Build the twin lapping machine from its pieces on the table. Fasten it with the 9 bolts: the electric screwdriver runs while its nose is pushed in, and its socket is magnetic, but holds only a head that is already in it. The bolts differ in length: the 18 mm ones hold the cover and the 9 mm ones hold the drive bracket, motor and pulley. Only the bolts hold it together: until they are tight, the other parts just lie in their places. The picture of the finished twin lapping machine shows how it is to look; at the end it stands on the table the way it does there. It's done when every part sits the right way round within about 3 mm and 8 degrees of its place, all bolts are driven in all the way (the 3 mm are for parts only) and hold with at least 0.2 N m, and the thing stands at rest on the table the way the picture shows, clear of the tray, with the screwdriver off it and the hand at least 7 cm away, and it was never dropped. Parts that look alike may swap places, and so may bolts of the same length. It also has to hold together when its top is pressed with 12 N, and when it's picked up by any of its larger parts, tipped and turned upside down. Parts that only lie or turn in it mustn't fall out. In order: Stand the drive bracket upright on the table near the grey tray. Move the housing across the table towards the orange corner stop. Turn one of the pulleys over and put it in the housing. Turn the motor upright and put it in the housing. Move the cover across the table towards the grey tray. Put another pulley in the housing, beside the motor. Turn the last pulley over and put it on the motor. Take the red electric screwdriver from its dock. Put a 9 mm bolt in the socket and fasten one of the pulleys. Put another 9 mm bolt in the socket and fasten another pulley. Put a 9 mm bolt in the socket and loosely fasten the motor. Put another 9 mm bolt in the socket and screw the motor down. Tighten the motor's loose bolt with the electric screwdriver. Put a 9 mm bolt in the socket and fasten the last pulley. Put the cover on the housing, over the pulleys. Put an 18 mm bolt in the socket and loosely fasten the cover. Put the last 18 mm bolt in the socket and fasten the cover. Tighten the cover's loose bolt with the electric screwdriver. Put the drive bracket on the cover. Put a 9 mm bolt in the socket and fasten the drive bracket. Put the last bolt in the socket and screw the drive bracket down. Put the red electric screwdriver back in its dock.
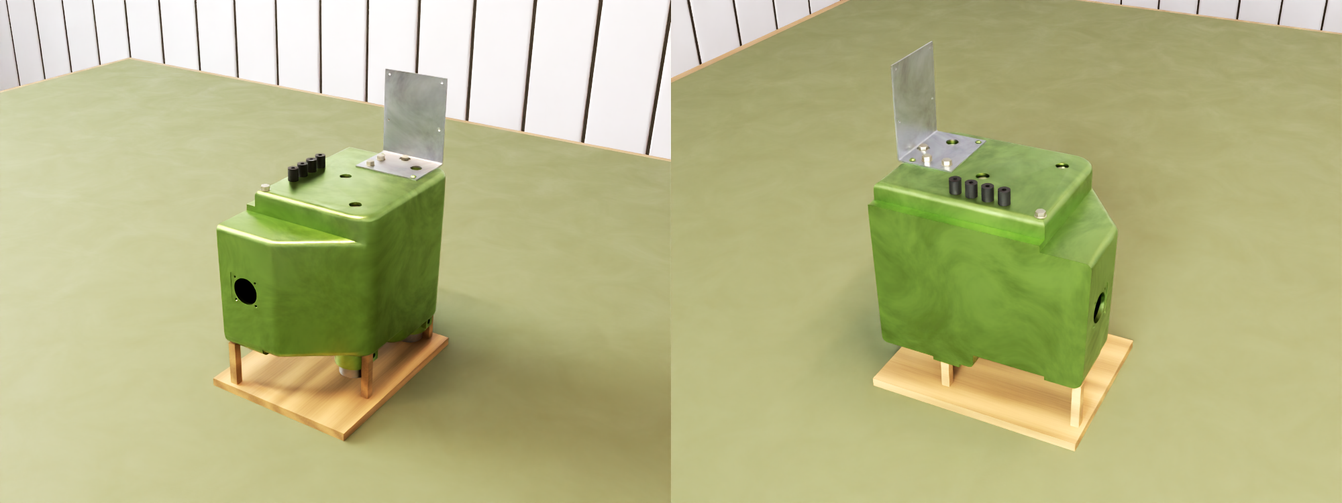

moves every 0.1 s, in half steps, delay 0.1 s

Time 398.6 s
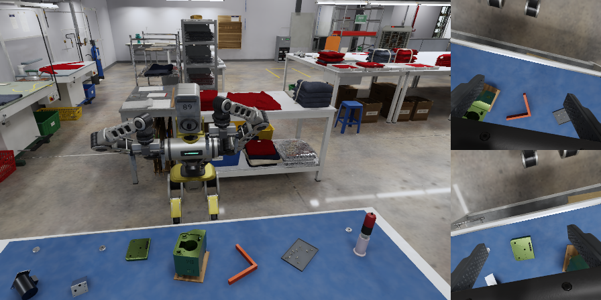C527 R418649499500600500599500514110e359627523 L498632504500600500599501514110e542611551

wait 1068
R500498500 L500498500
R500490500 L500490500e500490500
R500478500e500476500 L500478500e500476500
R500464500e500462500 L500464500e500462500
R500454500e500452500 L500454500e502452499
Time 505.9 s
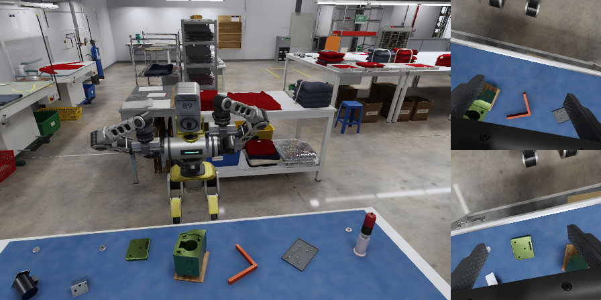C527 R418646499500600500599500514110e359625523 L498629504500600500599501514110e542608551

R500444500e500444500 L500444500e502442499
R500438500e499436498 L500438500e502436499
R500434500e498432496 L500434500e505430497
R500434500e494430494 L500434500e511426494
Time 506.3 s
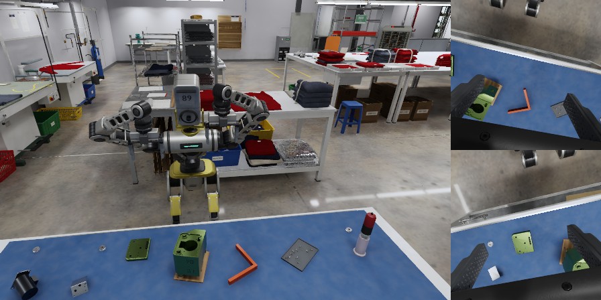C527 R418635499500600500599500514110e360614523 L498617504499600500599501514110e541597551

R501438502e493430490 L500438500e516424492
R500446500e489434488 L500444500e520428487
R500456500e487444484 L499454498e523436483
R500468500e487454484 L499466498e526448481
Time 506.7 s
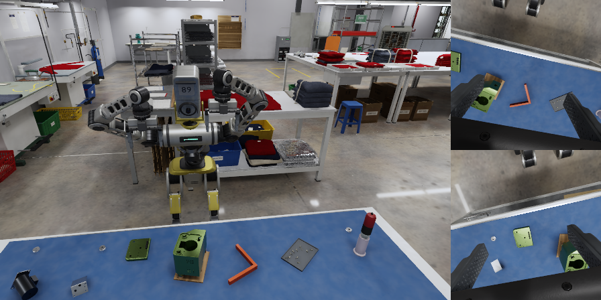C527 R418621499500600500599500514110e361601525 L498604505499600499599501514110e539585553

R500480500e487468484 L499480498e525462482
Re489484488 Le520476487
hold
hold
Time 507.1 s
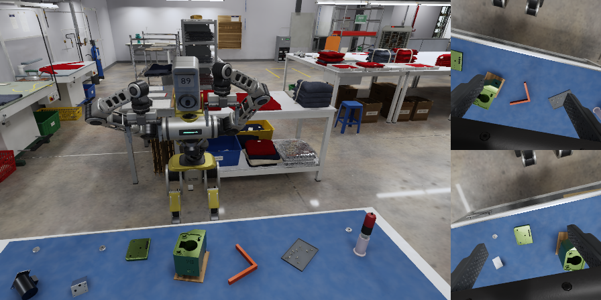C527 R418616499500600500599500514110e359595523 L498599504500600500599500514110e542578551

hold
hold
hold
hold
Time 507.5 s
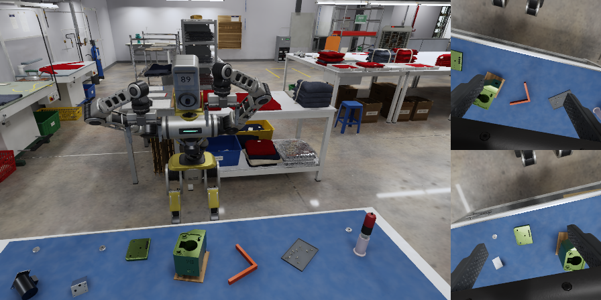C527 R418616499500600500599500514110e359595523 L498599504500600500599501514110e542578551

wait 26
R502500499 L501500502 B498500503
R505500497500498500500 L506500503500498500500 B493500511
R516500496500496500500 L516498509500496500500 B485500523
R528498494500492500500 L525498516500492500500 B478499534
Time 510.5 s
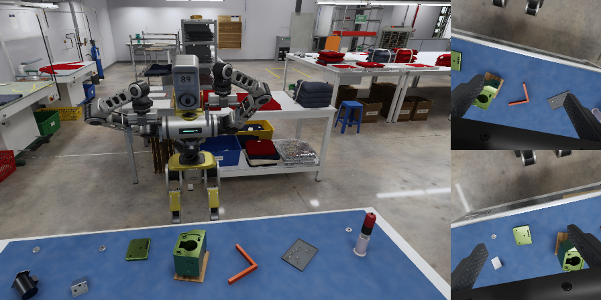C527 R420616499500600500599500516110e360595522 L499599506500600500599500516110e543578553

R536498495500490500500 L530498523498490501500e522498525 B471499545
R534500496500490500500 L529500521500490500500 B465498554
R531500499498490501500 L527498522500492500500e519498526 B460498562
R530500500498492501500 L522498520500492500500 B456497568
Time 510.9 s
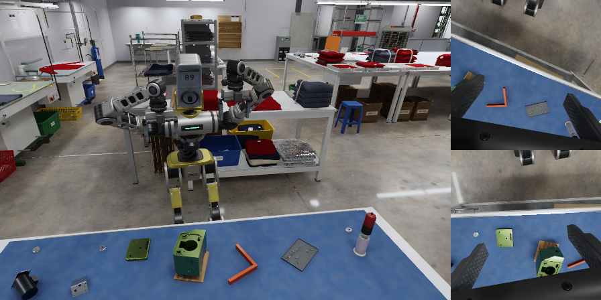C527 R437616507500600500594500535110e374593521 L513599529500600500594501535110e549578582

R526500502500494500500 L518500517500494500500 B453497573
R519500501499496498500 L513500516500494500500e506500520 B451497576
R514500501499496498500 L509498513 B450496578
R508500502 L505498509500498500500 B450496578
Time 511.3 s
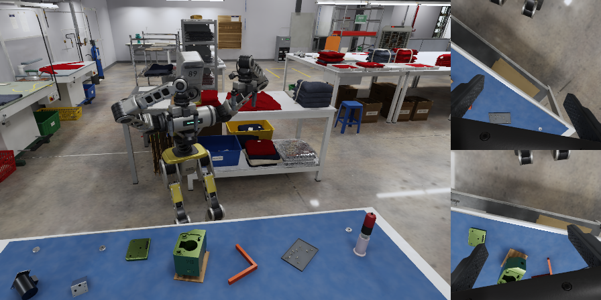C527 R457616526500600500581500558110e392592525 L525599568499600499581501558110e546578628

R503500501 B451496576
R499500498 L499500498 B454497573
R493500495 L496500493 B457497568
R487500493500504500500 L494500485502504499500 B461498561
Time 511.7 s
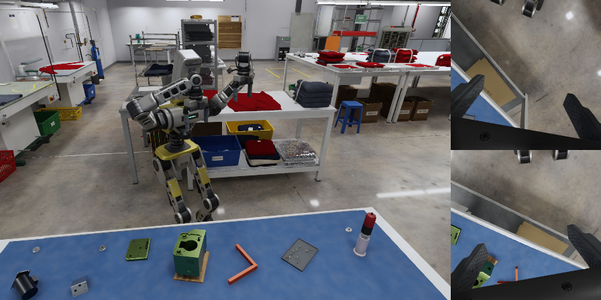C527 R468616550500600500565500576110e405592534 L524599607499600499565501576110e531578670

R481500490500506500500 L491500480502506499500 B466498552
R477500487500506500500 L491500475500506500500 B473499543
R475502484502508499500 L493500470500508500500 B479499533
R475502482502508499500 L493502465500510500500e504502469 B486500522
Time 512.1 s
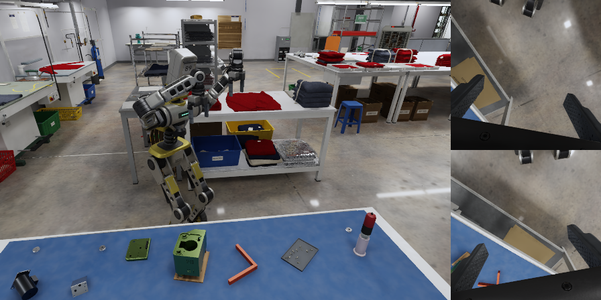C527 R468616566500600499554501584110e409593540 L516599630500600499554501584110e514578693

R471500479500508500500 L492502464500508500500 B493500510
R469500480500510500500e467500493 L493502465500508500500 B499500500
R471500484501510502500 L493500465500510500500 B501500492
R475500486501508502500 L491500471500510500500 B501500485
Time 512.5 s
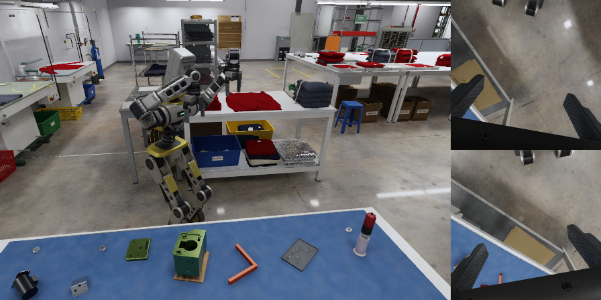C527 R462616566501600500557500582110e403594540 L512599628500600499557501582110e509578692

R476500488500508500500 L490500476500508500500 B500500478
R476500490500508500500e474500498 L491500478500506500500 B499500472
R479500491500506500500 L491500478500506500500 B499500465
R480500492500506500500 L491500480500506500500 B500500459
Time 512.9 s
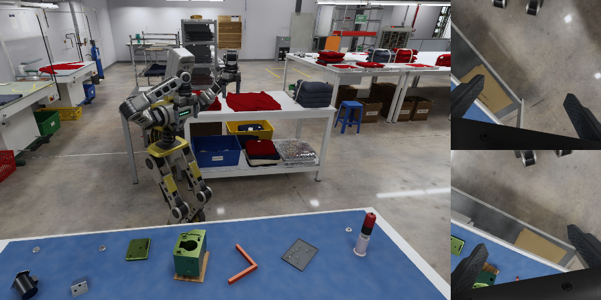C527 R451616561500600500567500575110e391595540 L508599617500600500567501575110e510577681

R480500492500506500500e477498503 L491500480500506500500 B500500452
R481500494500506500500 L491500482500506500500 B500500447
R480500497500506500500 L490500485500506500500 B500500441
R481500499e481498503 L490500485499506498500 B500500436
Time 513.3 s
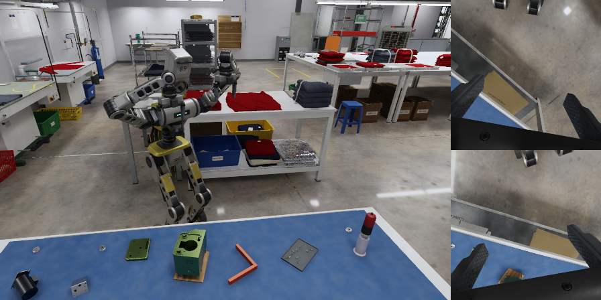C527 R433616556500600500579500561110e370595545 L499599600500600500579500561110e511577663

R483500498500504500500 L490500485500504500500 B500500432
R484498499500504500500 L487500489500504500500 B500500428
R487500500500504500500e488498507 L491500491 B500500425
R488500499500504500500 L491500491498504501500 B500500422
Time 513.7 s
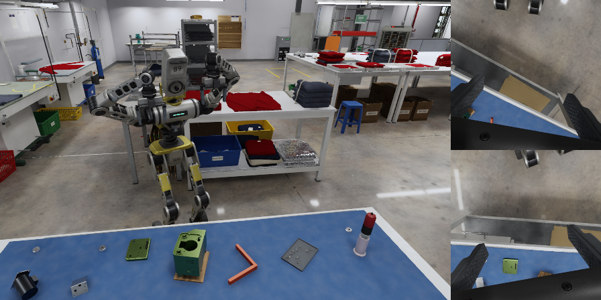C527 R408616555500600500591500540110e345595558 L483599581500600500592500540110e508577641

R489500501 L492500493 B500500419
R490500503500502500500 L493500495500502500500 B500500417
R492500502500502500500 L494500497 B500500416
R495500503e498494508 L495500498500502500500 B500500416
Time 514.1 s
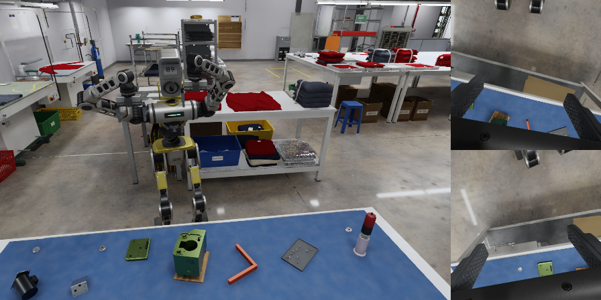C527 R382616560500600500599500515110e321596580 L461599566499600500599501515110e500577617

B500500416
R498498501 B500500417
R500500500 B500500418
R502500499 B500500419
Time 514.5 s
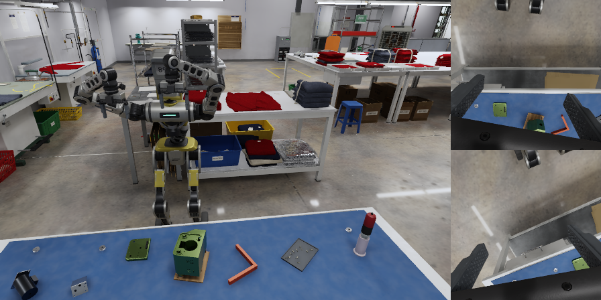C527 R358616572500600500599500489110e305595607 L436599557499600500599501488110e487577597

R504500498 L503500501 B500500421
R504500495 L507500501500498500500 B500500424
R506500494501498502500 L509500500 B500500428
R508500494 L512500501498496501500 B500500432
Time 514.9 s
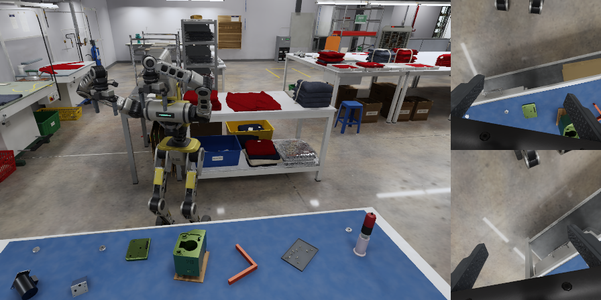C527 R340616587500600500594500466110e297595634 L413599555499600500594501465110e472577581

R509500491500496500500e503502485 L513500500 B500500437
R508498489 L513500500500496500500 B500500442
R507500487500496500500 L514500497500496500500 B500500447
R509500486500494500500 L516500496500496500500 B500500452
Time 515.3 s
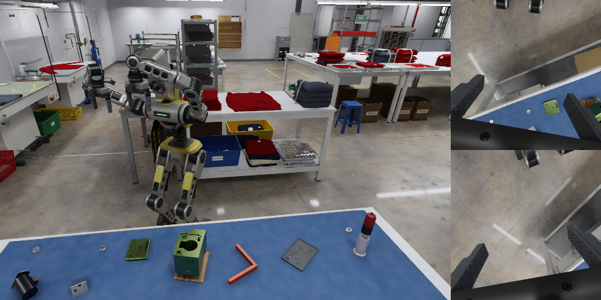C527 R331616600500600500588500452110e295595655 L398599556499600500587501451110e459577571

R510500485500494500500e503502480 L516500496500494500500 B500500458
R510500485500496500500 L518500495500494500500 B500500464
R509500484500496500500 L520500494500494500500 B500500471
R510498481500494500500e501502477 L522500495500494500500 B500500478
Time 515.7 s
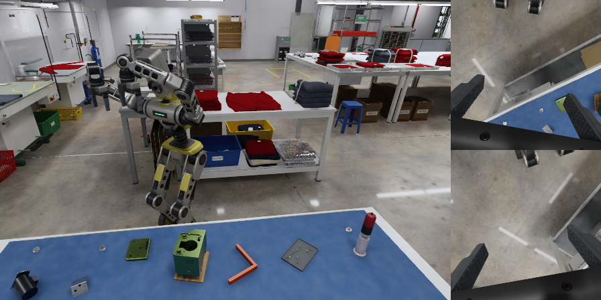C527 R326616609500600500582500443110e297595666 L387599559499600500582501443110e451577566

R511500478500492500500 L522500495500494500500 B500500486
R509502479500494500500 L521500493500494500500 B500500493
R510500481500494500500 L523500492500494500500 B502500500
R512498480500494500500 L524500494500494500500 B508500508
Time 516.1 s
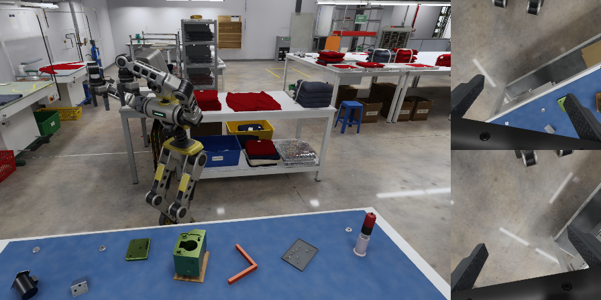C527 R325616609500600500582500442110e298594667 L386599559499600500582501442110e451578563

R513500477500492500500 L523500492502494499500 B517500517
R513502473500492500500 L522502491502492499500 B526500526
R513502473500492500500 L525502491500492500500e527496504 B535501534
R515502476500492500500 L527500495500492500500 B543502542
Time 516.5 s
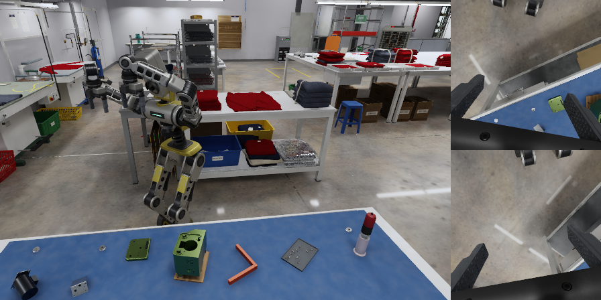C527 R327616595500600500587500451110e296593652 L393599551499600500587501451110e456579559

R514500479500492500500 L525500496500492500500 B550502549
R511500478500494500500 L520500496502494499500 B556503555
R511500483500494500500 L520500499502494499500e517498507 B561503560
R513502486 L518500500500494500500 B564504564
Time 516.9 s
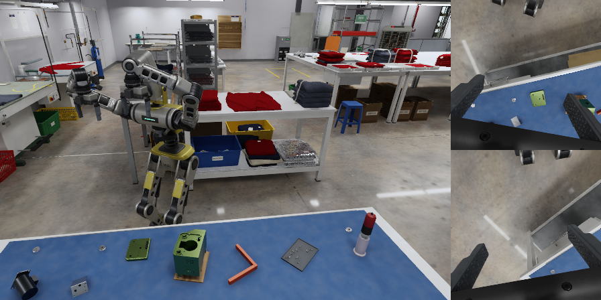C527 R329616561500600500595500469110e290592612 L403599531500600500595500469110e464578548

R510502490500496500500 L514500501 B567504566
R508500494500496500500 L510500502500498500500 B569504568
R506500494 L507500501500498500500 B569504569
L504500500500498500500 B568505568
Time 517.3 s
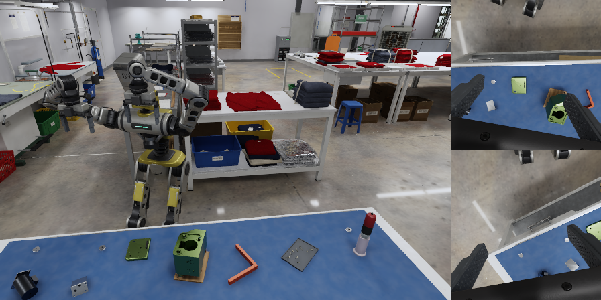C527 R339616518500600500600500492110e289592560 L417599506499600500600501491110e473578536

B566505565
R499498503 L500500500 B563504562
R493500504500502500500 L495500498500502500500 B558503558
R489500506 L489500497500504500500 B553502553
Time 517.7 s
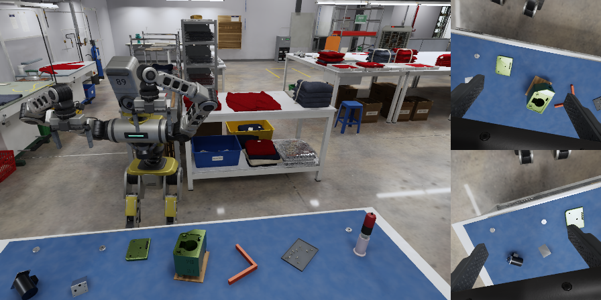C527 R355616480500600500599500512110e297592511 L434599483499600500599501512110e483578525

R488498507500504500500 L488500495500504500500 B547502546
R486498507500506500500 L485500492500506500500 B539502539
R482500509500506500500 L485498492500506500500 B531501531
R479500511498506501500 L482498491500506500500 B523500523
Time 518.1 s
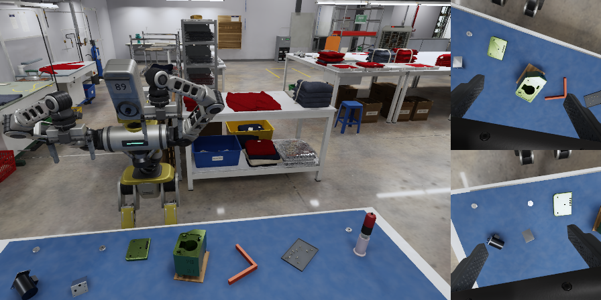C527 R367616455500600500597500523110e307593479 L446599468499600500597501523110e489578516

R475498509498508501500 L478500489499508498500 B514500514
R474498507500508500500 L477500487499508498500
R475498509499508498500 L478498489500508500500
R480498509499506498500 L480498492
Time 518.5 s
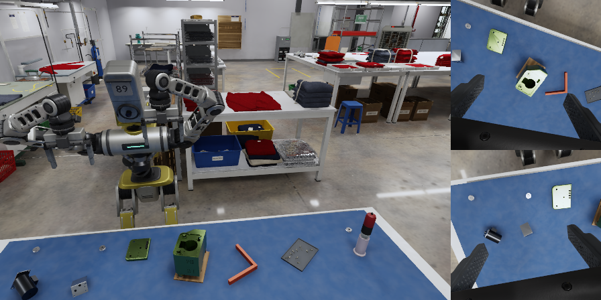C527 R369616449499600500597500523110e308594470 L447599461500600500597500522110e488578511

R488500502 L490500494500502500500
R496502500 L498502496
L500500500498502501500
L498500501
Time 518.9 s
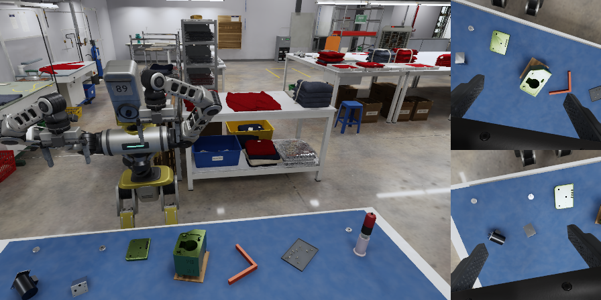C527 R365616450500600500598500520110e305594471 L444599460500600500598500520110e486577509

L500500500500500500500
hold
hold
hold
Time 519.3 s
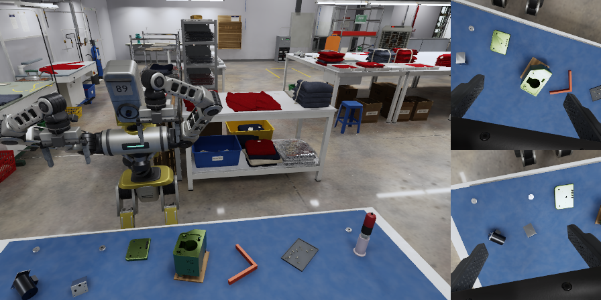C527 R365616450500600500598500520110e305595471 L444599460500600500598500519110e486577509

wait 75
R501506497
R501518493e492496506
R502538483497498499496e488496511
R505560470496496497500e488504507
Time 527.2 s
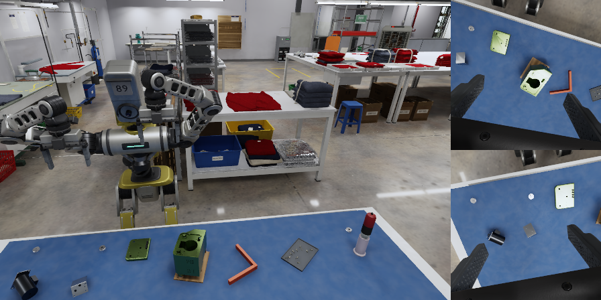C527 R365619449500600499598500520110e304594471 L444599460500600500598500519110e486577509

R505580459496494497494
R506592452494492497500
R505598450491490496495e486540487
R502598453491488496500
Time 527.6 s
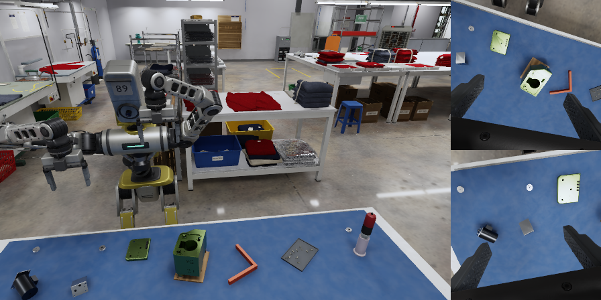C527 R367637440502600496597499525095e301599470 L444599460500600500598500519110e486577509

R502594453488488495494
R508594451488488495500
R509596448489488497494
R509600448489488497500e502538483
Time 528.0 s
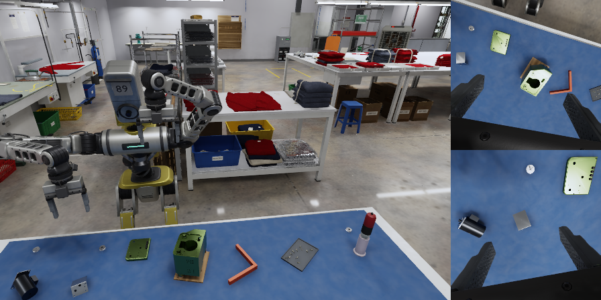C527 R368658429506599488594498534083e299608467 L444599460500600500598500519110e486578509

R507600449488490495494
R507600449488490495500
R505600450489490497500
R505598450490490498500
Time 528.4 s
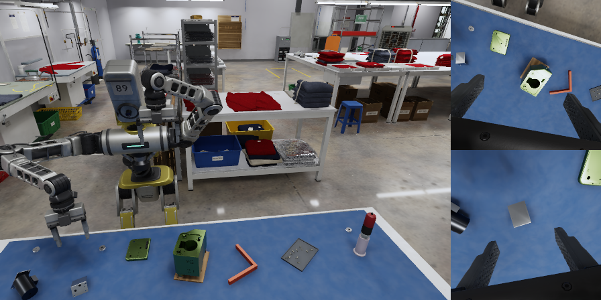C527 R369680418510598482591498542077e301617463 L444599460500600500598500519110e486577509

R505592454492492498500e518536483
R506582460492494498500
R508564468495496498500
R508542477497498499500
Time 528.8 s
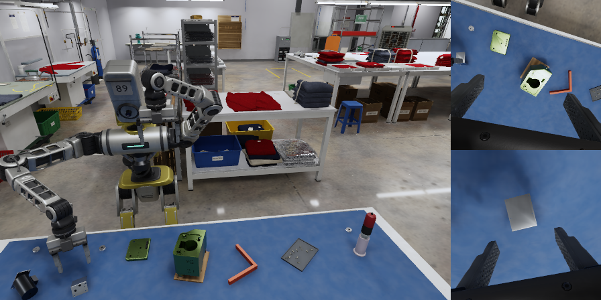C527 R370699409513597477588500547077e304626460 L444599460500600500598500519110e486577509

R504522486497498499500
hold
R500500500
hold
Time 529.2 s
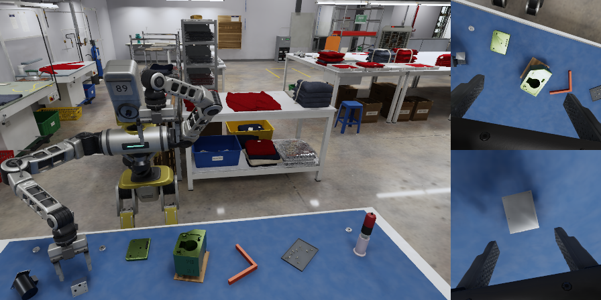C527 R371704407513596476587500549077e307629458 L444599460500600500598500519110e486577509

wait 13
R500500500500500500497
R500506500
R498514501500500500490
R496526502500500500495
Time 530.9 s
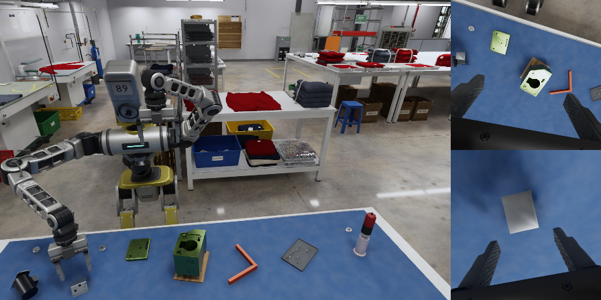C527 R371704407513596476588500548074e307629458 L444599460500600500598500519110e486577509

R494538501
R496544500
R500544500
R502534499
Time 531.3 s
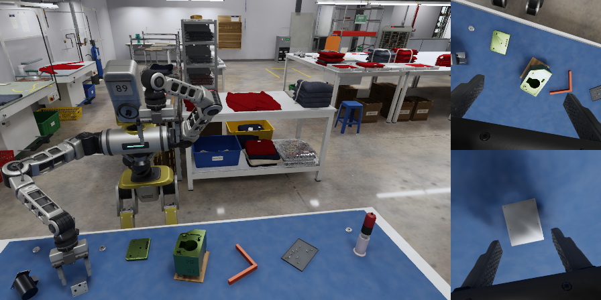C527 R370711407513596476588500548069e307633458 L444599460500600500598500519110e486577509

R503522501
R501512502
hold
hold
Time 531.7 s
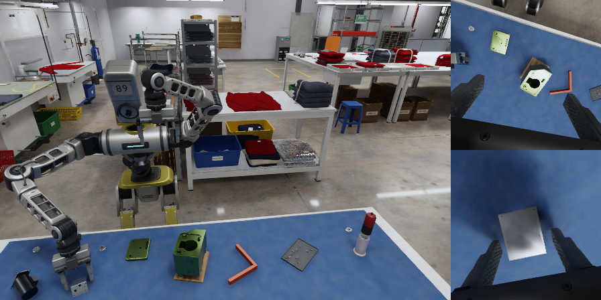C527 R371717407513596476587500548069e309635457 L444599460500600500598500519110e486577509

hold
hold
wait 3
R500500500500500500460
R500500500500500500460
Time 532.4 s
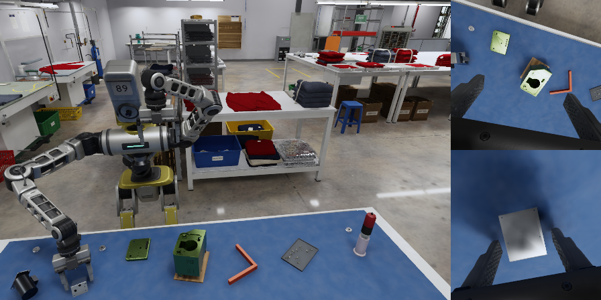C527 R371717407513596476588500548064e308635457 L444599460500600500598500519110e486577509

R500500500500500500460
R500500500500500500490
R500500500500500500490
R500500500500500500490
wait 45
R500490500 L496508502498504501500
R500478500502502499500 L490518503497508499494e506500508
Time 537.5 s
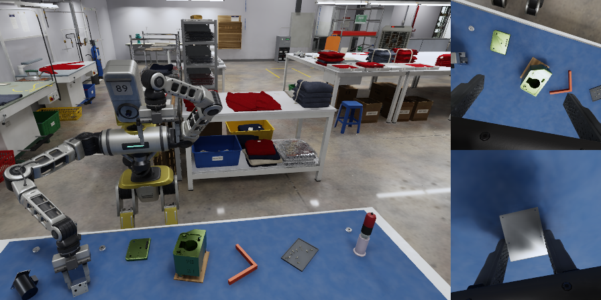C527 R371717407513596476588500548048e308635457 L444599460500600499598501519110e486577509

R509460509507508487500 L480536506493516499500
R523448522515516472500 L470554507488526499491
R538448534523524458500 L462572504486538499500e523520501
R553454544533528451500e471506518 L458584502480548497492
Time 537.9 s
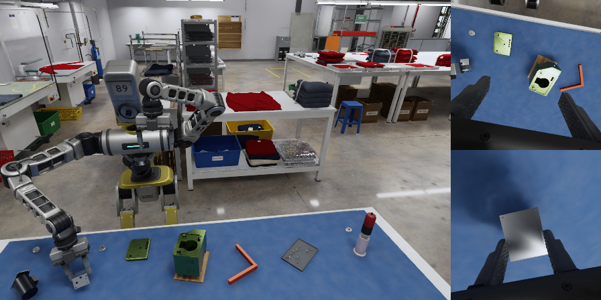C527 R374708410525595481590484540048e305633459 L439609461500600493600501504095e489579510

R556462550539528450500 L454586504477556494500
R556466550543528448500 L455582506475562491492
R551472550548526450500 L457582505475562486500e510516485
R549474546550524453500 L458582502474560485491
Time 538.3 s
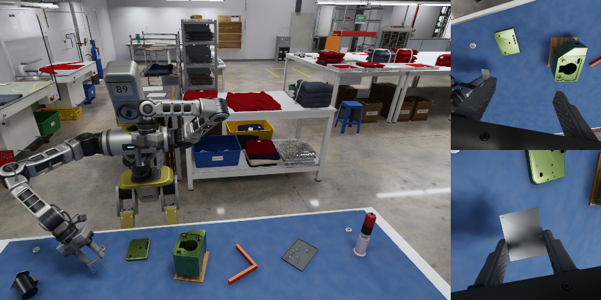C527 R386700421557582499582443510048e299637463 L429627462499597476592491462079e493584508

R548472547554520458500 L457584505475560482500
R546470548557518458500 L454588506474560480500e481510469
R546468548560514459500 L452586503475556479500
R548468547562510463500 L454584499477550478500
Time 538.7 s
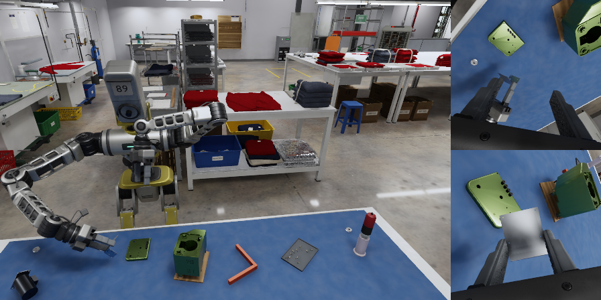C527 R396693431581556518559424471048e297645466 L420646463498590457564468430070e492587503

R551466550564506466500 L465578489481538481500
R552464552564502466500 L478570480485528485503
R550464552559498471500 L489552479492518489500e474514473
R550466551553494476500 L497534481495508496496
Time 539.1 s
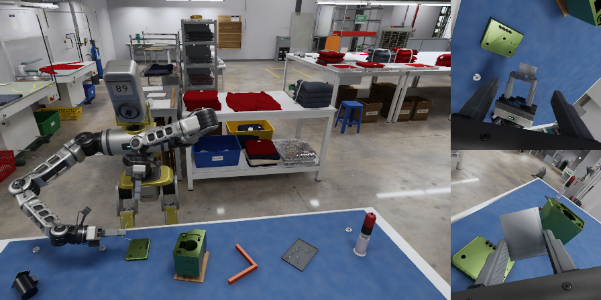C527 R407686442592521533538435434048e301655466 L413662460497585447538452421073e483590493

R540472542540494481500e523526497 L501516488
R527480529525496487500 L503506496500500500500
R513488516511498494500
hold
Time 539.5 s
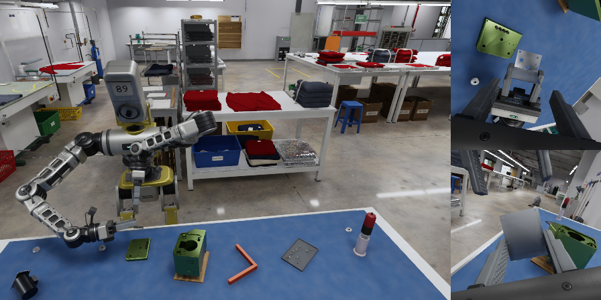C527 R415680450592500540534450421048e305662466 L413666458497584446536450421069e481592491

hold
R499502498500500500500
hold
hold
hold
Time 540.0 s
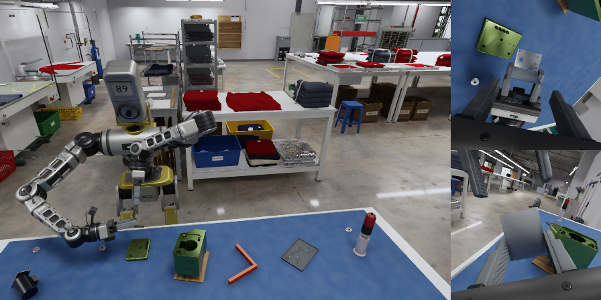C527 R415680450592500540534450420048e306662466 L413666458497584446536450421069e481592491

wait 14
L499502498
L501510493
L502520487500502500500
L502532478498502501500
L500538475498502501500
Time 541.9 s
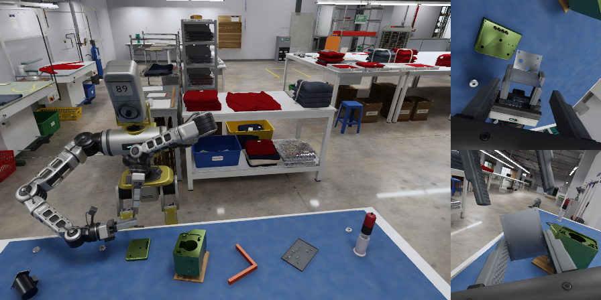C527 R415680450592500540534450420048e306662466 L413669456496584446535450421069e481593490

L499534480
L498526488500502500500
L500520491
L500514491
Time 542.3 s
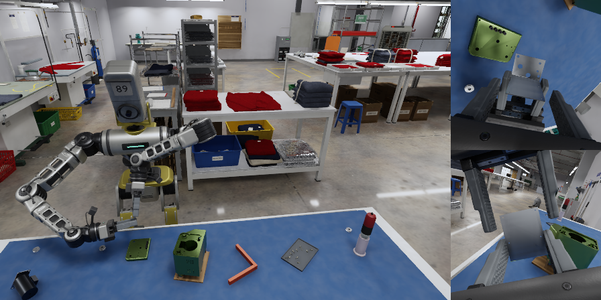C527 R415680450592500540534450420048e306662466 L413676452495584445535450421069e480598487

L500508496
L499502498
hold
hold
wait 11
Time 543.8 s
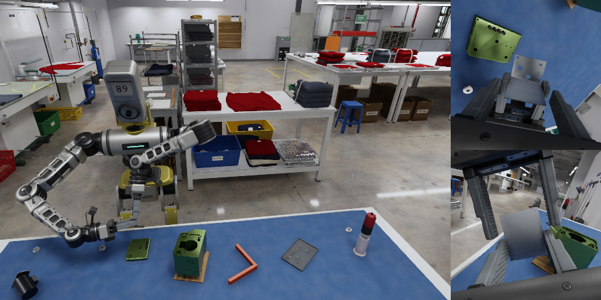C527 R415680450592500540534450420048e306662466 L413677451495584445535450421069e480599486

hold
L500500500500500500460
L500500500500500500460
L500500500500500500460
R501500502 L500500500500500500490
L500500500500500500490
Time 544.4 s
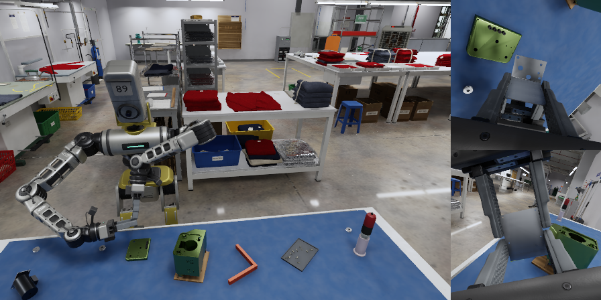C527 R415680450592500540534450420048e306662466 L413677451495584446535450420048e480599486

L500500500500500500490
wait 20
R500500500500500500521
hold
hold
hold
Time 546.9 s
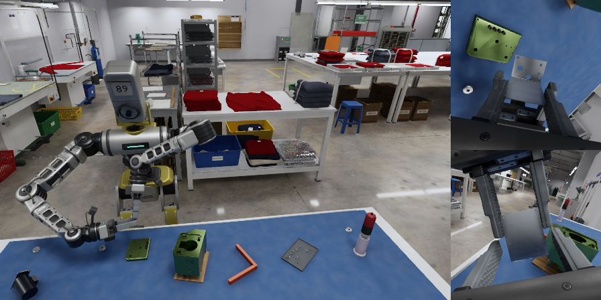C527 R415680450592500540534450420069e306662466 L413677451495584445535450421048e480599486

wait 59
R496500497 L499496503
R486500494 L501486511
R468504490498500508496 L510476519501496502500
R448514487493500526500 L533468532503490505500
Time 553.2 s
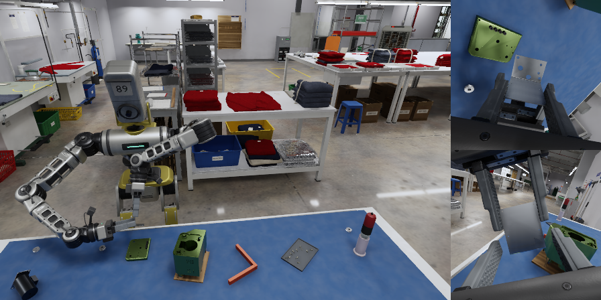C527 R412681449592500540535450420066e305662466 L413675453495584446535450421048e480598486

R440526489488500545495 L558474537505484509500
R441538495484502560500 L583494533507478514500e584504560
R445546502482504568495 L597512525508472516500
R446546506481506571500 L603522520509468518500
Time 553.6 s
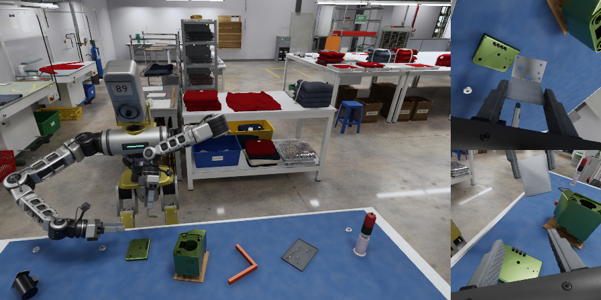C527 R400687448585537537550458424055e297650467 L427672460495585448549457424048e493597496

R449546507481506571496 L604526517512466519500
R451546506481508571500e516418483 L606526516512462519500
R451546506478508570495 L607524518512460519500e569552604
R446544506476510569500e543426475 L606520521512458519500
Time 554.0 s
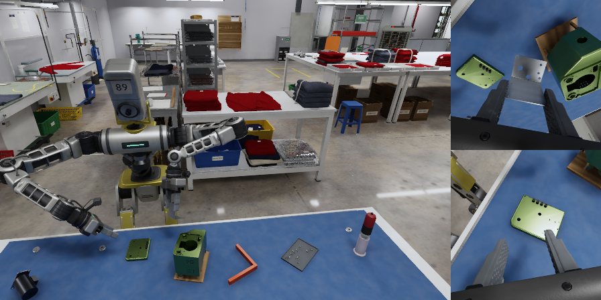C527 R389697449555580524564478426046e296632465 L450677464496589455573472438048e514606514

R443544508475512568500 L606518521514456518500
R444534505476510562500 L607514518514454518500
R448532505482508551500e547478477 L608518520514452518500
R462524504485506535500e528500485 L609518522514450518500
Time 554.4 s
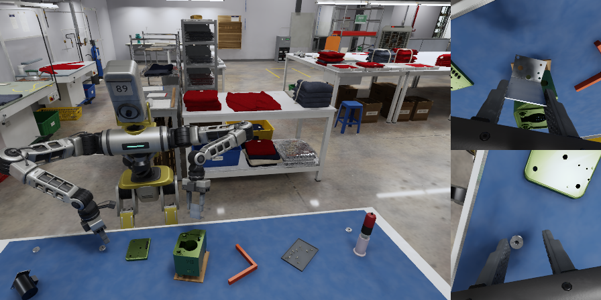C527 R377706450513599505564496424046e306619460 L473681468497593463593489464048e524620538

R475516504491504521500 L609518522515448515500
R488508502 L611520521515448515500
L611522521514448513500
L611524521513448511500
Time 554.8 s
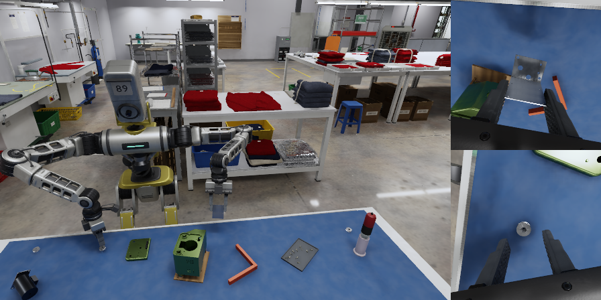C527 R372709451500600499563499422046e310619458 L498685472497596472600503502048e524631554

L611522521515448510500
L609520522515448510500
L606518521513448507500
L607518523512450505500
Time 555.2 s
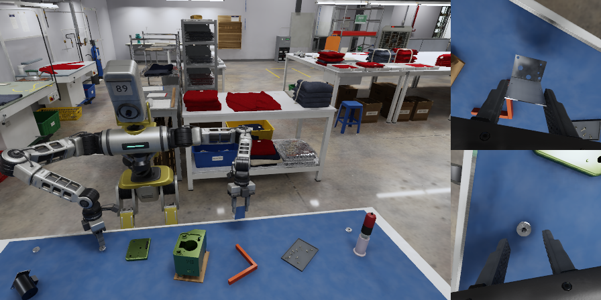C527 R372709451500600500563500422046e310619458 L521690477498598481591510541048e524634560

L607518523512452505500
L604518522512454505500
L604518522513456502500
L608520524512458501500
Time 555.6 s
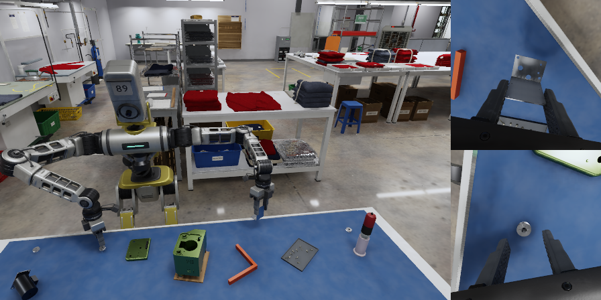C527 R372709451500600500563500422046e310619458 L545694482499599489570508571048e524633557

L610524523509462500500
L608526520508466498500
L595530517508470498500
L567544512506474499500
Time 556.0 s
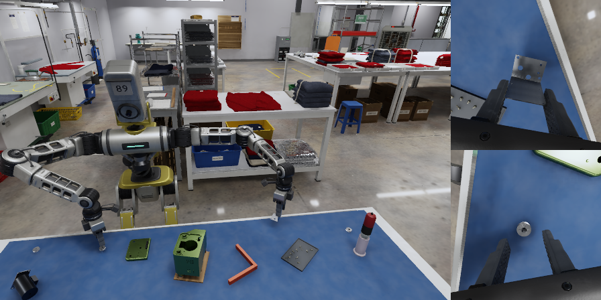C527 R372709451500600500563500422046e310619458 L568700487500600497548503588048e525630547

L540552508504482498500
L517544502502492499500e497522472
L504532500
L499522498
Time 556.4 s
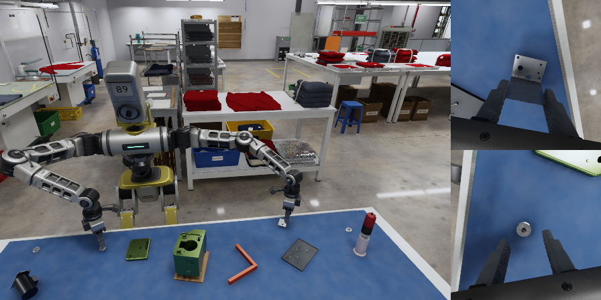C527 R372709451500600500563500422046e309619458 L575709489500600499537501593048e524632536

L499514498499500498500
hold
hold
hold
L500506500500500500500
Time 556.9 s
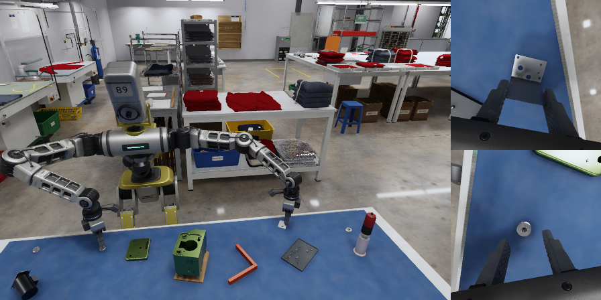C527 R372709451500600500563500422046e309619458 L575711489501600499537501593048e524634535

hold
hold
hold
L498504501500500500521
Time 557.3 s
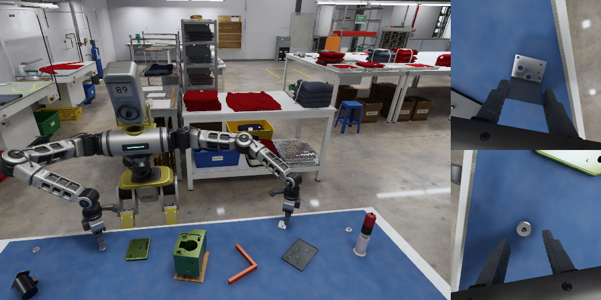C527 R372709451500600500563500422046e309619458 L575711489500600499537500593048e524634535

hold
hold
L500500500
hold
hold
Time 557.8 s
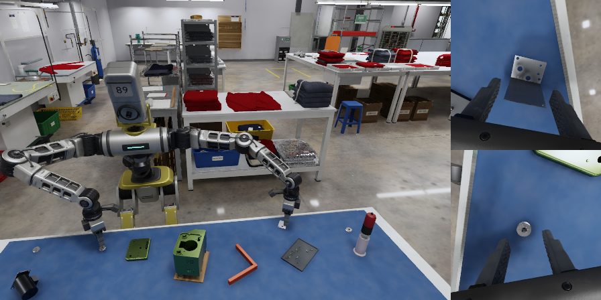C527 R372709451500600500563500422046e309619458 L575712489500600499537500593069e524634535

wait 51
L500496500
L500484500
L499466498
L496442497500496500500
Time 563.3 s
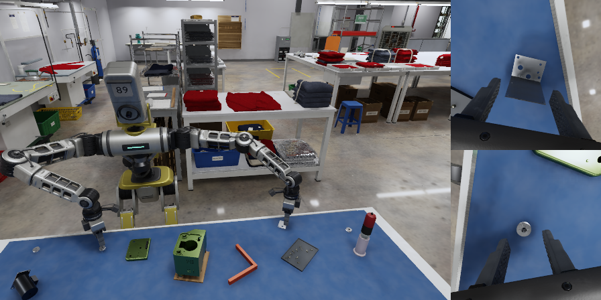C527 R372709451500600500563500422046e309619458 L575709489500600499537500593069e524633536

L490420494500488500504
L477404487500480500500
L465402480500472500505
L447412469500466500500
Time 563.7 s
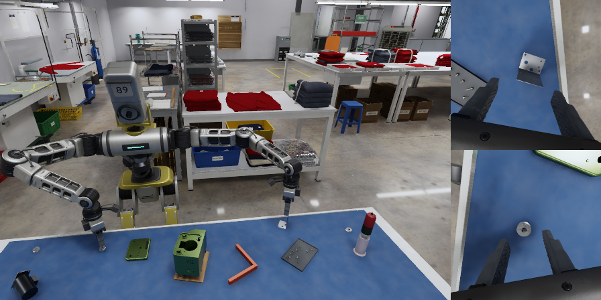C527 R372709451500600500563500422046e309619458 L572691486501600499527501596078e525629541

L433430459501462502505
L418454453501458502500
L410472450501454502505
L407484448500452500500
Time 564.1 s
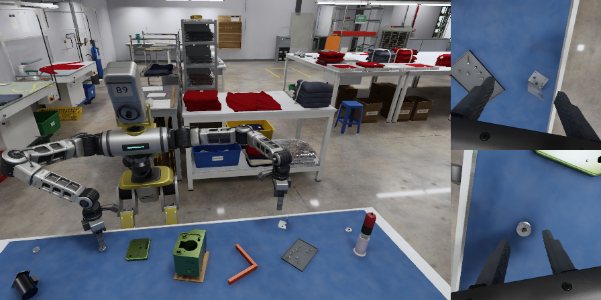C527 R372709451500600500563500422046e309619458 L556678478501600499497501600088e525627543

L404490447500452500506
L405494453499450503500
L407496452499448503505
L408498447498446501500
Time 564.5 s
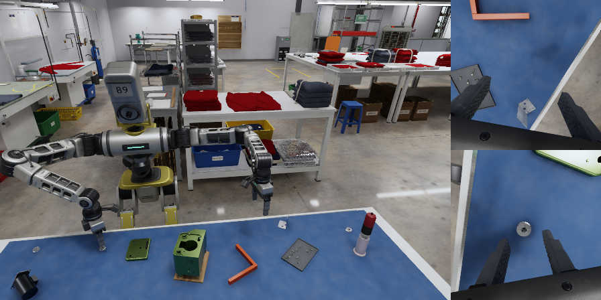C527 R372709451500600500563500422046e309619458 L536676467501600499461501592099e524625539

L406500441500446500505
L406500441501448502500e484476440
L405502444499448503505
L406502446498450501500
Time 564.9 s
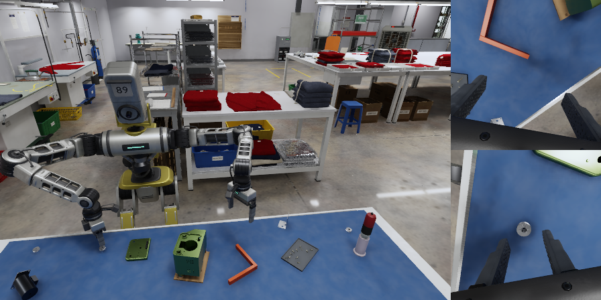C527 R372709451500600500563500422046e309619458 L515676454500600500429500570109e522621528

L405502449500452500500
L406500450500454500500
L405500449498456501500e463480434
L405504449498460501500
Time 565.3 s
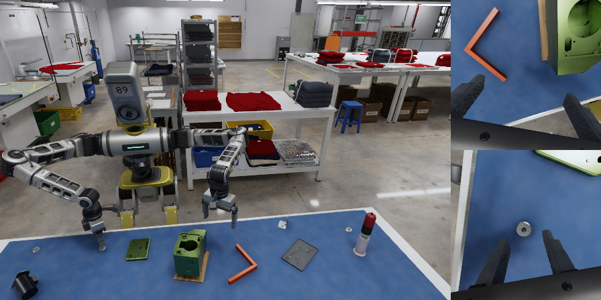C527 R372709451500600500563500422046e309619458 L494676443500600500409500541109e516618514

L408508449500464500500
L418520457500470500500
L434526465498478501500
L454522477498486501500
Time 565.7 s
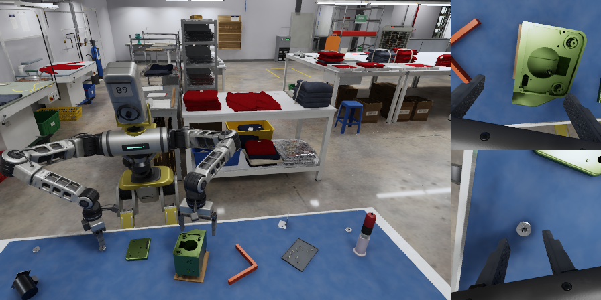C527 R372709451500600500563500422046e309620458 L475679433500600500401500517109e506615500

L472514485500492500500
L488508495
hold
hold
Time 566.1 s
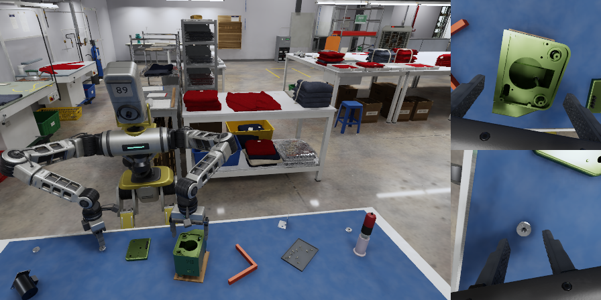C527 R372709451500600500563500422046e309620458 L470682431500600500401500512109e502616494

hold
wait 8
L499504498
L499512498
L498526501
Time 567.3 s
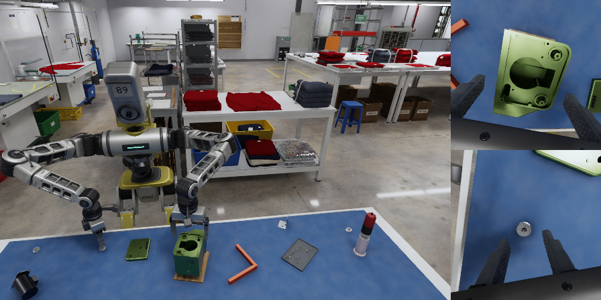C527 R372709451500600500563500422046e309620458 L470682431500600500401500512109e502617495

L496542502
L496550500
L496550500
L497544499e497512495
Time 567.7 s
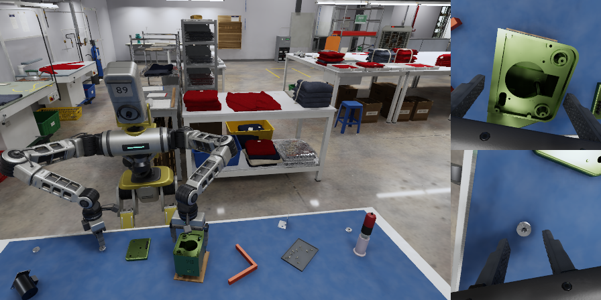C527 R372709451500600500563500422046e309620458 L470690431500600500401500512109e502620493

L500532500
L500518500
L500510500
hold
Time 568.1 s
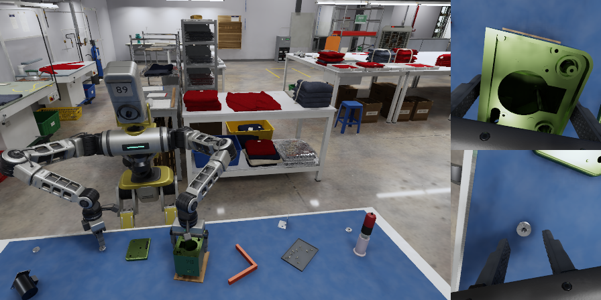C527 R372709451500600500563500422046e309619458 L469697431500600500401500512109e501622492

hold
hold
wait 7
L500500500500500500460
L500500500500500500460
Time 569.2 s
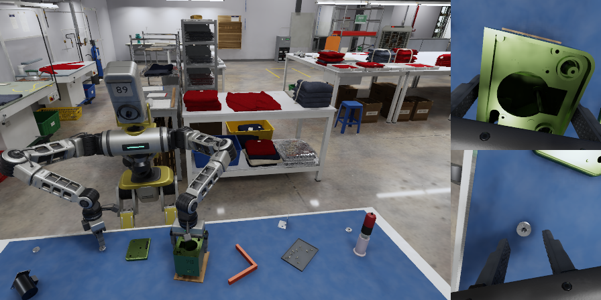C527 R372709451500600500563500422046e309619458 L469698431500600500401500512109e501623492

L500500500500500500460
L500500500500500500490
L500500500500500500490
L500500500500500500490
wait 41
L500494500
L500486500
L502474504
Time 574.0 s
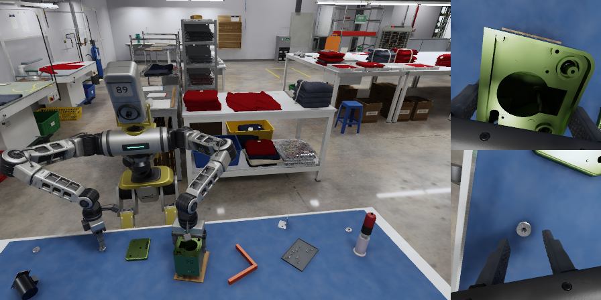C527 R372709451500600500563500422046e309619458 L469698431500600500401500512096e501623492

L506462511498500501500
L518462529
L529476550
L537490562
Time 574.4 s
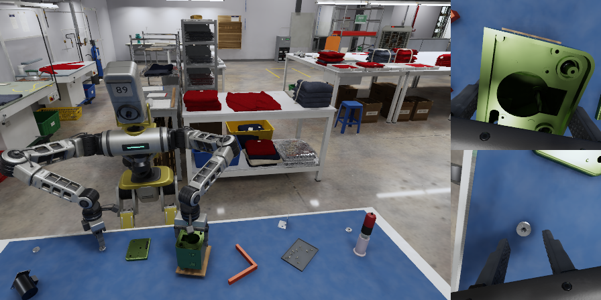C527 R372709451500600500563500422046e309619458 L472692435500600500401500512096e505620496

L539494565
L539492565
L540494567
L540496567
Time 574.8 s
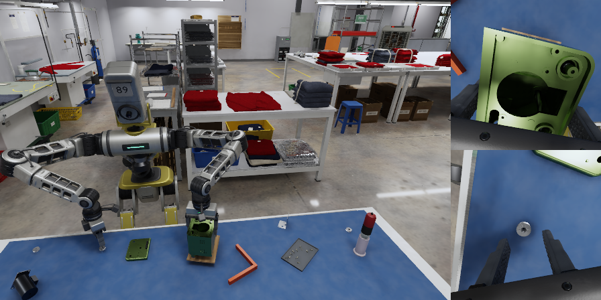C527 R372709451500600500563500422046e309619458 L481691450500600500401500512096e514620509

L538496568
L535498563
L532502551
L522508533
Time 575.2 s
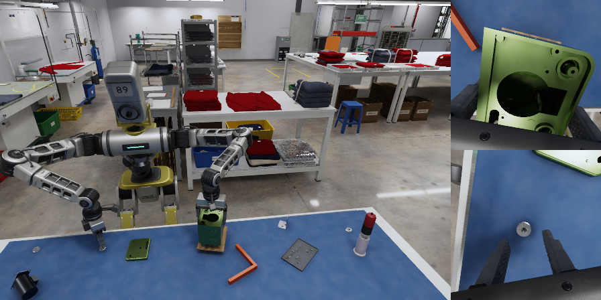C527 R372709451500600500563500422046e309619458 L489692463500600499401500512096e521623525

L511514517
L503514505
L501512502e499498498
L500508500
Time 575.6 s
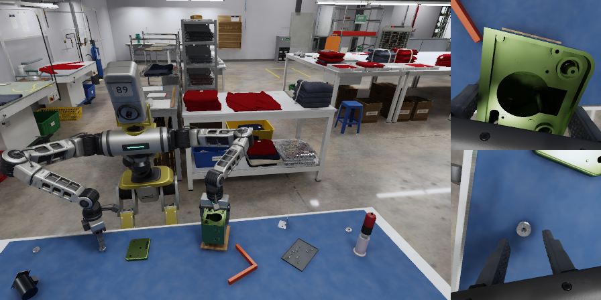C527 R372709451500600500563500422046e309619458 L491696467500600500401500512096e523625530

L498506501
L498504501
hold
hold
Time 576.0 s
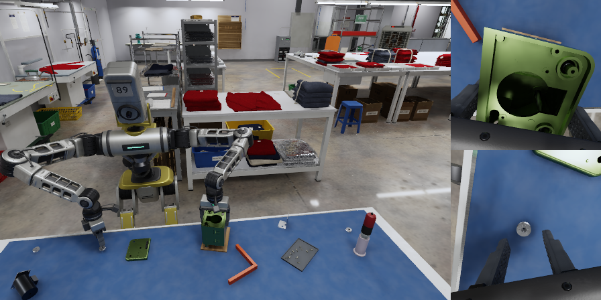C527 R372709451500600500563500422046e309619458 L491698467500600500401500512096e523625529

hold
hold
L500502500498500501514
hold
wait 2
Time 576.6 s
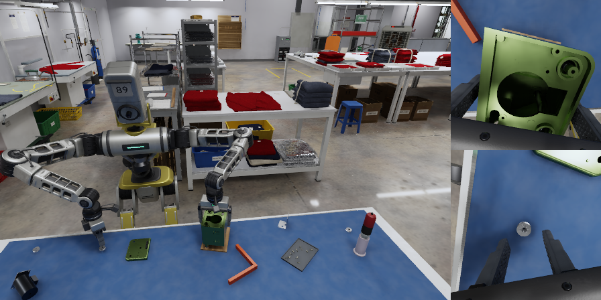C527 R372709451500600500563500422046e309619458 L491698467500600499401500512110e523625530

hold
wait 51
R500500500500500500496
R500508500
R501518502500500500492
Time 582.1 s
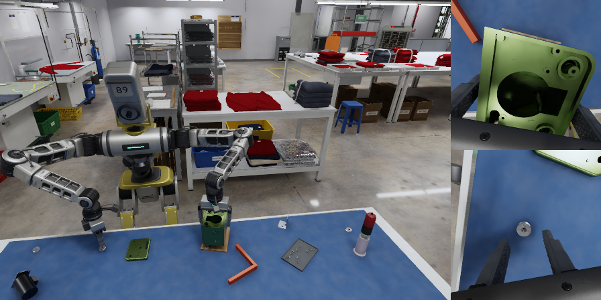C527 R372709451500600500563500422046e309619458 L491698467500600499401500512110e523625530

R499530503
R499538503
R498538501e502534495
R498530501e496536497
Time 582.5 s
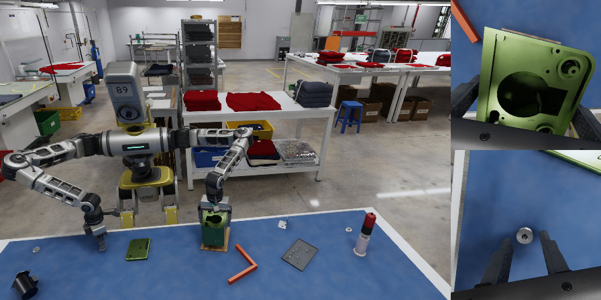C527 R372716451500600500563500422038e311623457 L491698467500600499401500512110e523625530

R497522499
R500518500
hold
hold
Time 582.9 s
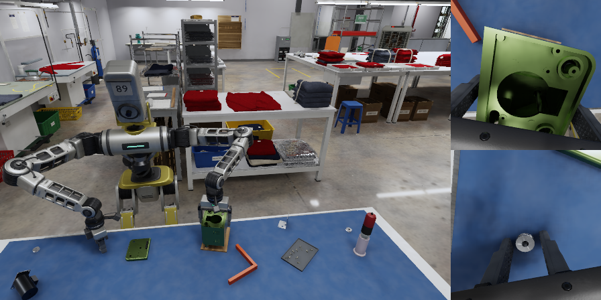C527 R372720451500600500563500422038e310628457 L491698467500600499401500512110e523624530

R500502500
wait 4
R500502500500502500497
R500502500500502500496
R501502502500500500508
hold
hold
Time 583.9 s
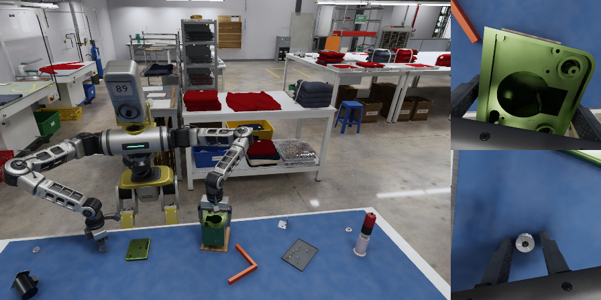C527 R372720451500600500562500422038e310628456 L491698467500600499401500512110e523624530

hold
R501502502500500500497
hold
R500502500500500500497
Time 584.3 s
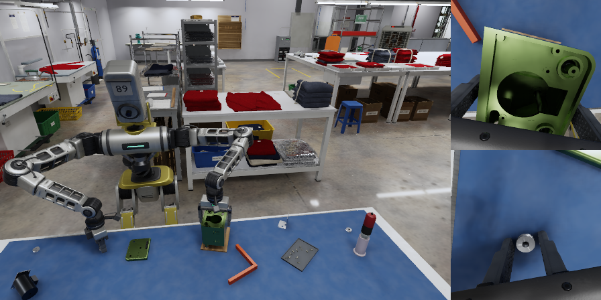C527 R372720452500600500562500422033e311628456 L491698467500600499401500512110e523624530

hold
R500502500500500500497
hold
R500502500500500500497
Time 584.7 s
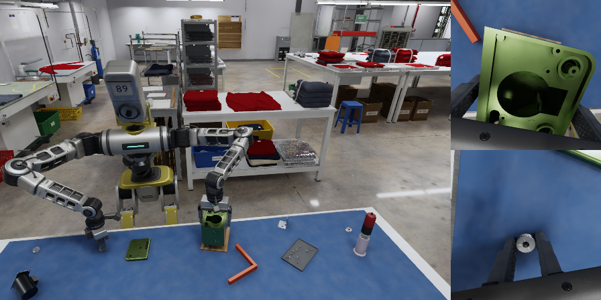C527 R372720452500600500563500422027e311628456 L491698467500600499401500512110e523624530

hold
R500502500500500500497
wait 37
R500502500500502500490
R500494500500500500490 L499492503
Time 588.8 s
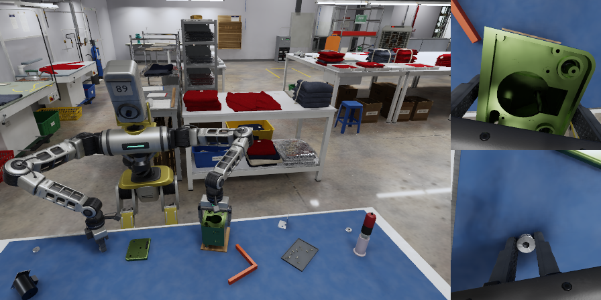C527 R372720452500600500563500422024e311628456 L491698467500600499401500512110e523624530

R500482500500500500490 L499480503
R506464499502504490500 L500458500
R516448501503508476500 L500438500500500500492
R532438501508514460500 L493420499500498509500
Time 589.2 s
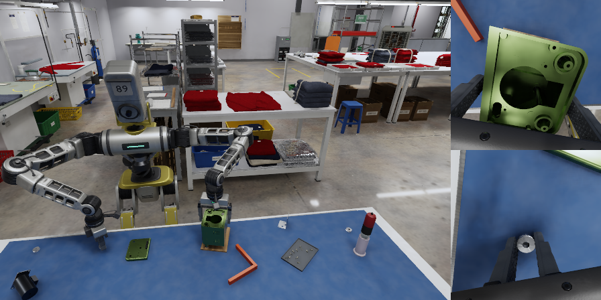C527 R373716452502600500561499421024e308627457 L491693467500600499401500512110e523623531

R549430499512518446500 L485408497500496525477
R561428495517520439500 L462414488497494542500
R562432494519518438500 L433432481496492556486
R562434492521518437500 L411454473496492565500e500500496
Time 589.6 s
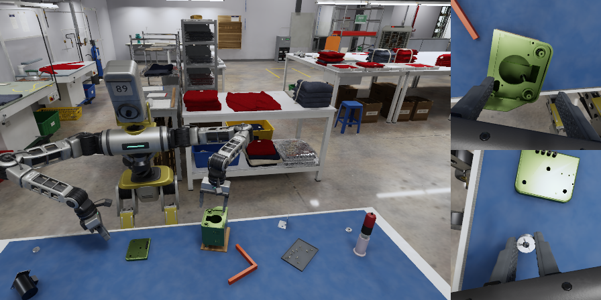C527 R382702451539592506548485414024e295627466 L487675466482598497402482509085e523621534

R561436495523518436500 L403470466496492570486
R558436494525516437500 L401482467499492571500
R555434493528514438500 L403488467500492572486
R557430492528512438500 L406490468500492572500
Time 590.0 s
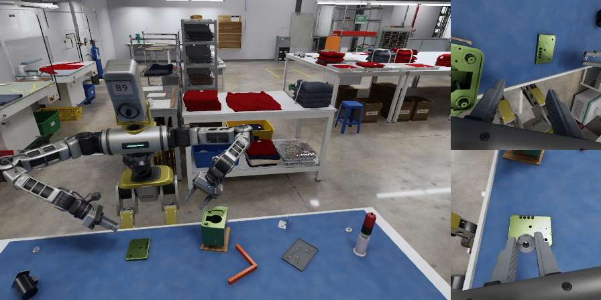C527 R395687450577563512529483406024e289635471 L467667460437578493422437505057e523623532

R558426494528508438500 L408488467501494570495
R557426492528506442500 L407488466501496570500
R553432490526504450500 L406488464503496569500e482548444
R543446491517502464500 L409492469502496560500
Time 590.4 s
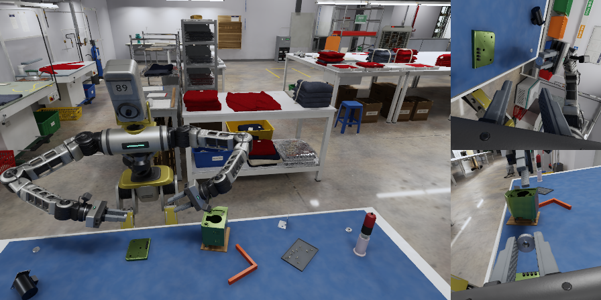C527 R407672448597520514516494402024e291650473 L447664453407536491464407502038e522631524

R528464494511500478500 L414498478502496546500
R513480500506500490500 L431502489503498530500
R505492502 L452502496501500515500
L475504500
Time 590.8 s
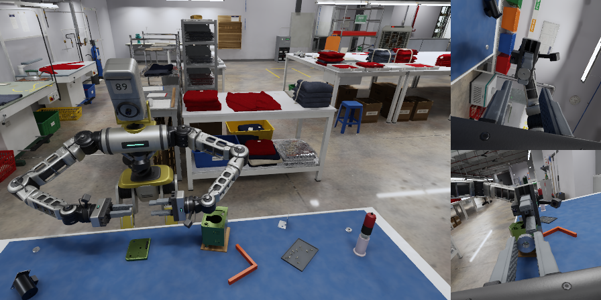C527 R414663447599501514514500401024e296657472 L429662447401502490498400500038e517641514

hold
hold
L500500500
hold
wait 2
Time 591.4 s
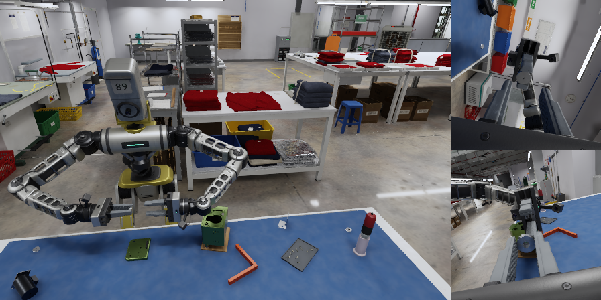C527 R414663447599501514514500401024e296657472 L426662447401500490500400500038e516643513

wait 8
L494502501
L482502500
L466502500
L452502496
L452502496
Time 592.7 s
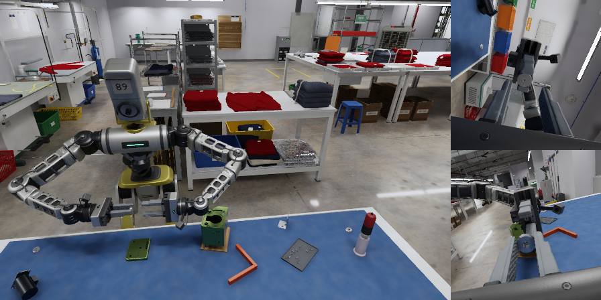C527 R414663447599501514514500401024e296657472 L422663447401500490500400500038e515644511

L464500496
L477500499
L482500500
L488500499
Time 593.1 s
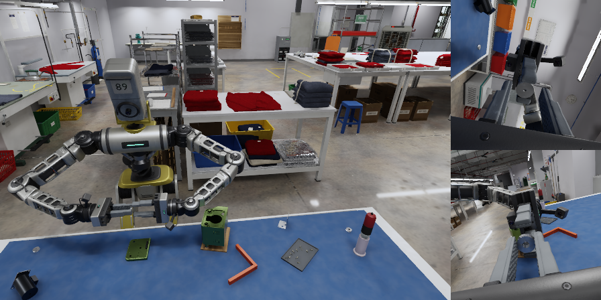C527 R414663447599501514514500401024e296657472 L414663447401500490500400500038e512645507

hold
hold
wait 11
L497500499
L496502500
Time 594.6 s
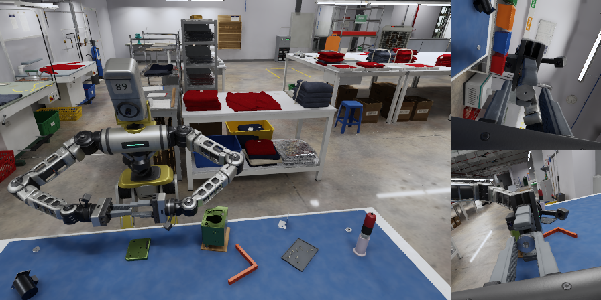C527 R414663447599501514514500401024e296657472 L413663447401500490500400500038e512646506

L494504501
hold
hold
hold
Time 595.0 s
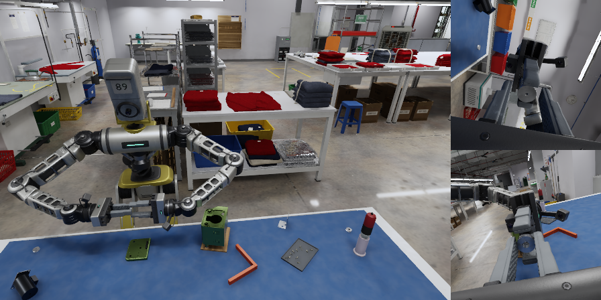C527 R414663447599501514514500401024e296657472 L412664447401500490500400500038e511646506

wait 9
L500500500500500500497
L500500500500500500508
L500500500500500500497
hold
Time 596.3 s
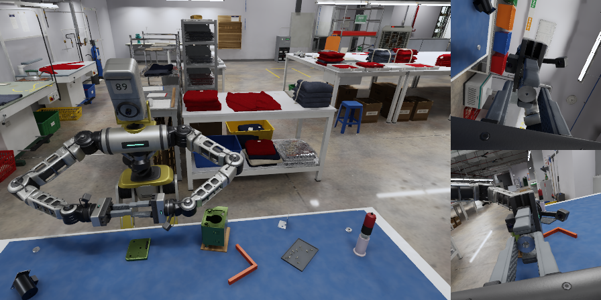C527 R414663447599501514514500401024e296657472 L412664447401500490500400500036e511646506

hold
L500500500500500500497
hold
L500500500500500500497
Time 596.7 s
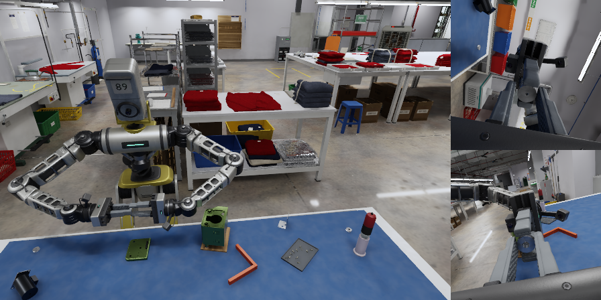C527 R414663447599501514514500401024e296657472 L412664447401500490500400500029e511646506

hold
L500500500500500500497
hold
R500498500 L500500500500500500497
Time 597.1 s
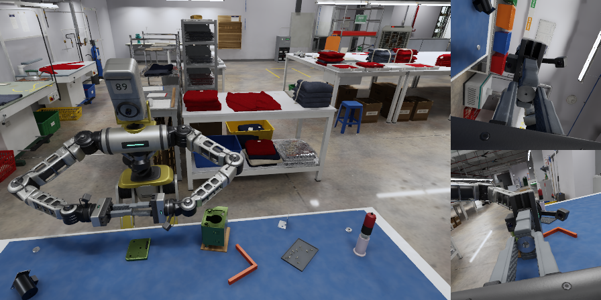C527 R414663447599501514514500401024e296657472 L412663447401499490501400500024e511646506

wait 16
R500500500499500498514
hold
hold
R500500500
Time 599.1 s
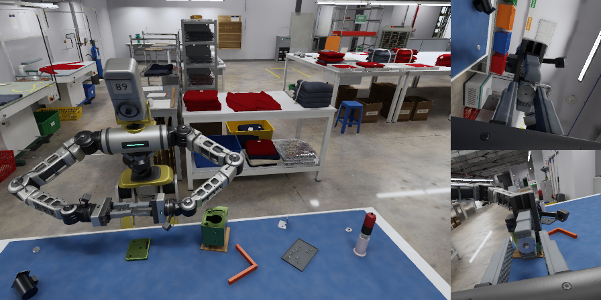C527 R414663447599500514514500401038e296657472 L412664447401500490500400500024e511646506

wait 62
L502500499500500500490
R490500498 L512500501502500499490
R478502496501500502505 L527502504503500496490
R457506491505498509500 L548504509511498487500
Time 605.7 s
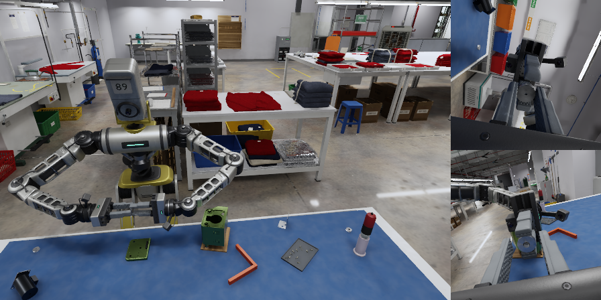C527 R413663447599500514514500401038e295657472 L413663447401500490500400499024e512646506

R440512484509498520504 L567508512524498473500
R423524471512498535500 L579512512536496461500
R412538458514498544507 L584516514543492452500e522410533
R411550452519500553500e484442499 L585518511544488447500
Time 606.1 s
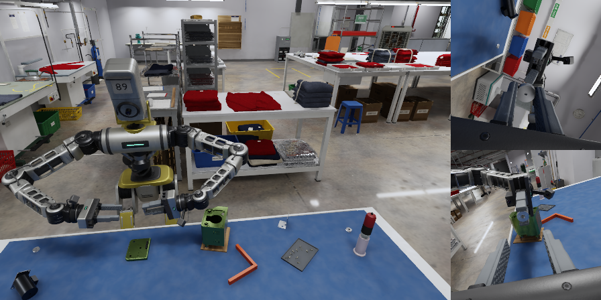C527 R401666443598514516515507401047e289649475 L426665449402519489483403483023e517635513

R416556452520502559507 L582520509543484445500e504420520
R422554451520506564500 L579520508543478445500
R424542450517510566507 L577512509542474446500e496440514
R425544452516512569500 L575518510537472446500e494460510
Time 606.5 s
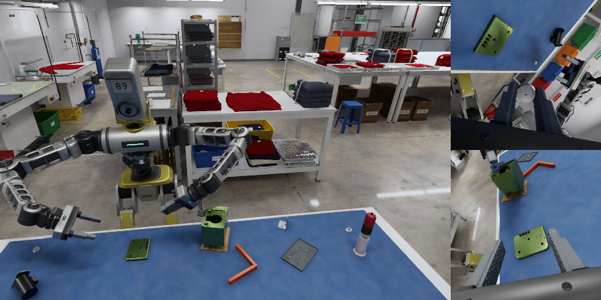C527 R382677433584551519506527404061e287637474 L444669451419558490453427450023e519618519

R423540448515514567506 L576518507534468445500e493472504
R420540447511518567500 L576512507532466445500e495480498
R419540450506518567507 L578506506526464443500
R416540452503520566500 L585508507522462443500e492478493
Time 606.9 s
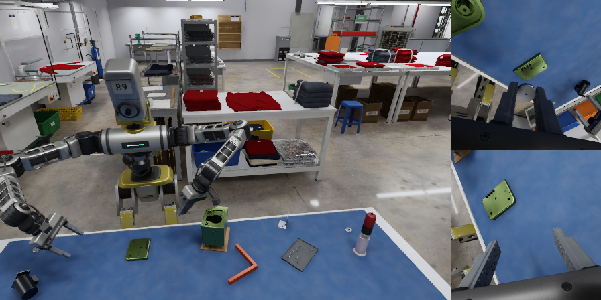C527 R365686422552583519479534408074e292630468 L461672453450586494447464423023e518612521

R411540452502522564500 L591514506517460443500e494492492
R410536450498522560500 L577530504514464450500e494504485
R411534448494520557500 L554546503510470459500
R420536447493516547500 L526548502505482475500
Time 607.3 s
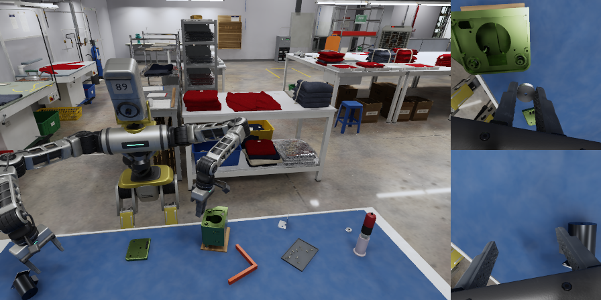C527 R345694411511598515451519415081e300626462 L479675454489599498464494407023e517609519

R436534452494510535500 L507536501502494490500e502520487
R454526465496506522500 L500520500
R474518480498504513500
R488512490498500505500
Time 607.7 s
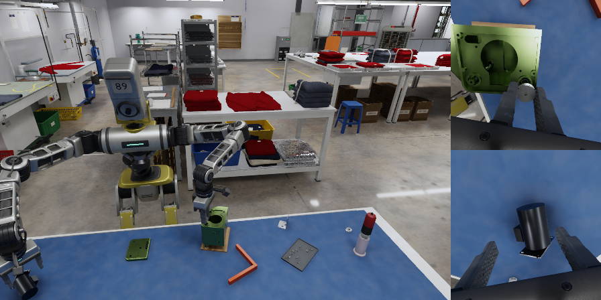C527 R330700401486598512440501420081e308627457 L482683455501600500471500404023e517612516

hold
hold
R503500501498500501500
hold
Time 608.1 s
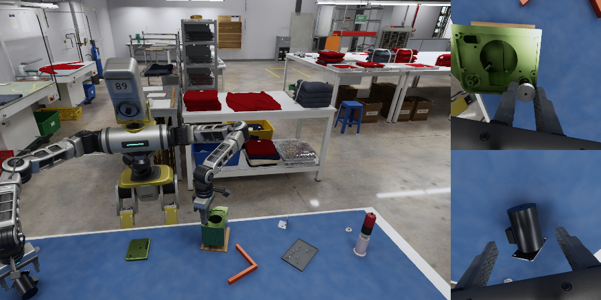C527 R329701400483598511440499420081e309627457 L482683455500600500471500404023e517612516

R500500500500500500500
hold
hold
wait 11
L502502499503500505500
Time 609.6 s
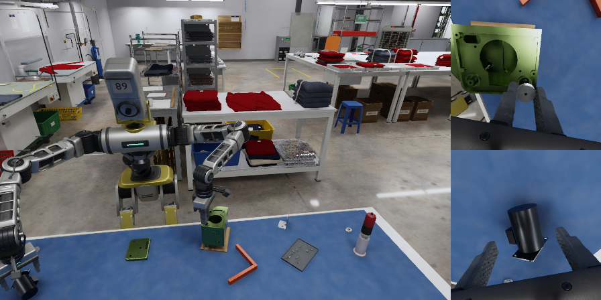C527 R329701400483598511440498420081e309627457 L482683455500600500471500404023e517612516

L503506501505500513500
L503510501509500522500
L503510501511500528500
L503510501509500525500
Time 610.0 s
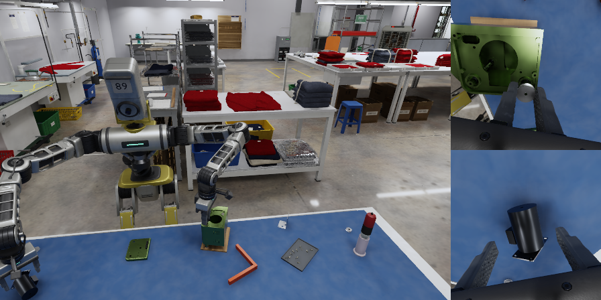C527 R329701400483598511440498420081e309627457 L483684455491600504471501404023e517614516

L503510501507500517500
L500508500505500509500
L500506500
hold
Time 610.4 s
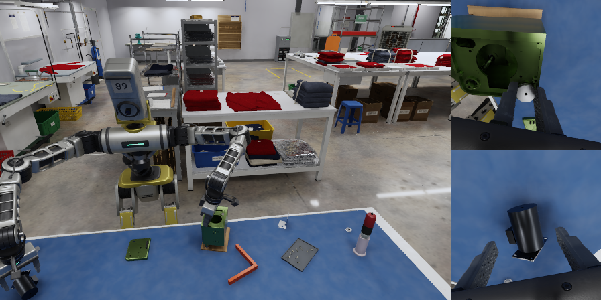C527 R329701400483598511440498420081e309627457 L483686455477597509471502404023e518617516

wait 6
L500500500
L498500501
L496500502
L497500504
L498500505
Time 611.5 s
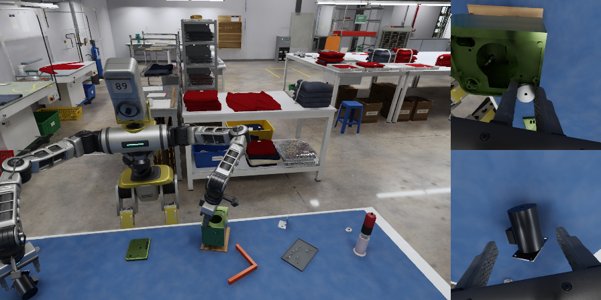C527 R329701400483598511440498420081e309627457 L483686455477597509471502404023e518617516

L497500504
hold
L500502500
L499502498
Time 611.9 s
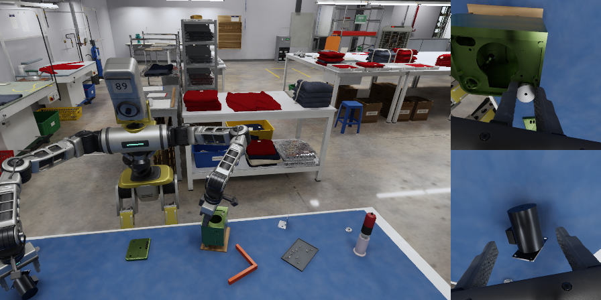C527 R329701400483598511440498420081e309627457 L483686455478597509471502404023e518617517

L500502500500500496500
L500502500497500490500
L499502503494500485500
L501502502494500480500
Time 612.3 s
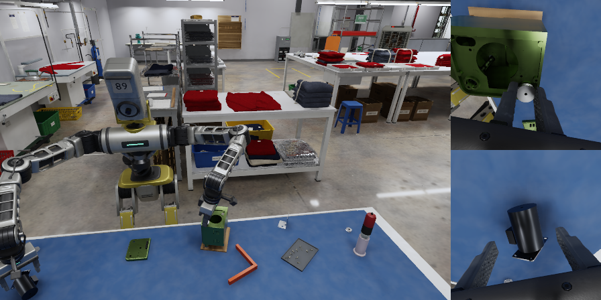C527 R329701400483598511440498420081e309627457 L483687455482598508471502404023e518617516

L501502502496500480500
L503502501496500480500
L503502501494500480500
L503502501493500483500
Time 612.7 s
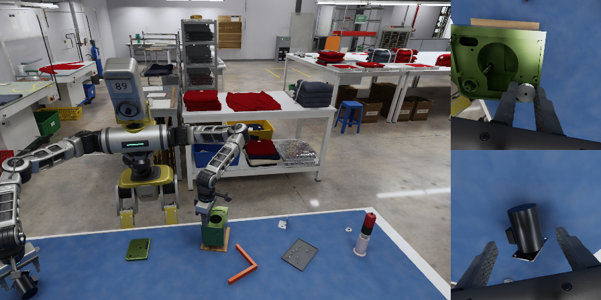C527 R329702400483598511440498420081e309627457 L483687455498600503471502404023e517614515

L503500501497500490500
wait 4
L502502499
L502504499
hold
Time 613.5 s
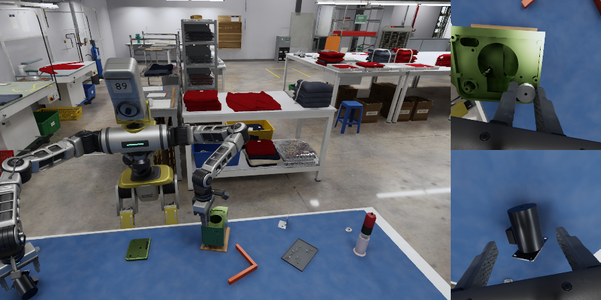C527 R329701400483598511440498420081e309627457 L483687455504600501471502404023e516613514

hold
L502506499500500500514
hold
L502506499
hold
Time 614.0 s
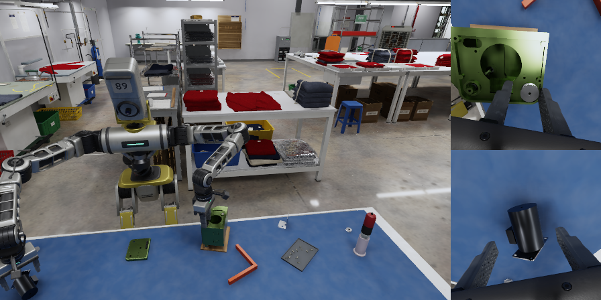C527 R329701400483598511440498420081e309627457 L483687455504600501471502404037e516613515

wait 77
R500502500500500500497
R500510500500500500507
R499522498500500500490
R498536496500500500495
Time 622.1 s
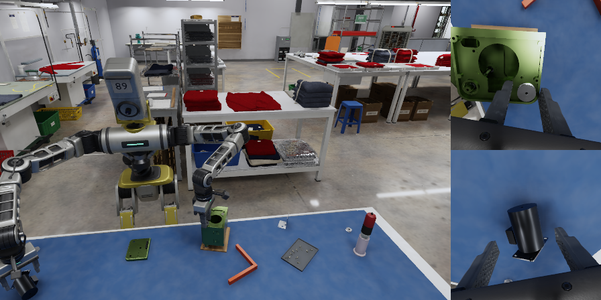C527 R329702400483598511440498420078e309628457 L483687455504600501471502404037e516613515

R498548496
R501552497
R501550497
R502538499
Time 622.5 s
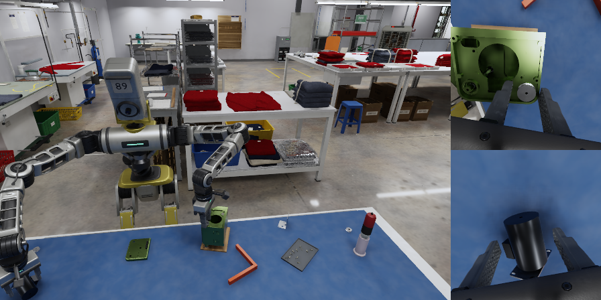C527 R329710400483598511440498420073e311633456 L483687455504600501471502404037e516613515

R502526499
hold
R502504499
hold
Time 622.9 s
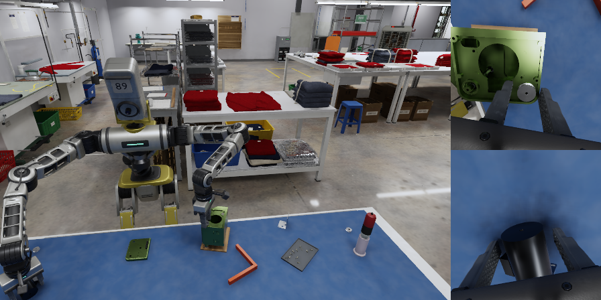C527 R329717400483598511440498420073e313636456 L483687455504600501471502404037e516613515

hold
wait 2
R499500498
hold
R500500500500500500460
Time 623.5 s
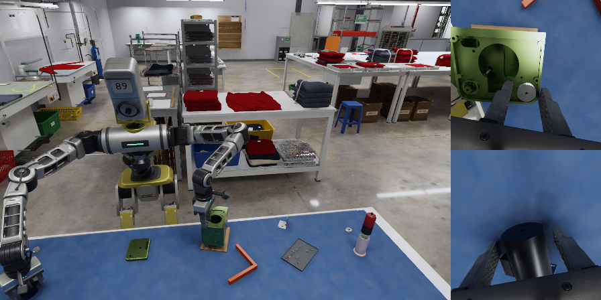C527 R329717400483598511440498420073e313636456 L483687455504600501471502404037e516613515

R502500499500500500460
R499500498500500500460
R502502499500500500490
R500502500500500500490
R500502500500500500490
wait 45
R500498500 L499502498
R500490500 L499490498
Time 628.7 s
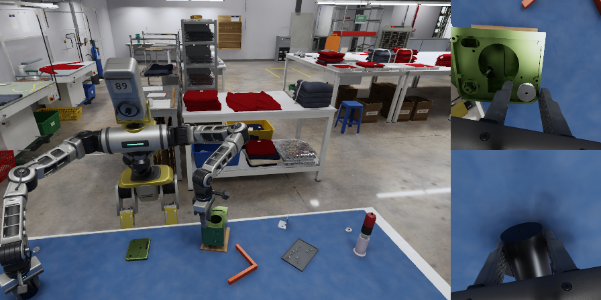C527 R329717400483598511440498420049e313636456 L483687455504600501471502404037e516613515

R502480499 L495470498500504500503
R505464502501506497500 L482446500500518500503
R515452508503512494500 L467434502503534501493
R531450515504518491500 L448430500503552501500e482466487
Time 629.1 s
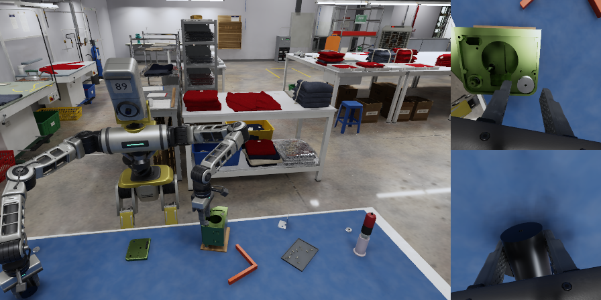C527 R329715400484598511439499420049e312634456 L482683455504600501468502405040e516611515

R547454525507524487500e488474504 L433432502502564504500
R562462535509530482500 L426440505502570504497
R568468543510536481500 L425450508502572504495
R570476547514540479500 L426456510501572502500
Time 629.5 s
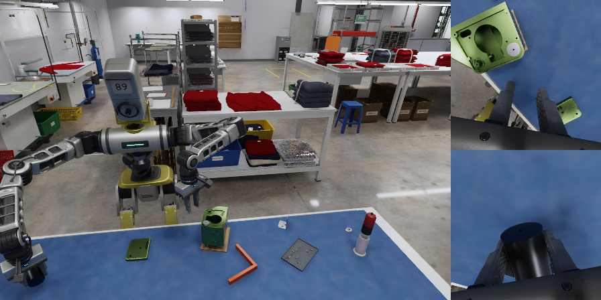C527 R339705405497599517426509433049e309629457 L468666455503600501428502430030e511604511

R569478545516540478500 L429456511501570502497
R566480544517540480500 L432454509502570504500e469476476
R565482542519540481500 L433452506502572504500
R563482541522538482500e491504505 L430450505501572502500
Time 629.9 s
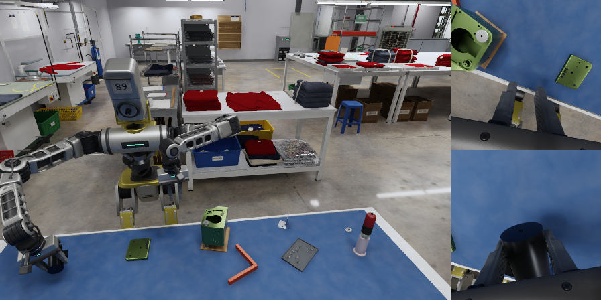C527 R354701415518595525413527460049e305630459 L452657458502600500403502477025e505600505

R562482540525538482500 L424452506501570502500
R560482536526538481500 L420452506499570503500
R557482535526536481500 L421460505499566503503
R557476535527534483500 L434484503499556503500
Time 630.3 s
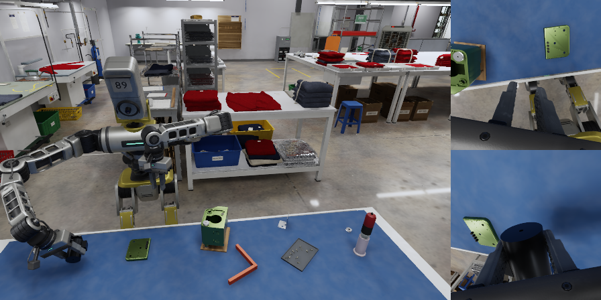C527 R367697423539586533410543492049e303631461 L436646459501600500405501531025e496594498

R557476535530534484500 L452510503501542502496
R557480535533532485500e496510502 L478526501501522502500
R556482534535530484500 L495528498500508500500
R557478531535530484500 L502516499
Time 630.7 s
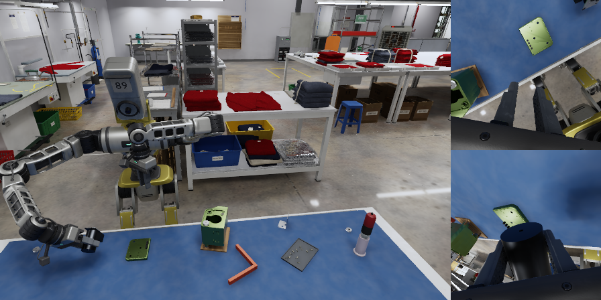C527 R380693431558573538418552525049e301634462 L425646459500600500419500559022e490595492

R555476532537528485500
R555476536537526485500
R557476535540524486500
R556476534540522486500
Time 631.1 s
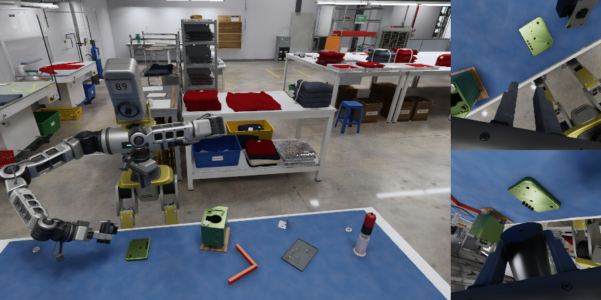C527 R392689438573554541433549555049e301638462 L425648459500600500420500560022e490596492

R557476535540520486500
R561476538542518485500
R564474541544516486500
R568472539543514486500e521526493
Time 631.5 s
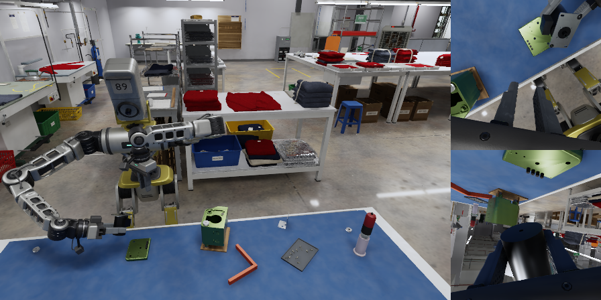C527 R405684446584533542448534578049e302643462 L425648459500600500420500560022e490596492

R568472539541512487500
R566474540538510487500
R562476535533508489500
R550480530525504491500
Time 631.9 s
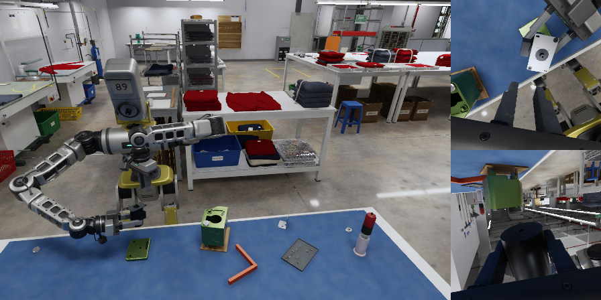C527 R420679454591512540458512590049e308650461 L425648459500600500420500560022e490596492

R538484525517502493500
R526488520511502494500
R519492515507502496500
R508496507504500498500
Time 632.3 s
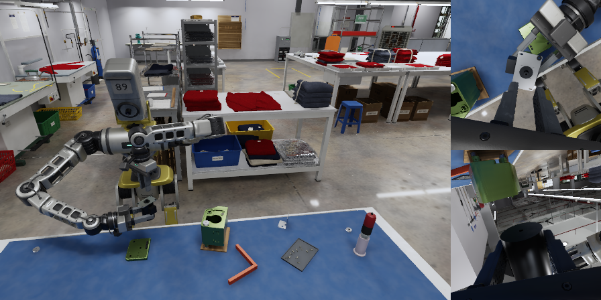C527 R429675460592502539461501592049e312655460 L425648459500600500420500560022e490596492

hold
hold
R500498500
hold
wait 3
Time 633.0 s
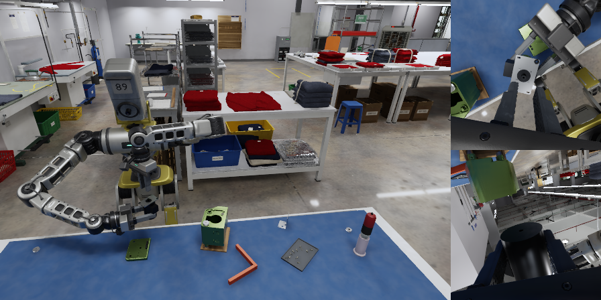C527 R430675460592500539461499592049e313656460 L425648459500600500420500560022e490596492

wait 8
L500508500
L502520499
L504534500
L504544500
L504542498e505512497
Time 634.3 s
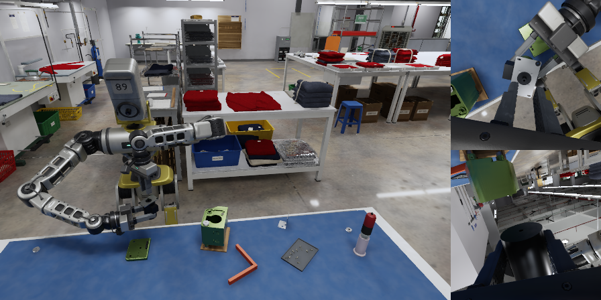C527 R430675460592500539461499592049e313656460 L426652459500600500420500560022e490598491

L502534499
L503522501
L503516501
L500510500
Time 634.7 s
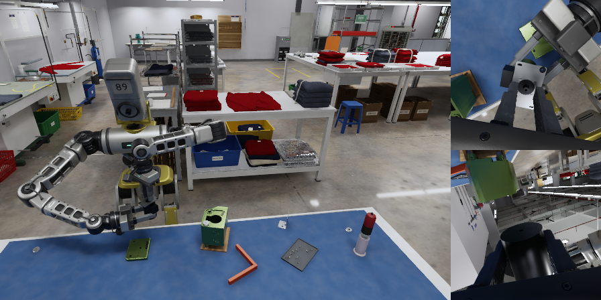C527 R430675460592500539461499592049e313656460 L426660459500600500420500560022e491601491

hold
hold
hold
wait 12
L500500500500500500478
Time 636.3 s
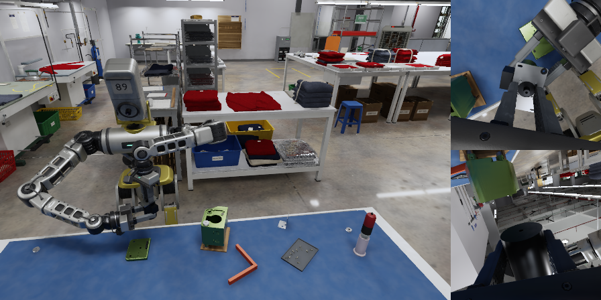C527 R430675460592500539461499592049e313656460 L426661459500600500420500560022e491601490

hold
hold
hold
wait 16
R500500500499500498524
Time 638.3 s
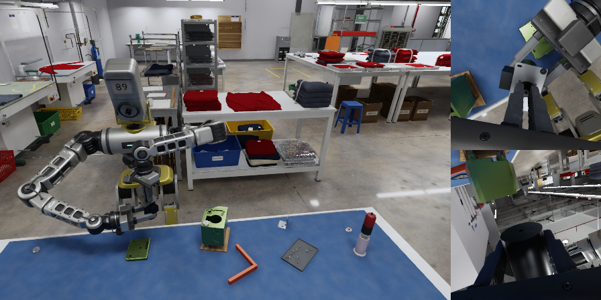C527 R430675460592500539461499592049e313656460 L426661459500600500420500560008e491601490

hold
hold
R498500501
hold
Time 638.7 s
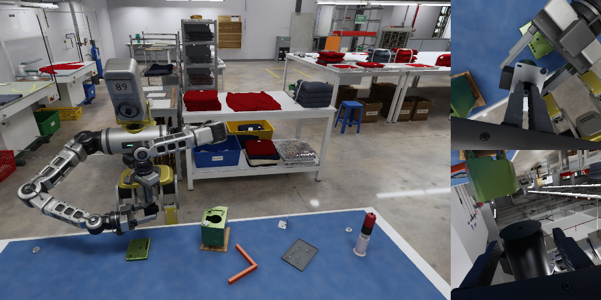C527 R430675460592500539461500592073e313656460 L426662459500600500420500560008e491602490

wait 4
R500502500
hold
hold
hold
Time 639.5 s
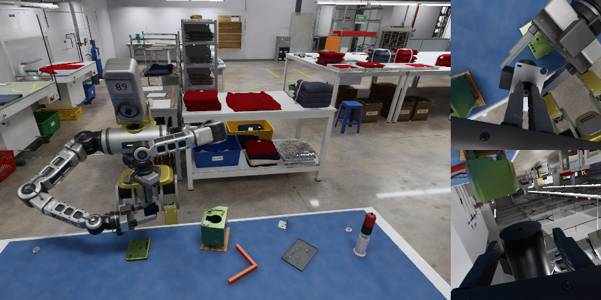C527 R430675461592500539461500592073e313656460 L426662459500600500420500560008e491601490

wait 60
R497500499 L503496501500502500500
R486498496 L509496500500506500500
R470498491 L516496501500510500500
R452500482 L526494502500516500500
R435502476500500504503 L535492502500524500500
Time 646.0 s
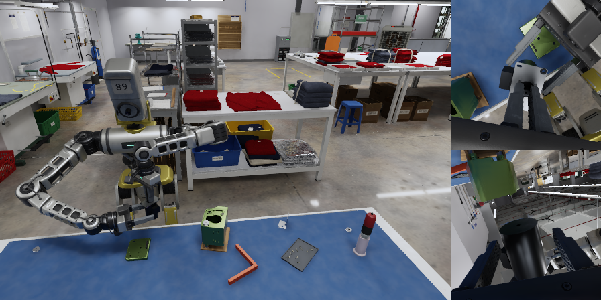C527 R427675459592500539461500592073e311655461 L428661459500600500422500563008e493602491

R419510471500500513500 L540492504500532500500
R407518474501500524492 L544492506500540500500
R403526484503502532500 L546492505500546500500
R401530493503502539493 L547490502500548500500
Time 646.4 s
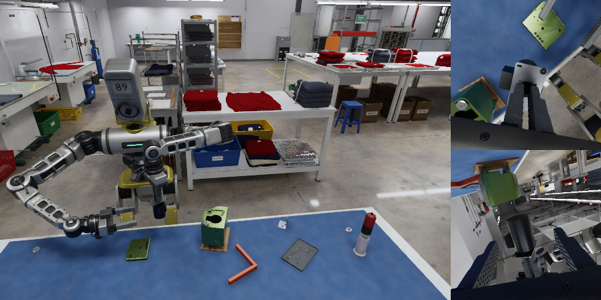C527 R410677454592509538462496592071e300648465 L437660459500600500439500579008e500605496

R400536499504504546500 L545490503500550500500
R400540499503506548496 L542492503500550500500e526508527
R397538498502508551500e459442538 L542494503500550500500
R393534495501510554496 L544492502500550500500e523510526
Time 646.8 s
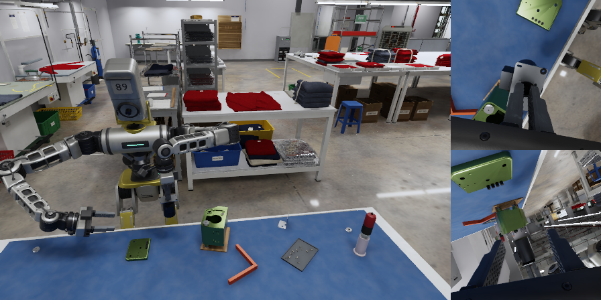C527 R388685453586537535469482593060e288637473 L447659460499600500472500596008e506608501

R389534495499512557500e463458545 L543494504500552500500
R386538499499516557496 L540494506500552500500e520518525
R391536499496518556500e471476547 L537488505498550501500
R391540499496520556496 L538492507500550500500
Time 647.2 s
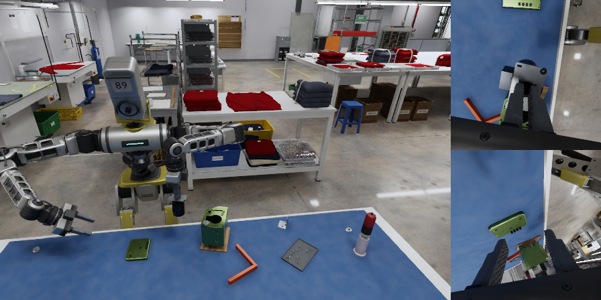C527 R364692452567569527488473596052e279628483 L456658461499600500510501599008e511609507

R389534495494520553500 L538490503499552498500
R384536494493520551500e476514549 L538494503499552498500
R384532494490520549500 L537494501500550500500
R387528492489520547500 L539494502502550499500e512508523
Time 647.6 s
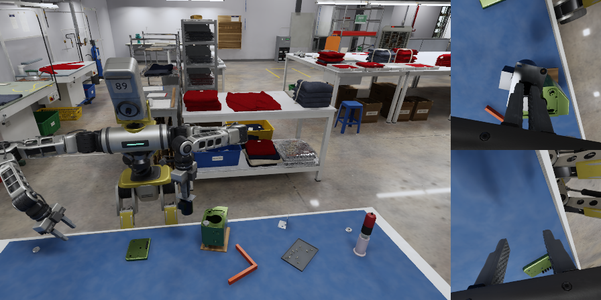C527 R340700451539591516513477596048e273628494 L464657462500600499547501588008e515613512

R390524493488520542500 L539494504500550500500
R394524493490518537503 L539494504500550500500
R405522496491514530500 L539492504500552500500
R422518494492510523500 L539492502500552500500
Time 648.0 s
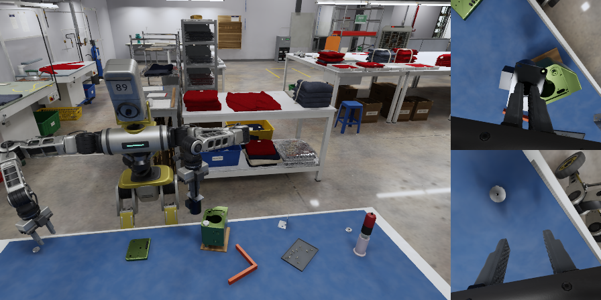C527 R316705450511599505533492594048e270632504 L473657462500600500576500565008e518615517

R445512495494506514495 L542494503500550500500
R467508497498504508500 L544494502500550500500
R486504499 L548496502500550500500e509504525
Re500494500 L552502504500550500500
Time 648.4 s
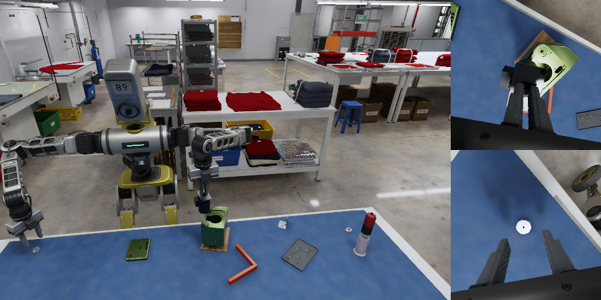C527 R304708449500600500538500592046e269633509 L482656463500600500595500531008e520618522

L548510504500546500500
R500500500 L539520504500540500500
L520530503500532500500
L505532502500522500500
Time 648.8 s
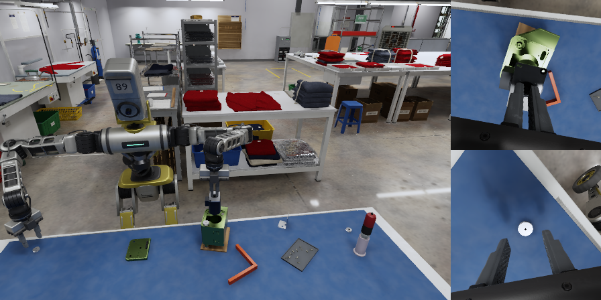C527 R303709449500600500539500592046e269632508 L492659463500600500600500498008e522619527

L500526500
L497516499
L498504501500500500500
hold
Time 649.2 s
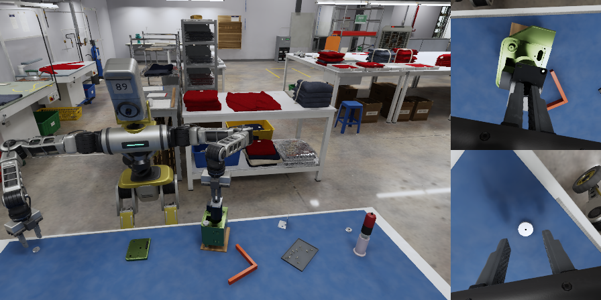C527 R303709449500600500539500592046e269632508 L493665463500600500599500488008e523622528

L500496500
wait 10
L498498501
L497502499
L497504499
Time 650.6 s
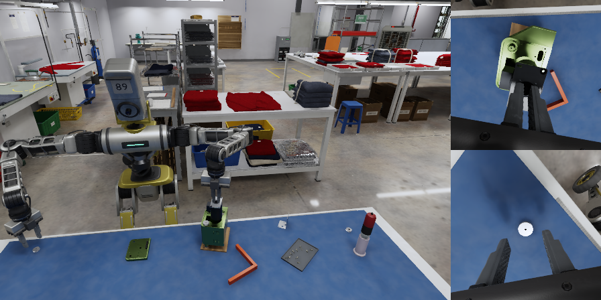C527 R303709449500600500539500592046e269632508 L493666463500600500599500488008e523622528

L495506498
L495506498
L497506499
L498506501
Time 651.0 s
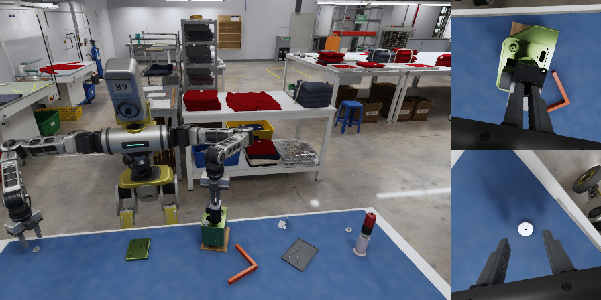C527 R303709449500600500539500592046e269632508 L492667463500600500599500488008e522622528

L499508503
L498508501
L498508501
L500508500
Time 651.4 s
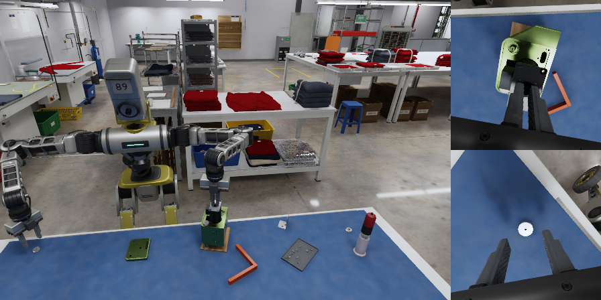C527 R303709449500600500539500592046e269632508 L492670463500600500599500488008e523623528

L500506500
L500506500
L500506500
L500508500
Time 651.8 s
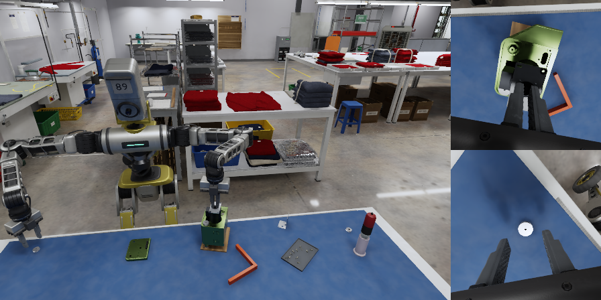C527 R303709449500600500539500592046e269632508 L492672463500600500599500488008e523624528

L500508500
L500508500
L500506500
L498508501
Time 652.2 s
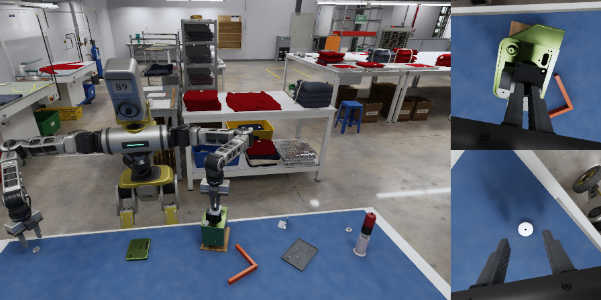C527 R303709449500600500539500592046e269632508 L492675463500600500599500488008e523624528

L498508501
L500508500
L500508500
L500508500
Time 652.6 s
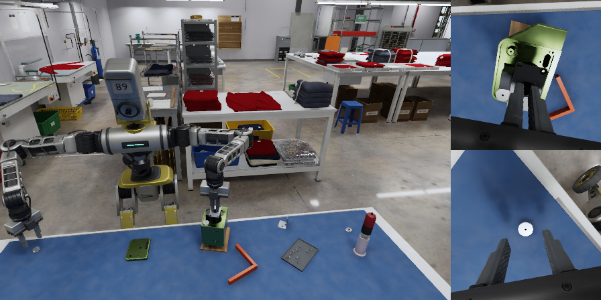C527 R303709449500600500539500592046e269632508 L492677463500600500599500488008e523625528

L500508500
L500506500
L498506501
L498508501
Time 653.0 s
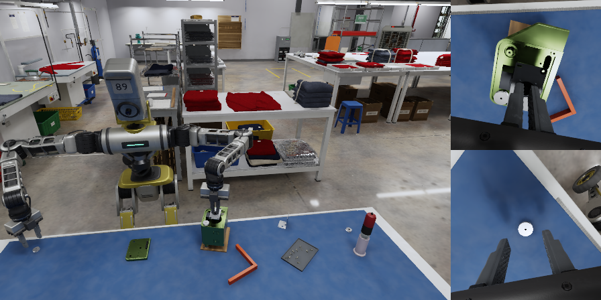C527 R303709449500600500539500592046e269632508 L492680463500600500599500488008e523626528

L500508500
L500508500
L500508500
L498508501
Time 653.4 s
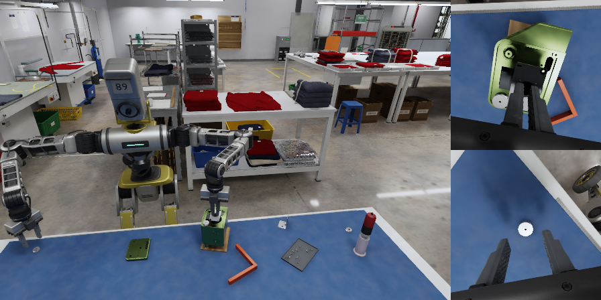C527 R303709449500600500539500592046e269632508 L492682463500600500599500488008e523627528

L498506501
L500508500
L500508500
L500508500
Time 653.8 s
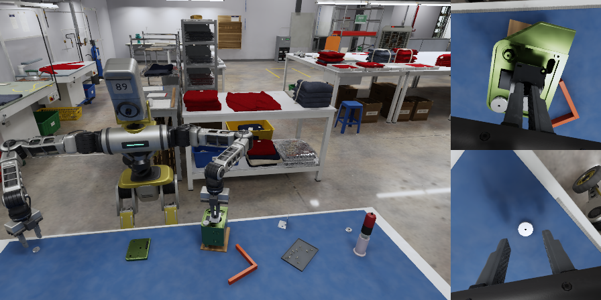C527 R303709449500600500539500592046e269632508 L492685463500600500599500488008e523627528

L501512497
L501512497
hold
hold
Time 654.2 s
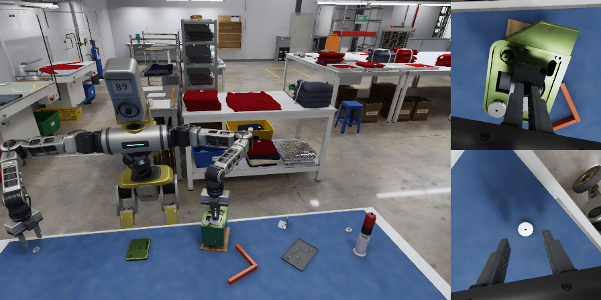C527 R303709449500600500539500592046e269632508 L492687463500600500599500488008e523628528

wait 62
L500502500500500500514
L500500500
L500496500
hold
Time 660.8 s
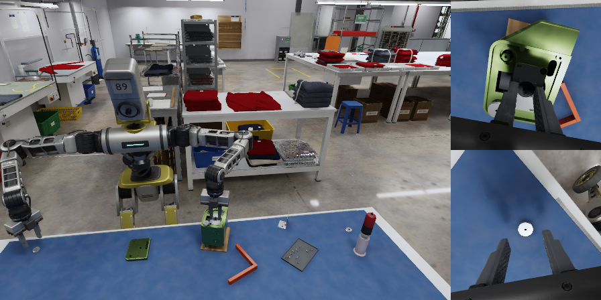C527 R303709449500600500539500592046e269632508 L492687463500600500599500488022e523628528

hold
hold
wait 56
L500490500
L498478501500500500504
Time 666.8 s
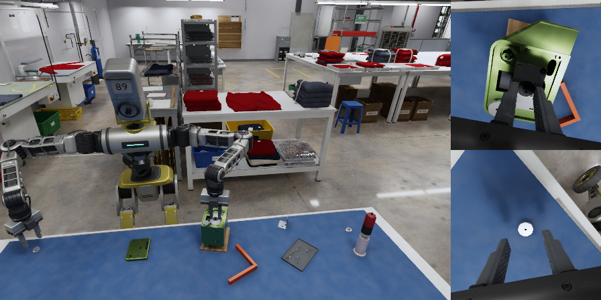C527 R303709449500600500539500592046e269632508 L492687463500600500599500488022e523628528

L487464500
L468456499500498500517
L437468493500496500500e489482463
Re500500500 L413488485500494500514
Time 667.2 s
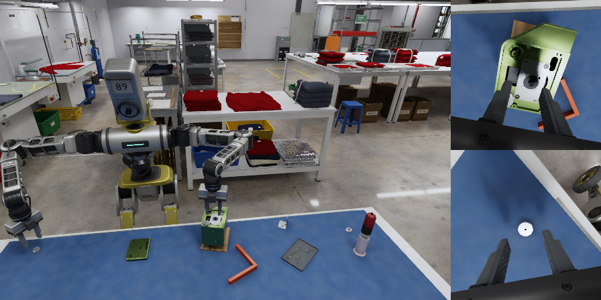C527 R303709449500600500539500592046e269632508 L489680463500600500599500488039e522626527

L400504483500494500500e473488433
Re500508504 L399512484500492500514
L401510484500492500500
L401516484501492502513
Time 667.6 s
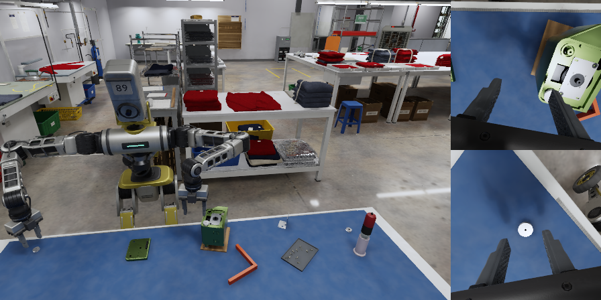C527 R303709449500600500539500592046e269633509 L468679460500600500600500493067e517623513

L403516484500492500500
L403512484498492501514
L405512483498490501500
L404518481500490500511
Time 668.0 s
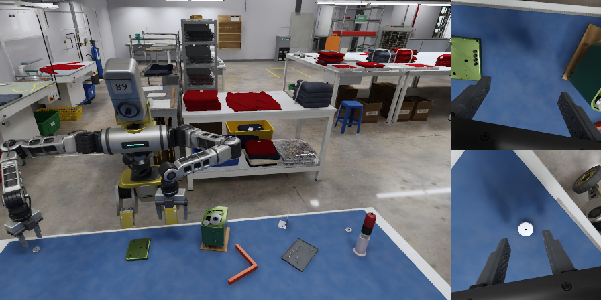C527 R303709449500600500539500592046e269632508 L450682457500600500600500499093e506623497

L402526482501492502500
L406536484499492503500
L416554486498492501500
L426570489498494501500
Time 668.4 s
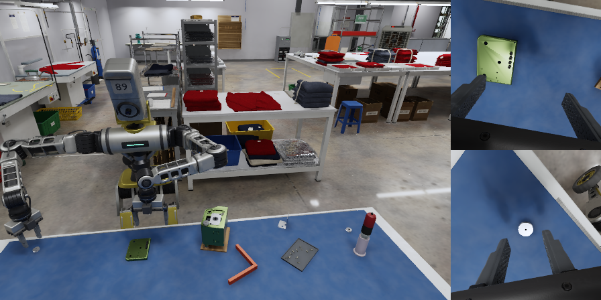C527 R303709449500600500539500592046e269632508 L426688452500600500600500507105e491626483

L445578491498496501500
L467574493498496501500
L484556495
L489536497500498500500
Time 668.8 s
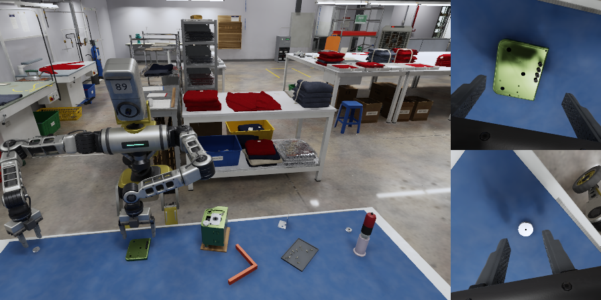C527 R303709449500600500538500592046e269632508 L413704451500600500599500511105e479634477

L493518499
hold
hold
hold
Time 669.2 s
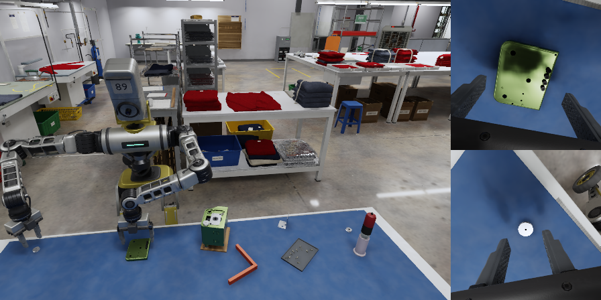C527 R303709449500600500539500592046e269632508 L412709450500600500599500512105e477637476

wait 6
L500504500
L497512499
L496524500
L496534502
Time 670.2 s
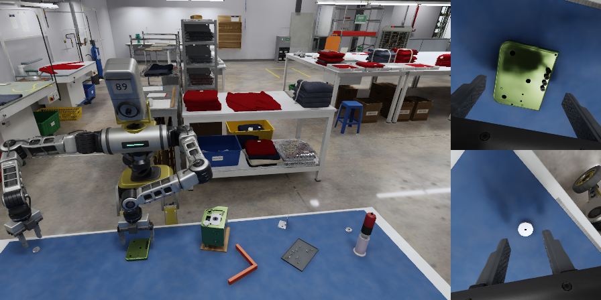C527 R303709449500600500539500592046e269632508 L412709450500600500599500512105e477638476

L498538501
L497530499
L496522500
L496518502
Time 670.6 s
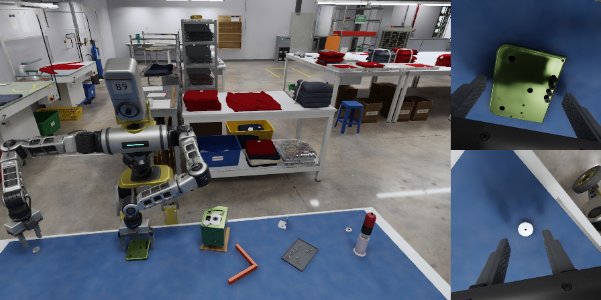C527 R303709449500600500539500592046e269632508 L411717450500600500599500512105e475642477

L498516501
hold
L500502500
hold
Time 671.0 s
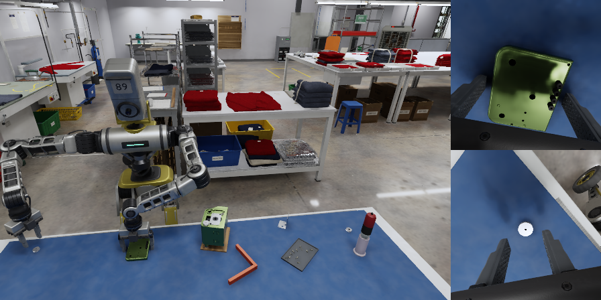C527 R303709449500600500539500592046e269632508 L411720450500600500599500512105e475644477

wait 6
L500500500500500500460
L500500500500500500460
L500500500500500500460
L500500500500500500490
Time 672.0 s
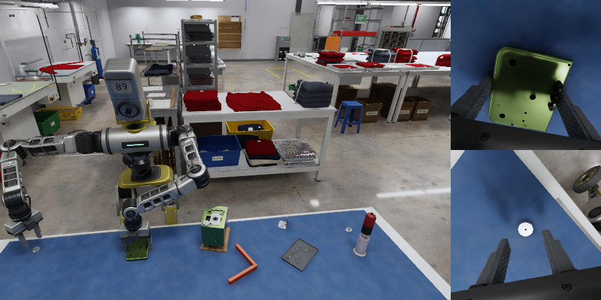C527 R303709449500600500539500592046e269632508 L411720450500600500599500512088e475644477

L500500500500500500490
L500500500500500500490
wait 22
L500498500
L499488498
L499474498
L504454500500494500500
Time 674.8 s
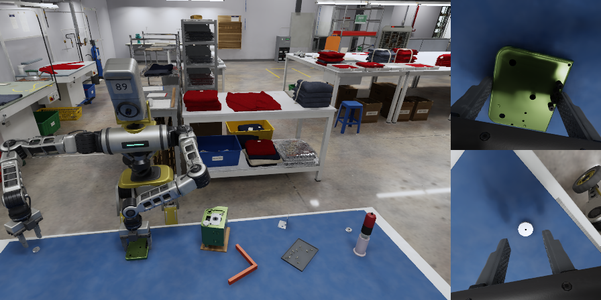C527 R303709449500600500539500592046e269632508 L411718450500600500599500512088e475643476

L513436502500490500500
L523418506500484500500
L535408506500480500500
L547406507500476500500
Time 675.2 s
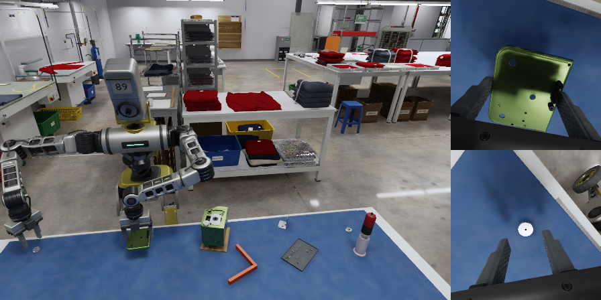C527 R303709449500600500539500592046e269632508 L414703451499600499598501521088e479636477

L557410508502474499500e553446528
L568424509502470499500
L576438507502468499500
L587454510500468500500
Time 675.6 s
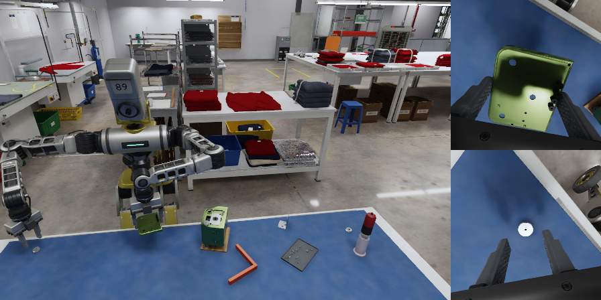C527 R303709449500600500539500592046e269633508 L428685453500600500591500541088e491625483

L595468513500466500500
L601482515500464500500
L601490512502464499500
L605496510502464499500e554498571
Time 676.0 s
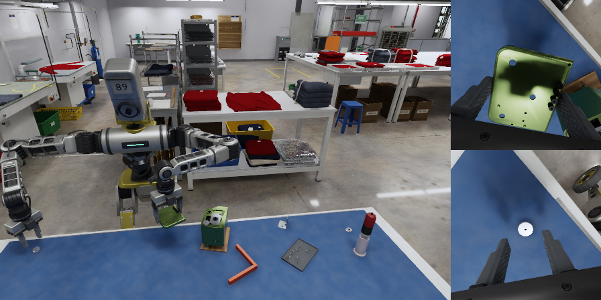C527 R303709449500600500538500592046e269633508 L448679455499600499578501563088e506623496

Re500498500 L608498511500462500500
L610500512499460498500
L610502512499460498500
L607506514502462499500
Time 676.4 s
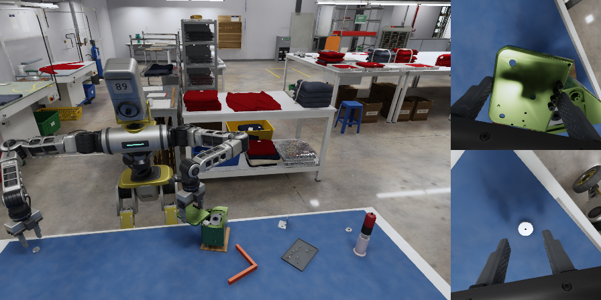C527 R303708449500600500539500592046e269632508 L472679458500600499556501583088e517622512

L605502514502462499500
L605502514499460498500
L607504514499460498500
L607502514500462500500
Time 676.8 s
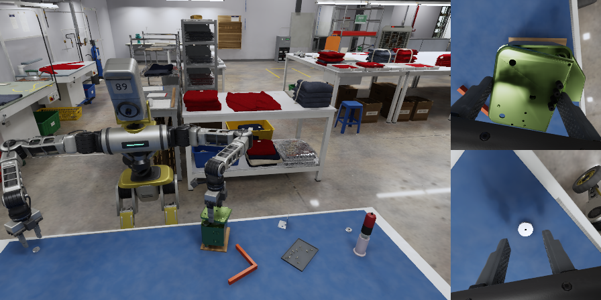C527 R303709449500600500538500592046e269632508 L495680461500600499529501596088e522625526

L605500514500464500500
L602508514499464498500
L600520513501466497500
L592534512500468500500
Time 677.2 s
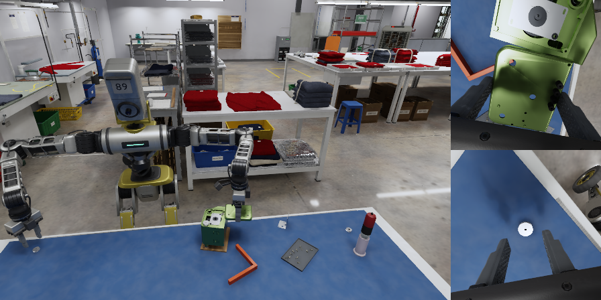C527 R303709449500600500539500592046e269632508 L518681464500600499502501600088e524627535

L588546512500468500500
L575564510499470498500
L559578505499472498500
L549590503499474498500e498512483
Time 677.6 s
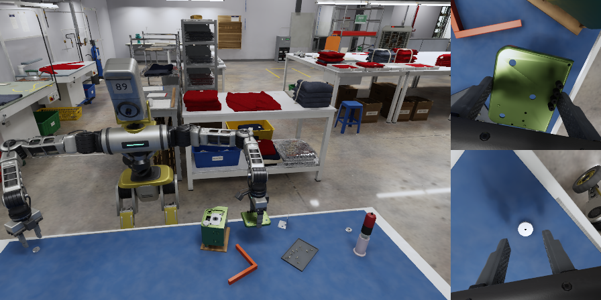C527 R303709449500600500539500592046e269632508 L536693466500600500479500598088e525630537

L542592503499478498500
L529586503499482498500
L514576501500486500500
L504554500500492500500
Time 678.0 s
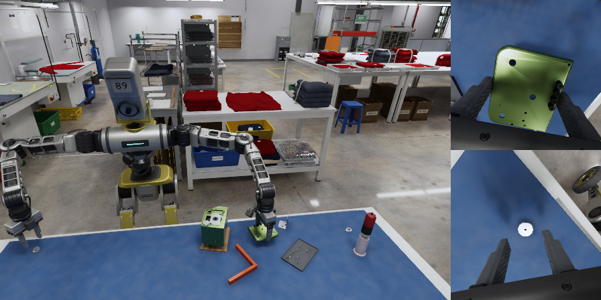C527 R303709449500600500539500592046e269631508 L544712467501600500463500593088e524633533

L497534499
L496522500
L497516499
L500510500
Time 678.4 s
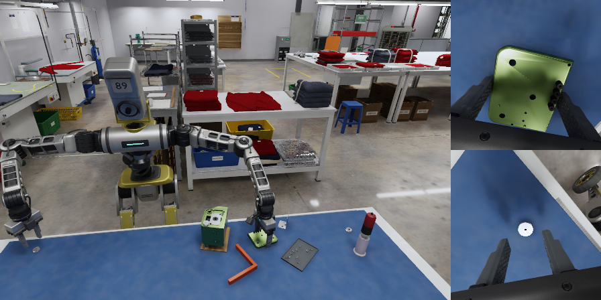C527 R303709449500600500538500592046e269631508 L544719467501600500461500592088e523636530

hold
hold
hold
hold
L500502500500500500518
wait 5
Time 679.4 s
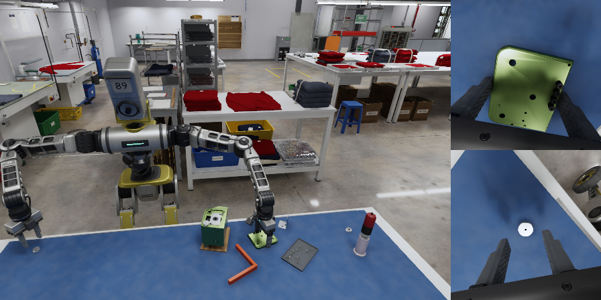C527 R303709449500600500539500592046e269631508 L544720467501600499461501592093e523637530

hold
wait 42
R500500500500500500497
R500508500
R497518499500500500494e501506497
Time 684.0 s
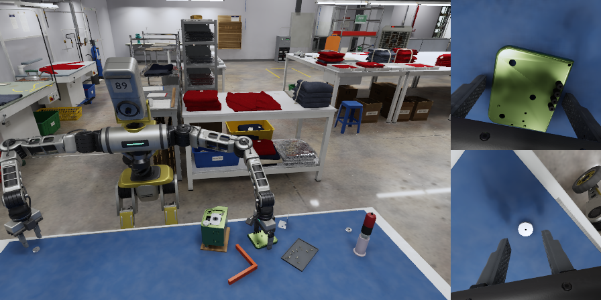C527 R303709449500600500539500592043e269631508 L544720467501600500461501592105e523637530

R497532499 Le502496499
R497542499
R498538501
R500528500
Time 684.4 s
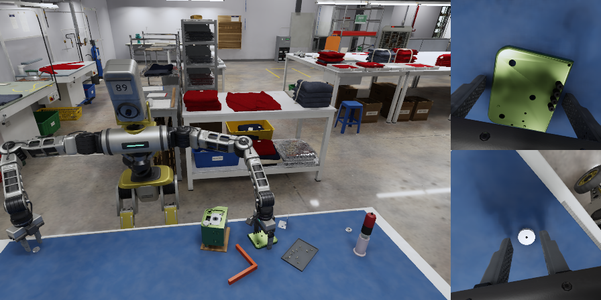C527 R303716449500600500538500592038e269633506 L544720467501600500461500592106e523636530

R503522501
R503516501
R500510500
hold
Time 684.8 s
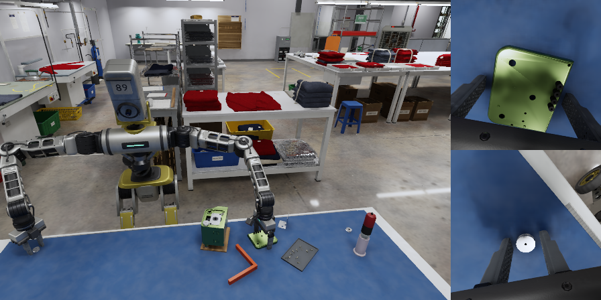C527 R303720449500600500538500592038e270633504 L544720467500600500461501592106e523636530

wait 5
R500502500500500500497
R500502500500500500496
R500502500500500500497
hold
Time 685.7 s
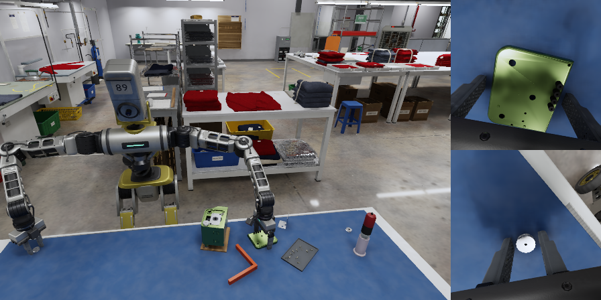C527 R303720449500600500538500592035e270633504 L544720467500600500461501592106e523636530

R500502500500500500497
hold
R500502500500500500497
hold
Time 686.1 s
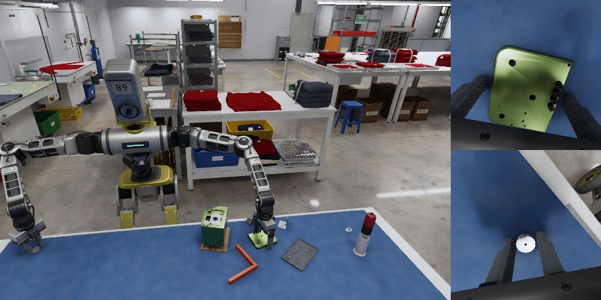C527 R303720449500600500538500592030e270633504 L544720467500600500461501592106e523636530

R500502500500500500497
hold
R500502500500500500497
hold
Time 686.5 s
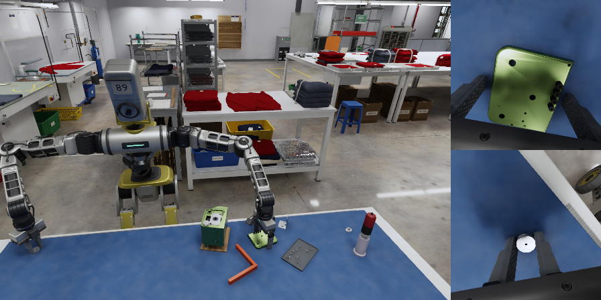C527 R303720449500600500538500592025e270633504 L544720467500600500461501592106e523636530

hold
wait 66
R500502500500500500490 L500500500
R498496501500500500490 L500490500
R498486501500500500490 L500476500
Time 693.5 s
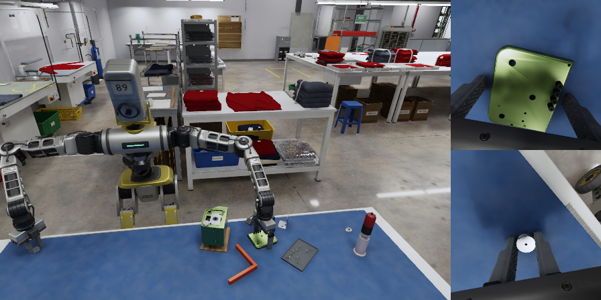C527 R303720449500600500538500592024e270633504 L544720467501600500461501592106e523636530

R499472498 L499452498
R500462500e496494514 L497432499
R500466500 L492414502
R500476500 L483406502
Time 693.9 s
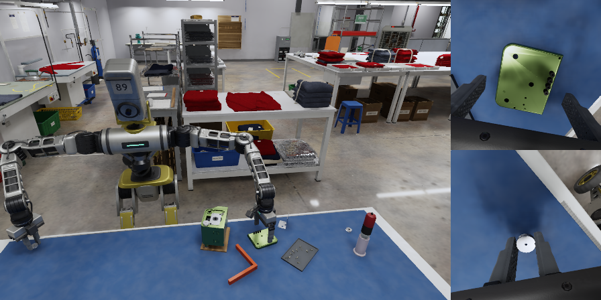C527 R303714449500600500538500592024e269632506 L543708467501600499461501592106e524633533

R500486500 L462408500
L439414496
L422426494
L412440492
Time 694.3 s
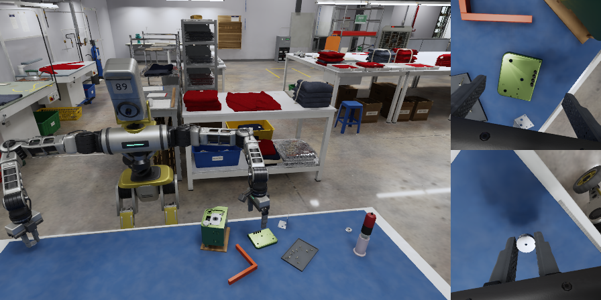C527 R303711449500600500538500592024e269632508 L534689466501600499461501592106e525629538

L406454493
L402462495
L401466493
L401470493
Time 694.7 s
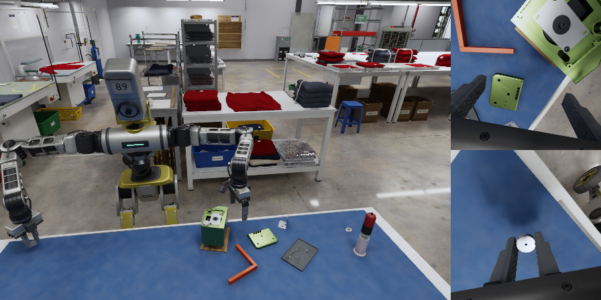C527 R303711449500600500538500592024e269632508 L513678465501600499461501592106e524627537

L410472496
L425474499
L447480499e495484478
Re500498500 L464488496
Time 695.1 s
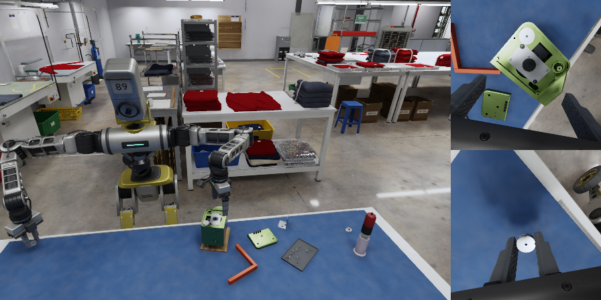C527 R303711449500600500538500592024e269632508 L495672465501600499461501592106e523625531

L480494497
hold
hold
hold
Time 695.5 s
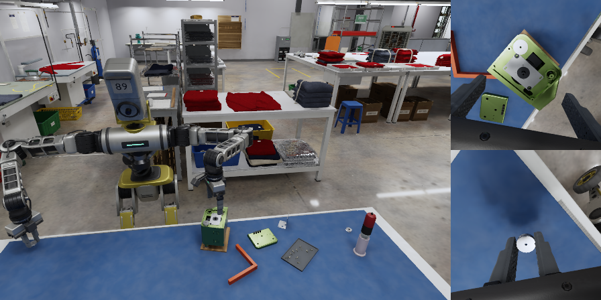C527 R303711449500600500538500592024e269632508 L491671464500600499461501592106e523624529

hold
hold
R498500501 L499500498 B498500496
R494500506500502500500 L494500494 B496500490
R486500512498504501500 L487500489500504500500 B493500483
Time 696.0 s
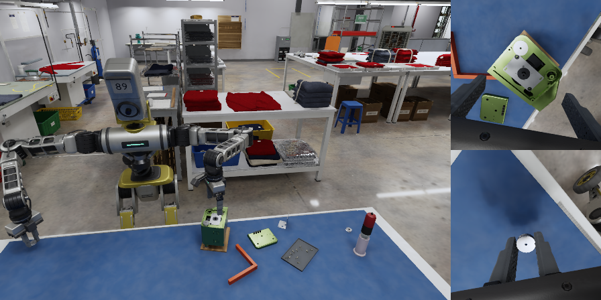C527 R302711450500600500539500592024e269632508 L491671463500600500462501592106e523624529

R482500517500506500500 L484500483500506500500 B491500476
R481500519500506500500 L483500480500506500500 B488500470
R480500522500506500500 L481500481500506500500 B486501464
R482500521500506500500 L480500483500506500500 B483501457
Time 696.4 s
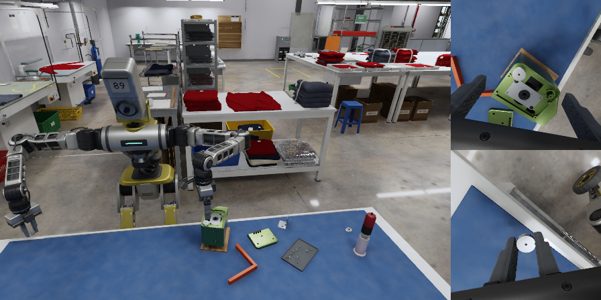C527 R290712466500600500550500587024e265633526 L479671457500600500473500596106e519623519

R484500522500506500500 L480500483500506500500e489490479 B481501451
R484500522500506500500e501500527 L478500484500506500500 B479501446
R485500519500506500500 L480498488 B477501441
R488500520 L481500490498504501500 B475501437
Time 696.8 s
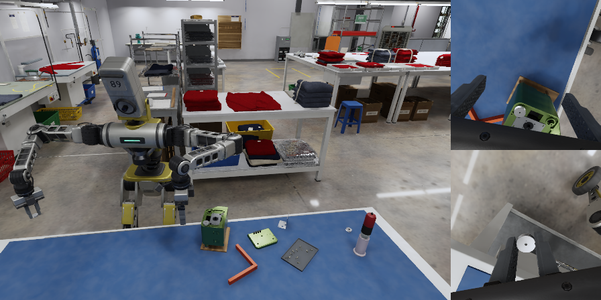C527 R275711496500600500566500575024e263634559 L459671450500600500493500600106e510621505

R490500519500504500500 L482500491498504501500 B474502432
R491500518500504500500 L483498493500504500500 B472502428
R493500517501504502500 L485500492500504500500 B471502425
R495500516500504500500 L484500495500504500500 B469502422
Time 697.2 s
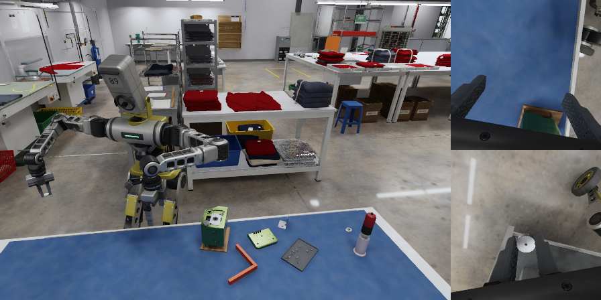C527 R264712538500600500582500557024e269634601 L432671449500600500516500599106e495621491

R496500514500504500500 L485500497500504500500 B468502419
R498500513 L488500499 B468502418
R500500509 L493500499498502501500 B468503417
R501500506500502500500 L495500498 B467503416
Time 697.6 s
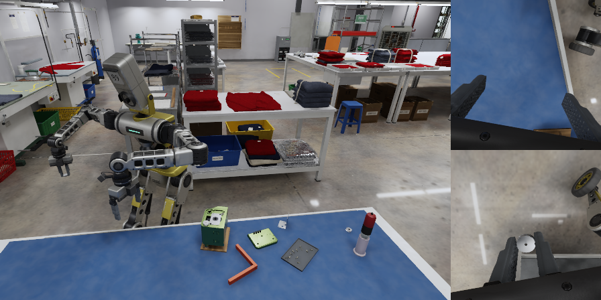C527 R265712587500600500594500533024e286634646 L403671457500600500542500591106e474620480

L497500499 B467503415
R500500504 L496500502 B467503415
B468502416
R499498498 L502500499 B468502418
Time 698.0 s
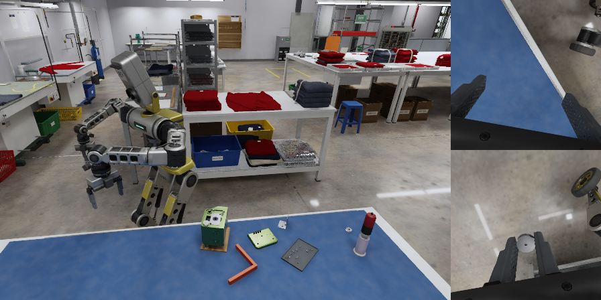C527 R279712634500600500600500507024e315635685 L378671472500600500564501577106e453620476

R497500495 L505500497 B469502420
R498500492500498500500 L509500495 B470502423
R497500490 L509500495500498500500 B471502426
R496500488500498500500 L509500495 B472502429
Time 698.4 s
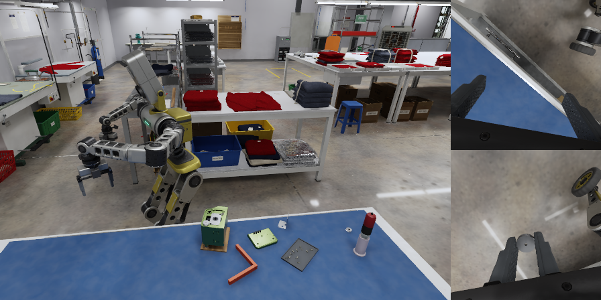C527 R301712671500600500599500484024e349634713 L360671491500600500580501560106e433621478

R495500487502498499500 L512500493500498500500 B474502433
R493500486502496499500 L514500493500496500500 B476502437
R490500485500496500500 L513500491500496500500 B477501442
R488500486500496500500 L514500488500496500500 B479501447
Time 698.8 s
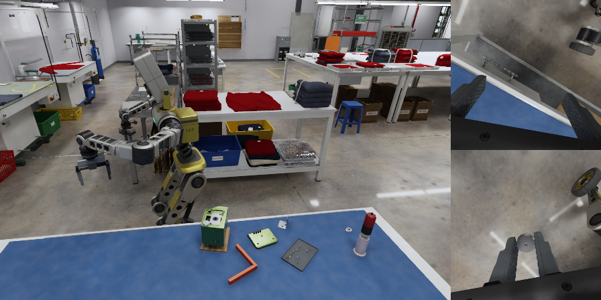C527 R324712695500600501594500467024e379634729 L351671508500600500590500545106e420621482

R487500484500496500500 L516500487500496500500 B482501453
R486500482500496500500 L517500484500494500500 B484500459
R483500482500494500500 L518500483500494500500 B486500465
R482500483500494500500 L518500483500494500500 B489500471
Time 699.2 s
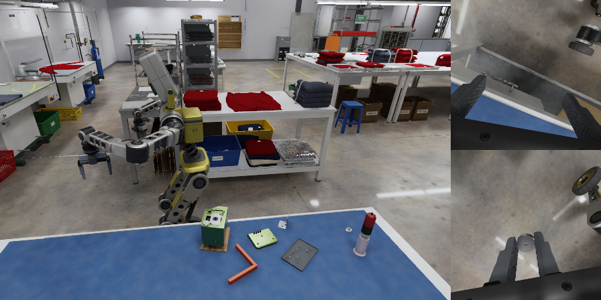C527 R341712708500600500590500457024e401633737 L348671519500600500594501535106e413621485

R483500480500494500500 L517500482500496500500 B491500477
R482500478500494500500 L517502480500494500500 B494500484
R480500479500494500500 L519500481500494500500 B497500491
R478500480500494500500 L521500480500494500500 B498500497
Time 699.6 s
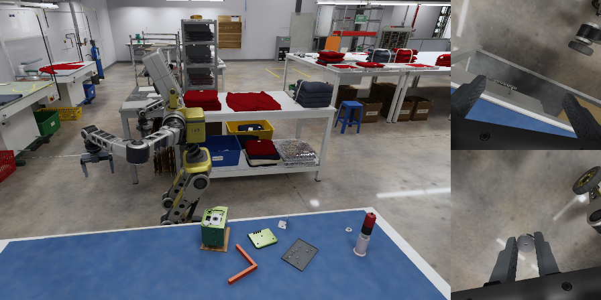C527 R347712710500600500590500456024e408632740 L350671521499600500594501533106e413622486

R481500481500494500500 L517502482500494500500 B496500500
R488498486 L514500488 B492500501
R494498492 L509498495 B486500500
L504498498 B481500500
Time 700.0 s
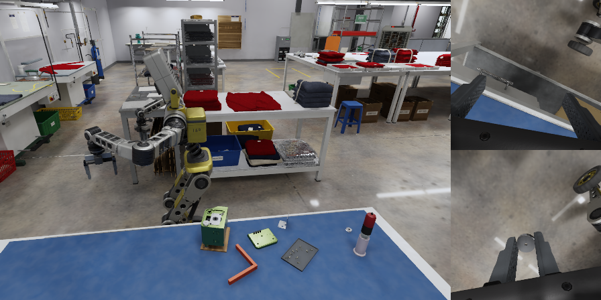C527 R345712707500600500591500459024e405632739 L355671518499600500593501536106e419623485

R500500500 B476500500
L502500499 B471500500
B466500499
B462500499
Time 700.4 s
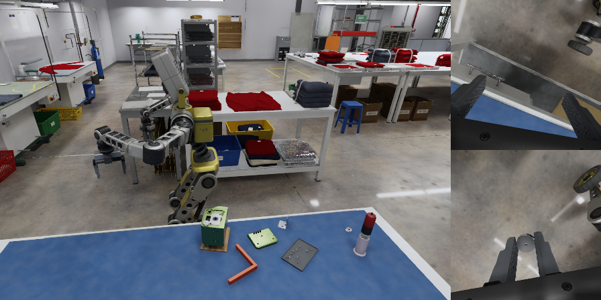C527 R356712709500600500591500459024e414632741 L367671520499600500593501536106e429623486

B458500500
B454500500
B450500500
B446500500
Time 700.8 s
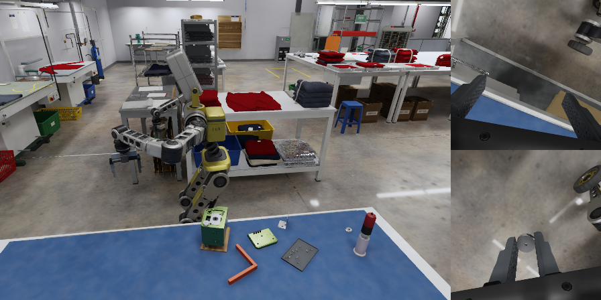C527 R375712712500600500591500458024e432632744 L385671523499600500593501536106e447623490

B442500500
B439500500
B437500500
B434500500
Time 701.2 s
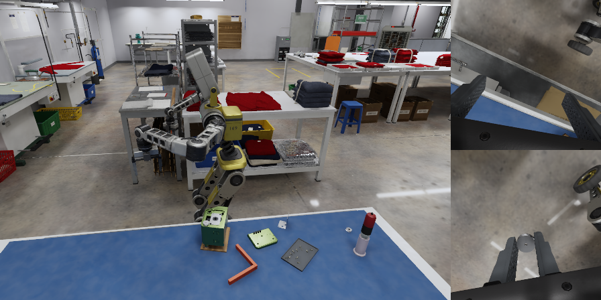C527 R400712716500600500591500459024e457632748 L411671527499600500593501536106e471623494

B432500499
B430500499
B428500500
B427500500
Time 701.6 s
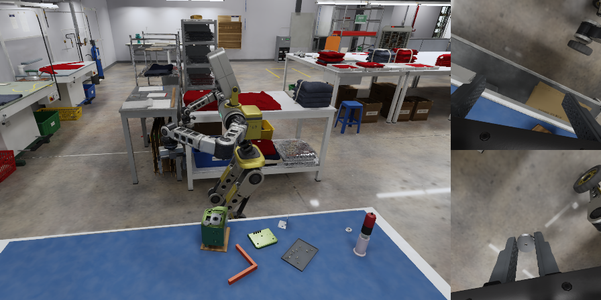C527 R430712722500600500591500458024e486632753 L440671532499600500593501536106e500623499

B426500500
B426500500
B425500500
B425500499
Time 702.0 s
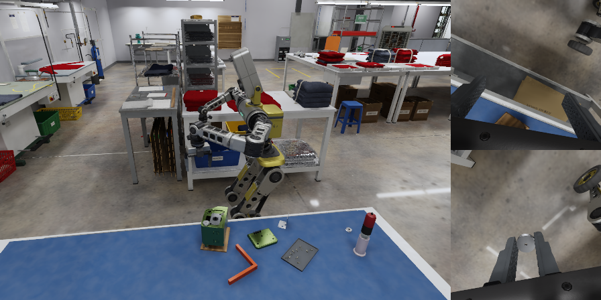C527 R462712727500600500591500458024e518632759 L472671538499600500593501536106e532623504

B426500499
B427500500
B428500500
B430500500
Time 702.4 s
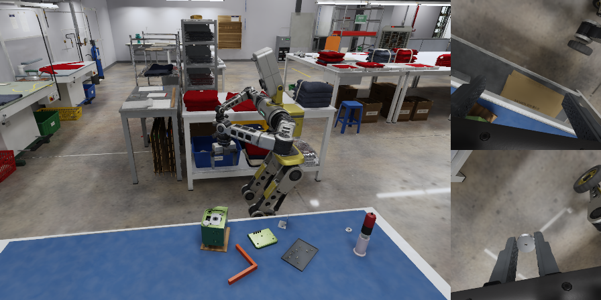C527 R494712732500600500591500458024e550632764 L504671543499600500593501536106e564623509

B432500500
B434500500
B436500500
B438500500
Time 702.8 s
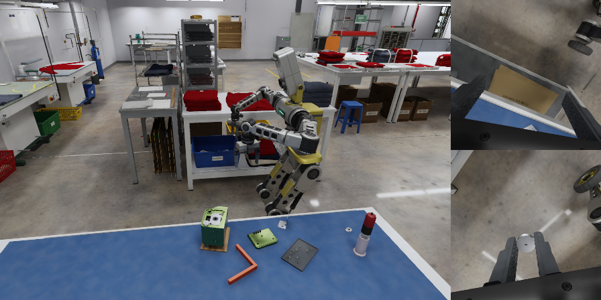C527 R523712737500600500591500458024e579632769 L533671548499600500593501536106e593623514

B442500499
B446500499
B449500500
B453500500
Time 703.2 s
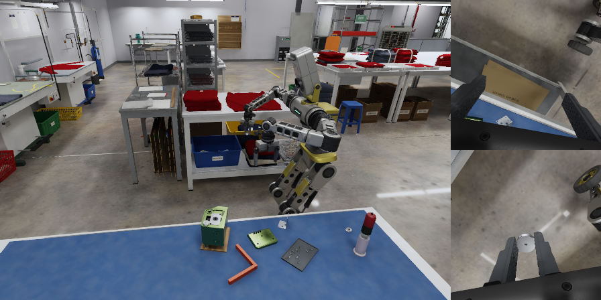C527 R548712741500600500591500458024e605632773 L557671552499600500593501536106e618623518

B457500500
B461500500
B466500500
B470500500
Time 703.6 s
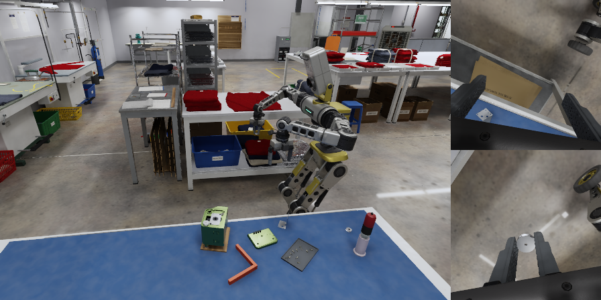C527 R566712744500600500591500458024e624632776 L575671555499600500593501536106e637623522

B475500500
B480500500
B486500500
B491500500
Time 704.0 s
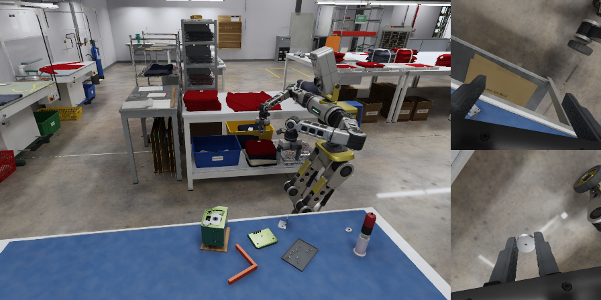C527 R576712746500600500591500458024e635632778 L585671557499600500593501536106e648623523

B495500500
R499500498500498500500 L499500498500498500500 B500500503
R494500494 L504500495 B504500509
R486500487500496500500 L512502489500496500500 B508501517
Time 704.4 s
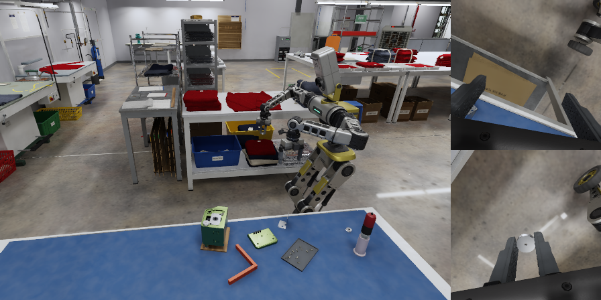C527 R577712745499600500591501459024e637632778 L587671556499600500593501537106e651623524

R481500481500494500500 L520502483500494500500 B512501526
R478500475500492500500 L523500479500492500500 B516501535
R477500474502492499500 L524500481502492499500 B520500542
R480500475500494500500 L526500484502494499500 B523501549
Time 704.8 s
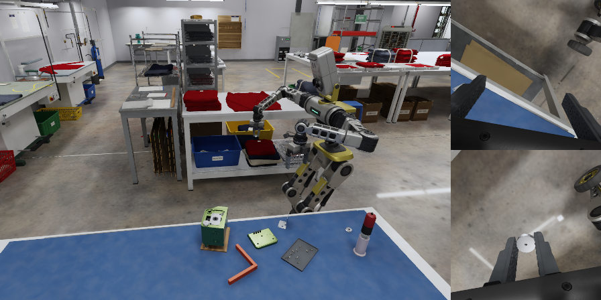C527 R559712731500600500596500472024e618631772 L595671545499600499587501549106e661624520

R482500475500494500500 L525500487500494500500 B526501556
R485500476500494500500 L525500487500494500500 B529502562
R486500478500494500500 L524502490499494498500 B532502567
R489500479500494500500 L520502491499494498500 B534502571
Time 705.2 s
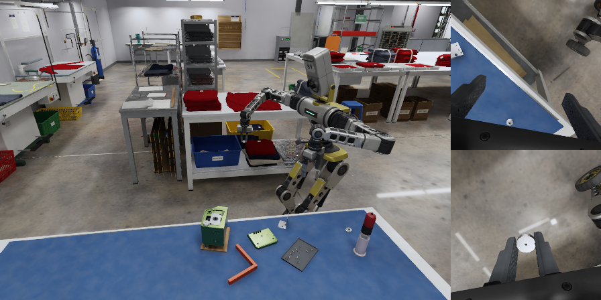C527 R533712701500600500600500494024e582630755 L609671528499600500574501567106e678625518

R491500480 L520500494500494500500 B535502575
R495500482500496500500 L518500495 B536503579
R496498484 L516500496500498500500 B538503581
R497498486501496502500 L512500498502498499500 B538503582
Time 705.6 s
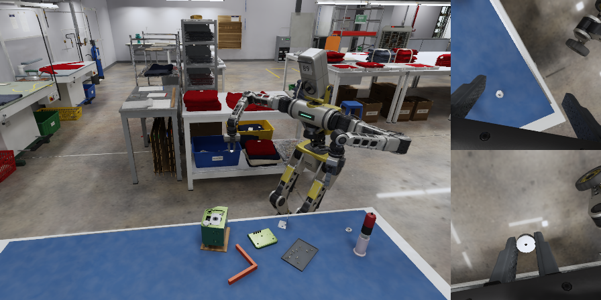C527 R510712659500600500598500520024e543630724 L629671512499600499554501584106e698626520

R498500492 L507500501502498499500 B538503582
R501500497 L504500500500498500500 B538503582
B538503581
R499500503 L496500500 B537503579
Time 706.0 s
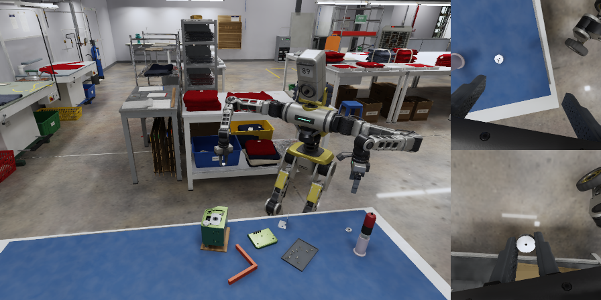C527 R497712612499600501589500545024e512630683 L651671501500600500530500595106e715627527

R499500507499502498500 L493500499500502500500 B535502575
R498500510 L490500498 B533502571
R496500514498504501500 L487500498500504500500 B531502566
R497498515 L486500494500504500500 B529502561
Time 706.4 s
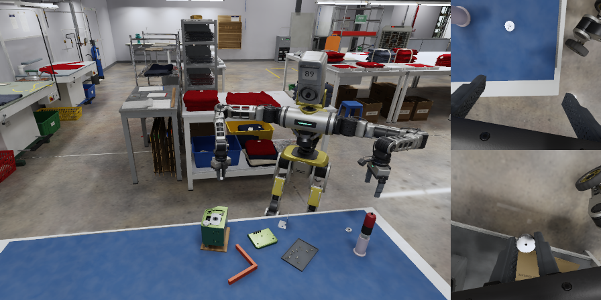C527 R496712571500600500578500563024e495630643 L669671495500600499509501600106e727626535

R495498521500504500500 L485500492500504500500 B526501555
R493500522500506500500 L481500490500504500500 B522501549
R490500524500506500500 L478500489500506500500 B519501541
R489500526500506500500 L477500487500506500500 B516500533
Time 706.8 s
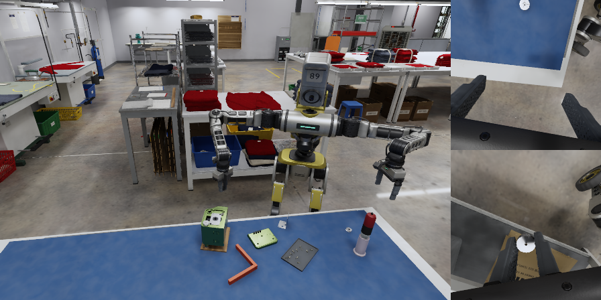C527 R499712545500600500569500572024e488631614 L680671491500600500497500600106e733626539

R488500529500506500500 L475500486500506500500 B512500525
R486500530500508500500 L472498485500508500500 B508500518
R485498531500508500500 L472498485500508500500 B504500509
R485500531500506500500 L474500485500508500500
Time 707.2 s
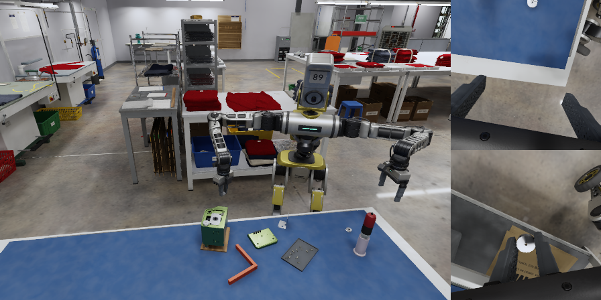C527 R499711538499600500568500573024e487631605 L682671488500600500495500600106e734625538

R487502527500506500500 L476500488499506498500 B500500501
R493500517 L485500492 B501500503
R500500504 L498500496 B503500506
R503500496 L504500500 B504500507
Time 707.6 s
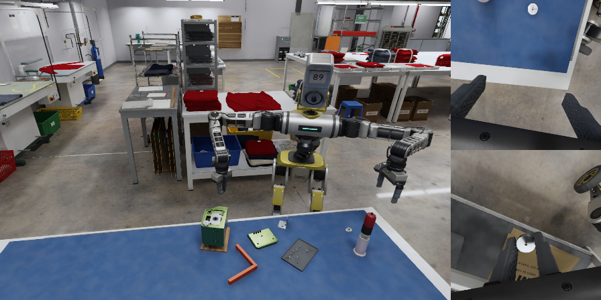C527 R497712542499600500570501571024e487632609 L678671485501600500498500600106e731624533

R503500494 L506500503 B504500509
R502500495500498500500 L505500504 B505500510
R502500495 L505500504498498501500 B506500512
R503500494 L505500502 B506500513
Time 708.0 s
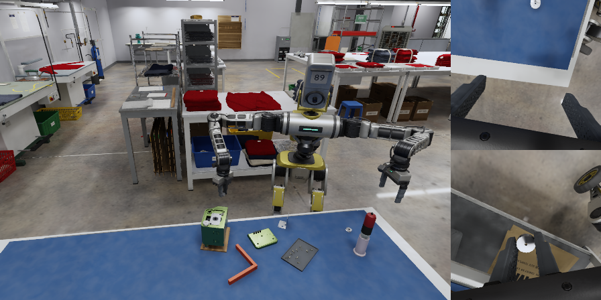C527 R499712535499600500567501574024e487631603 L682671486501600499495501600106e733624536

R503500494 L505500502 B506500514
R503500496500498500500 L504500503 B507500515
R503500496 L504500503 B508500516
R503500496 L503500501502498499500 B508500516
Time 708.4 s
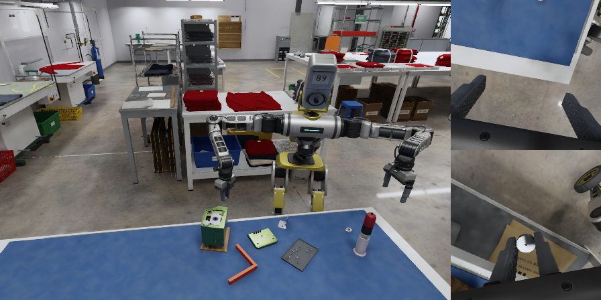C527 R502712526499600500563500577024e486631593 L687671486500600499489501599106e736624539

L503500501 B508500516
L501500502 B508500517
R501500497 L504500503 B508500518
B508501518
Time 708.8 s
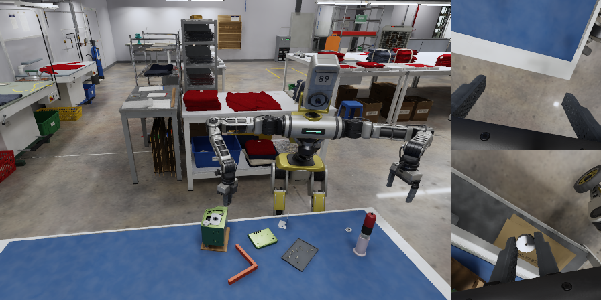C527 R506712516500600500559500580024e486631583 L693671487501600500484500599106e738624542

R502500499 B508501517
B508500517
R498500501 L497500499 B508500516
R496500502 B507500515
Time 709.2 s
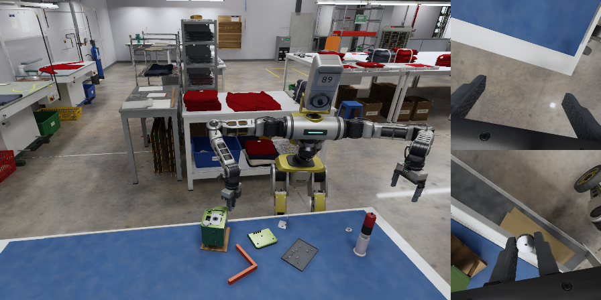C527 R510712507499600500555500584024e487631572 L698671488501600500478500598106e741625545

L496502497 B507500515
R499500503 B506500514
R497500504 L498500496 B506500512
R496500505 L498500496500502500500e499492498 B505500511
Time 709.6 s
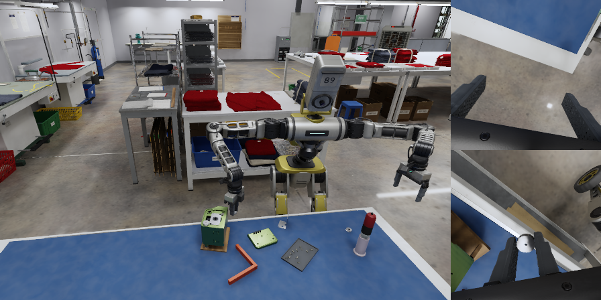C527 R513712500500600500551500586024e487631563 L702671488501600500474500597106e742624547

R497500504500502500500 L496500497 B504500510
R497500504 L496500497 B504500508
R497500506 L496500497 B503500507
R496500505 L495500496500502500500 B502500505
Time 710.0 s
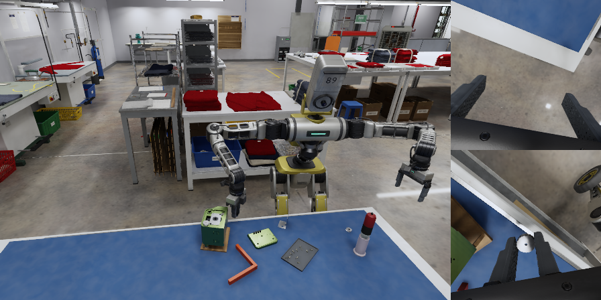C527 R515712496499600500550500587024e488631559 L704671488501600500472500596106e743623548

R496500505500502500500 L495498496 B502500503
R496500505 L494498494
R496500505 L494500494500502500500
R497500506 L496500497
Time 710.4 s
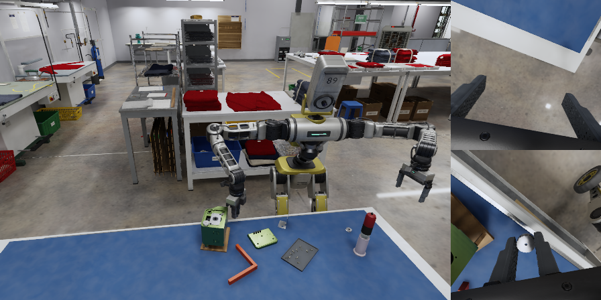C527 R514712496499600500550500587024e488631558 L703671487501600500473500596106e743623547

R497500504500502500500
R498500501 L497500499
hold
hold
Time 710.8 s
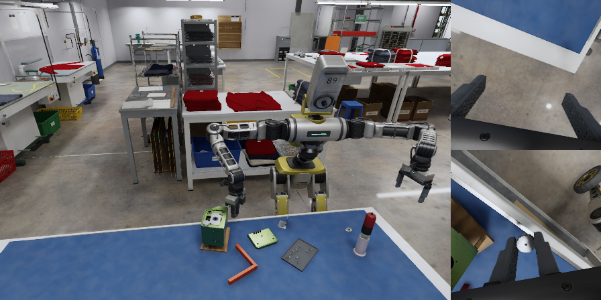C527 R514712496499600500551500586024e488631559 L703671486501600500473500596106e743623546

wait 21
B500500501
R504500495500498500500 L505500504500498500500 B498500510
R514500484500496500500 L516500514500496500500 B496500524
R524498473500492500500 L527500526500492500500 B494500531
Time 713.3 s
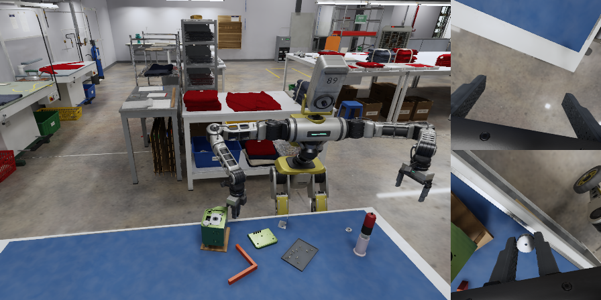C527 R516712494500600500548500588024e488631557 L705671489501600500471500596106e743623548

R522498477 L523500522 B495500525
R501500497500500500500 L501500502
R480502517500506500500 L480500479500506500500
R475502525500506500500 L474500473500508500500
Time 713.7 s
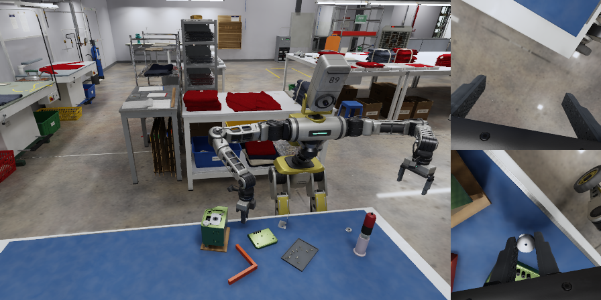C527 R524711488499600500541500591024e491631545 L713671499501600500463501593106e746624564

R483500518500504500500 L484500483
R493500508500502500500 L494500494500502500500
hold
R500500500
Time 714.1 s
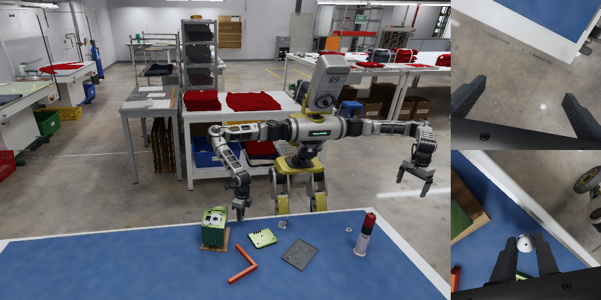C527 R520712491500600500544500590024e490631551 L710671495501600500466501594106e745623558

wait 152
Re501492497
hold
hold
hold
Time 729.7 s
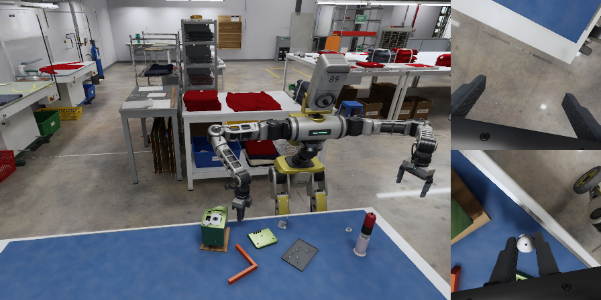C527 R520711491500600500544500590024e490630551 L710671495501600500466501594106e745622558

hold
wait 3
Re501492497
Le500506500
Re501492497
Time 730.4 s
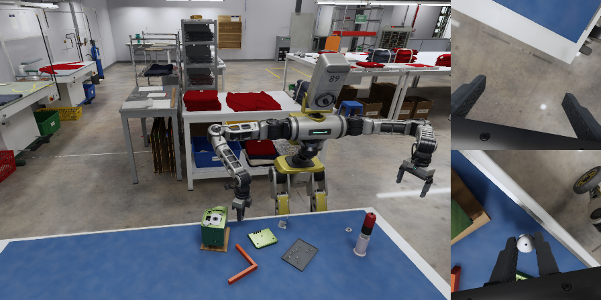C527 R520711491500600500544500590024e490630550 L710671495501600500466501594106e745622558

Le499506498
Re502486495
Le500508500
R500498500e501480493
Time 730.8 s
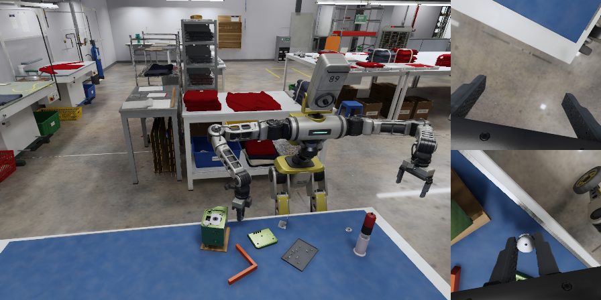C527 R520711491500600500544500590024e490630551 L710671495501600500466501594106e745623558

R499488498e502474495 Le500508500
R500480500e502462492
R498460501500498500500e503454501 Le498506501
R496430500498496501500e506436511
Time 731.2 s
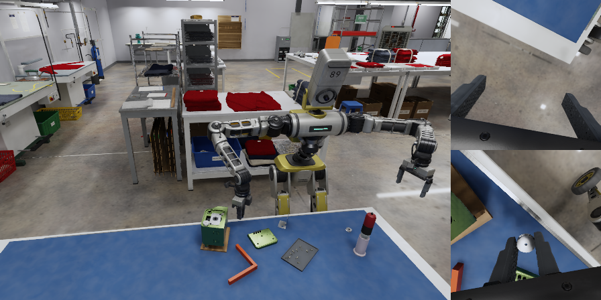C527 R520708491500600500544500590024e490625550 L710671495501600500466501594106e745622558

R494412506500494500500e512422519 Le498504501
R492396502500494500500e519420526
R495366498500490500500e526412532 Le498510501
R500350496501488502500e529416532
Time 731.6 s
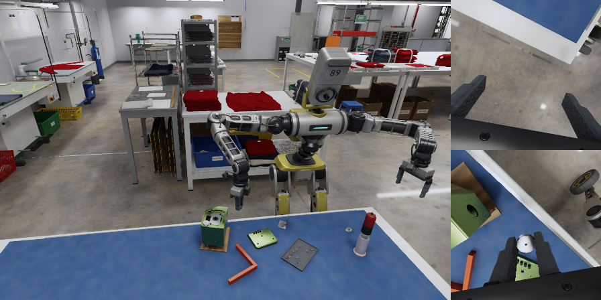C527 R518692491500600499542501591024e490614553 L709672495501600500466500594106e745625558

R499376498500490500500 Le498492501
R494392497501492497500e516470526
R491390496500492500500 Le498492501
R494390494500492500500
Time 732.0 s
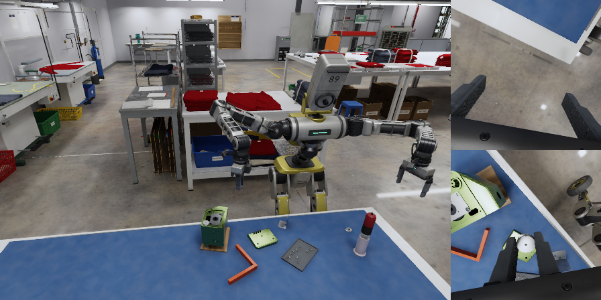C527 R517665491500600499535501594024e495600558 L710671495501600500466501594106e745624558

R485390488500492500500e516462501
R470400482500490500500
R449416473500490500500
R429436465500492500500
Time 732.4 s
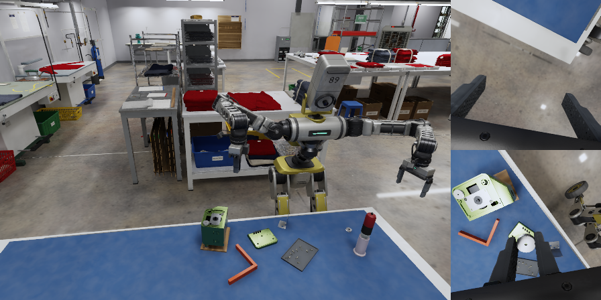C527 R513642488500600499528501596024e498593559 L710671495501600500466501594106e745623558

R414472457498492501500
R409506456498492501500
R419546462499492503500
R435578471499492503500
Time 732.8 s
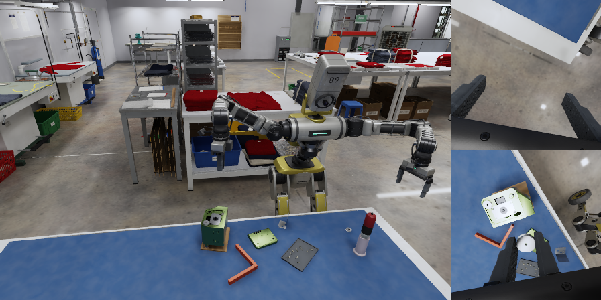C527 R495638479500600498522501598024e500592552 L710671495501600500466501594106e745623558

R455600483498492501500
R472608490498494501500
R485610492498494501500
R489606492498494501500
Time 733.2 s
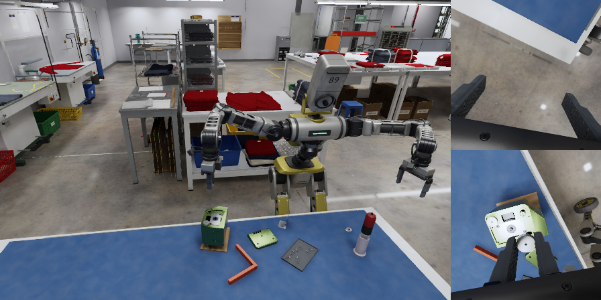C527 R486659476500600498517502599024e496601548 L710671495501600500466501594106e745623558

R493598495498496501500
R496588497500496500500
R499566498
R500540500
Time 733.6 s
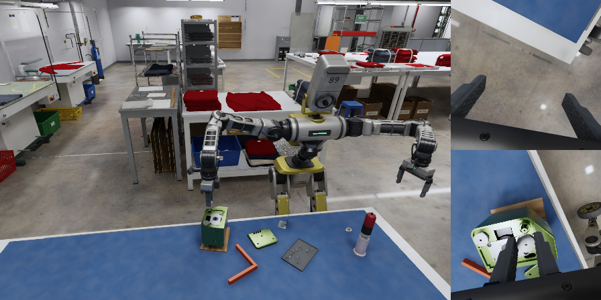C527 R485679475500600498513502599024e493610547 L710671495501600500466501594106e745623558

R500518500
hold
hold
hold
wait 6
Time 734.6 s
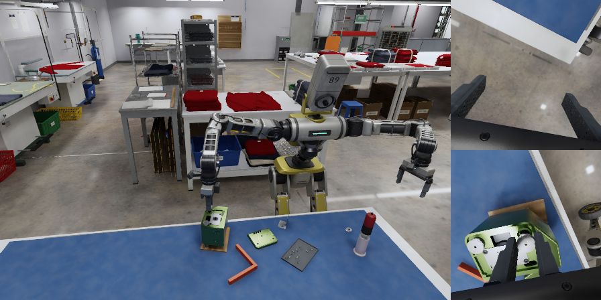C527 R485683475500600498513502599024e493613546 L710671495501600500466501594106e745623558

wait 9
R500502500499500498500
R500504500499500494500
R500504500496500484500
R497506499495500473500
R496510497496498471500
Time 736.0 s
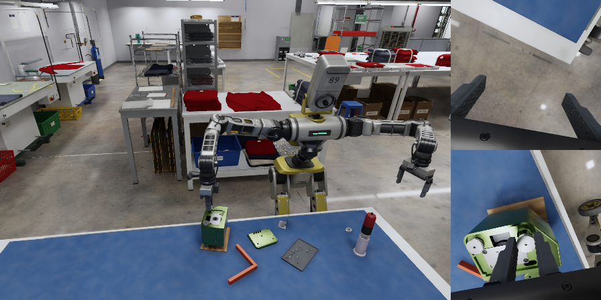C527 R485683475506600496513503599024e492615547 L710671495501600500466501594106e745623558

R496512497498498474500
R497510499498500483500
R500508500
R501506497
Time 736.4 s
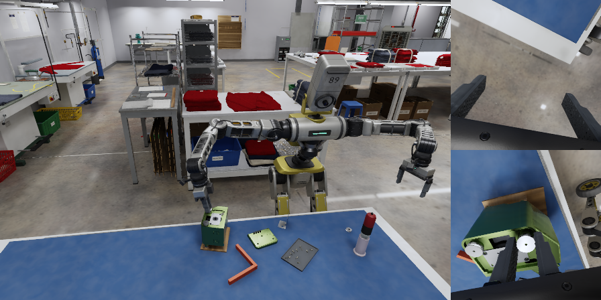C527 R484686474524597494513503599024e492620546 L710671495501600500466501594106e745623558

hold
R500504500500500500500
hold
hold
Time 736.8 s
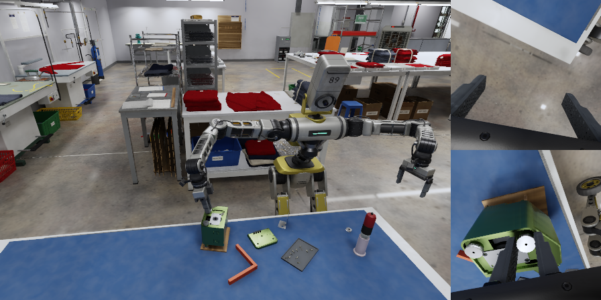C527 R484686474525597493513504599024e492620546 L710671495501600500466501594106e745623558

hold
R500502500
R498500501
R501500502
R503500501
R505500502
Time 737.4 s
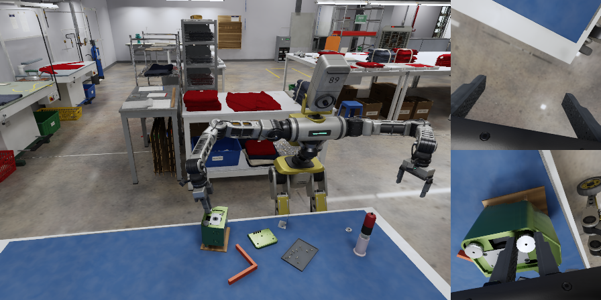C527 R485686474524597493513504599024e491621546 L710671495501600500466501594106e745623558

hold
R504502503
hold
R503502501
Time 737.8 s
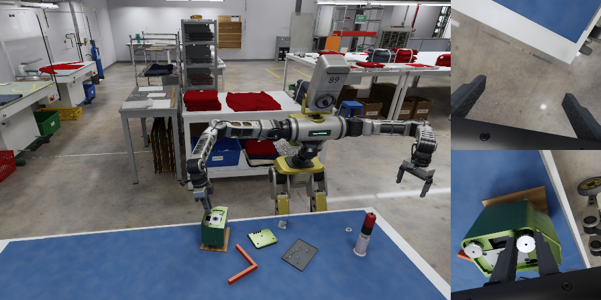C527 R485686474524597493513504599024e491621546 L710671495501600500466501594106e745623558

R504502498
R504502500501500502500
R503502501500500504500
R504502503500500509500
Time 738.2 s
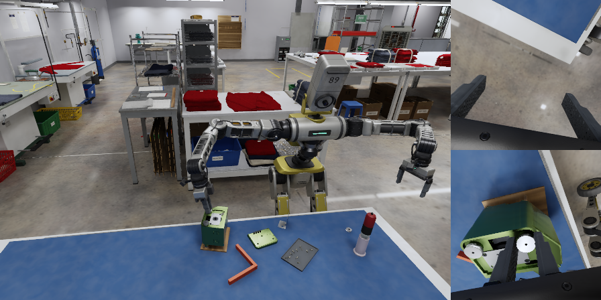C527 R485686474523597493513504599024e492620546 L710671495501600500466501594106e745623558

R502502504502500517500e499502507
R501502502504498520500
R501502502504500520500
R501502502502500521500
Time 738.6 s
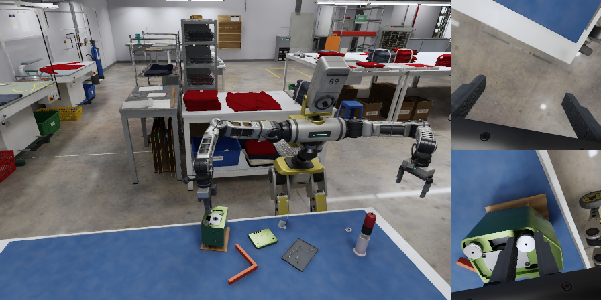C527 R485687474510599495512504599024e492620547 L710671495501600500466501594106e745624558

R500502500501500520500
R500500500503500514500
hold
hold
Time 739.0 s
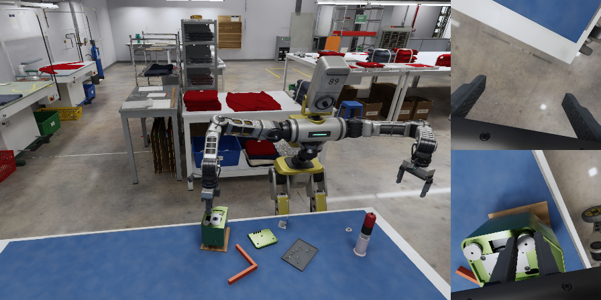C527 R485687474497600497512504599024e493616546 L710671495501600500466501594106e745624558

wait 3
R498502501
R498504501
R500504500
R500504500500500500515
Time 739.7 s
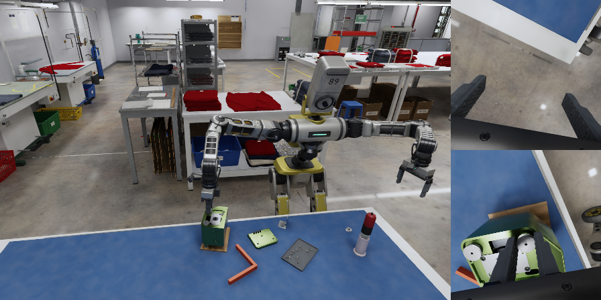C527 R485687474498600496512504599024e493616546 L710671495501600500466501594106e745624558

R500504500500500500514
hold
hold
hold
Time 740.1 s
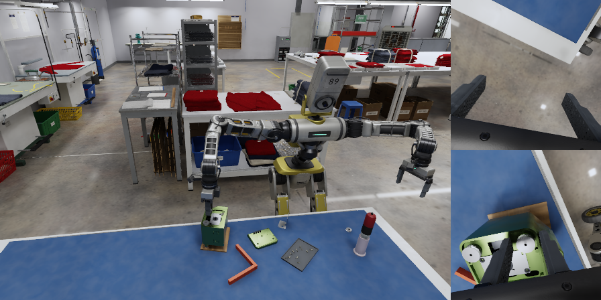C527 R485688474498600496512504599038e493616546 L710671495501600500466501594106e745624558

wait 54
R500496500
R501488502
R501474502
R497456504
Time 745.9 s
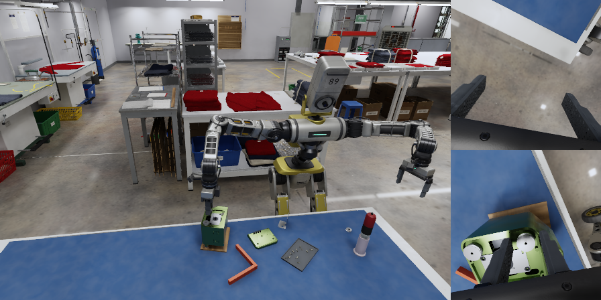C527 R485687474498600496512504599038e493615546 L710671495501600500466501594106e745624558

R489438508
R476426519
R463418529
R454420533
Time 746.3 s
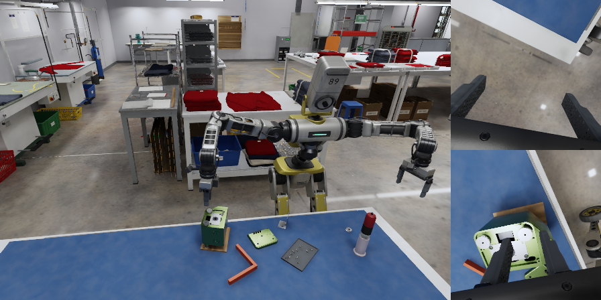C527 R482674476497600496512504599038e493610549 L710671495501600500466501594106e745624558

R453424534
R457424534
R461424534
R466434529
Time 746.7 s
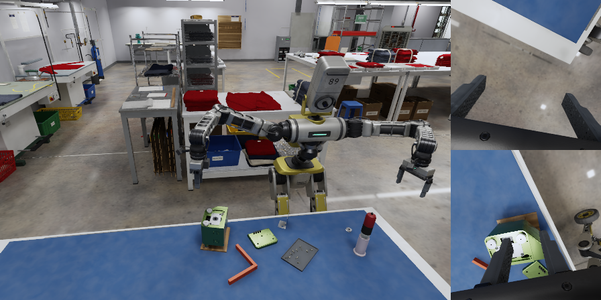C527 R472657484498600496512504599038e494604555 L710671495501600500466501594106e745624558

R470450525
R478466518
R488478511
R496490505
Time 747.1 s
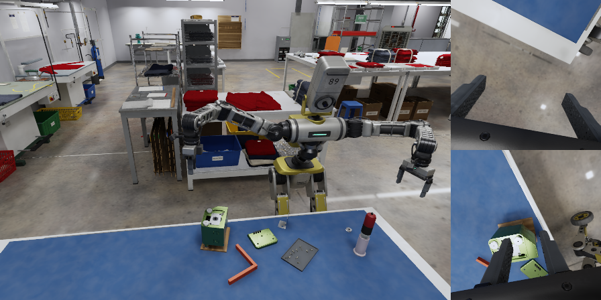C527 R466646489498600496512504599038e496600557 L710671495501600500466501594106e745624558

hold
hold
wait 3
R499502498e496508497
R498502496e493518495
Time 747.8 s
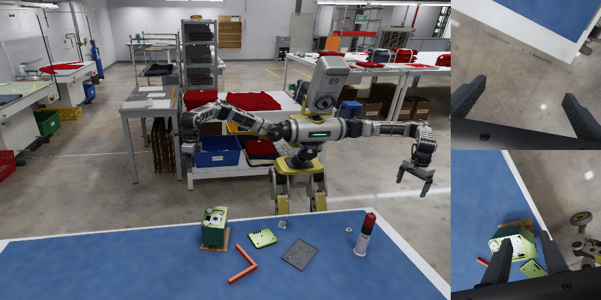C527 R466644490498600496512504599038e496599557 L710671495501600500466501594106e745624558

R495502496
Re495510496
R500500500
hold
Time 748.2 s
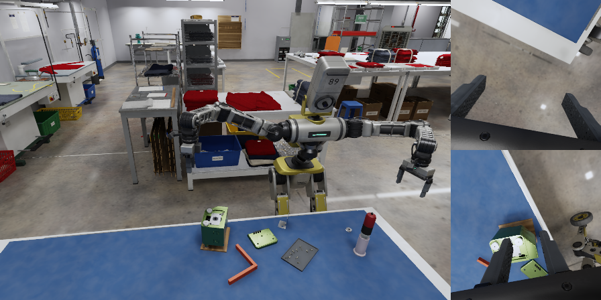C527 R465644489498600496512504599038e495602556 L710671495501600500466501594106e745624558

hold
hold
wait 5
R504502500 L495502498
R516508501 L486508496
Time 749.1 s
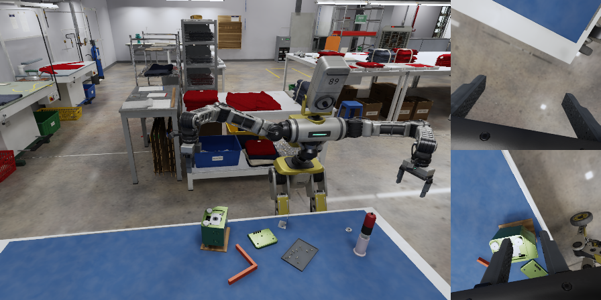C527 R465644489498600496512504599038e495603556 L710671495501600500466501594106e745624558

R532512501 L473518492500502500492
R550518501 L456528489500504500500
R568524500502500499500 L439536487500504500487
R585526502 L427544487500506500500
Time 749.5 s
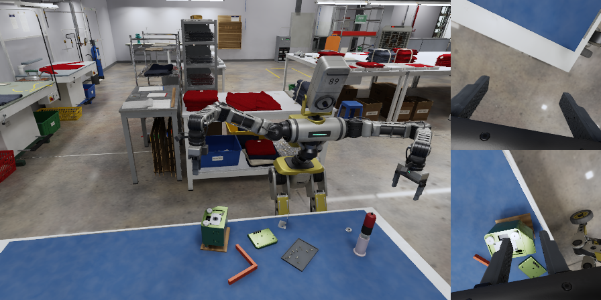C527 R474647489497600497512504599038e494603559 L702676493501600500468501595086e743624554

R593528505 L423548482500508500488
R596530506 L419550480501510502500
R597532503501500497500 L418550478499510503487e462510436
R597532503503500496500 L419548480498510501500
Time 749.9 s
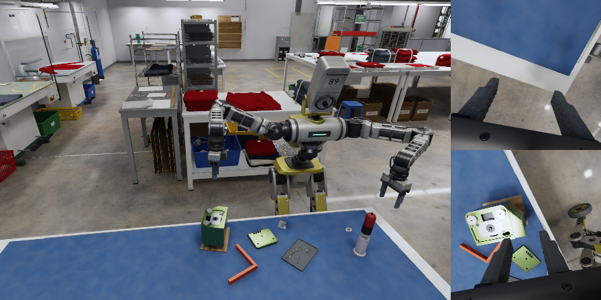C527 R491653490497600497512503599038e495601564 L687685490501600500473500596073e738627541

R595532504 L419546480500510500488
R595532504 L415546477500510500500
R595536504501500497500e493508474 L414548478498508501497
R593538505 L415546481499508503500
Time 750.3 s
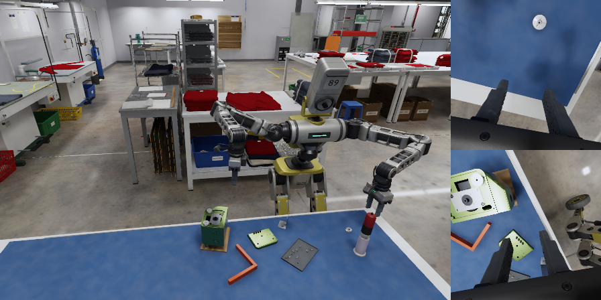C527 R515661491498600498512502599038e495602561 L667697485501600500481500598045e727630527

R594538507501500497500 L421544483499508503500
R594536507 L430542487500506500500
R595534504502500499500 L443532492500504500500
R595538504 L462524493498502501500
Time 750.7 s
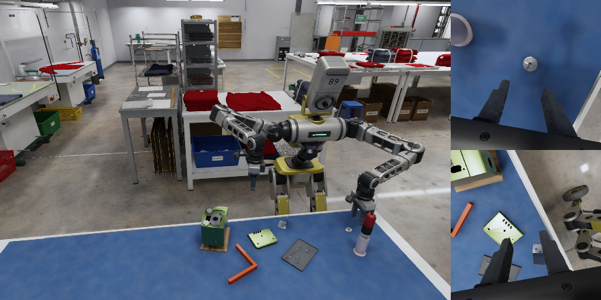C527 R535669492499600499512501599038e495604553 L650706482500600501486499599045e713635516

R592538503501500497500 L479516495
R584532501
R565524499
R545514499 L500500500
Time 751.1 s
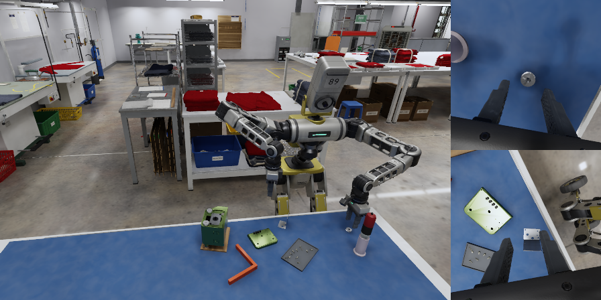C527 R554676493499600500512500599038e503596538 L646709481500600500486500599045e709638514

R524506499
R511502499
hold
hold
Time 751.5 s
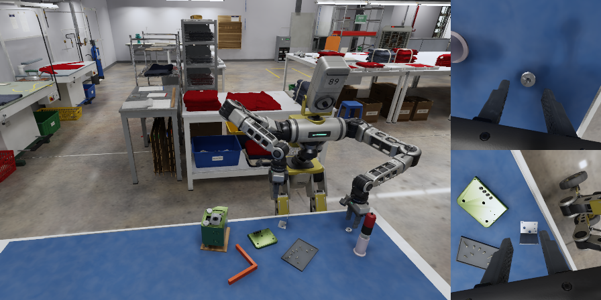C527 R558678493500600500513500599038e507593533 L646709481500600500486500599045e709638514

hold
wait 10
L500502500500500500497
L500508500
L501520502500500500495
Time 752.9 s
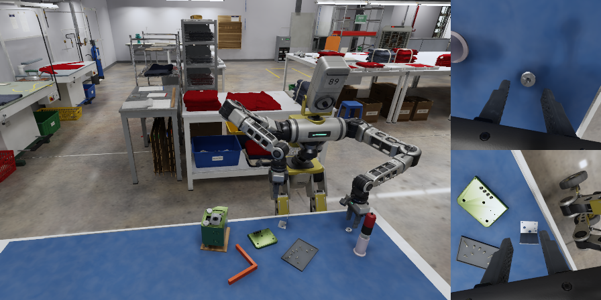C527 R558678493500600500512500599038e507593533 L646709481500600500486500599042e709638514

L502532504
L500538504
L498534501
L498528501
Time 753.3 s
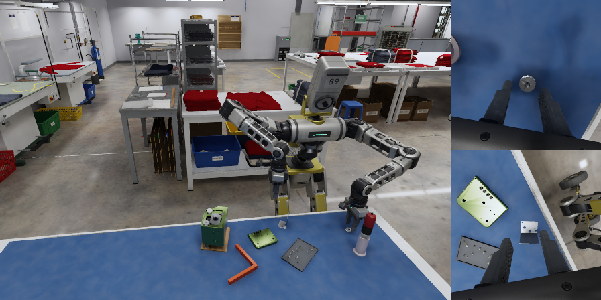C527 R558678493500600500512500599038e507593533 L647715481500600500486500599037e708641514

L498522501
L500518500
hold
hold
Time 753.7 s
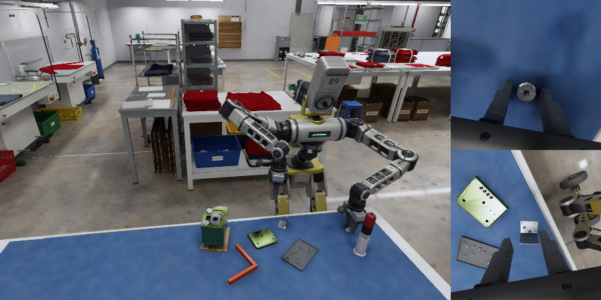C527 R558678493500600500512500599038e507593533 L646720482500600500486500599037e707644514

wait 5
L500502500500500500497
L502502499500500500496
hold
L502502499500500500497
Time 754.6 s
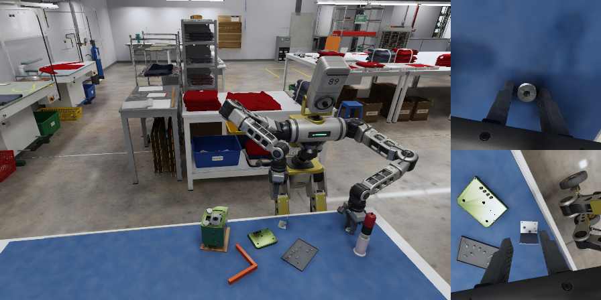C527 R558678493500600500512500599038e507593533 L646720481500600500486500599033e707644514

hold
L500502500500500500497
hold
L500502500500500500497
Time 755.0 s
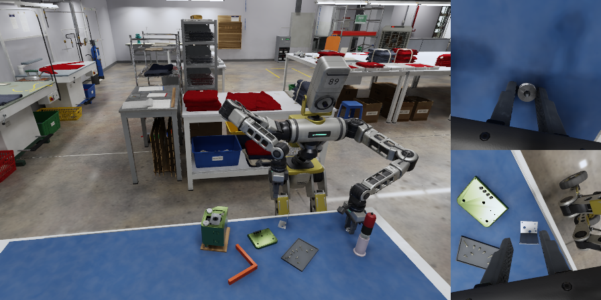C527 R558678493500600500512500599038e507593533 L646720481500600500486500599028e707644514

hold
L500502500500500500497
hold
hold
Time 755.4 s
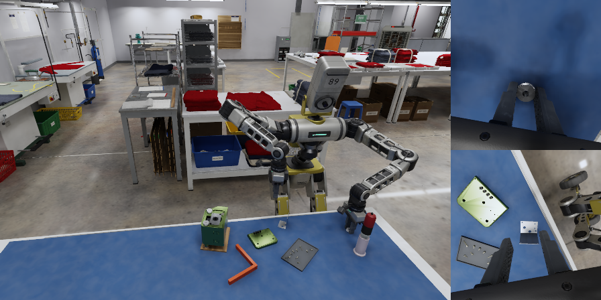C527 R558678493500600500512500599038e507593533 L646720481500600500487500599024e707644514

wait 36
R500498500
R500490500
R501478497
R501456497
R502440499
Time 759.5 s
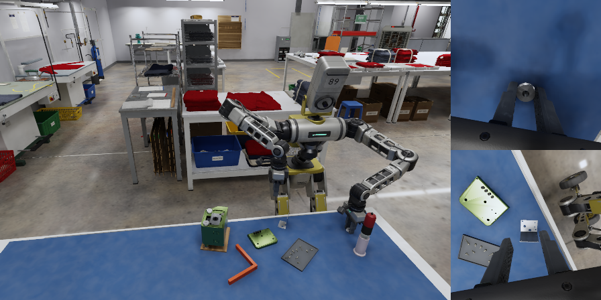C527 R558674493500600500512500599038e507592534 L646720481500600500487500599024e707644514

R500436500
R497440499
R498452501
R499468503
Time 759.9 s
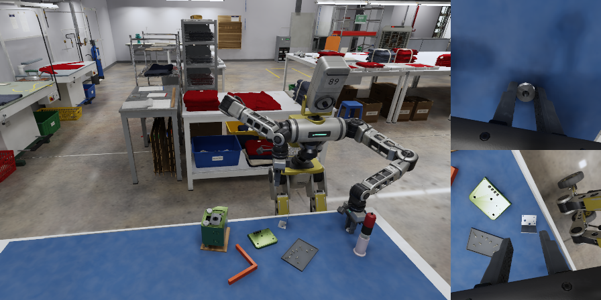C527 R558661492500600499512501599038e507589539 L646720481500600500486500599024e707644514

R501486502
R500496500
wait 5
R497500499
R491498500500502500500
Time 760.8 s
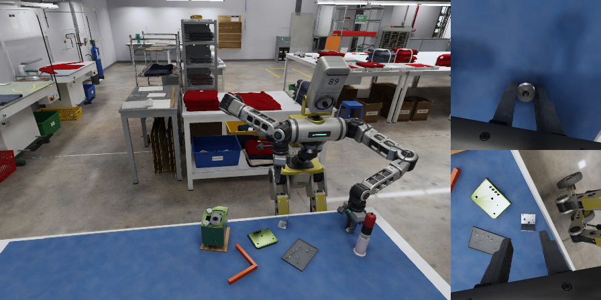C527 R558658493500600500512500599038e507588541 L646720481500600500486500599024e707644514

R485496501499506498500
R480494501499508498500
R478494501499510498500
R473494501496512497500e484512525
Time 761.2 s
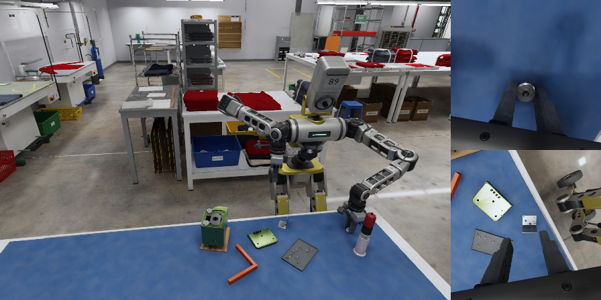C527 R555657493501600499516501599038e504590543 L646720481500600500486500599024e707644514

R470496503496514497500
R469496505498514496500
R470498507500514496500e479524529
R470498507499514494500
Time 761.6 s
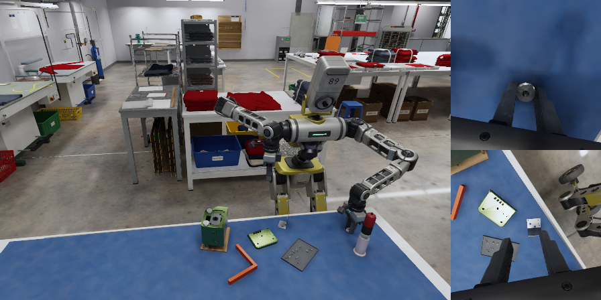C527 R549656494503600497526502597038e500594549 L646720481500600500486500599024e707643514

R472500508498514492500e480532531
R475504509500514491500
R478508509502512490500
R484510508502510490500e480548517
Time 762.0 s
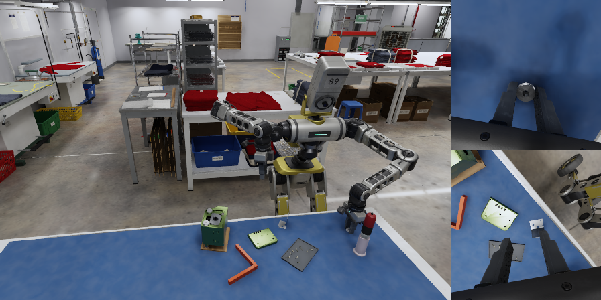C527 R543656496509599496536501593038e495601556 L646720481500600500487500599024e707644514

R490512507502508490500e481552510
R497514506503506489500e484552504
R503514505503502489500e487552498
R509514504504500491500e489554492
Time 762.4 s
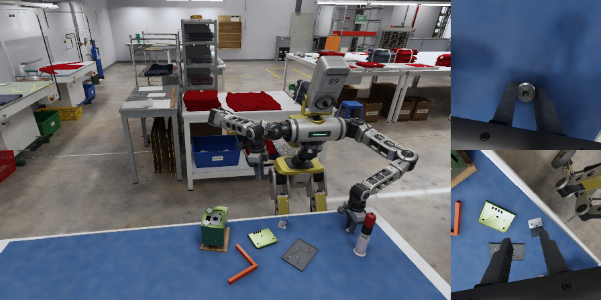C527 R541658497517598496541496591038e491612559 L646720481500600500487500599024e707643514

R514514501502498492500e492552484
R520514499502494492500e495548478
R523510497502492495500
R525510496504492498500
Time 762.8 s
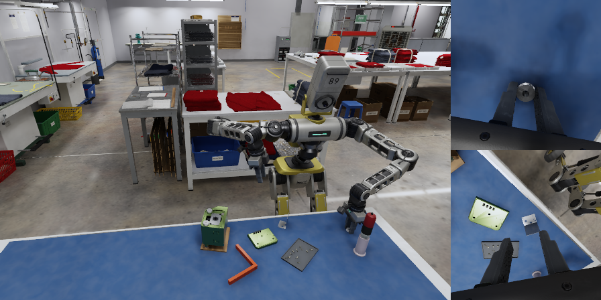C527 R544661498524597499539492592038e490623556 L646720481500600500487500599024e707643514

R527506495502490499500
R528504494503488501500e507530458
R528500494500486504500e510522454
R528498492498486505500e512510458 Le503504501
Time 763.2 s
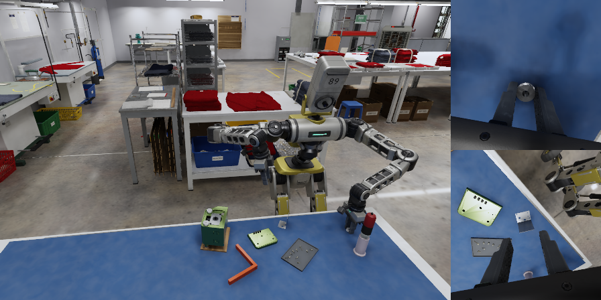C527 R549663497525597502532489594038e491630548 L646720481500600500486500599024e707643514

R524496494499488507500
R522488491498486510500e514494454
R519488490498486513500e515484460
R515494494498490513500e513484468 Le503504501
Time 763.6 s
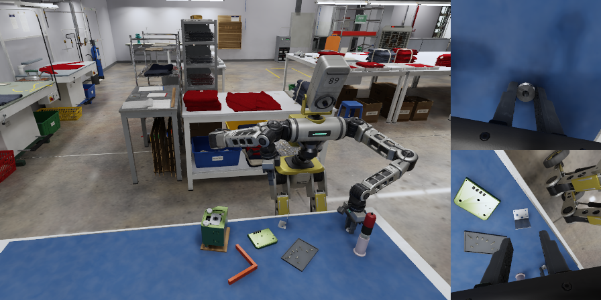C527 R555662495519598504523492597038e493631538 L646720481500600500487500599024e707643514

R512494493497492511500
R510486493495492512500e513484473
R508486494498492513500e513476477 Le504500498
R505492497497494511500
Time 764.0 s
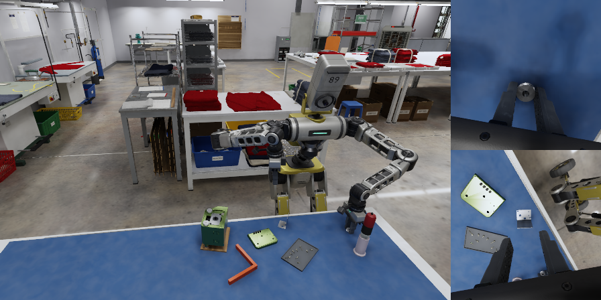C527 R557660494510600502517496599038e496628532 L646720481500600500487500599024e707643514

R503492496498496508500e510488485
R503492496498496508500
R501496497498496508500
R501498497e504490495
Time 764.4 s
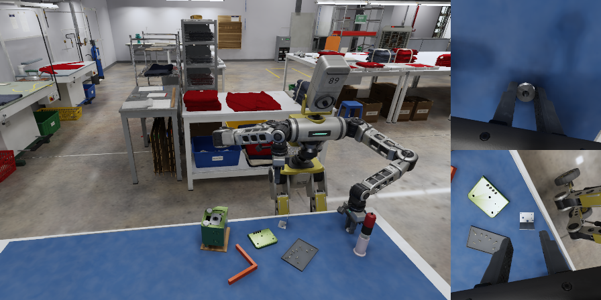C527 R558658493502600500513499599038e498625528 L646720481500600500486500599024e707644514

R501498497
hold
hold
hold
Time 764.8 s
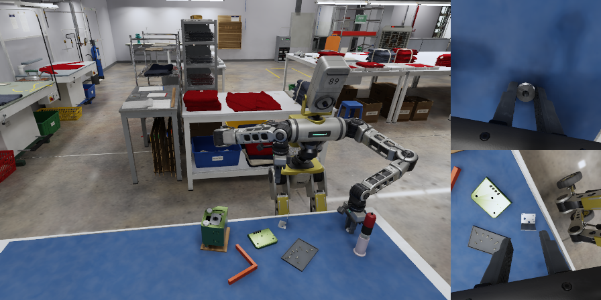C527 R558658493500600500512500599038e499623527 L646720481500600500486500599024e707644514

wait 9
R502500499500498500500 L500498500500500500490
R508500498499490498500 L500488500500500500490
R516502496500478496500 L497472499498502508490
R522502495501462493500 L493454499495506525500
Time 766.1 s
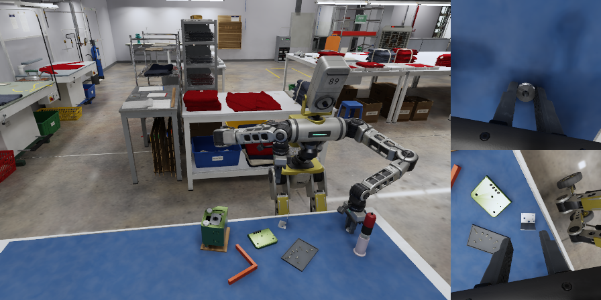C527 R559658492501600500509500600038e499623527 L646720481500600500487500599024e707643514

R526500493499448489500 L487446500494512544500
R529500491497438486500 L477442499490516558500
R529500491494434485500 L472440499487516566500
R529502491493432486500 L472442499484516567500
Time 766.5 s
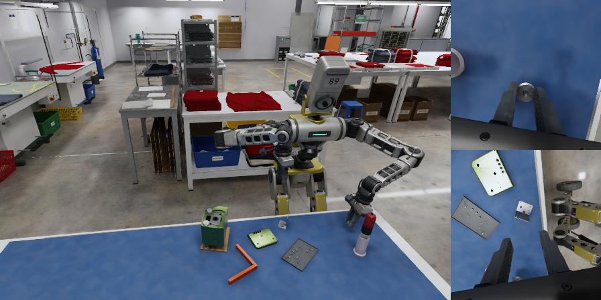C527 R565658491508600501473502596038e500624525 L643708481471596496494503600024e719643521

R530502493492432484500 L476444497479516568500
R528500492489432483500 L477444499479514568500
R526498493487432484500e500500500 L479444502477512569500
R524498494484432483500 L481446503477510567500
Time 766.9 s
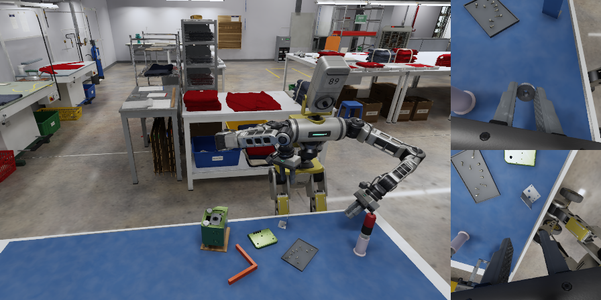C527 R571658489519598501430513570038e501626523 L638696481428569490501516599024e730650535

R524496494484432483500 L482444500475508568500
R522496495483434484500 L479440500475506568500
R524498494480434483500 L479438500473504569500
R522498495479434482500 L480434501472502567500
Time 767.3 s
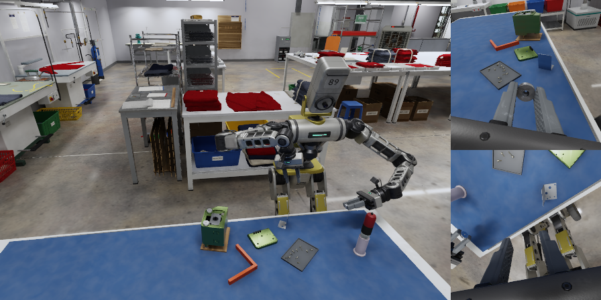C527 R576657488530595503407528525038e501627523 L634683481404524486495533594024e731666546

R522500495477436483500 L483434502474500566500e442578526
R522500495475436482500 L486436503477498560500
R522500495472436481500 L490442503481498549500
R522502495470438482500 L492456502487498534500
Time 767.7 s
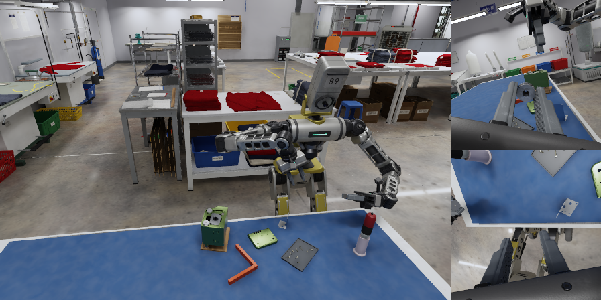C527 R581657487541591504412540474038e501628522 L631669481404475486476544586024e720682552

R523500497470440482500 L496470502492498523500
R523500497468440483500 L498486501
R522498495466440482500
R521498493465440480500 L498500501
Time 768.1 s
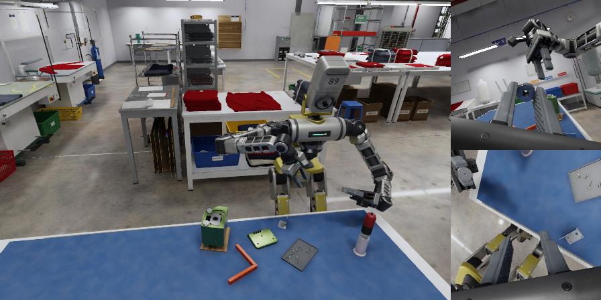C527 R586657486550586505441539430038e502631522 L630662482410458487467545583024e713688553

R521498493463442481500
R522498495460444480500
R523498497460446480500
R521498498458446481500
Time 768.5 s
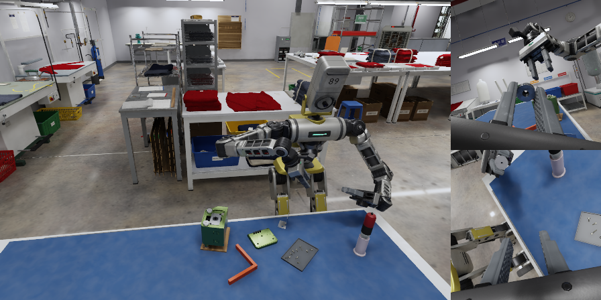C527 R591657485560580506482521404038e502634522 L630662482410458487467545583024e713688553

R517498498464454483500
R510498497481476490500
hold
hold
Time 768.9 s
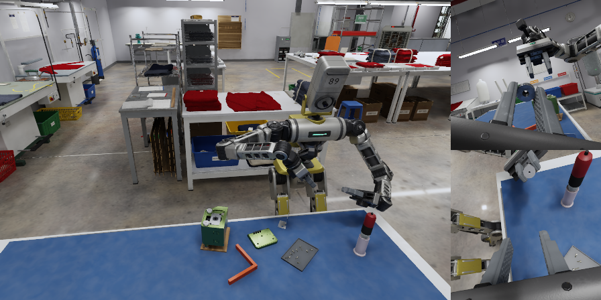C527 R595656484567574507514497401038e503637521 L630662482410458487467545583024e713688553

hold
hold
R502500499492492498500
R512498496475472491500
R520498494459456483500e504506495 L498500501
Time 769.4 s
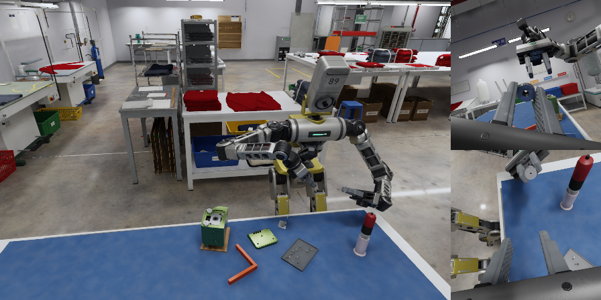C527 R595656484567574507516495401038e503637521 L630662482410458487467545583024e713688553

R524498494453452480500
R522500495451452481500
R523500497449454482500
R523498497449456480500
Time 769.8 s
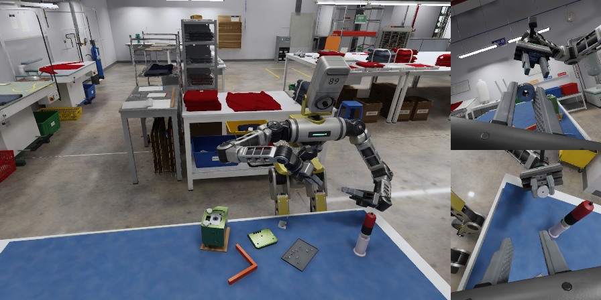C527 R600656483575566508547456424038e504639520 L630662482410458487467545583024e713688553

R521498498448456478500
R520500496446458479500
R524500494446460479500
R526498493444462480500
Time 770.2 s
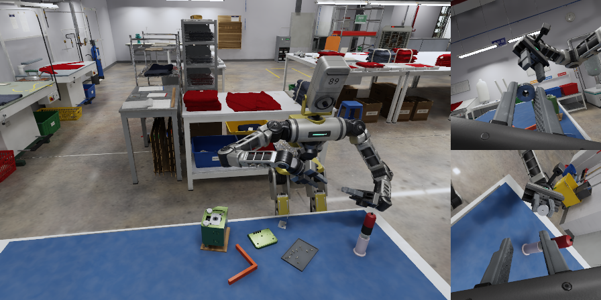C527 R605656482582557509556425465038e505644520 L630662482410458487467545583024e713688553

R527498495443464478500
R528502497441464479500
R530504497441466479500e514524493
R530506497442470481500
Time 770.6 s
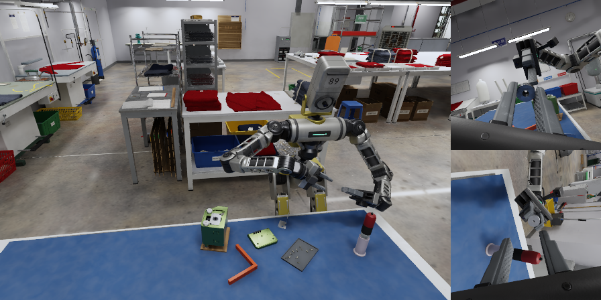C527 R611656481587548510546412516038e508650518 L630662482410458487467545583024e713688553

R530508500448474482500
R526508502458480484500 L500500500
R524508503475488491500
R518508504489496497500
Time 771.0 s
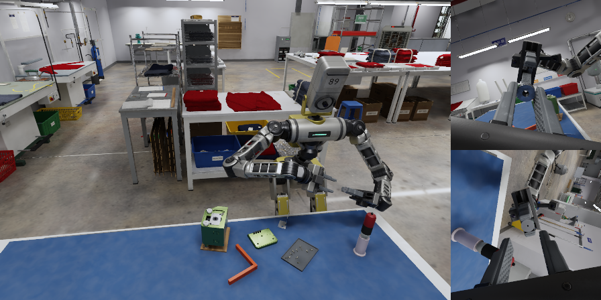C527 R617658481591540510529420552038e511656517 L630662482410458487467545583024e713688553

hold
R503502501500500500500
hold
R500500500
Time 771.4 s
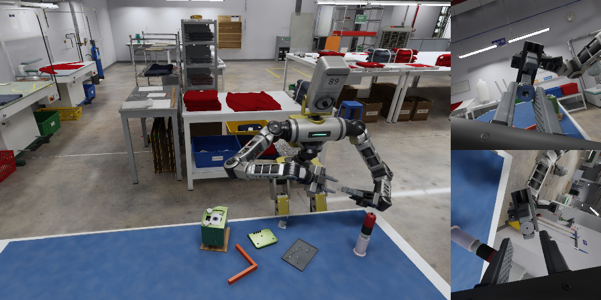C527 R619658481591539510528421554038e513658516 L630662482410458487467545583024e713688553

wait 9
R502500499
R510504502500498500500
R522510504
R536514504503496501500
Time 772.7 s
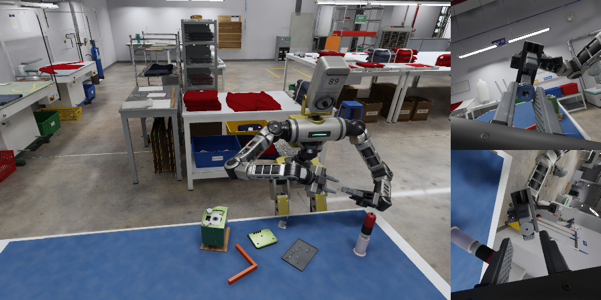C527 R620659481591539511528421555038e513658516 L630662482410458487467545583024e713688553

R543516504503496501500
R538514503
R527512504501498502500
R519508501
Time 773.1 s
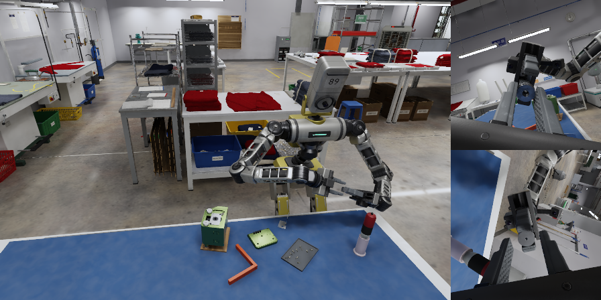C527 R628662482591540513527420554038e519661512 L630662482410458487467545583024e713688553

R514506501500500500500
R508504502
R503502501
hold
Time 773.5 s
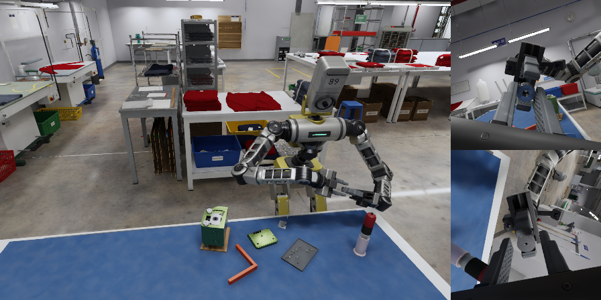C527 R631663483591540514527420554038e522661510 L630662482410458487467545583024e713688553

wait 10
R500500500500500500497
R500500500500500500508
R500500500500500500497
hold
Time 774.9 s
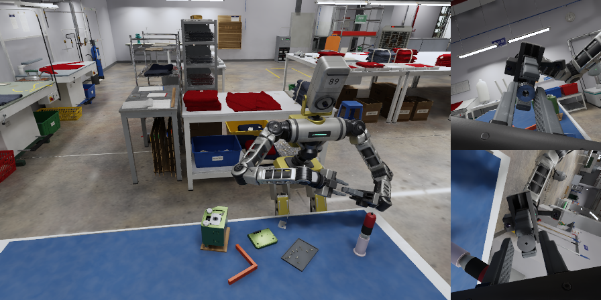C527 R631663482591540514527420554034e522661510 L630662482410458487467545583024e713688553

R500500500500500500497
hold
R500500500500500500497
hold
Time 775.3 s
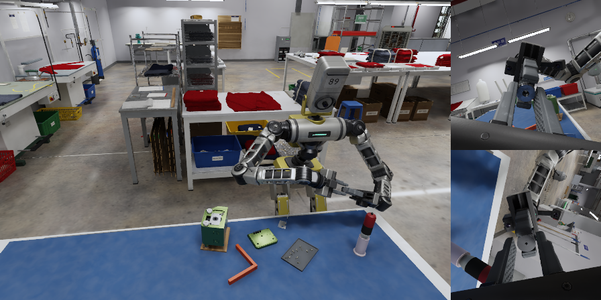C527 R631663482591540514527420554026e522661510 L630662482410458487467545583024e713688553

R500500500500500500497
hold
R500500500500500500497
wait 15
L500500500500500500514
hold
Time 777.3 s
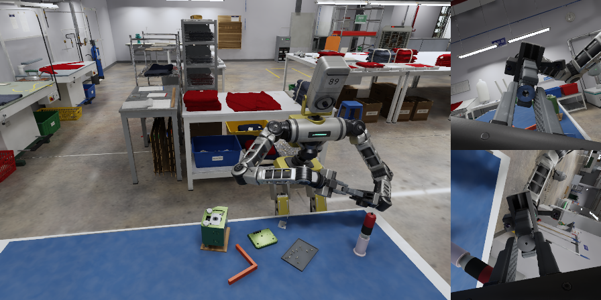C527 R631663483591540514527420554024e522661510 L630663482410458487467545583024e713688553

hold
hold
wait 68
R498500501500500500490
R489496501500500500490 L510504502
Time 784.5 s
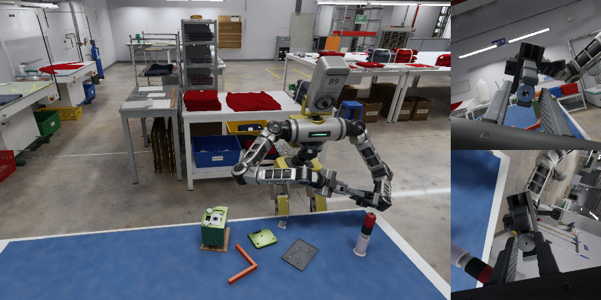C527 R631663483591540514527420554024e522661510 L630663482410458487467545583038e713688553

R477488499503502501490 L520510503
R458486497509504504500 L541516505
R439488496516508509500 L560520507
R417492489525514518500 L580516510
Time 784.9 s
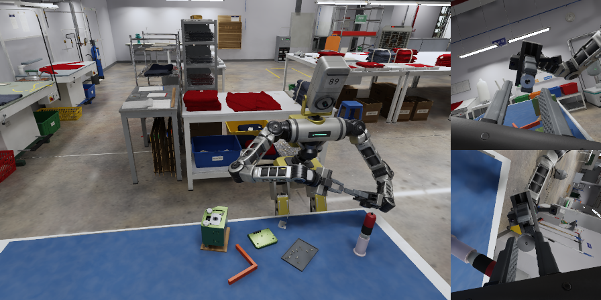C527 R624661482590542513530419550024e518660512 L637665483410458487467545583038e715688555

R401496484533518523500e447452533 L593510514
R393502482537524528500 L599506520
R392508480541530530500 L599500524e546470535
R395514481544534531500 L590498525
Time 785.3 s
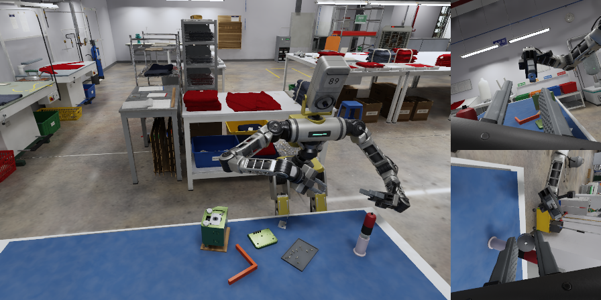C527 R602661479583554511551417522024e507650519 L657667486410458487467545583038e723684562

R397516485546538532500 L580500519
R398514486545542533500 L561502513
R399512485543544534500 L540502508
R402512486540548533500 L520500503
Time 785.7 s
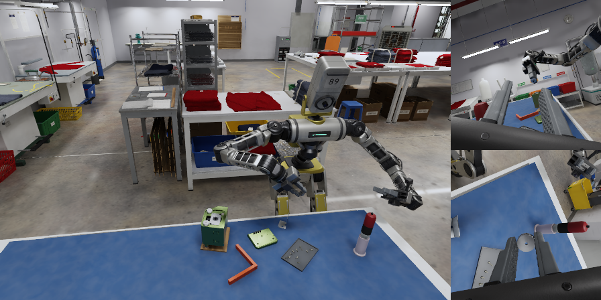C527 R580664476572569509569431478024e500643527 L672667490410458487467545583038e729679568

R405512487537550532500
R405512487535552531500
R404514485533554532500
R404512485530554531500
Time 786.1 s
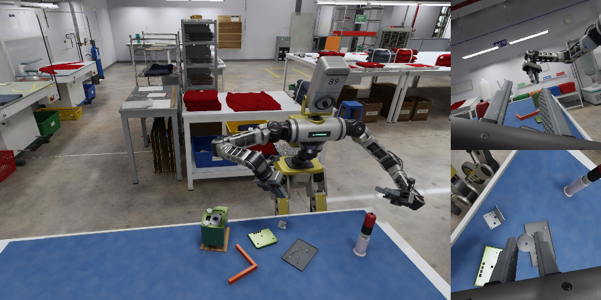C527 R559666473556583506565460435024e496638532 L674667490410458487467545583038e730678568

R404510485526556532500
R401510484523558531500
R399510485520560530500
R396508483518562529500
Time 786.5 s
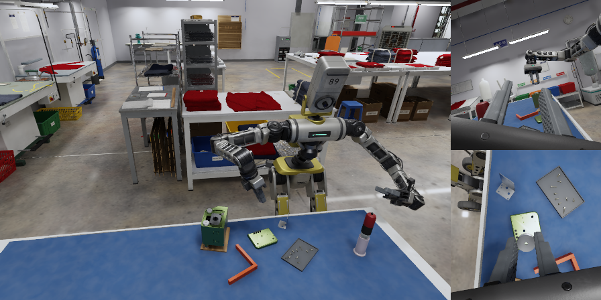C527 R537668470538593503536488408024e495636535 L674667490410458487467545583038e730678568

R392508480515562528500
R391506483511560526500
R392506485506558524500
R393508486503552523500
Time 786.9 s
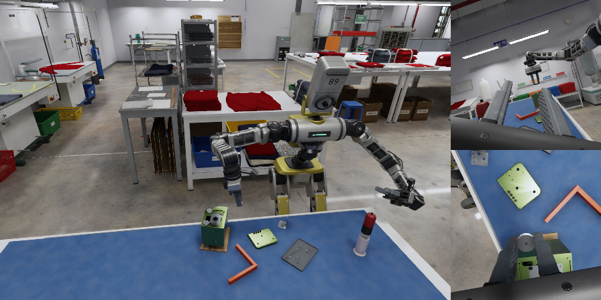C527 R514670466519598499492501400024e495635535 L674667490410458487467545583038e730678568

R394516488502548521500e499492503
R417532492500540518500
R445548495499530514500
R476550497499518507500
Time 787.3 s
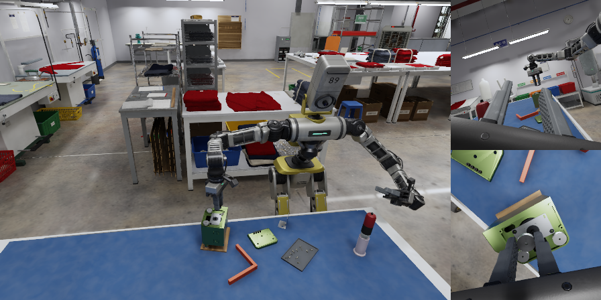C527 R494675464505600497459499409024e494633537 L674667490410458487467545583038e730677568

R494538497
R499522498
hold
hold
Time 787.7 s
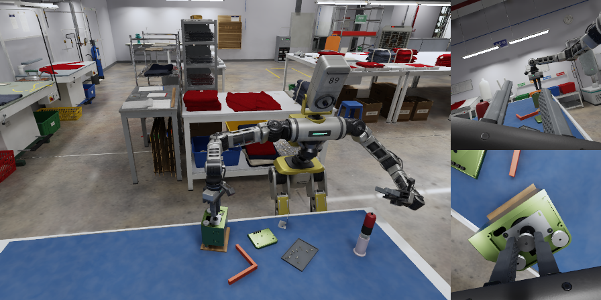C527 R492682464503600497454498411024e494635537 L674667490410458487467545583038e730678568

hold
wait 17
R500500500501500502500
R502502499503500505500
R503506496506500511500
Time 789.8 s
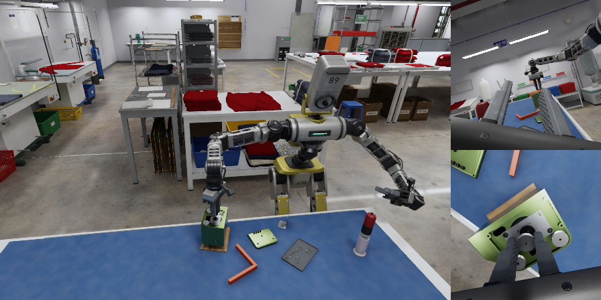C527 R492682464502600497454498411024e494635537 L674667490410458487467545583038e730678568

R503510496512500519500
R503510496518500525500
R503510496515500524500
R503510496509502518500
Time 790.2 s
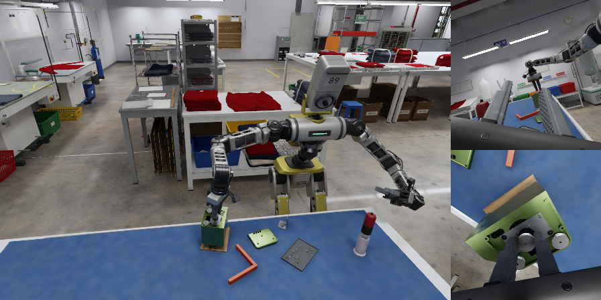C527 R493684463488599507454500411024e496636532 L674667490410458487467545583038e730678568

R499508498505500509500
R499504498
R500502500
hold
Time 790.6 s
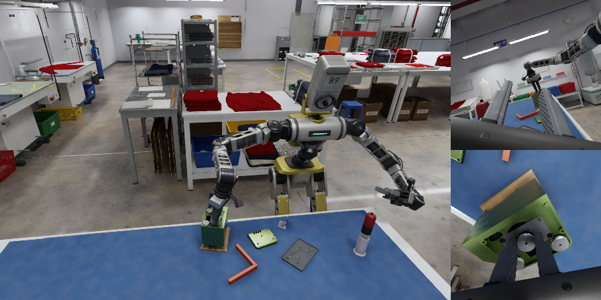C527 R493686463482598510454500411024e498638529 L674667490410458487467545583038e730678568

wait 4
R498498501
R497498499
R497498499
R496500500
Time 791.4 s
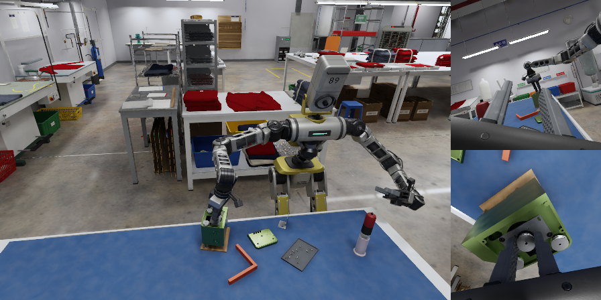C527 R493685463482598510454500411024e498638529 L674667490410458487467545583038e730678568

hold
R496502500
hold
R498502501
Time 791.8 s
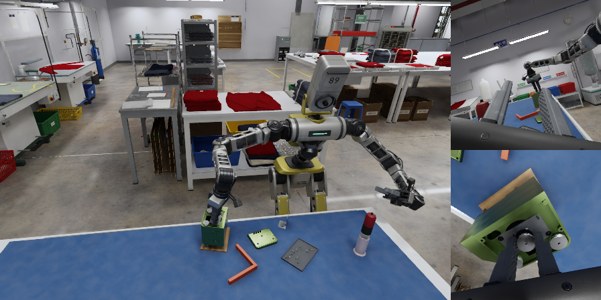C527 R492685463482598510454500411024e498638529 L674667490410458487467545583038e730677568

R502504504
hold
R501504502500500496500
R498506501497502490500
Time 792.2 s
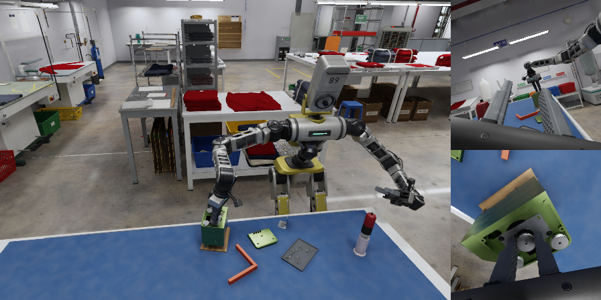C527 R492685463482598509454500411024e498637530 L674667490410458487467545583038e730677568

R497506499493500486500
R496506497491500482500
R499506498490500481500
R500506500490500481500
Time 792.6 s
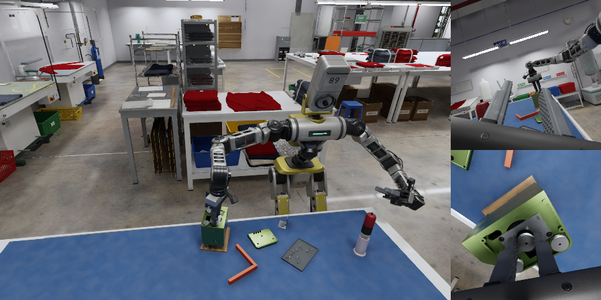C527 R492685463494600504454501411024e496637532 L674667490410458487467545583038e730678568

R500506500491500482500
R500506500494500485500
R500506500497500490500
hold
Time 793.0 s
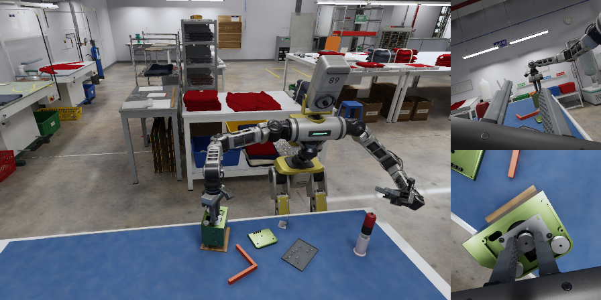C527 R492685463506600497454501411024e495636536 L674667490410458487467545583038e730678568

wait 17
R500498500
R500494500501500502500
R502494499503500510500
R502498499508500519500
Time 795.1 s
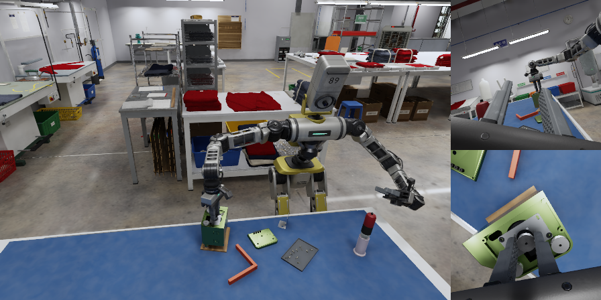C527 R492685463506600498454501411024e495636536 L674667490410458487467545583038e730678568

R504500498511500526500
R506500499513500529500
R504502500513500525500
R502504499508500516500
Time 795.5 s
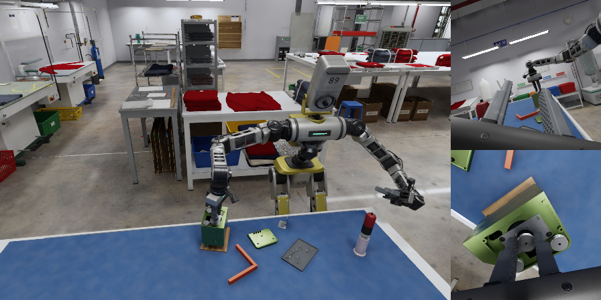C527 R493685463489599505454499411024e497637532 L674667490410458487467545583038e730678568

R498506501504500507500
R499506503
hold
hold
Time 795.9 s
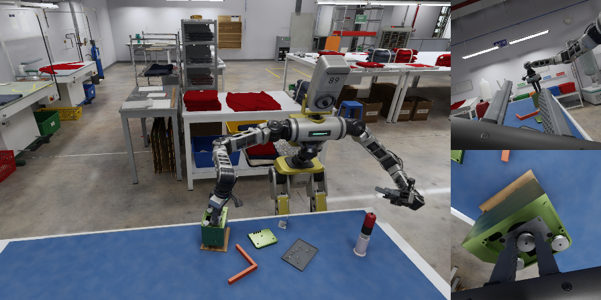C527 R493686463481598509454499411024e498638530 L674667490410458487467545583038e730677568

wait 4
R500498500
hold
hold
R498502501
R496502500
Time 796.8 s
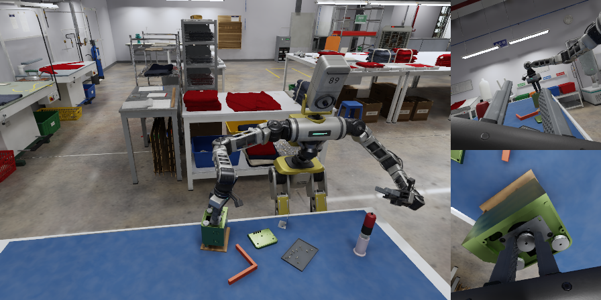C527 R493685463482598509454499411024e498638530 L674667490410458487467545583038e730678568

R496502500
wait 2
R499502503
R499502503499500498500
R498502501498500496500
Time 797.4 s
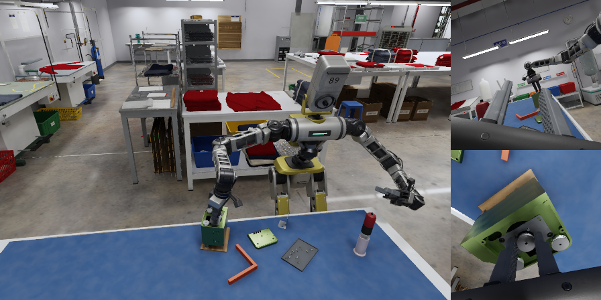C527 R492686463482598509454499411024e497638530 L674667490410458487467545583038e730678568

R497500499495500491500
R496500497492500484500
R498500496490500481500 L500500500
R499500498490500481500
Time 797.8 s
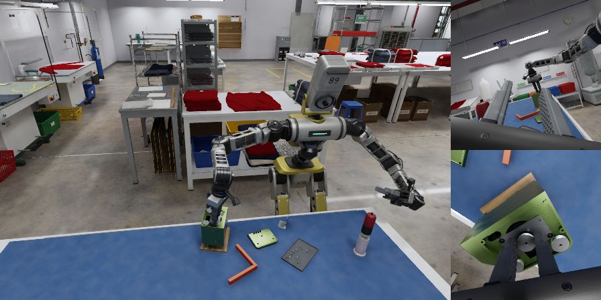C527 R492686463489599505454499411024e496637532 L674667490410458487467545583038e730678568

R502500499490500481500
R502500499491500482500
R502500499493500486500
hold
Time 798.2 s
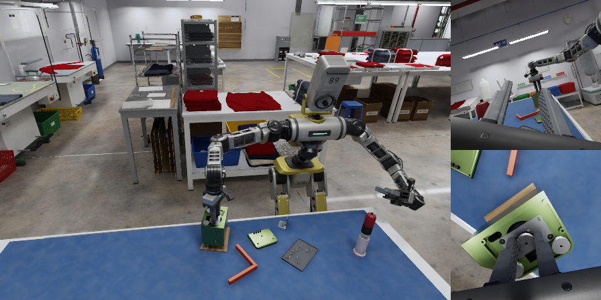C527 R492686463503600498454500411024e495636536 L674667490410458487467545583038e730678568

hold
hold
hold
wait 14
R504502498
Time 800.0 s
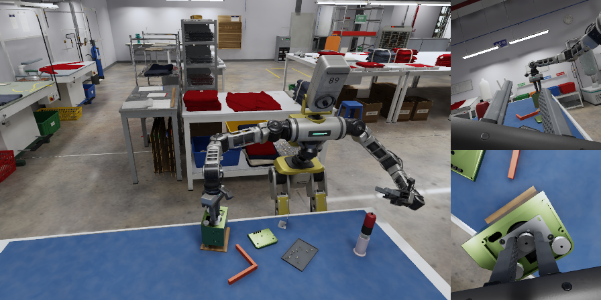C527 R492686463506600496454500411024e494636537 L674667490410458487467545583038e730678568

R504504500
R505506502
hold
hold
hold
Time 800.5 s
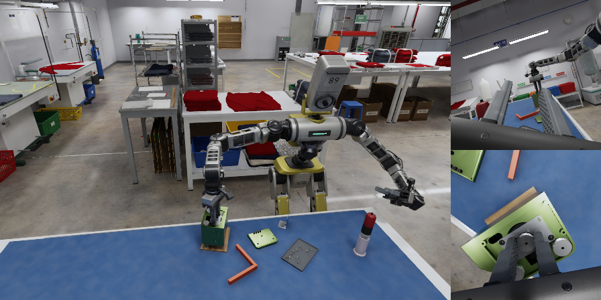C527 R493687463506600496454499411024e494636537 L674667490410458487467545583038e730678568

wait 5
R499500503
hold
R497498504
hold
hold
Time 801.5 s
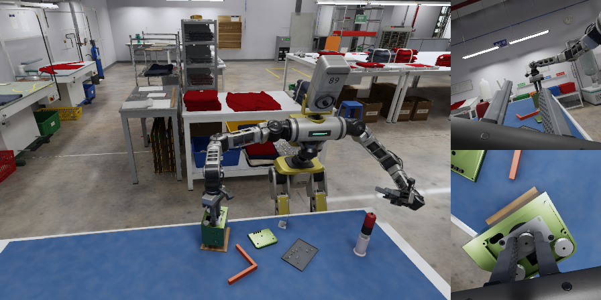C527 R493687463507600496454500411024e494636537 L674667490410458487467545583038e730678568

hold
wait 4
R500500500500500500515
R500500500500500500514
hold
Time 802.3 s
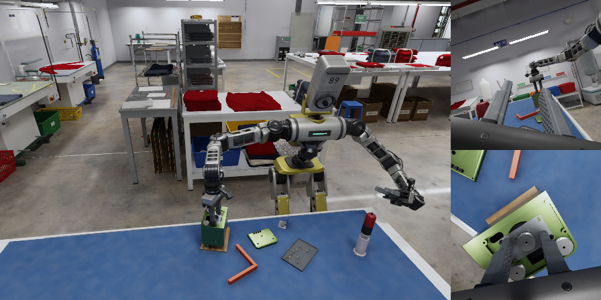C527 R492687463507600496454500411039e494636537 L674667490410458487467545583038e730678568

hold
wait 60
R498494501
R496482502
R501460502500502500500
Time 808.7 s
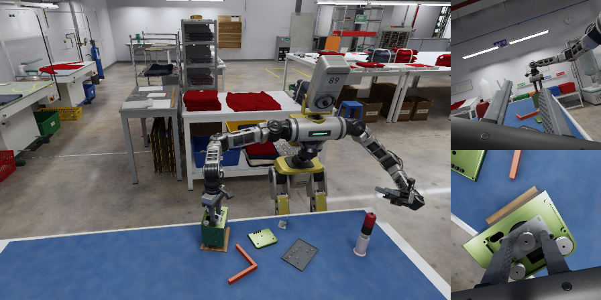C527 R492686463507600496454500411038e494636537 L674667490410458487467545583038e730678568

R510436502500508500500
R521418500500512500503
R533410498503516501500
R549410494503520501505
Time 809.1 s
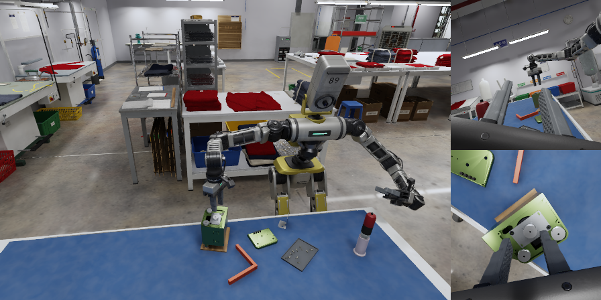C527 R495671464506600496448500415041e494634537 L674667490410458487467545583038e730678568

R569418493503522501500
R584434492502524499503
R593452487502526499500e521484462
R600468488503528501504e520474465 Le500500500
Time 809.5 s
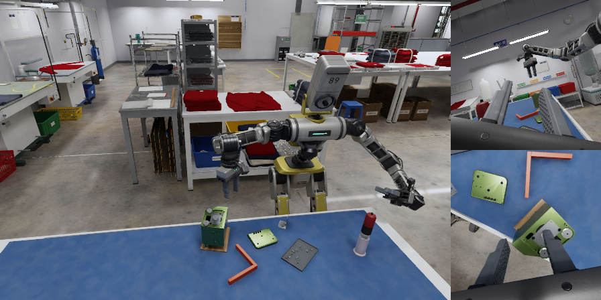C527 R511655462505600496434501425047e498632529 L674667490410458487467545583038e730678568

R605482489503528501500e521470466
R608492490502530499503e522474465 Le503506501
R609498488502532499500e528474463
R605502489504532498503e534480457
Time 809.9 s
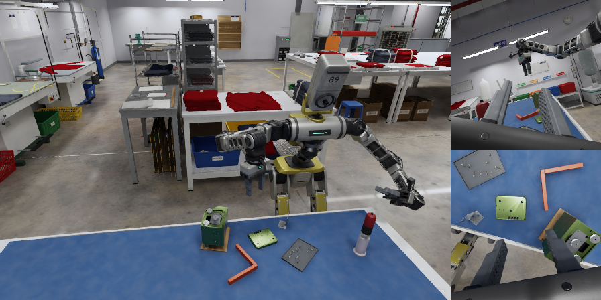C527 R534651460504600497419501441054e502626521 L674667490410458487467545583038e729677568

R608502490504532498500e538474457
R606502491502534499503
R605496489500534500500e551470455
R607496489502534499503
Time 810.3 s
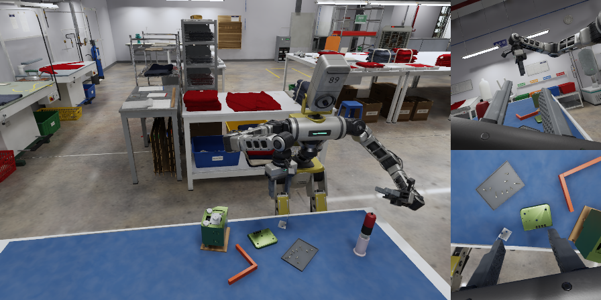C527 R557651457503600498407502463060e511622512 L674667490410458487467545583038e729677568

R607496489503534501500
R608500490503532501504
R608500490500532500500e573482459
R608500490500532500503
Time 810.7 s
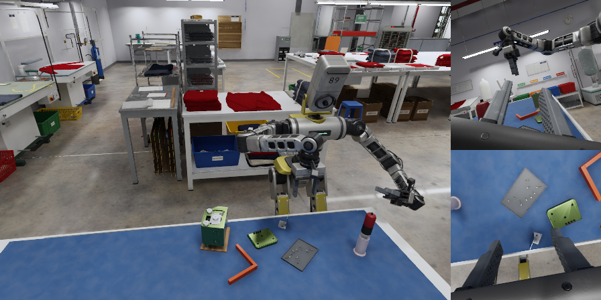C527 R581651455502600499401502487067e525617501 L674667490410458487467545583038e730677568

R610500489500532500500
R610502489500530500500
R610502489500530500500
R607506489500528500500
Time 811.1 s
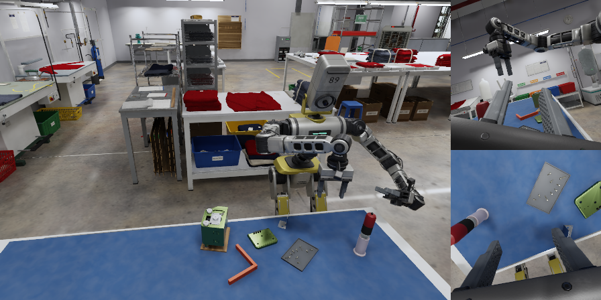C527 R604651453501600499401501510070e544614494 L674667490410458487467545583038e729677568

R605510489500526500500
R604520492500524500500
R603530498500522500500
R592542499500518500500
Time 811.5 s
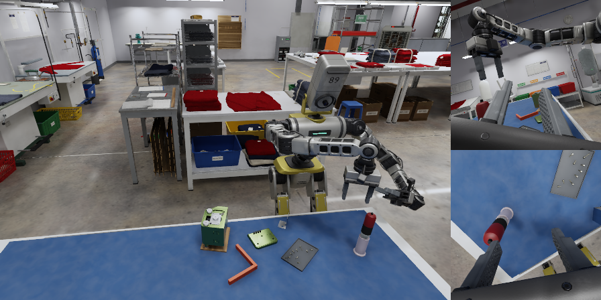C527 R627654451500600500404500529070e567613491 L674667490410458487467545583038e729677568

R575550496500514500500
R555548493500512500500
R537534494500508500500
R520518496
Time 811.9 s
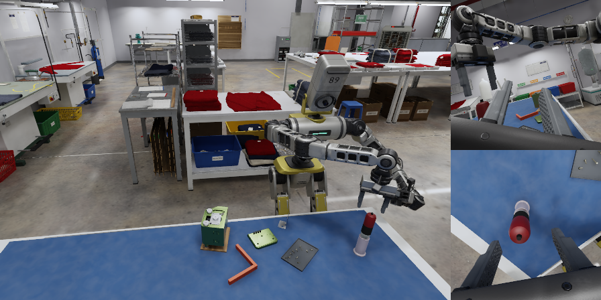C527 R642664450500600501408499540070e585618493 L674667490410458487467545583038e729677568

hold
hold
hold
hold
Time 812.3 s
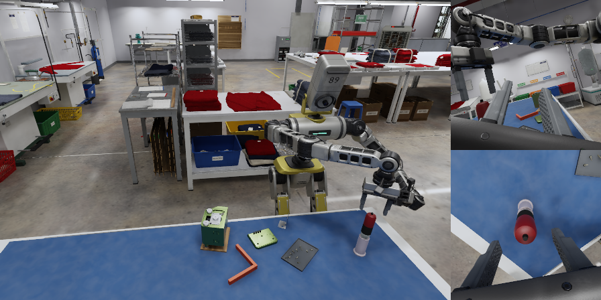C527 R644665450500600500408500540070e589619494 L674667490410458487467545583038e729677568

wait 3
R500500500500500500503
R500510500
R500524500500500500490
R499546503
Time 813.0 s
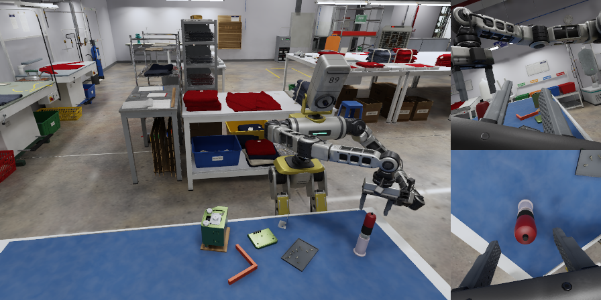C527 R644666450500600500408500540073e588619494 L674667490410458487467545583038e729677568

R498564505
R499570503
R499568498
R501554497
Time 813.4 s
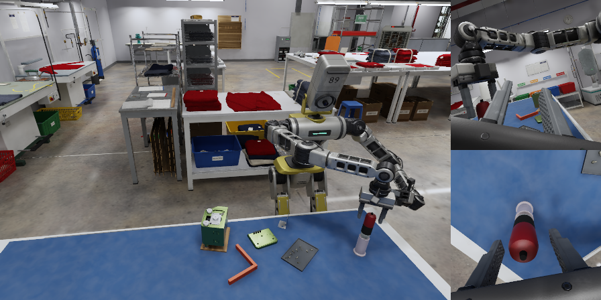C527 R644678450500600500408500540063e586625493 L674667490410458487467545583038e729677568

R502536499
R502516499
R500506500
R500500500
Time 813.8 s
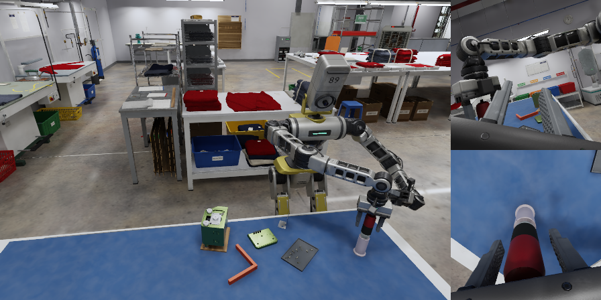C527 R644687450500600500408500540063e586630493 L674667490410458487467545583038e729677568

hold
hold
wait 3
R500500500500500500460
R500500500500500500460
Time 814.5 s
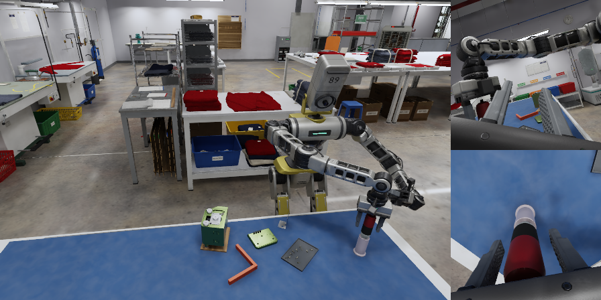C527 R644687450500600500408500540063e586630493 L674667490410458487467545583038e729677568

R500500500500500500460
R498500501500500500490
R498500501500500500490
R498500501501500502490
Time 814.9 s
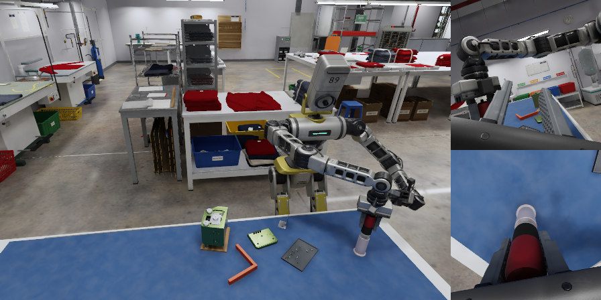C527 R644686450501600500408501540038e586630493 L674667490410458487467545583038e729677568

hold
hold
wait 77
R498494501 L498502501500500496500
R498482501 L496506505501500488500
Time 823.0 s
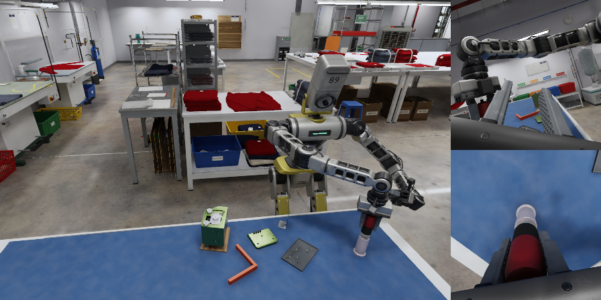C527 R644686450500600500408500540038e586630493 L674667490410458487467545583038e729677568

R498458501 L491512509504500478500
R503434501 L487520514505500463500
R503418501 L488526515506500452500
R499412498 L488528515508500442500
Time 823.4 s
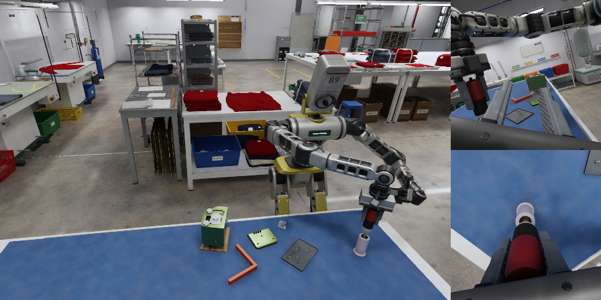C527 R644677450500600500408500540038e587626493 L671671492403478486477549584038e734672570

R488410504 L489530517509500436500
R469412514 L492530515510500434500
R443426526 L494530514509500432500
R422446537 L496528514509500432500
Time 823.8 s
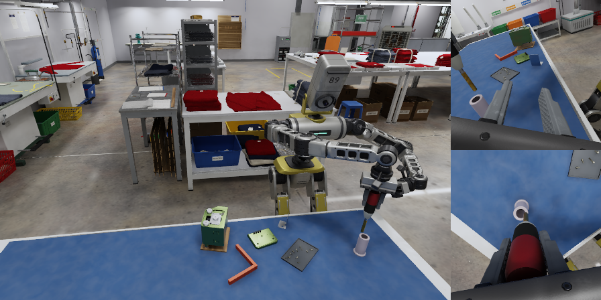C527 R641660451500600500408500540038e584616493 L669676495403520487498549587038e742658572

R411460545 L499526516510500434500
R406466552 L502526517510500434500
R406472552e388480512 L504526516508500434500
R406476550e394474522 L505524513508500434500
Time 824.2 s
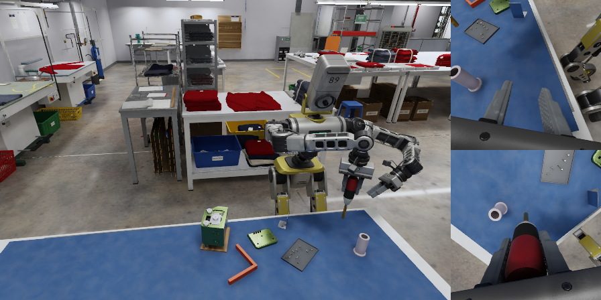C527 R620650462500600499408500540038e560612491 L669683499429570490523536590038e744649568

R408478549 L507522514510500434500
R410478548 L506522515510498434500
R415476545e413480541 L504520516507498437500
R422476541 L504516516507500444500
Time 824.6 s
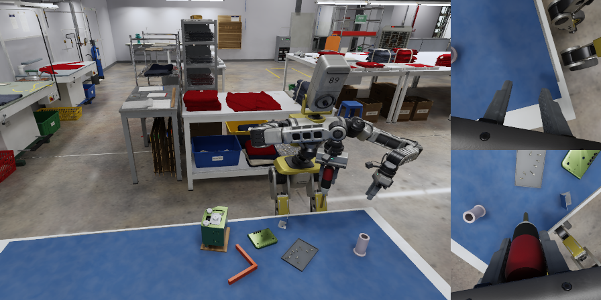C527 R603646471500600499408500540038e538609497 L670687502465593495535518592038e740651554

R438480533 L503512514506500456500e466498436
R458486522 L501508511505500470500
R475492513 L501506506503500485500
L502502504502500495500
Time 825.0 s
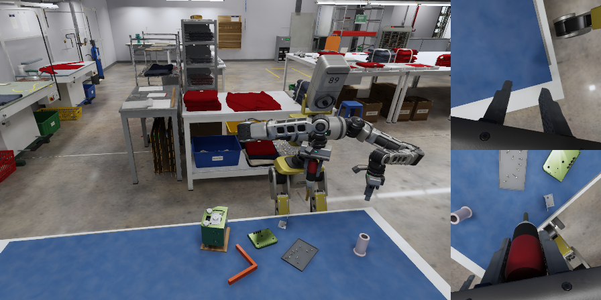C527 R589642478500600500408500540038e525606504 L670690505498600500538501593038e733651540

Le501492497
hold
hold
hold
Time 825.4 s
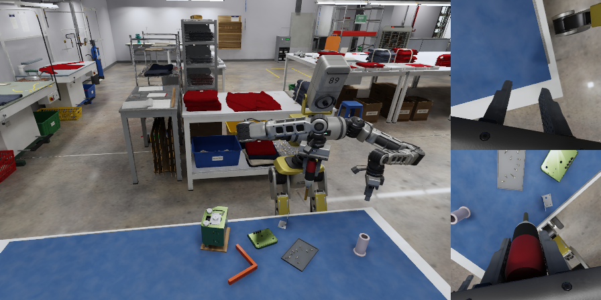C527 R588642478500600500408500540038e524606505 L671690505500600500538500593038e733650539

hold
R502498499 B498500503
R506498499 L505502504500498500500 B493500510
R515498499500496500500 L512500510500496500500 B487500519
R524496499500494500500 L518498513500494500500 B481500528
R529496496498492501500 L520500517500494500500 B476499536
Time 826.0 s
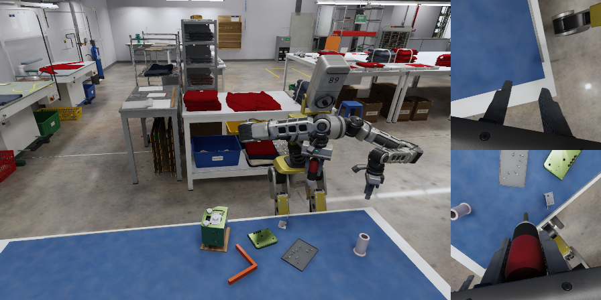C527 R591642479500600500407500538038e528606504 L672691509500600500535500594038e735650546

R529498496497492499500 L518500517500492500500 B471499543
R527498499499492498500 L517500518500492500500 B466498550
R527496499500494500500 L517500518500494500500 B461498557
R526496502500494500500 L517500518500494500500 B458497564
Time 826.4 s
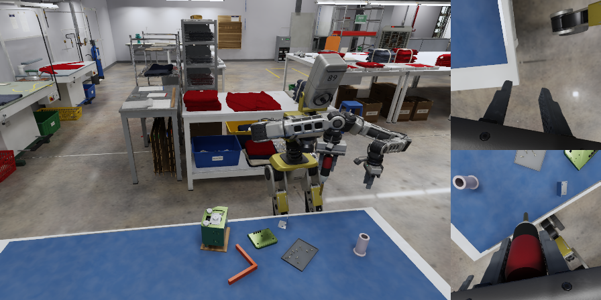C527 R610642489500600500402500518038e541606504 L684690534500600500516500599038e738649579

R525498505500494500500 L516498517498494501500 B454497569
R521498505500494500500 L510498515500494500500 B451497573
R516496505 L507500514 B449497576
R514496504499498498500 L507500512500496500500 B447496579
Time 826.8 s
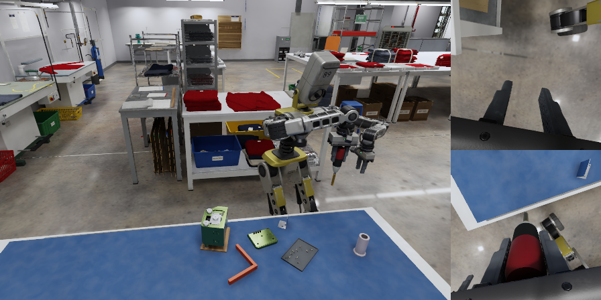C527 R630642511499600500400499493038e560605509 L690690572499600500491500600038e733647629

R511498503499496498500 L506500511 B446496581
R507498505 L500498509499498498500 B445496583
R506498503 L501500506 B445495583
B446495581
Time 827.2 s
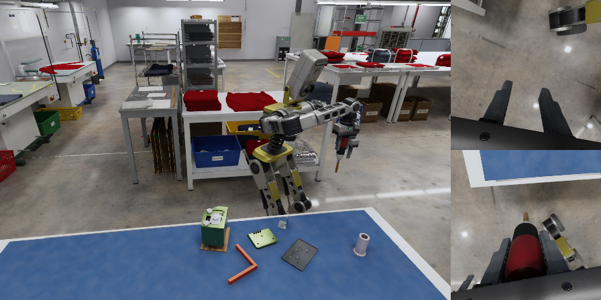C527 R644642540500600500406500467038e576605521 L686690615500600499465500594038e712646682

R497498499 L499500498 B447496579
R495498496 L499500494 B449497577
R494496497500502500500 L499500494 B451497574
R492496493 L500498491500502500500 B454497569
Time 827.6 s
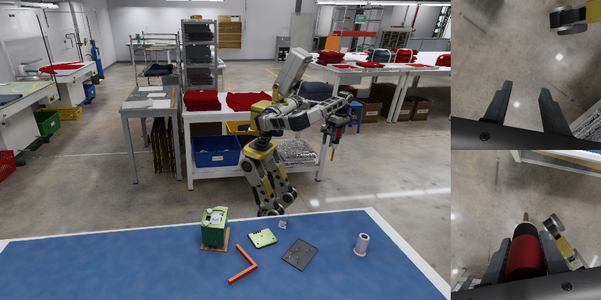C527 R648642570500600500416500445038e587605535 L670691654500600499443501582038e680646724

R489498488500504500500e486494494 L500498487500504500500 B457497563
R487498484500504500500 L501500484501506502500 B461498558
R486498482500506500500 L501502481 B466499551
R488498481500506500500 L503500480500506500500 B471499544
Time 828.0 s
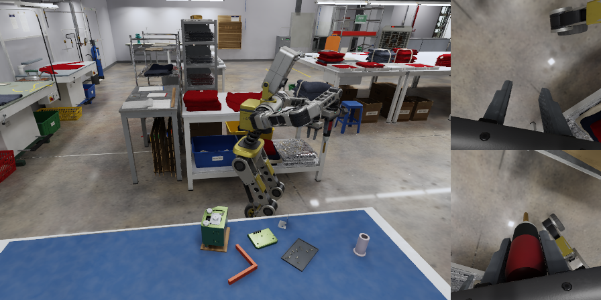C527 R643642592500600499427500432038e590604547 L651690678500600500430500572038e648647750

R487498480500506500500 L507500478500506500500 B476499536
R485498476500506500500 L506500477500506500500 B481499529
R485498476501506502500 L505500475500508500500 B487500520
R485498476501508502500 L507500474500508500500 B492500511
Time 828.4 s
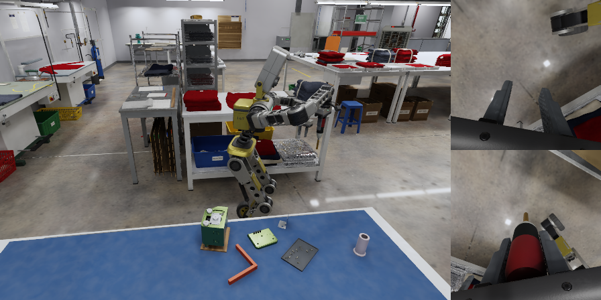C527 R637641602500600499432500427038e589605552 L639690688500600499425500566038e630649759

R484498474500508500500 L507500474500508500500
R482498475500508500500 L506500477500506500500 B500500497
R484498479500506500500 L505500479500506500500 B501500492
R487498484500506500500 L504500482500506500500 B500500487
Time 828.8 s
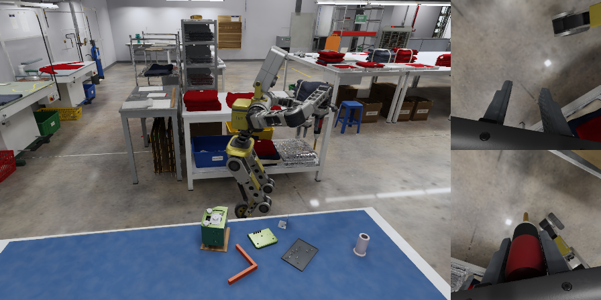C527 R633641598500600500429500430038e584606549 L638690685500600499428500569038e630650755

R488498486 L503500485500506500500 B500500482
R488498486500504500500 L501500486 B500500478
R491498487500504500500 L501500486500504500500 B500500474
R490498490500504500500 L501500486500504500500 B499500469
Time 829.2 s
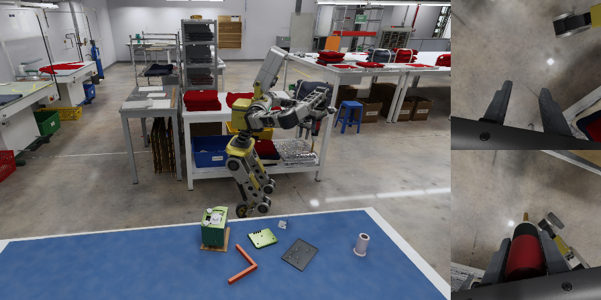C527 R627642591500600500423500436038e575607545 L640690676500600500434500575038e637651747

R487496489500504500500 L501500486500504500500 B499500464
R487496489500504500500 L501500486499504498500 B500500460
R488498490500504500500 L500500487499504498500 B500500456
R488498490500504500500 L500500487500504500500 B500500452
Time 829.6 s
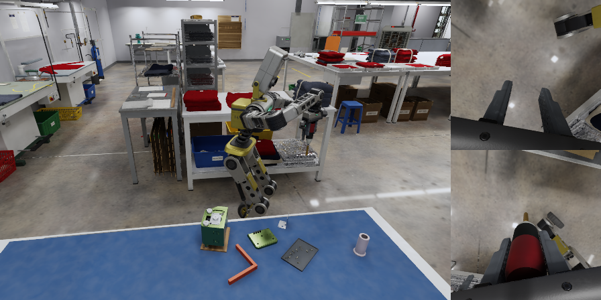C527 R616641580500600500415500447038e559607541 L641690663500600499445500584038e646651734

R488498490500504500500 L498500488500504500500 B500500448
R489498492500504500500 L498500488500504500500 B500500444
R489498492500504500500 L499500489500504500500 B500500440
R488496495500504500500 L497498490500504500500 B500500437
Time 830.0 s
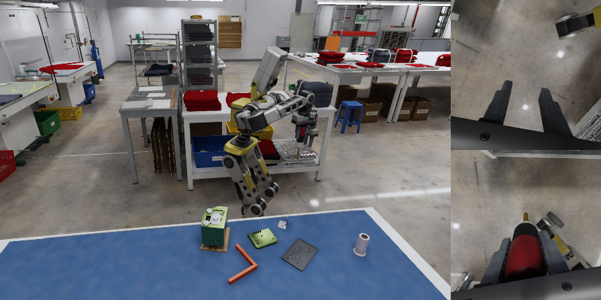C527 R599642569500600500407500464038e537608540 L639691645500600500462500592038e656652714

R488496495 L497498490 B500500434
R489498497500502500500 L497500490500502500500 B500500431
R489498497500504500500 L497500490500504500500 B500500428
R490498498 L496500493 B500500425
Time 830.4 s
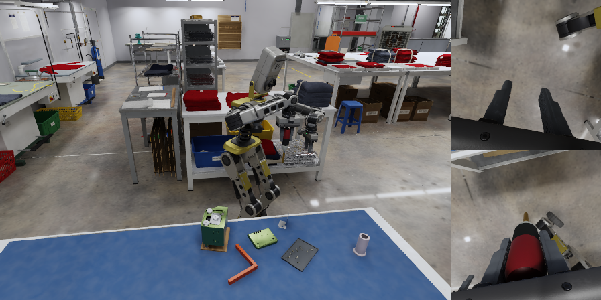C527 R577642559500600500401500486038e509609544 L633690625500600500483500599038e664652688

R490496498500502500500 L494500494500502500500 B500500423
R490496498500502500500 L494500494500502500500 B500500421
R493498499500502500500 L497500495 B500500420
R494498501500502500500 L498500496499502498500 B500500418
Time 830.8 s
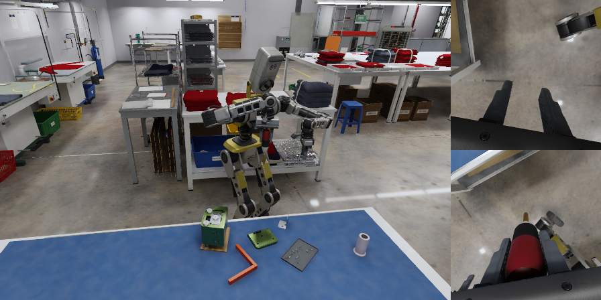C527 R549642554500600500401500511038e481609556 L620690604499600500509500600038e665652658

R494498501 L496500497 B500500416
R494498501500502500500 L495498498500502500500 B500500415
R496498500 L496498497 B500500414
R496496502 L498500496 B500500413
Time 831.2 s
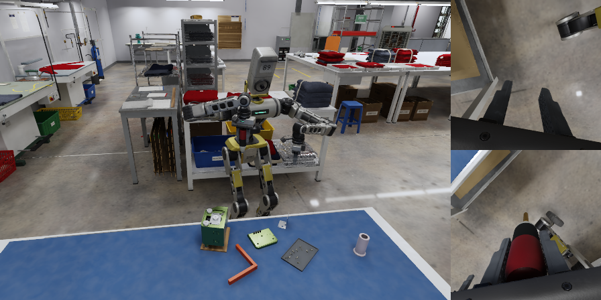C527 R520642557500600500407500537038e455609576 L602690587500600500535500594038e659652627

B500500413
L498500501 B500500413
B500500414
B500500414
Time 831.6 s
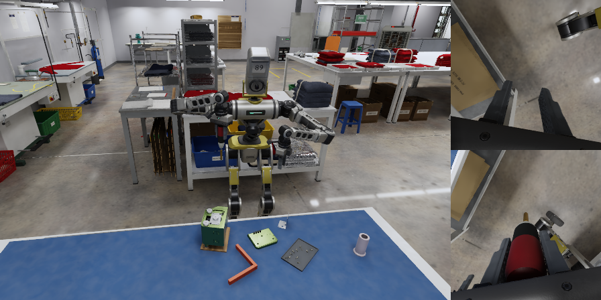C527 R493642568500600500420500560038e434610604 L579690575500600500558500581038e645652598

B500500414
B500500415
R502498499 L503500501 B500500417
R504498498 L504500500 B500500418
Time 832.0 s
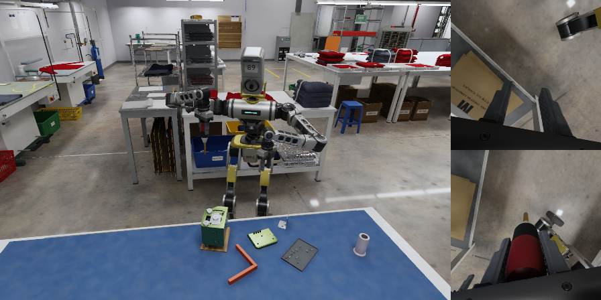C527 R470642585500600500439500579038e423610634 L555690569500600500577500564038e625652575

R504498495 L504500500 B500500420
R504498495500498500500 L504500500 B500500422
R504498495 L507500501500498500500 B500500424
R504496495 L507500501 B500500426
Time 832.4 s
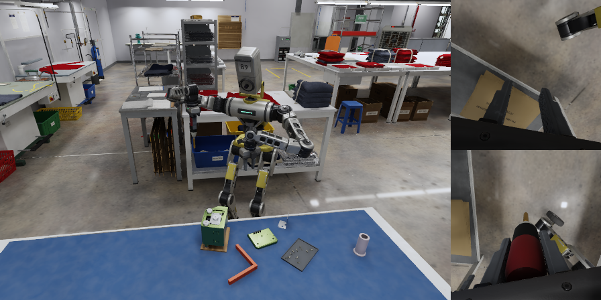C527 R453642604500600500459500591038e419609664 L532690569500600500590500543038e602652558

R503496494501498502500 L506500499500498500500 B500500429
R505498493 L506500499500498500500 B500500432
R504498491500496500500 L508498498500496500500 B500500435
R504498491 L510498497 B500500438
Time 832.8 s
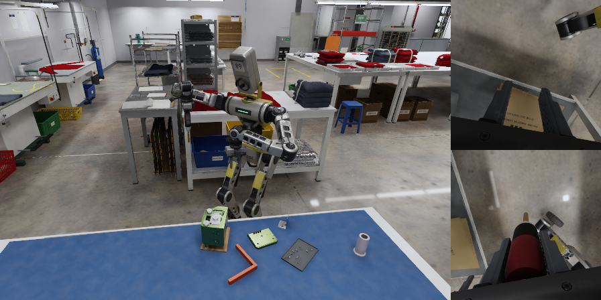C527 R443642624499600500479500598038e422609689 L514691574500600500597500524038e579652548

R504498491500498500500 L510500497500498500500 B500500441
R503496489500498500500 L510500497501498502500 B500500445
R502496487500496500500 L509500495501496502500 B500500449
R504498486500496500500 L510500493500496500500 B500500453
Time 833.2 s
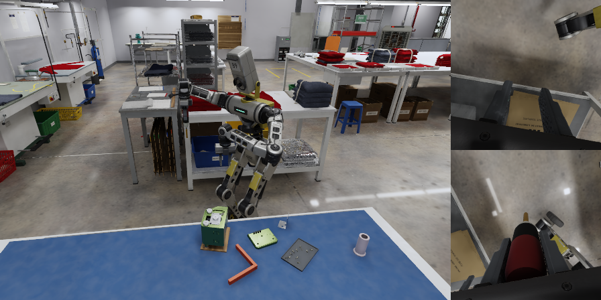C527 R438642641500600500494500600038e429609709 L500690580500600500600500508038e560652544

R504498486500496500500 L511500494500496500500 B500500457
R504498486500496500500 L511500494500496500500 B500500461
R501498486500496500500 L511500492500496500500 B500500466
R501498486500496500500 L511500492500496500500 B500500470
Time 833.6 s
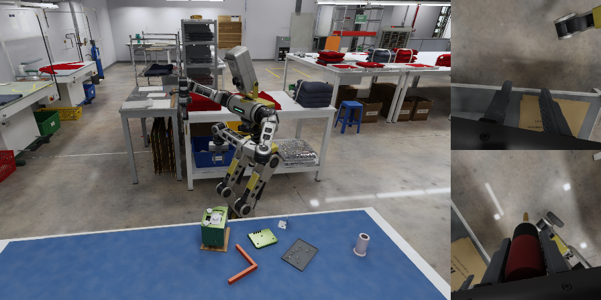C527 R437642652500600500504500600038e435608721 L491690585500600501600500498038e547652542

R503496485500496500500 L511500492500496500500 B500500475
R503496485500496500500e501490488 L511500492500496500500 B500500479
R501498484500496500500 L511500492500496500500 B500500484
R501498484500496500500 L511500494500496500500 B500500488
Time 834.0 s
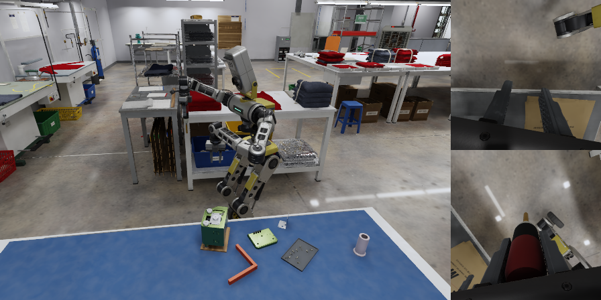C527 R436642658500600500509500600038e440607727 L487690588500600500600500493038e540651541

R501498484500496500500 L511500492500496500500 B500500493
R502498483498496501500 L513500491500496500500 B500500498
R503496480500496500500 L513500491500496500500 B503500505
R502496478500494500500 L515500490500494500500 B508500513
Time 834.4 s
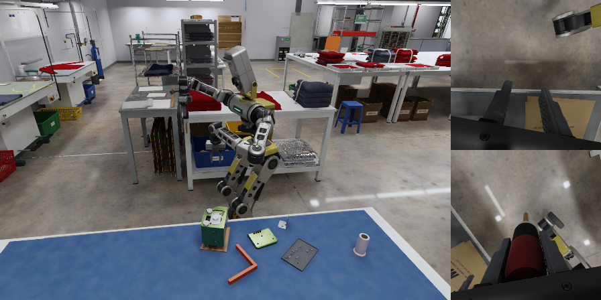C527 R436642657500600500509500600038e440606726 L488690588500600500600500494038e540651540

R500498475500492500500 L516500487500492500500 B515500522
R501500472500492500500 L519500485500492500500 B520501530
R503498471500494500500 L520500487500494500500 B525501538
R507498474500494500500 L520502487500494500500 B529501545
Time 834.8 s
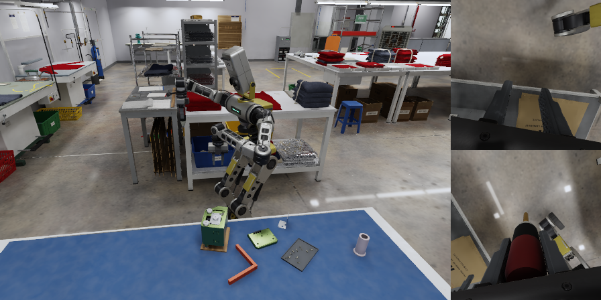C527 R433642642500600500497500600038e431606712 L492690579500600500600500505038e548650536

R506498477500494500500 L519502490500494500500 B534501551
R506498477500494500500 L519500492500494500500 B538502557
R507498478500494500500 L517500493500494500500 B542503564
R508498480500494500500 L518500495500494500500 B545503569
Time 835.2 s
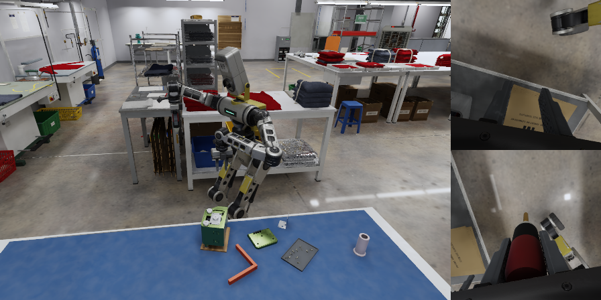C527 R427642618500600500481500598038e414605681 L497690565499600500598501522038e561649530

R509498482500494500500 L516500496500494500500 B547503573
R509498486 L512500498502494499500 B550503576
R508498489498496501500 L511500499 B552504579
R506498490 L511502499500498500500 B553504582
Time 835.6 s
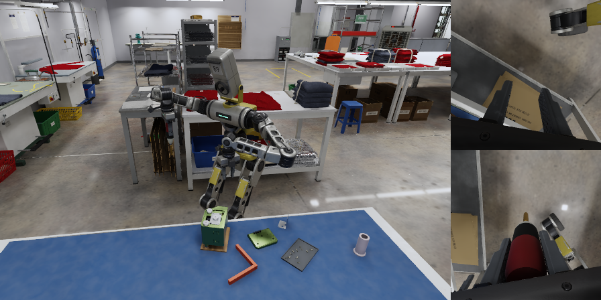C527 R426642574500600500454500589038e397605637 L507690544500600500587500549038e576648526

R507498492500498500500 L509502500500498500500 B554504583
R505496497501498502500 L507500501 B554504583
R502498499 B554505582
B553504581
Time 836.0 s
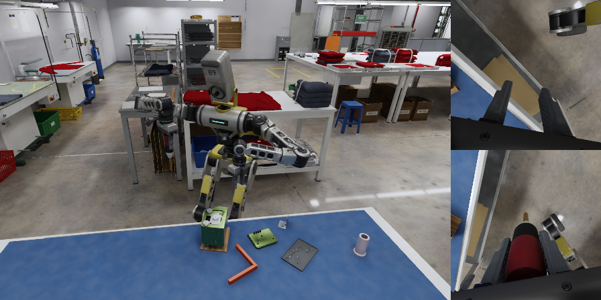C527 R434642532500600500432500573038e390604586 L520690525500600500571500570038e592647526

R499498503 L498500501 B551504578
R496498505 L495500498 B549503575
R494496506500502500500 L494500497500502500500 B547503572
R491496505500504500500 L494500497500504500500 B544503568
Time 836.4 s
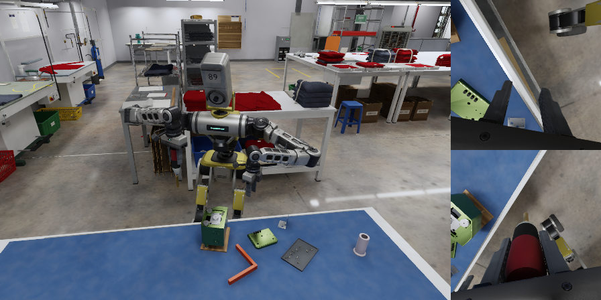C527 R450642497500600500416500555038e394604539 L535690510499600500552500585038e604648528

R489496506500504500500 L491500496 B540503562
R488496507500504500500 L490498494500504500500 B536502556
R483498507499506498500 L487498493499506498500 B532501549
R479498507499506498500 L486500491499506498500 B528501542
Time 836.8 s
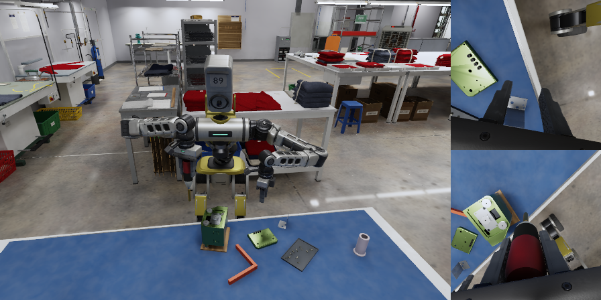C527 R466642473499600500408499540038e404605504 L548690499499600500538500593038e613648530

R477498508500506500500 L483500489500506500500 B523501535
R480496509500506500500 L485500488500506500500 B518500528
R477496508500506500500 L485498488498506501500 B512500519
R472496508500508500500 L482498487498508501500 B507500511
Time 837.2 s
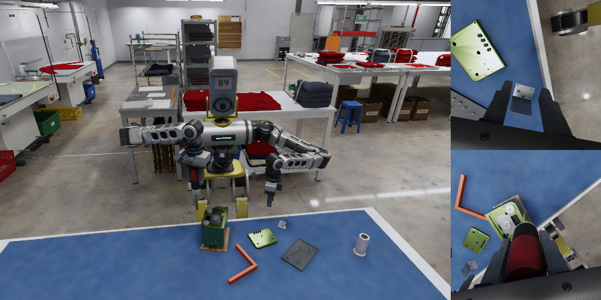C527 R474642461500600500406500534038e409605486 L554691493500600500532500595038e615650528

R472496508500508500500 L480500488500508500500
R477498508500506500500 L483500489500506500500
R480498506500504500500 L486500491500504500500
R490498503 L493500495
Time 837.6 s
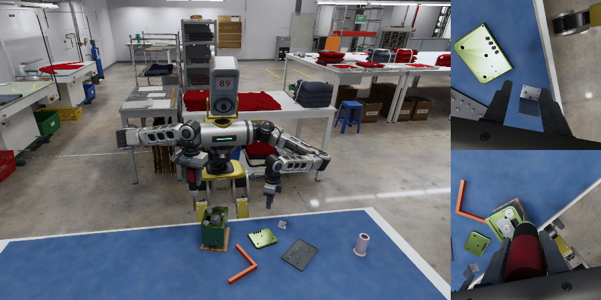C527 R471642460500600500407500537038e406606485 L552690489500600500535500594038e614651524

R496498502501502502500 L498500496500502500500
hold
R500496500500500500500
hold
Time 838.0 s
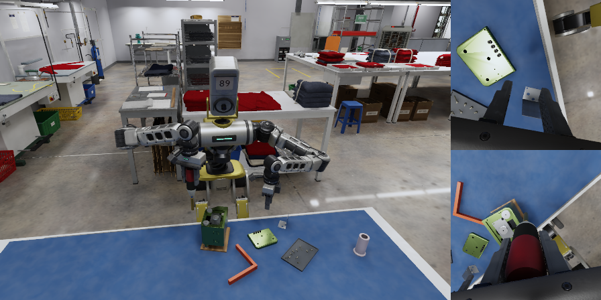C527 R469642460500600500408500539038e405606486 L551690488500600500536500593038e613651523

hold
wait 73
L503502496
L508504489500498500500
L516510475500494500495
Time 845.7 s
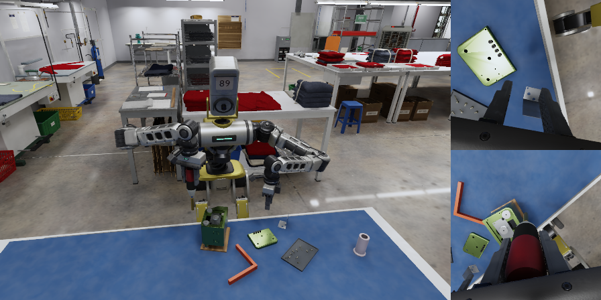C527 R469642460500600500408500539038e405606485 L551691488500600500536500593038e613651523

L524516456500490500500
L532522440500486500491
L536526427500482500500
L541528419500476500493
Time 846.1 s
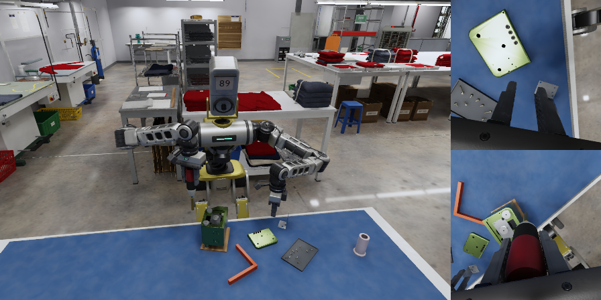C527 R469642460500600500408500539038e405606486 L557695477499600500528500596027e612651523

L543528418499474498500
L545528418497472499494
L546528417497472499500
L545528415497472499497
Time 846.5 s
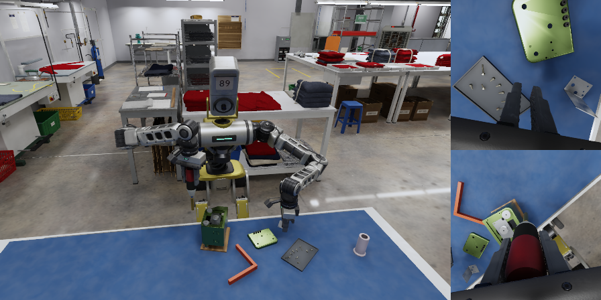C527 R469641460500600500408500539038e405606486 L567701459499600500508500600014e609653519

L541528415500474500500
L538528419500478500500
L534524428497482499500
L527518445497486499500
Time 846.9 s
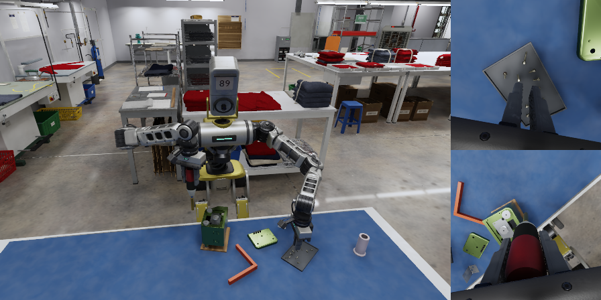C527 R469642460500600500408500539038e405606486 L575707441499600501490499600011e601653510

L520512465
L512506480497496499500
hold
hold
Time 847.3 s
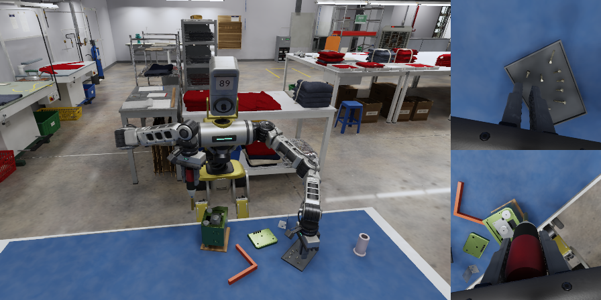C527 R469642460500600500408500539038e405606485 L579710435500600500485500599011e595652505

hold
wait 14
L500500500500500500503
L500508500500496500500
L499520503500488500494
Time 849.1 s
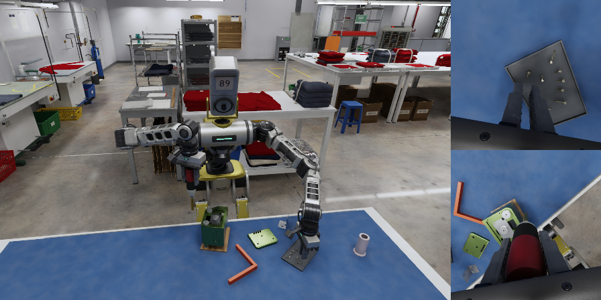C527 R469642460500600500408500539038e405606485 L579710435500600500485500599011e595652505

L497534504500480500500
L496542505500476500500
L498540505500480500500
L501528502
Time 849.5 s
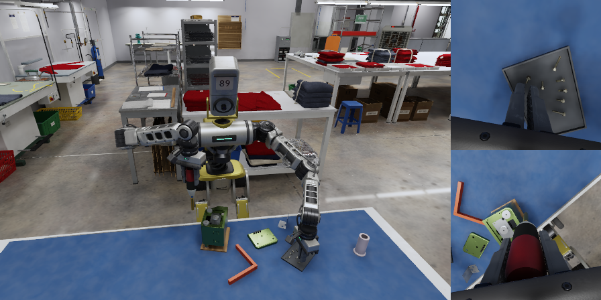C527 R469642460500600500408500539038e405606485 L579716435500600500472500596006e594655506

L501514502
hold
hold
hold
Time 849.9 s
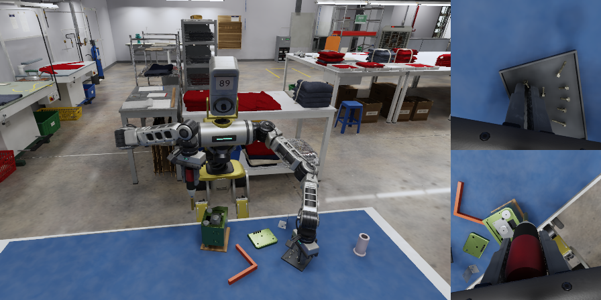C527 R469641460500600500408500539038e405606485 L579720436500600500468500595006e594657506

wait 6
L498504501500500500503
L498498501
L498488501
L500470500
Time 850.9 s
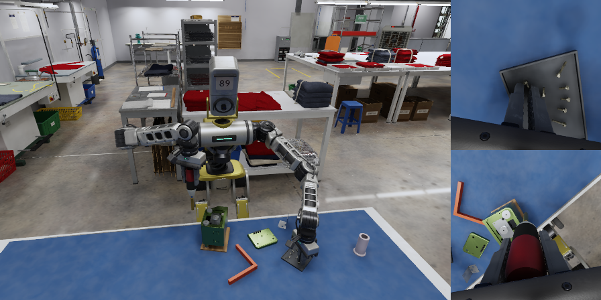C527 R469642460500600500408500539038e405606485 L579719436500600500467500595008e594657506

L502458499500500500503
L503460501
L503468501
L501480502
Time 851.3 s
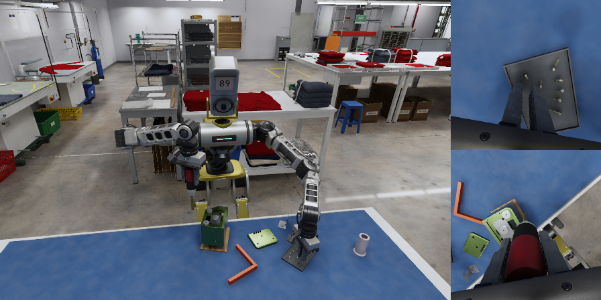C527 R469641460500600500408500539038e405606486 L579712436500600500468500595011e596654506

hold
hold
hold
hold
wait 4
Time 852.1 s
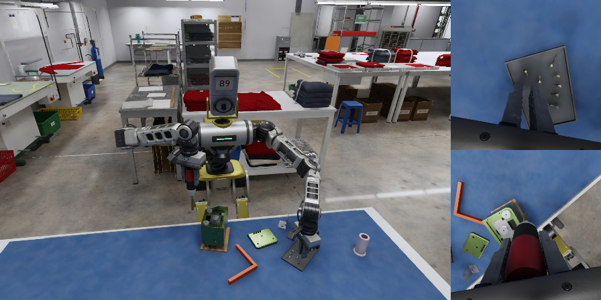C527 R469642460500600500408500539038e405606485 L579710436500600500468500595011e596653506

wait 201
L500498500500502500500
L499500503500508500500
L498500505500514500500
L500502509500528500500
L500500513500542500500
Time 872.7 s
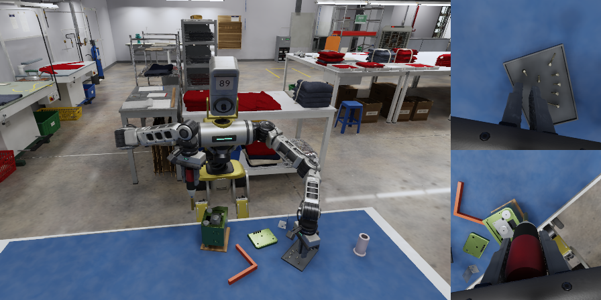C527 R469642460500600500408500539038e405606485 L579710436500600500473500596011e597653507

L499500516500552500500
L499500516500560500500
L502500517500566500500
L502498517500566500500
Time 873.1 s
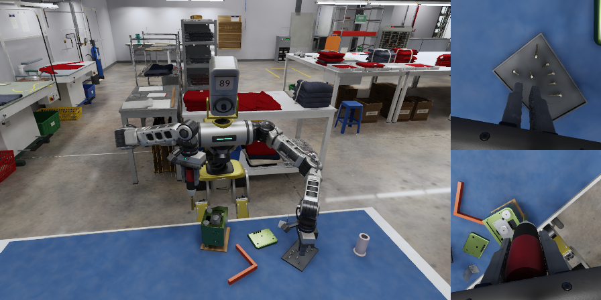C527 R469642460500600500408500539038e405606485 L579710439500600499510501599011e600652509

L501498515500566500500
L501498515500566500500
L502498517502566499500
L502500517502566499500
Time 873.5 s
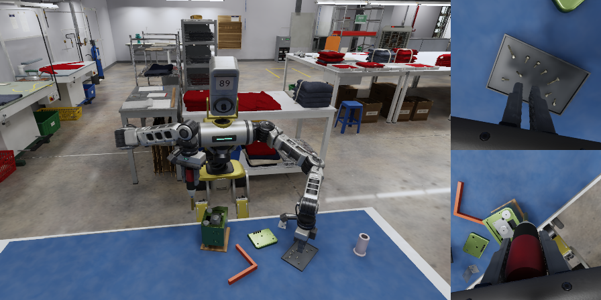C527 R469642460500600500408500539038e405606486 L579709443500600499557501582011e603651512

L499500516501558502500
L499498516501550502500
L500498513500536500500
L500500509500524500500
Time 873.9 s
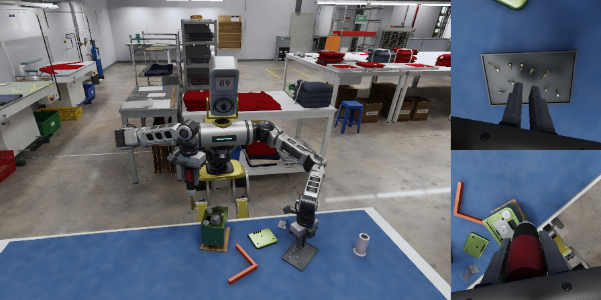C527 R469642460500600500408500539038e405606485 L579709446500600500587500550011e606650514

L501500506500512500500
hold
hold
hold
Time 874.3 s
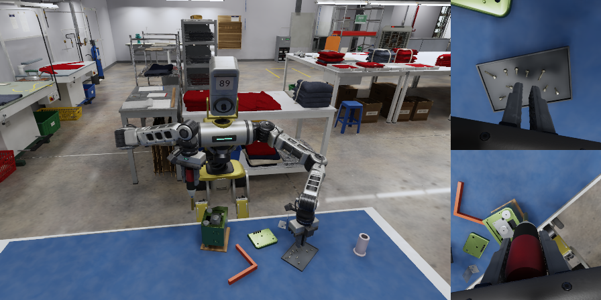C527 R469642460500600500408500539038e405606485 L579709448500600499592500540011e607650515

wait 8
L500502500
L500508500
L500516500500502500503
L500528500
L503536501500504500495
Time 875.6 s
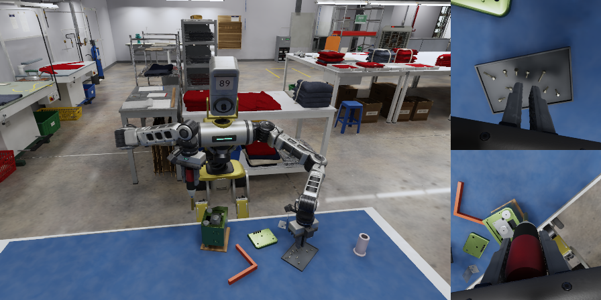C527 R469642460500600500408500539038e405606485 L579711448500600500592500539013e606651515

L502534504
L501528502
L498520501
L498514501
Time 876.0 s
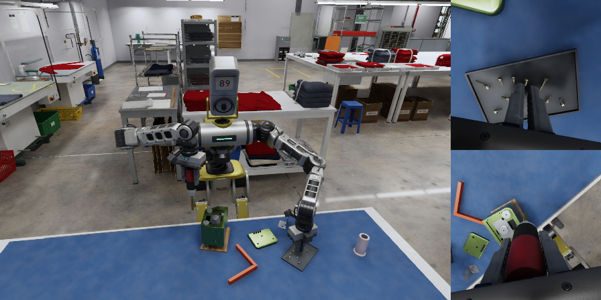C527 R469641460500600500408500539038e405606485 L580718448500600500593500538007e605654515

L500508500
hold
hold
hold
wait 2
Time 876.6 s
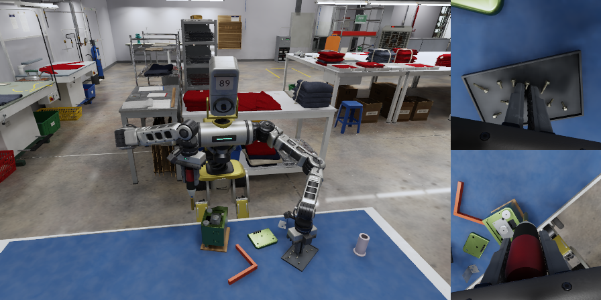C527 R469642460500600500408500539038e405606485 L579720448500600500593500538007e605654515

hold
hold
L501504502500500500493
hold
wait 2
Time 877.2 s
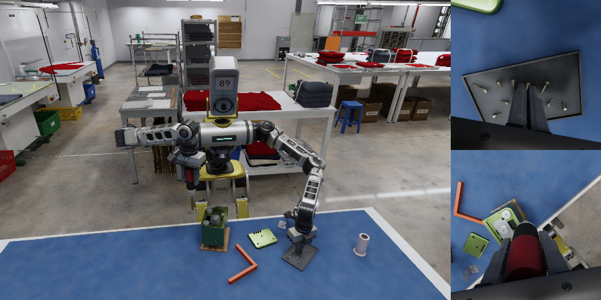C527 R469641460500600500408500539038e405606485 L579720448500600500593500538002e605654515

hold
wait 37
R509498500 L500496500
R524498499500498500500 L498486501
R546496494500494500500 L489468501500492509500
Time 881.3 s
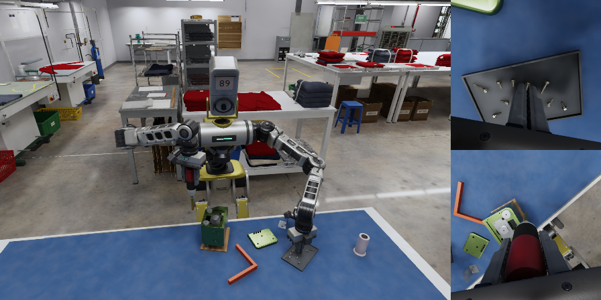C527 R470642460500600500408500539038e405606485 L579719448500600500593500538002e605654515

R567494489500490500500 L478452501500482521500
R587492488500484500500 L459450504502470533500
R600490488500480500500 L438456508505462543500
R604490488500478500500 L430466510507458548500
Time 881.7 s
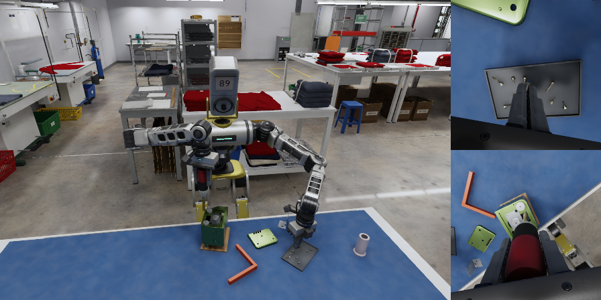C527 R483641458500600501405499531038e418604480 L574711448486599499586513549002e607652517

R605492489499476498500 L430474508511456551500
R605494489497476499500 L431478507516458552500
R604496488497478499500 L436478507519460553500
R587516488499482498500 L437478509523462551500
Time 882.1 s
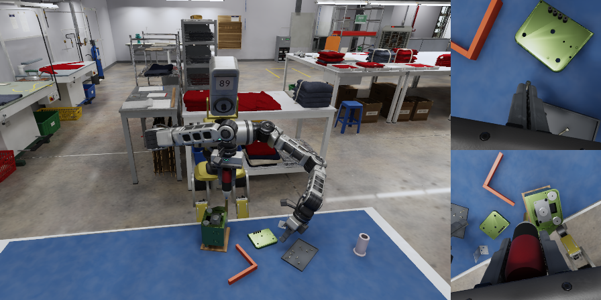C527 R506639456499600501401499514038e440602476 L559704450451587497557534575002e609656521

R560540489499486498500 L437478509525466552500
R531546490500492500500 L434476508530470552500
R512536493 L434476508533472553500
R502520499 L431476507534474552500
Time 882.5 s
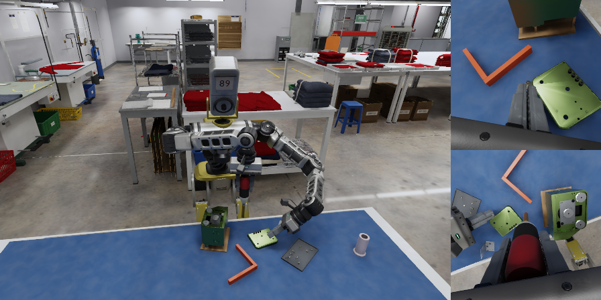C527 R520646453499600501400499504038e454606476 L545699452423563495521532592002e608663524

L430478508536478551500
L429480506534484547500
L428486502530490540500
L441492500519494526500
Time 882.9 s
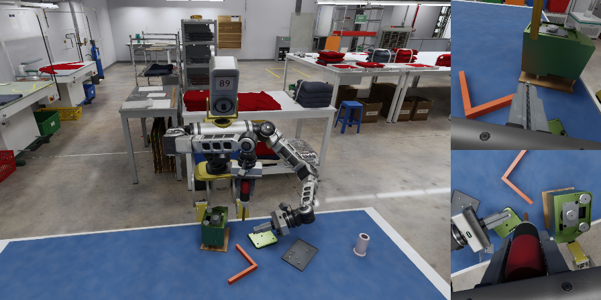C527 R521649453499600500400499504038e454607475 L530694453405531493496509599002e602672526

R500498500 L461496498
L481498499501500502500
L493500499500500500500
L498500501
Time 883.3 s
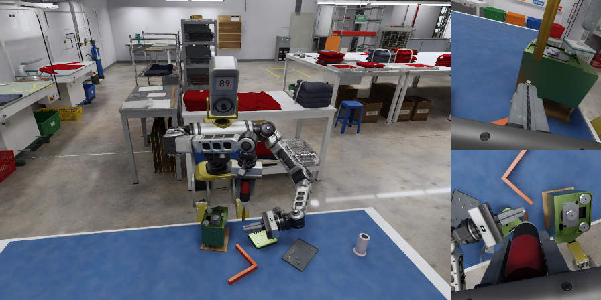C527 R521649453499600500400499504038e454607475 L521693453402520493493500600002e598676525

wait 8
L500500500
hold
hold
hold
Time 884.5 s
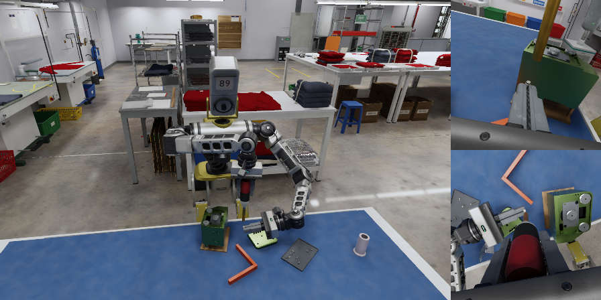C527 R521649453499600500400499504038e454607475 L521693453402520493493500600002e598676525

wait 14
R500498500
R502510499 L500500500500508500500
R502524499 L500500500500518500500
R504532498 L500500500500524500500
R504530495 L501500502500524500500
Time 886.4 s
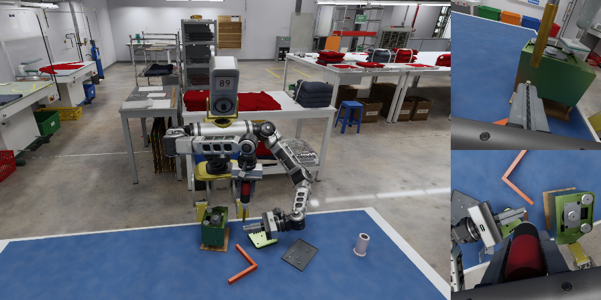C527 R521652453499600500400499504038e454608475 L521693453402520499499500600002e596676522

R505524497 L501500502500524500500
R502514499 L502500499500522500500
R499506498 L500500500500514500500
R499500498
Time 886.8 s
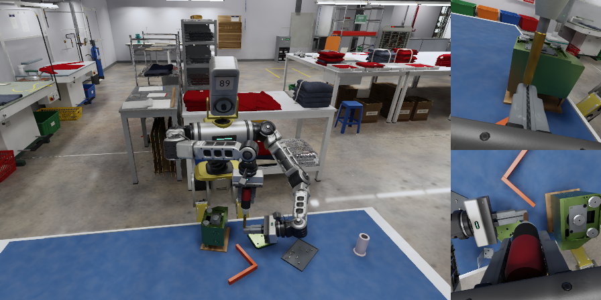C527 R522657452499600500400499504038e454611474 L521694453403520517517500599002e590673514

R501498502
R503498505
R500498504
R497498504
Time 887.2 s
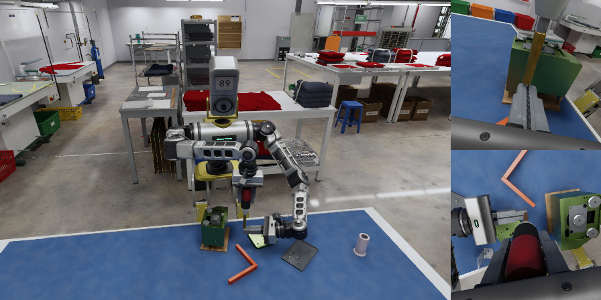C527 R522657452499600500400499504038e454611474 L521694453404520519519500598002e589672513

R496500500
R496500497
R500500496
R504500498
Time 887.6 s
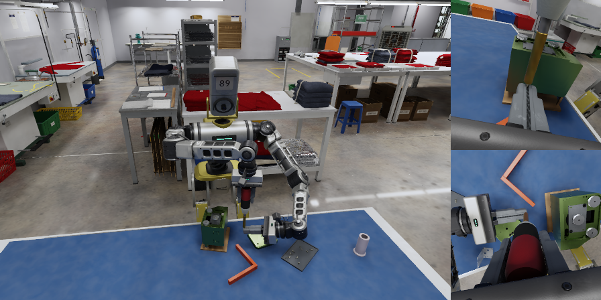C527 R521657453500600501400500504038e453611474 L521694453404520518519500598002e589672513

R502500504 L501500502500490500500
L500498500500478500500
R497500504 L500498500500472500500
R496500502 L500498500501472502500
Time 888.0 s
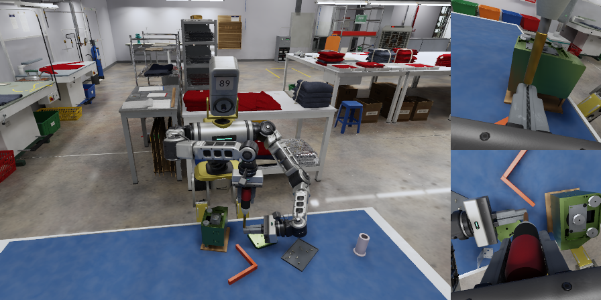C527 R522657453499600500400499504038e454611474 L521694453403521511511500599002e592674517

R497500499 L502498499501472502500
R500500496 L503498501500472500500
R501500497 L501498502500474500500
R503500501 L501498502499474503500
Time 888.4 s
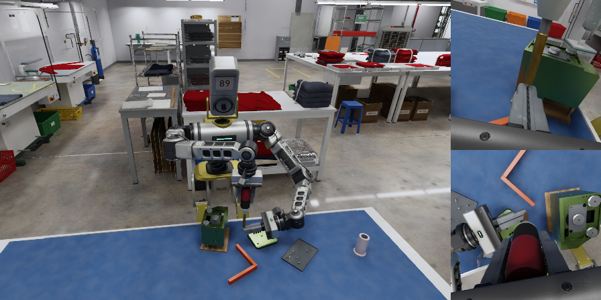C527 R521658453500600501400500504038e453611474 L521694453403521490490500599001e599676527

L501498502499472503500
R500500500 L501498502500474500500
R497500499 L498498501500484500500
hold
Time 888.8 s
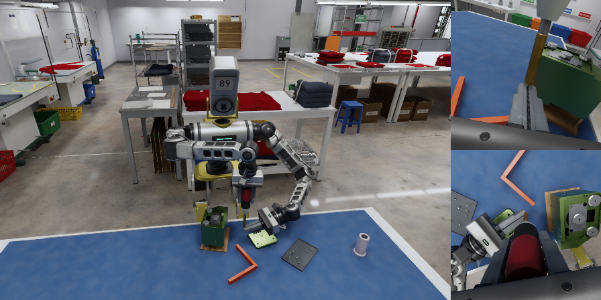C527 R522658453499600501400499504038e454611474 L521694453407521470470500595001e603678535

hold
L501498502
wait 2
R499496498
R499490498497502499500
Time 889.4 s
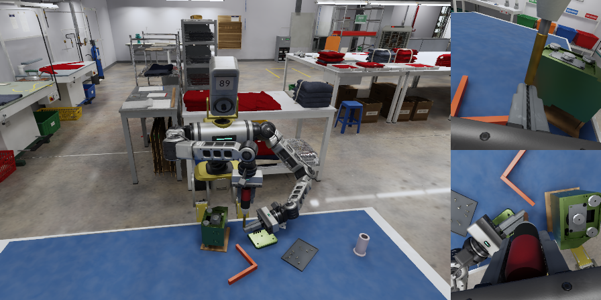C527 R522658453500600501400500504038e454611474 L521694453408521468467500595002e603678536

R499486498497512499500
R501482502498522501500
R501478502500534500500
R501476502500542500500
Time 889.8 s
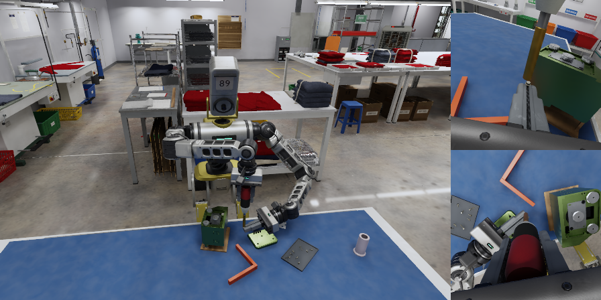C527 R521656453500600500401500513038e453610474 L521693453407520468468500595002e603678536

R499476503500544500500 L500502500
R499478503500538500500
R500480500500528500500
R500486500500518500500
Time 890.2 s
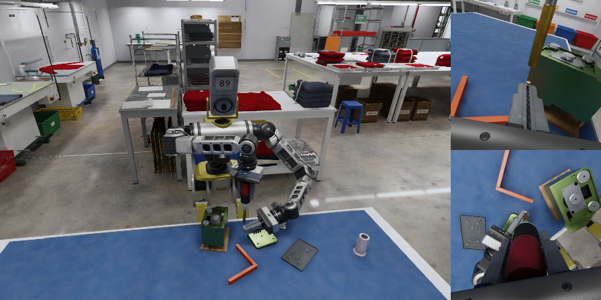C527 R521651453500600500409500542038e454607475 L521694453407520468468500595002e603678536

R500492500500508500500
hold
R500498500500500500500
hold
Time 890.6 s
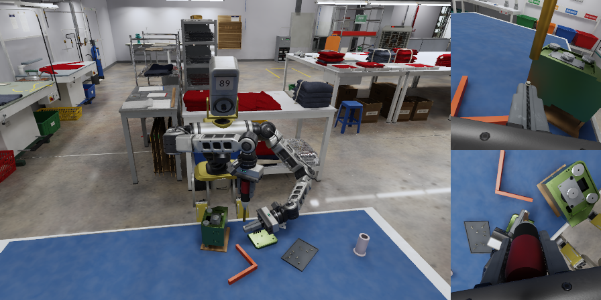C527 R521649453500600500413500550038e454606475 L521694453407520468468500595002e603678536

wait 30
R501504502
R502516504
R502528504
R501534502 L499500498
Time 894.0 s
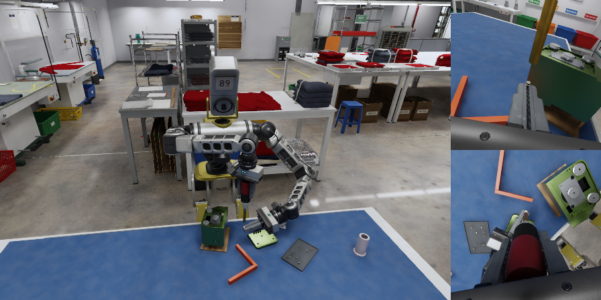C527 R522651453500600500413500549038e454607475 L521694453407520468468500595002e603678536

R501530502
R502520499
R501508497
R499502498
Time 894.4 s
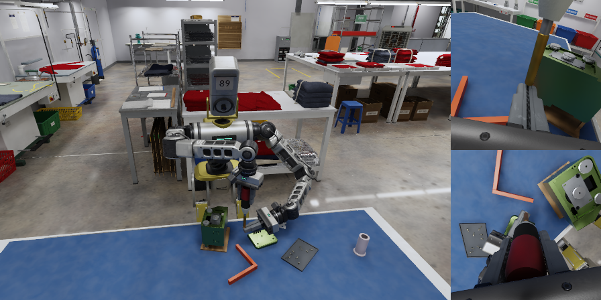C527 R522658453500600500413500550038e453610474 L521694453407521468468500595002e603678536

hold
R501500502
hold
R499500503
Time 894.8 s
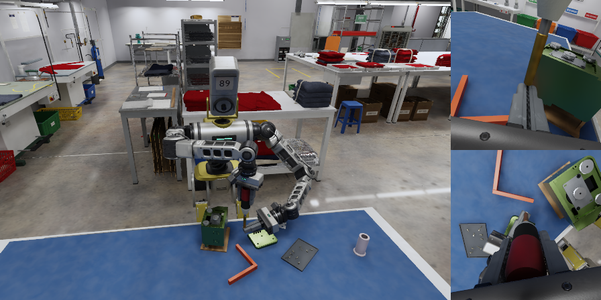C527 R522658453500600500413500550038e453610474 L521694453407521468468500595002e603678535

R497502499 L500496500
R496502497
R498502496
R503502496
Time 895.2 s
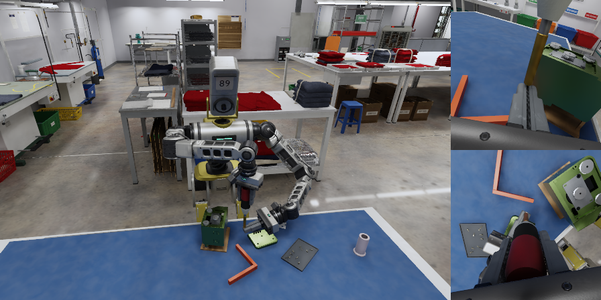C527 R522658453500600500413500549038e453610474 L521694453407521468468500595002e603678535

R503502501 L501496502498508501500
R500502504 L501496502498518501500
R497502504 L498496501501526502500
R494502501 L500496500501528502500
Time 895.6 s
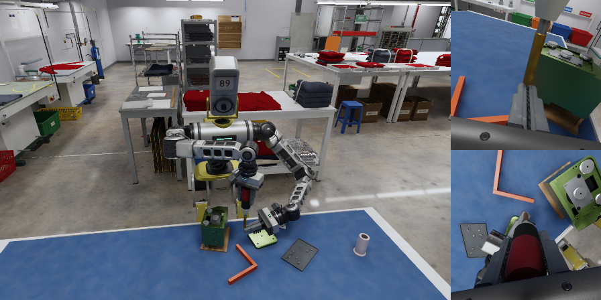C527 R522658453500600500413500549038e453610474 L521694453406521472472500596002e602678533

R496502500 L500498500501528502500
R499502498 L500498500498526501500
R504502498 L498496501498526501500
R505502502 L501496502501528502500
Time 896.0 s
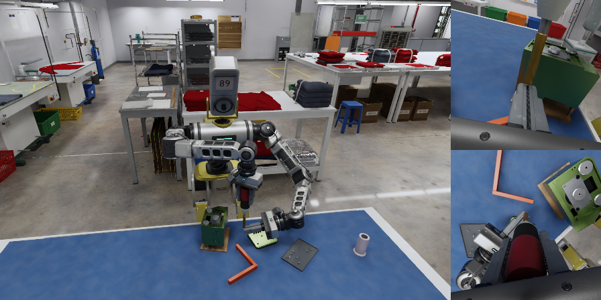C527 R521658453500600500413500550038e453610474 L521694453402521494494500600002e597676525

L501496502501528502500
R499502503 L500496500500528500500
L500496500500522500500
hold
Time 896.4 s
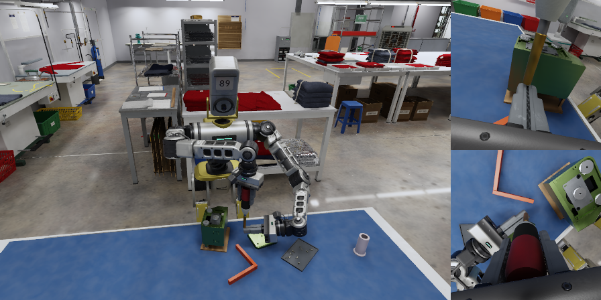C527 R522658453499600500413500550038e453610474 L521694454403520512513500599002e591673515

L500496500
hold
hold
hold
hold
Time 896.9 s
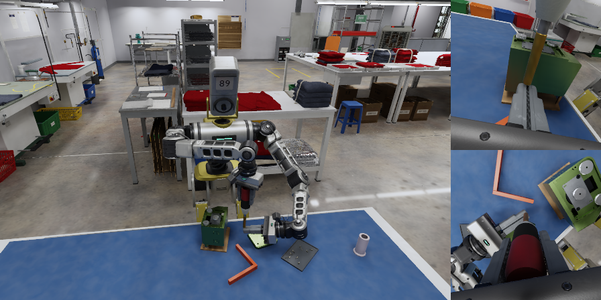C527 R522658453500600500413500550038e453610474 L521694454404521519520500598002e589672513

R499502503
hold
R501502502 L500498500
R503502501
R504502503
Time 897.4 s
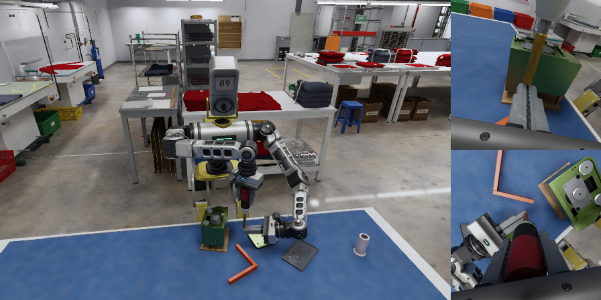C527 R522658453500600500413500550038e453610474 L521694454404521519520500598002e589672513

R503502505
R498502505
R496502505
R496502500
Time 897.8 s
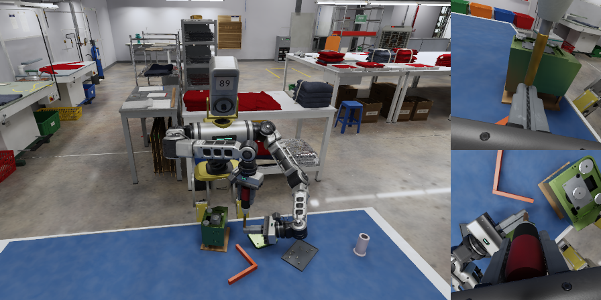C527 R522658454500600500413500549038e453610474 L521694454404521519520500598002e589672513

R499502498
R504502498
R505502502 L500498500501494502500
R502502504 L500498500499484503500
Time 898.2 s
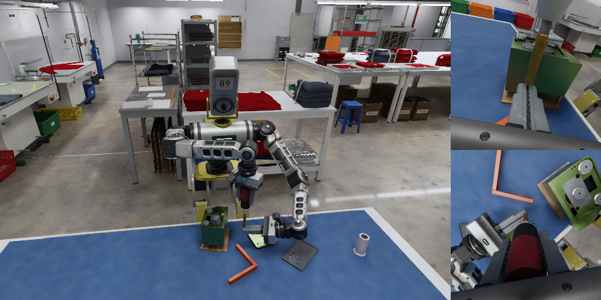C527 R522658453499600500413499550038e453610474 L521694453404521519519500598002e589672513

R500500504 L500498500498476501500
R496500502 L502496499500472500500
R496502500 L502496499501472502500
R496504497 L502496499501472502500
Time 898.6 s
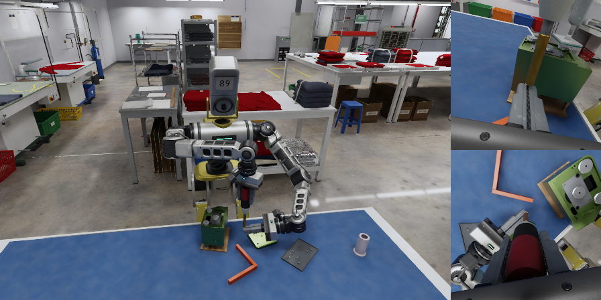C527 R522658454500600500413500549038e453610474 L521694453402521501501500600002e595675520

R501502497 L502496499499472503500
R504502500 L502496499499472503500
R504502503 L500498500500472500500
L500498500500474500500
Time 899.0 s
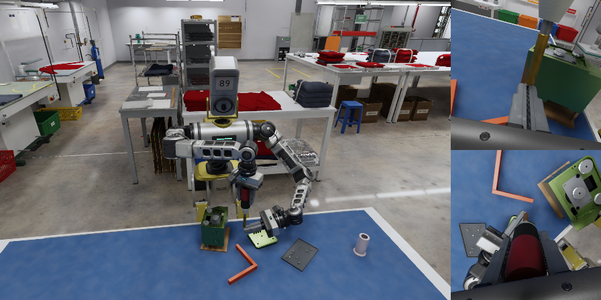C527 R522658453500600500413500550038e453610474 L521694453404521480480500598002e600677530

R498504501 L501496502499478503500
hold
L500498500
R500502500
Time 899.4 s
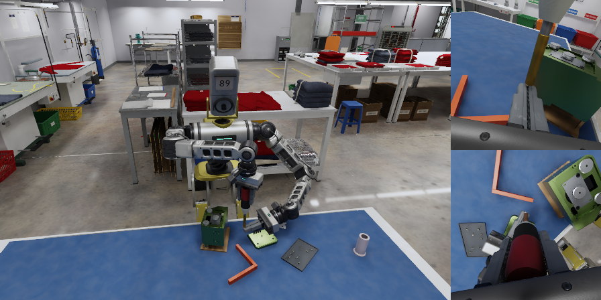C527 R522658454500600500413500549038e453610474 L521694453407521468468500595001e603678536

hold
hold
R500498500
R499494498
R501488497500492500500
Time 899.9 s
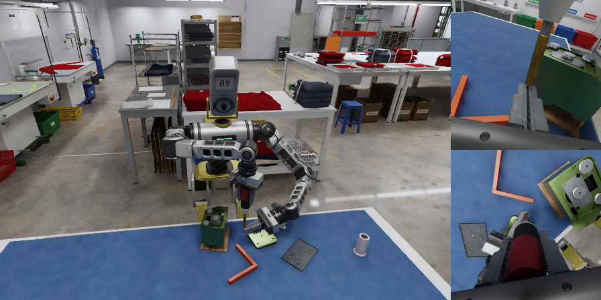C527 R522658454500600500413500550038e453610474 L521694453407520469468500595001e603678536

R502486499500482500500
R502480499500470500500
R500476500500458500500
R501474497500452500500
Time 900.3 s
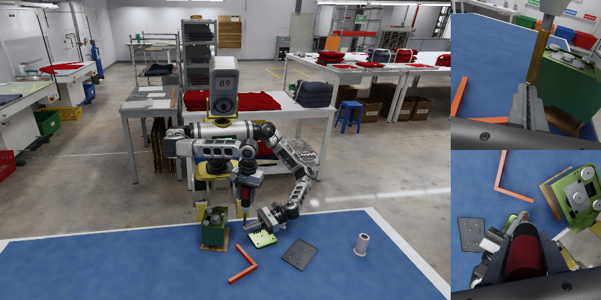C527 R522655453500600501407500538038e454609474 L521693453407520469468500595002e603678536

R503476496500454500500
R503480496500462500500
R499484498500474500500
R497488499500486500500
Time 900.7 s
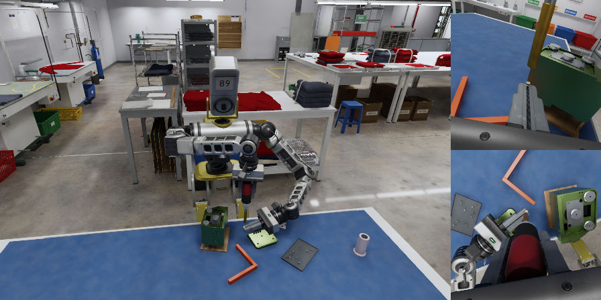C527 R522651453499600501400499505038e455608475 L521693453407520469468500595002e603678536

hold
hold
hold
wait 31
R501506502
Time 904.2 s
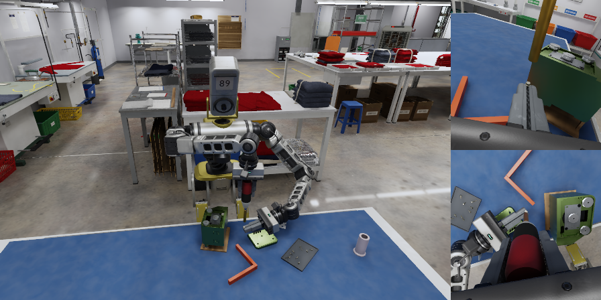C527 R522650452499600501400499499038e455608475 L521694453407520469468500595002e603678536

R501518502
R500528500
R500534500 L501500502
R499528503 L501500502499498498500
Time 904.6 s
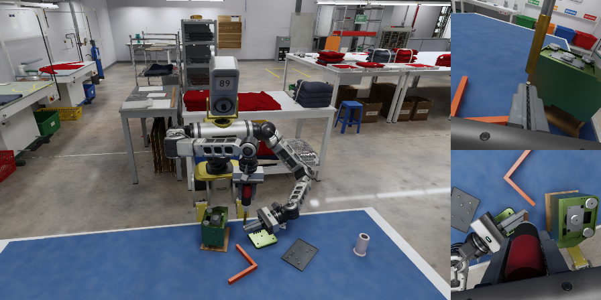C527 R522655452499600501400499499038e455610474 L521694453407520469468500595002e603678536

R498516501 L500498500
R497506499 L498498501500500500500
R499504498
R502502499
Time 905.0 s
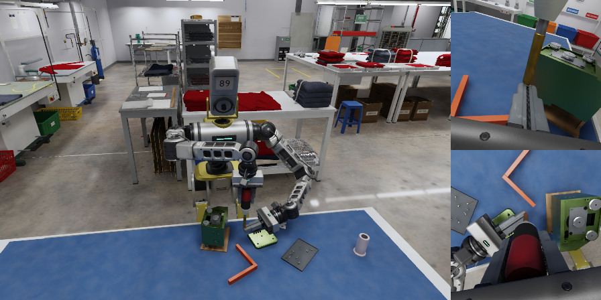C527 R522658453500600501400500499038e454612474 L521694453408521468467500594002e603678536

R504500503
R500500504
R498502505
R496502502
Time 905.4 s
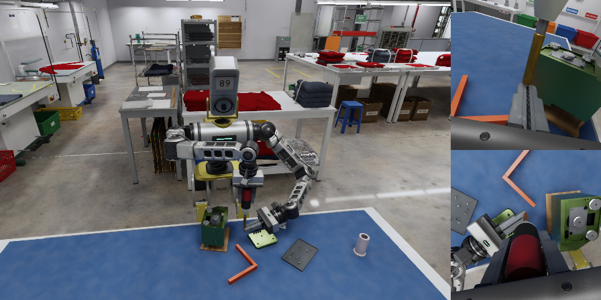C527 R522658453499600500400499499038e454612474 L521694453408521468467500595002e603678536

R496502497
R500502496500500500500
R504500498
R504500503 L500496500501508502500
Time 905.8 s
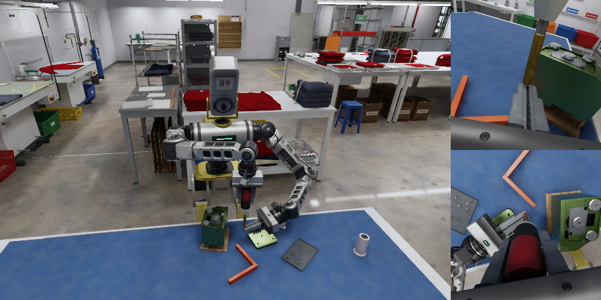C527 R522658453500600501400500499038e454612474 L521694453408521468467500594002e603678536

R502502504 L500498500500520500500
R498502501 L500498500498526501500
R496502500 L500498500499528503500
R497502499 L500498500501528502500
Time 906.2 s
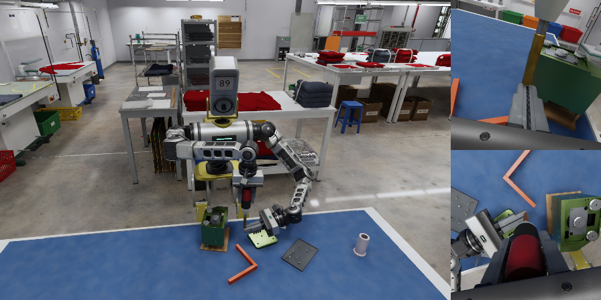C527 R522658453500600500400500499038e454611474 L521694453404521482482500598002e601678531

R500502496 L500498500500528500500
R501502497 L501498502500526500500
R503502501 L501498502500526500500
R502502504 L498500501500528500500
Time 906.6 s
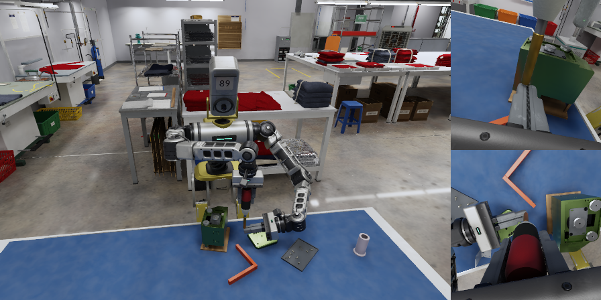C527 R522658452500600500400500499038e454612474 L521694453402521502502500600002e596676522

L497500499500528500500
L500498500501520502500
R500502500 L500496500
hold
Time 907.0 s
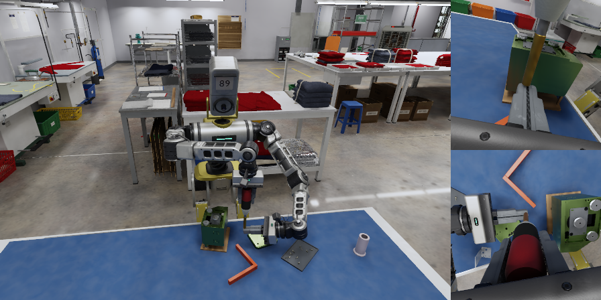C527 R522658453500600500400500499038e454612474 L521694453404521519519500598002e589673513

hold
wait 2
R501496502
R501488502
R499476503500506500500
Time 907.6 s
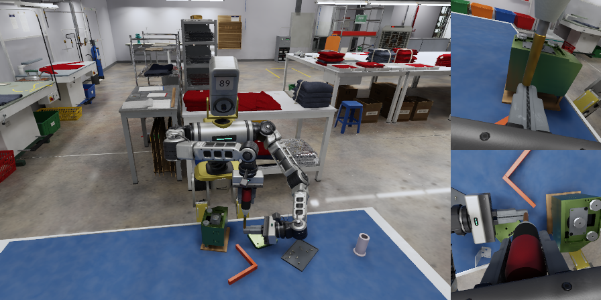C527 R522658453499600500400499499038e454612474 L521694453404521519519500598002e589673513

R497464504500512500500
R497462504500512500500
R496468502500508500500 L501504502
R498482501500506500500
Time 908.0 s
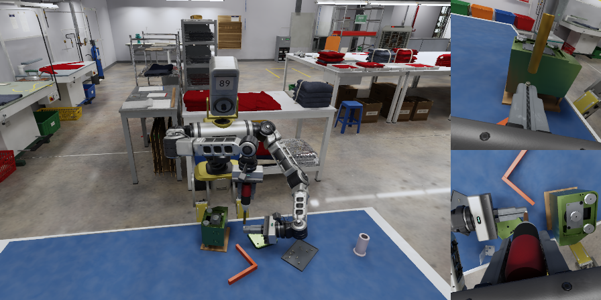C527 R522652453500600500400500506038e454609475 L521693453404520519519500598002e589673513

R500492500
R500496500
hold
hold
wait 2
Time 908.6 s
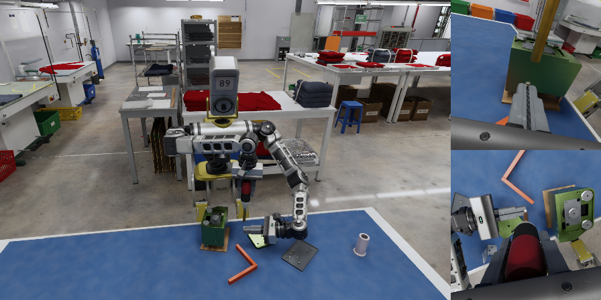C527 R521650453500600500400499508038e454608475 L521694453404520519519500598002e589673513

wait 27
R500500500
R500510500 L500500500500506500500
R501522502 L500500500500512500500
R501530502 L500498500499514498500
R503532501 L500498500499512498500
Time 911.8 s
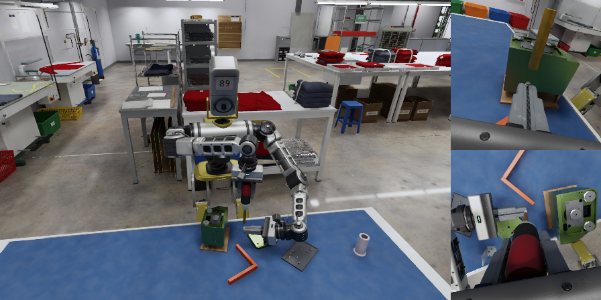C527 R522653453500600500400499508038e454609475 L521694453405520524525500597002e587672511

R500522500 L501498502500512500500
R499512498 L501498502500512500500
R500504496 L500498500500508500500
hold
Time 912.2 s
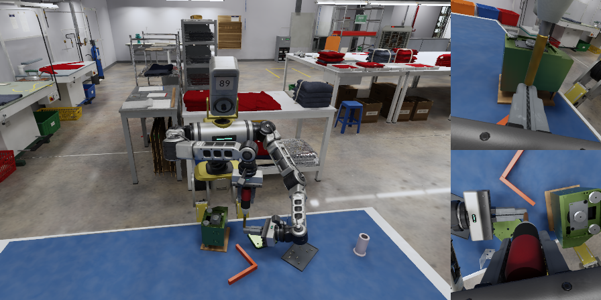C527 R522658453500600501400500508038e453611474 L521694454408521532533500595002e583669507

R503502501
R502502504
hold
R498502501
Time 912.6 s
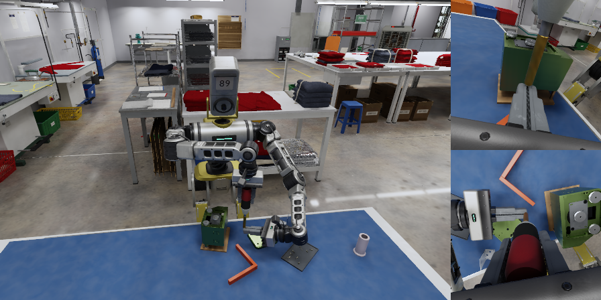C527 R522658453499600500400499508038e454611474 L521694454408521533533500594002e582669506

R497502499
R498502496
R501502497
R504502498 L500496500499498503500
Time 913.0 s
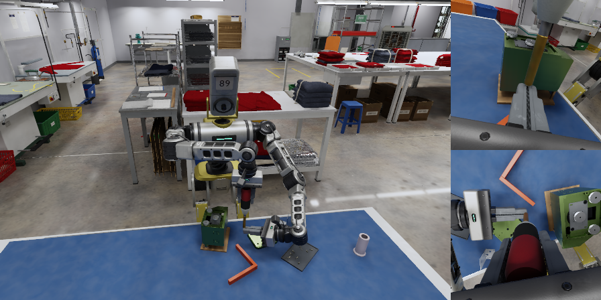C527 R522658453500600501400499508038e453612474 L521694453408521532533500594002e582669506

R503502501 L498496501498488501500
R502502504 L498496501500476500500
R499500503 L498496501501472502500
R498500501 L498498501501472502500
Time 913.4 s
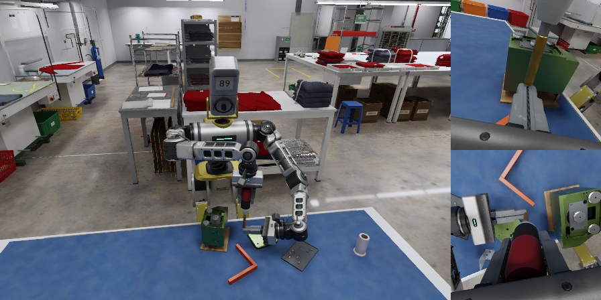C527 R522658453499600501400499508038e454612474 L521694454405522521522500598001e587671511

R499502498 L500498500501472502500
R501502497 L500498500499472503500
R504502500 L500498500499474503500
L500498500501474502500
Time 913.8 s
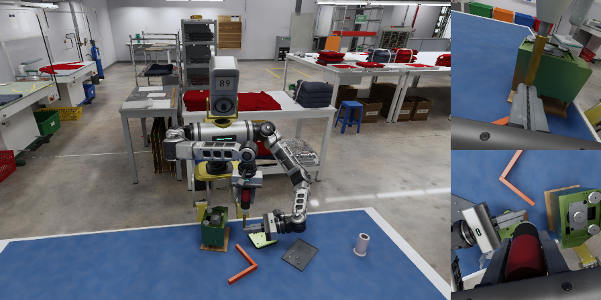C527 R522658453499600501400499508038e453612474 L521694453402521503503500600001e595676521

L500496500500472500500
R499500503 L500496500498474501500
L498496501499486503500
R500502500
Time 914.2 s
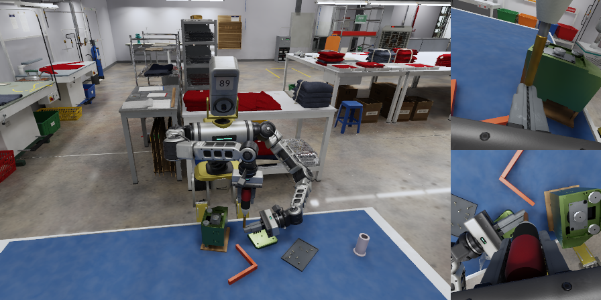C527 R522658453499600500400499508038e454612474 L521694453404521482482500598001e600678530

L500496500
hold
hold
L500498500500504500500
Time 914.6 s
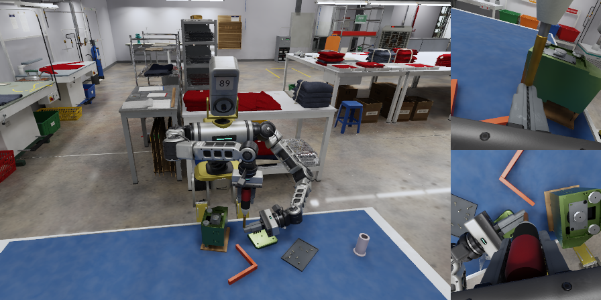C527 R522658453499600500400499508038e454611474 L521694453404521482481500598001e600678531

L500498500500518500500
R502500499 L498498501501530502500
L498498501499534503500
L501498502498530501500
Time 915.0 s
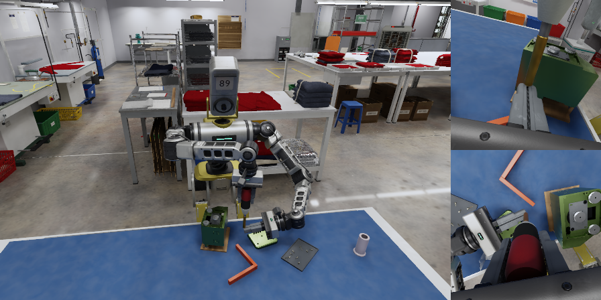C527 R522658453499600500400499508038e454611474 L521694453402521497496500600001e597677525

R499502498 L501498502500518500500
R500502496 L498498501
R502502499
R504502503
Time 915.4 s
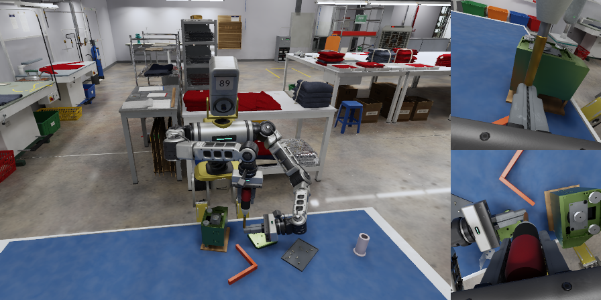C527 R522658453499600501400499508038e454612474 L521694453403521507508500600001e593675519

R500502504
hold
R497500499
R498500496 L500498500501496502500
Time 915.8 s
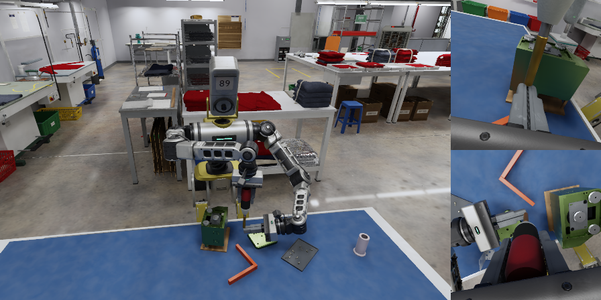C527 R522658453499600500400499508038e454611474 L521694453403521507508500600001e593675519

R501500497 L500498500501484502500
R504500500 L500500500498482501500
R504500503 L500498500498500501500
R502500504 L500498500501522502500
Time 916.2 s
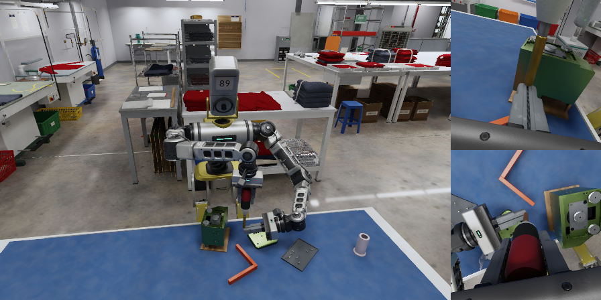C527 R522658453499600501400499508038e454612474 L521694453402521499499500600001e596676523

R498500501 L500500500501532502500
R499500498 L500498500500530500500
L501498502500516500500
hold
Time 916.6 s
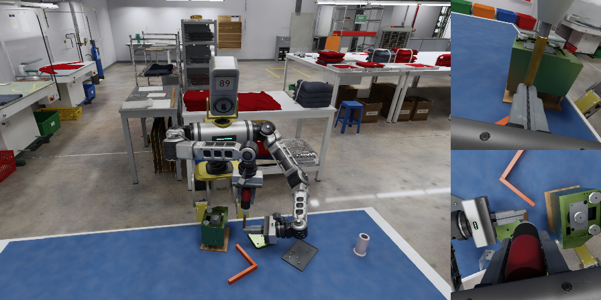C527 R522658453499600500400499508038e454611474 L521694453404521519519500598001e589673514

R500500500
hold
hold
R500498500
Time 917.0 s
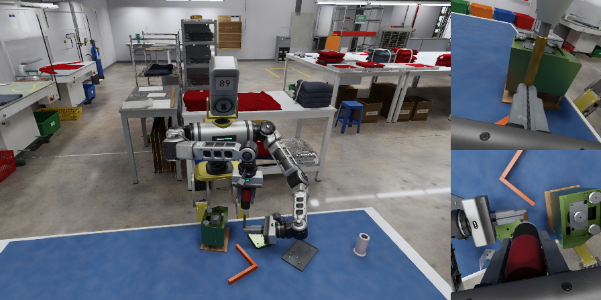C527 R522658453499600501400499508038e454612474 L521694453404521519519500598001e589673513

R499492498499502498500
R499484498499512498500
R500476500500526500500
R501472502500538500500 L500502500
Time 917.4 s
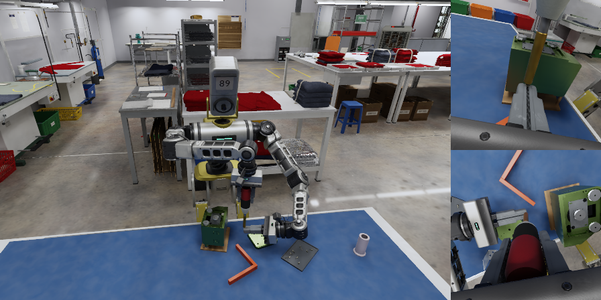C527 R522657453500600500401500515038e453611474 L521693453404520519519500598002e589673513

R501468502500548500500
R501468502500548500500 L498502501
R501476502500536500500
R503486501500520500500
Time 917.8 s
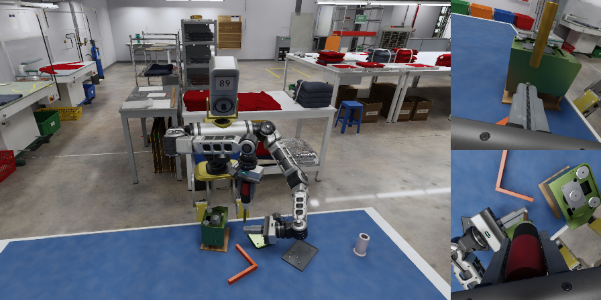C527 R522651453500600500411500546038e454607475 L521694453404520519519500598002e589673513

R500494500500508500500
R500496500
hold
hold
hold
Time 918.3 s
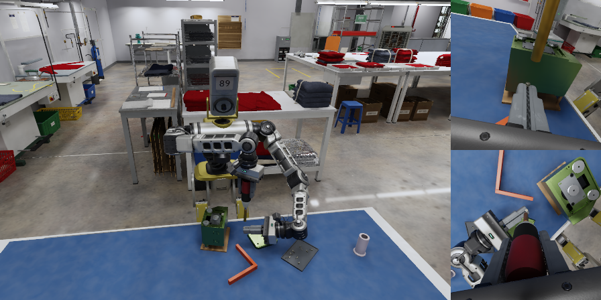C527 R522649453500600500414500552038e454606475 L521694453404520519519500598002e589673513

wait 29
L500500500501500506500
L500500500502500512500
L498500501503500514500
L498498501503500514500
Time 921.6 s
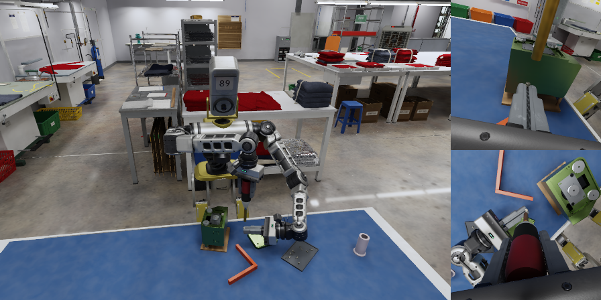C527 R522649453500600500414500552038e454606475 L521694453403516519519500598002e587674513

L498498501503500510500
hold
L500500500
hold
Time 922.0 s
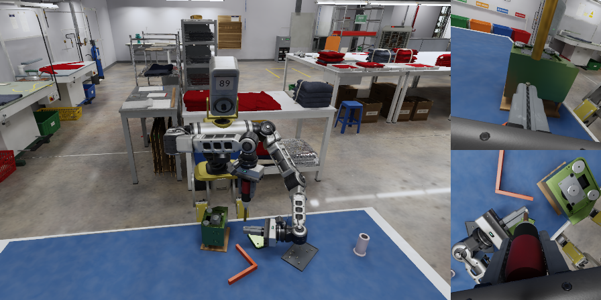C527 R522649453500600500414500552038e454606475 L521694453402509519519499598002e586675513

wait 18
R500500500
R500510500 L500500500500502500500
R500522500 L500498500
R500532500 L498498501500502500500
R498536501 L499500503
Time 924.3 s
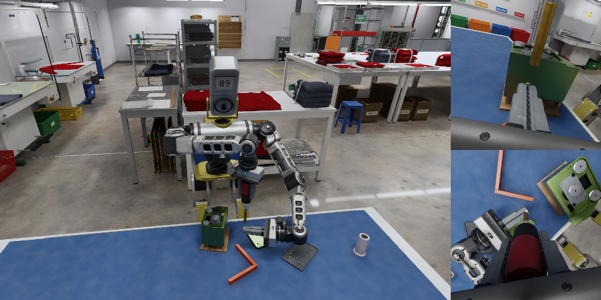C527 R522652453500600500414500551038e454608475 L521694453402509520520499598002e585675512

R499528503 L499500503500502500500
R499516503
R500504500
R501502497 L500496500
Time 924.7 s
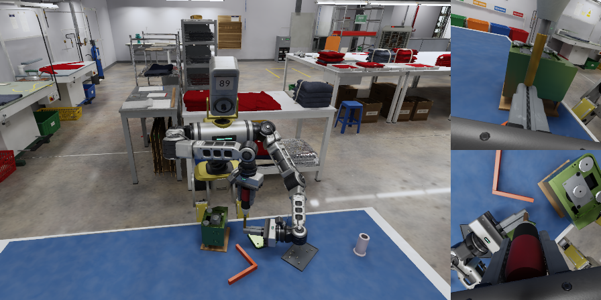C527 R522658453500600500414500552038e453610474 L521694454403509521521499598002e585675512

R501500497
R501500502
R499500503
R496500502
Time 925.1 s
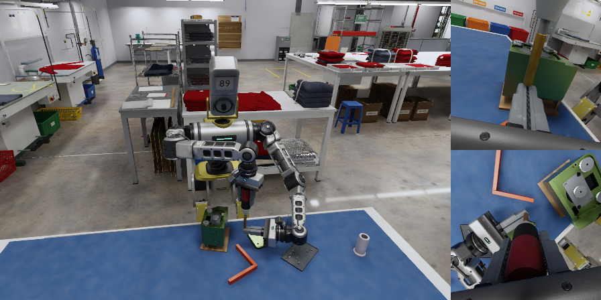C527 R522658453500600501414500552038e453611474 L521694454403509521521499598002e585675512

R496502500
R496502497
R499502498
R503502501 L500498500499502503500
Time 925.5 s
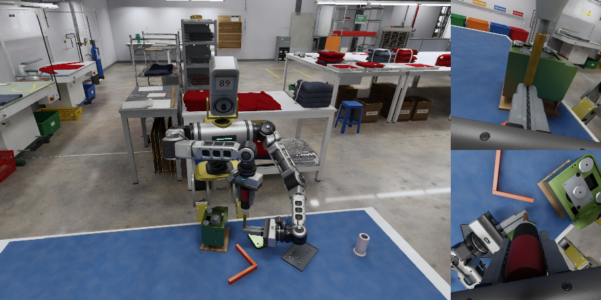C527 R522658453501600500414501552038e453611474 L521694454403509521521499598002e585675512

R502502504 L500496500499512503500
R500502504 L500496500500522500500
R496502502 L500496500500526500500
R495502498 L498496501501528502500
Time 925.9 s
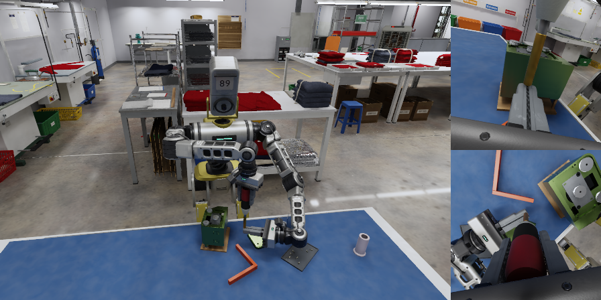C527 R522658453500600500414500552038e453610474 L521694454405509529530500596002e581672508

L492502511506526503500e425450445
L496502509505518502500
R501502497 L507496496497506499500e446462470
L506494494495502498500
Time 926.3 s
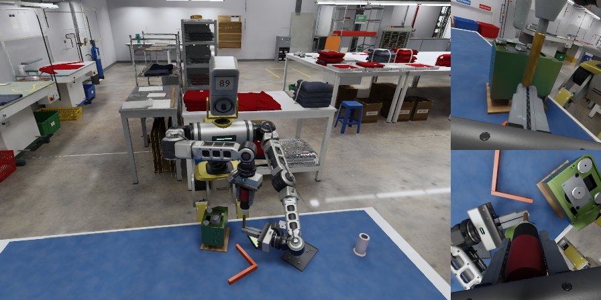C527 R521659453500600501414500552038e452611474 L520694455411507546546498589002e565662496

R499502498 L505494497497500499500
L502496499
hold
hold
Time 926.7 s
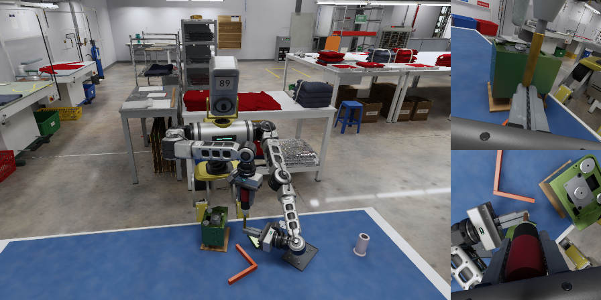C527 R522658453502600500414501551038e452611474 L521694454412509546546500589002e562660495

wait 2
R498502501
R499498503
R499492503500498504500
R499488503500488504500
R500484500500478500500
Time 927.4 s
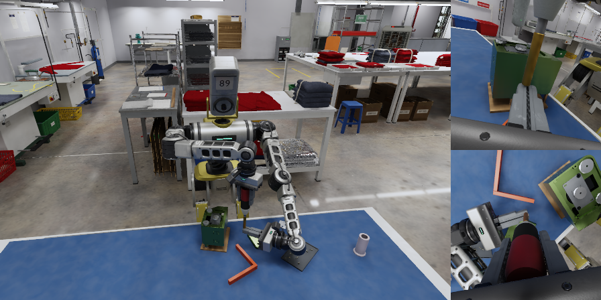C527 R521658453501600500414501551038e453610474 L521694454412509546546500589002e562660495

R500476500499464498500
R498472501500456500500
R501470502500456500500
R501472502500460500500
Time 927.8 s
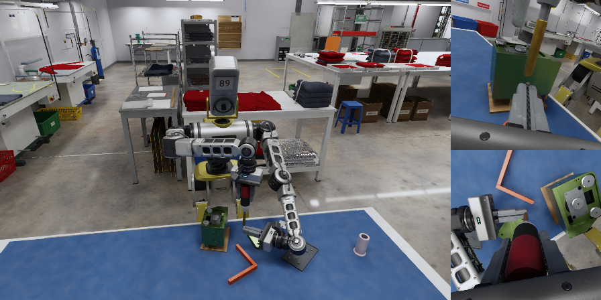C527 R521654453500600500404500528038e453609474 L521693454412509546546500589002e562660495

R501480502500470500500
R501488502500480500500
hold
hold
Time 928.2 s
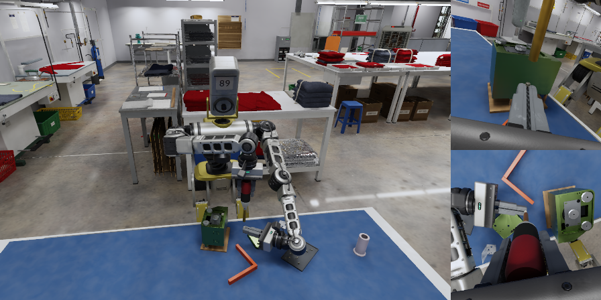C527 R521650453500600500400500505038e454608475 L521693454412509546546500589002e562660495

R500496500500500500500
hold
hold
R500498500
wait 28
R501502502
R501512502 L498500501
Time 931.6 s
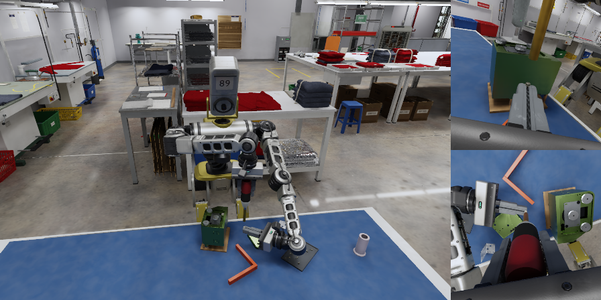C527 R521650453500600500400500504038e454608475 L521693454412509546546500589002e562660495

R503524501 L499500503500502500500
R503530501
R501530502
R500522500
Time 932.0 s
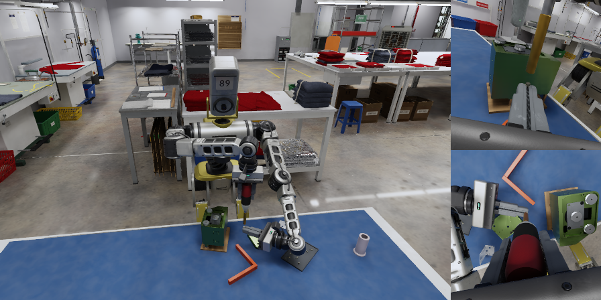C527 R522654453500600500400500504038e454610474 L521693454412509547547500588002e562660495

R499514498
R501506497
L498498501
R501502502
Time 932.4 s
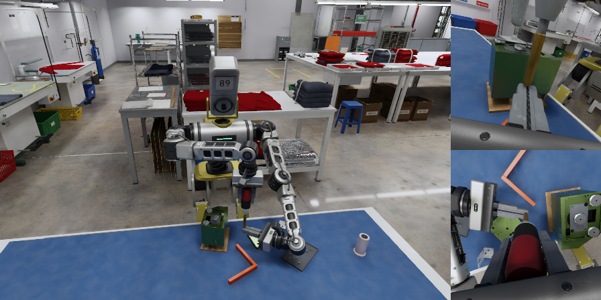C527 R522658453500600501400500504038e454612474 L521694454412509546547500588002e562660495

R503502505
R500500504
R497500504 L500496500500502500500
R495500498
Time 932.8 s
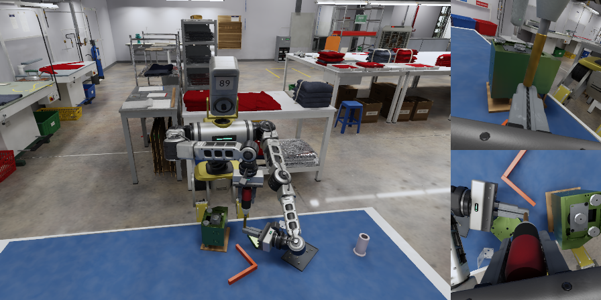C527 R522658453499600500400499504038e454612474 L521694455412509547547500588002e562660495

R497502495
R502502495
R504502498 L502498499501498502500e518496500
R503502501 L501500497501492502500
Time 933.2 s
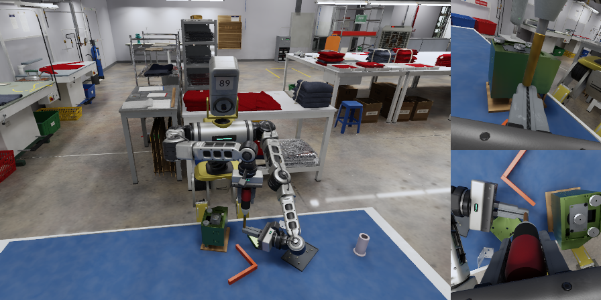C527 R522658453500600501400500504038e454612474 L521694454412510547547499588002e561660494

R502502504 L502500499501486502500
R500502504 L504500500502480504500e586482518
R496498502 L503496496499476503500
L503498496501474502500
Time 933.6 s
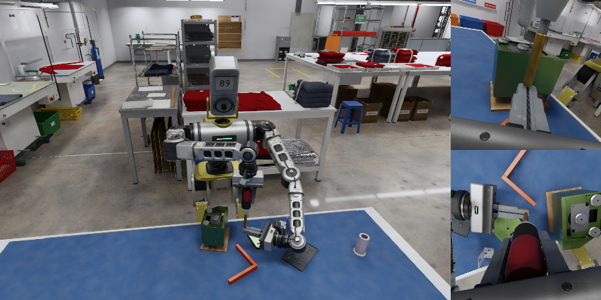C527 R522658453500600500400500504038e454612474 L521694454409509540540500592002e576657497

R499500498 L503496496501472502500
R501500497 L501496497500472500500
L502496499500472500500
R503498501 L502498499500472500500
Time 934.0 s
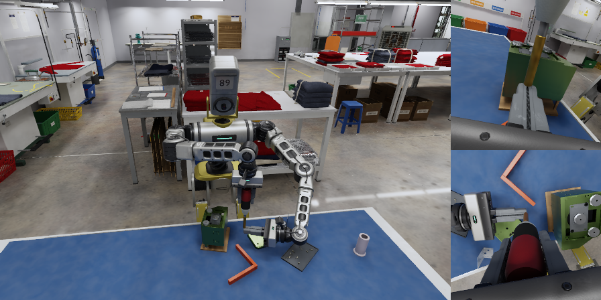C527 R522659453500600501400500504038e454612473 L521694454403509520520500598002e592654504

R501498502 L504498498500472500500
R498498501 L504498498498474501500e538496530
L504498498499484503500
hold
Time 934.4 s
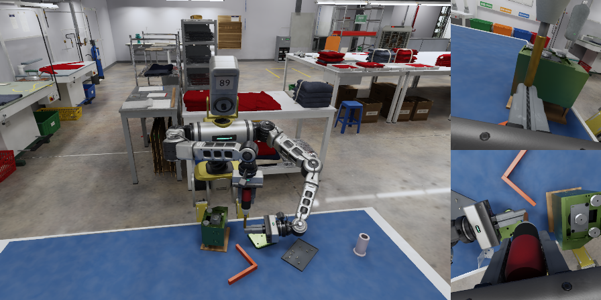C527 R522658453500600500400500504038e453612474 L522693453400509502502499600002e602653511

L502498499500500500500
hold
hold
L503500501500500500514
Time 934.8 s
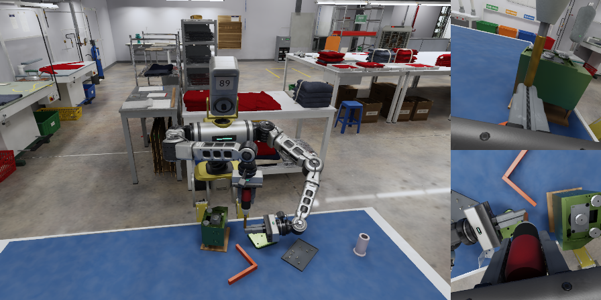C527 R522658453501600500400501504038e453612473 L522693453400509498498500600002e602653512

R499500498 L504500500500500500506
R501500497 L506500499
hold
hold
hold
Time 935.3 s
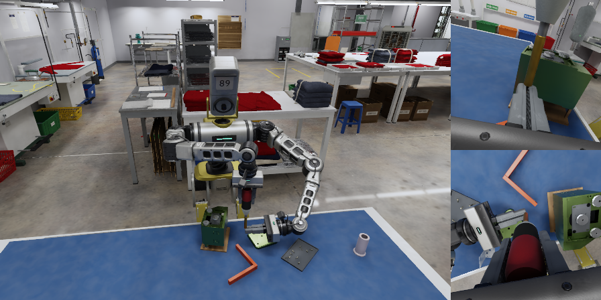C527 R522658453501600501400501504038e454612474 L523694453400509498498500600005e602653512

R500496500
R500488500
R502478499
R503474501
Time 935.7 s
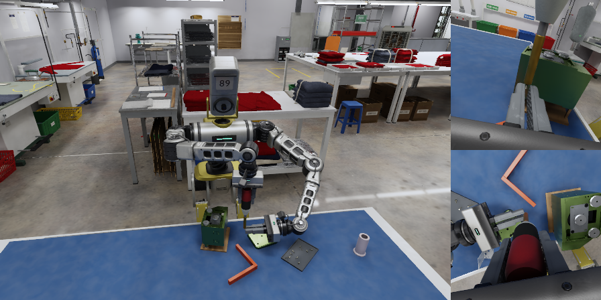C527 R522658453499600500400499504038e454612474 L523693453400509498498500600005e603653512

R501478502 L500502500
R500486500
hold
hold
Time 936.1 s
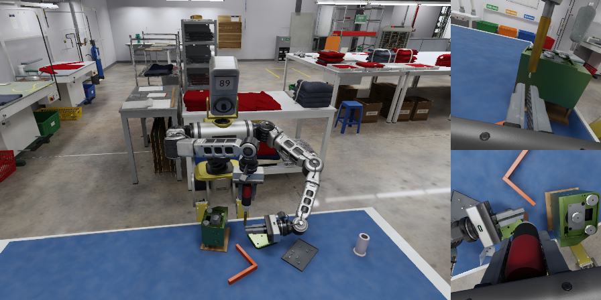C527 R522654453500600500400500504038e455610474 L523694453400509498498500600005e602653512

hold
hold
hold
hold
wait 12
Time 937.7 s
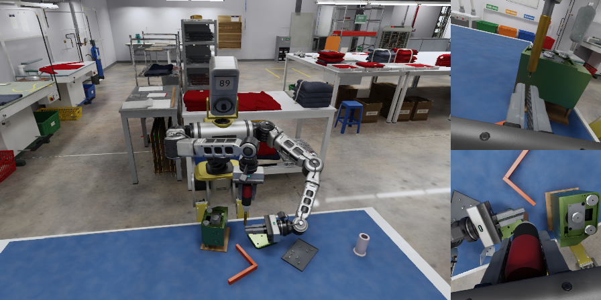C527 R522654453500600500400500504038e455610474 L523694453400509498498500600005e602653512

hold
hold
hold
hold
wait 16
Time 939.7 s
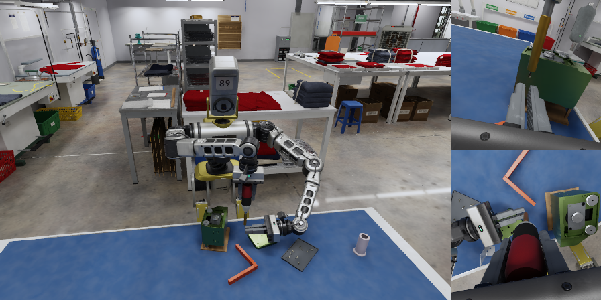C527 R522654453500600500400500504038e455610474 L523694453400509498498500600005e602653512

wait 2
R494494501 L504500500
R483490502 L518500500
R463480504 L536504499493500490500
R441468504 L553512497483502473500
R423458505e426476505 L562518494473504458504
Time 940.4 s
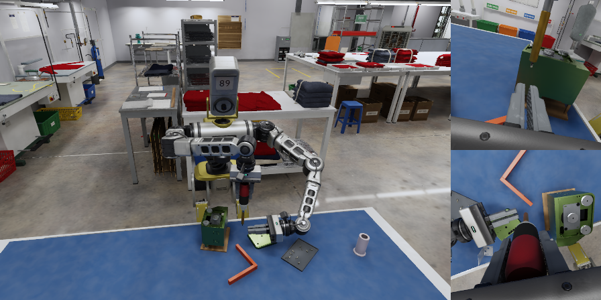C527 R518652453500600500400500504038e451609474 L527694453401512498498502600005e604652513

R411454507 L566522492466508445500
R404452508 L566522492464510440500e522432507
R402454507e411470524 L565522490465512439500
R408470506 L564524489467514438500
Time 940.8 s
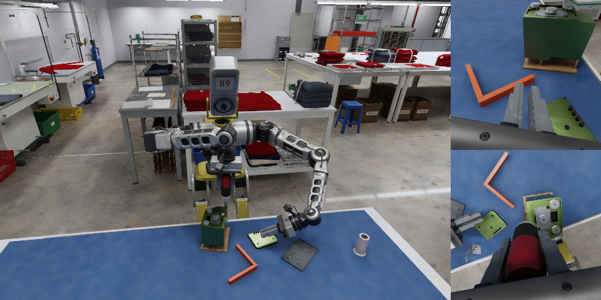C527 R500643454500600500400500504038e433604476 L541698451412547495508524597009e609640515

R427500503 L563524487469516437500
R453522500 L562524485471520436500e492436489
R477530499 L566528483473522437505
R495522498 L568526482477520440500e487464489
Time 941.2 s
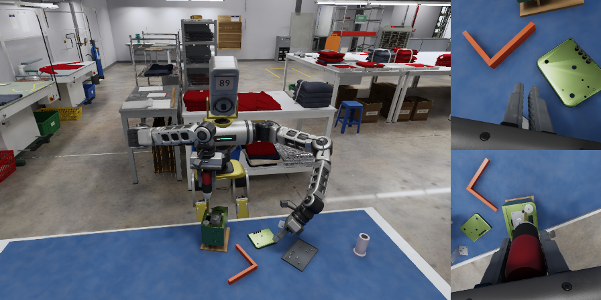C527 R484642455500600500400500504038e419603480 L554704448441580489534537586009e610627515

R500512500 L570524483482518444500e493486495
L561516486486516453497e496496497
L545508487490512469500e499502498
L528506492495506482500
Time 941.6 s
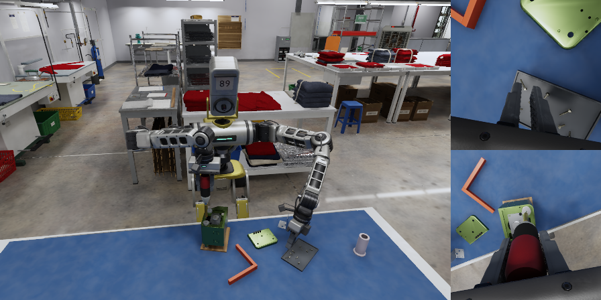C527 R483645455500600500400499504038e418605480 L569708445475595482559530575011e608623513

L514504497498502492500e501504502
Re499494503
hold
hold
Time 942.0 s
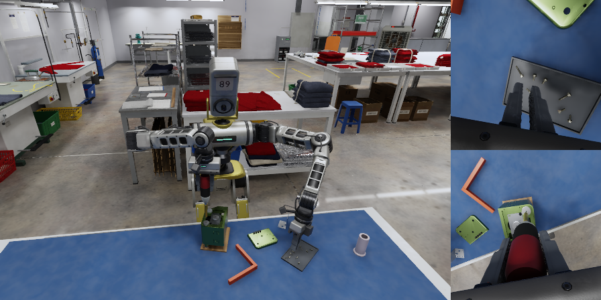C527 R483645455500600501400500504038e418605480 L572709444482596481564526572011e608623513

hold
hold
hold
hold
hold
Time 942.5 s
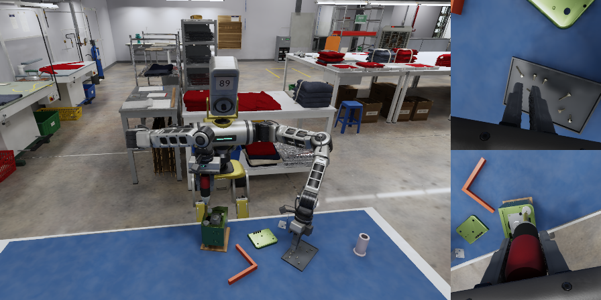C527 R483645455500600500400500504038e417605480 L572709444482596480564526572011e608623513

hold
hold
hold
hold
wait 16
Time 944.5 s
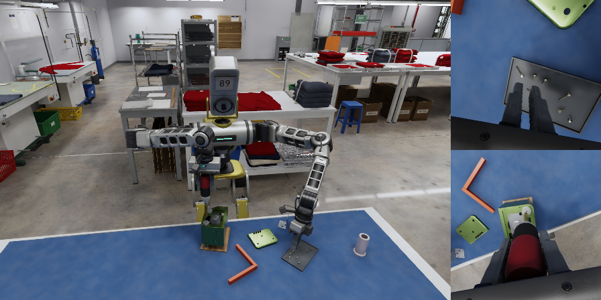C527 R483645455500600500400500504038e417604480 L572709444482596480564526572011e608623513

hold
hold
hold
hold
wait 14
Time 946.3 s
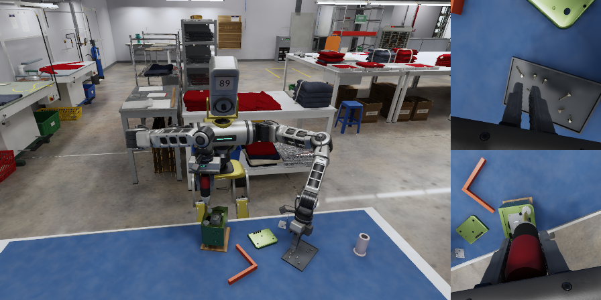C527 R483645455500600500400500504038e417604480 L572709444482596480564526572011e608623513

hold
hold
hold
hold
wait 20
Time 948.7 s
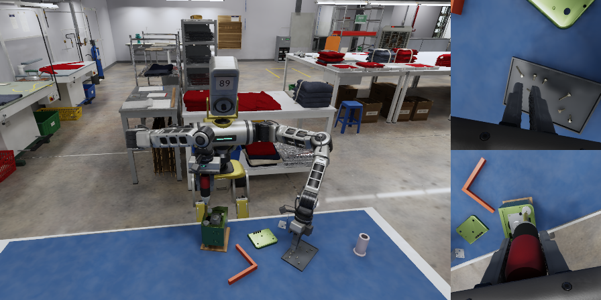C527 R483645455500600500400500504038e417604480 L572709444482596480564526572011e608623513

hold
hold
hold
hold
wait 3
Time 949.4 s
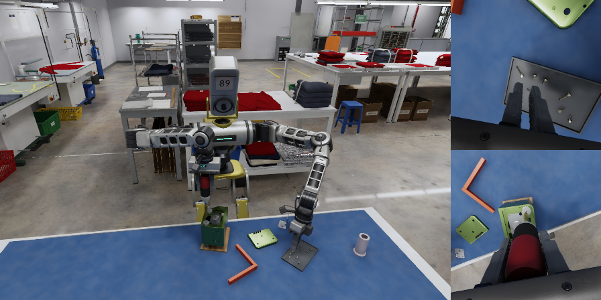C527 R483645455500600500400500504038e417604480 L572709444482596480564526572011e608623513

hold
hold
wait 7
R500506500
R497520499
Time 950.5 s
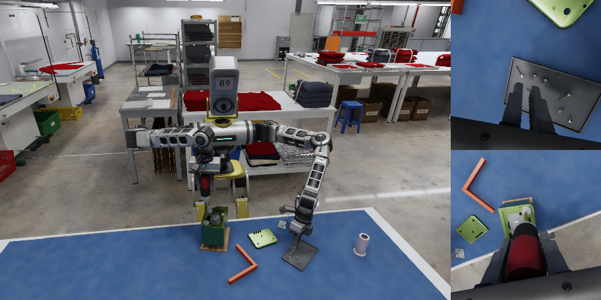C527 R483645455500600500400500504038e417604480 L572709444482596480564526572011e608623513

R497526499
R498524501
R498516501
R500510500
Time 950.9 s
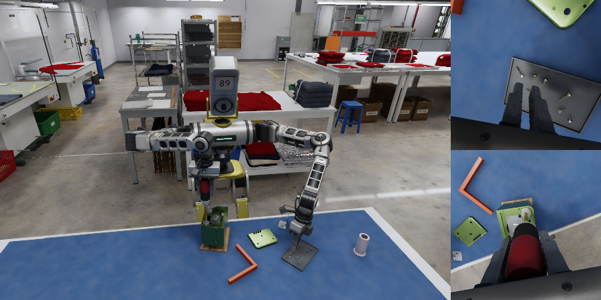C527 R483650454500600500400500504038e416607479 L572709444482596480564526572011e608623513

R499506498
hold
hold
hold
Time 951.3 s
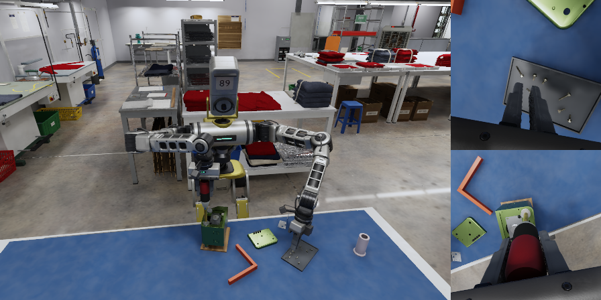C527 R483651454500600501400500504038e416607479 L572709444482596480564527572011e608623513

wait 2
R499502498
R497498499
R498498496
R502498495
R505498497
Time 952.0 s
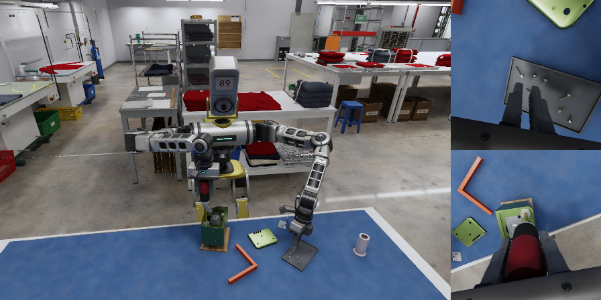C527 R482651454500600500400500504038e416607479 L572709444482596480564526572011e608623513

R506498503
R504498507
R499498507
R496498502
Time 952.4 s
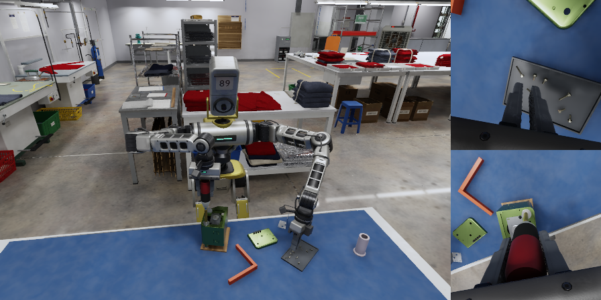C527 R483651454499600500400499504038e417607479 L572709444482596480564526572011e608623513

R495498498
R498498496
R503498496
hold
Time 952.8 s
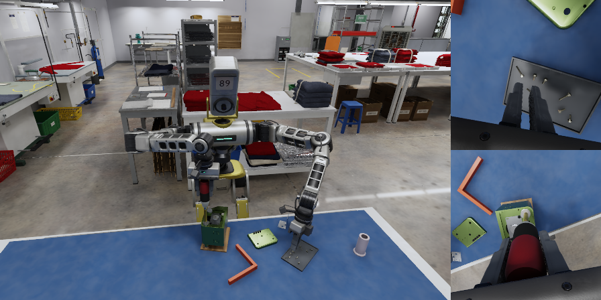C527 R483651454500600500400500504038e416607479 L572709444482596480564526572011e608623513

R503498501
R502500504
R500500504
R499502503
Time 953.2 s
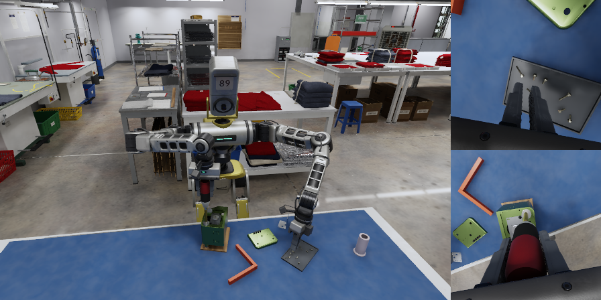C527 R483651454499600500400499504038e417607479 L572709444482596480564526572011e608623513

R500506500
hold
hold
R500504500
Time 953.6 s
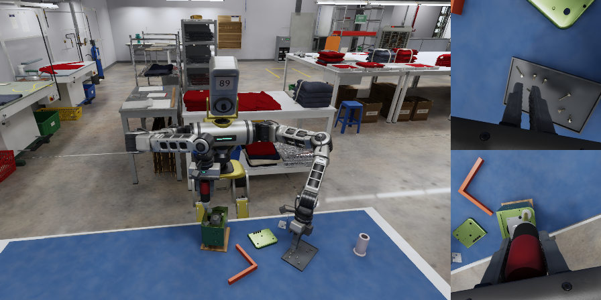C527 R483651454499600500400499504038e417607479 L572709444482596480564527572011e608623513

hold
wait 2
R496502502
R493498504
R496498502
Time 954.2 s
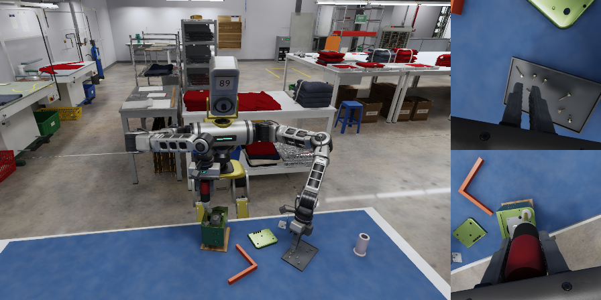C527 R483651454500600499400500504038e416607479 L572709444482596480564527572011e608623513

R502500499
R506500499
R507500501
R505500504
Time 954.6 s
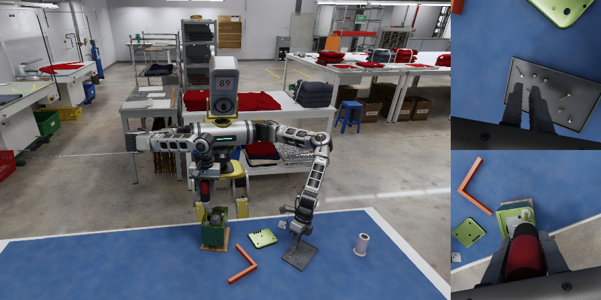C527 R483651454499600500400499504038e417607479 L572709444482596480564526572011e608623513

R499500507
R496500505
R495500498
R497500495
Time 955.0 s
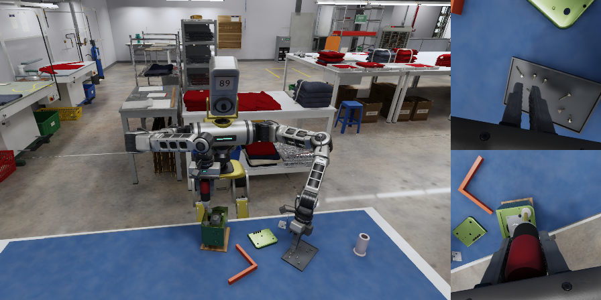C527 R483651455500600500400500504038e416607479 L572709444482596480564527572011e608623513

R501500493
R505498497
R505496502
R502498504497500499500
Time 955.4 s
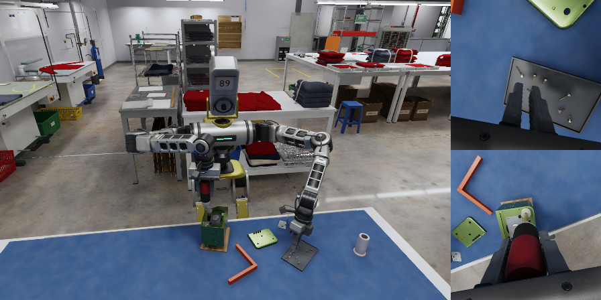C527 R483651454499600501400499504038e417608479 L572709444482596480564526572011e608623513

R497498504
R498500501
R499500498
hold
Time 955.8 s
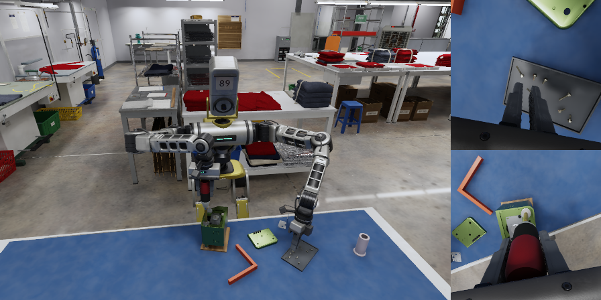C527 R483652455500600500400500504038e416608479 L572709444482596480564526572011e608623513

hold
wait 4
R501502497
R500506496
hold
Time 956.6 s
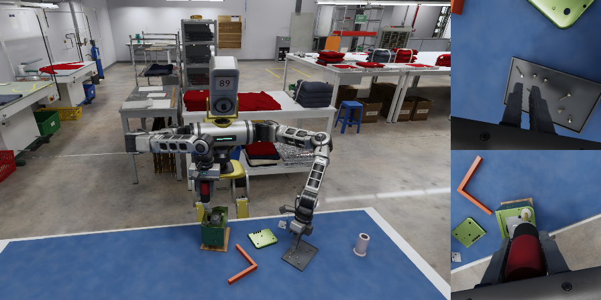C527 R483652454500600501400499504038e416608479 L572709444482596480564527572011e608623513

hold
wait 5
R500504496
R500506496
R501508497
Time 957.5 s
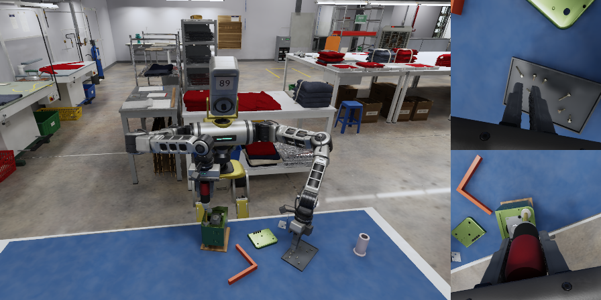C527 R483652454500600501400500504038e416608479 L572709444482596480564527572011e608623513

R499508498
hold
hold
hold
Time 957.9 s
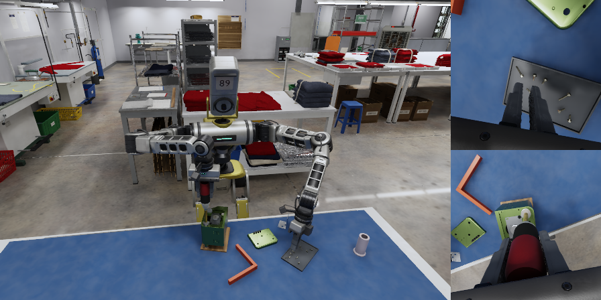C527 R483653454500600501400500504038e416608479 L572709444482596480564527572011e608623513

R501506497
hold
hold
hold
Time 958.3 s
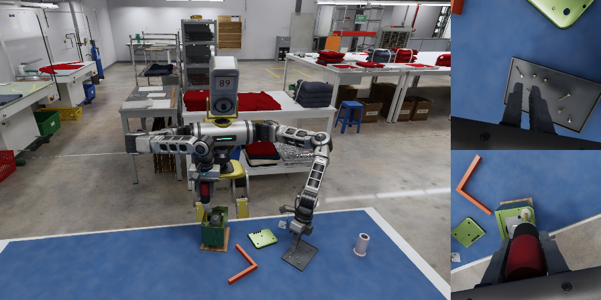C527 R483653454499600501400499504038e416609479 L572709444482596480564527572011e608623513

hold
R501506497
R501508497
hold
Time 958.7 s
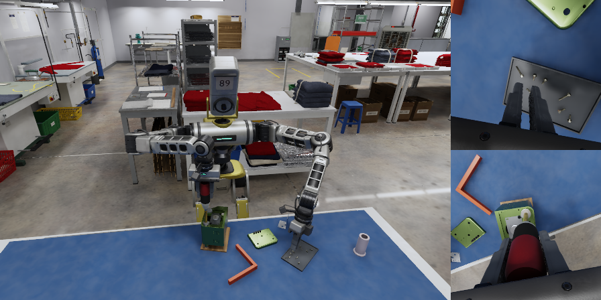C527 R483653454499600501400499504038e416609479 L572709444482596480564527572011e608623513

hold
R500506496
hold
hold
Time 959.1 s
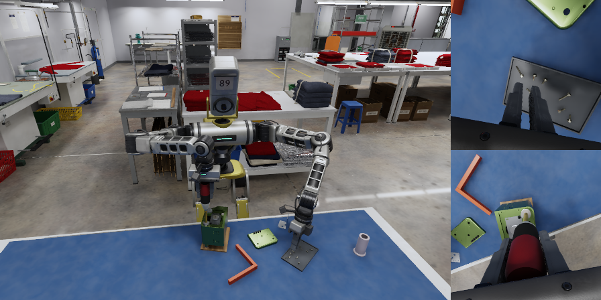C527 R483653454499600501400499504038e417609479 L572709444482596480564527572011e608623513

hold
hold
R501506497
hold
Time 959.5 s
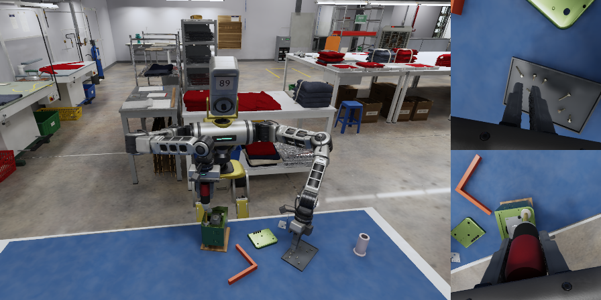C527 R483653454499600501400499504038e417609479 L572709444482596480564527572011e608623513

R501506497
R501506497
hold
R503506496
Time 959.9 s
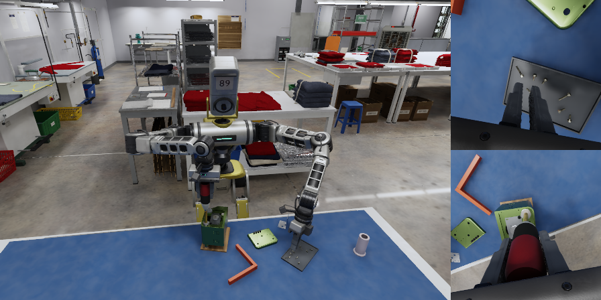C527 R483654454499600501400499504038e417609479 L572709444482596480564527572011e608623513

hold
hold
R501506497
R501508497
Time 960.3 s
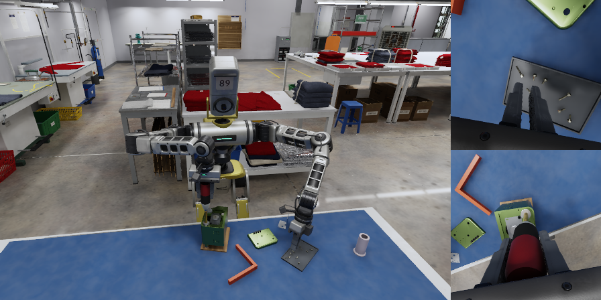C527 R483654454499600501400499504038e417609479 L572709444482596480564527572011e608623513

hold
hold
hold
hold
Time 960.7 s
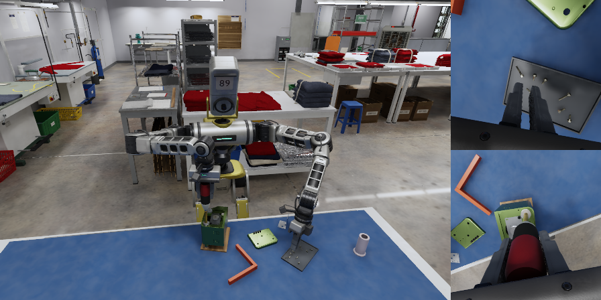C527 R483654454499600501400499504038e417609479 L572709444482596480564527572011e608623513

hold
hold
hold
hold
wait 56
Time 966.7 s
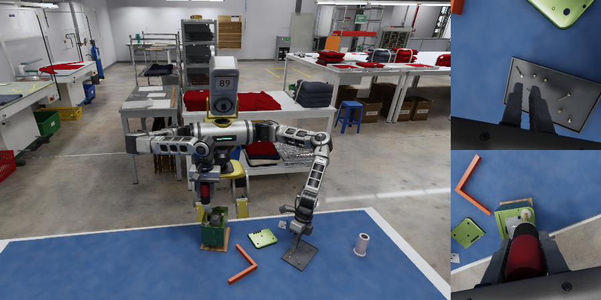C527 R483654454499600501400499504038e417609479 L572709444482596480564527572011e608623513

hold
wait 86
R501504497
R501498497
R503490496
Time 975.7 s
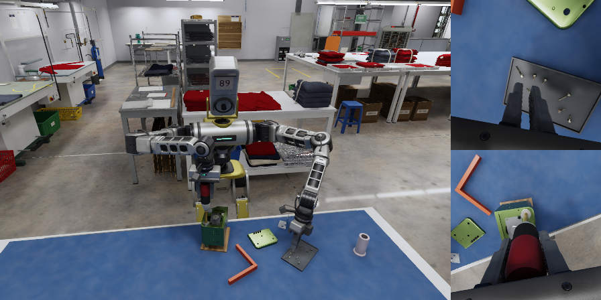C527 R483654454499600501400499504038e417609479 L572709444482596480564527572011e608623513

R503484496
R503472496
R501456497
R499456503
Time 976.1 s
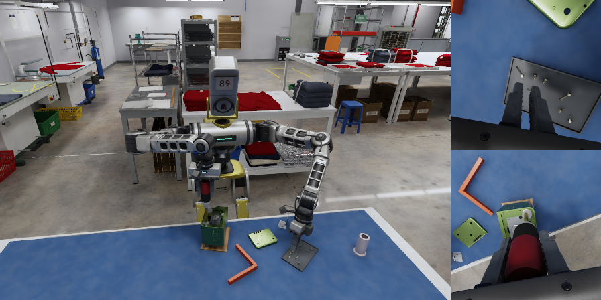C527 R483650454500600500400500504038e417608479 L572709444482596480564526572011e608623513

R501466502
R501476502
hold
hold
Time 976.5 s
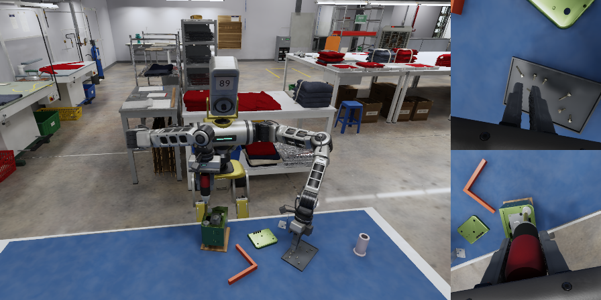C527 R483643454500600500400500504038e418605480 L572709444482596480564527572011e608623513

hold
hold
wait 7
L500500500503500496500
L502500499509500491500
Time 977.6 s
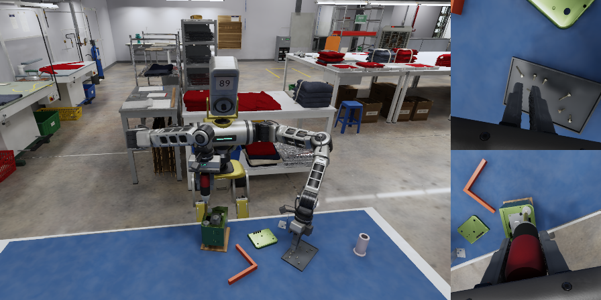C527 R483644454500600500400500504038e418604480 L572709444482597481564526572011e608623513

L503500501515502485500
L504500503521504480500
L504500500521504480500
L502500499517502484500e470510473
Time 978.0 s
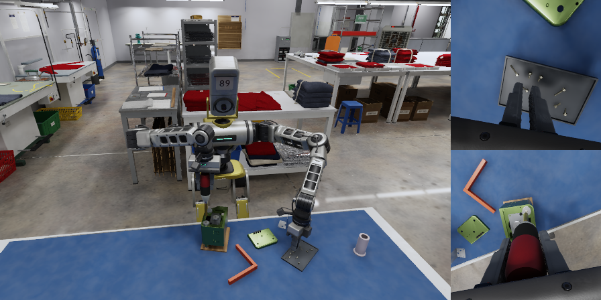C527 R483644454500600500400500504038e418604480 L573709444494600493568509573011e603622508

Re501494502 L503502501510502490500
hold
R500496500
hold
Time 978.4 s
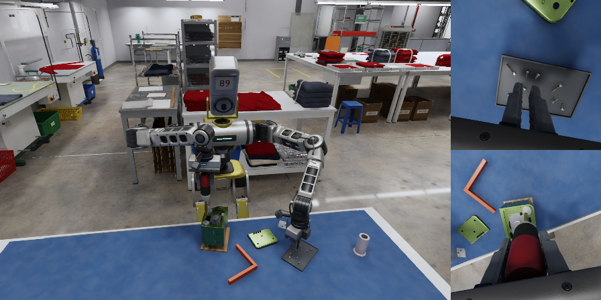C527 R483643454500600500400500504038e418604480 L573710444500600499569500573011e598623504

hold
hold
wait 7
L498502501500500500503
L498512501
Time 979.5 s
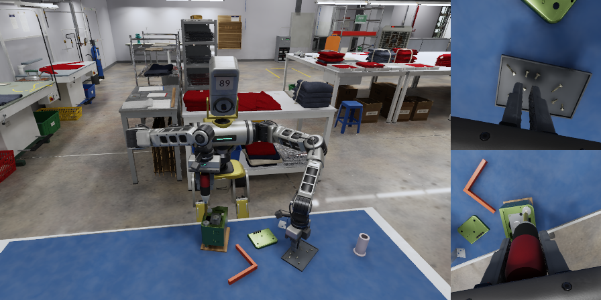C527 R483643454500600500400500504038e418604480 L573710444500600499569501573011e598623504

L496526502500500500495
L497536499
L498540496
L499532498
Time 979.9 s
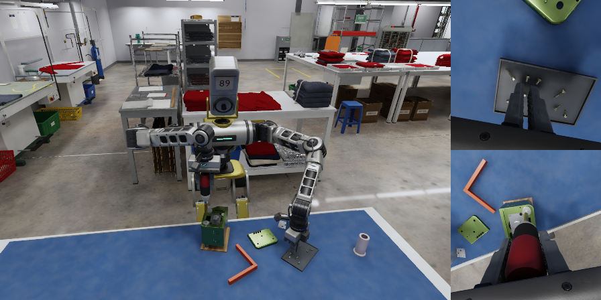C527 R483643454500600500400500504038e418604480 L573715444500600499569500573008e598626503

L498520501
L500510500
hold
hold
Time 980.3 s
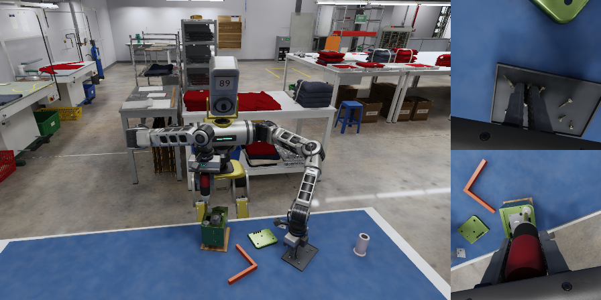C527 R483643454500600500400500504038e418604480 L572720443500600499569500573008e596629502

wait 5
L500500500500500500492
hold
hold
hold
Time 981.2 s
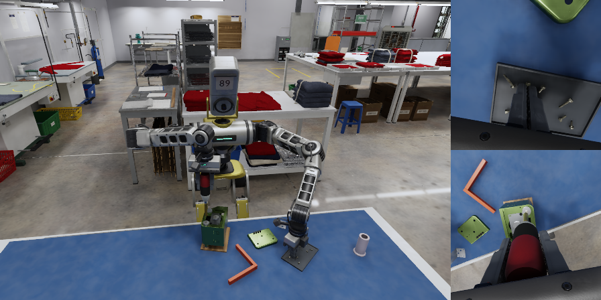C527 R483643454500600500400500504038e418604480 L572720443500600499569500573002e596629502

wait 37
R506496499 L501496502
R516494501500504500500 L501484502
R534492500500510500500 L496470502501496506500
R558488499500520500500 L481456503500488521500
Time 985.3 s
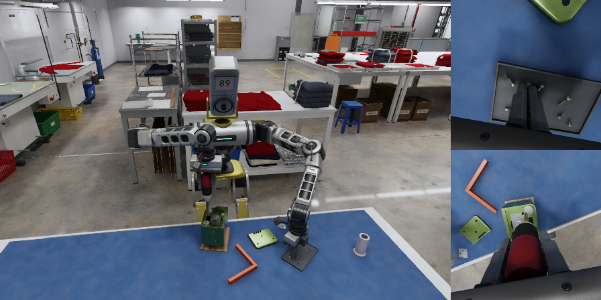C527 R486643454500600500400500507038e419603480 L572717444500600499568501573002e597628502

R579488499500532500500 L464450508500480534500
R594486498500542500500 L446454513502472546500
R600488497500548500500 L432462518505468556500
R603492498500550500500 L429470520509468559500
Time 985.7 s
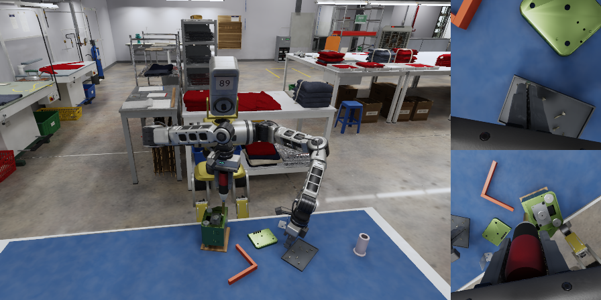C527 R503641453500600501405499532038e434600477 L563707446472596498552517584002e603626507

R590506500497544499500 L431472519511470560500
R564528500497534499500 L431474519516470560500
R534540500499524498500 L433476519518472560500
R513536500 L435474519521476561500
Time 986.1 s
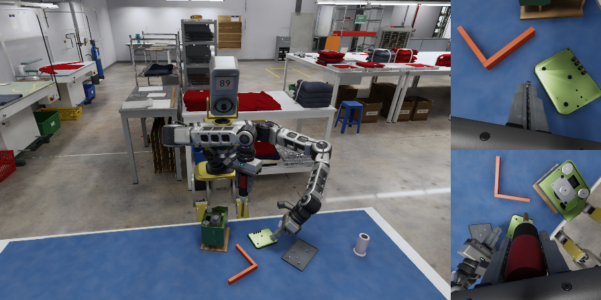C527 R520645453500600500419500558038e453600478 L548701450434575496522525594002e610634514

R503522501 L435472519523478560500
R498508501 L431472516525482559500e497552511
L428474513526486557500
L428480509522490550500
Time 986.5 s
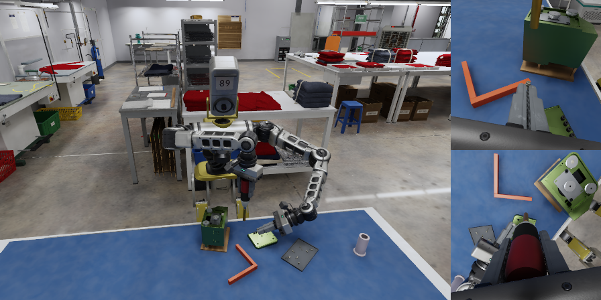C527 R521649453500600500420500561038e453602477 L534695454409540494498511599002e611645518

L438488503517494536500
L454494499
L473498496502498504500
L488500499
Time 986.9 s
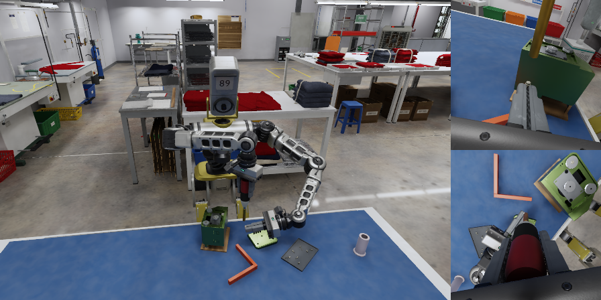C527 R521649453500600500420500561038e453602477 L522693454402521494493500600002e607654517

L498500501500500500500
hold
hold
hold
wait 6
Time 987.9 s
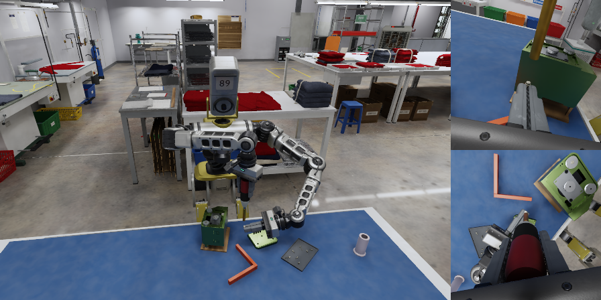C527 R521649453500600500420500561038e453602477 L521693454402521493493500600002e606654517

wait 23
R501506502
R502520504
R501530502
R500532500
R500526500
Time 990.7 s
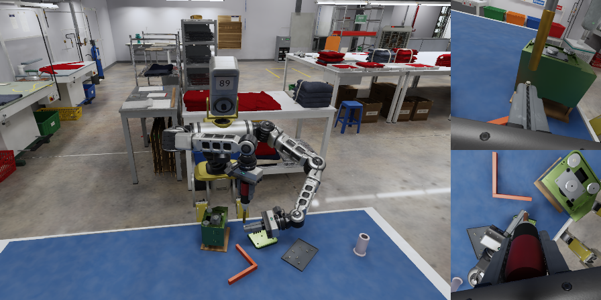C527 R521653454500600500420500560038e453604476 L521693454402521493493500600002e606654517

R502518499
R502508499
R501502497
L498496501
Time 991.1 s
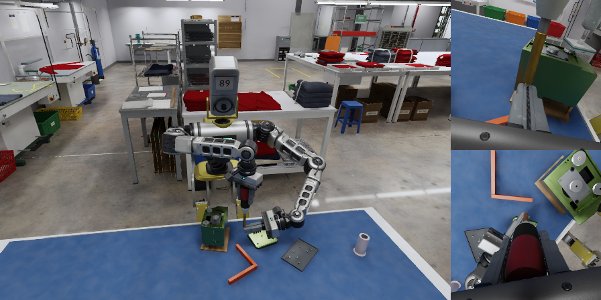C527 R521657453500600500420500561038e453606475 L522694454403521493493500600002e606654517

R503500501
R502500504
R500500504500500500500
R496500502
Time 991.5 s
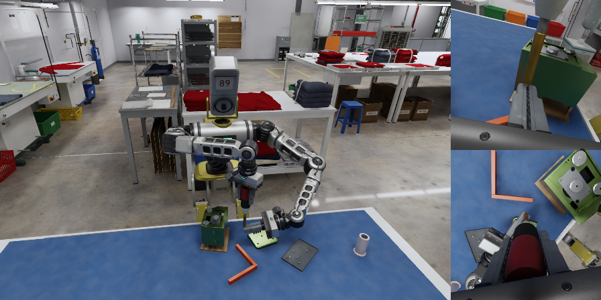C527 R522657453500600500420500561038e453606475 L521693454403521493493500600002e606654517

R497502499
R501502497 L499496498501508502500
L501496497501522502500
R503502501 L501498497498514501500
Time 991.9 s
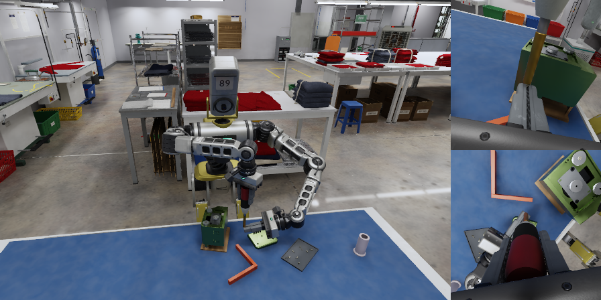C527 R521657453500600500420500561038e453606475 L521693454402521495495500600002e606654516

L500498500498488501500
L501496502501472502500e534496534
R499502503 L501496502501468502500
R497502499 L500496500500476500500
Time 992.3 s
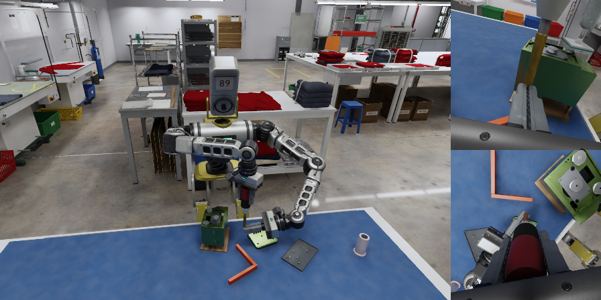C527 R522657453500600501420499561038e453606475 L521693454403521492492500600002e607654517

hold
hold
L500498500499500503500
hold
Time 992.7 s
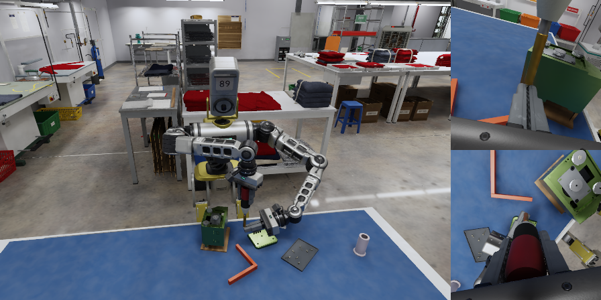C527 R522657453500600501420500560038e453606475 L521693454404522482481500598002e610654520

hold
hold
L500498500500494500500
L502498499500482500500
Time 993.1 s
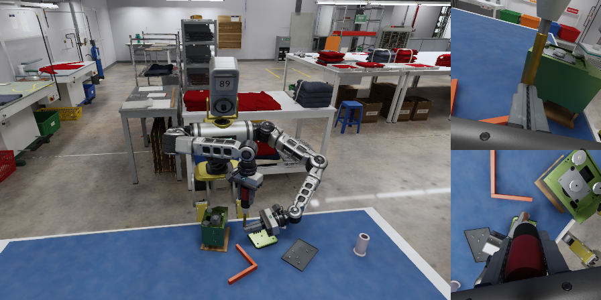C527 R522657453500600501420500561038e453606475 L521693454404521481480500598002e610654521

R499500498 L503498501499482503500
hold
R501500497 L500498500500498500500
R501500502
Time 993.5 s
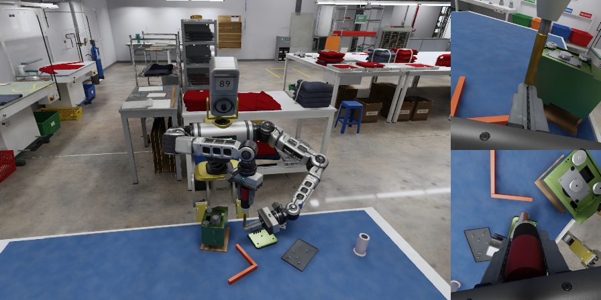C527 R522657453500600501420500560038e453606475 L522693453406521472471500596001e612655524

L501498502
R499500503
R496500502
R497500499
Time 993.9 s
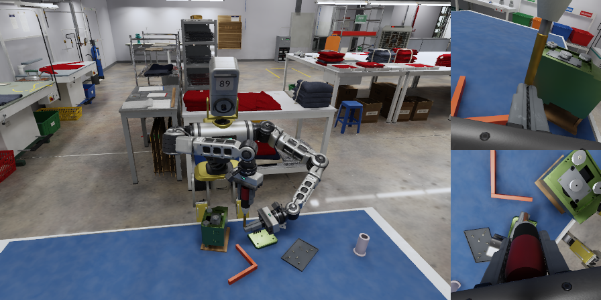C527 R522657454500600500420500561038e453606475 L522693454406521472471500596002e612655524

R499500498
R502502499
R503500501 L501498502499508503500
R502500504 L499498503499518503500
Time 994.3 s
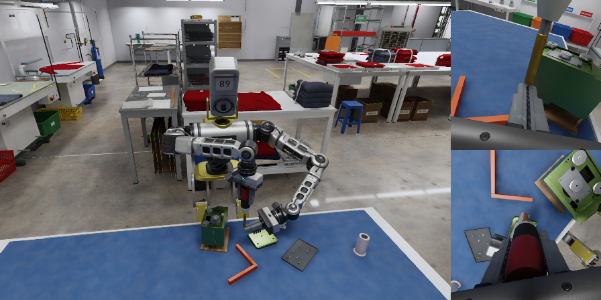C527 R522657453500600501420500561038e453606475 L522694454406521472472500596002e612655524

R499498503 L498498501500526500500
R496498500 L499498498500528500500
R496500497 L499498498500528500500
R497500495 L502500499500526500500
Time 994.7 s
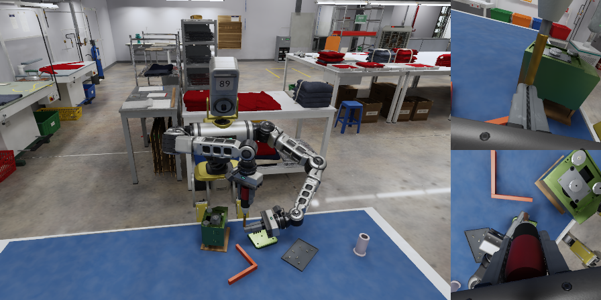C527 R521657454500600500420500561038e453606475 L521693454403520491491500600002e608655518

R501500497 L502498499500526500500
R503500501 L502500499500528500500
L498500501500528500500
L498498501500526500500e454494461
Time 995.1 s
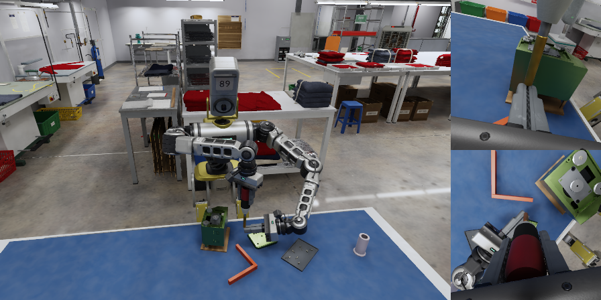C527 R522658453500600500421500561038e453606475 L522693453403521511511500599002e601655511

R498498501 L498498501500520500500
hold
hold
hold
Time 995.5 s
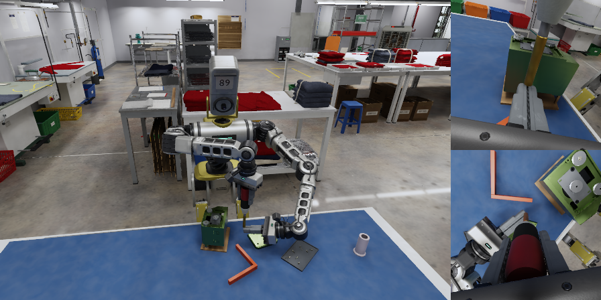C527 R521658453500600500420500561038e453606475 L521693453405521522523500597001e593654505

hold
L500498500500500500514
L500500500500500500506
R502498499
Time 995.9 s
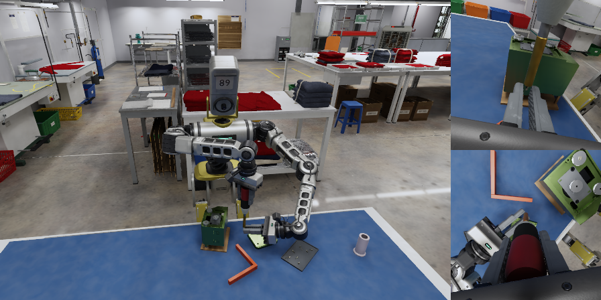C527 R521658453500600500420500561038e453606475 L521693453405521522523500597015e594654505

L499502498
hold
L500500500
hold
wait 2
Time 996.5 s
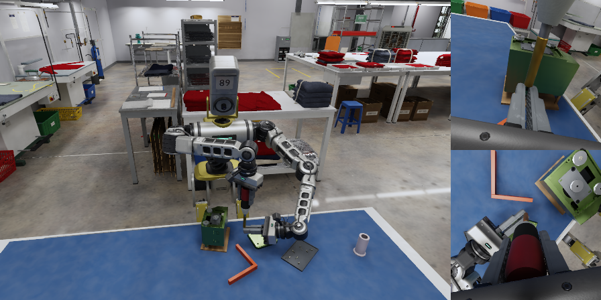C527 R522658453500600500420500561038e453606475 L521693453405521522523500597004e593654505

R498492501
R498482501
R498476501
R498476501
R501482502
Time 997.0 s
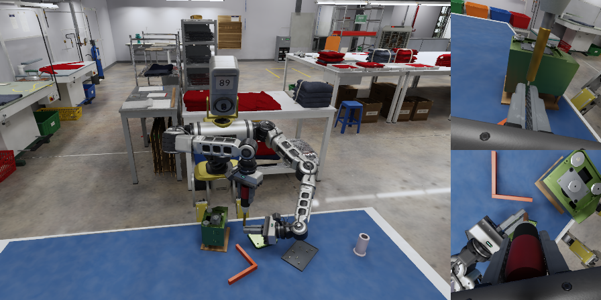C527 R521655453500600500420500561038e453605476 L521693453405521522523500597004e593654505

hold
R500496500
hold
hold
hold
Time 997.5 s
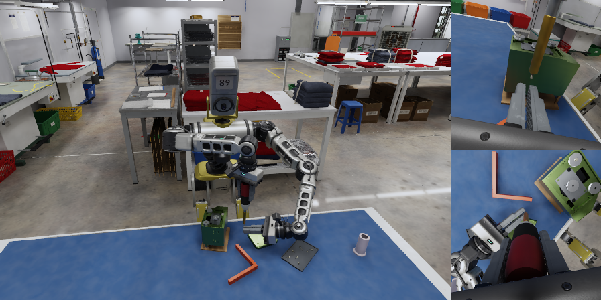C527 R521653453500600500420500561038e453604476 L521693453405521522523500597004e593654505

hold
hold
hold
hold
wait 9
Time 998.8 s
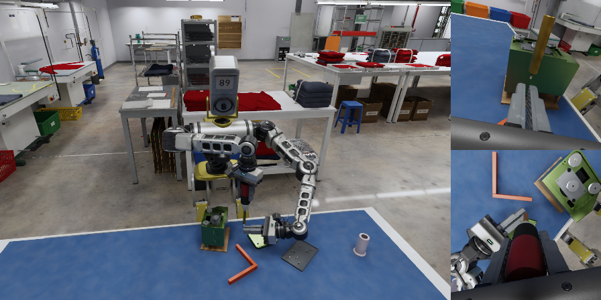C527 R521653453500600500420500561038e453604476 L521693453405521522523500597004e593654505

hold
hold
hold
hold
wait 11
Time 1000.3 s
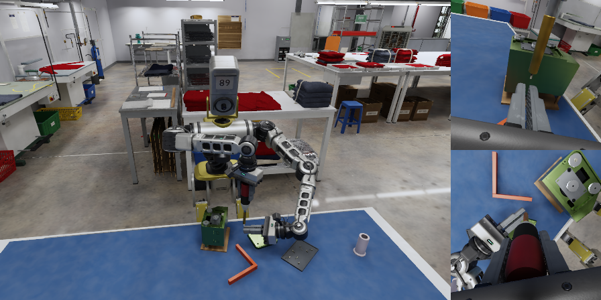C527 R521653453500600500420500561038e453604476 L521693453405521522523500597004e593654505

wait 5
R495496503 L506500499
R486492507 L519500497
R474486516 L536502495491502491504
R461480525 L554512492478506475500
R446472531 L570520490466510461500
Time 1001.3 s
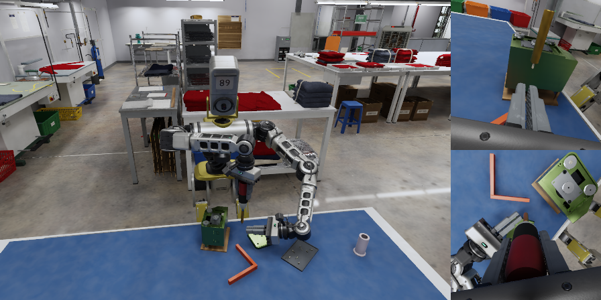C527 R518652455500600500420500561038e450603476 L525693452405524522523502597006e594653505

R431462537 L574526490460514454500
R424456540 L572528491457518448503
R425456542 L571528489458522446500
R424460545 L570528490459526445500e518442504
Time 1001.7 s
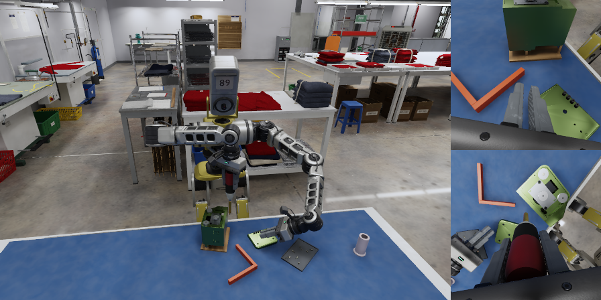C527 R505645462500600500420500561038e435599478 L541699450421558519536519591009e600643506

R421466547e421486531 L570526490462528445500
R427482541 L570524492466530444500
R452510530 L573522493470532443500
R477536517 L576528494477532444505
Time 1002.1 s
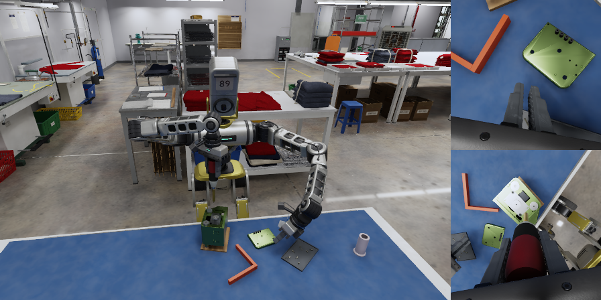C527 R488638472500600500420501561038e418596483 L556704448456589510563523574009e603631507

R493534504 L574522490482530449500
R498522501 L563516491485524458500
L549512494491516471500
L532508497496510484500
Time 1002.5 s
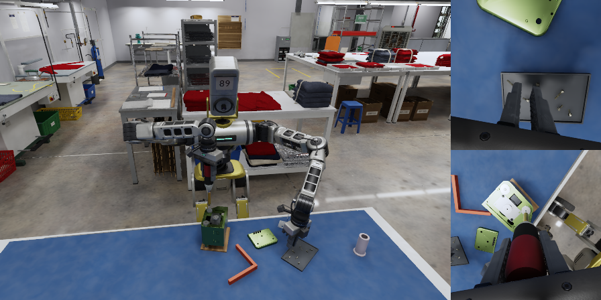C527 R485645474500600500420500561038e414599483 L571709446492600501583506556014e602625506

L514502497
L504500500
L500500500500500500503
L500500500500500500503
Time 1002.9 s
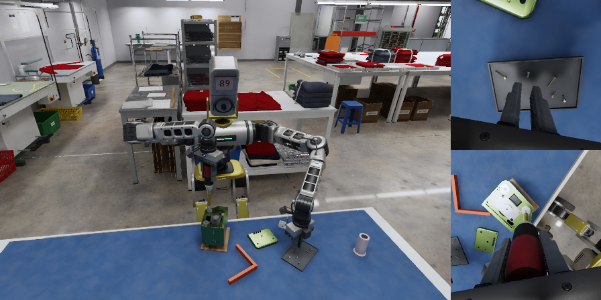C527 R485645474500600500420500561038e414600483 L575710446500600500586501552014e602625506

L500500500500500500494
hold
hold
hold
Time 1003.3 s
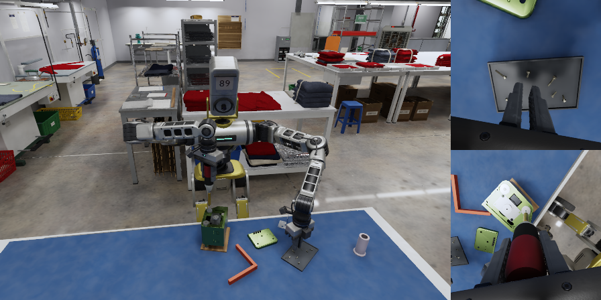C527 R485645474500600500420500561038e414599483 L575710446500600500586500551011e602625506

hold
hold
hold
hold
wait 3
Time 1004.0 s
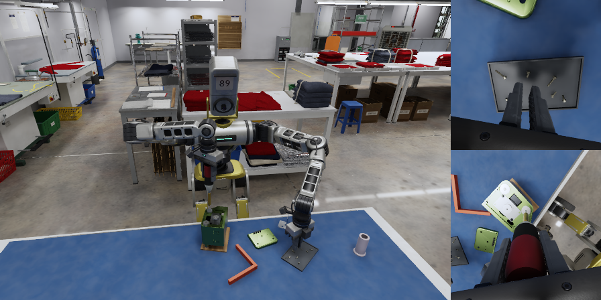C527 R485645474500600500420500561038e414599483 L575710446500600500586501552011e602625506

hold
hold
hold
hold
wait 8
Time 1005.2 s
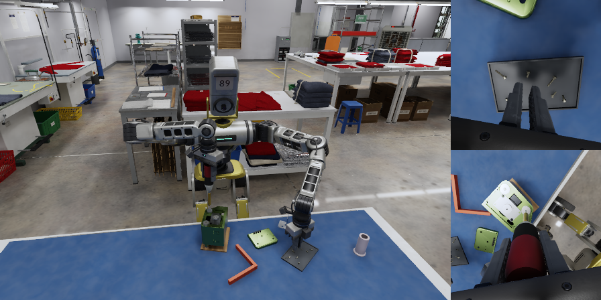C527 R485645474500600500420500561038e414599483 L575710446500600500586501552011e602625506

R500502500
R500514500
R499522498
R499522498
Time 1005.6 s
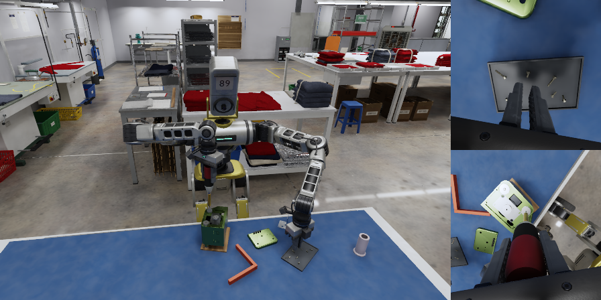C527 R485648474500600500420500560038e414600483 L575710446500600500586501552011e602625506

R499518498
R498512501
R498506501
hold
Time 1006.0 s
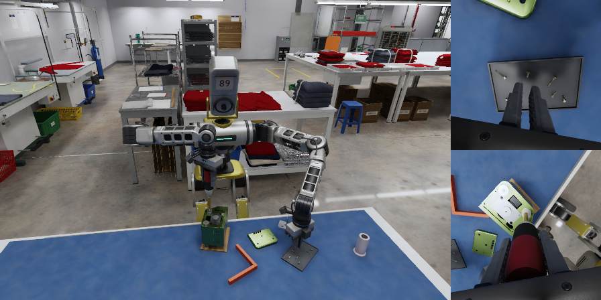C527 R485651474500600500420500561038e414602482 L575710446500600500586501552011e602625506

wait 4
R497502499
R495498498
R495496498
R500496496
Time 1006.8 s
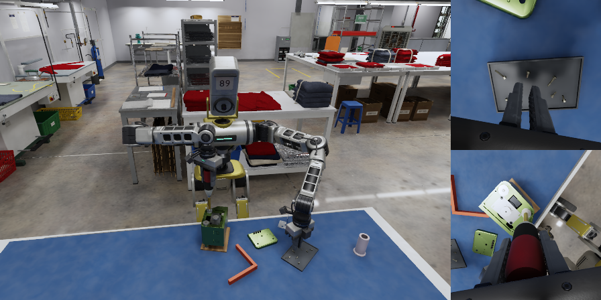C527 R485651474501600500420500561038e413602483 L575710446500600500586501552011e602625506

R505494497
R505494502
R503496505
R498498505
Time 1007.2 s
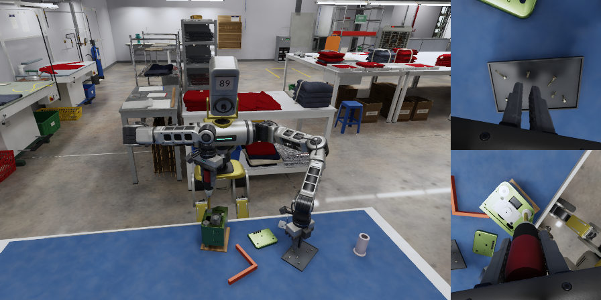C527 R485651473500600500420500561038e414602482 L575710446500600500586501552011e602625506

hold
R495498498
R495498496
R500498496
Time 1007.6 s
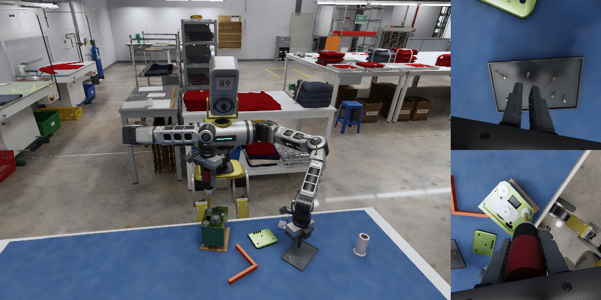C527 R485651474500600500420500561038e413602483 L575710446500600500586501552011e602625506

R504498495
R504498500
R502498504
R500498504
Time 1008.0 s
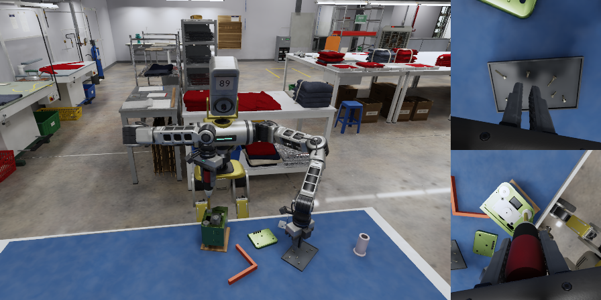C527 R485651473500600500420500561038e414602482 L575710446500600500586501552011e602625506

R499500503
R498502501
R499502498
R499502498
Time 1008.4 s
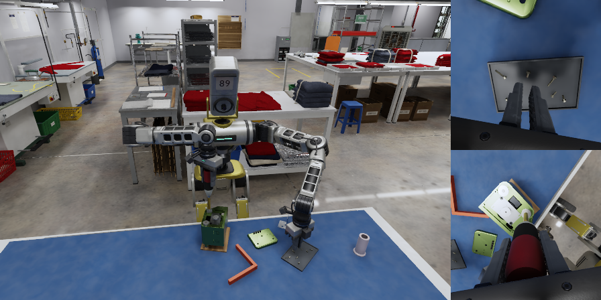C527 R485651473500600500420500561038e414602482 L575710446500600500586501552011e602625506

R500502500
hold
hold
hold
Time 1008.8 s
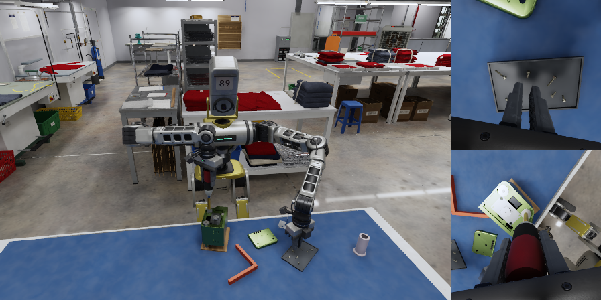C527 R485651473500600500420500561038e414602482 L575710446500600500586501552011e602625506

R497500499
R495498498
R496496497
R502496495
R507496496
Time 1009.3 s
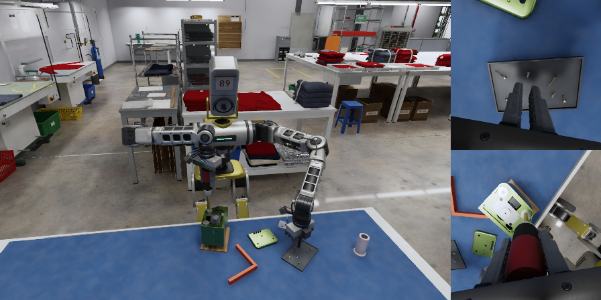C527 R484651473500600500420500561038e413602483 L575710446500600500586500552011e602625506

R508498502
R504498507
R498496508
R495496503
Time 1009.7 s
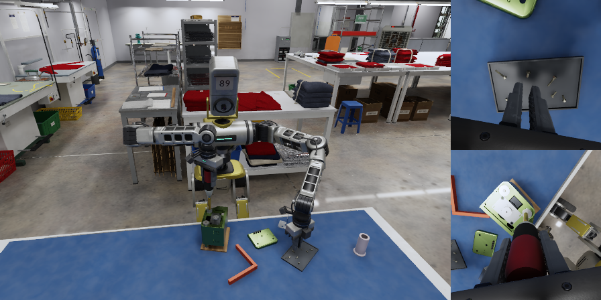C527 R485651473500600500420500561038e414602482 L575710446500600500586501552011e602625506

R495496498
R498498496
R502498495
R505498497
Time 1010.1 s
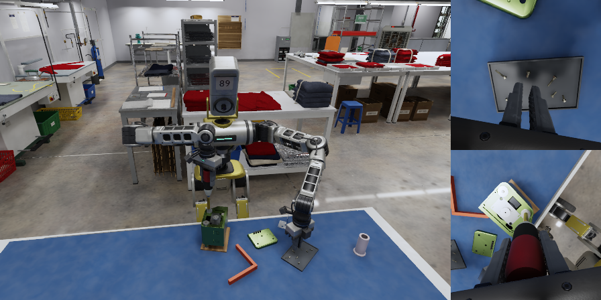C527 R484651473500600500420500561038e413602483 L575710446500600500586501552011e602625506

R504498500
R504498503
R500500504
R497500504
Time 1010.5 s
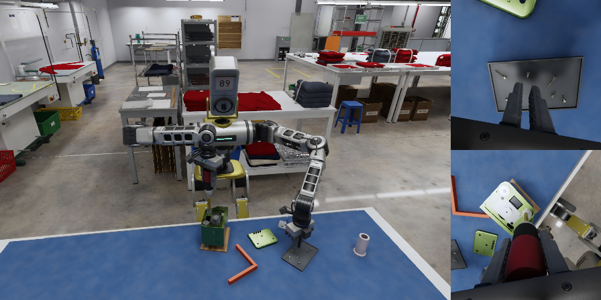C527 R485651473500600500420500561038e414602482 L575710446500600500586501552011e602625506

R497500499
hold
R499500498
hold
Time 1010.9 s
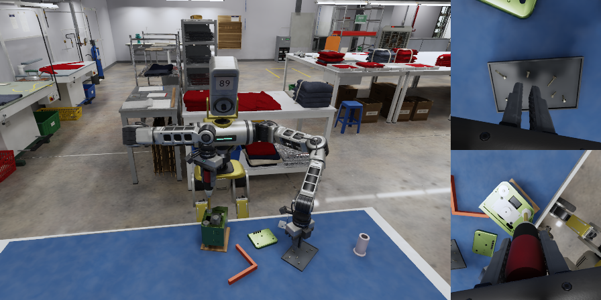C527 R485651473500600500420500561038e414602482 L575710446500600500586501552011e602625506

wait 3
R500496500
R500492500
R500482500
R499476503
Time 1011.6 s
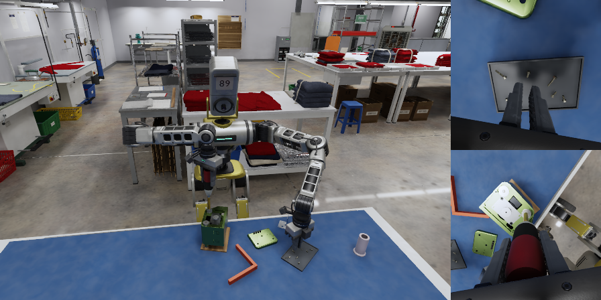C527 R485650473500600500420500561038e414602482 L575710446500600500586500552011e602625506

R499474503
R500476500
R502482499
hold
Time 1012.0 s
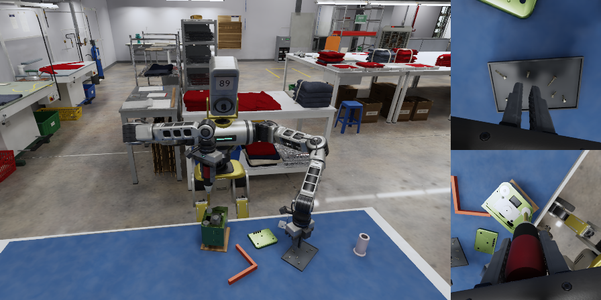C527 R485645473500600500420500561038e414600483 L575710446500600500586501552011e602625506

hold
hold
hold
hold
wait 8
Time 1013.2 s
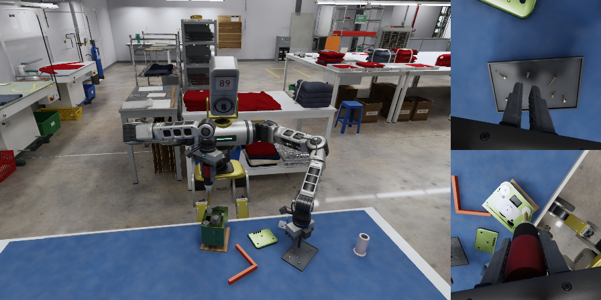C527 R485645473500600500420500561038e414600483 L575710446500600500586501552011e602625506

hold
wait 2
R500502500
R500512500
R500522500
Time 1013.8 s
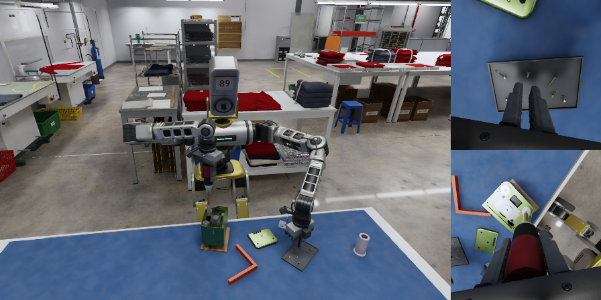C527 R485645473500600500420500561038e414600483 L575710446500600500586501552011e602625506

R500524500
R500520500
R500512500
R500506500
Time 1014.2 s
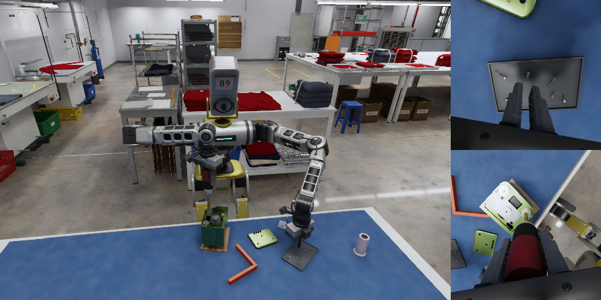C527 R485650473500600500420500561038e414602482 L575710446500600500586501552011e602625506

hold
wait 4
R498500501
R496496500
R496494500
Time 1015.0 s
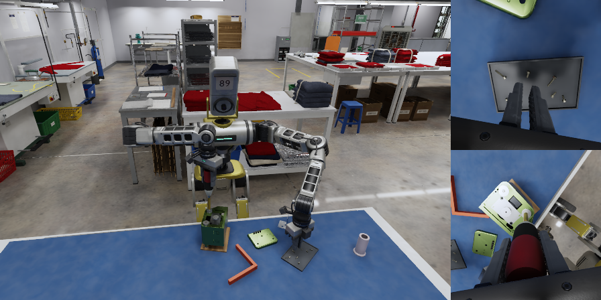C527 R485651473500600500420500561038e414603482 L575710446500600500586501552011e602625506

R501494497e504492503
R505496497
R507498501
hold
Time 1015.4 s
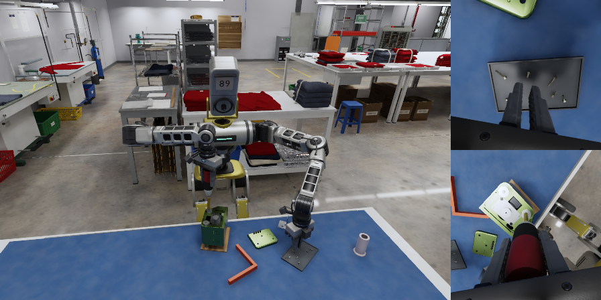C527 R485651473500600500420500561038e414602483 L575710446500600500586501552011e602625506

R500496504
R497498506
R496498502
R498498496
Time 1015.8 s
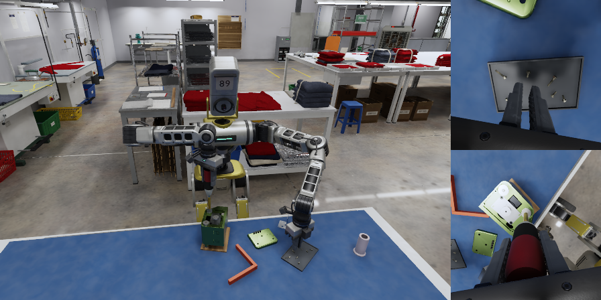C527 R485651474500600500420500561038e414602483 L575710446500600500586501552011e602625506

R500498496
R501498497
R504496500
R504496503
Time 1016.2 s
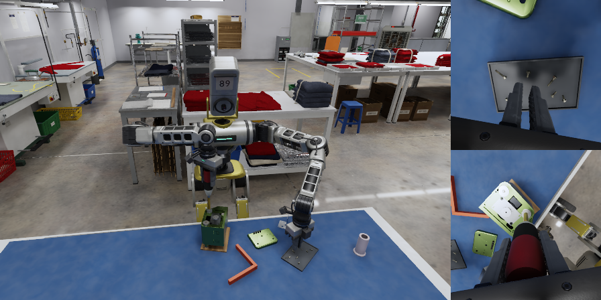C527 R485651473500600500420500561038e414602483 L575710446500600500586501552011e602625506

R499498503
R496500502
R498502501
R500502500
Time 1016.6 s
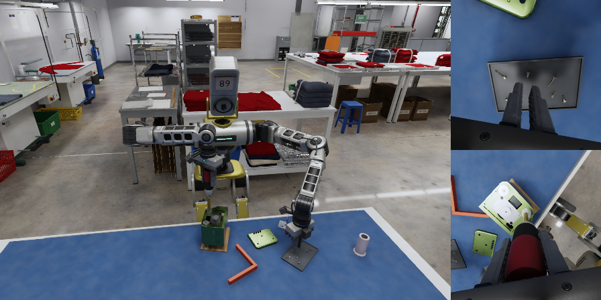C527 R485651473500600500420500561038e414602483 L575710446500600500586500552011e602625506

hold
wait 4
R498500501
R496496500
R496496497
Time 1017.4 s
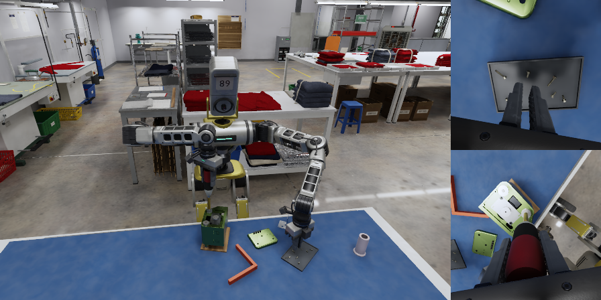C527 R485651474500600500420500561038e414602483 L575710446500600500586501552011e602625506

R502496495
R507496496
R507496501
R503498505
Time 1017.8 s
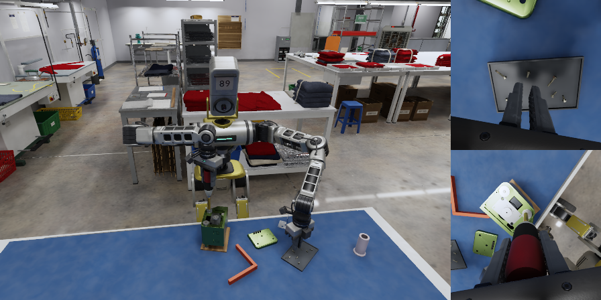C527 R485651473500600500420500561038e414602483 L575710446500600500586501552011e602625506

R499498507
R496498505
R496498500
R495498496
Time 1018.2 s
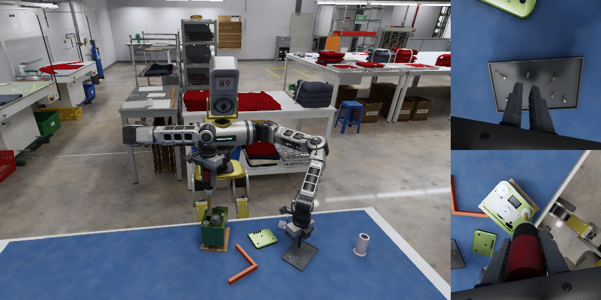C527 R485651474500600500420500561038e414602483 L575710446500600500586501552011e602625506

R499500494
R504500495
R507498501
hold
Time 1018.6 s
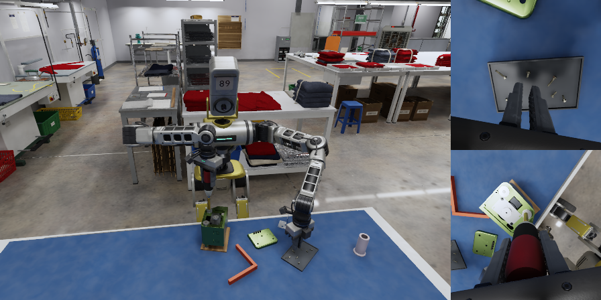C527 R485651473500600500420500561038e414602482 L575710446500600500586500552011e602625506

R500498504
R497498504
R496500502
R497502499
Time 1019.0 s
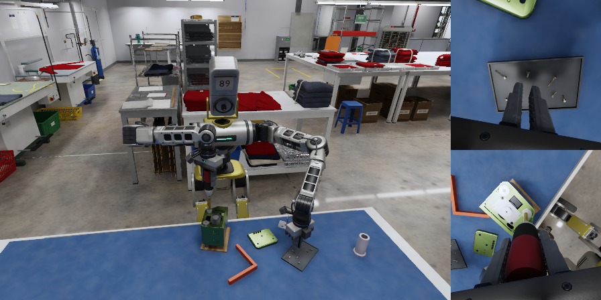C527 R485651473500600500420500561038e414602483 L575710446500600500586501552011e602625506

hold
hold
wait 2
R498502501
R498498501
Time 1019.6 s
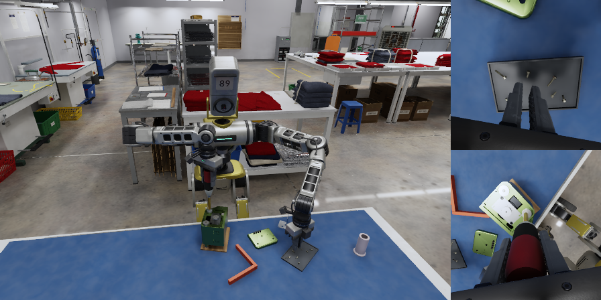C527 R485651473500600500420500561038e414602483 L575710446500600500586501552011e602625506

R498492501
R498482501
R498474501
R500472500
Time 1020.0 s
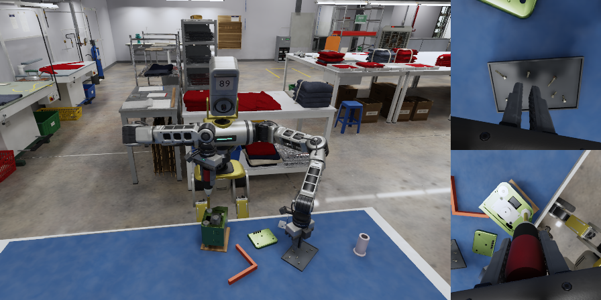C527 R484649473500600500420500561038e413602483 L575710446500600500586500552011e602625506

R499476498
R499484498
R500492500
hold
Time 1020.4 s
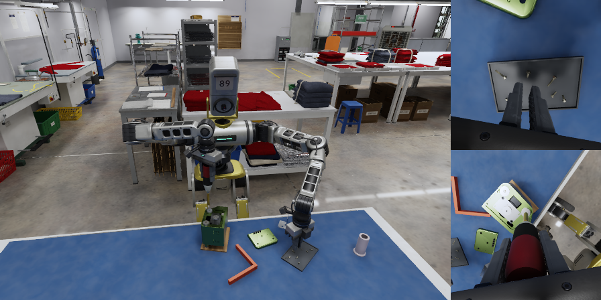C527 R484645473500600500420500561038e414600484 L575710446500600500586501552011e602625506

hold
hold
hold
hold
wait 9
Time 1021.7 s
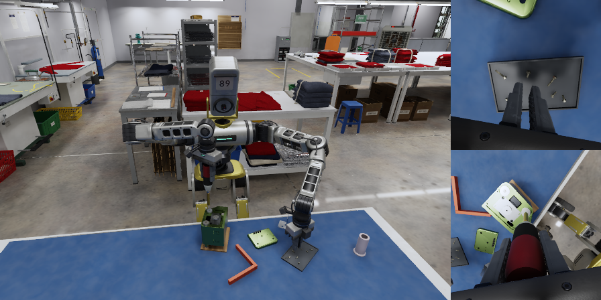C527 R484645473500600500420500561038e414600484 L575710446500600500586501552011e602625506

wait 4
R501500502
R503510501
R504522503
R501524502
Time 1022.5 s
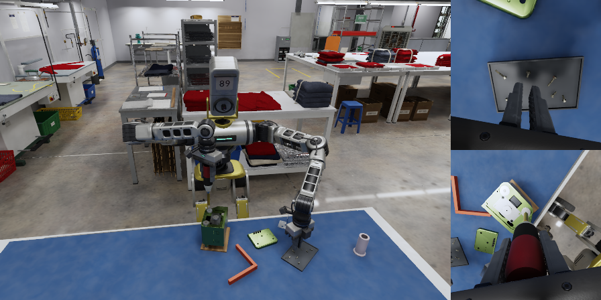C527 R485646473500600500420500561038e414600483 L575710446500600500586501552011e602625506

R500520500
R500514500
R502508499
hold
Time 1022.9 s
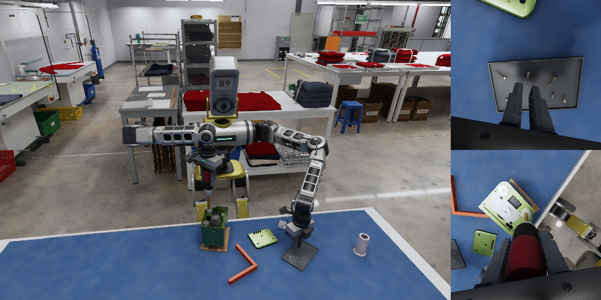C527 R485651474500600500420500561038e414602482 L575710446500600500586500552011e602625506

hold
hold
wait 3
R499498498
R499496498
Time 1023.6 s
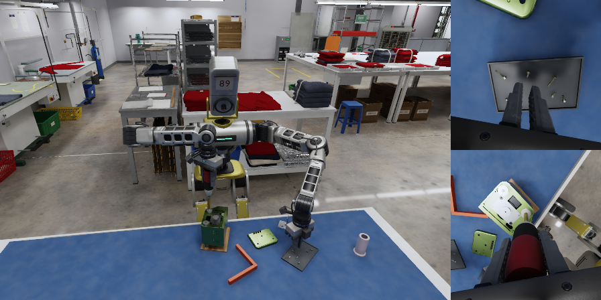C527 R485651473500600500420499561038e414602482 L575710446500600500586501552011e602625506

R503496496
R505496497
R506496499
R504498503
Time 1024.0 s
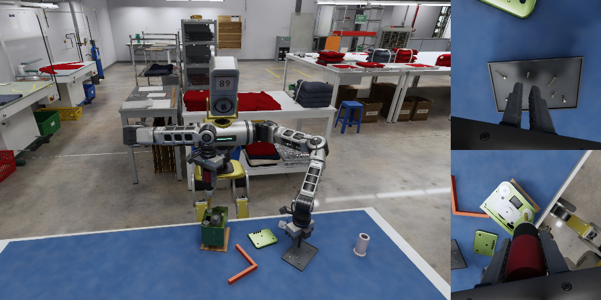C527 R485651473500600500420500561038e414602482 L575710446500600500586501552011e602625506

R500498504
R497496506
R495496503
R495498498
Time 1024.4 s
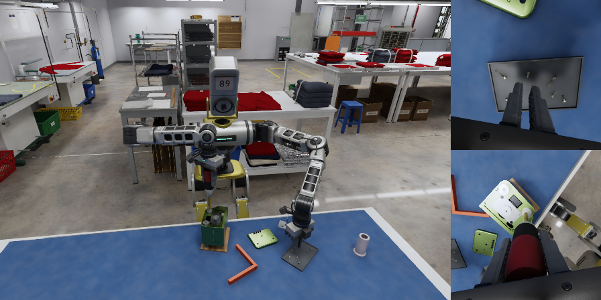C527 R485651474500600500420500561038e414602482 L575710446500600500586501552011e602625506

R498498496
R503498496
R504498500
R504498503
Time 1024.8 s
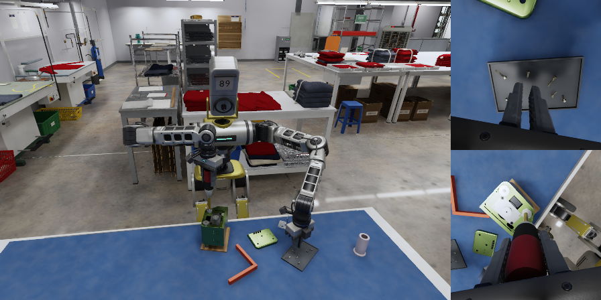C527 R485651473500600500420500561038e414602482 L575710446500600500586501552011e602625506

R502498504
R499498503
R498500501
R498502501
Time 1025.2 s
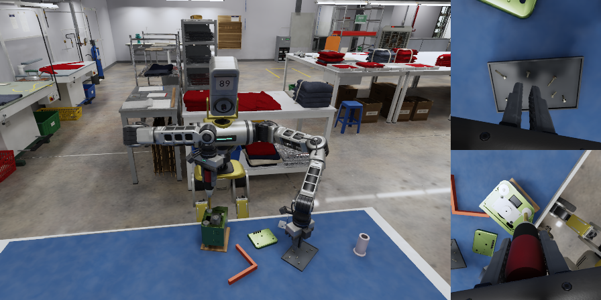C527 R485651474500600500420500561038e414602482 L575710446500600500586501552011e602625506

hold
hold
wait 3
R497500499
R493496499
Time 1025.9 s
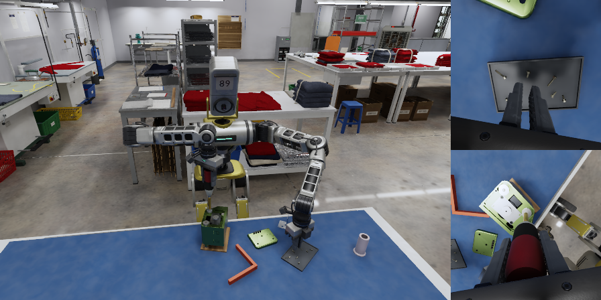C527 R485651474500600500420500561038e414602482 L575710446500600500586501552011e602625506

R491496500
R498496496
R505496497
R507498501
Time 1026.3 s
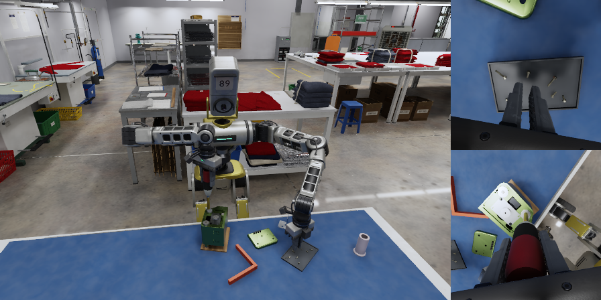C527 R484651473500600500420500561038e413603483 L575710446500600500586500552011e602625506

R506498506
R501498506
R497498504
R495498498
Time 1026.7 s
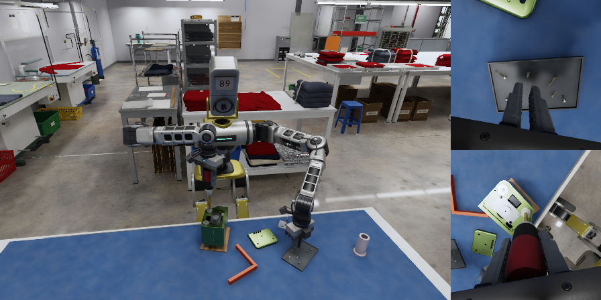C527 R485651474500600500420500561038e414602482 L575710446500600500586501552011e602625506

R495498496
R499498494
R503498496
R505498502
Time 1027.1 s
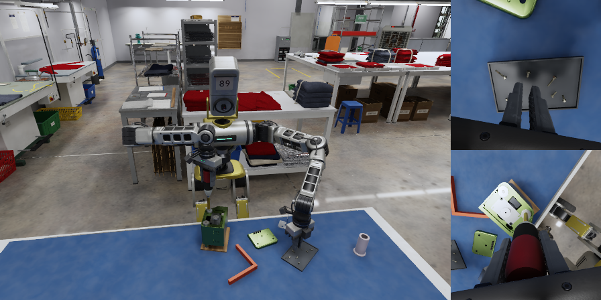C527 R484651473500600500420500561038e413603483 L575710446500600500586501552011e602625506

hold
R500498504
R497500504
R497502499
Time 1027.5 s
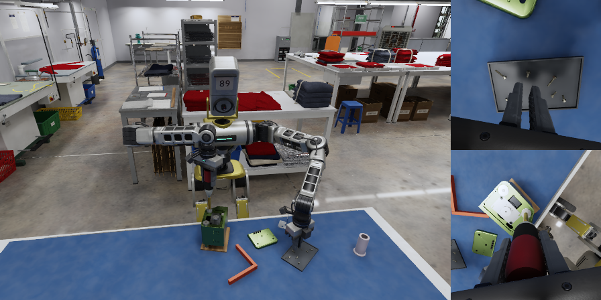C527 R485651474500600500420500561038e414602482 L575710446500600500586501552011e602625506

R498502496
hold
hold
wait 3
R499500498
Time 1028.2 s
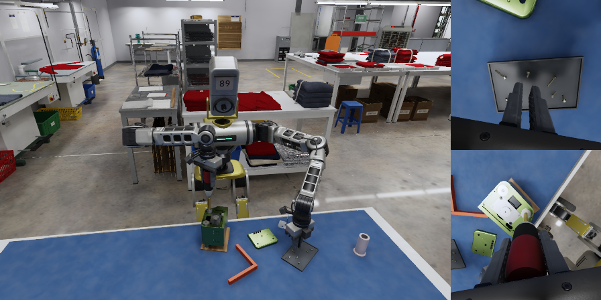C527 R485652473500600501420500561038e413603482 L575710446500600500586501552011e602625506

R499504498
R501508497
R501508497e503496501
R501510497
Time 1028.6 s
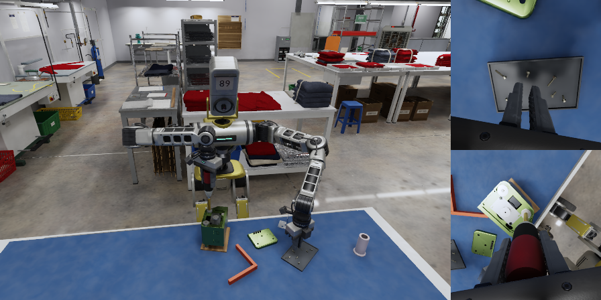C527 R485652473501600501420500561038e413603482 L575710446500600500586501552011e602625506

hold
hold
hold
R499506498
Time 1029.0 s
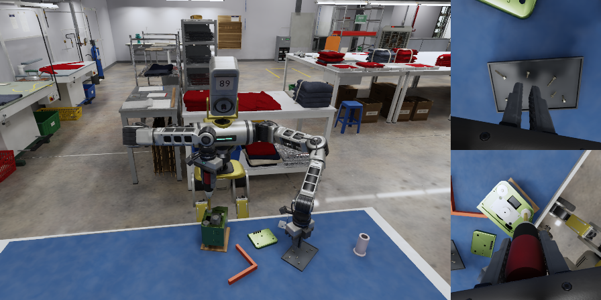C527 R485653473500600501420499561038e414603482 L575710446500600500586501552011e602625506

hold
hold
hold
hold
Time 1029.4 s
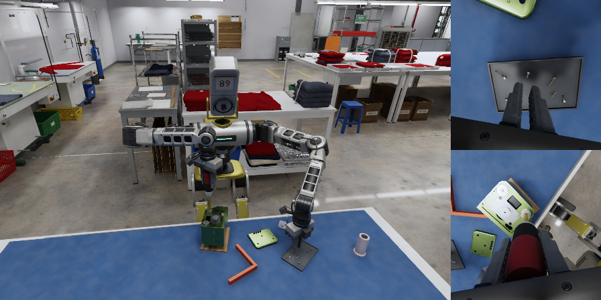C527 R485653473500600501420499561038e414603482 L575710446500600500586501552011e602625506

hold
R499506498
hold
hold
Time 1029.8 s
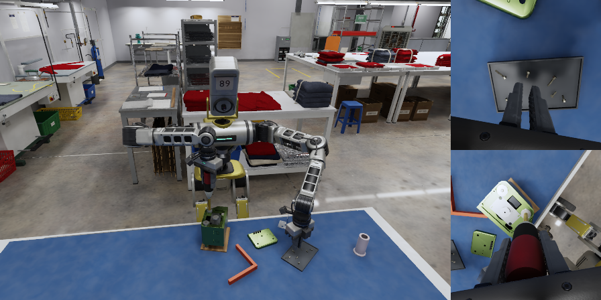C527 R485653473500600501420499561038e414603482 L575710446500600500586501552011e602625506

hold
R500506496
hold
R499506498
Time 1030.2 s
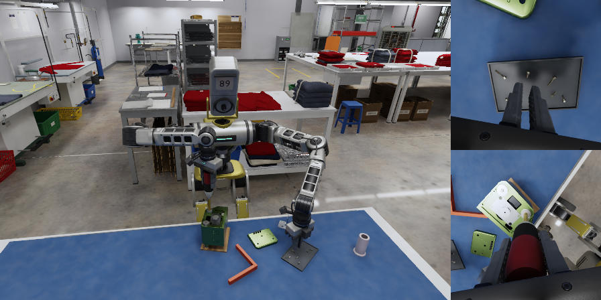C527 R485653473500600501420499561038e413603482 L575710446500600499586501552011e602625506

R499506498
hold
hold
R501506497
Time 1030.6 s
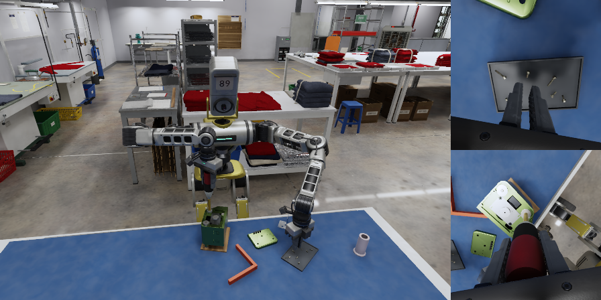C527 R485653473500600501420500561038e413603482 L575710446500600500586501552011e602625506

hold
hold
hold
R501506497
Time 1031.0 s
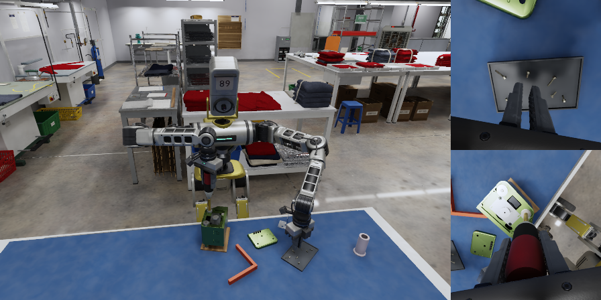C527 R485654473500600501420499561038e414603482 L575710446500600500586501552011e602625506

hold
R499506498
R499506498
hold
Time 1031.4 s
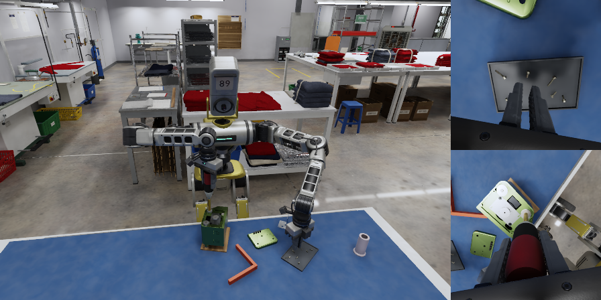C527 R485654473500600501420499560038e414603482 L575710446500600500586501552011e602625506

R499506498498502501500
R499508498
hold
hold
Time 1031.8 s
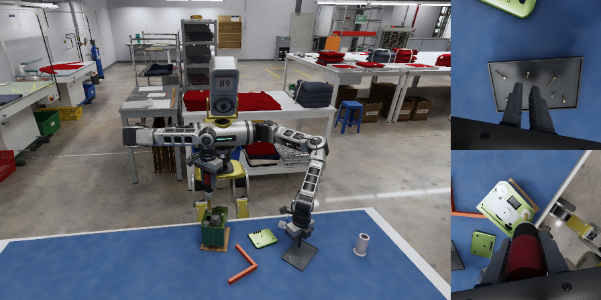C527 R485654474500600501420499561038e414603482 L575710446500600500586501552011e602625506

hold
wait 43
R499504498 L500504500500500500503
R501498497 L500516500
R501492497 L500530500500500500495
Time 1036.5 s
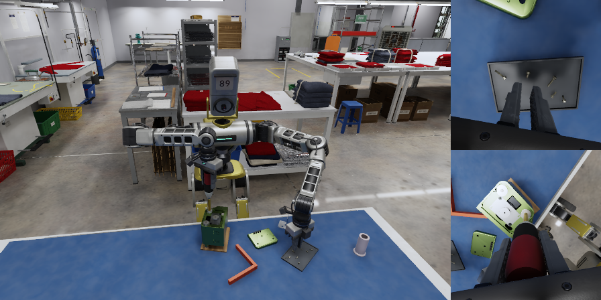C527 R485654474500600501421499561038e414603482 L575711446500600499586501552014e602625506

R501486497 L500538500
R501474497 L501538502
R500458500 L500528500
R500456504 L498520501
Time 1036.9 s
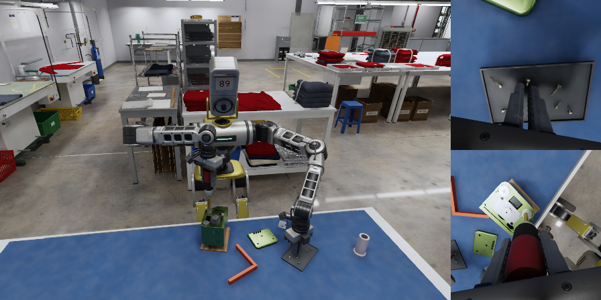C527 R485650473500600500421500561038e414602482 L576718446500600500586501552007e601629505

R501462502
R500472500
hold
hold
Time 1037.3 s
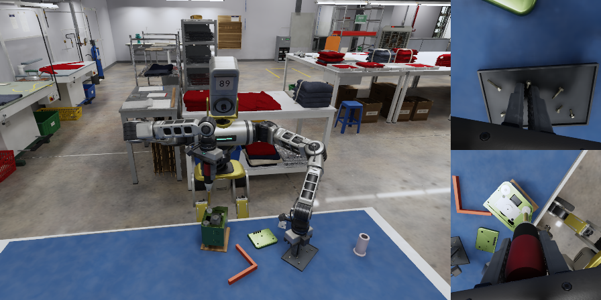C527 R485643473500600500421500561038e415599484 L575720446500600499586501552008e600630505

hold
R501498502
hold
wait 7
L500504500500500500492
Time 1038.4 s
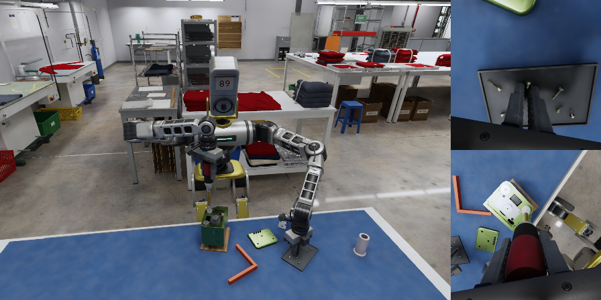C527 R485643474500600500421500561038e415599484 L575720446500600499586500552008e600630505

hold
hold
hold
hold
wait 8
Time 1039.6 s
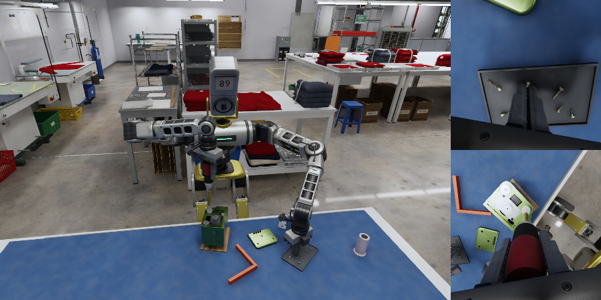C527 R485643474500600500421500561038e415599484 L575720446500600499586500552002e600630505

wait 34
R503498496 L501502502
R513498491 L501490502
R526496484500498500500 L496476502500496504500
R548492475500494500500 L481458503500486518500
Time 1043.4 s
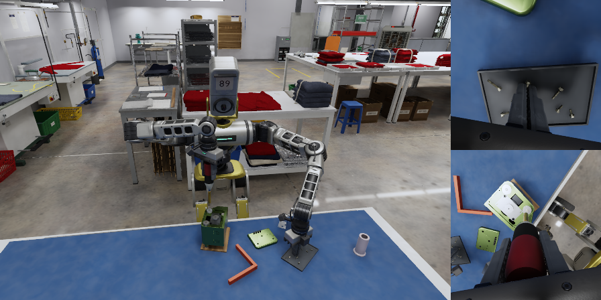C527 R486643473500600500421500561038e416599483 L575719446500600499586500552002e601630505

R567488464500492500500 L463448506501474531500
R586488457500488500500 L445450511503464544500
R595488452499486498500 L432460513508460553500
R599490448499486498500 L428470513512458557500
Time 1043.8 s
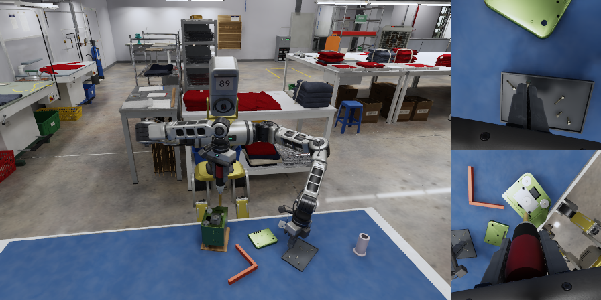C527 R500641465499600501417499556038e431598479 L568709448479598498573517566002e606628510

R591496450497486499500 L427476512516460560500
R569518463497488499500 L430478512520462559500
R544538477497492499500 L433478511522464559500
R520540487 L432476509526466558500e506540515
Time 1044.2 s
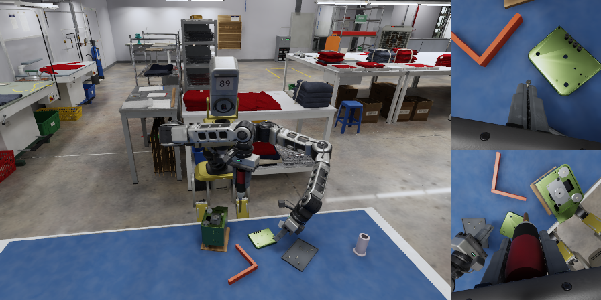C527 R519642456499600501412499547038e451599478 L553703450440580497539532586002e611635515

R504530495500498500500 L432474509531470558500
R500514500 L430472510534476559500
L427474512533480557500
R500498500 L427476507533484553500
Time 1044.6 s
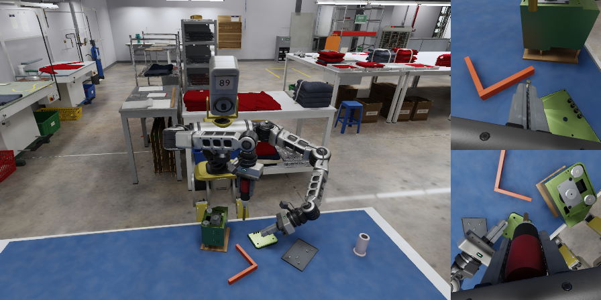C527 R521649454499600500411499545038e454603476 L538698452413549495505520598002e611645518

L428482502528488544500
L443490499516494526500
L463498499
L484500499
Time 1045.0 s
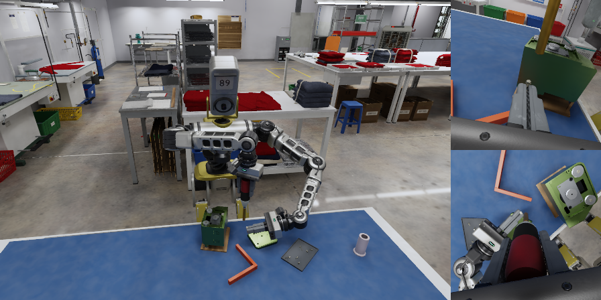C527 R521649454499600500411499545038e454603476 L523694453402521493493500600002e606655517

hold
hold
hold
hold
L500500500
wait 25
R499506498
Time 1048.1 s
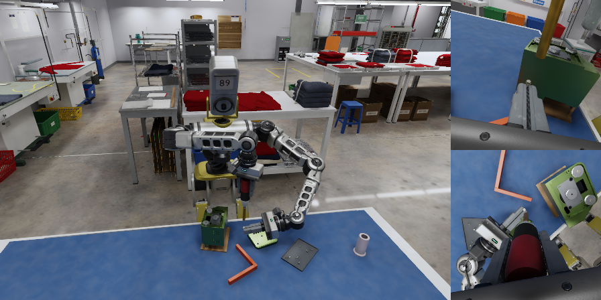C527 R521649454499600500411499545038e454603476 L521694453402521493493501600002e605655516

R498518496
R500530496
R503536496
R504530498
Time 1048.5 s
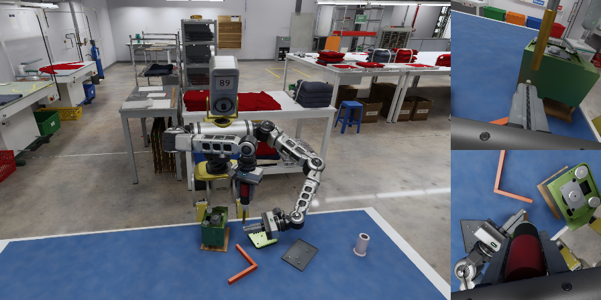C527 R521654453499600500411499545038e453604476 L521694453402521493493501600002e605655516

R502518499
R499508498 L500498500
R500502496
R501498497
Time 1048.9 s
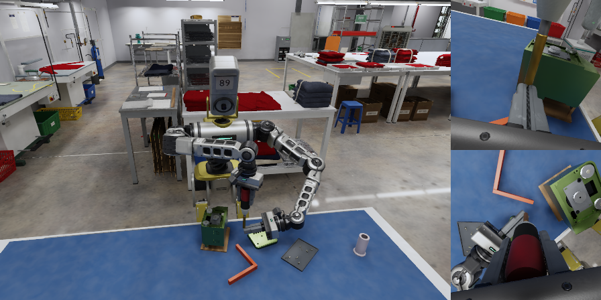C527 R521658453499600500411499545038e453607475 L521694453402521493493500600002e605655516

R503498501
hold
R498498501
hold
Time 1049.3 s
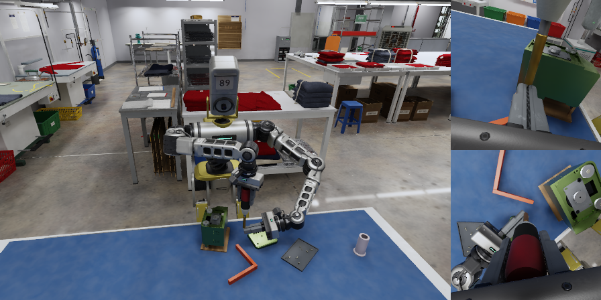C527 R522658453499600501411499545038e454607475 L521694453402521493493501600002e605655516

R496498497
R500498496 L501500502500510500500
R503498496 L501500502500522500500
R502500499 L501500502500512500500
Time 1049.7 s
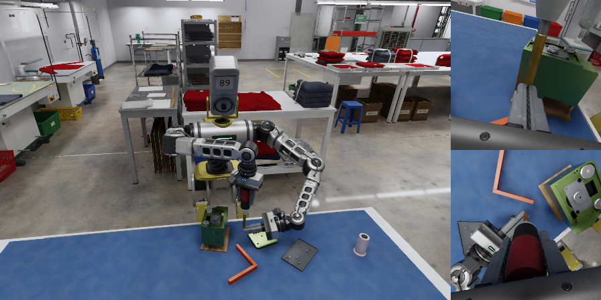C527 R522658452500600501411499545038e453607475 L521694453402521498498501600002e604655515

R499500503 L499500503500488500500e516494514
L500498504501472502500
R500498500 L502496504501468502500
L501496502500476500500
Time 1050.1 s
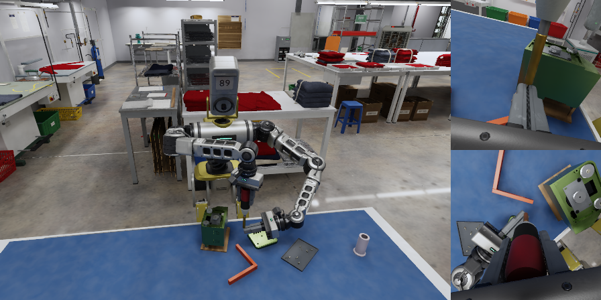C527 R521658453499600501411499545038e454607475 L521694453403521488488500599002e606655517

hold
hold
hold
hold
L501500502499500503515
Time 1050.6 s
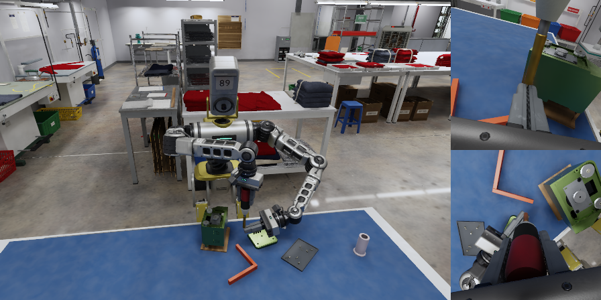C527 R521658453500600501411499545038e454607475 L521694453404521481481500598002e609655520

L500500500499500503506
R501498502 L500502500500500500500
L500500500
hold
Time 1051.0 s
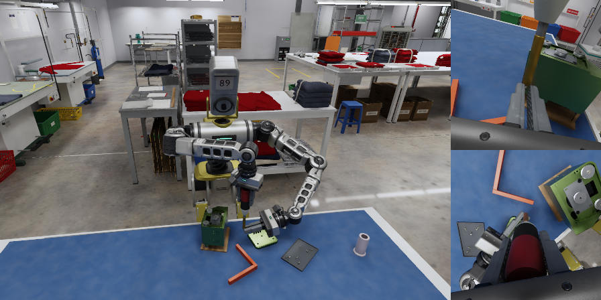C527 R521658452499600501411499545038e454607475 L521694453404520481481500598006e609655521

hold
hold
R500490500
R500480500
R501474502
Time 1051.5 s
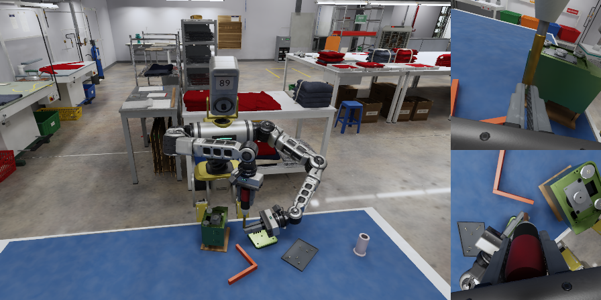C527 R521658452499600500411499545038e454607475 L521694453404521481481500598005e609655521

R501476502
R500484500
hold
hold
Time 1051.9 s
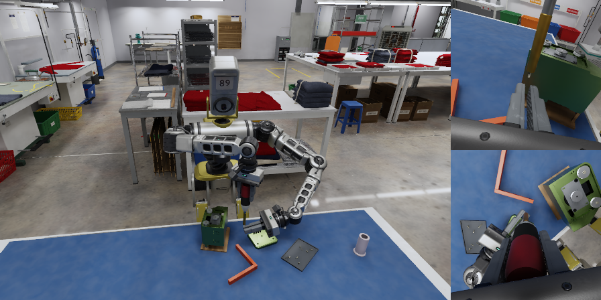C527 R522653452499600500411499545038e454605476 L521694453404521481481500598005e609655521

hold
hold
hold
hold
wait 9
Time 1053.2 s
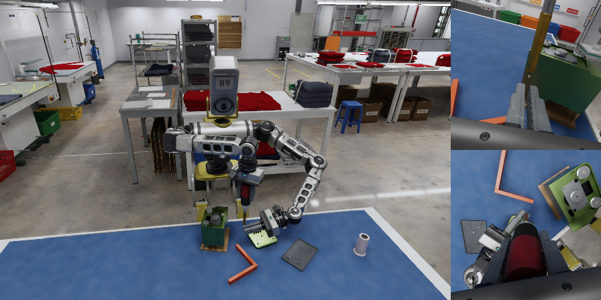C527 R522653452499600500411499545038e454605476 L521694453404521481481500598005e609655521

hold
hold
hold
hold
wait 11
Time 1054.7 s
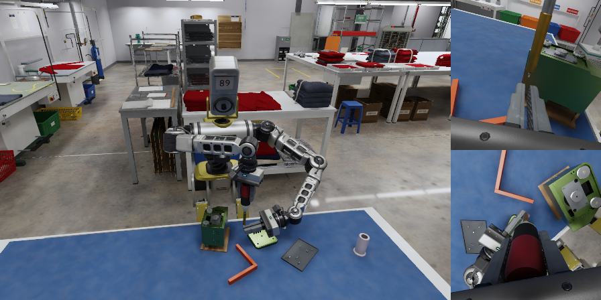C527 R522653452499600500411499545038e454605476 L521694453404521481481500598005e609655521

hold
hold
R492494506 L511500503
R482488514 L525500505506500499500
R471478522 L536502504524494494500
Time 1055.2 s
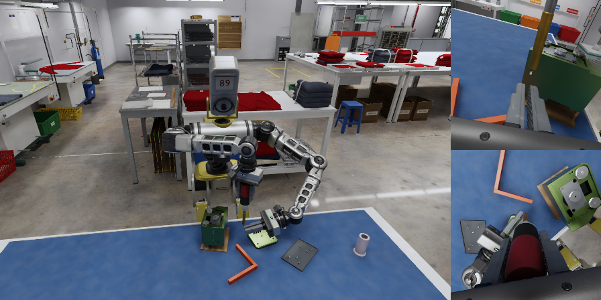C527 R520653453499600500411499545038e453605476 L523694453404521481481500598005e609655521

R459468529 L539506502543488491500
R444460534 L538510500557484488500
R434456542 L539512497564480484503
R431456550 L536512495566476483500e505438484
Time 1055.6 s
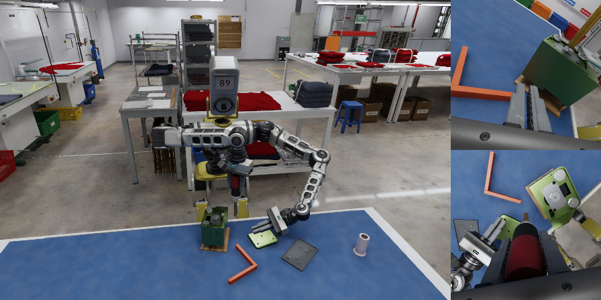C527 R510646460500600500411500545038e443601476 L531696453408534482470469590006e613648522

R434462551e432476520 L535510493564472484500
R451492540 L532510492562468485500
R470524525 L532512492561466483500
R485536510 L529516491560464482500
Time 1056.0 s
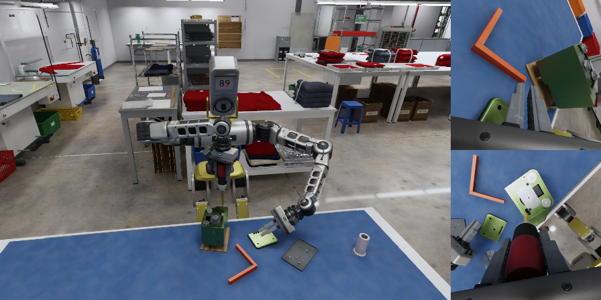C527 R498642469500600500411500545038e429597480 L539698452417553483448437558007e613635518

R496524502 L528512489559460482506
R500510500 L528512489556456482500e484462483
L528512489553454481497e486476487
L529512491551452480500e487480489
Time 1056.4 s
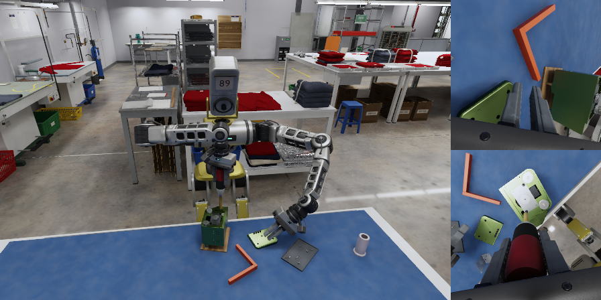C527 R497647470499600500411499545038e427600479 L545701450430570486429430510011e609625514

L528510489549450481500e486480487
L530510489544446481500e485482485
L528512489542444480500e484484486
L530510489541442478500e484490486
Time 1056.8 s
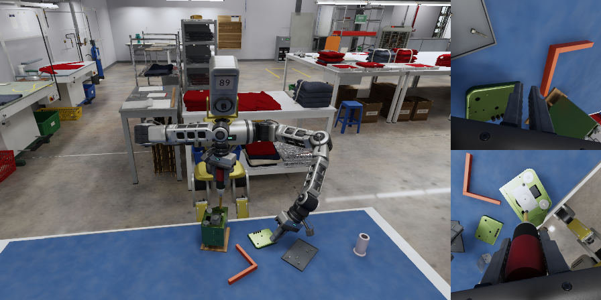C527 R497647470499600500411499545038e427599479 L552703448445583489426446459010e606621511

L530508489538442478504e483492484
L531508490533440478500e485496485
L529510491529438478500e486500487
L531510490526436477497e486504487
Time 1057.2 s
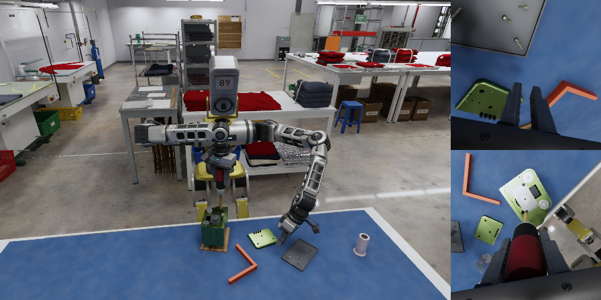C527 R497647470499600500411499545038e427599479 L558705445464593493447473419014e603620508

L533510489524434476500e485510485
L535510486521434475500e483512484
L539512484516434475500e480514483
Re500500500 L539510484513440477500e480510483
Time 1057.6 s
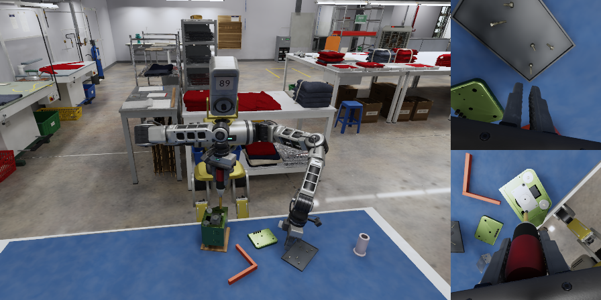C527 R497647470499600500411499545038e427600479 L565708443484599496490495401011e600621505

L535508486509448479500e484512486
L528506489505462484500
L520506494503476489500e494510494
Re498498501 L510500497500488496500
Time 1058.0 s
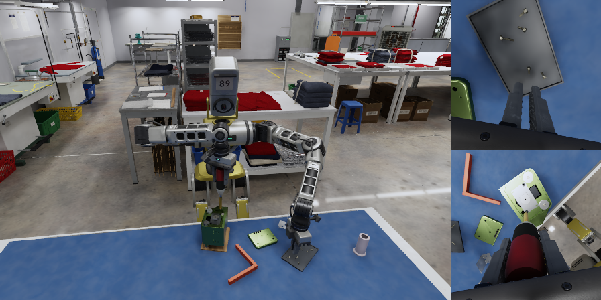C527 R497647470499600500411499545038e427600479 L573709440498600499523500403011e596624502

L504502500e500502500
hold
hold
hold
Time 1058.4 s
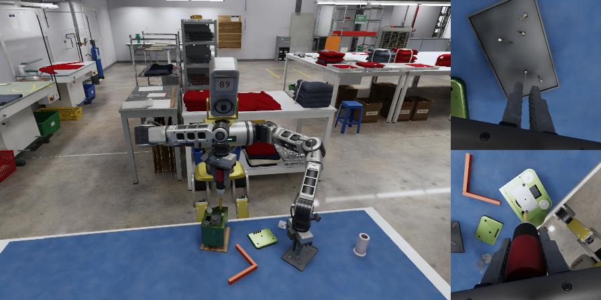C527 R497647470499600500411499545038e427600479 L573709439499600499527499404011e596625502

hold
hold
hold
hold
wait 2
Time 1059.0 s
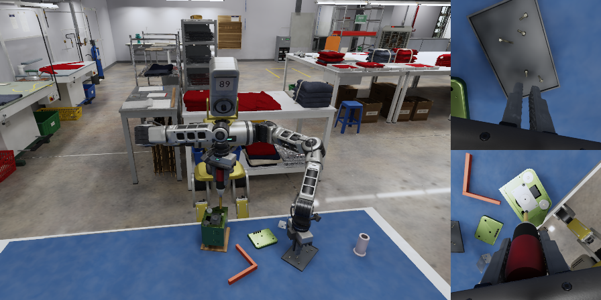C527 R497647470499600500411499545038e427600479 L573709440499600499526499404011e596625502

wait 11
R501506502
R499518503
R499524503
R501524502
R501518502
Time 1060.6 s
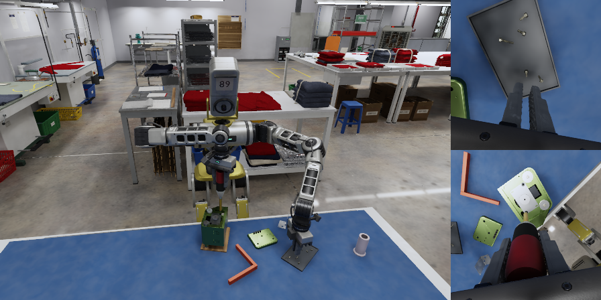C527 R497651470500600500411499545038e426602479 L573709440499600499526499404011e596625502

R500510500
R499504498
hold
hold
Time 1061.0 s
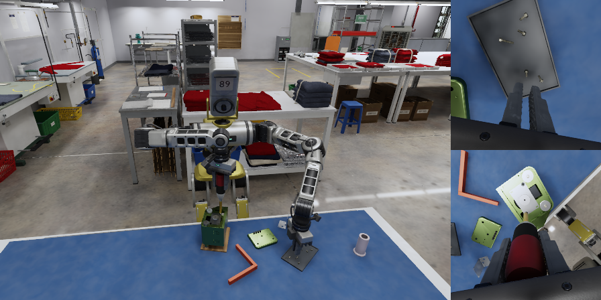C527 R497653470500600500411499545038e426603478 L573709440499600499526499404011e596625502

hold
R500502500
hold
R497500499
R495496498
R495496496
R500496496
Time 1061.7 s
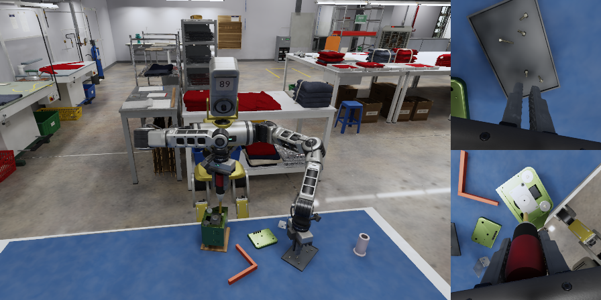C527 R497653470500600501411499545038e426603478 L573710440499600499526499404011e596625502

R506496499
R506496503
R504498507
R499498507
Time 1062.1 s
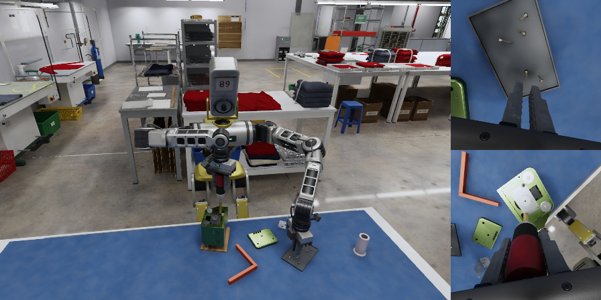C527 R497653470499600500411499545038e426603478 L573709440499600499526499404011e596625502

R496498502
R495498498
R496498497
R501498497
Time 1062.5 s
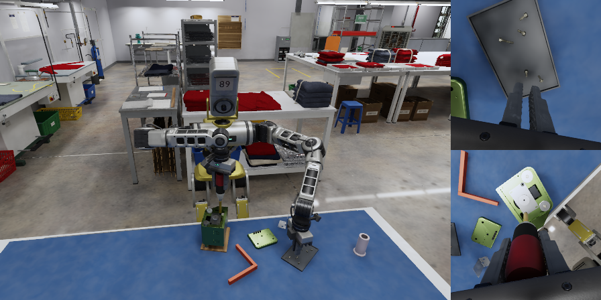C527 R497653470499600500411499545038e426603478 L573709440499600499526499404011e596625502

R504498498
R504498500
R501498502
R499498503
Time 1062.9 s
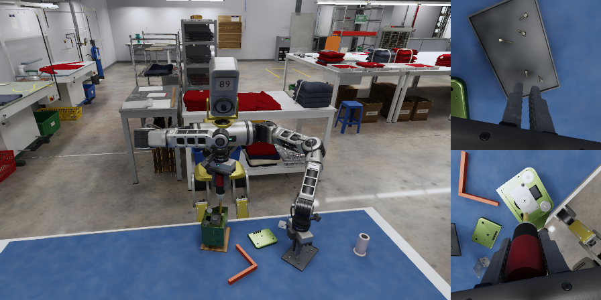C527 R497653470499600500411499545038e426603478 L573709440499600499526499404011e596625502

R498500501
R497504499
hold
hold
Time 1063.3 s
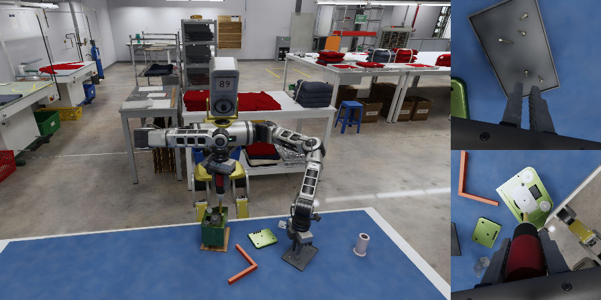C527 R497653470500600500411500545038e426603478 L573709440499600499526499404011e596625502

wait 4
R496500502
R494496501
R497498499
R503498496
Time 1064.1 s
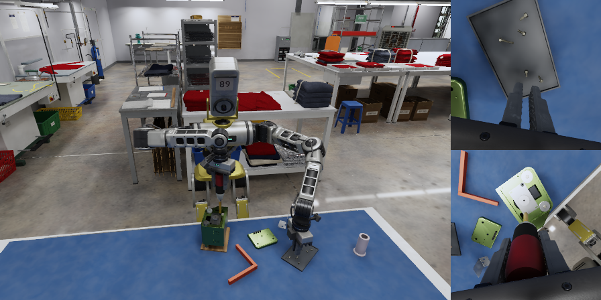C527 R496653470500600500411500545038e425603478 L573710440499600499526499404011e596625502

R509498500
R509498504
R504496507
R497496506
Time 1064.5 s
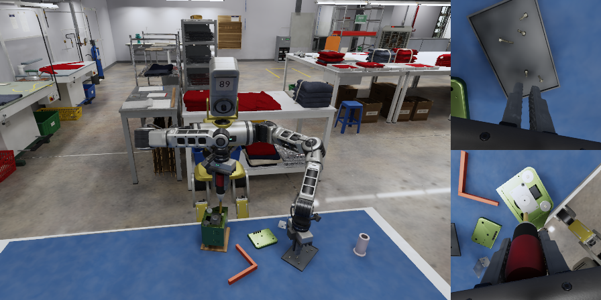C527 R498653470499600500411499545038e427603478 L573709440499600499526499404011e596625502

R492498502
R494500497
R499500494
R502498495
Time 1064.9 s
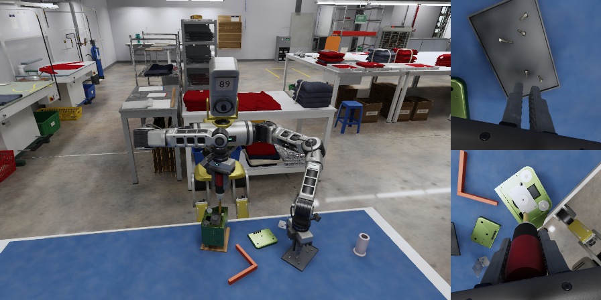C527 R497653471500600500411500545038e425603478 L573709440499600499526499404011e596625502

R504498500
R505498504
R503498505
hold
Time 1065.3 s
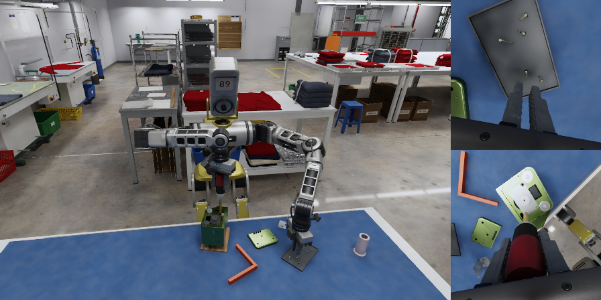C527 R497653470499600500411499545038e426603478 L573709440499600499526499404011e596625502

R498500501
R499502498
hold
hold
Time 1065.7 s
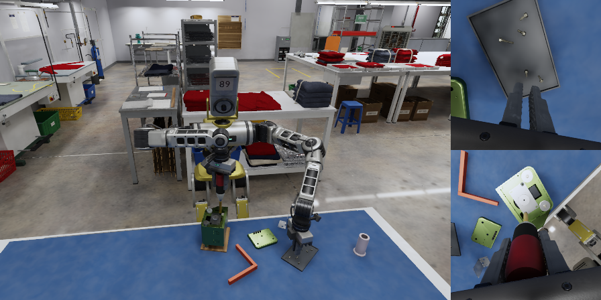C527 R497654471499600500411500545038e426603478 L573709440499600499526499404011e596625502

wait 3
R500498500
R497500499
hold
R498500496
R502498495
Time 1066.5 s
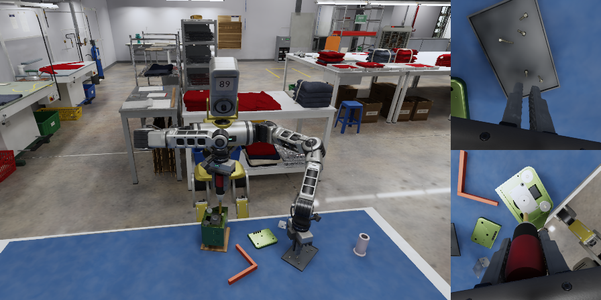C527 R497654470500600500411500545038e425604478 L573709440499600499526499404011e596625502

R505498497
R505498502
R503498505
R498496505
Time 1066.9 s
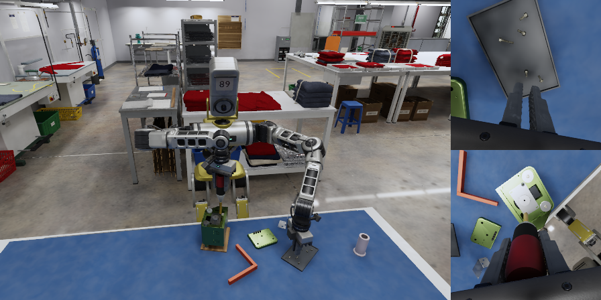C527 R497654470499600501411499545038e427604478 L573709440499600499526499404011e596625502

R496496502
R495498498
R498500496
R503498496
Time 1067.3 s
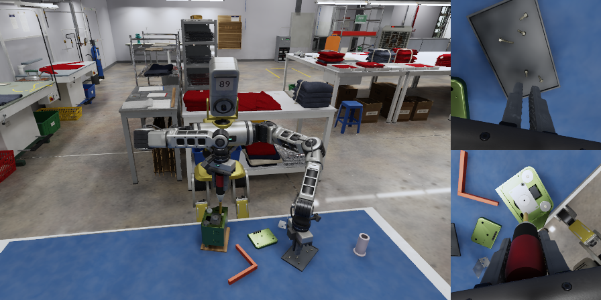C527 R497654470500600500411500545038e426603478 L573709440499600499526499404011e596625502

R504498500
R504498503
hold
R497498504
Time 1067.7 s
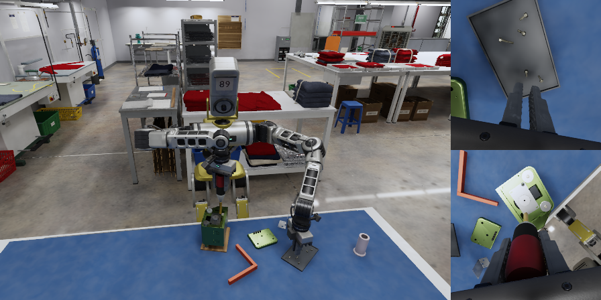C527 R497655470499600500411499545038e426603478 L573709440499600499526499404011e596625502

R496498500
hold
R499498498
hold
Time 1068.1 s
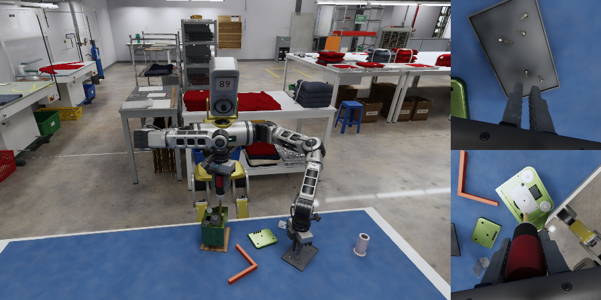C527 R497655470500600500411500545038e426604478 L573709440499600499526499404011e596625502

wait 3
R500500500
R500504500
R499506498
R499508498
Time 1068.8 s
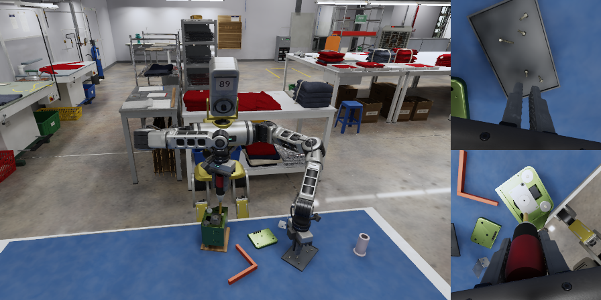C527 R497655470500600501411499545038e426604478 L573709440499600499526499404011e596625502

R500508500
R500508500
hold
R500508500
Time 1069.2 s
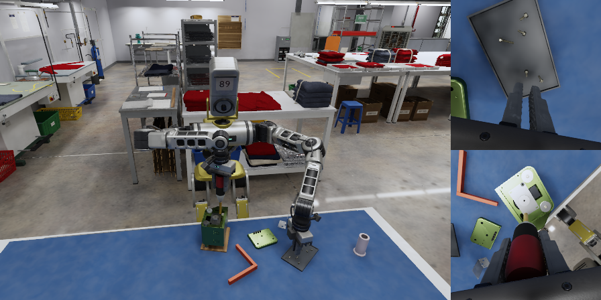C527 R497655470500600500411499545038e426604478 L573709440499600499526499404011e596625502

hold
hold
R497506499
hold
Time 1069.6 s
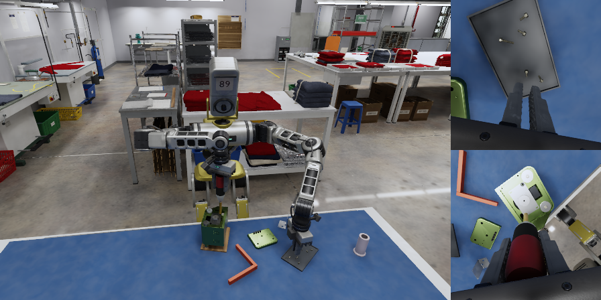C527 R497655470499600500411499545038e426604478 L573709440499600499526499404011e596625502

hold
hold
hold
R500506500
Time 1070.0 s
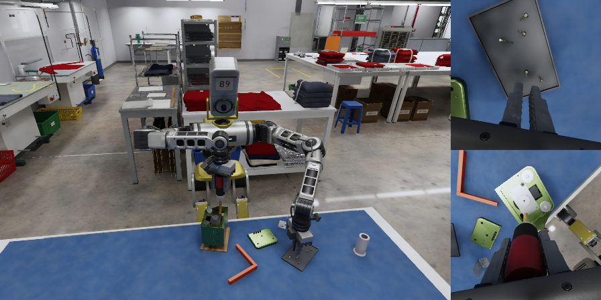C527 R497656470500600500411500545038e425604478 L573709440499600499526499404011e596625502

hold
hold
hold
R499500498
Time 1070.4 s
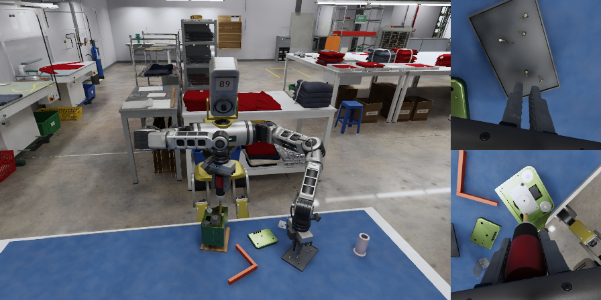C527 R497656470500600500411500545038e426604478 L573709440499600499526499404011e596625502

R499496498
hold
hold
hold
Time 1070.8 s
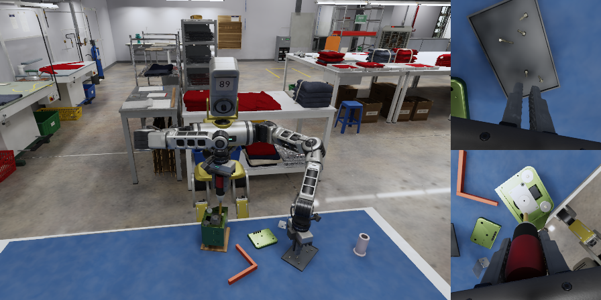C527 R497655470500600501411499545038e426604478 L573709440499600499526499404011e596625502

hold
hold
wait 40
R500498500 L500502500
R498490501e499488503 L501512502
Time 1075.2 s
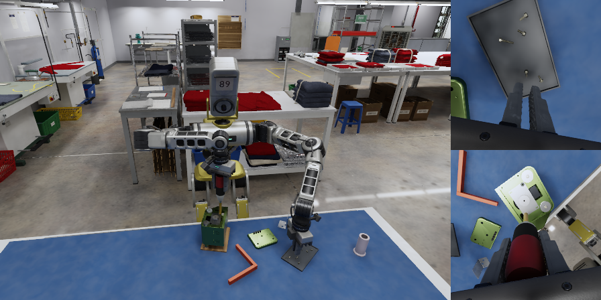C527 R497655470500600501411499545038e426604478 L573709440499600499526499404011e596625502

R497482499 L499526503502500499503
R499468498 L499536503
R500460500 L496542502500500500496
R503460501 L498534501
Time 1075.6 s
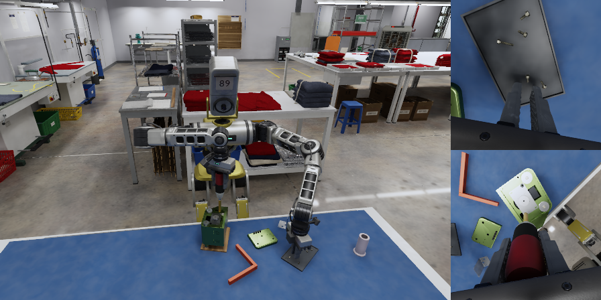C527 R497651470499600500411499545038e426602478 L573716440500600500526500404012e595627501

R501470502 L500522500
R501484502 L502510499
hold
hold
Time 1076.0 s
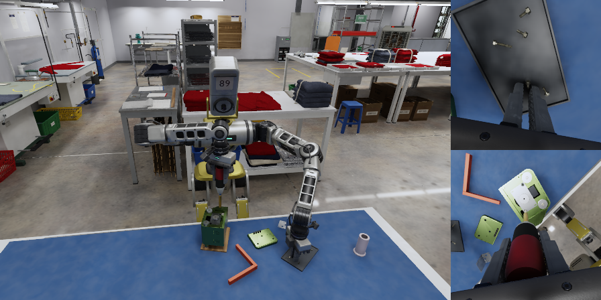C527 R497646470499600500411499545038e426599479 L573720440500600499526500404009e594630500

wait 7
R500496500
L500502500500500500497
hold
L500502500500500500497
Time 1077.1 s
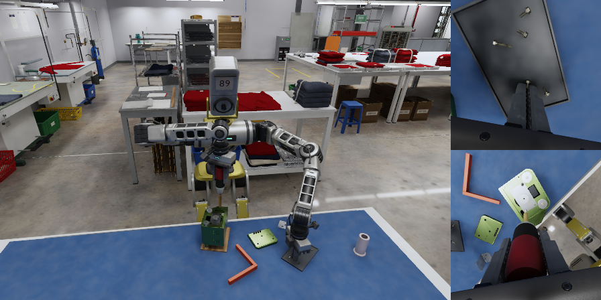C527 R497646470499600500411499545038e426599479 L573720440500600499526500404003e594630500

hold
hold
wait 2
L501502502500500500508
hold
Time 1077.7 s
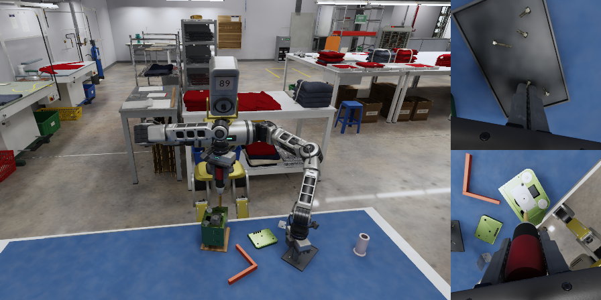C527 R497646470499600500411499545038e426599479 L573720440500600499527500404002e594630500

hold
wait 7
L500502500500500500514
L500502500500500500506
hold
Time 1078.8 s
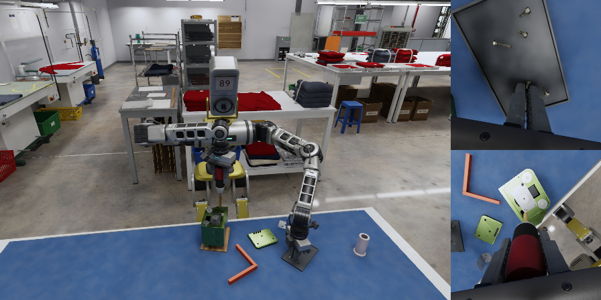C527 R497646470499600500411499545038e426599479 L573720440500600499527499404016e594630500

hold
hold
L503500501
L504498500
hold
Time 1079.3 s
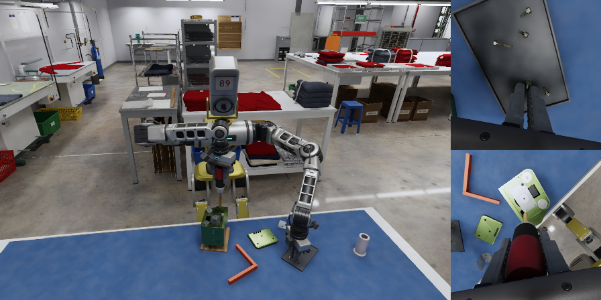C527 R497646470499600500411499545038e426599479 L573720440500600500526500404007e594630500

L502498499
R500498500 L502500499
L502502499
hold
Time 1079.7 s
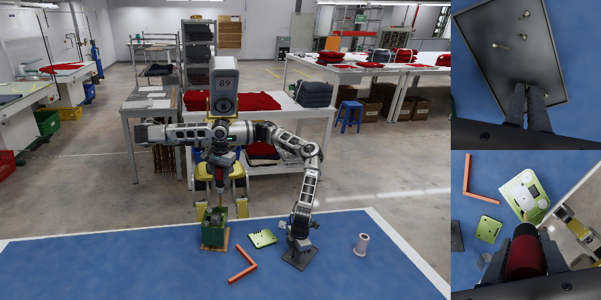C527 R497646470499600500411499545038e426599479 L574719440500600499526499404007e595630501

hold
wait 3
L500502500500500500493
hold
hold
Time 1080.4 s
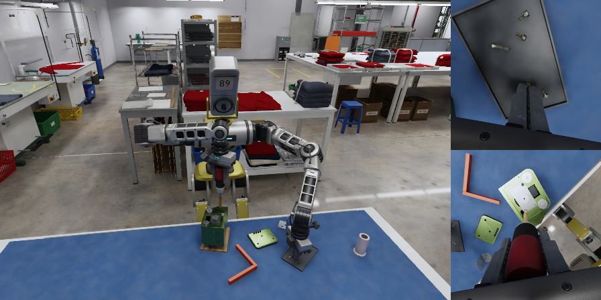C527 R497646470499600500411499545038e426599479 L574720440500600499527499404002e594630500

hold
hold
hold
hold
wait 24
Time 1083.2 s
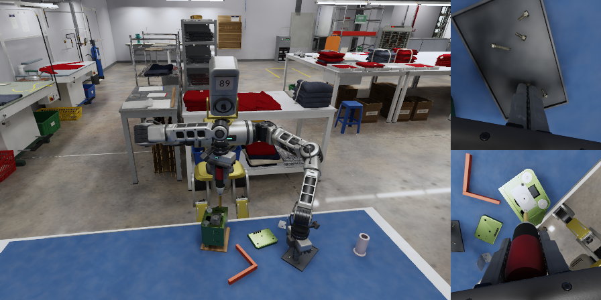C527 R497646470499600500411499545038e426599479 L574720440500600499527499404002e594630500

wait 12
R505496497500502500500 L501496502
R517494489500504500500 L499484503
R534490479500508500500 L496472502500508504500
R552484466500516500500 L492466502499526512500
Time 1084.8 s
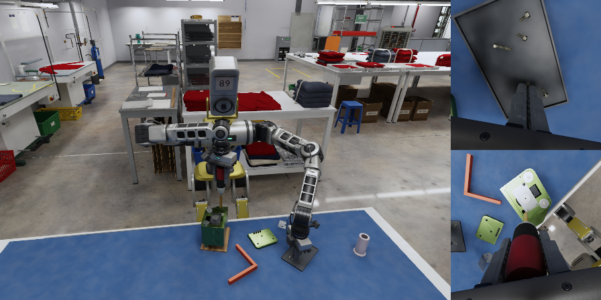C527 R498645469499600500411499547038e428599479 L574718440500600499526500404002e595629501

R568478453500524500500 L485466506496544518500
R579474444499530498500 L473468510492556523500
R575486449497530499500 L467470511491562525500
R558512460497526499500 L464476508486564525500
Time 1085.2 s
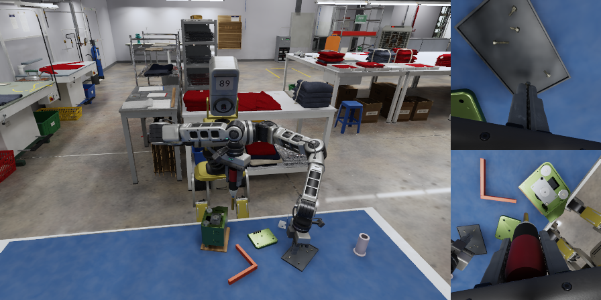C527 R512641460500600501420499560038e444597478 L571711441488599498497498400002e600627505

R536534474499518498500 L464482508484564525500
R513538486 L464484510480564526500
R500528496500504500500 L467486511477562526500
L467486511473560526500
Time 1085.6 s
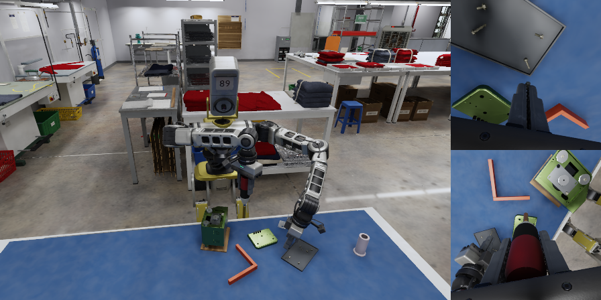C527 R521647454500600500429500571038e453600477 L563706443468595497453482414002e605631509

R498500501500500500500 L467488511470560525500
L470490511467558524500
L467492511465558523500
R500498500 L469492510463556524500
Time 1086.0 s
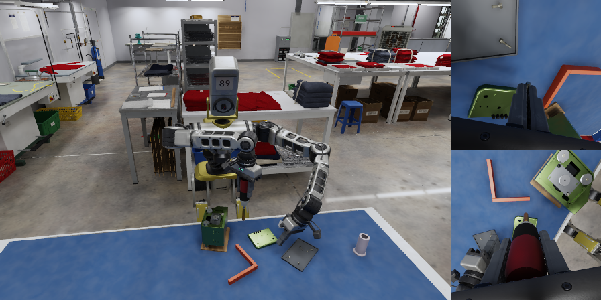C527 R520649454500600501430500571038e453601477 L556704446450586496427455448002e608636513

L469490510459554524500
L470490511456550523500
L470490511454548524500
L469488510451548524500
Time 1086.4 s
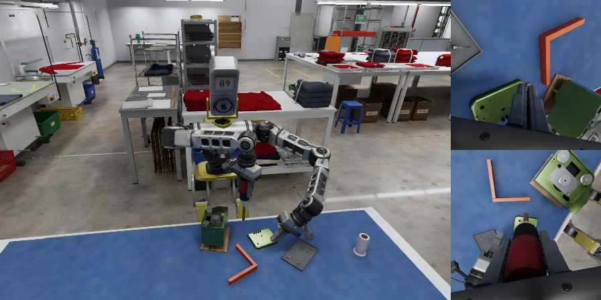C527 R520649453500600501430500571038e453601477 L550702448436576495424435490002e610643516

L470486511449544523500
L468484512447542524500
L468484512444538523500
L467486511442536524500
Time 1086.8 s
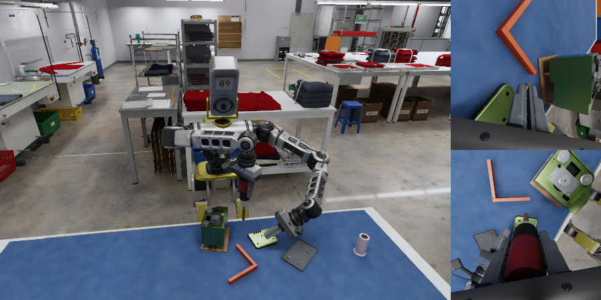C527 R520649454500600501430500571038e453601477 L543699450420560494444430545002e611650520

L467486511441534522500
L465486512440532523500e491532509
L463486511437528522500
L462488509437524522500
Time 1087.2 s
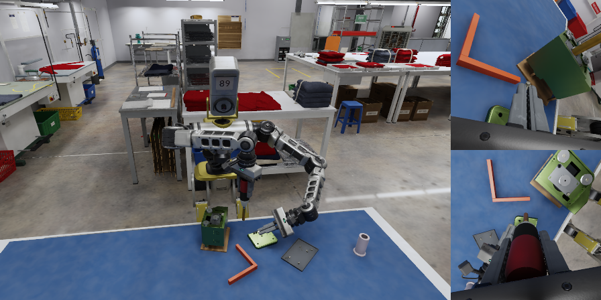C527 R520649454500600501430500571038e453601477 L535696453410542493471452583002e609658523

L460488505439520521500
L458490502445516520500
L459496499458512515500
L463500499479506507500
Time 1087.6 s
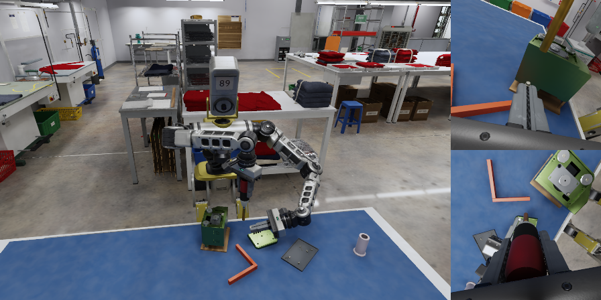C527 R520649454500600501430500571038e453601477 L527693454403524493490490599002e605666524

L474500498492500502500
hold
hold
L500500500
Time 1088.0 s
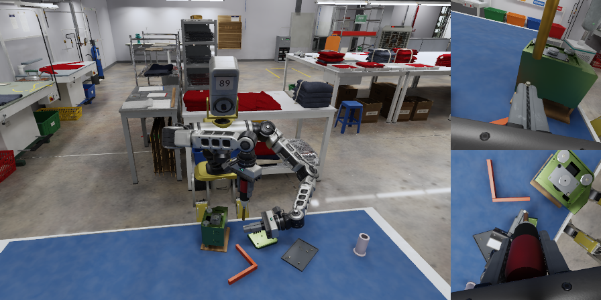C527 R520649454500600501430500571038e453601477 L521693454402520493493501600002e602669523

hold
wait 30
R500508500
R501522502
R503532501
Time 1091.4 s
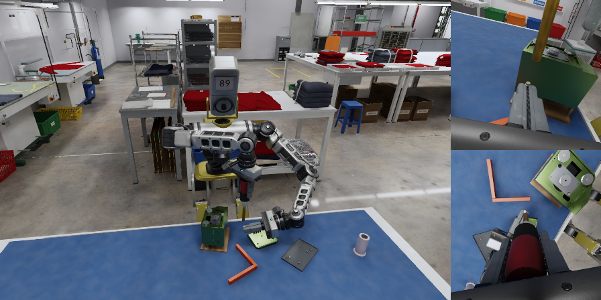C527 R521650454500600501430500571038e453601477 L521693454402520493493500600002e602669523

R505534497
R505528497
R502518499 L500498500
hold
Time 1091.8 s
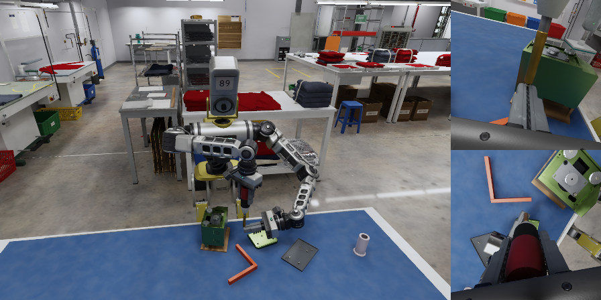C527 R521657453500600501430499571038e453605476 L521693453402520493493500600002e602669523

R501500497
R504500498
R504500500
R502500504
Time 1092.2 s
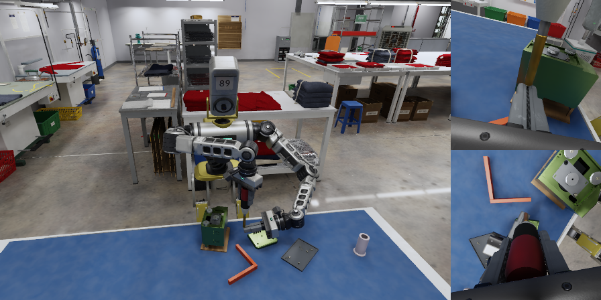C527 R522658453499600501430499571038e454605476 L521693453402521493492500600002e602669523

R497500504
R496500500
R495500496 L500498500500502500500
R500500496 L500498500500512500500
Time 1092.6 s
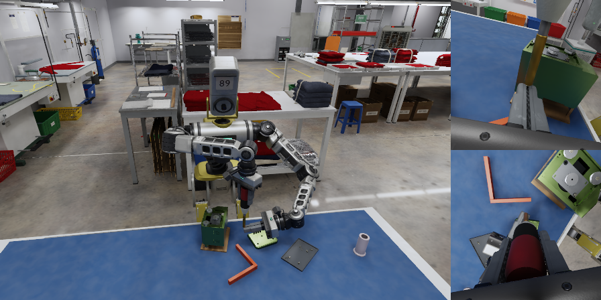C527 R521658453500600501429499571038e453605476 L521693454402521493493500600002e602669523

R503500496 L498500501501522502500
R504498500 L497500499501508502500
R502498504 L497502499500486500500
R502498504 L498500501500472500500
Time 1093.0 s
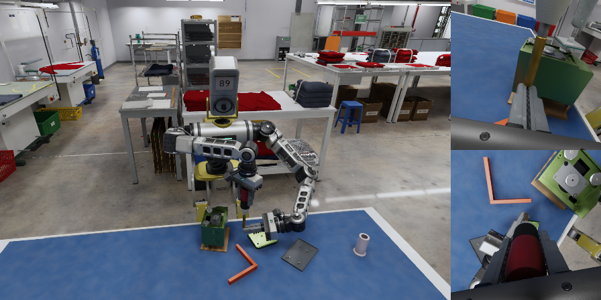C527 R521658453499600501430498571038e454605476 L521693453402520499499500600002e599669519

L498500501500468500500
L500500500500478500500
R503498501 L500500500
L499500498500498500500
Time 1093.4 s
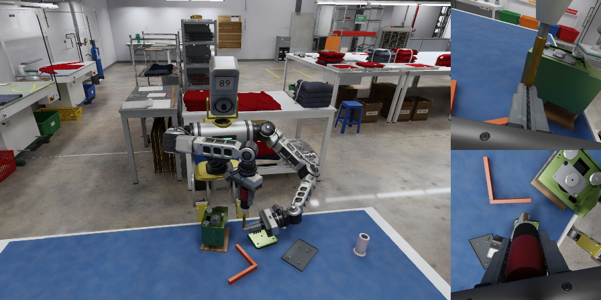C527 R521658453499600501430499571038e454605476 L521693453404520481481500598001e605670527

hold
L498500501
hold
L498500501500500500514
R500498500 L498500501500500500506
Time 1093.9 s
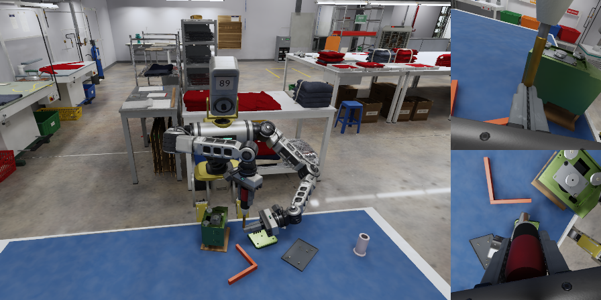C527 R521658453499600500430499571038e454605476 L521693453404520481481500598001e605670528

R496498497 L499502498
hold
hold
hold
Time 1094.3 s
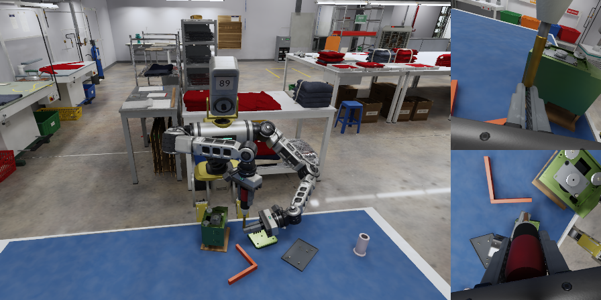C527 R521658453500600501430500571038e453605475 L521694453404520481481500598004e605670527

R500496500
R500488500
R501478502
R499474503
R499476503
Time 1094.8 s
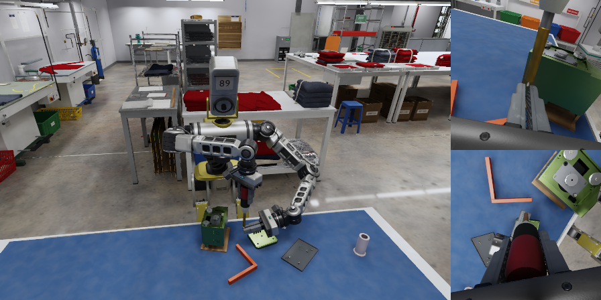C527 R521655453500600501430500571038e453605476 L521694453404520481481500598004e605670527

R500484500
hold
hold
hold
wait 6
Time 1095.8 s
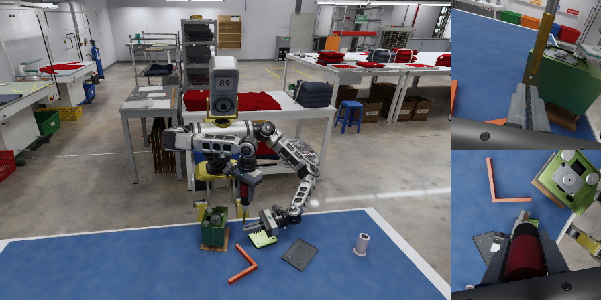C527 R521653453500600501430500571038e453603476 L521694453404520481481500598004e605670527

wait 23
R496496502 L505500502
R488492502 L515500503
R473486501 L533502503505500493504
R452476503 L560508498519496476500
R436466507 L578516493532492463500
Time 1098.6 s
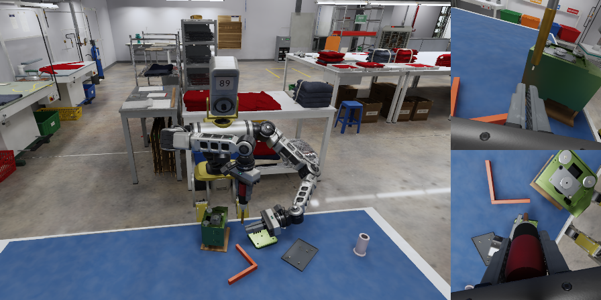C527 R518652453500600500430500571038e450603476 L524694453404523481480499598006e606669528

R421460508 L578524486541486453500
R412458508 L576530480544482447503e517424468
R407460508 L573530475542478444500
R416472508 L574528472540474443500
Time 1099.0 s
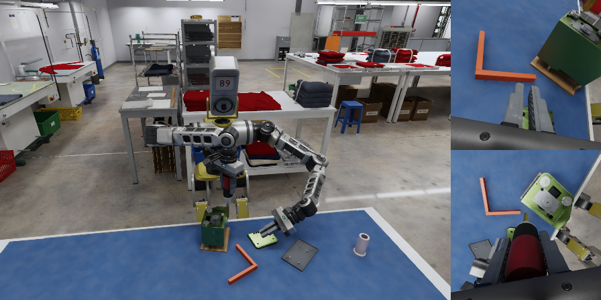C527 R502644455500600500430500571038e434599478 L541699450419557484468480593009e612654525

R439502505e444498514 L575526474537470442500
R462528502 L577524475533468442500
R484532499 L579522474528466442500
R496524500 L579520474524464442505
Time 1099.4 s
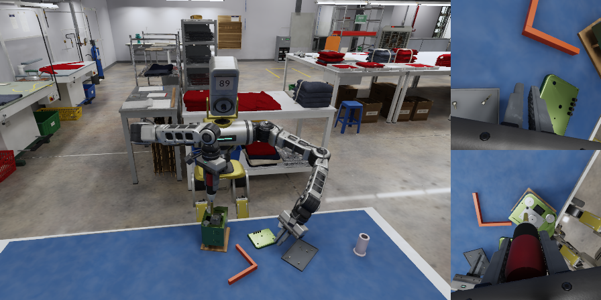C527 R488644456500600500430500571038e421599481 L557704445454588491440476576009e609642515

R500510500 L580516471518466445500
R500500500498500501500 L572514473514472454500
L552512479509482470500
L531510486503490485500
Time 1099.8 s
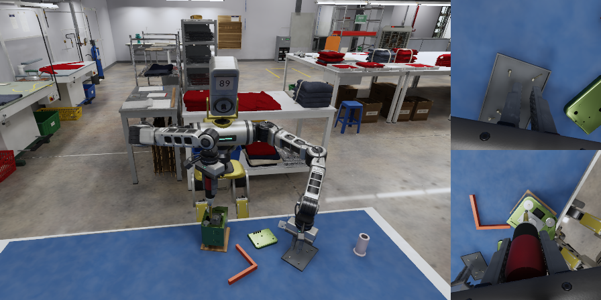C527 R487648456500600500430500571038e421601480 L574708439493600498417495556014e601637506

hold
L503502501501500497503
hold
L500500500500500500494
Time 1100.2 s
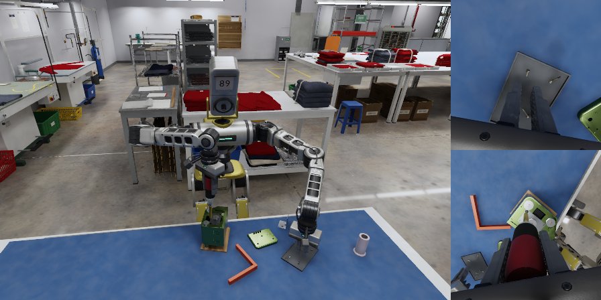C527 R488648456500600500430500571038e421601480 L578709437500600500415500552017e599637504

hold
hold
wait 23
R500500500
R498508501
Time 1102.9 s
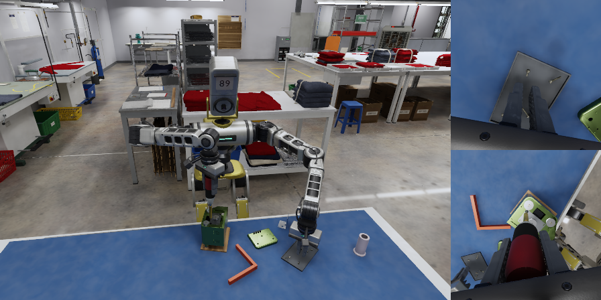C527 R488648456500600500430500571038e421601480 L578709437500600500415500552011e599637504

R497518504
R497522504
R499522503
R499516503
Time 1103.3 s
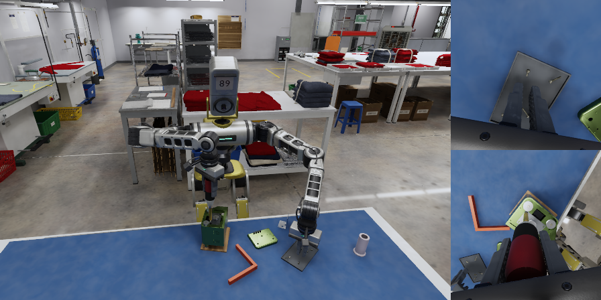C527 R487650456500600500430500571038e420602480 L578709437500600500415500552011e599637504

R500510500
R500504500
hold
hold
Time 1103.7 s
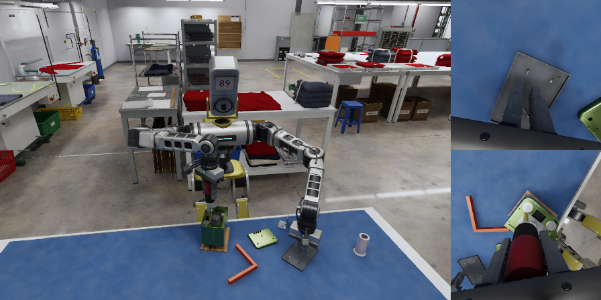C527 R487653456500600500430500571038e419603480 L578709437500600500415500552011e599637504

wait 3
R497500499
R497496499
R500496496
R504496495
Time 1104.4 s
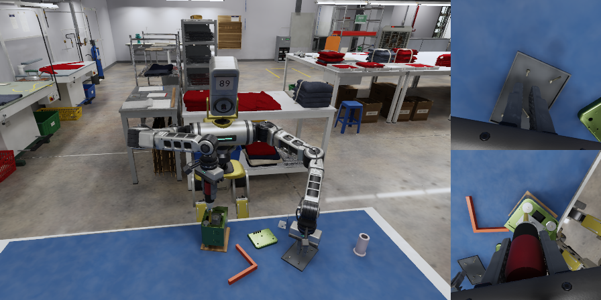C527 R487653456500600500430500571038e419603480 L578709437500600500415500552011e599637504

R508496498
R506496503
R501496506
R497498506
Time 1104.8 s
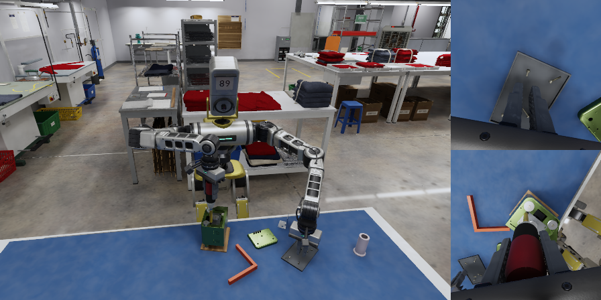C527 R488653456499600500429500571038e420603479 L578709437500600500415500552011e599637504

R494498501
R495498498
R498498496
R504500498
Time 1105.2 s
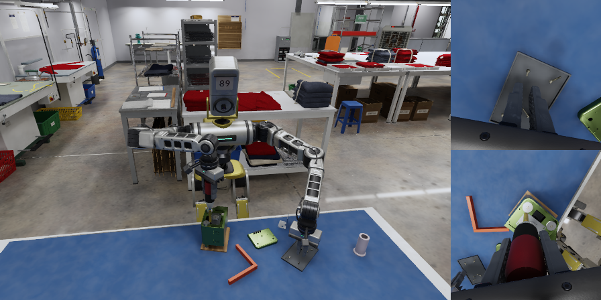C527 R487653456500600500430500571038e419603480 L578709437500600500415500552011e599637504

hold
R504498503
hold
R499498503
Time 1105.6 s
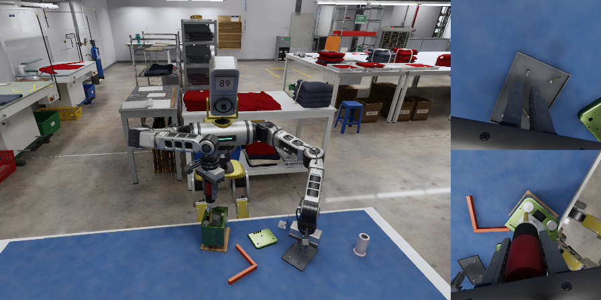C527 R488653456499600500430500571038e420603480 L578709437500600500415500552011e599637504

R498500501
hold
R499500498
hold
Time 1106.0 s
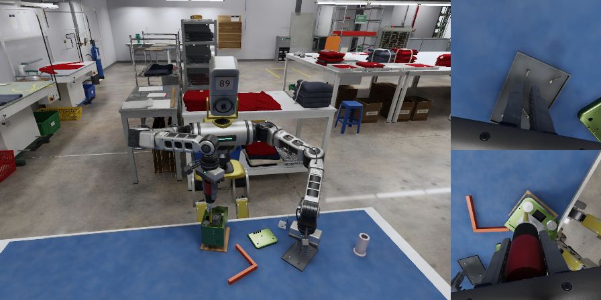C527 R487654456500600500430500571038e420603480 L578709437500600500415500552011e599637504

hold
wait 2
R498498501
R495500503
R494500501
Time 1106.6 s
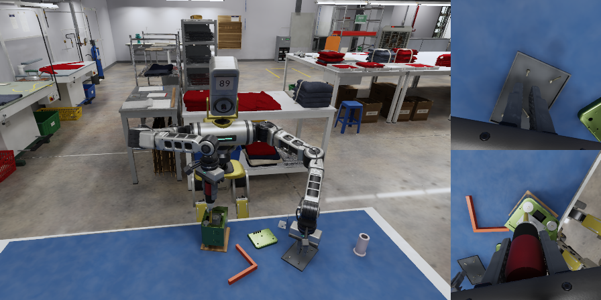C527 R487654456500600500430500571038e419604480 L578709437500600500415500552011e599637504

R500500496
R503500494
R505500497
R504498503
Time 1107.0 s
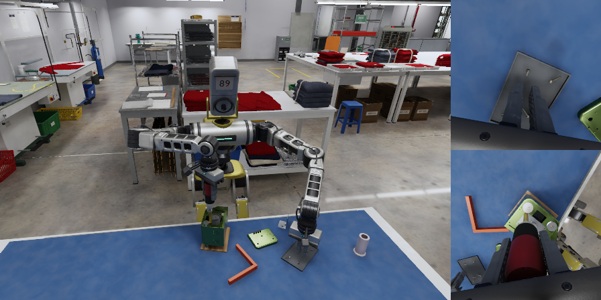C527 R487654456500600501430500571038e419604479 L578709437500600500415500552011e599637504

R499498507
R497498506
R495498503
R495498498
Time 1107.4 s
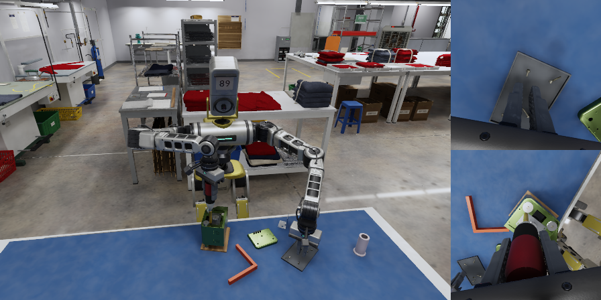C527 R487655456500600499430500571038e419604480 L578709437500600500415500552011e599637504

R500498496
R503498494501500502500
R505498497
R505498502
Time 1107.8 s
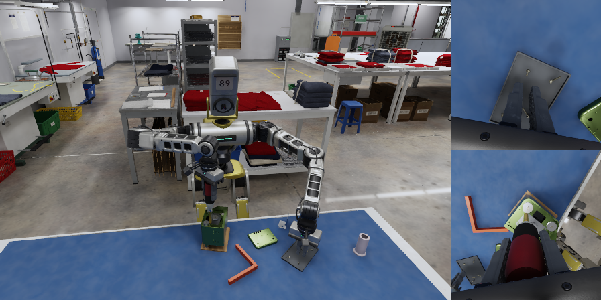C527 R487655456500600501430499571038e419604479 L578709437500600500415500552011e599637504

R500498504
R497498504
R497498499
hold
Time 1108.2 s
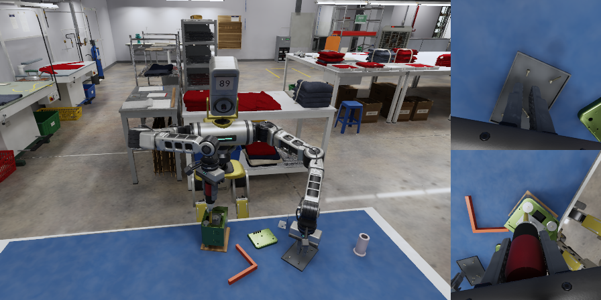C527 R487655456499600500429500571038e419604479 L578709437500600500415500552011e599637504

hold
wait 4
R500500500
R499506498
R499508498
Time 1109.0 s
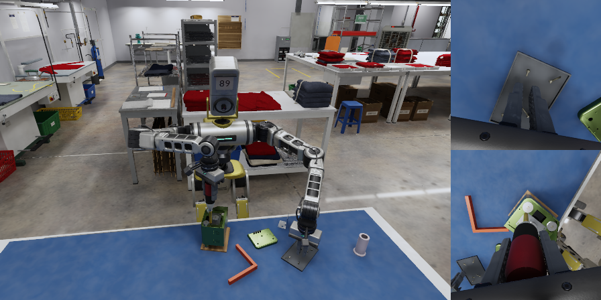C527 R487655456500600500429500571038e419604479 L578709437500600500415500552011e599637504

R499510498
hold
hold
hold
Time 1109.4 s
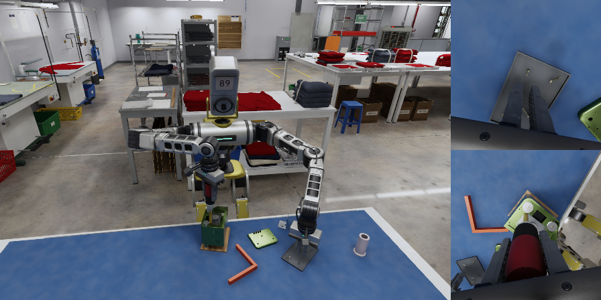C527 R487655456500600501429499571038e420604479 L578709437500600500415500552011e599637504

R499508498
hold
R499506498
hold
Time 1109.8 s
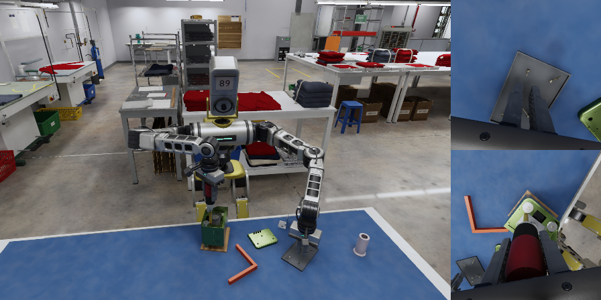C527 R487655456500600501429499571038e420604479 L578709437500600500415500552011e599637504

hold
hold
hold
hold
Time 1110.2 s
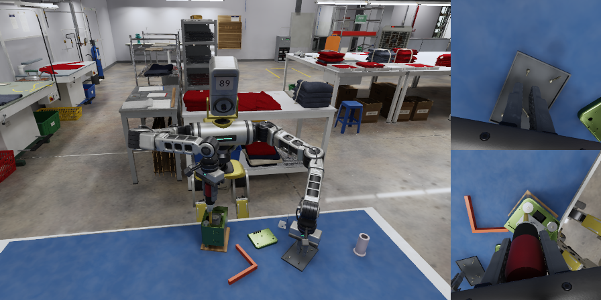C527 R487655456500600501429499571038e420604479 L578709437500600500415500552011e599637504

R500506500
hold
R497506499
R497504499
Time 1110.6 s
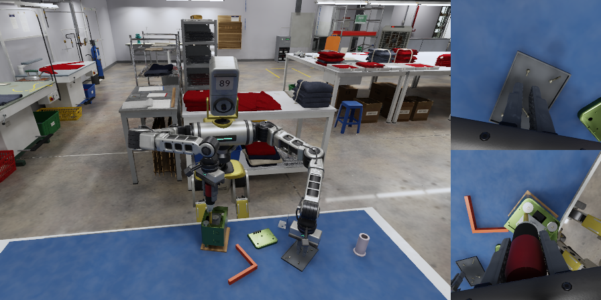C527 R487656456499600500429499571038e420604479 L578709437500600500415500552011e599637504

R497498499
R498496501
hold
hold
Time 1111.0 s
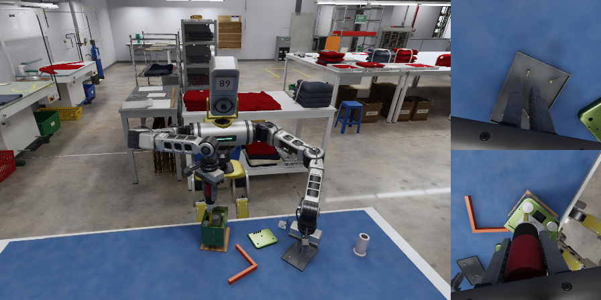C527 R487655456500600500429500571038e419604479 L578709437500600500415500552011e599637504

hold
hold
hold
R500502500
R498504501
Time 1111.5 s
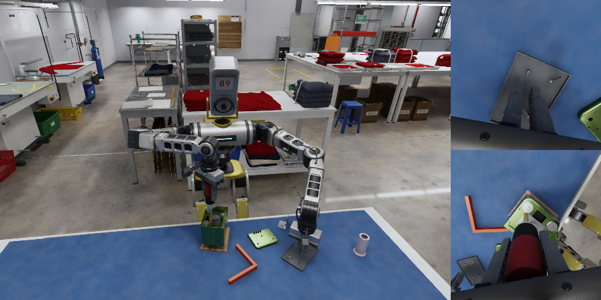C527 R487655456500600500429500571038e419604479 L578709437500600500415500552011e599637504

R498508501
R498512501
R499510498
hold
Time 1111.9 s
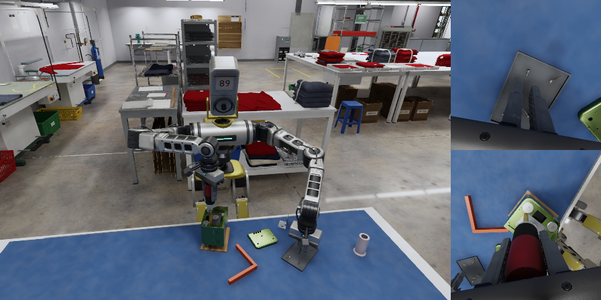C527 R487656456500600500429500571038e419605479 L578709437500600500415500552011e599637504

hold
hold
hold
hold
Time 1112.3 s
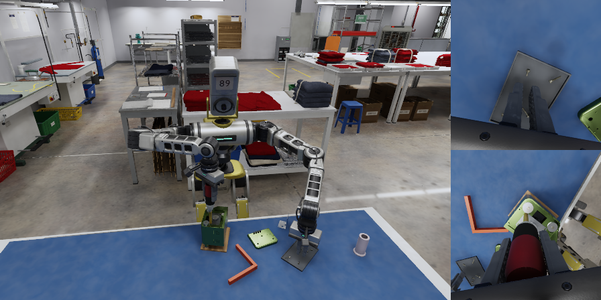C527 R487656456500600500429500571038e419605479 L578709437500600500415500552011e599637504

hold
R500506500
hold
R501506502
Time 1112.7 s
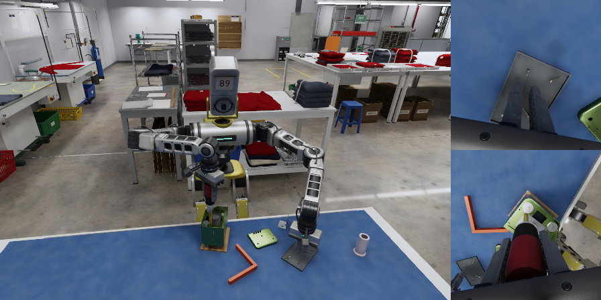C527 R487656456500600500429500571038e419605479 L578709437500600500415500552011e599637504

hold
hold
R500506500
hold
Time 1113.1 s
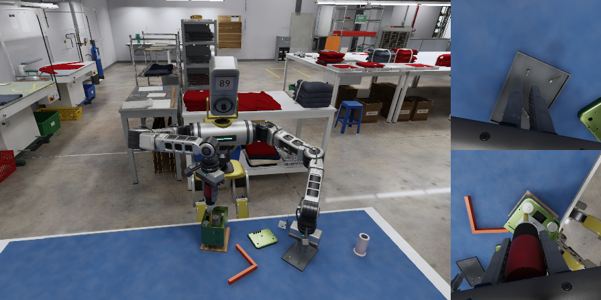C527 R487656456499600500430500571038e419605479 L578709437500600500415500552011e599637504

hold
hold
hold
hold
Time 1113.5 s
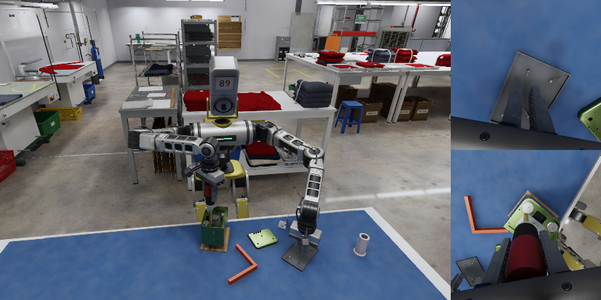C527 R487656456499600500429500571038e419605479 L578709437500600500415500552011e599637504

hold
hold
hold
hold
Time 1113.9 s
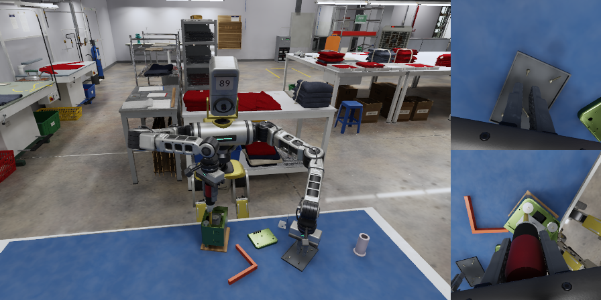C527 R487656456499600500429500571038e419605479 L578709437500600500415500552011e599637504

hold
hold
hold
hold
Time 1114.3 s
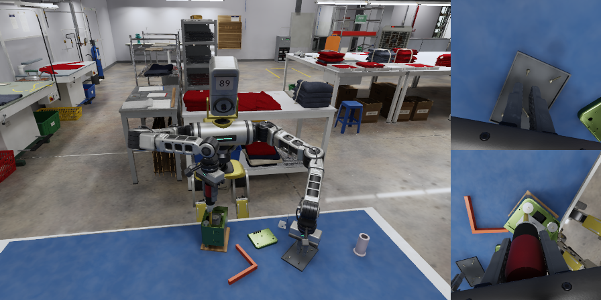C527 R487656456499600500429500571038e419605479 L578709437500600500415500552011e599637504

hold
hold
hold
hold
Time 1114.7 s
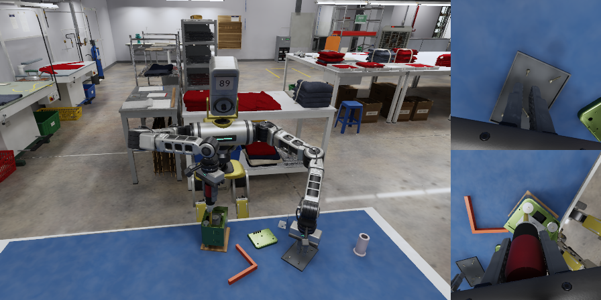C527 R487656456499600500429500571038e419605479 L578709437500600500415500552011e599637504

hold
hold
hold
hold
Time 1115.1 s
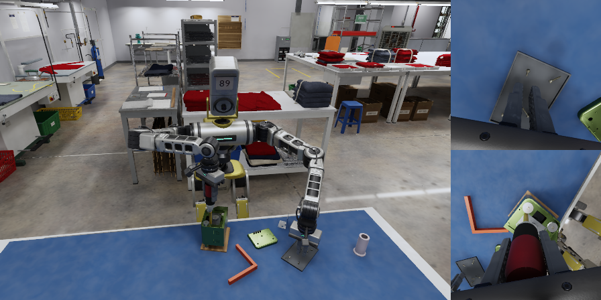C527 R487656456499600500429500571038e419605479 L578709437500600500415500552011e599637504

hold
hold
hold
hold
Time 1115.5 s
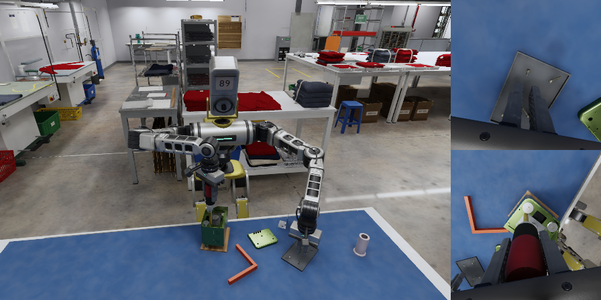C527 R487656456499600500429500571038e419605479 L578709437500600500415500552011e599637504

hold
hold
hold
hold
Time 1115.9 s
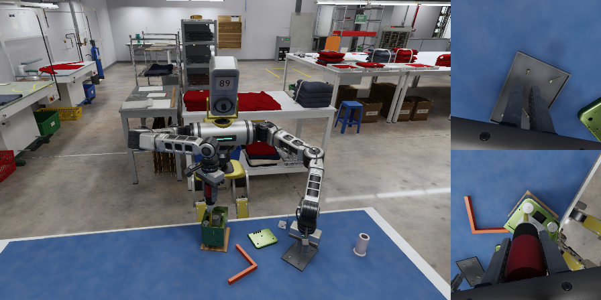C527 R487656456499600500429500571038e419605479 L578709437500600500415500552011e599637504

hold
hold
hold
hold
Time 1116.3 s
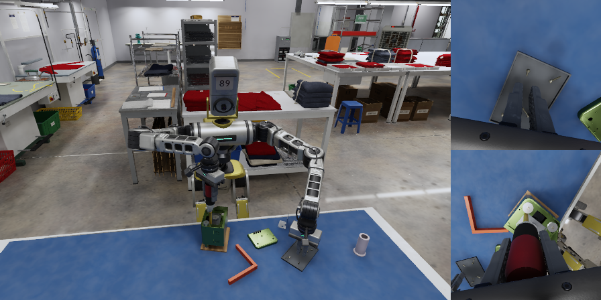C527 R487656456499600500429500571038e419605479 L578709437500600500415500552011e599637504

hold
hold
R500504500
R500498500
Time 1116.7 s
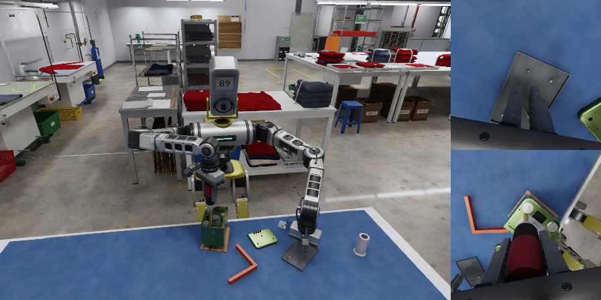C527 R487656456499600500429500571038e419605479 L578709437500600500415500552011e599637504

R501490502
R503486501
R503474501
R502458499
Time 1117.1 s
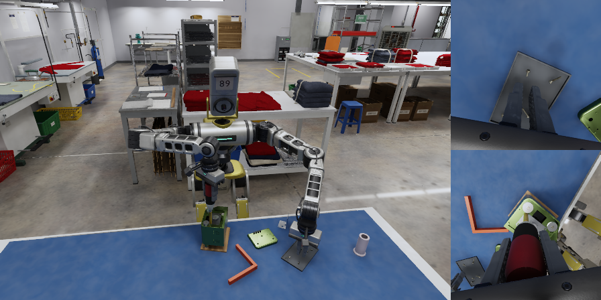C527 R487655456499600500430499571038e420604479 L578709437500600500415500552011e599637504

R500456500
R500462500
R497472499
hold
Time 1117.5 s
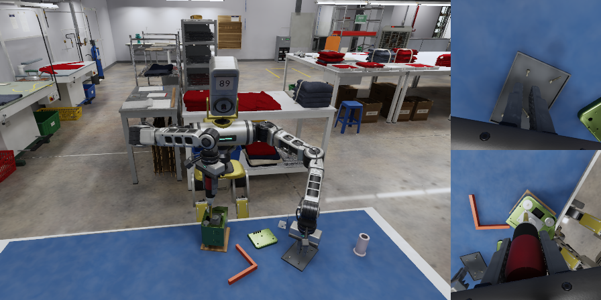C527 R488647456499600500429499571038e421601480 L578709437500600500415500552011e599637504

R500494500
hold
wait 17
R502498504500496500500
R507498510500490500500
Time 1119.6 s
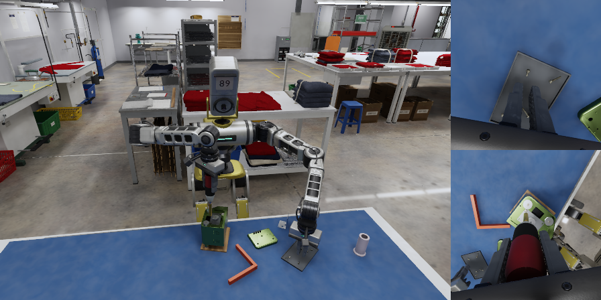C527 R487645456499600500429499571038e421600480 L578709437500600500415500552011e599637504

R512498519500480500500
R517496527500468500500
R521496532500456500500
R523498535500446500500
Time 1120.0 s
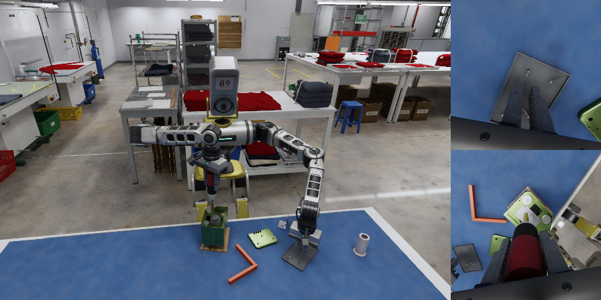C527 R490645460499600500420499560038e422600480 L578709437500600500415500552011e599637504

R524498537499446498500
R523498535502452499500e512496498
R520498530502462499500
R515498524500474500500
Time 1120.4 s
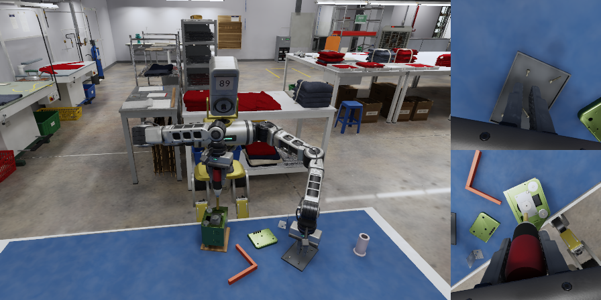C527 R495645467500600500403500525038e425600479 L578709437500600500415500552011e599637504

R508498516500486500500
hold
R501498502
hold
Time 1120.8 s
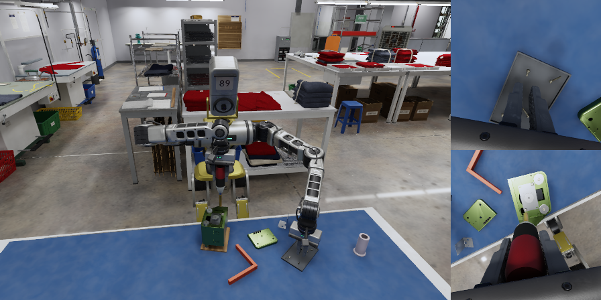C527 R497645471500600500401500512038e426600479 L578709437500600500415500552011e599637504

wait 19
R500506500
R500518500
R499532498
R497538499
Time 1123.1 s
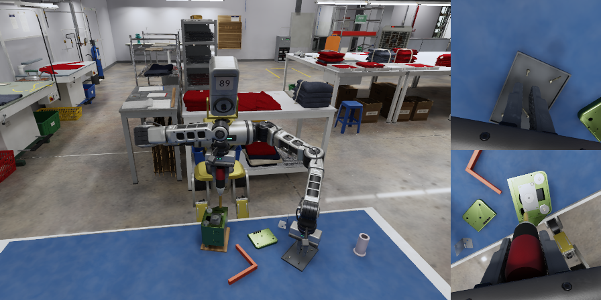C527 R497647471500600500401500512038e426601478 L578709437500600500415500552011e599637504

R497532499
R501520497
R500508500
R498502501
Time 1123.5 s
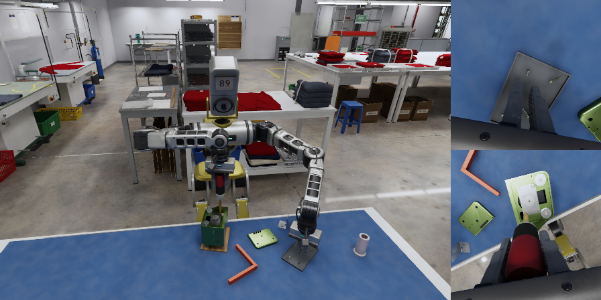C527 R497654470500600500401500512038e425604477 L578709437500600500415500552011e599637504

R499500498
R503500496
R504500498
R504502500
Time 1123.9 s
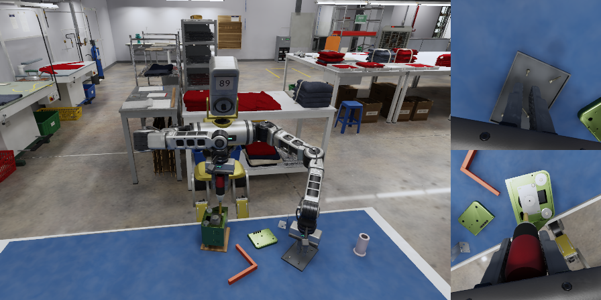C527 R497655470500600501401500512038e426605477 L578709437500600500415500552011e599637504

R502502504
R499502503
R497502499499510498500
R496502497499522498500
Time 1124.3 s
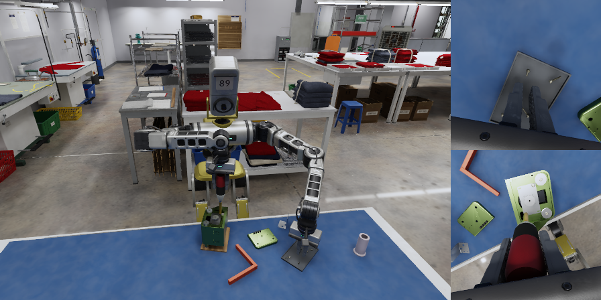C527 R497655470499600500401499512038e426604477 L578709437500600500415500552011e599637504

R499498498500510500500
R504500498500484500500
R503498501498470501500
R502498504497470499500
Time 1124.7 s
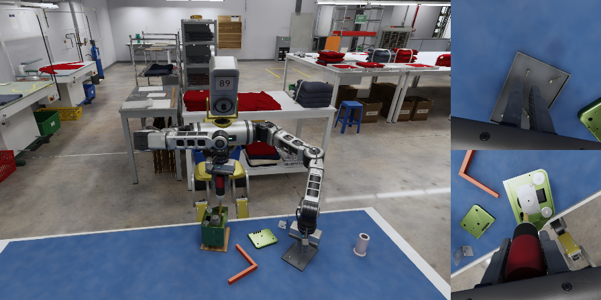C527 R497655470500600501401500516038e426605477 L578709437500600500415500552011e599637504

R499500503499490498500
R499500498500514500500
R499500498500518500500
hold
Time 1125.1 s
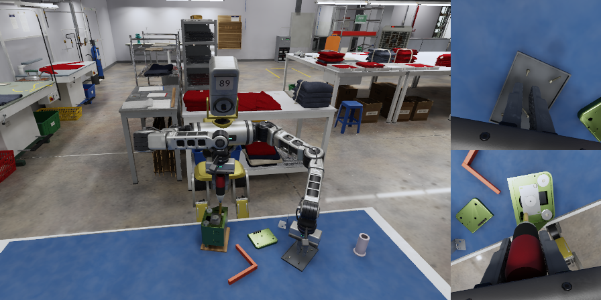C527 R497655470500600500400500508038e426605477 L578709437500600500415500552011e599637504

R500500500500502500500
hold
hold
hold
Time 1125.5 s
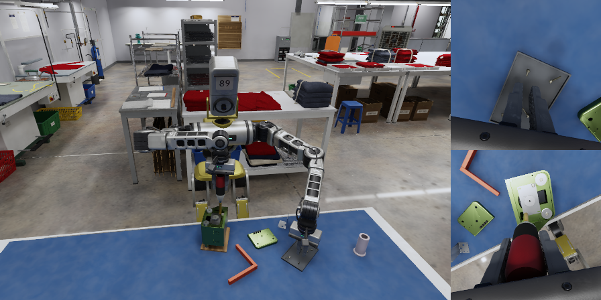C527 R497655470500600500401500512038e426605477 L578709437500600500415500552011e599637504

hold
hold
hold
R500502500
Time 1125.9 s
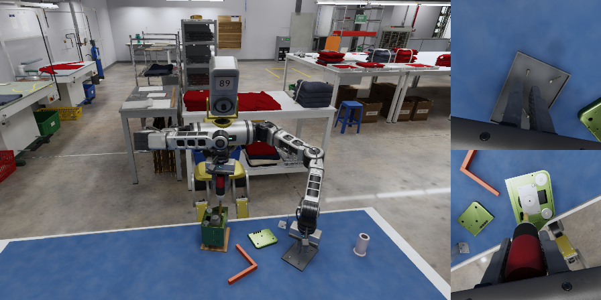C527 R497655470500600500401500512038e426605477 L578709437500600500415500552011e599637504

R500506500
R500510500
R502510499
R501508497
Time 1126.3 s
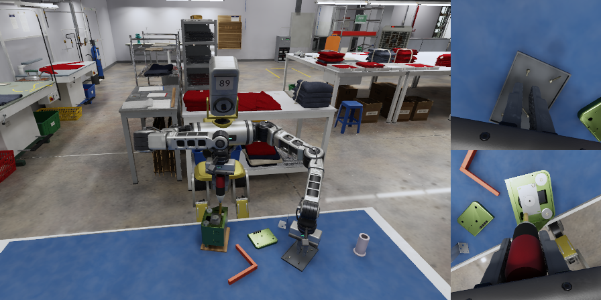C527 R497656470500600500401500512038e426605477 L578709437500600500415500552011e599637504

hold
hold
hold
R502508499
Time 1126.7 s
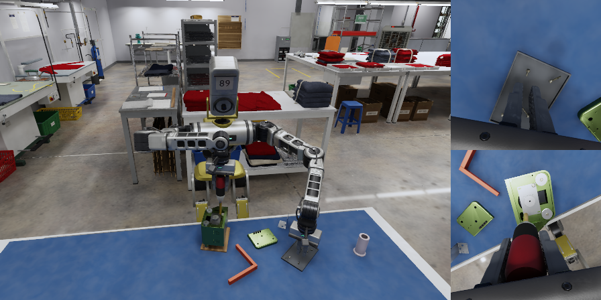C527 R497656470499600500401499512038e426605477 L578709437500600500415500552011e599637504

hold
hold
R500506500
hold
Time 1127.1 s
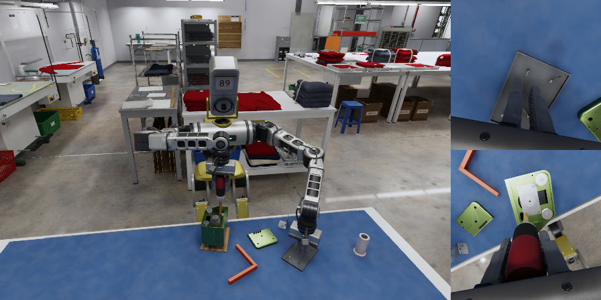C527 R497656470499600500401499512038e426605477 L578709437500600500415500552011e599637504

R498508501
hold
hold
hold
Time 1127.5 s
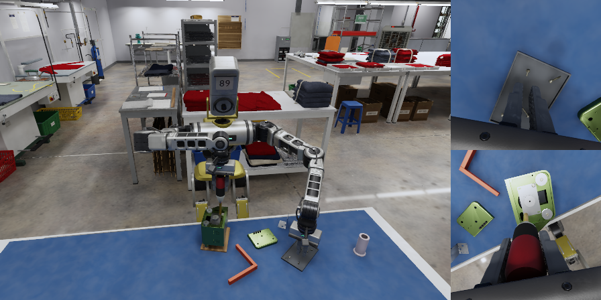C527 R497656471500600500401500512038e426605477 L578709437500600500415500552011e599637504

hold
hold
hold
hold
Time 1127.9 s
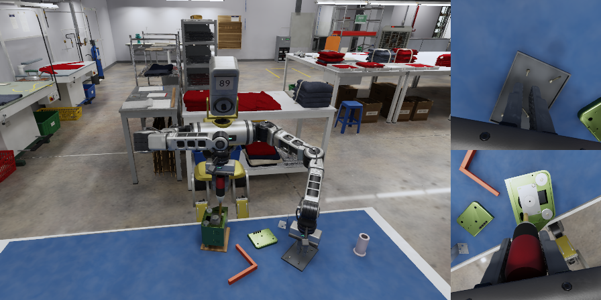C527 R497656471500600500401500512038e426606477 L578709437500600500415500552011e599637504

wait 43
R499506498
R499502498 L499510498500502500500
R499496498 L498522496500504500503
R500488500 L498534496500504500500
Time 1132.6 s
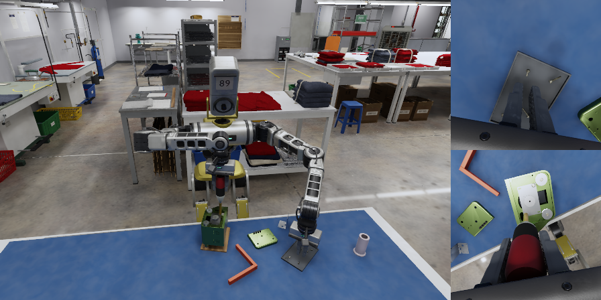C527 R497656470500600500401500512038e426605477 L578710437500600500415500552011e598637504

R500482500 L498540496500504500495
R498464501 L499536498
R499452503 L499524498
R501458502 L499514498
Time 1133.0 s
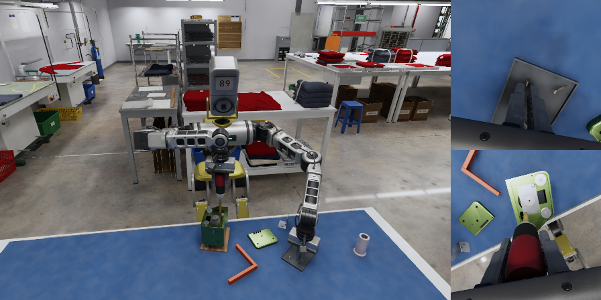C527 R497652470500600500401500512038e426604478 L578718436500600500416500555006e596641503

R500470500
R498482501
hold
hold
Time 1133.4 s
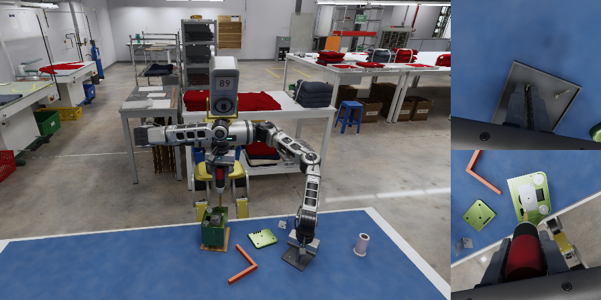C527 R497646471500600500401500512038e426601479 L578719436500600500416500555006e595642502

hold
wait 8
L501500502500502500494
hold
L500500500
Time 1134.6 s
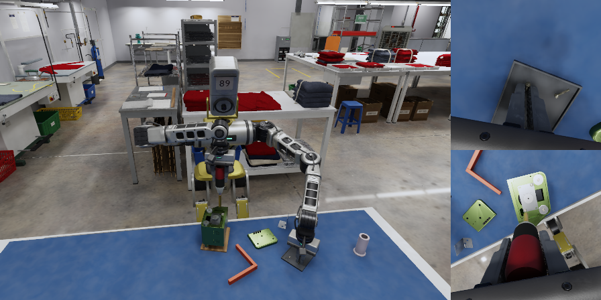C527 R497646471500600500401500512038e426601479 L578719436500600500417500555002e595642502

hold
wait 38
R502498499 L500498500
R511496492500504500500 L500488500
R524494485500510500500 L498476501499500503500
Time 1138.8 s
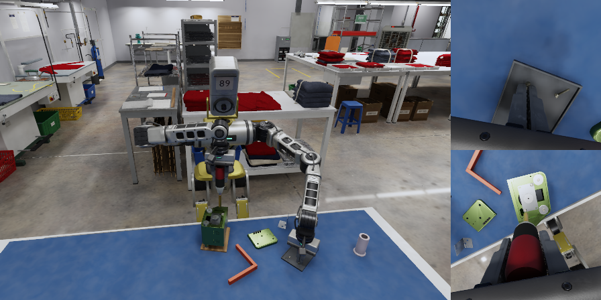C527 R497646471500600500401500512038e426601479 L578719436500600500417500555002e595642502

R541486471500524500500 L485462506498508513500
R559480457500540500500 L469450514496518527500
R574478447499556498500 L450450522494526540500
R581484443497564499500 L431460528490534550500
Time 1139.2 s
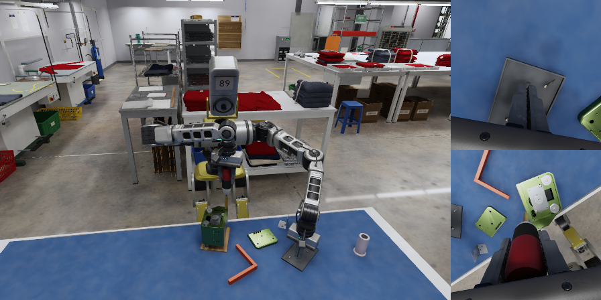C527 R505643464499600501404499530038e436599478 L574712437490599499421493561002e600639505

R568506453498558501500 L421470531485538558500
R548530468500546500500 L423476530481536558500
R525536482499528498500 L425476526476534558500
R508530494 L429474524474532557500
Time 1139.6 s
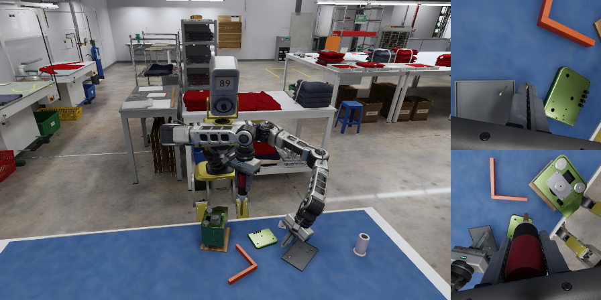C527 R520645455499600501425499566038e452599478 L559704444452588496446474580002e607643513

R500516500 L431474523469528557500
L429474524466526556500
R500498500 L425472526465522557500
L419472527462520556500e487558523
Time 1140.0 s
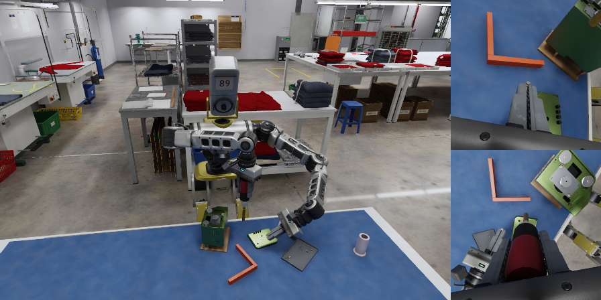C527 R521649454500600500428500569038e453601477 L544698449419559494477478595002e609654520

L420476520464514548500
L422482512470508538500
L438492508483504523500
L461500503494502510500
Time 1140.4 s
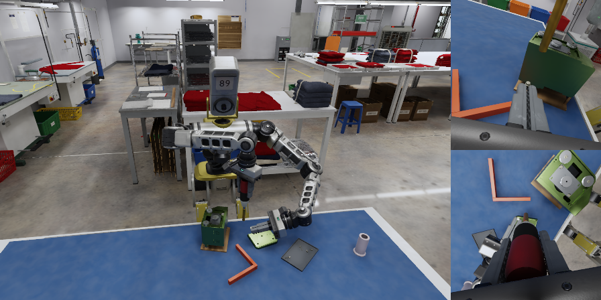C527 R521649454500600500428500569038e453601477 L527693453403525493492497600002e605666523

L480502501
hold
hold
hold
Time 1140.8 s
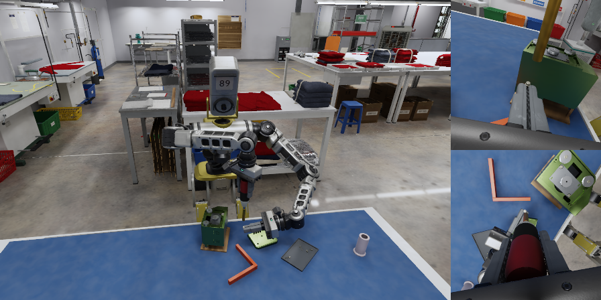C527 R521649454500600500428500569038e453601477 L521693453402520493493500600002e602669522

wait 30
R500500500
R501510497
R503522496
R504532498
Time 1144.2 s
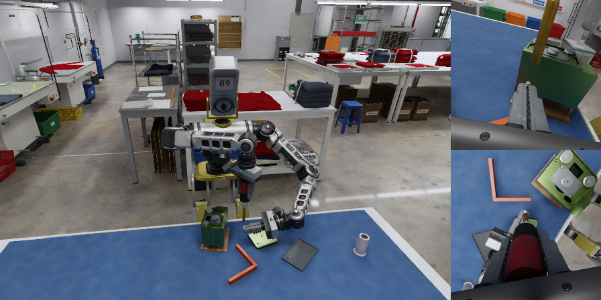C527 R521651453500600500428500569038e453602477 L521693453402520493493500600002e602669522

R503534501
R501526502
R499514498 L500498500
hold
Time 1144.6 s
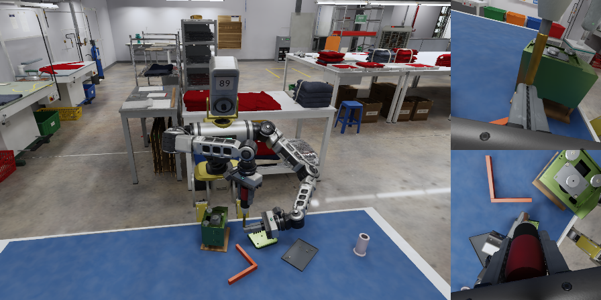C527 R521658453500600500428500569038e453605476 L521693453402521493493500600002e602669522

R501498497
R502498499
R503500501
R499500503
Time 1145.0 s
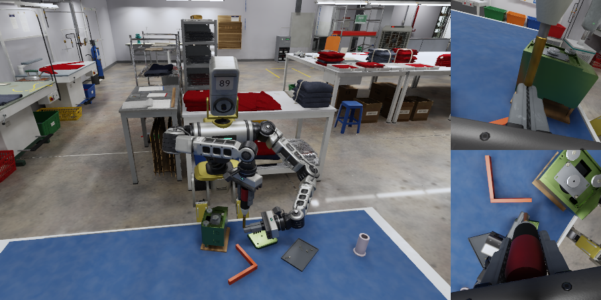C527 R521658453500600501428499569038e453605475 L521693453402521493493500600002e603668522

hold
R497500499
R498500496 L500498500498504501500
R500500496 L500498500498516501500
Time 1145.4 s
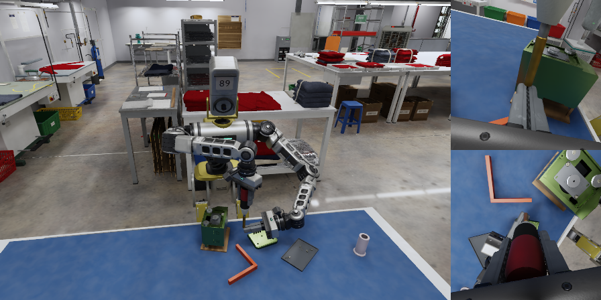C527 R521658453500600500428500569038e453605475 L521693453402521493493500600002e603668522

R503500496 L500498500500520500500
R503500501 L498498501500502500500
R502500504 L498496501500480500500
R500500504 L498496501501468502500
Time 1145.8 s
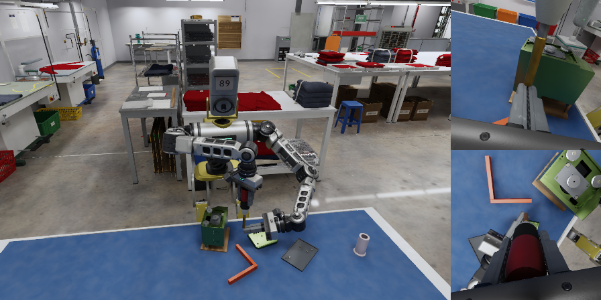C527 R521658453499600501428499569038e453606475 L521694453402521498498500600002e600668519

L500496500499470503500
R500502500 L500498500499482503500
hold
hold
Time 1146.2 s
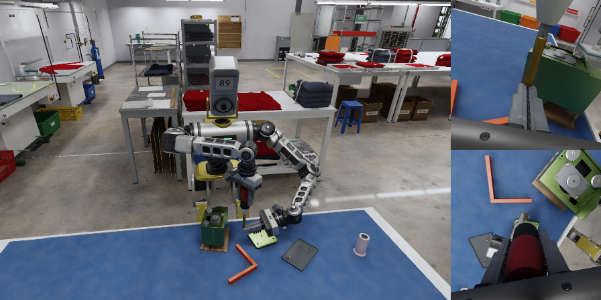C527 R521658453500600500428500569038e453605475 L521693453404521481480500598001e605669527

R500500500 L500496500
hold
L500498500500500500514
L500500500500500500506
hold
L500502500
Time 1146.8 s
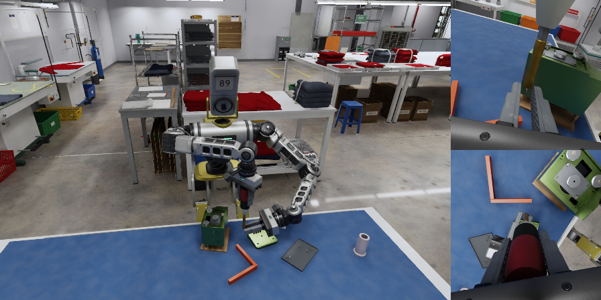C527 R521659453500600500428500569037e453606475 L521693453404521481481500598010e606669527

R500498500
L500502500500500500497
R500496500
R500486500
R498476501
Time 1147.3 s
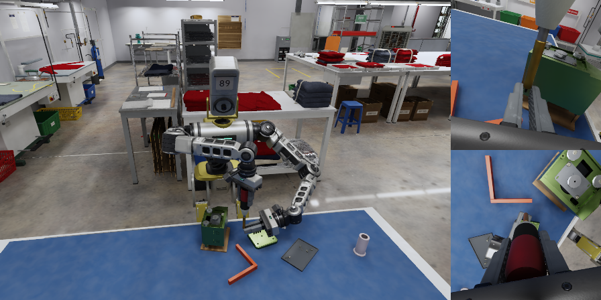C527 R521659453500600500428500569038e453606475 L521693453404520481481500598010e605669527

R498472501
R500474500
R500484500
hold
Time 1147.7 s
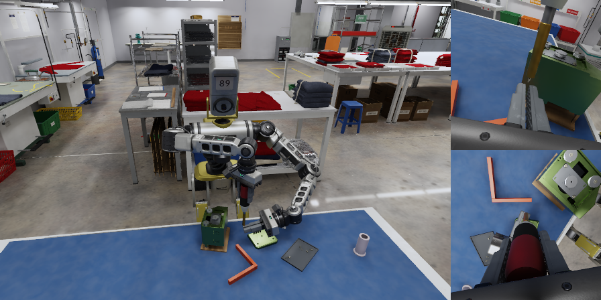C527 R521654453500600500428500569038e453604476 L521693453404520481481500598004e605669527

hold
hold
hold
hold
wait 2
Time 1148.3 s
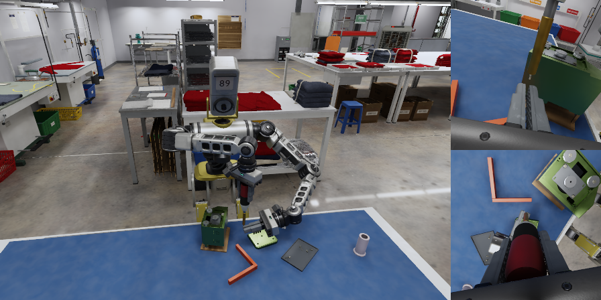C527 R521654453500600500428500569038e453603476 L521693453404520481481500598004e605669527

hold
hold
hold
hold
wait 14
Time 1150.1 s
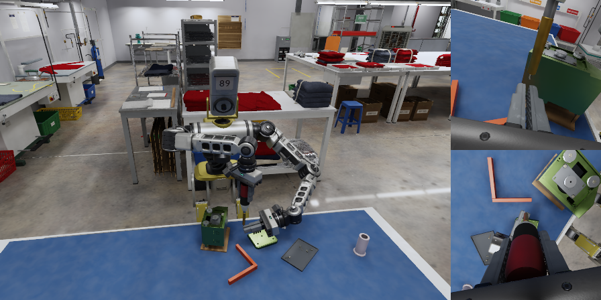C527 R521654453500600500428500569038e453603476 L521693453404520481481500598004e605669527

hold
hold
hold
hold
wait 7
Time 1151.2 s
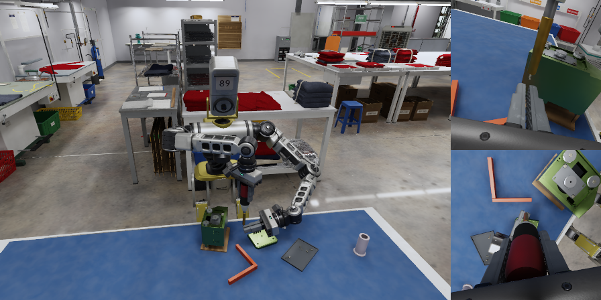C527 R521654453500600500428500569038e453603476 L521693453404520481481500598004e605669527

hold
R493492504 L510500502
R481484508 L521500505501500497518
R465474512 L529504507505500484500
R452466516e452474507 L531512511510498468530
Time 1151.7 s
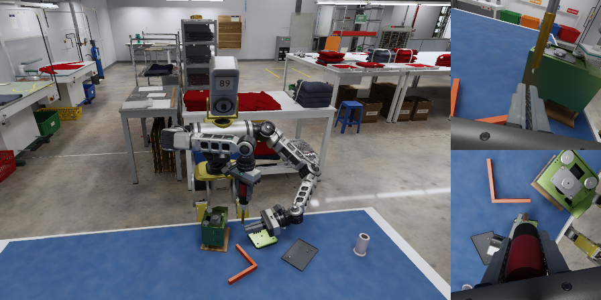C527 R519652454500600500428500569038e451603476 L523693453404521481481500598015e606669528

R438456519 L533518514516498453500
R429450524 L532524517520498444521
R421452526 L529524516520496440500
R420460529 L527524517519494438521e505424466
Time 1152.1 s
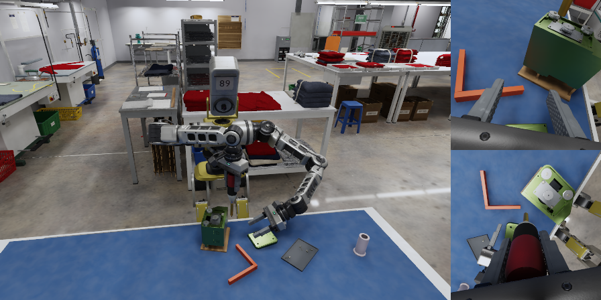C527 R507644458500600500428500569038e438597478 L530697456416552484479496598067e612656526

R437486522 L528526519518492436500
R461518516 L529526521518492436518
R481532508 L531526520519492438500
R496526505 L533524519517490439500
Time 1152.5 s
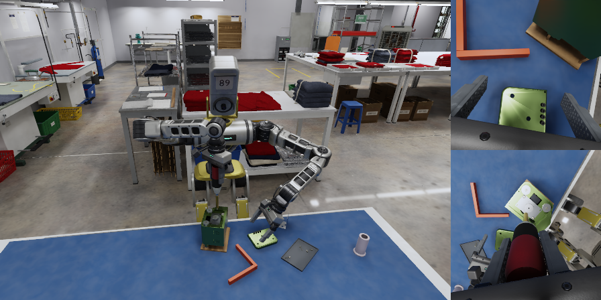C527 R493641463500600500428500569038e424596481 L536703461450586490471494596106e611642518

R499512503 L531520520513490443500
L528516519509492452500
L523512517506496465500
L515510512506498477500
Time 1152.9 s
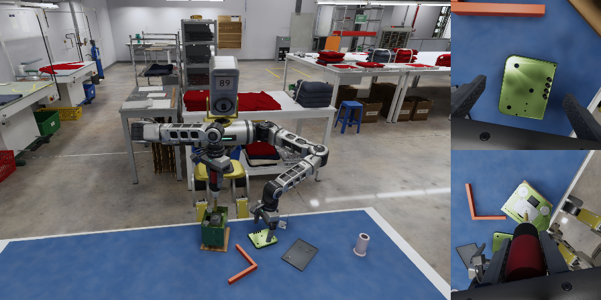C527 R492645463500600500428500569038e423598481 L542707465489599498463498593106e604636509

L508506507
hold
L501500502500500500500
hold
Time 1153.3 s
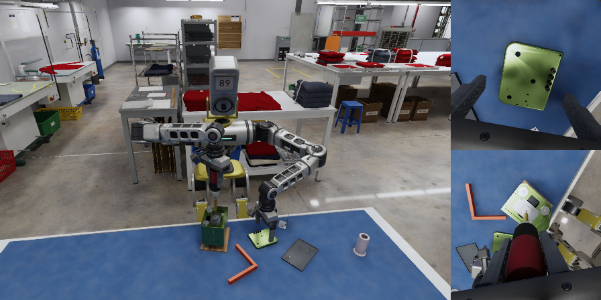C527 R492645463500600500428500569038e423598481 L545709466500600500462500593106e602635507

hold
hold
hold
hold
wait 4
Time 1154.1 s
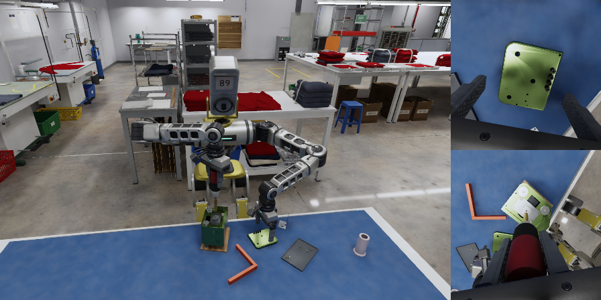C527 R492645463500600500428500569038e423598481 L545709466500600500462500593106e602635507

hold
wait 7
R500502500
R500512500
R500522500
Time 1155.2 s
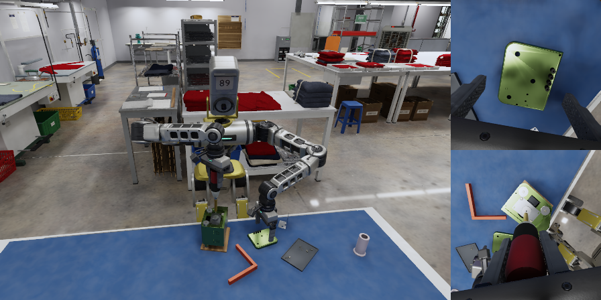C527 R492646463500600500428500569038e423598481 L545709466500600500462500593106e602635507

R500524500
R499522503
R499514503
R500508500
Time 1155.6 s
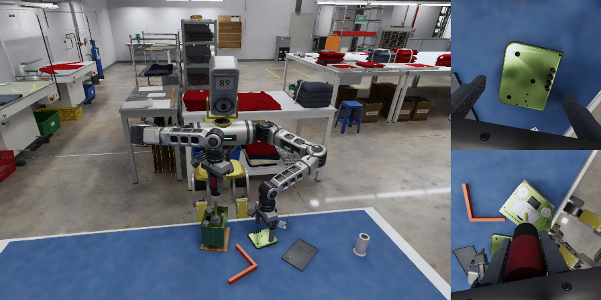C527 R492651463500600500428500569038e422600480 L545709466500600500462500593106e602635507

R500504500
hold
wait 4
R496498500
R495496498
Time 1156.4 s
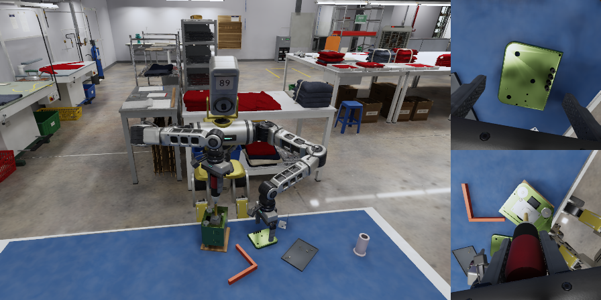C527 R492651463500600500428500569038e422600480 L545709466500600500462500593106e602635507

R498496496
R503496496
R506496499
R505496502
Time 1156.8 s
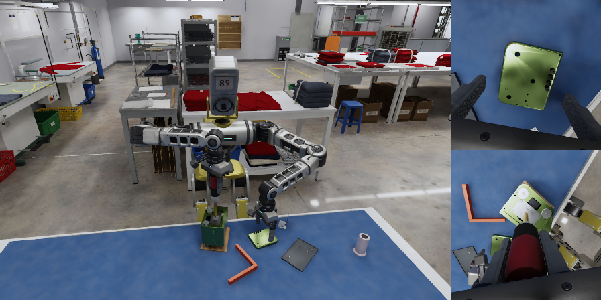C527 R492651463500600500428500569038e422600480 L545709466500600500462500593106e602635507

R500498504
R496498505
hold
R497498499
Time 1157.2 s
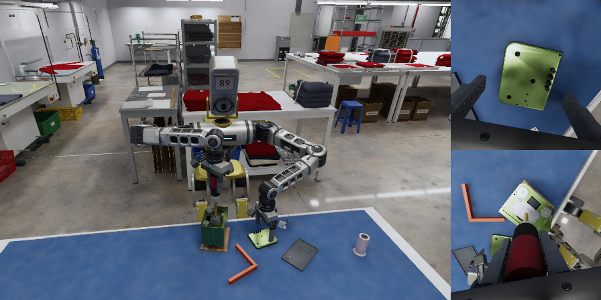C527 R492651463500600500428500569038e422600480 L545709466500600500462500593106e602635507

R498498496
R501498497
R504498498
R504498503
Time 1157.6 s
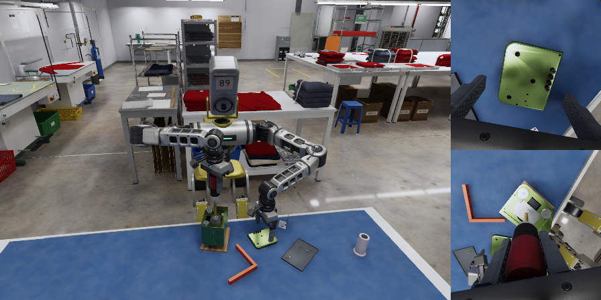C527 R492651463500600500428500569038e422600480 L545709466500600500462500593106e602635507

hold
R499498503
R497500499
R497502499
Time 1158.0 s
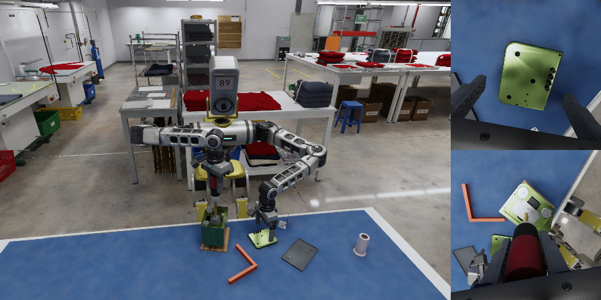C527 R492651463500600500428500569038e422600480 L545709466500600500462500593106e602635507

R499502498
hold
hold
hold
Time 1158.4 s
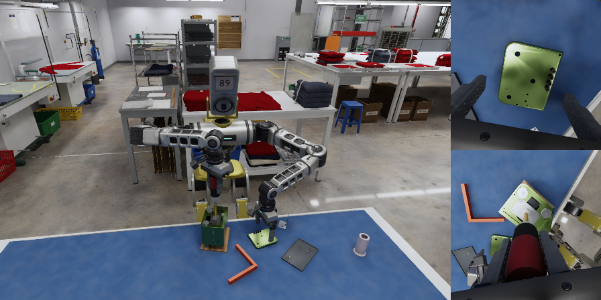C527 R492652463500600501428500569038e422601480 L545709466500600500462500593106e602635507

hold
R499500498
R499504498
R499508498
R499508498
R499510498
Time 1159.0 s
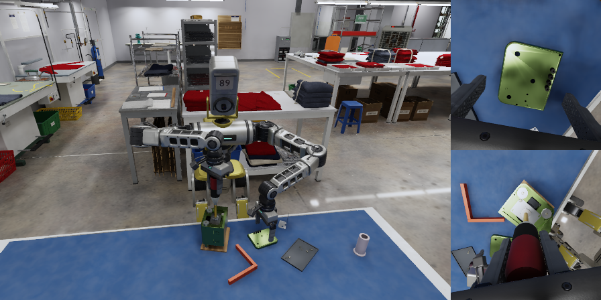C527 R492652463500600501428500569038e422601479 L545709466500600500462500593106e602635507

hold
R500506500
hold
R502508499
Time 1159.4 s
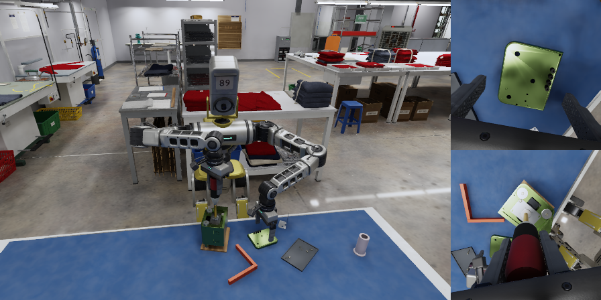C527 R492653463500600501428500569038e422602479 L545709466500600500462500593106e602635507

hold
R499508498
hold
hold
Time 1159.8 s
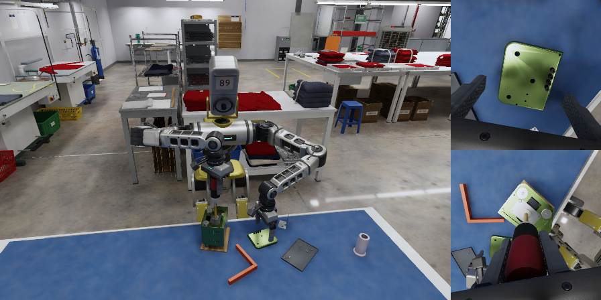C527 R492653463500600501428499569038e422602479 L545709466500600500462500593106e602635507

R501508497
hold
hold
hold
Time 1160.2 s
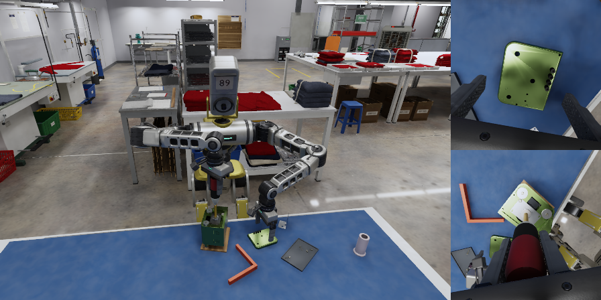C527 R492653463500600501428499569038e422602479 L545709466500600500462500593106e602635507

R500508500
hold
hold
hold
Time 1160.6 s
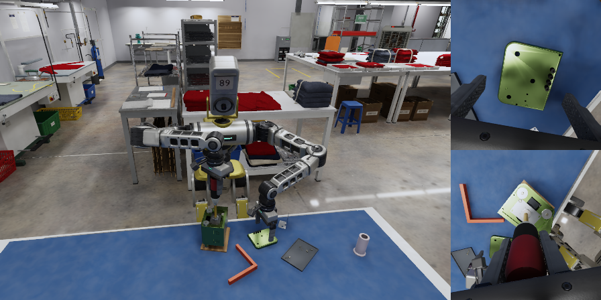C527 R492653463500600500428500569038e422602479 L545709466500600500462500593106e602635507

hold
hold
R499508498
hold
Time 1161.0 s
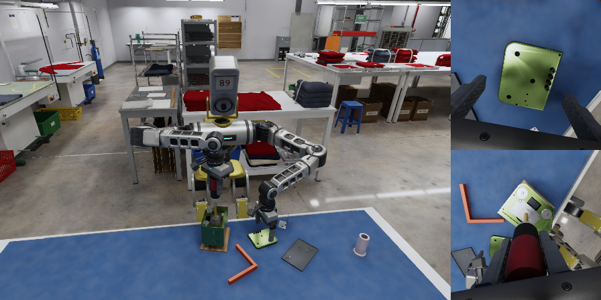C527 R492654463500600500428500569038e422602479 L545709466500600500462500593106e602635507

hold
hold
hold
hold
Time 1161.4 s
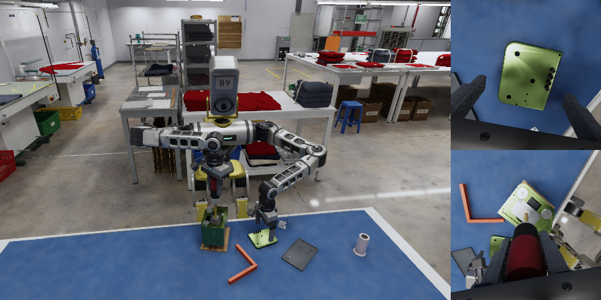C527 R492654463500600500428500569038e422602479 L545709466500600500462500593106e602635507

hold
hold
R499508498
hold
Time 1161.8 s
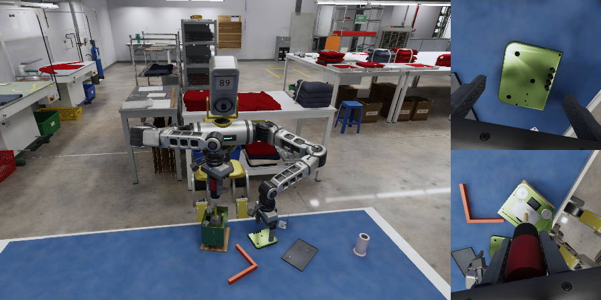C527 R492654463500600500428500569038e422602479 L545709466500600500462500593106e602635507

hold
hold
hold
hold
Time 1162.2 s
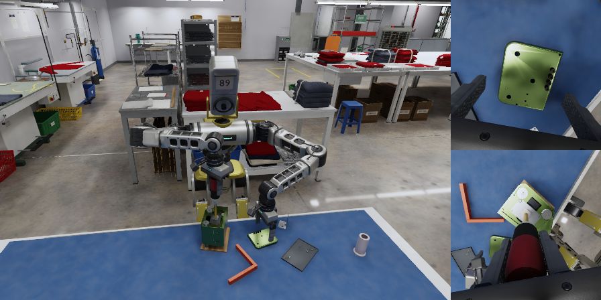C527 R492654463500600500427500568038e422602479 L545709466500600500462500593106e602635507

R499508498498502501500
hold
hold
R499506498
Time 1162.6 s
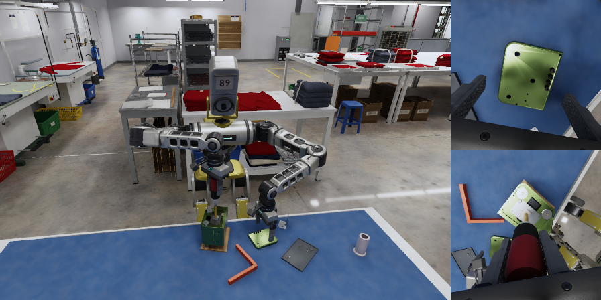C527 R492654463500600500428500569038e422602479 L545709466500600500462500593106e602635507

hold
hold
hold
hold
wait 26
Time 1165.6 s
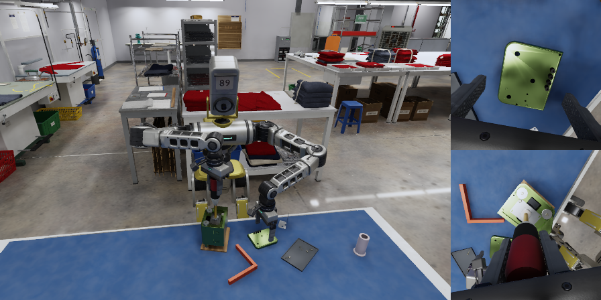C527 R492654463500600500428500569038e422602479 L545709466500600500462500593106e602635507

hold
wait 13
R499506498 L499502498
R499500498 L497510499
R499492498 L497520499
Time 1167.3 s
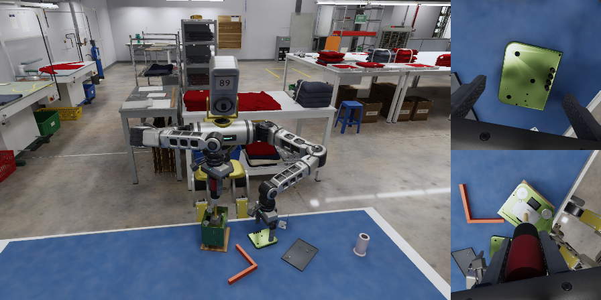C527 R492654463500600500428500569038e422602479 L545709466500600500462500593106e602635507

R499486498 L498532501
R499476498 L499538503
R499458498 L498532501
R501452502 L500524500
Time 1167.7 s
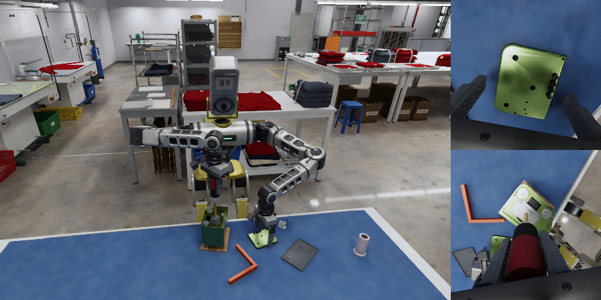C527 R492651463500600500428500569038e422601480 L544715466500600500462500593106e601638506

R499460503 L500520500
R499474503 L500518500
R501486502
hold
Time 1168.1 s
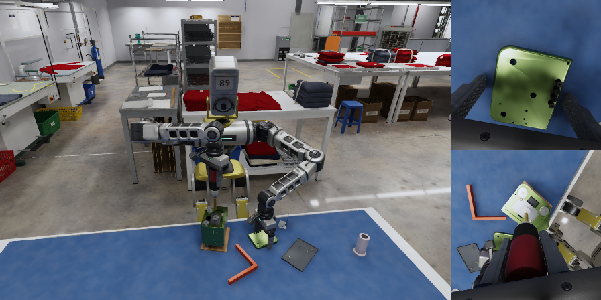C527 R492644463500600500428500569038e423598481 L544719467500600500462500593106e600641506

R500498500
hold
hold
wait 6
L501500502500500500460
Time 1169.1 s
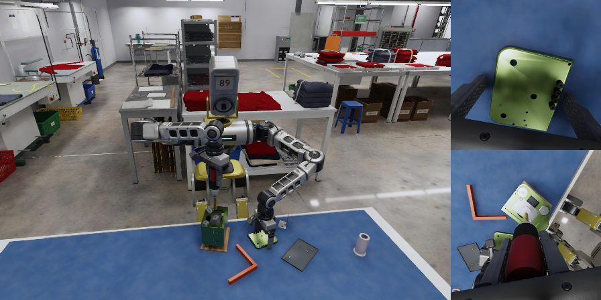C527 R492643463500600500428500569038e423597481 L544720466500600500462500593106e600641506

L501500502500500500460
L500500500500500500460
L500500500500500500490
L500500500500500500490
L500500500500500500490
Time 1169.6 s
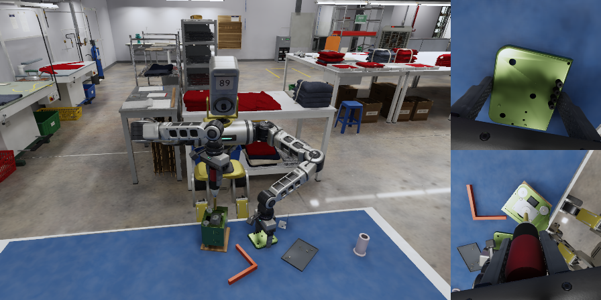C527 R492643463500600500428500569038e423597481 L544720467499600500462500593088e600641506

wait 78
R492500498500498500500 L500492500
R479504495500494500500 L499478498e501482497
R457510496500486500500 L496458497500514500500
R435516496500476500500 L496444500500534500500
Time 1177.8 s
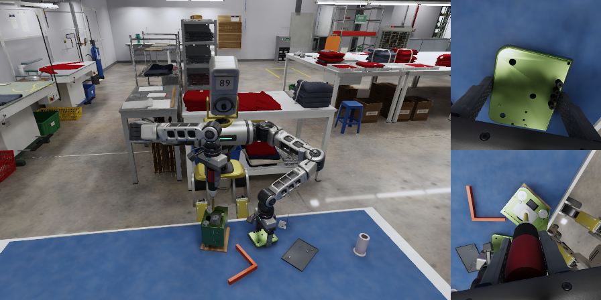C527 R489644462500600500426500567038e421598481 L544717466499600500463500593088e600639506

R414520491500464500500 L496436500499552498500
R400522487500452500500 L496432497501564497500
R396522487501446502500 L495436498502570499500
R399522488501444502500e425534542 L492442498500572500500
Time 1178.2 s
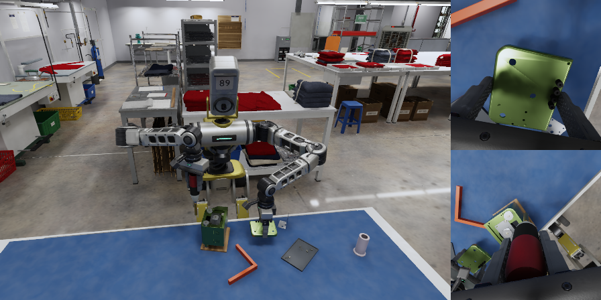C527 R469649460500600500409500542038e405605486 L543703466500600500504500600088e601632506

R400522487500442500500 L486448499500572500500
R399522488500444500500 L477452499502572499500
R405522487501452502500 L467458497502572499500
R416520486501462502500 L460464494502572499500
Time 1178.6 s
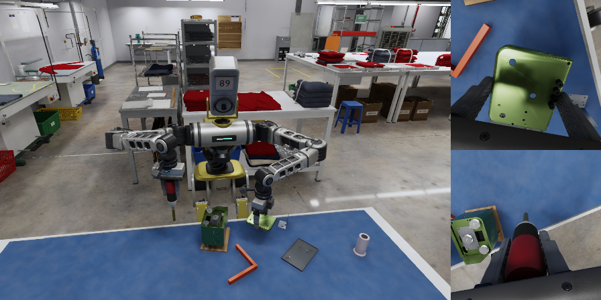C527 R447654457500600500400500502038e390613495 L539692466501600500555500583088e600627505

R437516488500474500500 L457468496500572500500e467480477
R458510493500486500500 L453470498500572500500
R478504498498494501500 L449472498500572500500
L445476495502570499500
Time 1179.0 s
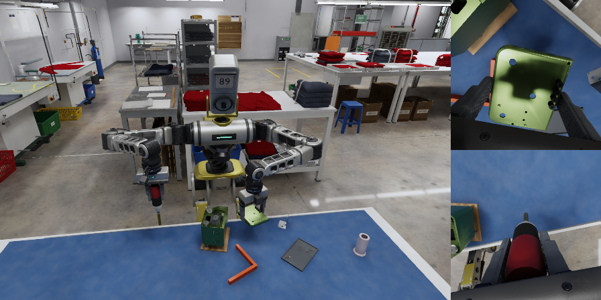C527 R435658455500600500401500485038e383617502 L529685465501600500590499543088e593623500

R499498498 L444474496500566500500
L444474498500560500500
L454480499500546500500
L467484497500528500500
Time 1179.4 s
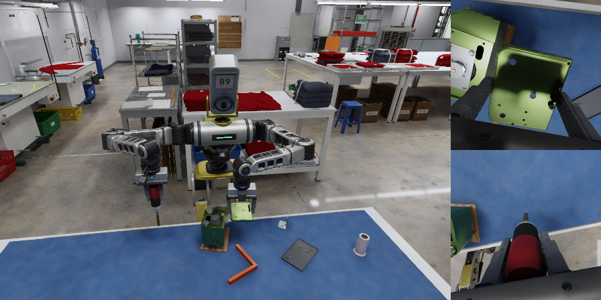C527 R434658455499600500401499485038e382617503 L517679464501600500600499496088e583621495

L482490496501514502500
R501496502
L498500501500502500500
hold
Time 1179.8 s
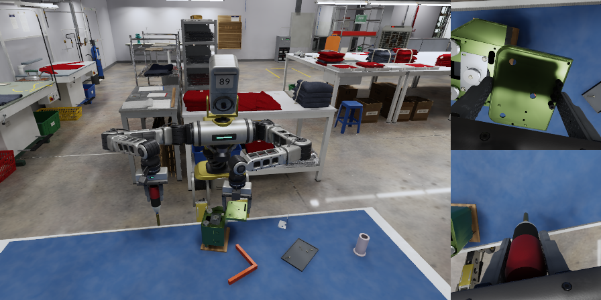C527 R434658455499600500401499485038e382617503 L514678464501600500599499487088e579621493

hold
hold
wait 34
L491500500
L480500501
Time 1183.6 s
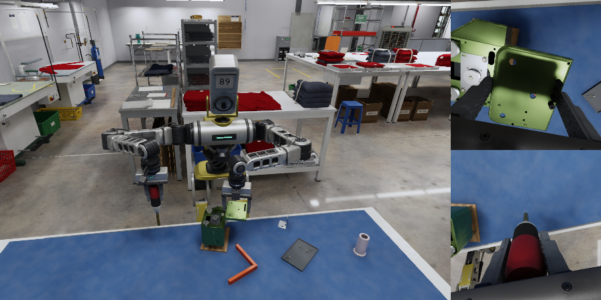C527 R434658455499600500401499485038e382617503 L514678464501600500599499486088e579621493

L460500501
L440498502
L424498502
L416502499
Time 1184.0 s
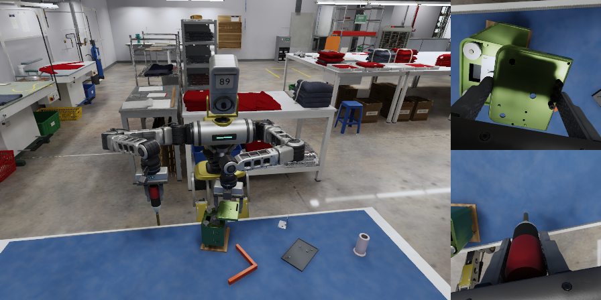C527 R434658455499600500401499485038e382617503 L503678464501600500599499486088e572621491

L429518499
L452532498
L477536499
L493532499
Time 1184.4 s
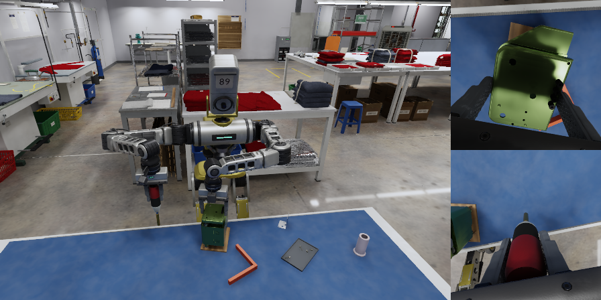C527 R434658455499600500401499485038e382617503 L490682464501600500599499486088e558623488

L498524501
L498514501
L500508500
L500504500
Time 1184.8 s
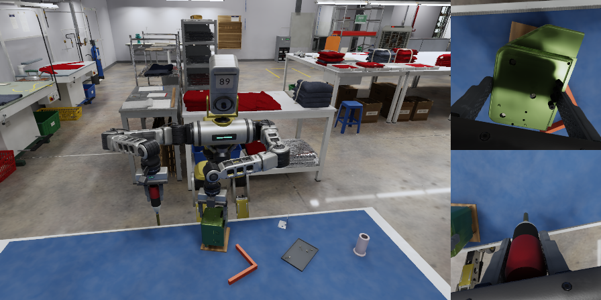C527 R434658455499600500401499485038e382617503 L489687464501600500599499486088e557626488

hold
hold
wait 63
L500504500500498500518
L500502500500500500500
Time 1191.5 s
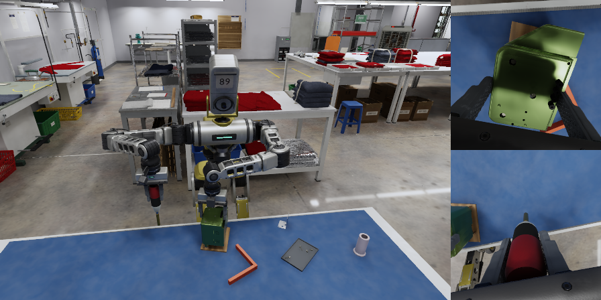C527 R434658455499600500401499485038e382617503 L489687464501600500599499486088e557626488

L498500501
hold
hold
hold
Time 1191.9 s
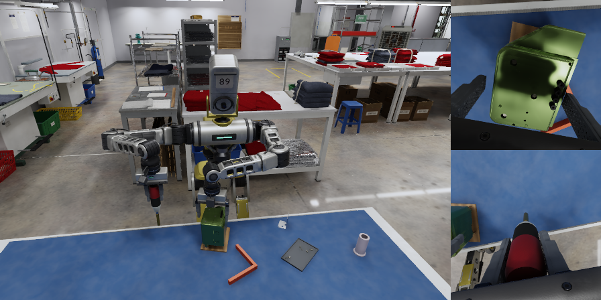C527 R434658455499600500401499485038e382617503 L489687464501600500599499486106e557626488

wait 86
L500494500
L500482500
L506464499500500500503
L520446499500498500500
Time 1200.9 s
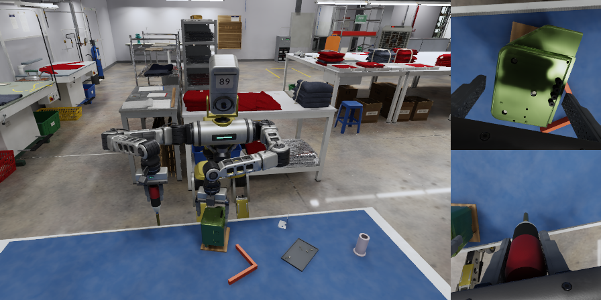C527 R434658455499600500401499485038e382617503 L489684464501600500599499486107e557625488

L544446497500496500482
L576466494500494500500
L598490489500492500483
L605506485500490500500
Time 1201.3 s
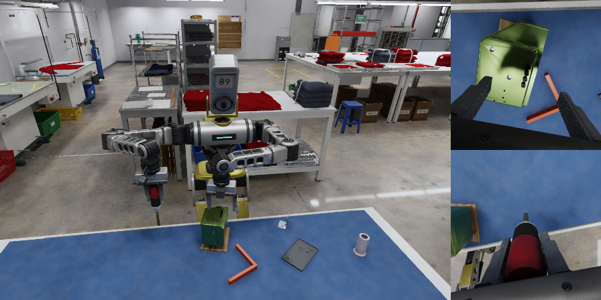C527 R434658455500600500401500485038e382617503 L499675463501600500599499489091e566620489

L607512484500488500485
L607512484500488500500
L608512486502488499486
L604514488502488499500
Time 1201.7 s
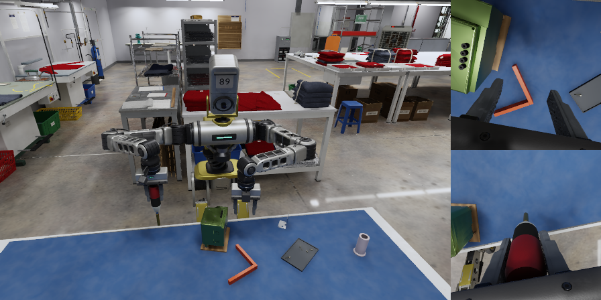C527 R434658455500600500401499485038e382617503 L525677459500600500600500498049e585621495

L603512486500488500486e564502541
L605510485500486500500
L606514487500486500486
L604520488500486500500
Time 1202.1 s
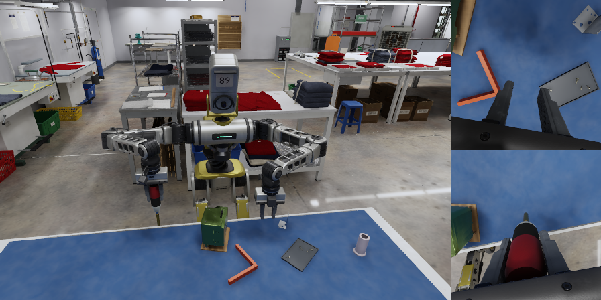C527 R434658455499600500401499485038e382616503 L548680456500600500600500508021e599622504

L603526489500488500491
L597534487500488500500
L587552485499488498500
L575574487499490498500
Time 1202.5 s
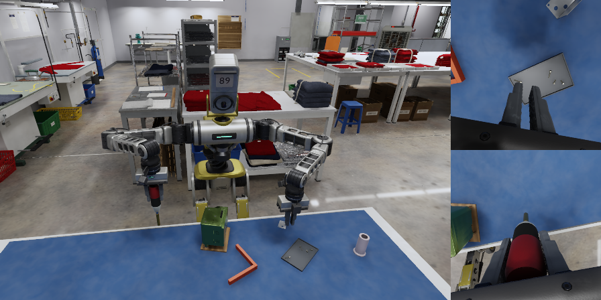C527 R434658455499600500401499485038e382616503 L569687453500600500598500518011e608626513

L559586491500492500500
L544584497500492500500
L531568499
L522548502497496499500
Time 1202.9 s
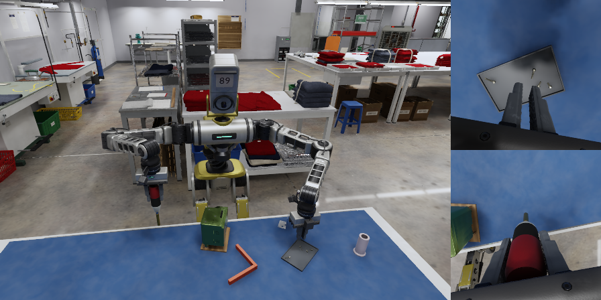C527 R434658455499600500401499485038e382616503 L581705452500600500597500524011e610633515

L513528502
hold
hold
hold
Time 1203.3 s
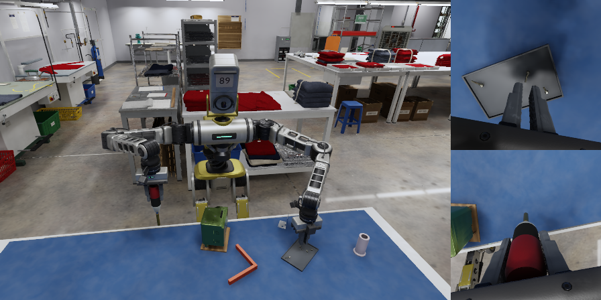C527 R434658455499600500401499485038e382616503 L584710452500600499597500525011e611636516

hold
L500500500
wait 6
L500500500500500500503
L500510500
L503524501
L501534502500500500494
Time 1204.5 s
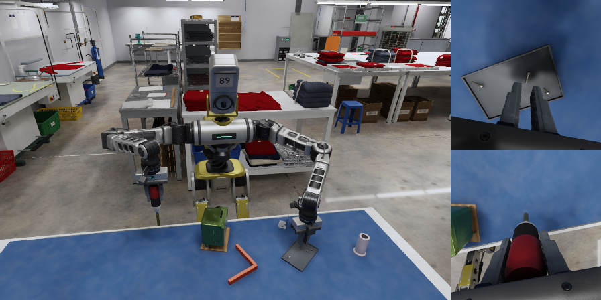C527 R434658455499600500401499485038e382616503 L583711452500600499597500525014e611636516

L498538501
L496534502
L498524501
L500512500
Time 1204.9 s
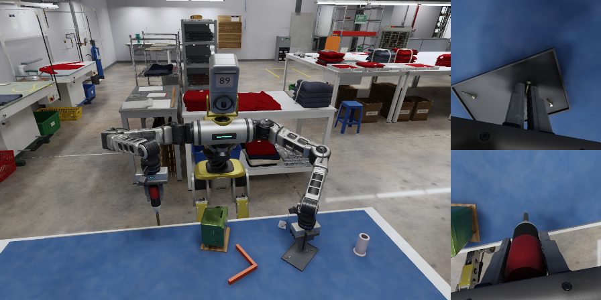C527 R434658455499600500401499485038e382616503 L583719452500600499597500525006e609640515

hold
hold
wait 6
L500500500500500500494
hold
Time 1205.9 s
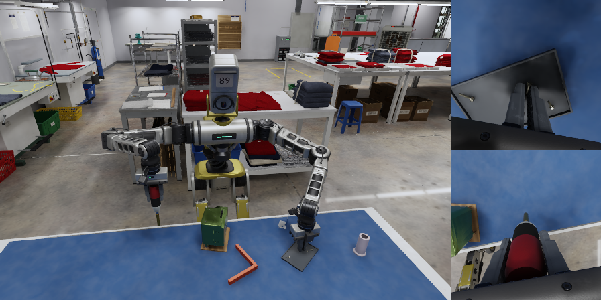C527 R434658455499600500401499485038e382616503 L583720452500600499597500525006e609640515

hold
hold
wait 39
R504496500 L500496500
R516494501 L500486500
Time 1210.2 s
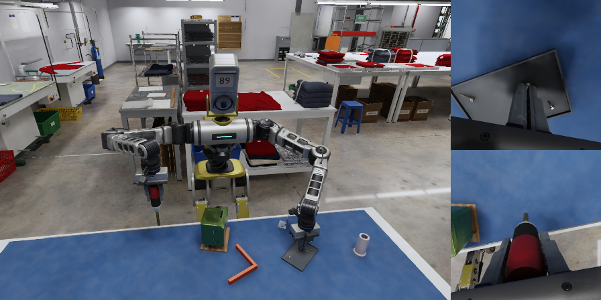C527 R434658455499600500401499485038e382616503 L583719452500600499597500525002e609640515

R534488500500504500500 L496470500501494506500
R556480500500508500500 L484452499501482520500
R577472500500512500500 L469444501502470533500
R593468500500518500500 L452446503503460544500
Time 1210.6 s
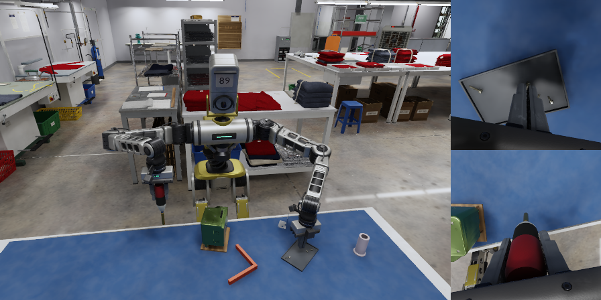C527 R441656455499600500401499488038e386615499 L582713452494600500595506531002e611639517

R602466500500522500500 L441450504507454551500
R607466497500522500500e577462448 L439454505513454554500
R610468494499524498500 L438460506517456554500
R610468494499526498500 L439464505522458554500
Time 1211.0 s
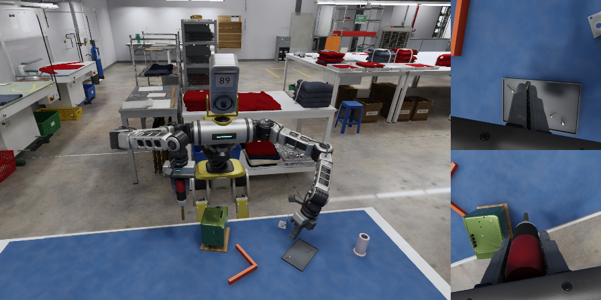C527 R463649455499600500400499503038e401608487 L570702453460591497573534560002e614639522

R606466496500526500500 L442464506526460554500
R604460499500528500500 L444464505529464555500
R601460503499528498500 L442464506532466556500
R600462506499526498500 L444462505536470556500
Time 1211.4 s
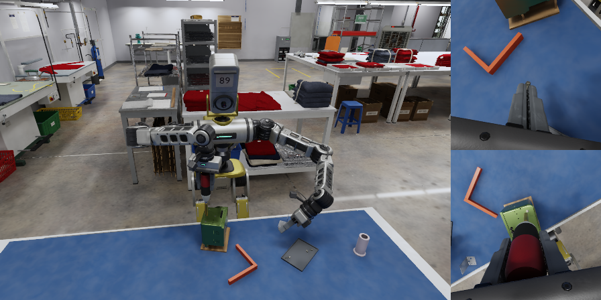C527 R487642454499600501403499523038e421601479 L557694454428569495534542584002e615644525

R602464505500526500500 L445460507538474555500
R604460504500526500500 L440458507541480555500e492528502
R604458504497524499500e609470517 L437460504540484554500
R601462503497520499500 L433468502537488548500
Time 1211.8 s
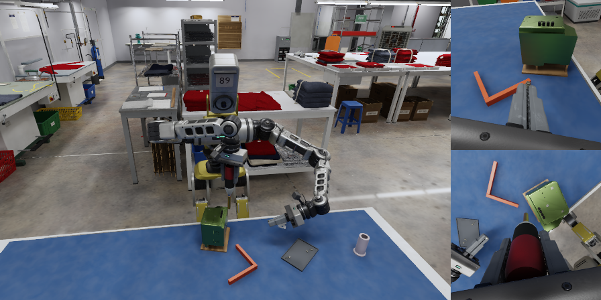C527 R509634455499600501409499542038e443595478 L545686455407536494502522597002e614650526

R590476500500518500500 L436476500529492537500
R569508497500514500500 L451488497515496519500
R544532497499510498500 L469496496504500507500
R520536499 L486502499
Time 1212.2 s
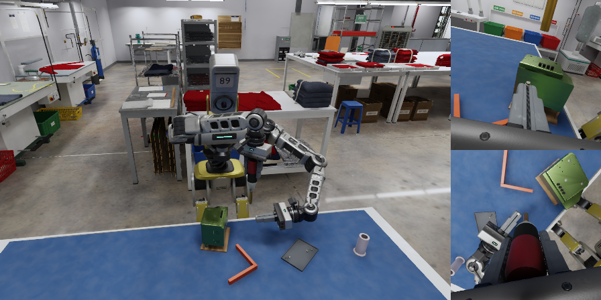C527 R528630455499600501416499554038e465593483 L532680455401511493493501600002e610656525

R504526500500502500500
R498512501 L501500502
hold
hold
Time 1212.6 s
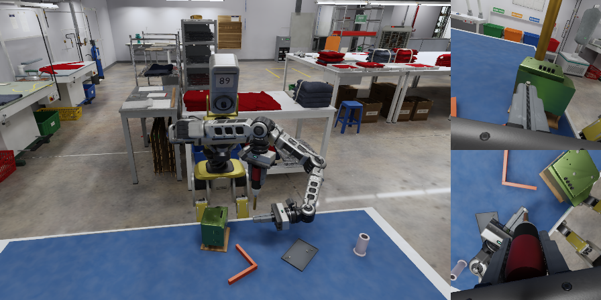C527 R531636455500600500417499556038e466596482 L530681454401510493493500600002e609657524

hold
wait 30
R499504498
R500516496
R502528495
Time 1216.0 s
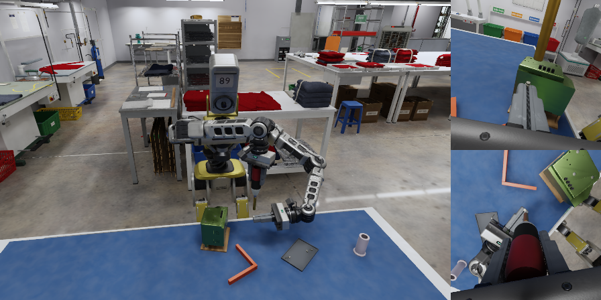C527 R531637455500600500417499556038e466596481 L530681455401510493493500600002e609657524

R502534495
R500530496
R499520498
R498508501
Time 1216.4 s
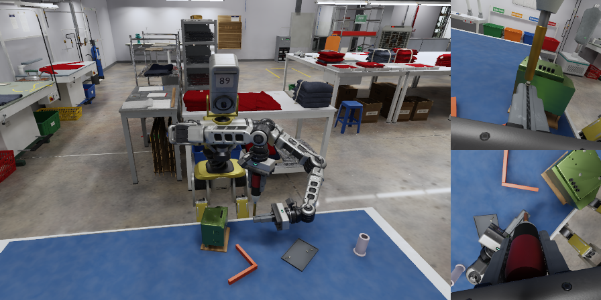C527 R531644454500600500417499556038e465599480 L530681455401510493493500600002e609657524

R500502500
hold
R502502504
hold
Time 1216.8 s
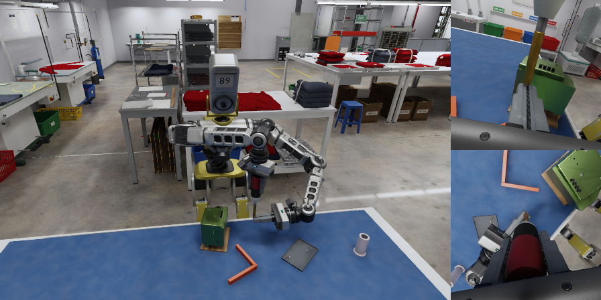C527 R531645454500600501417499556038e465600479 L530681455401511493493500600002e609657524

R498500505
R496500502
R496500497
R498500496 L500496500501506502500
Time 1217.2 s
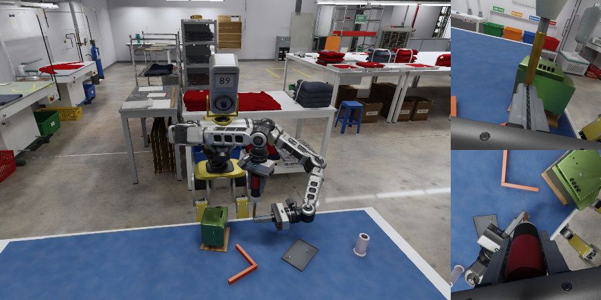C527 R531645454500600500417500556038e464599479 L530681455401511493493500600002e609657524

R501500497 L501496502501520502500
R503502501 L500498500
L500498500500492500500
R500502504 L501498502500474500500
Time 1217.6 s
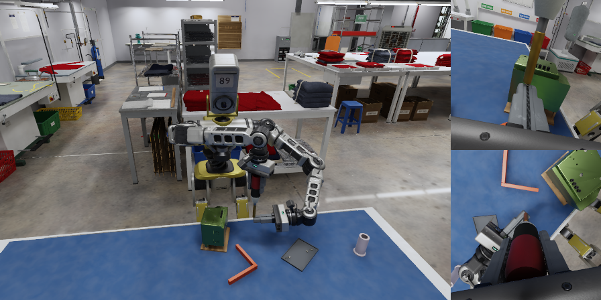C527 R531645454500600500417499556038e465599479 L530681455401510502502500600002e606657520

R499502503 L501496502498468501500
R497502499 L500496500499474503500
R498500496
hold
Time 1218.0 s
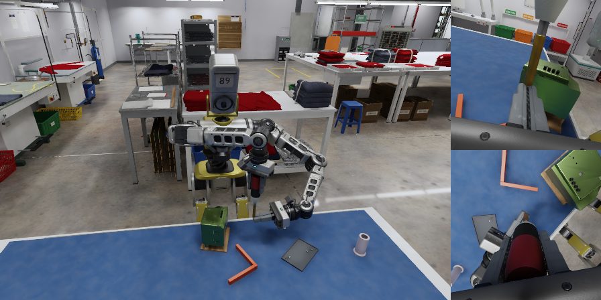C527 R531645454500600501417499556038e464600479 L530681455402510482482500598001e612657529

L500500500500500500500
hold
hold
L501500502500500500514
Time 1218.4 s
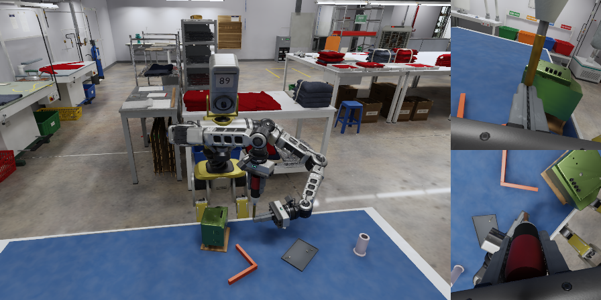C527 R531645454500600501417499556038e464600479 L530681454402510481481500598001e612657529

L501500502500500500506
R501498502 L500502500
hold
hold
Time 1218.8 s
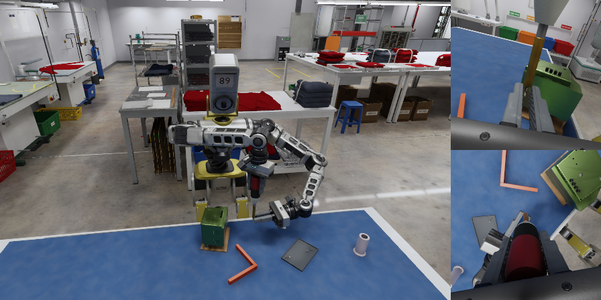C527 R531646454499600501417499556038e464600479 L530680454402510481480500598010e612657529

L498500501500500500497
L498500501500500500497
R501492502
R502486499
R502476499 L500502500
R500468500
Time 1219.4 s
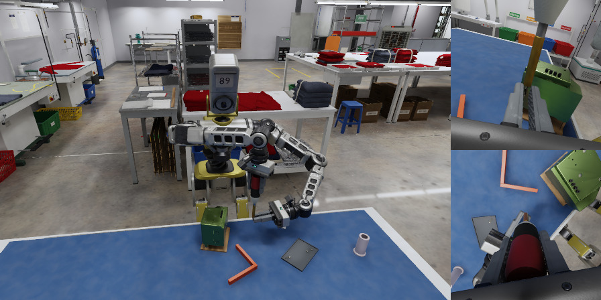C527 R531644454499600501417499556038e465599479 L530680454402510480480500598005e612657529

R498470501
R500476500
R501486502
hold
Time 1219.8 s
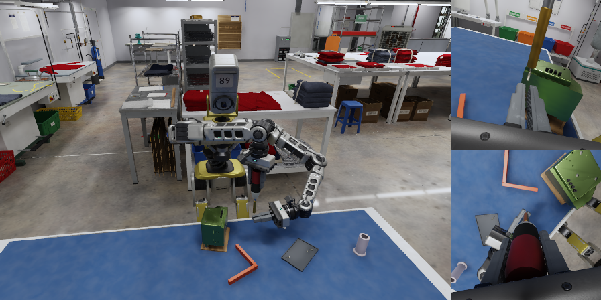C527 R531639454500600500417500556038e465597481 L530681454402510481481500598004e612658529

hold
hold
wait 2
R500496500
hold
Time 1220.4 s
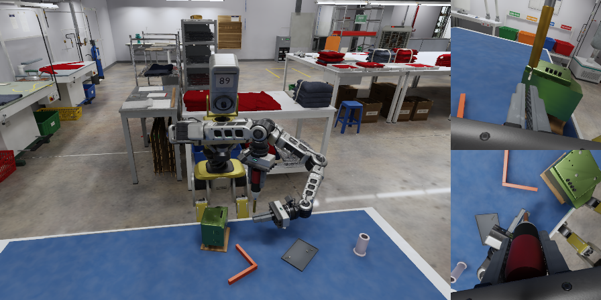C527 R531639454500600500417499556038e465597481 L530681454402510481481500598004e612658529

hold
hold
hold
hold
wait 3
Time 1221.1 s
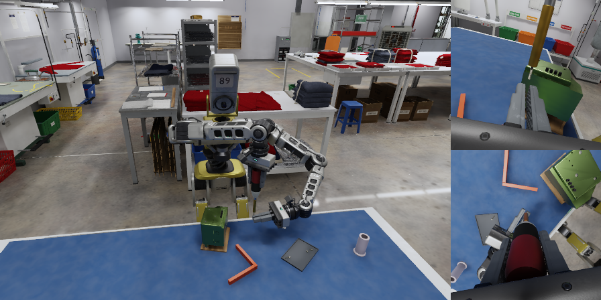C527 R531639454500600500417499556038e466597481 L530681454402510481480500598004e612657529

hold
hold
hold
hold
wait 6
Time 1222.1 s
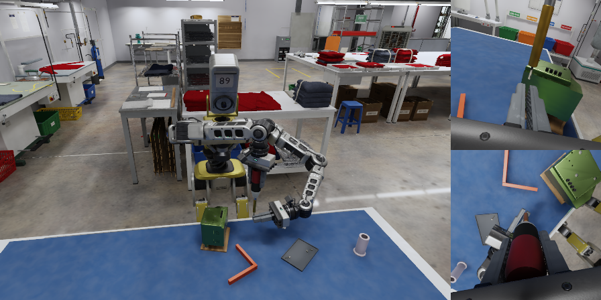C527 R531639454500600500417499556038e466597481 L530681454402510481480500598004e612657529

hold
hold
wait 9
R498498501 L503500501
R490496507 L511502503
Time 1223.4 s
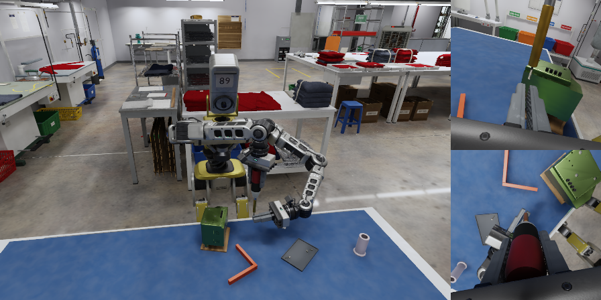C527 R531639454500600500417499556038e466597481 L530681454402510481480500598004e612658529

R479492516 L523504506504500498500
R460488528 L531506506521498493500e514474506
R445486541 L531508504542494489504
R430486551 L531512499556490486500
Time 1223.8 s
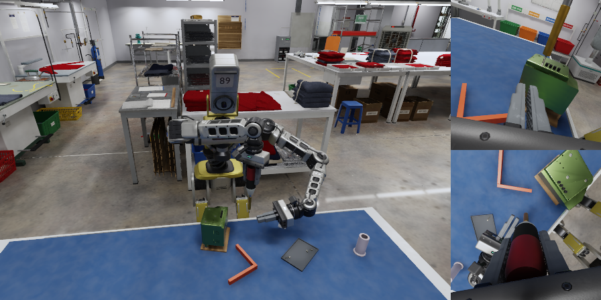C527 R525637458500600500417500556038e459595480 L536682455403516481479490597004e614655530

R420488558 L529518496564486484500
R417488557 L528520494565482481500
R421492551 L524522494565478481500
R441514538 L520522491562474481500
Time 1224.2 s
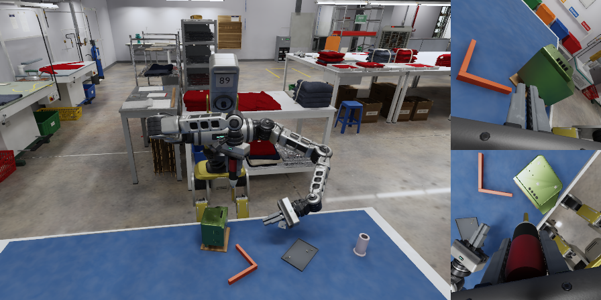C527 R508635470500600500417500556038e440592479 L542686454408536482465451580007e617646529

R464536526 L518524491562472481500e497454477
R484538513 L517522489560468482500
R496528505 L519520488559464480500
R499514503 L519520490557462479500
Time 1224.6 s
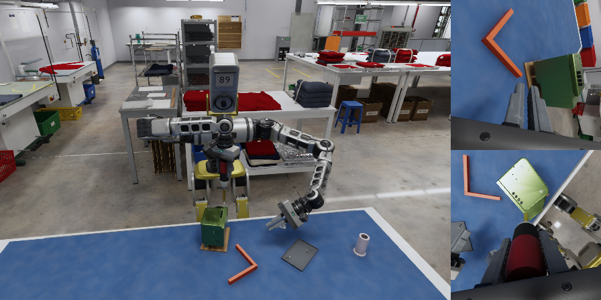C527 R501642475500600500417500556038e430593480 L546690452419556484443429541007e616637525

L521518489555458480506
R500498500 L519518488552456479500
L518518486550454478496
L519518488545452478500
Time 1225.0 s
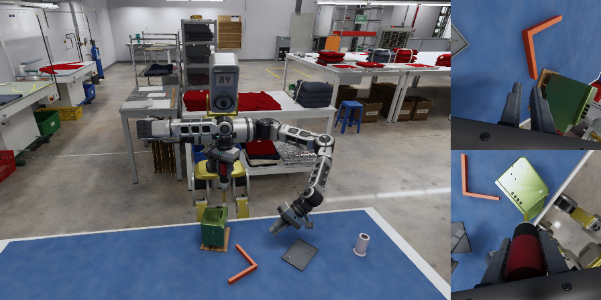C527 R501643475500600500417500556038e429594479 L549694450431572486428431497013e614628519

L519518490542448478500e471452468
L519518490540446477500e470460469
L519520490538444478503e471474470
L520522491535444477500e473488474
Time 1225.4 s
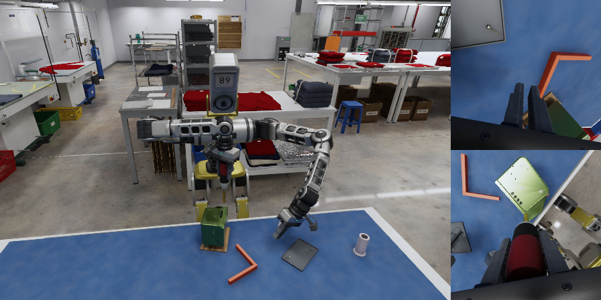C527 R501643475500600500417500556038e430595479 L554699447452587490430455445008e608619513

L519520490532442474500e476498476
L518520491529440473500e476506476
L519518488524438473500e473504476
L521520489520438474500
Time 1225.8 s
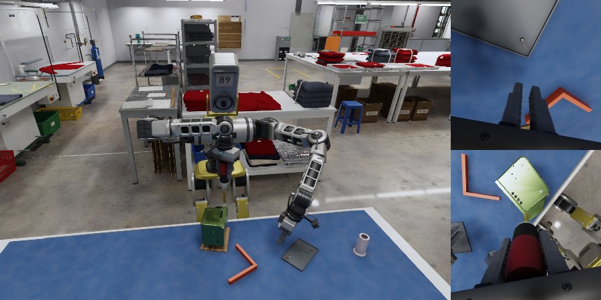C527 R501643475500600500417500556038e429594479 L558703445472596494457482412011e602618507

L524520485517438473500e468504474
L524520485514442475500
L523520488509450479500e474518480
Re500504504 L517516489505464484500e485522490
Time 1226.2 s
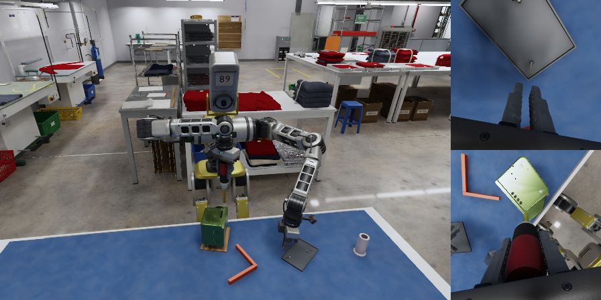C527 R501643475500600500417499556038e429594479 L563707442493600498497498400011e595619501

L512508493503476489500
L505502497
hold
hold
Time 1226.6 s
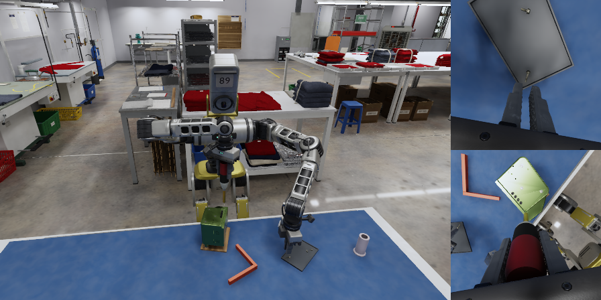C527 R501643475500600500417500556038e429594480 L565709441499600500512500401011e593622500

hold
hold
hold
hold
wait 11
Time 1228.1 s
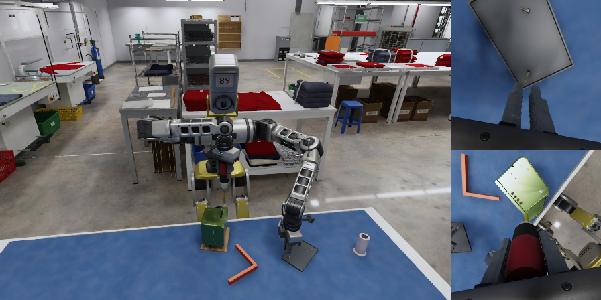C527 R501643475500600500417500556038e429594479 L565709441499600500512500401011e593622500

hold
hold
hold
hold
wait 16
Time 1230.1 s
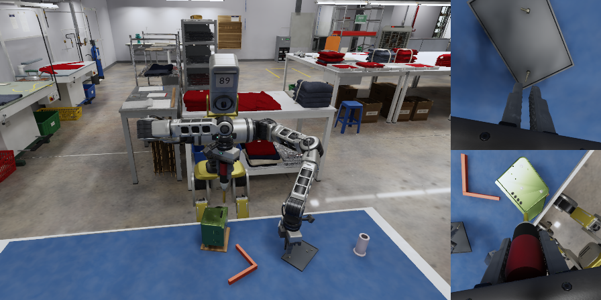C527 R501643475500600500417500556038e429594479 L565709441499600500512500401011e593622500

hold
hold
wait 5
R500504500
R501516497
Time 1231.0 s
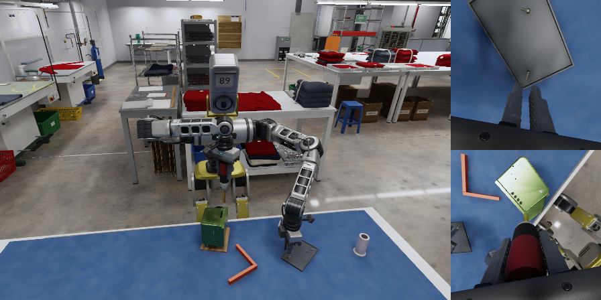C527 R501643475500600500417500556038e429594479 L565709441499600500512500401011e593622500

R500520496
R499516498
R500510500
R501508502
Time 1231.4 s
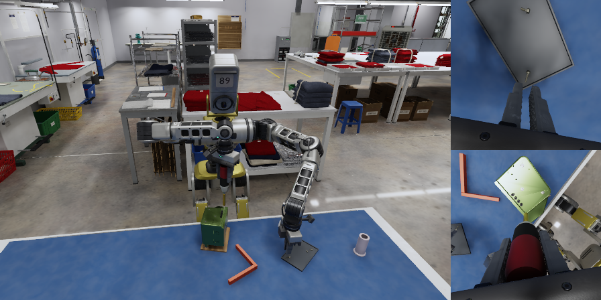C527 R501647474500600500417500556038e429596479 L565709441499600500512500401011e593622500

hold
R500500500
hold
hold
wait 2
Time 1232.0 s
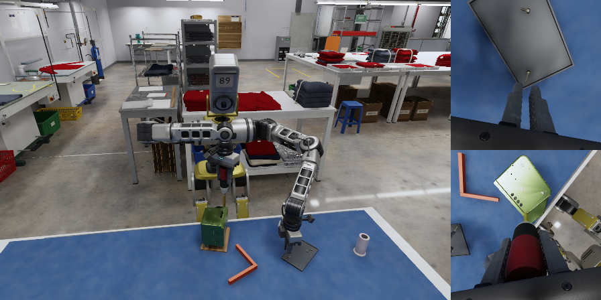C527 R501649475500600500417500556038e429597478 L565709441499600500512500401011e593622500

R500498500
R500500500
R500504500
R501504502
R499504503
R496502502
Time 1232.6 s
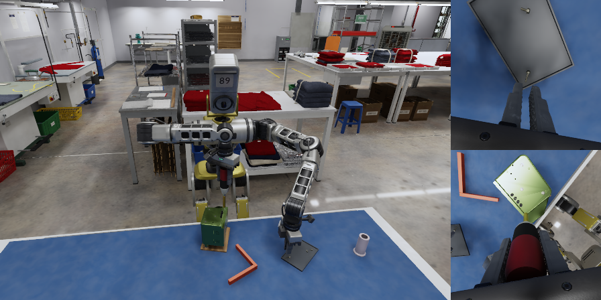C527 R501650475500600500417500556038e429597478 L565709441499600500512500401011e593622500

R499500498
R503500496
hold
R503500501
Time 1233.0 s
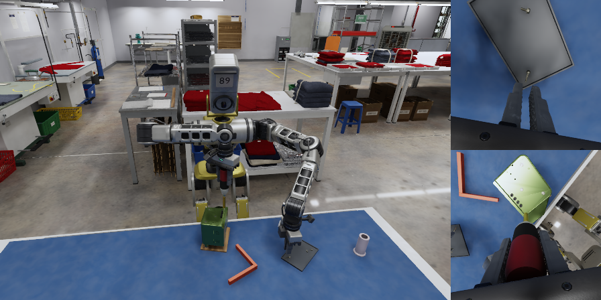C527 R501650474500600500417499556038e429598478 L565709441499600500512500401011e593622500

R501500502
R497500504
R496502502
R497502499
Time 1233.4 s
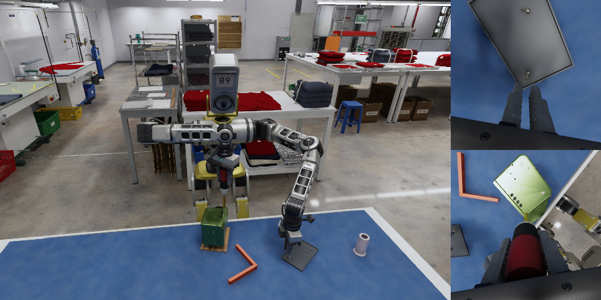C527 R501650475500600500417500556038e429597478 L565709441499600500512500401011e593622500

hold
R501502497
hold
R503500501
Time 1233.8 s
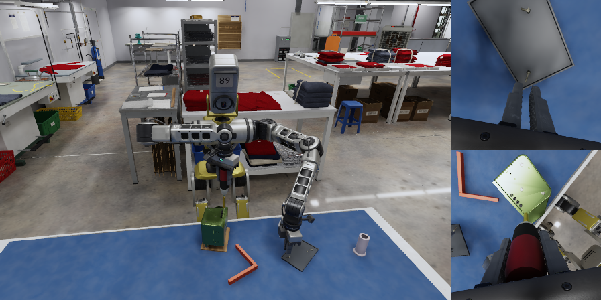C527 R501650474500600501417500556038e429598478 L565709441499600500512500401011e593622500

R499500503
hold
R498502501
R500502500
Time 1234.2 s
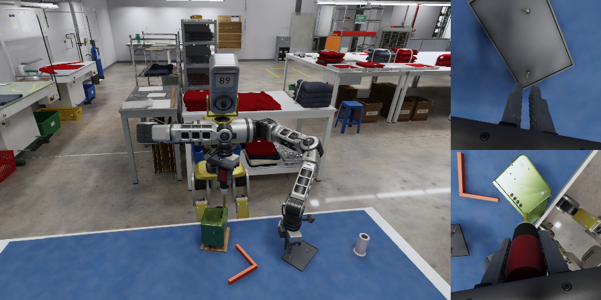C527 R501650475500600500417500556038e429597478 L565709441499600500512500401011e593623500

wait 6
R500504500
R500506500
R500508500
R501510502
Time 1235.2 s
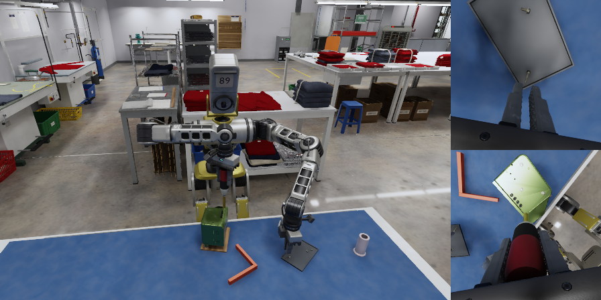C527 R501651475500600500417500556038e429598478 L565709441499600500512500401011e593622500

hold
R500508500
hold
hold
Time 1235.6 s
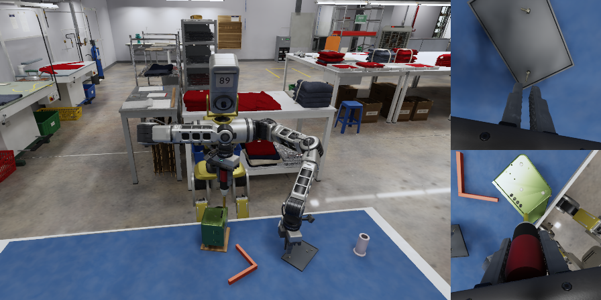C527 R501651475500600500417500556038e429598478 L565709441499600500512500401011e593622500

hold
hold
hold
hold
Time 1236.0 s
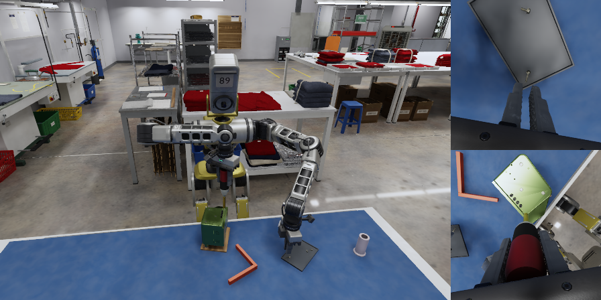C527 R501651475500600500417500556038e429598478 L565709441499600500512500401011e593622500

hold
hold
hold
R499506498
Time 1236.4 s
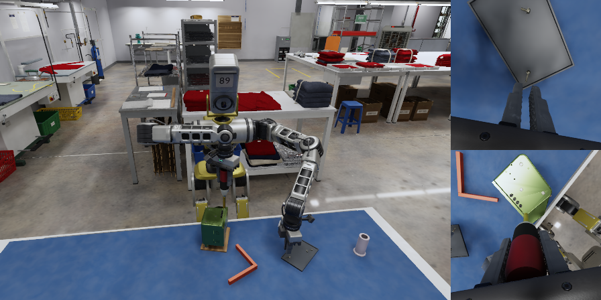C527 R501651475500600500417500556038e429598478 L565709441499600500512500401011e593622500

hold
hold
R500500500
R499494498
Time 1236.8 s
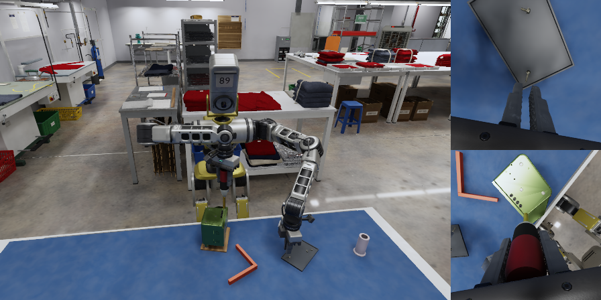C527 R501651475500600500417500556038e429598478 L565709441499600500512500401011e593622500

R499494498
hold
hold
hold
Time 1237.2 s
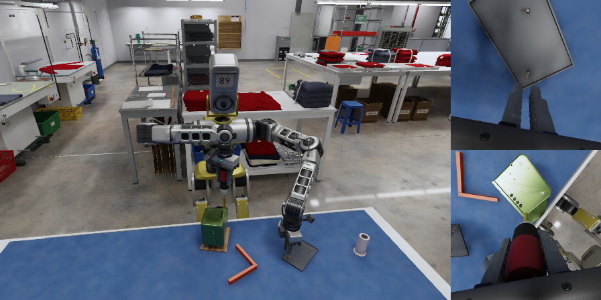C527 R501651475500600501417500556038e429598478 L565709441499600500512500401011e593623500

hold
hold
hold
hold
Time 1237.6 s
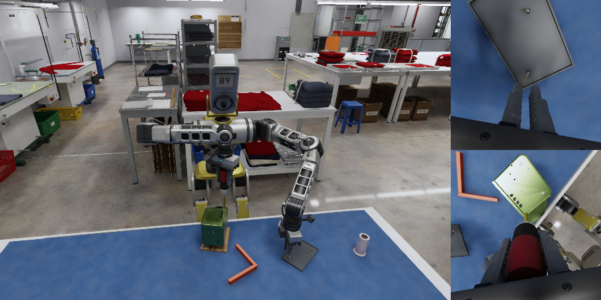C527 R501651475500600501417500556038e429598478 L565709441499600500512500401011e593622500

L500500500
hold
hold
hold
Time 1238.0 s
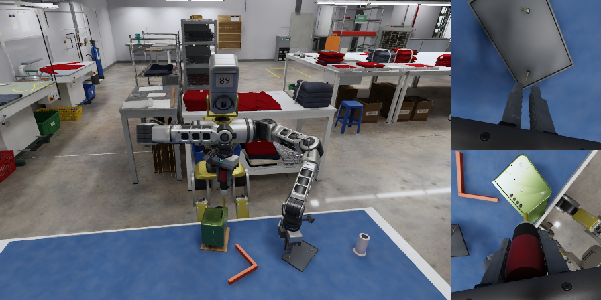C527 R501651475500600501417500556038e429598478 L565709441499600500512500401011e593622500

hold
hold
hold
hold
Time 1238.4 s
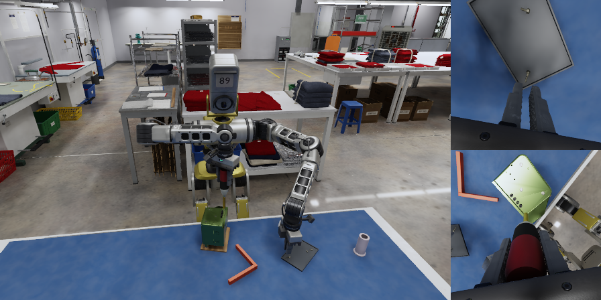C527 R501651475500600501417500556038e429598478 L565709441499600500512500401011e593622500

hold
hold
hold
hold
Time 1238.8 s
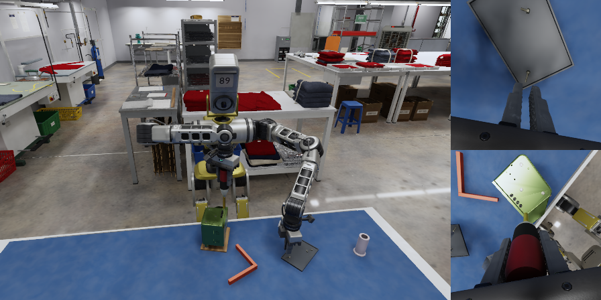C527 R501651475500600501417500556038e429598478 L565709441499600500512500401011e593622500

hold
hold
hold
hold
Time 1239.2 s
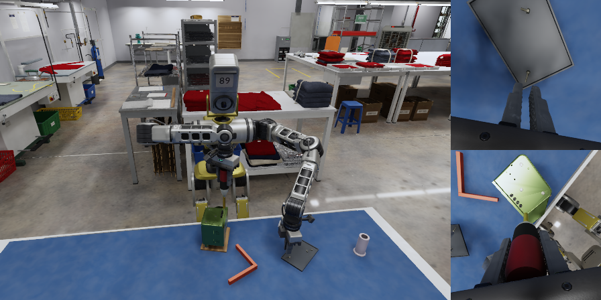C527 R501651475500600501417500556038e429598478 L565709441499600500512500401011e593622500

hold
hold
hold
hold
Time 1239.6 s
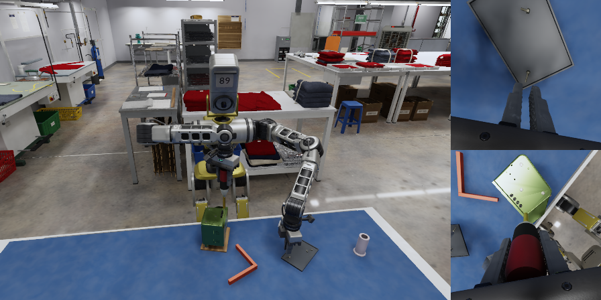C527 R501651475500600501417500556038e429598478 L565709441499600500512500401011e593622500

hold
hold
hold
hold
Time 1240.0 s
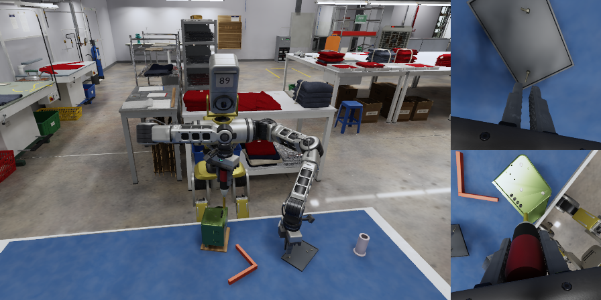C527 R501651475500600501417500556038e429598478 L565709441499600500512500401011e593622500

hold
hold
hold
hold
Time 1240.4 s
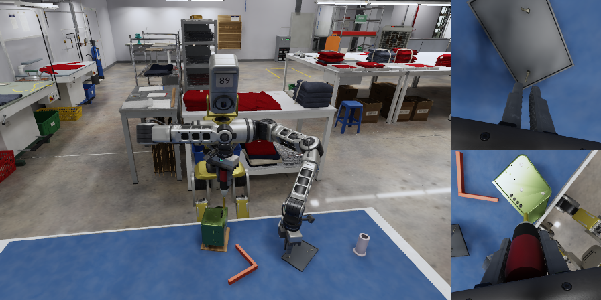C527 R501651475500600501417500556038e429598478 L565709441499600500512500401011e593622500

hold
hold
hold
hold
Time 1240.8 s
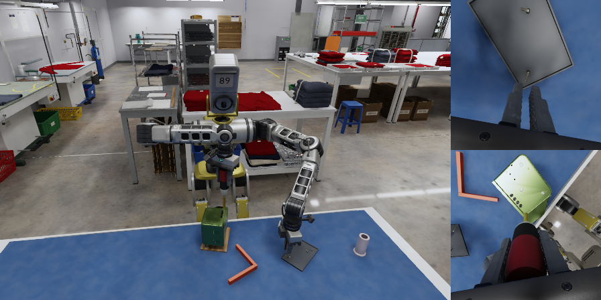C527 R501651475500600501417500556038e429598478 L565709441499600500512500401011e593622500

hold
hold
hold
hold
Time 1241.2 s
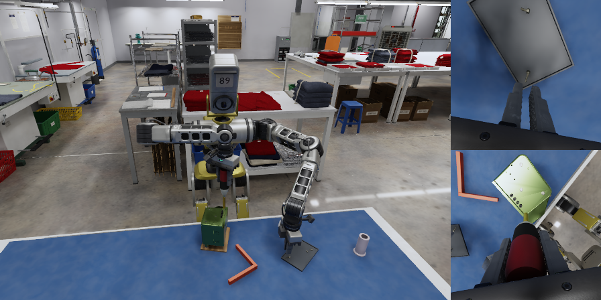C527 R501651475500600501417500556038e429598478 L565709441499600500512500401011e593622500

R500496500
R500490500 L503508501
R498482501 L508516502
R498468501 L515528503
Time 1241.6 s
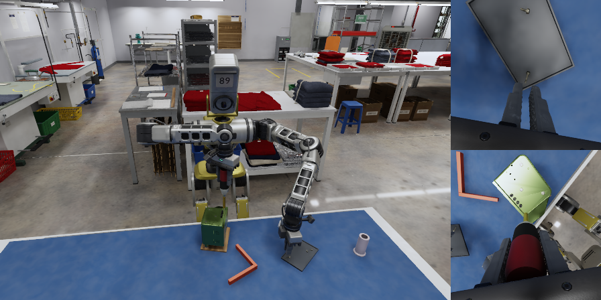C527 R501650475500600500417500556038e429598478 L566711441499600500512500401011e593623500

R499460503 L519534501
R501462502 L514530501
R504470500 L508520502
R503484501 L503516501
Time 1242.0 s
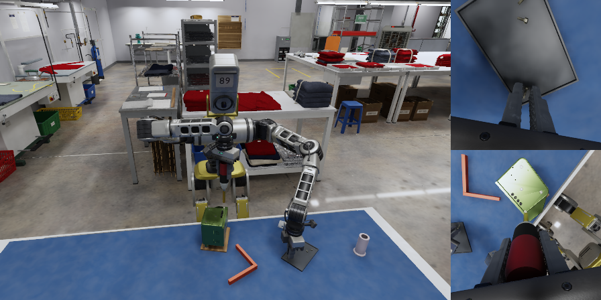C527 R501643475500600500417500556038e429595479 L569717441499600500512500401011e593627500

L498514501
R500498500 L498508501
L500502500
hold
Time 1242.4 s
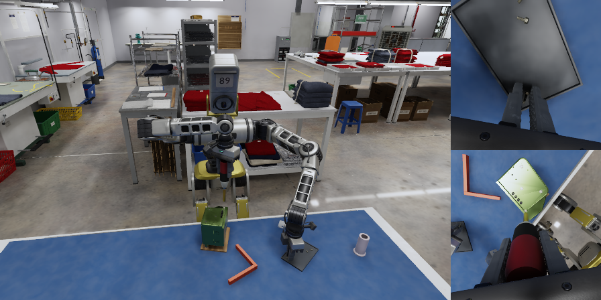C527 R501641475500600500417500556038e430594480 L569719441499600500512500401011e593628500

hold
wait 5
L500500500499498498497
L500500500499498498508
L498500501500500500497
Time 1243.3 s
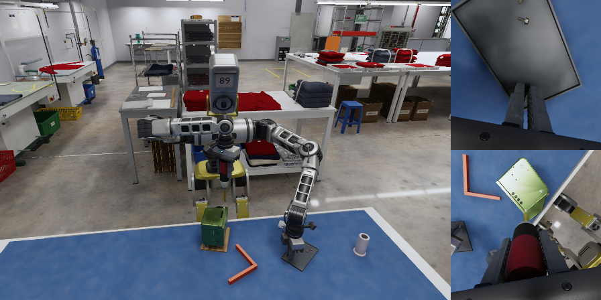C527 R501641475500600500417500556038e430594480 L569719441500600499513499401008e593628500

L500500500500502500497
hold
L500500500500500500500
hold
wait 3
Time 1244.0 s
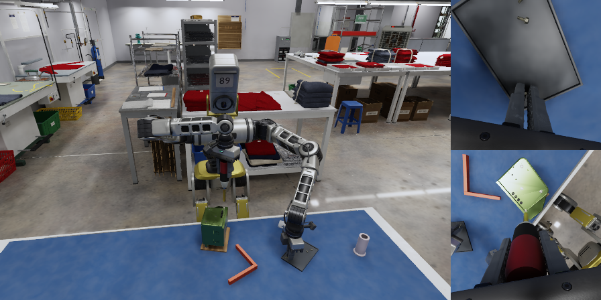C527 R501641475500600500417500556038e430594480 L569719441500600499512500401006e593628499

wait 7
L500494500
L500484500
L510480502
L526486507
L531498506
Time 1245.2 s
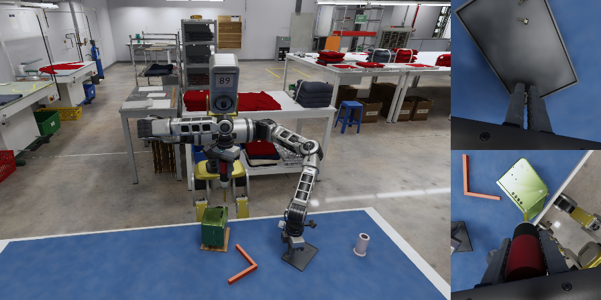C527 R501641475500600500417500556038e430594480 L569717441500600499512499401006e594627500

L522506504
L510510502
L502512499
L499510498
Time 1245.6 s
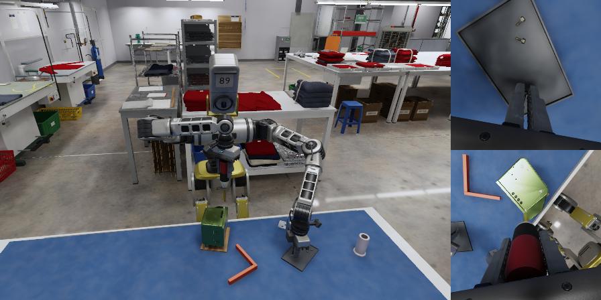C527 R501641475500600500417500556038e430594480 L574717442500600499512499401006e596627502

L500506500
hold
hold
hold
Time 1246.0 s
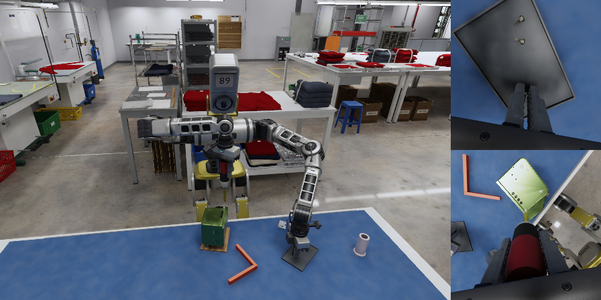C527 R501641475500600500417500556038e430594480 L574719442500600499512500401006e596628501

L500500500500500500505
hold
hold
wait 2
L500492500
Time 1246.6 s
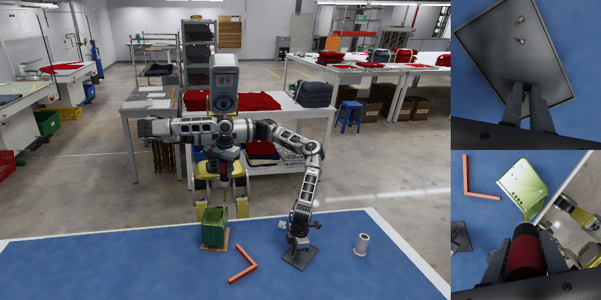C527 R501641475500600500417500556038e430594480 L574719442500600500512500401011e596628501

L498484501
L493472499
L486464499
L485464497
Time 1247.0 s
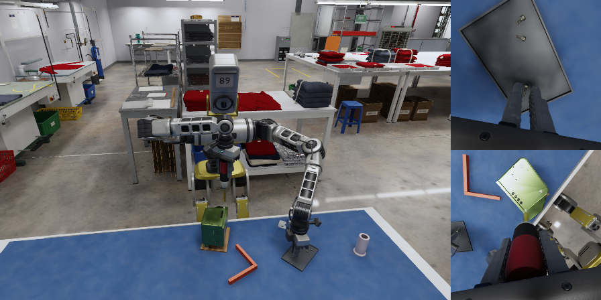C527 R501641475500600500417500556038e430594480 L573714442500600499512499401011e596626502

L487476498
L492488498
L497496499
hold
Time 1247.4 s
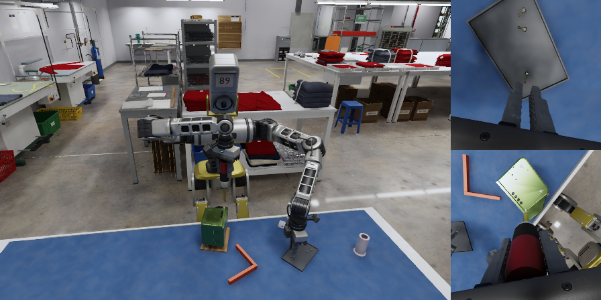C527 R501641475500600500417500556038e430594480 L571710442500600499512499401011e596623502

hold
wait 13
L498500501500500500503
L498508501500498500500
L498520501500496500494
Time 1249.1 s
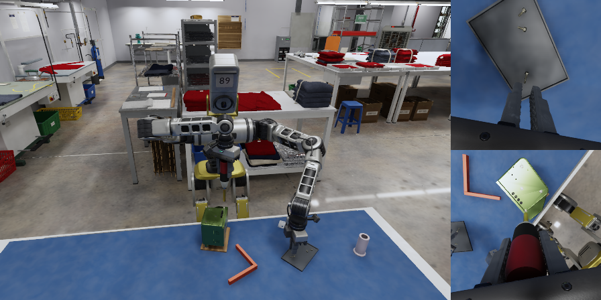C527 R501641475500600500417500556038e430594480 L571710442500600500512500401014e596623502

L498532501500494500500
L497542499500494500500
L498538501500496500500
L500526500
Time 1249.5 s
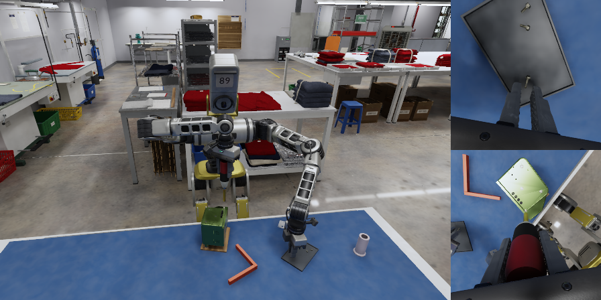C527 R501641475500600500417500556038e430594480 L570716442500600500516500401013e594627500

L500512500
hold
hold
hold
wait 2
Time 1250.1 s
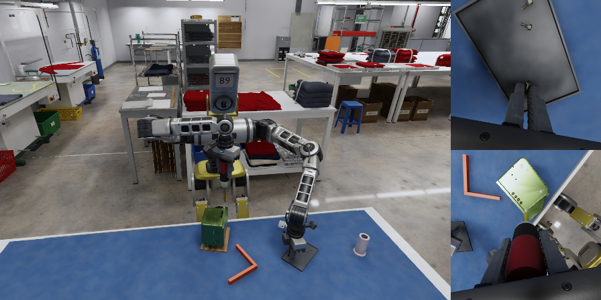C527 R501641475500600500417500556038e430594480 L570720442500600500517500401007e594629500

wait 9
L500504500500500500493
hold
hold
hold
hold
hold
hold
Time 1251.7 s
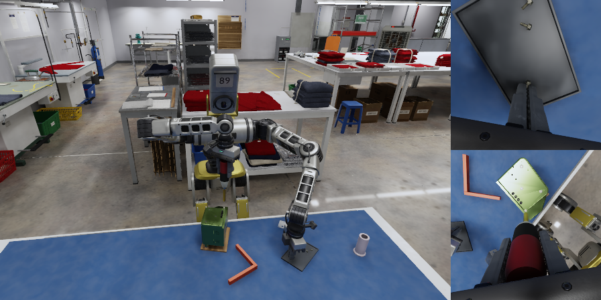C527 R501641475500600500417500556038e430594480 L570720442500600500517500401002e594629500

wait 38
R503498496 L501498502
R509500486 L500488500
R517502473500502500500 L497476499499506503500
R531506456 L493468499498522510500
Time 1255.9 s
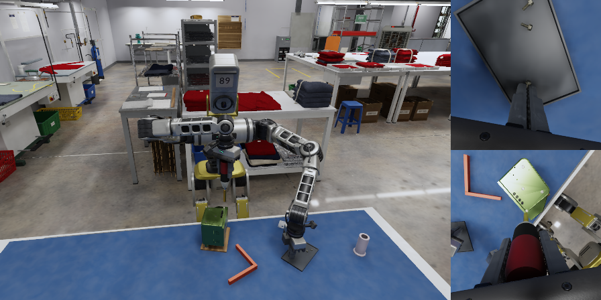C527 R502642474500600500417500556038e431594479 L570719442500600500517500401002e594628500

R544508438500504500500 L487470500496540518500
R555514424498506501500 L477474499493554524500
R560518416497506499500 L470478500490560528500
R563520414499506498500 L468484503488562529500
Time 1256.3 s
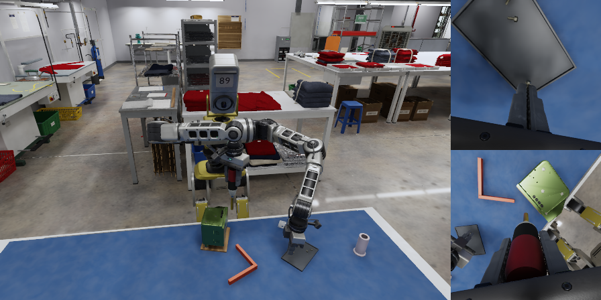C527 R511644461499600501419499559038e442597477 L567712442488599498490497401002e598627503

R555526424499506498500 L468488503483562527500
R537542446497504499500 L466492504478562527500
R520548469 L466492504476560527500
R507540487500502500500 L466494504474560527500
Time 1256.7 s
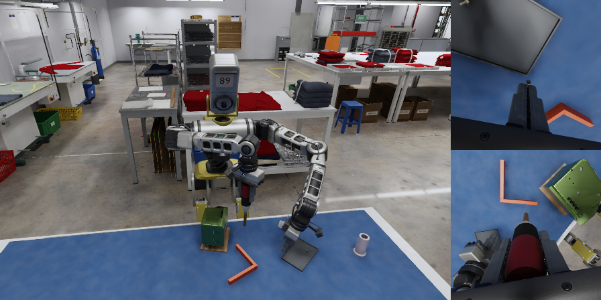C527 R522651445500600500421500562038e457603476 L560709442467594497449479417002e603632507

R499526498500502500500 L468494503469558528500
L469494501467556527500
L470494500464554526500
R500498500 L471496502459552526500
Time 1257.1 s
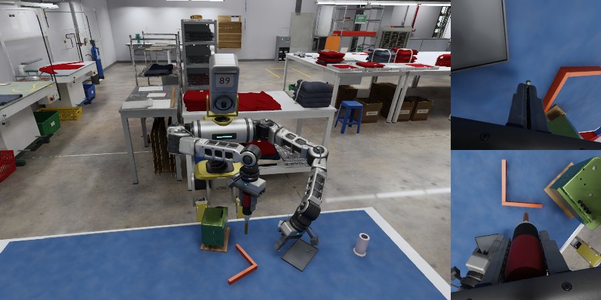C527 R523657444500600500422500563038e458606475 L553708443447585496427452452002e605639510

L473496501457550525500
L473496501455548526500
L470494500452546525500
L470494503450542524500
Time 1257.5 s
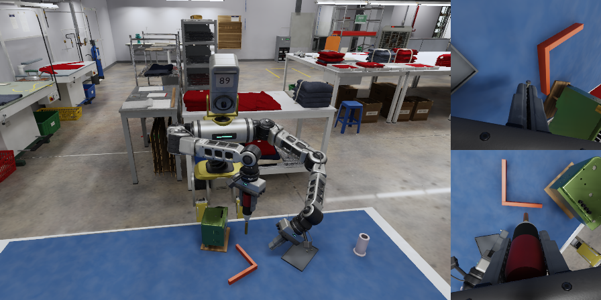C527 R523657444500600500422500563038e458606475 L547707443430571495429430500002e605647512

L471492504448540525500
L472494503446538526500
L472494503443534526500
L470494503441532525500
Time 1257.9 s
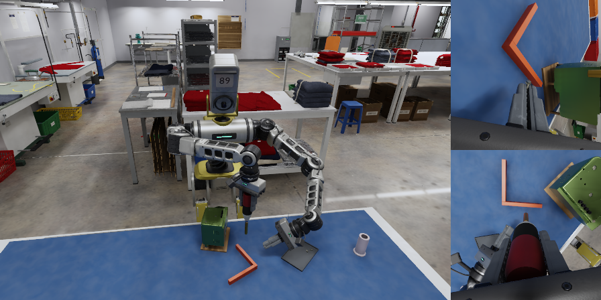C527 R523657444500600500422500563038e458606475 L541706443416554494450427547002e602655514

L469492501440528523500
L469492501440524523500
L469494501438522524500
L466494500436520525500e467532497
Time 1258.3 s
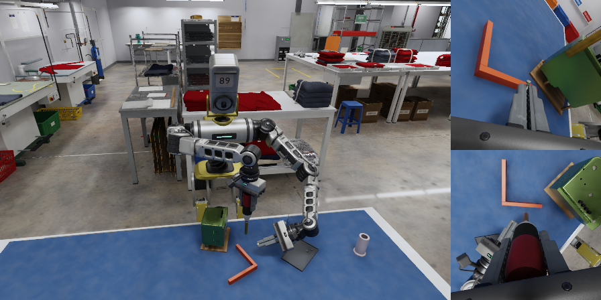C527 R523657444500600500422500563038e458606475 L535704444407535493475450583002e598664516

L463494499438516524500
L463496499443510521500
L465496498457506516500
L470498498477504508500
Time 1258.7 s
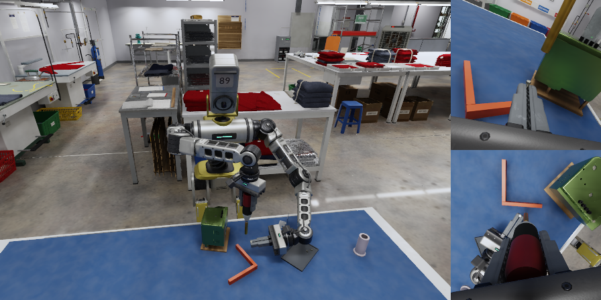C527 R523657444500600500422500563038e458606475 L527703444401515493491490599002e590671515

L476500497492502502500
hold
hold
hold
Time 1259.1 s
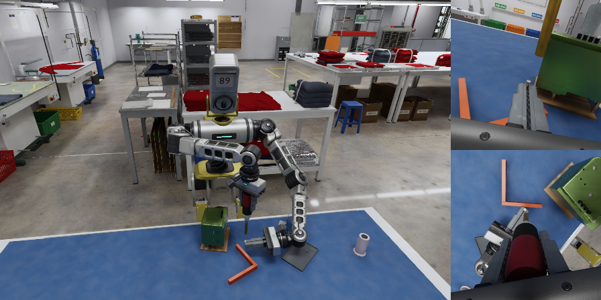C527 R523657444500600500422500563038e458606475 L522703443401510493493500600002e587673514

hold
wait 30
R500504500
R501516497
R500528496
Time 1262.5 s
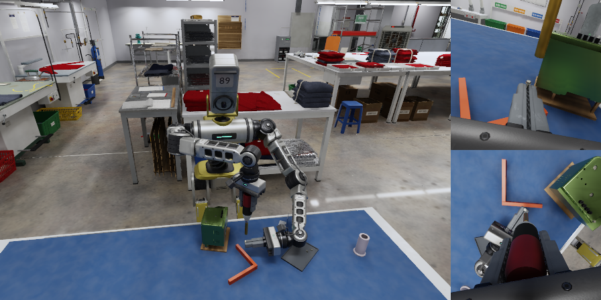C527 R523658444500600500422500563038e458607475 L522703443401510493493500600002e587673514

R500536496
R500532496
R499524498
R499512498 L500498500
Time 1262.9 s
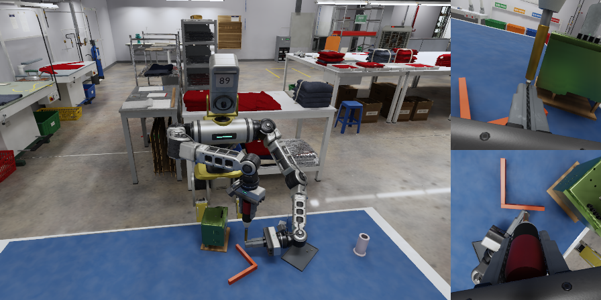C527 R523666443500600500422500563038e458610474 L522703443401510493493500600002e587673514

R499504498
hold
R501502502
R502502504
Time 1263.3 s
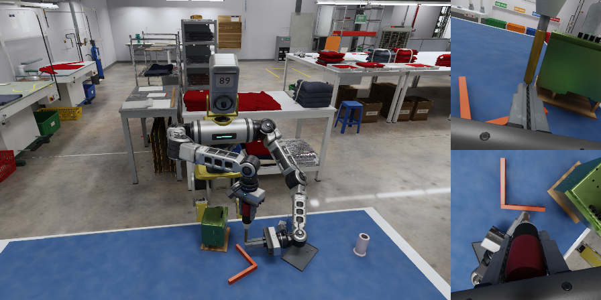C527 R523667442500600501422500563038e458611474 L522703443401511493493500600002e587673514

R498502505
hold
R497502499
R498502496 L500496500499506503500
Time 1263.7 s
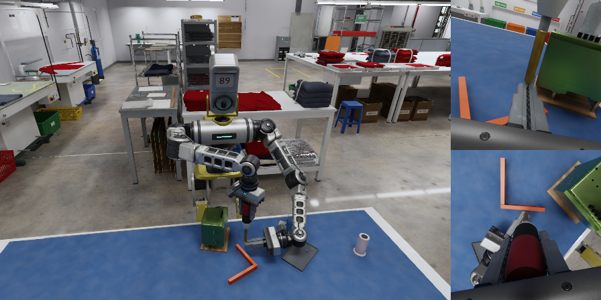C527 R523667443500600500422500563038e457611474 L522703443401511493493500600002e587673514

R501502497 L500496500499520503500
R503502501
R502502504 L498496501500492500500
L501498502500474500500
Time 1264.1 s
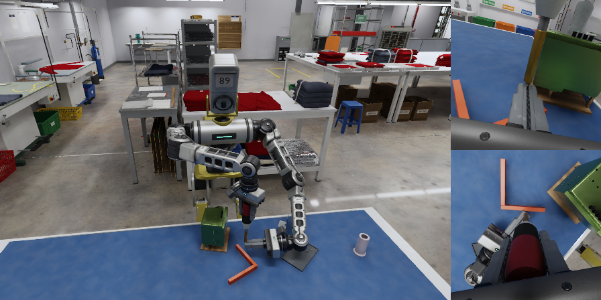C527 R523667442499600500422500563038e458611474 L522703443401511501501500600002e582670509

L502494504501468502500
L501494502501474502500
L501496502499488503500
hold
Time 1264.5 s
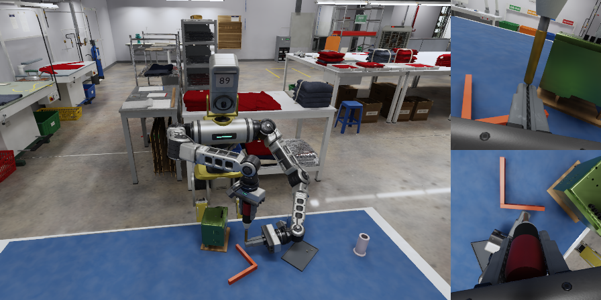C527 R523667443500600501422500563038e458611474 L522703443402511481481500598002e592675520

L500496500
R497502499
L500496500
L500496500501492502500
R497504499 L499496498501480502500
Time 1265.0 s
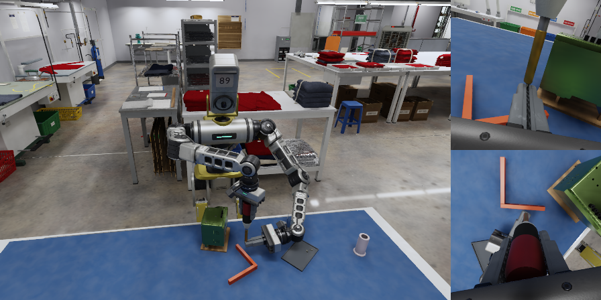C527 R523667443500600500422500563038e458611474 L522703443402511481481500598002e592675521

L500496500498480501500
R498502496
hold
R500504500
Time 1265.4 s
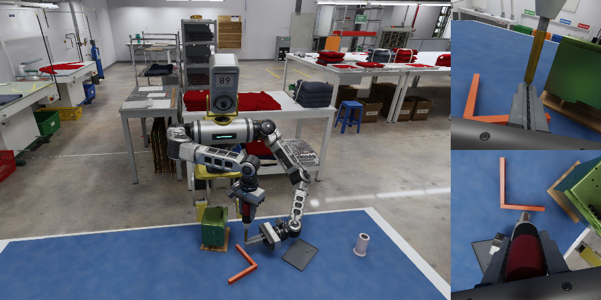C527 R523667443500600501422500563038e458611474 L522703443405511470470500595001e595677526

R499504503
R496502502
R494502501
R494502497 L500496500
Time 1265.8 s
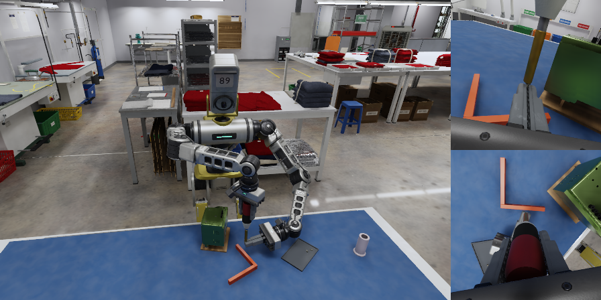C527 R523667443500600500422500563038e457611474 L522703443405511471470500596001e595677526

hold
R501504497
R502506499 L501496502501506502500
R500504504 L502496504501516502500
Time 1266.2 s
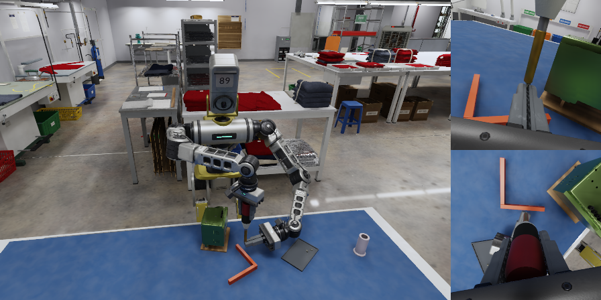C527 R522667443501600501422500563038e457611474 L522703443405511471470500596002e595677526

L499496503499526503500
R495502498 L498496501499528503500
L500498500498528501500
R497502495 L502498499500528500500
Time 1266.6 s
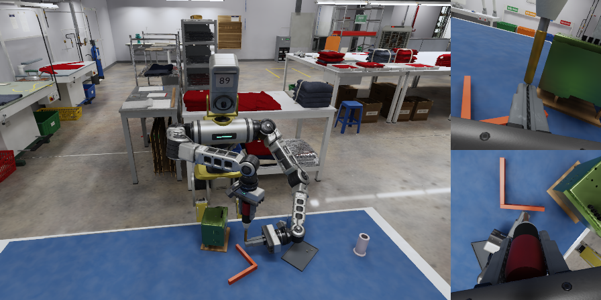C527 R522667443500600500422500563038e457611474 L522703443401510486486500599002e590674518

R500502496 L502496499500528500500
R502504499 L500498500500528500500
L498498501501524502500
L497496504501518502500
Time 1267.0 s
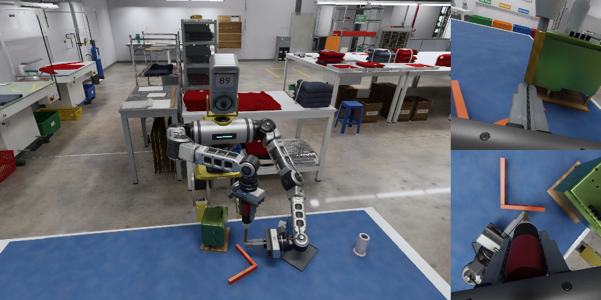C527 R523667443500600500422500563038e458611474 L522703443401511507507500600001e578669506

R497504499 L498494505e441472466
R497504499
hold
hold
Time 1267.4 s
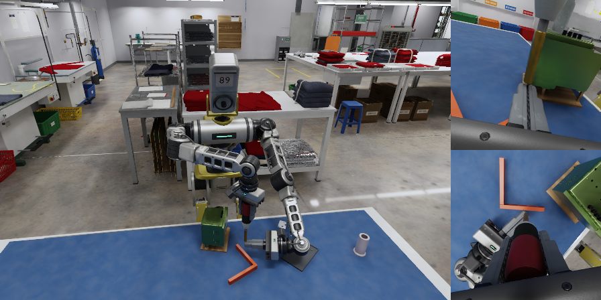C527 R522667443500600501422499563038e458611474 L522703444402511515515500599001e566663499

hold
hold
L500496500498500501514
L500498500500500500506
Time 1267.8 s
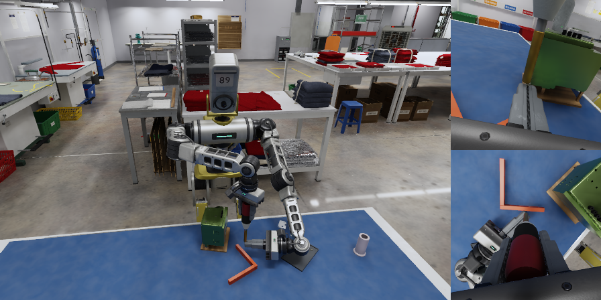C527 R522667443500600501422499563038e458611474 L522703444402511515515500599001e566663499

hold
hold
L501502502
hold
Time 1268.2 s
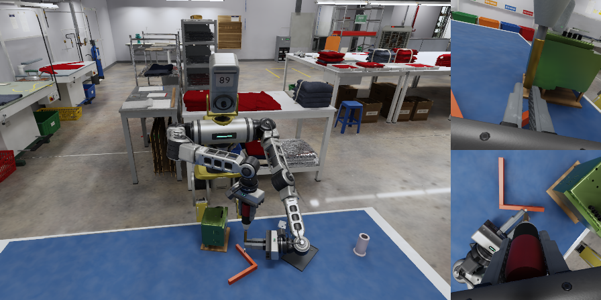C527 R522668443500600501422499563038e457611474 L522702443402511515515500599010e567663499

hold
hold
hold
R499492498
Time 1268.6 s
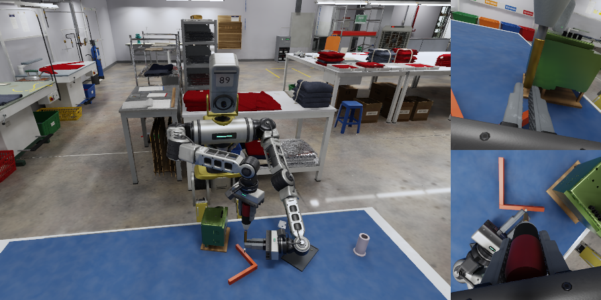C527 R522668443500600501422499563038e457611474 L522702443402511515515500599009e566663499

R499484498
R499474498
R501466497 L499502503500502500500
R501470502
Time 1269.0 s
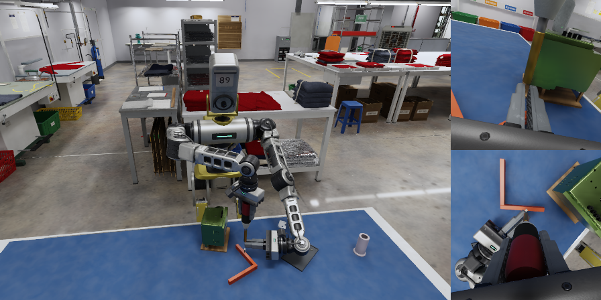C527 R522666443500600501422500563038e457610474 L522702443402511515515500599005e566663499

R501476502
R498484501
L502500499
Le503502501
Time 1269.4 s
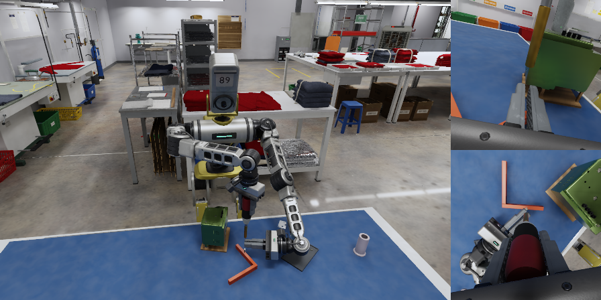C527 R522660443500600500422500563038e458608475 L522702444402510515515500599005e565662498

hold
hold
hold
L498500501
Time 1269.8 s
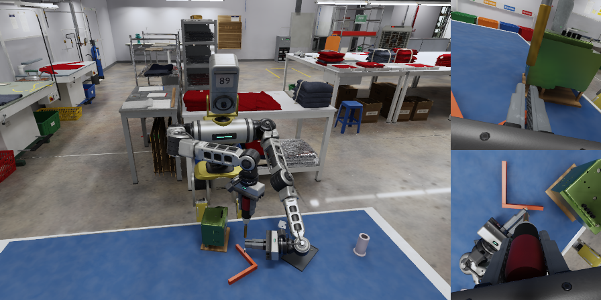C527 R522660442500600500422500563038e458608475 L522702444402510516516500599005e566663498

hold
hold
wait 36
R498492501 L507498501
R495484503 L522498502500500500507
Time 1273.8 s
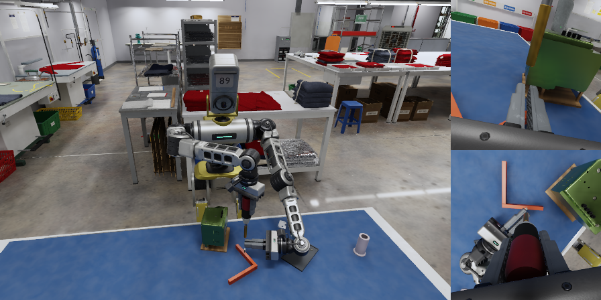C527 R522660443500600500422500563038e458608475 L522702444402510516516500599005e565663498

R482468505 L538492500496500493500e550502514
R468454508 L554486496493500483500
R463452511 L556480500492500477515
R464460510 L538474507493500474500
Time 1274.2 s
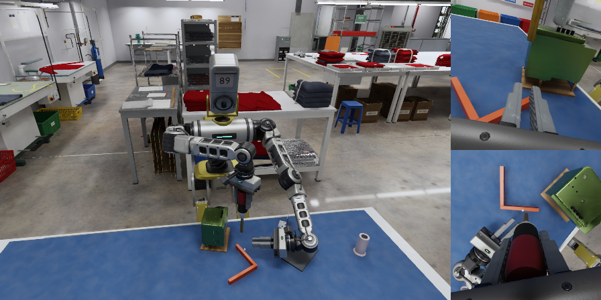C527 R517653444500600500422500563038e454605475 L531700443403519515516502599025e575663501

R468468508 L525472516494502476500
R468470508 L522470520493502479500
R465470507 L523470522492502477515
R450466513 L535476540488502465500
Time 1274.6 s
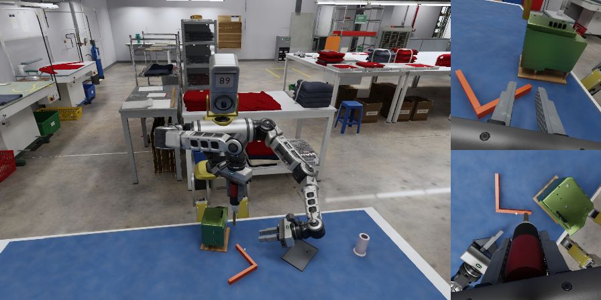C527 R510647445500600500422500563038e446601475 L537694447408537515517504598040e592659508

R435462519 L550482560484504452515
R422460523498500501500e423476518 L563488573483506443500
R416462522 L569498579482508437515
R427484516 L573508581483510434500
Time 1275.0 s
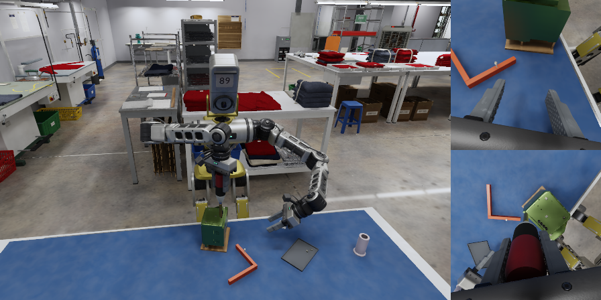C527 R495639449500600499422500563038e433597478 L549691460429569511522508597070e610650520

R448514509 L575514582485510433505e545446560
R472532503 L579516580487510437500
R491530500 L580518578489512440500
R500518500 L567526566492510447500
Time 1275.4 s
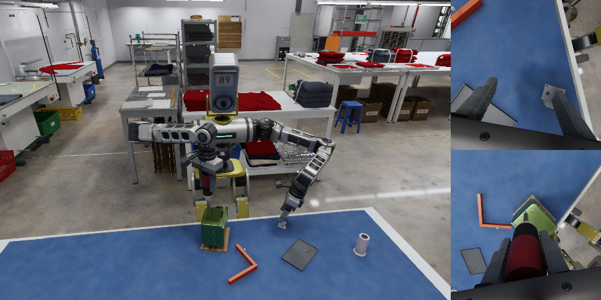C527 R486642451500600499422500563038e421597480 L565694477470595504532506595077e621638534

R500506500 L549536553494508458500
L531540538497506472500
L518534522498502483500
L509520509500502491500
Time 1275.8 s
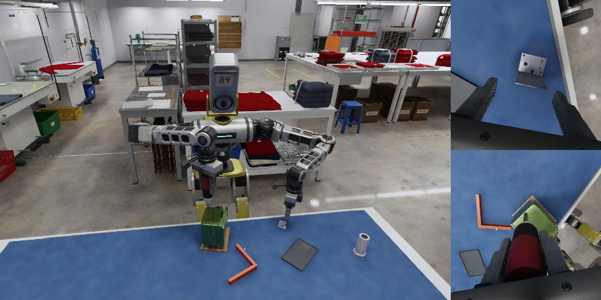C527 R486644451499600499422500563038e420599480 L575701487497600500538501593077e624637541

L502508504
hold
hold
hold
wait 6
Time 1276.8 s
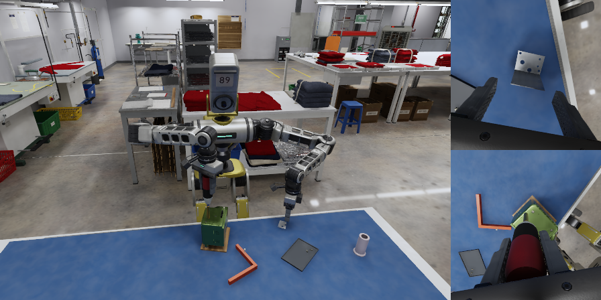C527 R486644451499600499422500563038e420599480 L576703488499600500538500592077e623638541

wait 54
R500500500
R504508503
R506516503
R506516503
R505512504
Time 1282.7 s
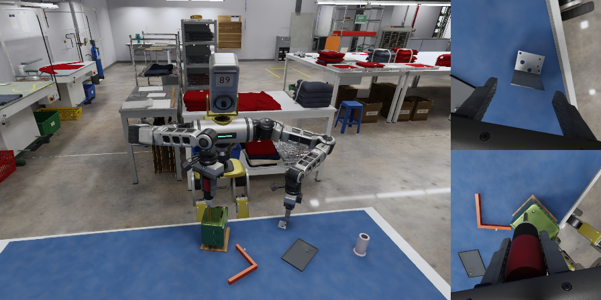C527 R486647451499600499422500563038e421599479 L576703488499600500538500592077e623638541

R502508504
R501504502
R500502500
hold
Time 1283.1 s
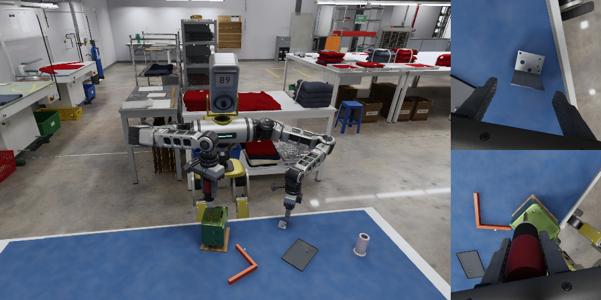C527 R487649452499600499422500563038e421600479 L576703488499600500538500592077e623638541

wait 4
R501500502
R503502501
R503502501
R500502500
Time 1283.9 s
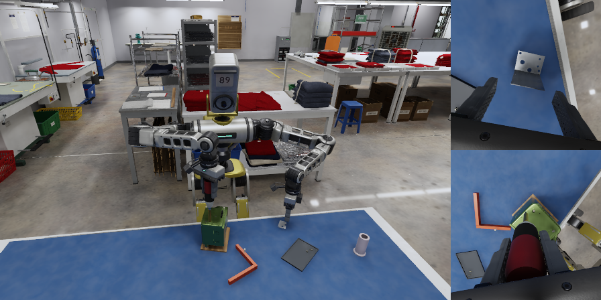C527 R487649452499600499422500563038e421601479 L576703488499600500538500592077e623638541

R496502502
R496502502
R499500498
R501498497
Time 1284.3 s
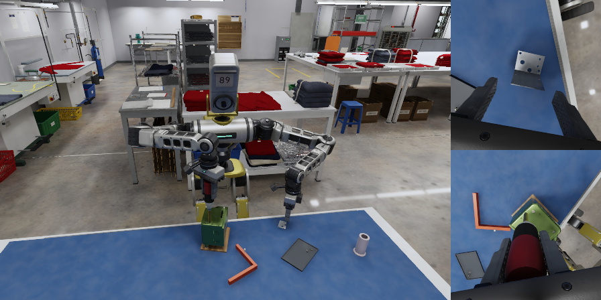C527 R487650452500600499422500563038e420601479 L576703488499600500538500592077e623638541

R504498500
R504498503
hold
R497496504
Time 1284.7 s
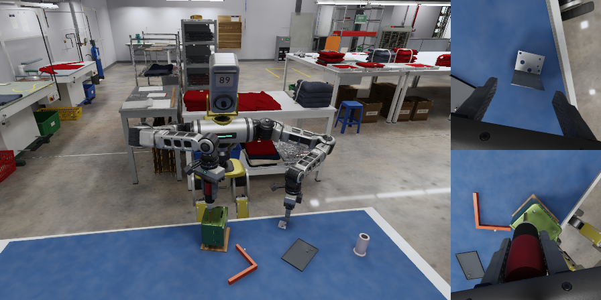C527 R487650452499600499422500563038e421601479 L576703488499600500538500592077e623638541

R496498502
R497498499
R500498496
R501498497
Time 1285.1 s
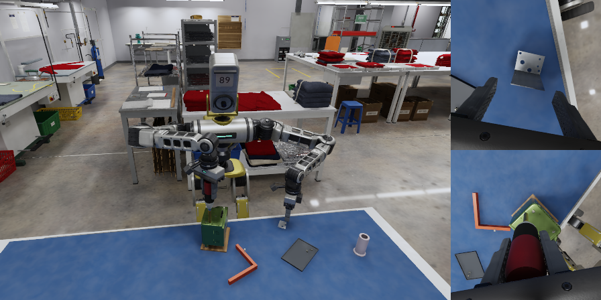C527 R487650452499600499422500563038e420601479 L576703488499600500538500592077e623638541

R503498501
R502498504
hold
R498496501
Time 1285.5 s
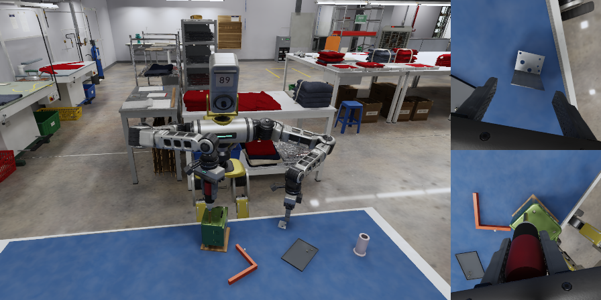C527 R487651452499600499422500563038e421601479 L576703488499600500538500592077e623638541

hold
R500498500
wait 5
R500496500
R501494502
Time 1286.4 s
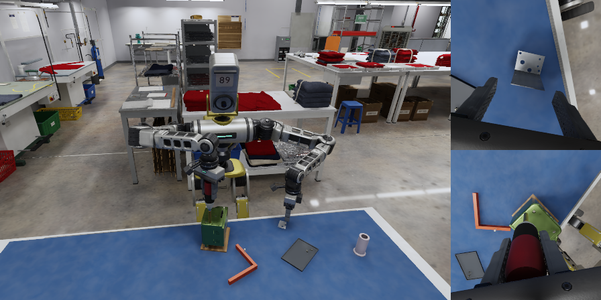C527 R487651452499600499422500563038e421601479 L576703488499600500538500592077e623638541

R502492504
R500494500
R496496497
hold
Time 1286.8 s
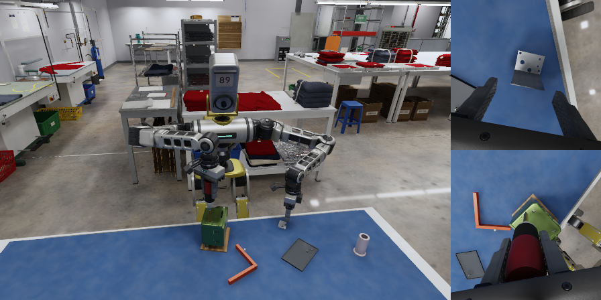C527 R487650452499600499422500563038e421601479 L576703488499600500538500592077e623638541

hold
R499498503
R498500501
R501498497
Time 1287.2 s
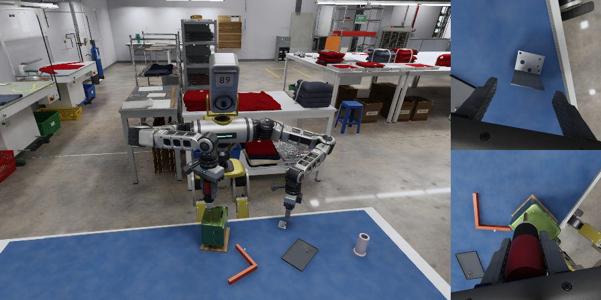C527 R487650452499600499422500563038e420601479 L576703488499600500538500592077e623638541

R503498496
R504500500
R504500503
R500498504
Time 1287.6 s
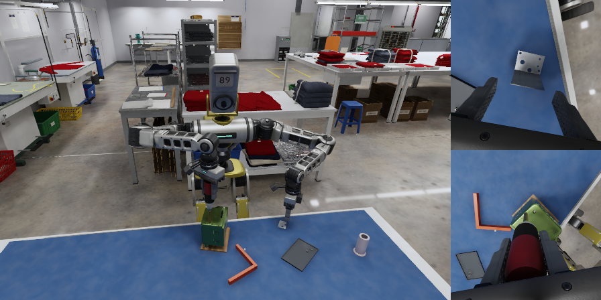C527 R487650452499600499422500563038e421601479 L576703488499600500538500592077e623638541

R497498504
hold
R499498498
R501498497
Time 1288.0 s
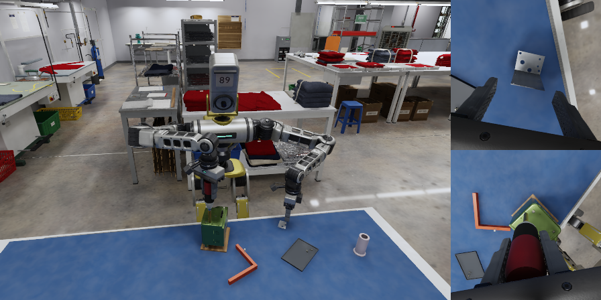C527 R487650452499600499422500563038e420601479 L576703488499600500538500592077e623638541

hold
R502498499
R503496501
R501496502
R499498503
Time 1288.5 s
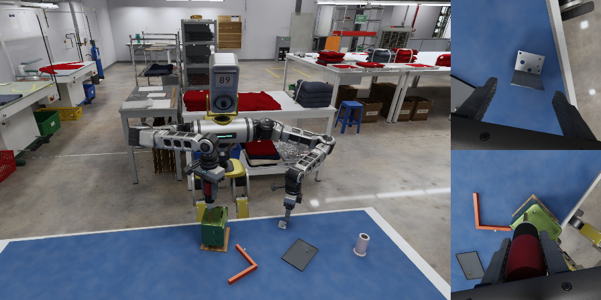C527 R487650452499600499422500563038e421601479 L576703488499600500538500592077e623638541

R498498501
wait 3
R500498500
hold
hold
R500496500
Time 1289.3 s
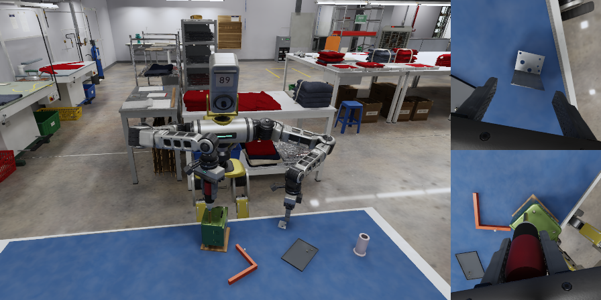C527 R487650452499600499422500563038e421601479 L576703488499600500538500592077e623638541

R500494500
hold
R498496501
R498500501
R500500500
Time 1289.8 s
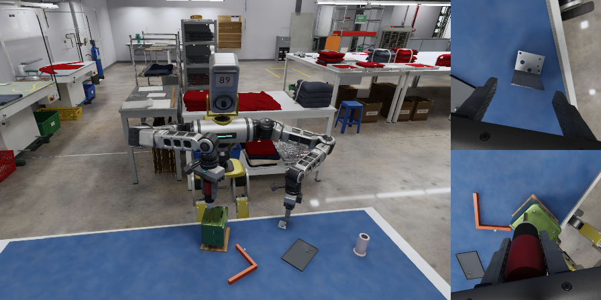C527 R487650452499600499422500563038e421601479 L576703488499600500538500592077e623638541

R504498498
R504496500
R504498503
R500498504
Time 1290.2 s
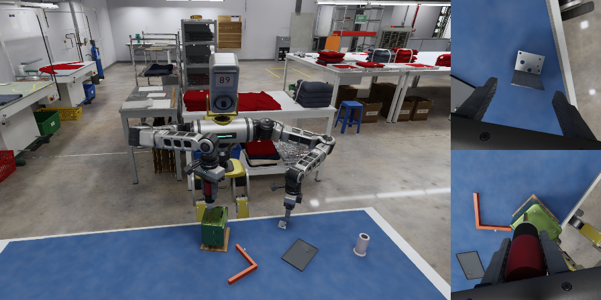C527 R487650452499600499422500563038e421601479 L576703488499600500538500592077e623638541

hold
R497498499
R498498496
R498498496
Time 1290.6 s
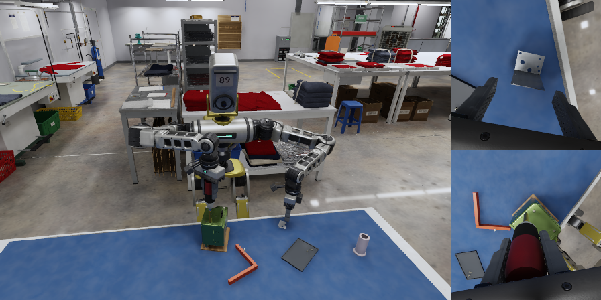C527 R487650452499600499422500563038e421601479 L576703488499600500538500592077e623638541

hold
R503498501
hold
R499498503
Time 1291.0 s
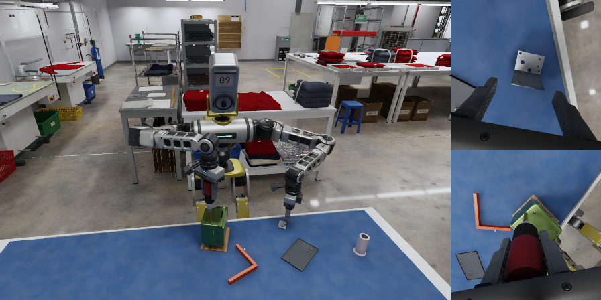C527 R487650451499600499422500563038e421601479 L576703488499600500538500592077e623638541

hold
R498498501
hold
hold
R500498500
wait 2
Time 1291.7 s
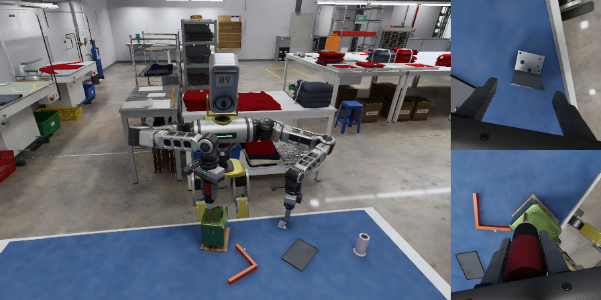C527 R487651452499600499422500563038e421601479 L576703488499600500538500592077e623638541

hold
R500500500
R500506500
R501508502
R501506502
hold
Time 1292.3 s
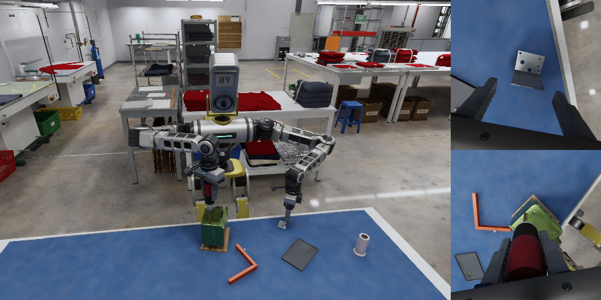C527 R487652452499600499422500563038e421602478 L576703488499600500538500592077e623638541

R499500503
hold
hold
hold
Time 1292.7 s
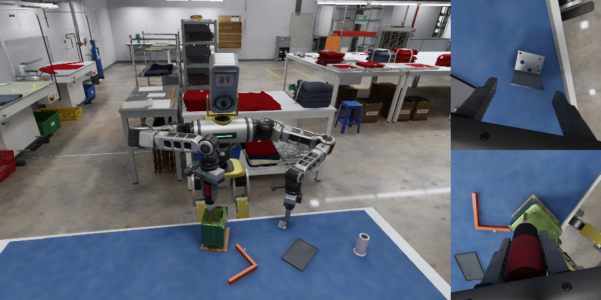C527 R487652452500600499422500563038e420602478 L576703488499600500538500592077e623638541

hold
hold
R500500500
hold
hold
R500502500
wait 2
R499502498
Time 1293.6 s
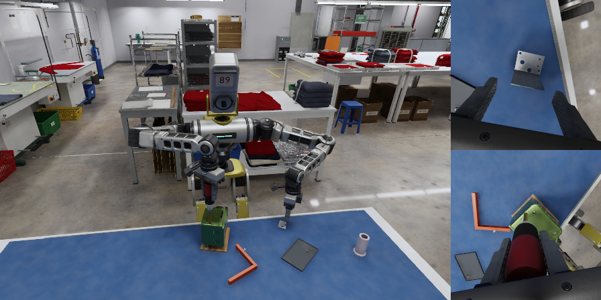C527 R487652452499600499422500563038e420602478 L576703488499600500538500592077e623638541

R499498498
R499492498
R500490500
hold
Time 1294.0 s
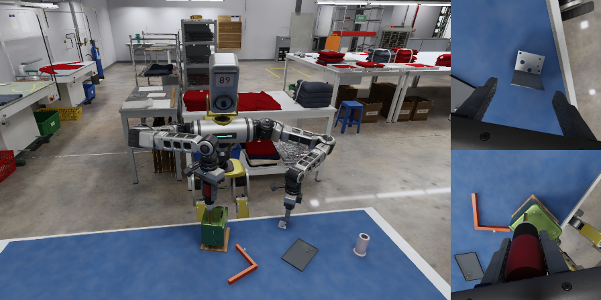C527 R487652452499600499422500563038e420602478 L576703488499600500538500592077e623638541

hold
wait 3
R501492502
R501488502
R500488500
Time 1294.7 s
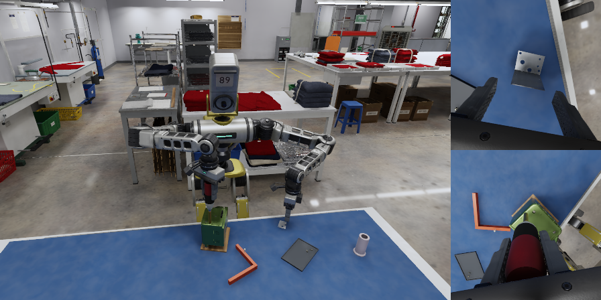C527 R487651452499600499422500563038e421602479 L576703488499600500538500592077e623638541

R497492499
R496496497
R496498497
R497500499
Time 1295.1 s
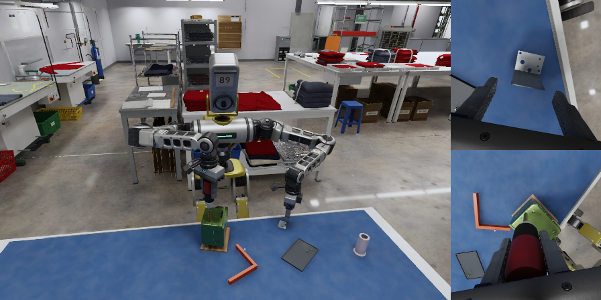C527 R487650452499600499422500563038e420601479 L576703488499600500538500592077e623638541

R499502503
R501502502
R504500498
R505498497
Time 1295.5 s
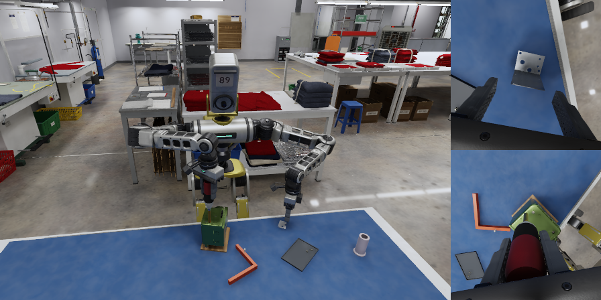C527 R486650452499600499422500563038e420601479 L576703488499600500538500592077e623638541

R504498500
R502498504
R498498505
R496496502
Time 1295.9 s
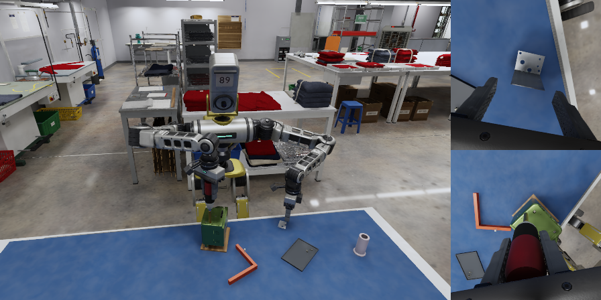C527 R487650452499600499422500563038e421602479 L576703488499600500538500592077e623638541

R497496499
R500498496
hold
R504498498
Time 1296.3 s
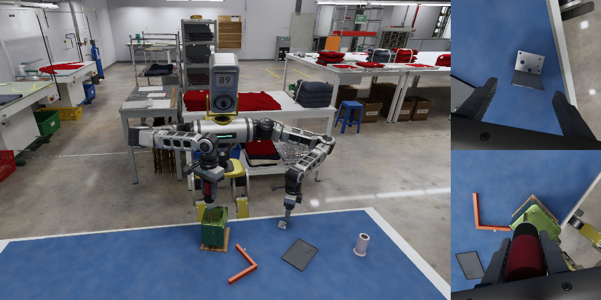C527 R487650452499600499422500563038e420602479 L576703488499600500538500592077e623638541

R504498503
hold
R500498504
hold
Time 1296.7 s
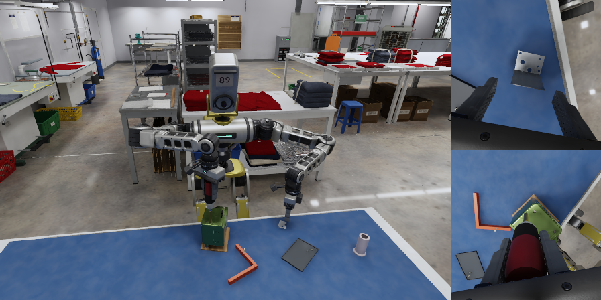C527 R487650452499600499422500563038e421602478 L576703488499600500538500592077e623638541

R500498500
R499498498
hold
hold
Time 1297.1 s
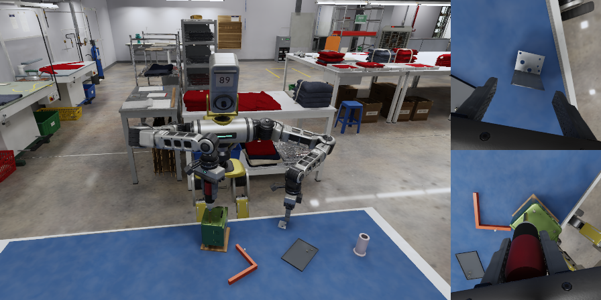C527 R487651452499600499422500563038e421602478 L576703488499600500538500592077e623638541

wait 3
R500494500
R501492502
hold
R498498501
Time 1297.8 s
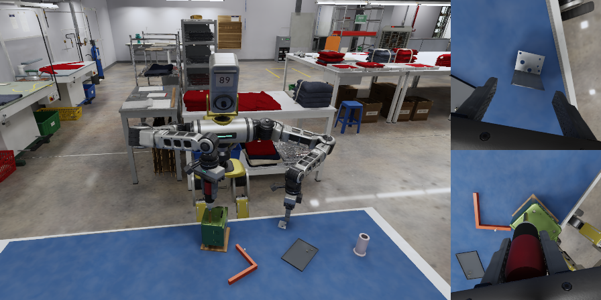C527 R487650452499600499422500563038e421601479 L576703488499600500538500592077e623638541

R496500497
R500500496
R504500498
R505500502
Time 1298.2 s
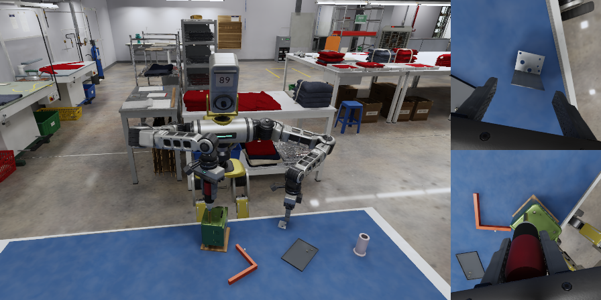C527 R487650451499600499422500563038e421602479 L576703488499600500538500592077e623638541

R502498504
R498498505
R496498502
R496498497
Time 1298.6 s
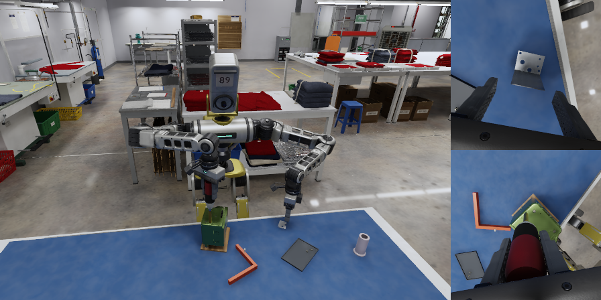C527 R487651452499600499422500563038e421602478 L576703488499600500538500592077e623638541

R498498496
R501498497
hold
R501498502
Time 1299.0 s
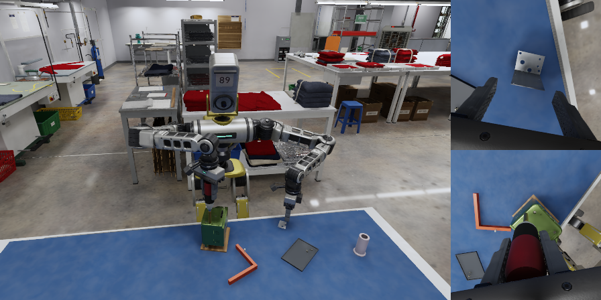C527 R487651451499600499422500563038e421602478 L576703488499600500538500592077e623638541

R500496504
hold
R498496501
hold
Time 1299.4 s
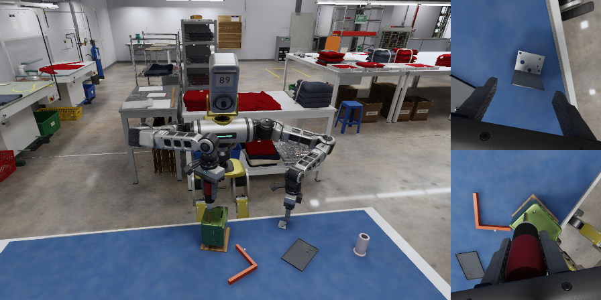C527 R487650452499600499422500563038e421602479 L576703488499600500538500592077e623638541

hold
R500498500
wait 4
R500502500
R502506499
R501508502
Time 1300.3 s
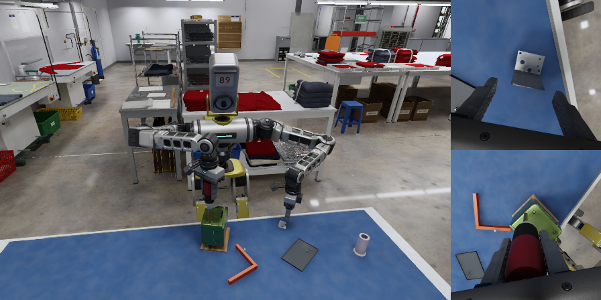C527 R487651452499600499422500563038e420602478 L576703488499600500538500592077e623638541

R501506502
hold
hold
hold
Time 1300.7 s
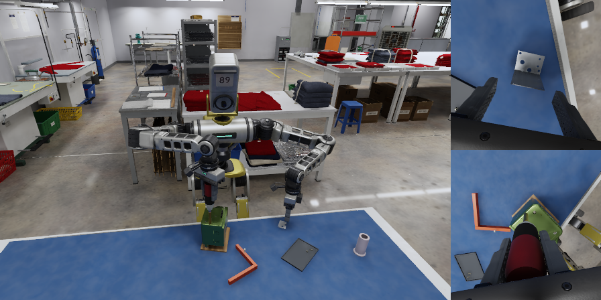C527 R487652452499600499422500563038e420602478 L576703488499600500538500592077e623638541

R498500501
hold
R500500500
hold
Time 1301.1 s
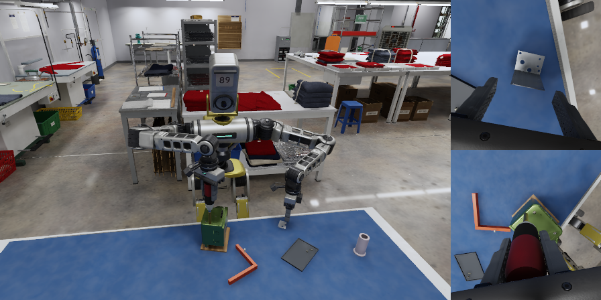C527 R487652452500600499422500563038e420602478 L576703488499600500538500592077e623638541

hold
hold
hold
hold
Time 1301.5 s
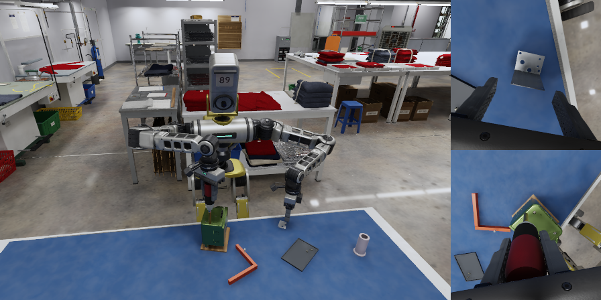C527 R487652452499600499422500563038e420602478 L576703488499600500538500592077e623638541

hold
R501502502
hold
R501498502
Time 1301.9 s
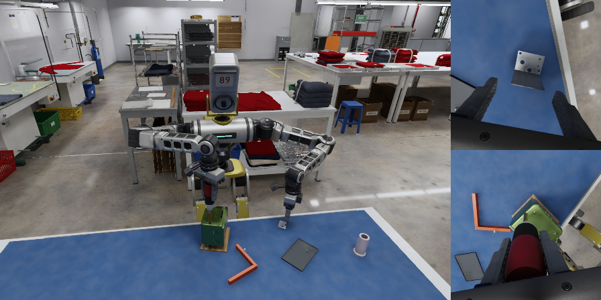C527 R487652452499600499422500563038e420602478 L576703488499600500538500592077e623638541

R500492500
R500490500
hold
hold
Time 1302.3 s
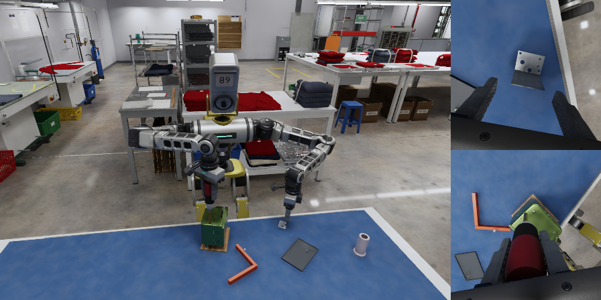C527 R487651452499600499422500563038e420602478 L576703488499600500538500592077e623638541

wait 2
R500496500
R501488502
R501482502
R501480502
R500482500
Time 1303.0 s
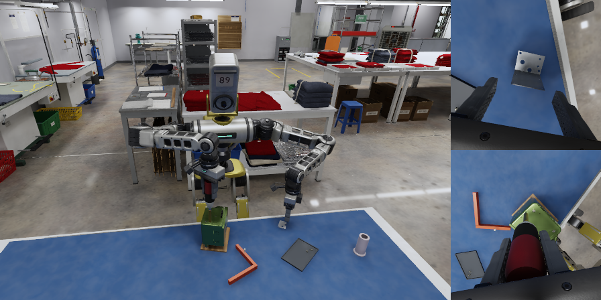C527 R487649452499600499422500563038e421601479 L576703488499600500538500592077e623638541

R500480500
R500480500
R500478500
R500480500
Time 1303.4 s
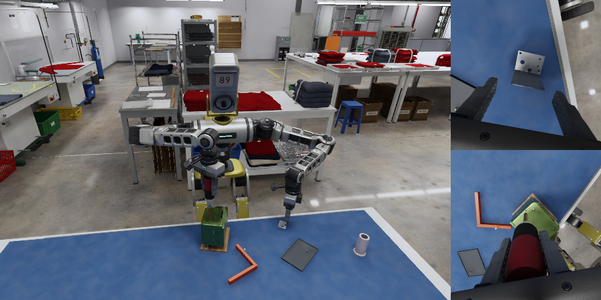C527 R487646452499600499422500563038e421600479 L576703488499600500538500592077e623638541

R500486500
hold
hold
hold
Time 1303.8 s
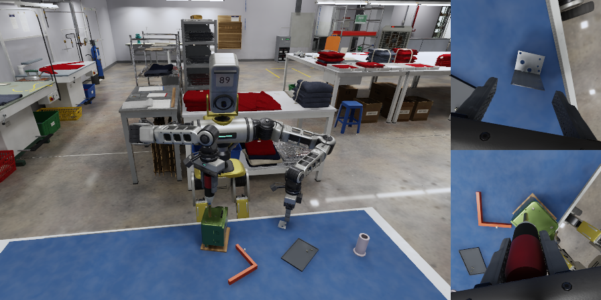C527 R487643452499600499422500563038e421599479 L576703488499600500538500592077e623638541

hold
hold
hold
hold
R500498500
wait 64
R500504500
R497516499
R497520499
R497516499
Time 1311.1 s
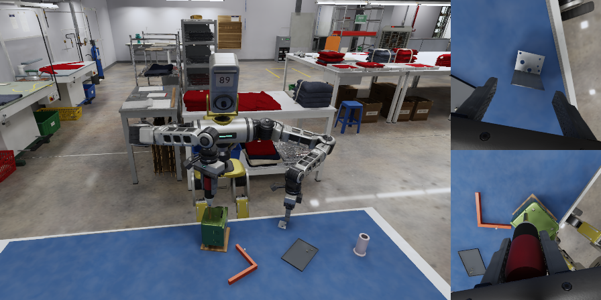C527 R487646452499600499422500563038e421600479 L576703488499600500538500592077e623638541

R500510500
R500508500
R500504500
hold
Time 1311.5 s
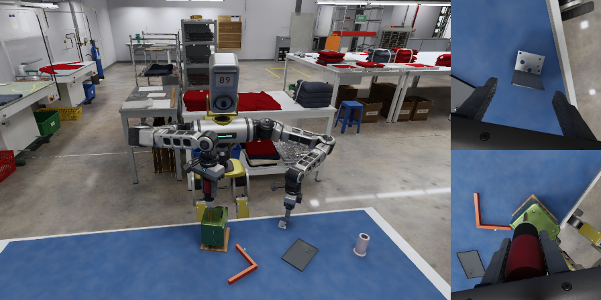C527 R487649452499600499422500563038e421601479 L576703488499600500538500592077e623638541

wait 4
R500500500
R500502500
R500502500
R500502500
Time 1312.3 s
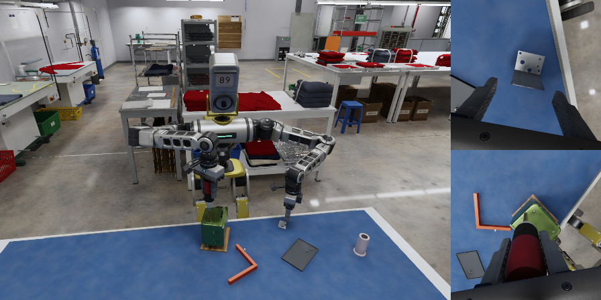C527 R487649452499600499422500563038e421601479 L576703488499600500538500592077e623638541

R498502501
R498502501
R497502499
R501500497
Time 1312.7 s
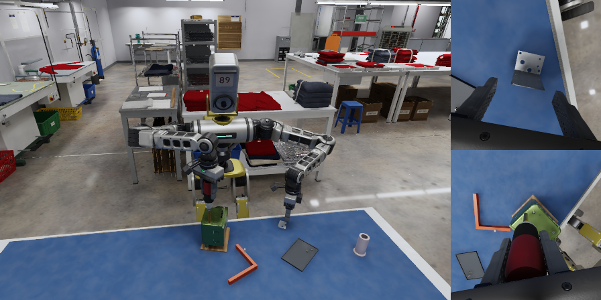C527 R486650452499600499422500563038e420602479 L576703488499600500538500592077e623638541

Re504494503
R503498501
R502496504
R500496504
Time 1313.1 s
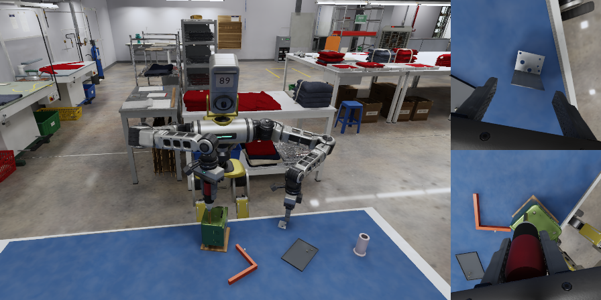C527 R487650451499600499422500563038e420601479 L576703488499600500538500592077e623638541

hold
R498498501
R499498498
R501498497
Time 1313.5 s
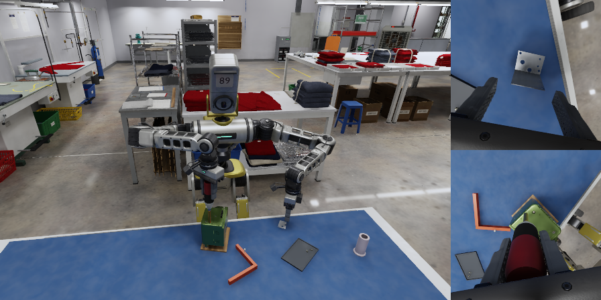C527 R487650452499600499422500563038e420601479 L576703488499600500538500592077e623638541

R502498499
R504498503
hold
R499498503
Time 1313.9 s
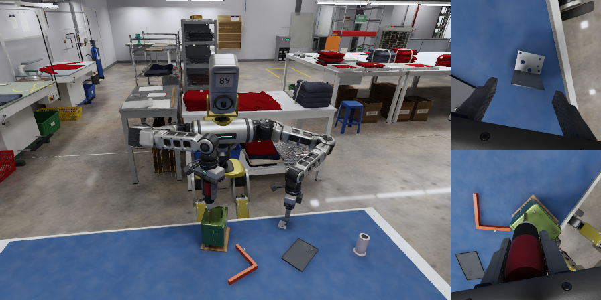C527 R487650452499600499422500563038e421601479 L576703488499600500538500592077e623638541

R498498501
hold
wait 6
R501496502
R503492501
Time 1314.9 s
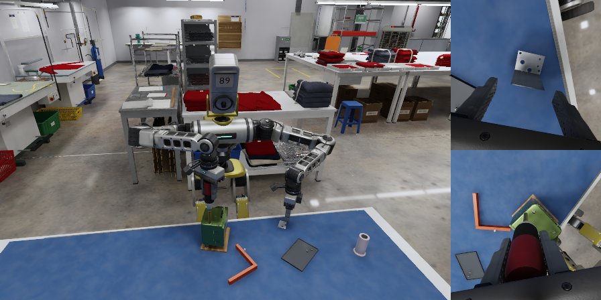C527 R487650452499600499422500563038e420601479 L576703488499600500538500592077e623638541

hold
R499496498
R496498497
hold
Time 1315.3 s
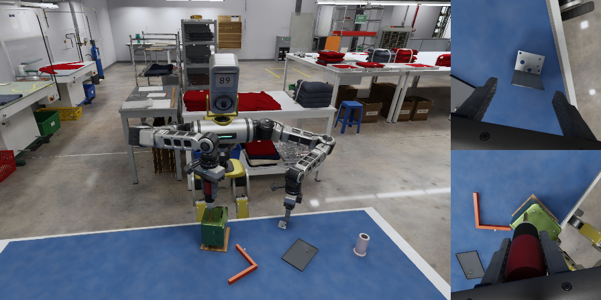C527 R487650452499600499422500563038e421601479 L576703488499600500538500592077e623638541

R498498501
R498500501
hold
R501500497
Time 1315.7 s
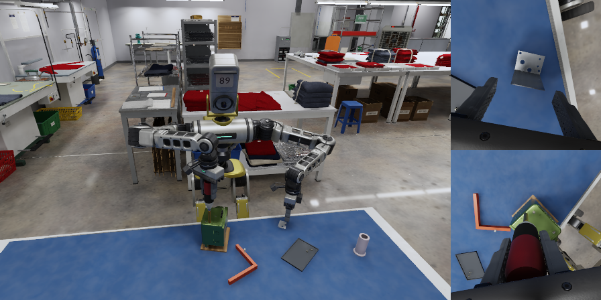C527 R486650452499600499422500563038e420601479 L576703488499600500538500592077e623638541

R504498498
R504498500
R502498504
R498498505
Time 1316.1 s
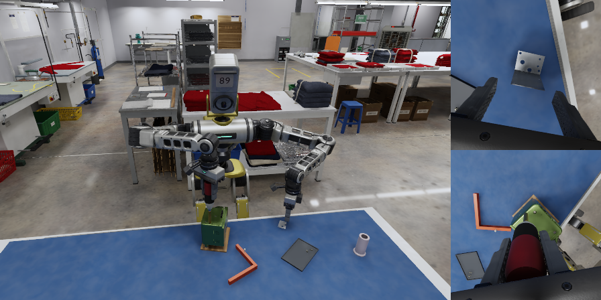C527 R487650451499600499422500563038e421601479 L576703488499600500538500592077e623638541

R495498503
hold
R499498498
R501498497
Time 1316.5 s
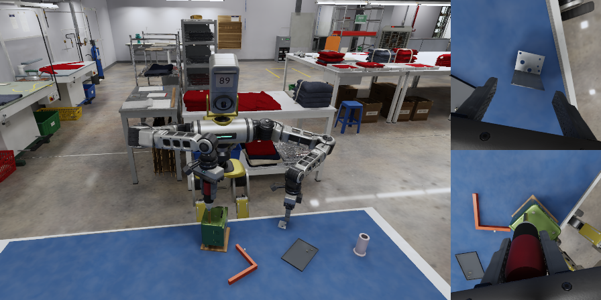C527 R486650452499600499422500563038e420601479 L576703488499600500538500592077e623638541

R504500498
hold
R501498502
R499496503
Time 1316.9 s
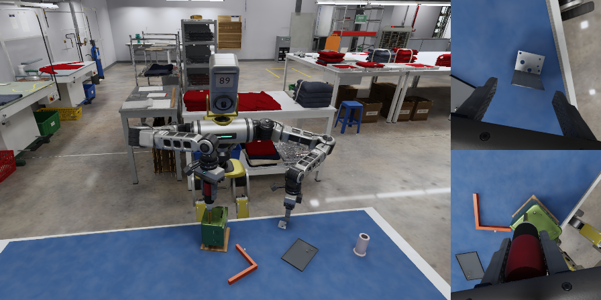C527 R487651451499600499422500563038e421602479 L576703488499600500538500592077e623638541

hold
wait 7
R500494500
R498490501
hold
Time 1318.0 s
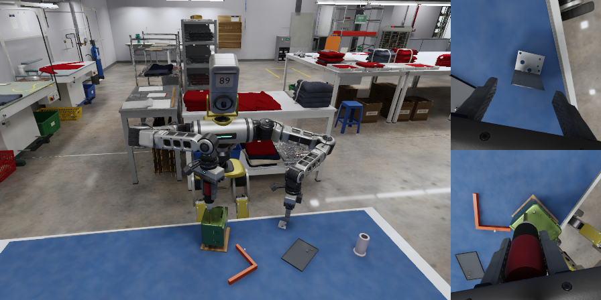C527 R487650452499600499422500563038e420601479 L576703488499600500538500592077e623638541

R498498501
R501500497
R503500496
R505498497
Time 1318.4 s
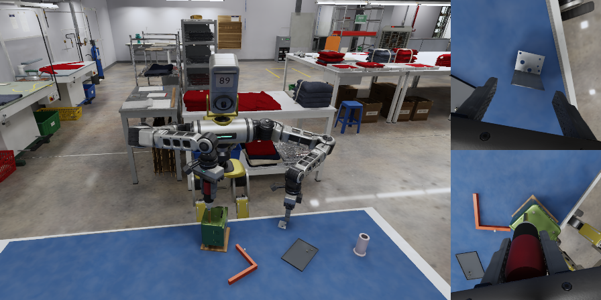C527 R486650451499600499422500563038e420601479 L576703488499600500538500592077e623638541

R505498502
R502498504
R498498505
R496498502
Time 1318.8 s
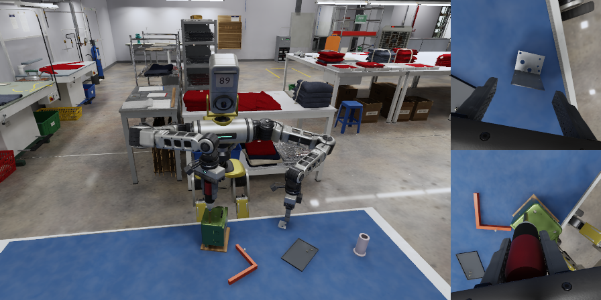C527 R487650451499600499422500563038e421601479 L576703488499600500538500592077e623638541

R495498498
R498498496
R501498497
hold
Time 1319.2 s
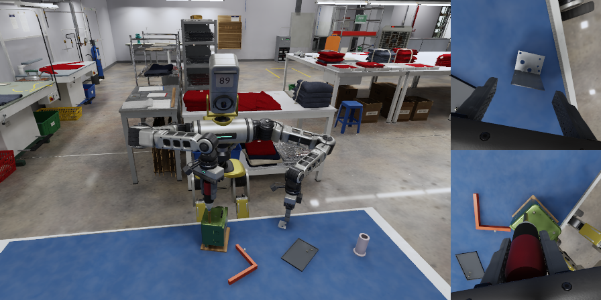C527 R487650451499600499422500563038e420601479 L576703488499600500538500592077e623638541

R503500501
R502500504
R499498503
hold
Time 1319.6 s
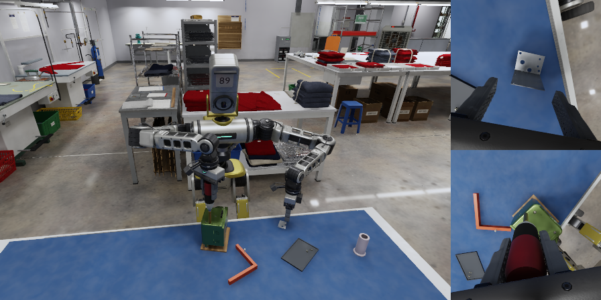C527 R487651451499600499422500563038e421602479 L576703488499600500538500592077e623638541

hold
R499498498
hold
R500498500
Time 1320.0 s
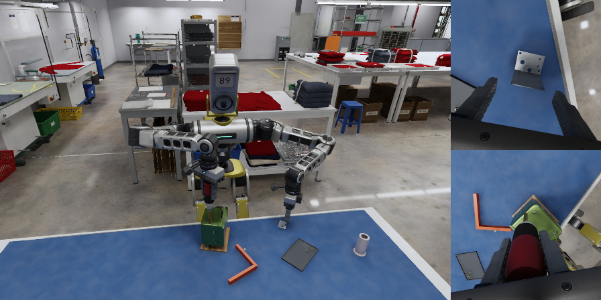C527 R487650451499600499422500563038e421602479 L576703488499600500538500592077e623638541

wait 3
R500502500
R500506500
R500508500
R500506500
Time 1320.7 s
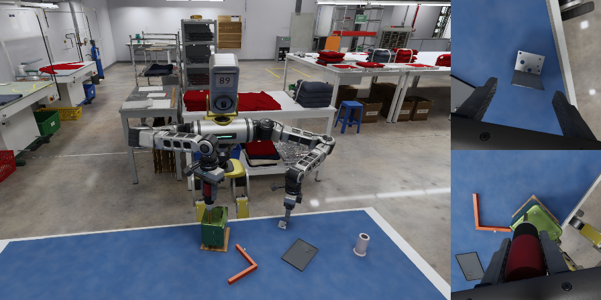C527 R487652451499600499422500563038e421602479 L576703488499600500538500592077e623638541

hold
R498500501
R498502501
hold
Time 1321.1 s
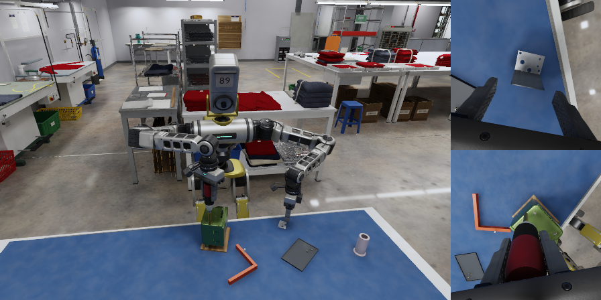C527 R487652451500600499422500563038e420602479 L576703488499600500538500592077e623638541

hold
hold
hold
hold
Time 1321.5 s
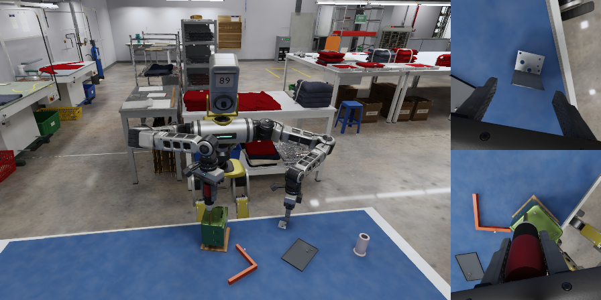C527 R487652451500600499422500563038e420602479 L576703488499600500538500592077e623638541

R501502502
hold
hold
hold
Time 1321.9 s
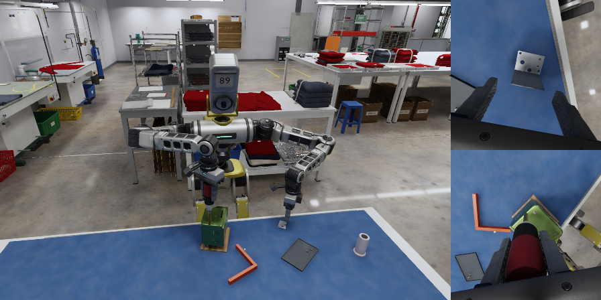C527 R487652451499600499422500563038e420602479 L576703488499600500538500592077e623638541

hold
hold
R500498500
R500492500
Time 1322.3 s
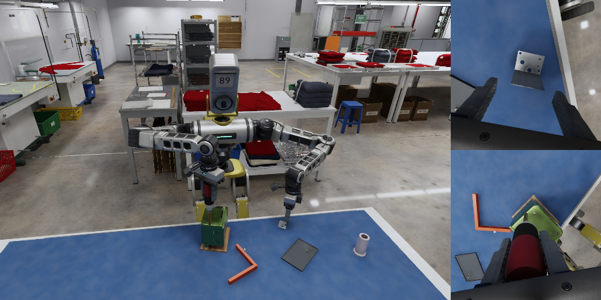C527 R487652451499600499422500563038e420602479 L576703488499600500538500592077e623638541

hold
hold
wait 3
R500496500
R500490500
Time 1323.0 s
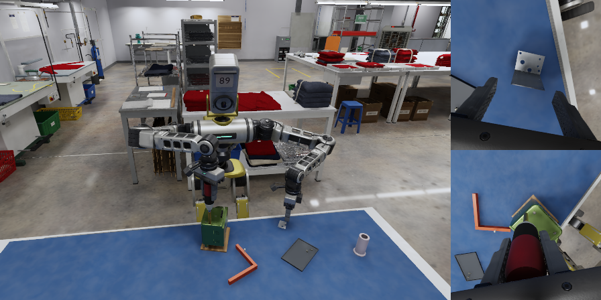C527 R487652451499600499422500563038e420602479 L576703488499600500538500592077e623638541

R500488500
R498492501
hold
R499498498
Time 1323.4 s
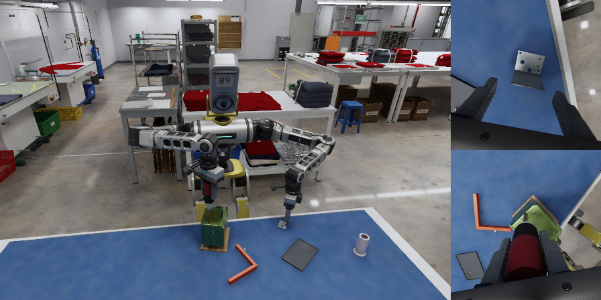C527 R487650451499600499422500563038e420602479 L576703488499600500538500592077e623638541

R504498498
R506498499
R504498503
R500498504
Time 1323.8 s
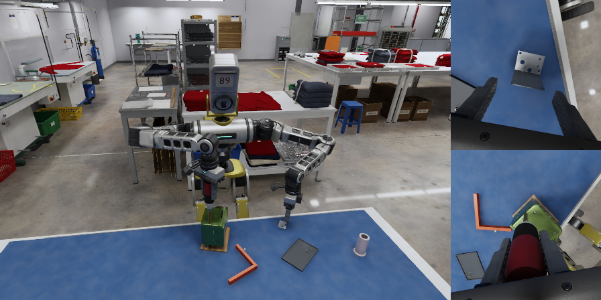C527 R487650451499600499422500563038e421602479 L576703488499600500538500592077e623638541

R498498505
R496498502
R496498497
R498498496
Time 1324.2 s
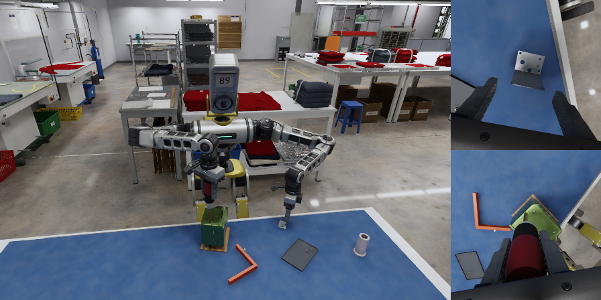C527 R487650452499600499422500563038e420602479 L576703488499600500538500592077e623638541

R501500497
R504500500
hold
R501498502
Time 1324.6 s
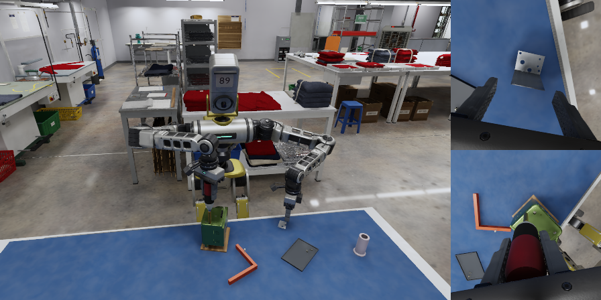C527 R487651451499600499422500563038e421602479 L576703488499600500538500592077e623638541

R499498503
hold
hold
hold
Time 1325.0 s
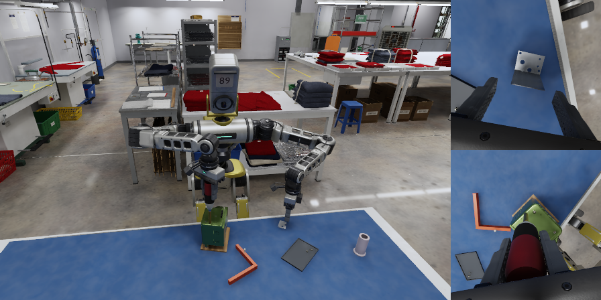C527 R487651452499600499422500563038e421602479 L576703488499600500538500592077e623638541

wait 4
R500496500
R501494502
R503490501
R500492500
R495496498
R493498499
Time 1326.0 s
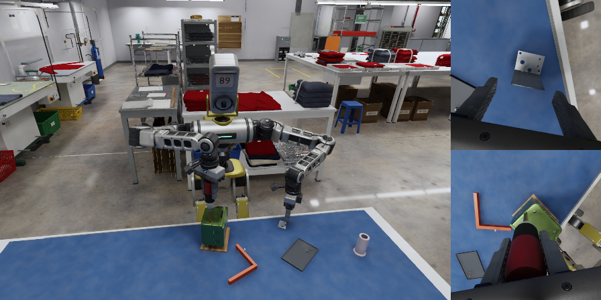C527 R487650452499600499422500563038e421601479 L576703488499600500538500592077e623638541

R496498500
R498498501
R501498502
R502498499
R505498497
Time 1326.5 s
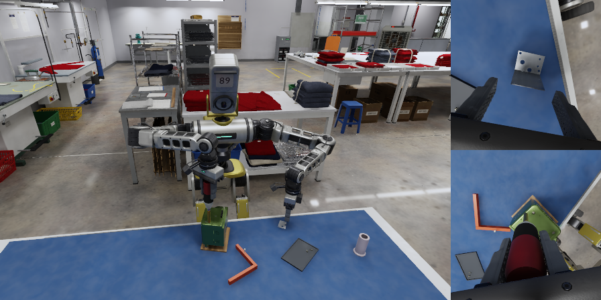C527 R486650451499600499422500563038e420602479 L576703488499600500538500592077e623638541

R506500499
R504500503
R500498504
R497498504
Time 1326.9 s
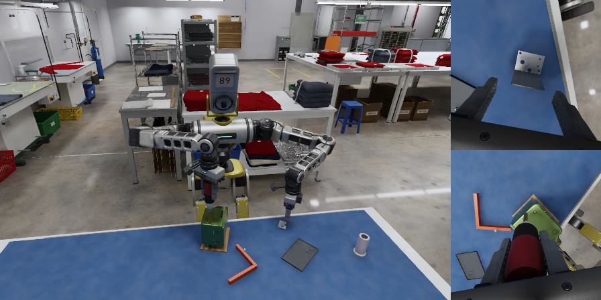C527 R487650451499600499422500563038e421602479 L576703488499600500538500592077e623638541

R496498500
R496498497
R500498496
hold
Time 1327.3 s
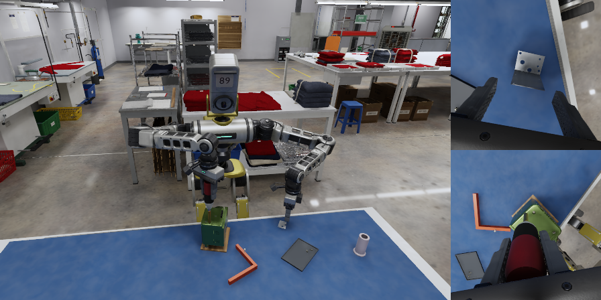C527 R486650451499600499422500563038e420602479 L576703488499600500538500592077e623638541

R502498499
R503498501
R502498504
R498498505
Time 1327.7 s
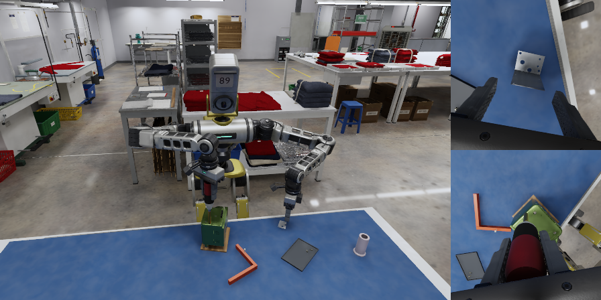C527 R487650451499600499422500563038e421602479 L576703488499600500538500592077e623638541

hold
R497496499
hold
hold
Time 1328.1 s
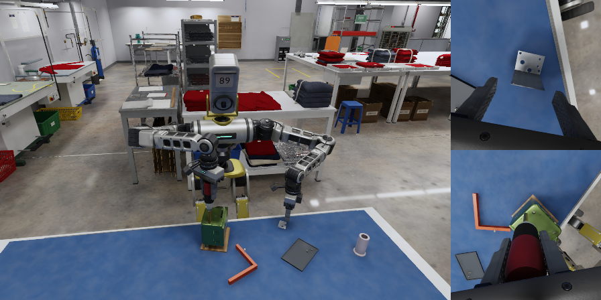C527 R487650452499600499422500563038e420602479 L576703488499600500538500592077e623638541

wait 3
R501500502
R501504502
R500506500
R500506500
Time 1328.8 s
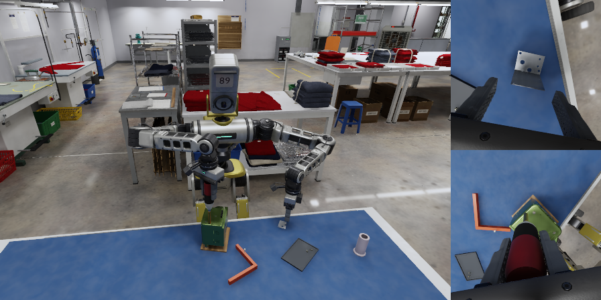C527 R487651452499600499422500563038e420602479 L576703488499600500538500592077e623638541

R501504502
R501502502
R500500500
hold
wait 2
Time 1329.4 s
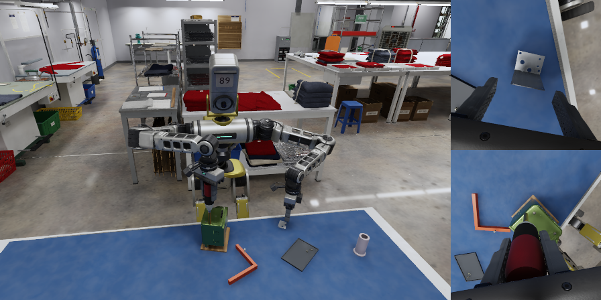C527 R487652452499600499422500563038e420603478 L576703488499600500538500592077e623638541

hold
hold
R502500499
R502502499
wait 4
R500500500
R500496500
R498492501
R498490501
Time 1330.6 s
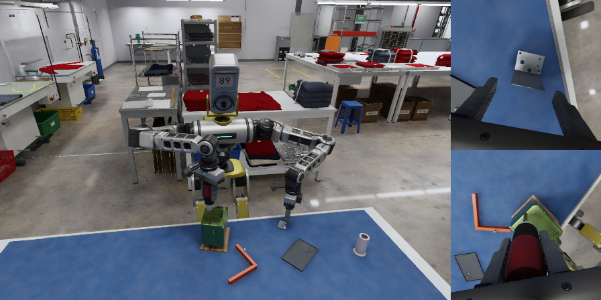C527 R487652452499600499422500563038e420603478 L576703488499600500538500592077e623638541

hold
hold
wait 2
R502500499
R501504502
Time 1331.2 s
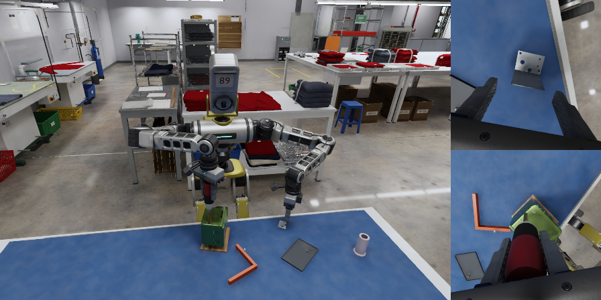C527 R487651452499600499422500563038e420602479 L576703488499600500538500592077e623638541

R501508502
R500506500
R500504500
R501506502
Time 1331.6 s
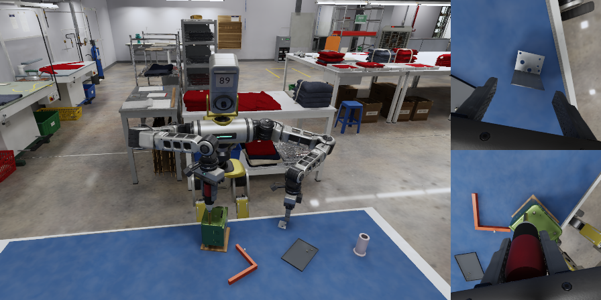C527 R487652452499600499422500563038e420603478 L576703488499600500538500592077e623638541

R503506501
hold
R500504500
R499504498
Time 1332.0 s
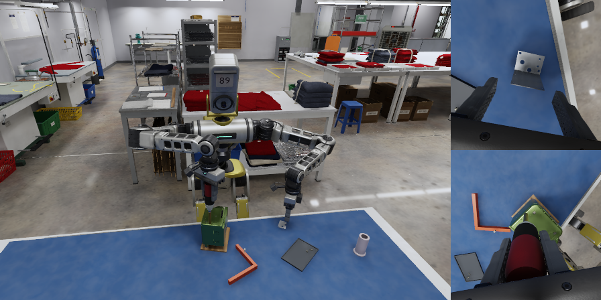C527 R487652452499600499422500563038e421603478 L576703488499600500538500592077e623638541

hold
hold
R500506500
hold
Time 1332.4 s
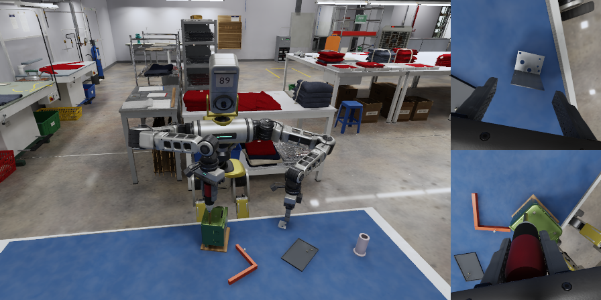C527 R487652452499600499422500563038e420603478 L576703488499600500538500592077e623638541

hold
R497506499
hold
hold
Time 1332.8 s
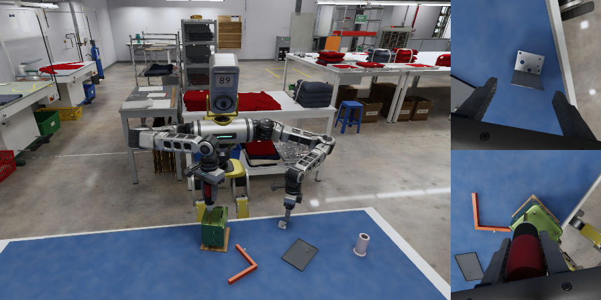C527 R487653452500600499422500563038e420603478 L576703488499600500538500592077e623638541

hold
hold
hold
R500506500
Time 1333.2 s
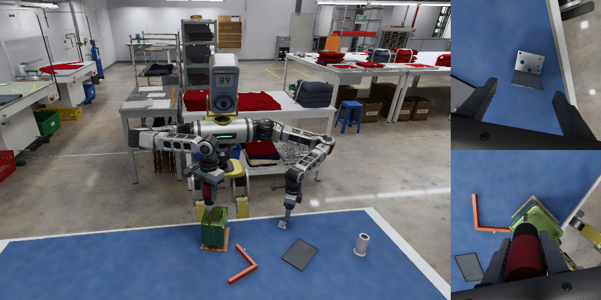C527 R487653452499600499422500563038e420603478 L576703488499600500538500592077e623638541

R500508500
hold
hold
hold
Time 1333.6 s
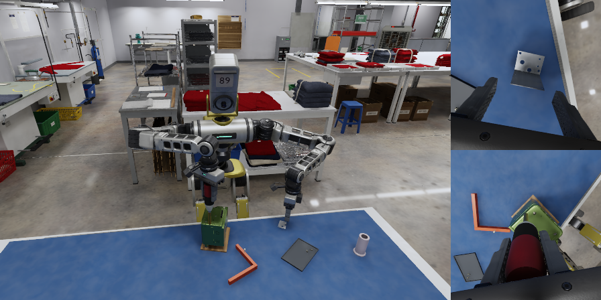C527 R487653452499600499422500563038e420603478 L576703488499600500538500592077e623638541

hold
hold
hold
hold
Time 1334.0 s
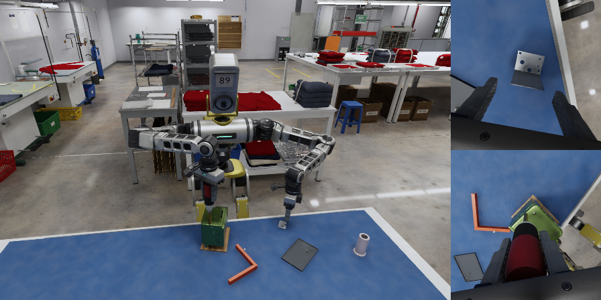C527 R487653452499600499422500563038e420603478 L576703488499600500538500592077e623638541

hold
hold
hold
hold
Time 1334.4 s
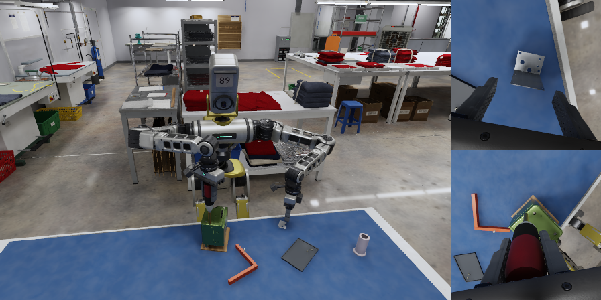C527 R487653452499600499422500563038e420603478 L576703488499600500538500592077e623638541

hold
R499508498
hold
hold
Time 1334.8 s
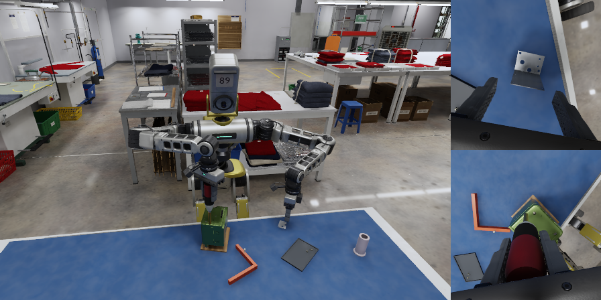C527 R487653452499600499422500563038e420603478 L576703488499600500538500592077e623638541

R502508499
hold
R501510502
R500508500
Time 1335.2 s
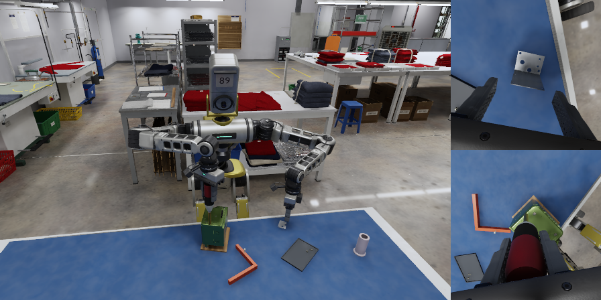C527 R487653452499600499422500563037e420603478 L576703488499600500538500592077e623638541

hold
R499506498
hold
hold
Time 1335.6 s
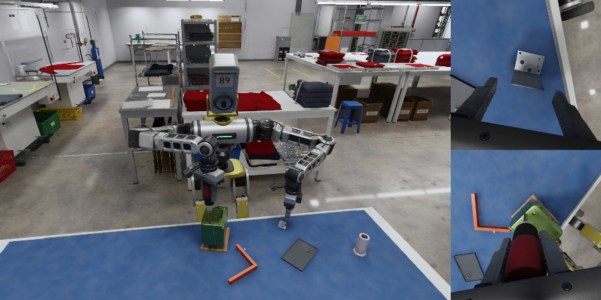C527 R487653452499600499422500563037e420603478 L576703488499600500538500592077e623638541

hold
hold
hold
R500508500
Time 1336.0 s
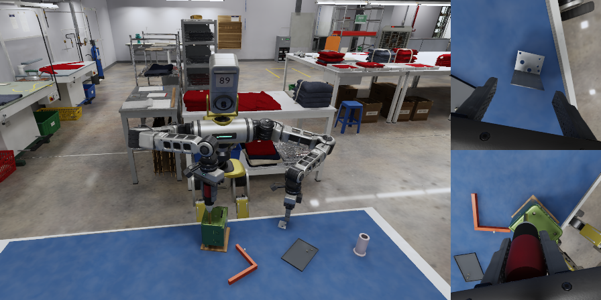C527 R487653452499600499422500563037e420603478 L576703488499600500538500592077e623638541

hold
hold
R500508500
hold
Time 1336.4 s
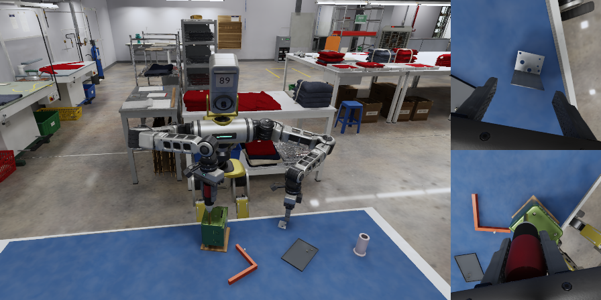C527 R487653452499600499422500563037e420603478 L576703488499600500538500592077e623638541

hold
hold
hold
hold
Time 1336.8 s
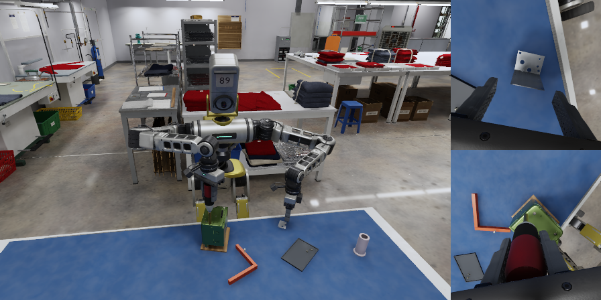C527 R487653451499600499422500563037e420603478 L576703488499600500538500592077e623638541

hold
hold
hold
hold
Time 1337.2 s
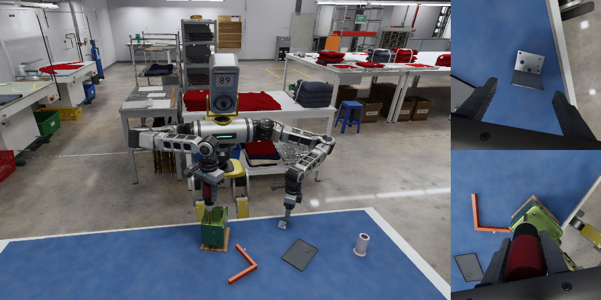C527 R487653452499600499422500563037e420603478 L576703488499600500538500592077e623638541

hold
hold
hold
hold
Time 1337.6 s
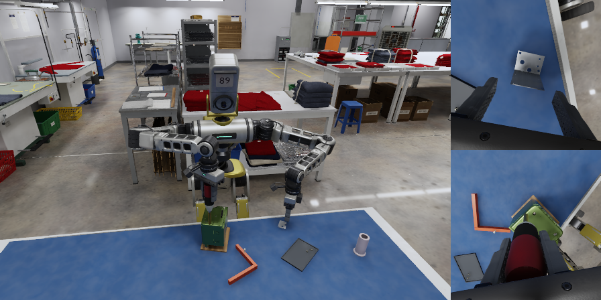C527 R487653452499600499422500563037e420603478 L576703488499600500538500592077e623638541

hold
hold
hold
hold
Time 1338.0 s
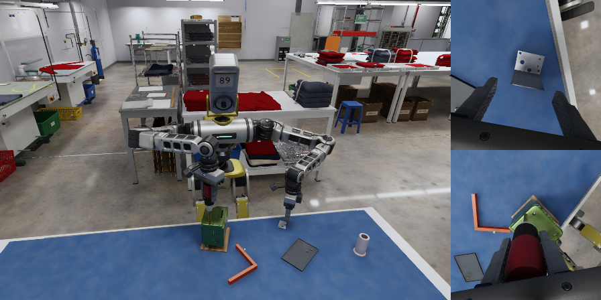C527 R487653452499600499422500563037e420603478 L576703488499600500538500592077e623638541

hold
hold
hold
hold
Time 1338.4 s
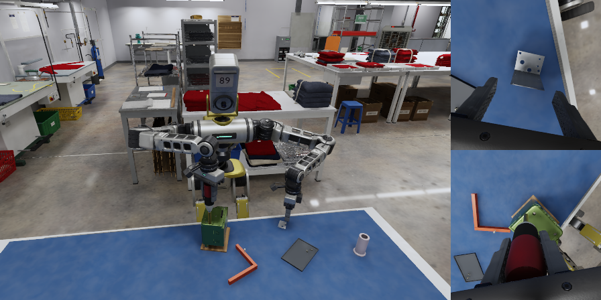C527 R487653451499600499422500563037e420603478 L576703488499600500538500592077e623638541

hold
hold
R500510500
hold
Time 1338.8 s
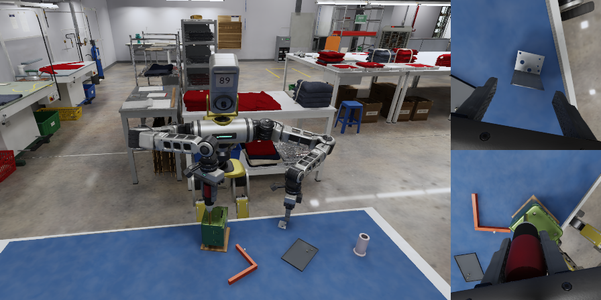C527 R487653451499600499422500563037e420603478 L576703488499600500538500592077e623638541

hold
hold
hold
hold
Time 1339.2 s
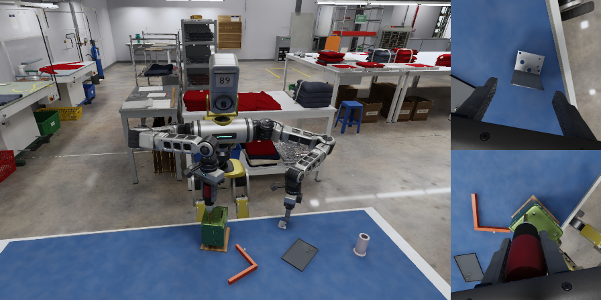C527 R487653452499600499422500563037e420603478 L576703488499600500538500592077e623638541

hold
hold
hold
hold
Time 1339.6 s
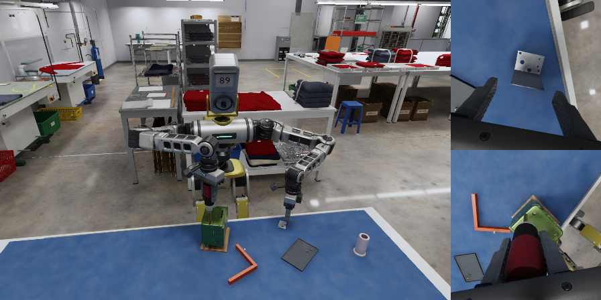C527 R487653452499600499422500563037e420603478 L576703488499600500538500592077e623638541

hold
hold
R500510500
hold
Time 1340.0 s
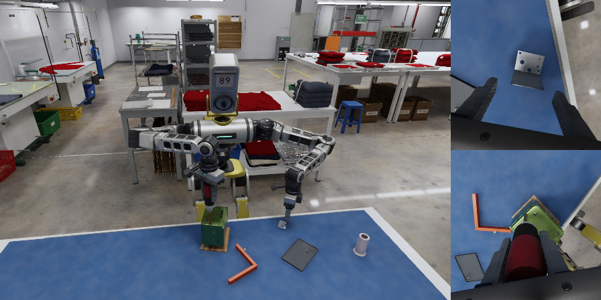C527 R487653451499600499422500563037e420603478 L576703488499600500538500592077e623638541

hold
hold
hold
hold
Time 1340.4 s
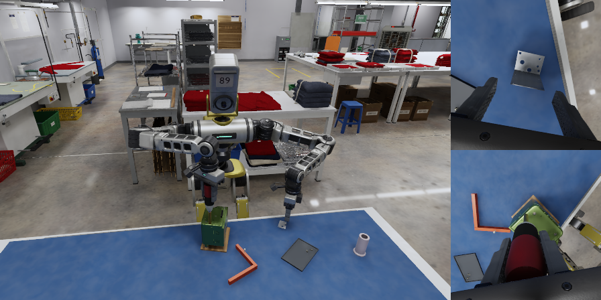C527 R487653452499600499422500563037e420603478 L576703488499600500538500592077e623638541

hold
hold
hold
hold
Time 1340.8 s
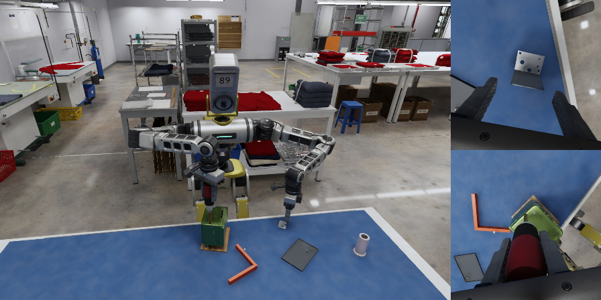C527 R487653452499600499422500563037e420603478 L576703488499600500538500592077e623638541

hold
hold
hold
hold
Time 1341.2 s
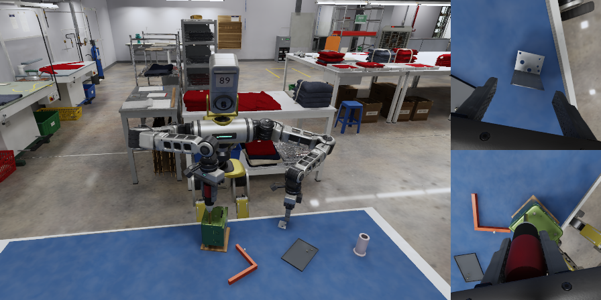C527 R487653452499600499422500563037e420603478 L576703488499600500538500592077e623638541

hold
hold
hold
hold
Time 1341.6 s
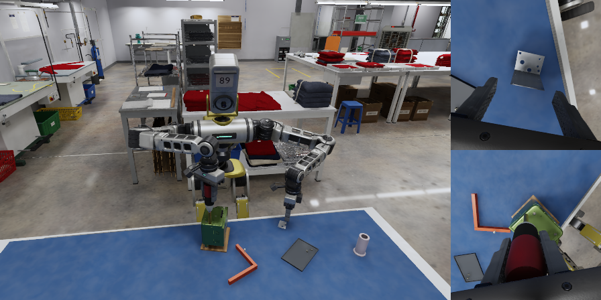C527 R487653452499600499422500563037e420603478 L576703488499600500538500592077e623638541

hold
hold
hold
hold
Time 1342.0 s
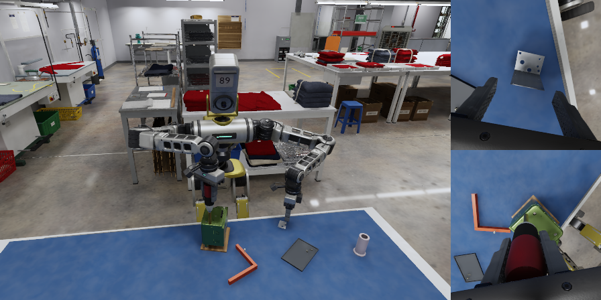C527 R487653452499600499422500563037e420603478 L576703488499600500538500592077e623638541

hold
hold
hold
hold
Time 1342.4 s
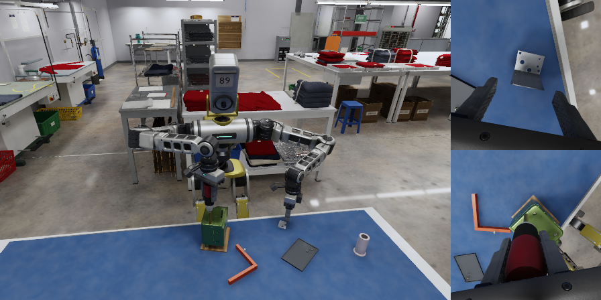C527 R487653452499600499422500563037e420603478 L576703488499600500538500592077e623638541

hold
hold
hold
hold
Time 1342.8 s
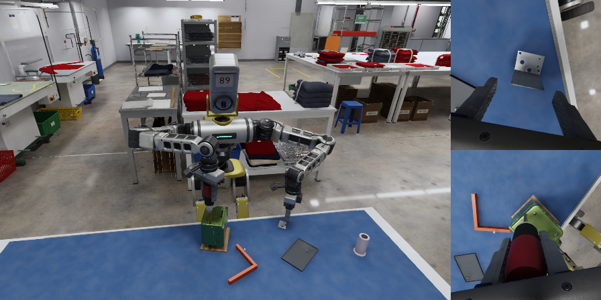C527 R487653452499600499422500563037e420603478 L576703488499600500538500592077e623638541

R500506500
R500498500
R498490501
R498484501
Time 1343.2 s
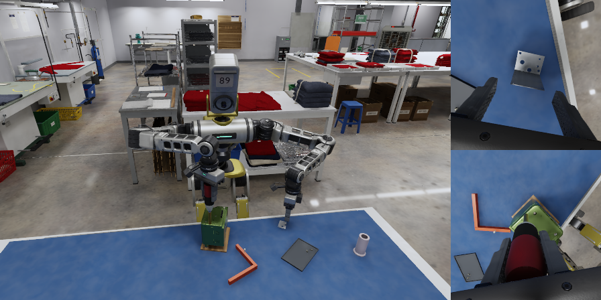C527 R487653452499600499422500563037e420603478 L576703488499600500538500592077e623638541

R500470500
R500454500
R500454500e505474509
R500462500
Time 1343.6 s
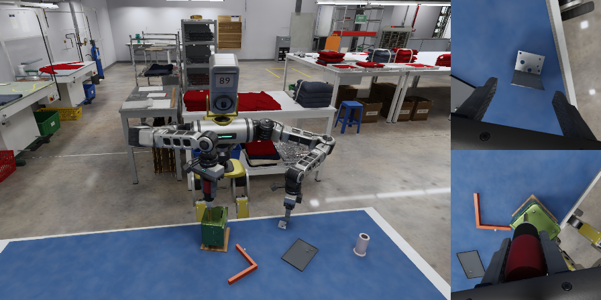C527 R487647452499600499422500563037e421601479 L576703488499600500538500592077e623638541

R500476500
R501490502
hold
hold
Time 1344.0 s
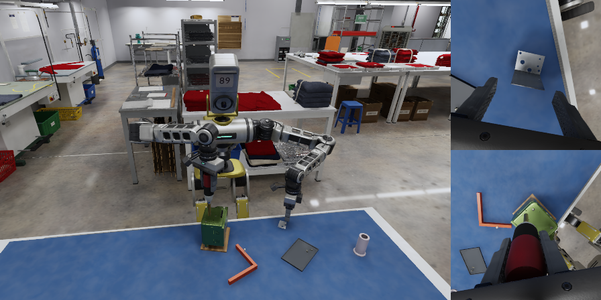C527 R487642452499600499422500563037e421598480 L576703488499600500538500592077e623638541

hold
hold
hold
hold
hold
R500496500
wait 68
L496496497498498501500
L492486493499496503500
L476474481499494507489
R500498500 L459466465497488515500
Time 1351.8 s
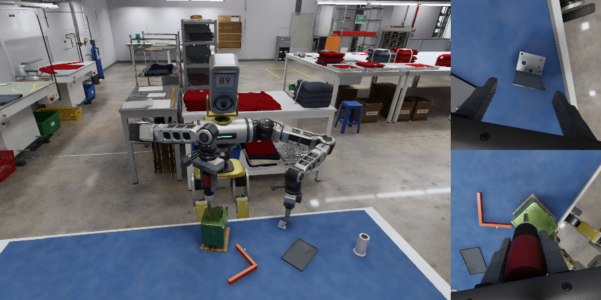C527 R487642452499600499422500563037e421598480 L575702487498600500537501593077e623638541

L443466449496482522486e487496462
L429470434496476531500
L419478425497472538485
L416488422498470539500
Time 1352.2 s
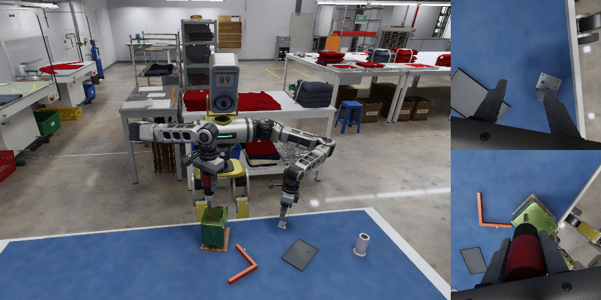C527 R487642452499600499422500563037e421597480 L563695477482598497524508597052e620638533

L415496421500470543486
L416500418503470544500
L418508419505470543492
L419520425505474540500
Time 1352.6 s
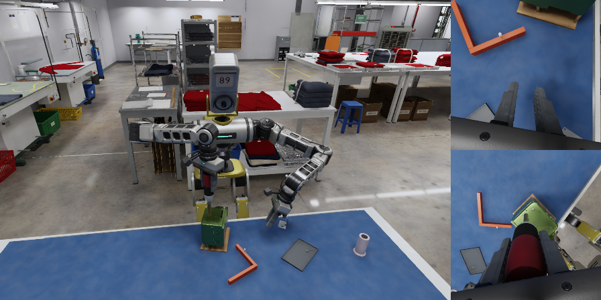C527 R487642452499600499422500563037e421597480 L545693459455589491499510599023e613644522

L432538441505478536500
L453556459504482529500
L473558476504488520500
L488546486502494512500
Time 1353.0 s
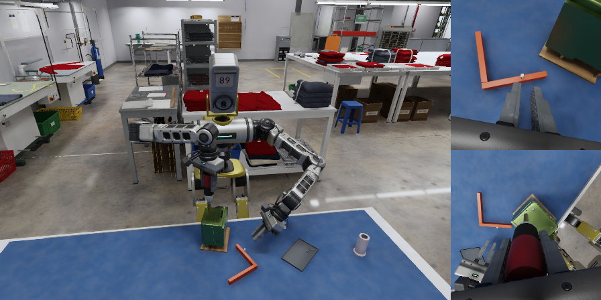C527 R487642452499600499422500563037e421597480 L530701446435575485481502598015e604654516

L494526492499496507500
L499512498
hold
hold
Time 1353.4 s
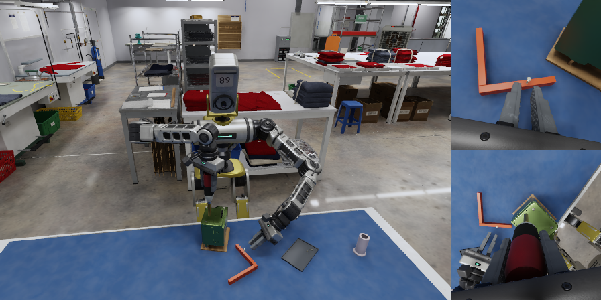C527 R487642452499600499422500563037e421597480 L528707444431570484477500597015e601659516

hold
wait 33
L496502500
L490506498
L484514499500500500503
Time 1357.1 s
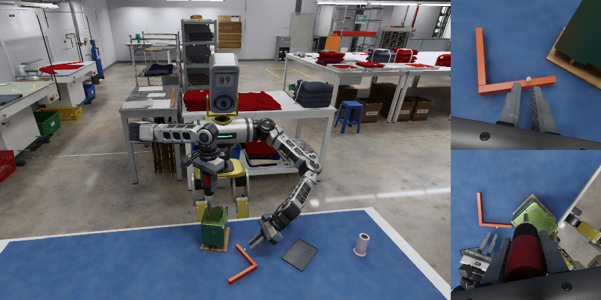C527 R487642452499600499422500563037e421597480 L528707444431570484477500597015e601659516

L479518500
L478518498500500500496
L485514497
L487510498
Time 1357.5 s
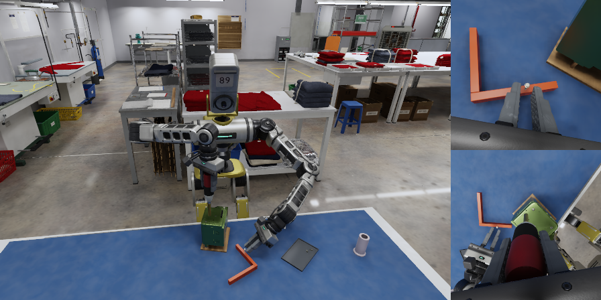C527 R487642452499600499422500563037e421597480 L524711444431570484477500597013e598661514

L493508499
L494506501
hold
hold
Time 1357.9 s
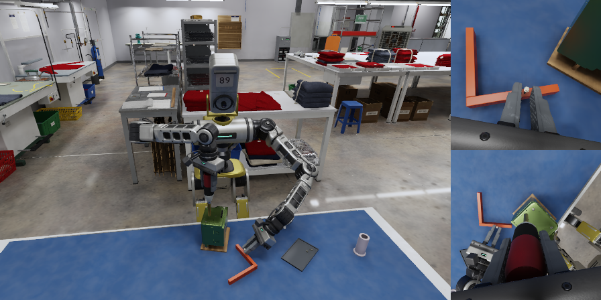C527 R487642452499600499422500563037e421597480 L522713443431570484477500597013e597662513

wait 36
L500500500500500500497
L500500500500500500508
L500500500500500500497
hold
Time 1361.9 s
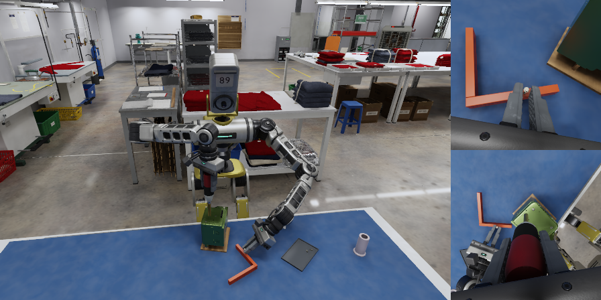C527 R487642452499600499422500563037e421597480 L522713443431570484477500597011e597662513

hold
hold
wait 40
L500496500e504492495
L500484500
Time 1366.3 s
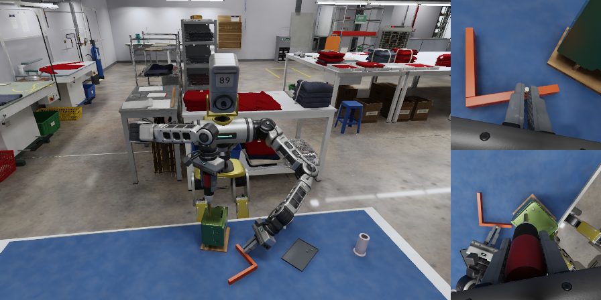C527 R487642452499600499422500563037e421597480 L522713443431570484477500597007e597662513

L502470499501500497500
L505460502500500496500
L520460503502500487500
L551468502504502473500
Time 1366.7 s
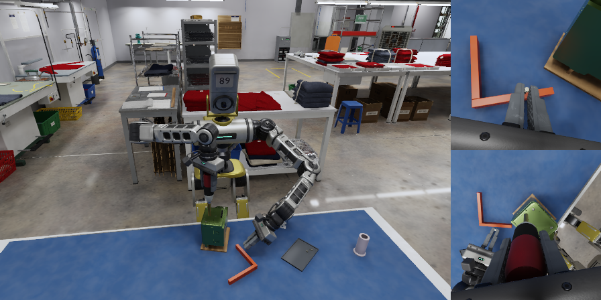C527 R487642452499600499422500563037e422598480 L523706444433572484477500597007e599658512

L582480502506504456500
L606502503510504442500
L616516504512504433500
L617518503513504430500
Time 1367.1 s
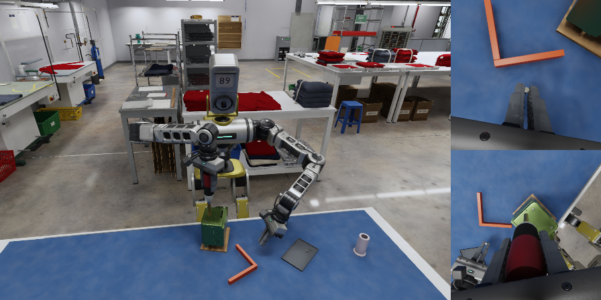C527 R487642452499600499422500563037e422598480 L538703444456589489480502598007e602647510

L616516502513504427500
L618516501513504427500
L612520502515504433500
L595530500513504443500
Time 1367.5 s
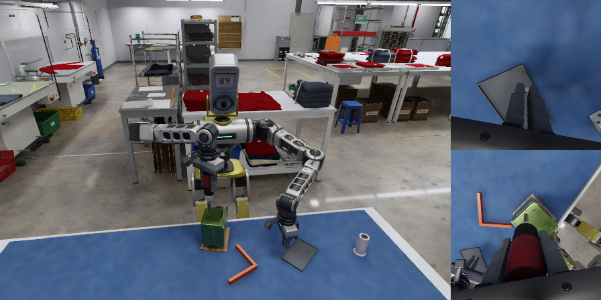C527 R487642452499600499422500563037e422598480 L567707444513599499484503599007e599639505

L568540500511502456500
L532544501507502474500
L506540503502502487500
L499528503
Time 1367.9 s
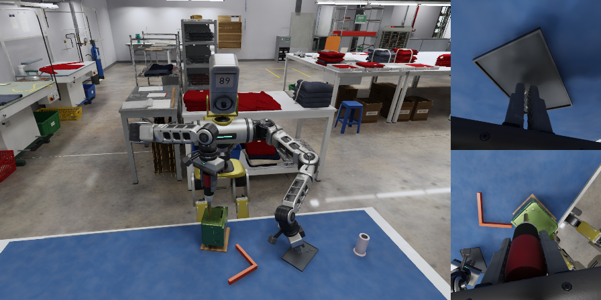C527 R487642452499600499422500563037e422598480 L579716445539592506486500599007e593641501

L498516501
hold
L500502500
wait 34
L500500500500500500504
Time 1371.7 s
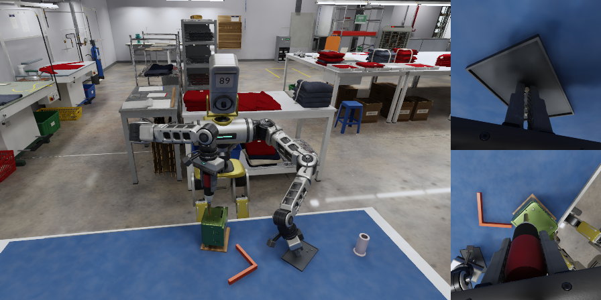C527 R487642452499600499422500563037e422598480 L579718445540592505486500599007e591643500

L501502502
hold
hold
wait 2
L501494502
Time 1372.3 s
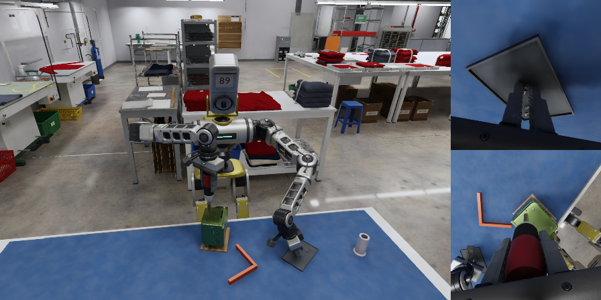C527 R487642452499600499422500563037e422598480 L578719445540592505486500599010e591643500

L501484502
L502476499498500510500
L502476499496500522500
L504478500495500537500
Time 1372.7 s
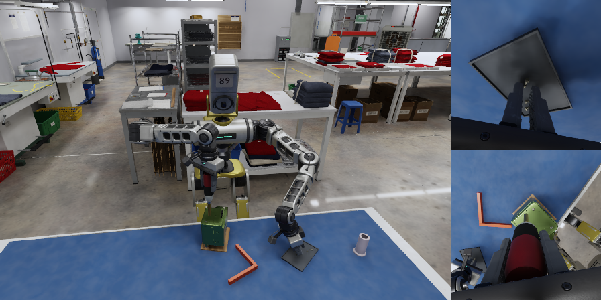C527 R487642452499600499422500563037e422598480 L579715445535594505486500599011e593642501

L504478503494500548500
L504480503494500544500
L504484503495500532500
L501492502499500519500
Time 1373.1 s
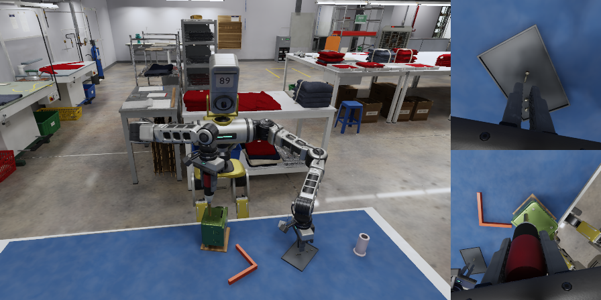C527 R487642452499600499422500563037e422598480 L580711445505600500486501599011e604640509

hold
hold
L500500500
hold
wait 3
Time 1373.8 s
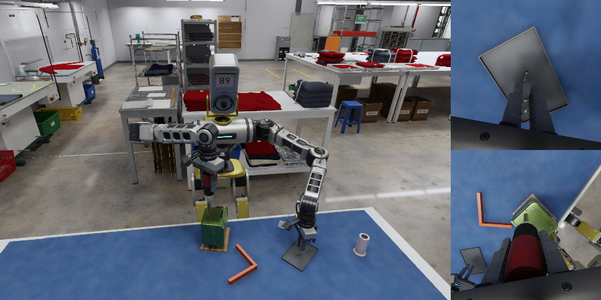C527 R487642452499600499422500563037e422598480 L580710445500600500486500599011e606640511

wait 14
L500502500
L500514500
L498528501500500500503
L500540500
L500544500498500501497
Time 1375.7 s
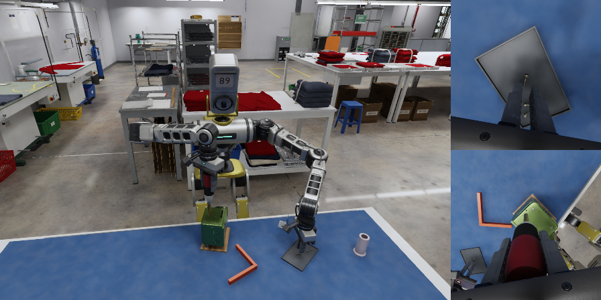C527 R487642452499600499422500563037e422598480 L580713445500600500486500599012e605642511

L500534500
L502520499
hold
hold
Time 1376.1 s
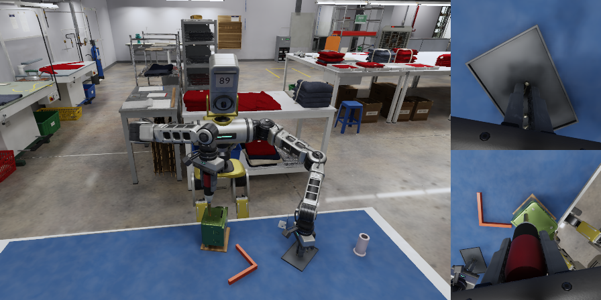C527 R487642452499600499422500563037e422598480 L580720445500600499486500599008e604645511

hold
hold
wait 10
L499508498500500500492
hold
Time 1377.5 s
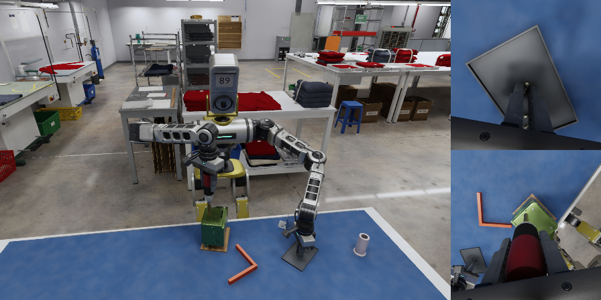C527 R487642452499600499422500563037e422598480 L580720445500600500486500599006e604645511

hold
hold
hold
hold
hold
hold
hold
hold
L500506500
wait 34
R506496499 L500500500
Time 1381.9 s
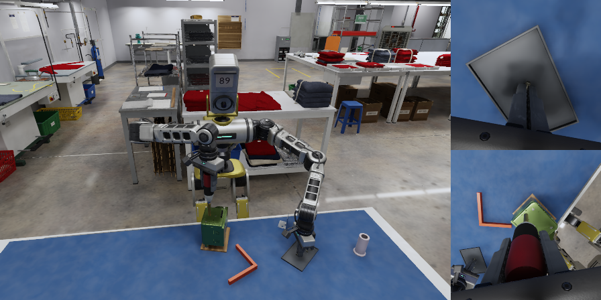C527 R487642452499600499422500563037e422598480 L580720445500600500486500599002e603645511

R516494501 L498486501
R533488503500502500500 L489464501499502512500
R552480504 L475442504497502529500
R572472507500504500500 L456436510497502545500
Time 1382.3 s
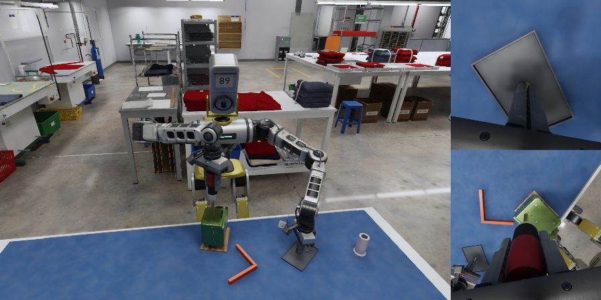C527 R492640452499600499423500563037e425597479 L578714445494600499487500599002e605644511

R586464513500508500500 L436438516496502561500
R592460515499508498500 L425442521495504571500
R594460511499508498500 L424442522494504574500
R596466506500508500500 L424442522495502575500e516526535
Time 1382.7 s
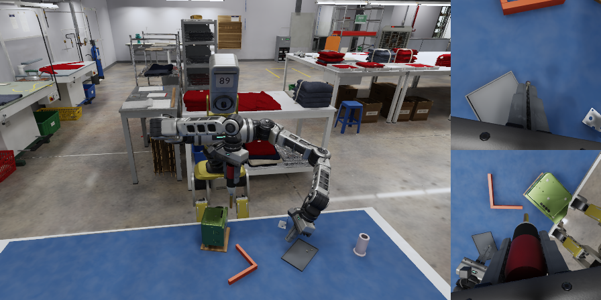C527 R510633454500600500426500567037e442593479 L564701449450587496489498599002e611644519

R595472504500508500500 L428442518493502576500
R580494505499508498500 L430444517492502574500
R553524506 L425446517492502574500
R524540503500502500500 L421452513492502570500
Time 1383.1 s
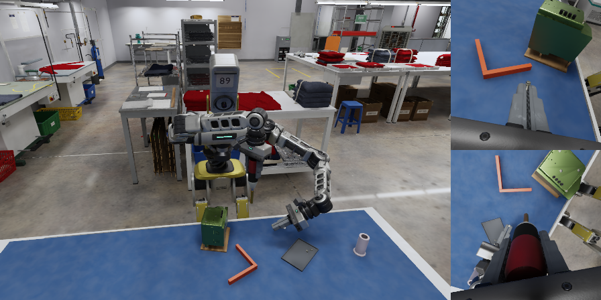C527 R528629455500600500430500571037e463592483 L551690453416553494492498600002e613651526

R508534498500502500500 L421462508493500560500
R501520497 L430476505496500543500
L449490502
R498500501 L470498500500500504500
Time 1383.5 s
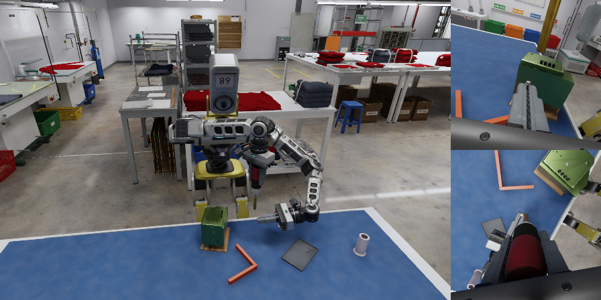C527 R531636455500600500431500572037e465595482 L533681455401511493493500600002e608663527

hold
L496500502
hold
hold
hold
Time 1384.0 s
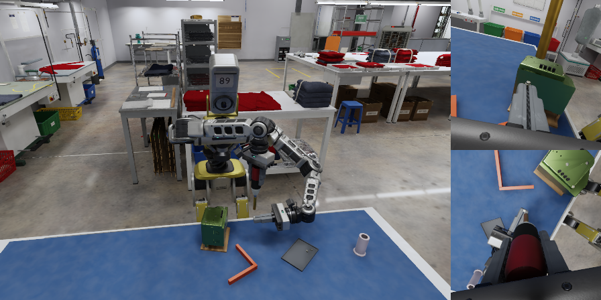C527 R531637456500600500431500572037e465595482 L531681455401511493493500600002e607665527

hold
hold
hold
hold
hold
L500500500
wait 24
L500500500499500503500
L498500501499500507500
L498500501499500512500
L498498501499500514500
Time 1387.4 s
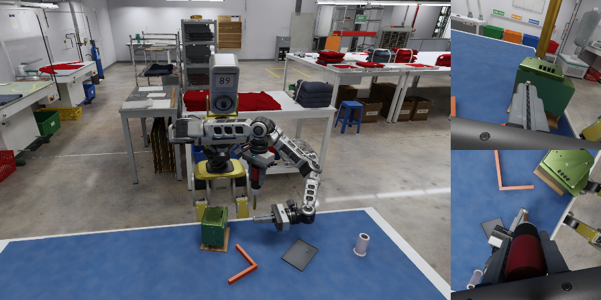C527 R531637456500600500431500572037e465595482 L530681455401507493493500600002e606665527

L498500501499500514500
L498498501500500509500
hold
hold
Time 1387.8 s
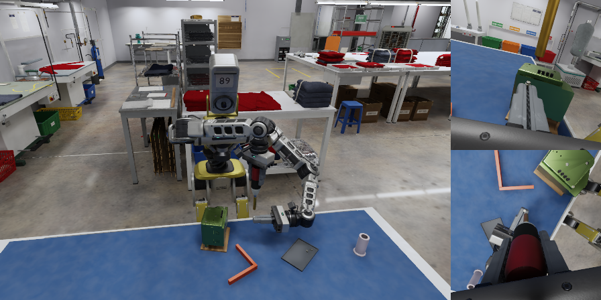C527 R531637456500600500431500572037e465595482 L530681455400499493493500600002e604668527

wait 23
R500506500
R501518497
R499530494
R497536495
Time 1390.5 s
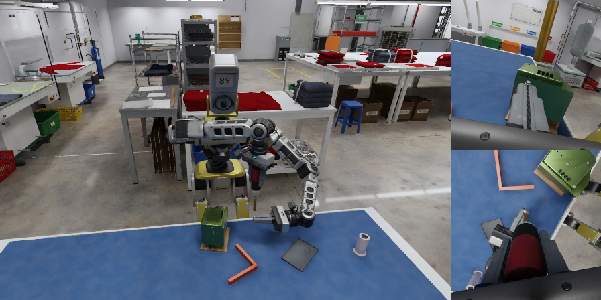C527 R531639455500600500431500572037e465596481 L530681455400499493493500600002e604668527

R499530498
R500518500
R500508500
R501502497
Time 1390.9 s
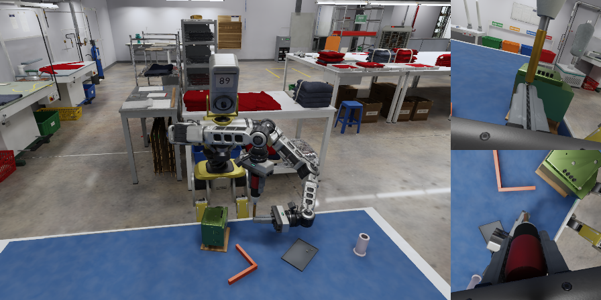C527 R531645455500600500431500572037e464598480 L530681455400499493493499600002e604668527

hold
R504500503
R503500505
R500500504
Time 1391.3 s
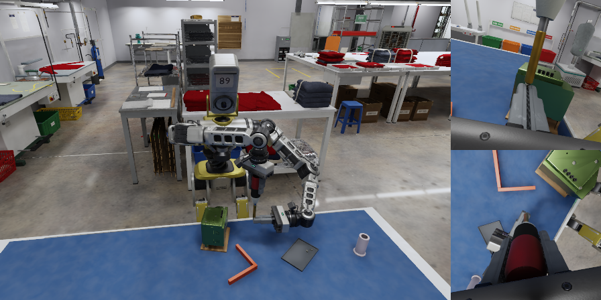C527 R531645454500600500431500572037e464599480 L530681455400499493493499600002e604668527

R498500501
R498500496
R501498497 L500496500499508503500
R504498498 L499496503499522503500
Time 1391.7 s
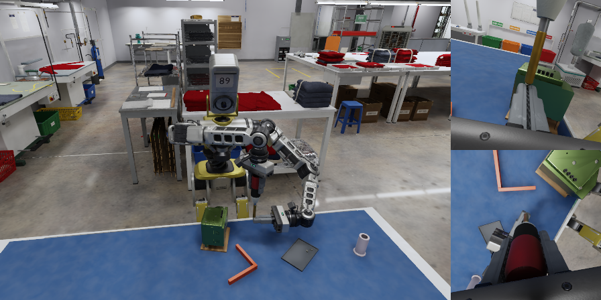C527 R531645455500600500431500572037e464599480 L530681455400500493493499600002e604668527

R503500501 L497498504500514500500
R502500504 L496498502500490500500
L499498503500472500500
R501500502 L500498500500468500500
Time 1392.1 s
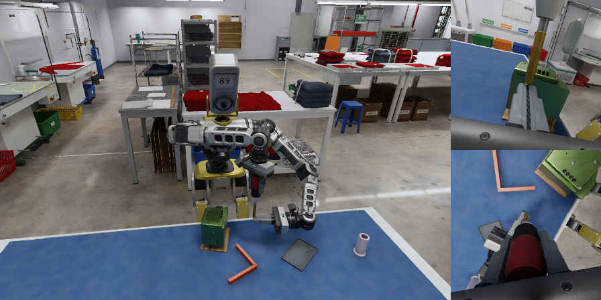C527 R531645455499600500431499572037e465599480 L530681455400499498498500600002e603668525

L500498500501476502500
L500498500499490503500
hold
hold
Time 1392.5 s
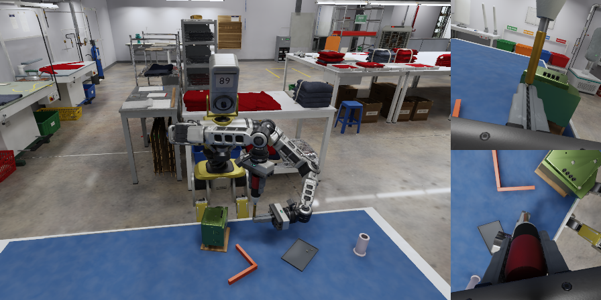C527 R531645455499600500431499572037e464599480 L530681455402499481481499598002e607669533

L498498501
hold
R502500499499492498500
R502502499499482498500
R502502499499478498500
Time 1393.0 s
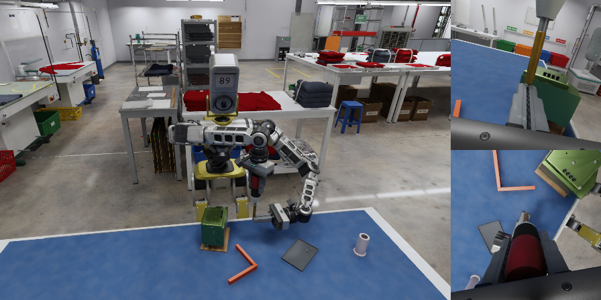C527 R531645455499600500429499570037e464599480 L530681455402499481481500598002e607670533

R502502499499476498500
R502500499499476498500
R502500499499478498500
R502500499499478498500
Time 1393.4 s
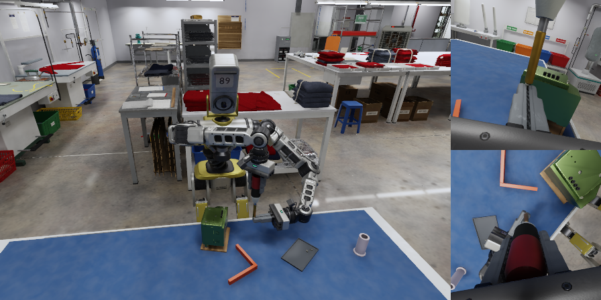C527 R531645455499600500418499557037e465599479 L530681455402499481481500598001e607670533

R500500500499476498500
R500500500499476498500
R499502498499478498500
R501502497499478498500
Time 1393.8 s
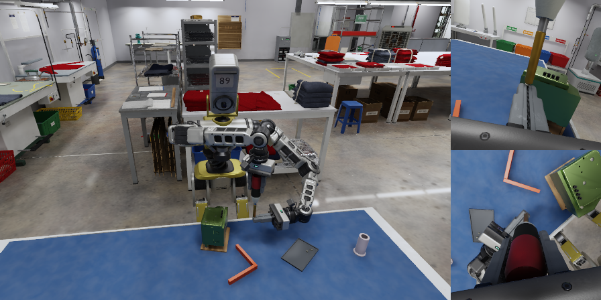C527 R531645455499600500410499544037e464600479 L530681455402499481481500598001e607670533

R502500499499478498500
R502500499497492499500
R500500500497508499500
R500500500499510498500
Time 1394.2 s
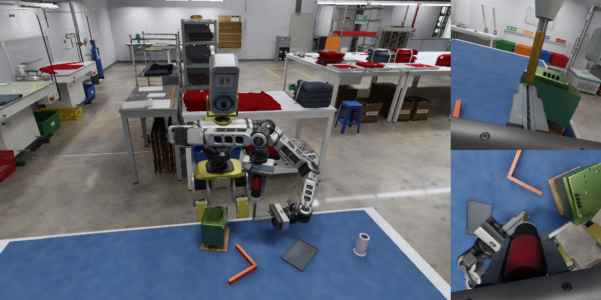C527 R531645455500600500405499530037e464600479 L530681455402499481481500598001e607670533

hold
hold
hold
hold
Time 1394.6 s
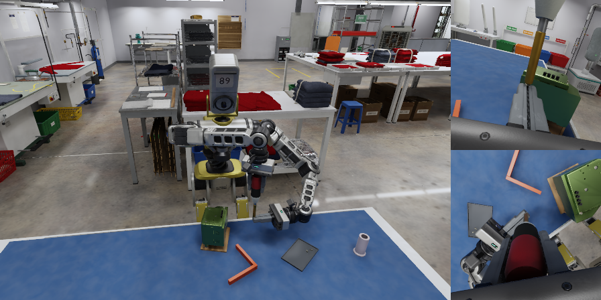C527 R531645455500600500406500534037e464600479 L530681455402499481481500598001e607670533

hold
R502500499497492499500
R502502499497484499500
R502502499499478498500
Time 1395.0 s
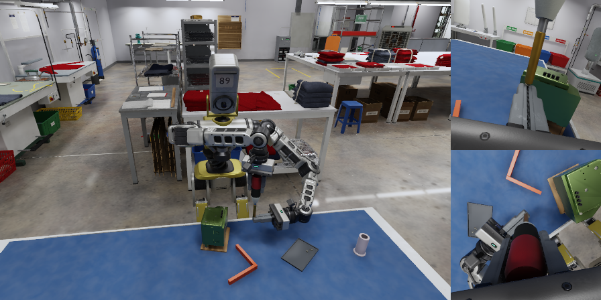C527 R531645455500600500405500532037e464600479 L530681455402499481481500598001e607670533

R502502499499476498500
R502500499499476498500
R502500499499478498500
R502500499499478498500
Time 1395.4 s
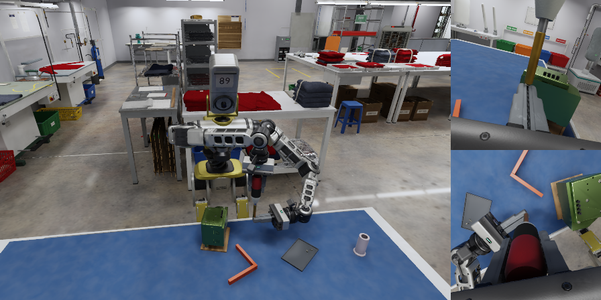C527 R531646455500600500401500515037e465601479 L530681455402499481481500598001e607670533

R500500500497478499500
R501500502497476499500
R500500500499476498500
R502500499500478500500
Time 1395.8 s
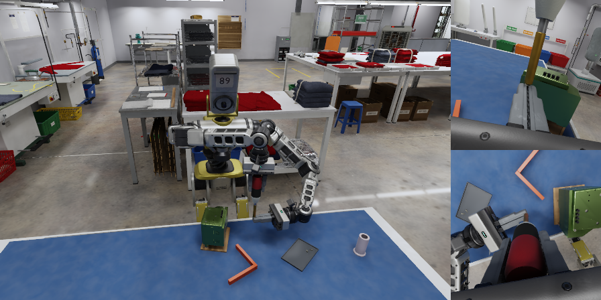C527 R531646455500600500400500498037e464601479 L530681455402499481481500598001e607670533

R502500499500480500500
R501500502499492498500
R500500500499506498500
R500500500499510498500
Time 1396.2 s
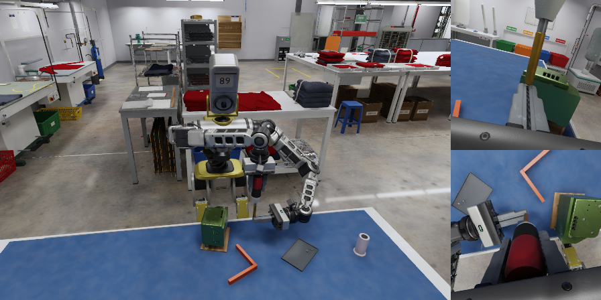C527 R531646455500600500401500485037e465602479 L530681455402499481481500598002e607670533

hold
hold
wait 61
R502498499
R500494500
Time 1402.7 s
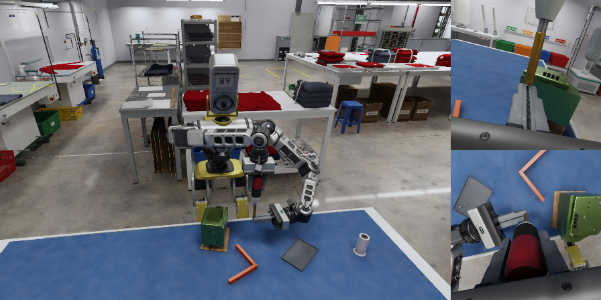C527 R531646455500600500401500489037e464602479 L530681455402499481481500598002e607670533

R500486500
R500472500
R499462498
R500466500
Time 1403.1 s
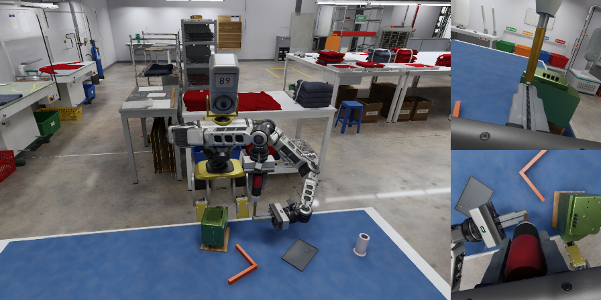C527 R531643455500600500401500489037e465600479 L530681455402498481481500598002e607670533

R500476500
R500486500 L500502500
hold
hold
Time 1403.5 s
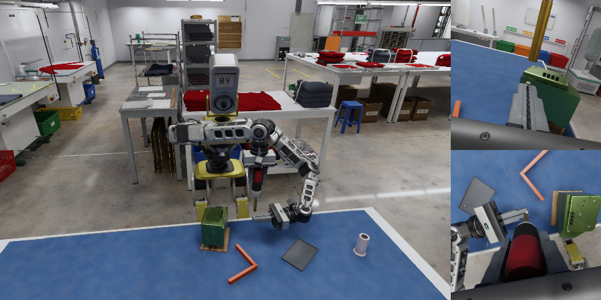C527 R531638454500600500401500489037e466598480 L530681455402498481481500598002e607670533

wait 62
R498500501
R499512503
R499522503
R499530503
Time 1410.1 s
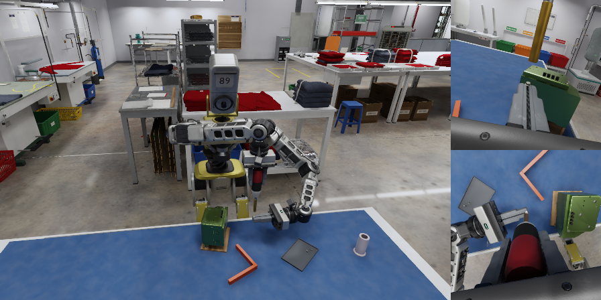C527 R531639455500600500401500490037e465599480 L530681455402498481481500598002e607670533

R499530503
R501522502
R502512499
R501504497
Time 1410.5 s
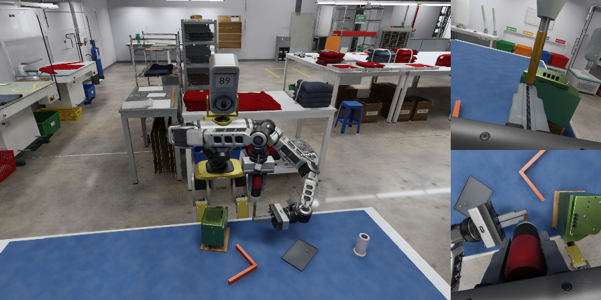C527 R531645455500600500401500490037e464601478 L530681455402499481481500598002e607670533

R502502495 L500496500500500500500
R504498498
R504498503
R500498504
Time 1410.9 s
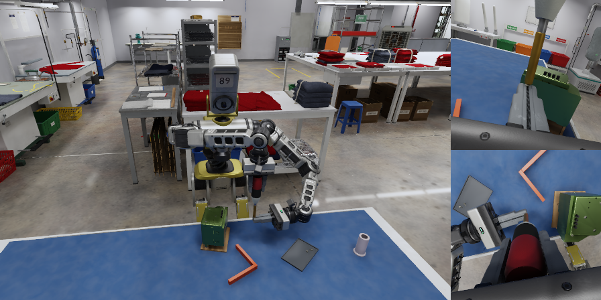C527 R531646454500600501401500489037e465602479 L530681455402499481481499598002e607669533

hold
R497500499
R498500496 L498498501500502500500
R501500497 L498498501500514500500
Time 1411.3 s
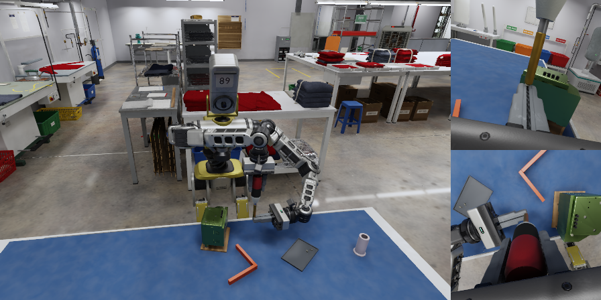C527 R531646455500600500401500489037e464602478 L530681455402499481481499598002e607669533

R504502500 L500498500498522501500
L500498500498502501500e499494494
R502500504 L500496500501478502500
R500500504 L499496503501470502500
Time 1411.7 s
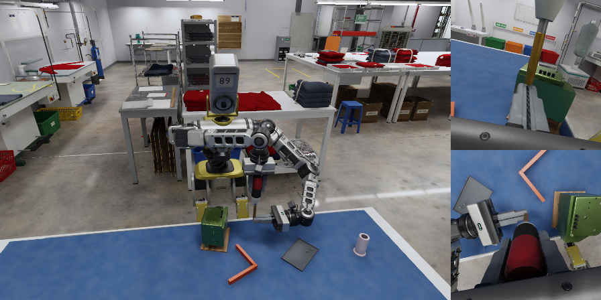C527 R532646454500600500401500490037e465602479 L530681455401499488488500599002e605669530

R499502503 L500498500498472501500
L501498497498482501500
R500502500
L500496500
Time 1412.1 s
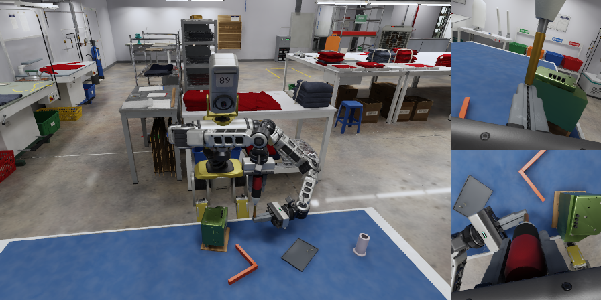C527 R531646455500600500401500489037e464601478 L530682455405499469469500595001e609669538

hold
hold
hold
hold
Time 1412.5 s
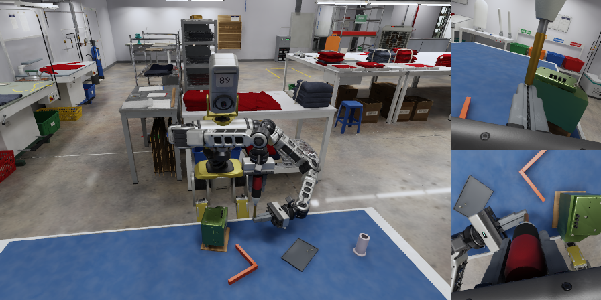C527 R531646455500600500401500489037e464601478 L531681455405499469469500595001e609669538

hold
hold
hold
hold
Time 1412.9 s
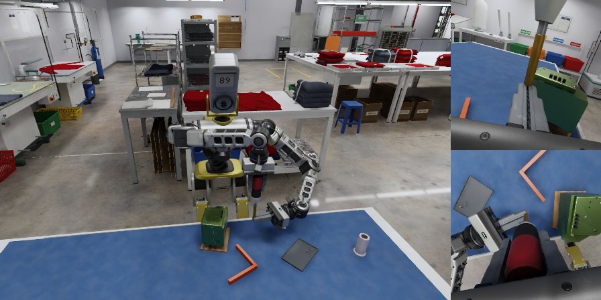C527 R531646455500600500401500489037e464602478 L531681455405499469469500595001e609669538

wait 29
L499500498500502500500
R500498500 L499500498500504500500
R499498498
R502496499
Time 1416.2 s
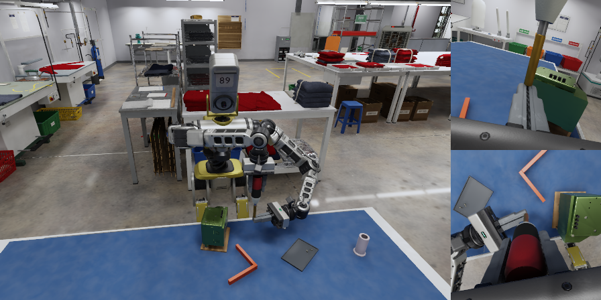C527 R531646455500600499401500490037e464601478 L530681455404499471471500596002e609669537

R503496501
R502496504
R497498504
R496498502
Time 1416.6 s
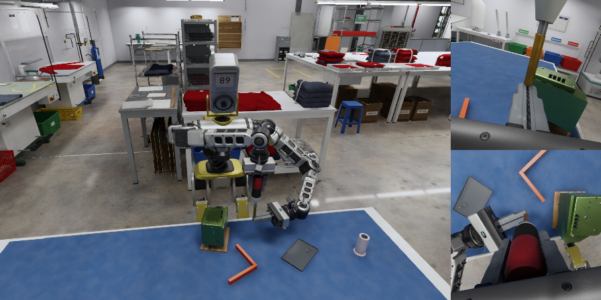C527 R532646455500600499401500489037e464601478 L530681455404499471471500596002e609669537

R497498499
R499498498 L500500500
R502496499
R503496501 L500500500500504500500
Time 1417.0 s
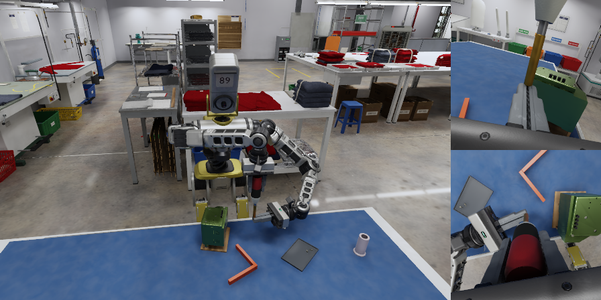C527 R531646455500600500401500489037e463602478 L530681455404499471471500596002e609669537

R502498504 L499498503500516500500
R499498503 L499498503500526500500
R496496500 L498498501500528500500
L498498501500528500500
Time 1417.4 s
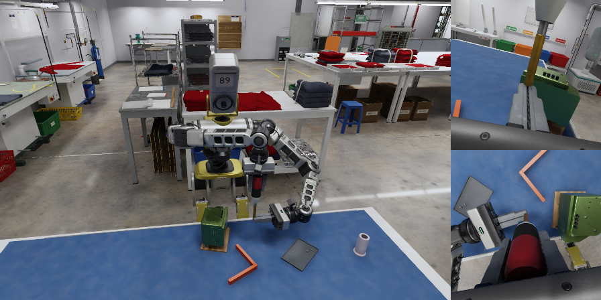C527 R531646455500600499401500489037e464601478 L530681455401499484484500599001e607669533

R498498496 L499500503500528500500
R501498497 L499500503500526500500
R504498498 L499500503500526500500
R503498501 L499498503500528500500
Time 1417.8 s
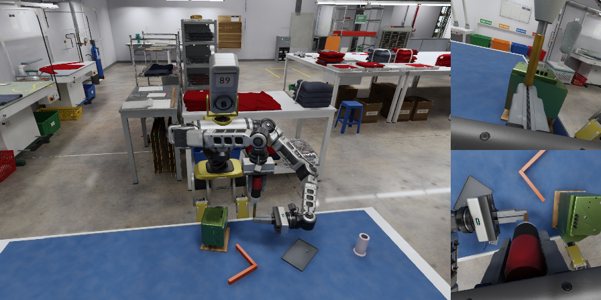C527 R531646455500600500401500490037e464602478 L530681455400499504504500600002e602668523

L496500502500528500500
L496500502500522500500
L498500501500512500500
R502498499
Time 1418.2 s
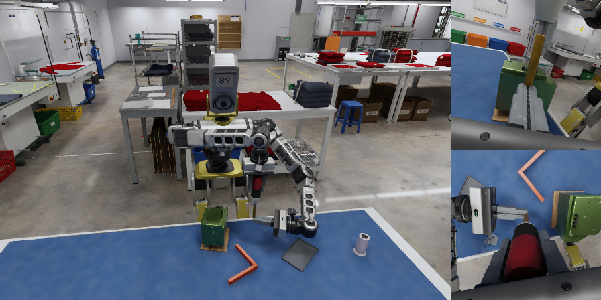C527 R531646455499600500401499490037e464601478 L530681456402499522522499598001e594666514

L498500501
hold
hold
hold
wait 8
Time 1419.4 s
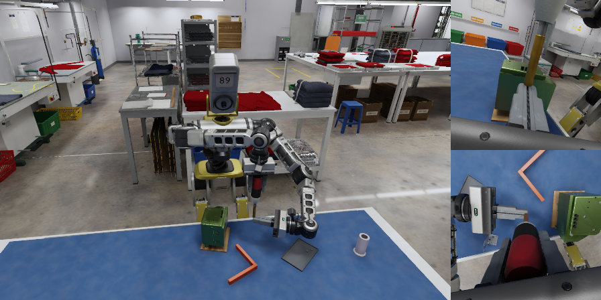C527 R531646455499600500401499489037e465602478 L530681456402499522522500598001e593665513

hold
hold
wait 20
L498500501500500500514
L498500501500500500506
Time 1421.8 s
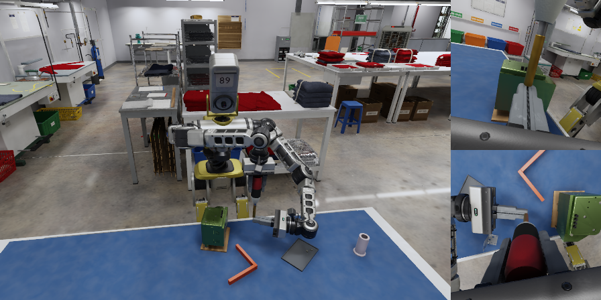C527 R531646455499600500401499489037e464602478 L530681456403499522522500597006e593665513

R498498501
hold
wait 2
R498496501
R499488503
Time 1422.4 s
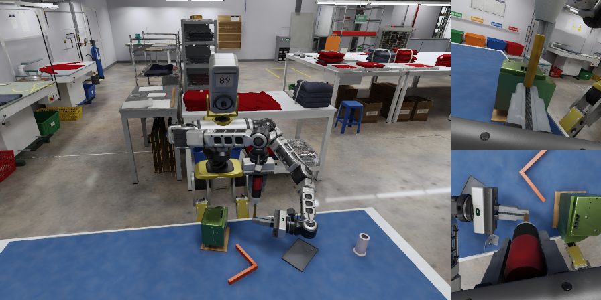C527 R531646455500600500401500490037e464602478 L530681456403499522522499597004e593665513

R499480503
R498474501 L501500502
R500472500
R500476500
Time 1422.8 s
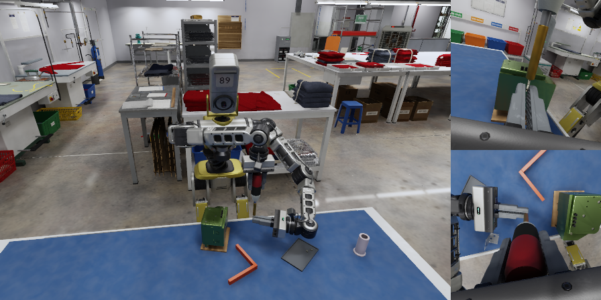C527 R531643455500600500401500489037e464600479 L530681456403499522522500597004e593665513

R501482502
hold
hold
R500498500
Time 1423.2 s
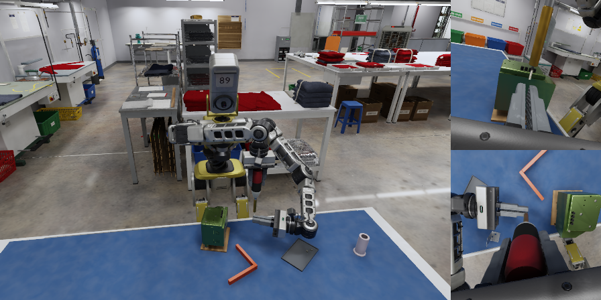C527 R531639455500600500401500489037e465599480 L530681456403499522522500598004e594665513

hold
L500500500
hold
hold
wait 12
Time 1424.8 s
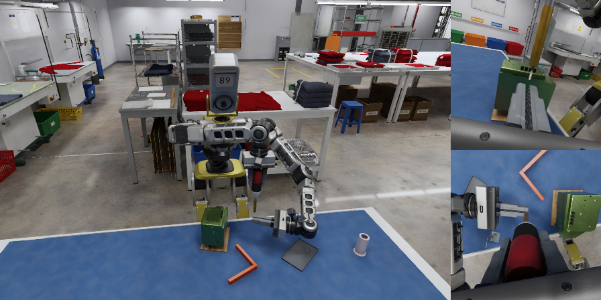C527 R531639455500600500401500489037e465599480 L530681456403499522522499598004e593665513

hold
hold
hold
hold
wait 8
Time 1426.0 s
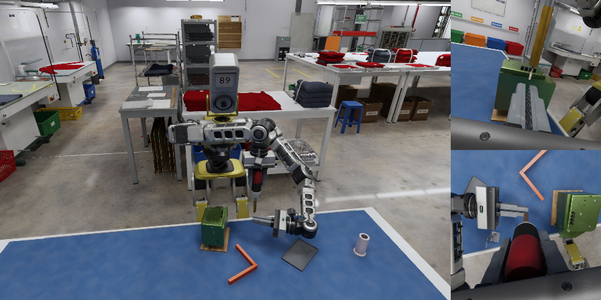C527 R531639455500600500401500489037e465599480 L530681456402499522522499598004e593665513

hold
hold
hold
hold
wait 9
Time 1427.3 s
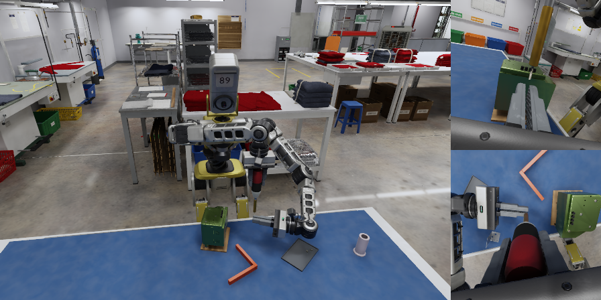C527 R531639455500600500401500489037e465599480 L530681456403499522522499598004e593665513

hold
hold
hold
hold
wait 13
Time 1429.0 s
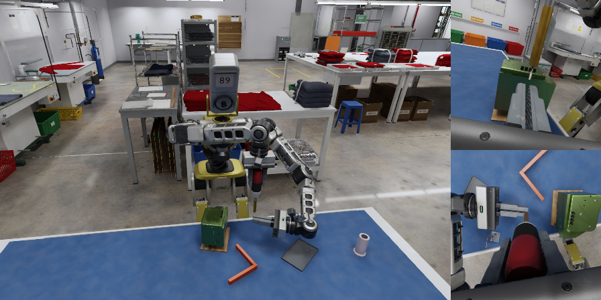C527 R531639455500600500401500489037e465599480 L530681456403499522522499598004e593665513

hold
hold
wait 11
R497496499 L502500499
R488496499 L514500497
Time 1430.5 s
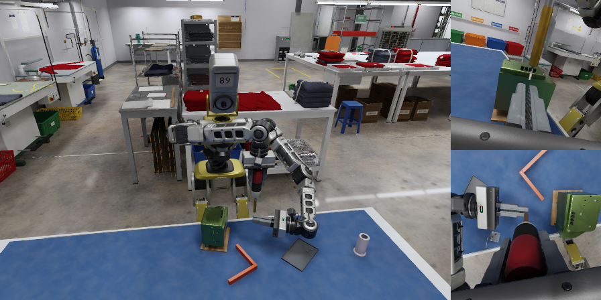C527 R531639455500600500401500489037e465599480 L530681456403499522522499598004e593665513

R474496498 L529502498497500495514
R454492495 L549508508491500475500
R436490495 L565516520486500456522
R422486494 L570524538481502442500
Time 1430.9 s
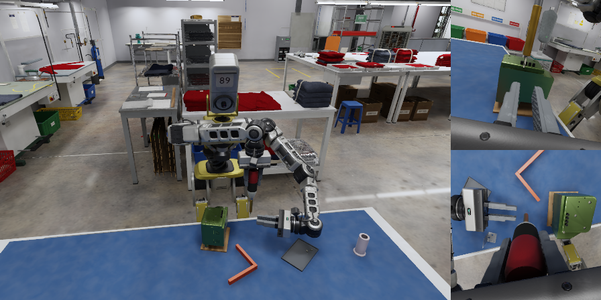C527 R527639455500600500401500489037e459598478 L534682456403503522522500598018e597663514

R414484491 L566532551479504434515
R408484492 L559530552477504431500e570438556
R404488494e412494506 L555528548476504429514
R404492494498500501500 L555526548479506430500
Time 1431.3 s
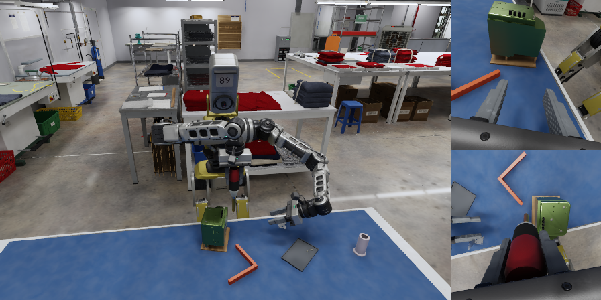C527 R510637453501600499401501489037e441597477 L549687464414548520525504597049e613651525

R414498496 L555524548480506432513
R437520497 L558526550480506429500
R461538498 L559524552481508431500
R481538499 L560520554484508436500
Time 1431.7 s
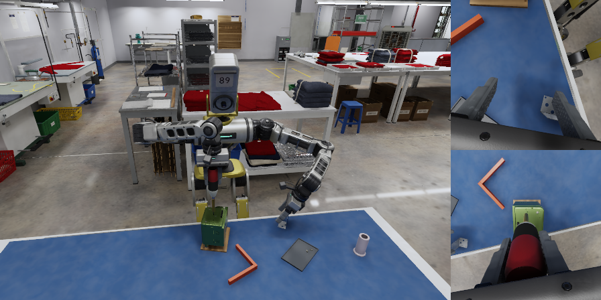C527 R490637452501600498401500489037e424599479 L562694476457590509532505595076e620641534

R495526498 L557514551487506446500
R502510499 L542510541492504464500
L526508527496502480500
R500498500 L512504514
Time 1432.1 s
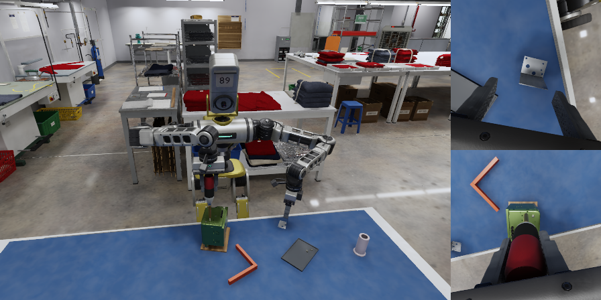C527 R487644451500600499401500489037e421602478 L574697487495600500537501593076e623637541

hold
L501500502499502498500
hold
L500500500500500500500
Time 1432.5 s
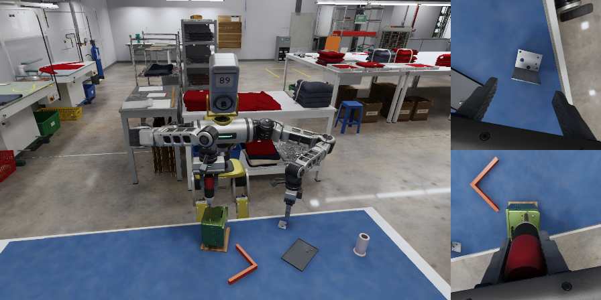C527 R487644451500600499401500489037e421602478 L575698488500600499538501593076e624637542

hold
hold
hold
hold
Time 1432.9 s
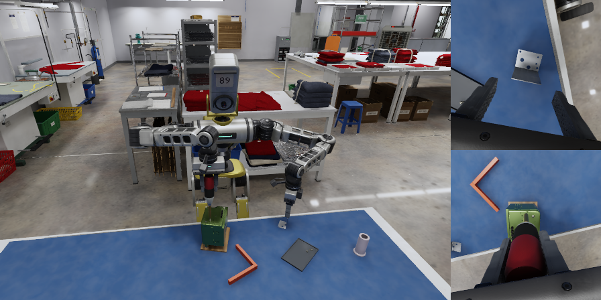C527 R487644451500600499401500489037e421602478 L575698488500600499538501593076e624637542

hold
hold
hold
hold
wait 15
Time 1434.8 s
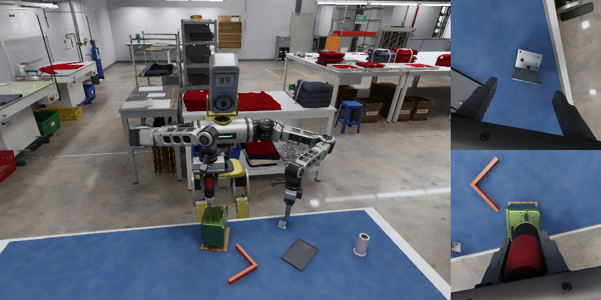C527 R487644451500600499401500489037e421602478 L575698488500600499538501593076e624637542

hold
hold
hold
hold
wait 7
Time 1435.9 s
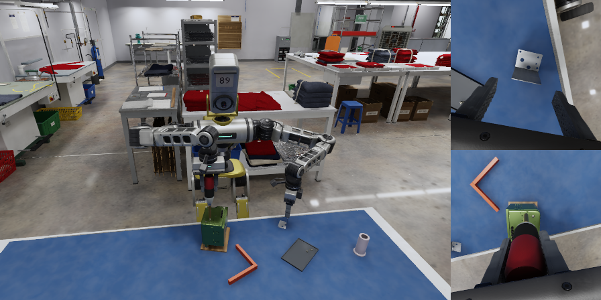C527 R487644451500600499401500489037e421602478 L575698488500600499538501593076e624637542

hold
hold
hold
hold
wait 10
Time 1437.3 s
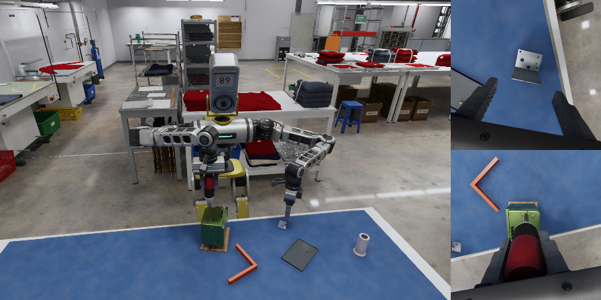C527 R487644451500600499401500489037e421602478 L575698488500600499538501593076e624637542

hold
hold
hold
hold
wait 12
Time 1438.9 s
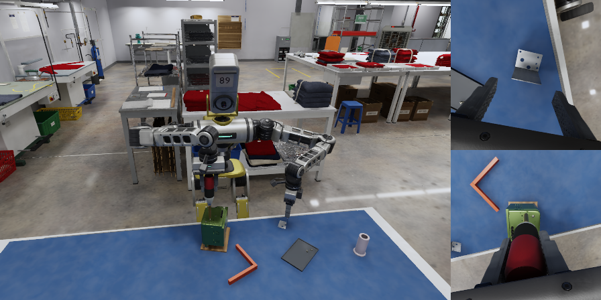C527 R487644451500600499401500489037e421602478 L575698488500600499538501593076e624637542

hold
hold
hold
hold
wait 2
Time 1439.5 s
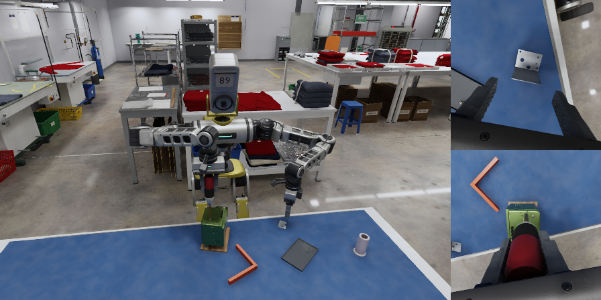C527 R487644451500600499401500489037e421602478 L575698488500600499538501593076e624637542

hold
hold
hold
hold
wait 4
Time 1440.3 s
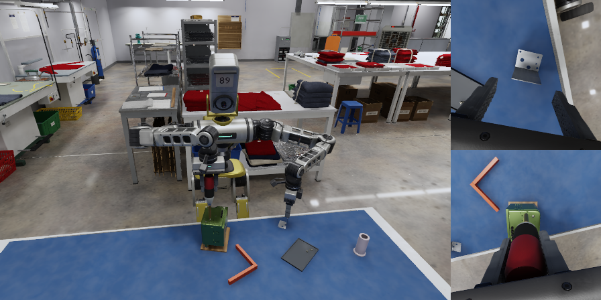C527 R487644451500600499401500489037e421602478 L575698488500600499538501593076e624637542

hold
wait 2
R498504501
R498510501
R496512500
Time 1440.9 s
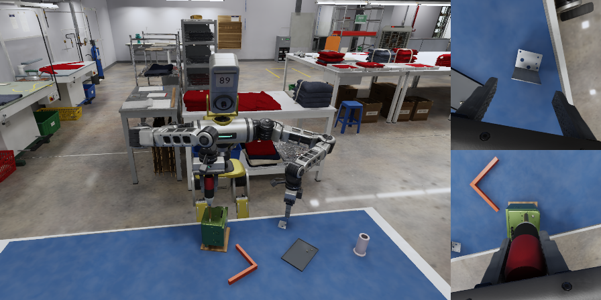C527 R487645451500600499401500489037e421602478 L575698488500600499538501593076e624637542

R496508500
R498504501
hold
hold
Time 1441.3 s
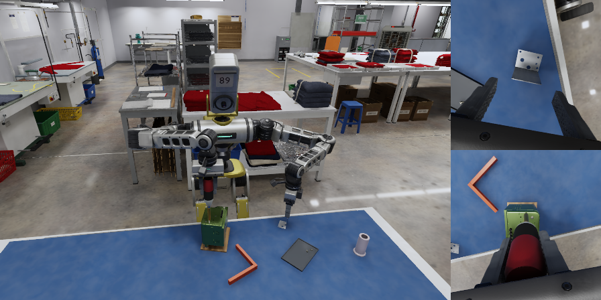C527 R486647451500600499401500489037e420603478 L575698488500600499538501593076e624637542

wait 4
R500500500
R498504501
R498506501
R498506501
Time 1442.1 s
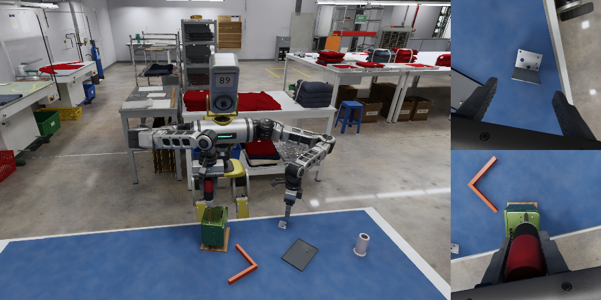C527 R486647451500600499401500489037e420603478 L575698488500600499538501593076e624637542

hold
hold
hold
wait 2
R500498500
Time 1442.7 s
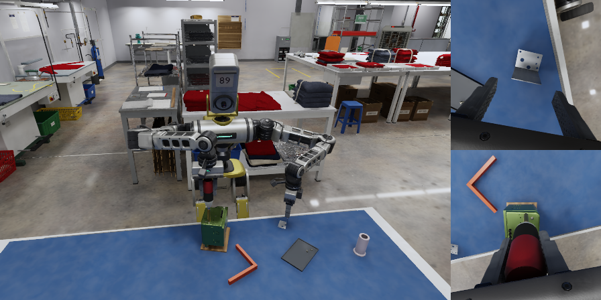C527 R486648451500600499401500489037e420604478 L575698488500600499538501593076e624637542

R500500500
R499502498
R497502499
R498502501
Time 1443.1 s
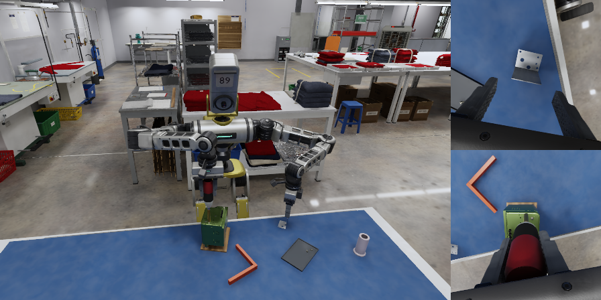C527 R486649451500600499401500489037e420604478 L575698488500600499538501593076e624637542

R498502501
R497500499
R498500496
R500500496
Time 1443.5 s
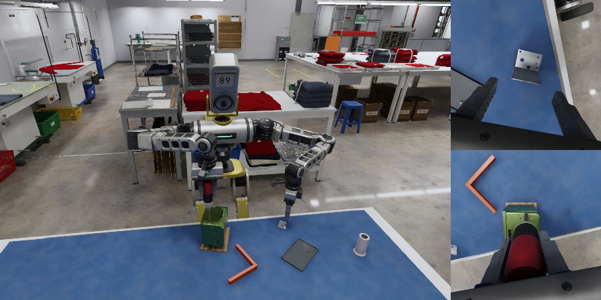C527 R486650451500600499401500489037e419605478 L575698488500600499538501593076e624637542

R504498498
R504498500
R501498502
R497498504
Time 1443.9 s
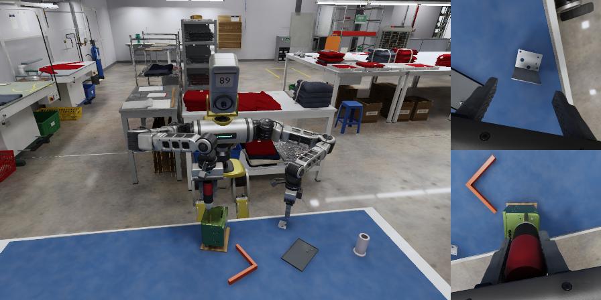C527 R486650451500600499401500489037e420605478 L575698488500600499538501593076e624637542

R496496502
R496496500
R497498499
R501500497
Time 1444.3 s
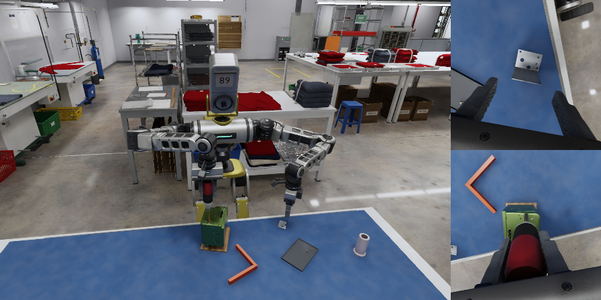C527 R486650451500600499401500489037e419605478 L575698488500600499538501593076e624637542

hold
R503500501
R500498504
hold
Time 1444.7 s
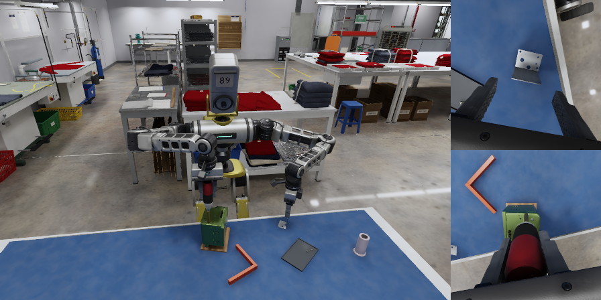C527 R486650451500600499401500490037e419605478 L575698488500600499538501593076e624637542

hold
R500498500
hold
hold
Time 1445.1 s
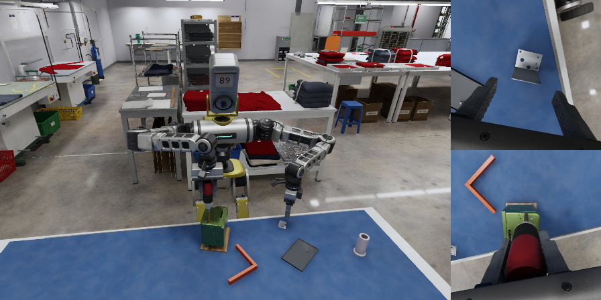C527 R486650451500600499401500489037e419605478 L575698488500600499538501593076e624637542

R500498500
hold
hold
R500496500
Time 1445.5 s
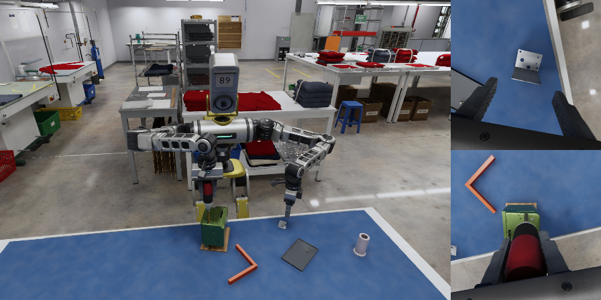C527 R486650451500600499401500489037e419605478 L575698488500600499538501593076e624637542

R498494501
R498492501
R502492499
R504496498
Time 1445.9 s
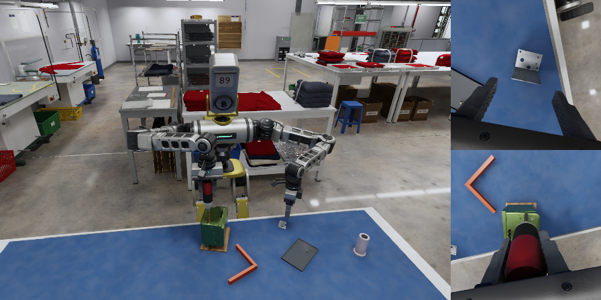C527 R486650451500600499401500489037e419605478 L575698488500600499538501593076e624637542

R504498498
R500498500
R496500500
hold
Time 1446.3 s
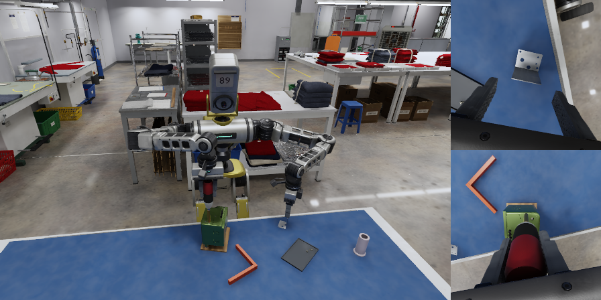C527 R486649451500600499401500489037e420604478 L575698488500600499538501593076e624637542

R499500498
R502500499
R504498500499500503500
hold
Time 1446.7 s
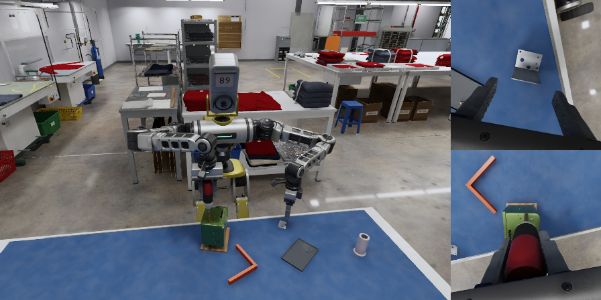C527 R486650451500600499401500489037e419605478 L575698488500600499538501593076e624637542

R499496503
R496496502
R496496500
hold
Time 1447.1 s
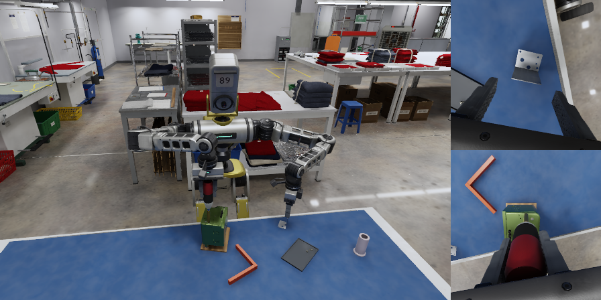C527 R486650451500600499401500490037e420605478 L575698488500600499538501593076e624637542

R499498498
R501500497
R502500499
R503498501
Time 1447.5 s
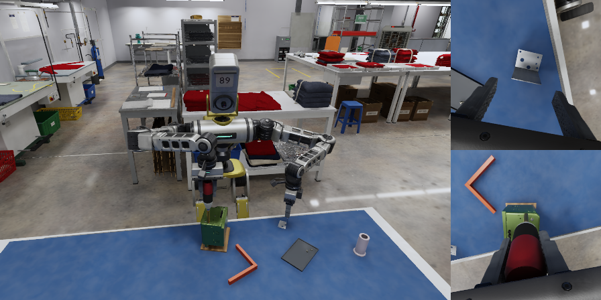C527 R486650451500600499401500489037e420605478 L575698488500600499538501593076e624637542

R499498503
hold
hold
R499498498
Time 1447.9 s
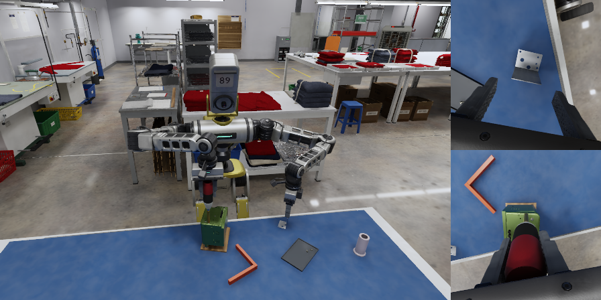C527 R486650451500600499401500489037e419605478 L575698488500600499538501593076e624637542

hold
hold
hold
hold
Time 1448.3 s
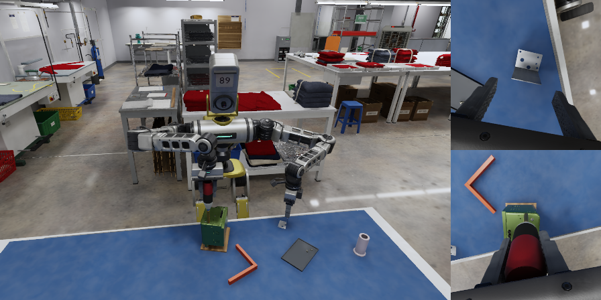C527 R486650451500600499401500489037e419605478 L575698488500600499538501593076e624637542

hold
R500496500
R497492499
R499492498
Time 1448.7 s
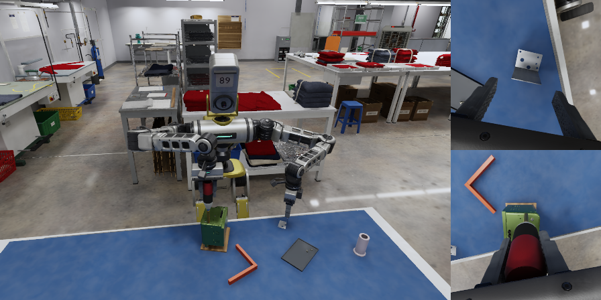C527 R486650451500600499401500489037e419605478 L575698488500600499538501593076e624637542

R502494499
R504496500
R504498500
hold
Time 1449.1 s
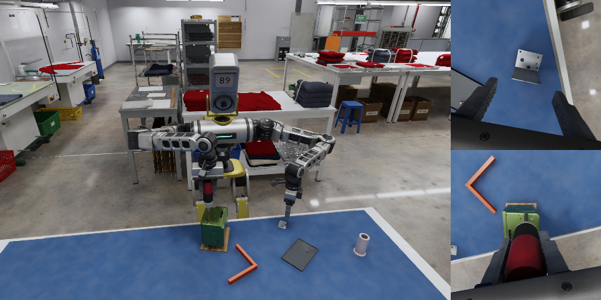C527 R486649451500600499401499489037e420604478 L575698488500600499538501593076e624637542

R496502500
hold
R496500497
R501498497
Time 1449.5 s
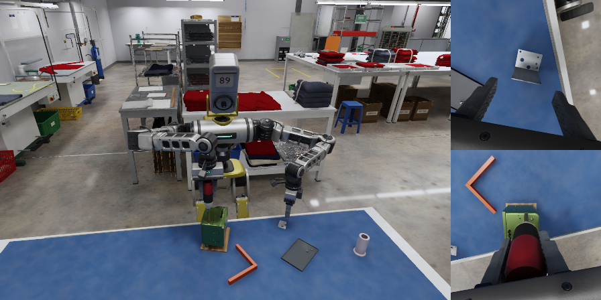C527 R486650451500600499401500489037e419605478 L575698488500600499538501593076e624637542

R504498498
R504498503
R498498505
R496498505
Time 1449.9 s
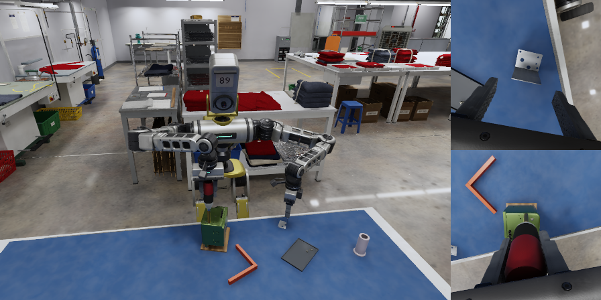C527 R486650451500600499401499489037e420605478 L575698488500600499538501593076e624637542

R496498500
R498498496
R500498496
R501498497
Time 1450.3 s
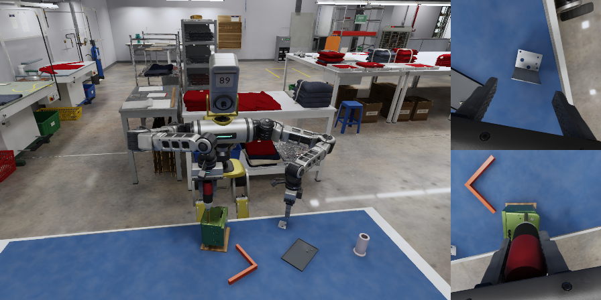C527 R486650451500600499401500489037e419605478 L575698488500600499538501593076e624637542

R502498499
R503498501
R501498502
hold
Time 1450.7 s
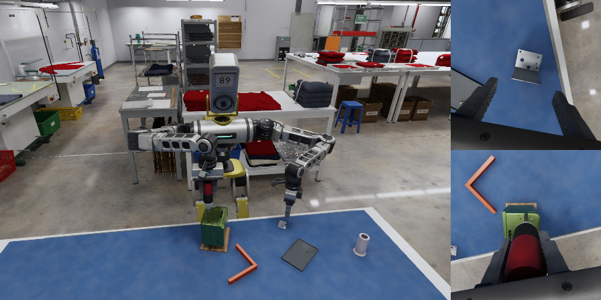C527 R486650451500600499401500489037e420605478 L575698488500600499538501593076e624637542

hold
R499498498
hold
hold
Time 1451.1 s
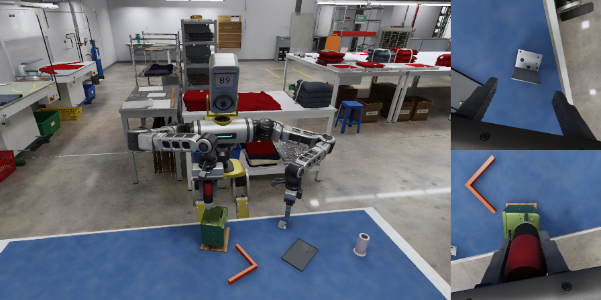C527 R486650451500600499401500489037e420605478 L575698488500600499538501593076e624637542

hold
R500498500
hold
R500496500
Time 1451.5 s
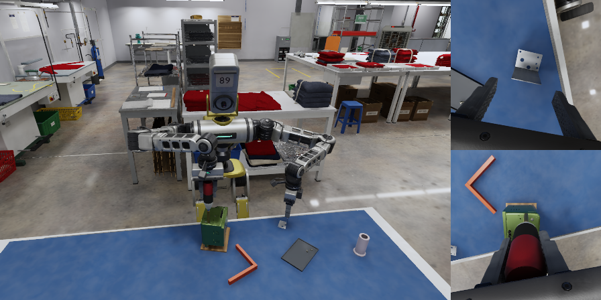C527 R486650451500600499401500489037e420605478 L575698488500600499538501593076e624637542

R500492500
R498494501
R496498502
R497500499
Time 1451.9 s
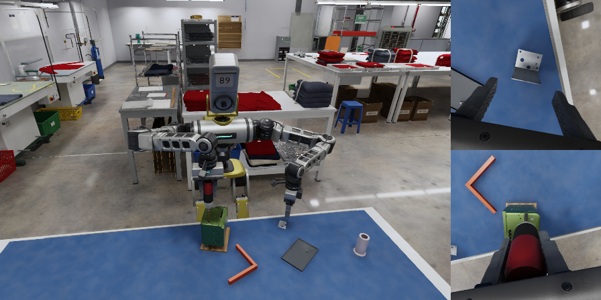C527 R486649451500600499401500489037e420605478 L575698488500600499538501593076e624637542

R501500497
hold
R503500501
hold
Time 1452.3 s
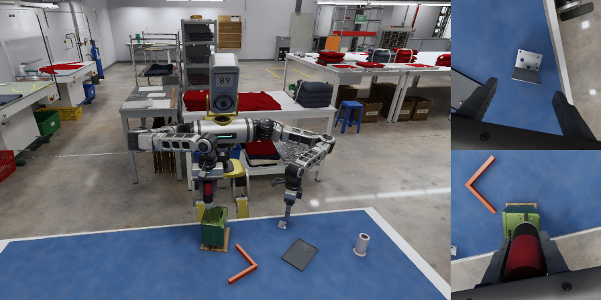C527 R486650451500600499401500489037e420605478 L575698488500600499538501593076e624637542

R499498503
R496496502
R497496499
R498498496
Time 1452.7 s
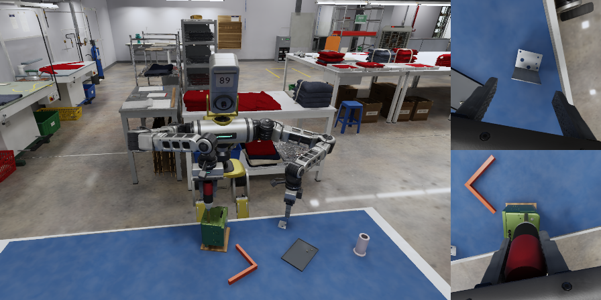C527 R486650451500600499401500490037e419605478 L575698488500600499538501593076e624637542

R501498497
R504498498
hold
hold
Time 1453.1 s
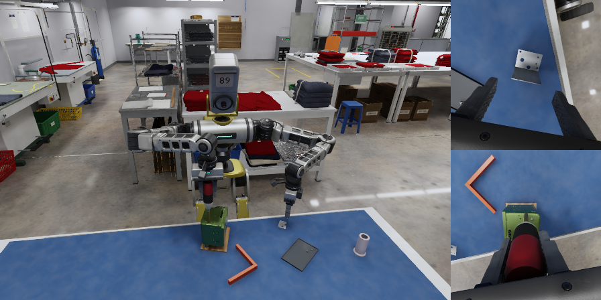C527 R486650451500600499401500489037e420605478 L575698488500600499538501593076e624637542

R498498501
hold
R499498498
hold
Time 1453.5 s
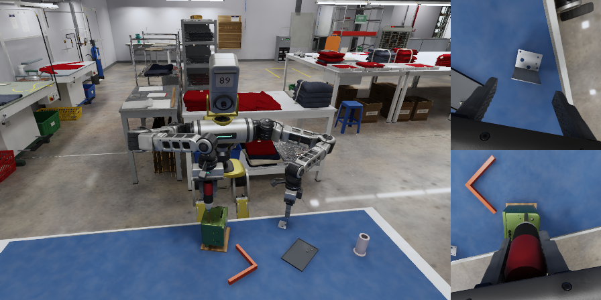C527 R486650451500600499401500489037e420605478 L575698488500600499538501593076e624637542

hold
hold
hold
hold
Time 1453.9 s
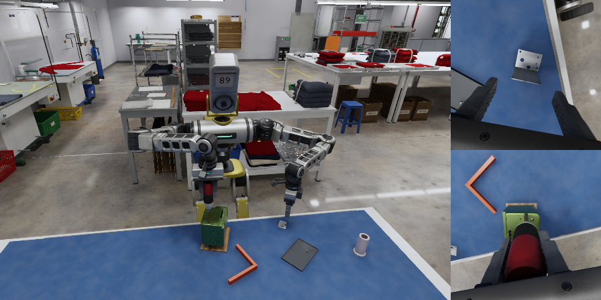C527 R486650451500600499401500489037e420605478 L575698488500600499538501593076e624637542

hold
R500500500
R500504500
R500506500
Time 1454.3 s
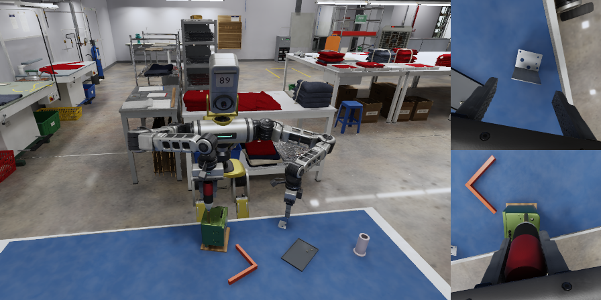C527 R486650451500600499401500489037e420605478 L575698488500600499538501593076e624637542

R500508500
R500508500
R500508500
hold
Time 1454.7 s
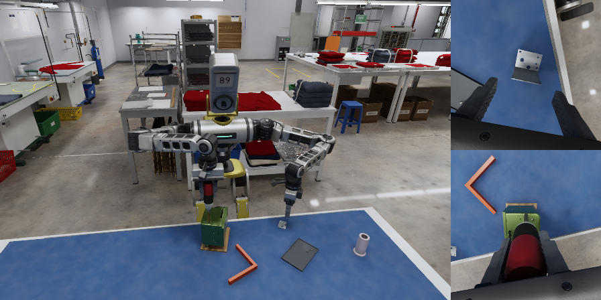C527 R486651451500600499401500490037e420605478 L575698488500600499538501593076e624637542

hold
hold
R499506498
hold
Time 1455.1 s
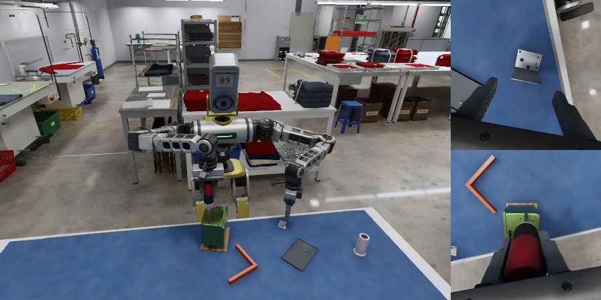C527 R486651451500600499401500489037e420605478 L575698488500600499538501593076e624637542

hold
R497506499
hold
hold
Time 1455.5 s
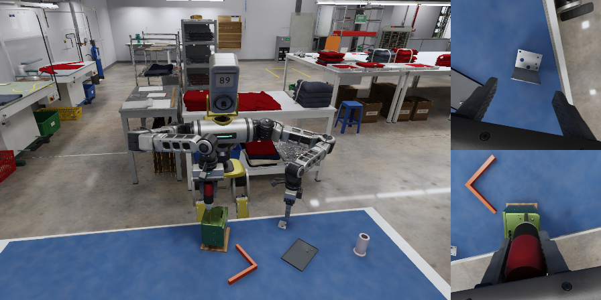C527 R486651451500600499401500489037e420605478 L575698488500600499538501593076e624637542

R499506498
hold
R500506500
R500502500
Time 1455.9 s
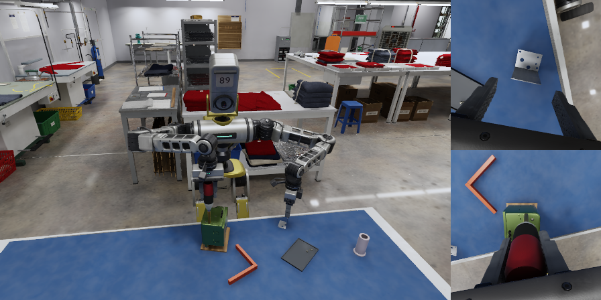C527 R486651451500600499401500489037e420606478 L575698488500600499538501593076e624637542

R498496501
R497494499
hold
hold
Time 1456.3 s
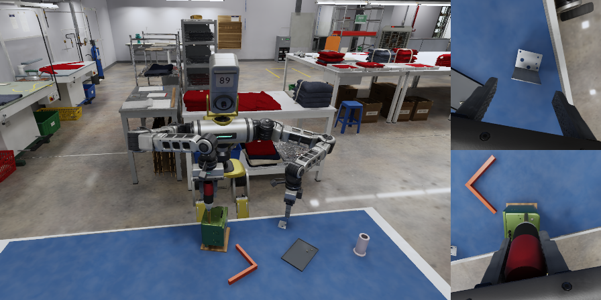C527 R486651451500600499401500489037e420605478 L575698488500600499538501593076e624637542

hold
hold
hold
R500498500
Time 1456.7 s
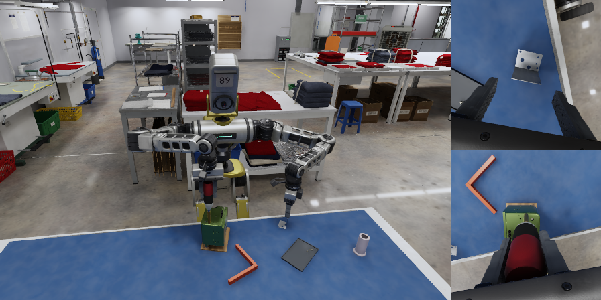C527 R486651451500600499401500489037e420605478 L575698488500600499538501593076e624637542

R498502501
R498504501
R497508499
R497510499
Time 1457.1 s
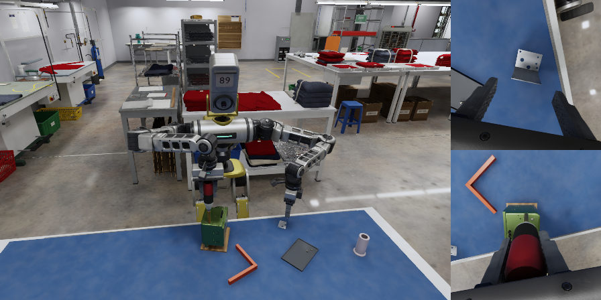C527 R486651451500600499401500489037e419605478 L575698488500600499538501593076e624637542

hold
hold
hold
hold
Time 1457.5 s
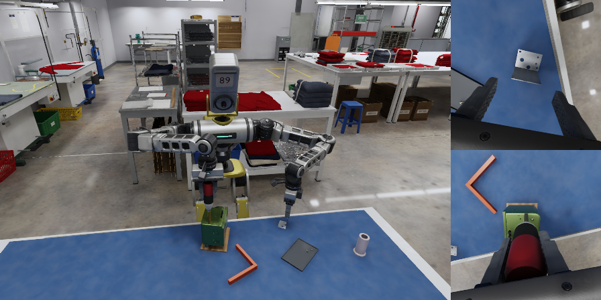C527 R486651451501600499401500489037e419606478 L575698488500600499538501593076e624637542

hold
hold
hold
hold
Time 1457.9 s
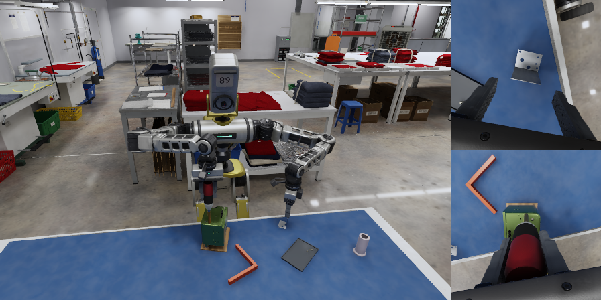C527 R486651451501600499401500489037e419606478 L575698488500600499538501593076e624637542

R497508499
hold
R497508499
hold
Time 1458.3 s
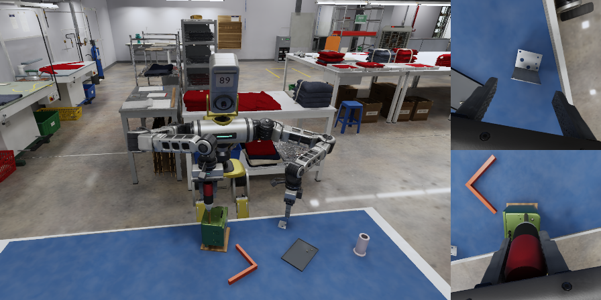C527 R486651451501600499401501489037e419606478 L575698488500600499538501593076e624637542

hold
hold
R499508498
hold
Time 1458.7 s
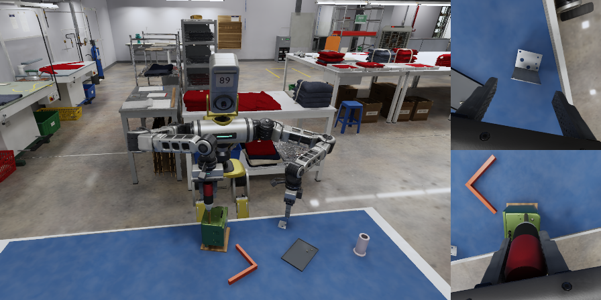C527 R486651451501600499401501489037e419606478 L575698488500600499538501593076e624637542

R497508499
hold
hold
hold
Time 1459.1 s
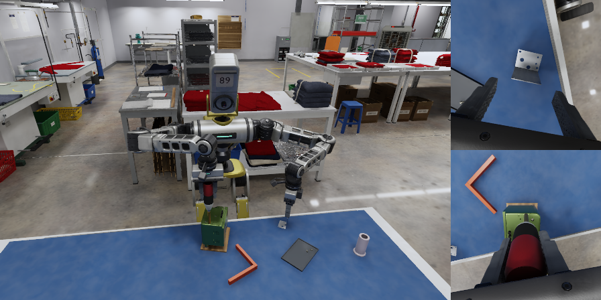C527 R486651451501600499401500489037e419606478 L575698488500600499538501593076e624637542

R497508499
hold
hold
hold
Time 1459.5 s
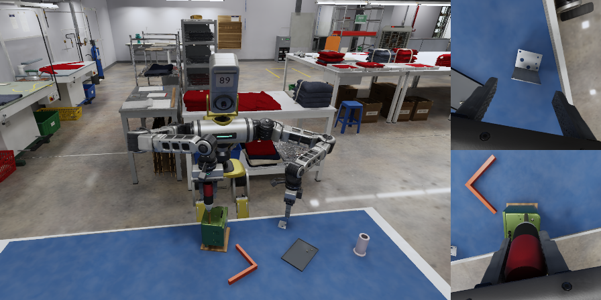C527 R486652451501600499401500489037e419606478 L575698488500600499538501593076e624637542

R497508499
hold
R498508501
hold
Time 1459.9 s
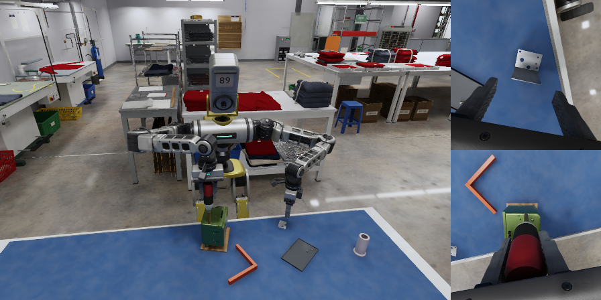C527 R486652451501600499401500489037e419606478 L575698488500600499538501593076e624637542

R498508501
R497508499
hold
R496508497
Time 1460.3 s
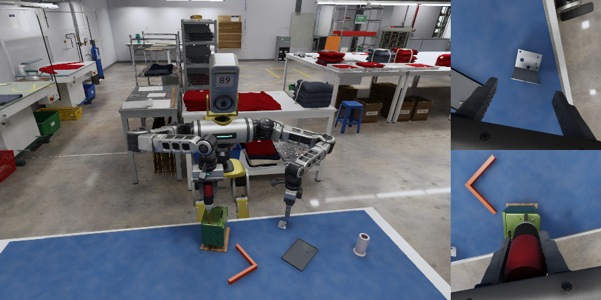C527 R486652451500600498401500489037e419606478 L575698488500600499538501593076e624637542

R497508499
hold
hold
hold
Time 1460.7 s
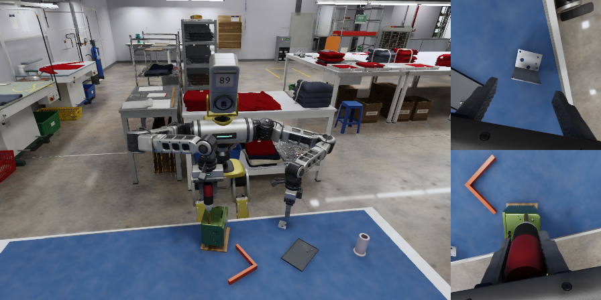C527 R486652451501600498401500489037e419606478 L575698488500600499538501593076e624637542

R497508499
hold
hold
R497508499
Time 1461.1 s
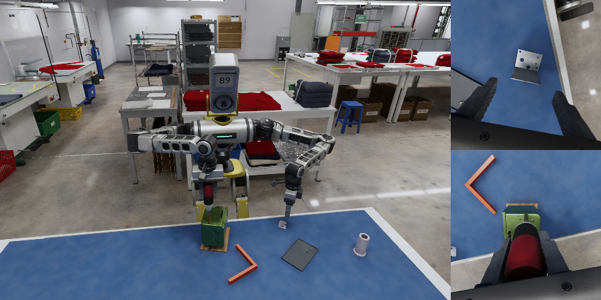C527 R486652451501600498401500489037e419606478 L575698488500600499538501593076e624637542

hold
hold
hold
hold
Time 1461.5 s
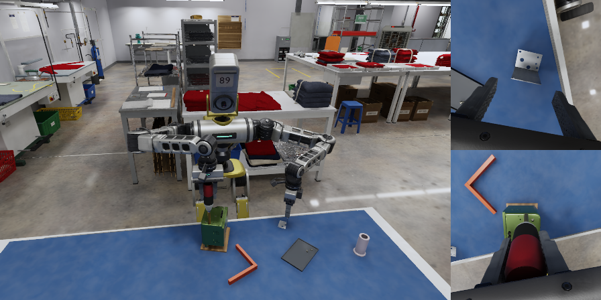C527 R486652451501600499401500489037e419606478 L575698488500600499538501593076e624637542

hold
hold
hold
hold
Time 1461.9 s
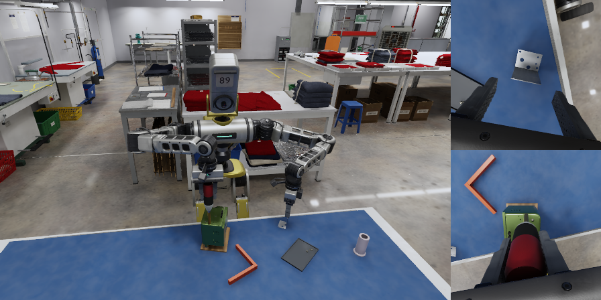C527 R486652451501600499401500489037e419606478 L575698488500600499538501593076e624637542

hold
hold
R497508499
hold
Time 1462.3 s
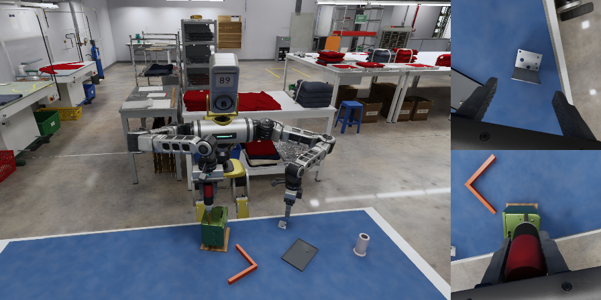C527 R486652451501600498401500489037e419606478 L575698488500600499538501593076e624637542

hold
hold
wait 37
R497504499
R497498499
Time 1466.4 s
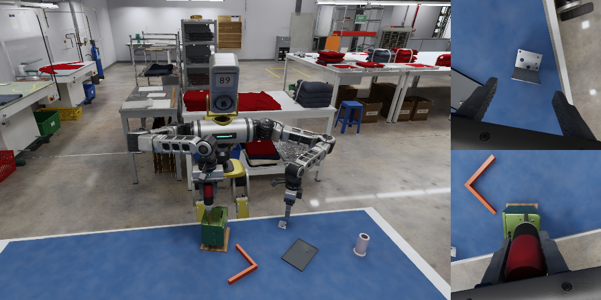C527 R486653451501600499401500489037e419606478 L575698488500600499538501593076e624637542

R497490499
R497486499
R498472501
R499458503
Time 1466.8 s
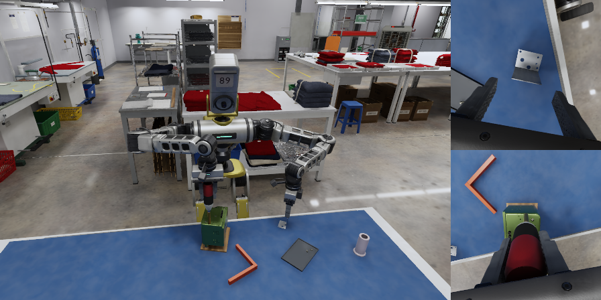C527 R486651451500600499401500490037e419606478 L575698488500600500538501593076e624637542

R501454502
R503464501
R501476502e503484505
R500488500
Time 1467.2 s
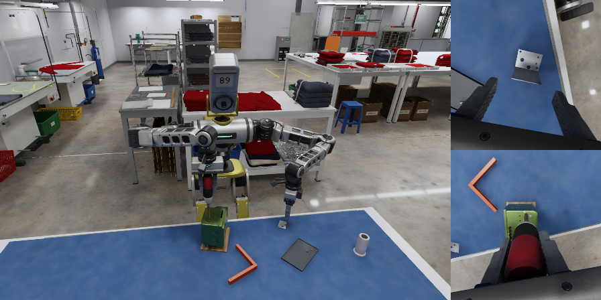C527 R486643451499600498401499489037e421602478 L575698488500600499538501593076e624637542

hold
R500498500
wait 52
R503496505500502500500
R509496513500504500500
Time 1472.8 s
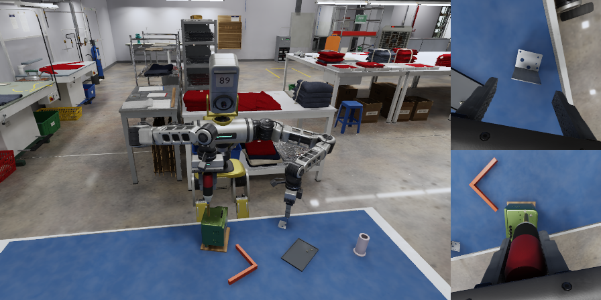C527 R486642451499600499401499489037e421601479 L575698488500600499538501593076e624637542

R519496526500510500500
R526498541502518499500
R534498555502528499500
R540498567500538500500
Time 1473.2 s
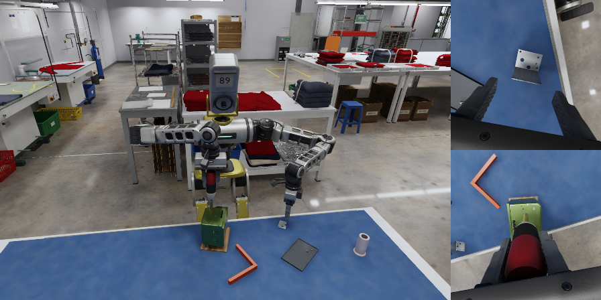C527 R489642457500600499400500497037e422600479 L575698488500600499538501593076e624637542

R540498567500538500500
R538498559500532500500
R528498544500522500500
R519496531500512500500
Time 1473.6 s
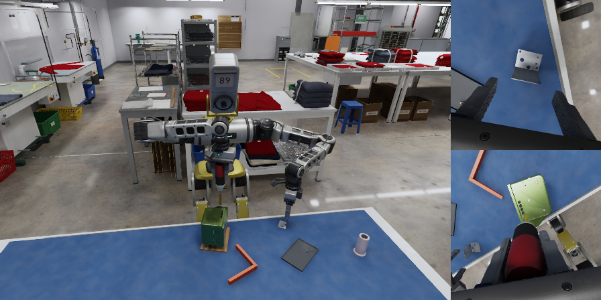C527 R498642470500600499403500523037e427596479 L575698488500600499538501593076e624637542

R509496518500506500500
R504498507
hold
hold
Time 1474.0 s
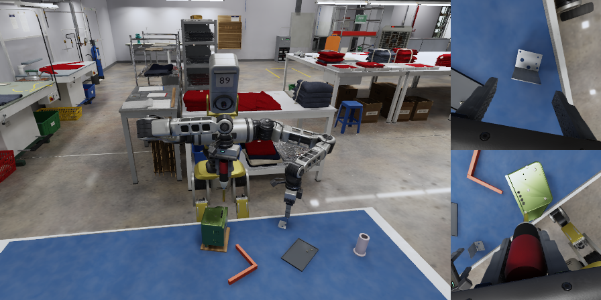C527 R501642475499600498404500529037e429594480 L575698488500600499538501593076e624637542

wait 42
R500502500
R503512501
R503524501
R501532502
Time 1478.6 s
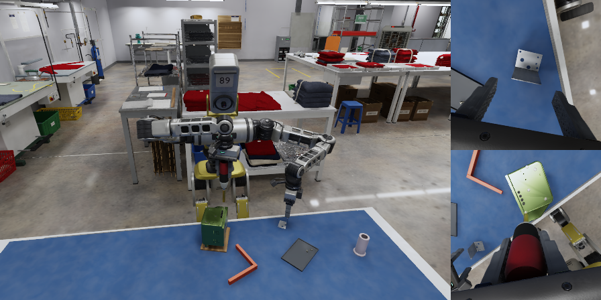C527 R501643475499600498404500529037e430595479 L575698488500600499538501593076e624637542

R501532502
R501522502
R498512501
R496502502
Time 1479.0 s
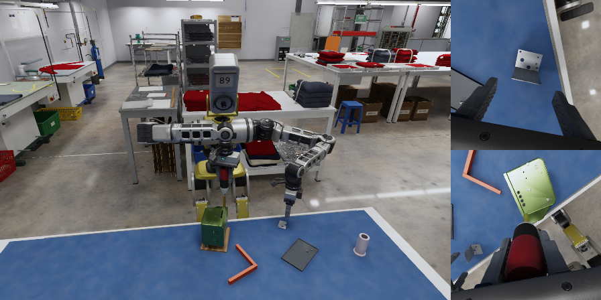C527 R501650475499600499404500529037e430598478 L575698488500600499538501593076e624637542

hold
R502498499
R503498496
R504498498
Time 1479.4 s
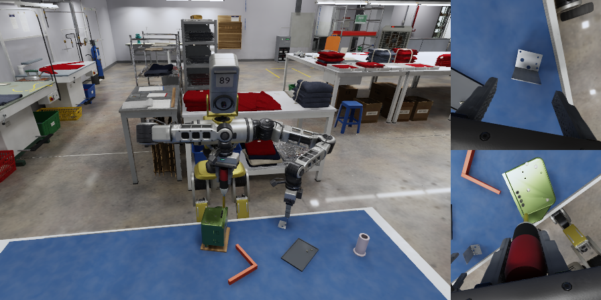C527 R501650475499600499404500529037e429598478 L575698488500600499538501593076e624637542

R501500502
R497500504
R496500502500506500500
R497500499502518499500
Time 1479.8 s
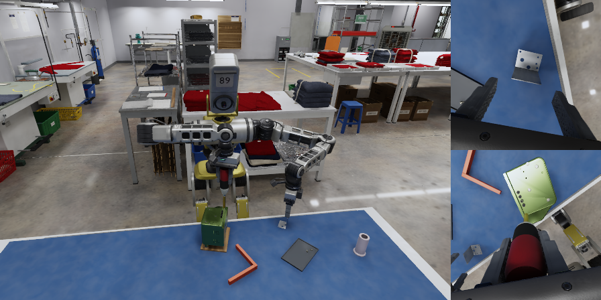C527 R501650475500600498404500529037e429598478 L575698488500600499538501593076e624637542

R498500496501516502500
R501500497501494502500
R502500499500476500500e504498500
R501500502498468501500
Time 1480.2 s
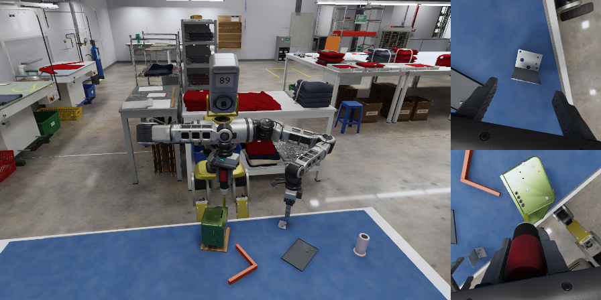C527 R501650475500600499406500534037e429598478 L575698488500600499538501593076e624637542

hold
R498500501500506500500
R497500499500518500500
R497500499500512500500
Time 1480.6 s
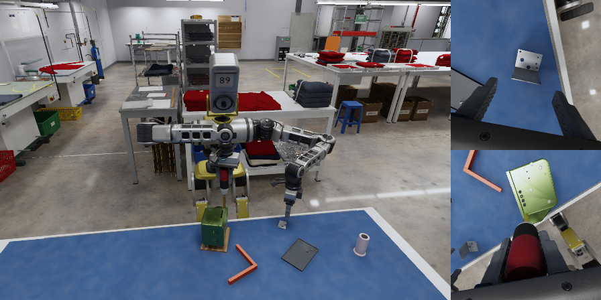C527 R501650475500600499403500524037e429598478 L575698488500600499538501593076e624637542

hold
hold
R500498500
hold
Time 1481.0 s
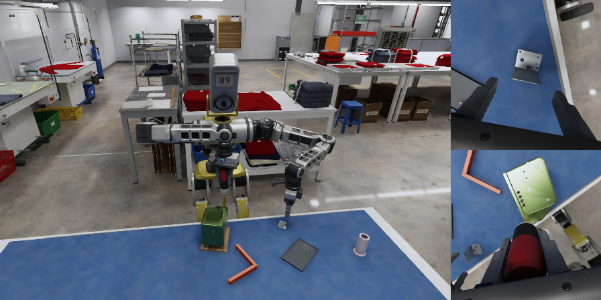C527 R501650475500600499404501529037e429597478 L575698488500600499538501593076e624637542

hold
hold
R497498499
R494498501
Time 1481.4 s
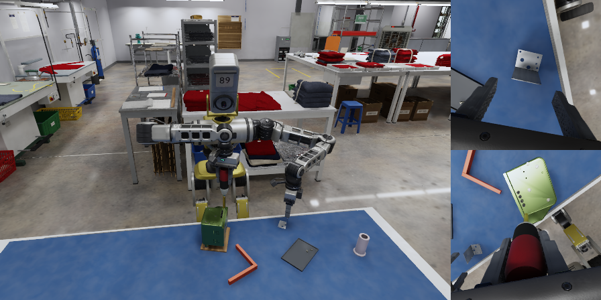C527 R501650475500600499404500529037e429597478 L575698488500600499538501593076e624637542

R493496499
R496498497
R504500495
R506500499
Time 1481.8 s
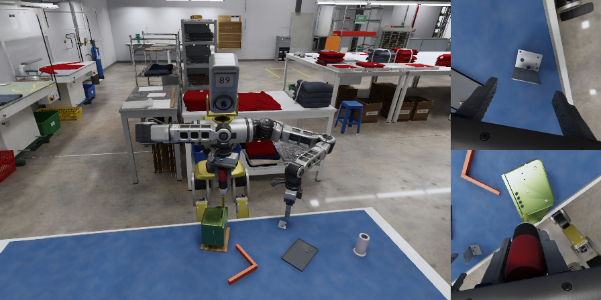C527 R500650475500600499404500529037e428597478 L575698488500600499538501593076e624637542

R504500503
R497500504
hold
R497502499
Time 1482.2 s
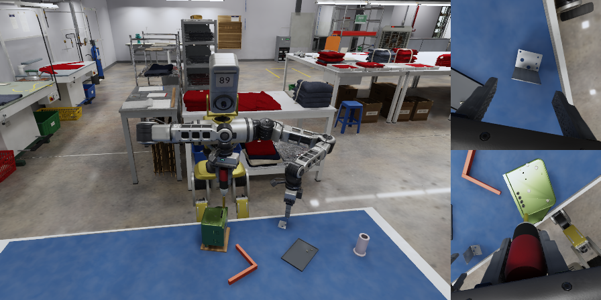C527 R500650475500600498404500529037e429597478 L575698488500600499538501593076e624637542

R499502498500506500500
R503502496500520500500
R504502498500532500500
R501502502500536500500
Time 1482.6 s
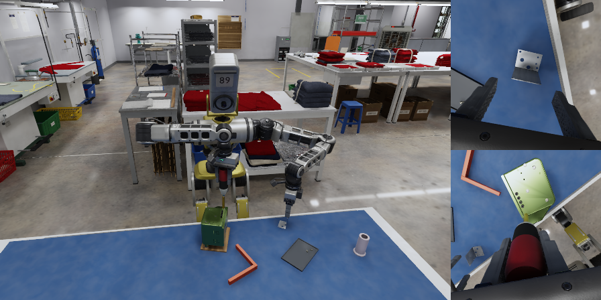C527 R500650474500600499406500535037e428597478 L575698488500600499538501593076e624637542

R499502503500538500500
R499502503500538500500
R501502502500536500500
R501502502502534499500
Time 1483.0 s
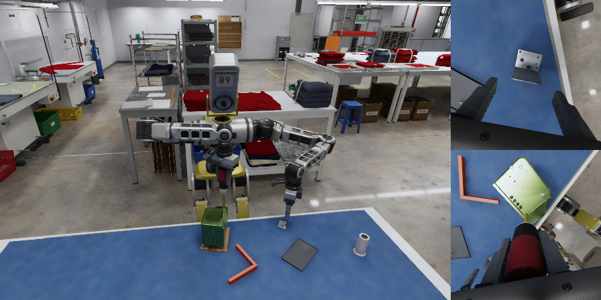C527 R500650475499600498420500560037e429595479 L575698488500600499538501593076e624637542

R500502500502522499500
R499502498500496500500
R499500498500476500500
R499500498500466500500
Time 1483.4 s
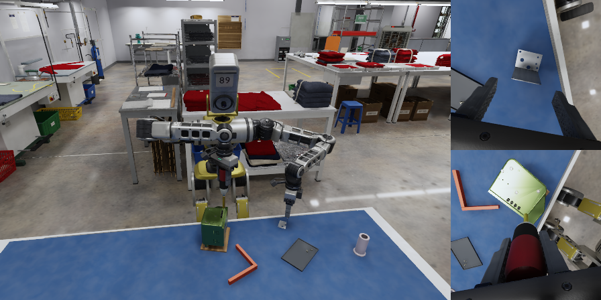C527 R500650475499600499429500570037e429595479 L575698488500600499538501593076e624637542

R497502499500462500500
R497502499500462500500
R499502498501462502500
R501502497499462503500
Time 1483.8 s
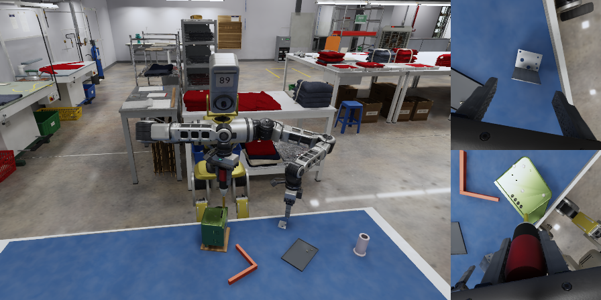C527 R500650475500600499413501549037e428597479 L575698488500600499538501593076e624637542

R502502499498462501500
R503502501500462500500
R501500502500464500500
R500500500500464500500
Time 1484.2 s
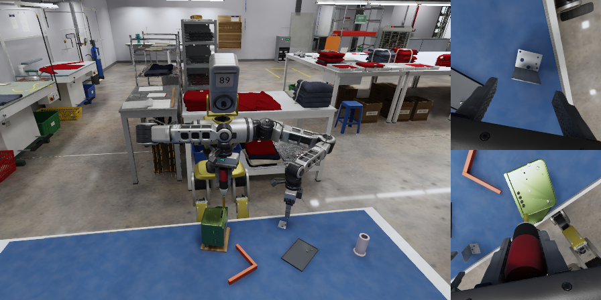C527 R501650474500600499403500523037e429598478 L575698488500600499538501593076e624637542

R497500499500462500500
R497500499500462500500
R500500500500464500500
R502500499500466500500
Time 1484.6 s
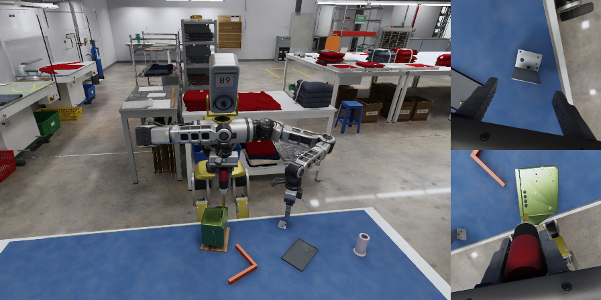C527 R500650474500600499400500495037e428600477 L575698488500600499538501593076e624637542

R502500499501478502500
R501500502500504500500
R499500503500524500500
R500500500500534500500e499488507
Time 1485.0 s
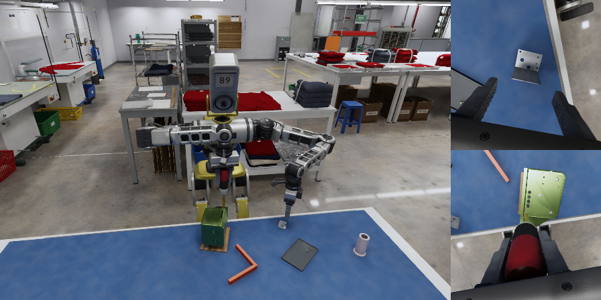C527 R501650474500600499402500482037e429601477 L575698488500600499538501593076e624637542

R499500498500536500500
R501500497500538500500
R502500499500538500500
R501502502500536500500
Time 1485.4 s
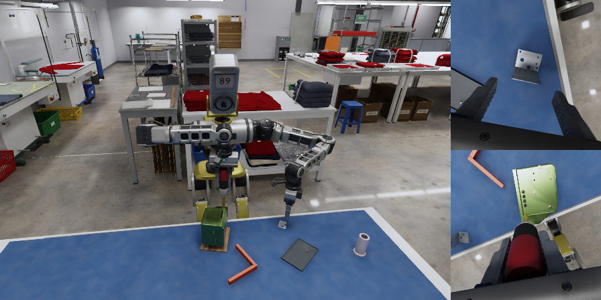C527 R500650474500600499400500508037e429599478 L575698488500600499538501593076e624638542

R502502504500530500500
R499500503500516500500
hold
hold
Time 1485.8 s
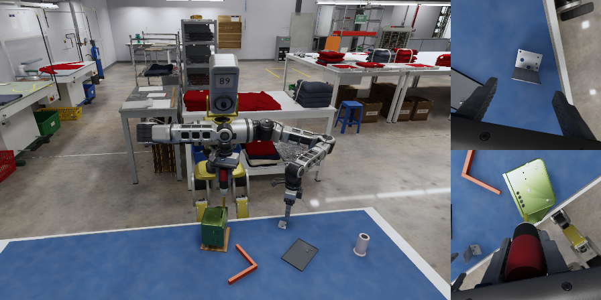C527 R501650475499600499404500529037e429598478 L575698488500600499538501593076e624638542

R500500500500500500500
hold
hold
hold
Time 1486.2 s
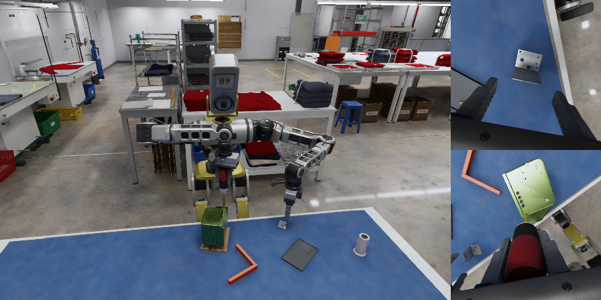C527 R500650475500600499404500529037e429598478 L575698488500600499538501593076e624638542

R500498500
R500492500
R500484500
R500478500
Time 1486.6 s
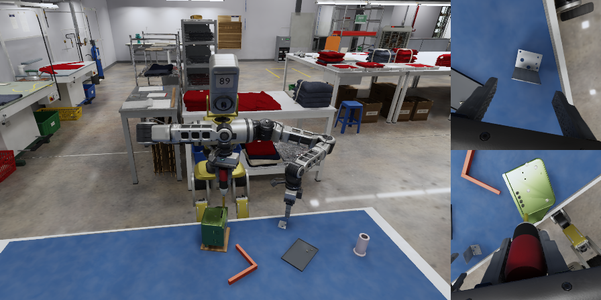C527 R500650475499600499404500529037e429598478 L575698488500600499538501593076e624638542

R499478498
R499478498
R502474499
R503468501
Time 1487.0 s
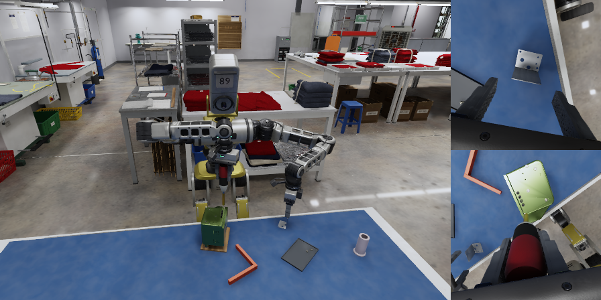C527 R500646474500600499404500529037e429596479 L575698488500600499538501593076e624638542

R501472502
R501486502
hold
hold
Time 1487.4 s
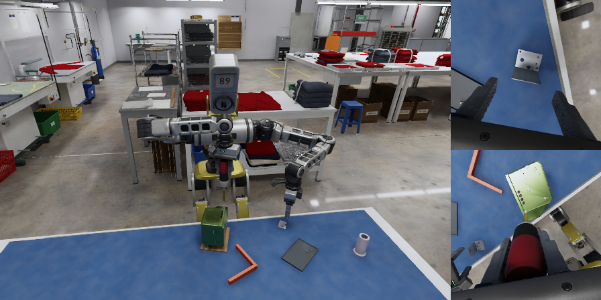C527 R501641475500600499404500529037e429594480 L575698488500600499538501593076e624638542

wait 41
R500500500
R500510500
R501524502
R501536502
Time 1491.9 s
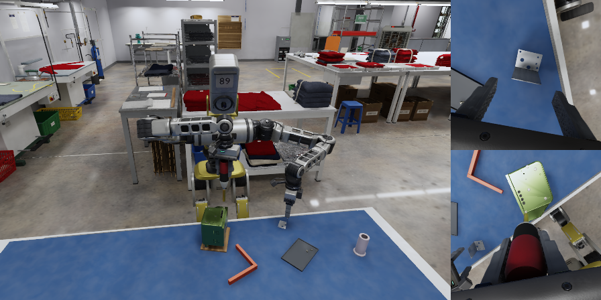C527 R501642475500600499404500529037e429594480 L575698488500600499538501593076e624638542

R501538502
R500526500
R498512501
R498504501
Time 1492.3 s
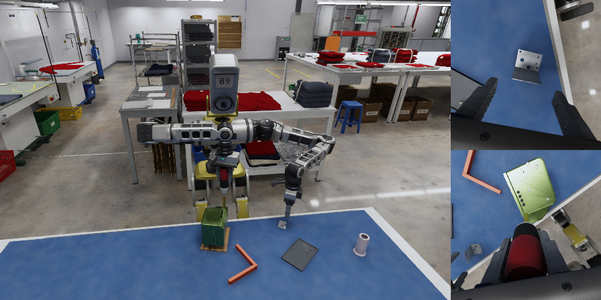C527 R501650475499600499404500529037e429598478 L575698488500600499538501593076e624638542

R498500501
R499500498
R503500496
R504500500
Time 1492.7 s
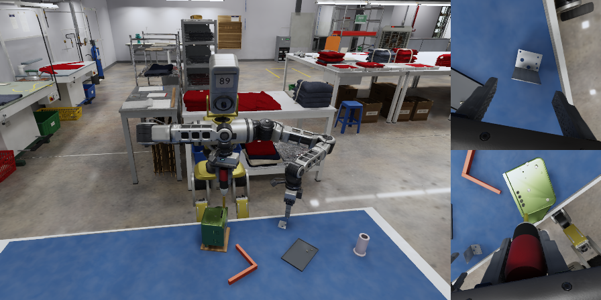C527 R501650475500600499404500529037e429598478 L575698488500600499538501593076e624638542

R504500503
R500500504
R496500502
R495500498
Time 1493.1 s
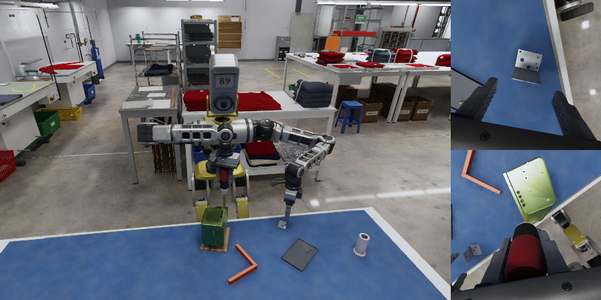C527 R501650475499600498404500529037e430598478 L575698488500600499538501593076e624638542

R495500496503504501500
R500500496501518502500
R502496499499532503500
R501496502498538501500
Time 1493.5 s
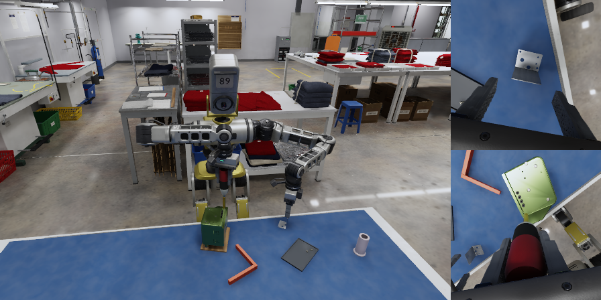C527 R501651474500600500406500534037e429598478 L575698488500600499538501593076e624638542

R498496501498538501500
R498496501500536500500
R500496500500536500500
R501496502498534501500
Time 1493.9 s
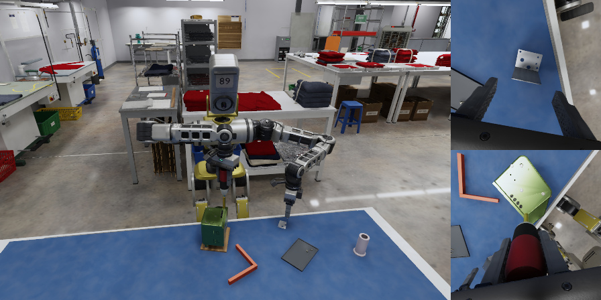C527 R501651475500600499419500559037e429596479 L575698488500600499538501593076e624638542

R501496502498524501500
R500496500500500500500
R502496499500478500500e502498499
R500496500500466500500
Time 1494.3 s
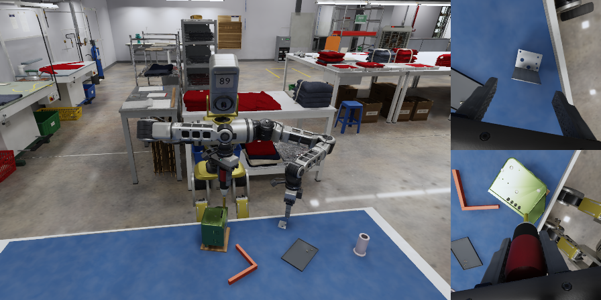C527 R501651475499600499431500572037e429595479 L575698488500600499538501593076e624638542

R500496500500462500500
R497496499500462500500
R497496499500464500500
R499496498500464500500
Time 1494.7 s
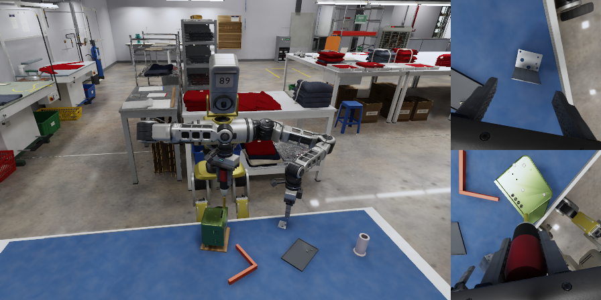C527 R501651475500600499413500549037e429597479 L575698488500600499538501593076e624637542

R501498497498464501500
R503498501498462501500
R502498504498462501500
R501498502498464501500
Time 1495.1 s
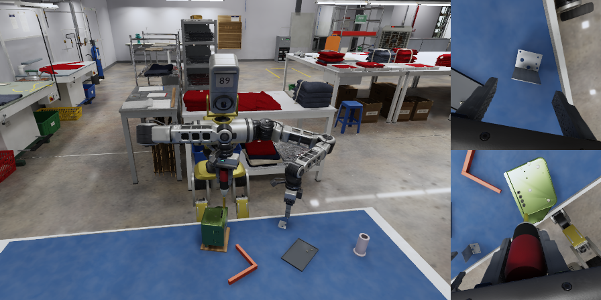C527 R501651475500600499403500523037e429599478 L575698488500600499538501593076e624637542

R498498501500464500500
R499498498500464500500
R500498500500464500500
R500498500500466500500
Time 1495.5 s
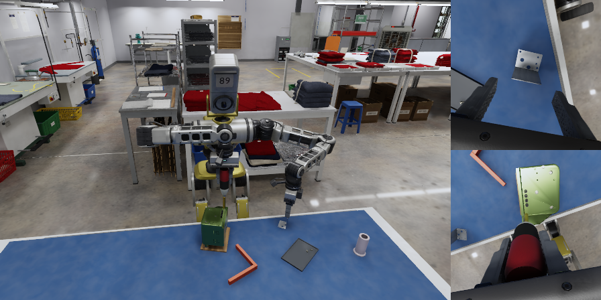C527 R501651475500600499400500496037e429600477 L575698488500600499538501593076e624637542

R501498502498476501500
R501498502498500501500
R500498500500522500500
R498496501500534500500
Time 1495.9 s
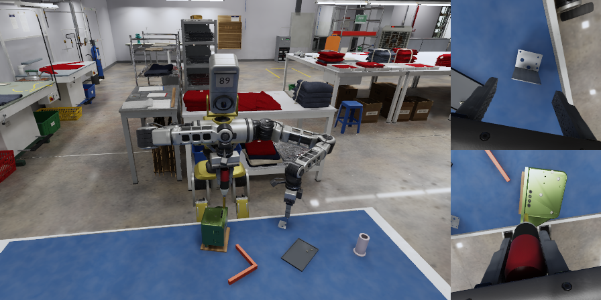C527 R501651475500600498402500481037e429601477 L575698488500600499538501593076e624637542

R500496500500538500500
R499496498500538500500
R499496498500536500500e501486506
R500498500500536500500
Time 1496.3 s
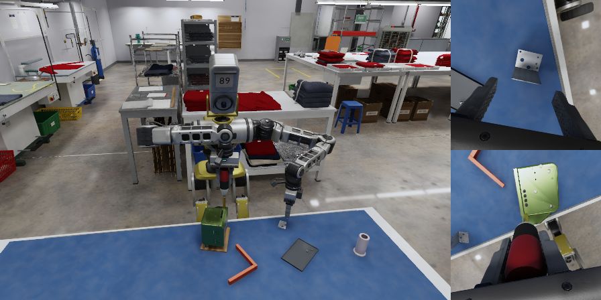C527 R501651475500600499400500508037e429600477 L575698488500600499538501593076e624637542

R501498502498532501500
R499498503498518501500
R498498501500506500500
hold
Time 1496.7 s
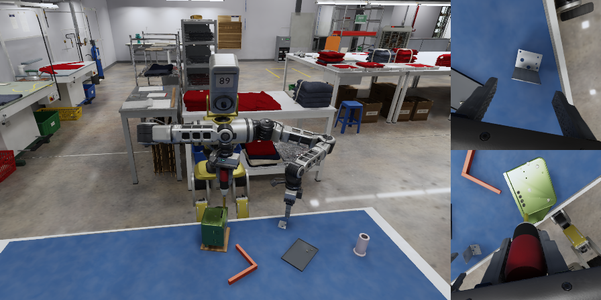C527 R501651475499600498404500529037e429598478 L575698488500600499538501593076e624637542

R500496500
hold
hold
hold
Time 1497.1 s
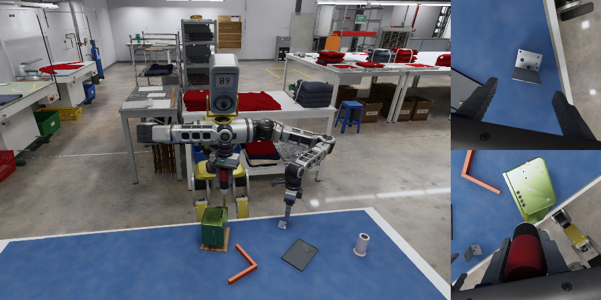C527 R501651475500600499404500529037e429598478 L575698488500600499538501593076e624637542

R500498500
R500500500
R500504500
R500506500
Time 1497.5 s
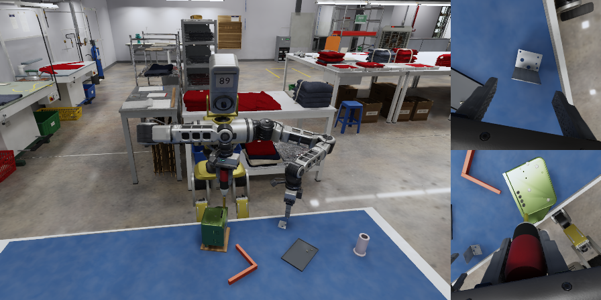C527 R501651475500600499404500529037e429598478 L575698488500600499538501593076e624637542

R500508500
R500508500
hold
R500508500
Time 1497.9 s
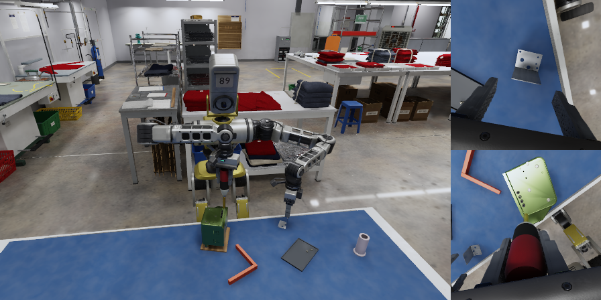C527 R501651475499600499404500529037e429598478 L575698488500600499538501593076e624637542

hold
hold
R500508500
R497508499
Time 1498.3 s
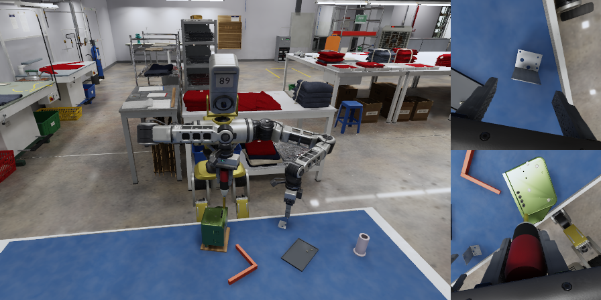C527 R501652475499600499404500529037e430598478 L575698488500600499538501593076e624637542

hold
hold
hold
hold
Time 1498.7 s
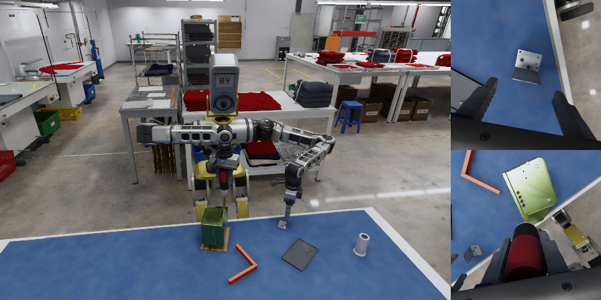C527 R501652475500600499404500529037e429598478 L575698488500600499538501593076e624637542

hold
hold
hold
R497508499
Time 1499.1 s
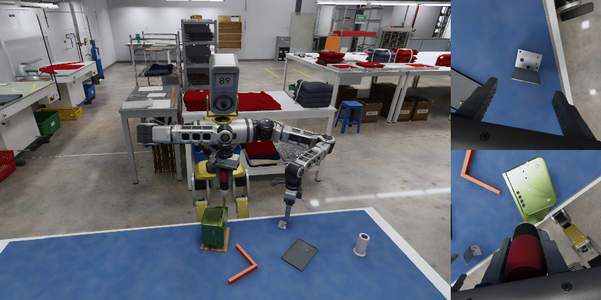C527 R501652475500600499404500529037e429598478 L575698488500600499538501593076e624637542

R497508499
hold
R499508498
hold
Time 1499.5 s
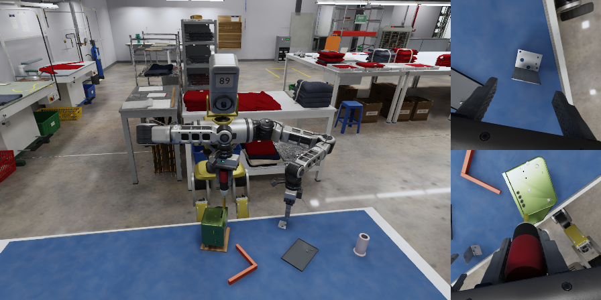C527 R501652475500600499404500529037e429599478 L575698488500600499538501593076e624637542

R499508498
hold
hold
hold
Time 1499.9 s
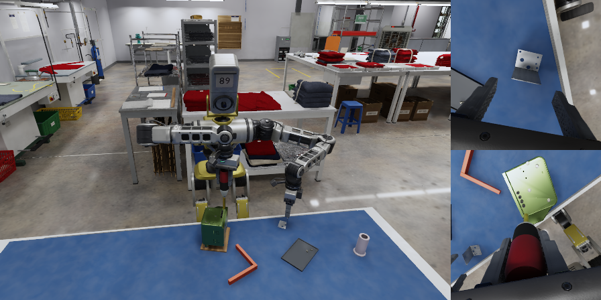C527 R501652475500600499404500529037e429599478 L575698488500600499538501593076e624637542

hold
R498508501
hold
R497506499
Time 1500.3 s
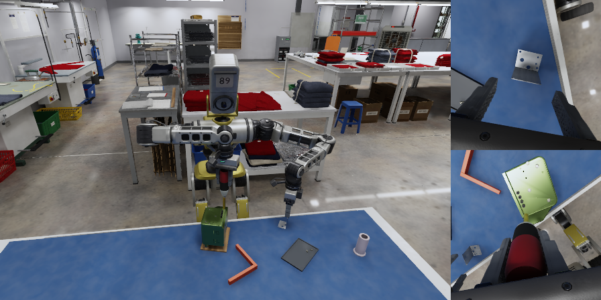C527 R501652475500600499404500529037e429599478 L575698488500600499538501593076e624637542

hold
hold
R497508499
hold
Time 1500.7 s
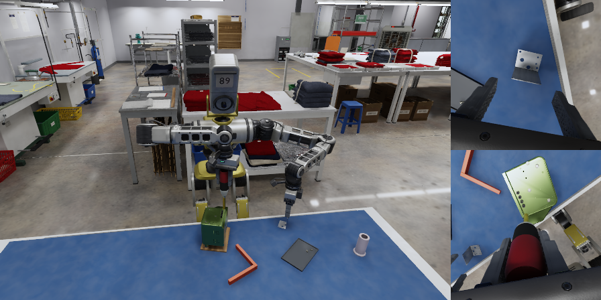C527 R501652475500600499404500529037e429599478 L575698488500600499538501593076e624637542

R497508499
R497508499
hold
hold
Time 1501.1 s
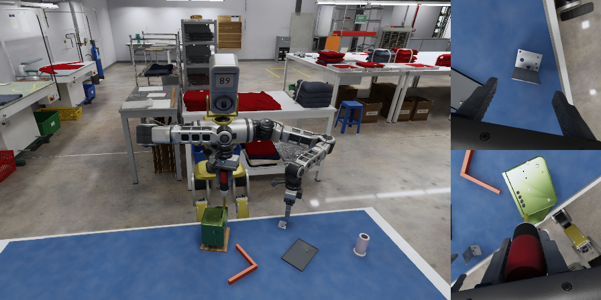C527 R501653475500600499404500528037e429599478 L575698488500600499538501593076e624637542

hold
hold
hold
hold
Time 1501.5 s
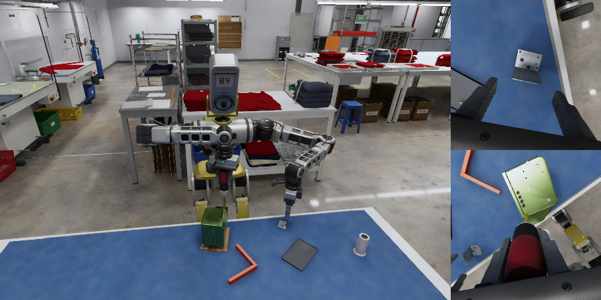C527 R501653475500600499404501529037e429599478 L575698488500600499538501593076e624637542

hold
hold
hold
hold
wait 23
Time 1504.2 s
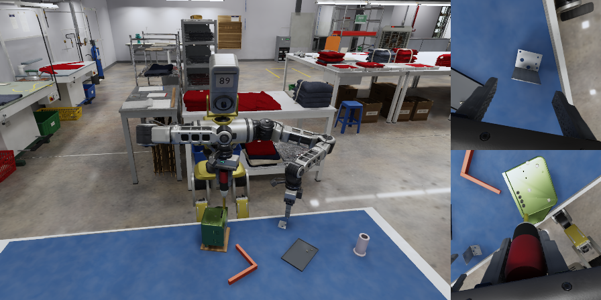C527 R501653475500600499404501529037e429599478 L575698488500600499538501593076e624637542

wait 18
L500500500500500500503
R497504499 L500506500
R497498499 L498514501500500500489
R497490499 L498526501
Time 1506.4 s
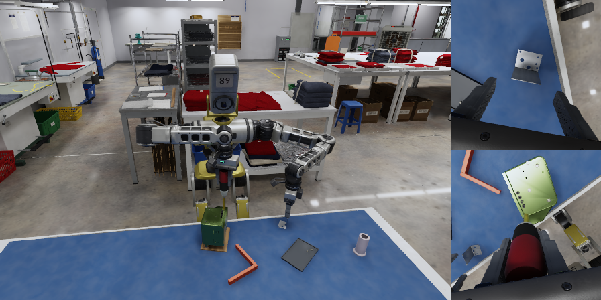C527 R501652475500600499404501529037e429599478 L575698489500600499538501593079e624638542

R498484496 L499540503
R496468497 L500546504
R499456503 L501544502
R501458502 L501536502
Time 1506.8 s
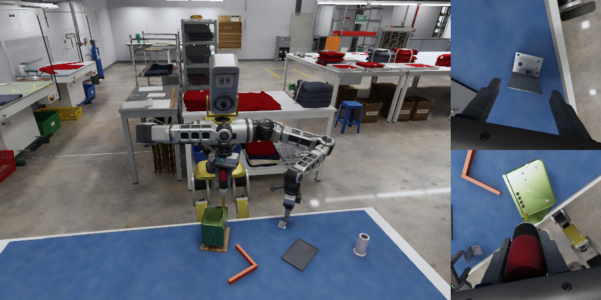C527 R500649474499600499404500529037e429597478 L575706489500600500538501593069e623640542

R501468502 L499526503
R501478502 L498514501500500500500
hold
hold
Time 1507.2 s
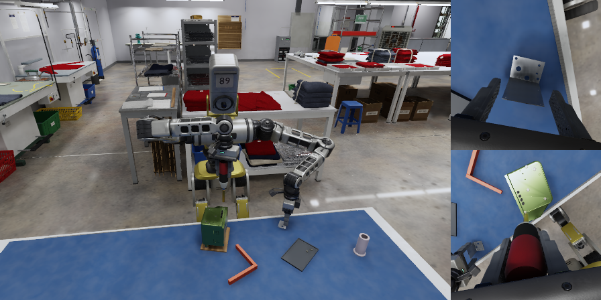C527 R500642475499600499404500529037e429594480 L575712489500600500538501593069e623642542

hold
L500500500
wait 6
L500500500500500500460
L500500500500500500460
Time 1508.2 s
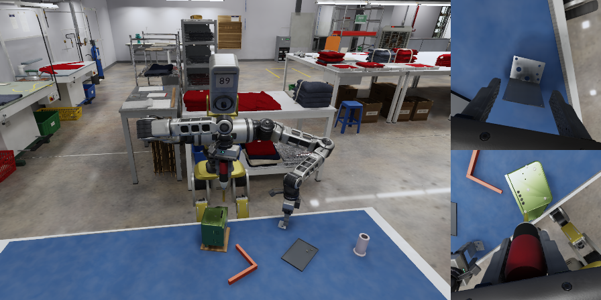C527 R500642475499600499404500529037e429594480 L575712489500600500538500593069e623642542

L500500500500500500460
L500500500500500500490
L500500500500500500490
L500500500500500500490
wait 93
R489500497 L500492500
R476502493500498500500 L500478500
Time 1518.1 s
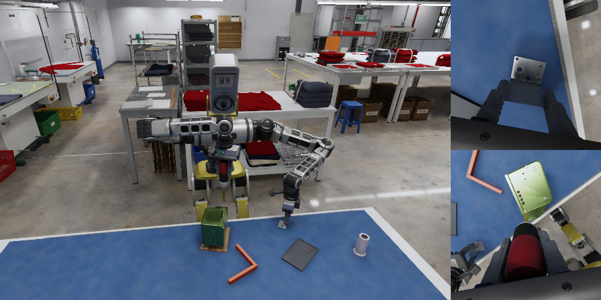C527 R500642475499600499404500529037e429594480 L575712489500600500538500593048e623642542

R456504485500494500500 L496458497500504500500
R437508479500490500500 L490442494500510500500
R418510473500486500500 L475428486500516500500e495478473
R404512472500482500500 L457418480500522500500
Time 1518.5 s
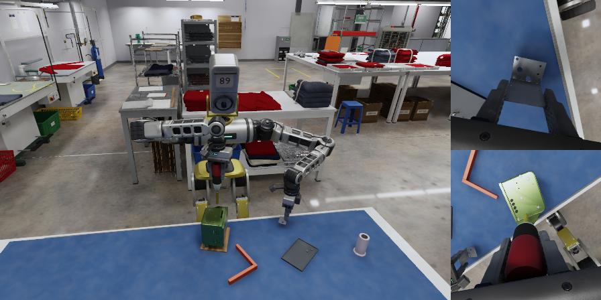C527 R492643472500600499403500525037e421597481 L574704489500600499541501591048e623640541

R396514471500478500500 L440424473502528499500
R393516473501476502500e414532539 L426440467502532499500
R395516472501476502500 L415452464500534500500
R399516472500476500500 L411460464500536500500
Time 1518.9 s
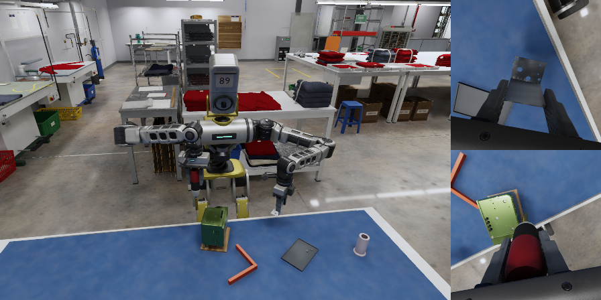C527 R469647465500600499400500510037e402604487 L562688483500600500558500581048e618637528

R403518470500478500500 L408466463500538500500
R404520469498478501500 L407468461498538501500
R413522473500482500500 L410470459498540501500
R423524478500486500500 L414470457498542501500
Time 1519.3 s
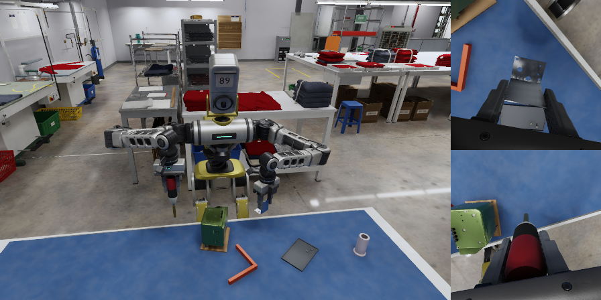C527 R448652459500600499400500493037e388612497 L542680475500600500579500562048e605635509

R441524484501490502500 L415470459500542500500
R463518490498494501500e485506519 L410472462500540500500
R484510495 L409472465498538501500
L411470465498538501500
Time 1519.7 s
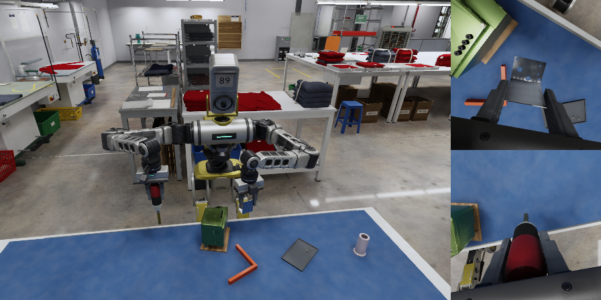C527 R435657455500600499401500485037e382616503 L523673466500600500594500534048e587631496

L412468463498538501500
L410470459498536501500
L407472457498532501500
L407474457498528501500
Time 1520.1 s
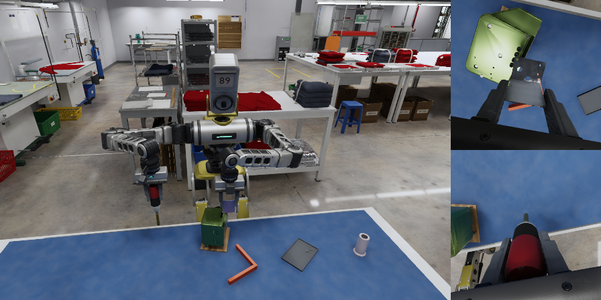C527 R434658455500600499401500485037e382616504 L503667458500600500600500507048e567626489

L422498464498522501500
L448526475498518501500
L476538485498512501500
L494534492
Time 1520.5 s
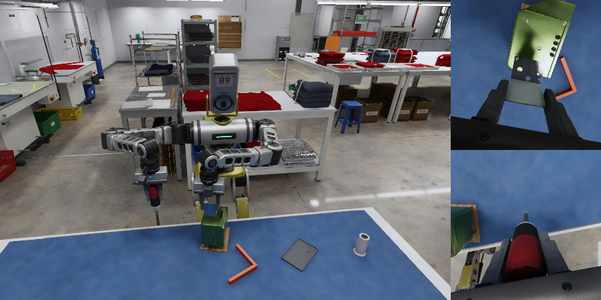C527 R434657455500600499401500485037e382616504 L487666451500600500599500489048e547623488

L499520498
hold
L503502501
hold
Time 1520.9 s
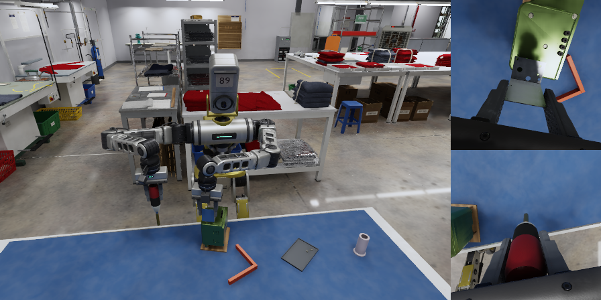C527 R434657455500600499401500485037e382616504 L485671450500600499599500486048e546626488

hold
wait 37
L500504500
L499512503
L499518503
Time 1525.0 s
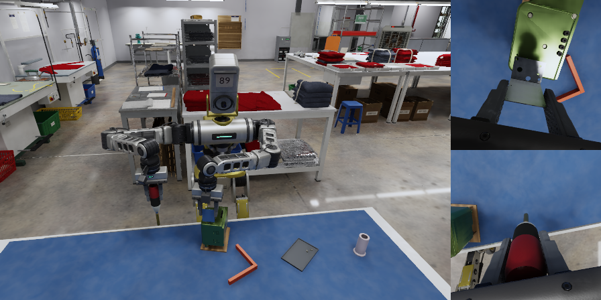C527 R434657455500600499401500485037e382616504 L486672450500600499599500487048e547626488

L499516503
L500512500
L500510500
L500508500
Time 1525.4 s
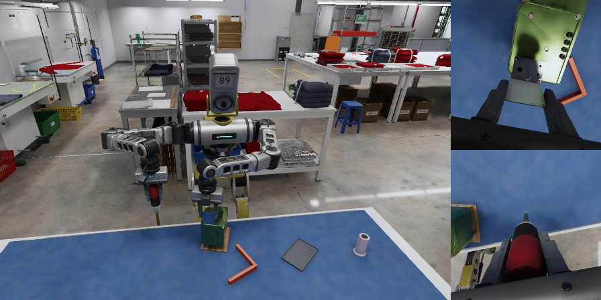C527 R434657455500600499401500485037e382616504 L486675450500600499599500487048e547628488

hold
L502502499
hold
hold
hold
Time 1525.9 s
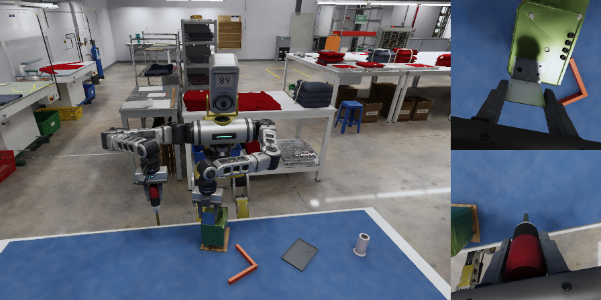C527 R434657455500600499401500485037e382616504 L486676450500600499599500486048e547628488

hold
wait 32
L502502499500500500521
hold
hold
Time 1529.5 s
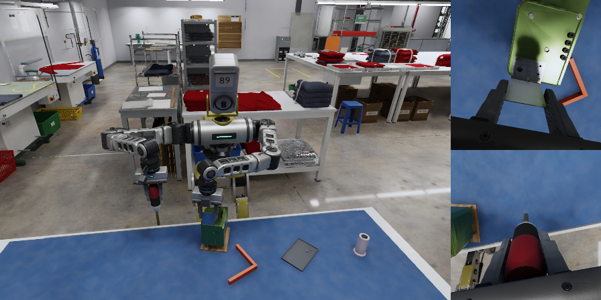C527 R434657455500600499401500485037e382616504 L486676450499600499599500487063e547628488

hold
hold
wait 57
L500492500
L500480500
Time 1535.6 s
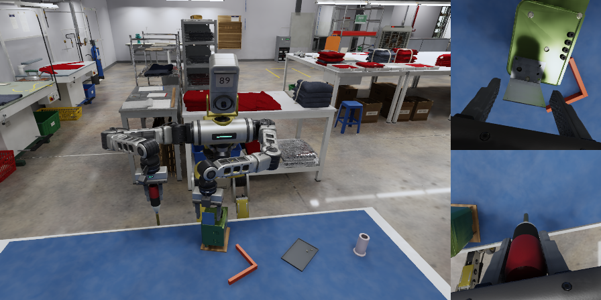C527 R434657455500600499401500485037e382616504 L486676450500600499599500486069e547628488

L500456500500496500500
L504434500500492500495
L533438503500476500500
L573462505500458500492
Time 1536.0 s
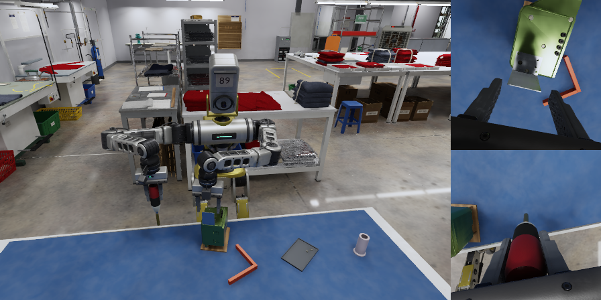C527 R434657455500600499401500485037e382616504 L487665450499600499600501491064e547624488

L597488503500444500500
L604506504500438500493e598494509
L598518502502434499500
L595520500502430499494
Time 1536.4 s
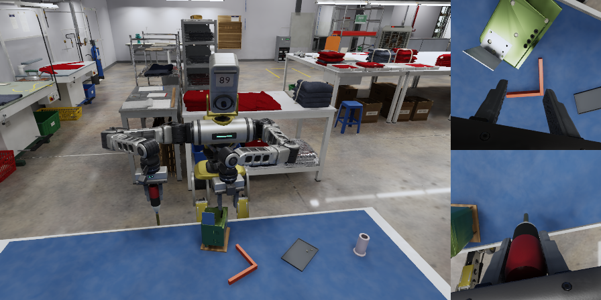C527 R434657455500600499401500485037e382616504 L507664451500600499594501533050e565622489

L587520502501430502500
L579516503500430500495
L575514505500430500500
L577516504500430500495
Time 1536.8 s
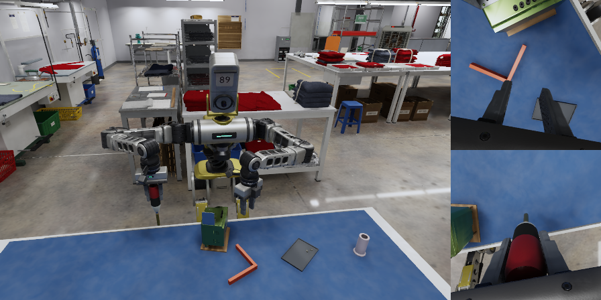C527 R434657455500600499401500485037e382616504 L524667451499600499569501572039e581624493

L579516503500430500500
L580514501502432499494
L579514499502432499500
L576516498500430500495
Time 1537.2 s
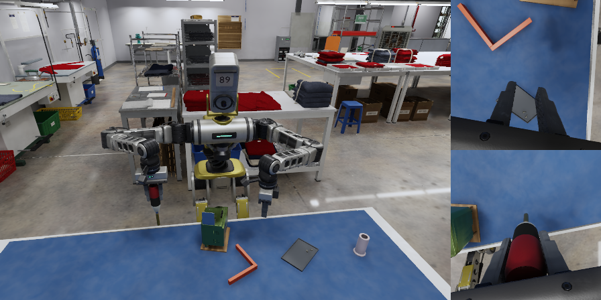C527 R434657455500600499401500485037e382616504 L543671451500600500517500598028e594626500

L576516498500430500500
L576514498500430500494
L574516499500430500500
L572520500500432500495
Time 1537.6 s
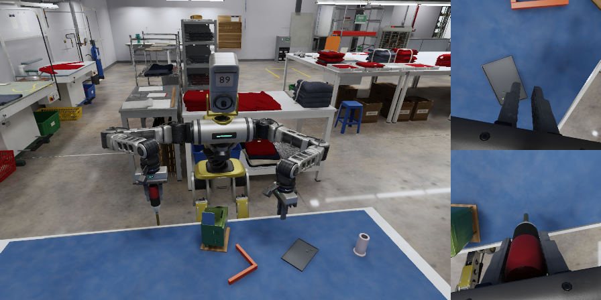C527 R434657455500600499401500485037e382616504 L559674451500600500465500594017e603628507

L571526501500432500500
L569532502500430500500e528506531
L566546501500430500500
L562560501500432500500
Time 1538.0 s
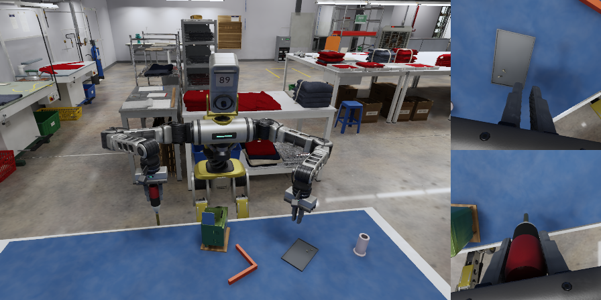C527 R434658455500600499401500485037e382616504 L575681451499600500423500563012e609630514

L553576501500432500500
L544586502500434500503
L533586503500444500500
L527578504499454498496
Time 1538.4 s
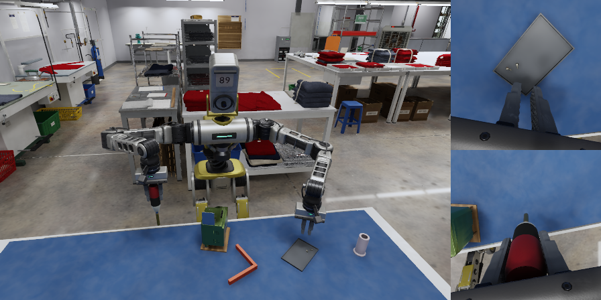C527 R434657455500600499401500485037e382616504 L585698451499600500402499519015e612636518

L520558503499468498500
L514538501500482500500
L506520499498492501500
hold
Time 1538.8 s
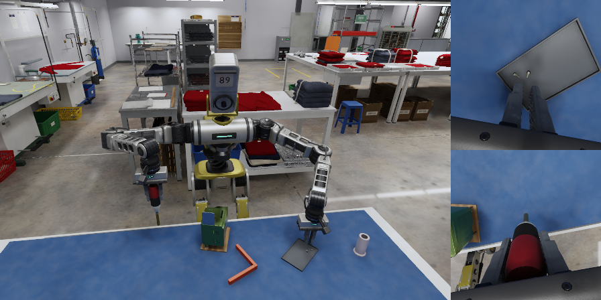C527 R434657455500600499401500485037e382616504 L589709452499600500400499498011e612641519

L500500500
hold
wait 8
L500506496
L499514489
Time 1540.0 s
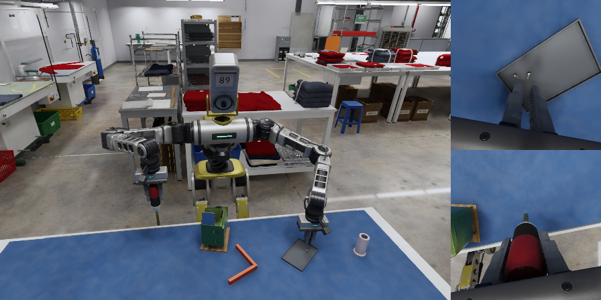C527 R434657455500600499401500485037e382616504 L589709452499600499400499497011e612642520

L499526480
L500534475
L501532481
L500524491
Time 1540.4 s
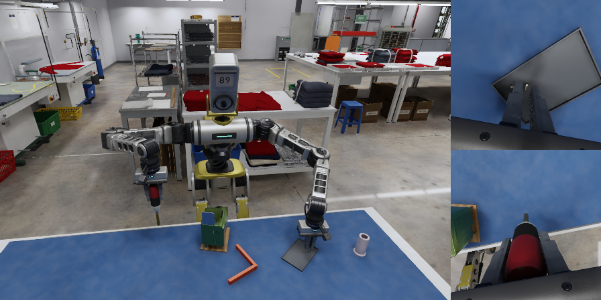C527 R434657455500600499401500485037e382616504 L589715448499600499400499497011e609644516

L499518498
L500514500
L500508500
hold
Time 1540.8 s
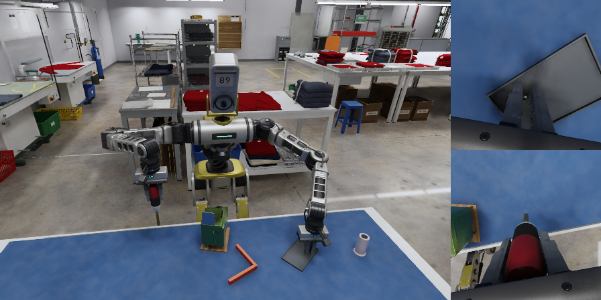C527 R434657455500600499401500485037e382616504 L589719447499600499400499497011e607646515

L500500500
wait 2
L500500500500500500497
L500500500500500500508
L500500500500500500497
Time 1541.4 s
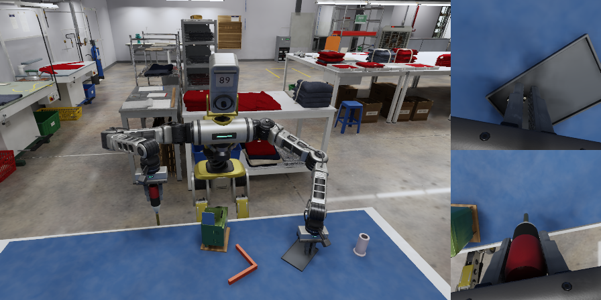C527 R434657455500600499401500485037e382616504 L589719447499600499400499497007e607646515

L500500500500500500497
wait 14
L500498500
L498490501
L496482502
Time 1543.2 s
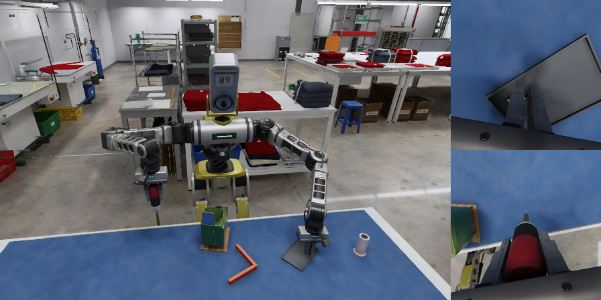C527 R434657455500600499401500485037e382616504 L589719447500600499400499497006e607646515

L488484499500498500500
L478490496
L478500496500498500500
L487508498
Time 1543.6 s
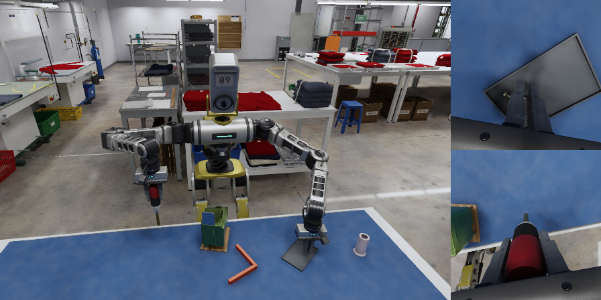C527 R434657455500600499401500485037e382616504 L587716446500600499400499496006e607645514

L496514500
L498514501
hold
L501504502
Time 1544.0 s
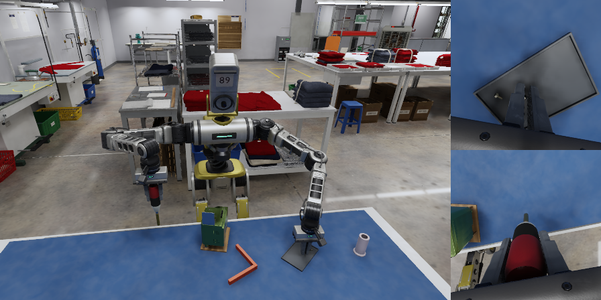C527 R434657455500600499401500485037e382616504 L585718446500600499400500496006e606646514

hold
hold
hold
L500498500500500500505
hold
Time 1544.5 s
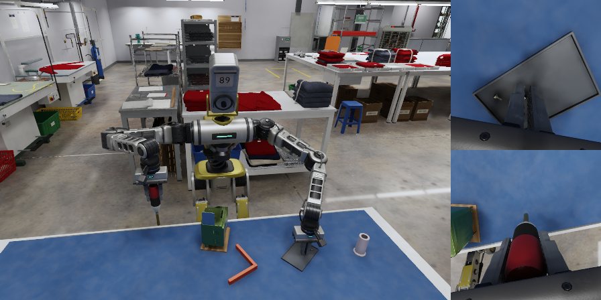C527 R434657455500600499401500485037e382616504 L585719446500600499400500496006e606646514

hold
hold
L500498500
L500490500
L501480502
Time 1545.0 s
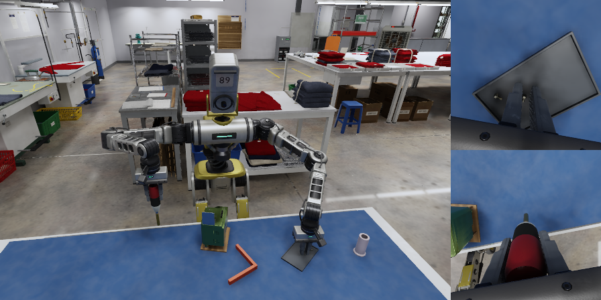C527 R434657455500600499401500485037e382616504 L585719446500600499400500496011e606646514

L500468513
L499460523
L498464522
L499476514
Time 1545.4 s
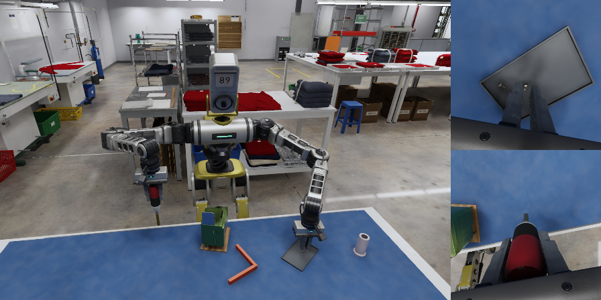C527 R434657455500600499401500485037e382616504 L585712449500600499400500496011e609643516

L499490507
hold
hold
hold
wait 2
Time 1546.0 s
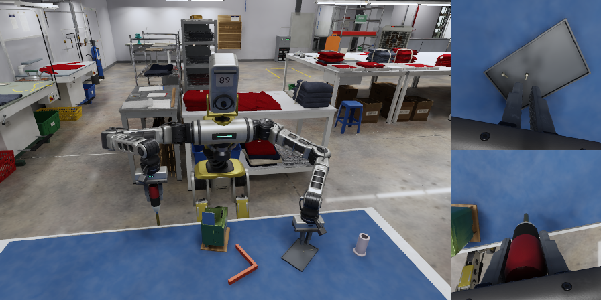C527 R434657455500600499401500485037e382616504 L585709451500600499400500496011e610642518

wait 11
L501500502500500500503
L501510502500498500500
L500524500500496500494
L499536503500496500500
L499542507500496500500
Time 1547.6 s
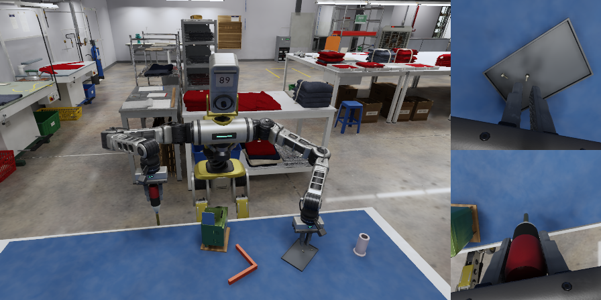C527 R434657455500600499401500485037e382616504 L585712451500600499400500494007e610643518

L501536506
L501526502
L499514498
hold
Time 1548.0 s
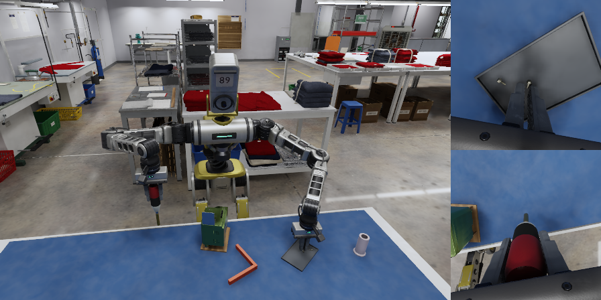C527 R434657455500600499401500485037e382616504 L585719452500600499400500493007e609646518

hold
R500498500
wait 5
L500502500500500500493
hold
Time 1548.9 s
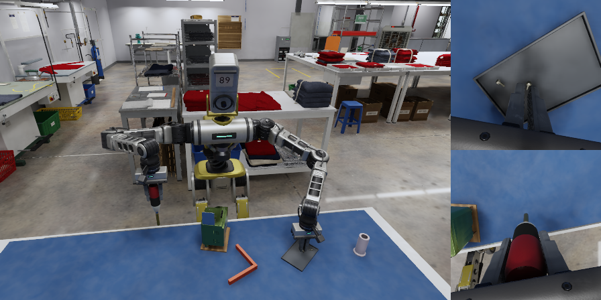C527 R434657455500600499401500485037e382616504 L585720452500600499400500493004e609646517

hold
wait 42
R502496499
R507488501 L500490500
R515476503500502500500 L496476502500502504500
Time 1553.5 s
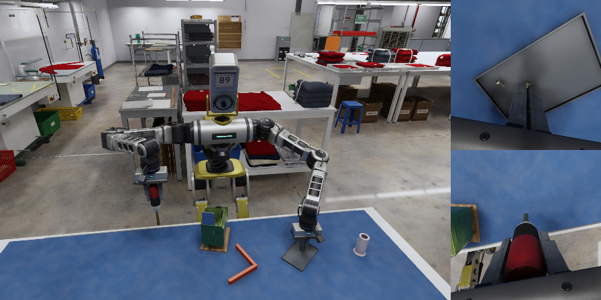C527 R434657455500600499401500485037e382616504 L585719452500600500400500493002e609646517

R532460505500506500500 L483460507497516515500
R548450506500510500500 L468454512494532528500
R567448507500514500500 L453462518492544536500
R581452507501518502500 L440474518487550543500
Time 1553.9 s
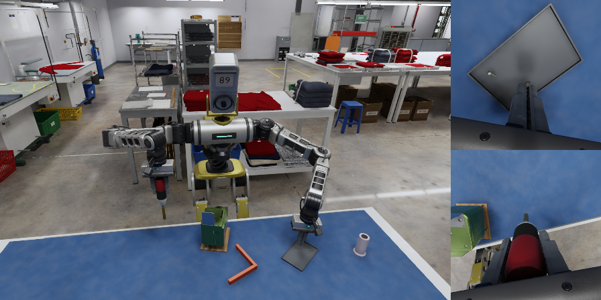C527 R442649456500600499400500490037e386613500 L580711453486599498401486509002e612644521

R591464509500520500500 L434486517482552548500
R596478510500522500500e560464459 L437492518478552548500e510516524
R599486511500524500500 L440492516471550547500
R601490507500526500500 L441490518465548546500
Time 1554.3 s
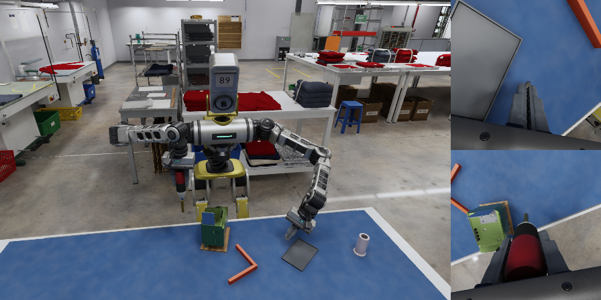C527 R462642458499600499400499506037e398605490 L566708457452588496423460549002e615647526

R604494508499526498500 L443490517463544545500
R606498512499526498500 L443490517459540547500
R606498512500526500500 L441490518455538547500
R606498512500526500500e592476481 L440490518451534544500
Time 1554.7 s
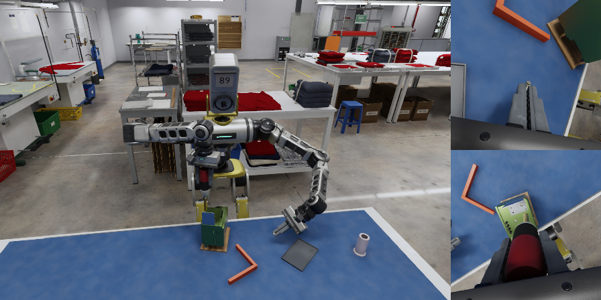C527 R485642460499600499403500526037e415600482 L553706461424564494458458581002e615654532

R603498511499526498500 L439488517448530543500
R600498510499524498500 L436486516448526543500
R598500509500524500500 L434488512451520540500
R597506508500522500500 L432492509457514534500
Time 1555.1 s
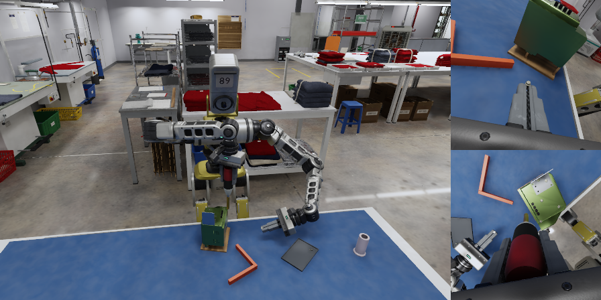C527 R508642463499600499410499543037e436596478 L540703464406534493487484598002e611665535

R594518511499520498500 L445496502473508521500
R588532512499518498500 L462500500489502508500
R561550508500514500500 L481500499
R530562502500510500500
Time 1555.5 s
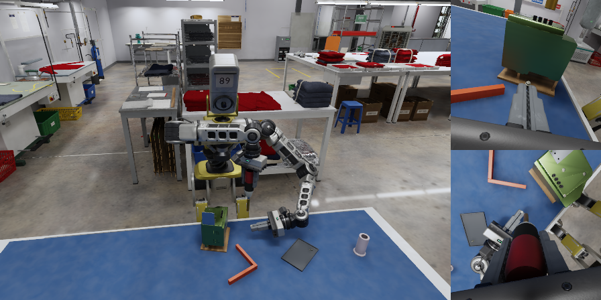C527 R527647465499600500417499556037e455596478 L529702465402520493493500600002e605673535

R508552498
R500534500 L498500501
R498514501
hold
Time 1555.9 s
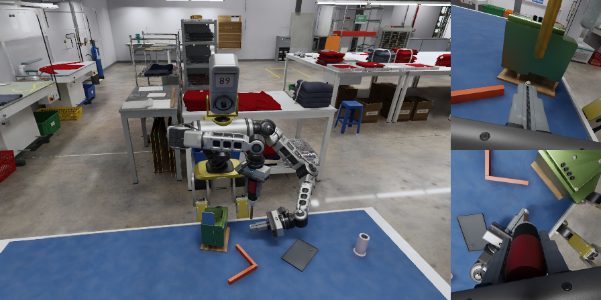C527 R530657465499600500419500559037e459601477 L529702465402520493493500600002e605673535

R499498498
hold
hold
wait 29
R500502500
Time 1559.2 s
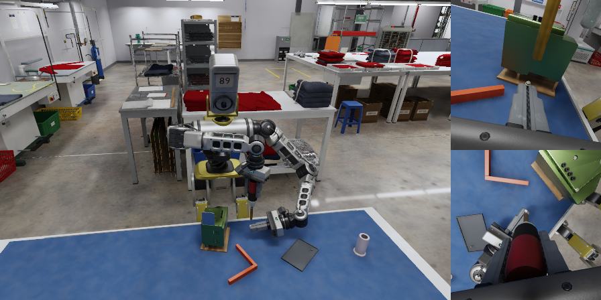C527 R530658465499600500419500559037e459602477 L529702465402520493493500600002e605673535

R500514500
R500528500
R499536498
R499534498
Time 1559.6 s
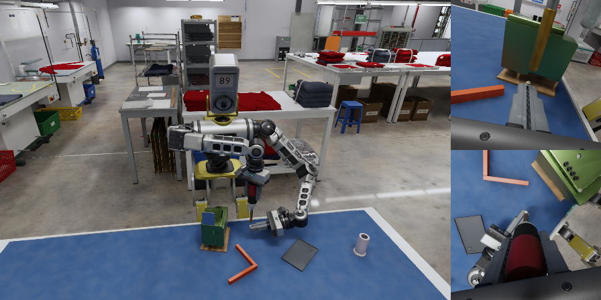C527 R530662465499600500419500559037e459603476 L529702465402520493493500600002e605673535

R497524499
R497512499
R499504498
hold
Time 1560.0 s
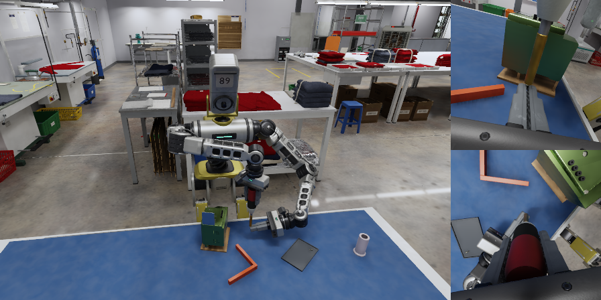C527 R529667464499600500419499559037e459606475 L529703465402521493492500600002e605673535

R502500499 L500496500
hold
R499500503
R496500502
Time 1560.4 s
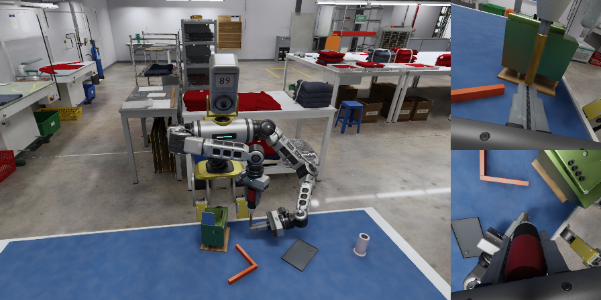C527 R529667464499600500419499559037e459606475 L529703465402521493492500600002e605673535

R496500500
R498500496 L500496500498506501500
R501500497 L500496500498518501500
R502500499 L500496500501518502500
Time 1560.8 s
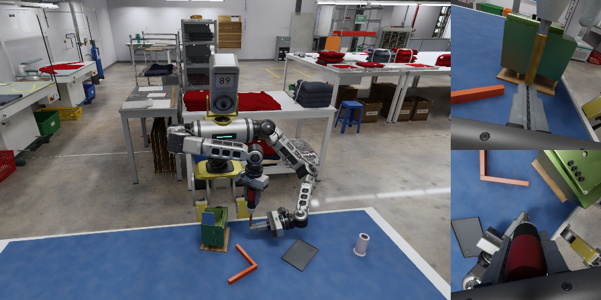C527 R529667464500600500419500559037e458606475 L529703465402521496496500600001e604673534

R502500504 L500498500501498502500
L500498500500476500500
R500500504 L502500499500468500500
R498500501 L499498498500472500500
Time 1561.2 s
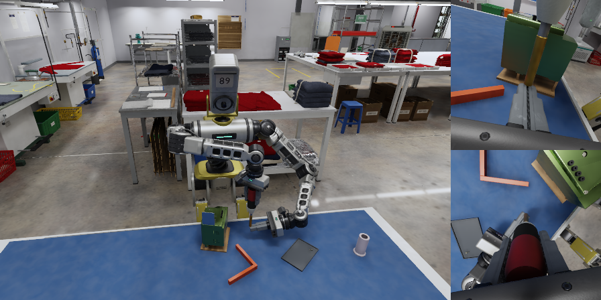C527 R529667465499600499419500559037e459606476 L529702465403521491490500600001e605673535

L499498498500484500500
hold
hold
L500498500499500503500
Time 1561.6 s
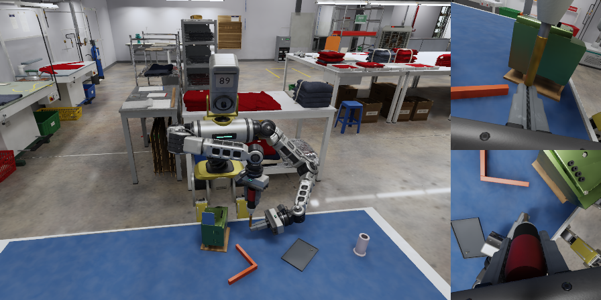C527 R529667464499600499419500559037e458606475 L529702465404521481481500598002e607673540

hold
hold
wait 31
L500500500500500500514
R500498500 L500500500500500500506
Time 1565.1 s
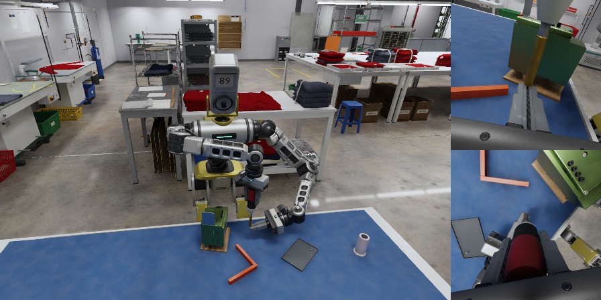C527 R529667465499600499419500559037e458606475 L529702465404520481481500598002e607673540

L500502500
R500496500
hold
L500502500500500500497
L500502500500500500505
R500490500
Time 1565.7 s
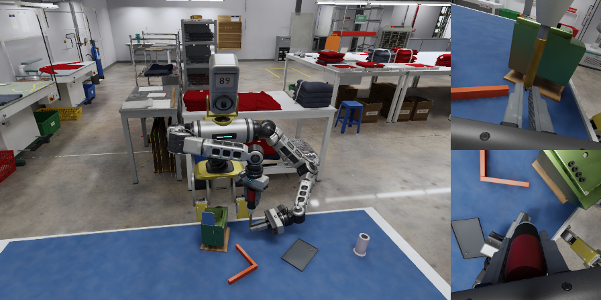C527 R529667464499600499419500559037e458606475 L529702464404520481481500598009e607673540

R502480499
R501472502
R498474501
R498484501
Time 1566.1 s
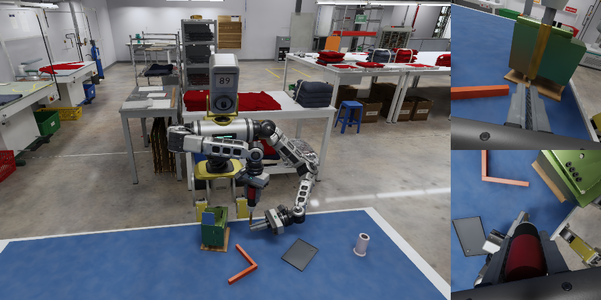C527 R529664464499600499419500559037e458605476 L529702464404520481481500598004e607674540

hold
hold
hold
hold
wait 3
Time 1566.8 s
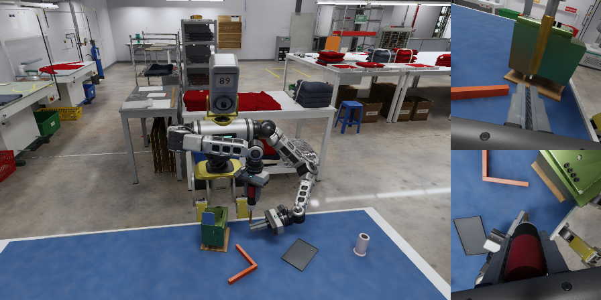C527 R529662464499600500419500559037e458604476 L529702464404520481481500598004e607674540

hold
hold
hold
hold
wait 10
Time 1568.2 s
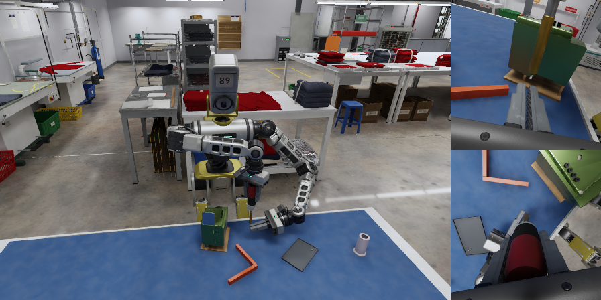C527 R529662464499600499419500559037e458604476 L529702464404520481481500598004e607674540

hold
hold
hold
hold
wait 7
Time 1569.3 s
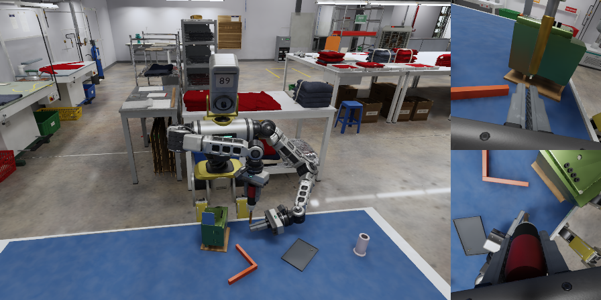C527 R529662464499600499419500559037e458604476 L529702464404520481481500598004e607674540

hold
hold
hold
hold
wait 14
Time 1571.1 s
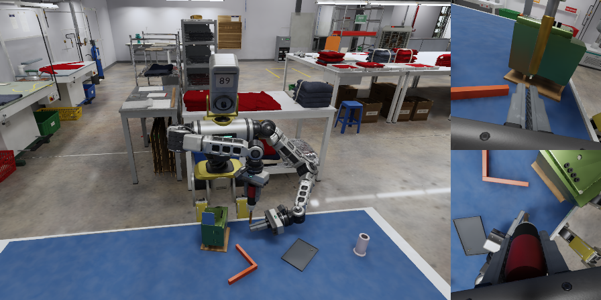C527 R529662464499600500419500559037e458604476 L529702464404520481481500598004e607674540

hold
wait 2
R497494499 L504500500
R490488498 L514500501
R478480496 L529502503508498498500
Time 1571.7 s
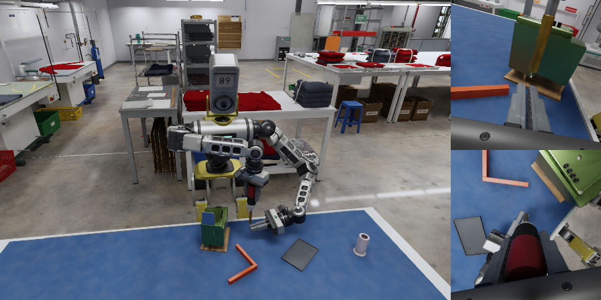C527 R528662464499600500419500559037e458604476 L530702464404520481481500598004e607673540

R463468490 L543506504525494491500
R447456485 L551508502543488484504
R433448481 L554508496555484480500
R423442479 L554508492559480480500
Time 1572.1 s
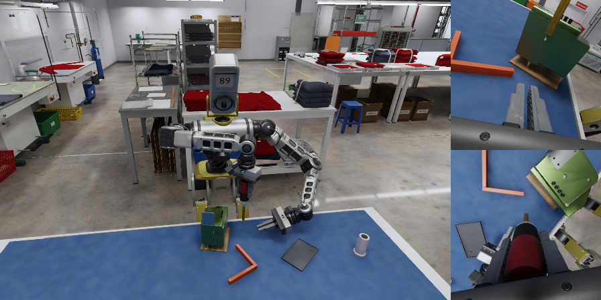C527 R519655462499600499419500559037e451601476 L539704465407532481474479594006e611668541

R418440478 L553508492559474478500e525444487
R418440478 L550508492558472476500
R416444479 L546508489558468476500
R423460479 L544510488556464477503
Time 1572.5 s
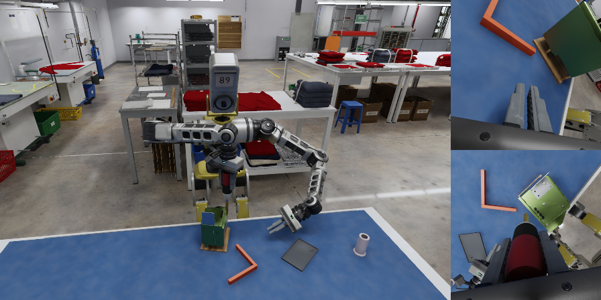C527 R501642457499600499419500559037e435596478 L550705463418555484452449571006e617657538

R441492482 L542508489553462476500
R463520486 L542508489550460476500
R484530491 L542508489548456475500
R496522497 L540506490545452474500
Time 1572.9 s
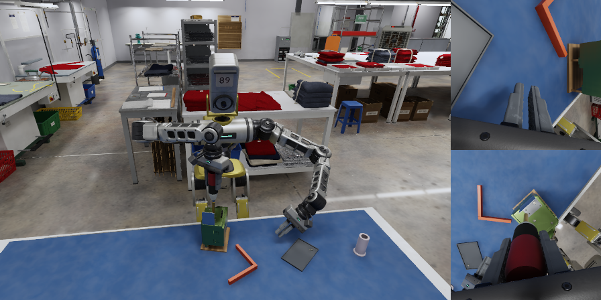C527 R490642453499600500419500559037e424597480 L559707460434574487426439530009e618650534

R501510502 L541504492541450474500
L543504491538450473505
R500498500 L544504488535448472500
L545504487532444471500
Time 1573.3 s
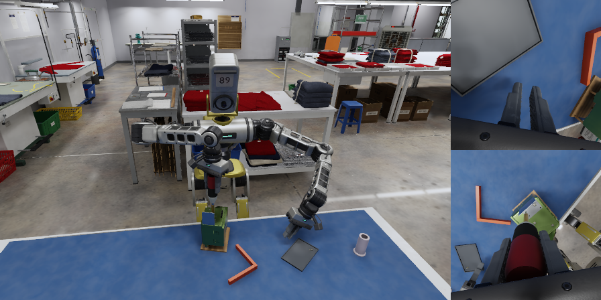C527 R490645453499600499419500559037e424598479 L569708458454588490413453483014e618644530

L546504489528442472497
L548504488523442472500
L550504487521442471500
L553502488518444470500
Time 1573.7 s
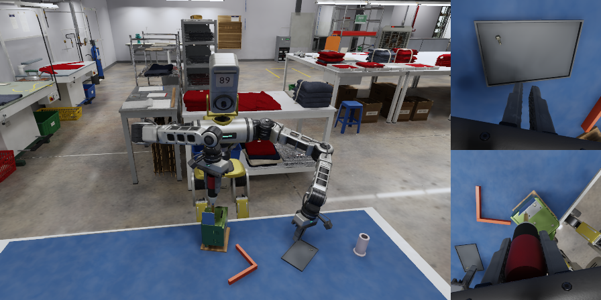C527 R490645453499600499419500559037e424598479 L579709455477597494423479440011e616641525

L553500488513450473500
L548500488508458477500
L536500488505470484500
L523500492502482490500
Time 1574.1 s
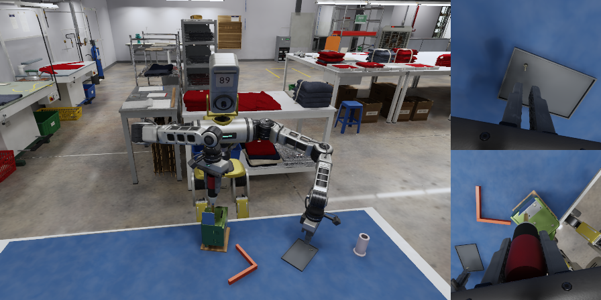C527 R490645453499600499419500559037e424598479 L590710453497600499447497415011e613639521

L510500497
L504500500
L500500500500500500500
hold
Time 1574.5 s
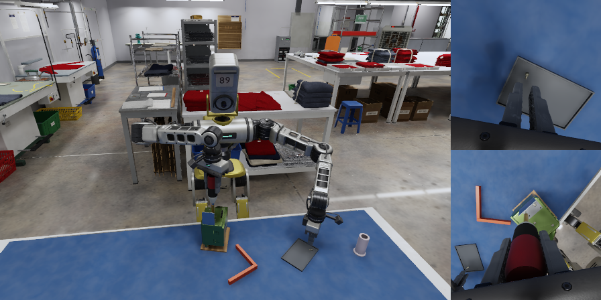C527 R490645453499600499419500559037e424598479 L592710452500600499451499413011e613639520

hold
hold
hold
hold
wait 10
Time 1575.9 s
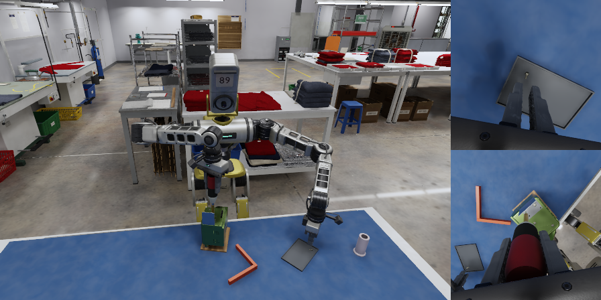C527 R490645453499600499419500559037e424598479 L592710452500600499451499413011e613639520

hold
hold
hold
hold
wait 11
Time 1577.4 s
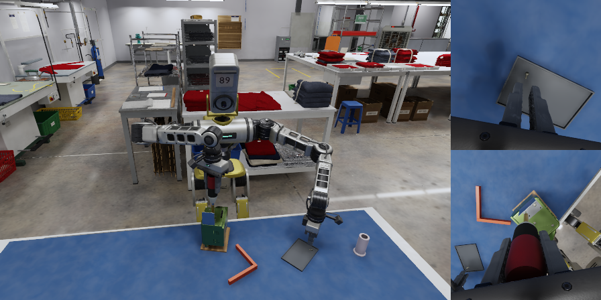C527 R490645453499600499419500559037e424598479 L592710452500600499451499413011e613639520

hold
hold
hold
hold
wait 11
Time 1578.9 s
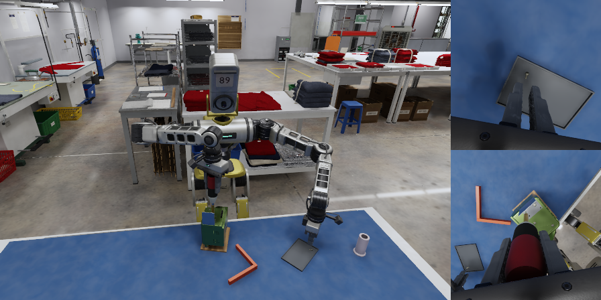C527 R490645453499600499419500559037e424598479 L592710452500600499451499413011e613639520

hold
hold
hold
hold
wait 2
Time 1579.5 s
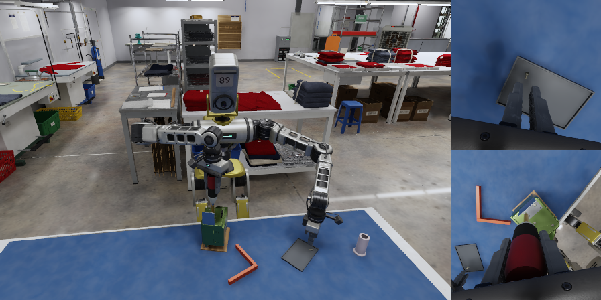C527 R490645453499600499419500559037e424598479 L592710452500600499451499413011e613639520

hold
hold
hold
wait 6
R500504500
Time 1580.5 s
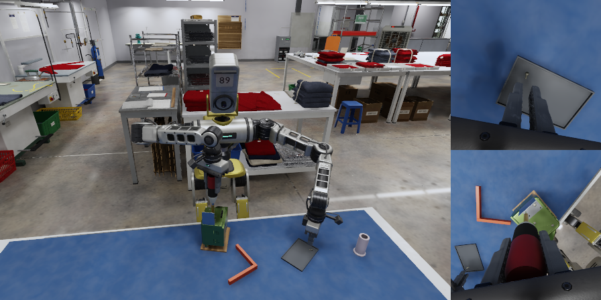C527 R490645453499600499419500559037e424598479 L592710452500600499451499413011e613639520

R500510500
R500514500
R500514500
R500508500
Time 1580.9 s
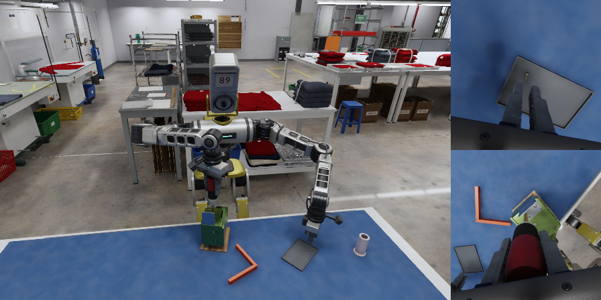C527 R490647453499600499419500559037e423599479 L592710452500600499451499413011e613639520

hold
hold
hold
hold
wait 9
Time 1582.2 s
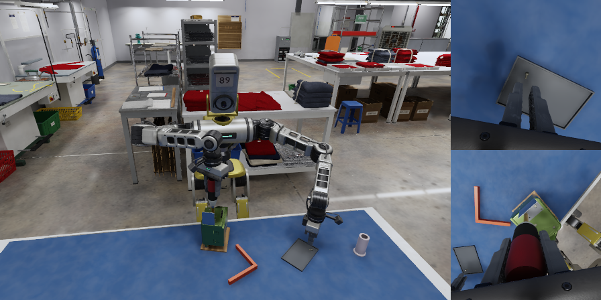C527 R490648453499600499419500559037e423600479 L592710452500600499451499413011e613639520

hold
hold
hold
hold
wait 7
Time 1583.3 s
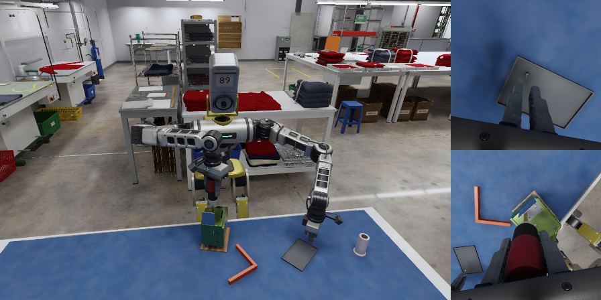C527 R490648453499600499419500559037e423600479 L592710452500600499451499413011e613639520

hold
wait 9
R500498500
R500502500
R498504501
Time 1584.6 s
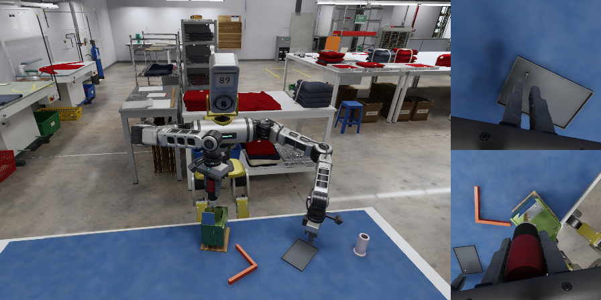C527 R490648453499600499419500559037e423600479 L592710452500600499451499413011e613639520

R498506501
R498506501
hold
hold
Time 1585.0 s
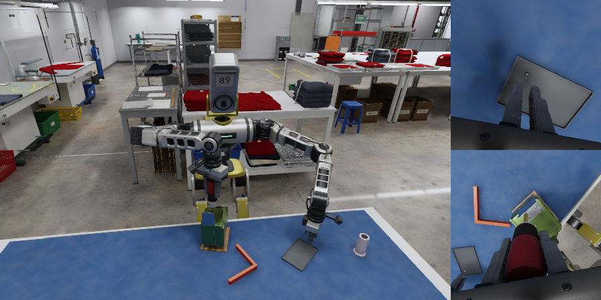C527 R490650453499600499419500559037e423600478 L592710452500600499451499413011e613639520

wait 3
R500498500
R498502501
R498508501
R497510499
R497508499
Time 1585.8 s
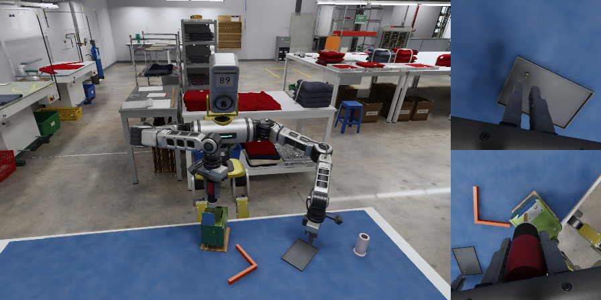C527 R490651453500600499419500559037e422601478 L592710452500600499451499413011e613639520

hold
hold
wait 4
R500506500
hold
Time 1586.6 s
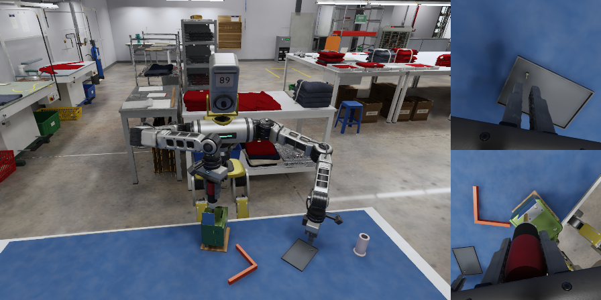C527 R490651453500600499419500559037e422601478 L592710452500600499451499413011e613639520

hold
R498508501
hold
hold
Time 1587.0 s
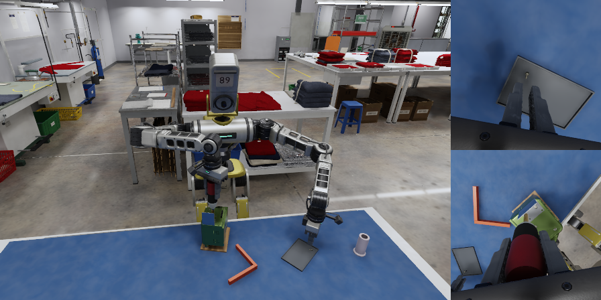C527 R490651453500600499419500559037e422601478 L592710452500600499451499413011e613639520

hold
hold
hold
hold
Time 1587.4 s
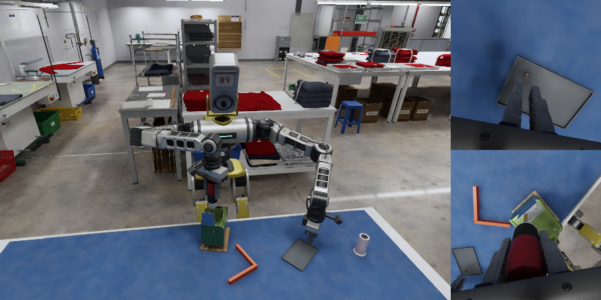C527 R490652453500600499419500559037e422601478 L592710452500600499451499413011e613639520

hold
R499508498
hold
hold
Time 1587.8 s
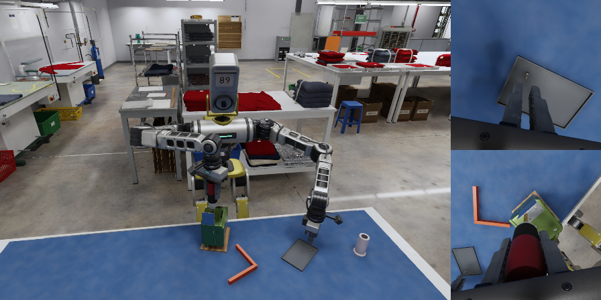C527 R490652453500600500419500559037e422601478 L592710452500600499451499413011e613639520

hold
hold
hold
hold
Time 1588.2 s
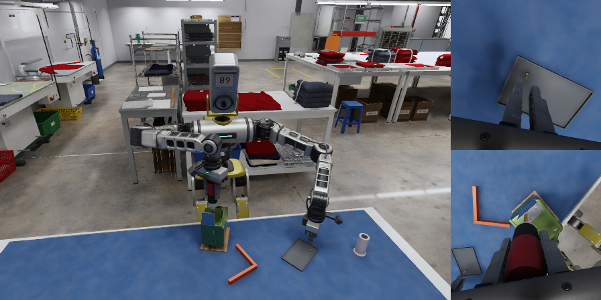C527 R490652453500600500419500559037e422601478 L592710452500600499451499413011e613639520

hold
hold
hold
R500508500
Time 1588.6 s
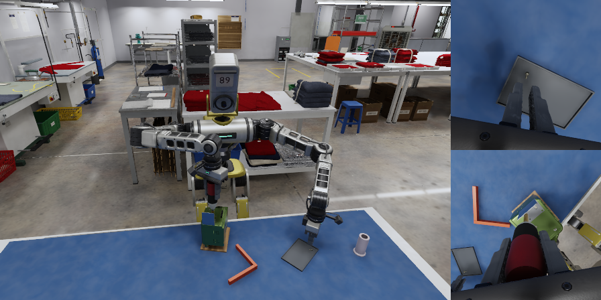C527 R490652453500600500419500559037e422601478 L592710452500600499451499413011e613639520

hold
hold
hold
hold
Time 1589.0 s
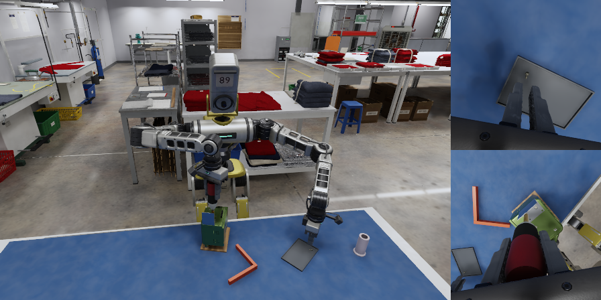C527 R490652453500600499419500559037e423601478 L592710452500600499451499413011e613639520

hold
hold
hold
hold
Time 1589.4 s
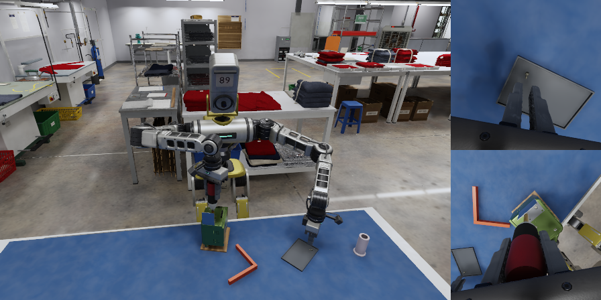C527 R490652453500600499419500559037e423601478 L592710452500600499451499413011e613639520

hold
hold
R500508500
hold
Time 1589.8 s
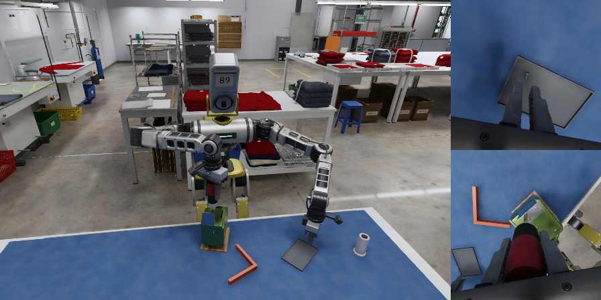C527 R490652453500600499419500559037e423601478 L592710452500600499451499413011e613639520

R499508498
hold
hold
hold
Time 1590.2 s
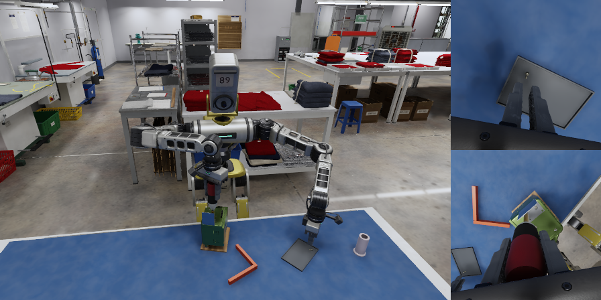C527 R490652453499600500419500558037e423602478 L592710452500600499451499413011e613639520

hold
hold
hold
hold
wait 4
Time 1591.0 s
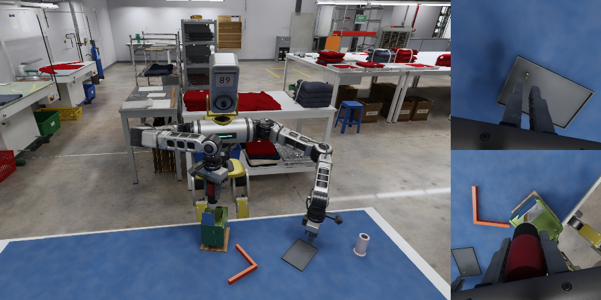C527 R490652453500600500419500559037e423602478 L592710452500600499451499413011e613639520

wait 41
R499504498 L500506500500500500503
R499498498 L497518499502498499500
R499490498 L496530500502496499495
R499484498 L496538500500496500500
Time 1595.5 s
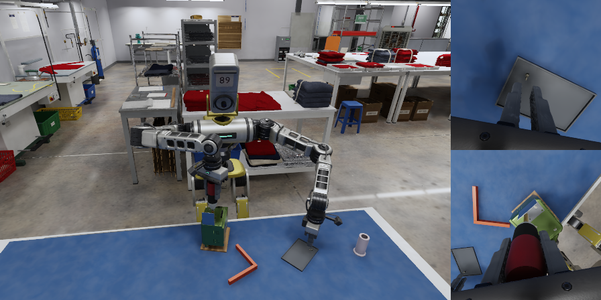C527 R490652453500600500419500559037e423601478 L591712452500600500452500412014e612640519

R499470498 L500536500
R500456500e506474511 L502528499500498500500
R500456500 L502518499e497500495
R500464500
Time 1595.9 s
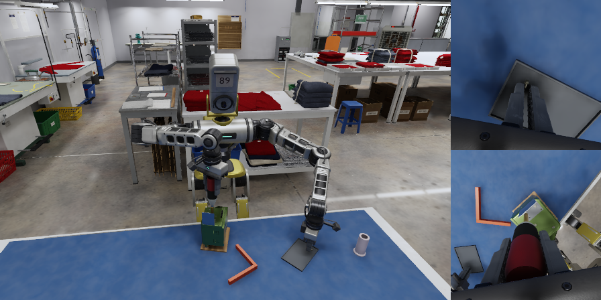C527 R490645453499600499419500559037e423599479 L591719452500600500454500411007e611643518

R501476502 L500500500
R501488502
hold
hold
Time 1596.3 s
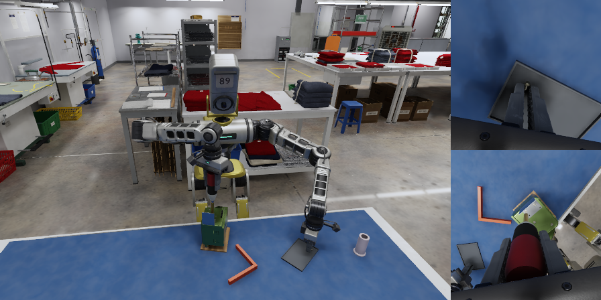C527 R490641453499600499419500559037e424596480 L591720452500600500454500411007e611642518

hold
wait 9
L500500500500500500493
hold
hold
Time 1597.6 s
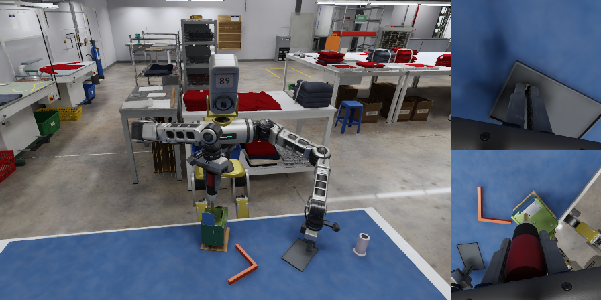C527 R490641453499600499419500559037e424596480 L591720452500600500454500411001e611642518

hold
hold
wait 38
R505498502 L500494500
R519498506500496500500 L498484501
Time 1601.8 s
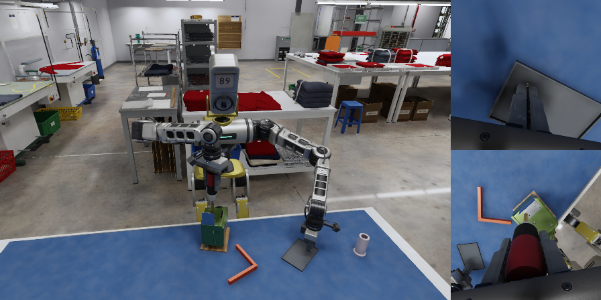C527 R490641453499600499419500559037e424596480 L591720452500600500454500411002e611642518

R541500512500486500500 L492470502498510505500
R566502522500474500500 L481460508497528515500
R585506528500462500500 L470462511494544523500
R596512531499452498500 L456472512493556529500
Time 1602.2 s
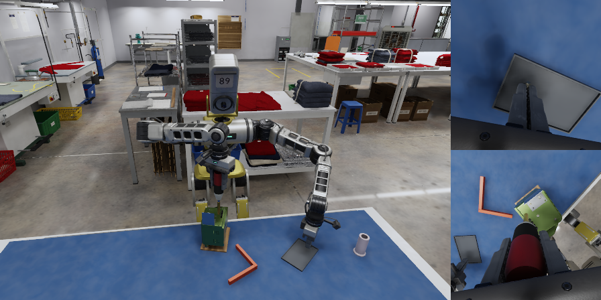C527 R498642455499600500413499550037e431596479 L589714453495600499446496416002e613640520

R603516532499444498500 L448482514487562532500
R605518531500442500500 L447486515484564533500
R593524526500448500500 L448488514479562534500
R564540518499458498500 L449494511475560534500
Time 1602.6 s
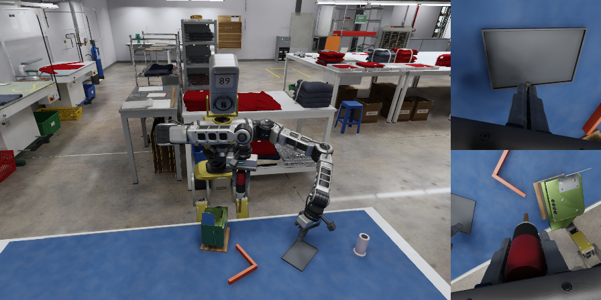C527 R520646462499600500401499512037e450598477 L579709455472596497418475449002e615641524

R532548510499472498500 L450496508469560532500
R509542504 L453494509467558531500
R501528502500496500500 L454492511462556531500
L454494511461554532500
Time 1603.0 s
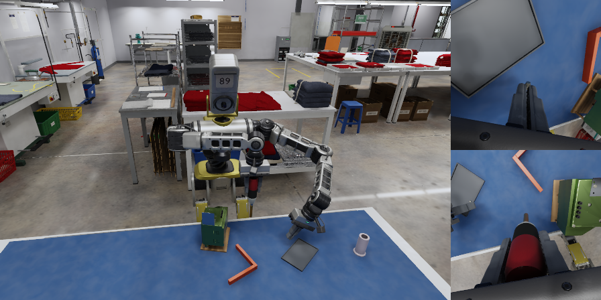C527 R529655465500600499400500490037e458604476 L568707458448585496415448496002e616645528

R498500501 L456494510456550532500
L456494510453548532500
L456492512448544530500
L453492514446542531500
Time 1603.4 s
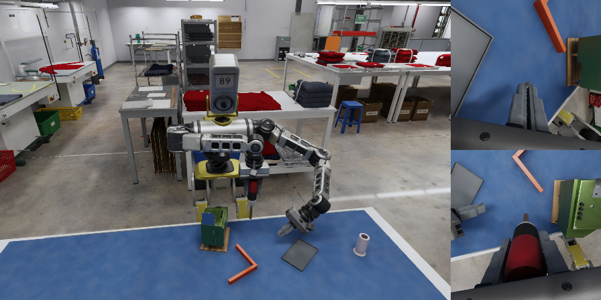C527 R529657465500600499401500490037e458604476 L559706460428569495436437544002e616652531

L453492514445538529500
R500498500 L449492511443534530500
L447492512439532530500
L444490514437528531500
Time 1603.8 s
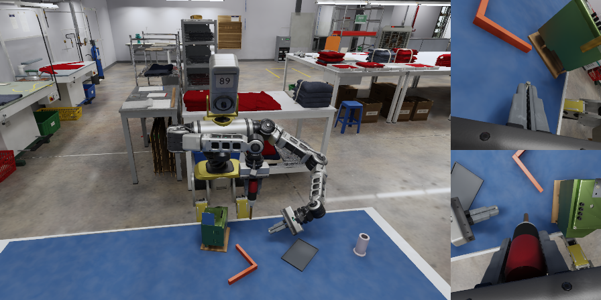C527 R529657465500600499401500490037e458604476 L548704463413549493467453582002e614660534

L443488512438522528500
L443490508443518526500
L447492503456512519500
L457496500478506509500e480516492
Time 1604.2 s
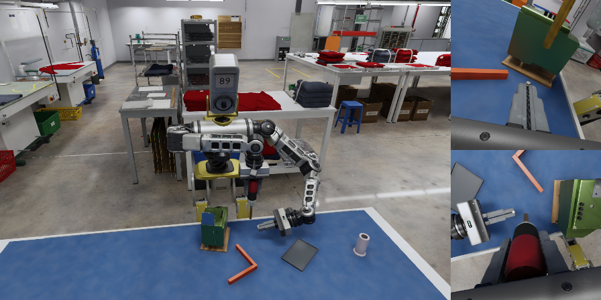C527 R529657465500600499401500490037e458604476 L536702465404526493490490599002e608670536

L472498499493502504500
L487500498
hold
hold
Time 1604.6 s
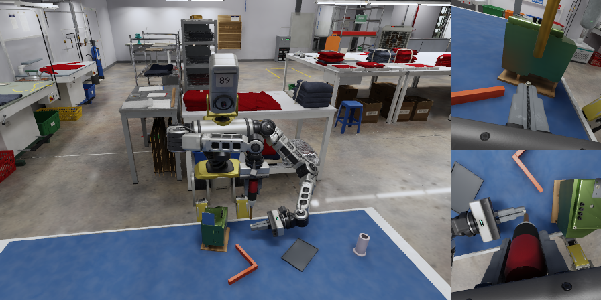C527 R529657465500600499401500490037e458604476 L529702465402520493493500600002e605672535

hold
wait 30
R500506500
R502518499
R504530498
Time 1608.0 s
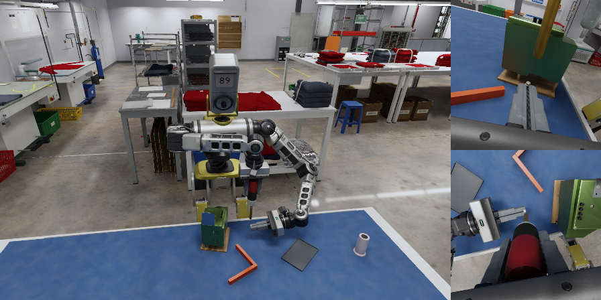C527 R529657465500600499401500490037e458604476 L529702465402520493493500600002e605672535

R504536498
R504532498
R502520499
R502508499
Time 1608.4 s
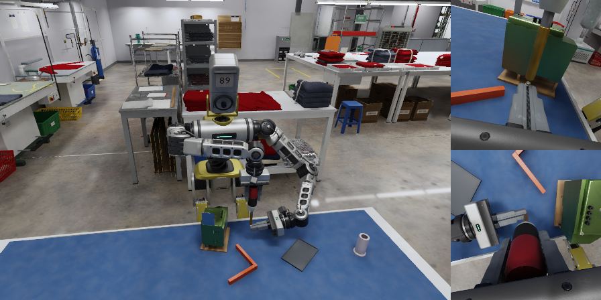C527 R530665464500600499401500490037e458608475 L529702465402520493493500600002e605672535

hold
hold
R501500502
R500500504
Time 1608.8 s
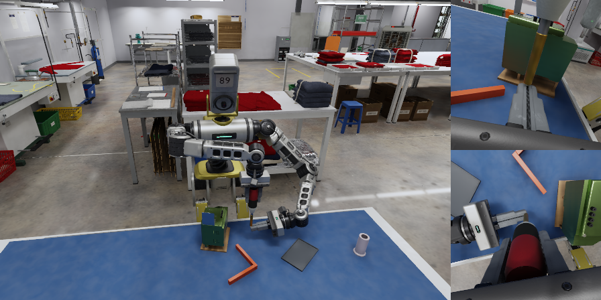C527 R530666464500600499401500490037e459609475 L529702465402521493493500600002e605672535

R497500504
hold
R496498497
L500498500498508501500
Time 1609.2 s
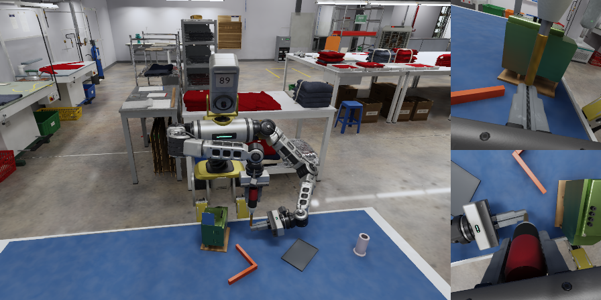C527 R530666464500600499401500490037e458608475 L529702465402521493493500600002e605672535

R502500499 L500500500500522500500
R503500501 L500500500500514500500
R502500504 L498500501500490500500
R501500506 L498500501500472500500
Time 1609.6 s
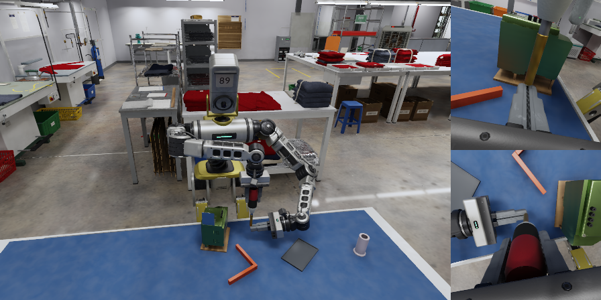C527 R530666464499600499401499490037e459608475 L529702464402521500500500600002e603672531

R502500504 L500500500500468500500
L499498498501476502500
L500498500499488503500
hold
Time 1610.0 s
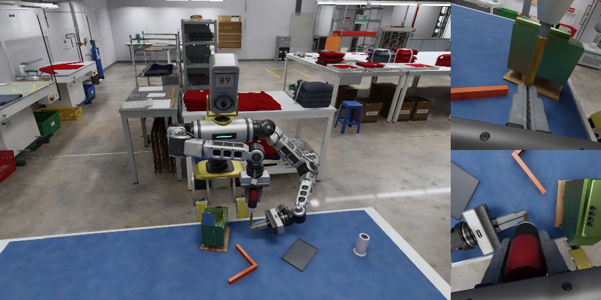C527 R530666465499600499401499490037e459609475 L529702465404520482481500598002e607673540

hold
hold
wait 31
L497502499501500497514
L497502499501500497506
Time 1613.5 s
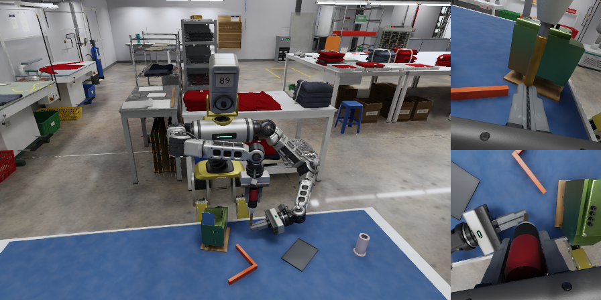C527 R530666465499600499401499490037e459609475 L529702465404520481481500598002e607673540

R499496503
hold
hold
hold
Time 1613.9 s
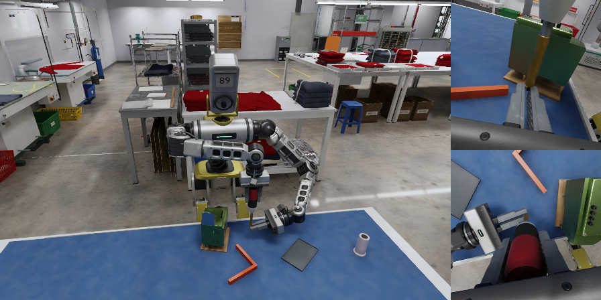C527 R530666465500600499401500490037e458609475 L529702465404521481481500598005e607673540

hold
R500490500
R497480499
R497476499
R499478498
R500484500
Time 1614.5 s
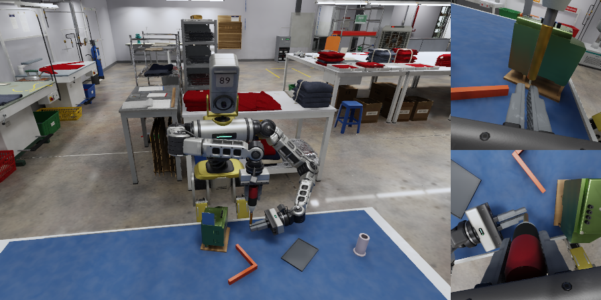C527 R530663465500600499401500490037e458607475 L529702465404521481481500598005e607673540

hold
L500500500
hold
hold
hold
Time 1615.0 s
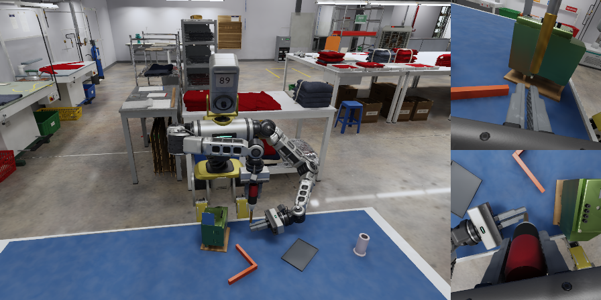C527 R530662465500600499401500490037e458606475 L529702464404521481481500598005e607673540

hold
hold
hold
hold
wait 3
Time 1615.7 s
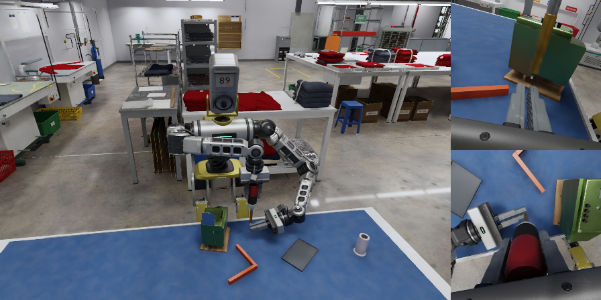C527 R530662465500600499401500490037e458606475 L529702464404521481481500598005e607673540

hold
hold
hold
hold
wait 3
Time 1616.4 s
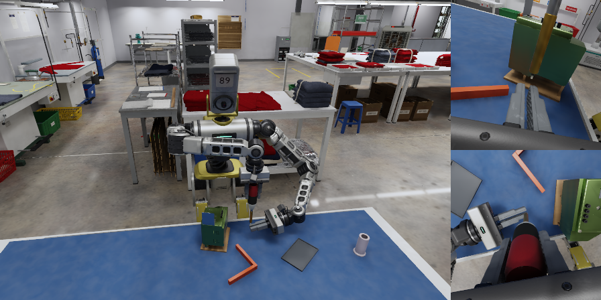C527 R530662465500600499401500490037e458606475 L529702464404521481481500598005e607673540

hold
hold
hold
hold
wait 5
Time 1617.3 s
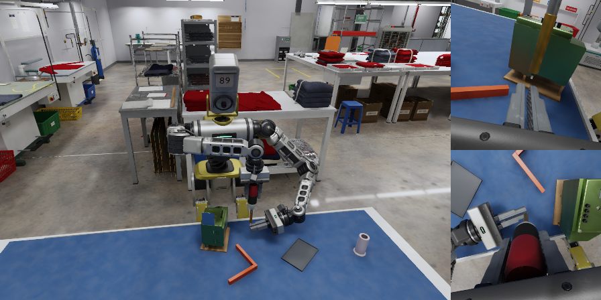C527 R530662465500600499401500490037e458606475 L529702464404521481481500598005e607673540

hold
hold
hold
hold
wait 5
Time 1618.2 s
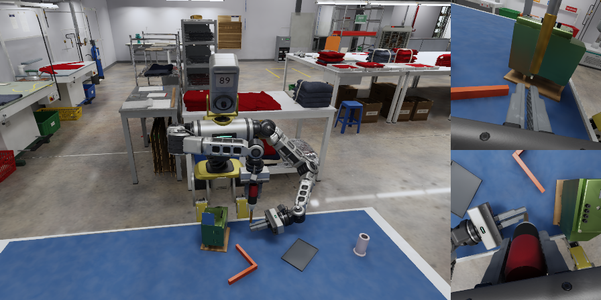C527 R530662465500600499401500490037e458606475 L529702464404521481481500598005e607673540

hold
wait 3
R492492498 L508500502
R482484496 L520500503
R464470492 L538494507
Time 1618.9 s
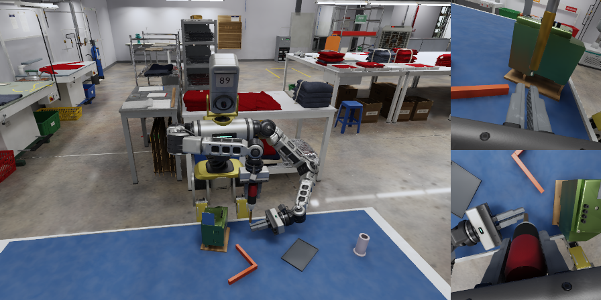C527 R528661464500600499401500490037e458606475 L530702465404521481481500598005e607673540

R451458488 L552488513
R435446485 L557478513
R426440485 L554468508
R422440485 L543470504
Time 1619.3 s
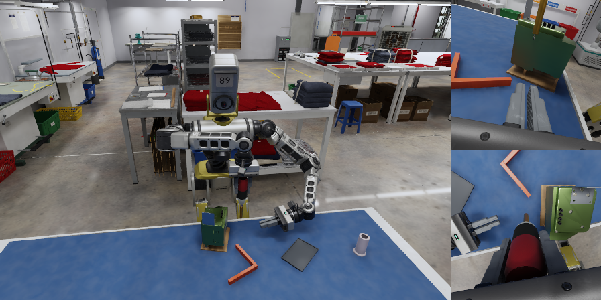C527 R517652462500600499401500490037e448603475 L541699467404521481480500598005e612669544

R420444486 L529478503
R418446487 L515490503
R418452487 L505496502
R434478490
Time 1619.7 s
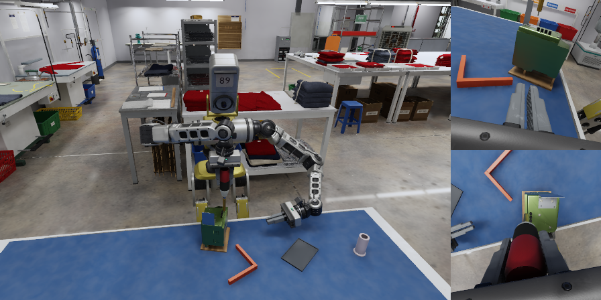C527 R499640459500600499401500490037e432598477 L547695467404521481481500598005e614665546

R457510491
R478526493
R493524499
R499514503e495500503
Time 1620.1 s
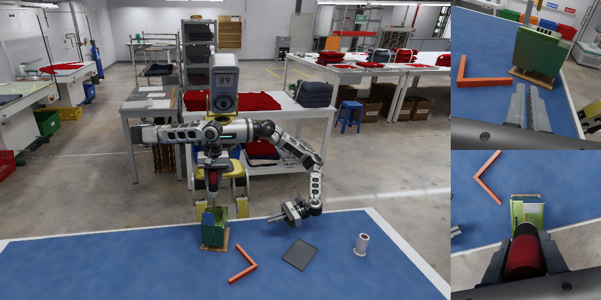C527 R491642457500600499401500490037e423600479 L547695467404521481481500598005e615665546

hold
R500498500
hold
hold
hold
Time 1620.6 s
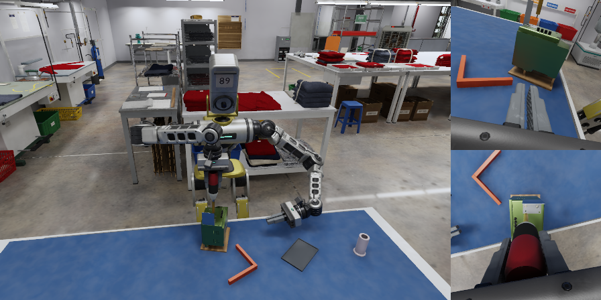C527 R491643457500600499401500490037e423600479 L547695467404521481481500598005e615666546

hold
hold
hold
hold
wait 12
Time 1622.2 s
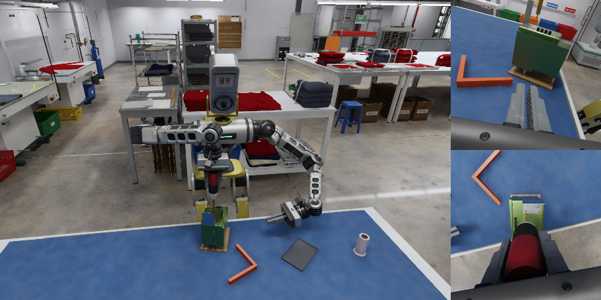C527 R491643457500600499401500490037e423600479 L547695467404521481481500598005e615666546

hold
hold
hold
hold
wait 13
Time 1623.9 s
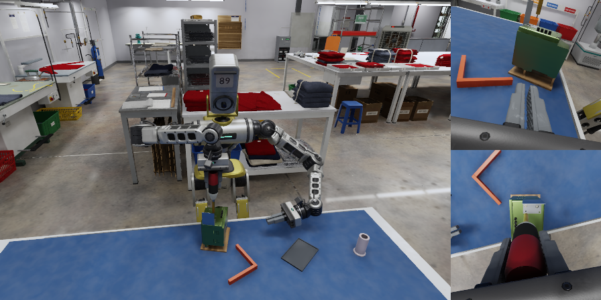C527 R491643457500600499401500490037e423600479 L547695467404521481481500598005e615666546

hold
hold
hold
hold
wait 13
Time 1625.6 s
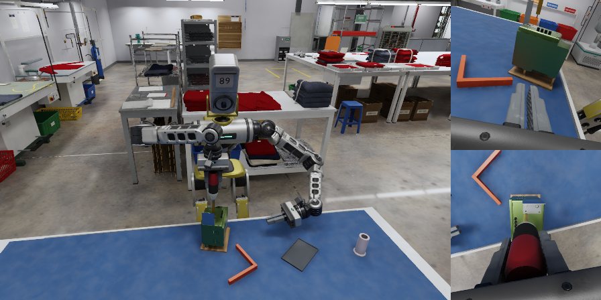C527 R491643457500600499401500490037e423600479 L547695467404521481481500598005e615666546

hold
hold
hold
hold
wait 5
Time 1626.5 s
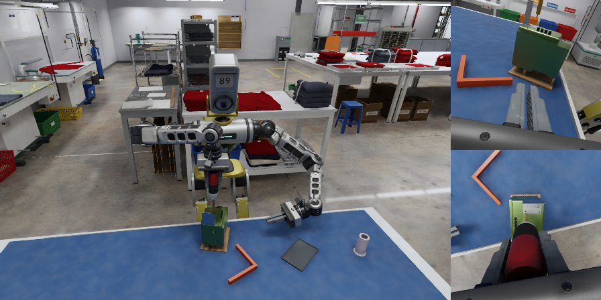C527 R491643457500600499401500490037e423600479 L547695467404521481481500598005e615666546

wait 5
R500498500
R499506498
R499516498
R498520496
R498518496
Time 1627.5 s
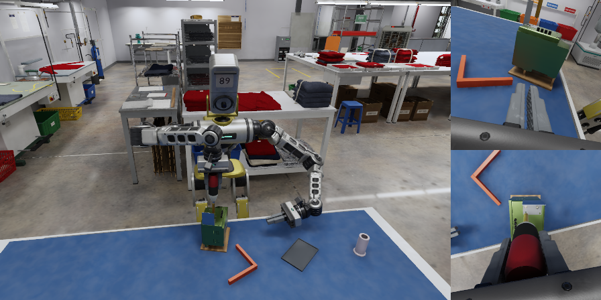C527 R490646457500600499401500490037e422601479 L547695467404521481481500598005e615666546

R499512498
hold
hold
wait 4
R501500502
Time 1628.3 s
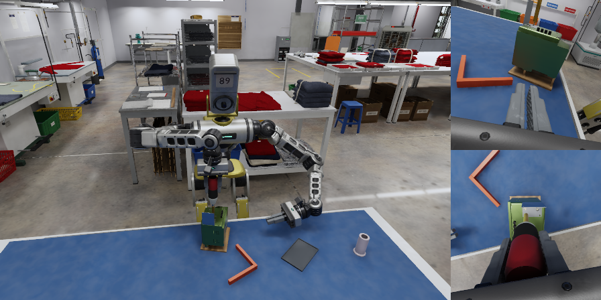C527 R490648456500600499401500490037e422602478 L547695467404521481481500598005e615666546

R501502502
R501506502
R501506502
hold
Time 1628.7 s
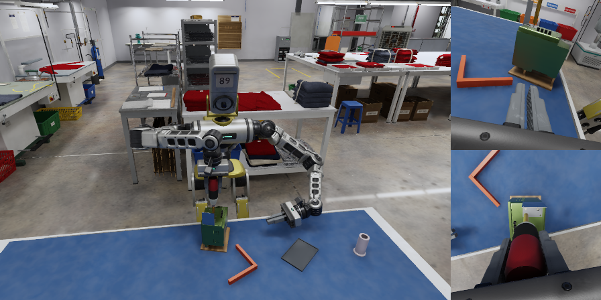C527 R490649457500600499401500490037e422603478 L547695467404521481481500598005e615666546

hold
R500498500
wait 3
R500500500
R498506501
R497508499
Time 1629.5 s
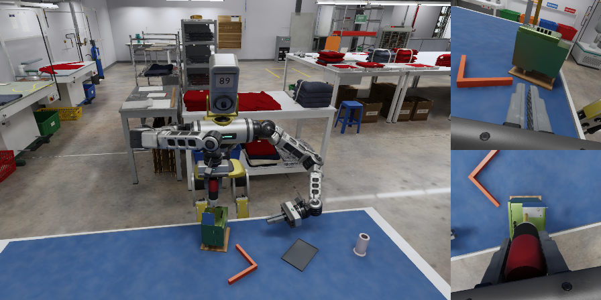C527 R491650457500600499401500490037e422603478 L547695467404521481481500598005e615666546

R499506498
R500508500
hold
R500506500
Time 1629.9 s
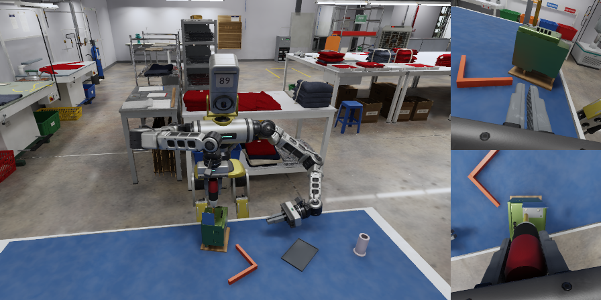C527 R490651457500600499401500490037e422604478 L547695467404521481481500598005e615666546

hold
hold
hold
R498506501
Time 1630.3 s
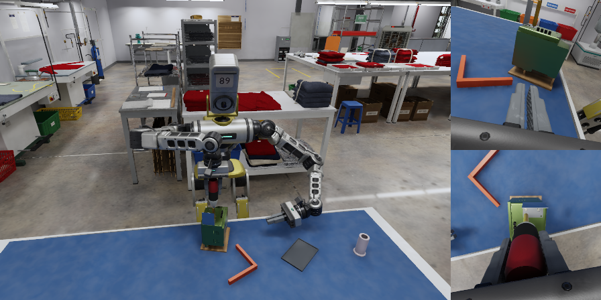C527 R491651457500600499401500490037e422604478 L547695467404521481481500598005e615666546

hold
R500506500
hold
R500508500
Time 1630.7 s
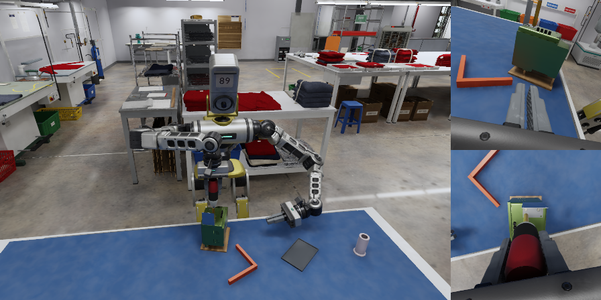C527 R490651457500600499401500490037e422604478 L547695467404521481481500598005e615666546

hold
hold
hold
R500508500
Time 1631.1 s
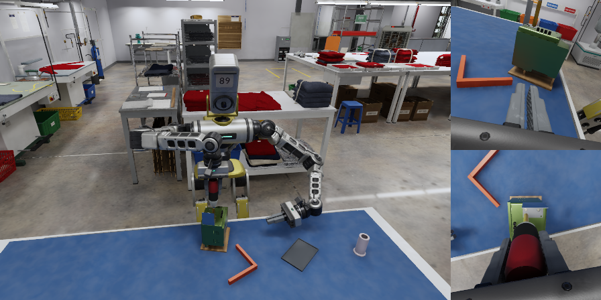C527 R491652457500600499401500490037e422604478 L547695467404521481481500598005e615666546

hold
hold
hold
hold
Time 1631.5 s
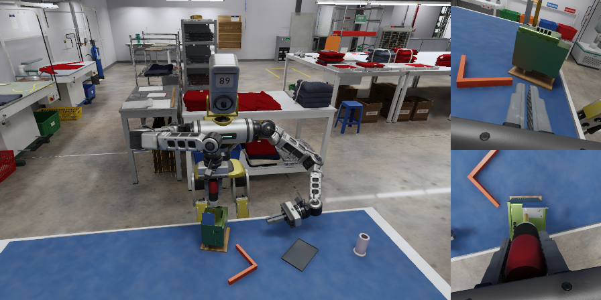C527 R491652457500600499401500490037e422604478 L547695467404521481481500598005e615666546

hold
hold
R500508500
hold
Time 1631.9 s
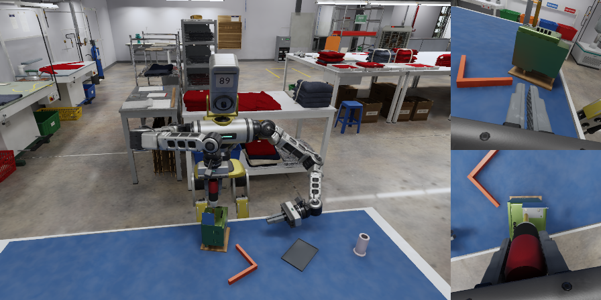C527 R491652457500600499401500490037e422604478 L547695467404521481481500598005e615666546

hold
hold
hold
hold
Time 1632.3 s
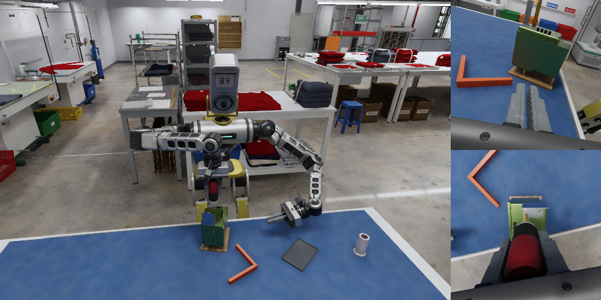C527 R491652457500600499401500490037e422604478 L547695467404521481481500598005e615666546

hold
R500508500
hold
hold
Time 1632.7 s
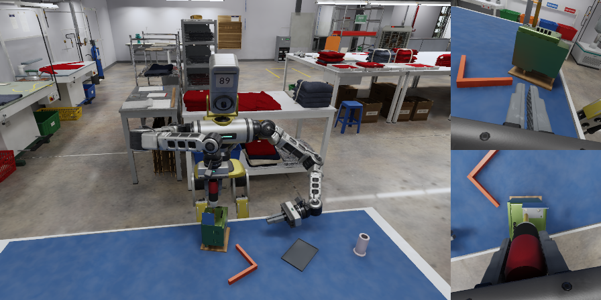C527 R491652457500600499401500490037e422604478 L547695467404521481481500598005e615666546

hold
hold
hold
hold
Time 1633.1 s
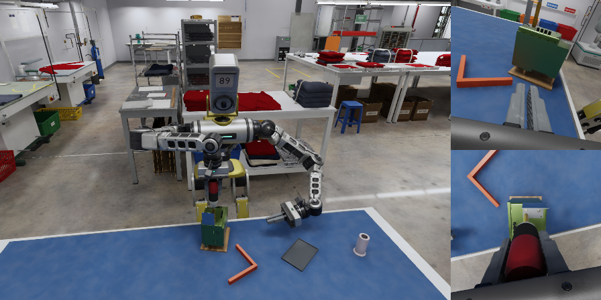C527 R491652457500600499401500489037e422604478 L547695467404521481481500598005e615666546

hold
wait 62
R500500500
R500494500
R500486500
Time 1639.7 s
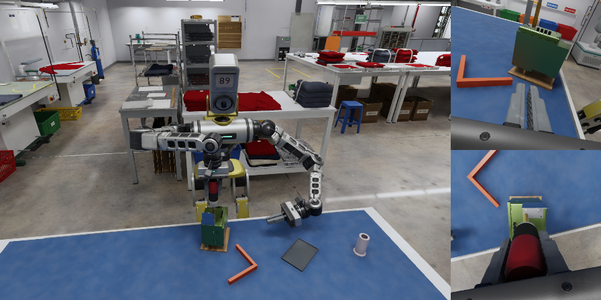C527 R491652457500600499401500490037e422604478 L547695467404521481481500598005e615666546

R500478500
R500462500
R498456501
R498460501
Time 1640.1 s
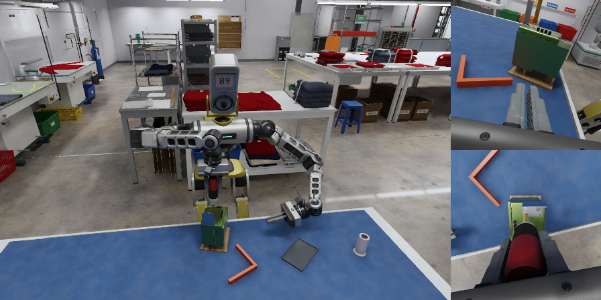C527 R490648457500600499401500490037e422602478 L547695467404521481481500598005e615666546

R499470503
R501484502
hold
R500498500
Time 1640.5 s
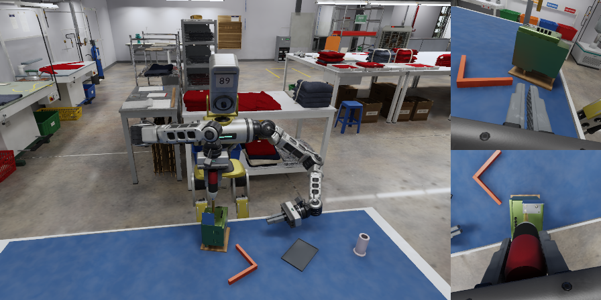C527 R490642457500600499401500490037e423600479 L547695467404521481481500598005e615666546

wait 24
R500498496500504500500
R498496488500508500500
R498496483500508500500
R498496483500508500500
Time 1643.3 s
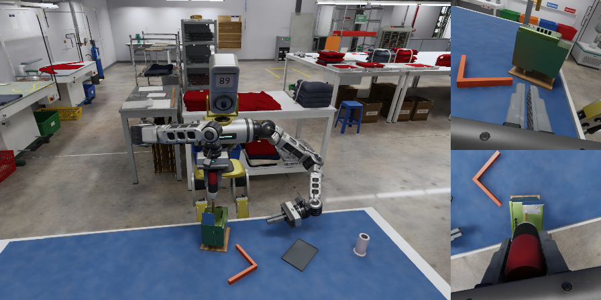C527 R490641456500600499400500493037e423600479 L547695467404521481481500598005e615666546

R499498489
hold
hold
hold
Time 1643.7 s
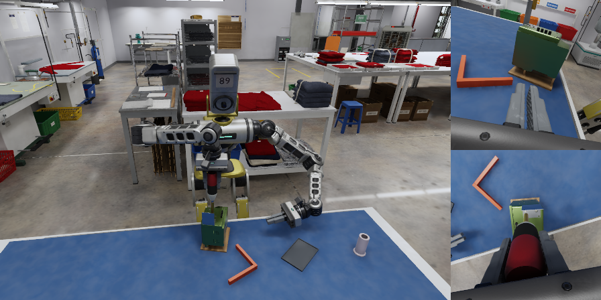C527 R490641453500600499400500496037e424600479 L547695467404521481481500598005e615666546

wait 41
R500506500
R501520502
R500532500
R497538499
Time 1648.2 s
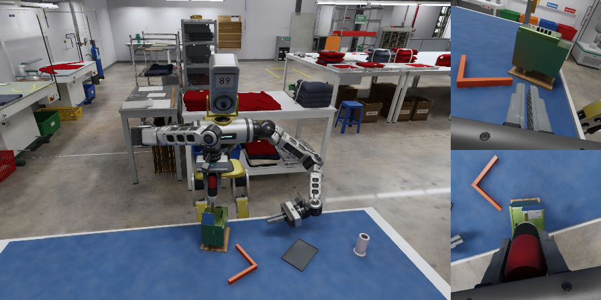C527 R490645453500600499400500496037e423601478 L547695467404521481481500598005e615666546

R497532499
R500520500
R501506502
R499502503
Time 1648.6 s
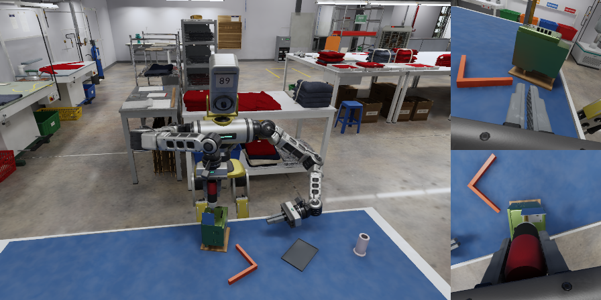C527 R490651453500600499400500496037e422604477 L547695467404521481481500598005e615666546

R500500500
R504498498
hold
R504498503
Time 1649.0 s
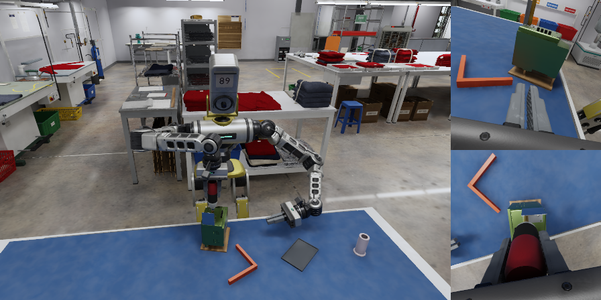C527 R490651453500600499400500496037e423604477 L547695467404521481481500598005e615666546

R500498504
R497498504500502500500
R496500500500512500500
R496500497500522500500
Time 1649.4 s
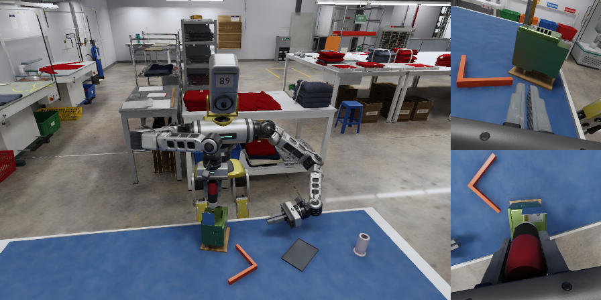C527 R490651453500600499400500498037e422604477 L547695467404521481481500598005e615666546

R501500497500508500500
R504500498501486502500
R503500501498472501500
R500500504500470500500
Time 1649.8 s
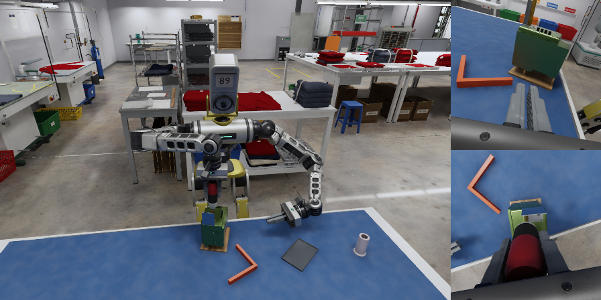C527 R490651453500600499400500498037e423604477 L547695467404521481481500598005e615666546

R499500503499488498500
R500500500500514500500e499492503
R499496498502518499500
hold
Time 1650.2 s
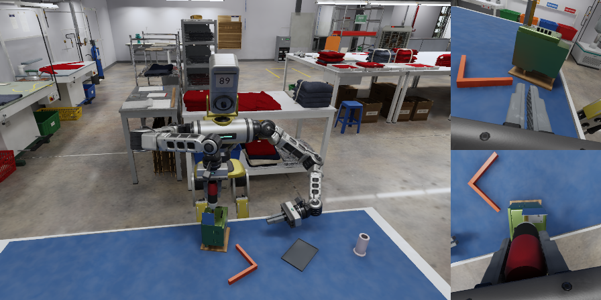C527 R490652453500600499400500495037e422604477 L547695467404521481481500598005e615666546

R500496500500502500500
hold
hold
hold
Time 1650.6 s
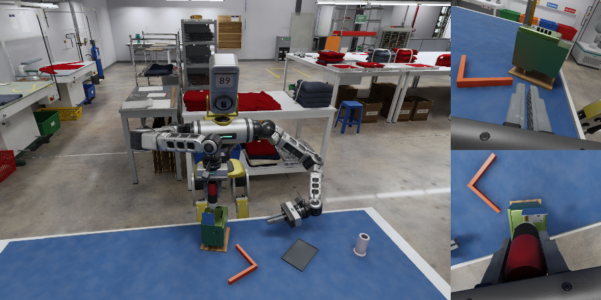C527 R490652453500600499400500496037e422604477 L547695467404521481481500598005e615666546

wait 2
R500500500
R500504500
R500506500
R500508500
R500508500
R498508501
hold
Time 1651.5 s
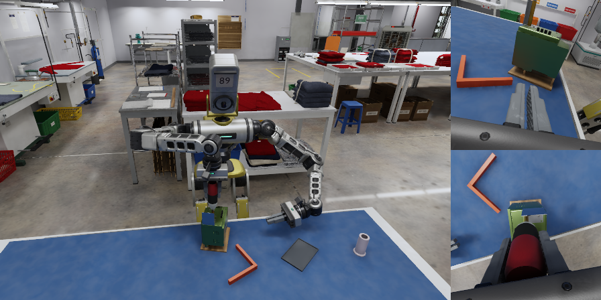C527 R490652453500600499400500496037e422604477 L547695467404521481481500598005e615666546

R500508500
hold
hold
hold
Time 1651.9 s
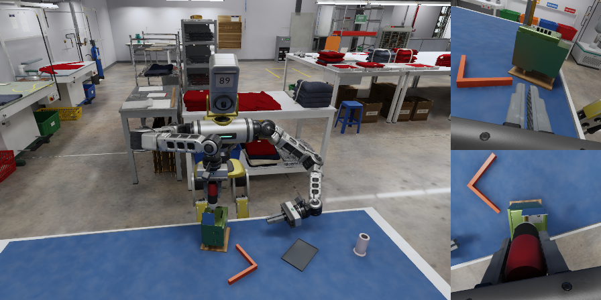C527 R490652453500600499400500496037e422604477 L547695467404521481481500598005e615666546

hold
hold
hold
hold
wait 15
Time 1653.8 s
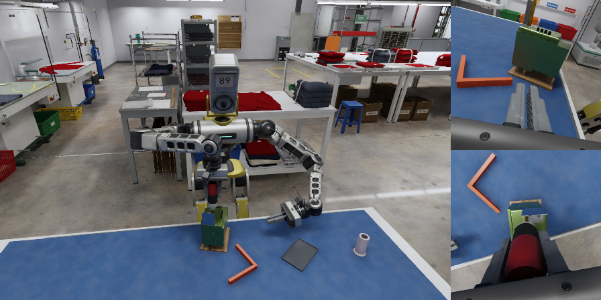C527 R490652453500600499400500496037e422604477 L547695467404521481481500598005e615666546

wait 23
R499506498
R499498498 L502490504
R500490500 L504478507
R500482500 L509460520
R500468500 L512440535
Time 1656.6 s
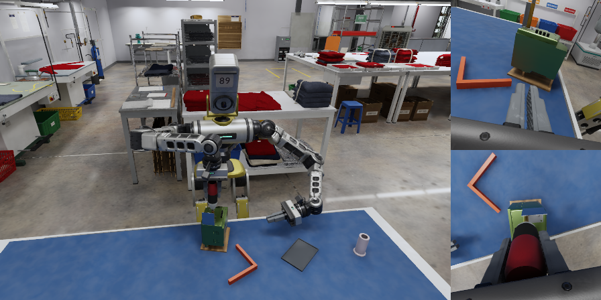C527 R490652453500600499400500496037e422604477 L547692468404521481480500598005e616664547

R499454507 L515424542e534440539
R499446514 L518414543
R498440530 L516414543
R496440548 L514420540
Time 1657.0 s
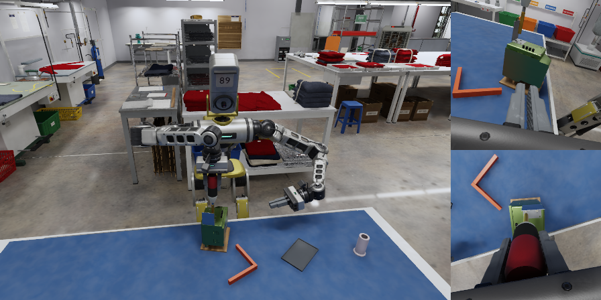C527 R490643454500600499400500496037e423600479 L550677476404521481480500598005e622652555

R495450546 L511440530
R496466531 L506460520
R499482516 L503480510
hold
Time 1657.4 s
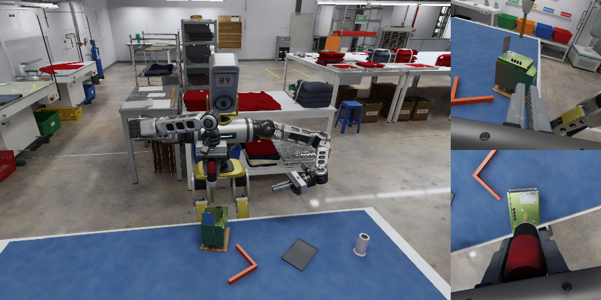C527 R489633463500600499400500496037e421595481 L553663483404521481480500598005e626641562

hold
hold
L500500500
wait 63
R498498501 B499500497
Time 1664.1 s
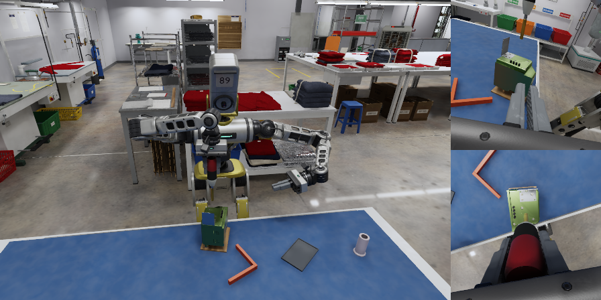C527 R489632464500600499400500496037e421595481 L553663483404521481481500598005e626641562

R494498501500502500500 L496500497500502500500 B497500492
R488496502500504500500 L490500494500504500500 B494500485
R483496502500504500500 L484500491500504500500 B492500479
R479496502500506500500 L481498490500506500500 B489500472
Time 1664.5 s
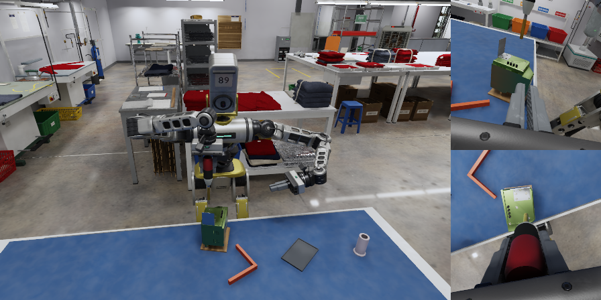C527 R484632466500600499400500501037e418595485 L549663482403521486486500599005e625642559

R477498503500506500500 L482500491500506500500 B486501465
R478498505500506500500 L482500491500506500500 B484501459
R479496507500506500500 L482498491500506500500 B482501453
R480498506500506500500 L480500492500504500500 B480501448
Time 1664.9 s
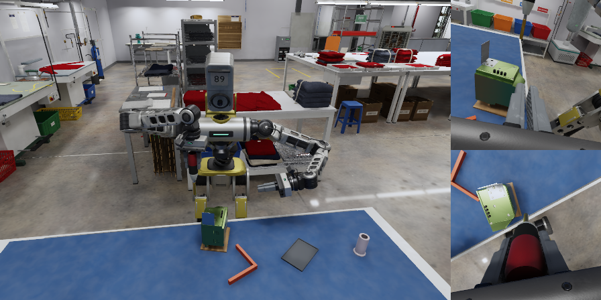C527 R468632475500600499401500517037e406595501 L534663481402520501501500600005e621648547

R480498506500506500500 L481500494500504500500 B478501443
R483496507 L483500498500504500500 B477501438
R484498508500504500500 L485498497500504500500 B475501433
R487498509500504500500 L485500497498504501500e491504482 B473502429
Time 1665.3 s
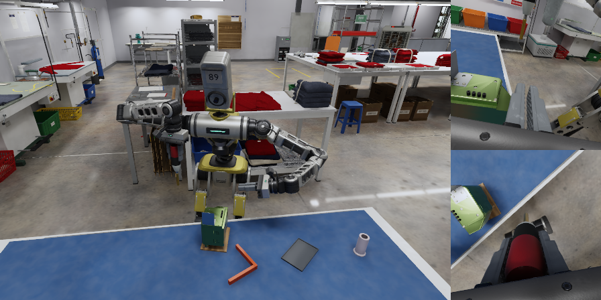C527 R447632493500600499407500538037e392596529 L514663485405520522522500597005e613651532

R489496508500504500500 L486500499498504501500 B471502426
R490496507500504500500 L488498499500504500500 B470502423
R490498507 L489500501 B470502420
R492498506500502500500 L492500502500502500500 B469503418
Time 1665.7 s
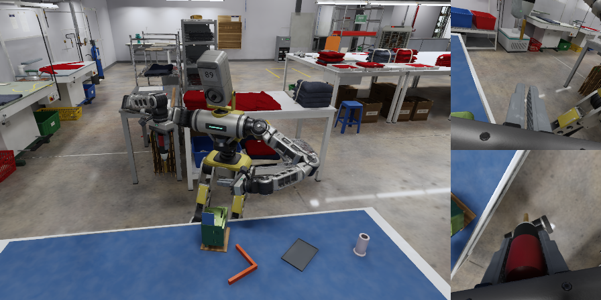C527 R429632521500600499420500560037e384597568 L491662496414520546547500588005e599652516

R497496506501502502500 L494500501 B468503417
R498496505501502502500 L496500502500502500500 B468502416
R498498505 L496500502 B468502415
R497498504 L496500502 B468502416
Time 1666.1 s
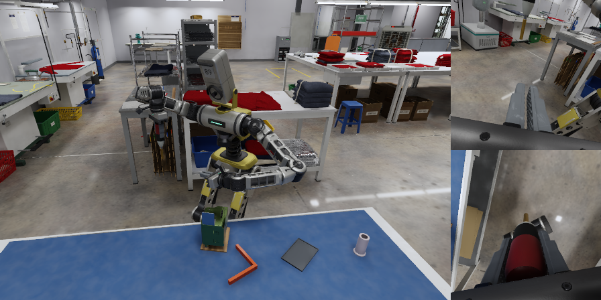C527 R419632554499600500439500579037e387597611 L472663514429520567569500573005e581653505

B468503417
R504496498 L504500498 B468503418
R502498495 B469502419
L504500498 B470502421
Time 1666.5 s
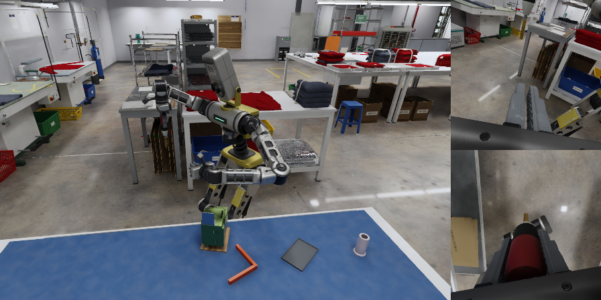C527 R418632588499600500461500592037e402597651 L459663535448520583585500553005e562654499

R502498495 L505500497500498500500 B471502424
R504496491500498500500 L508498494500496500500 B472502428
R504496486500496500500 L509498491 B474502432
R501498486500496500500e502492490 L509500491500496500500 B476501436
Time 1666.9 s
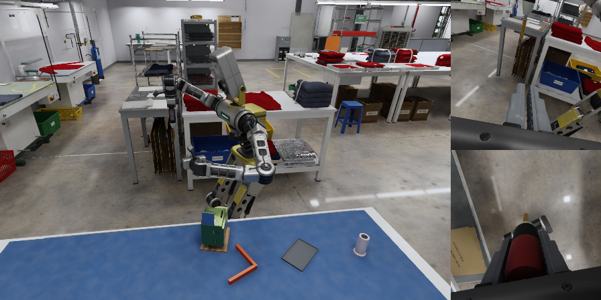C527 R425632616499600500481500598037e423597682 L454662556467520592594500534005e546653499

R500498487500496500500 L508500489500496500500 B478501441
R501498486 L510500488500496500500 B479501446
R501498481498496501500 L510500485500496500500 B481501451
R501498481500494500500 L510500485500496500500 B483501457
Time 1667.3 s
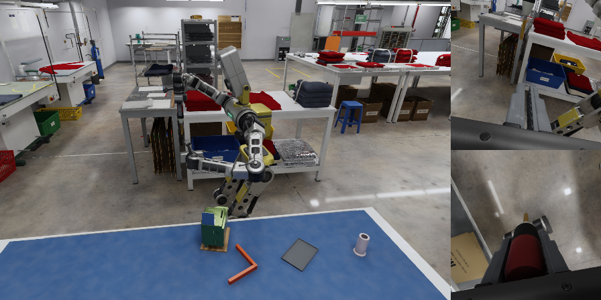C527 R434632634499600500496500600037e444596701 L454663570481520596598500520005e535651500

R500498482500494500500 L510500485500494500500 B486500463
R499498480500496500500 L509500484500494500500 B488500469
R496496480500496500500 L509500484500494500500 B491500475
R498498479500494500500 L510500481500494500500 B493500482
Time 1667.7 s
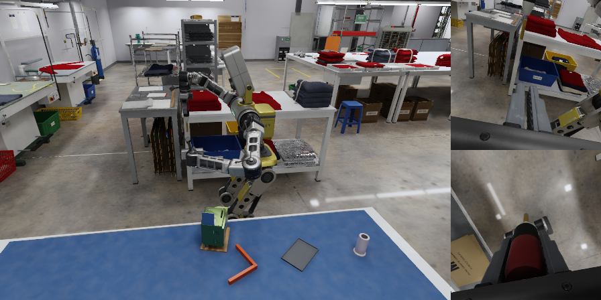C527 R440632642499600500503500600037e458595709 L456662578487520597599500513005e531648501

R497498477500494500500 L512500480500494500500 B496500489
R497498477500494500500 L512500480500494500500
R498498479500494500500 L510502481 B497500500
R500498482500494500500 L509500486500496500500 B491500501
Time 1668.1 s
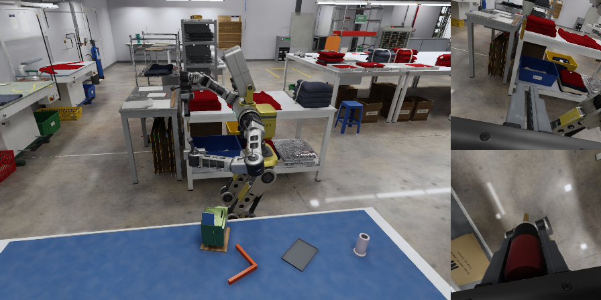C527 R441632641499600500501500600037e462595708 L458662576485521597599500515005e534643500

R502496492 L508498494 B483500500
R504496498 L505498497 B475500500
B469500500
B463500500
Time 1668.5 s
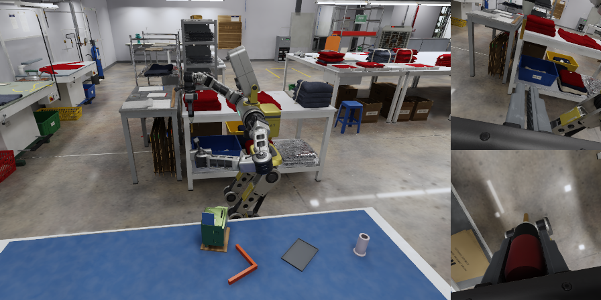C527 R449632640499600500499500600037e467595707 L467663575484521596599500517005e543641500

B457500500
B452500501
R502496499 B447500501
L502500499 B442500501
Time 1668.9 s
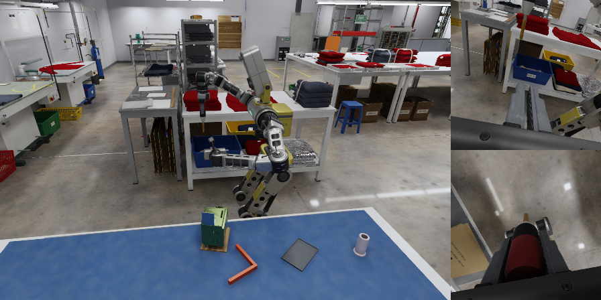C527 R468632642499600500499500600037e485595709 L487663578484521596599500517005e561641502

B438500501
B435500501
B433500500
L501500502 B430500500
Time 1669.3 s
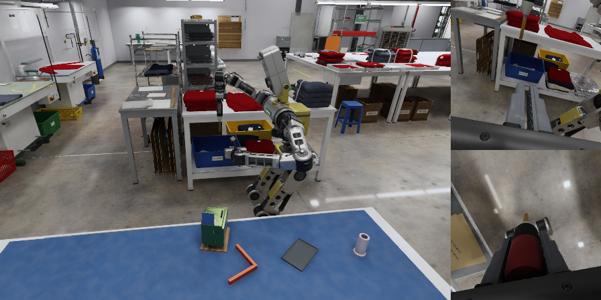C527 R495632645499600500499500600037e511595712 L514663581483521596599500517005e588641506

L500500500 B429500501
B428500501
B428500501
B428500501
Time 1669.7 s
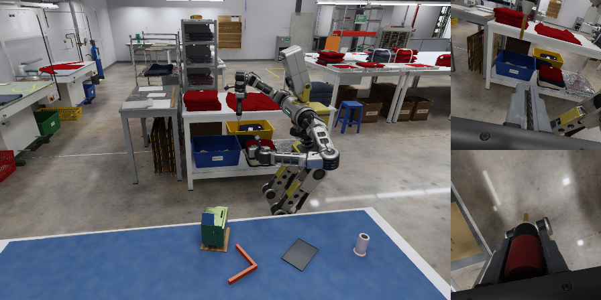C527 R522632649499600500499500600037e542595716 L541663584483521596599500517005e618641510

R502498499 B429500501
B431500501
B434500501
B438500501
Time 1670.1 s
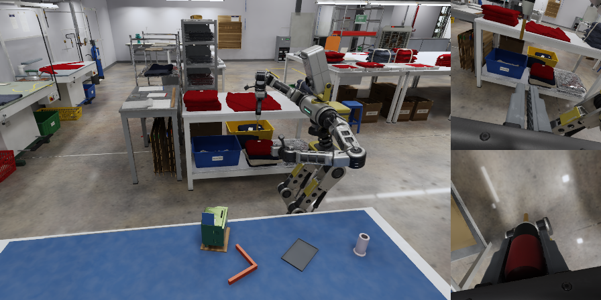C527 R557632653499600500498500600037e572595720 L576663589483521596598500518005e650641514

B442500501
R498498501 L500500500 B446500501
B450500500
L498500501 B456500500
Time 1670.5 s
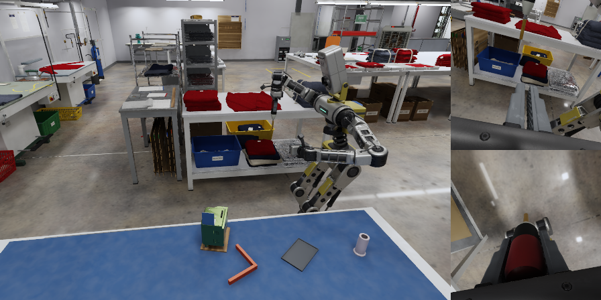C527 R582632656499600500498500600037e597595723 L600662592483521596598500518005e675641518

L498500501 B462500500
B468500501
R500498500 B474500501
B481500500
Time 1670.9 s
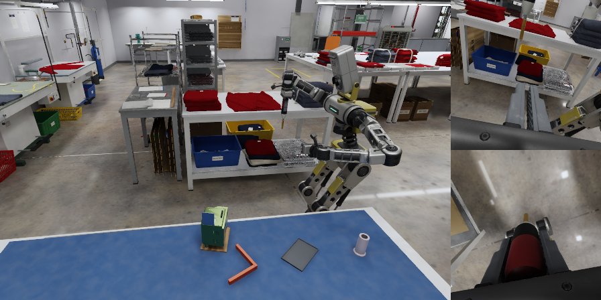C527 R597632658499600500498500600037e614595726 L616662594482521596598500518005e692641520

B488500500
hold
B500500503
R497498495500498500500 L503500496500498500500 B504500509
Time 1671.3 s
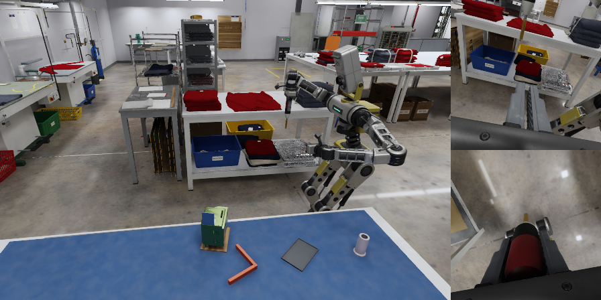C527 R602632659499600500498500600037e620595727 L620662595482521596598500518005e698641521

R498498488500496500500 L508500489500496500500 B507500516
R500498479500494500500 L512500485500494500500 B510500523
R499498478500494500500 L511500483500494500500 B512500530
R499498478500494500500 L512500485500494500500 B514500536
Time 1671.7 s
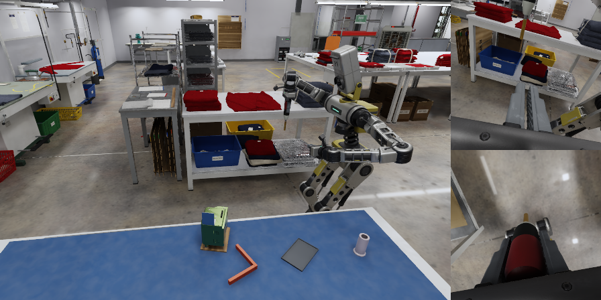C527 R598632650499600500489500599037e614595720 L622662588474521594596500527005e704637520

R500498479500494500500 L514500484500494500500 B517501542
R502498478500494500500 L515502485500494500500 B520501548
R502498478501494502500 L515502485 B523501554
R504498482 L514500488500496500500 B525501560
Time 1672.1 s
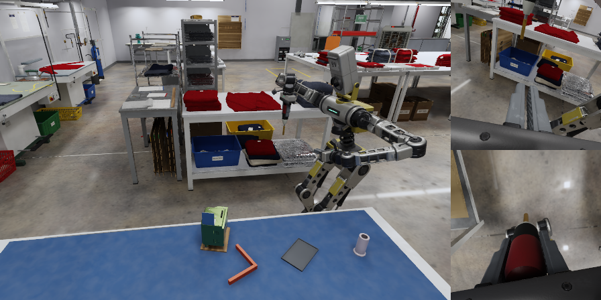C527 R592632630499600500471500596037e598594703 L627663573457521588590500543005e717630520

R505496484500496500500 L513500491500494500500 B526502564
R505496484499494498500 L513500491500494500500 B528502568
R506498486 L513500491 B530502572
R505498488498496501500 L511500494500498500500 B531502576
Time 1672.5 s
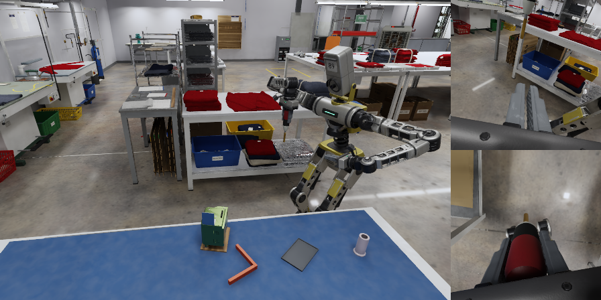C527 R588632602499600500450500586037e580594675 L636663554438521576577500563005e733623523

R506498490 L510500497500496500500 B532502579
R507498492500496500500 L510500497e508492507 B533503581
R505498493e505496493 L508500498501498502500 B534503583
R503498494 L506500499 B535503584
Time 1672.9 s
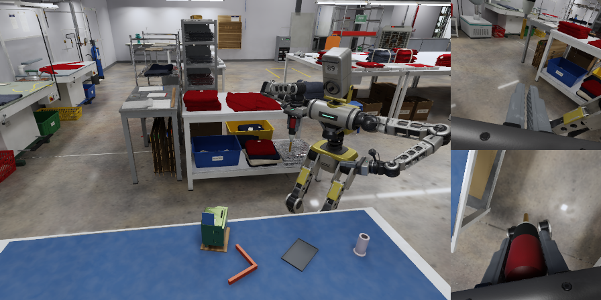C527 R591633570499600499429500570037e565594640 L649663537420521557558500581005e750620532

R503496496 L505500502 B535502584
B535502584
R502498499500498500500 Le504504503 B535503584
R503498501 L502500499 B534503583
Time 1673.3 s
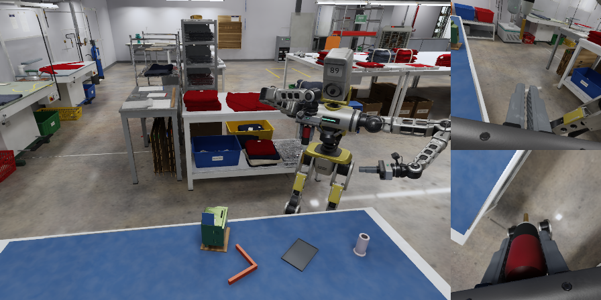C527 R601632539500600499413500549037e559594600 L666663523408520534535500594005e764619544

R501498502 L501500497500500500500 B533503581
R497498504500502500500 L497500499 B532502578
R493496504 L494500501 B531502575
R493498504500502500500 L491500500500502500500 B530502572
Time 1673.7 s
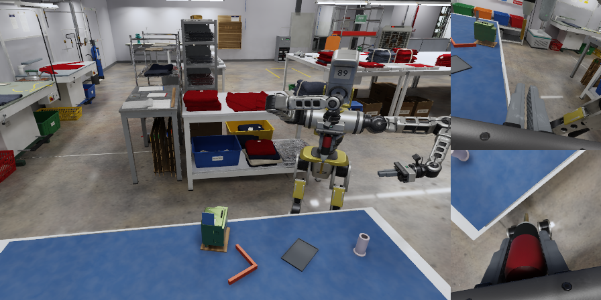C527 R617632514500600499404500527037e561593562 L684663513403520511511500599005e775620558

R493498504498504501500 L492498498500504500500 B528502569
R491498505 L491500496500504500500 B526502565
R487496505500504500500 L489500497500504500500 B525501559
R487496505500504500500 L488500495500504500500 B523501554
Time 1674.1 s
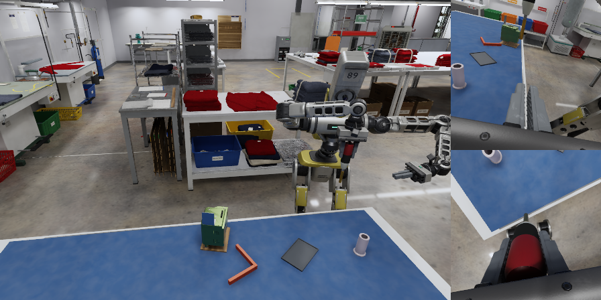C527 R633632497500600499400500509037e569593532 L699663509402520493493500600005e781622571

R483498502500504500500 L486500491500504500500 B520501548
R484498504500504500500 L486500491500504500500 B517501542
R482496505500506500500 L485498492500506500500 B515500536
R481496503500506500500 L484498491500506500500 B512500530
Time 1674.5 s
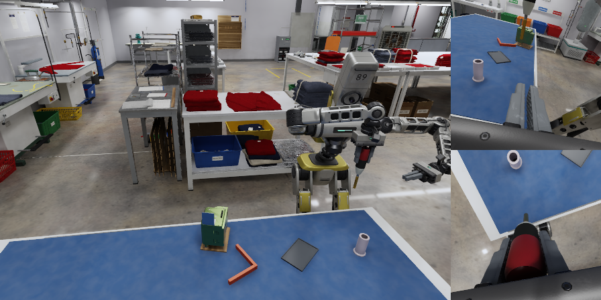C527 R644632487500600499400500498037e577594512 L708663505404520483483500598005e784627579

R480498501500506500500 L484500491500506500500 B509500523
R480498504500506500500 L484500491500506500500 B507500516
R479496502500506500500 L483500489500506500500 B504500509
R478498501500506500500 L482500487500506500500
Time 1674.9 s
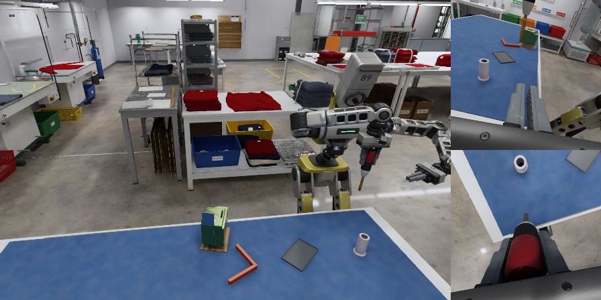C527 R646632483500600499400500497037e579594503 L710663503404520481481500598005e784633580

R481498503500506500500 L484500491500506500500e496532484
R486496503 L490498494
R491498500500502500500 L495500496
hold
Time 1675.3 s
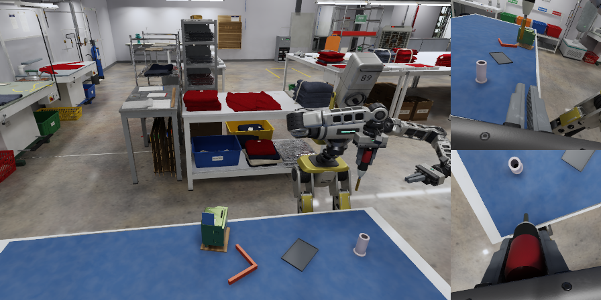C527 R643632483500600499400500500037e576595504 L707662501403520485484500599005e783640577

L498500501
hold
hold
L500500500
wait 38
R500500496500498500500
R501506484500496500500
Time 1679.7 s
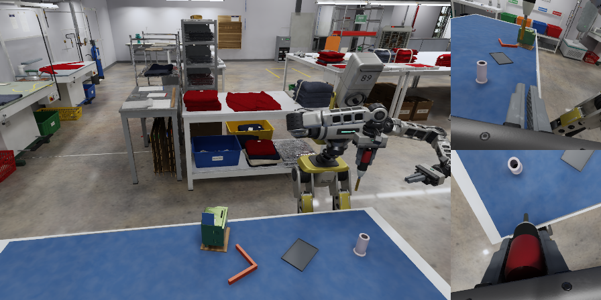C527 R642632483500600499400500500037e575595504 L707662501403520484484500599005e783640577

R504514464500488500500
R504522444500476500500
R506530426500464500500
R510536416500454500500
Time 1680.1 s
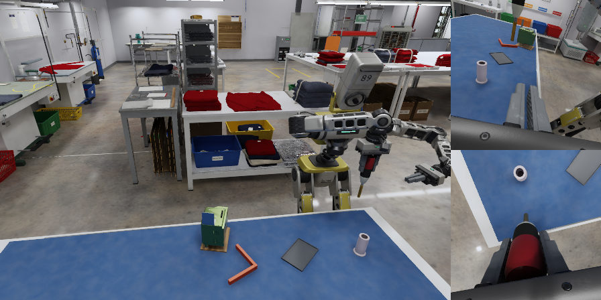C527 R643637474500600499401500487037e578597502 L707662501403520484484500599005e783640577

R510540411498448501500
R508544408497448499500
R504550423499454498500
R501558450500464500500
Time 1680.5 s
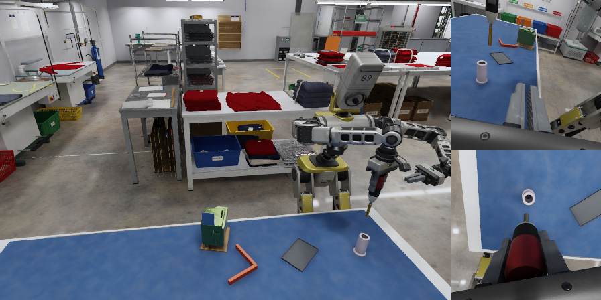C527 R645646455500600499412500452037e586605497 L707663501403520484484500599005e783640577

R500552475497478499500
R501538493497490499500
R500520500
R500506500
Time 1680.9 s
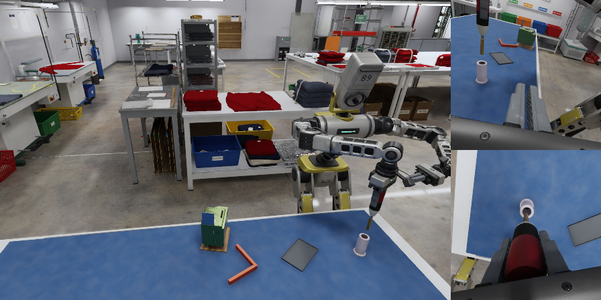C527 R645657450501600499420500440037e588611495 L707662501403520484484500599005e783640577

R500500500
hold
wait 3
R500498500
R500508500
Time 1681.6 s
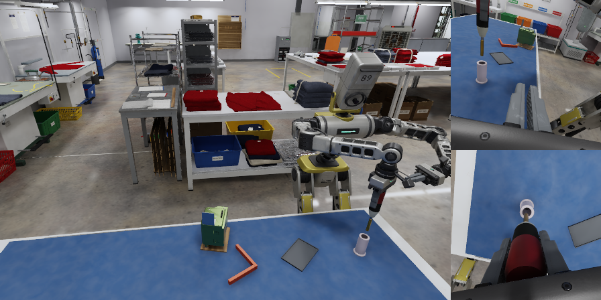C527 R645657450501600499420500440037e588611495 L707663501403520484484500599005e783640577

R500522500
R497542499
R498554496
R498562496
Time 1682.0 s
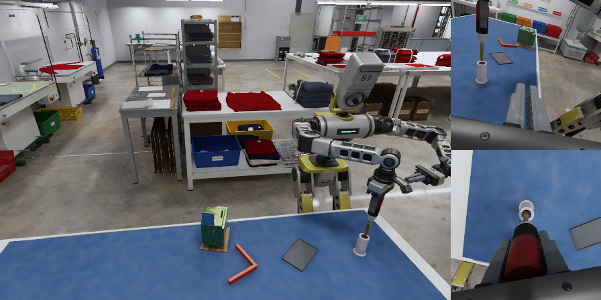C527 R645664450501600499420500440037e587614494 L707662501403520484484500599005e783640577

R499564498
R498566501
R501562502
R503546501
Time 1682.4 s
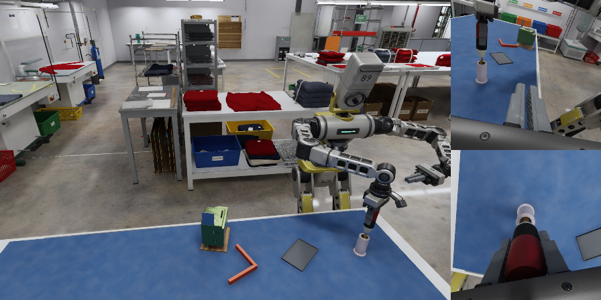C527 R644679449501600499420500440037e587621493 L707662501403520484484500599005e783640577

R503528501
R503516501
R503512501
R502508499
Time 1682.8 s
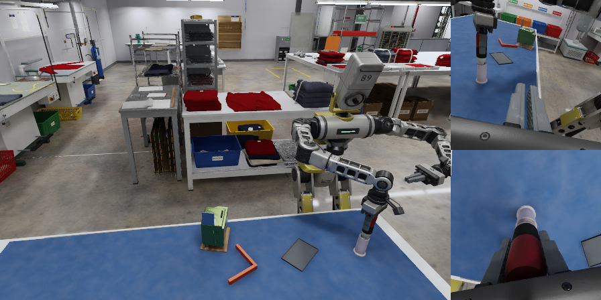C527 R645685449500600499420500440037e587625493 L707662501403520484484500599005e783640577

R504504498
hold
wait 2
R504502498499500498526
hold
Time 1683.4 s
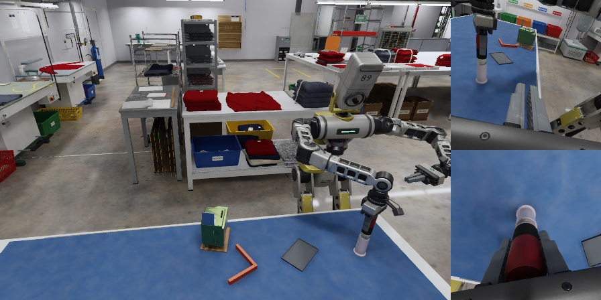C527 R645686450500600500420500440037e587625493 L707662501403520484484500599005e783640577

R504498500
R501498502500500500500
hold
hold
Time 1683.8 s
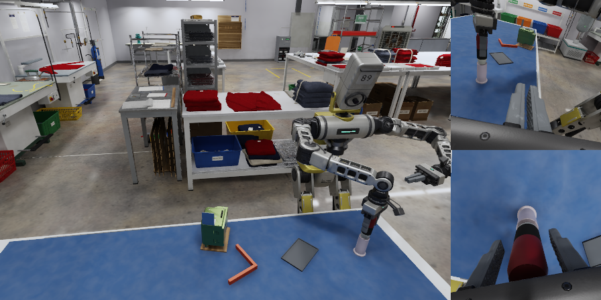C527 R645686449500600499420500440063e588625493 L707662501403520484484500599005e783640577

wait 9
R500498500
R500490500
R502480499
R502464499
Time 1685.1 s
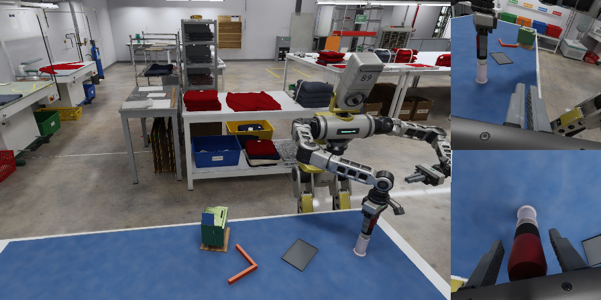C527 R645685450500600499420500440063e588625493 L707662501403520484484500599005e783640577

R502450499
R500436500
R498426501e502458504
R498426501
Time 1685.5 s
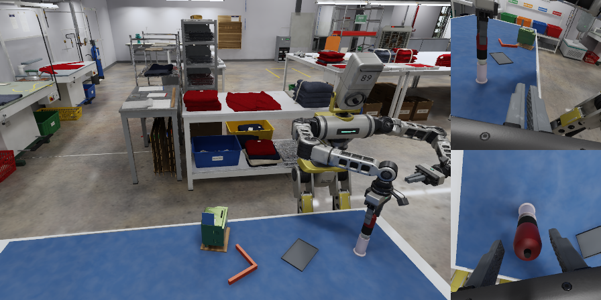C527 R645673449500600499420500440063e588620493 L707662501403520484484500599005e783640577

R500436500
R500454500
R500470500
R498486501
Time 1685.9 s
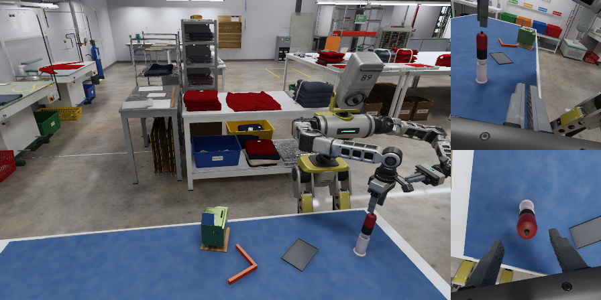C527 R645660450500600499420500440063e589613494 L707663501403520484484500599005e783640577

hold
hold
hold
hold
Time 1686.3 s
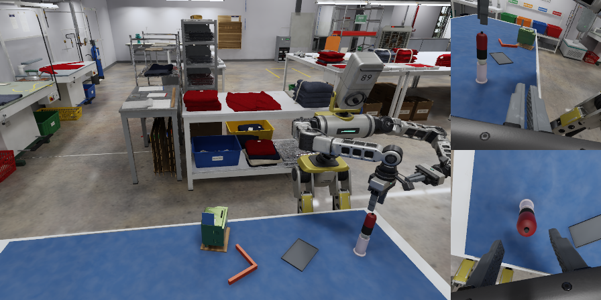C527 R645659450500600499420500440063e589612494 L707662501403520484484500599005e783640577

hold
hold
hold
hold
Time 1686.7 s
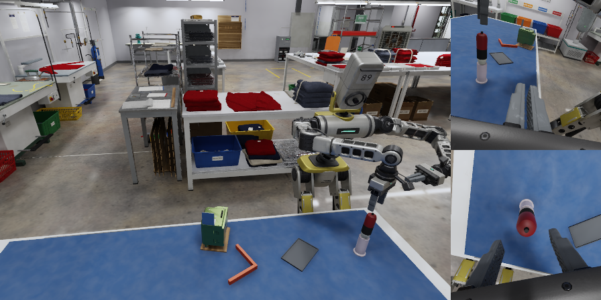C527 R645659450500600499420500440063e589612494 L707662501403520484484500599005e783639577

done
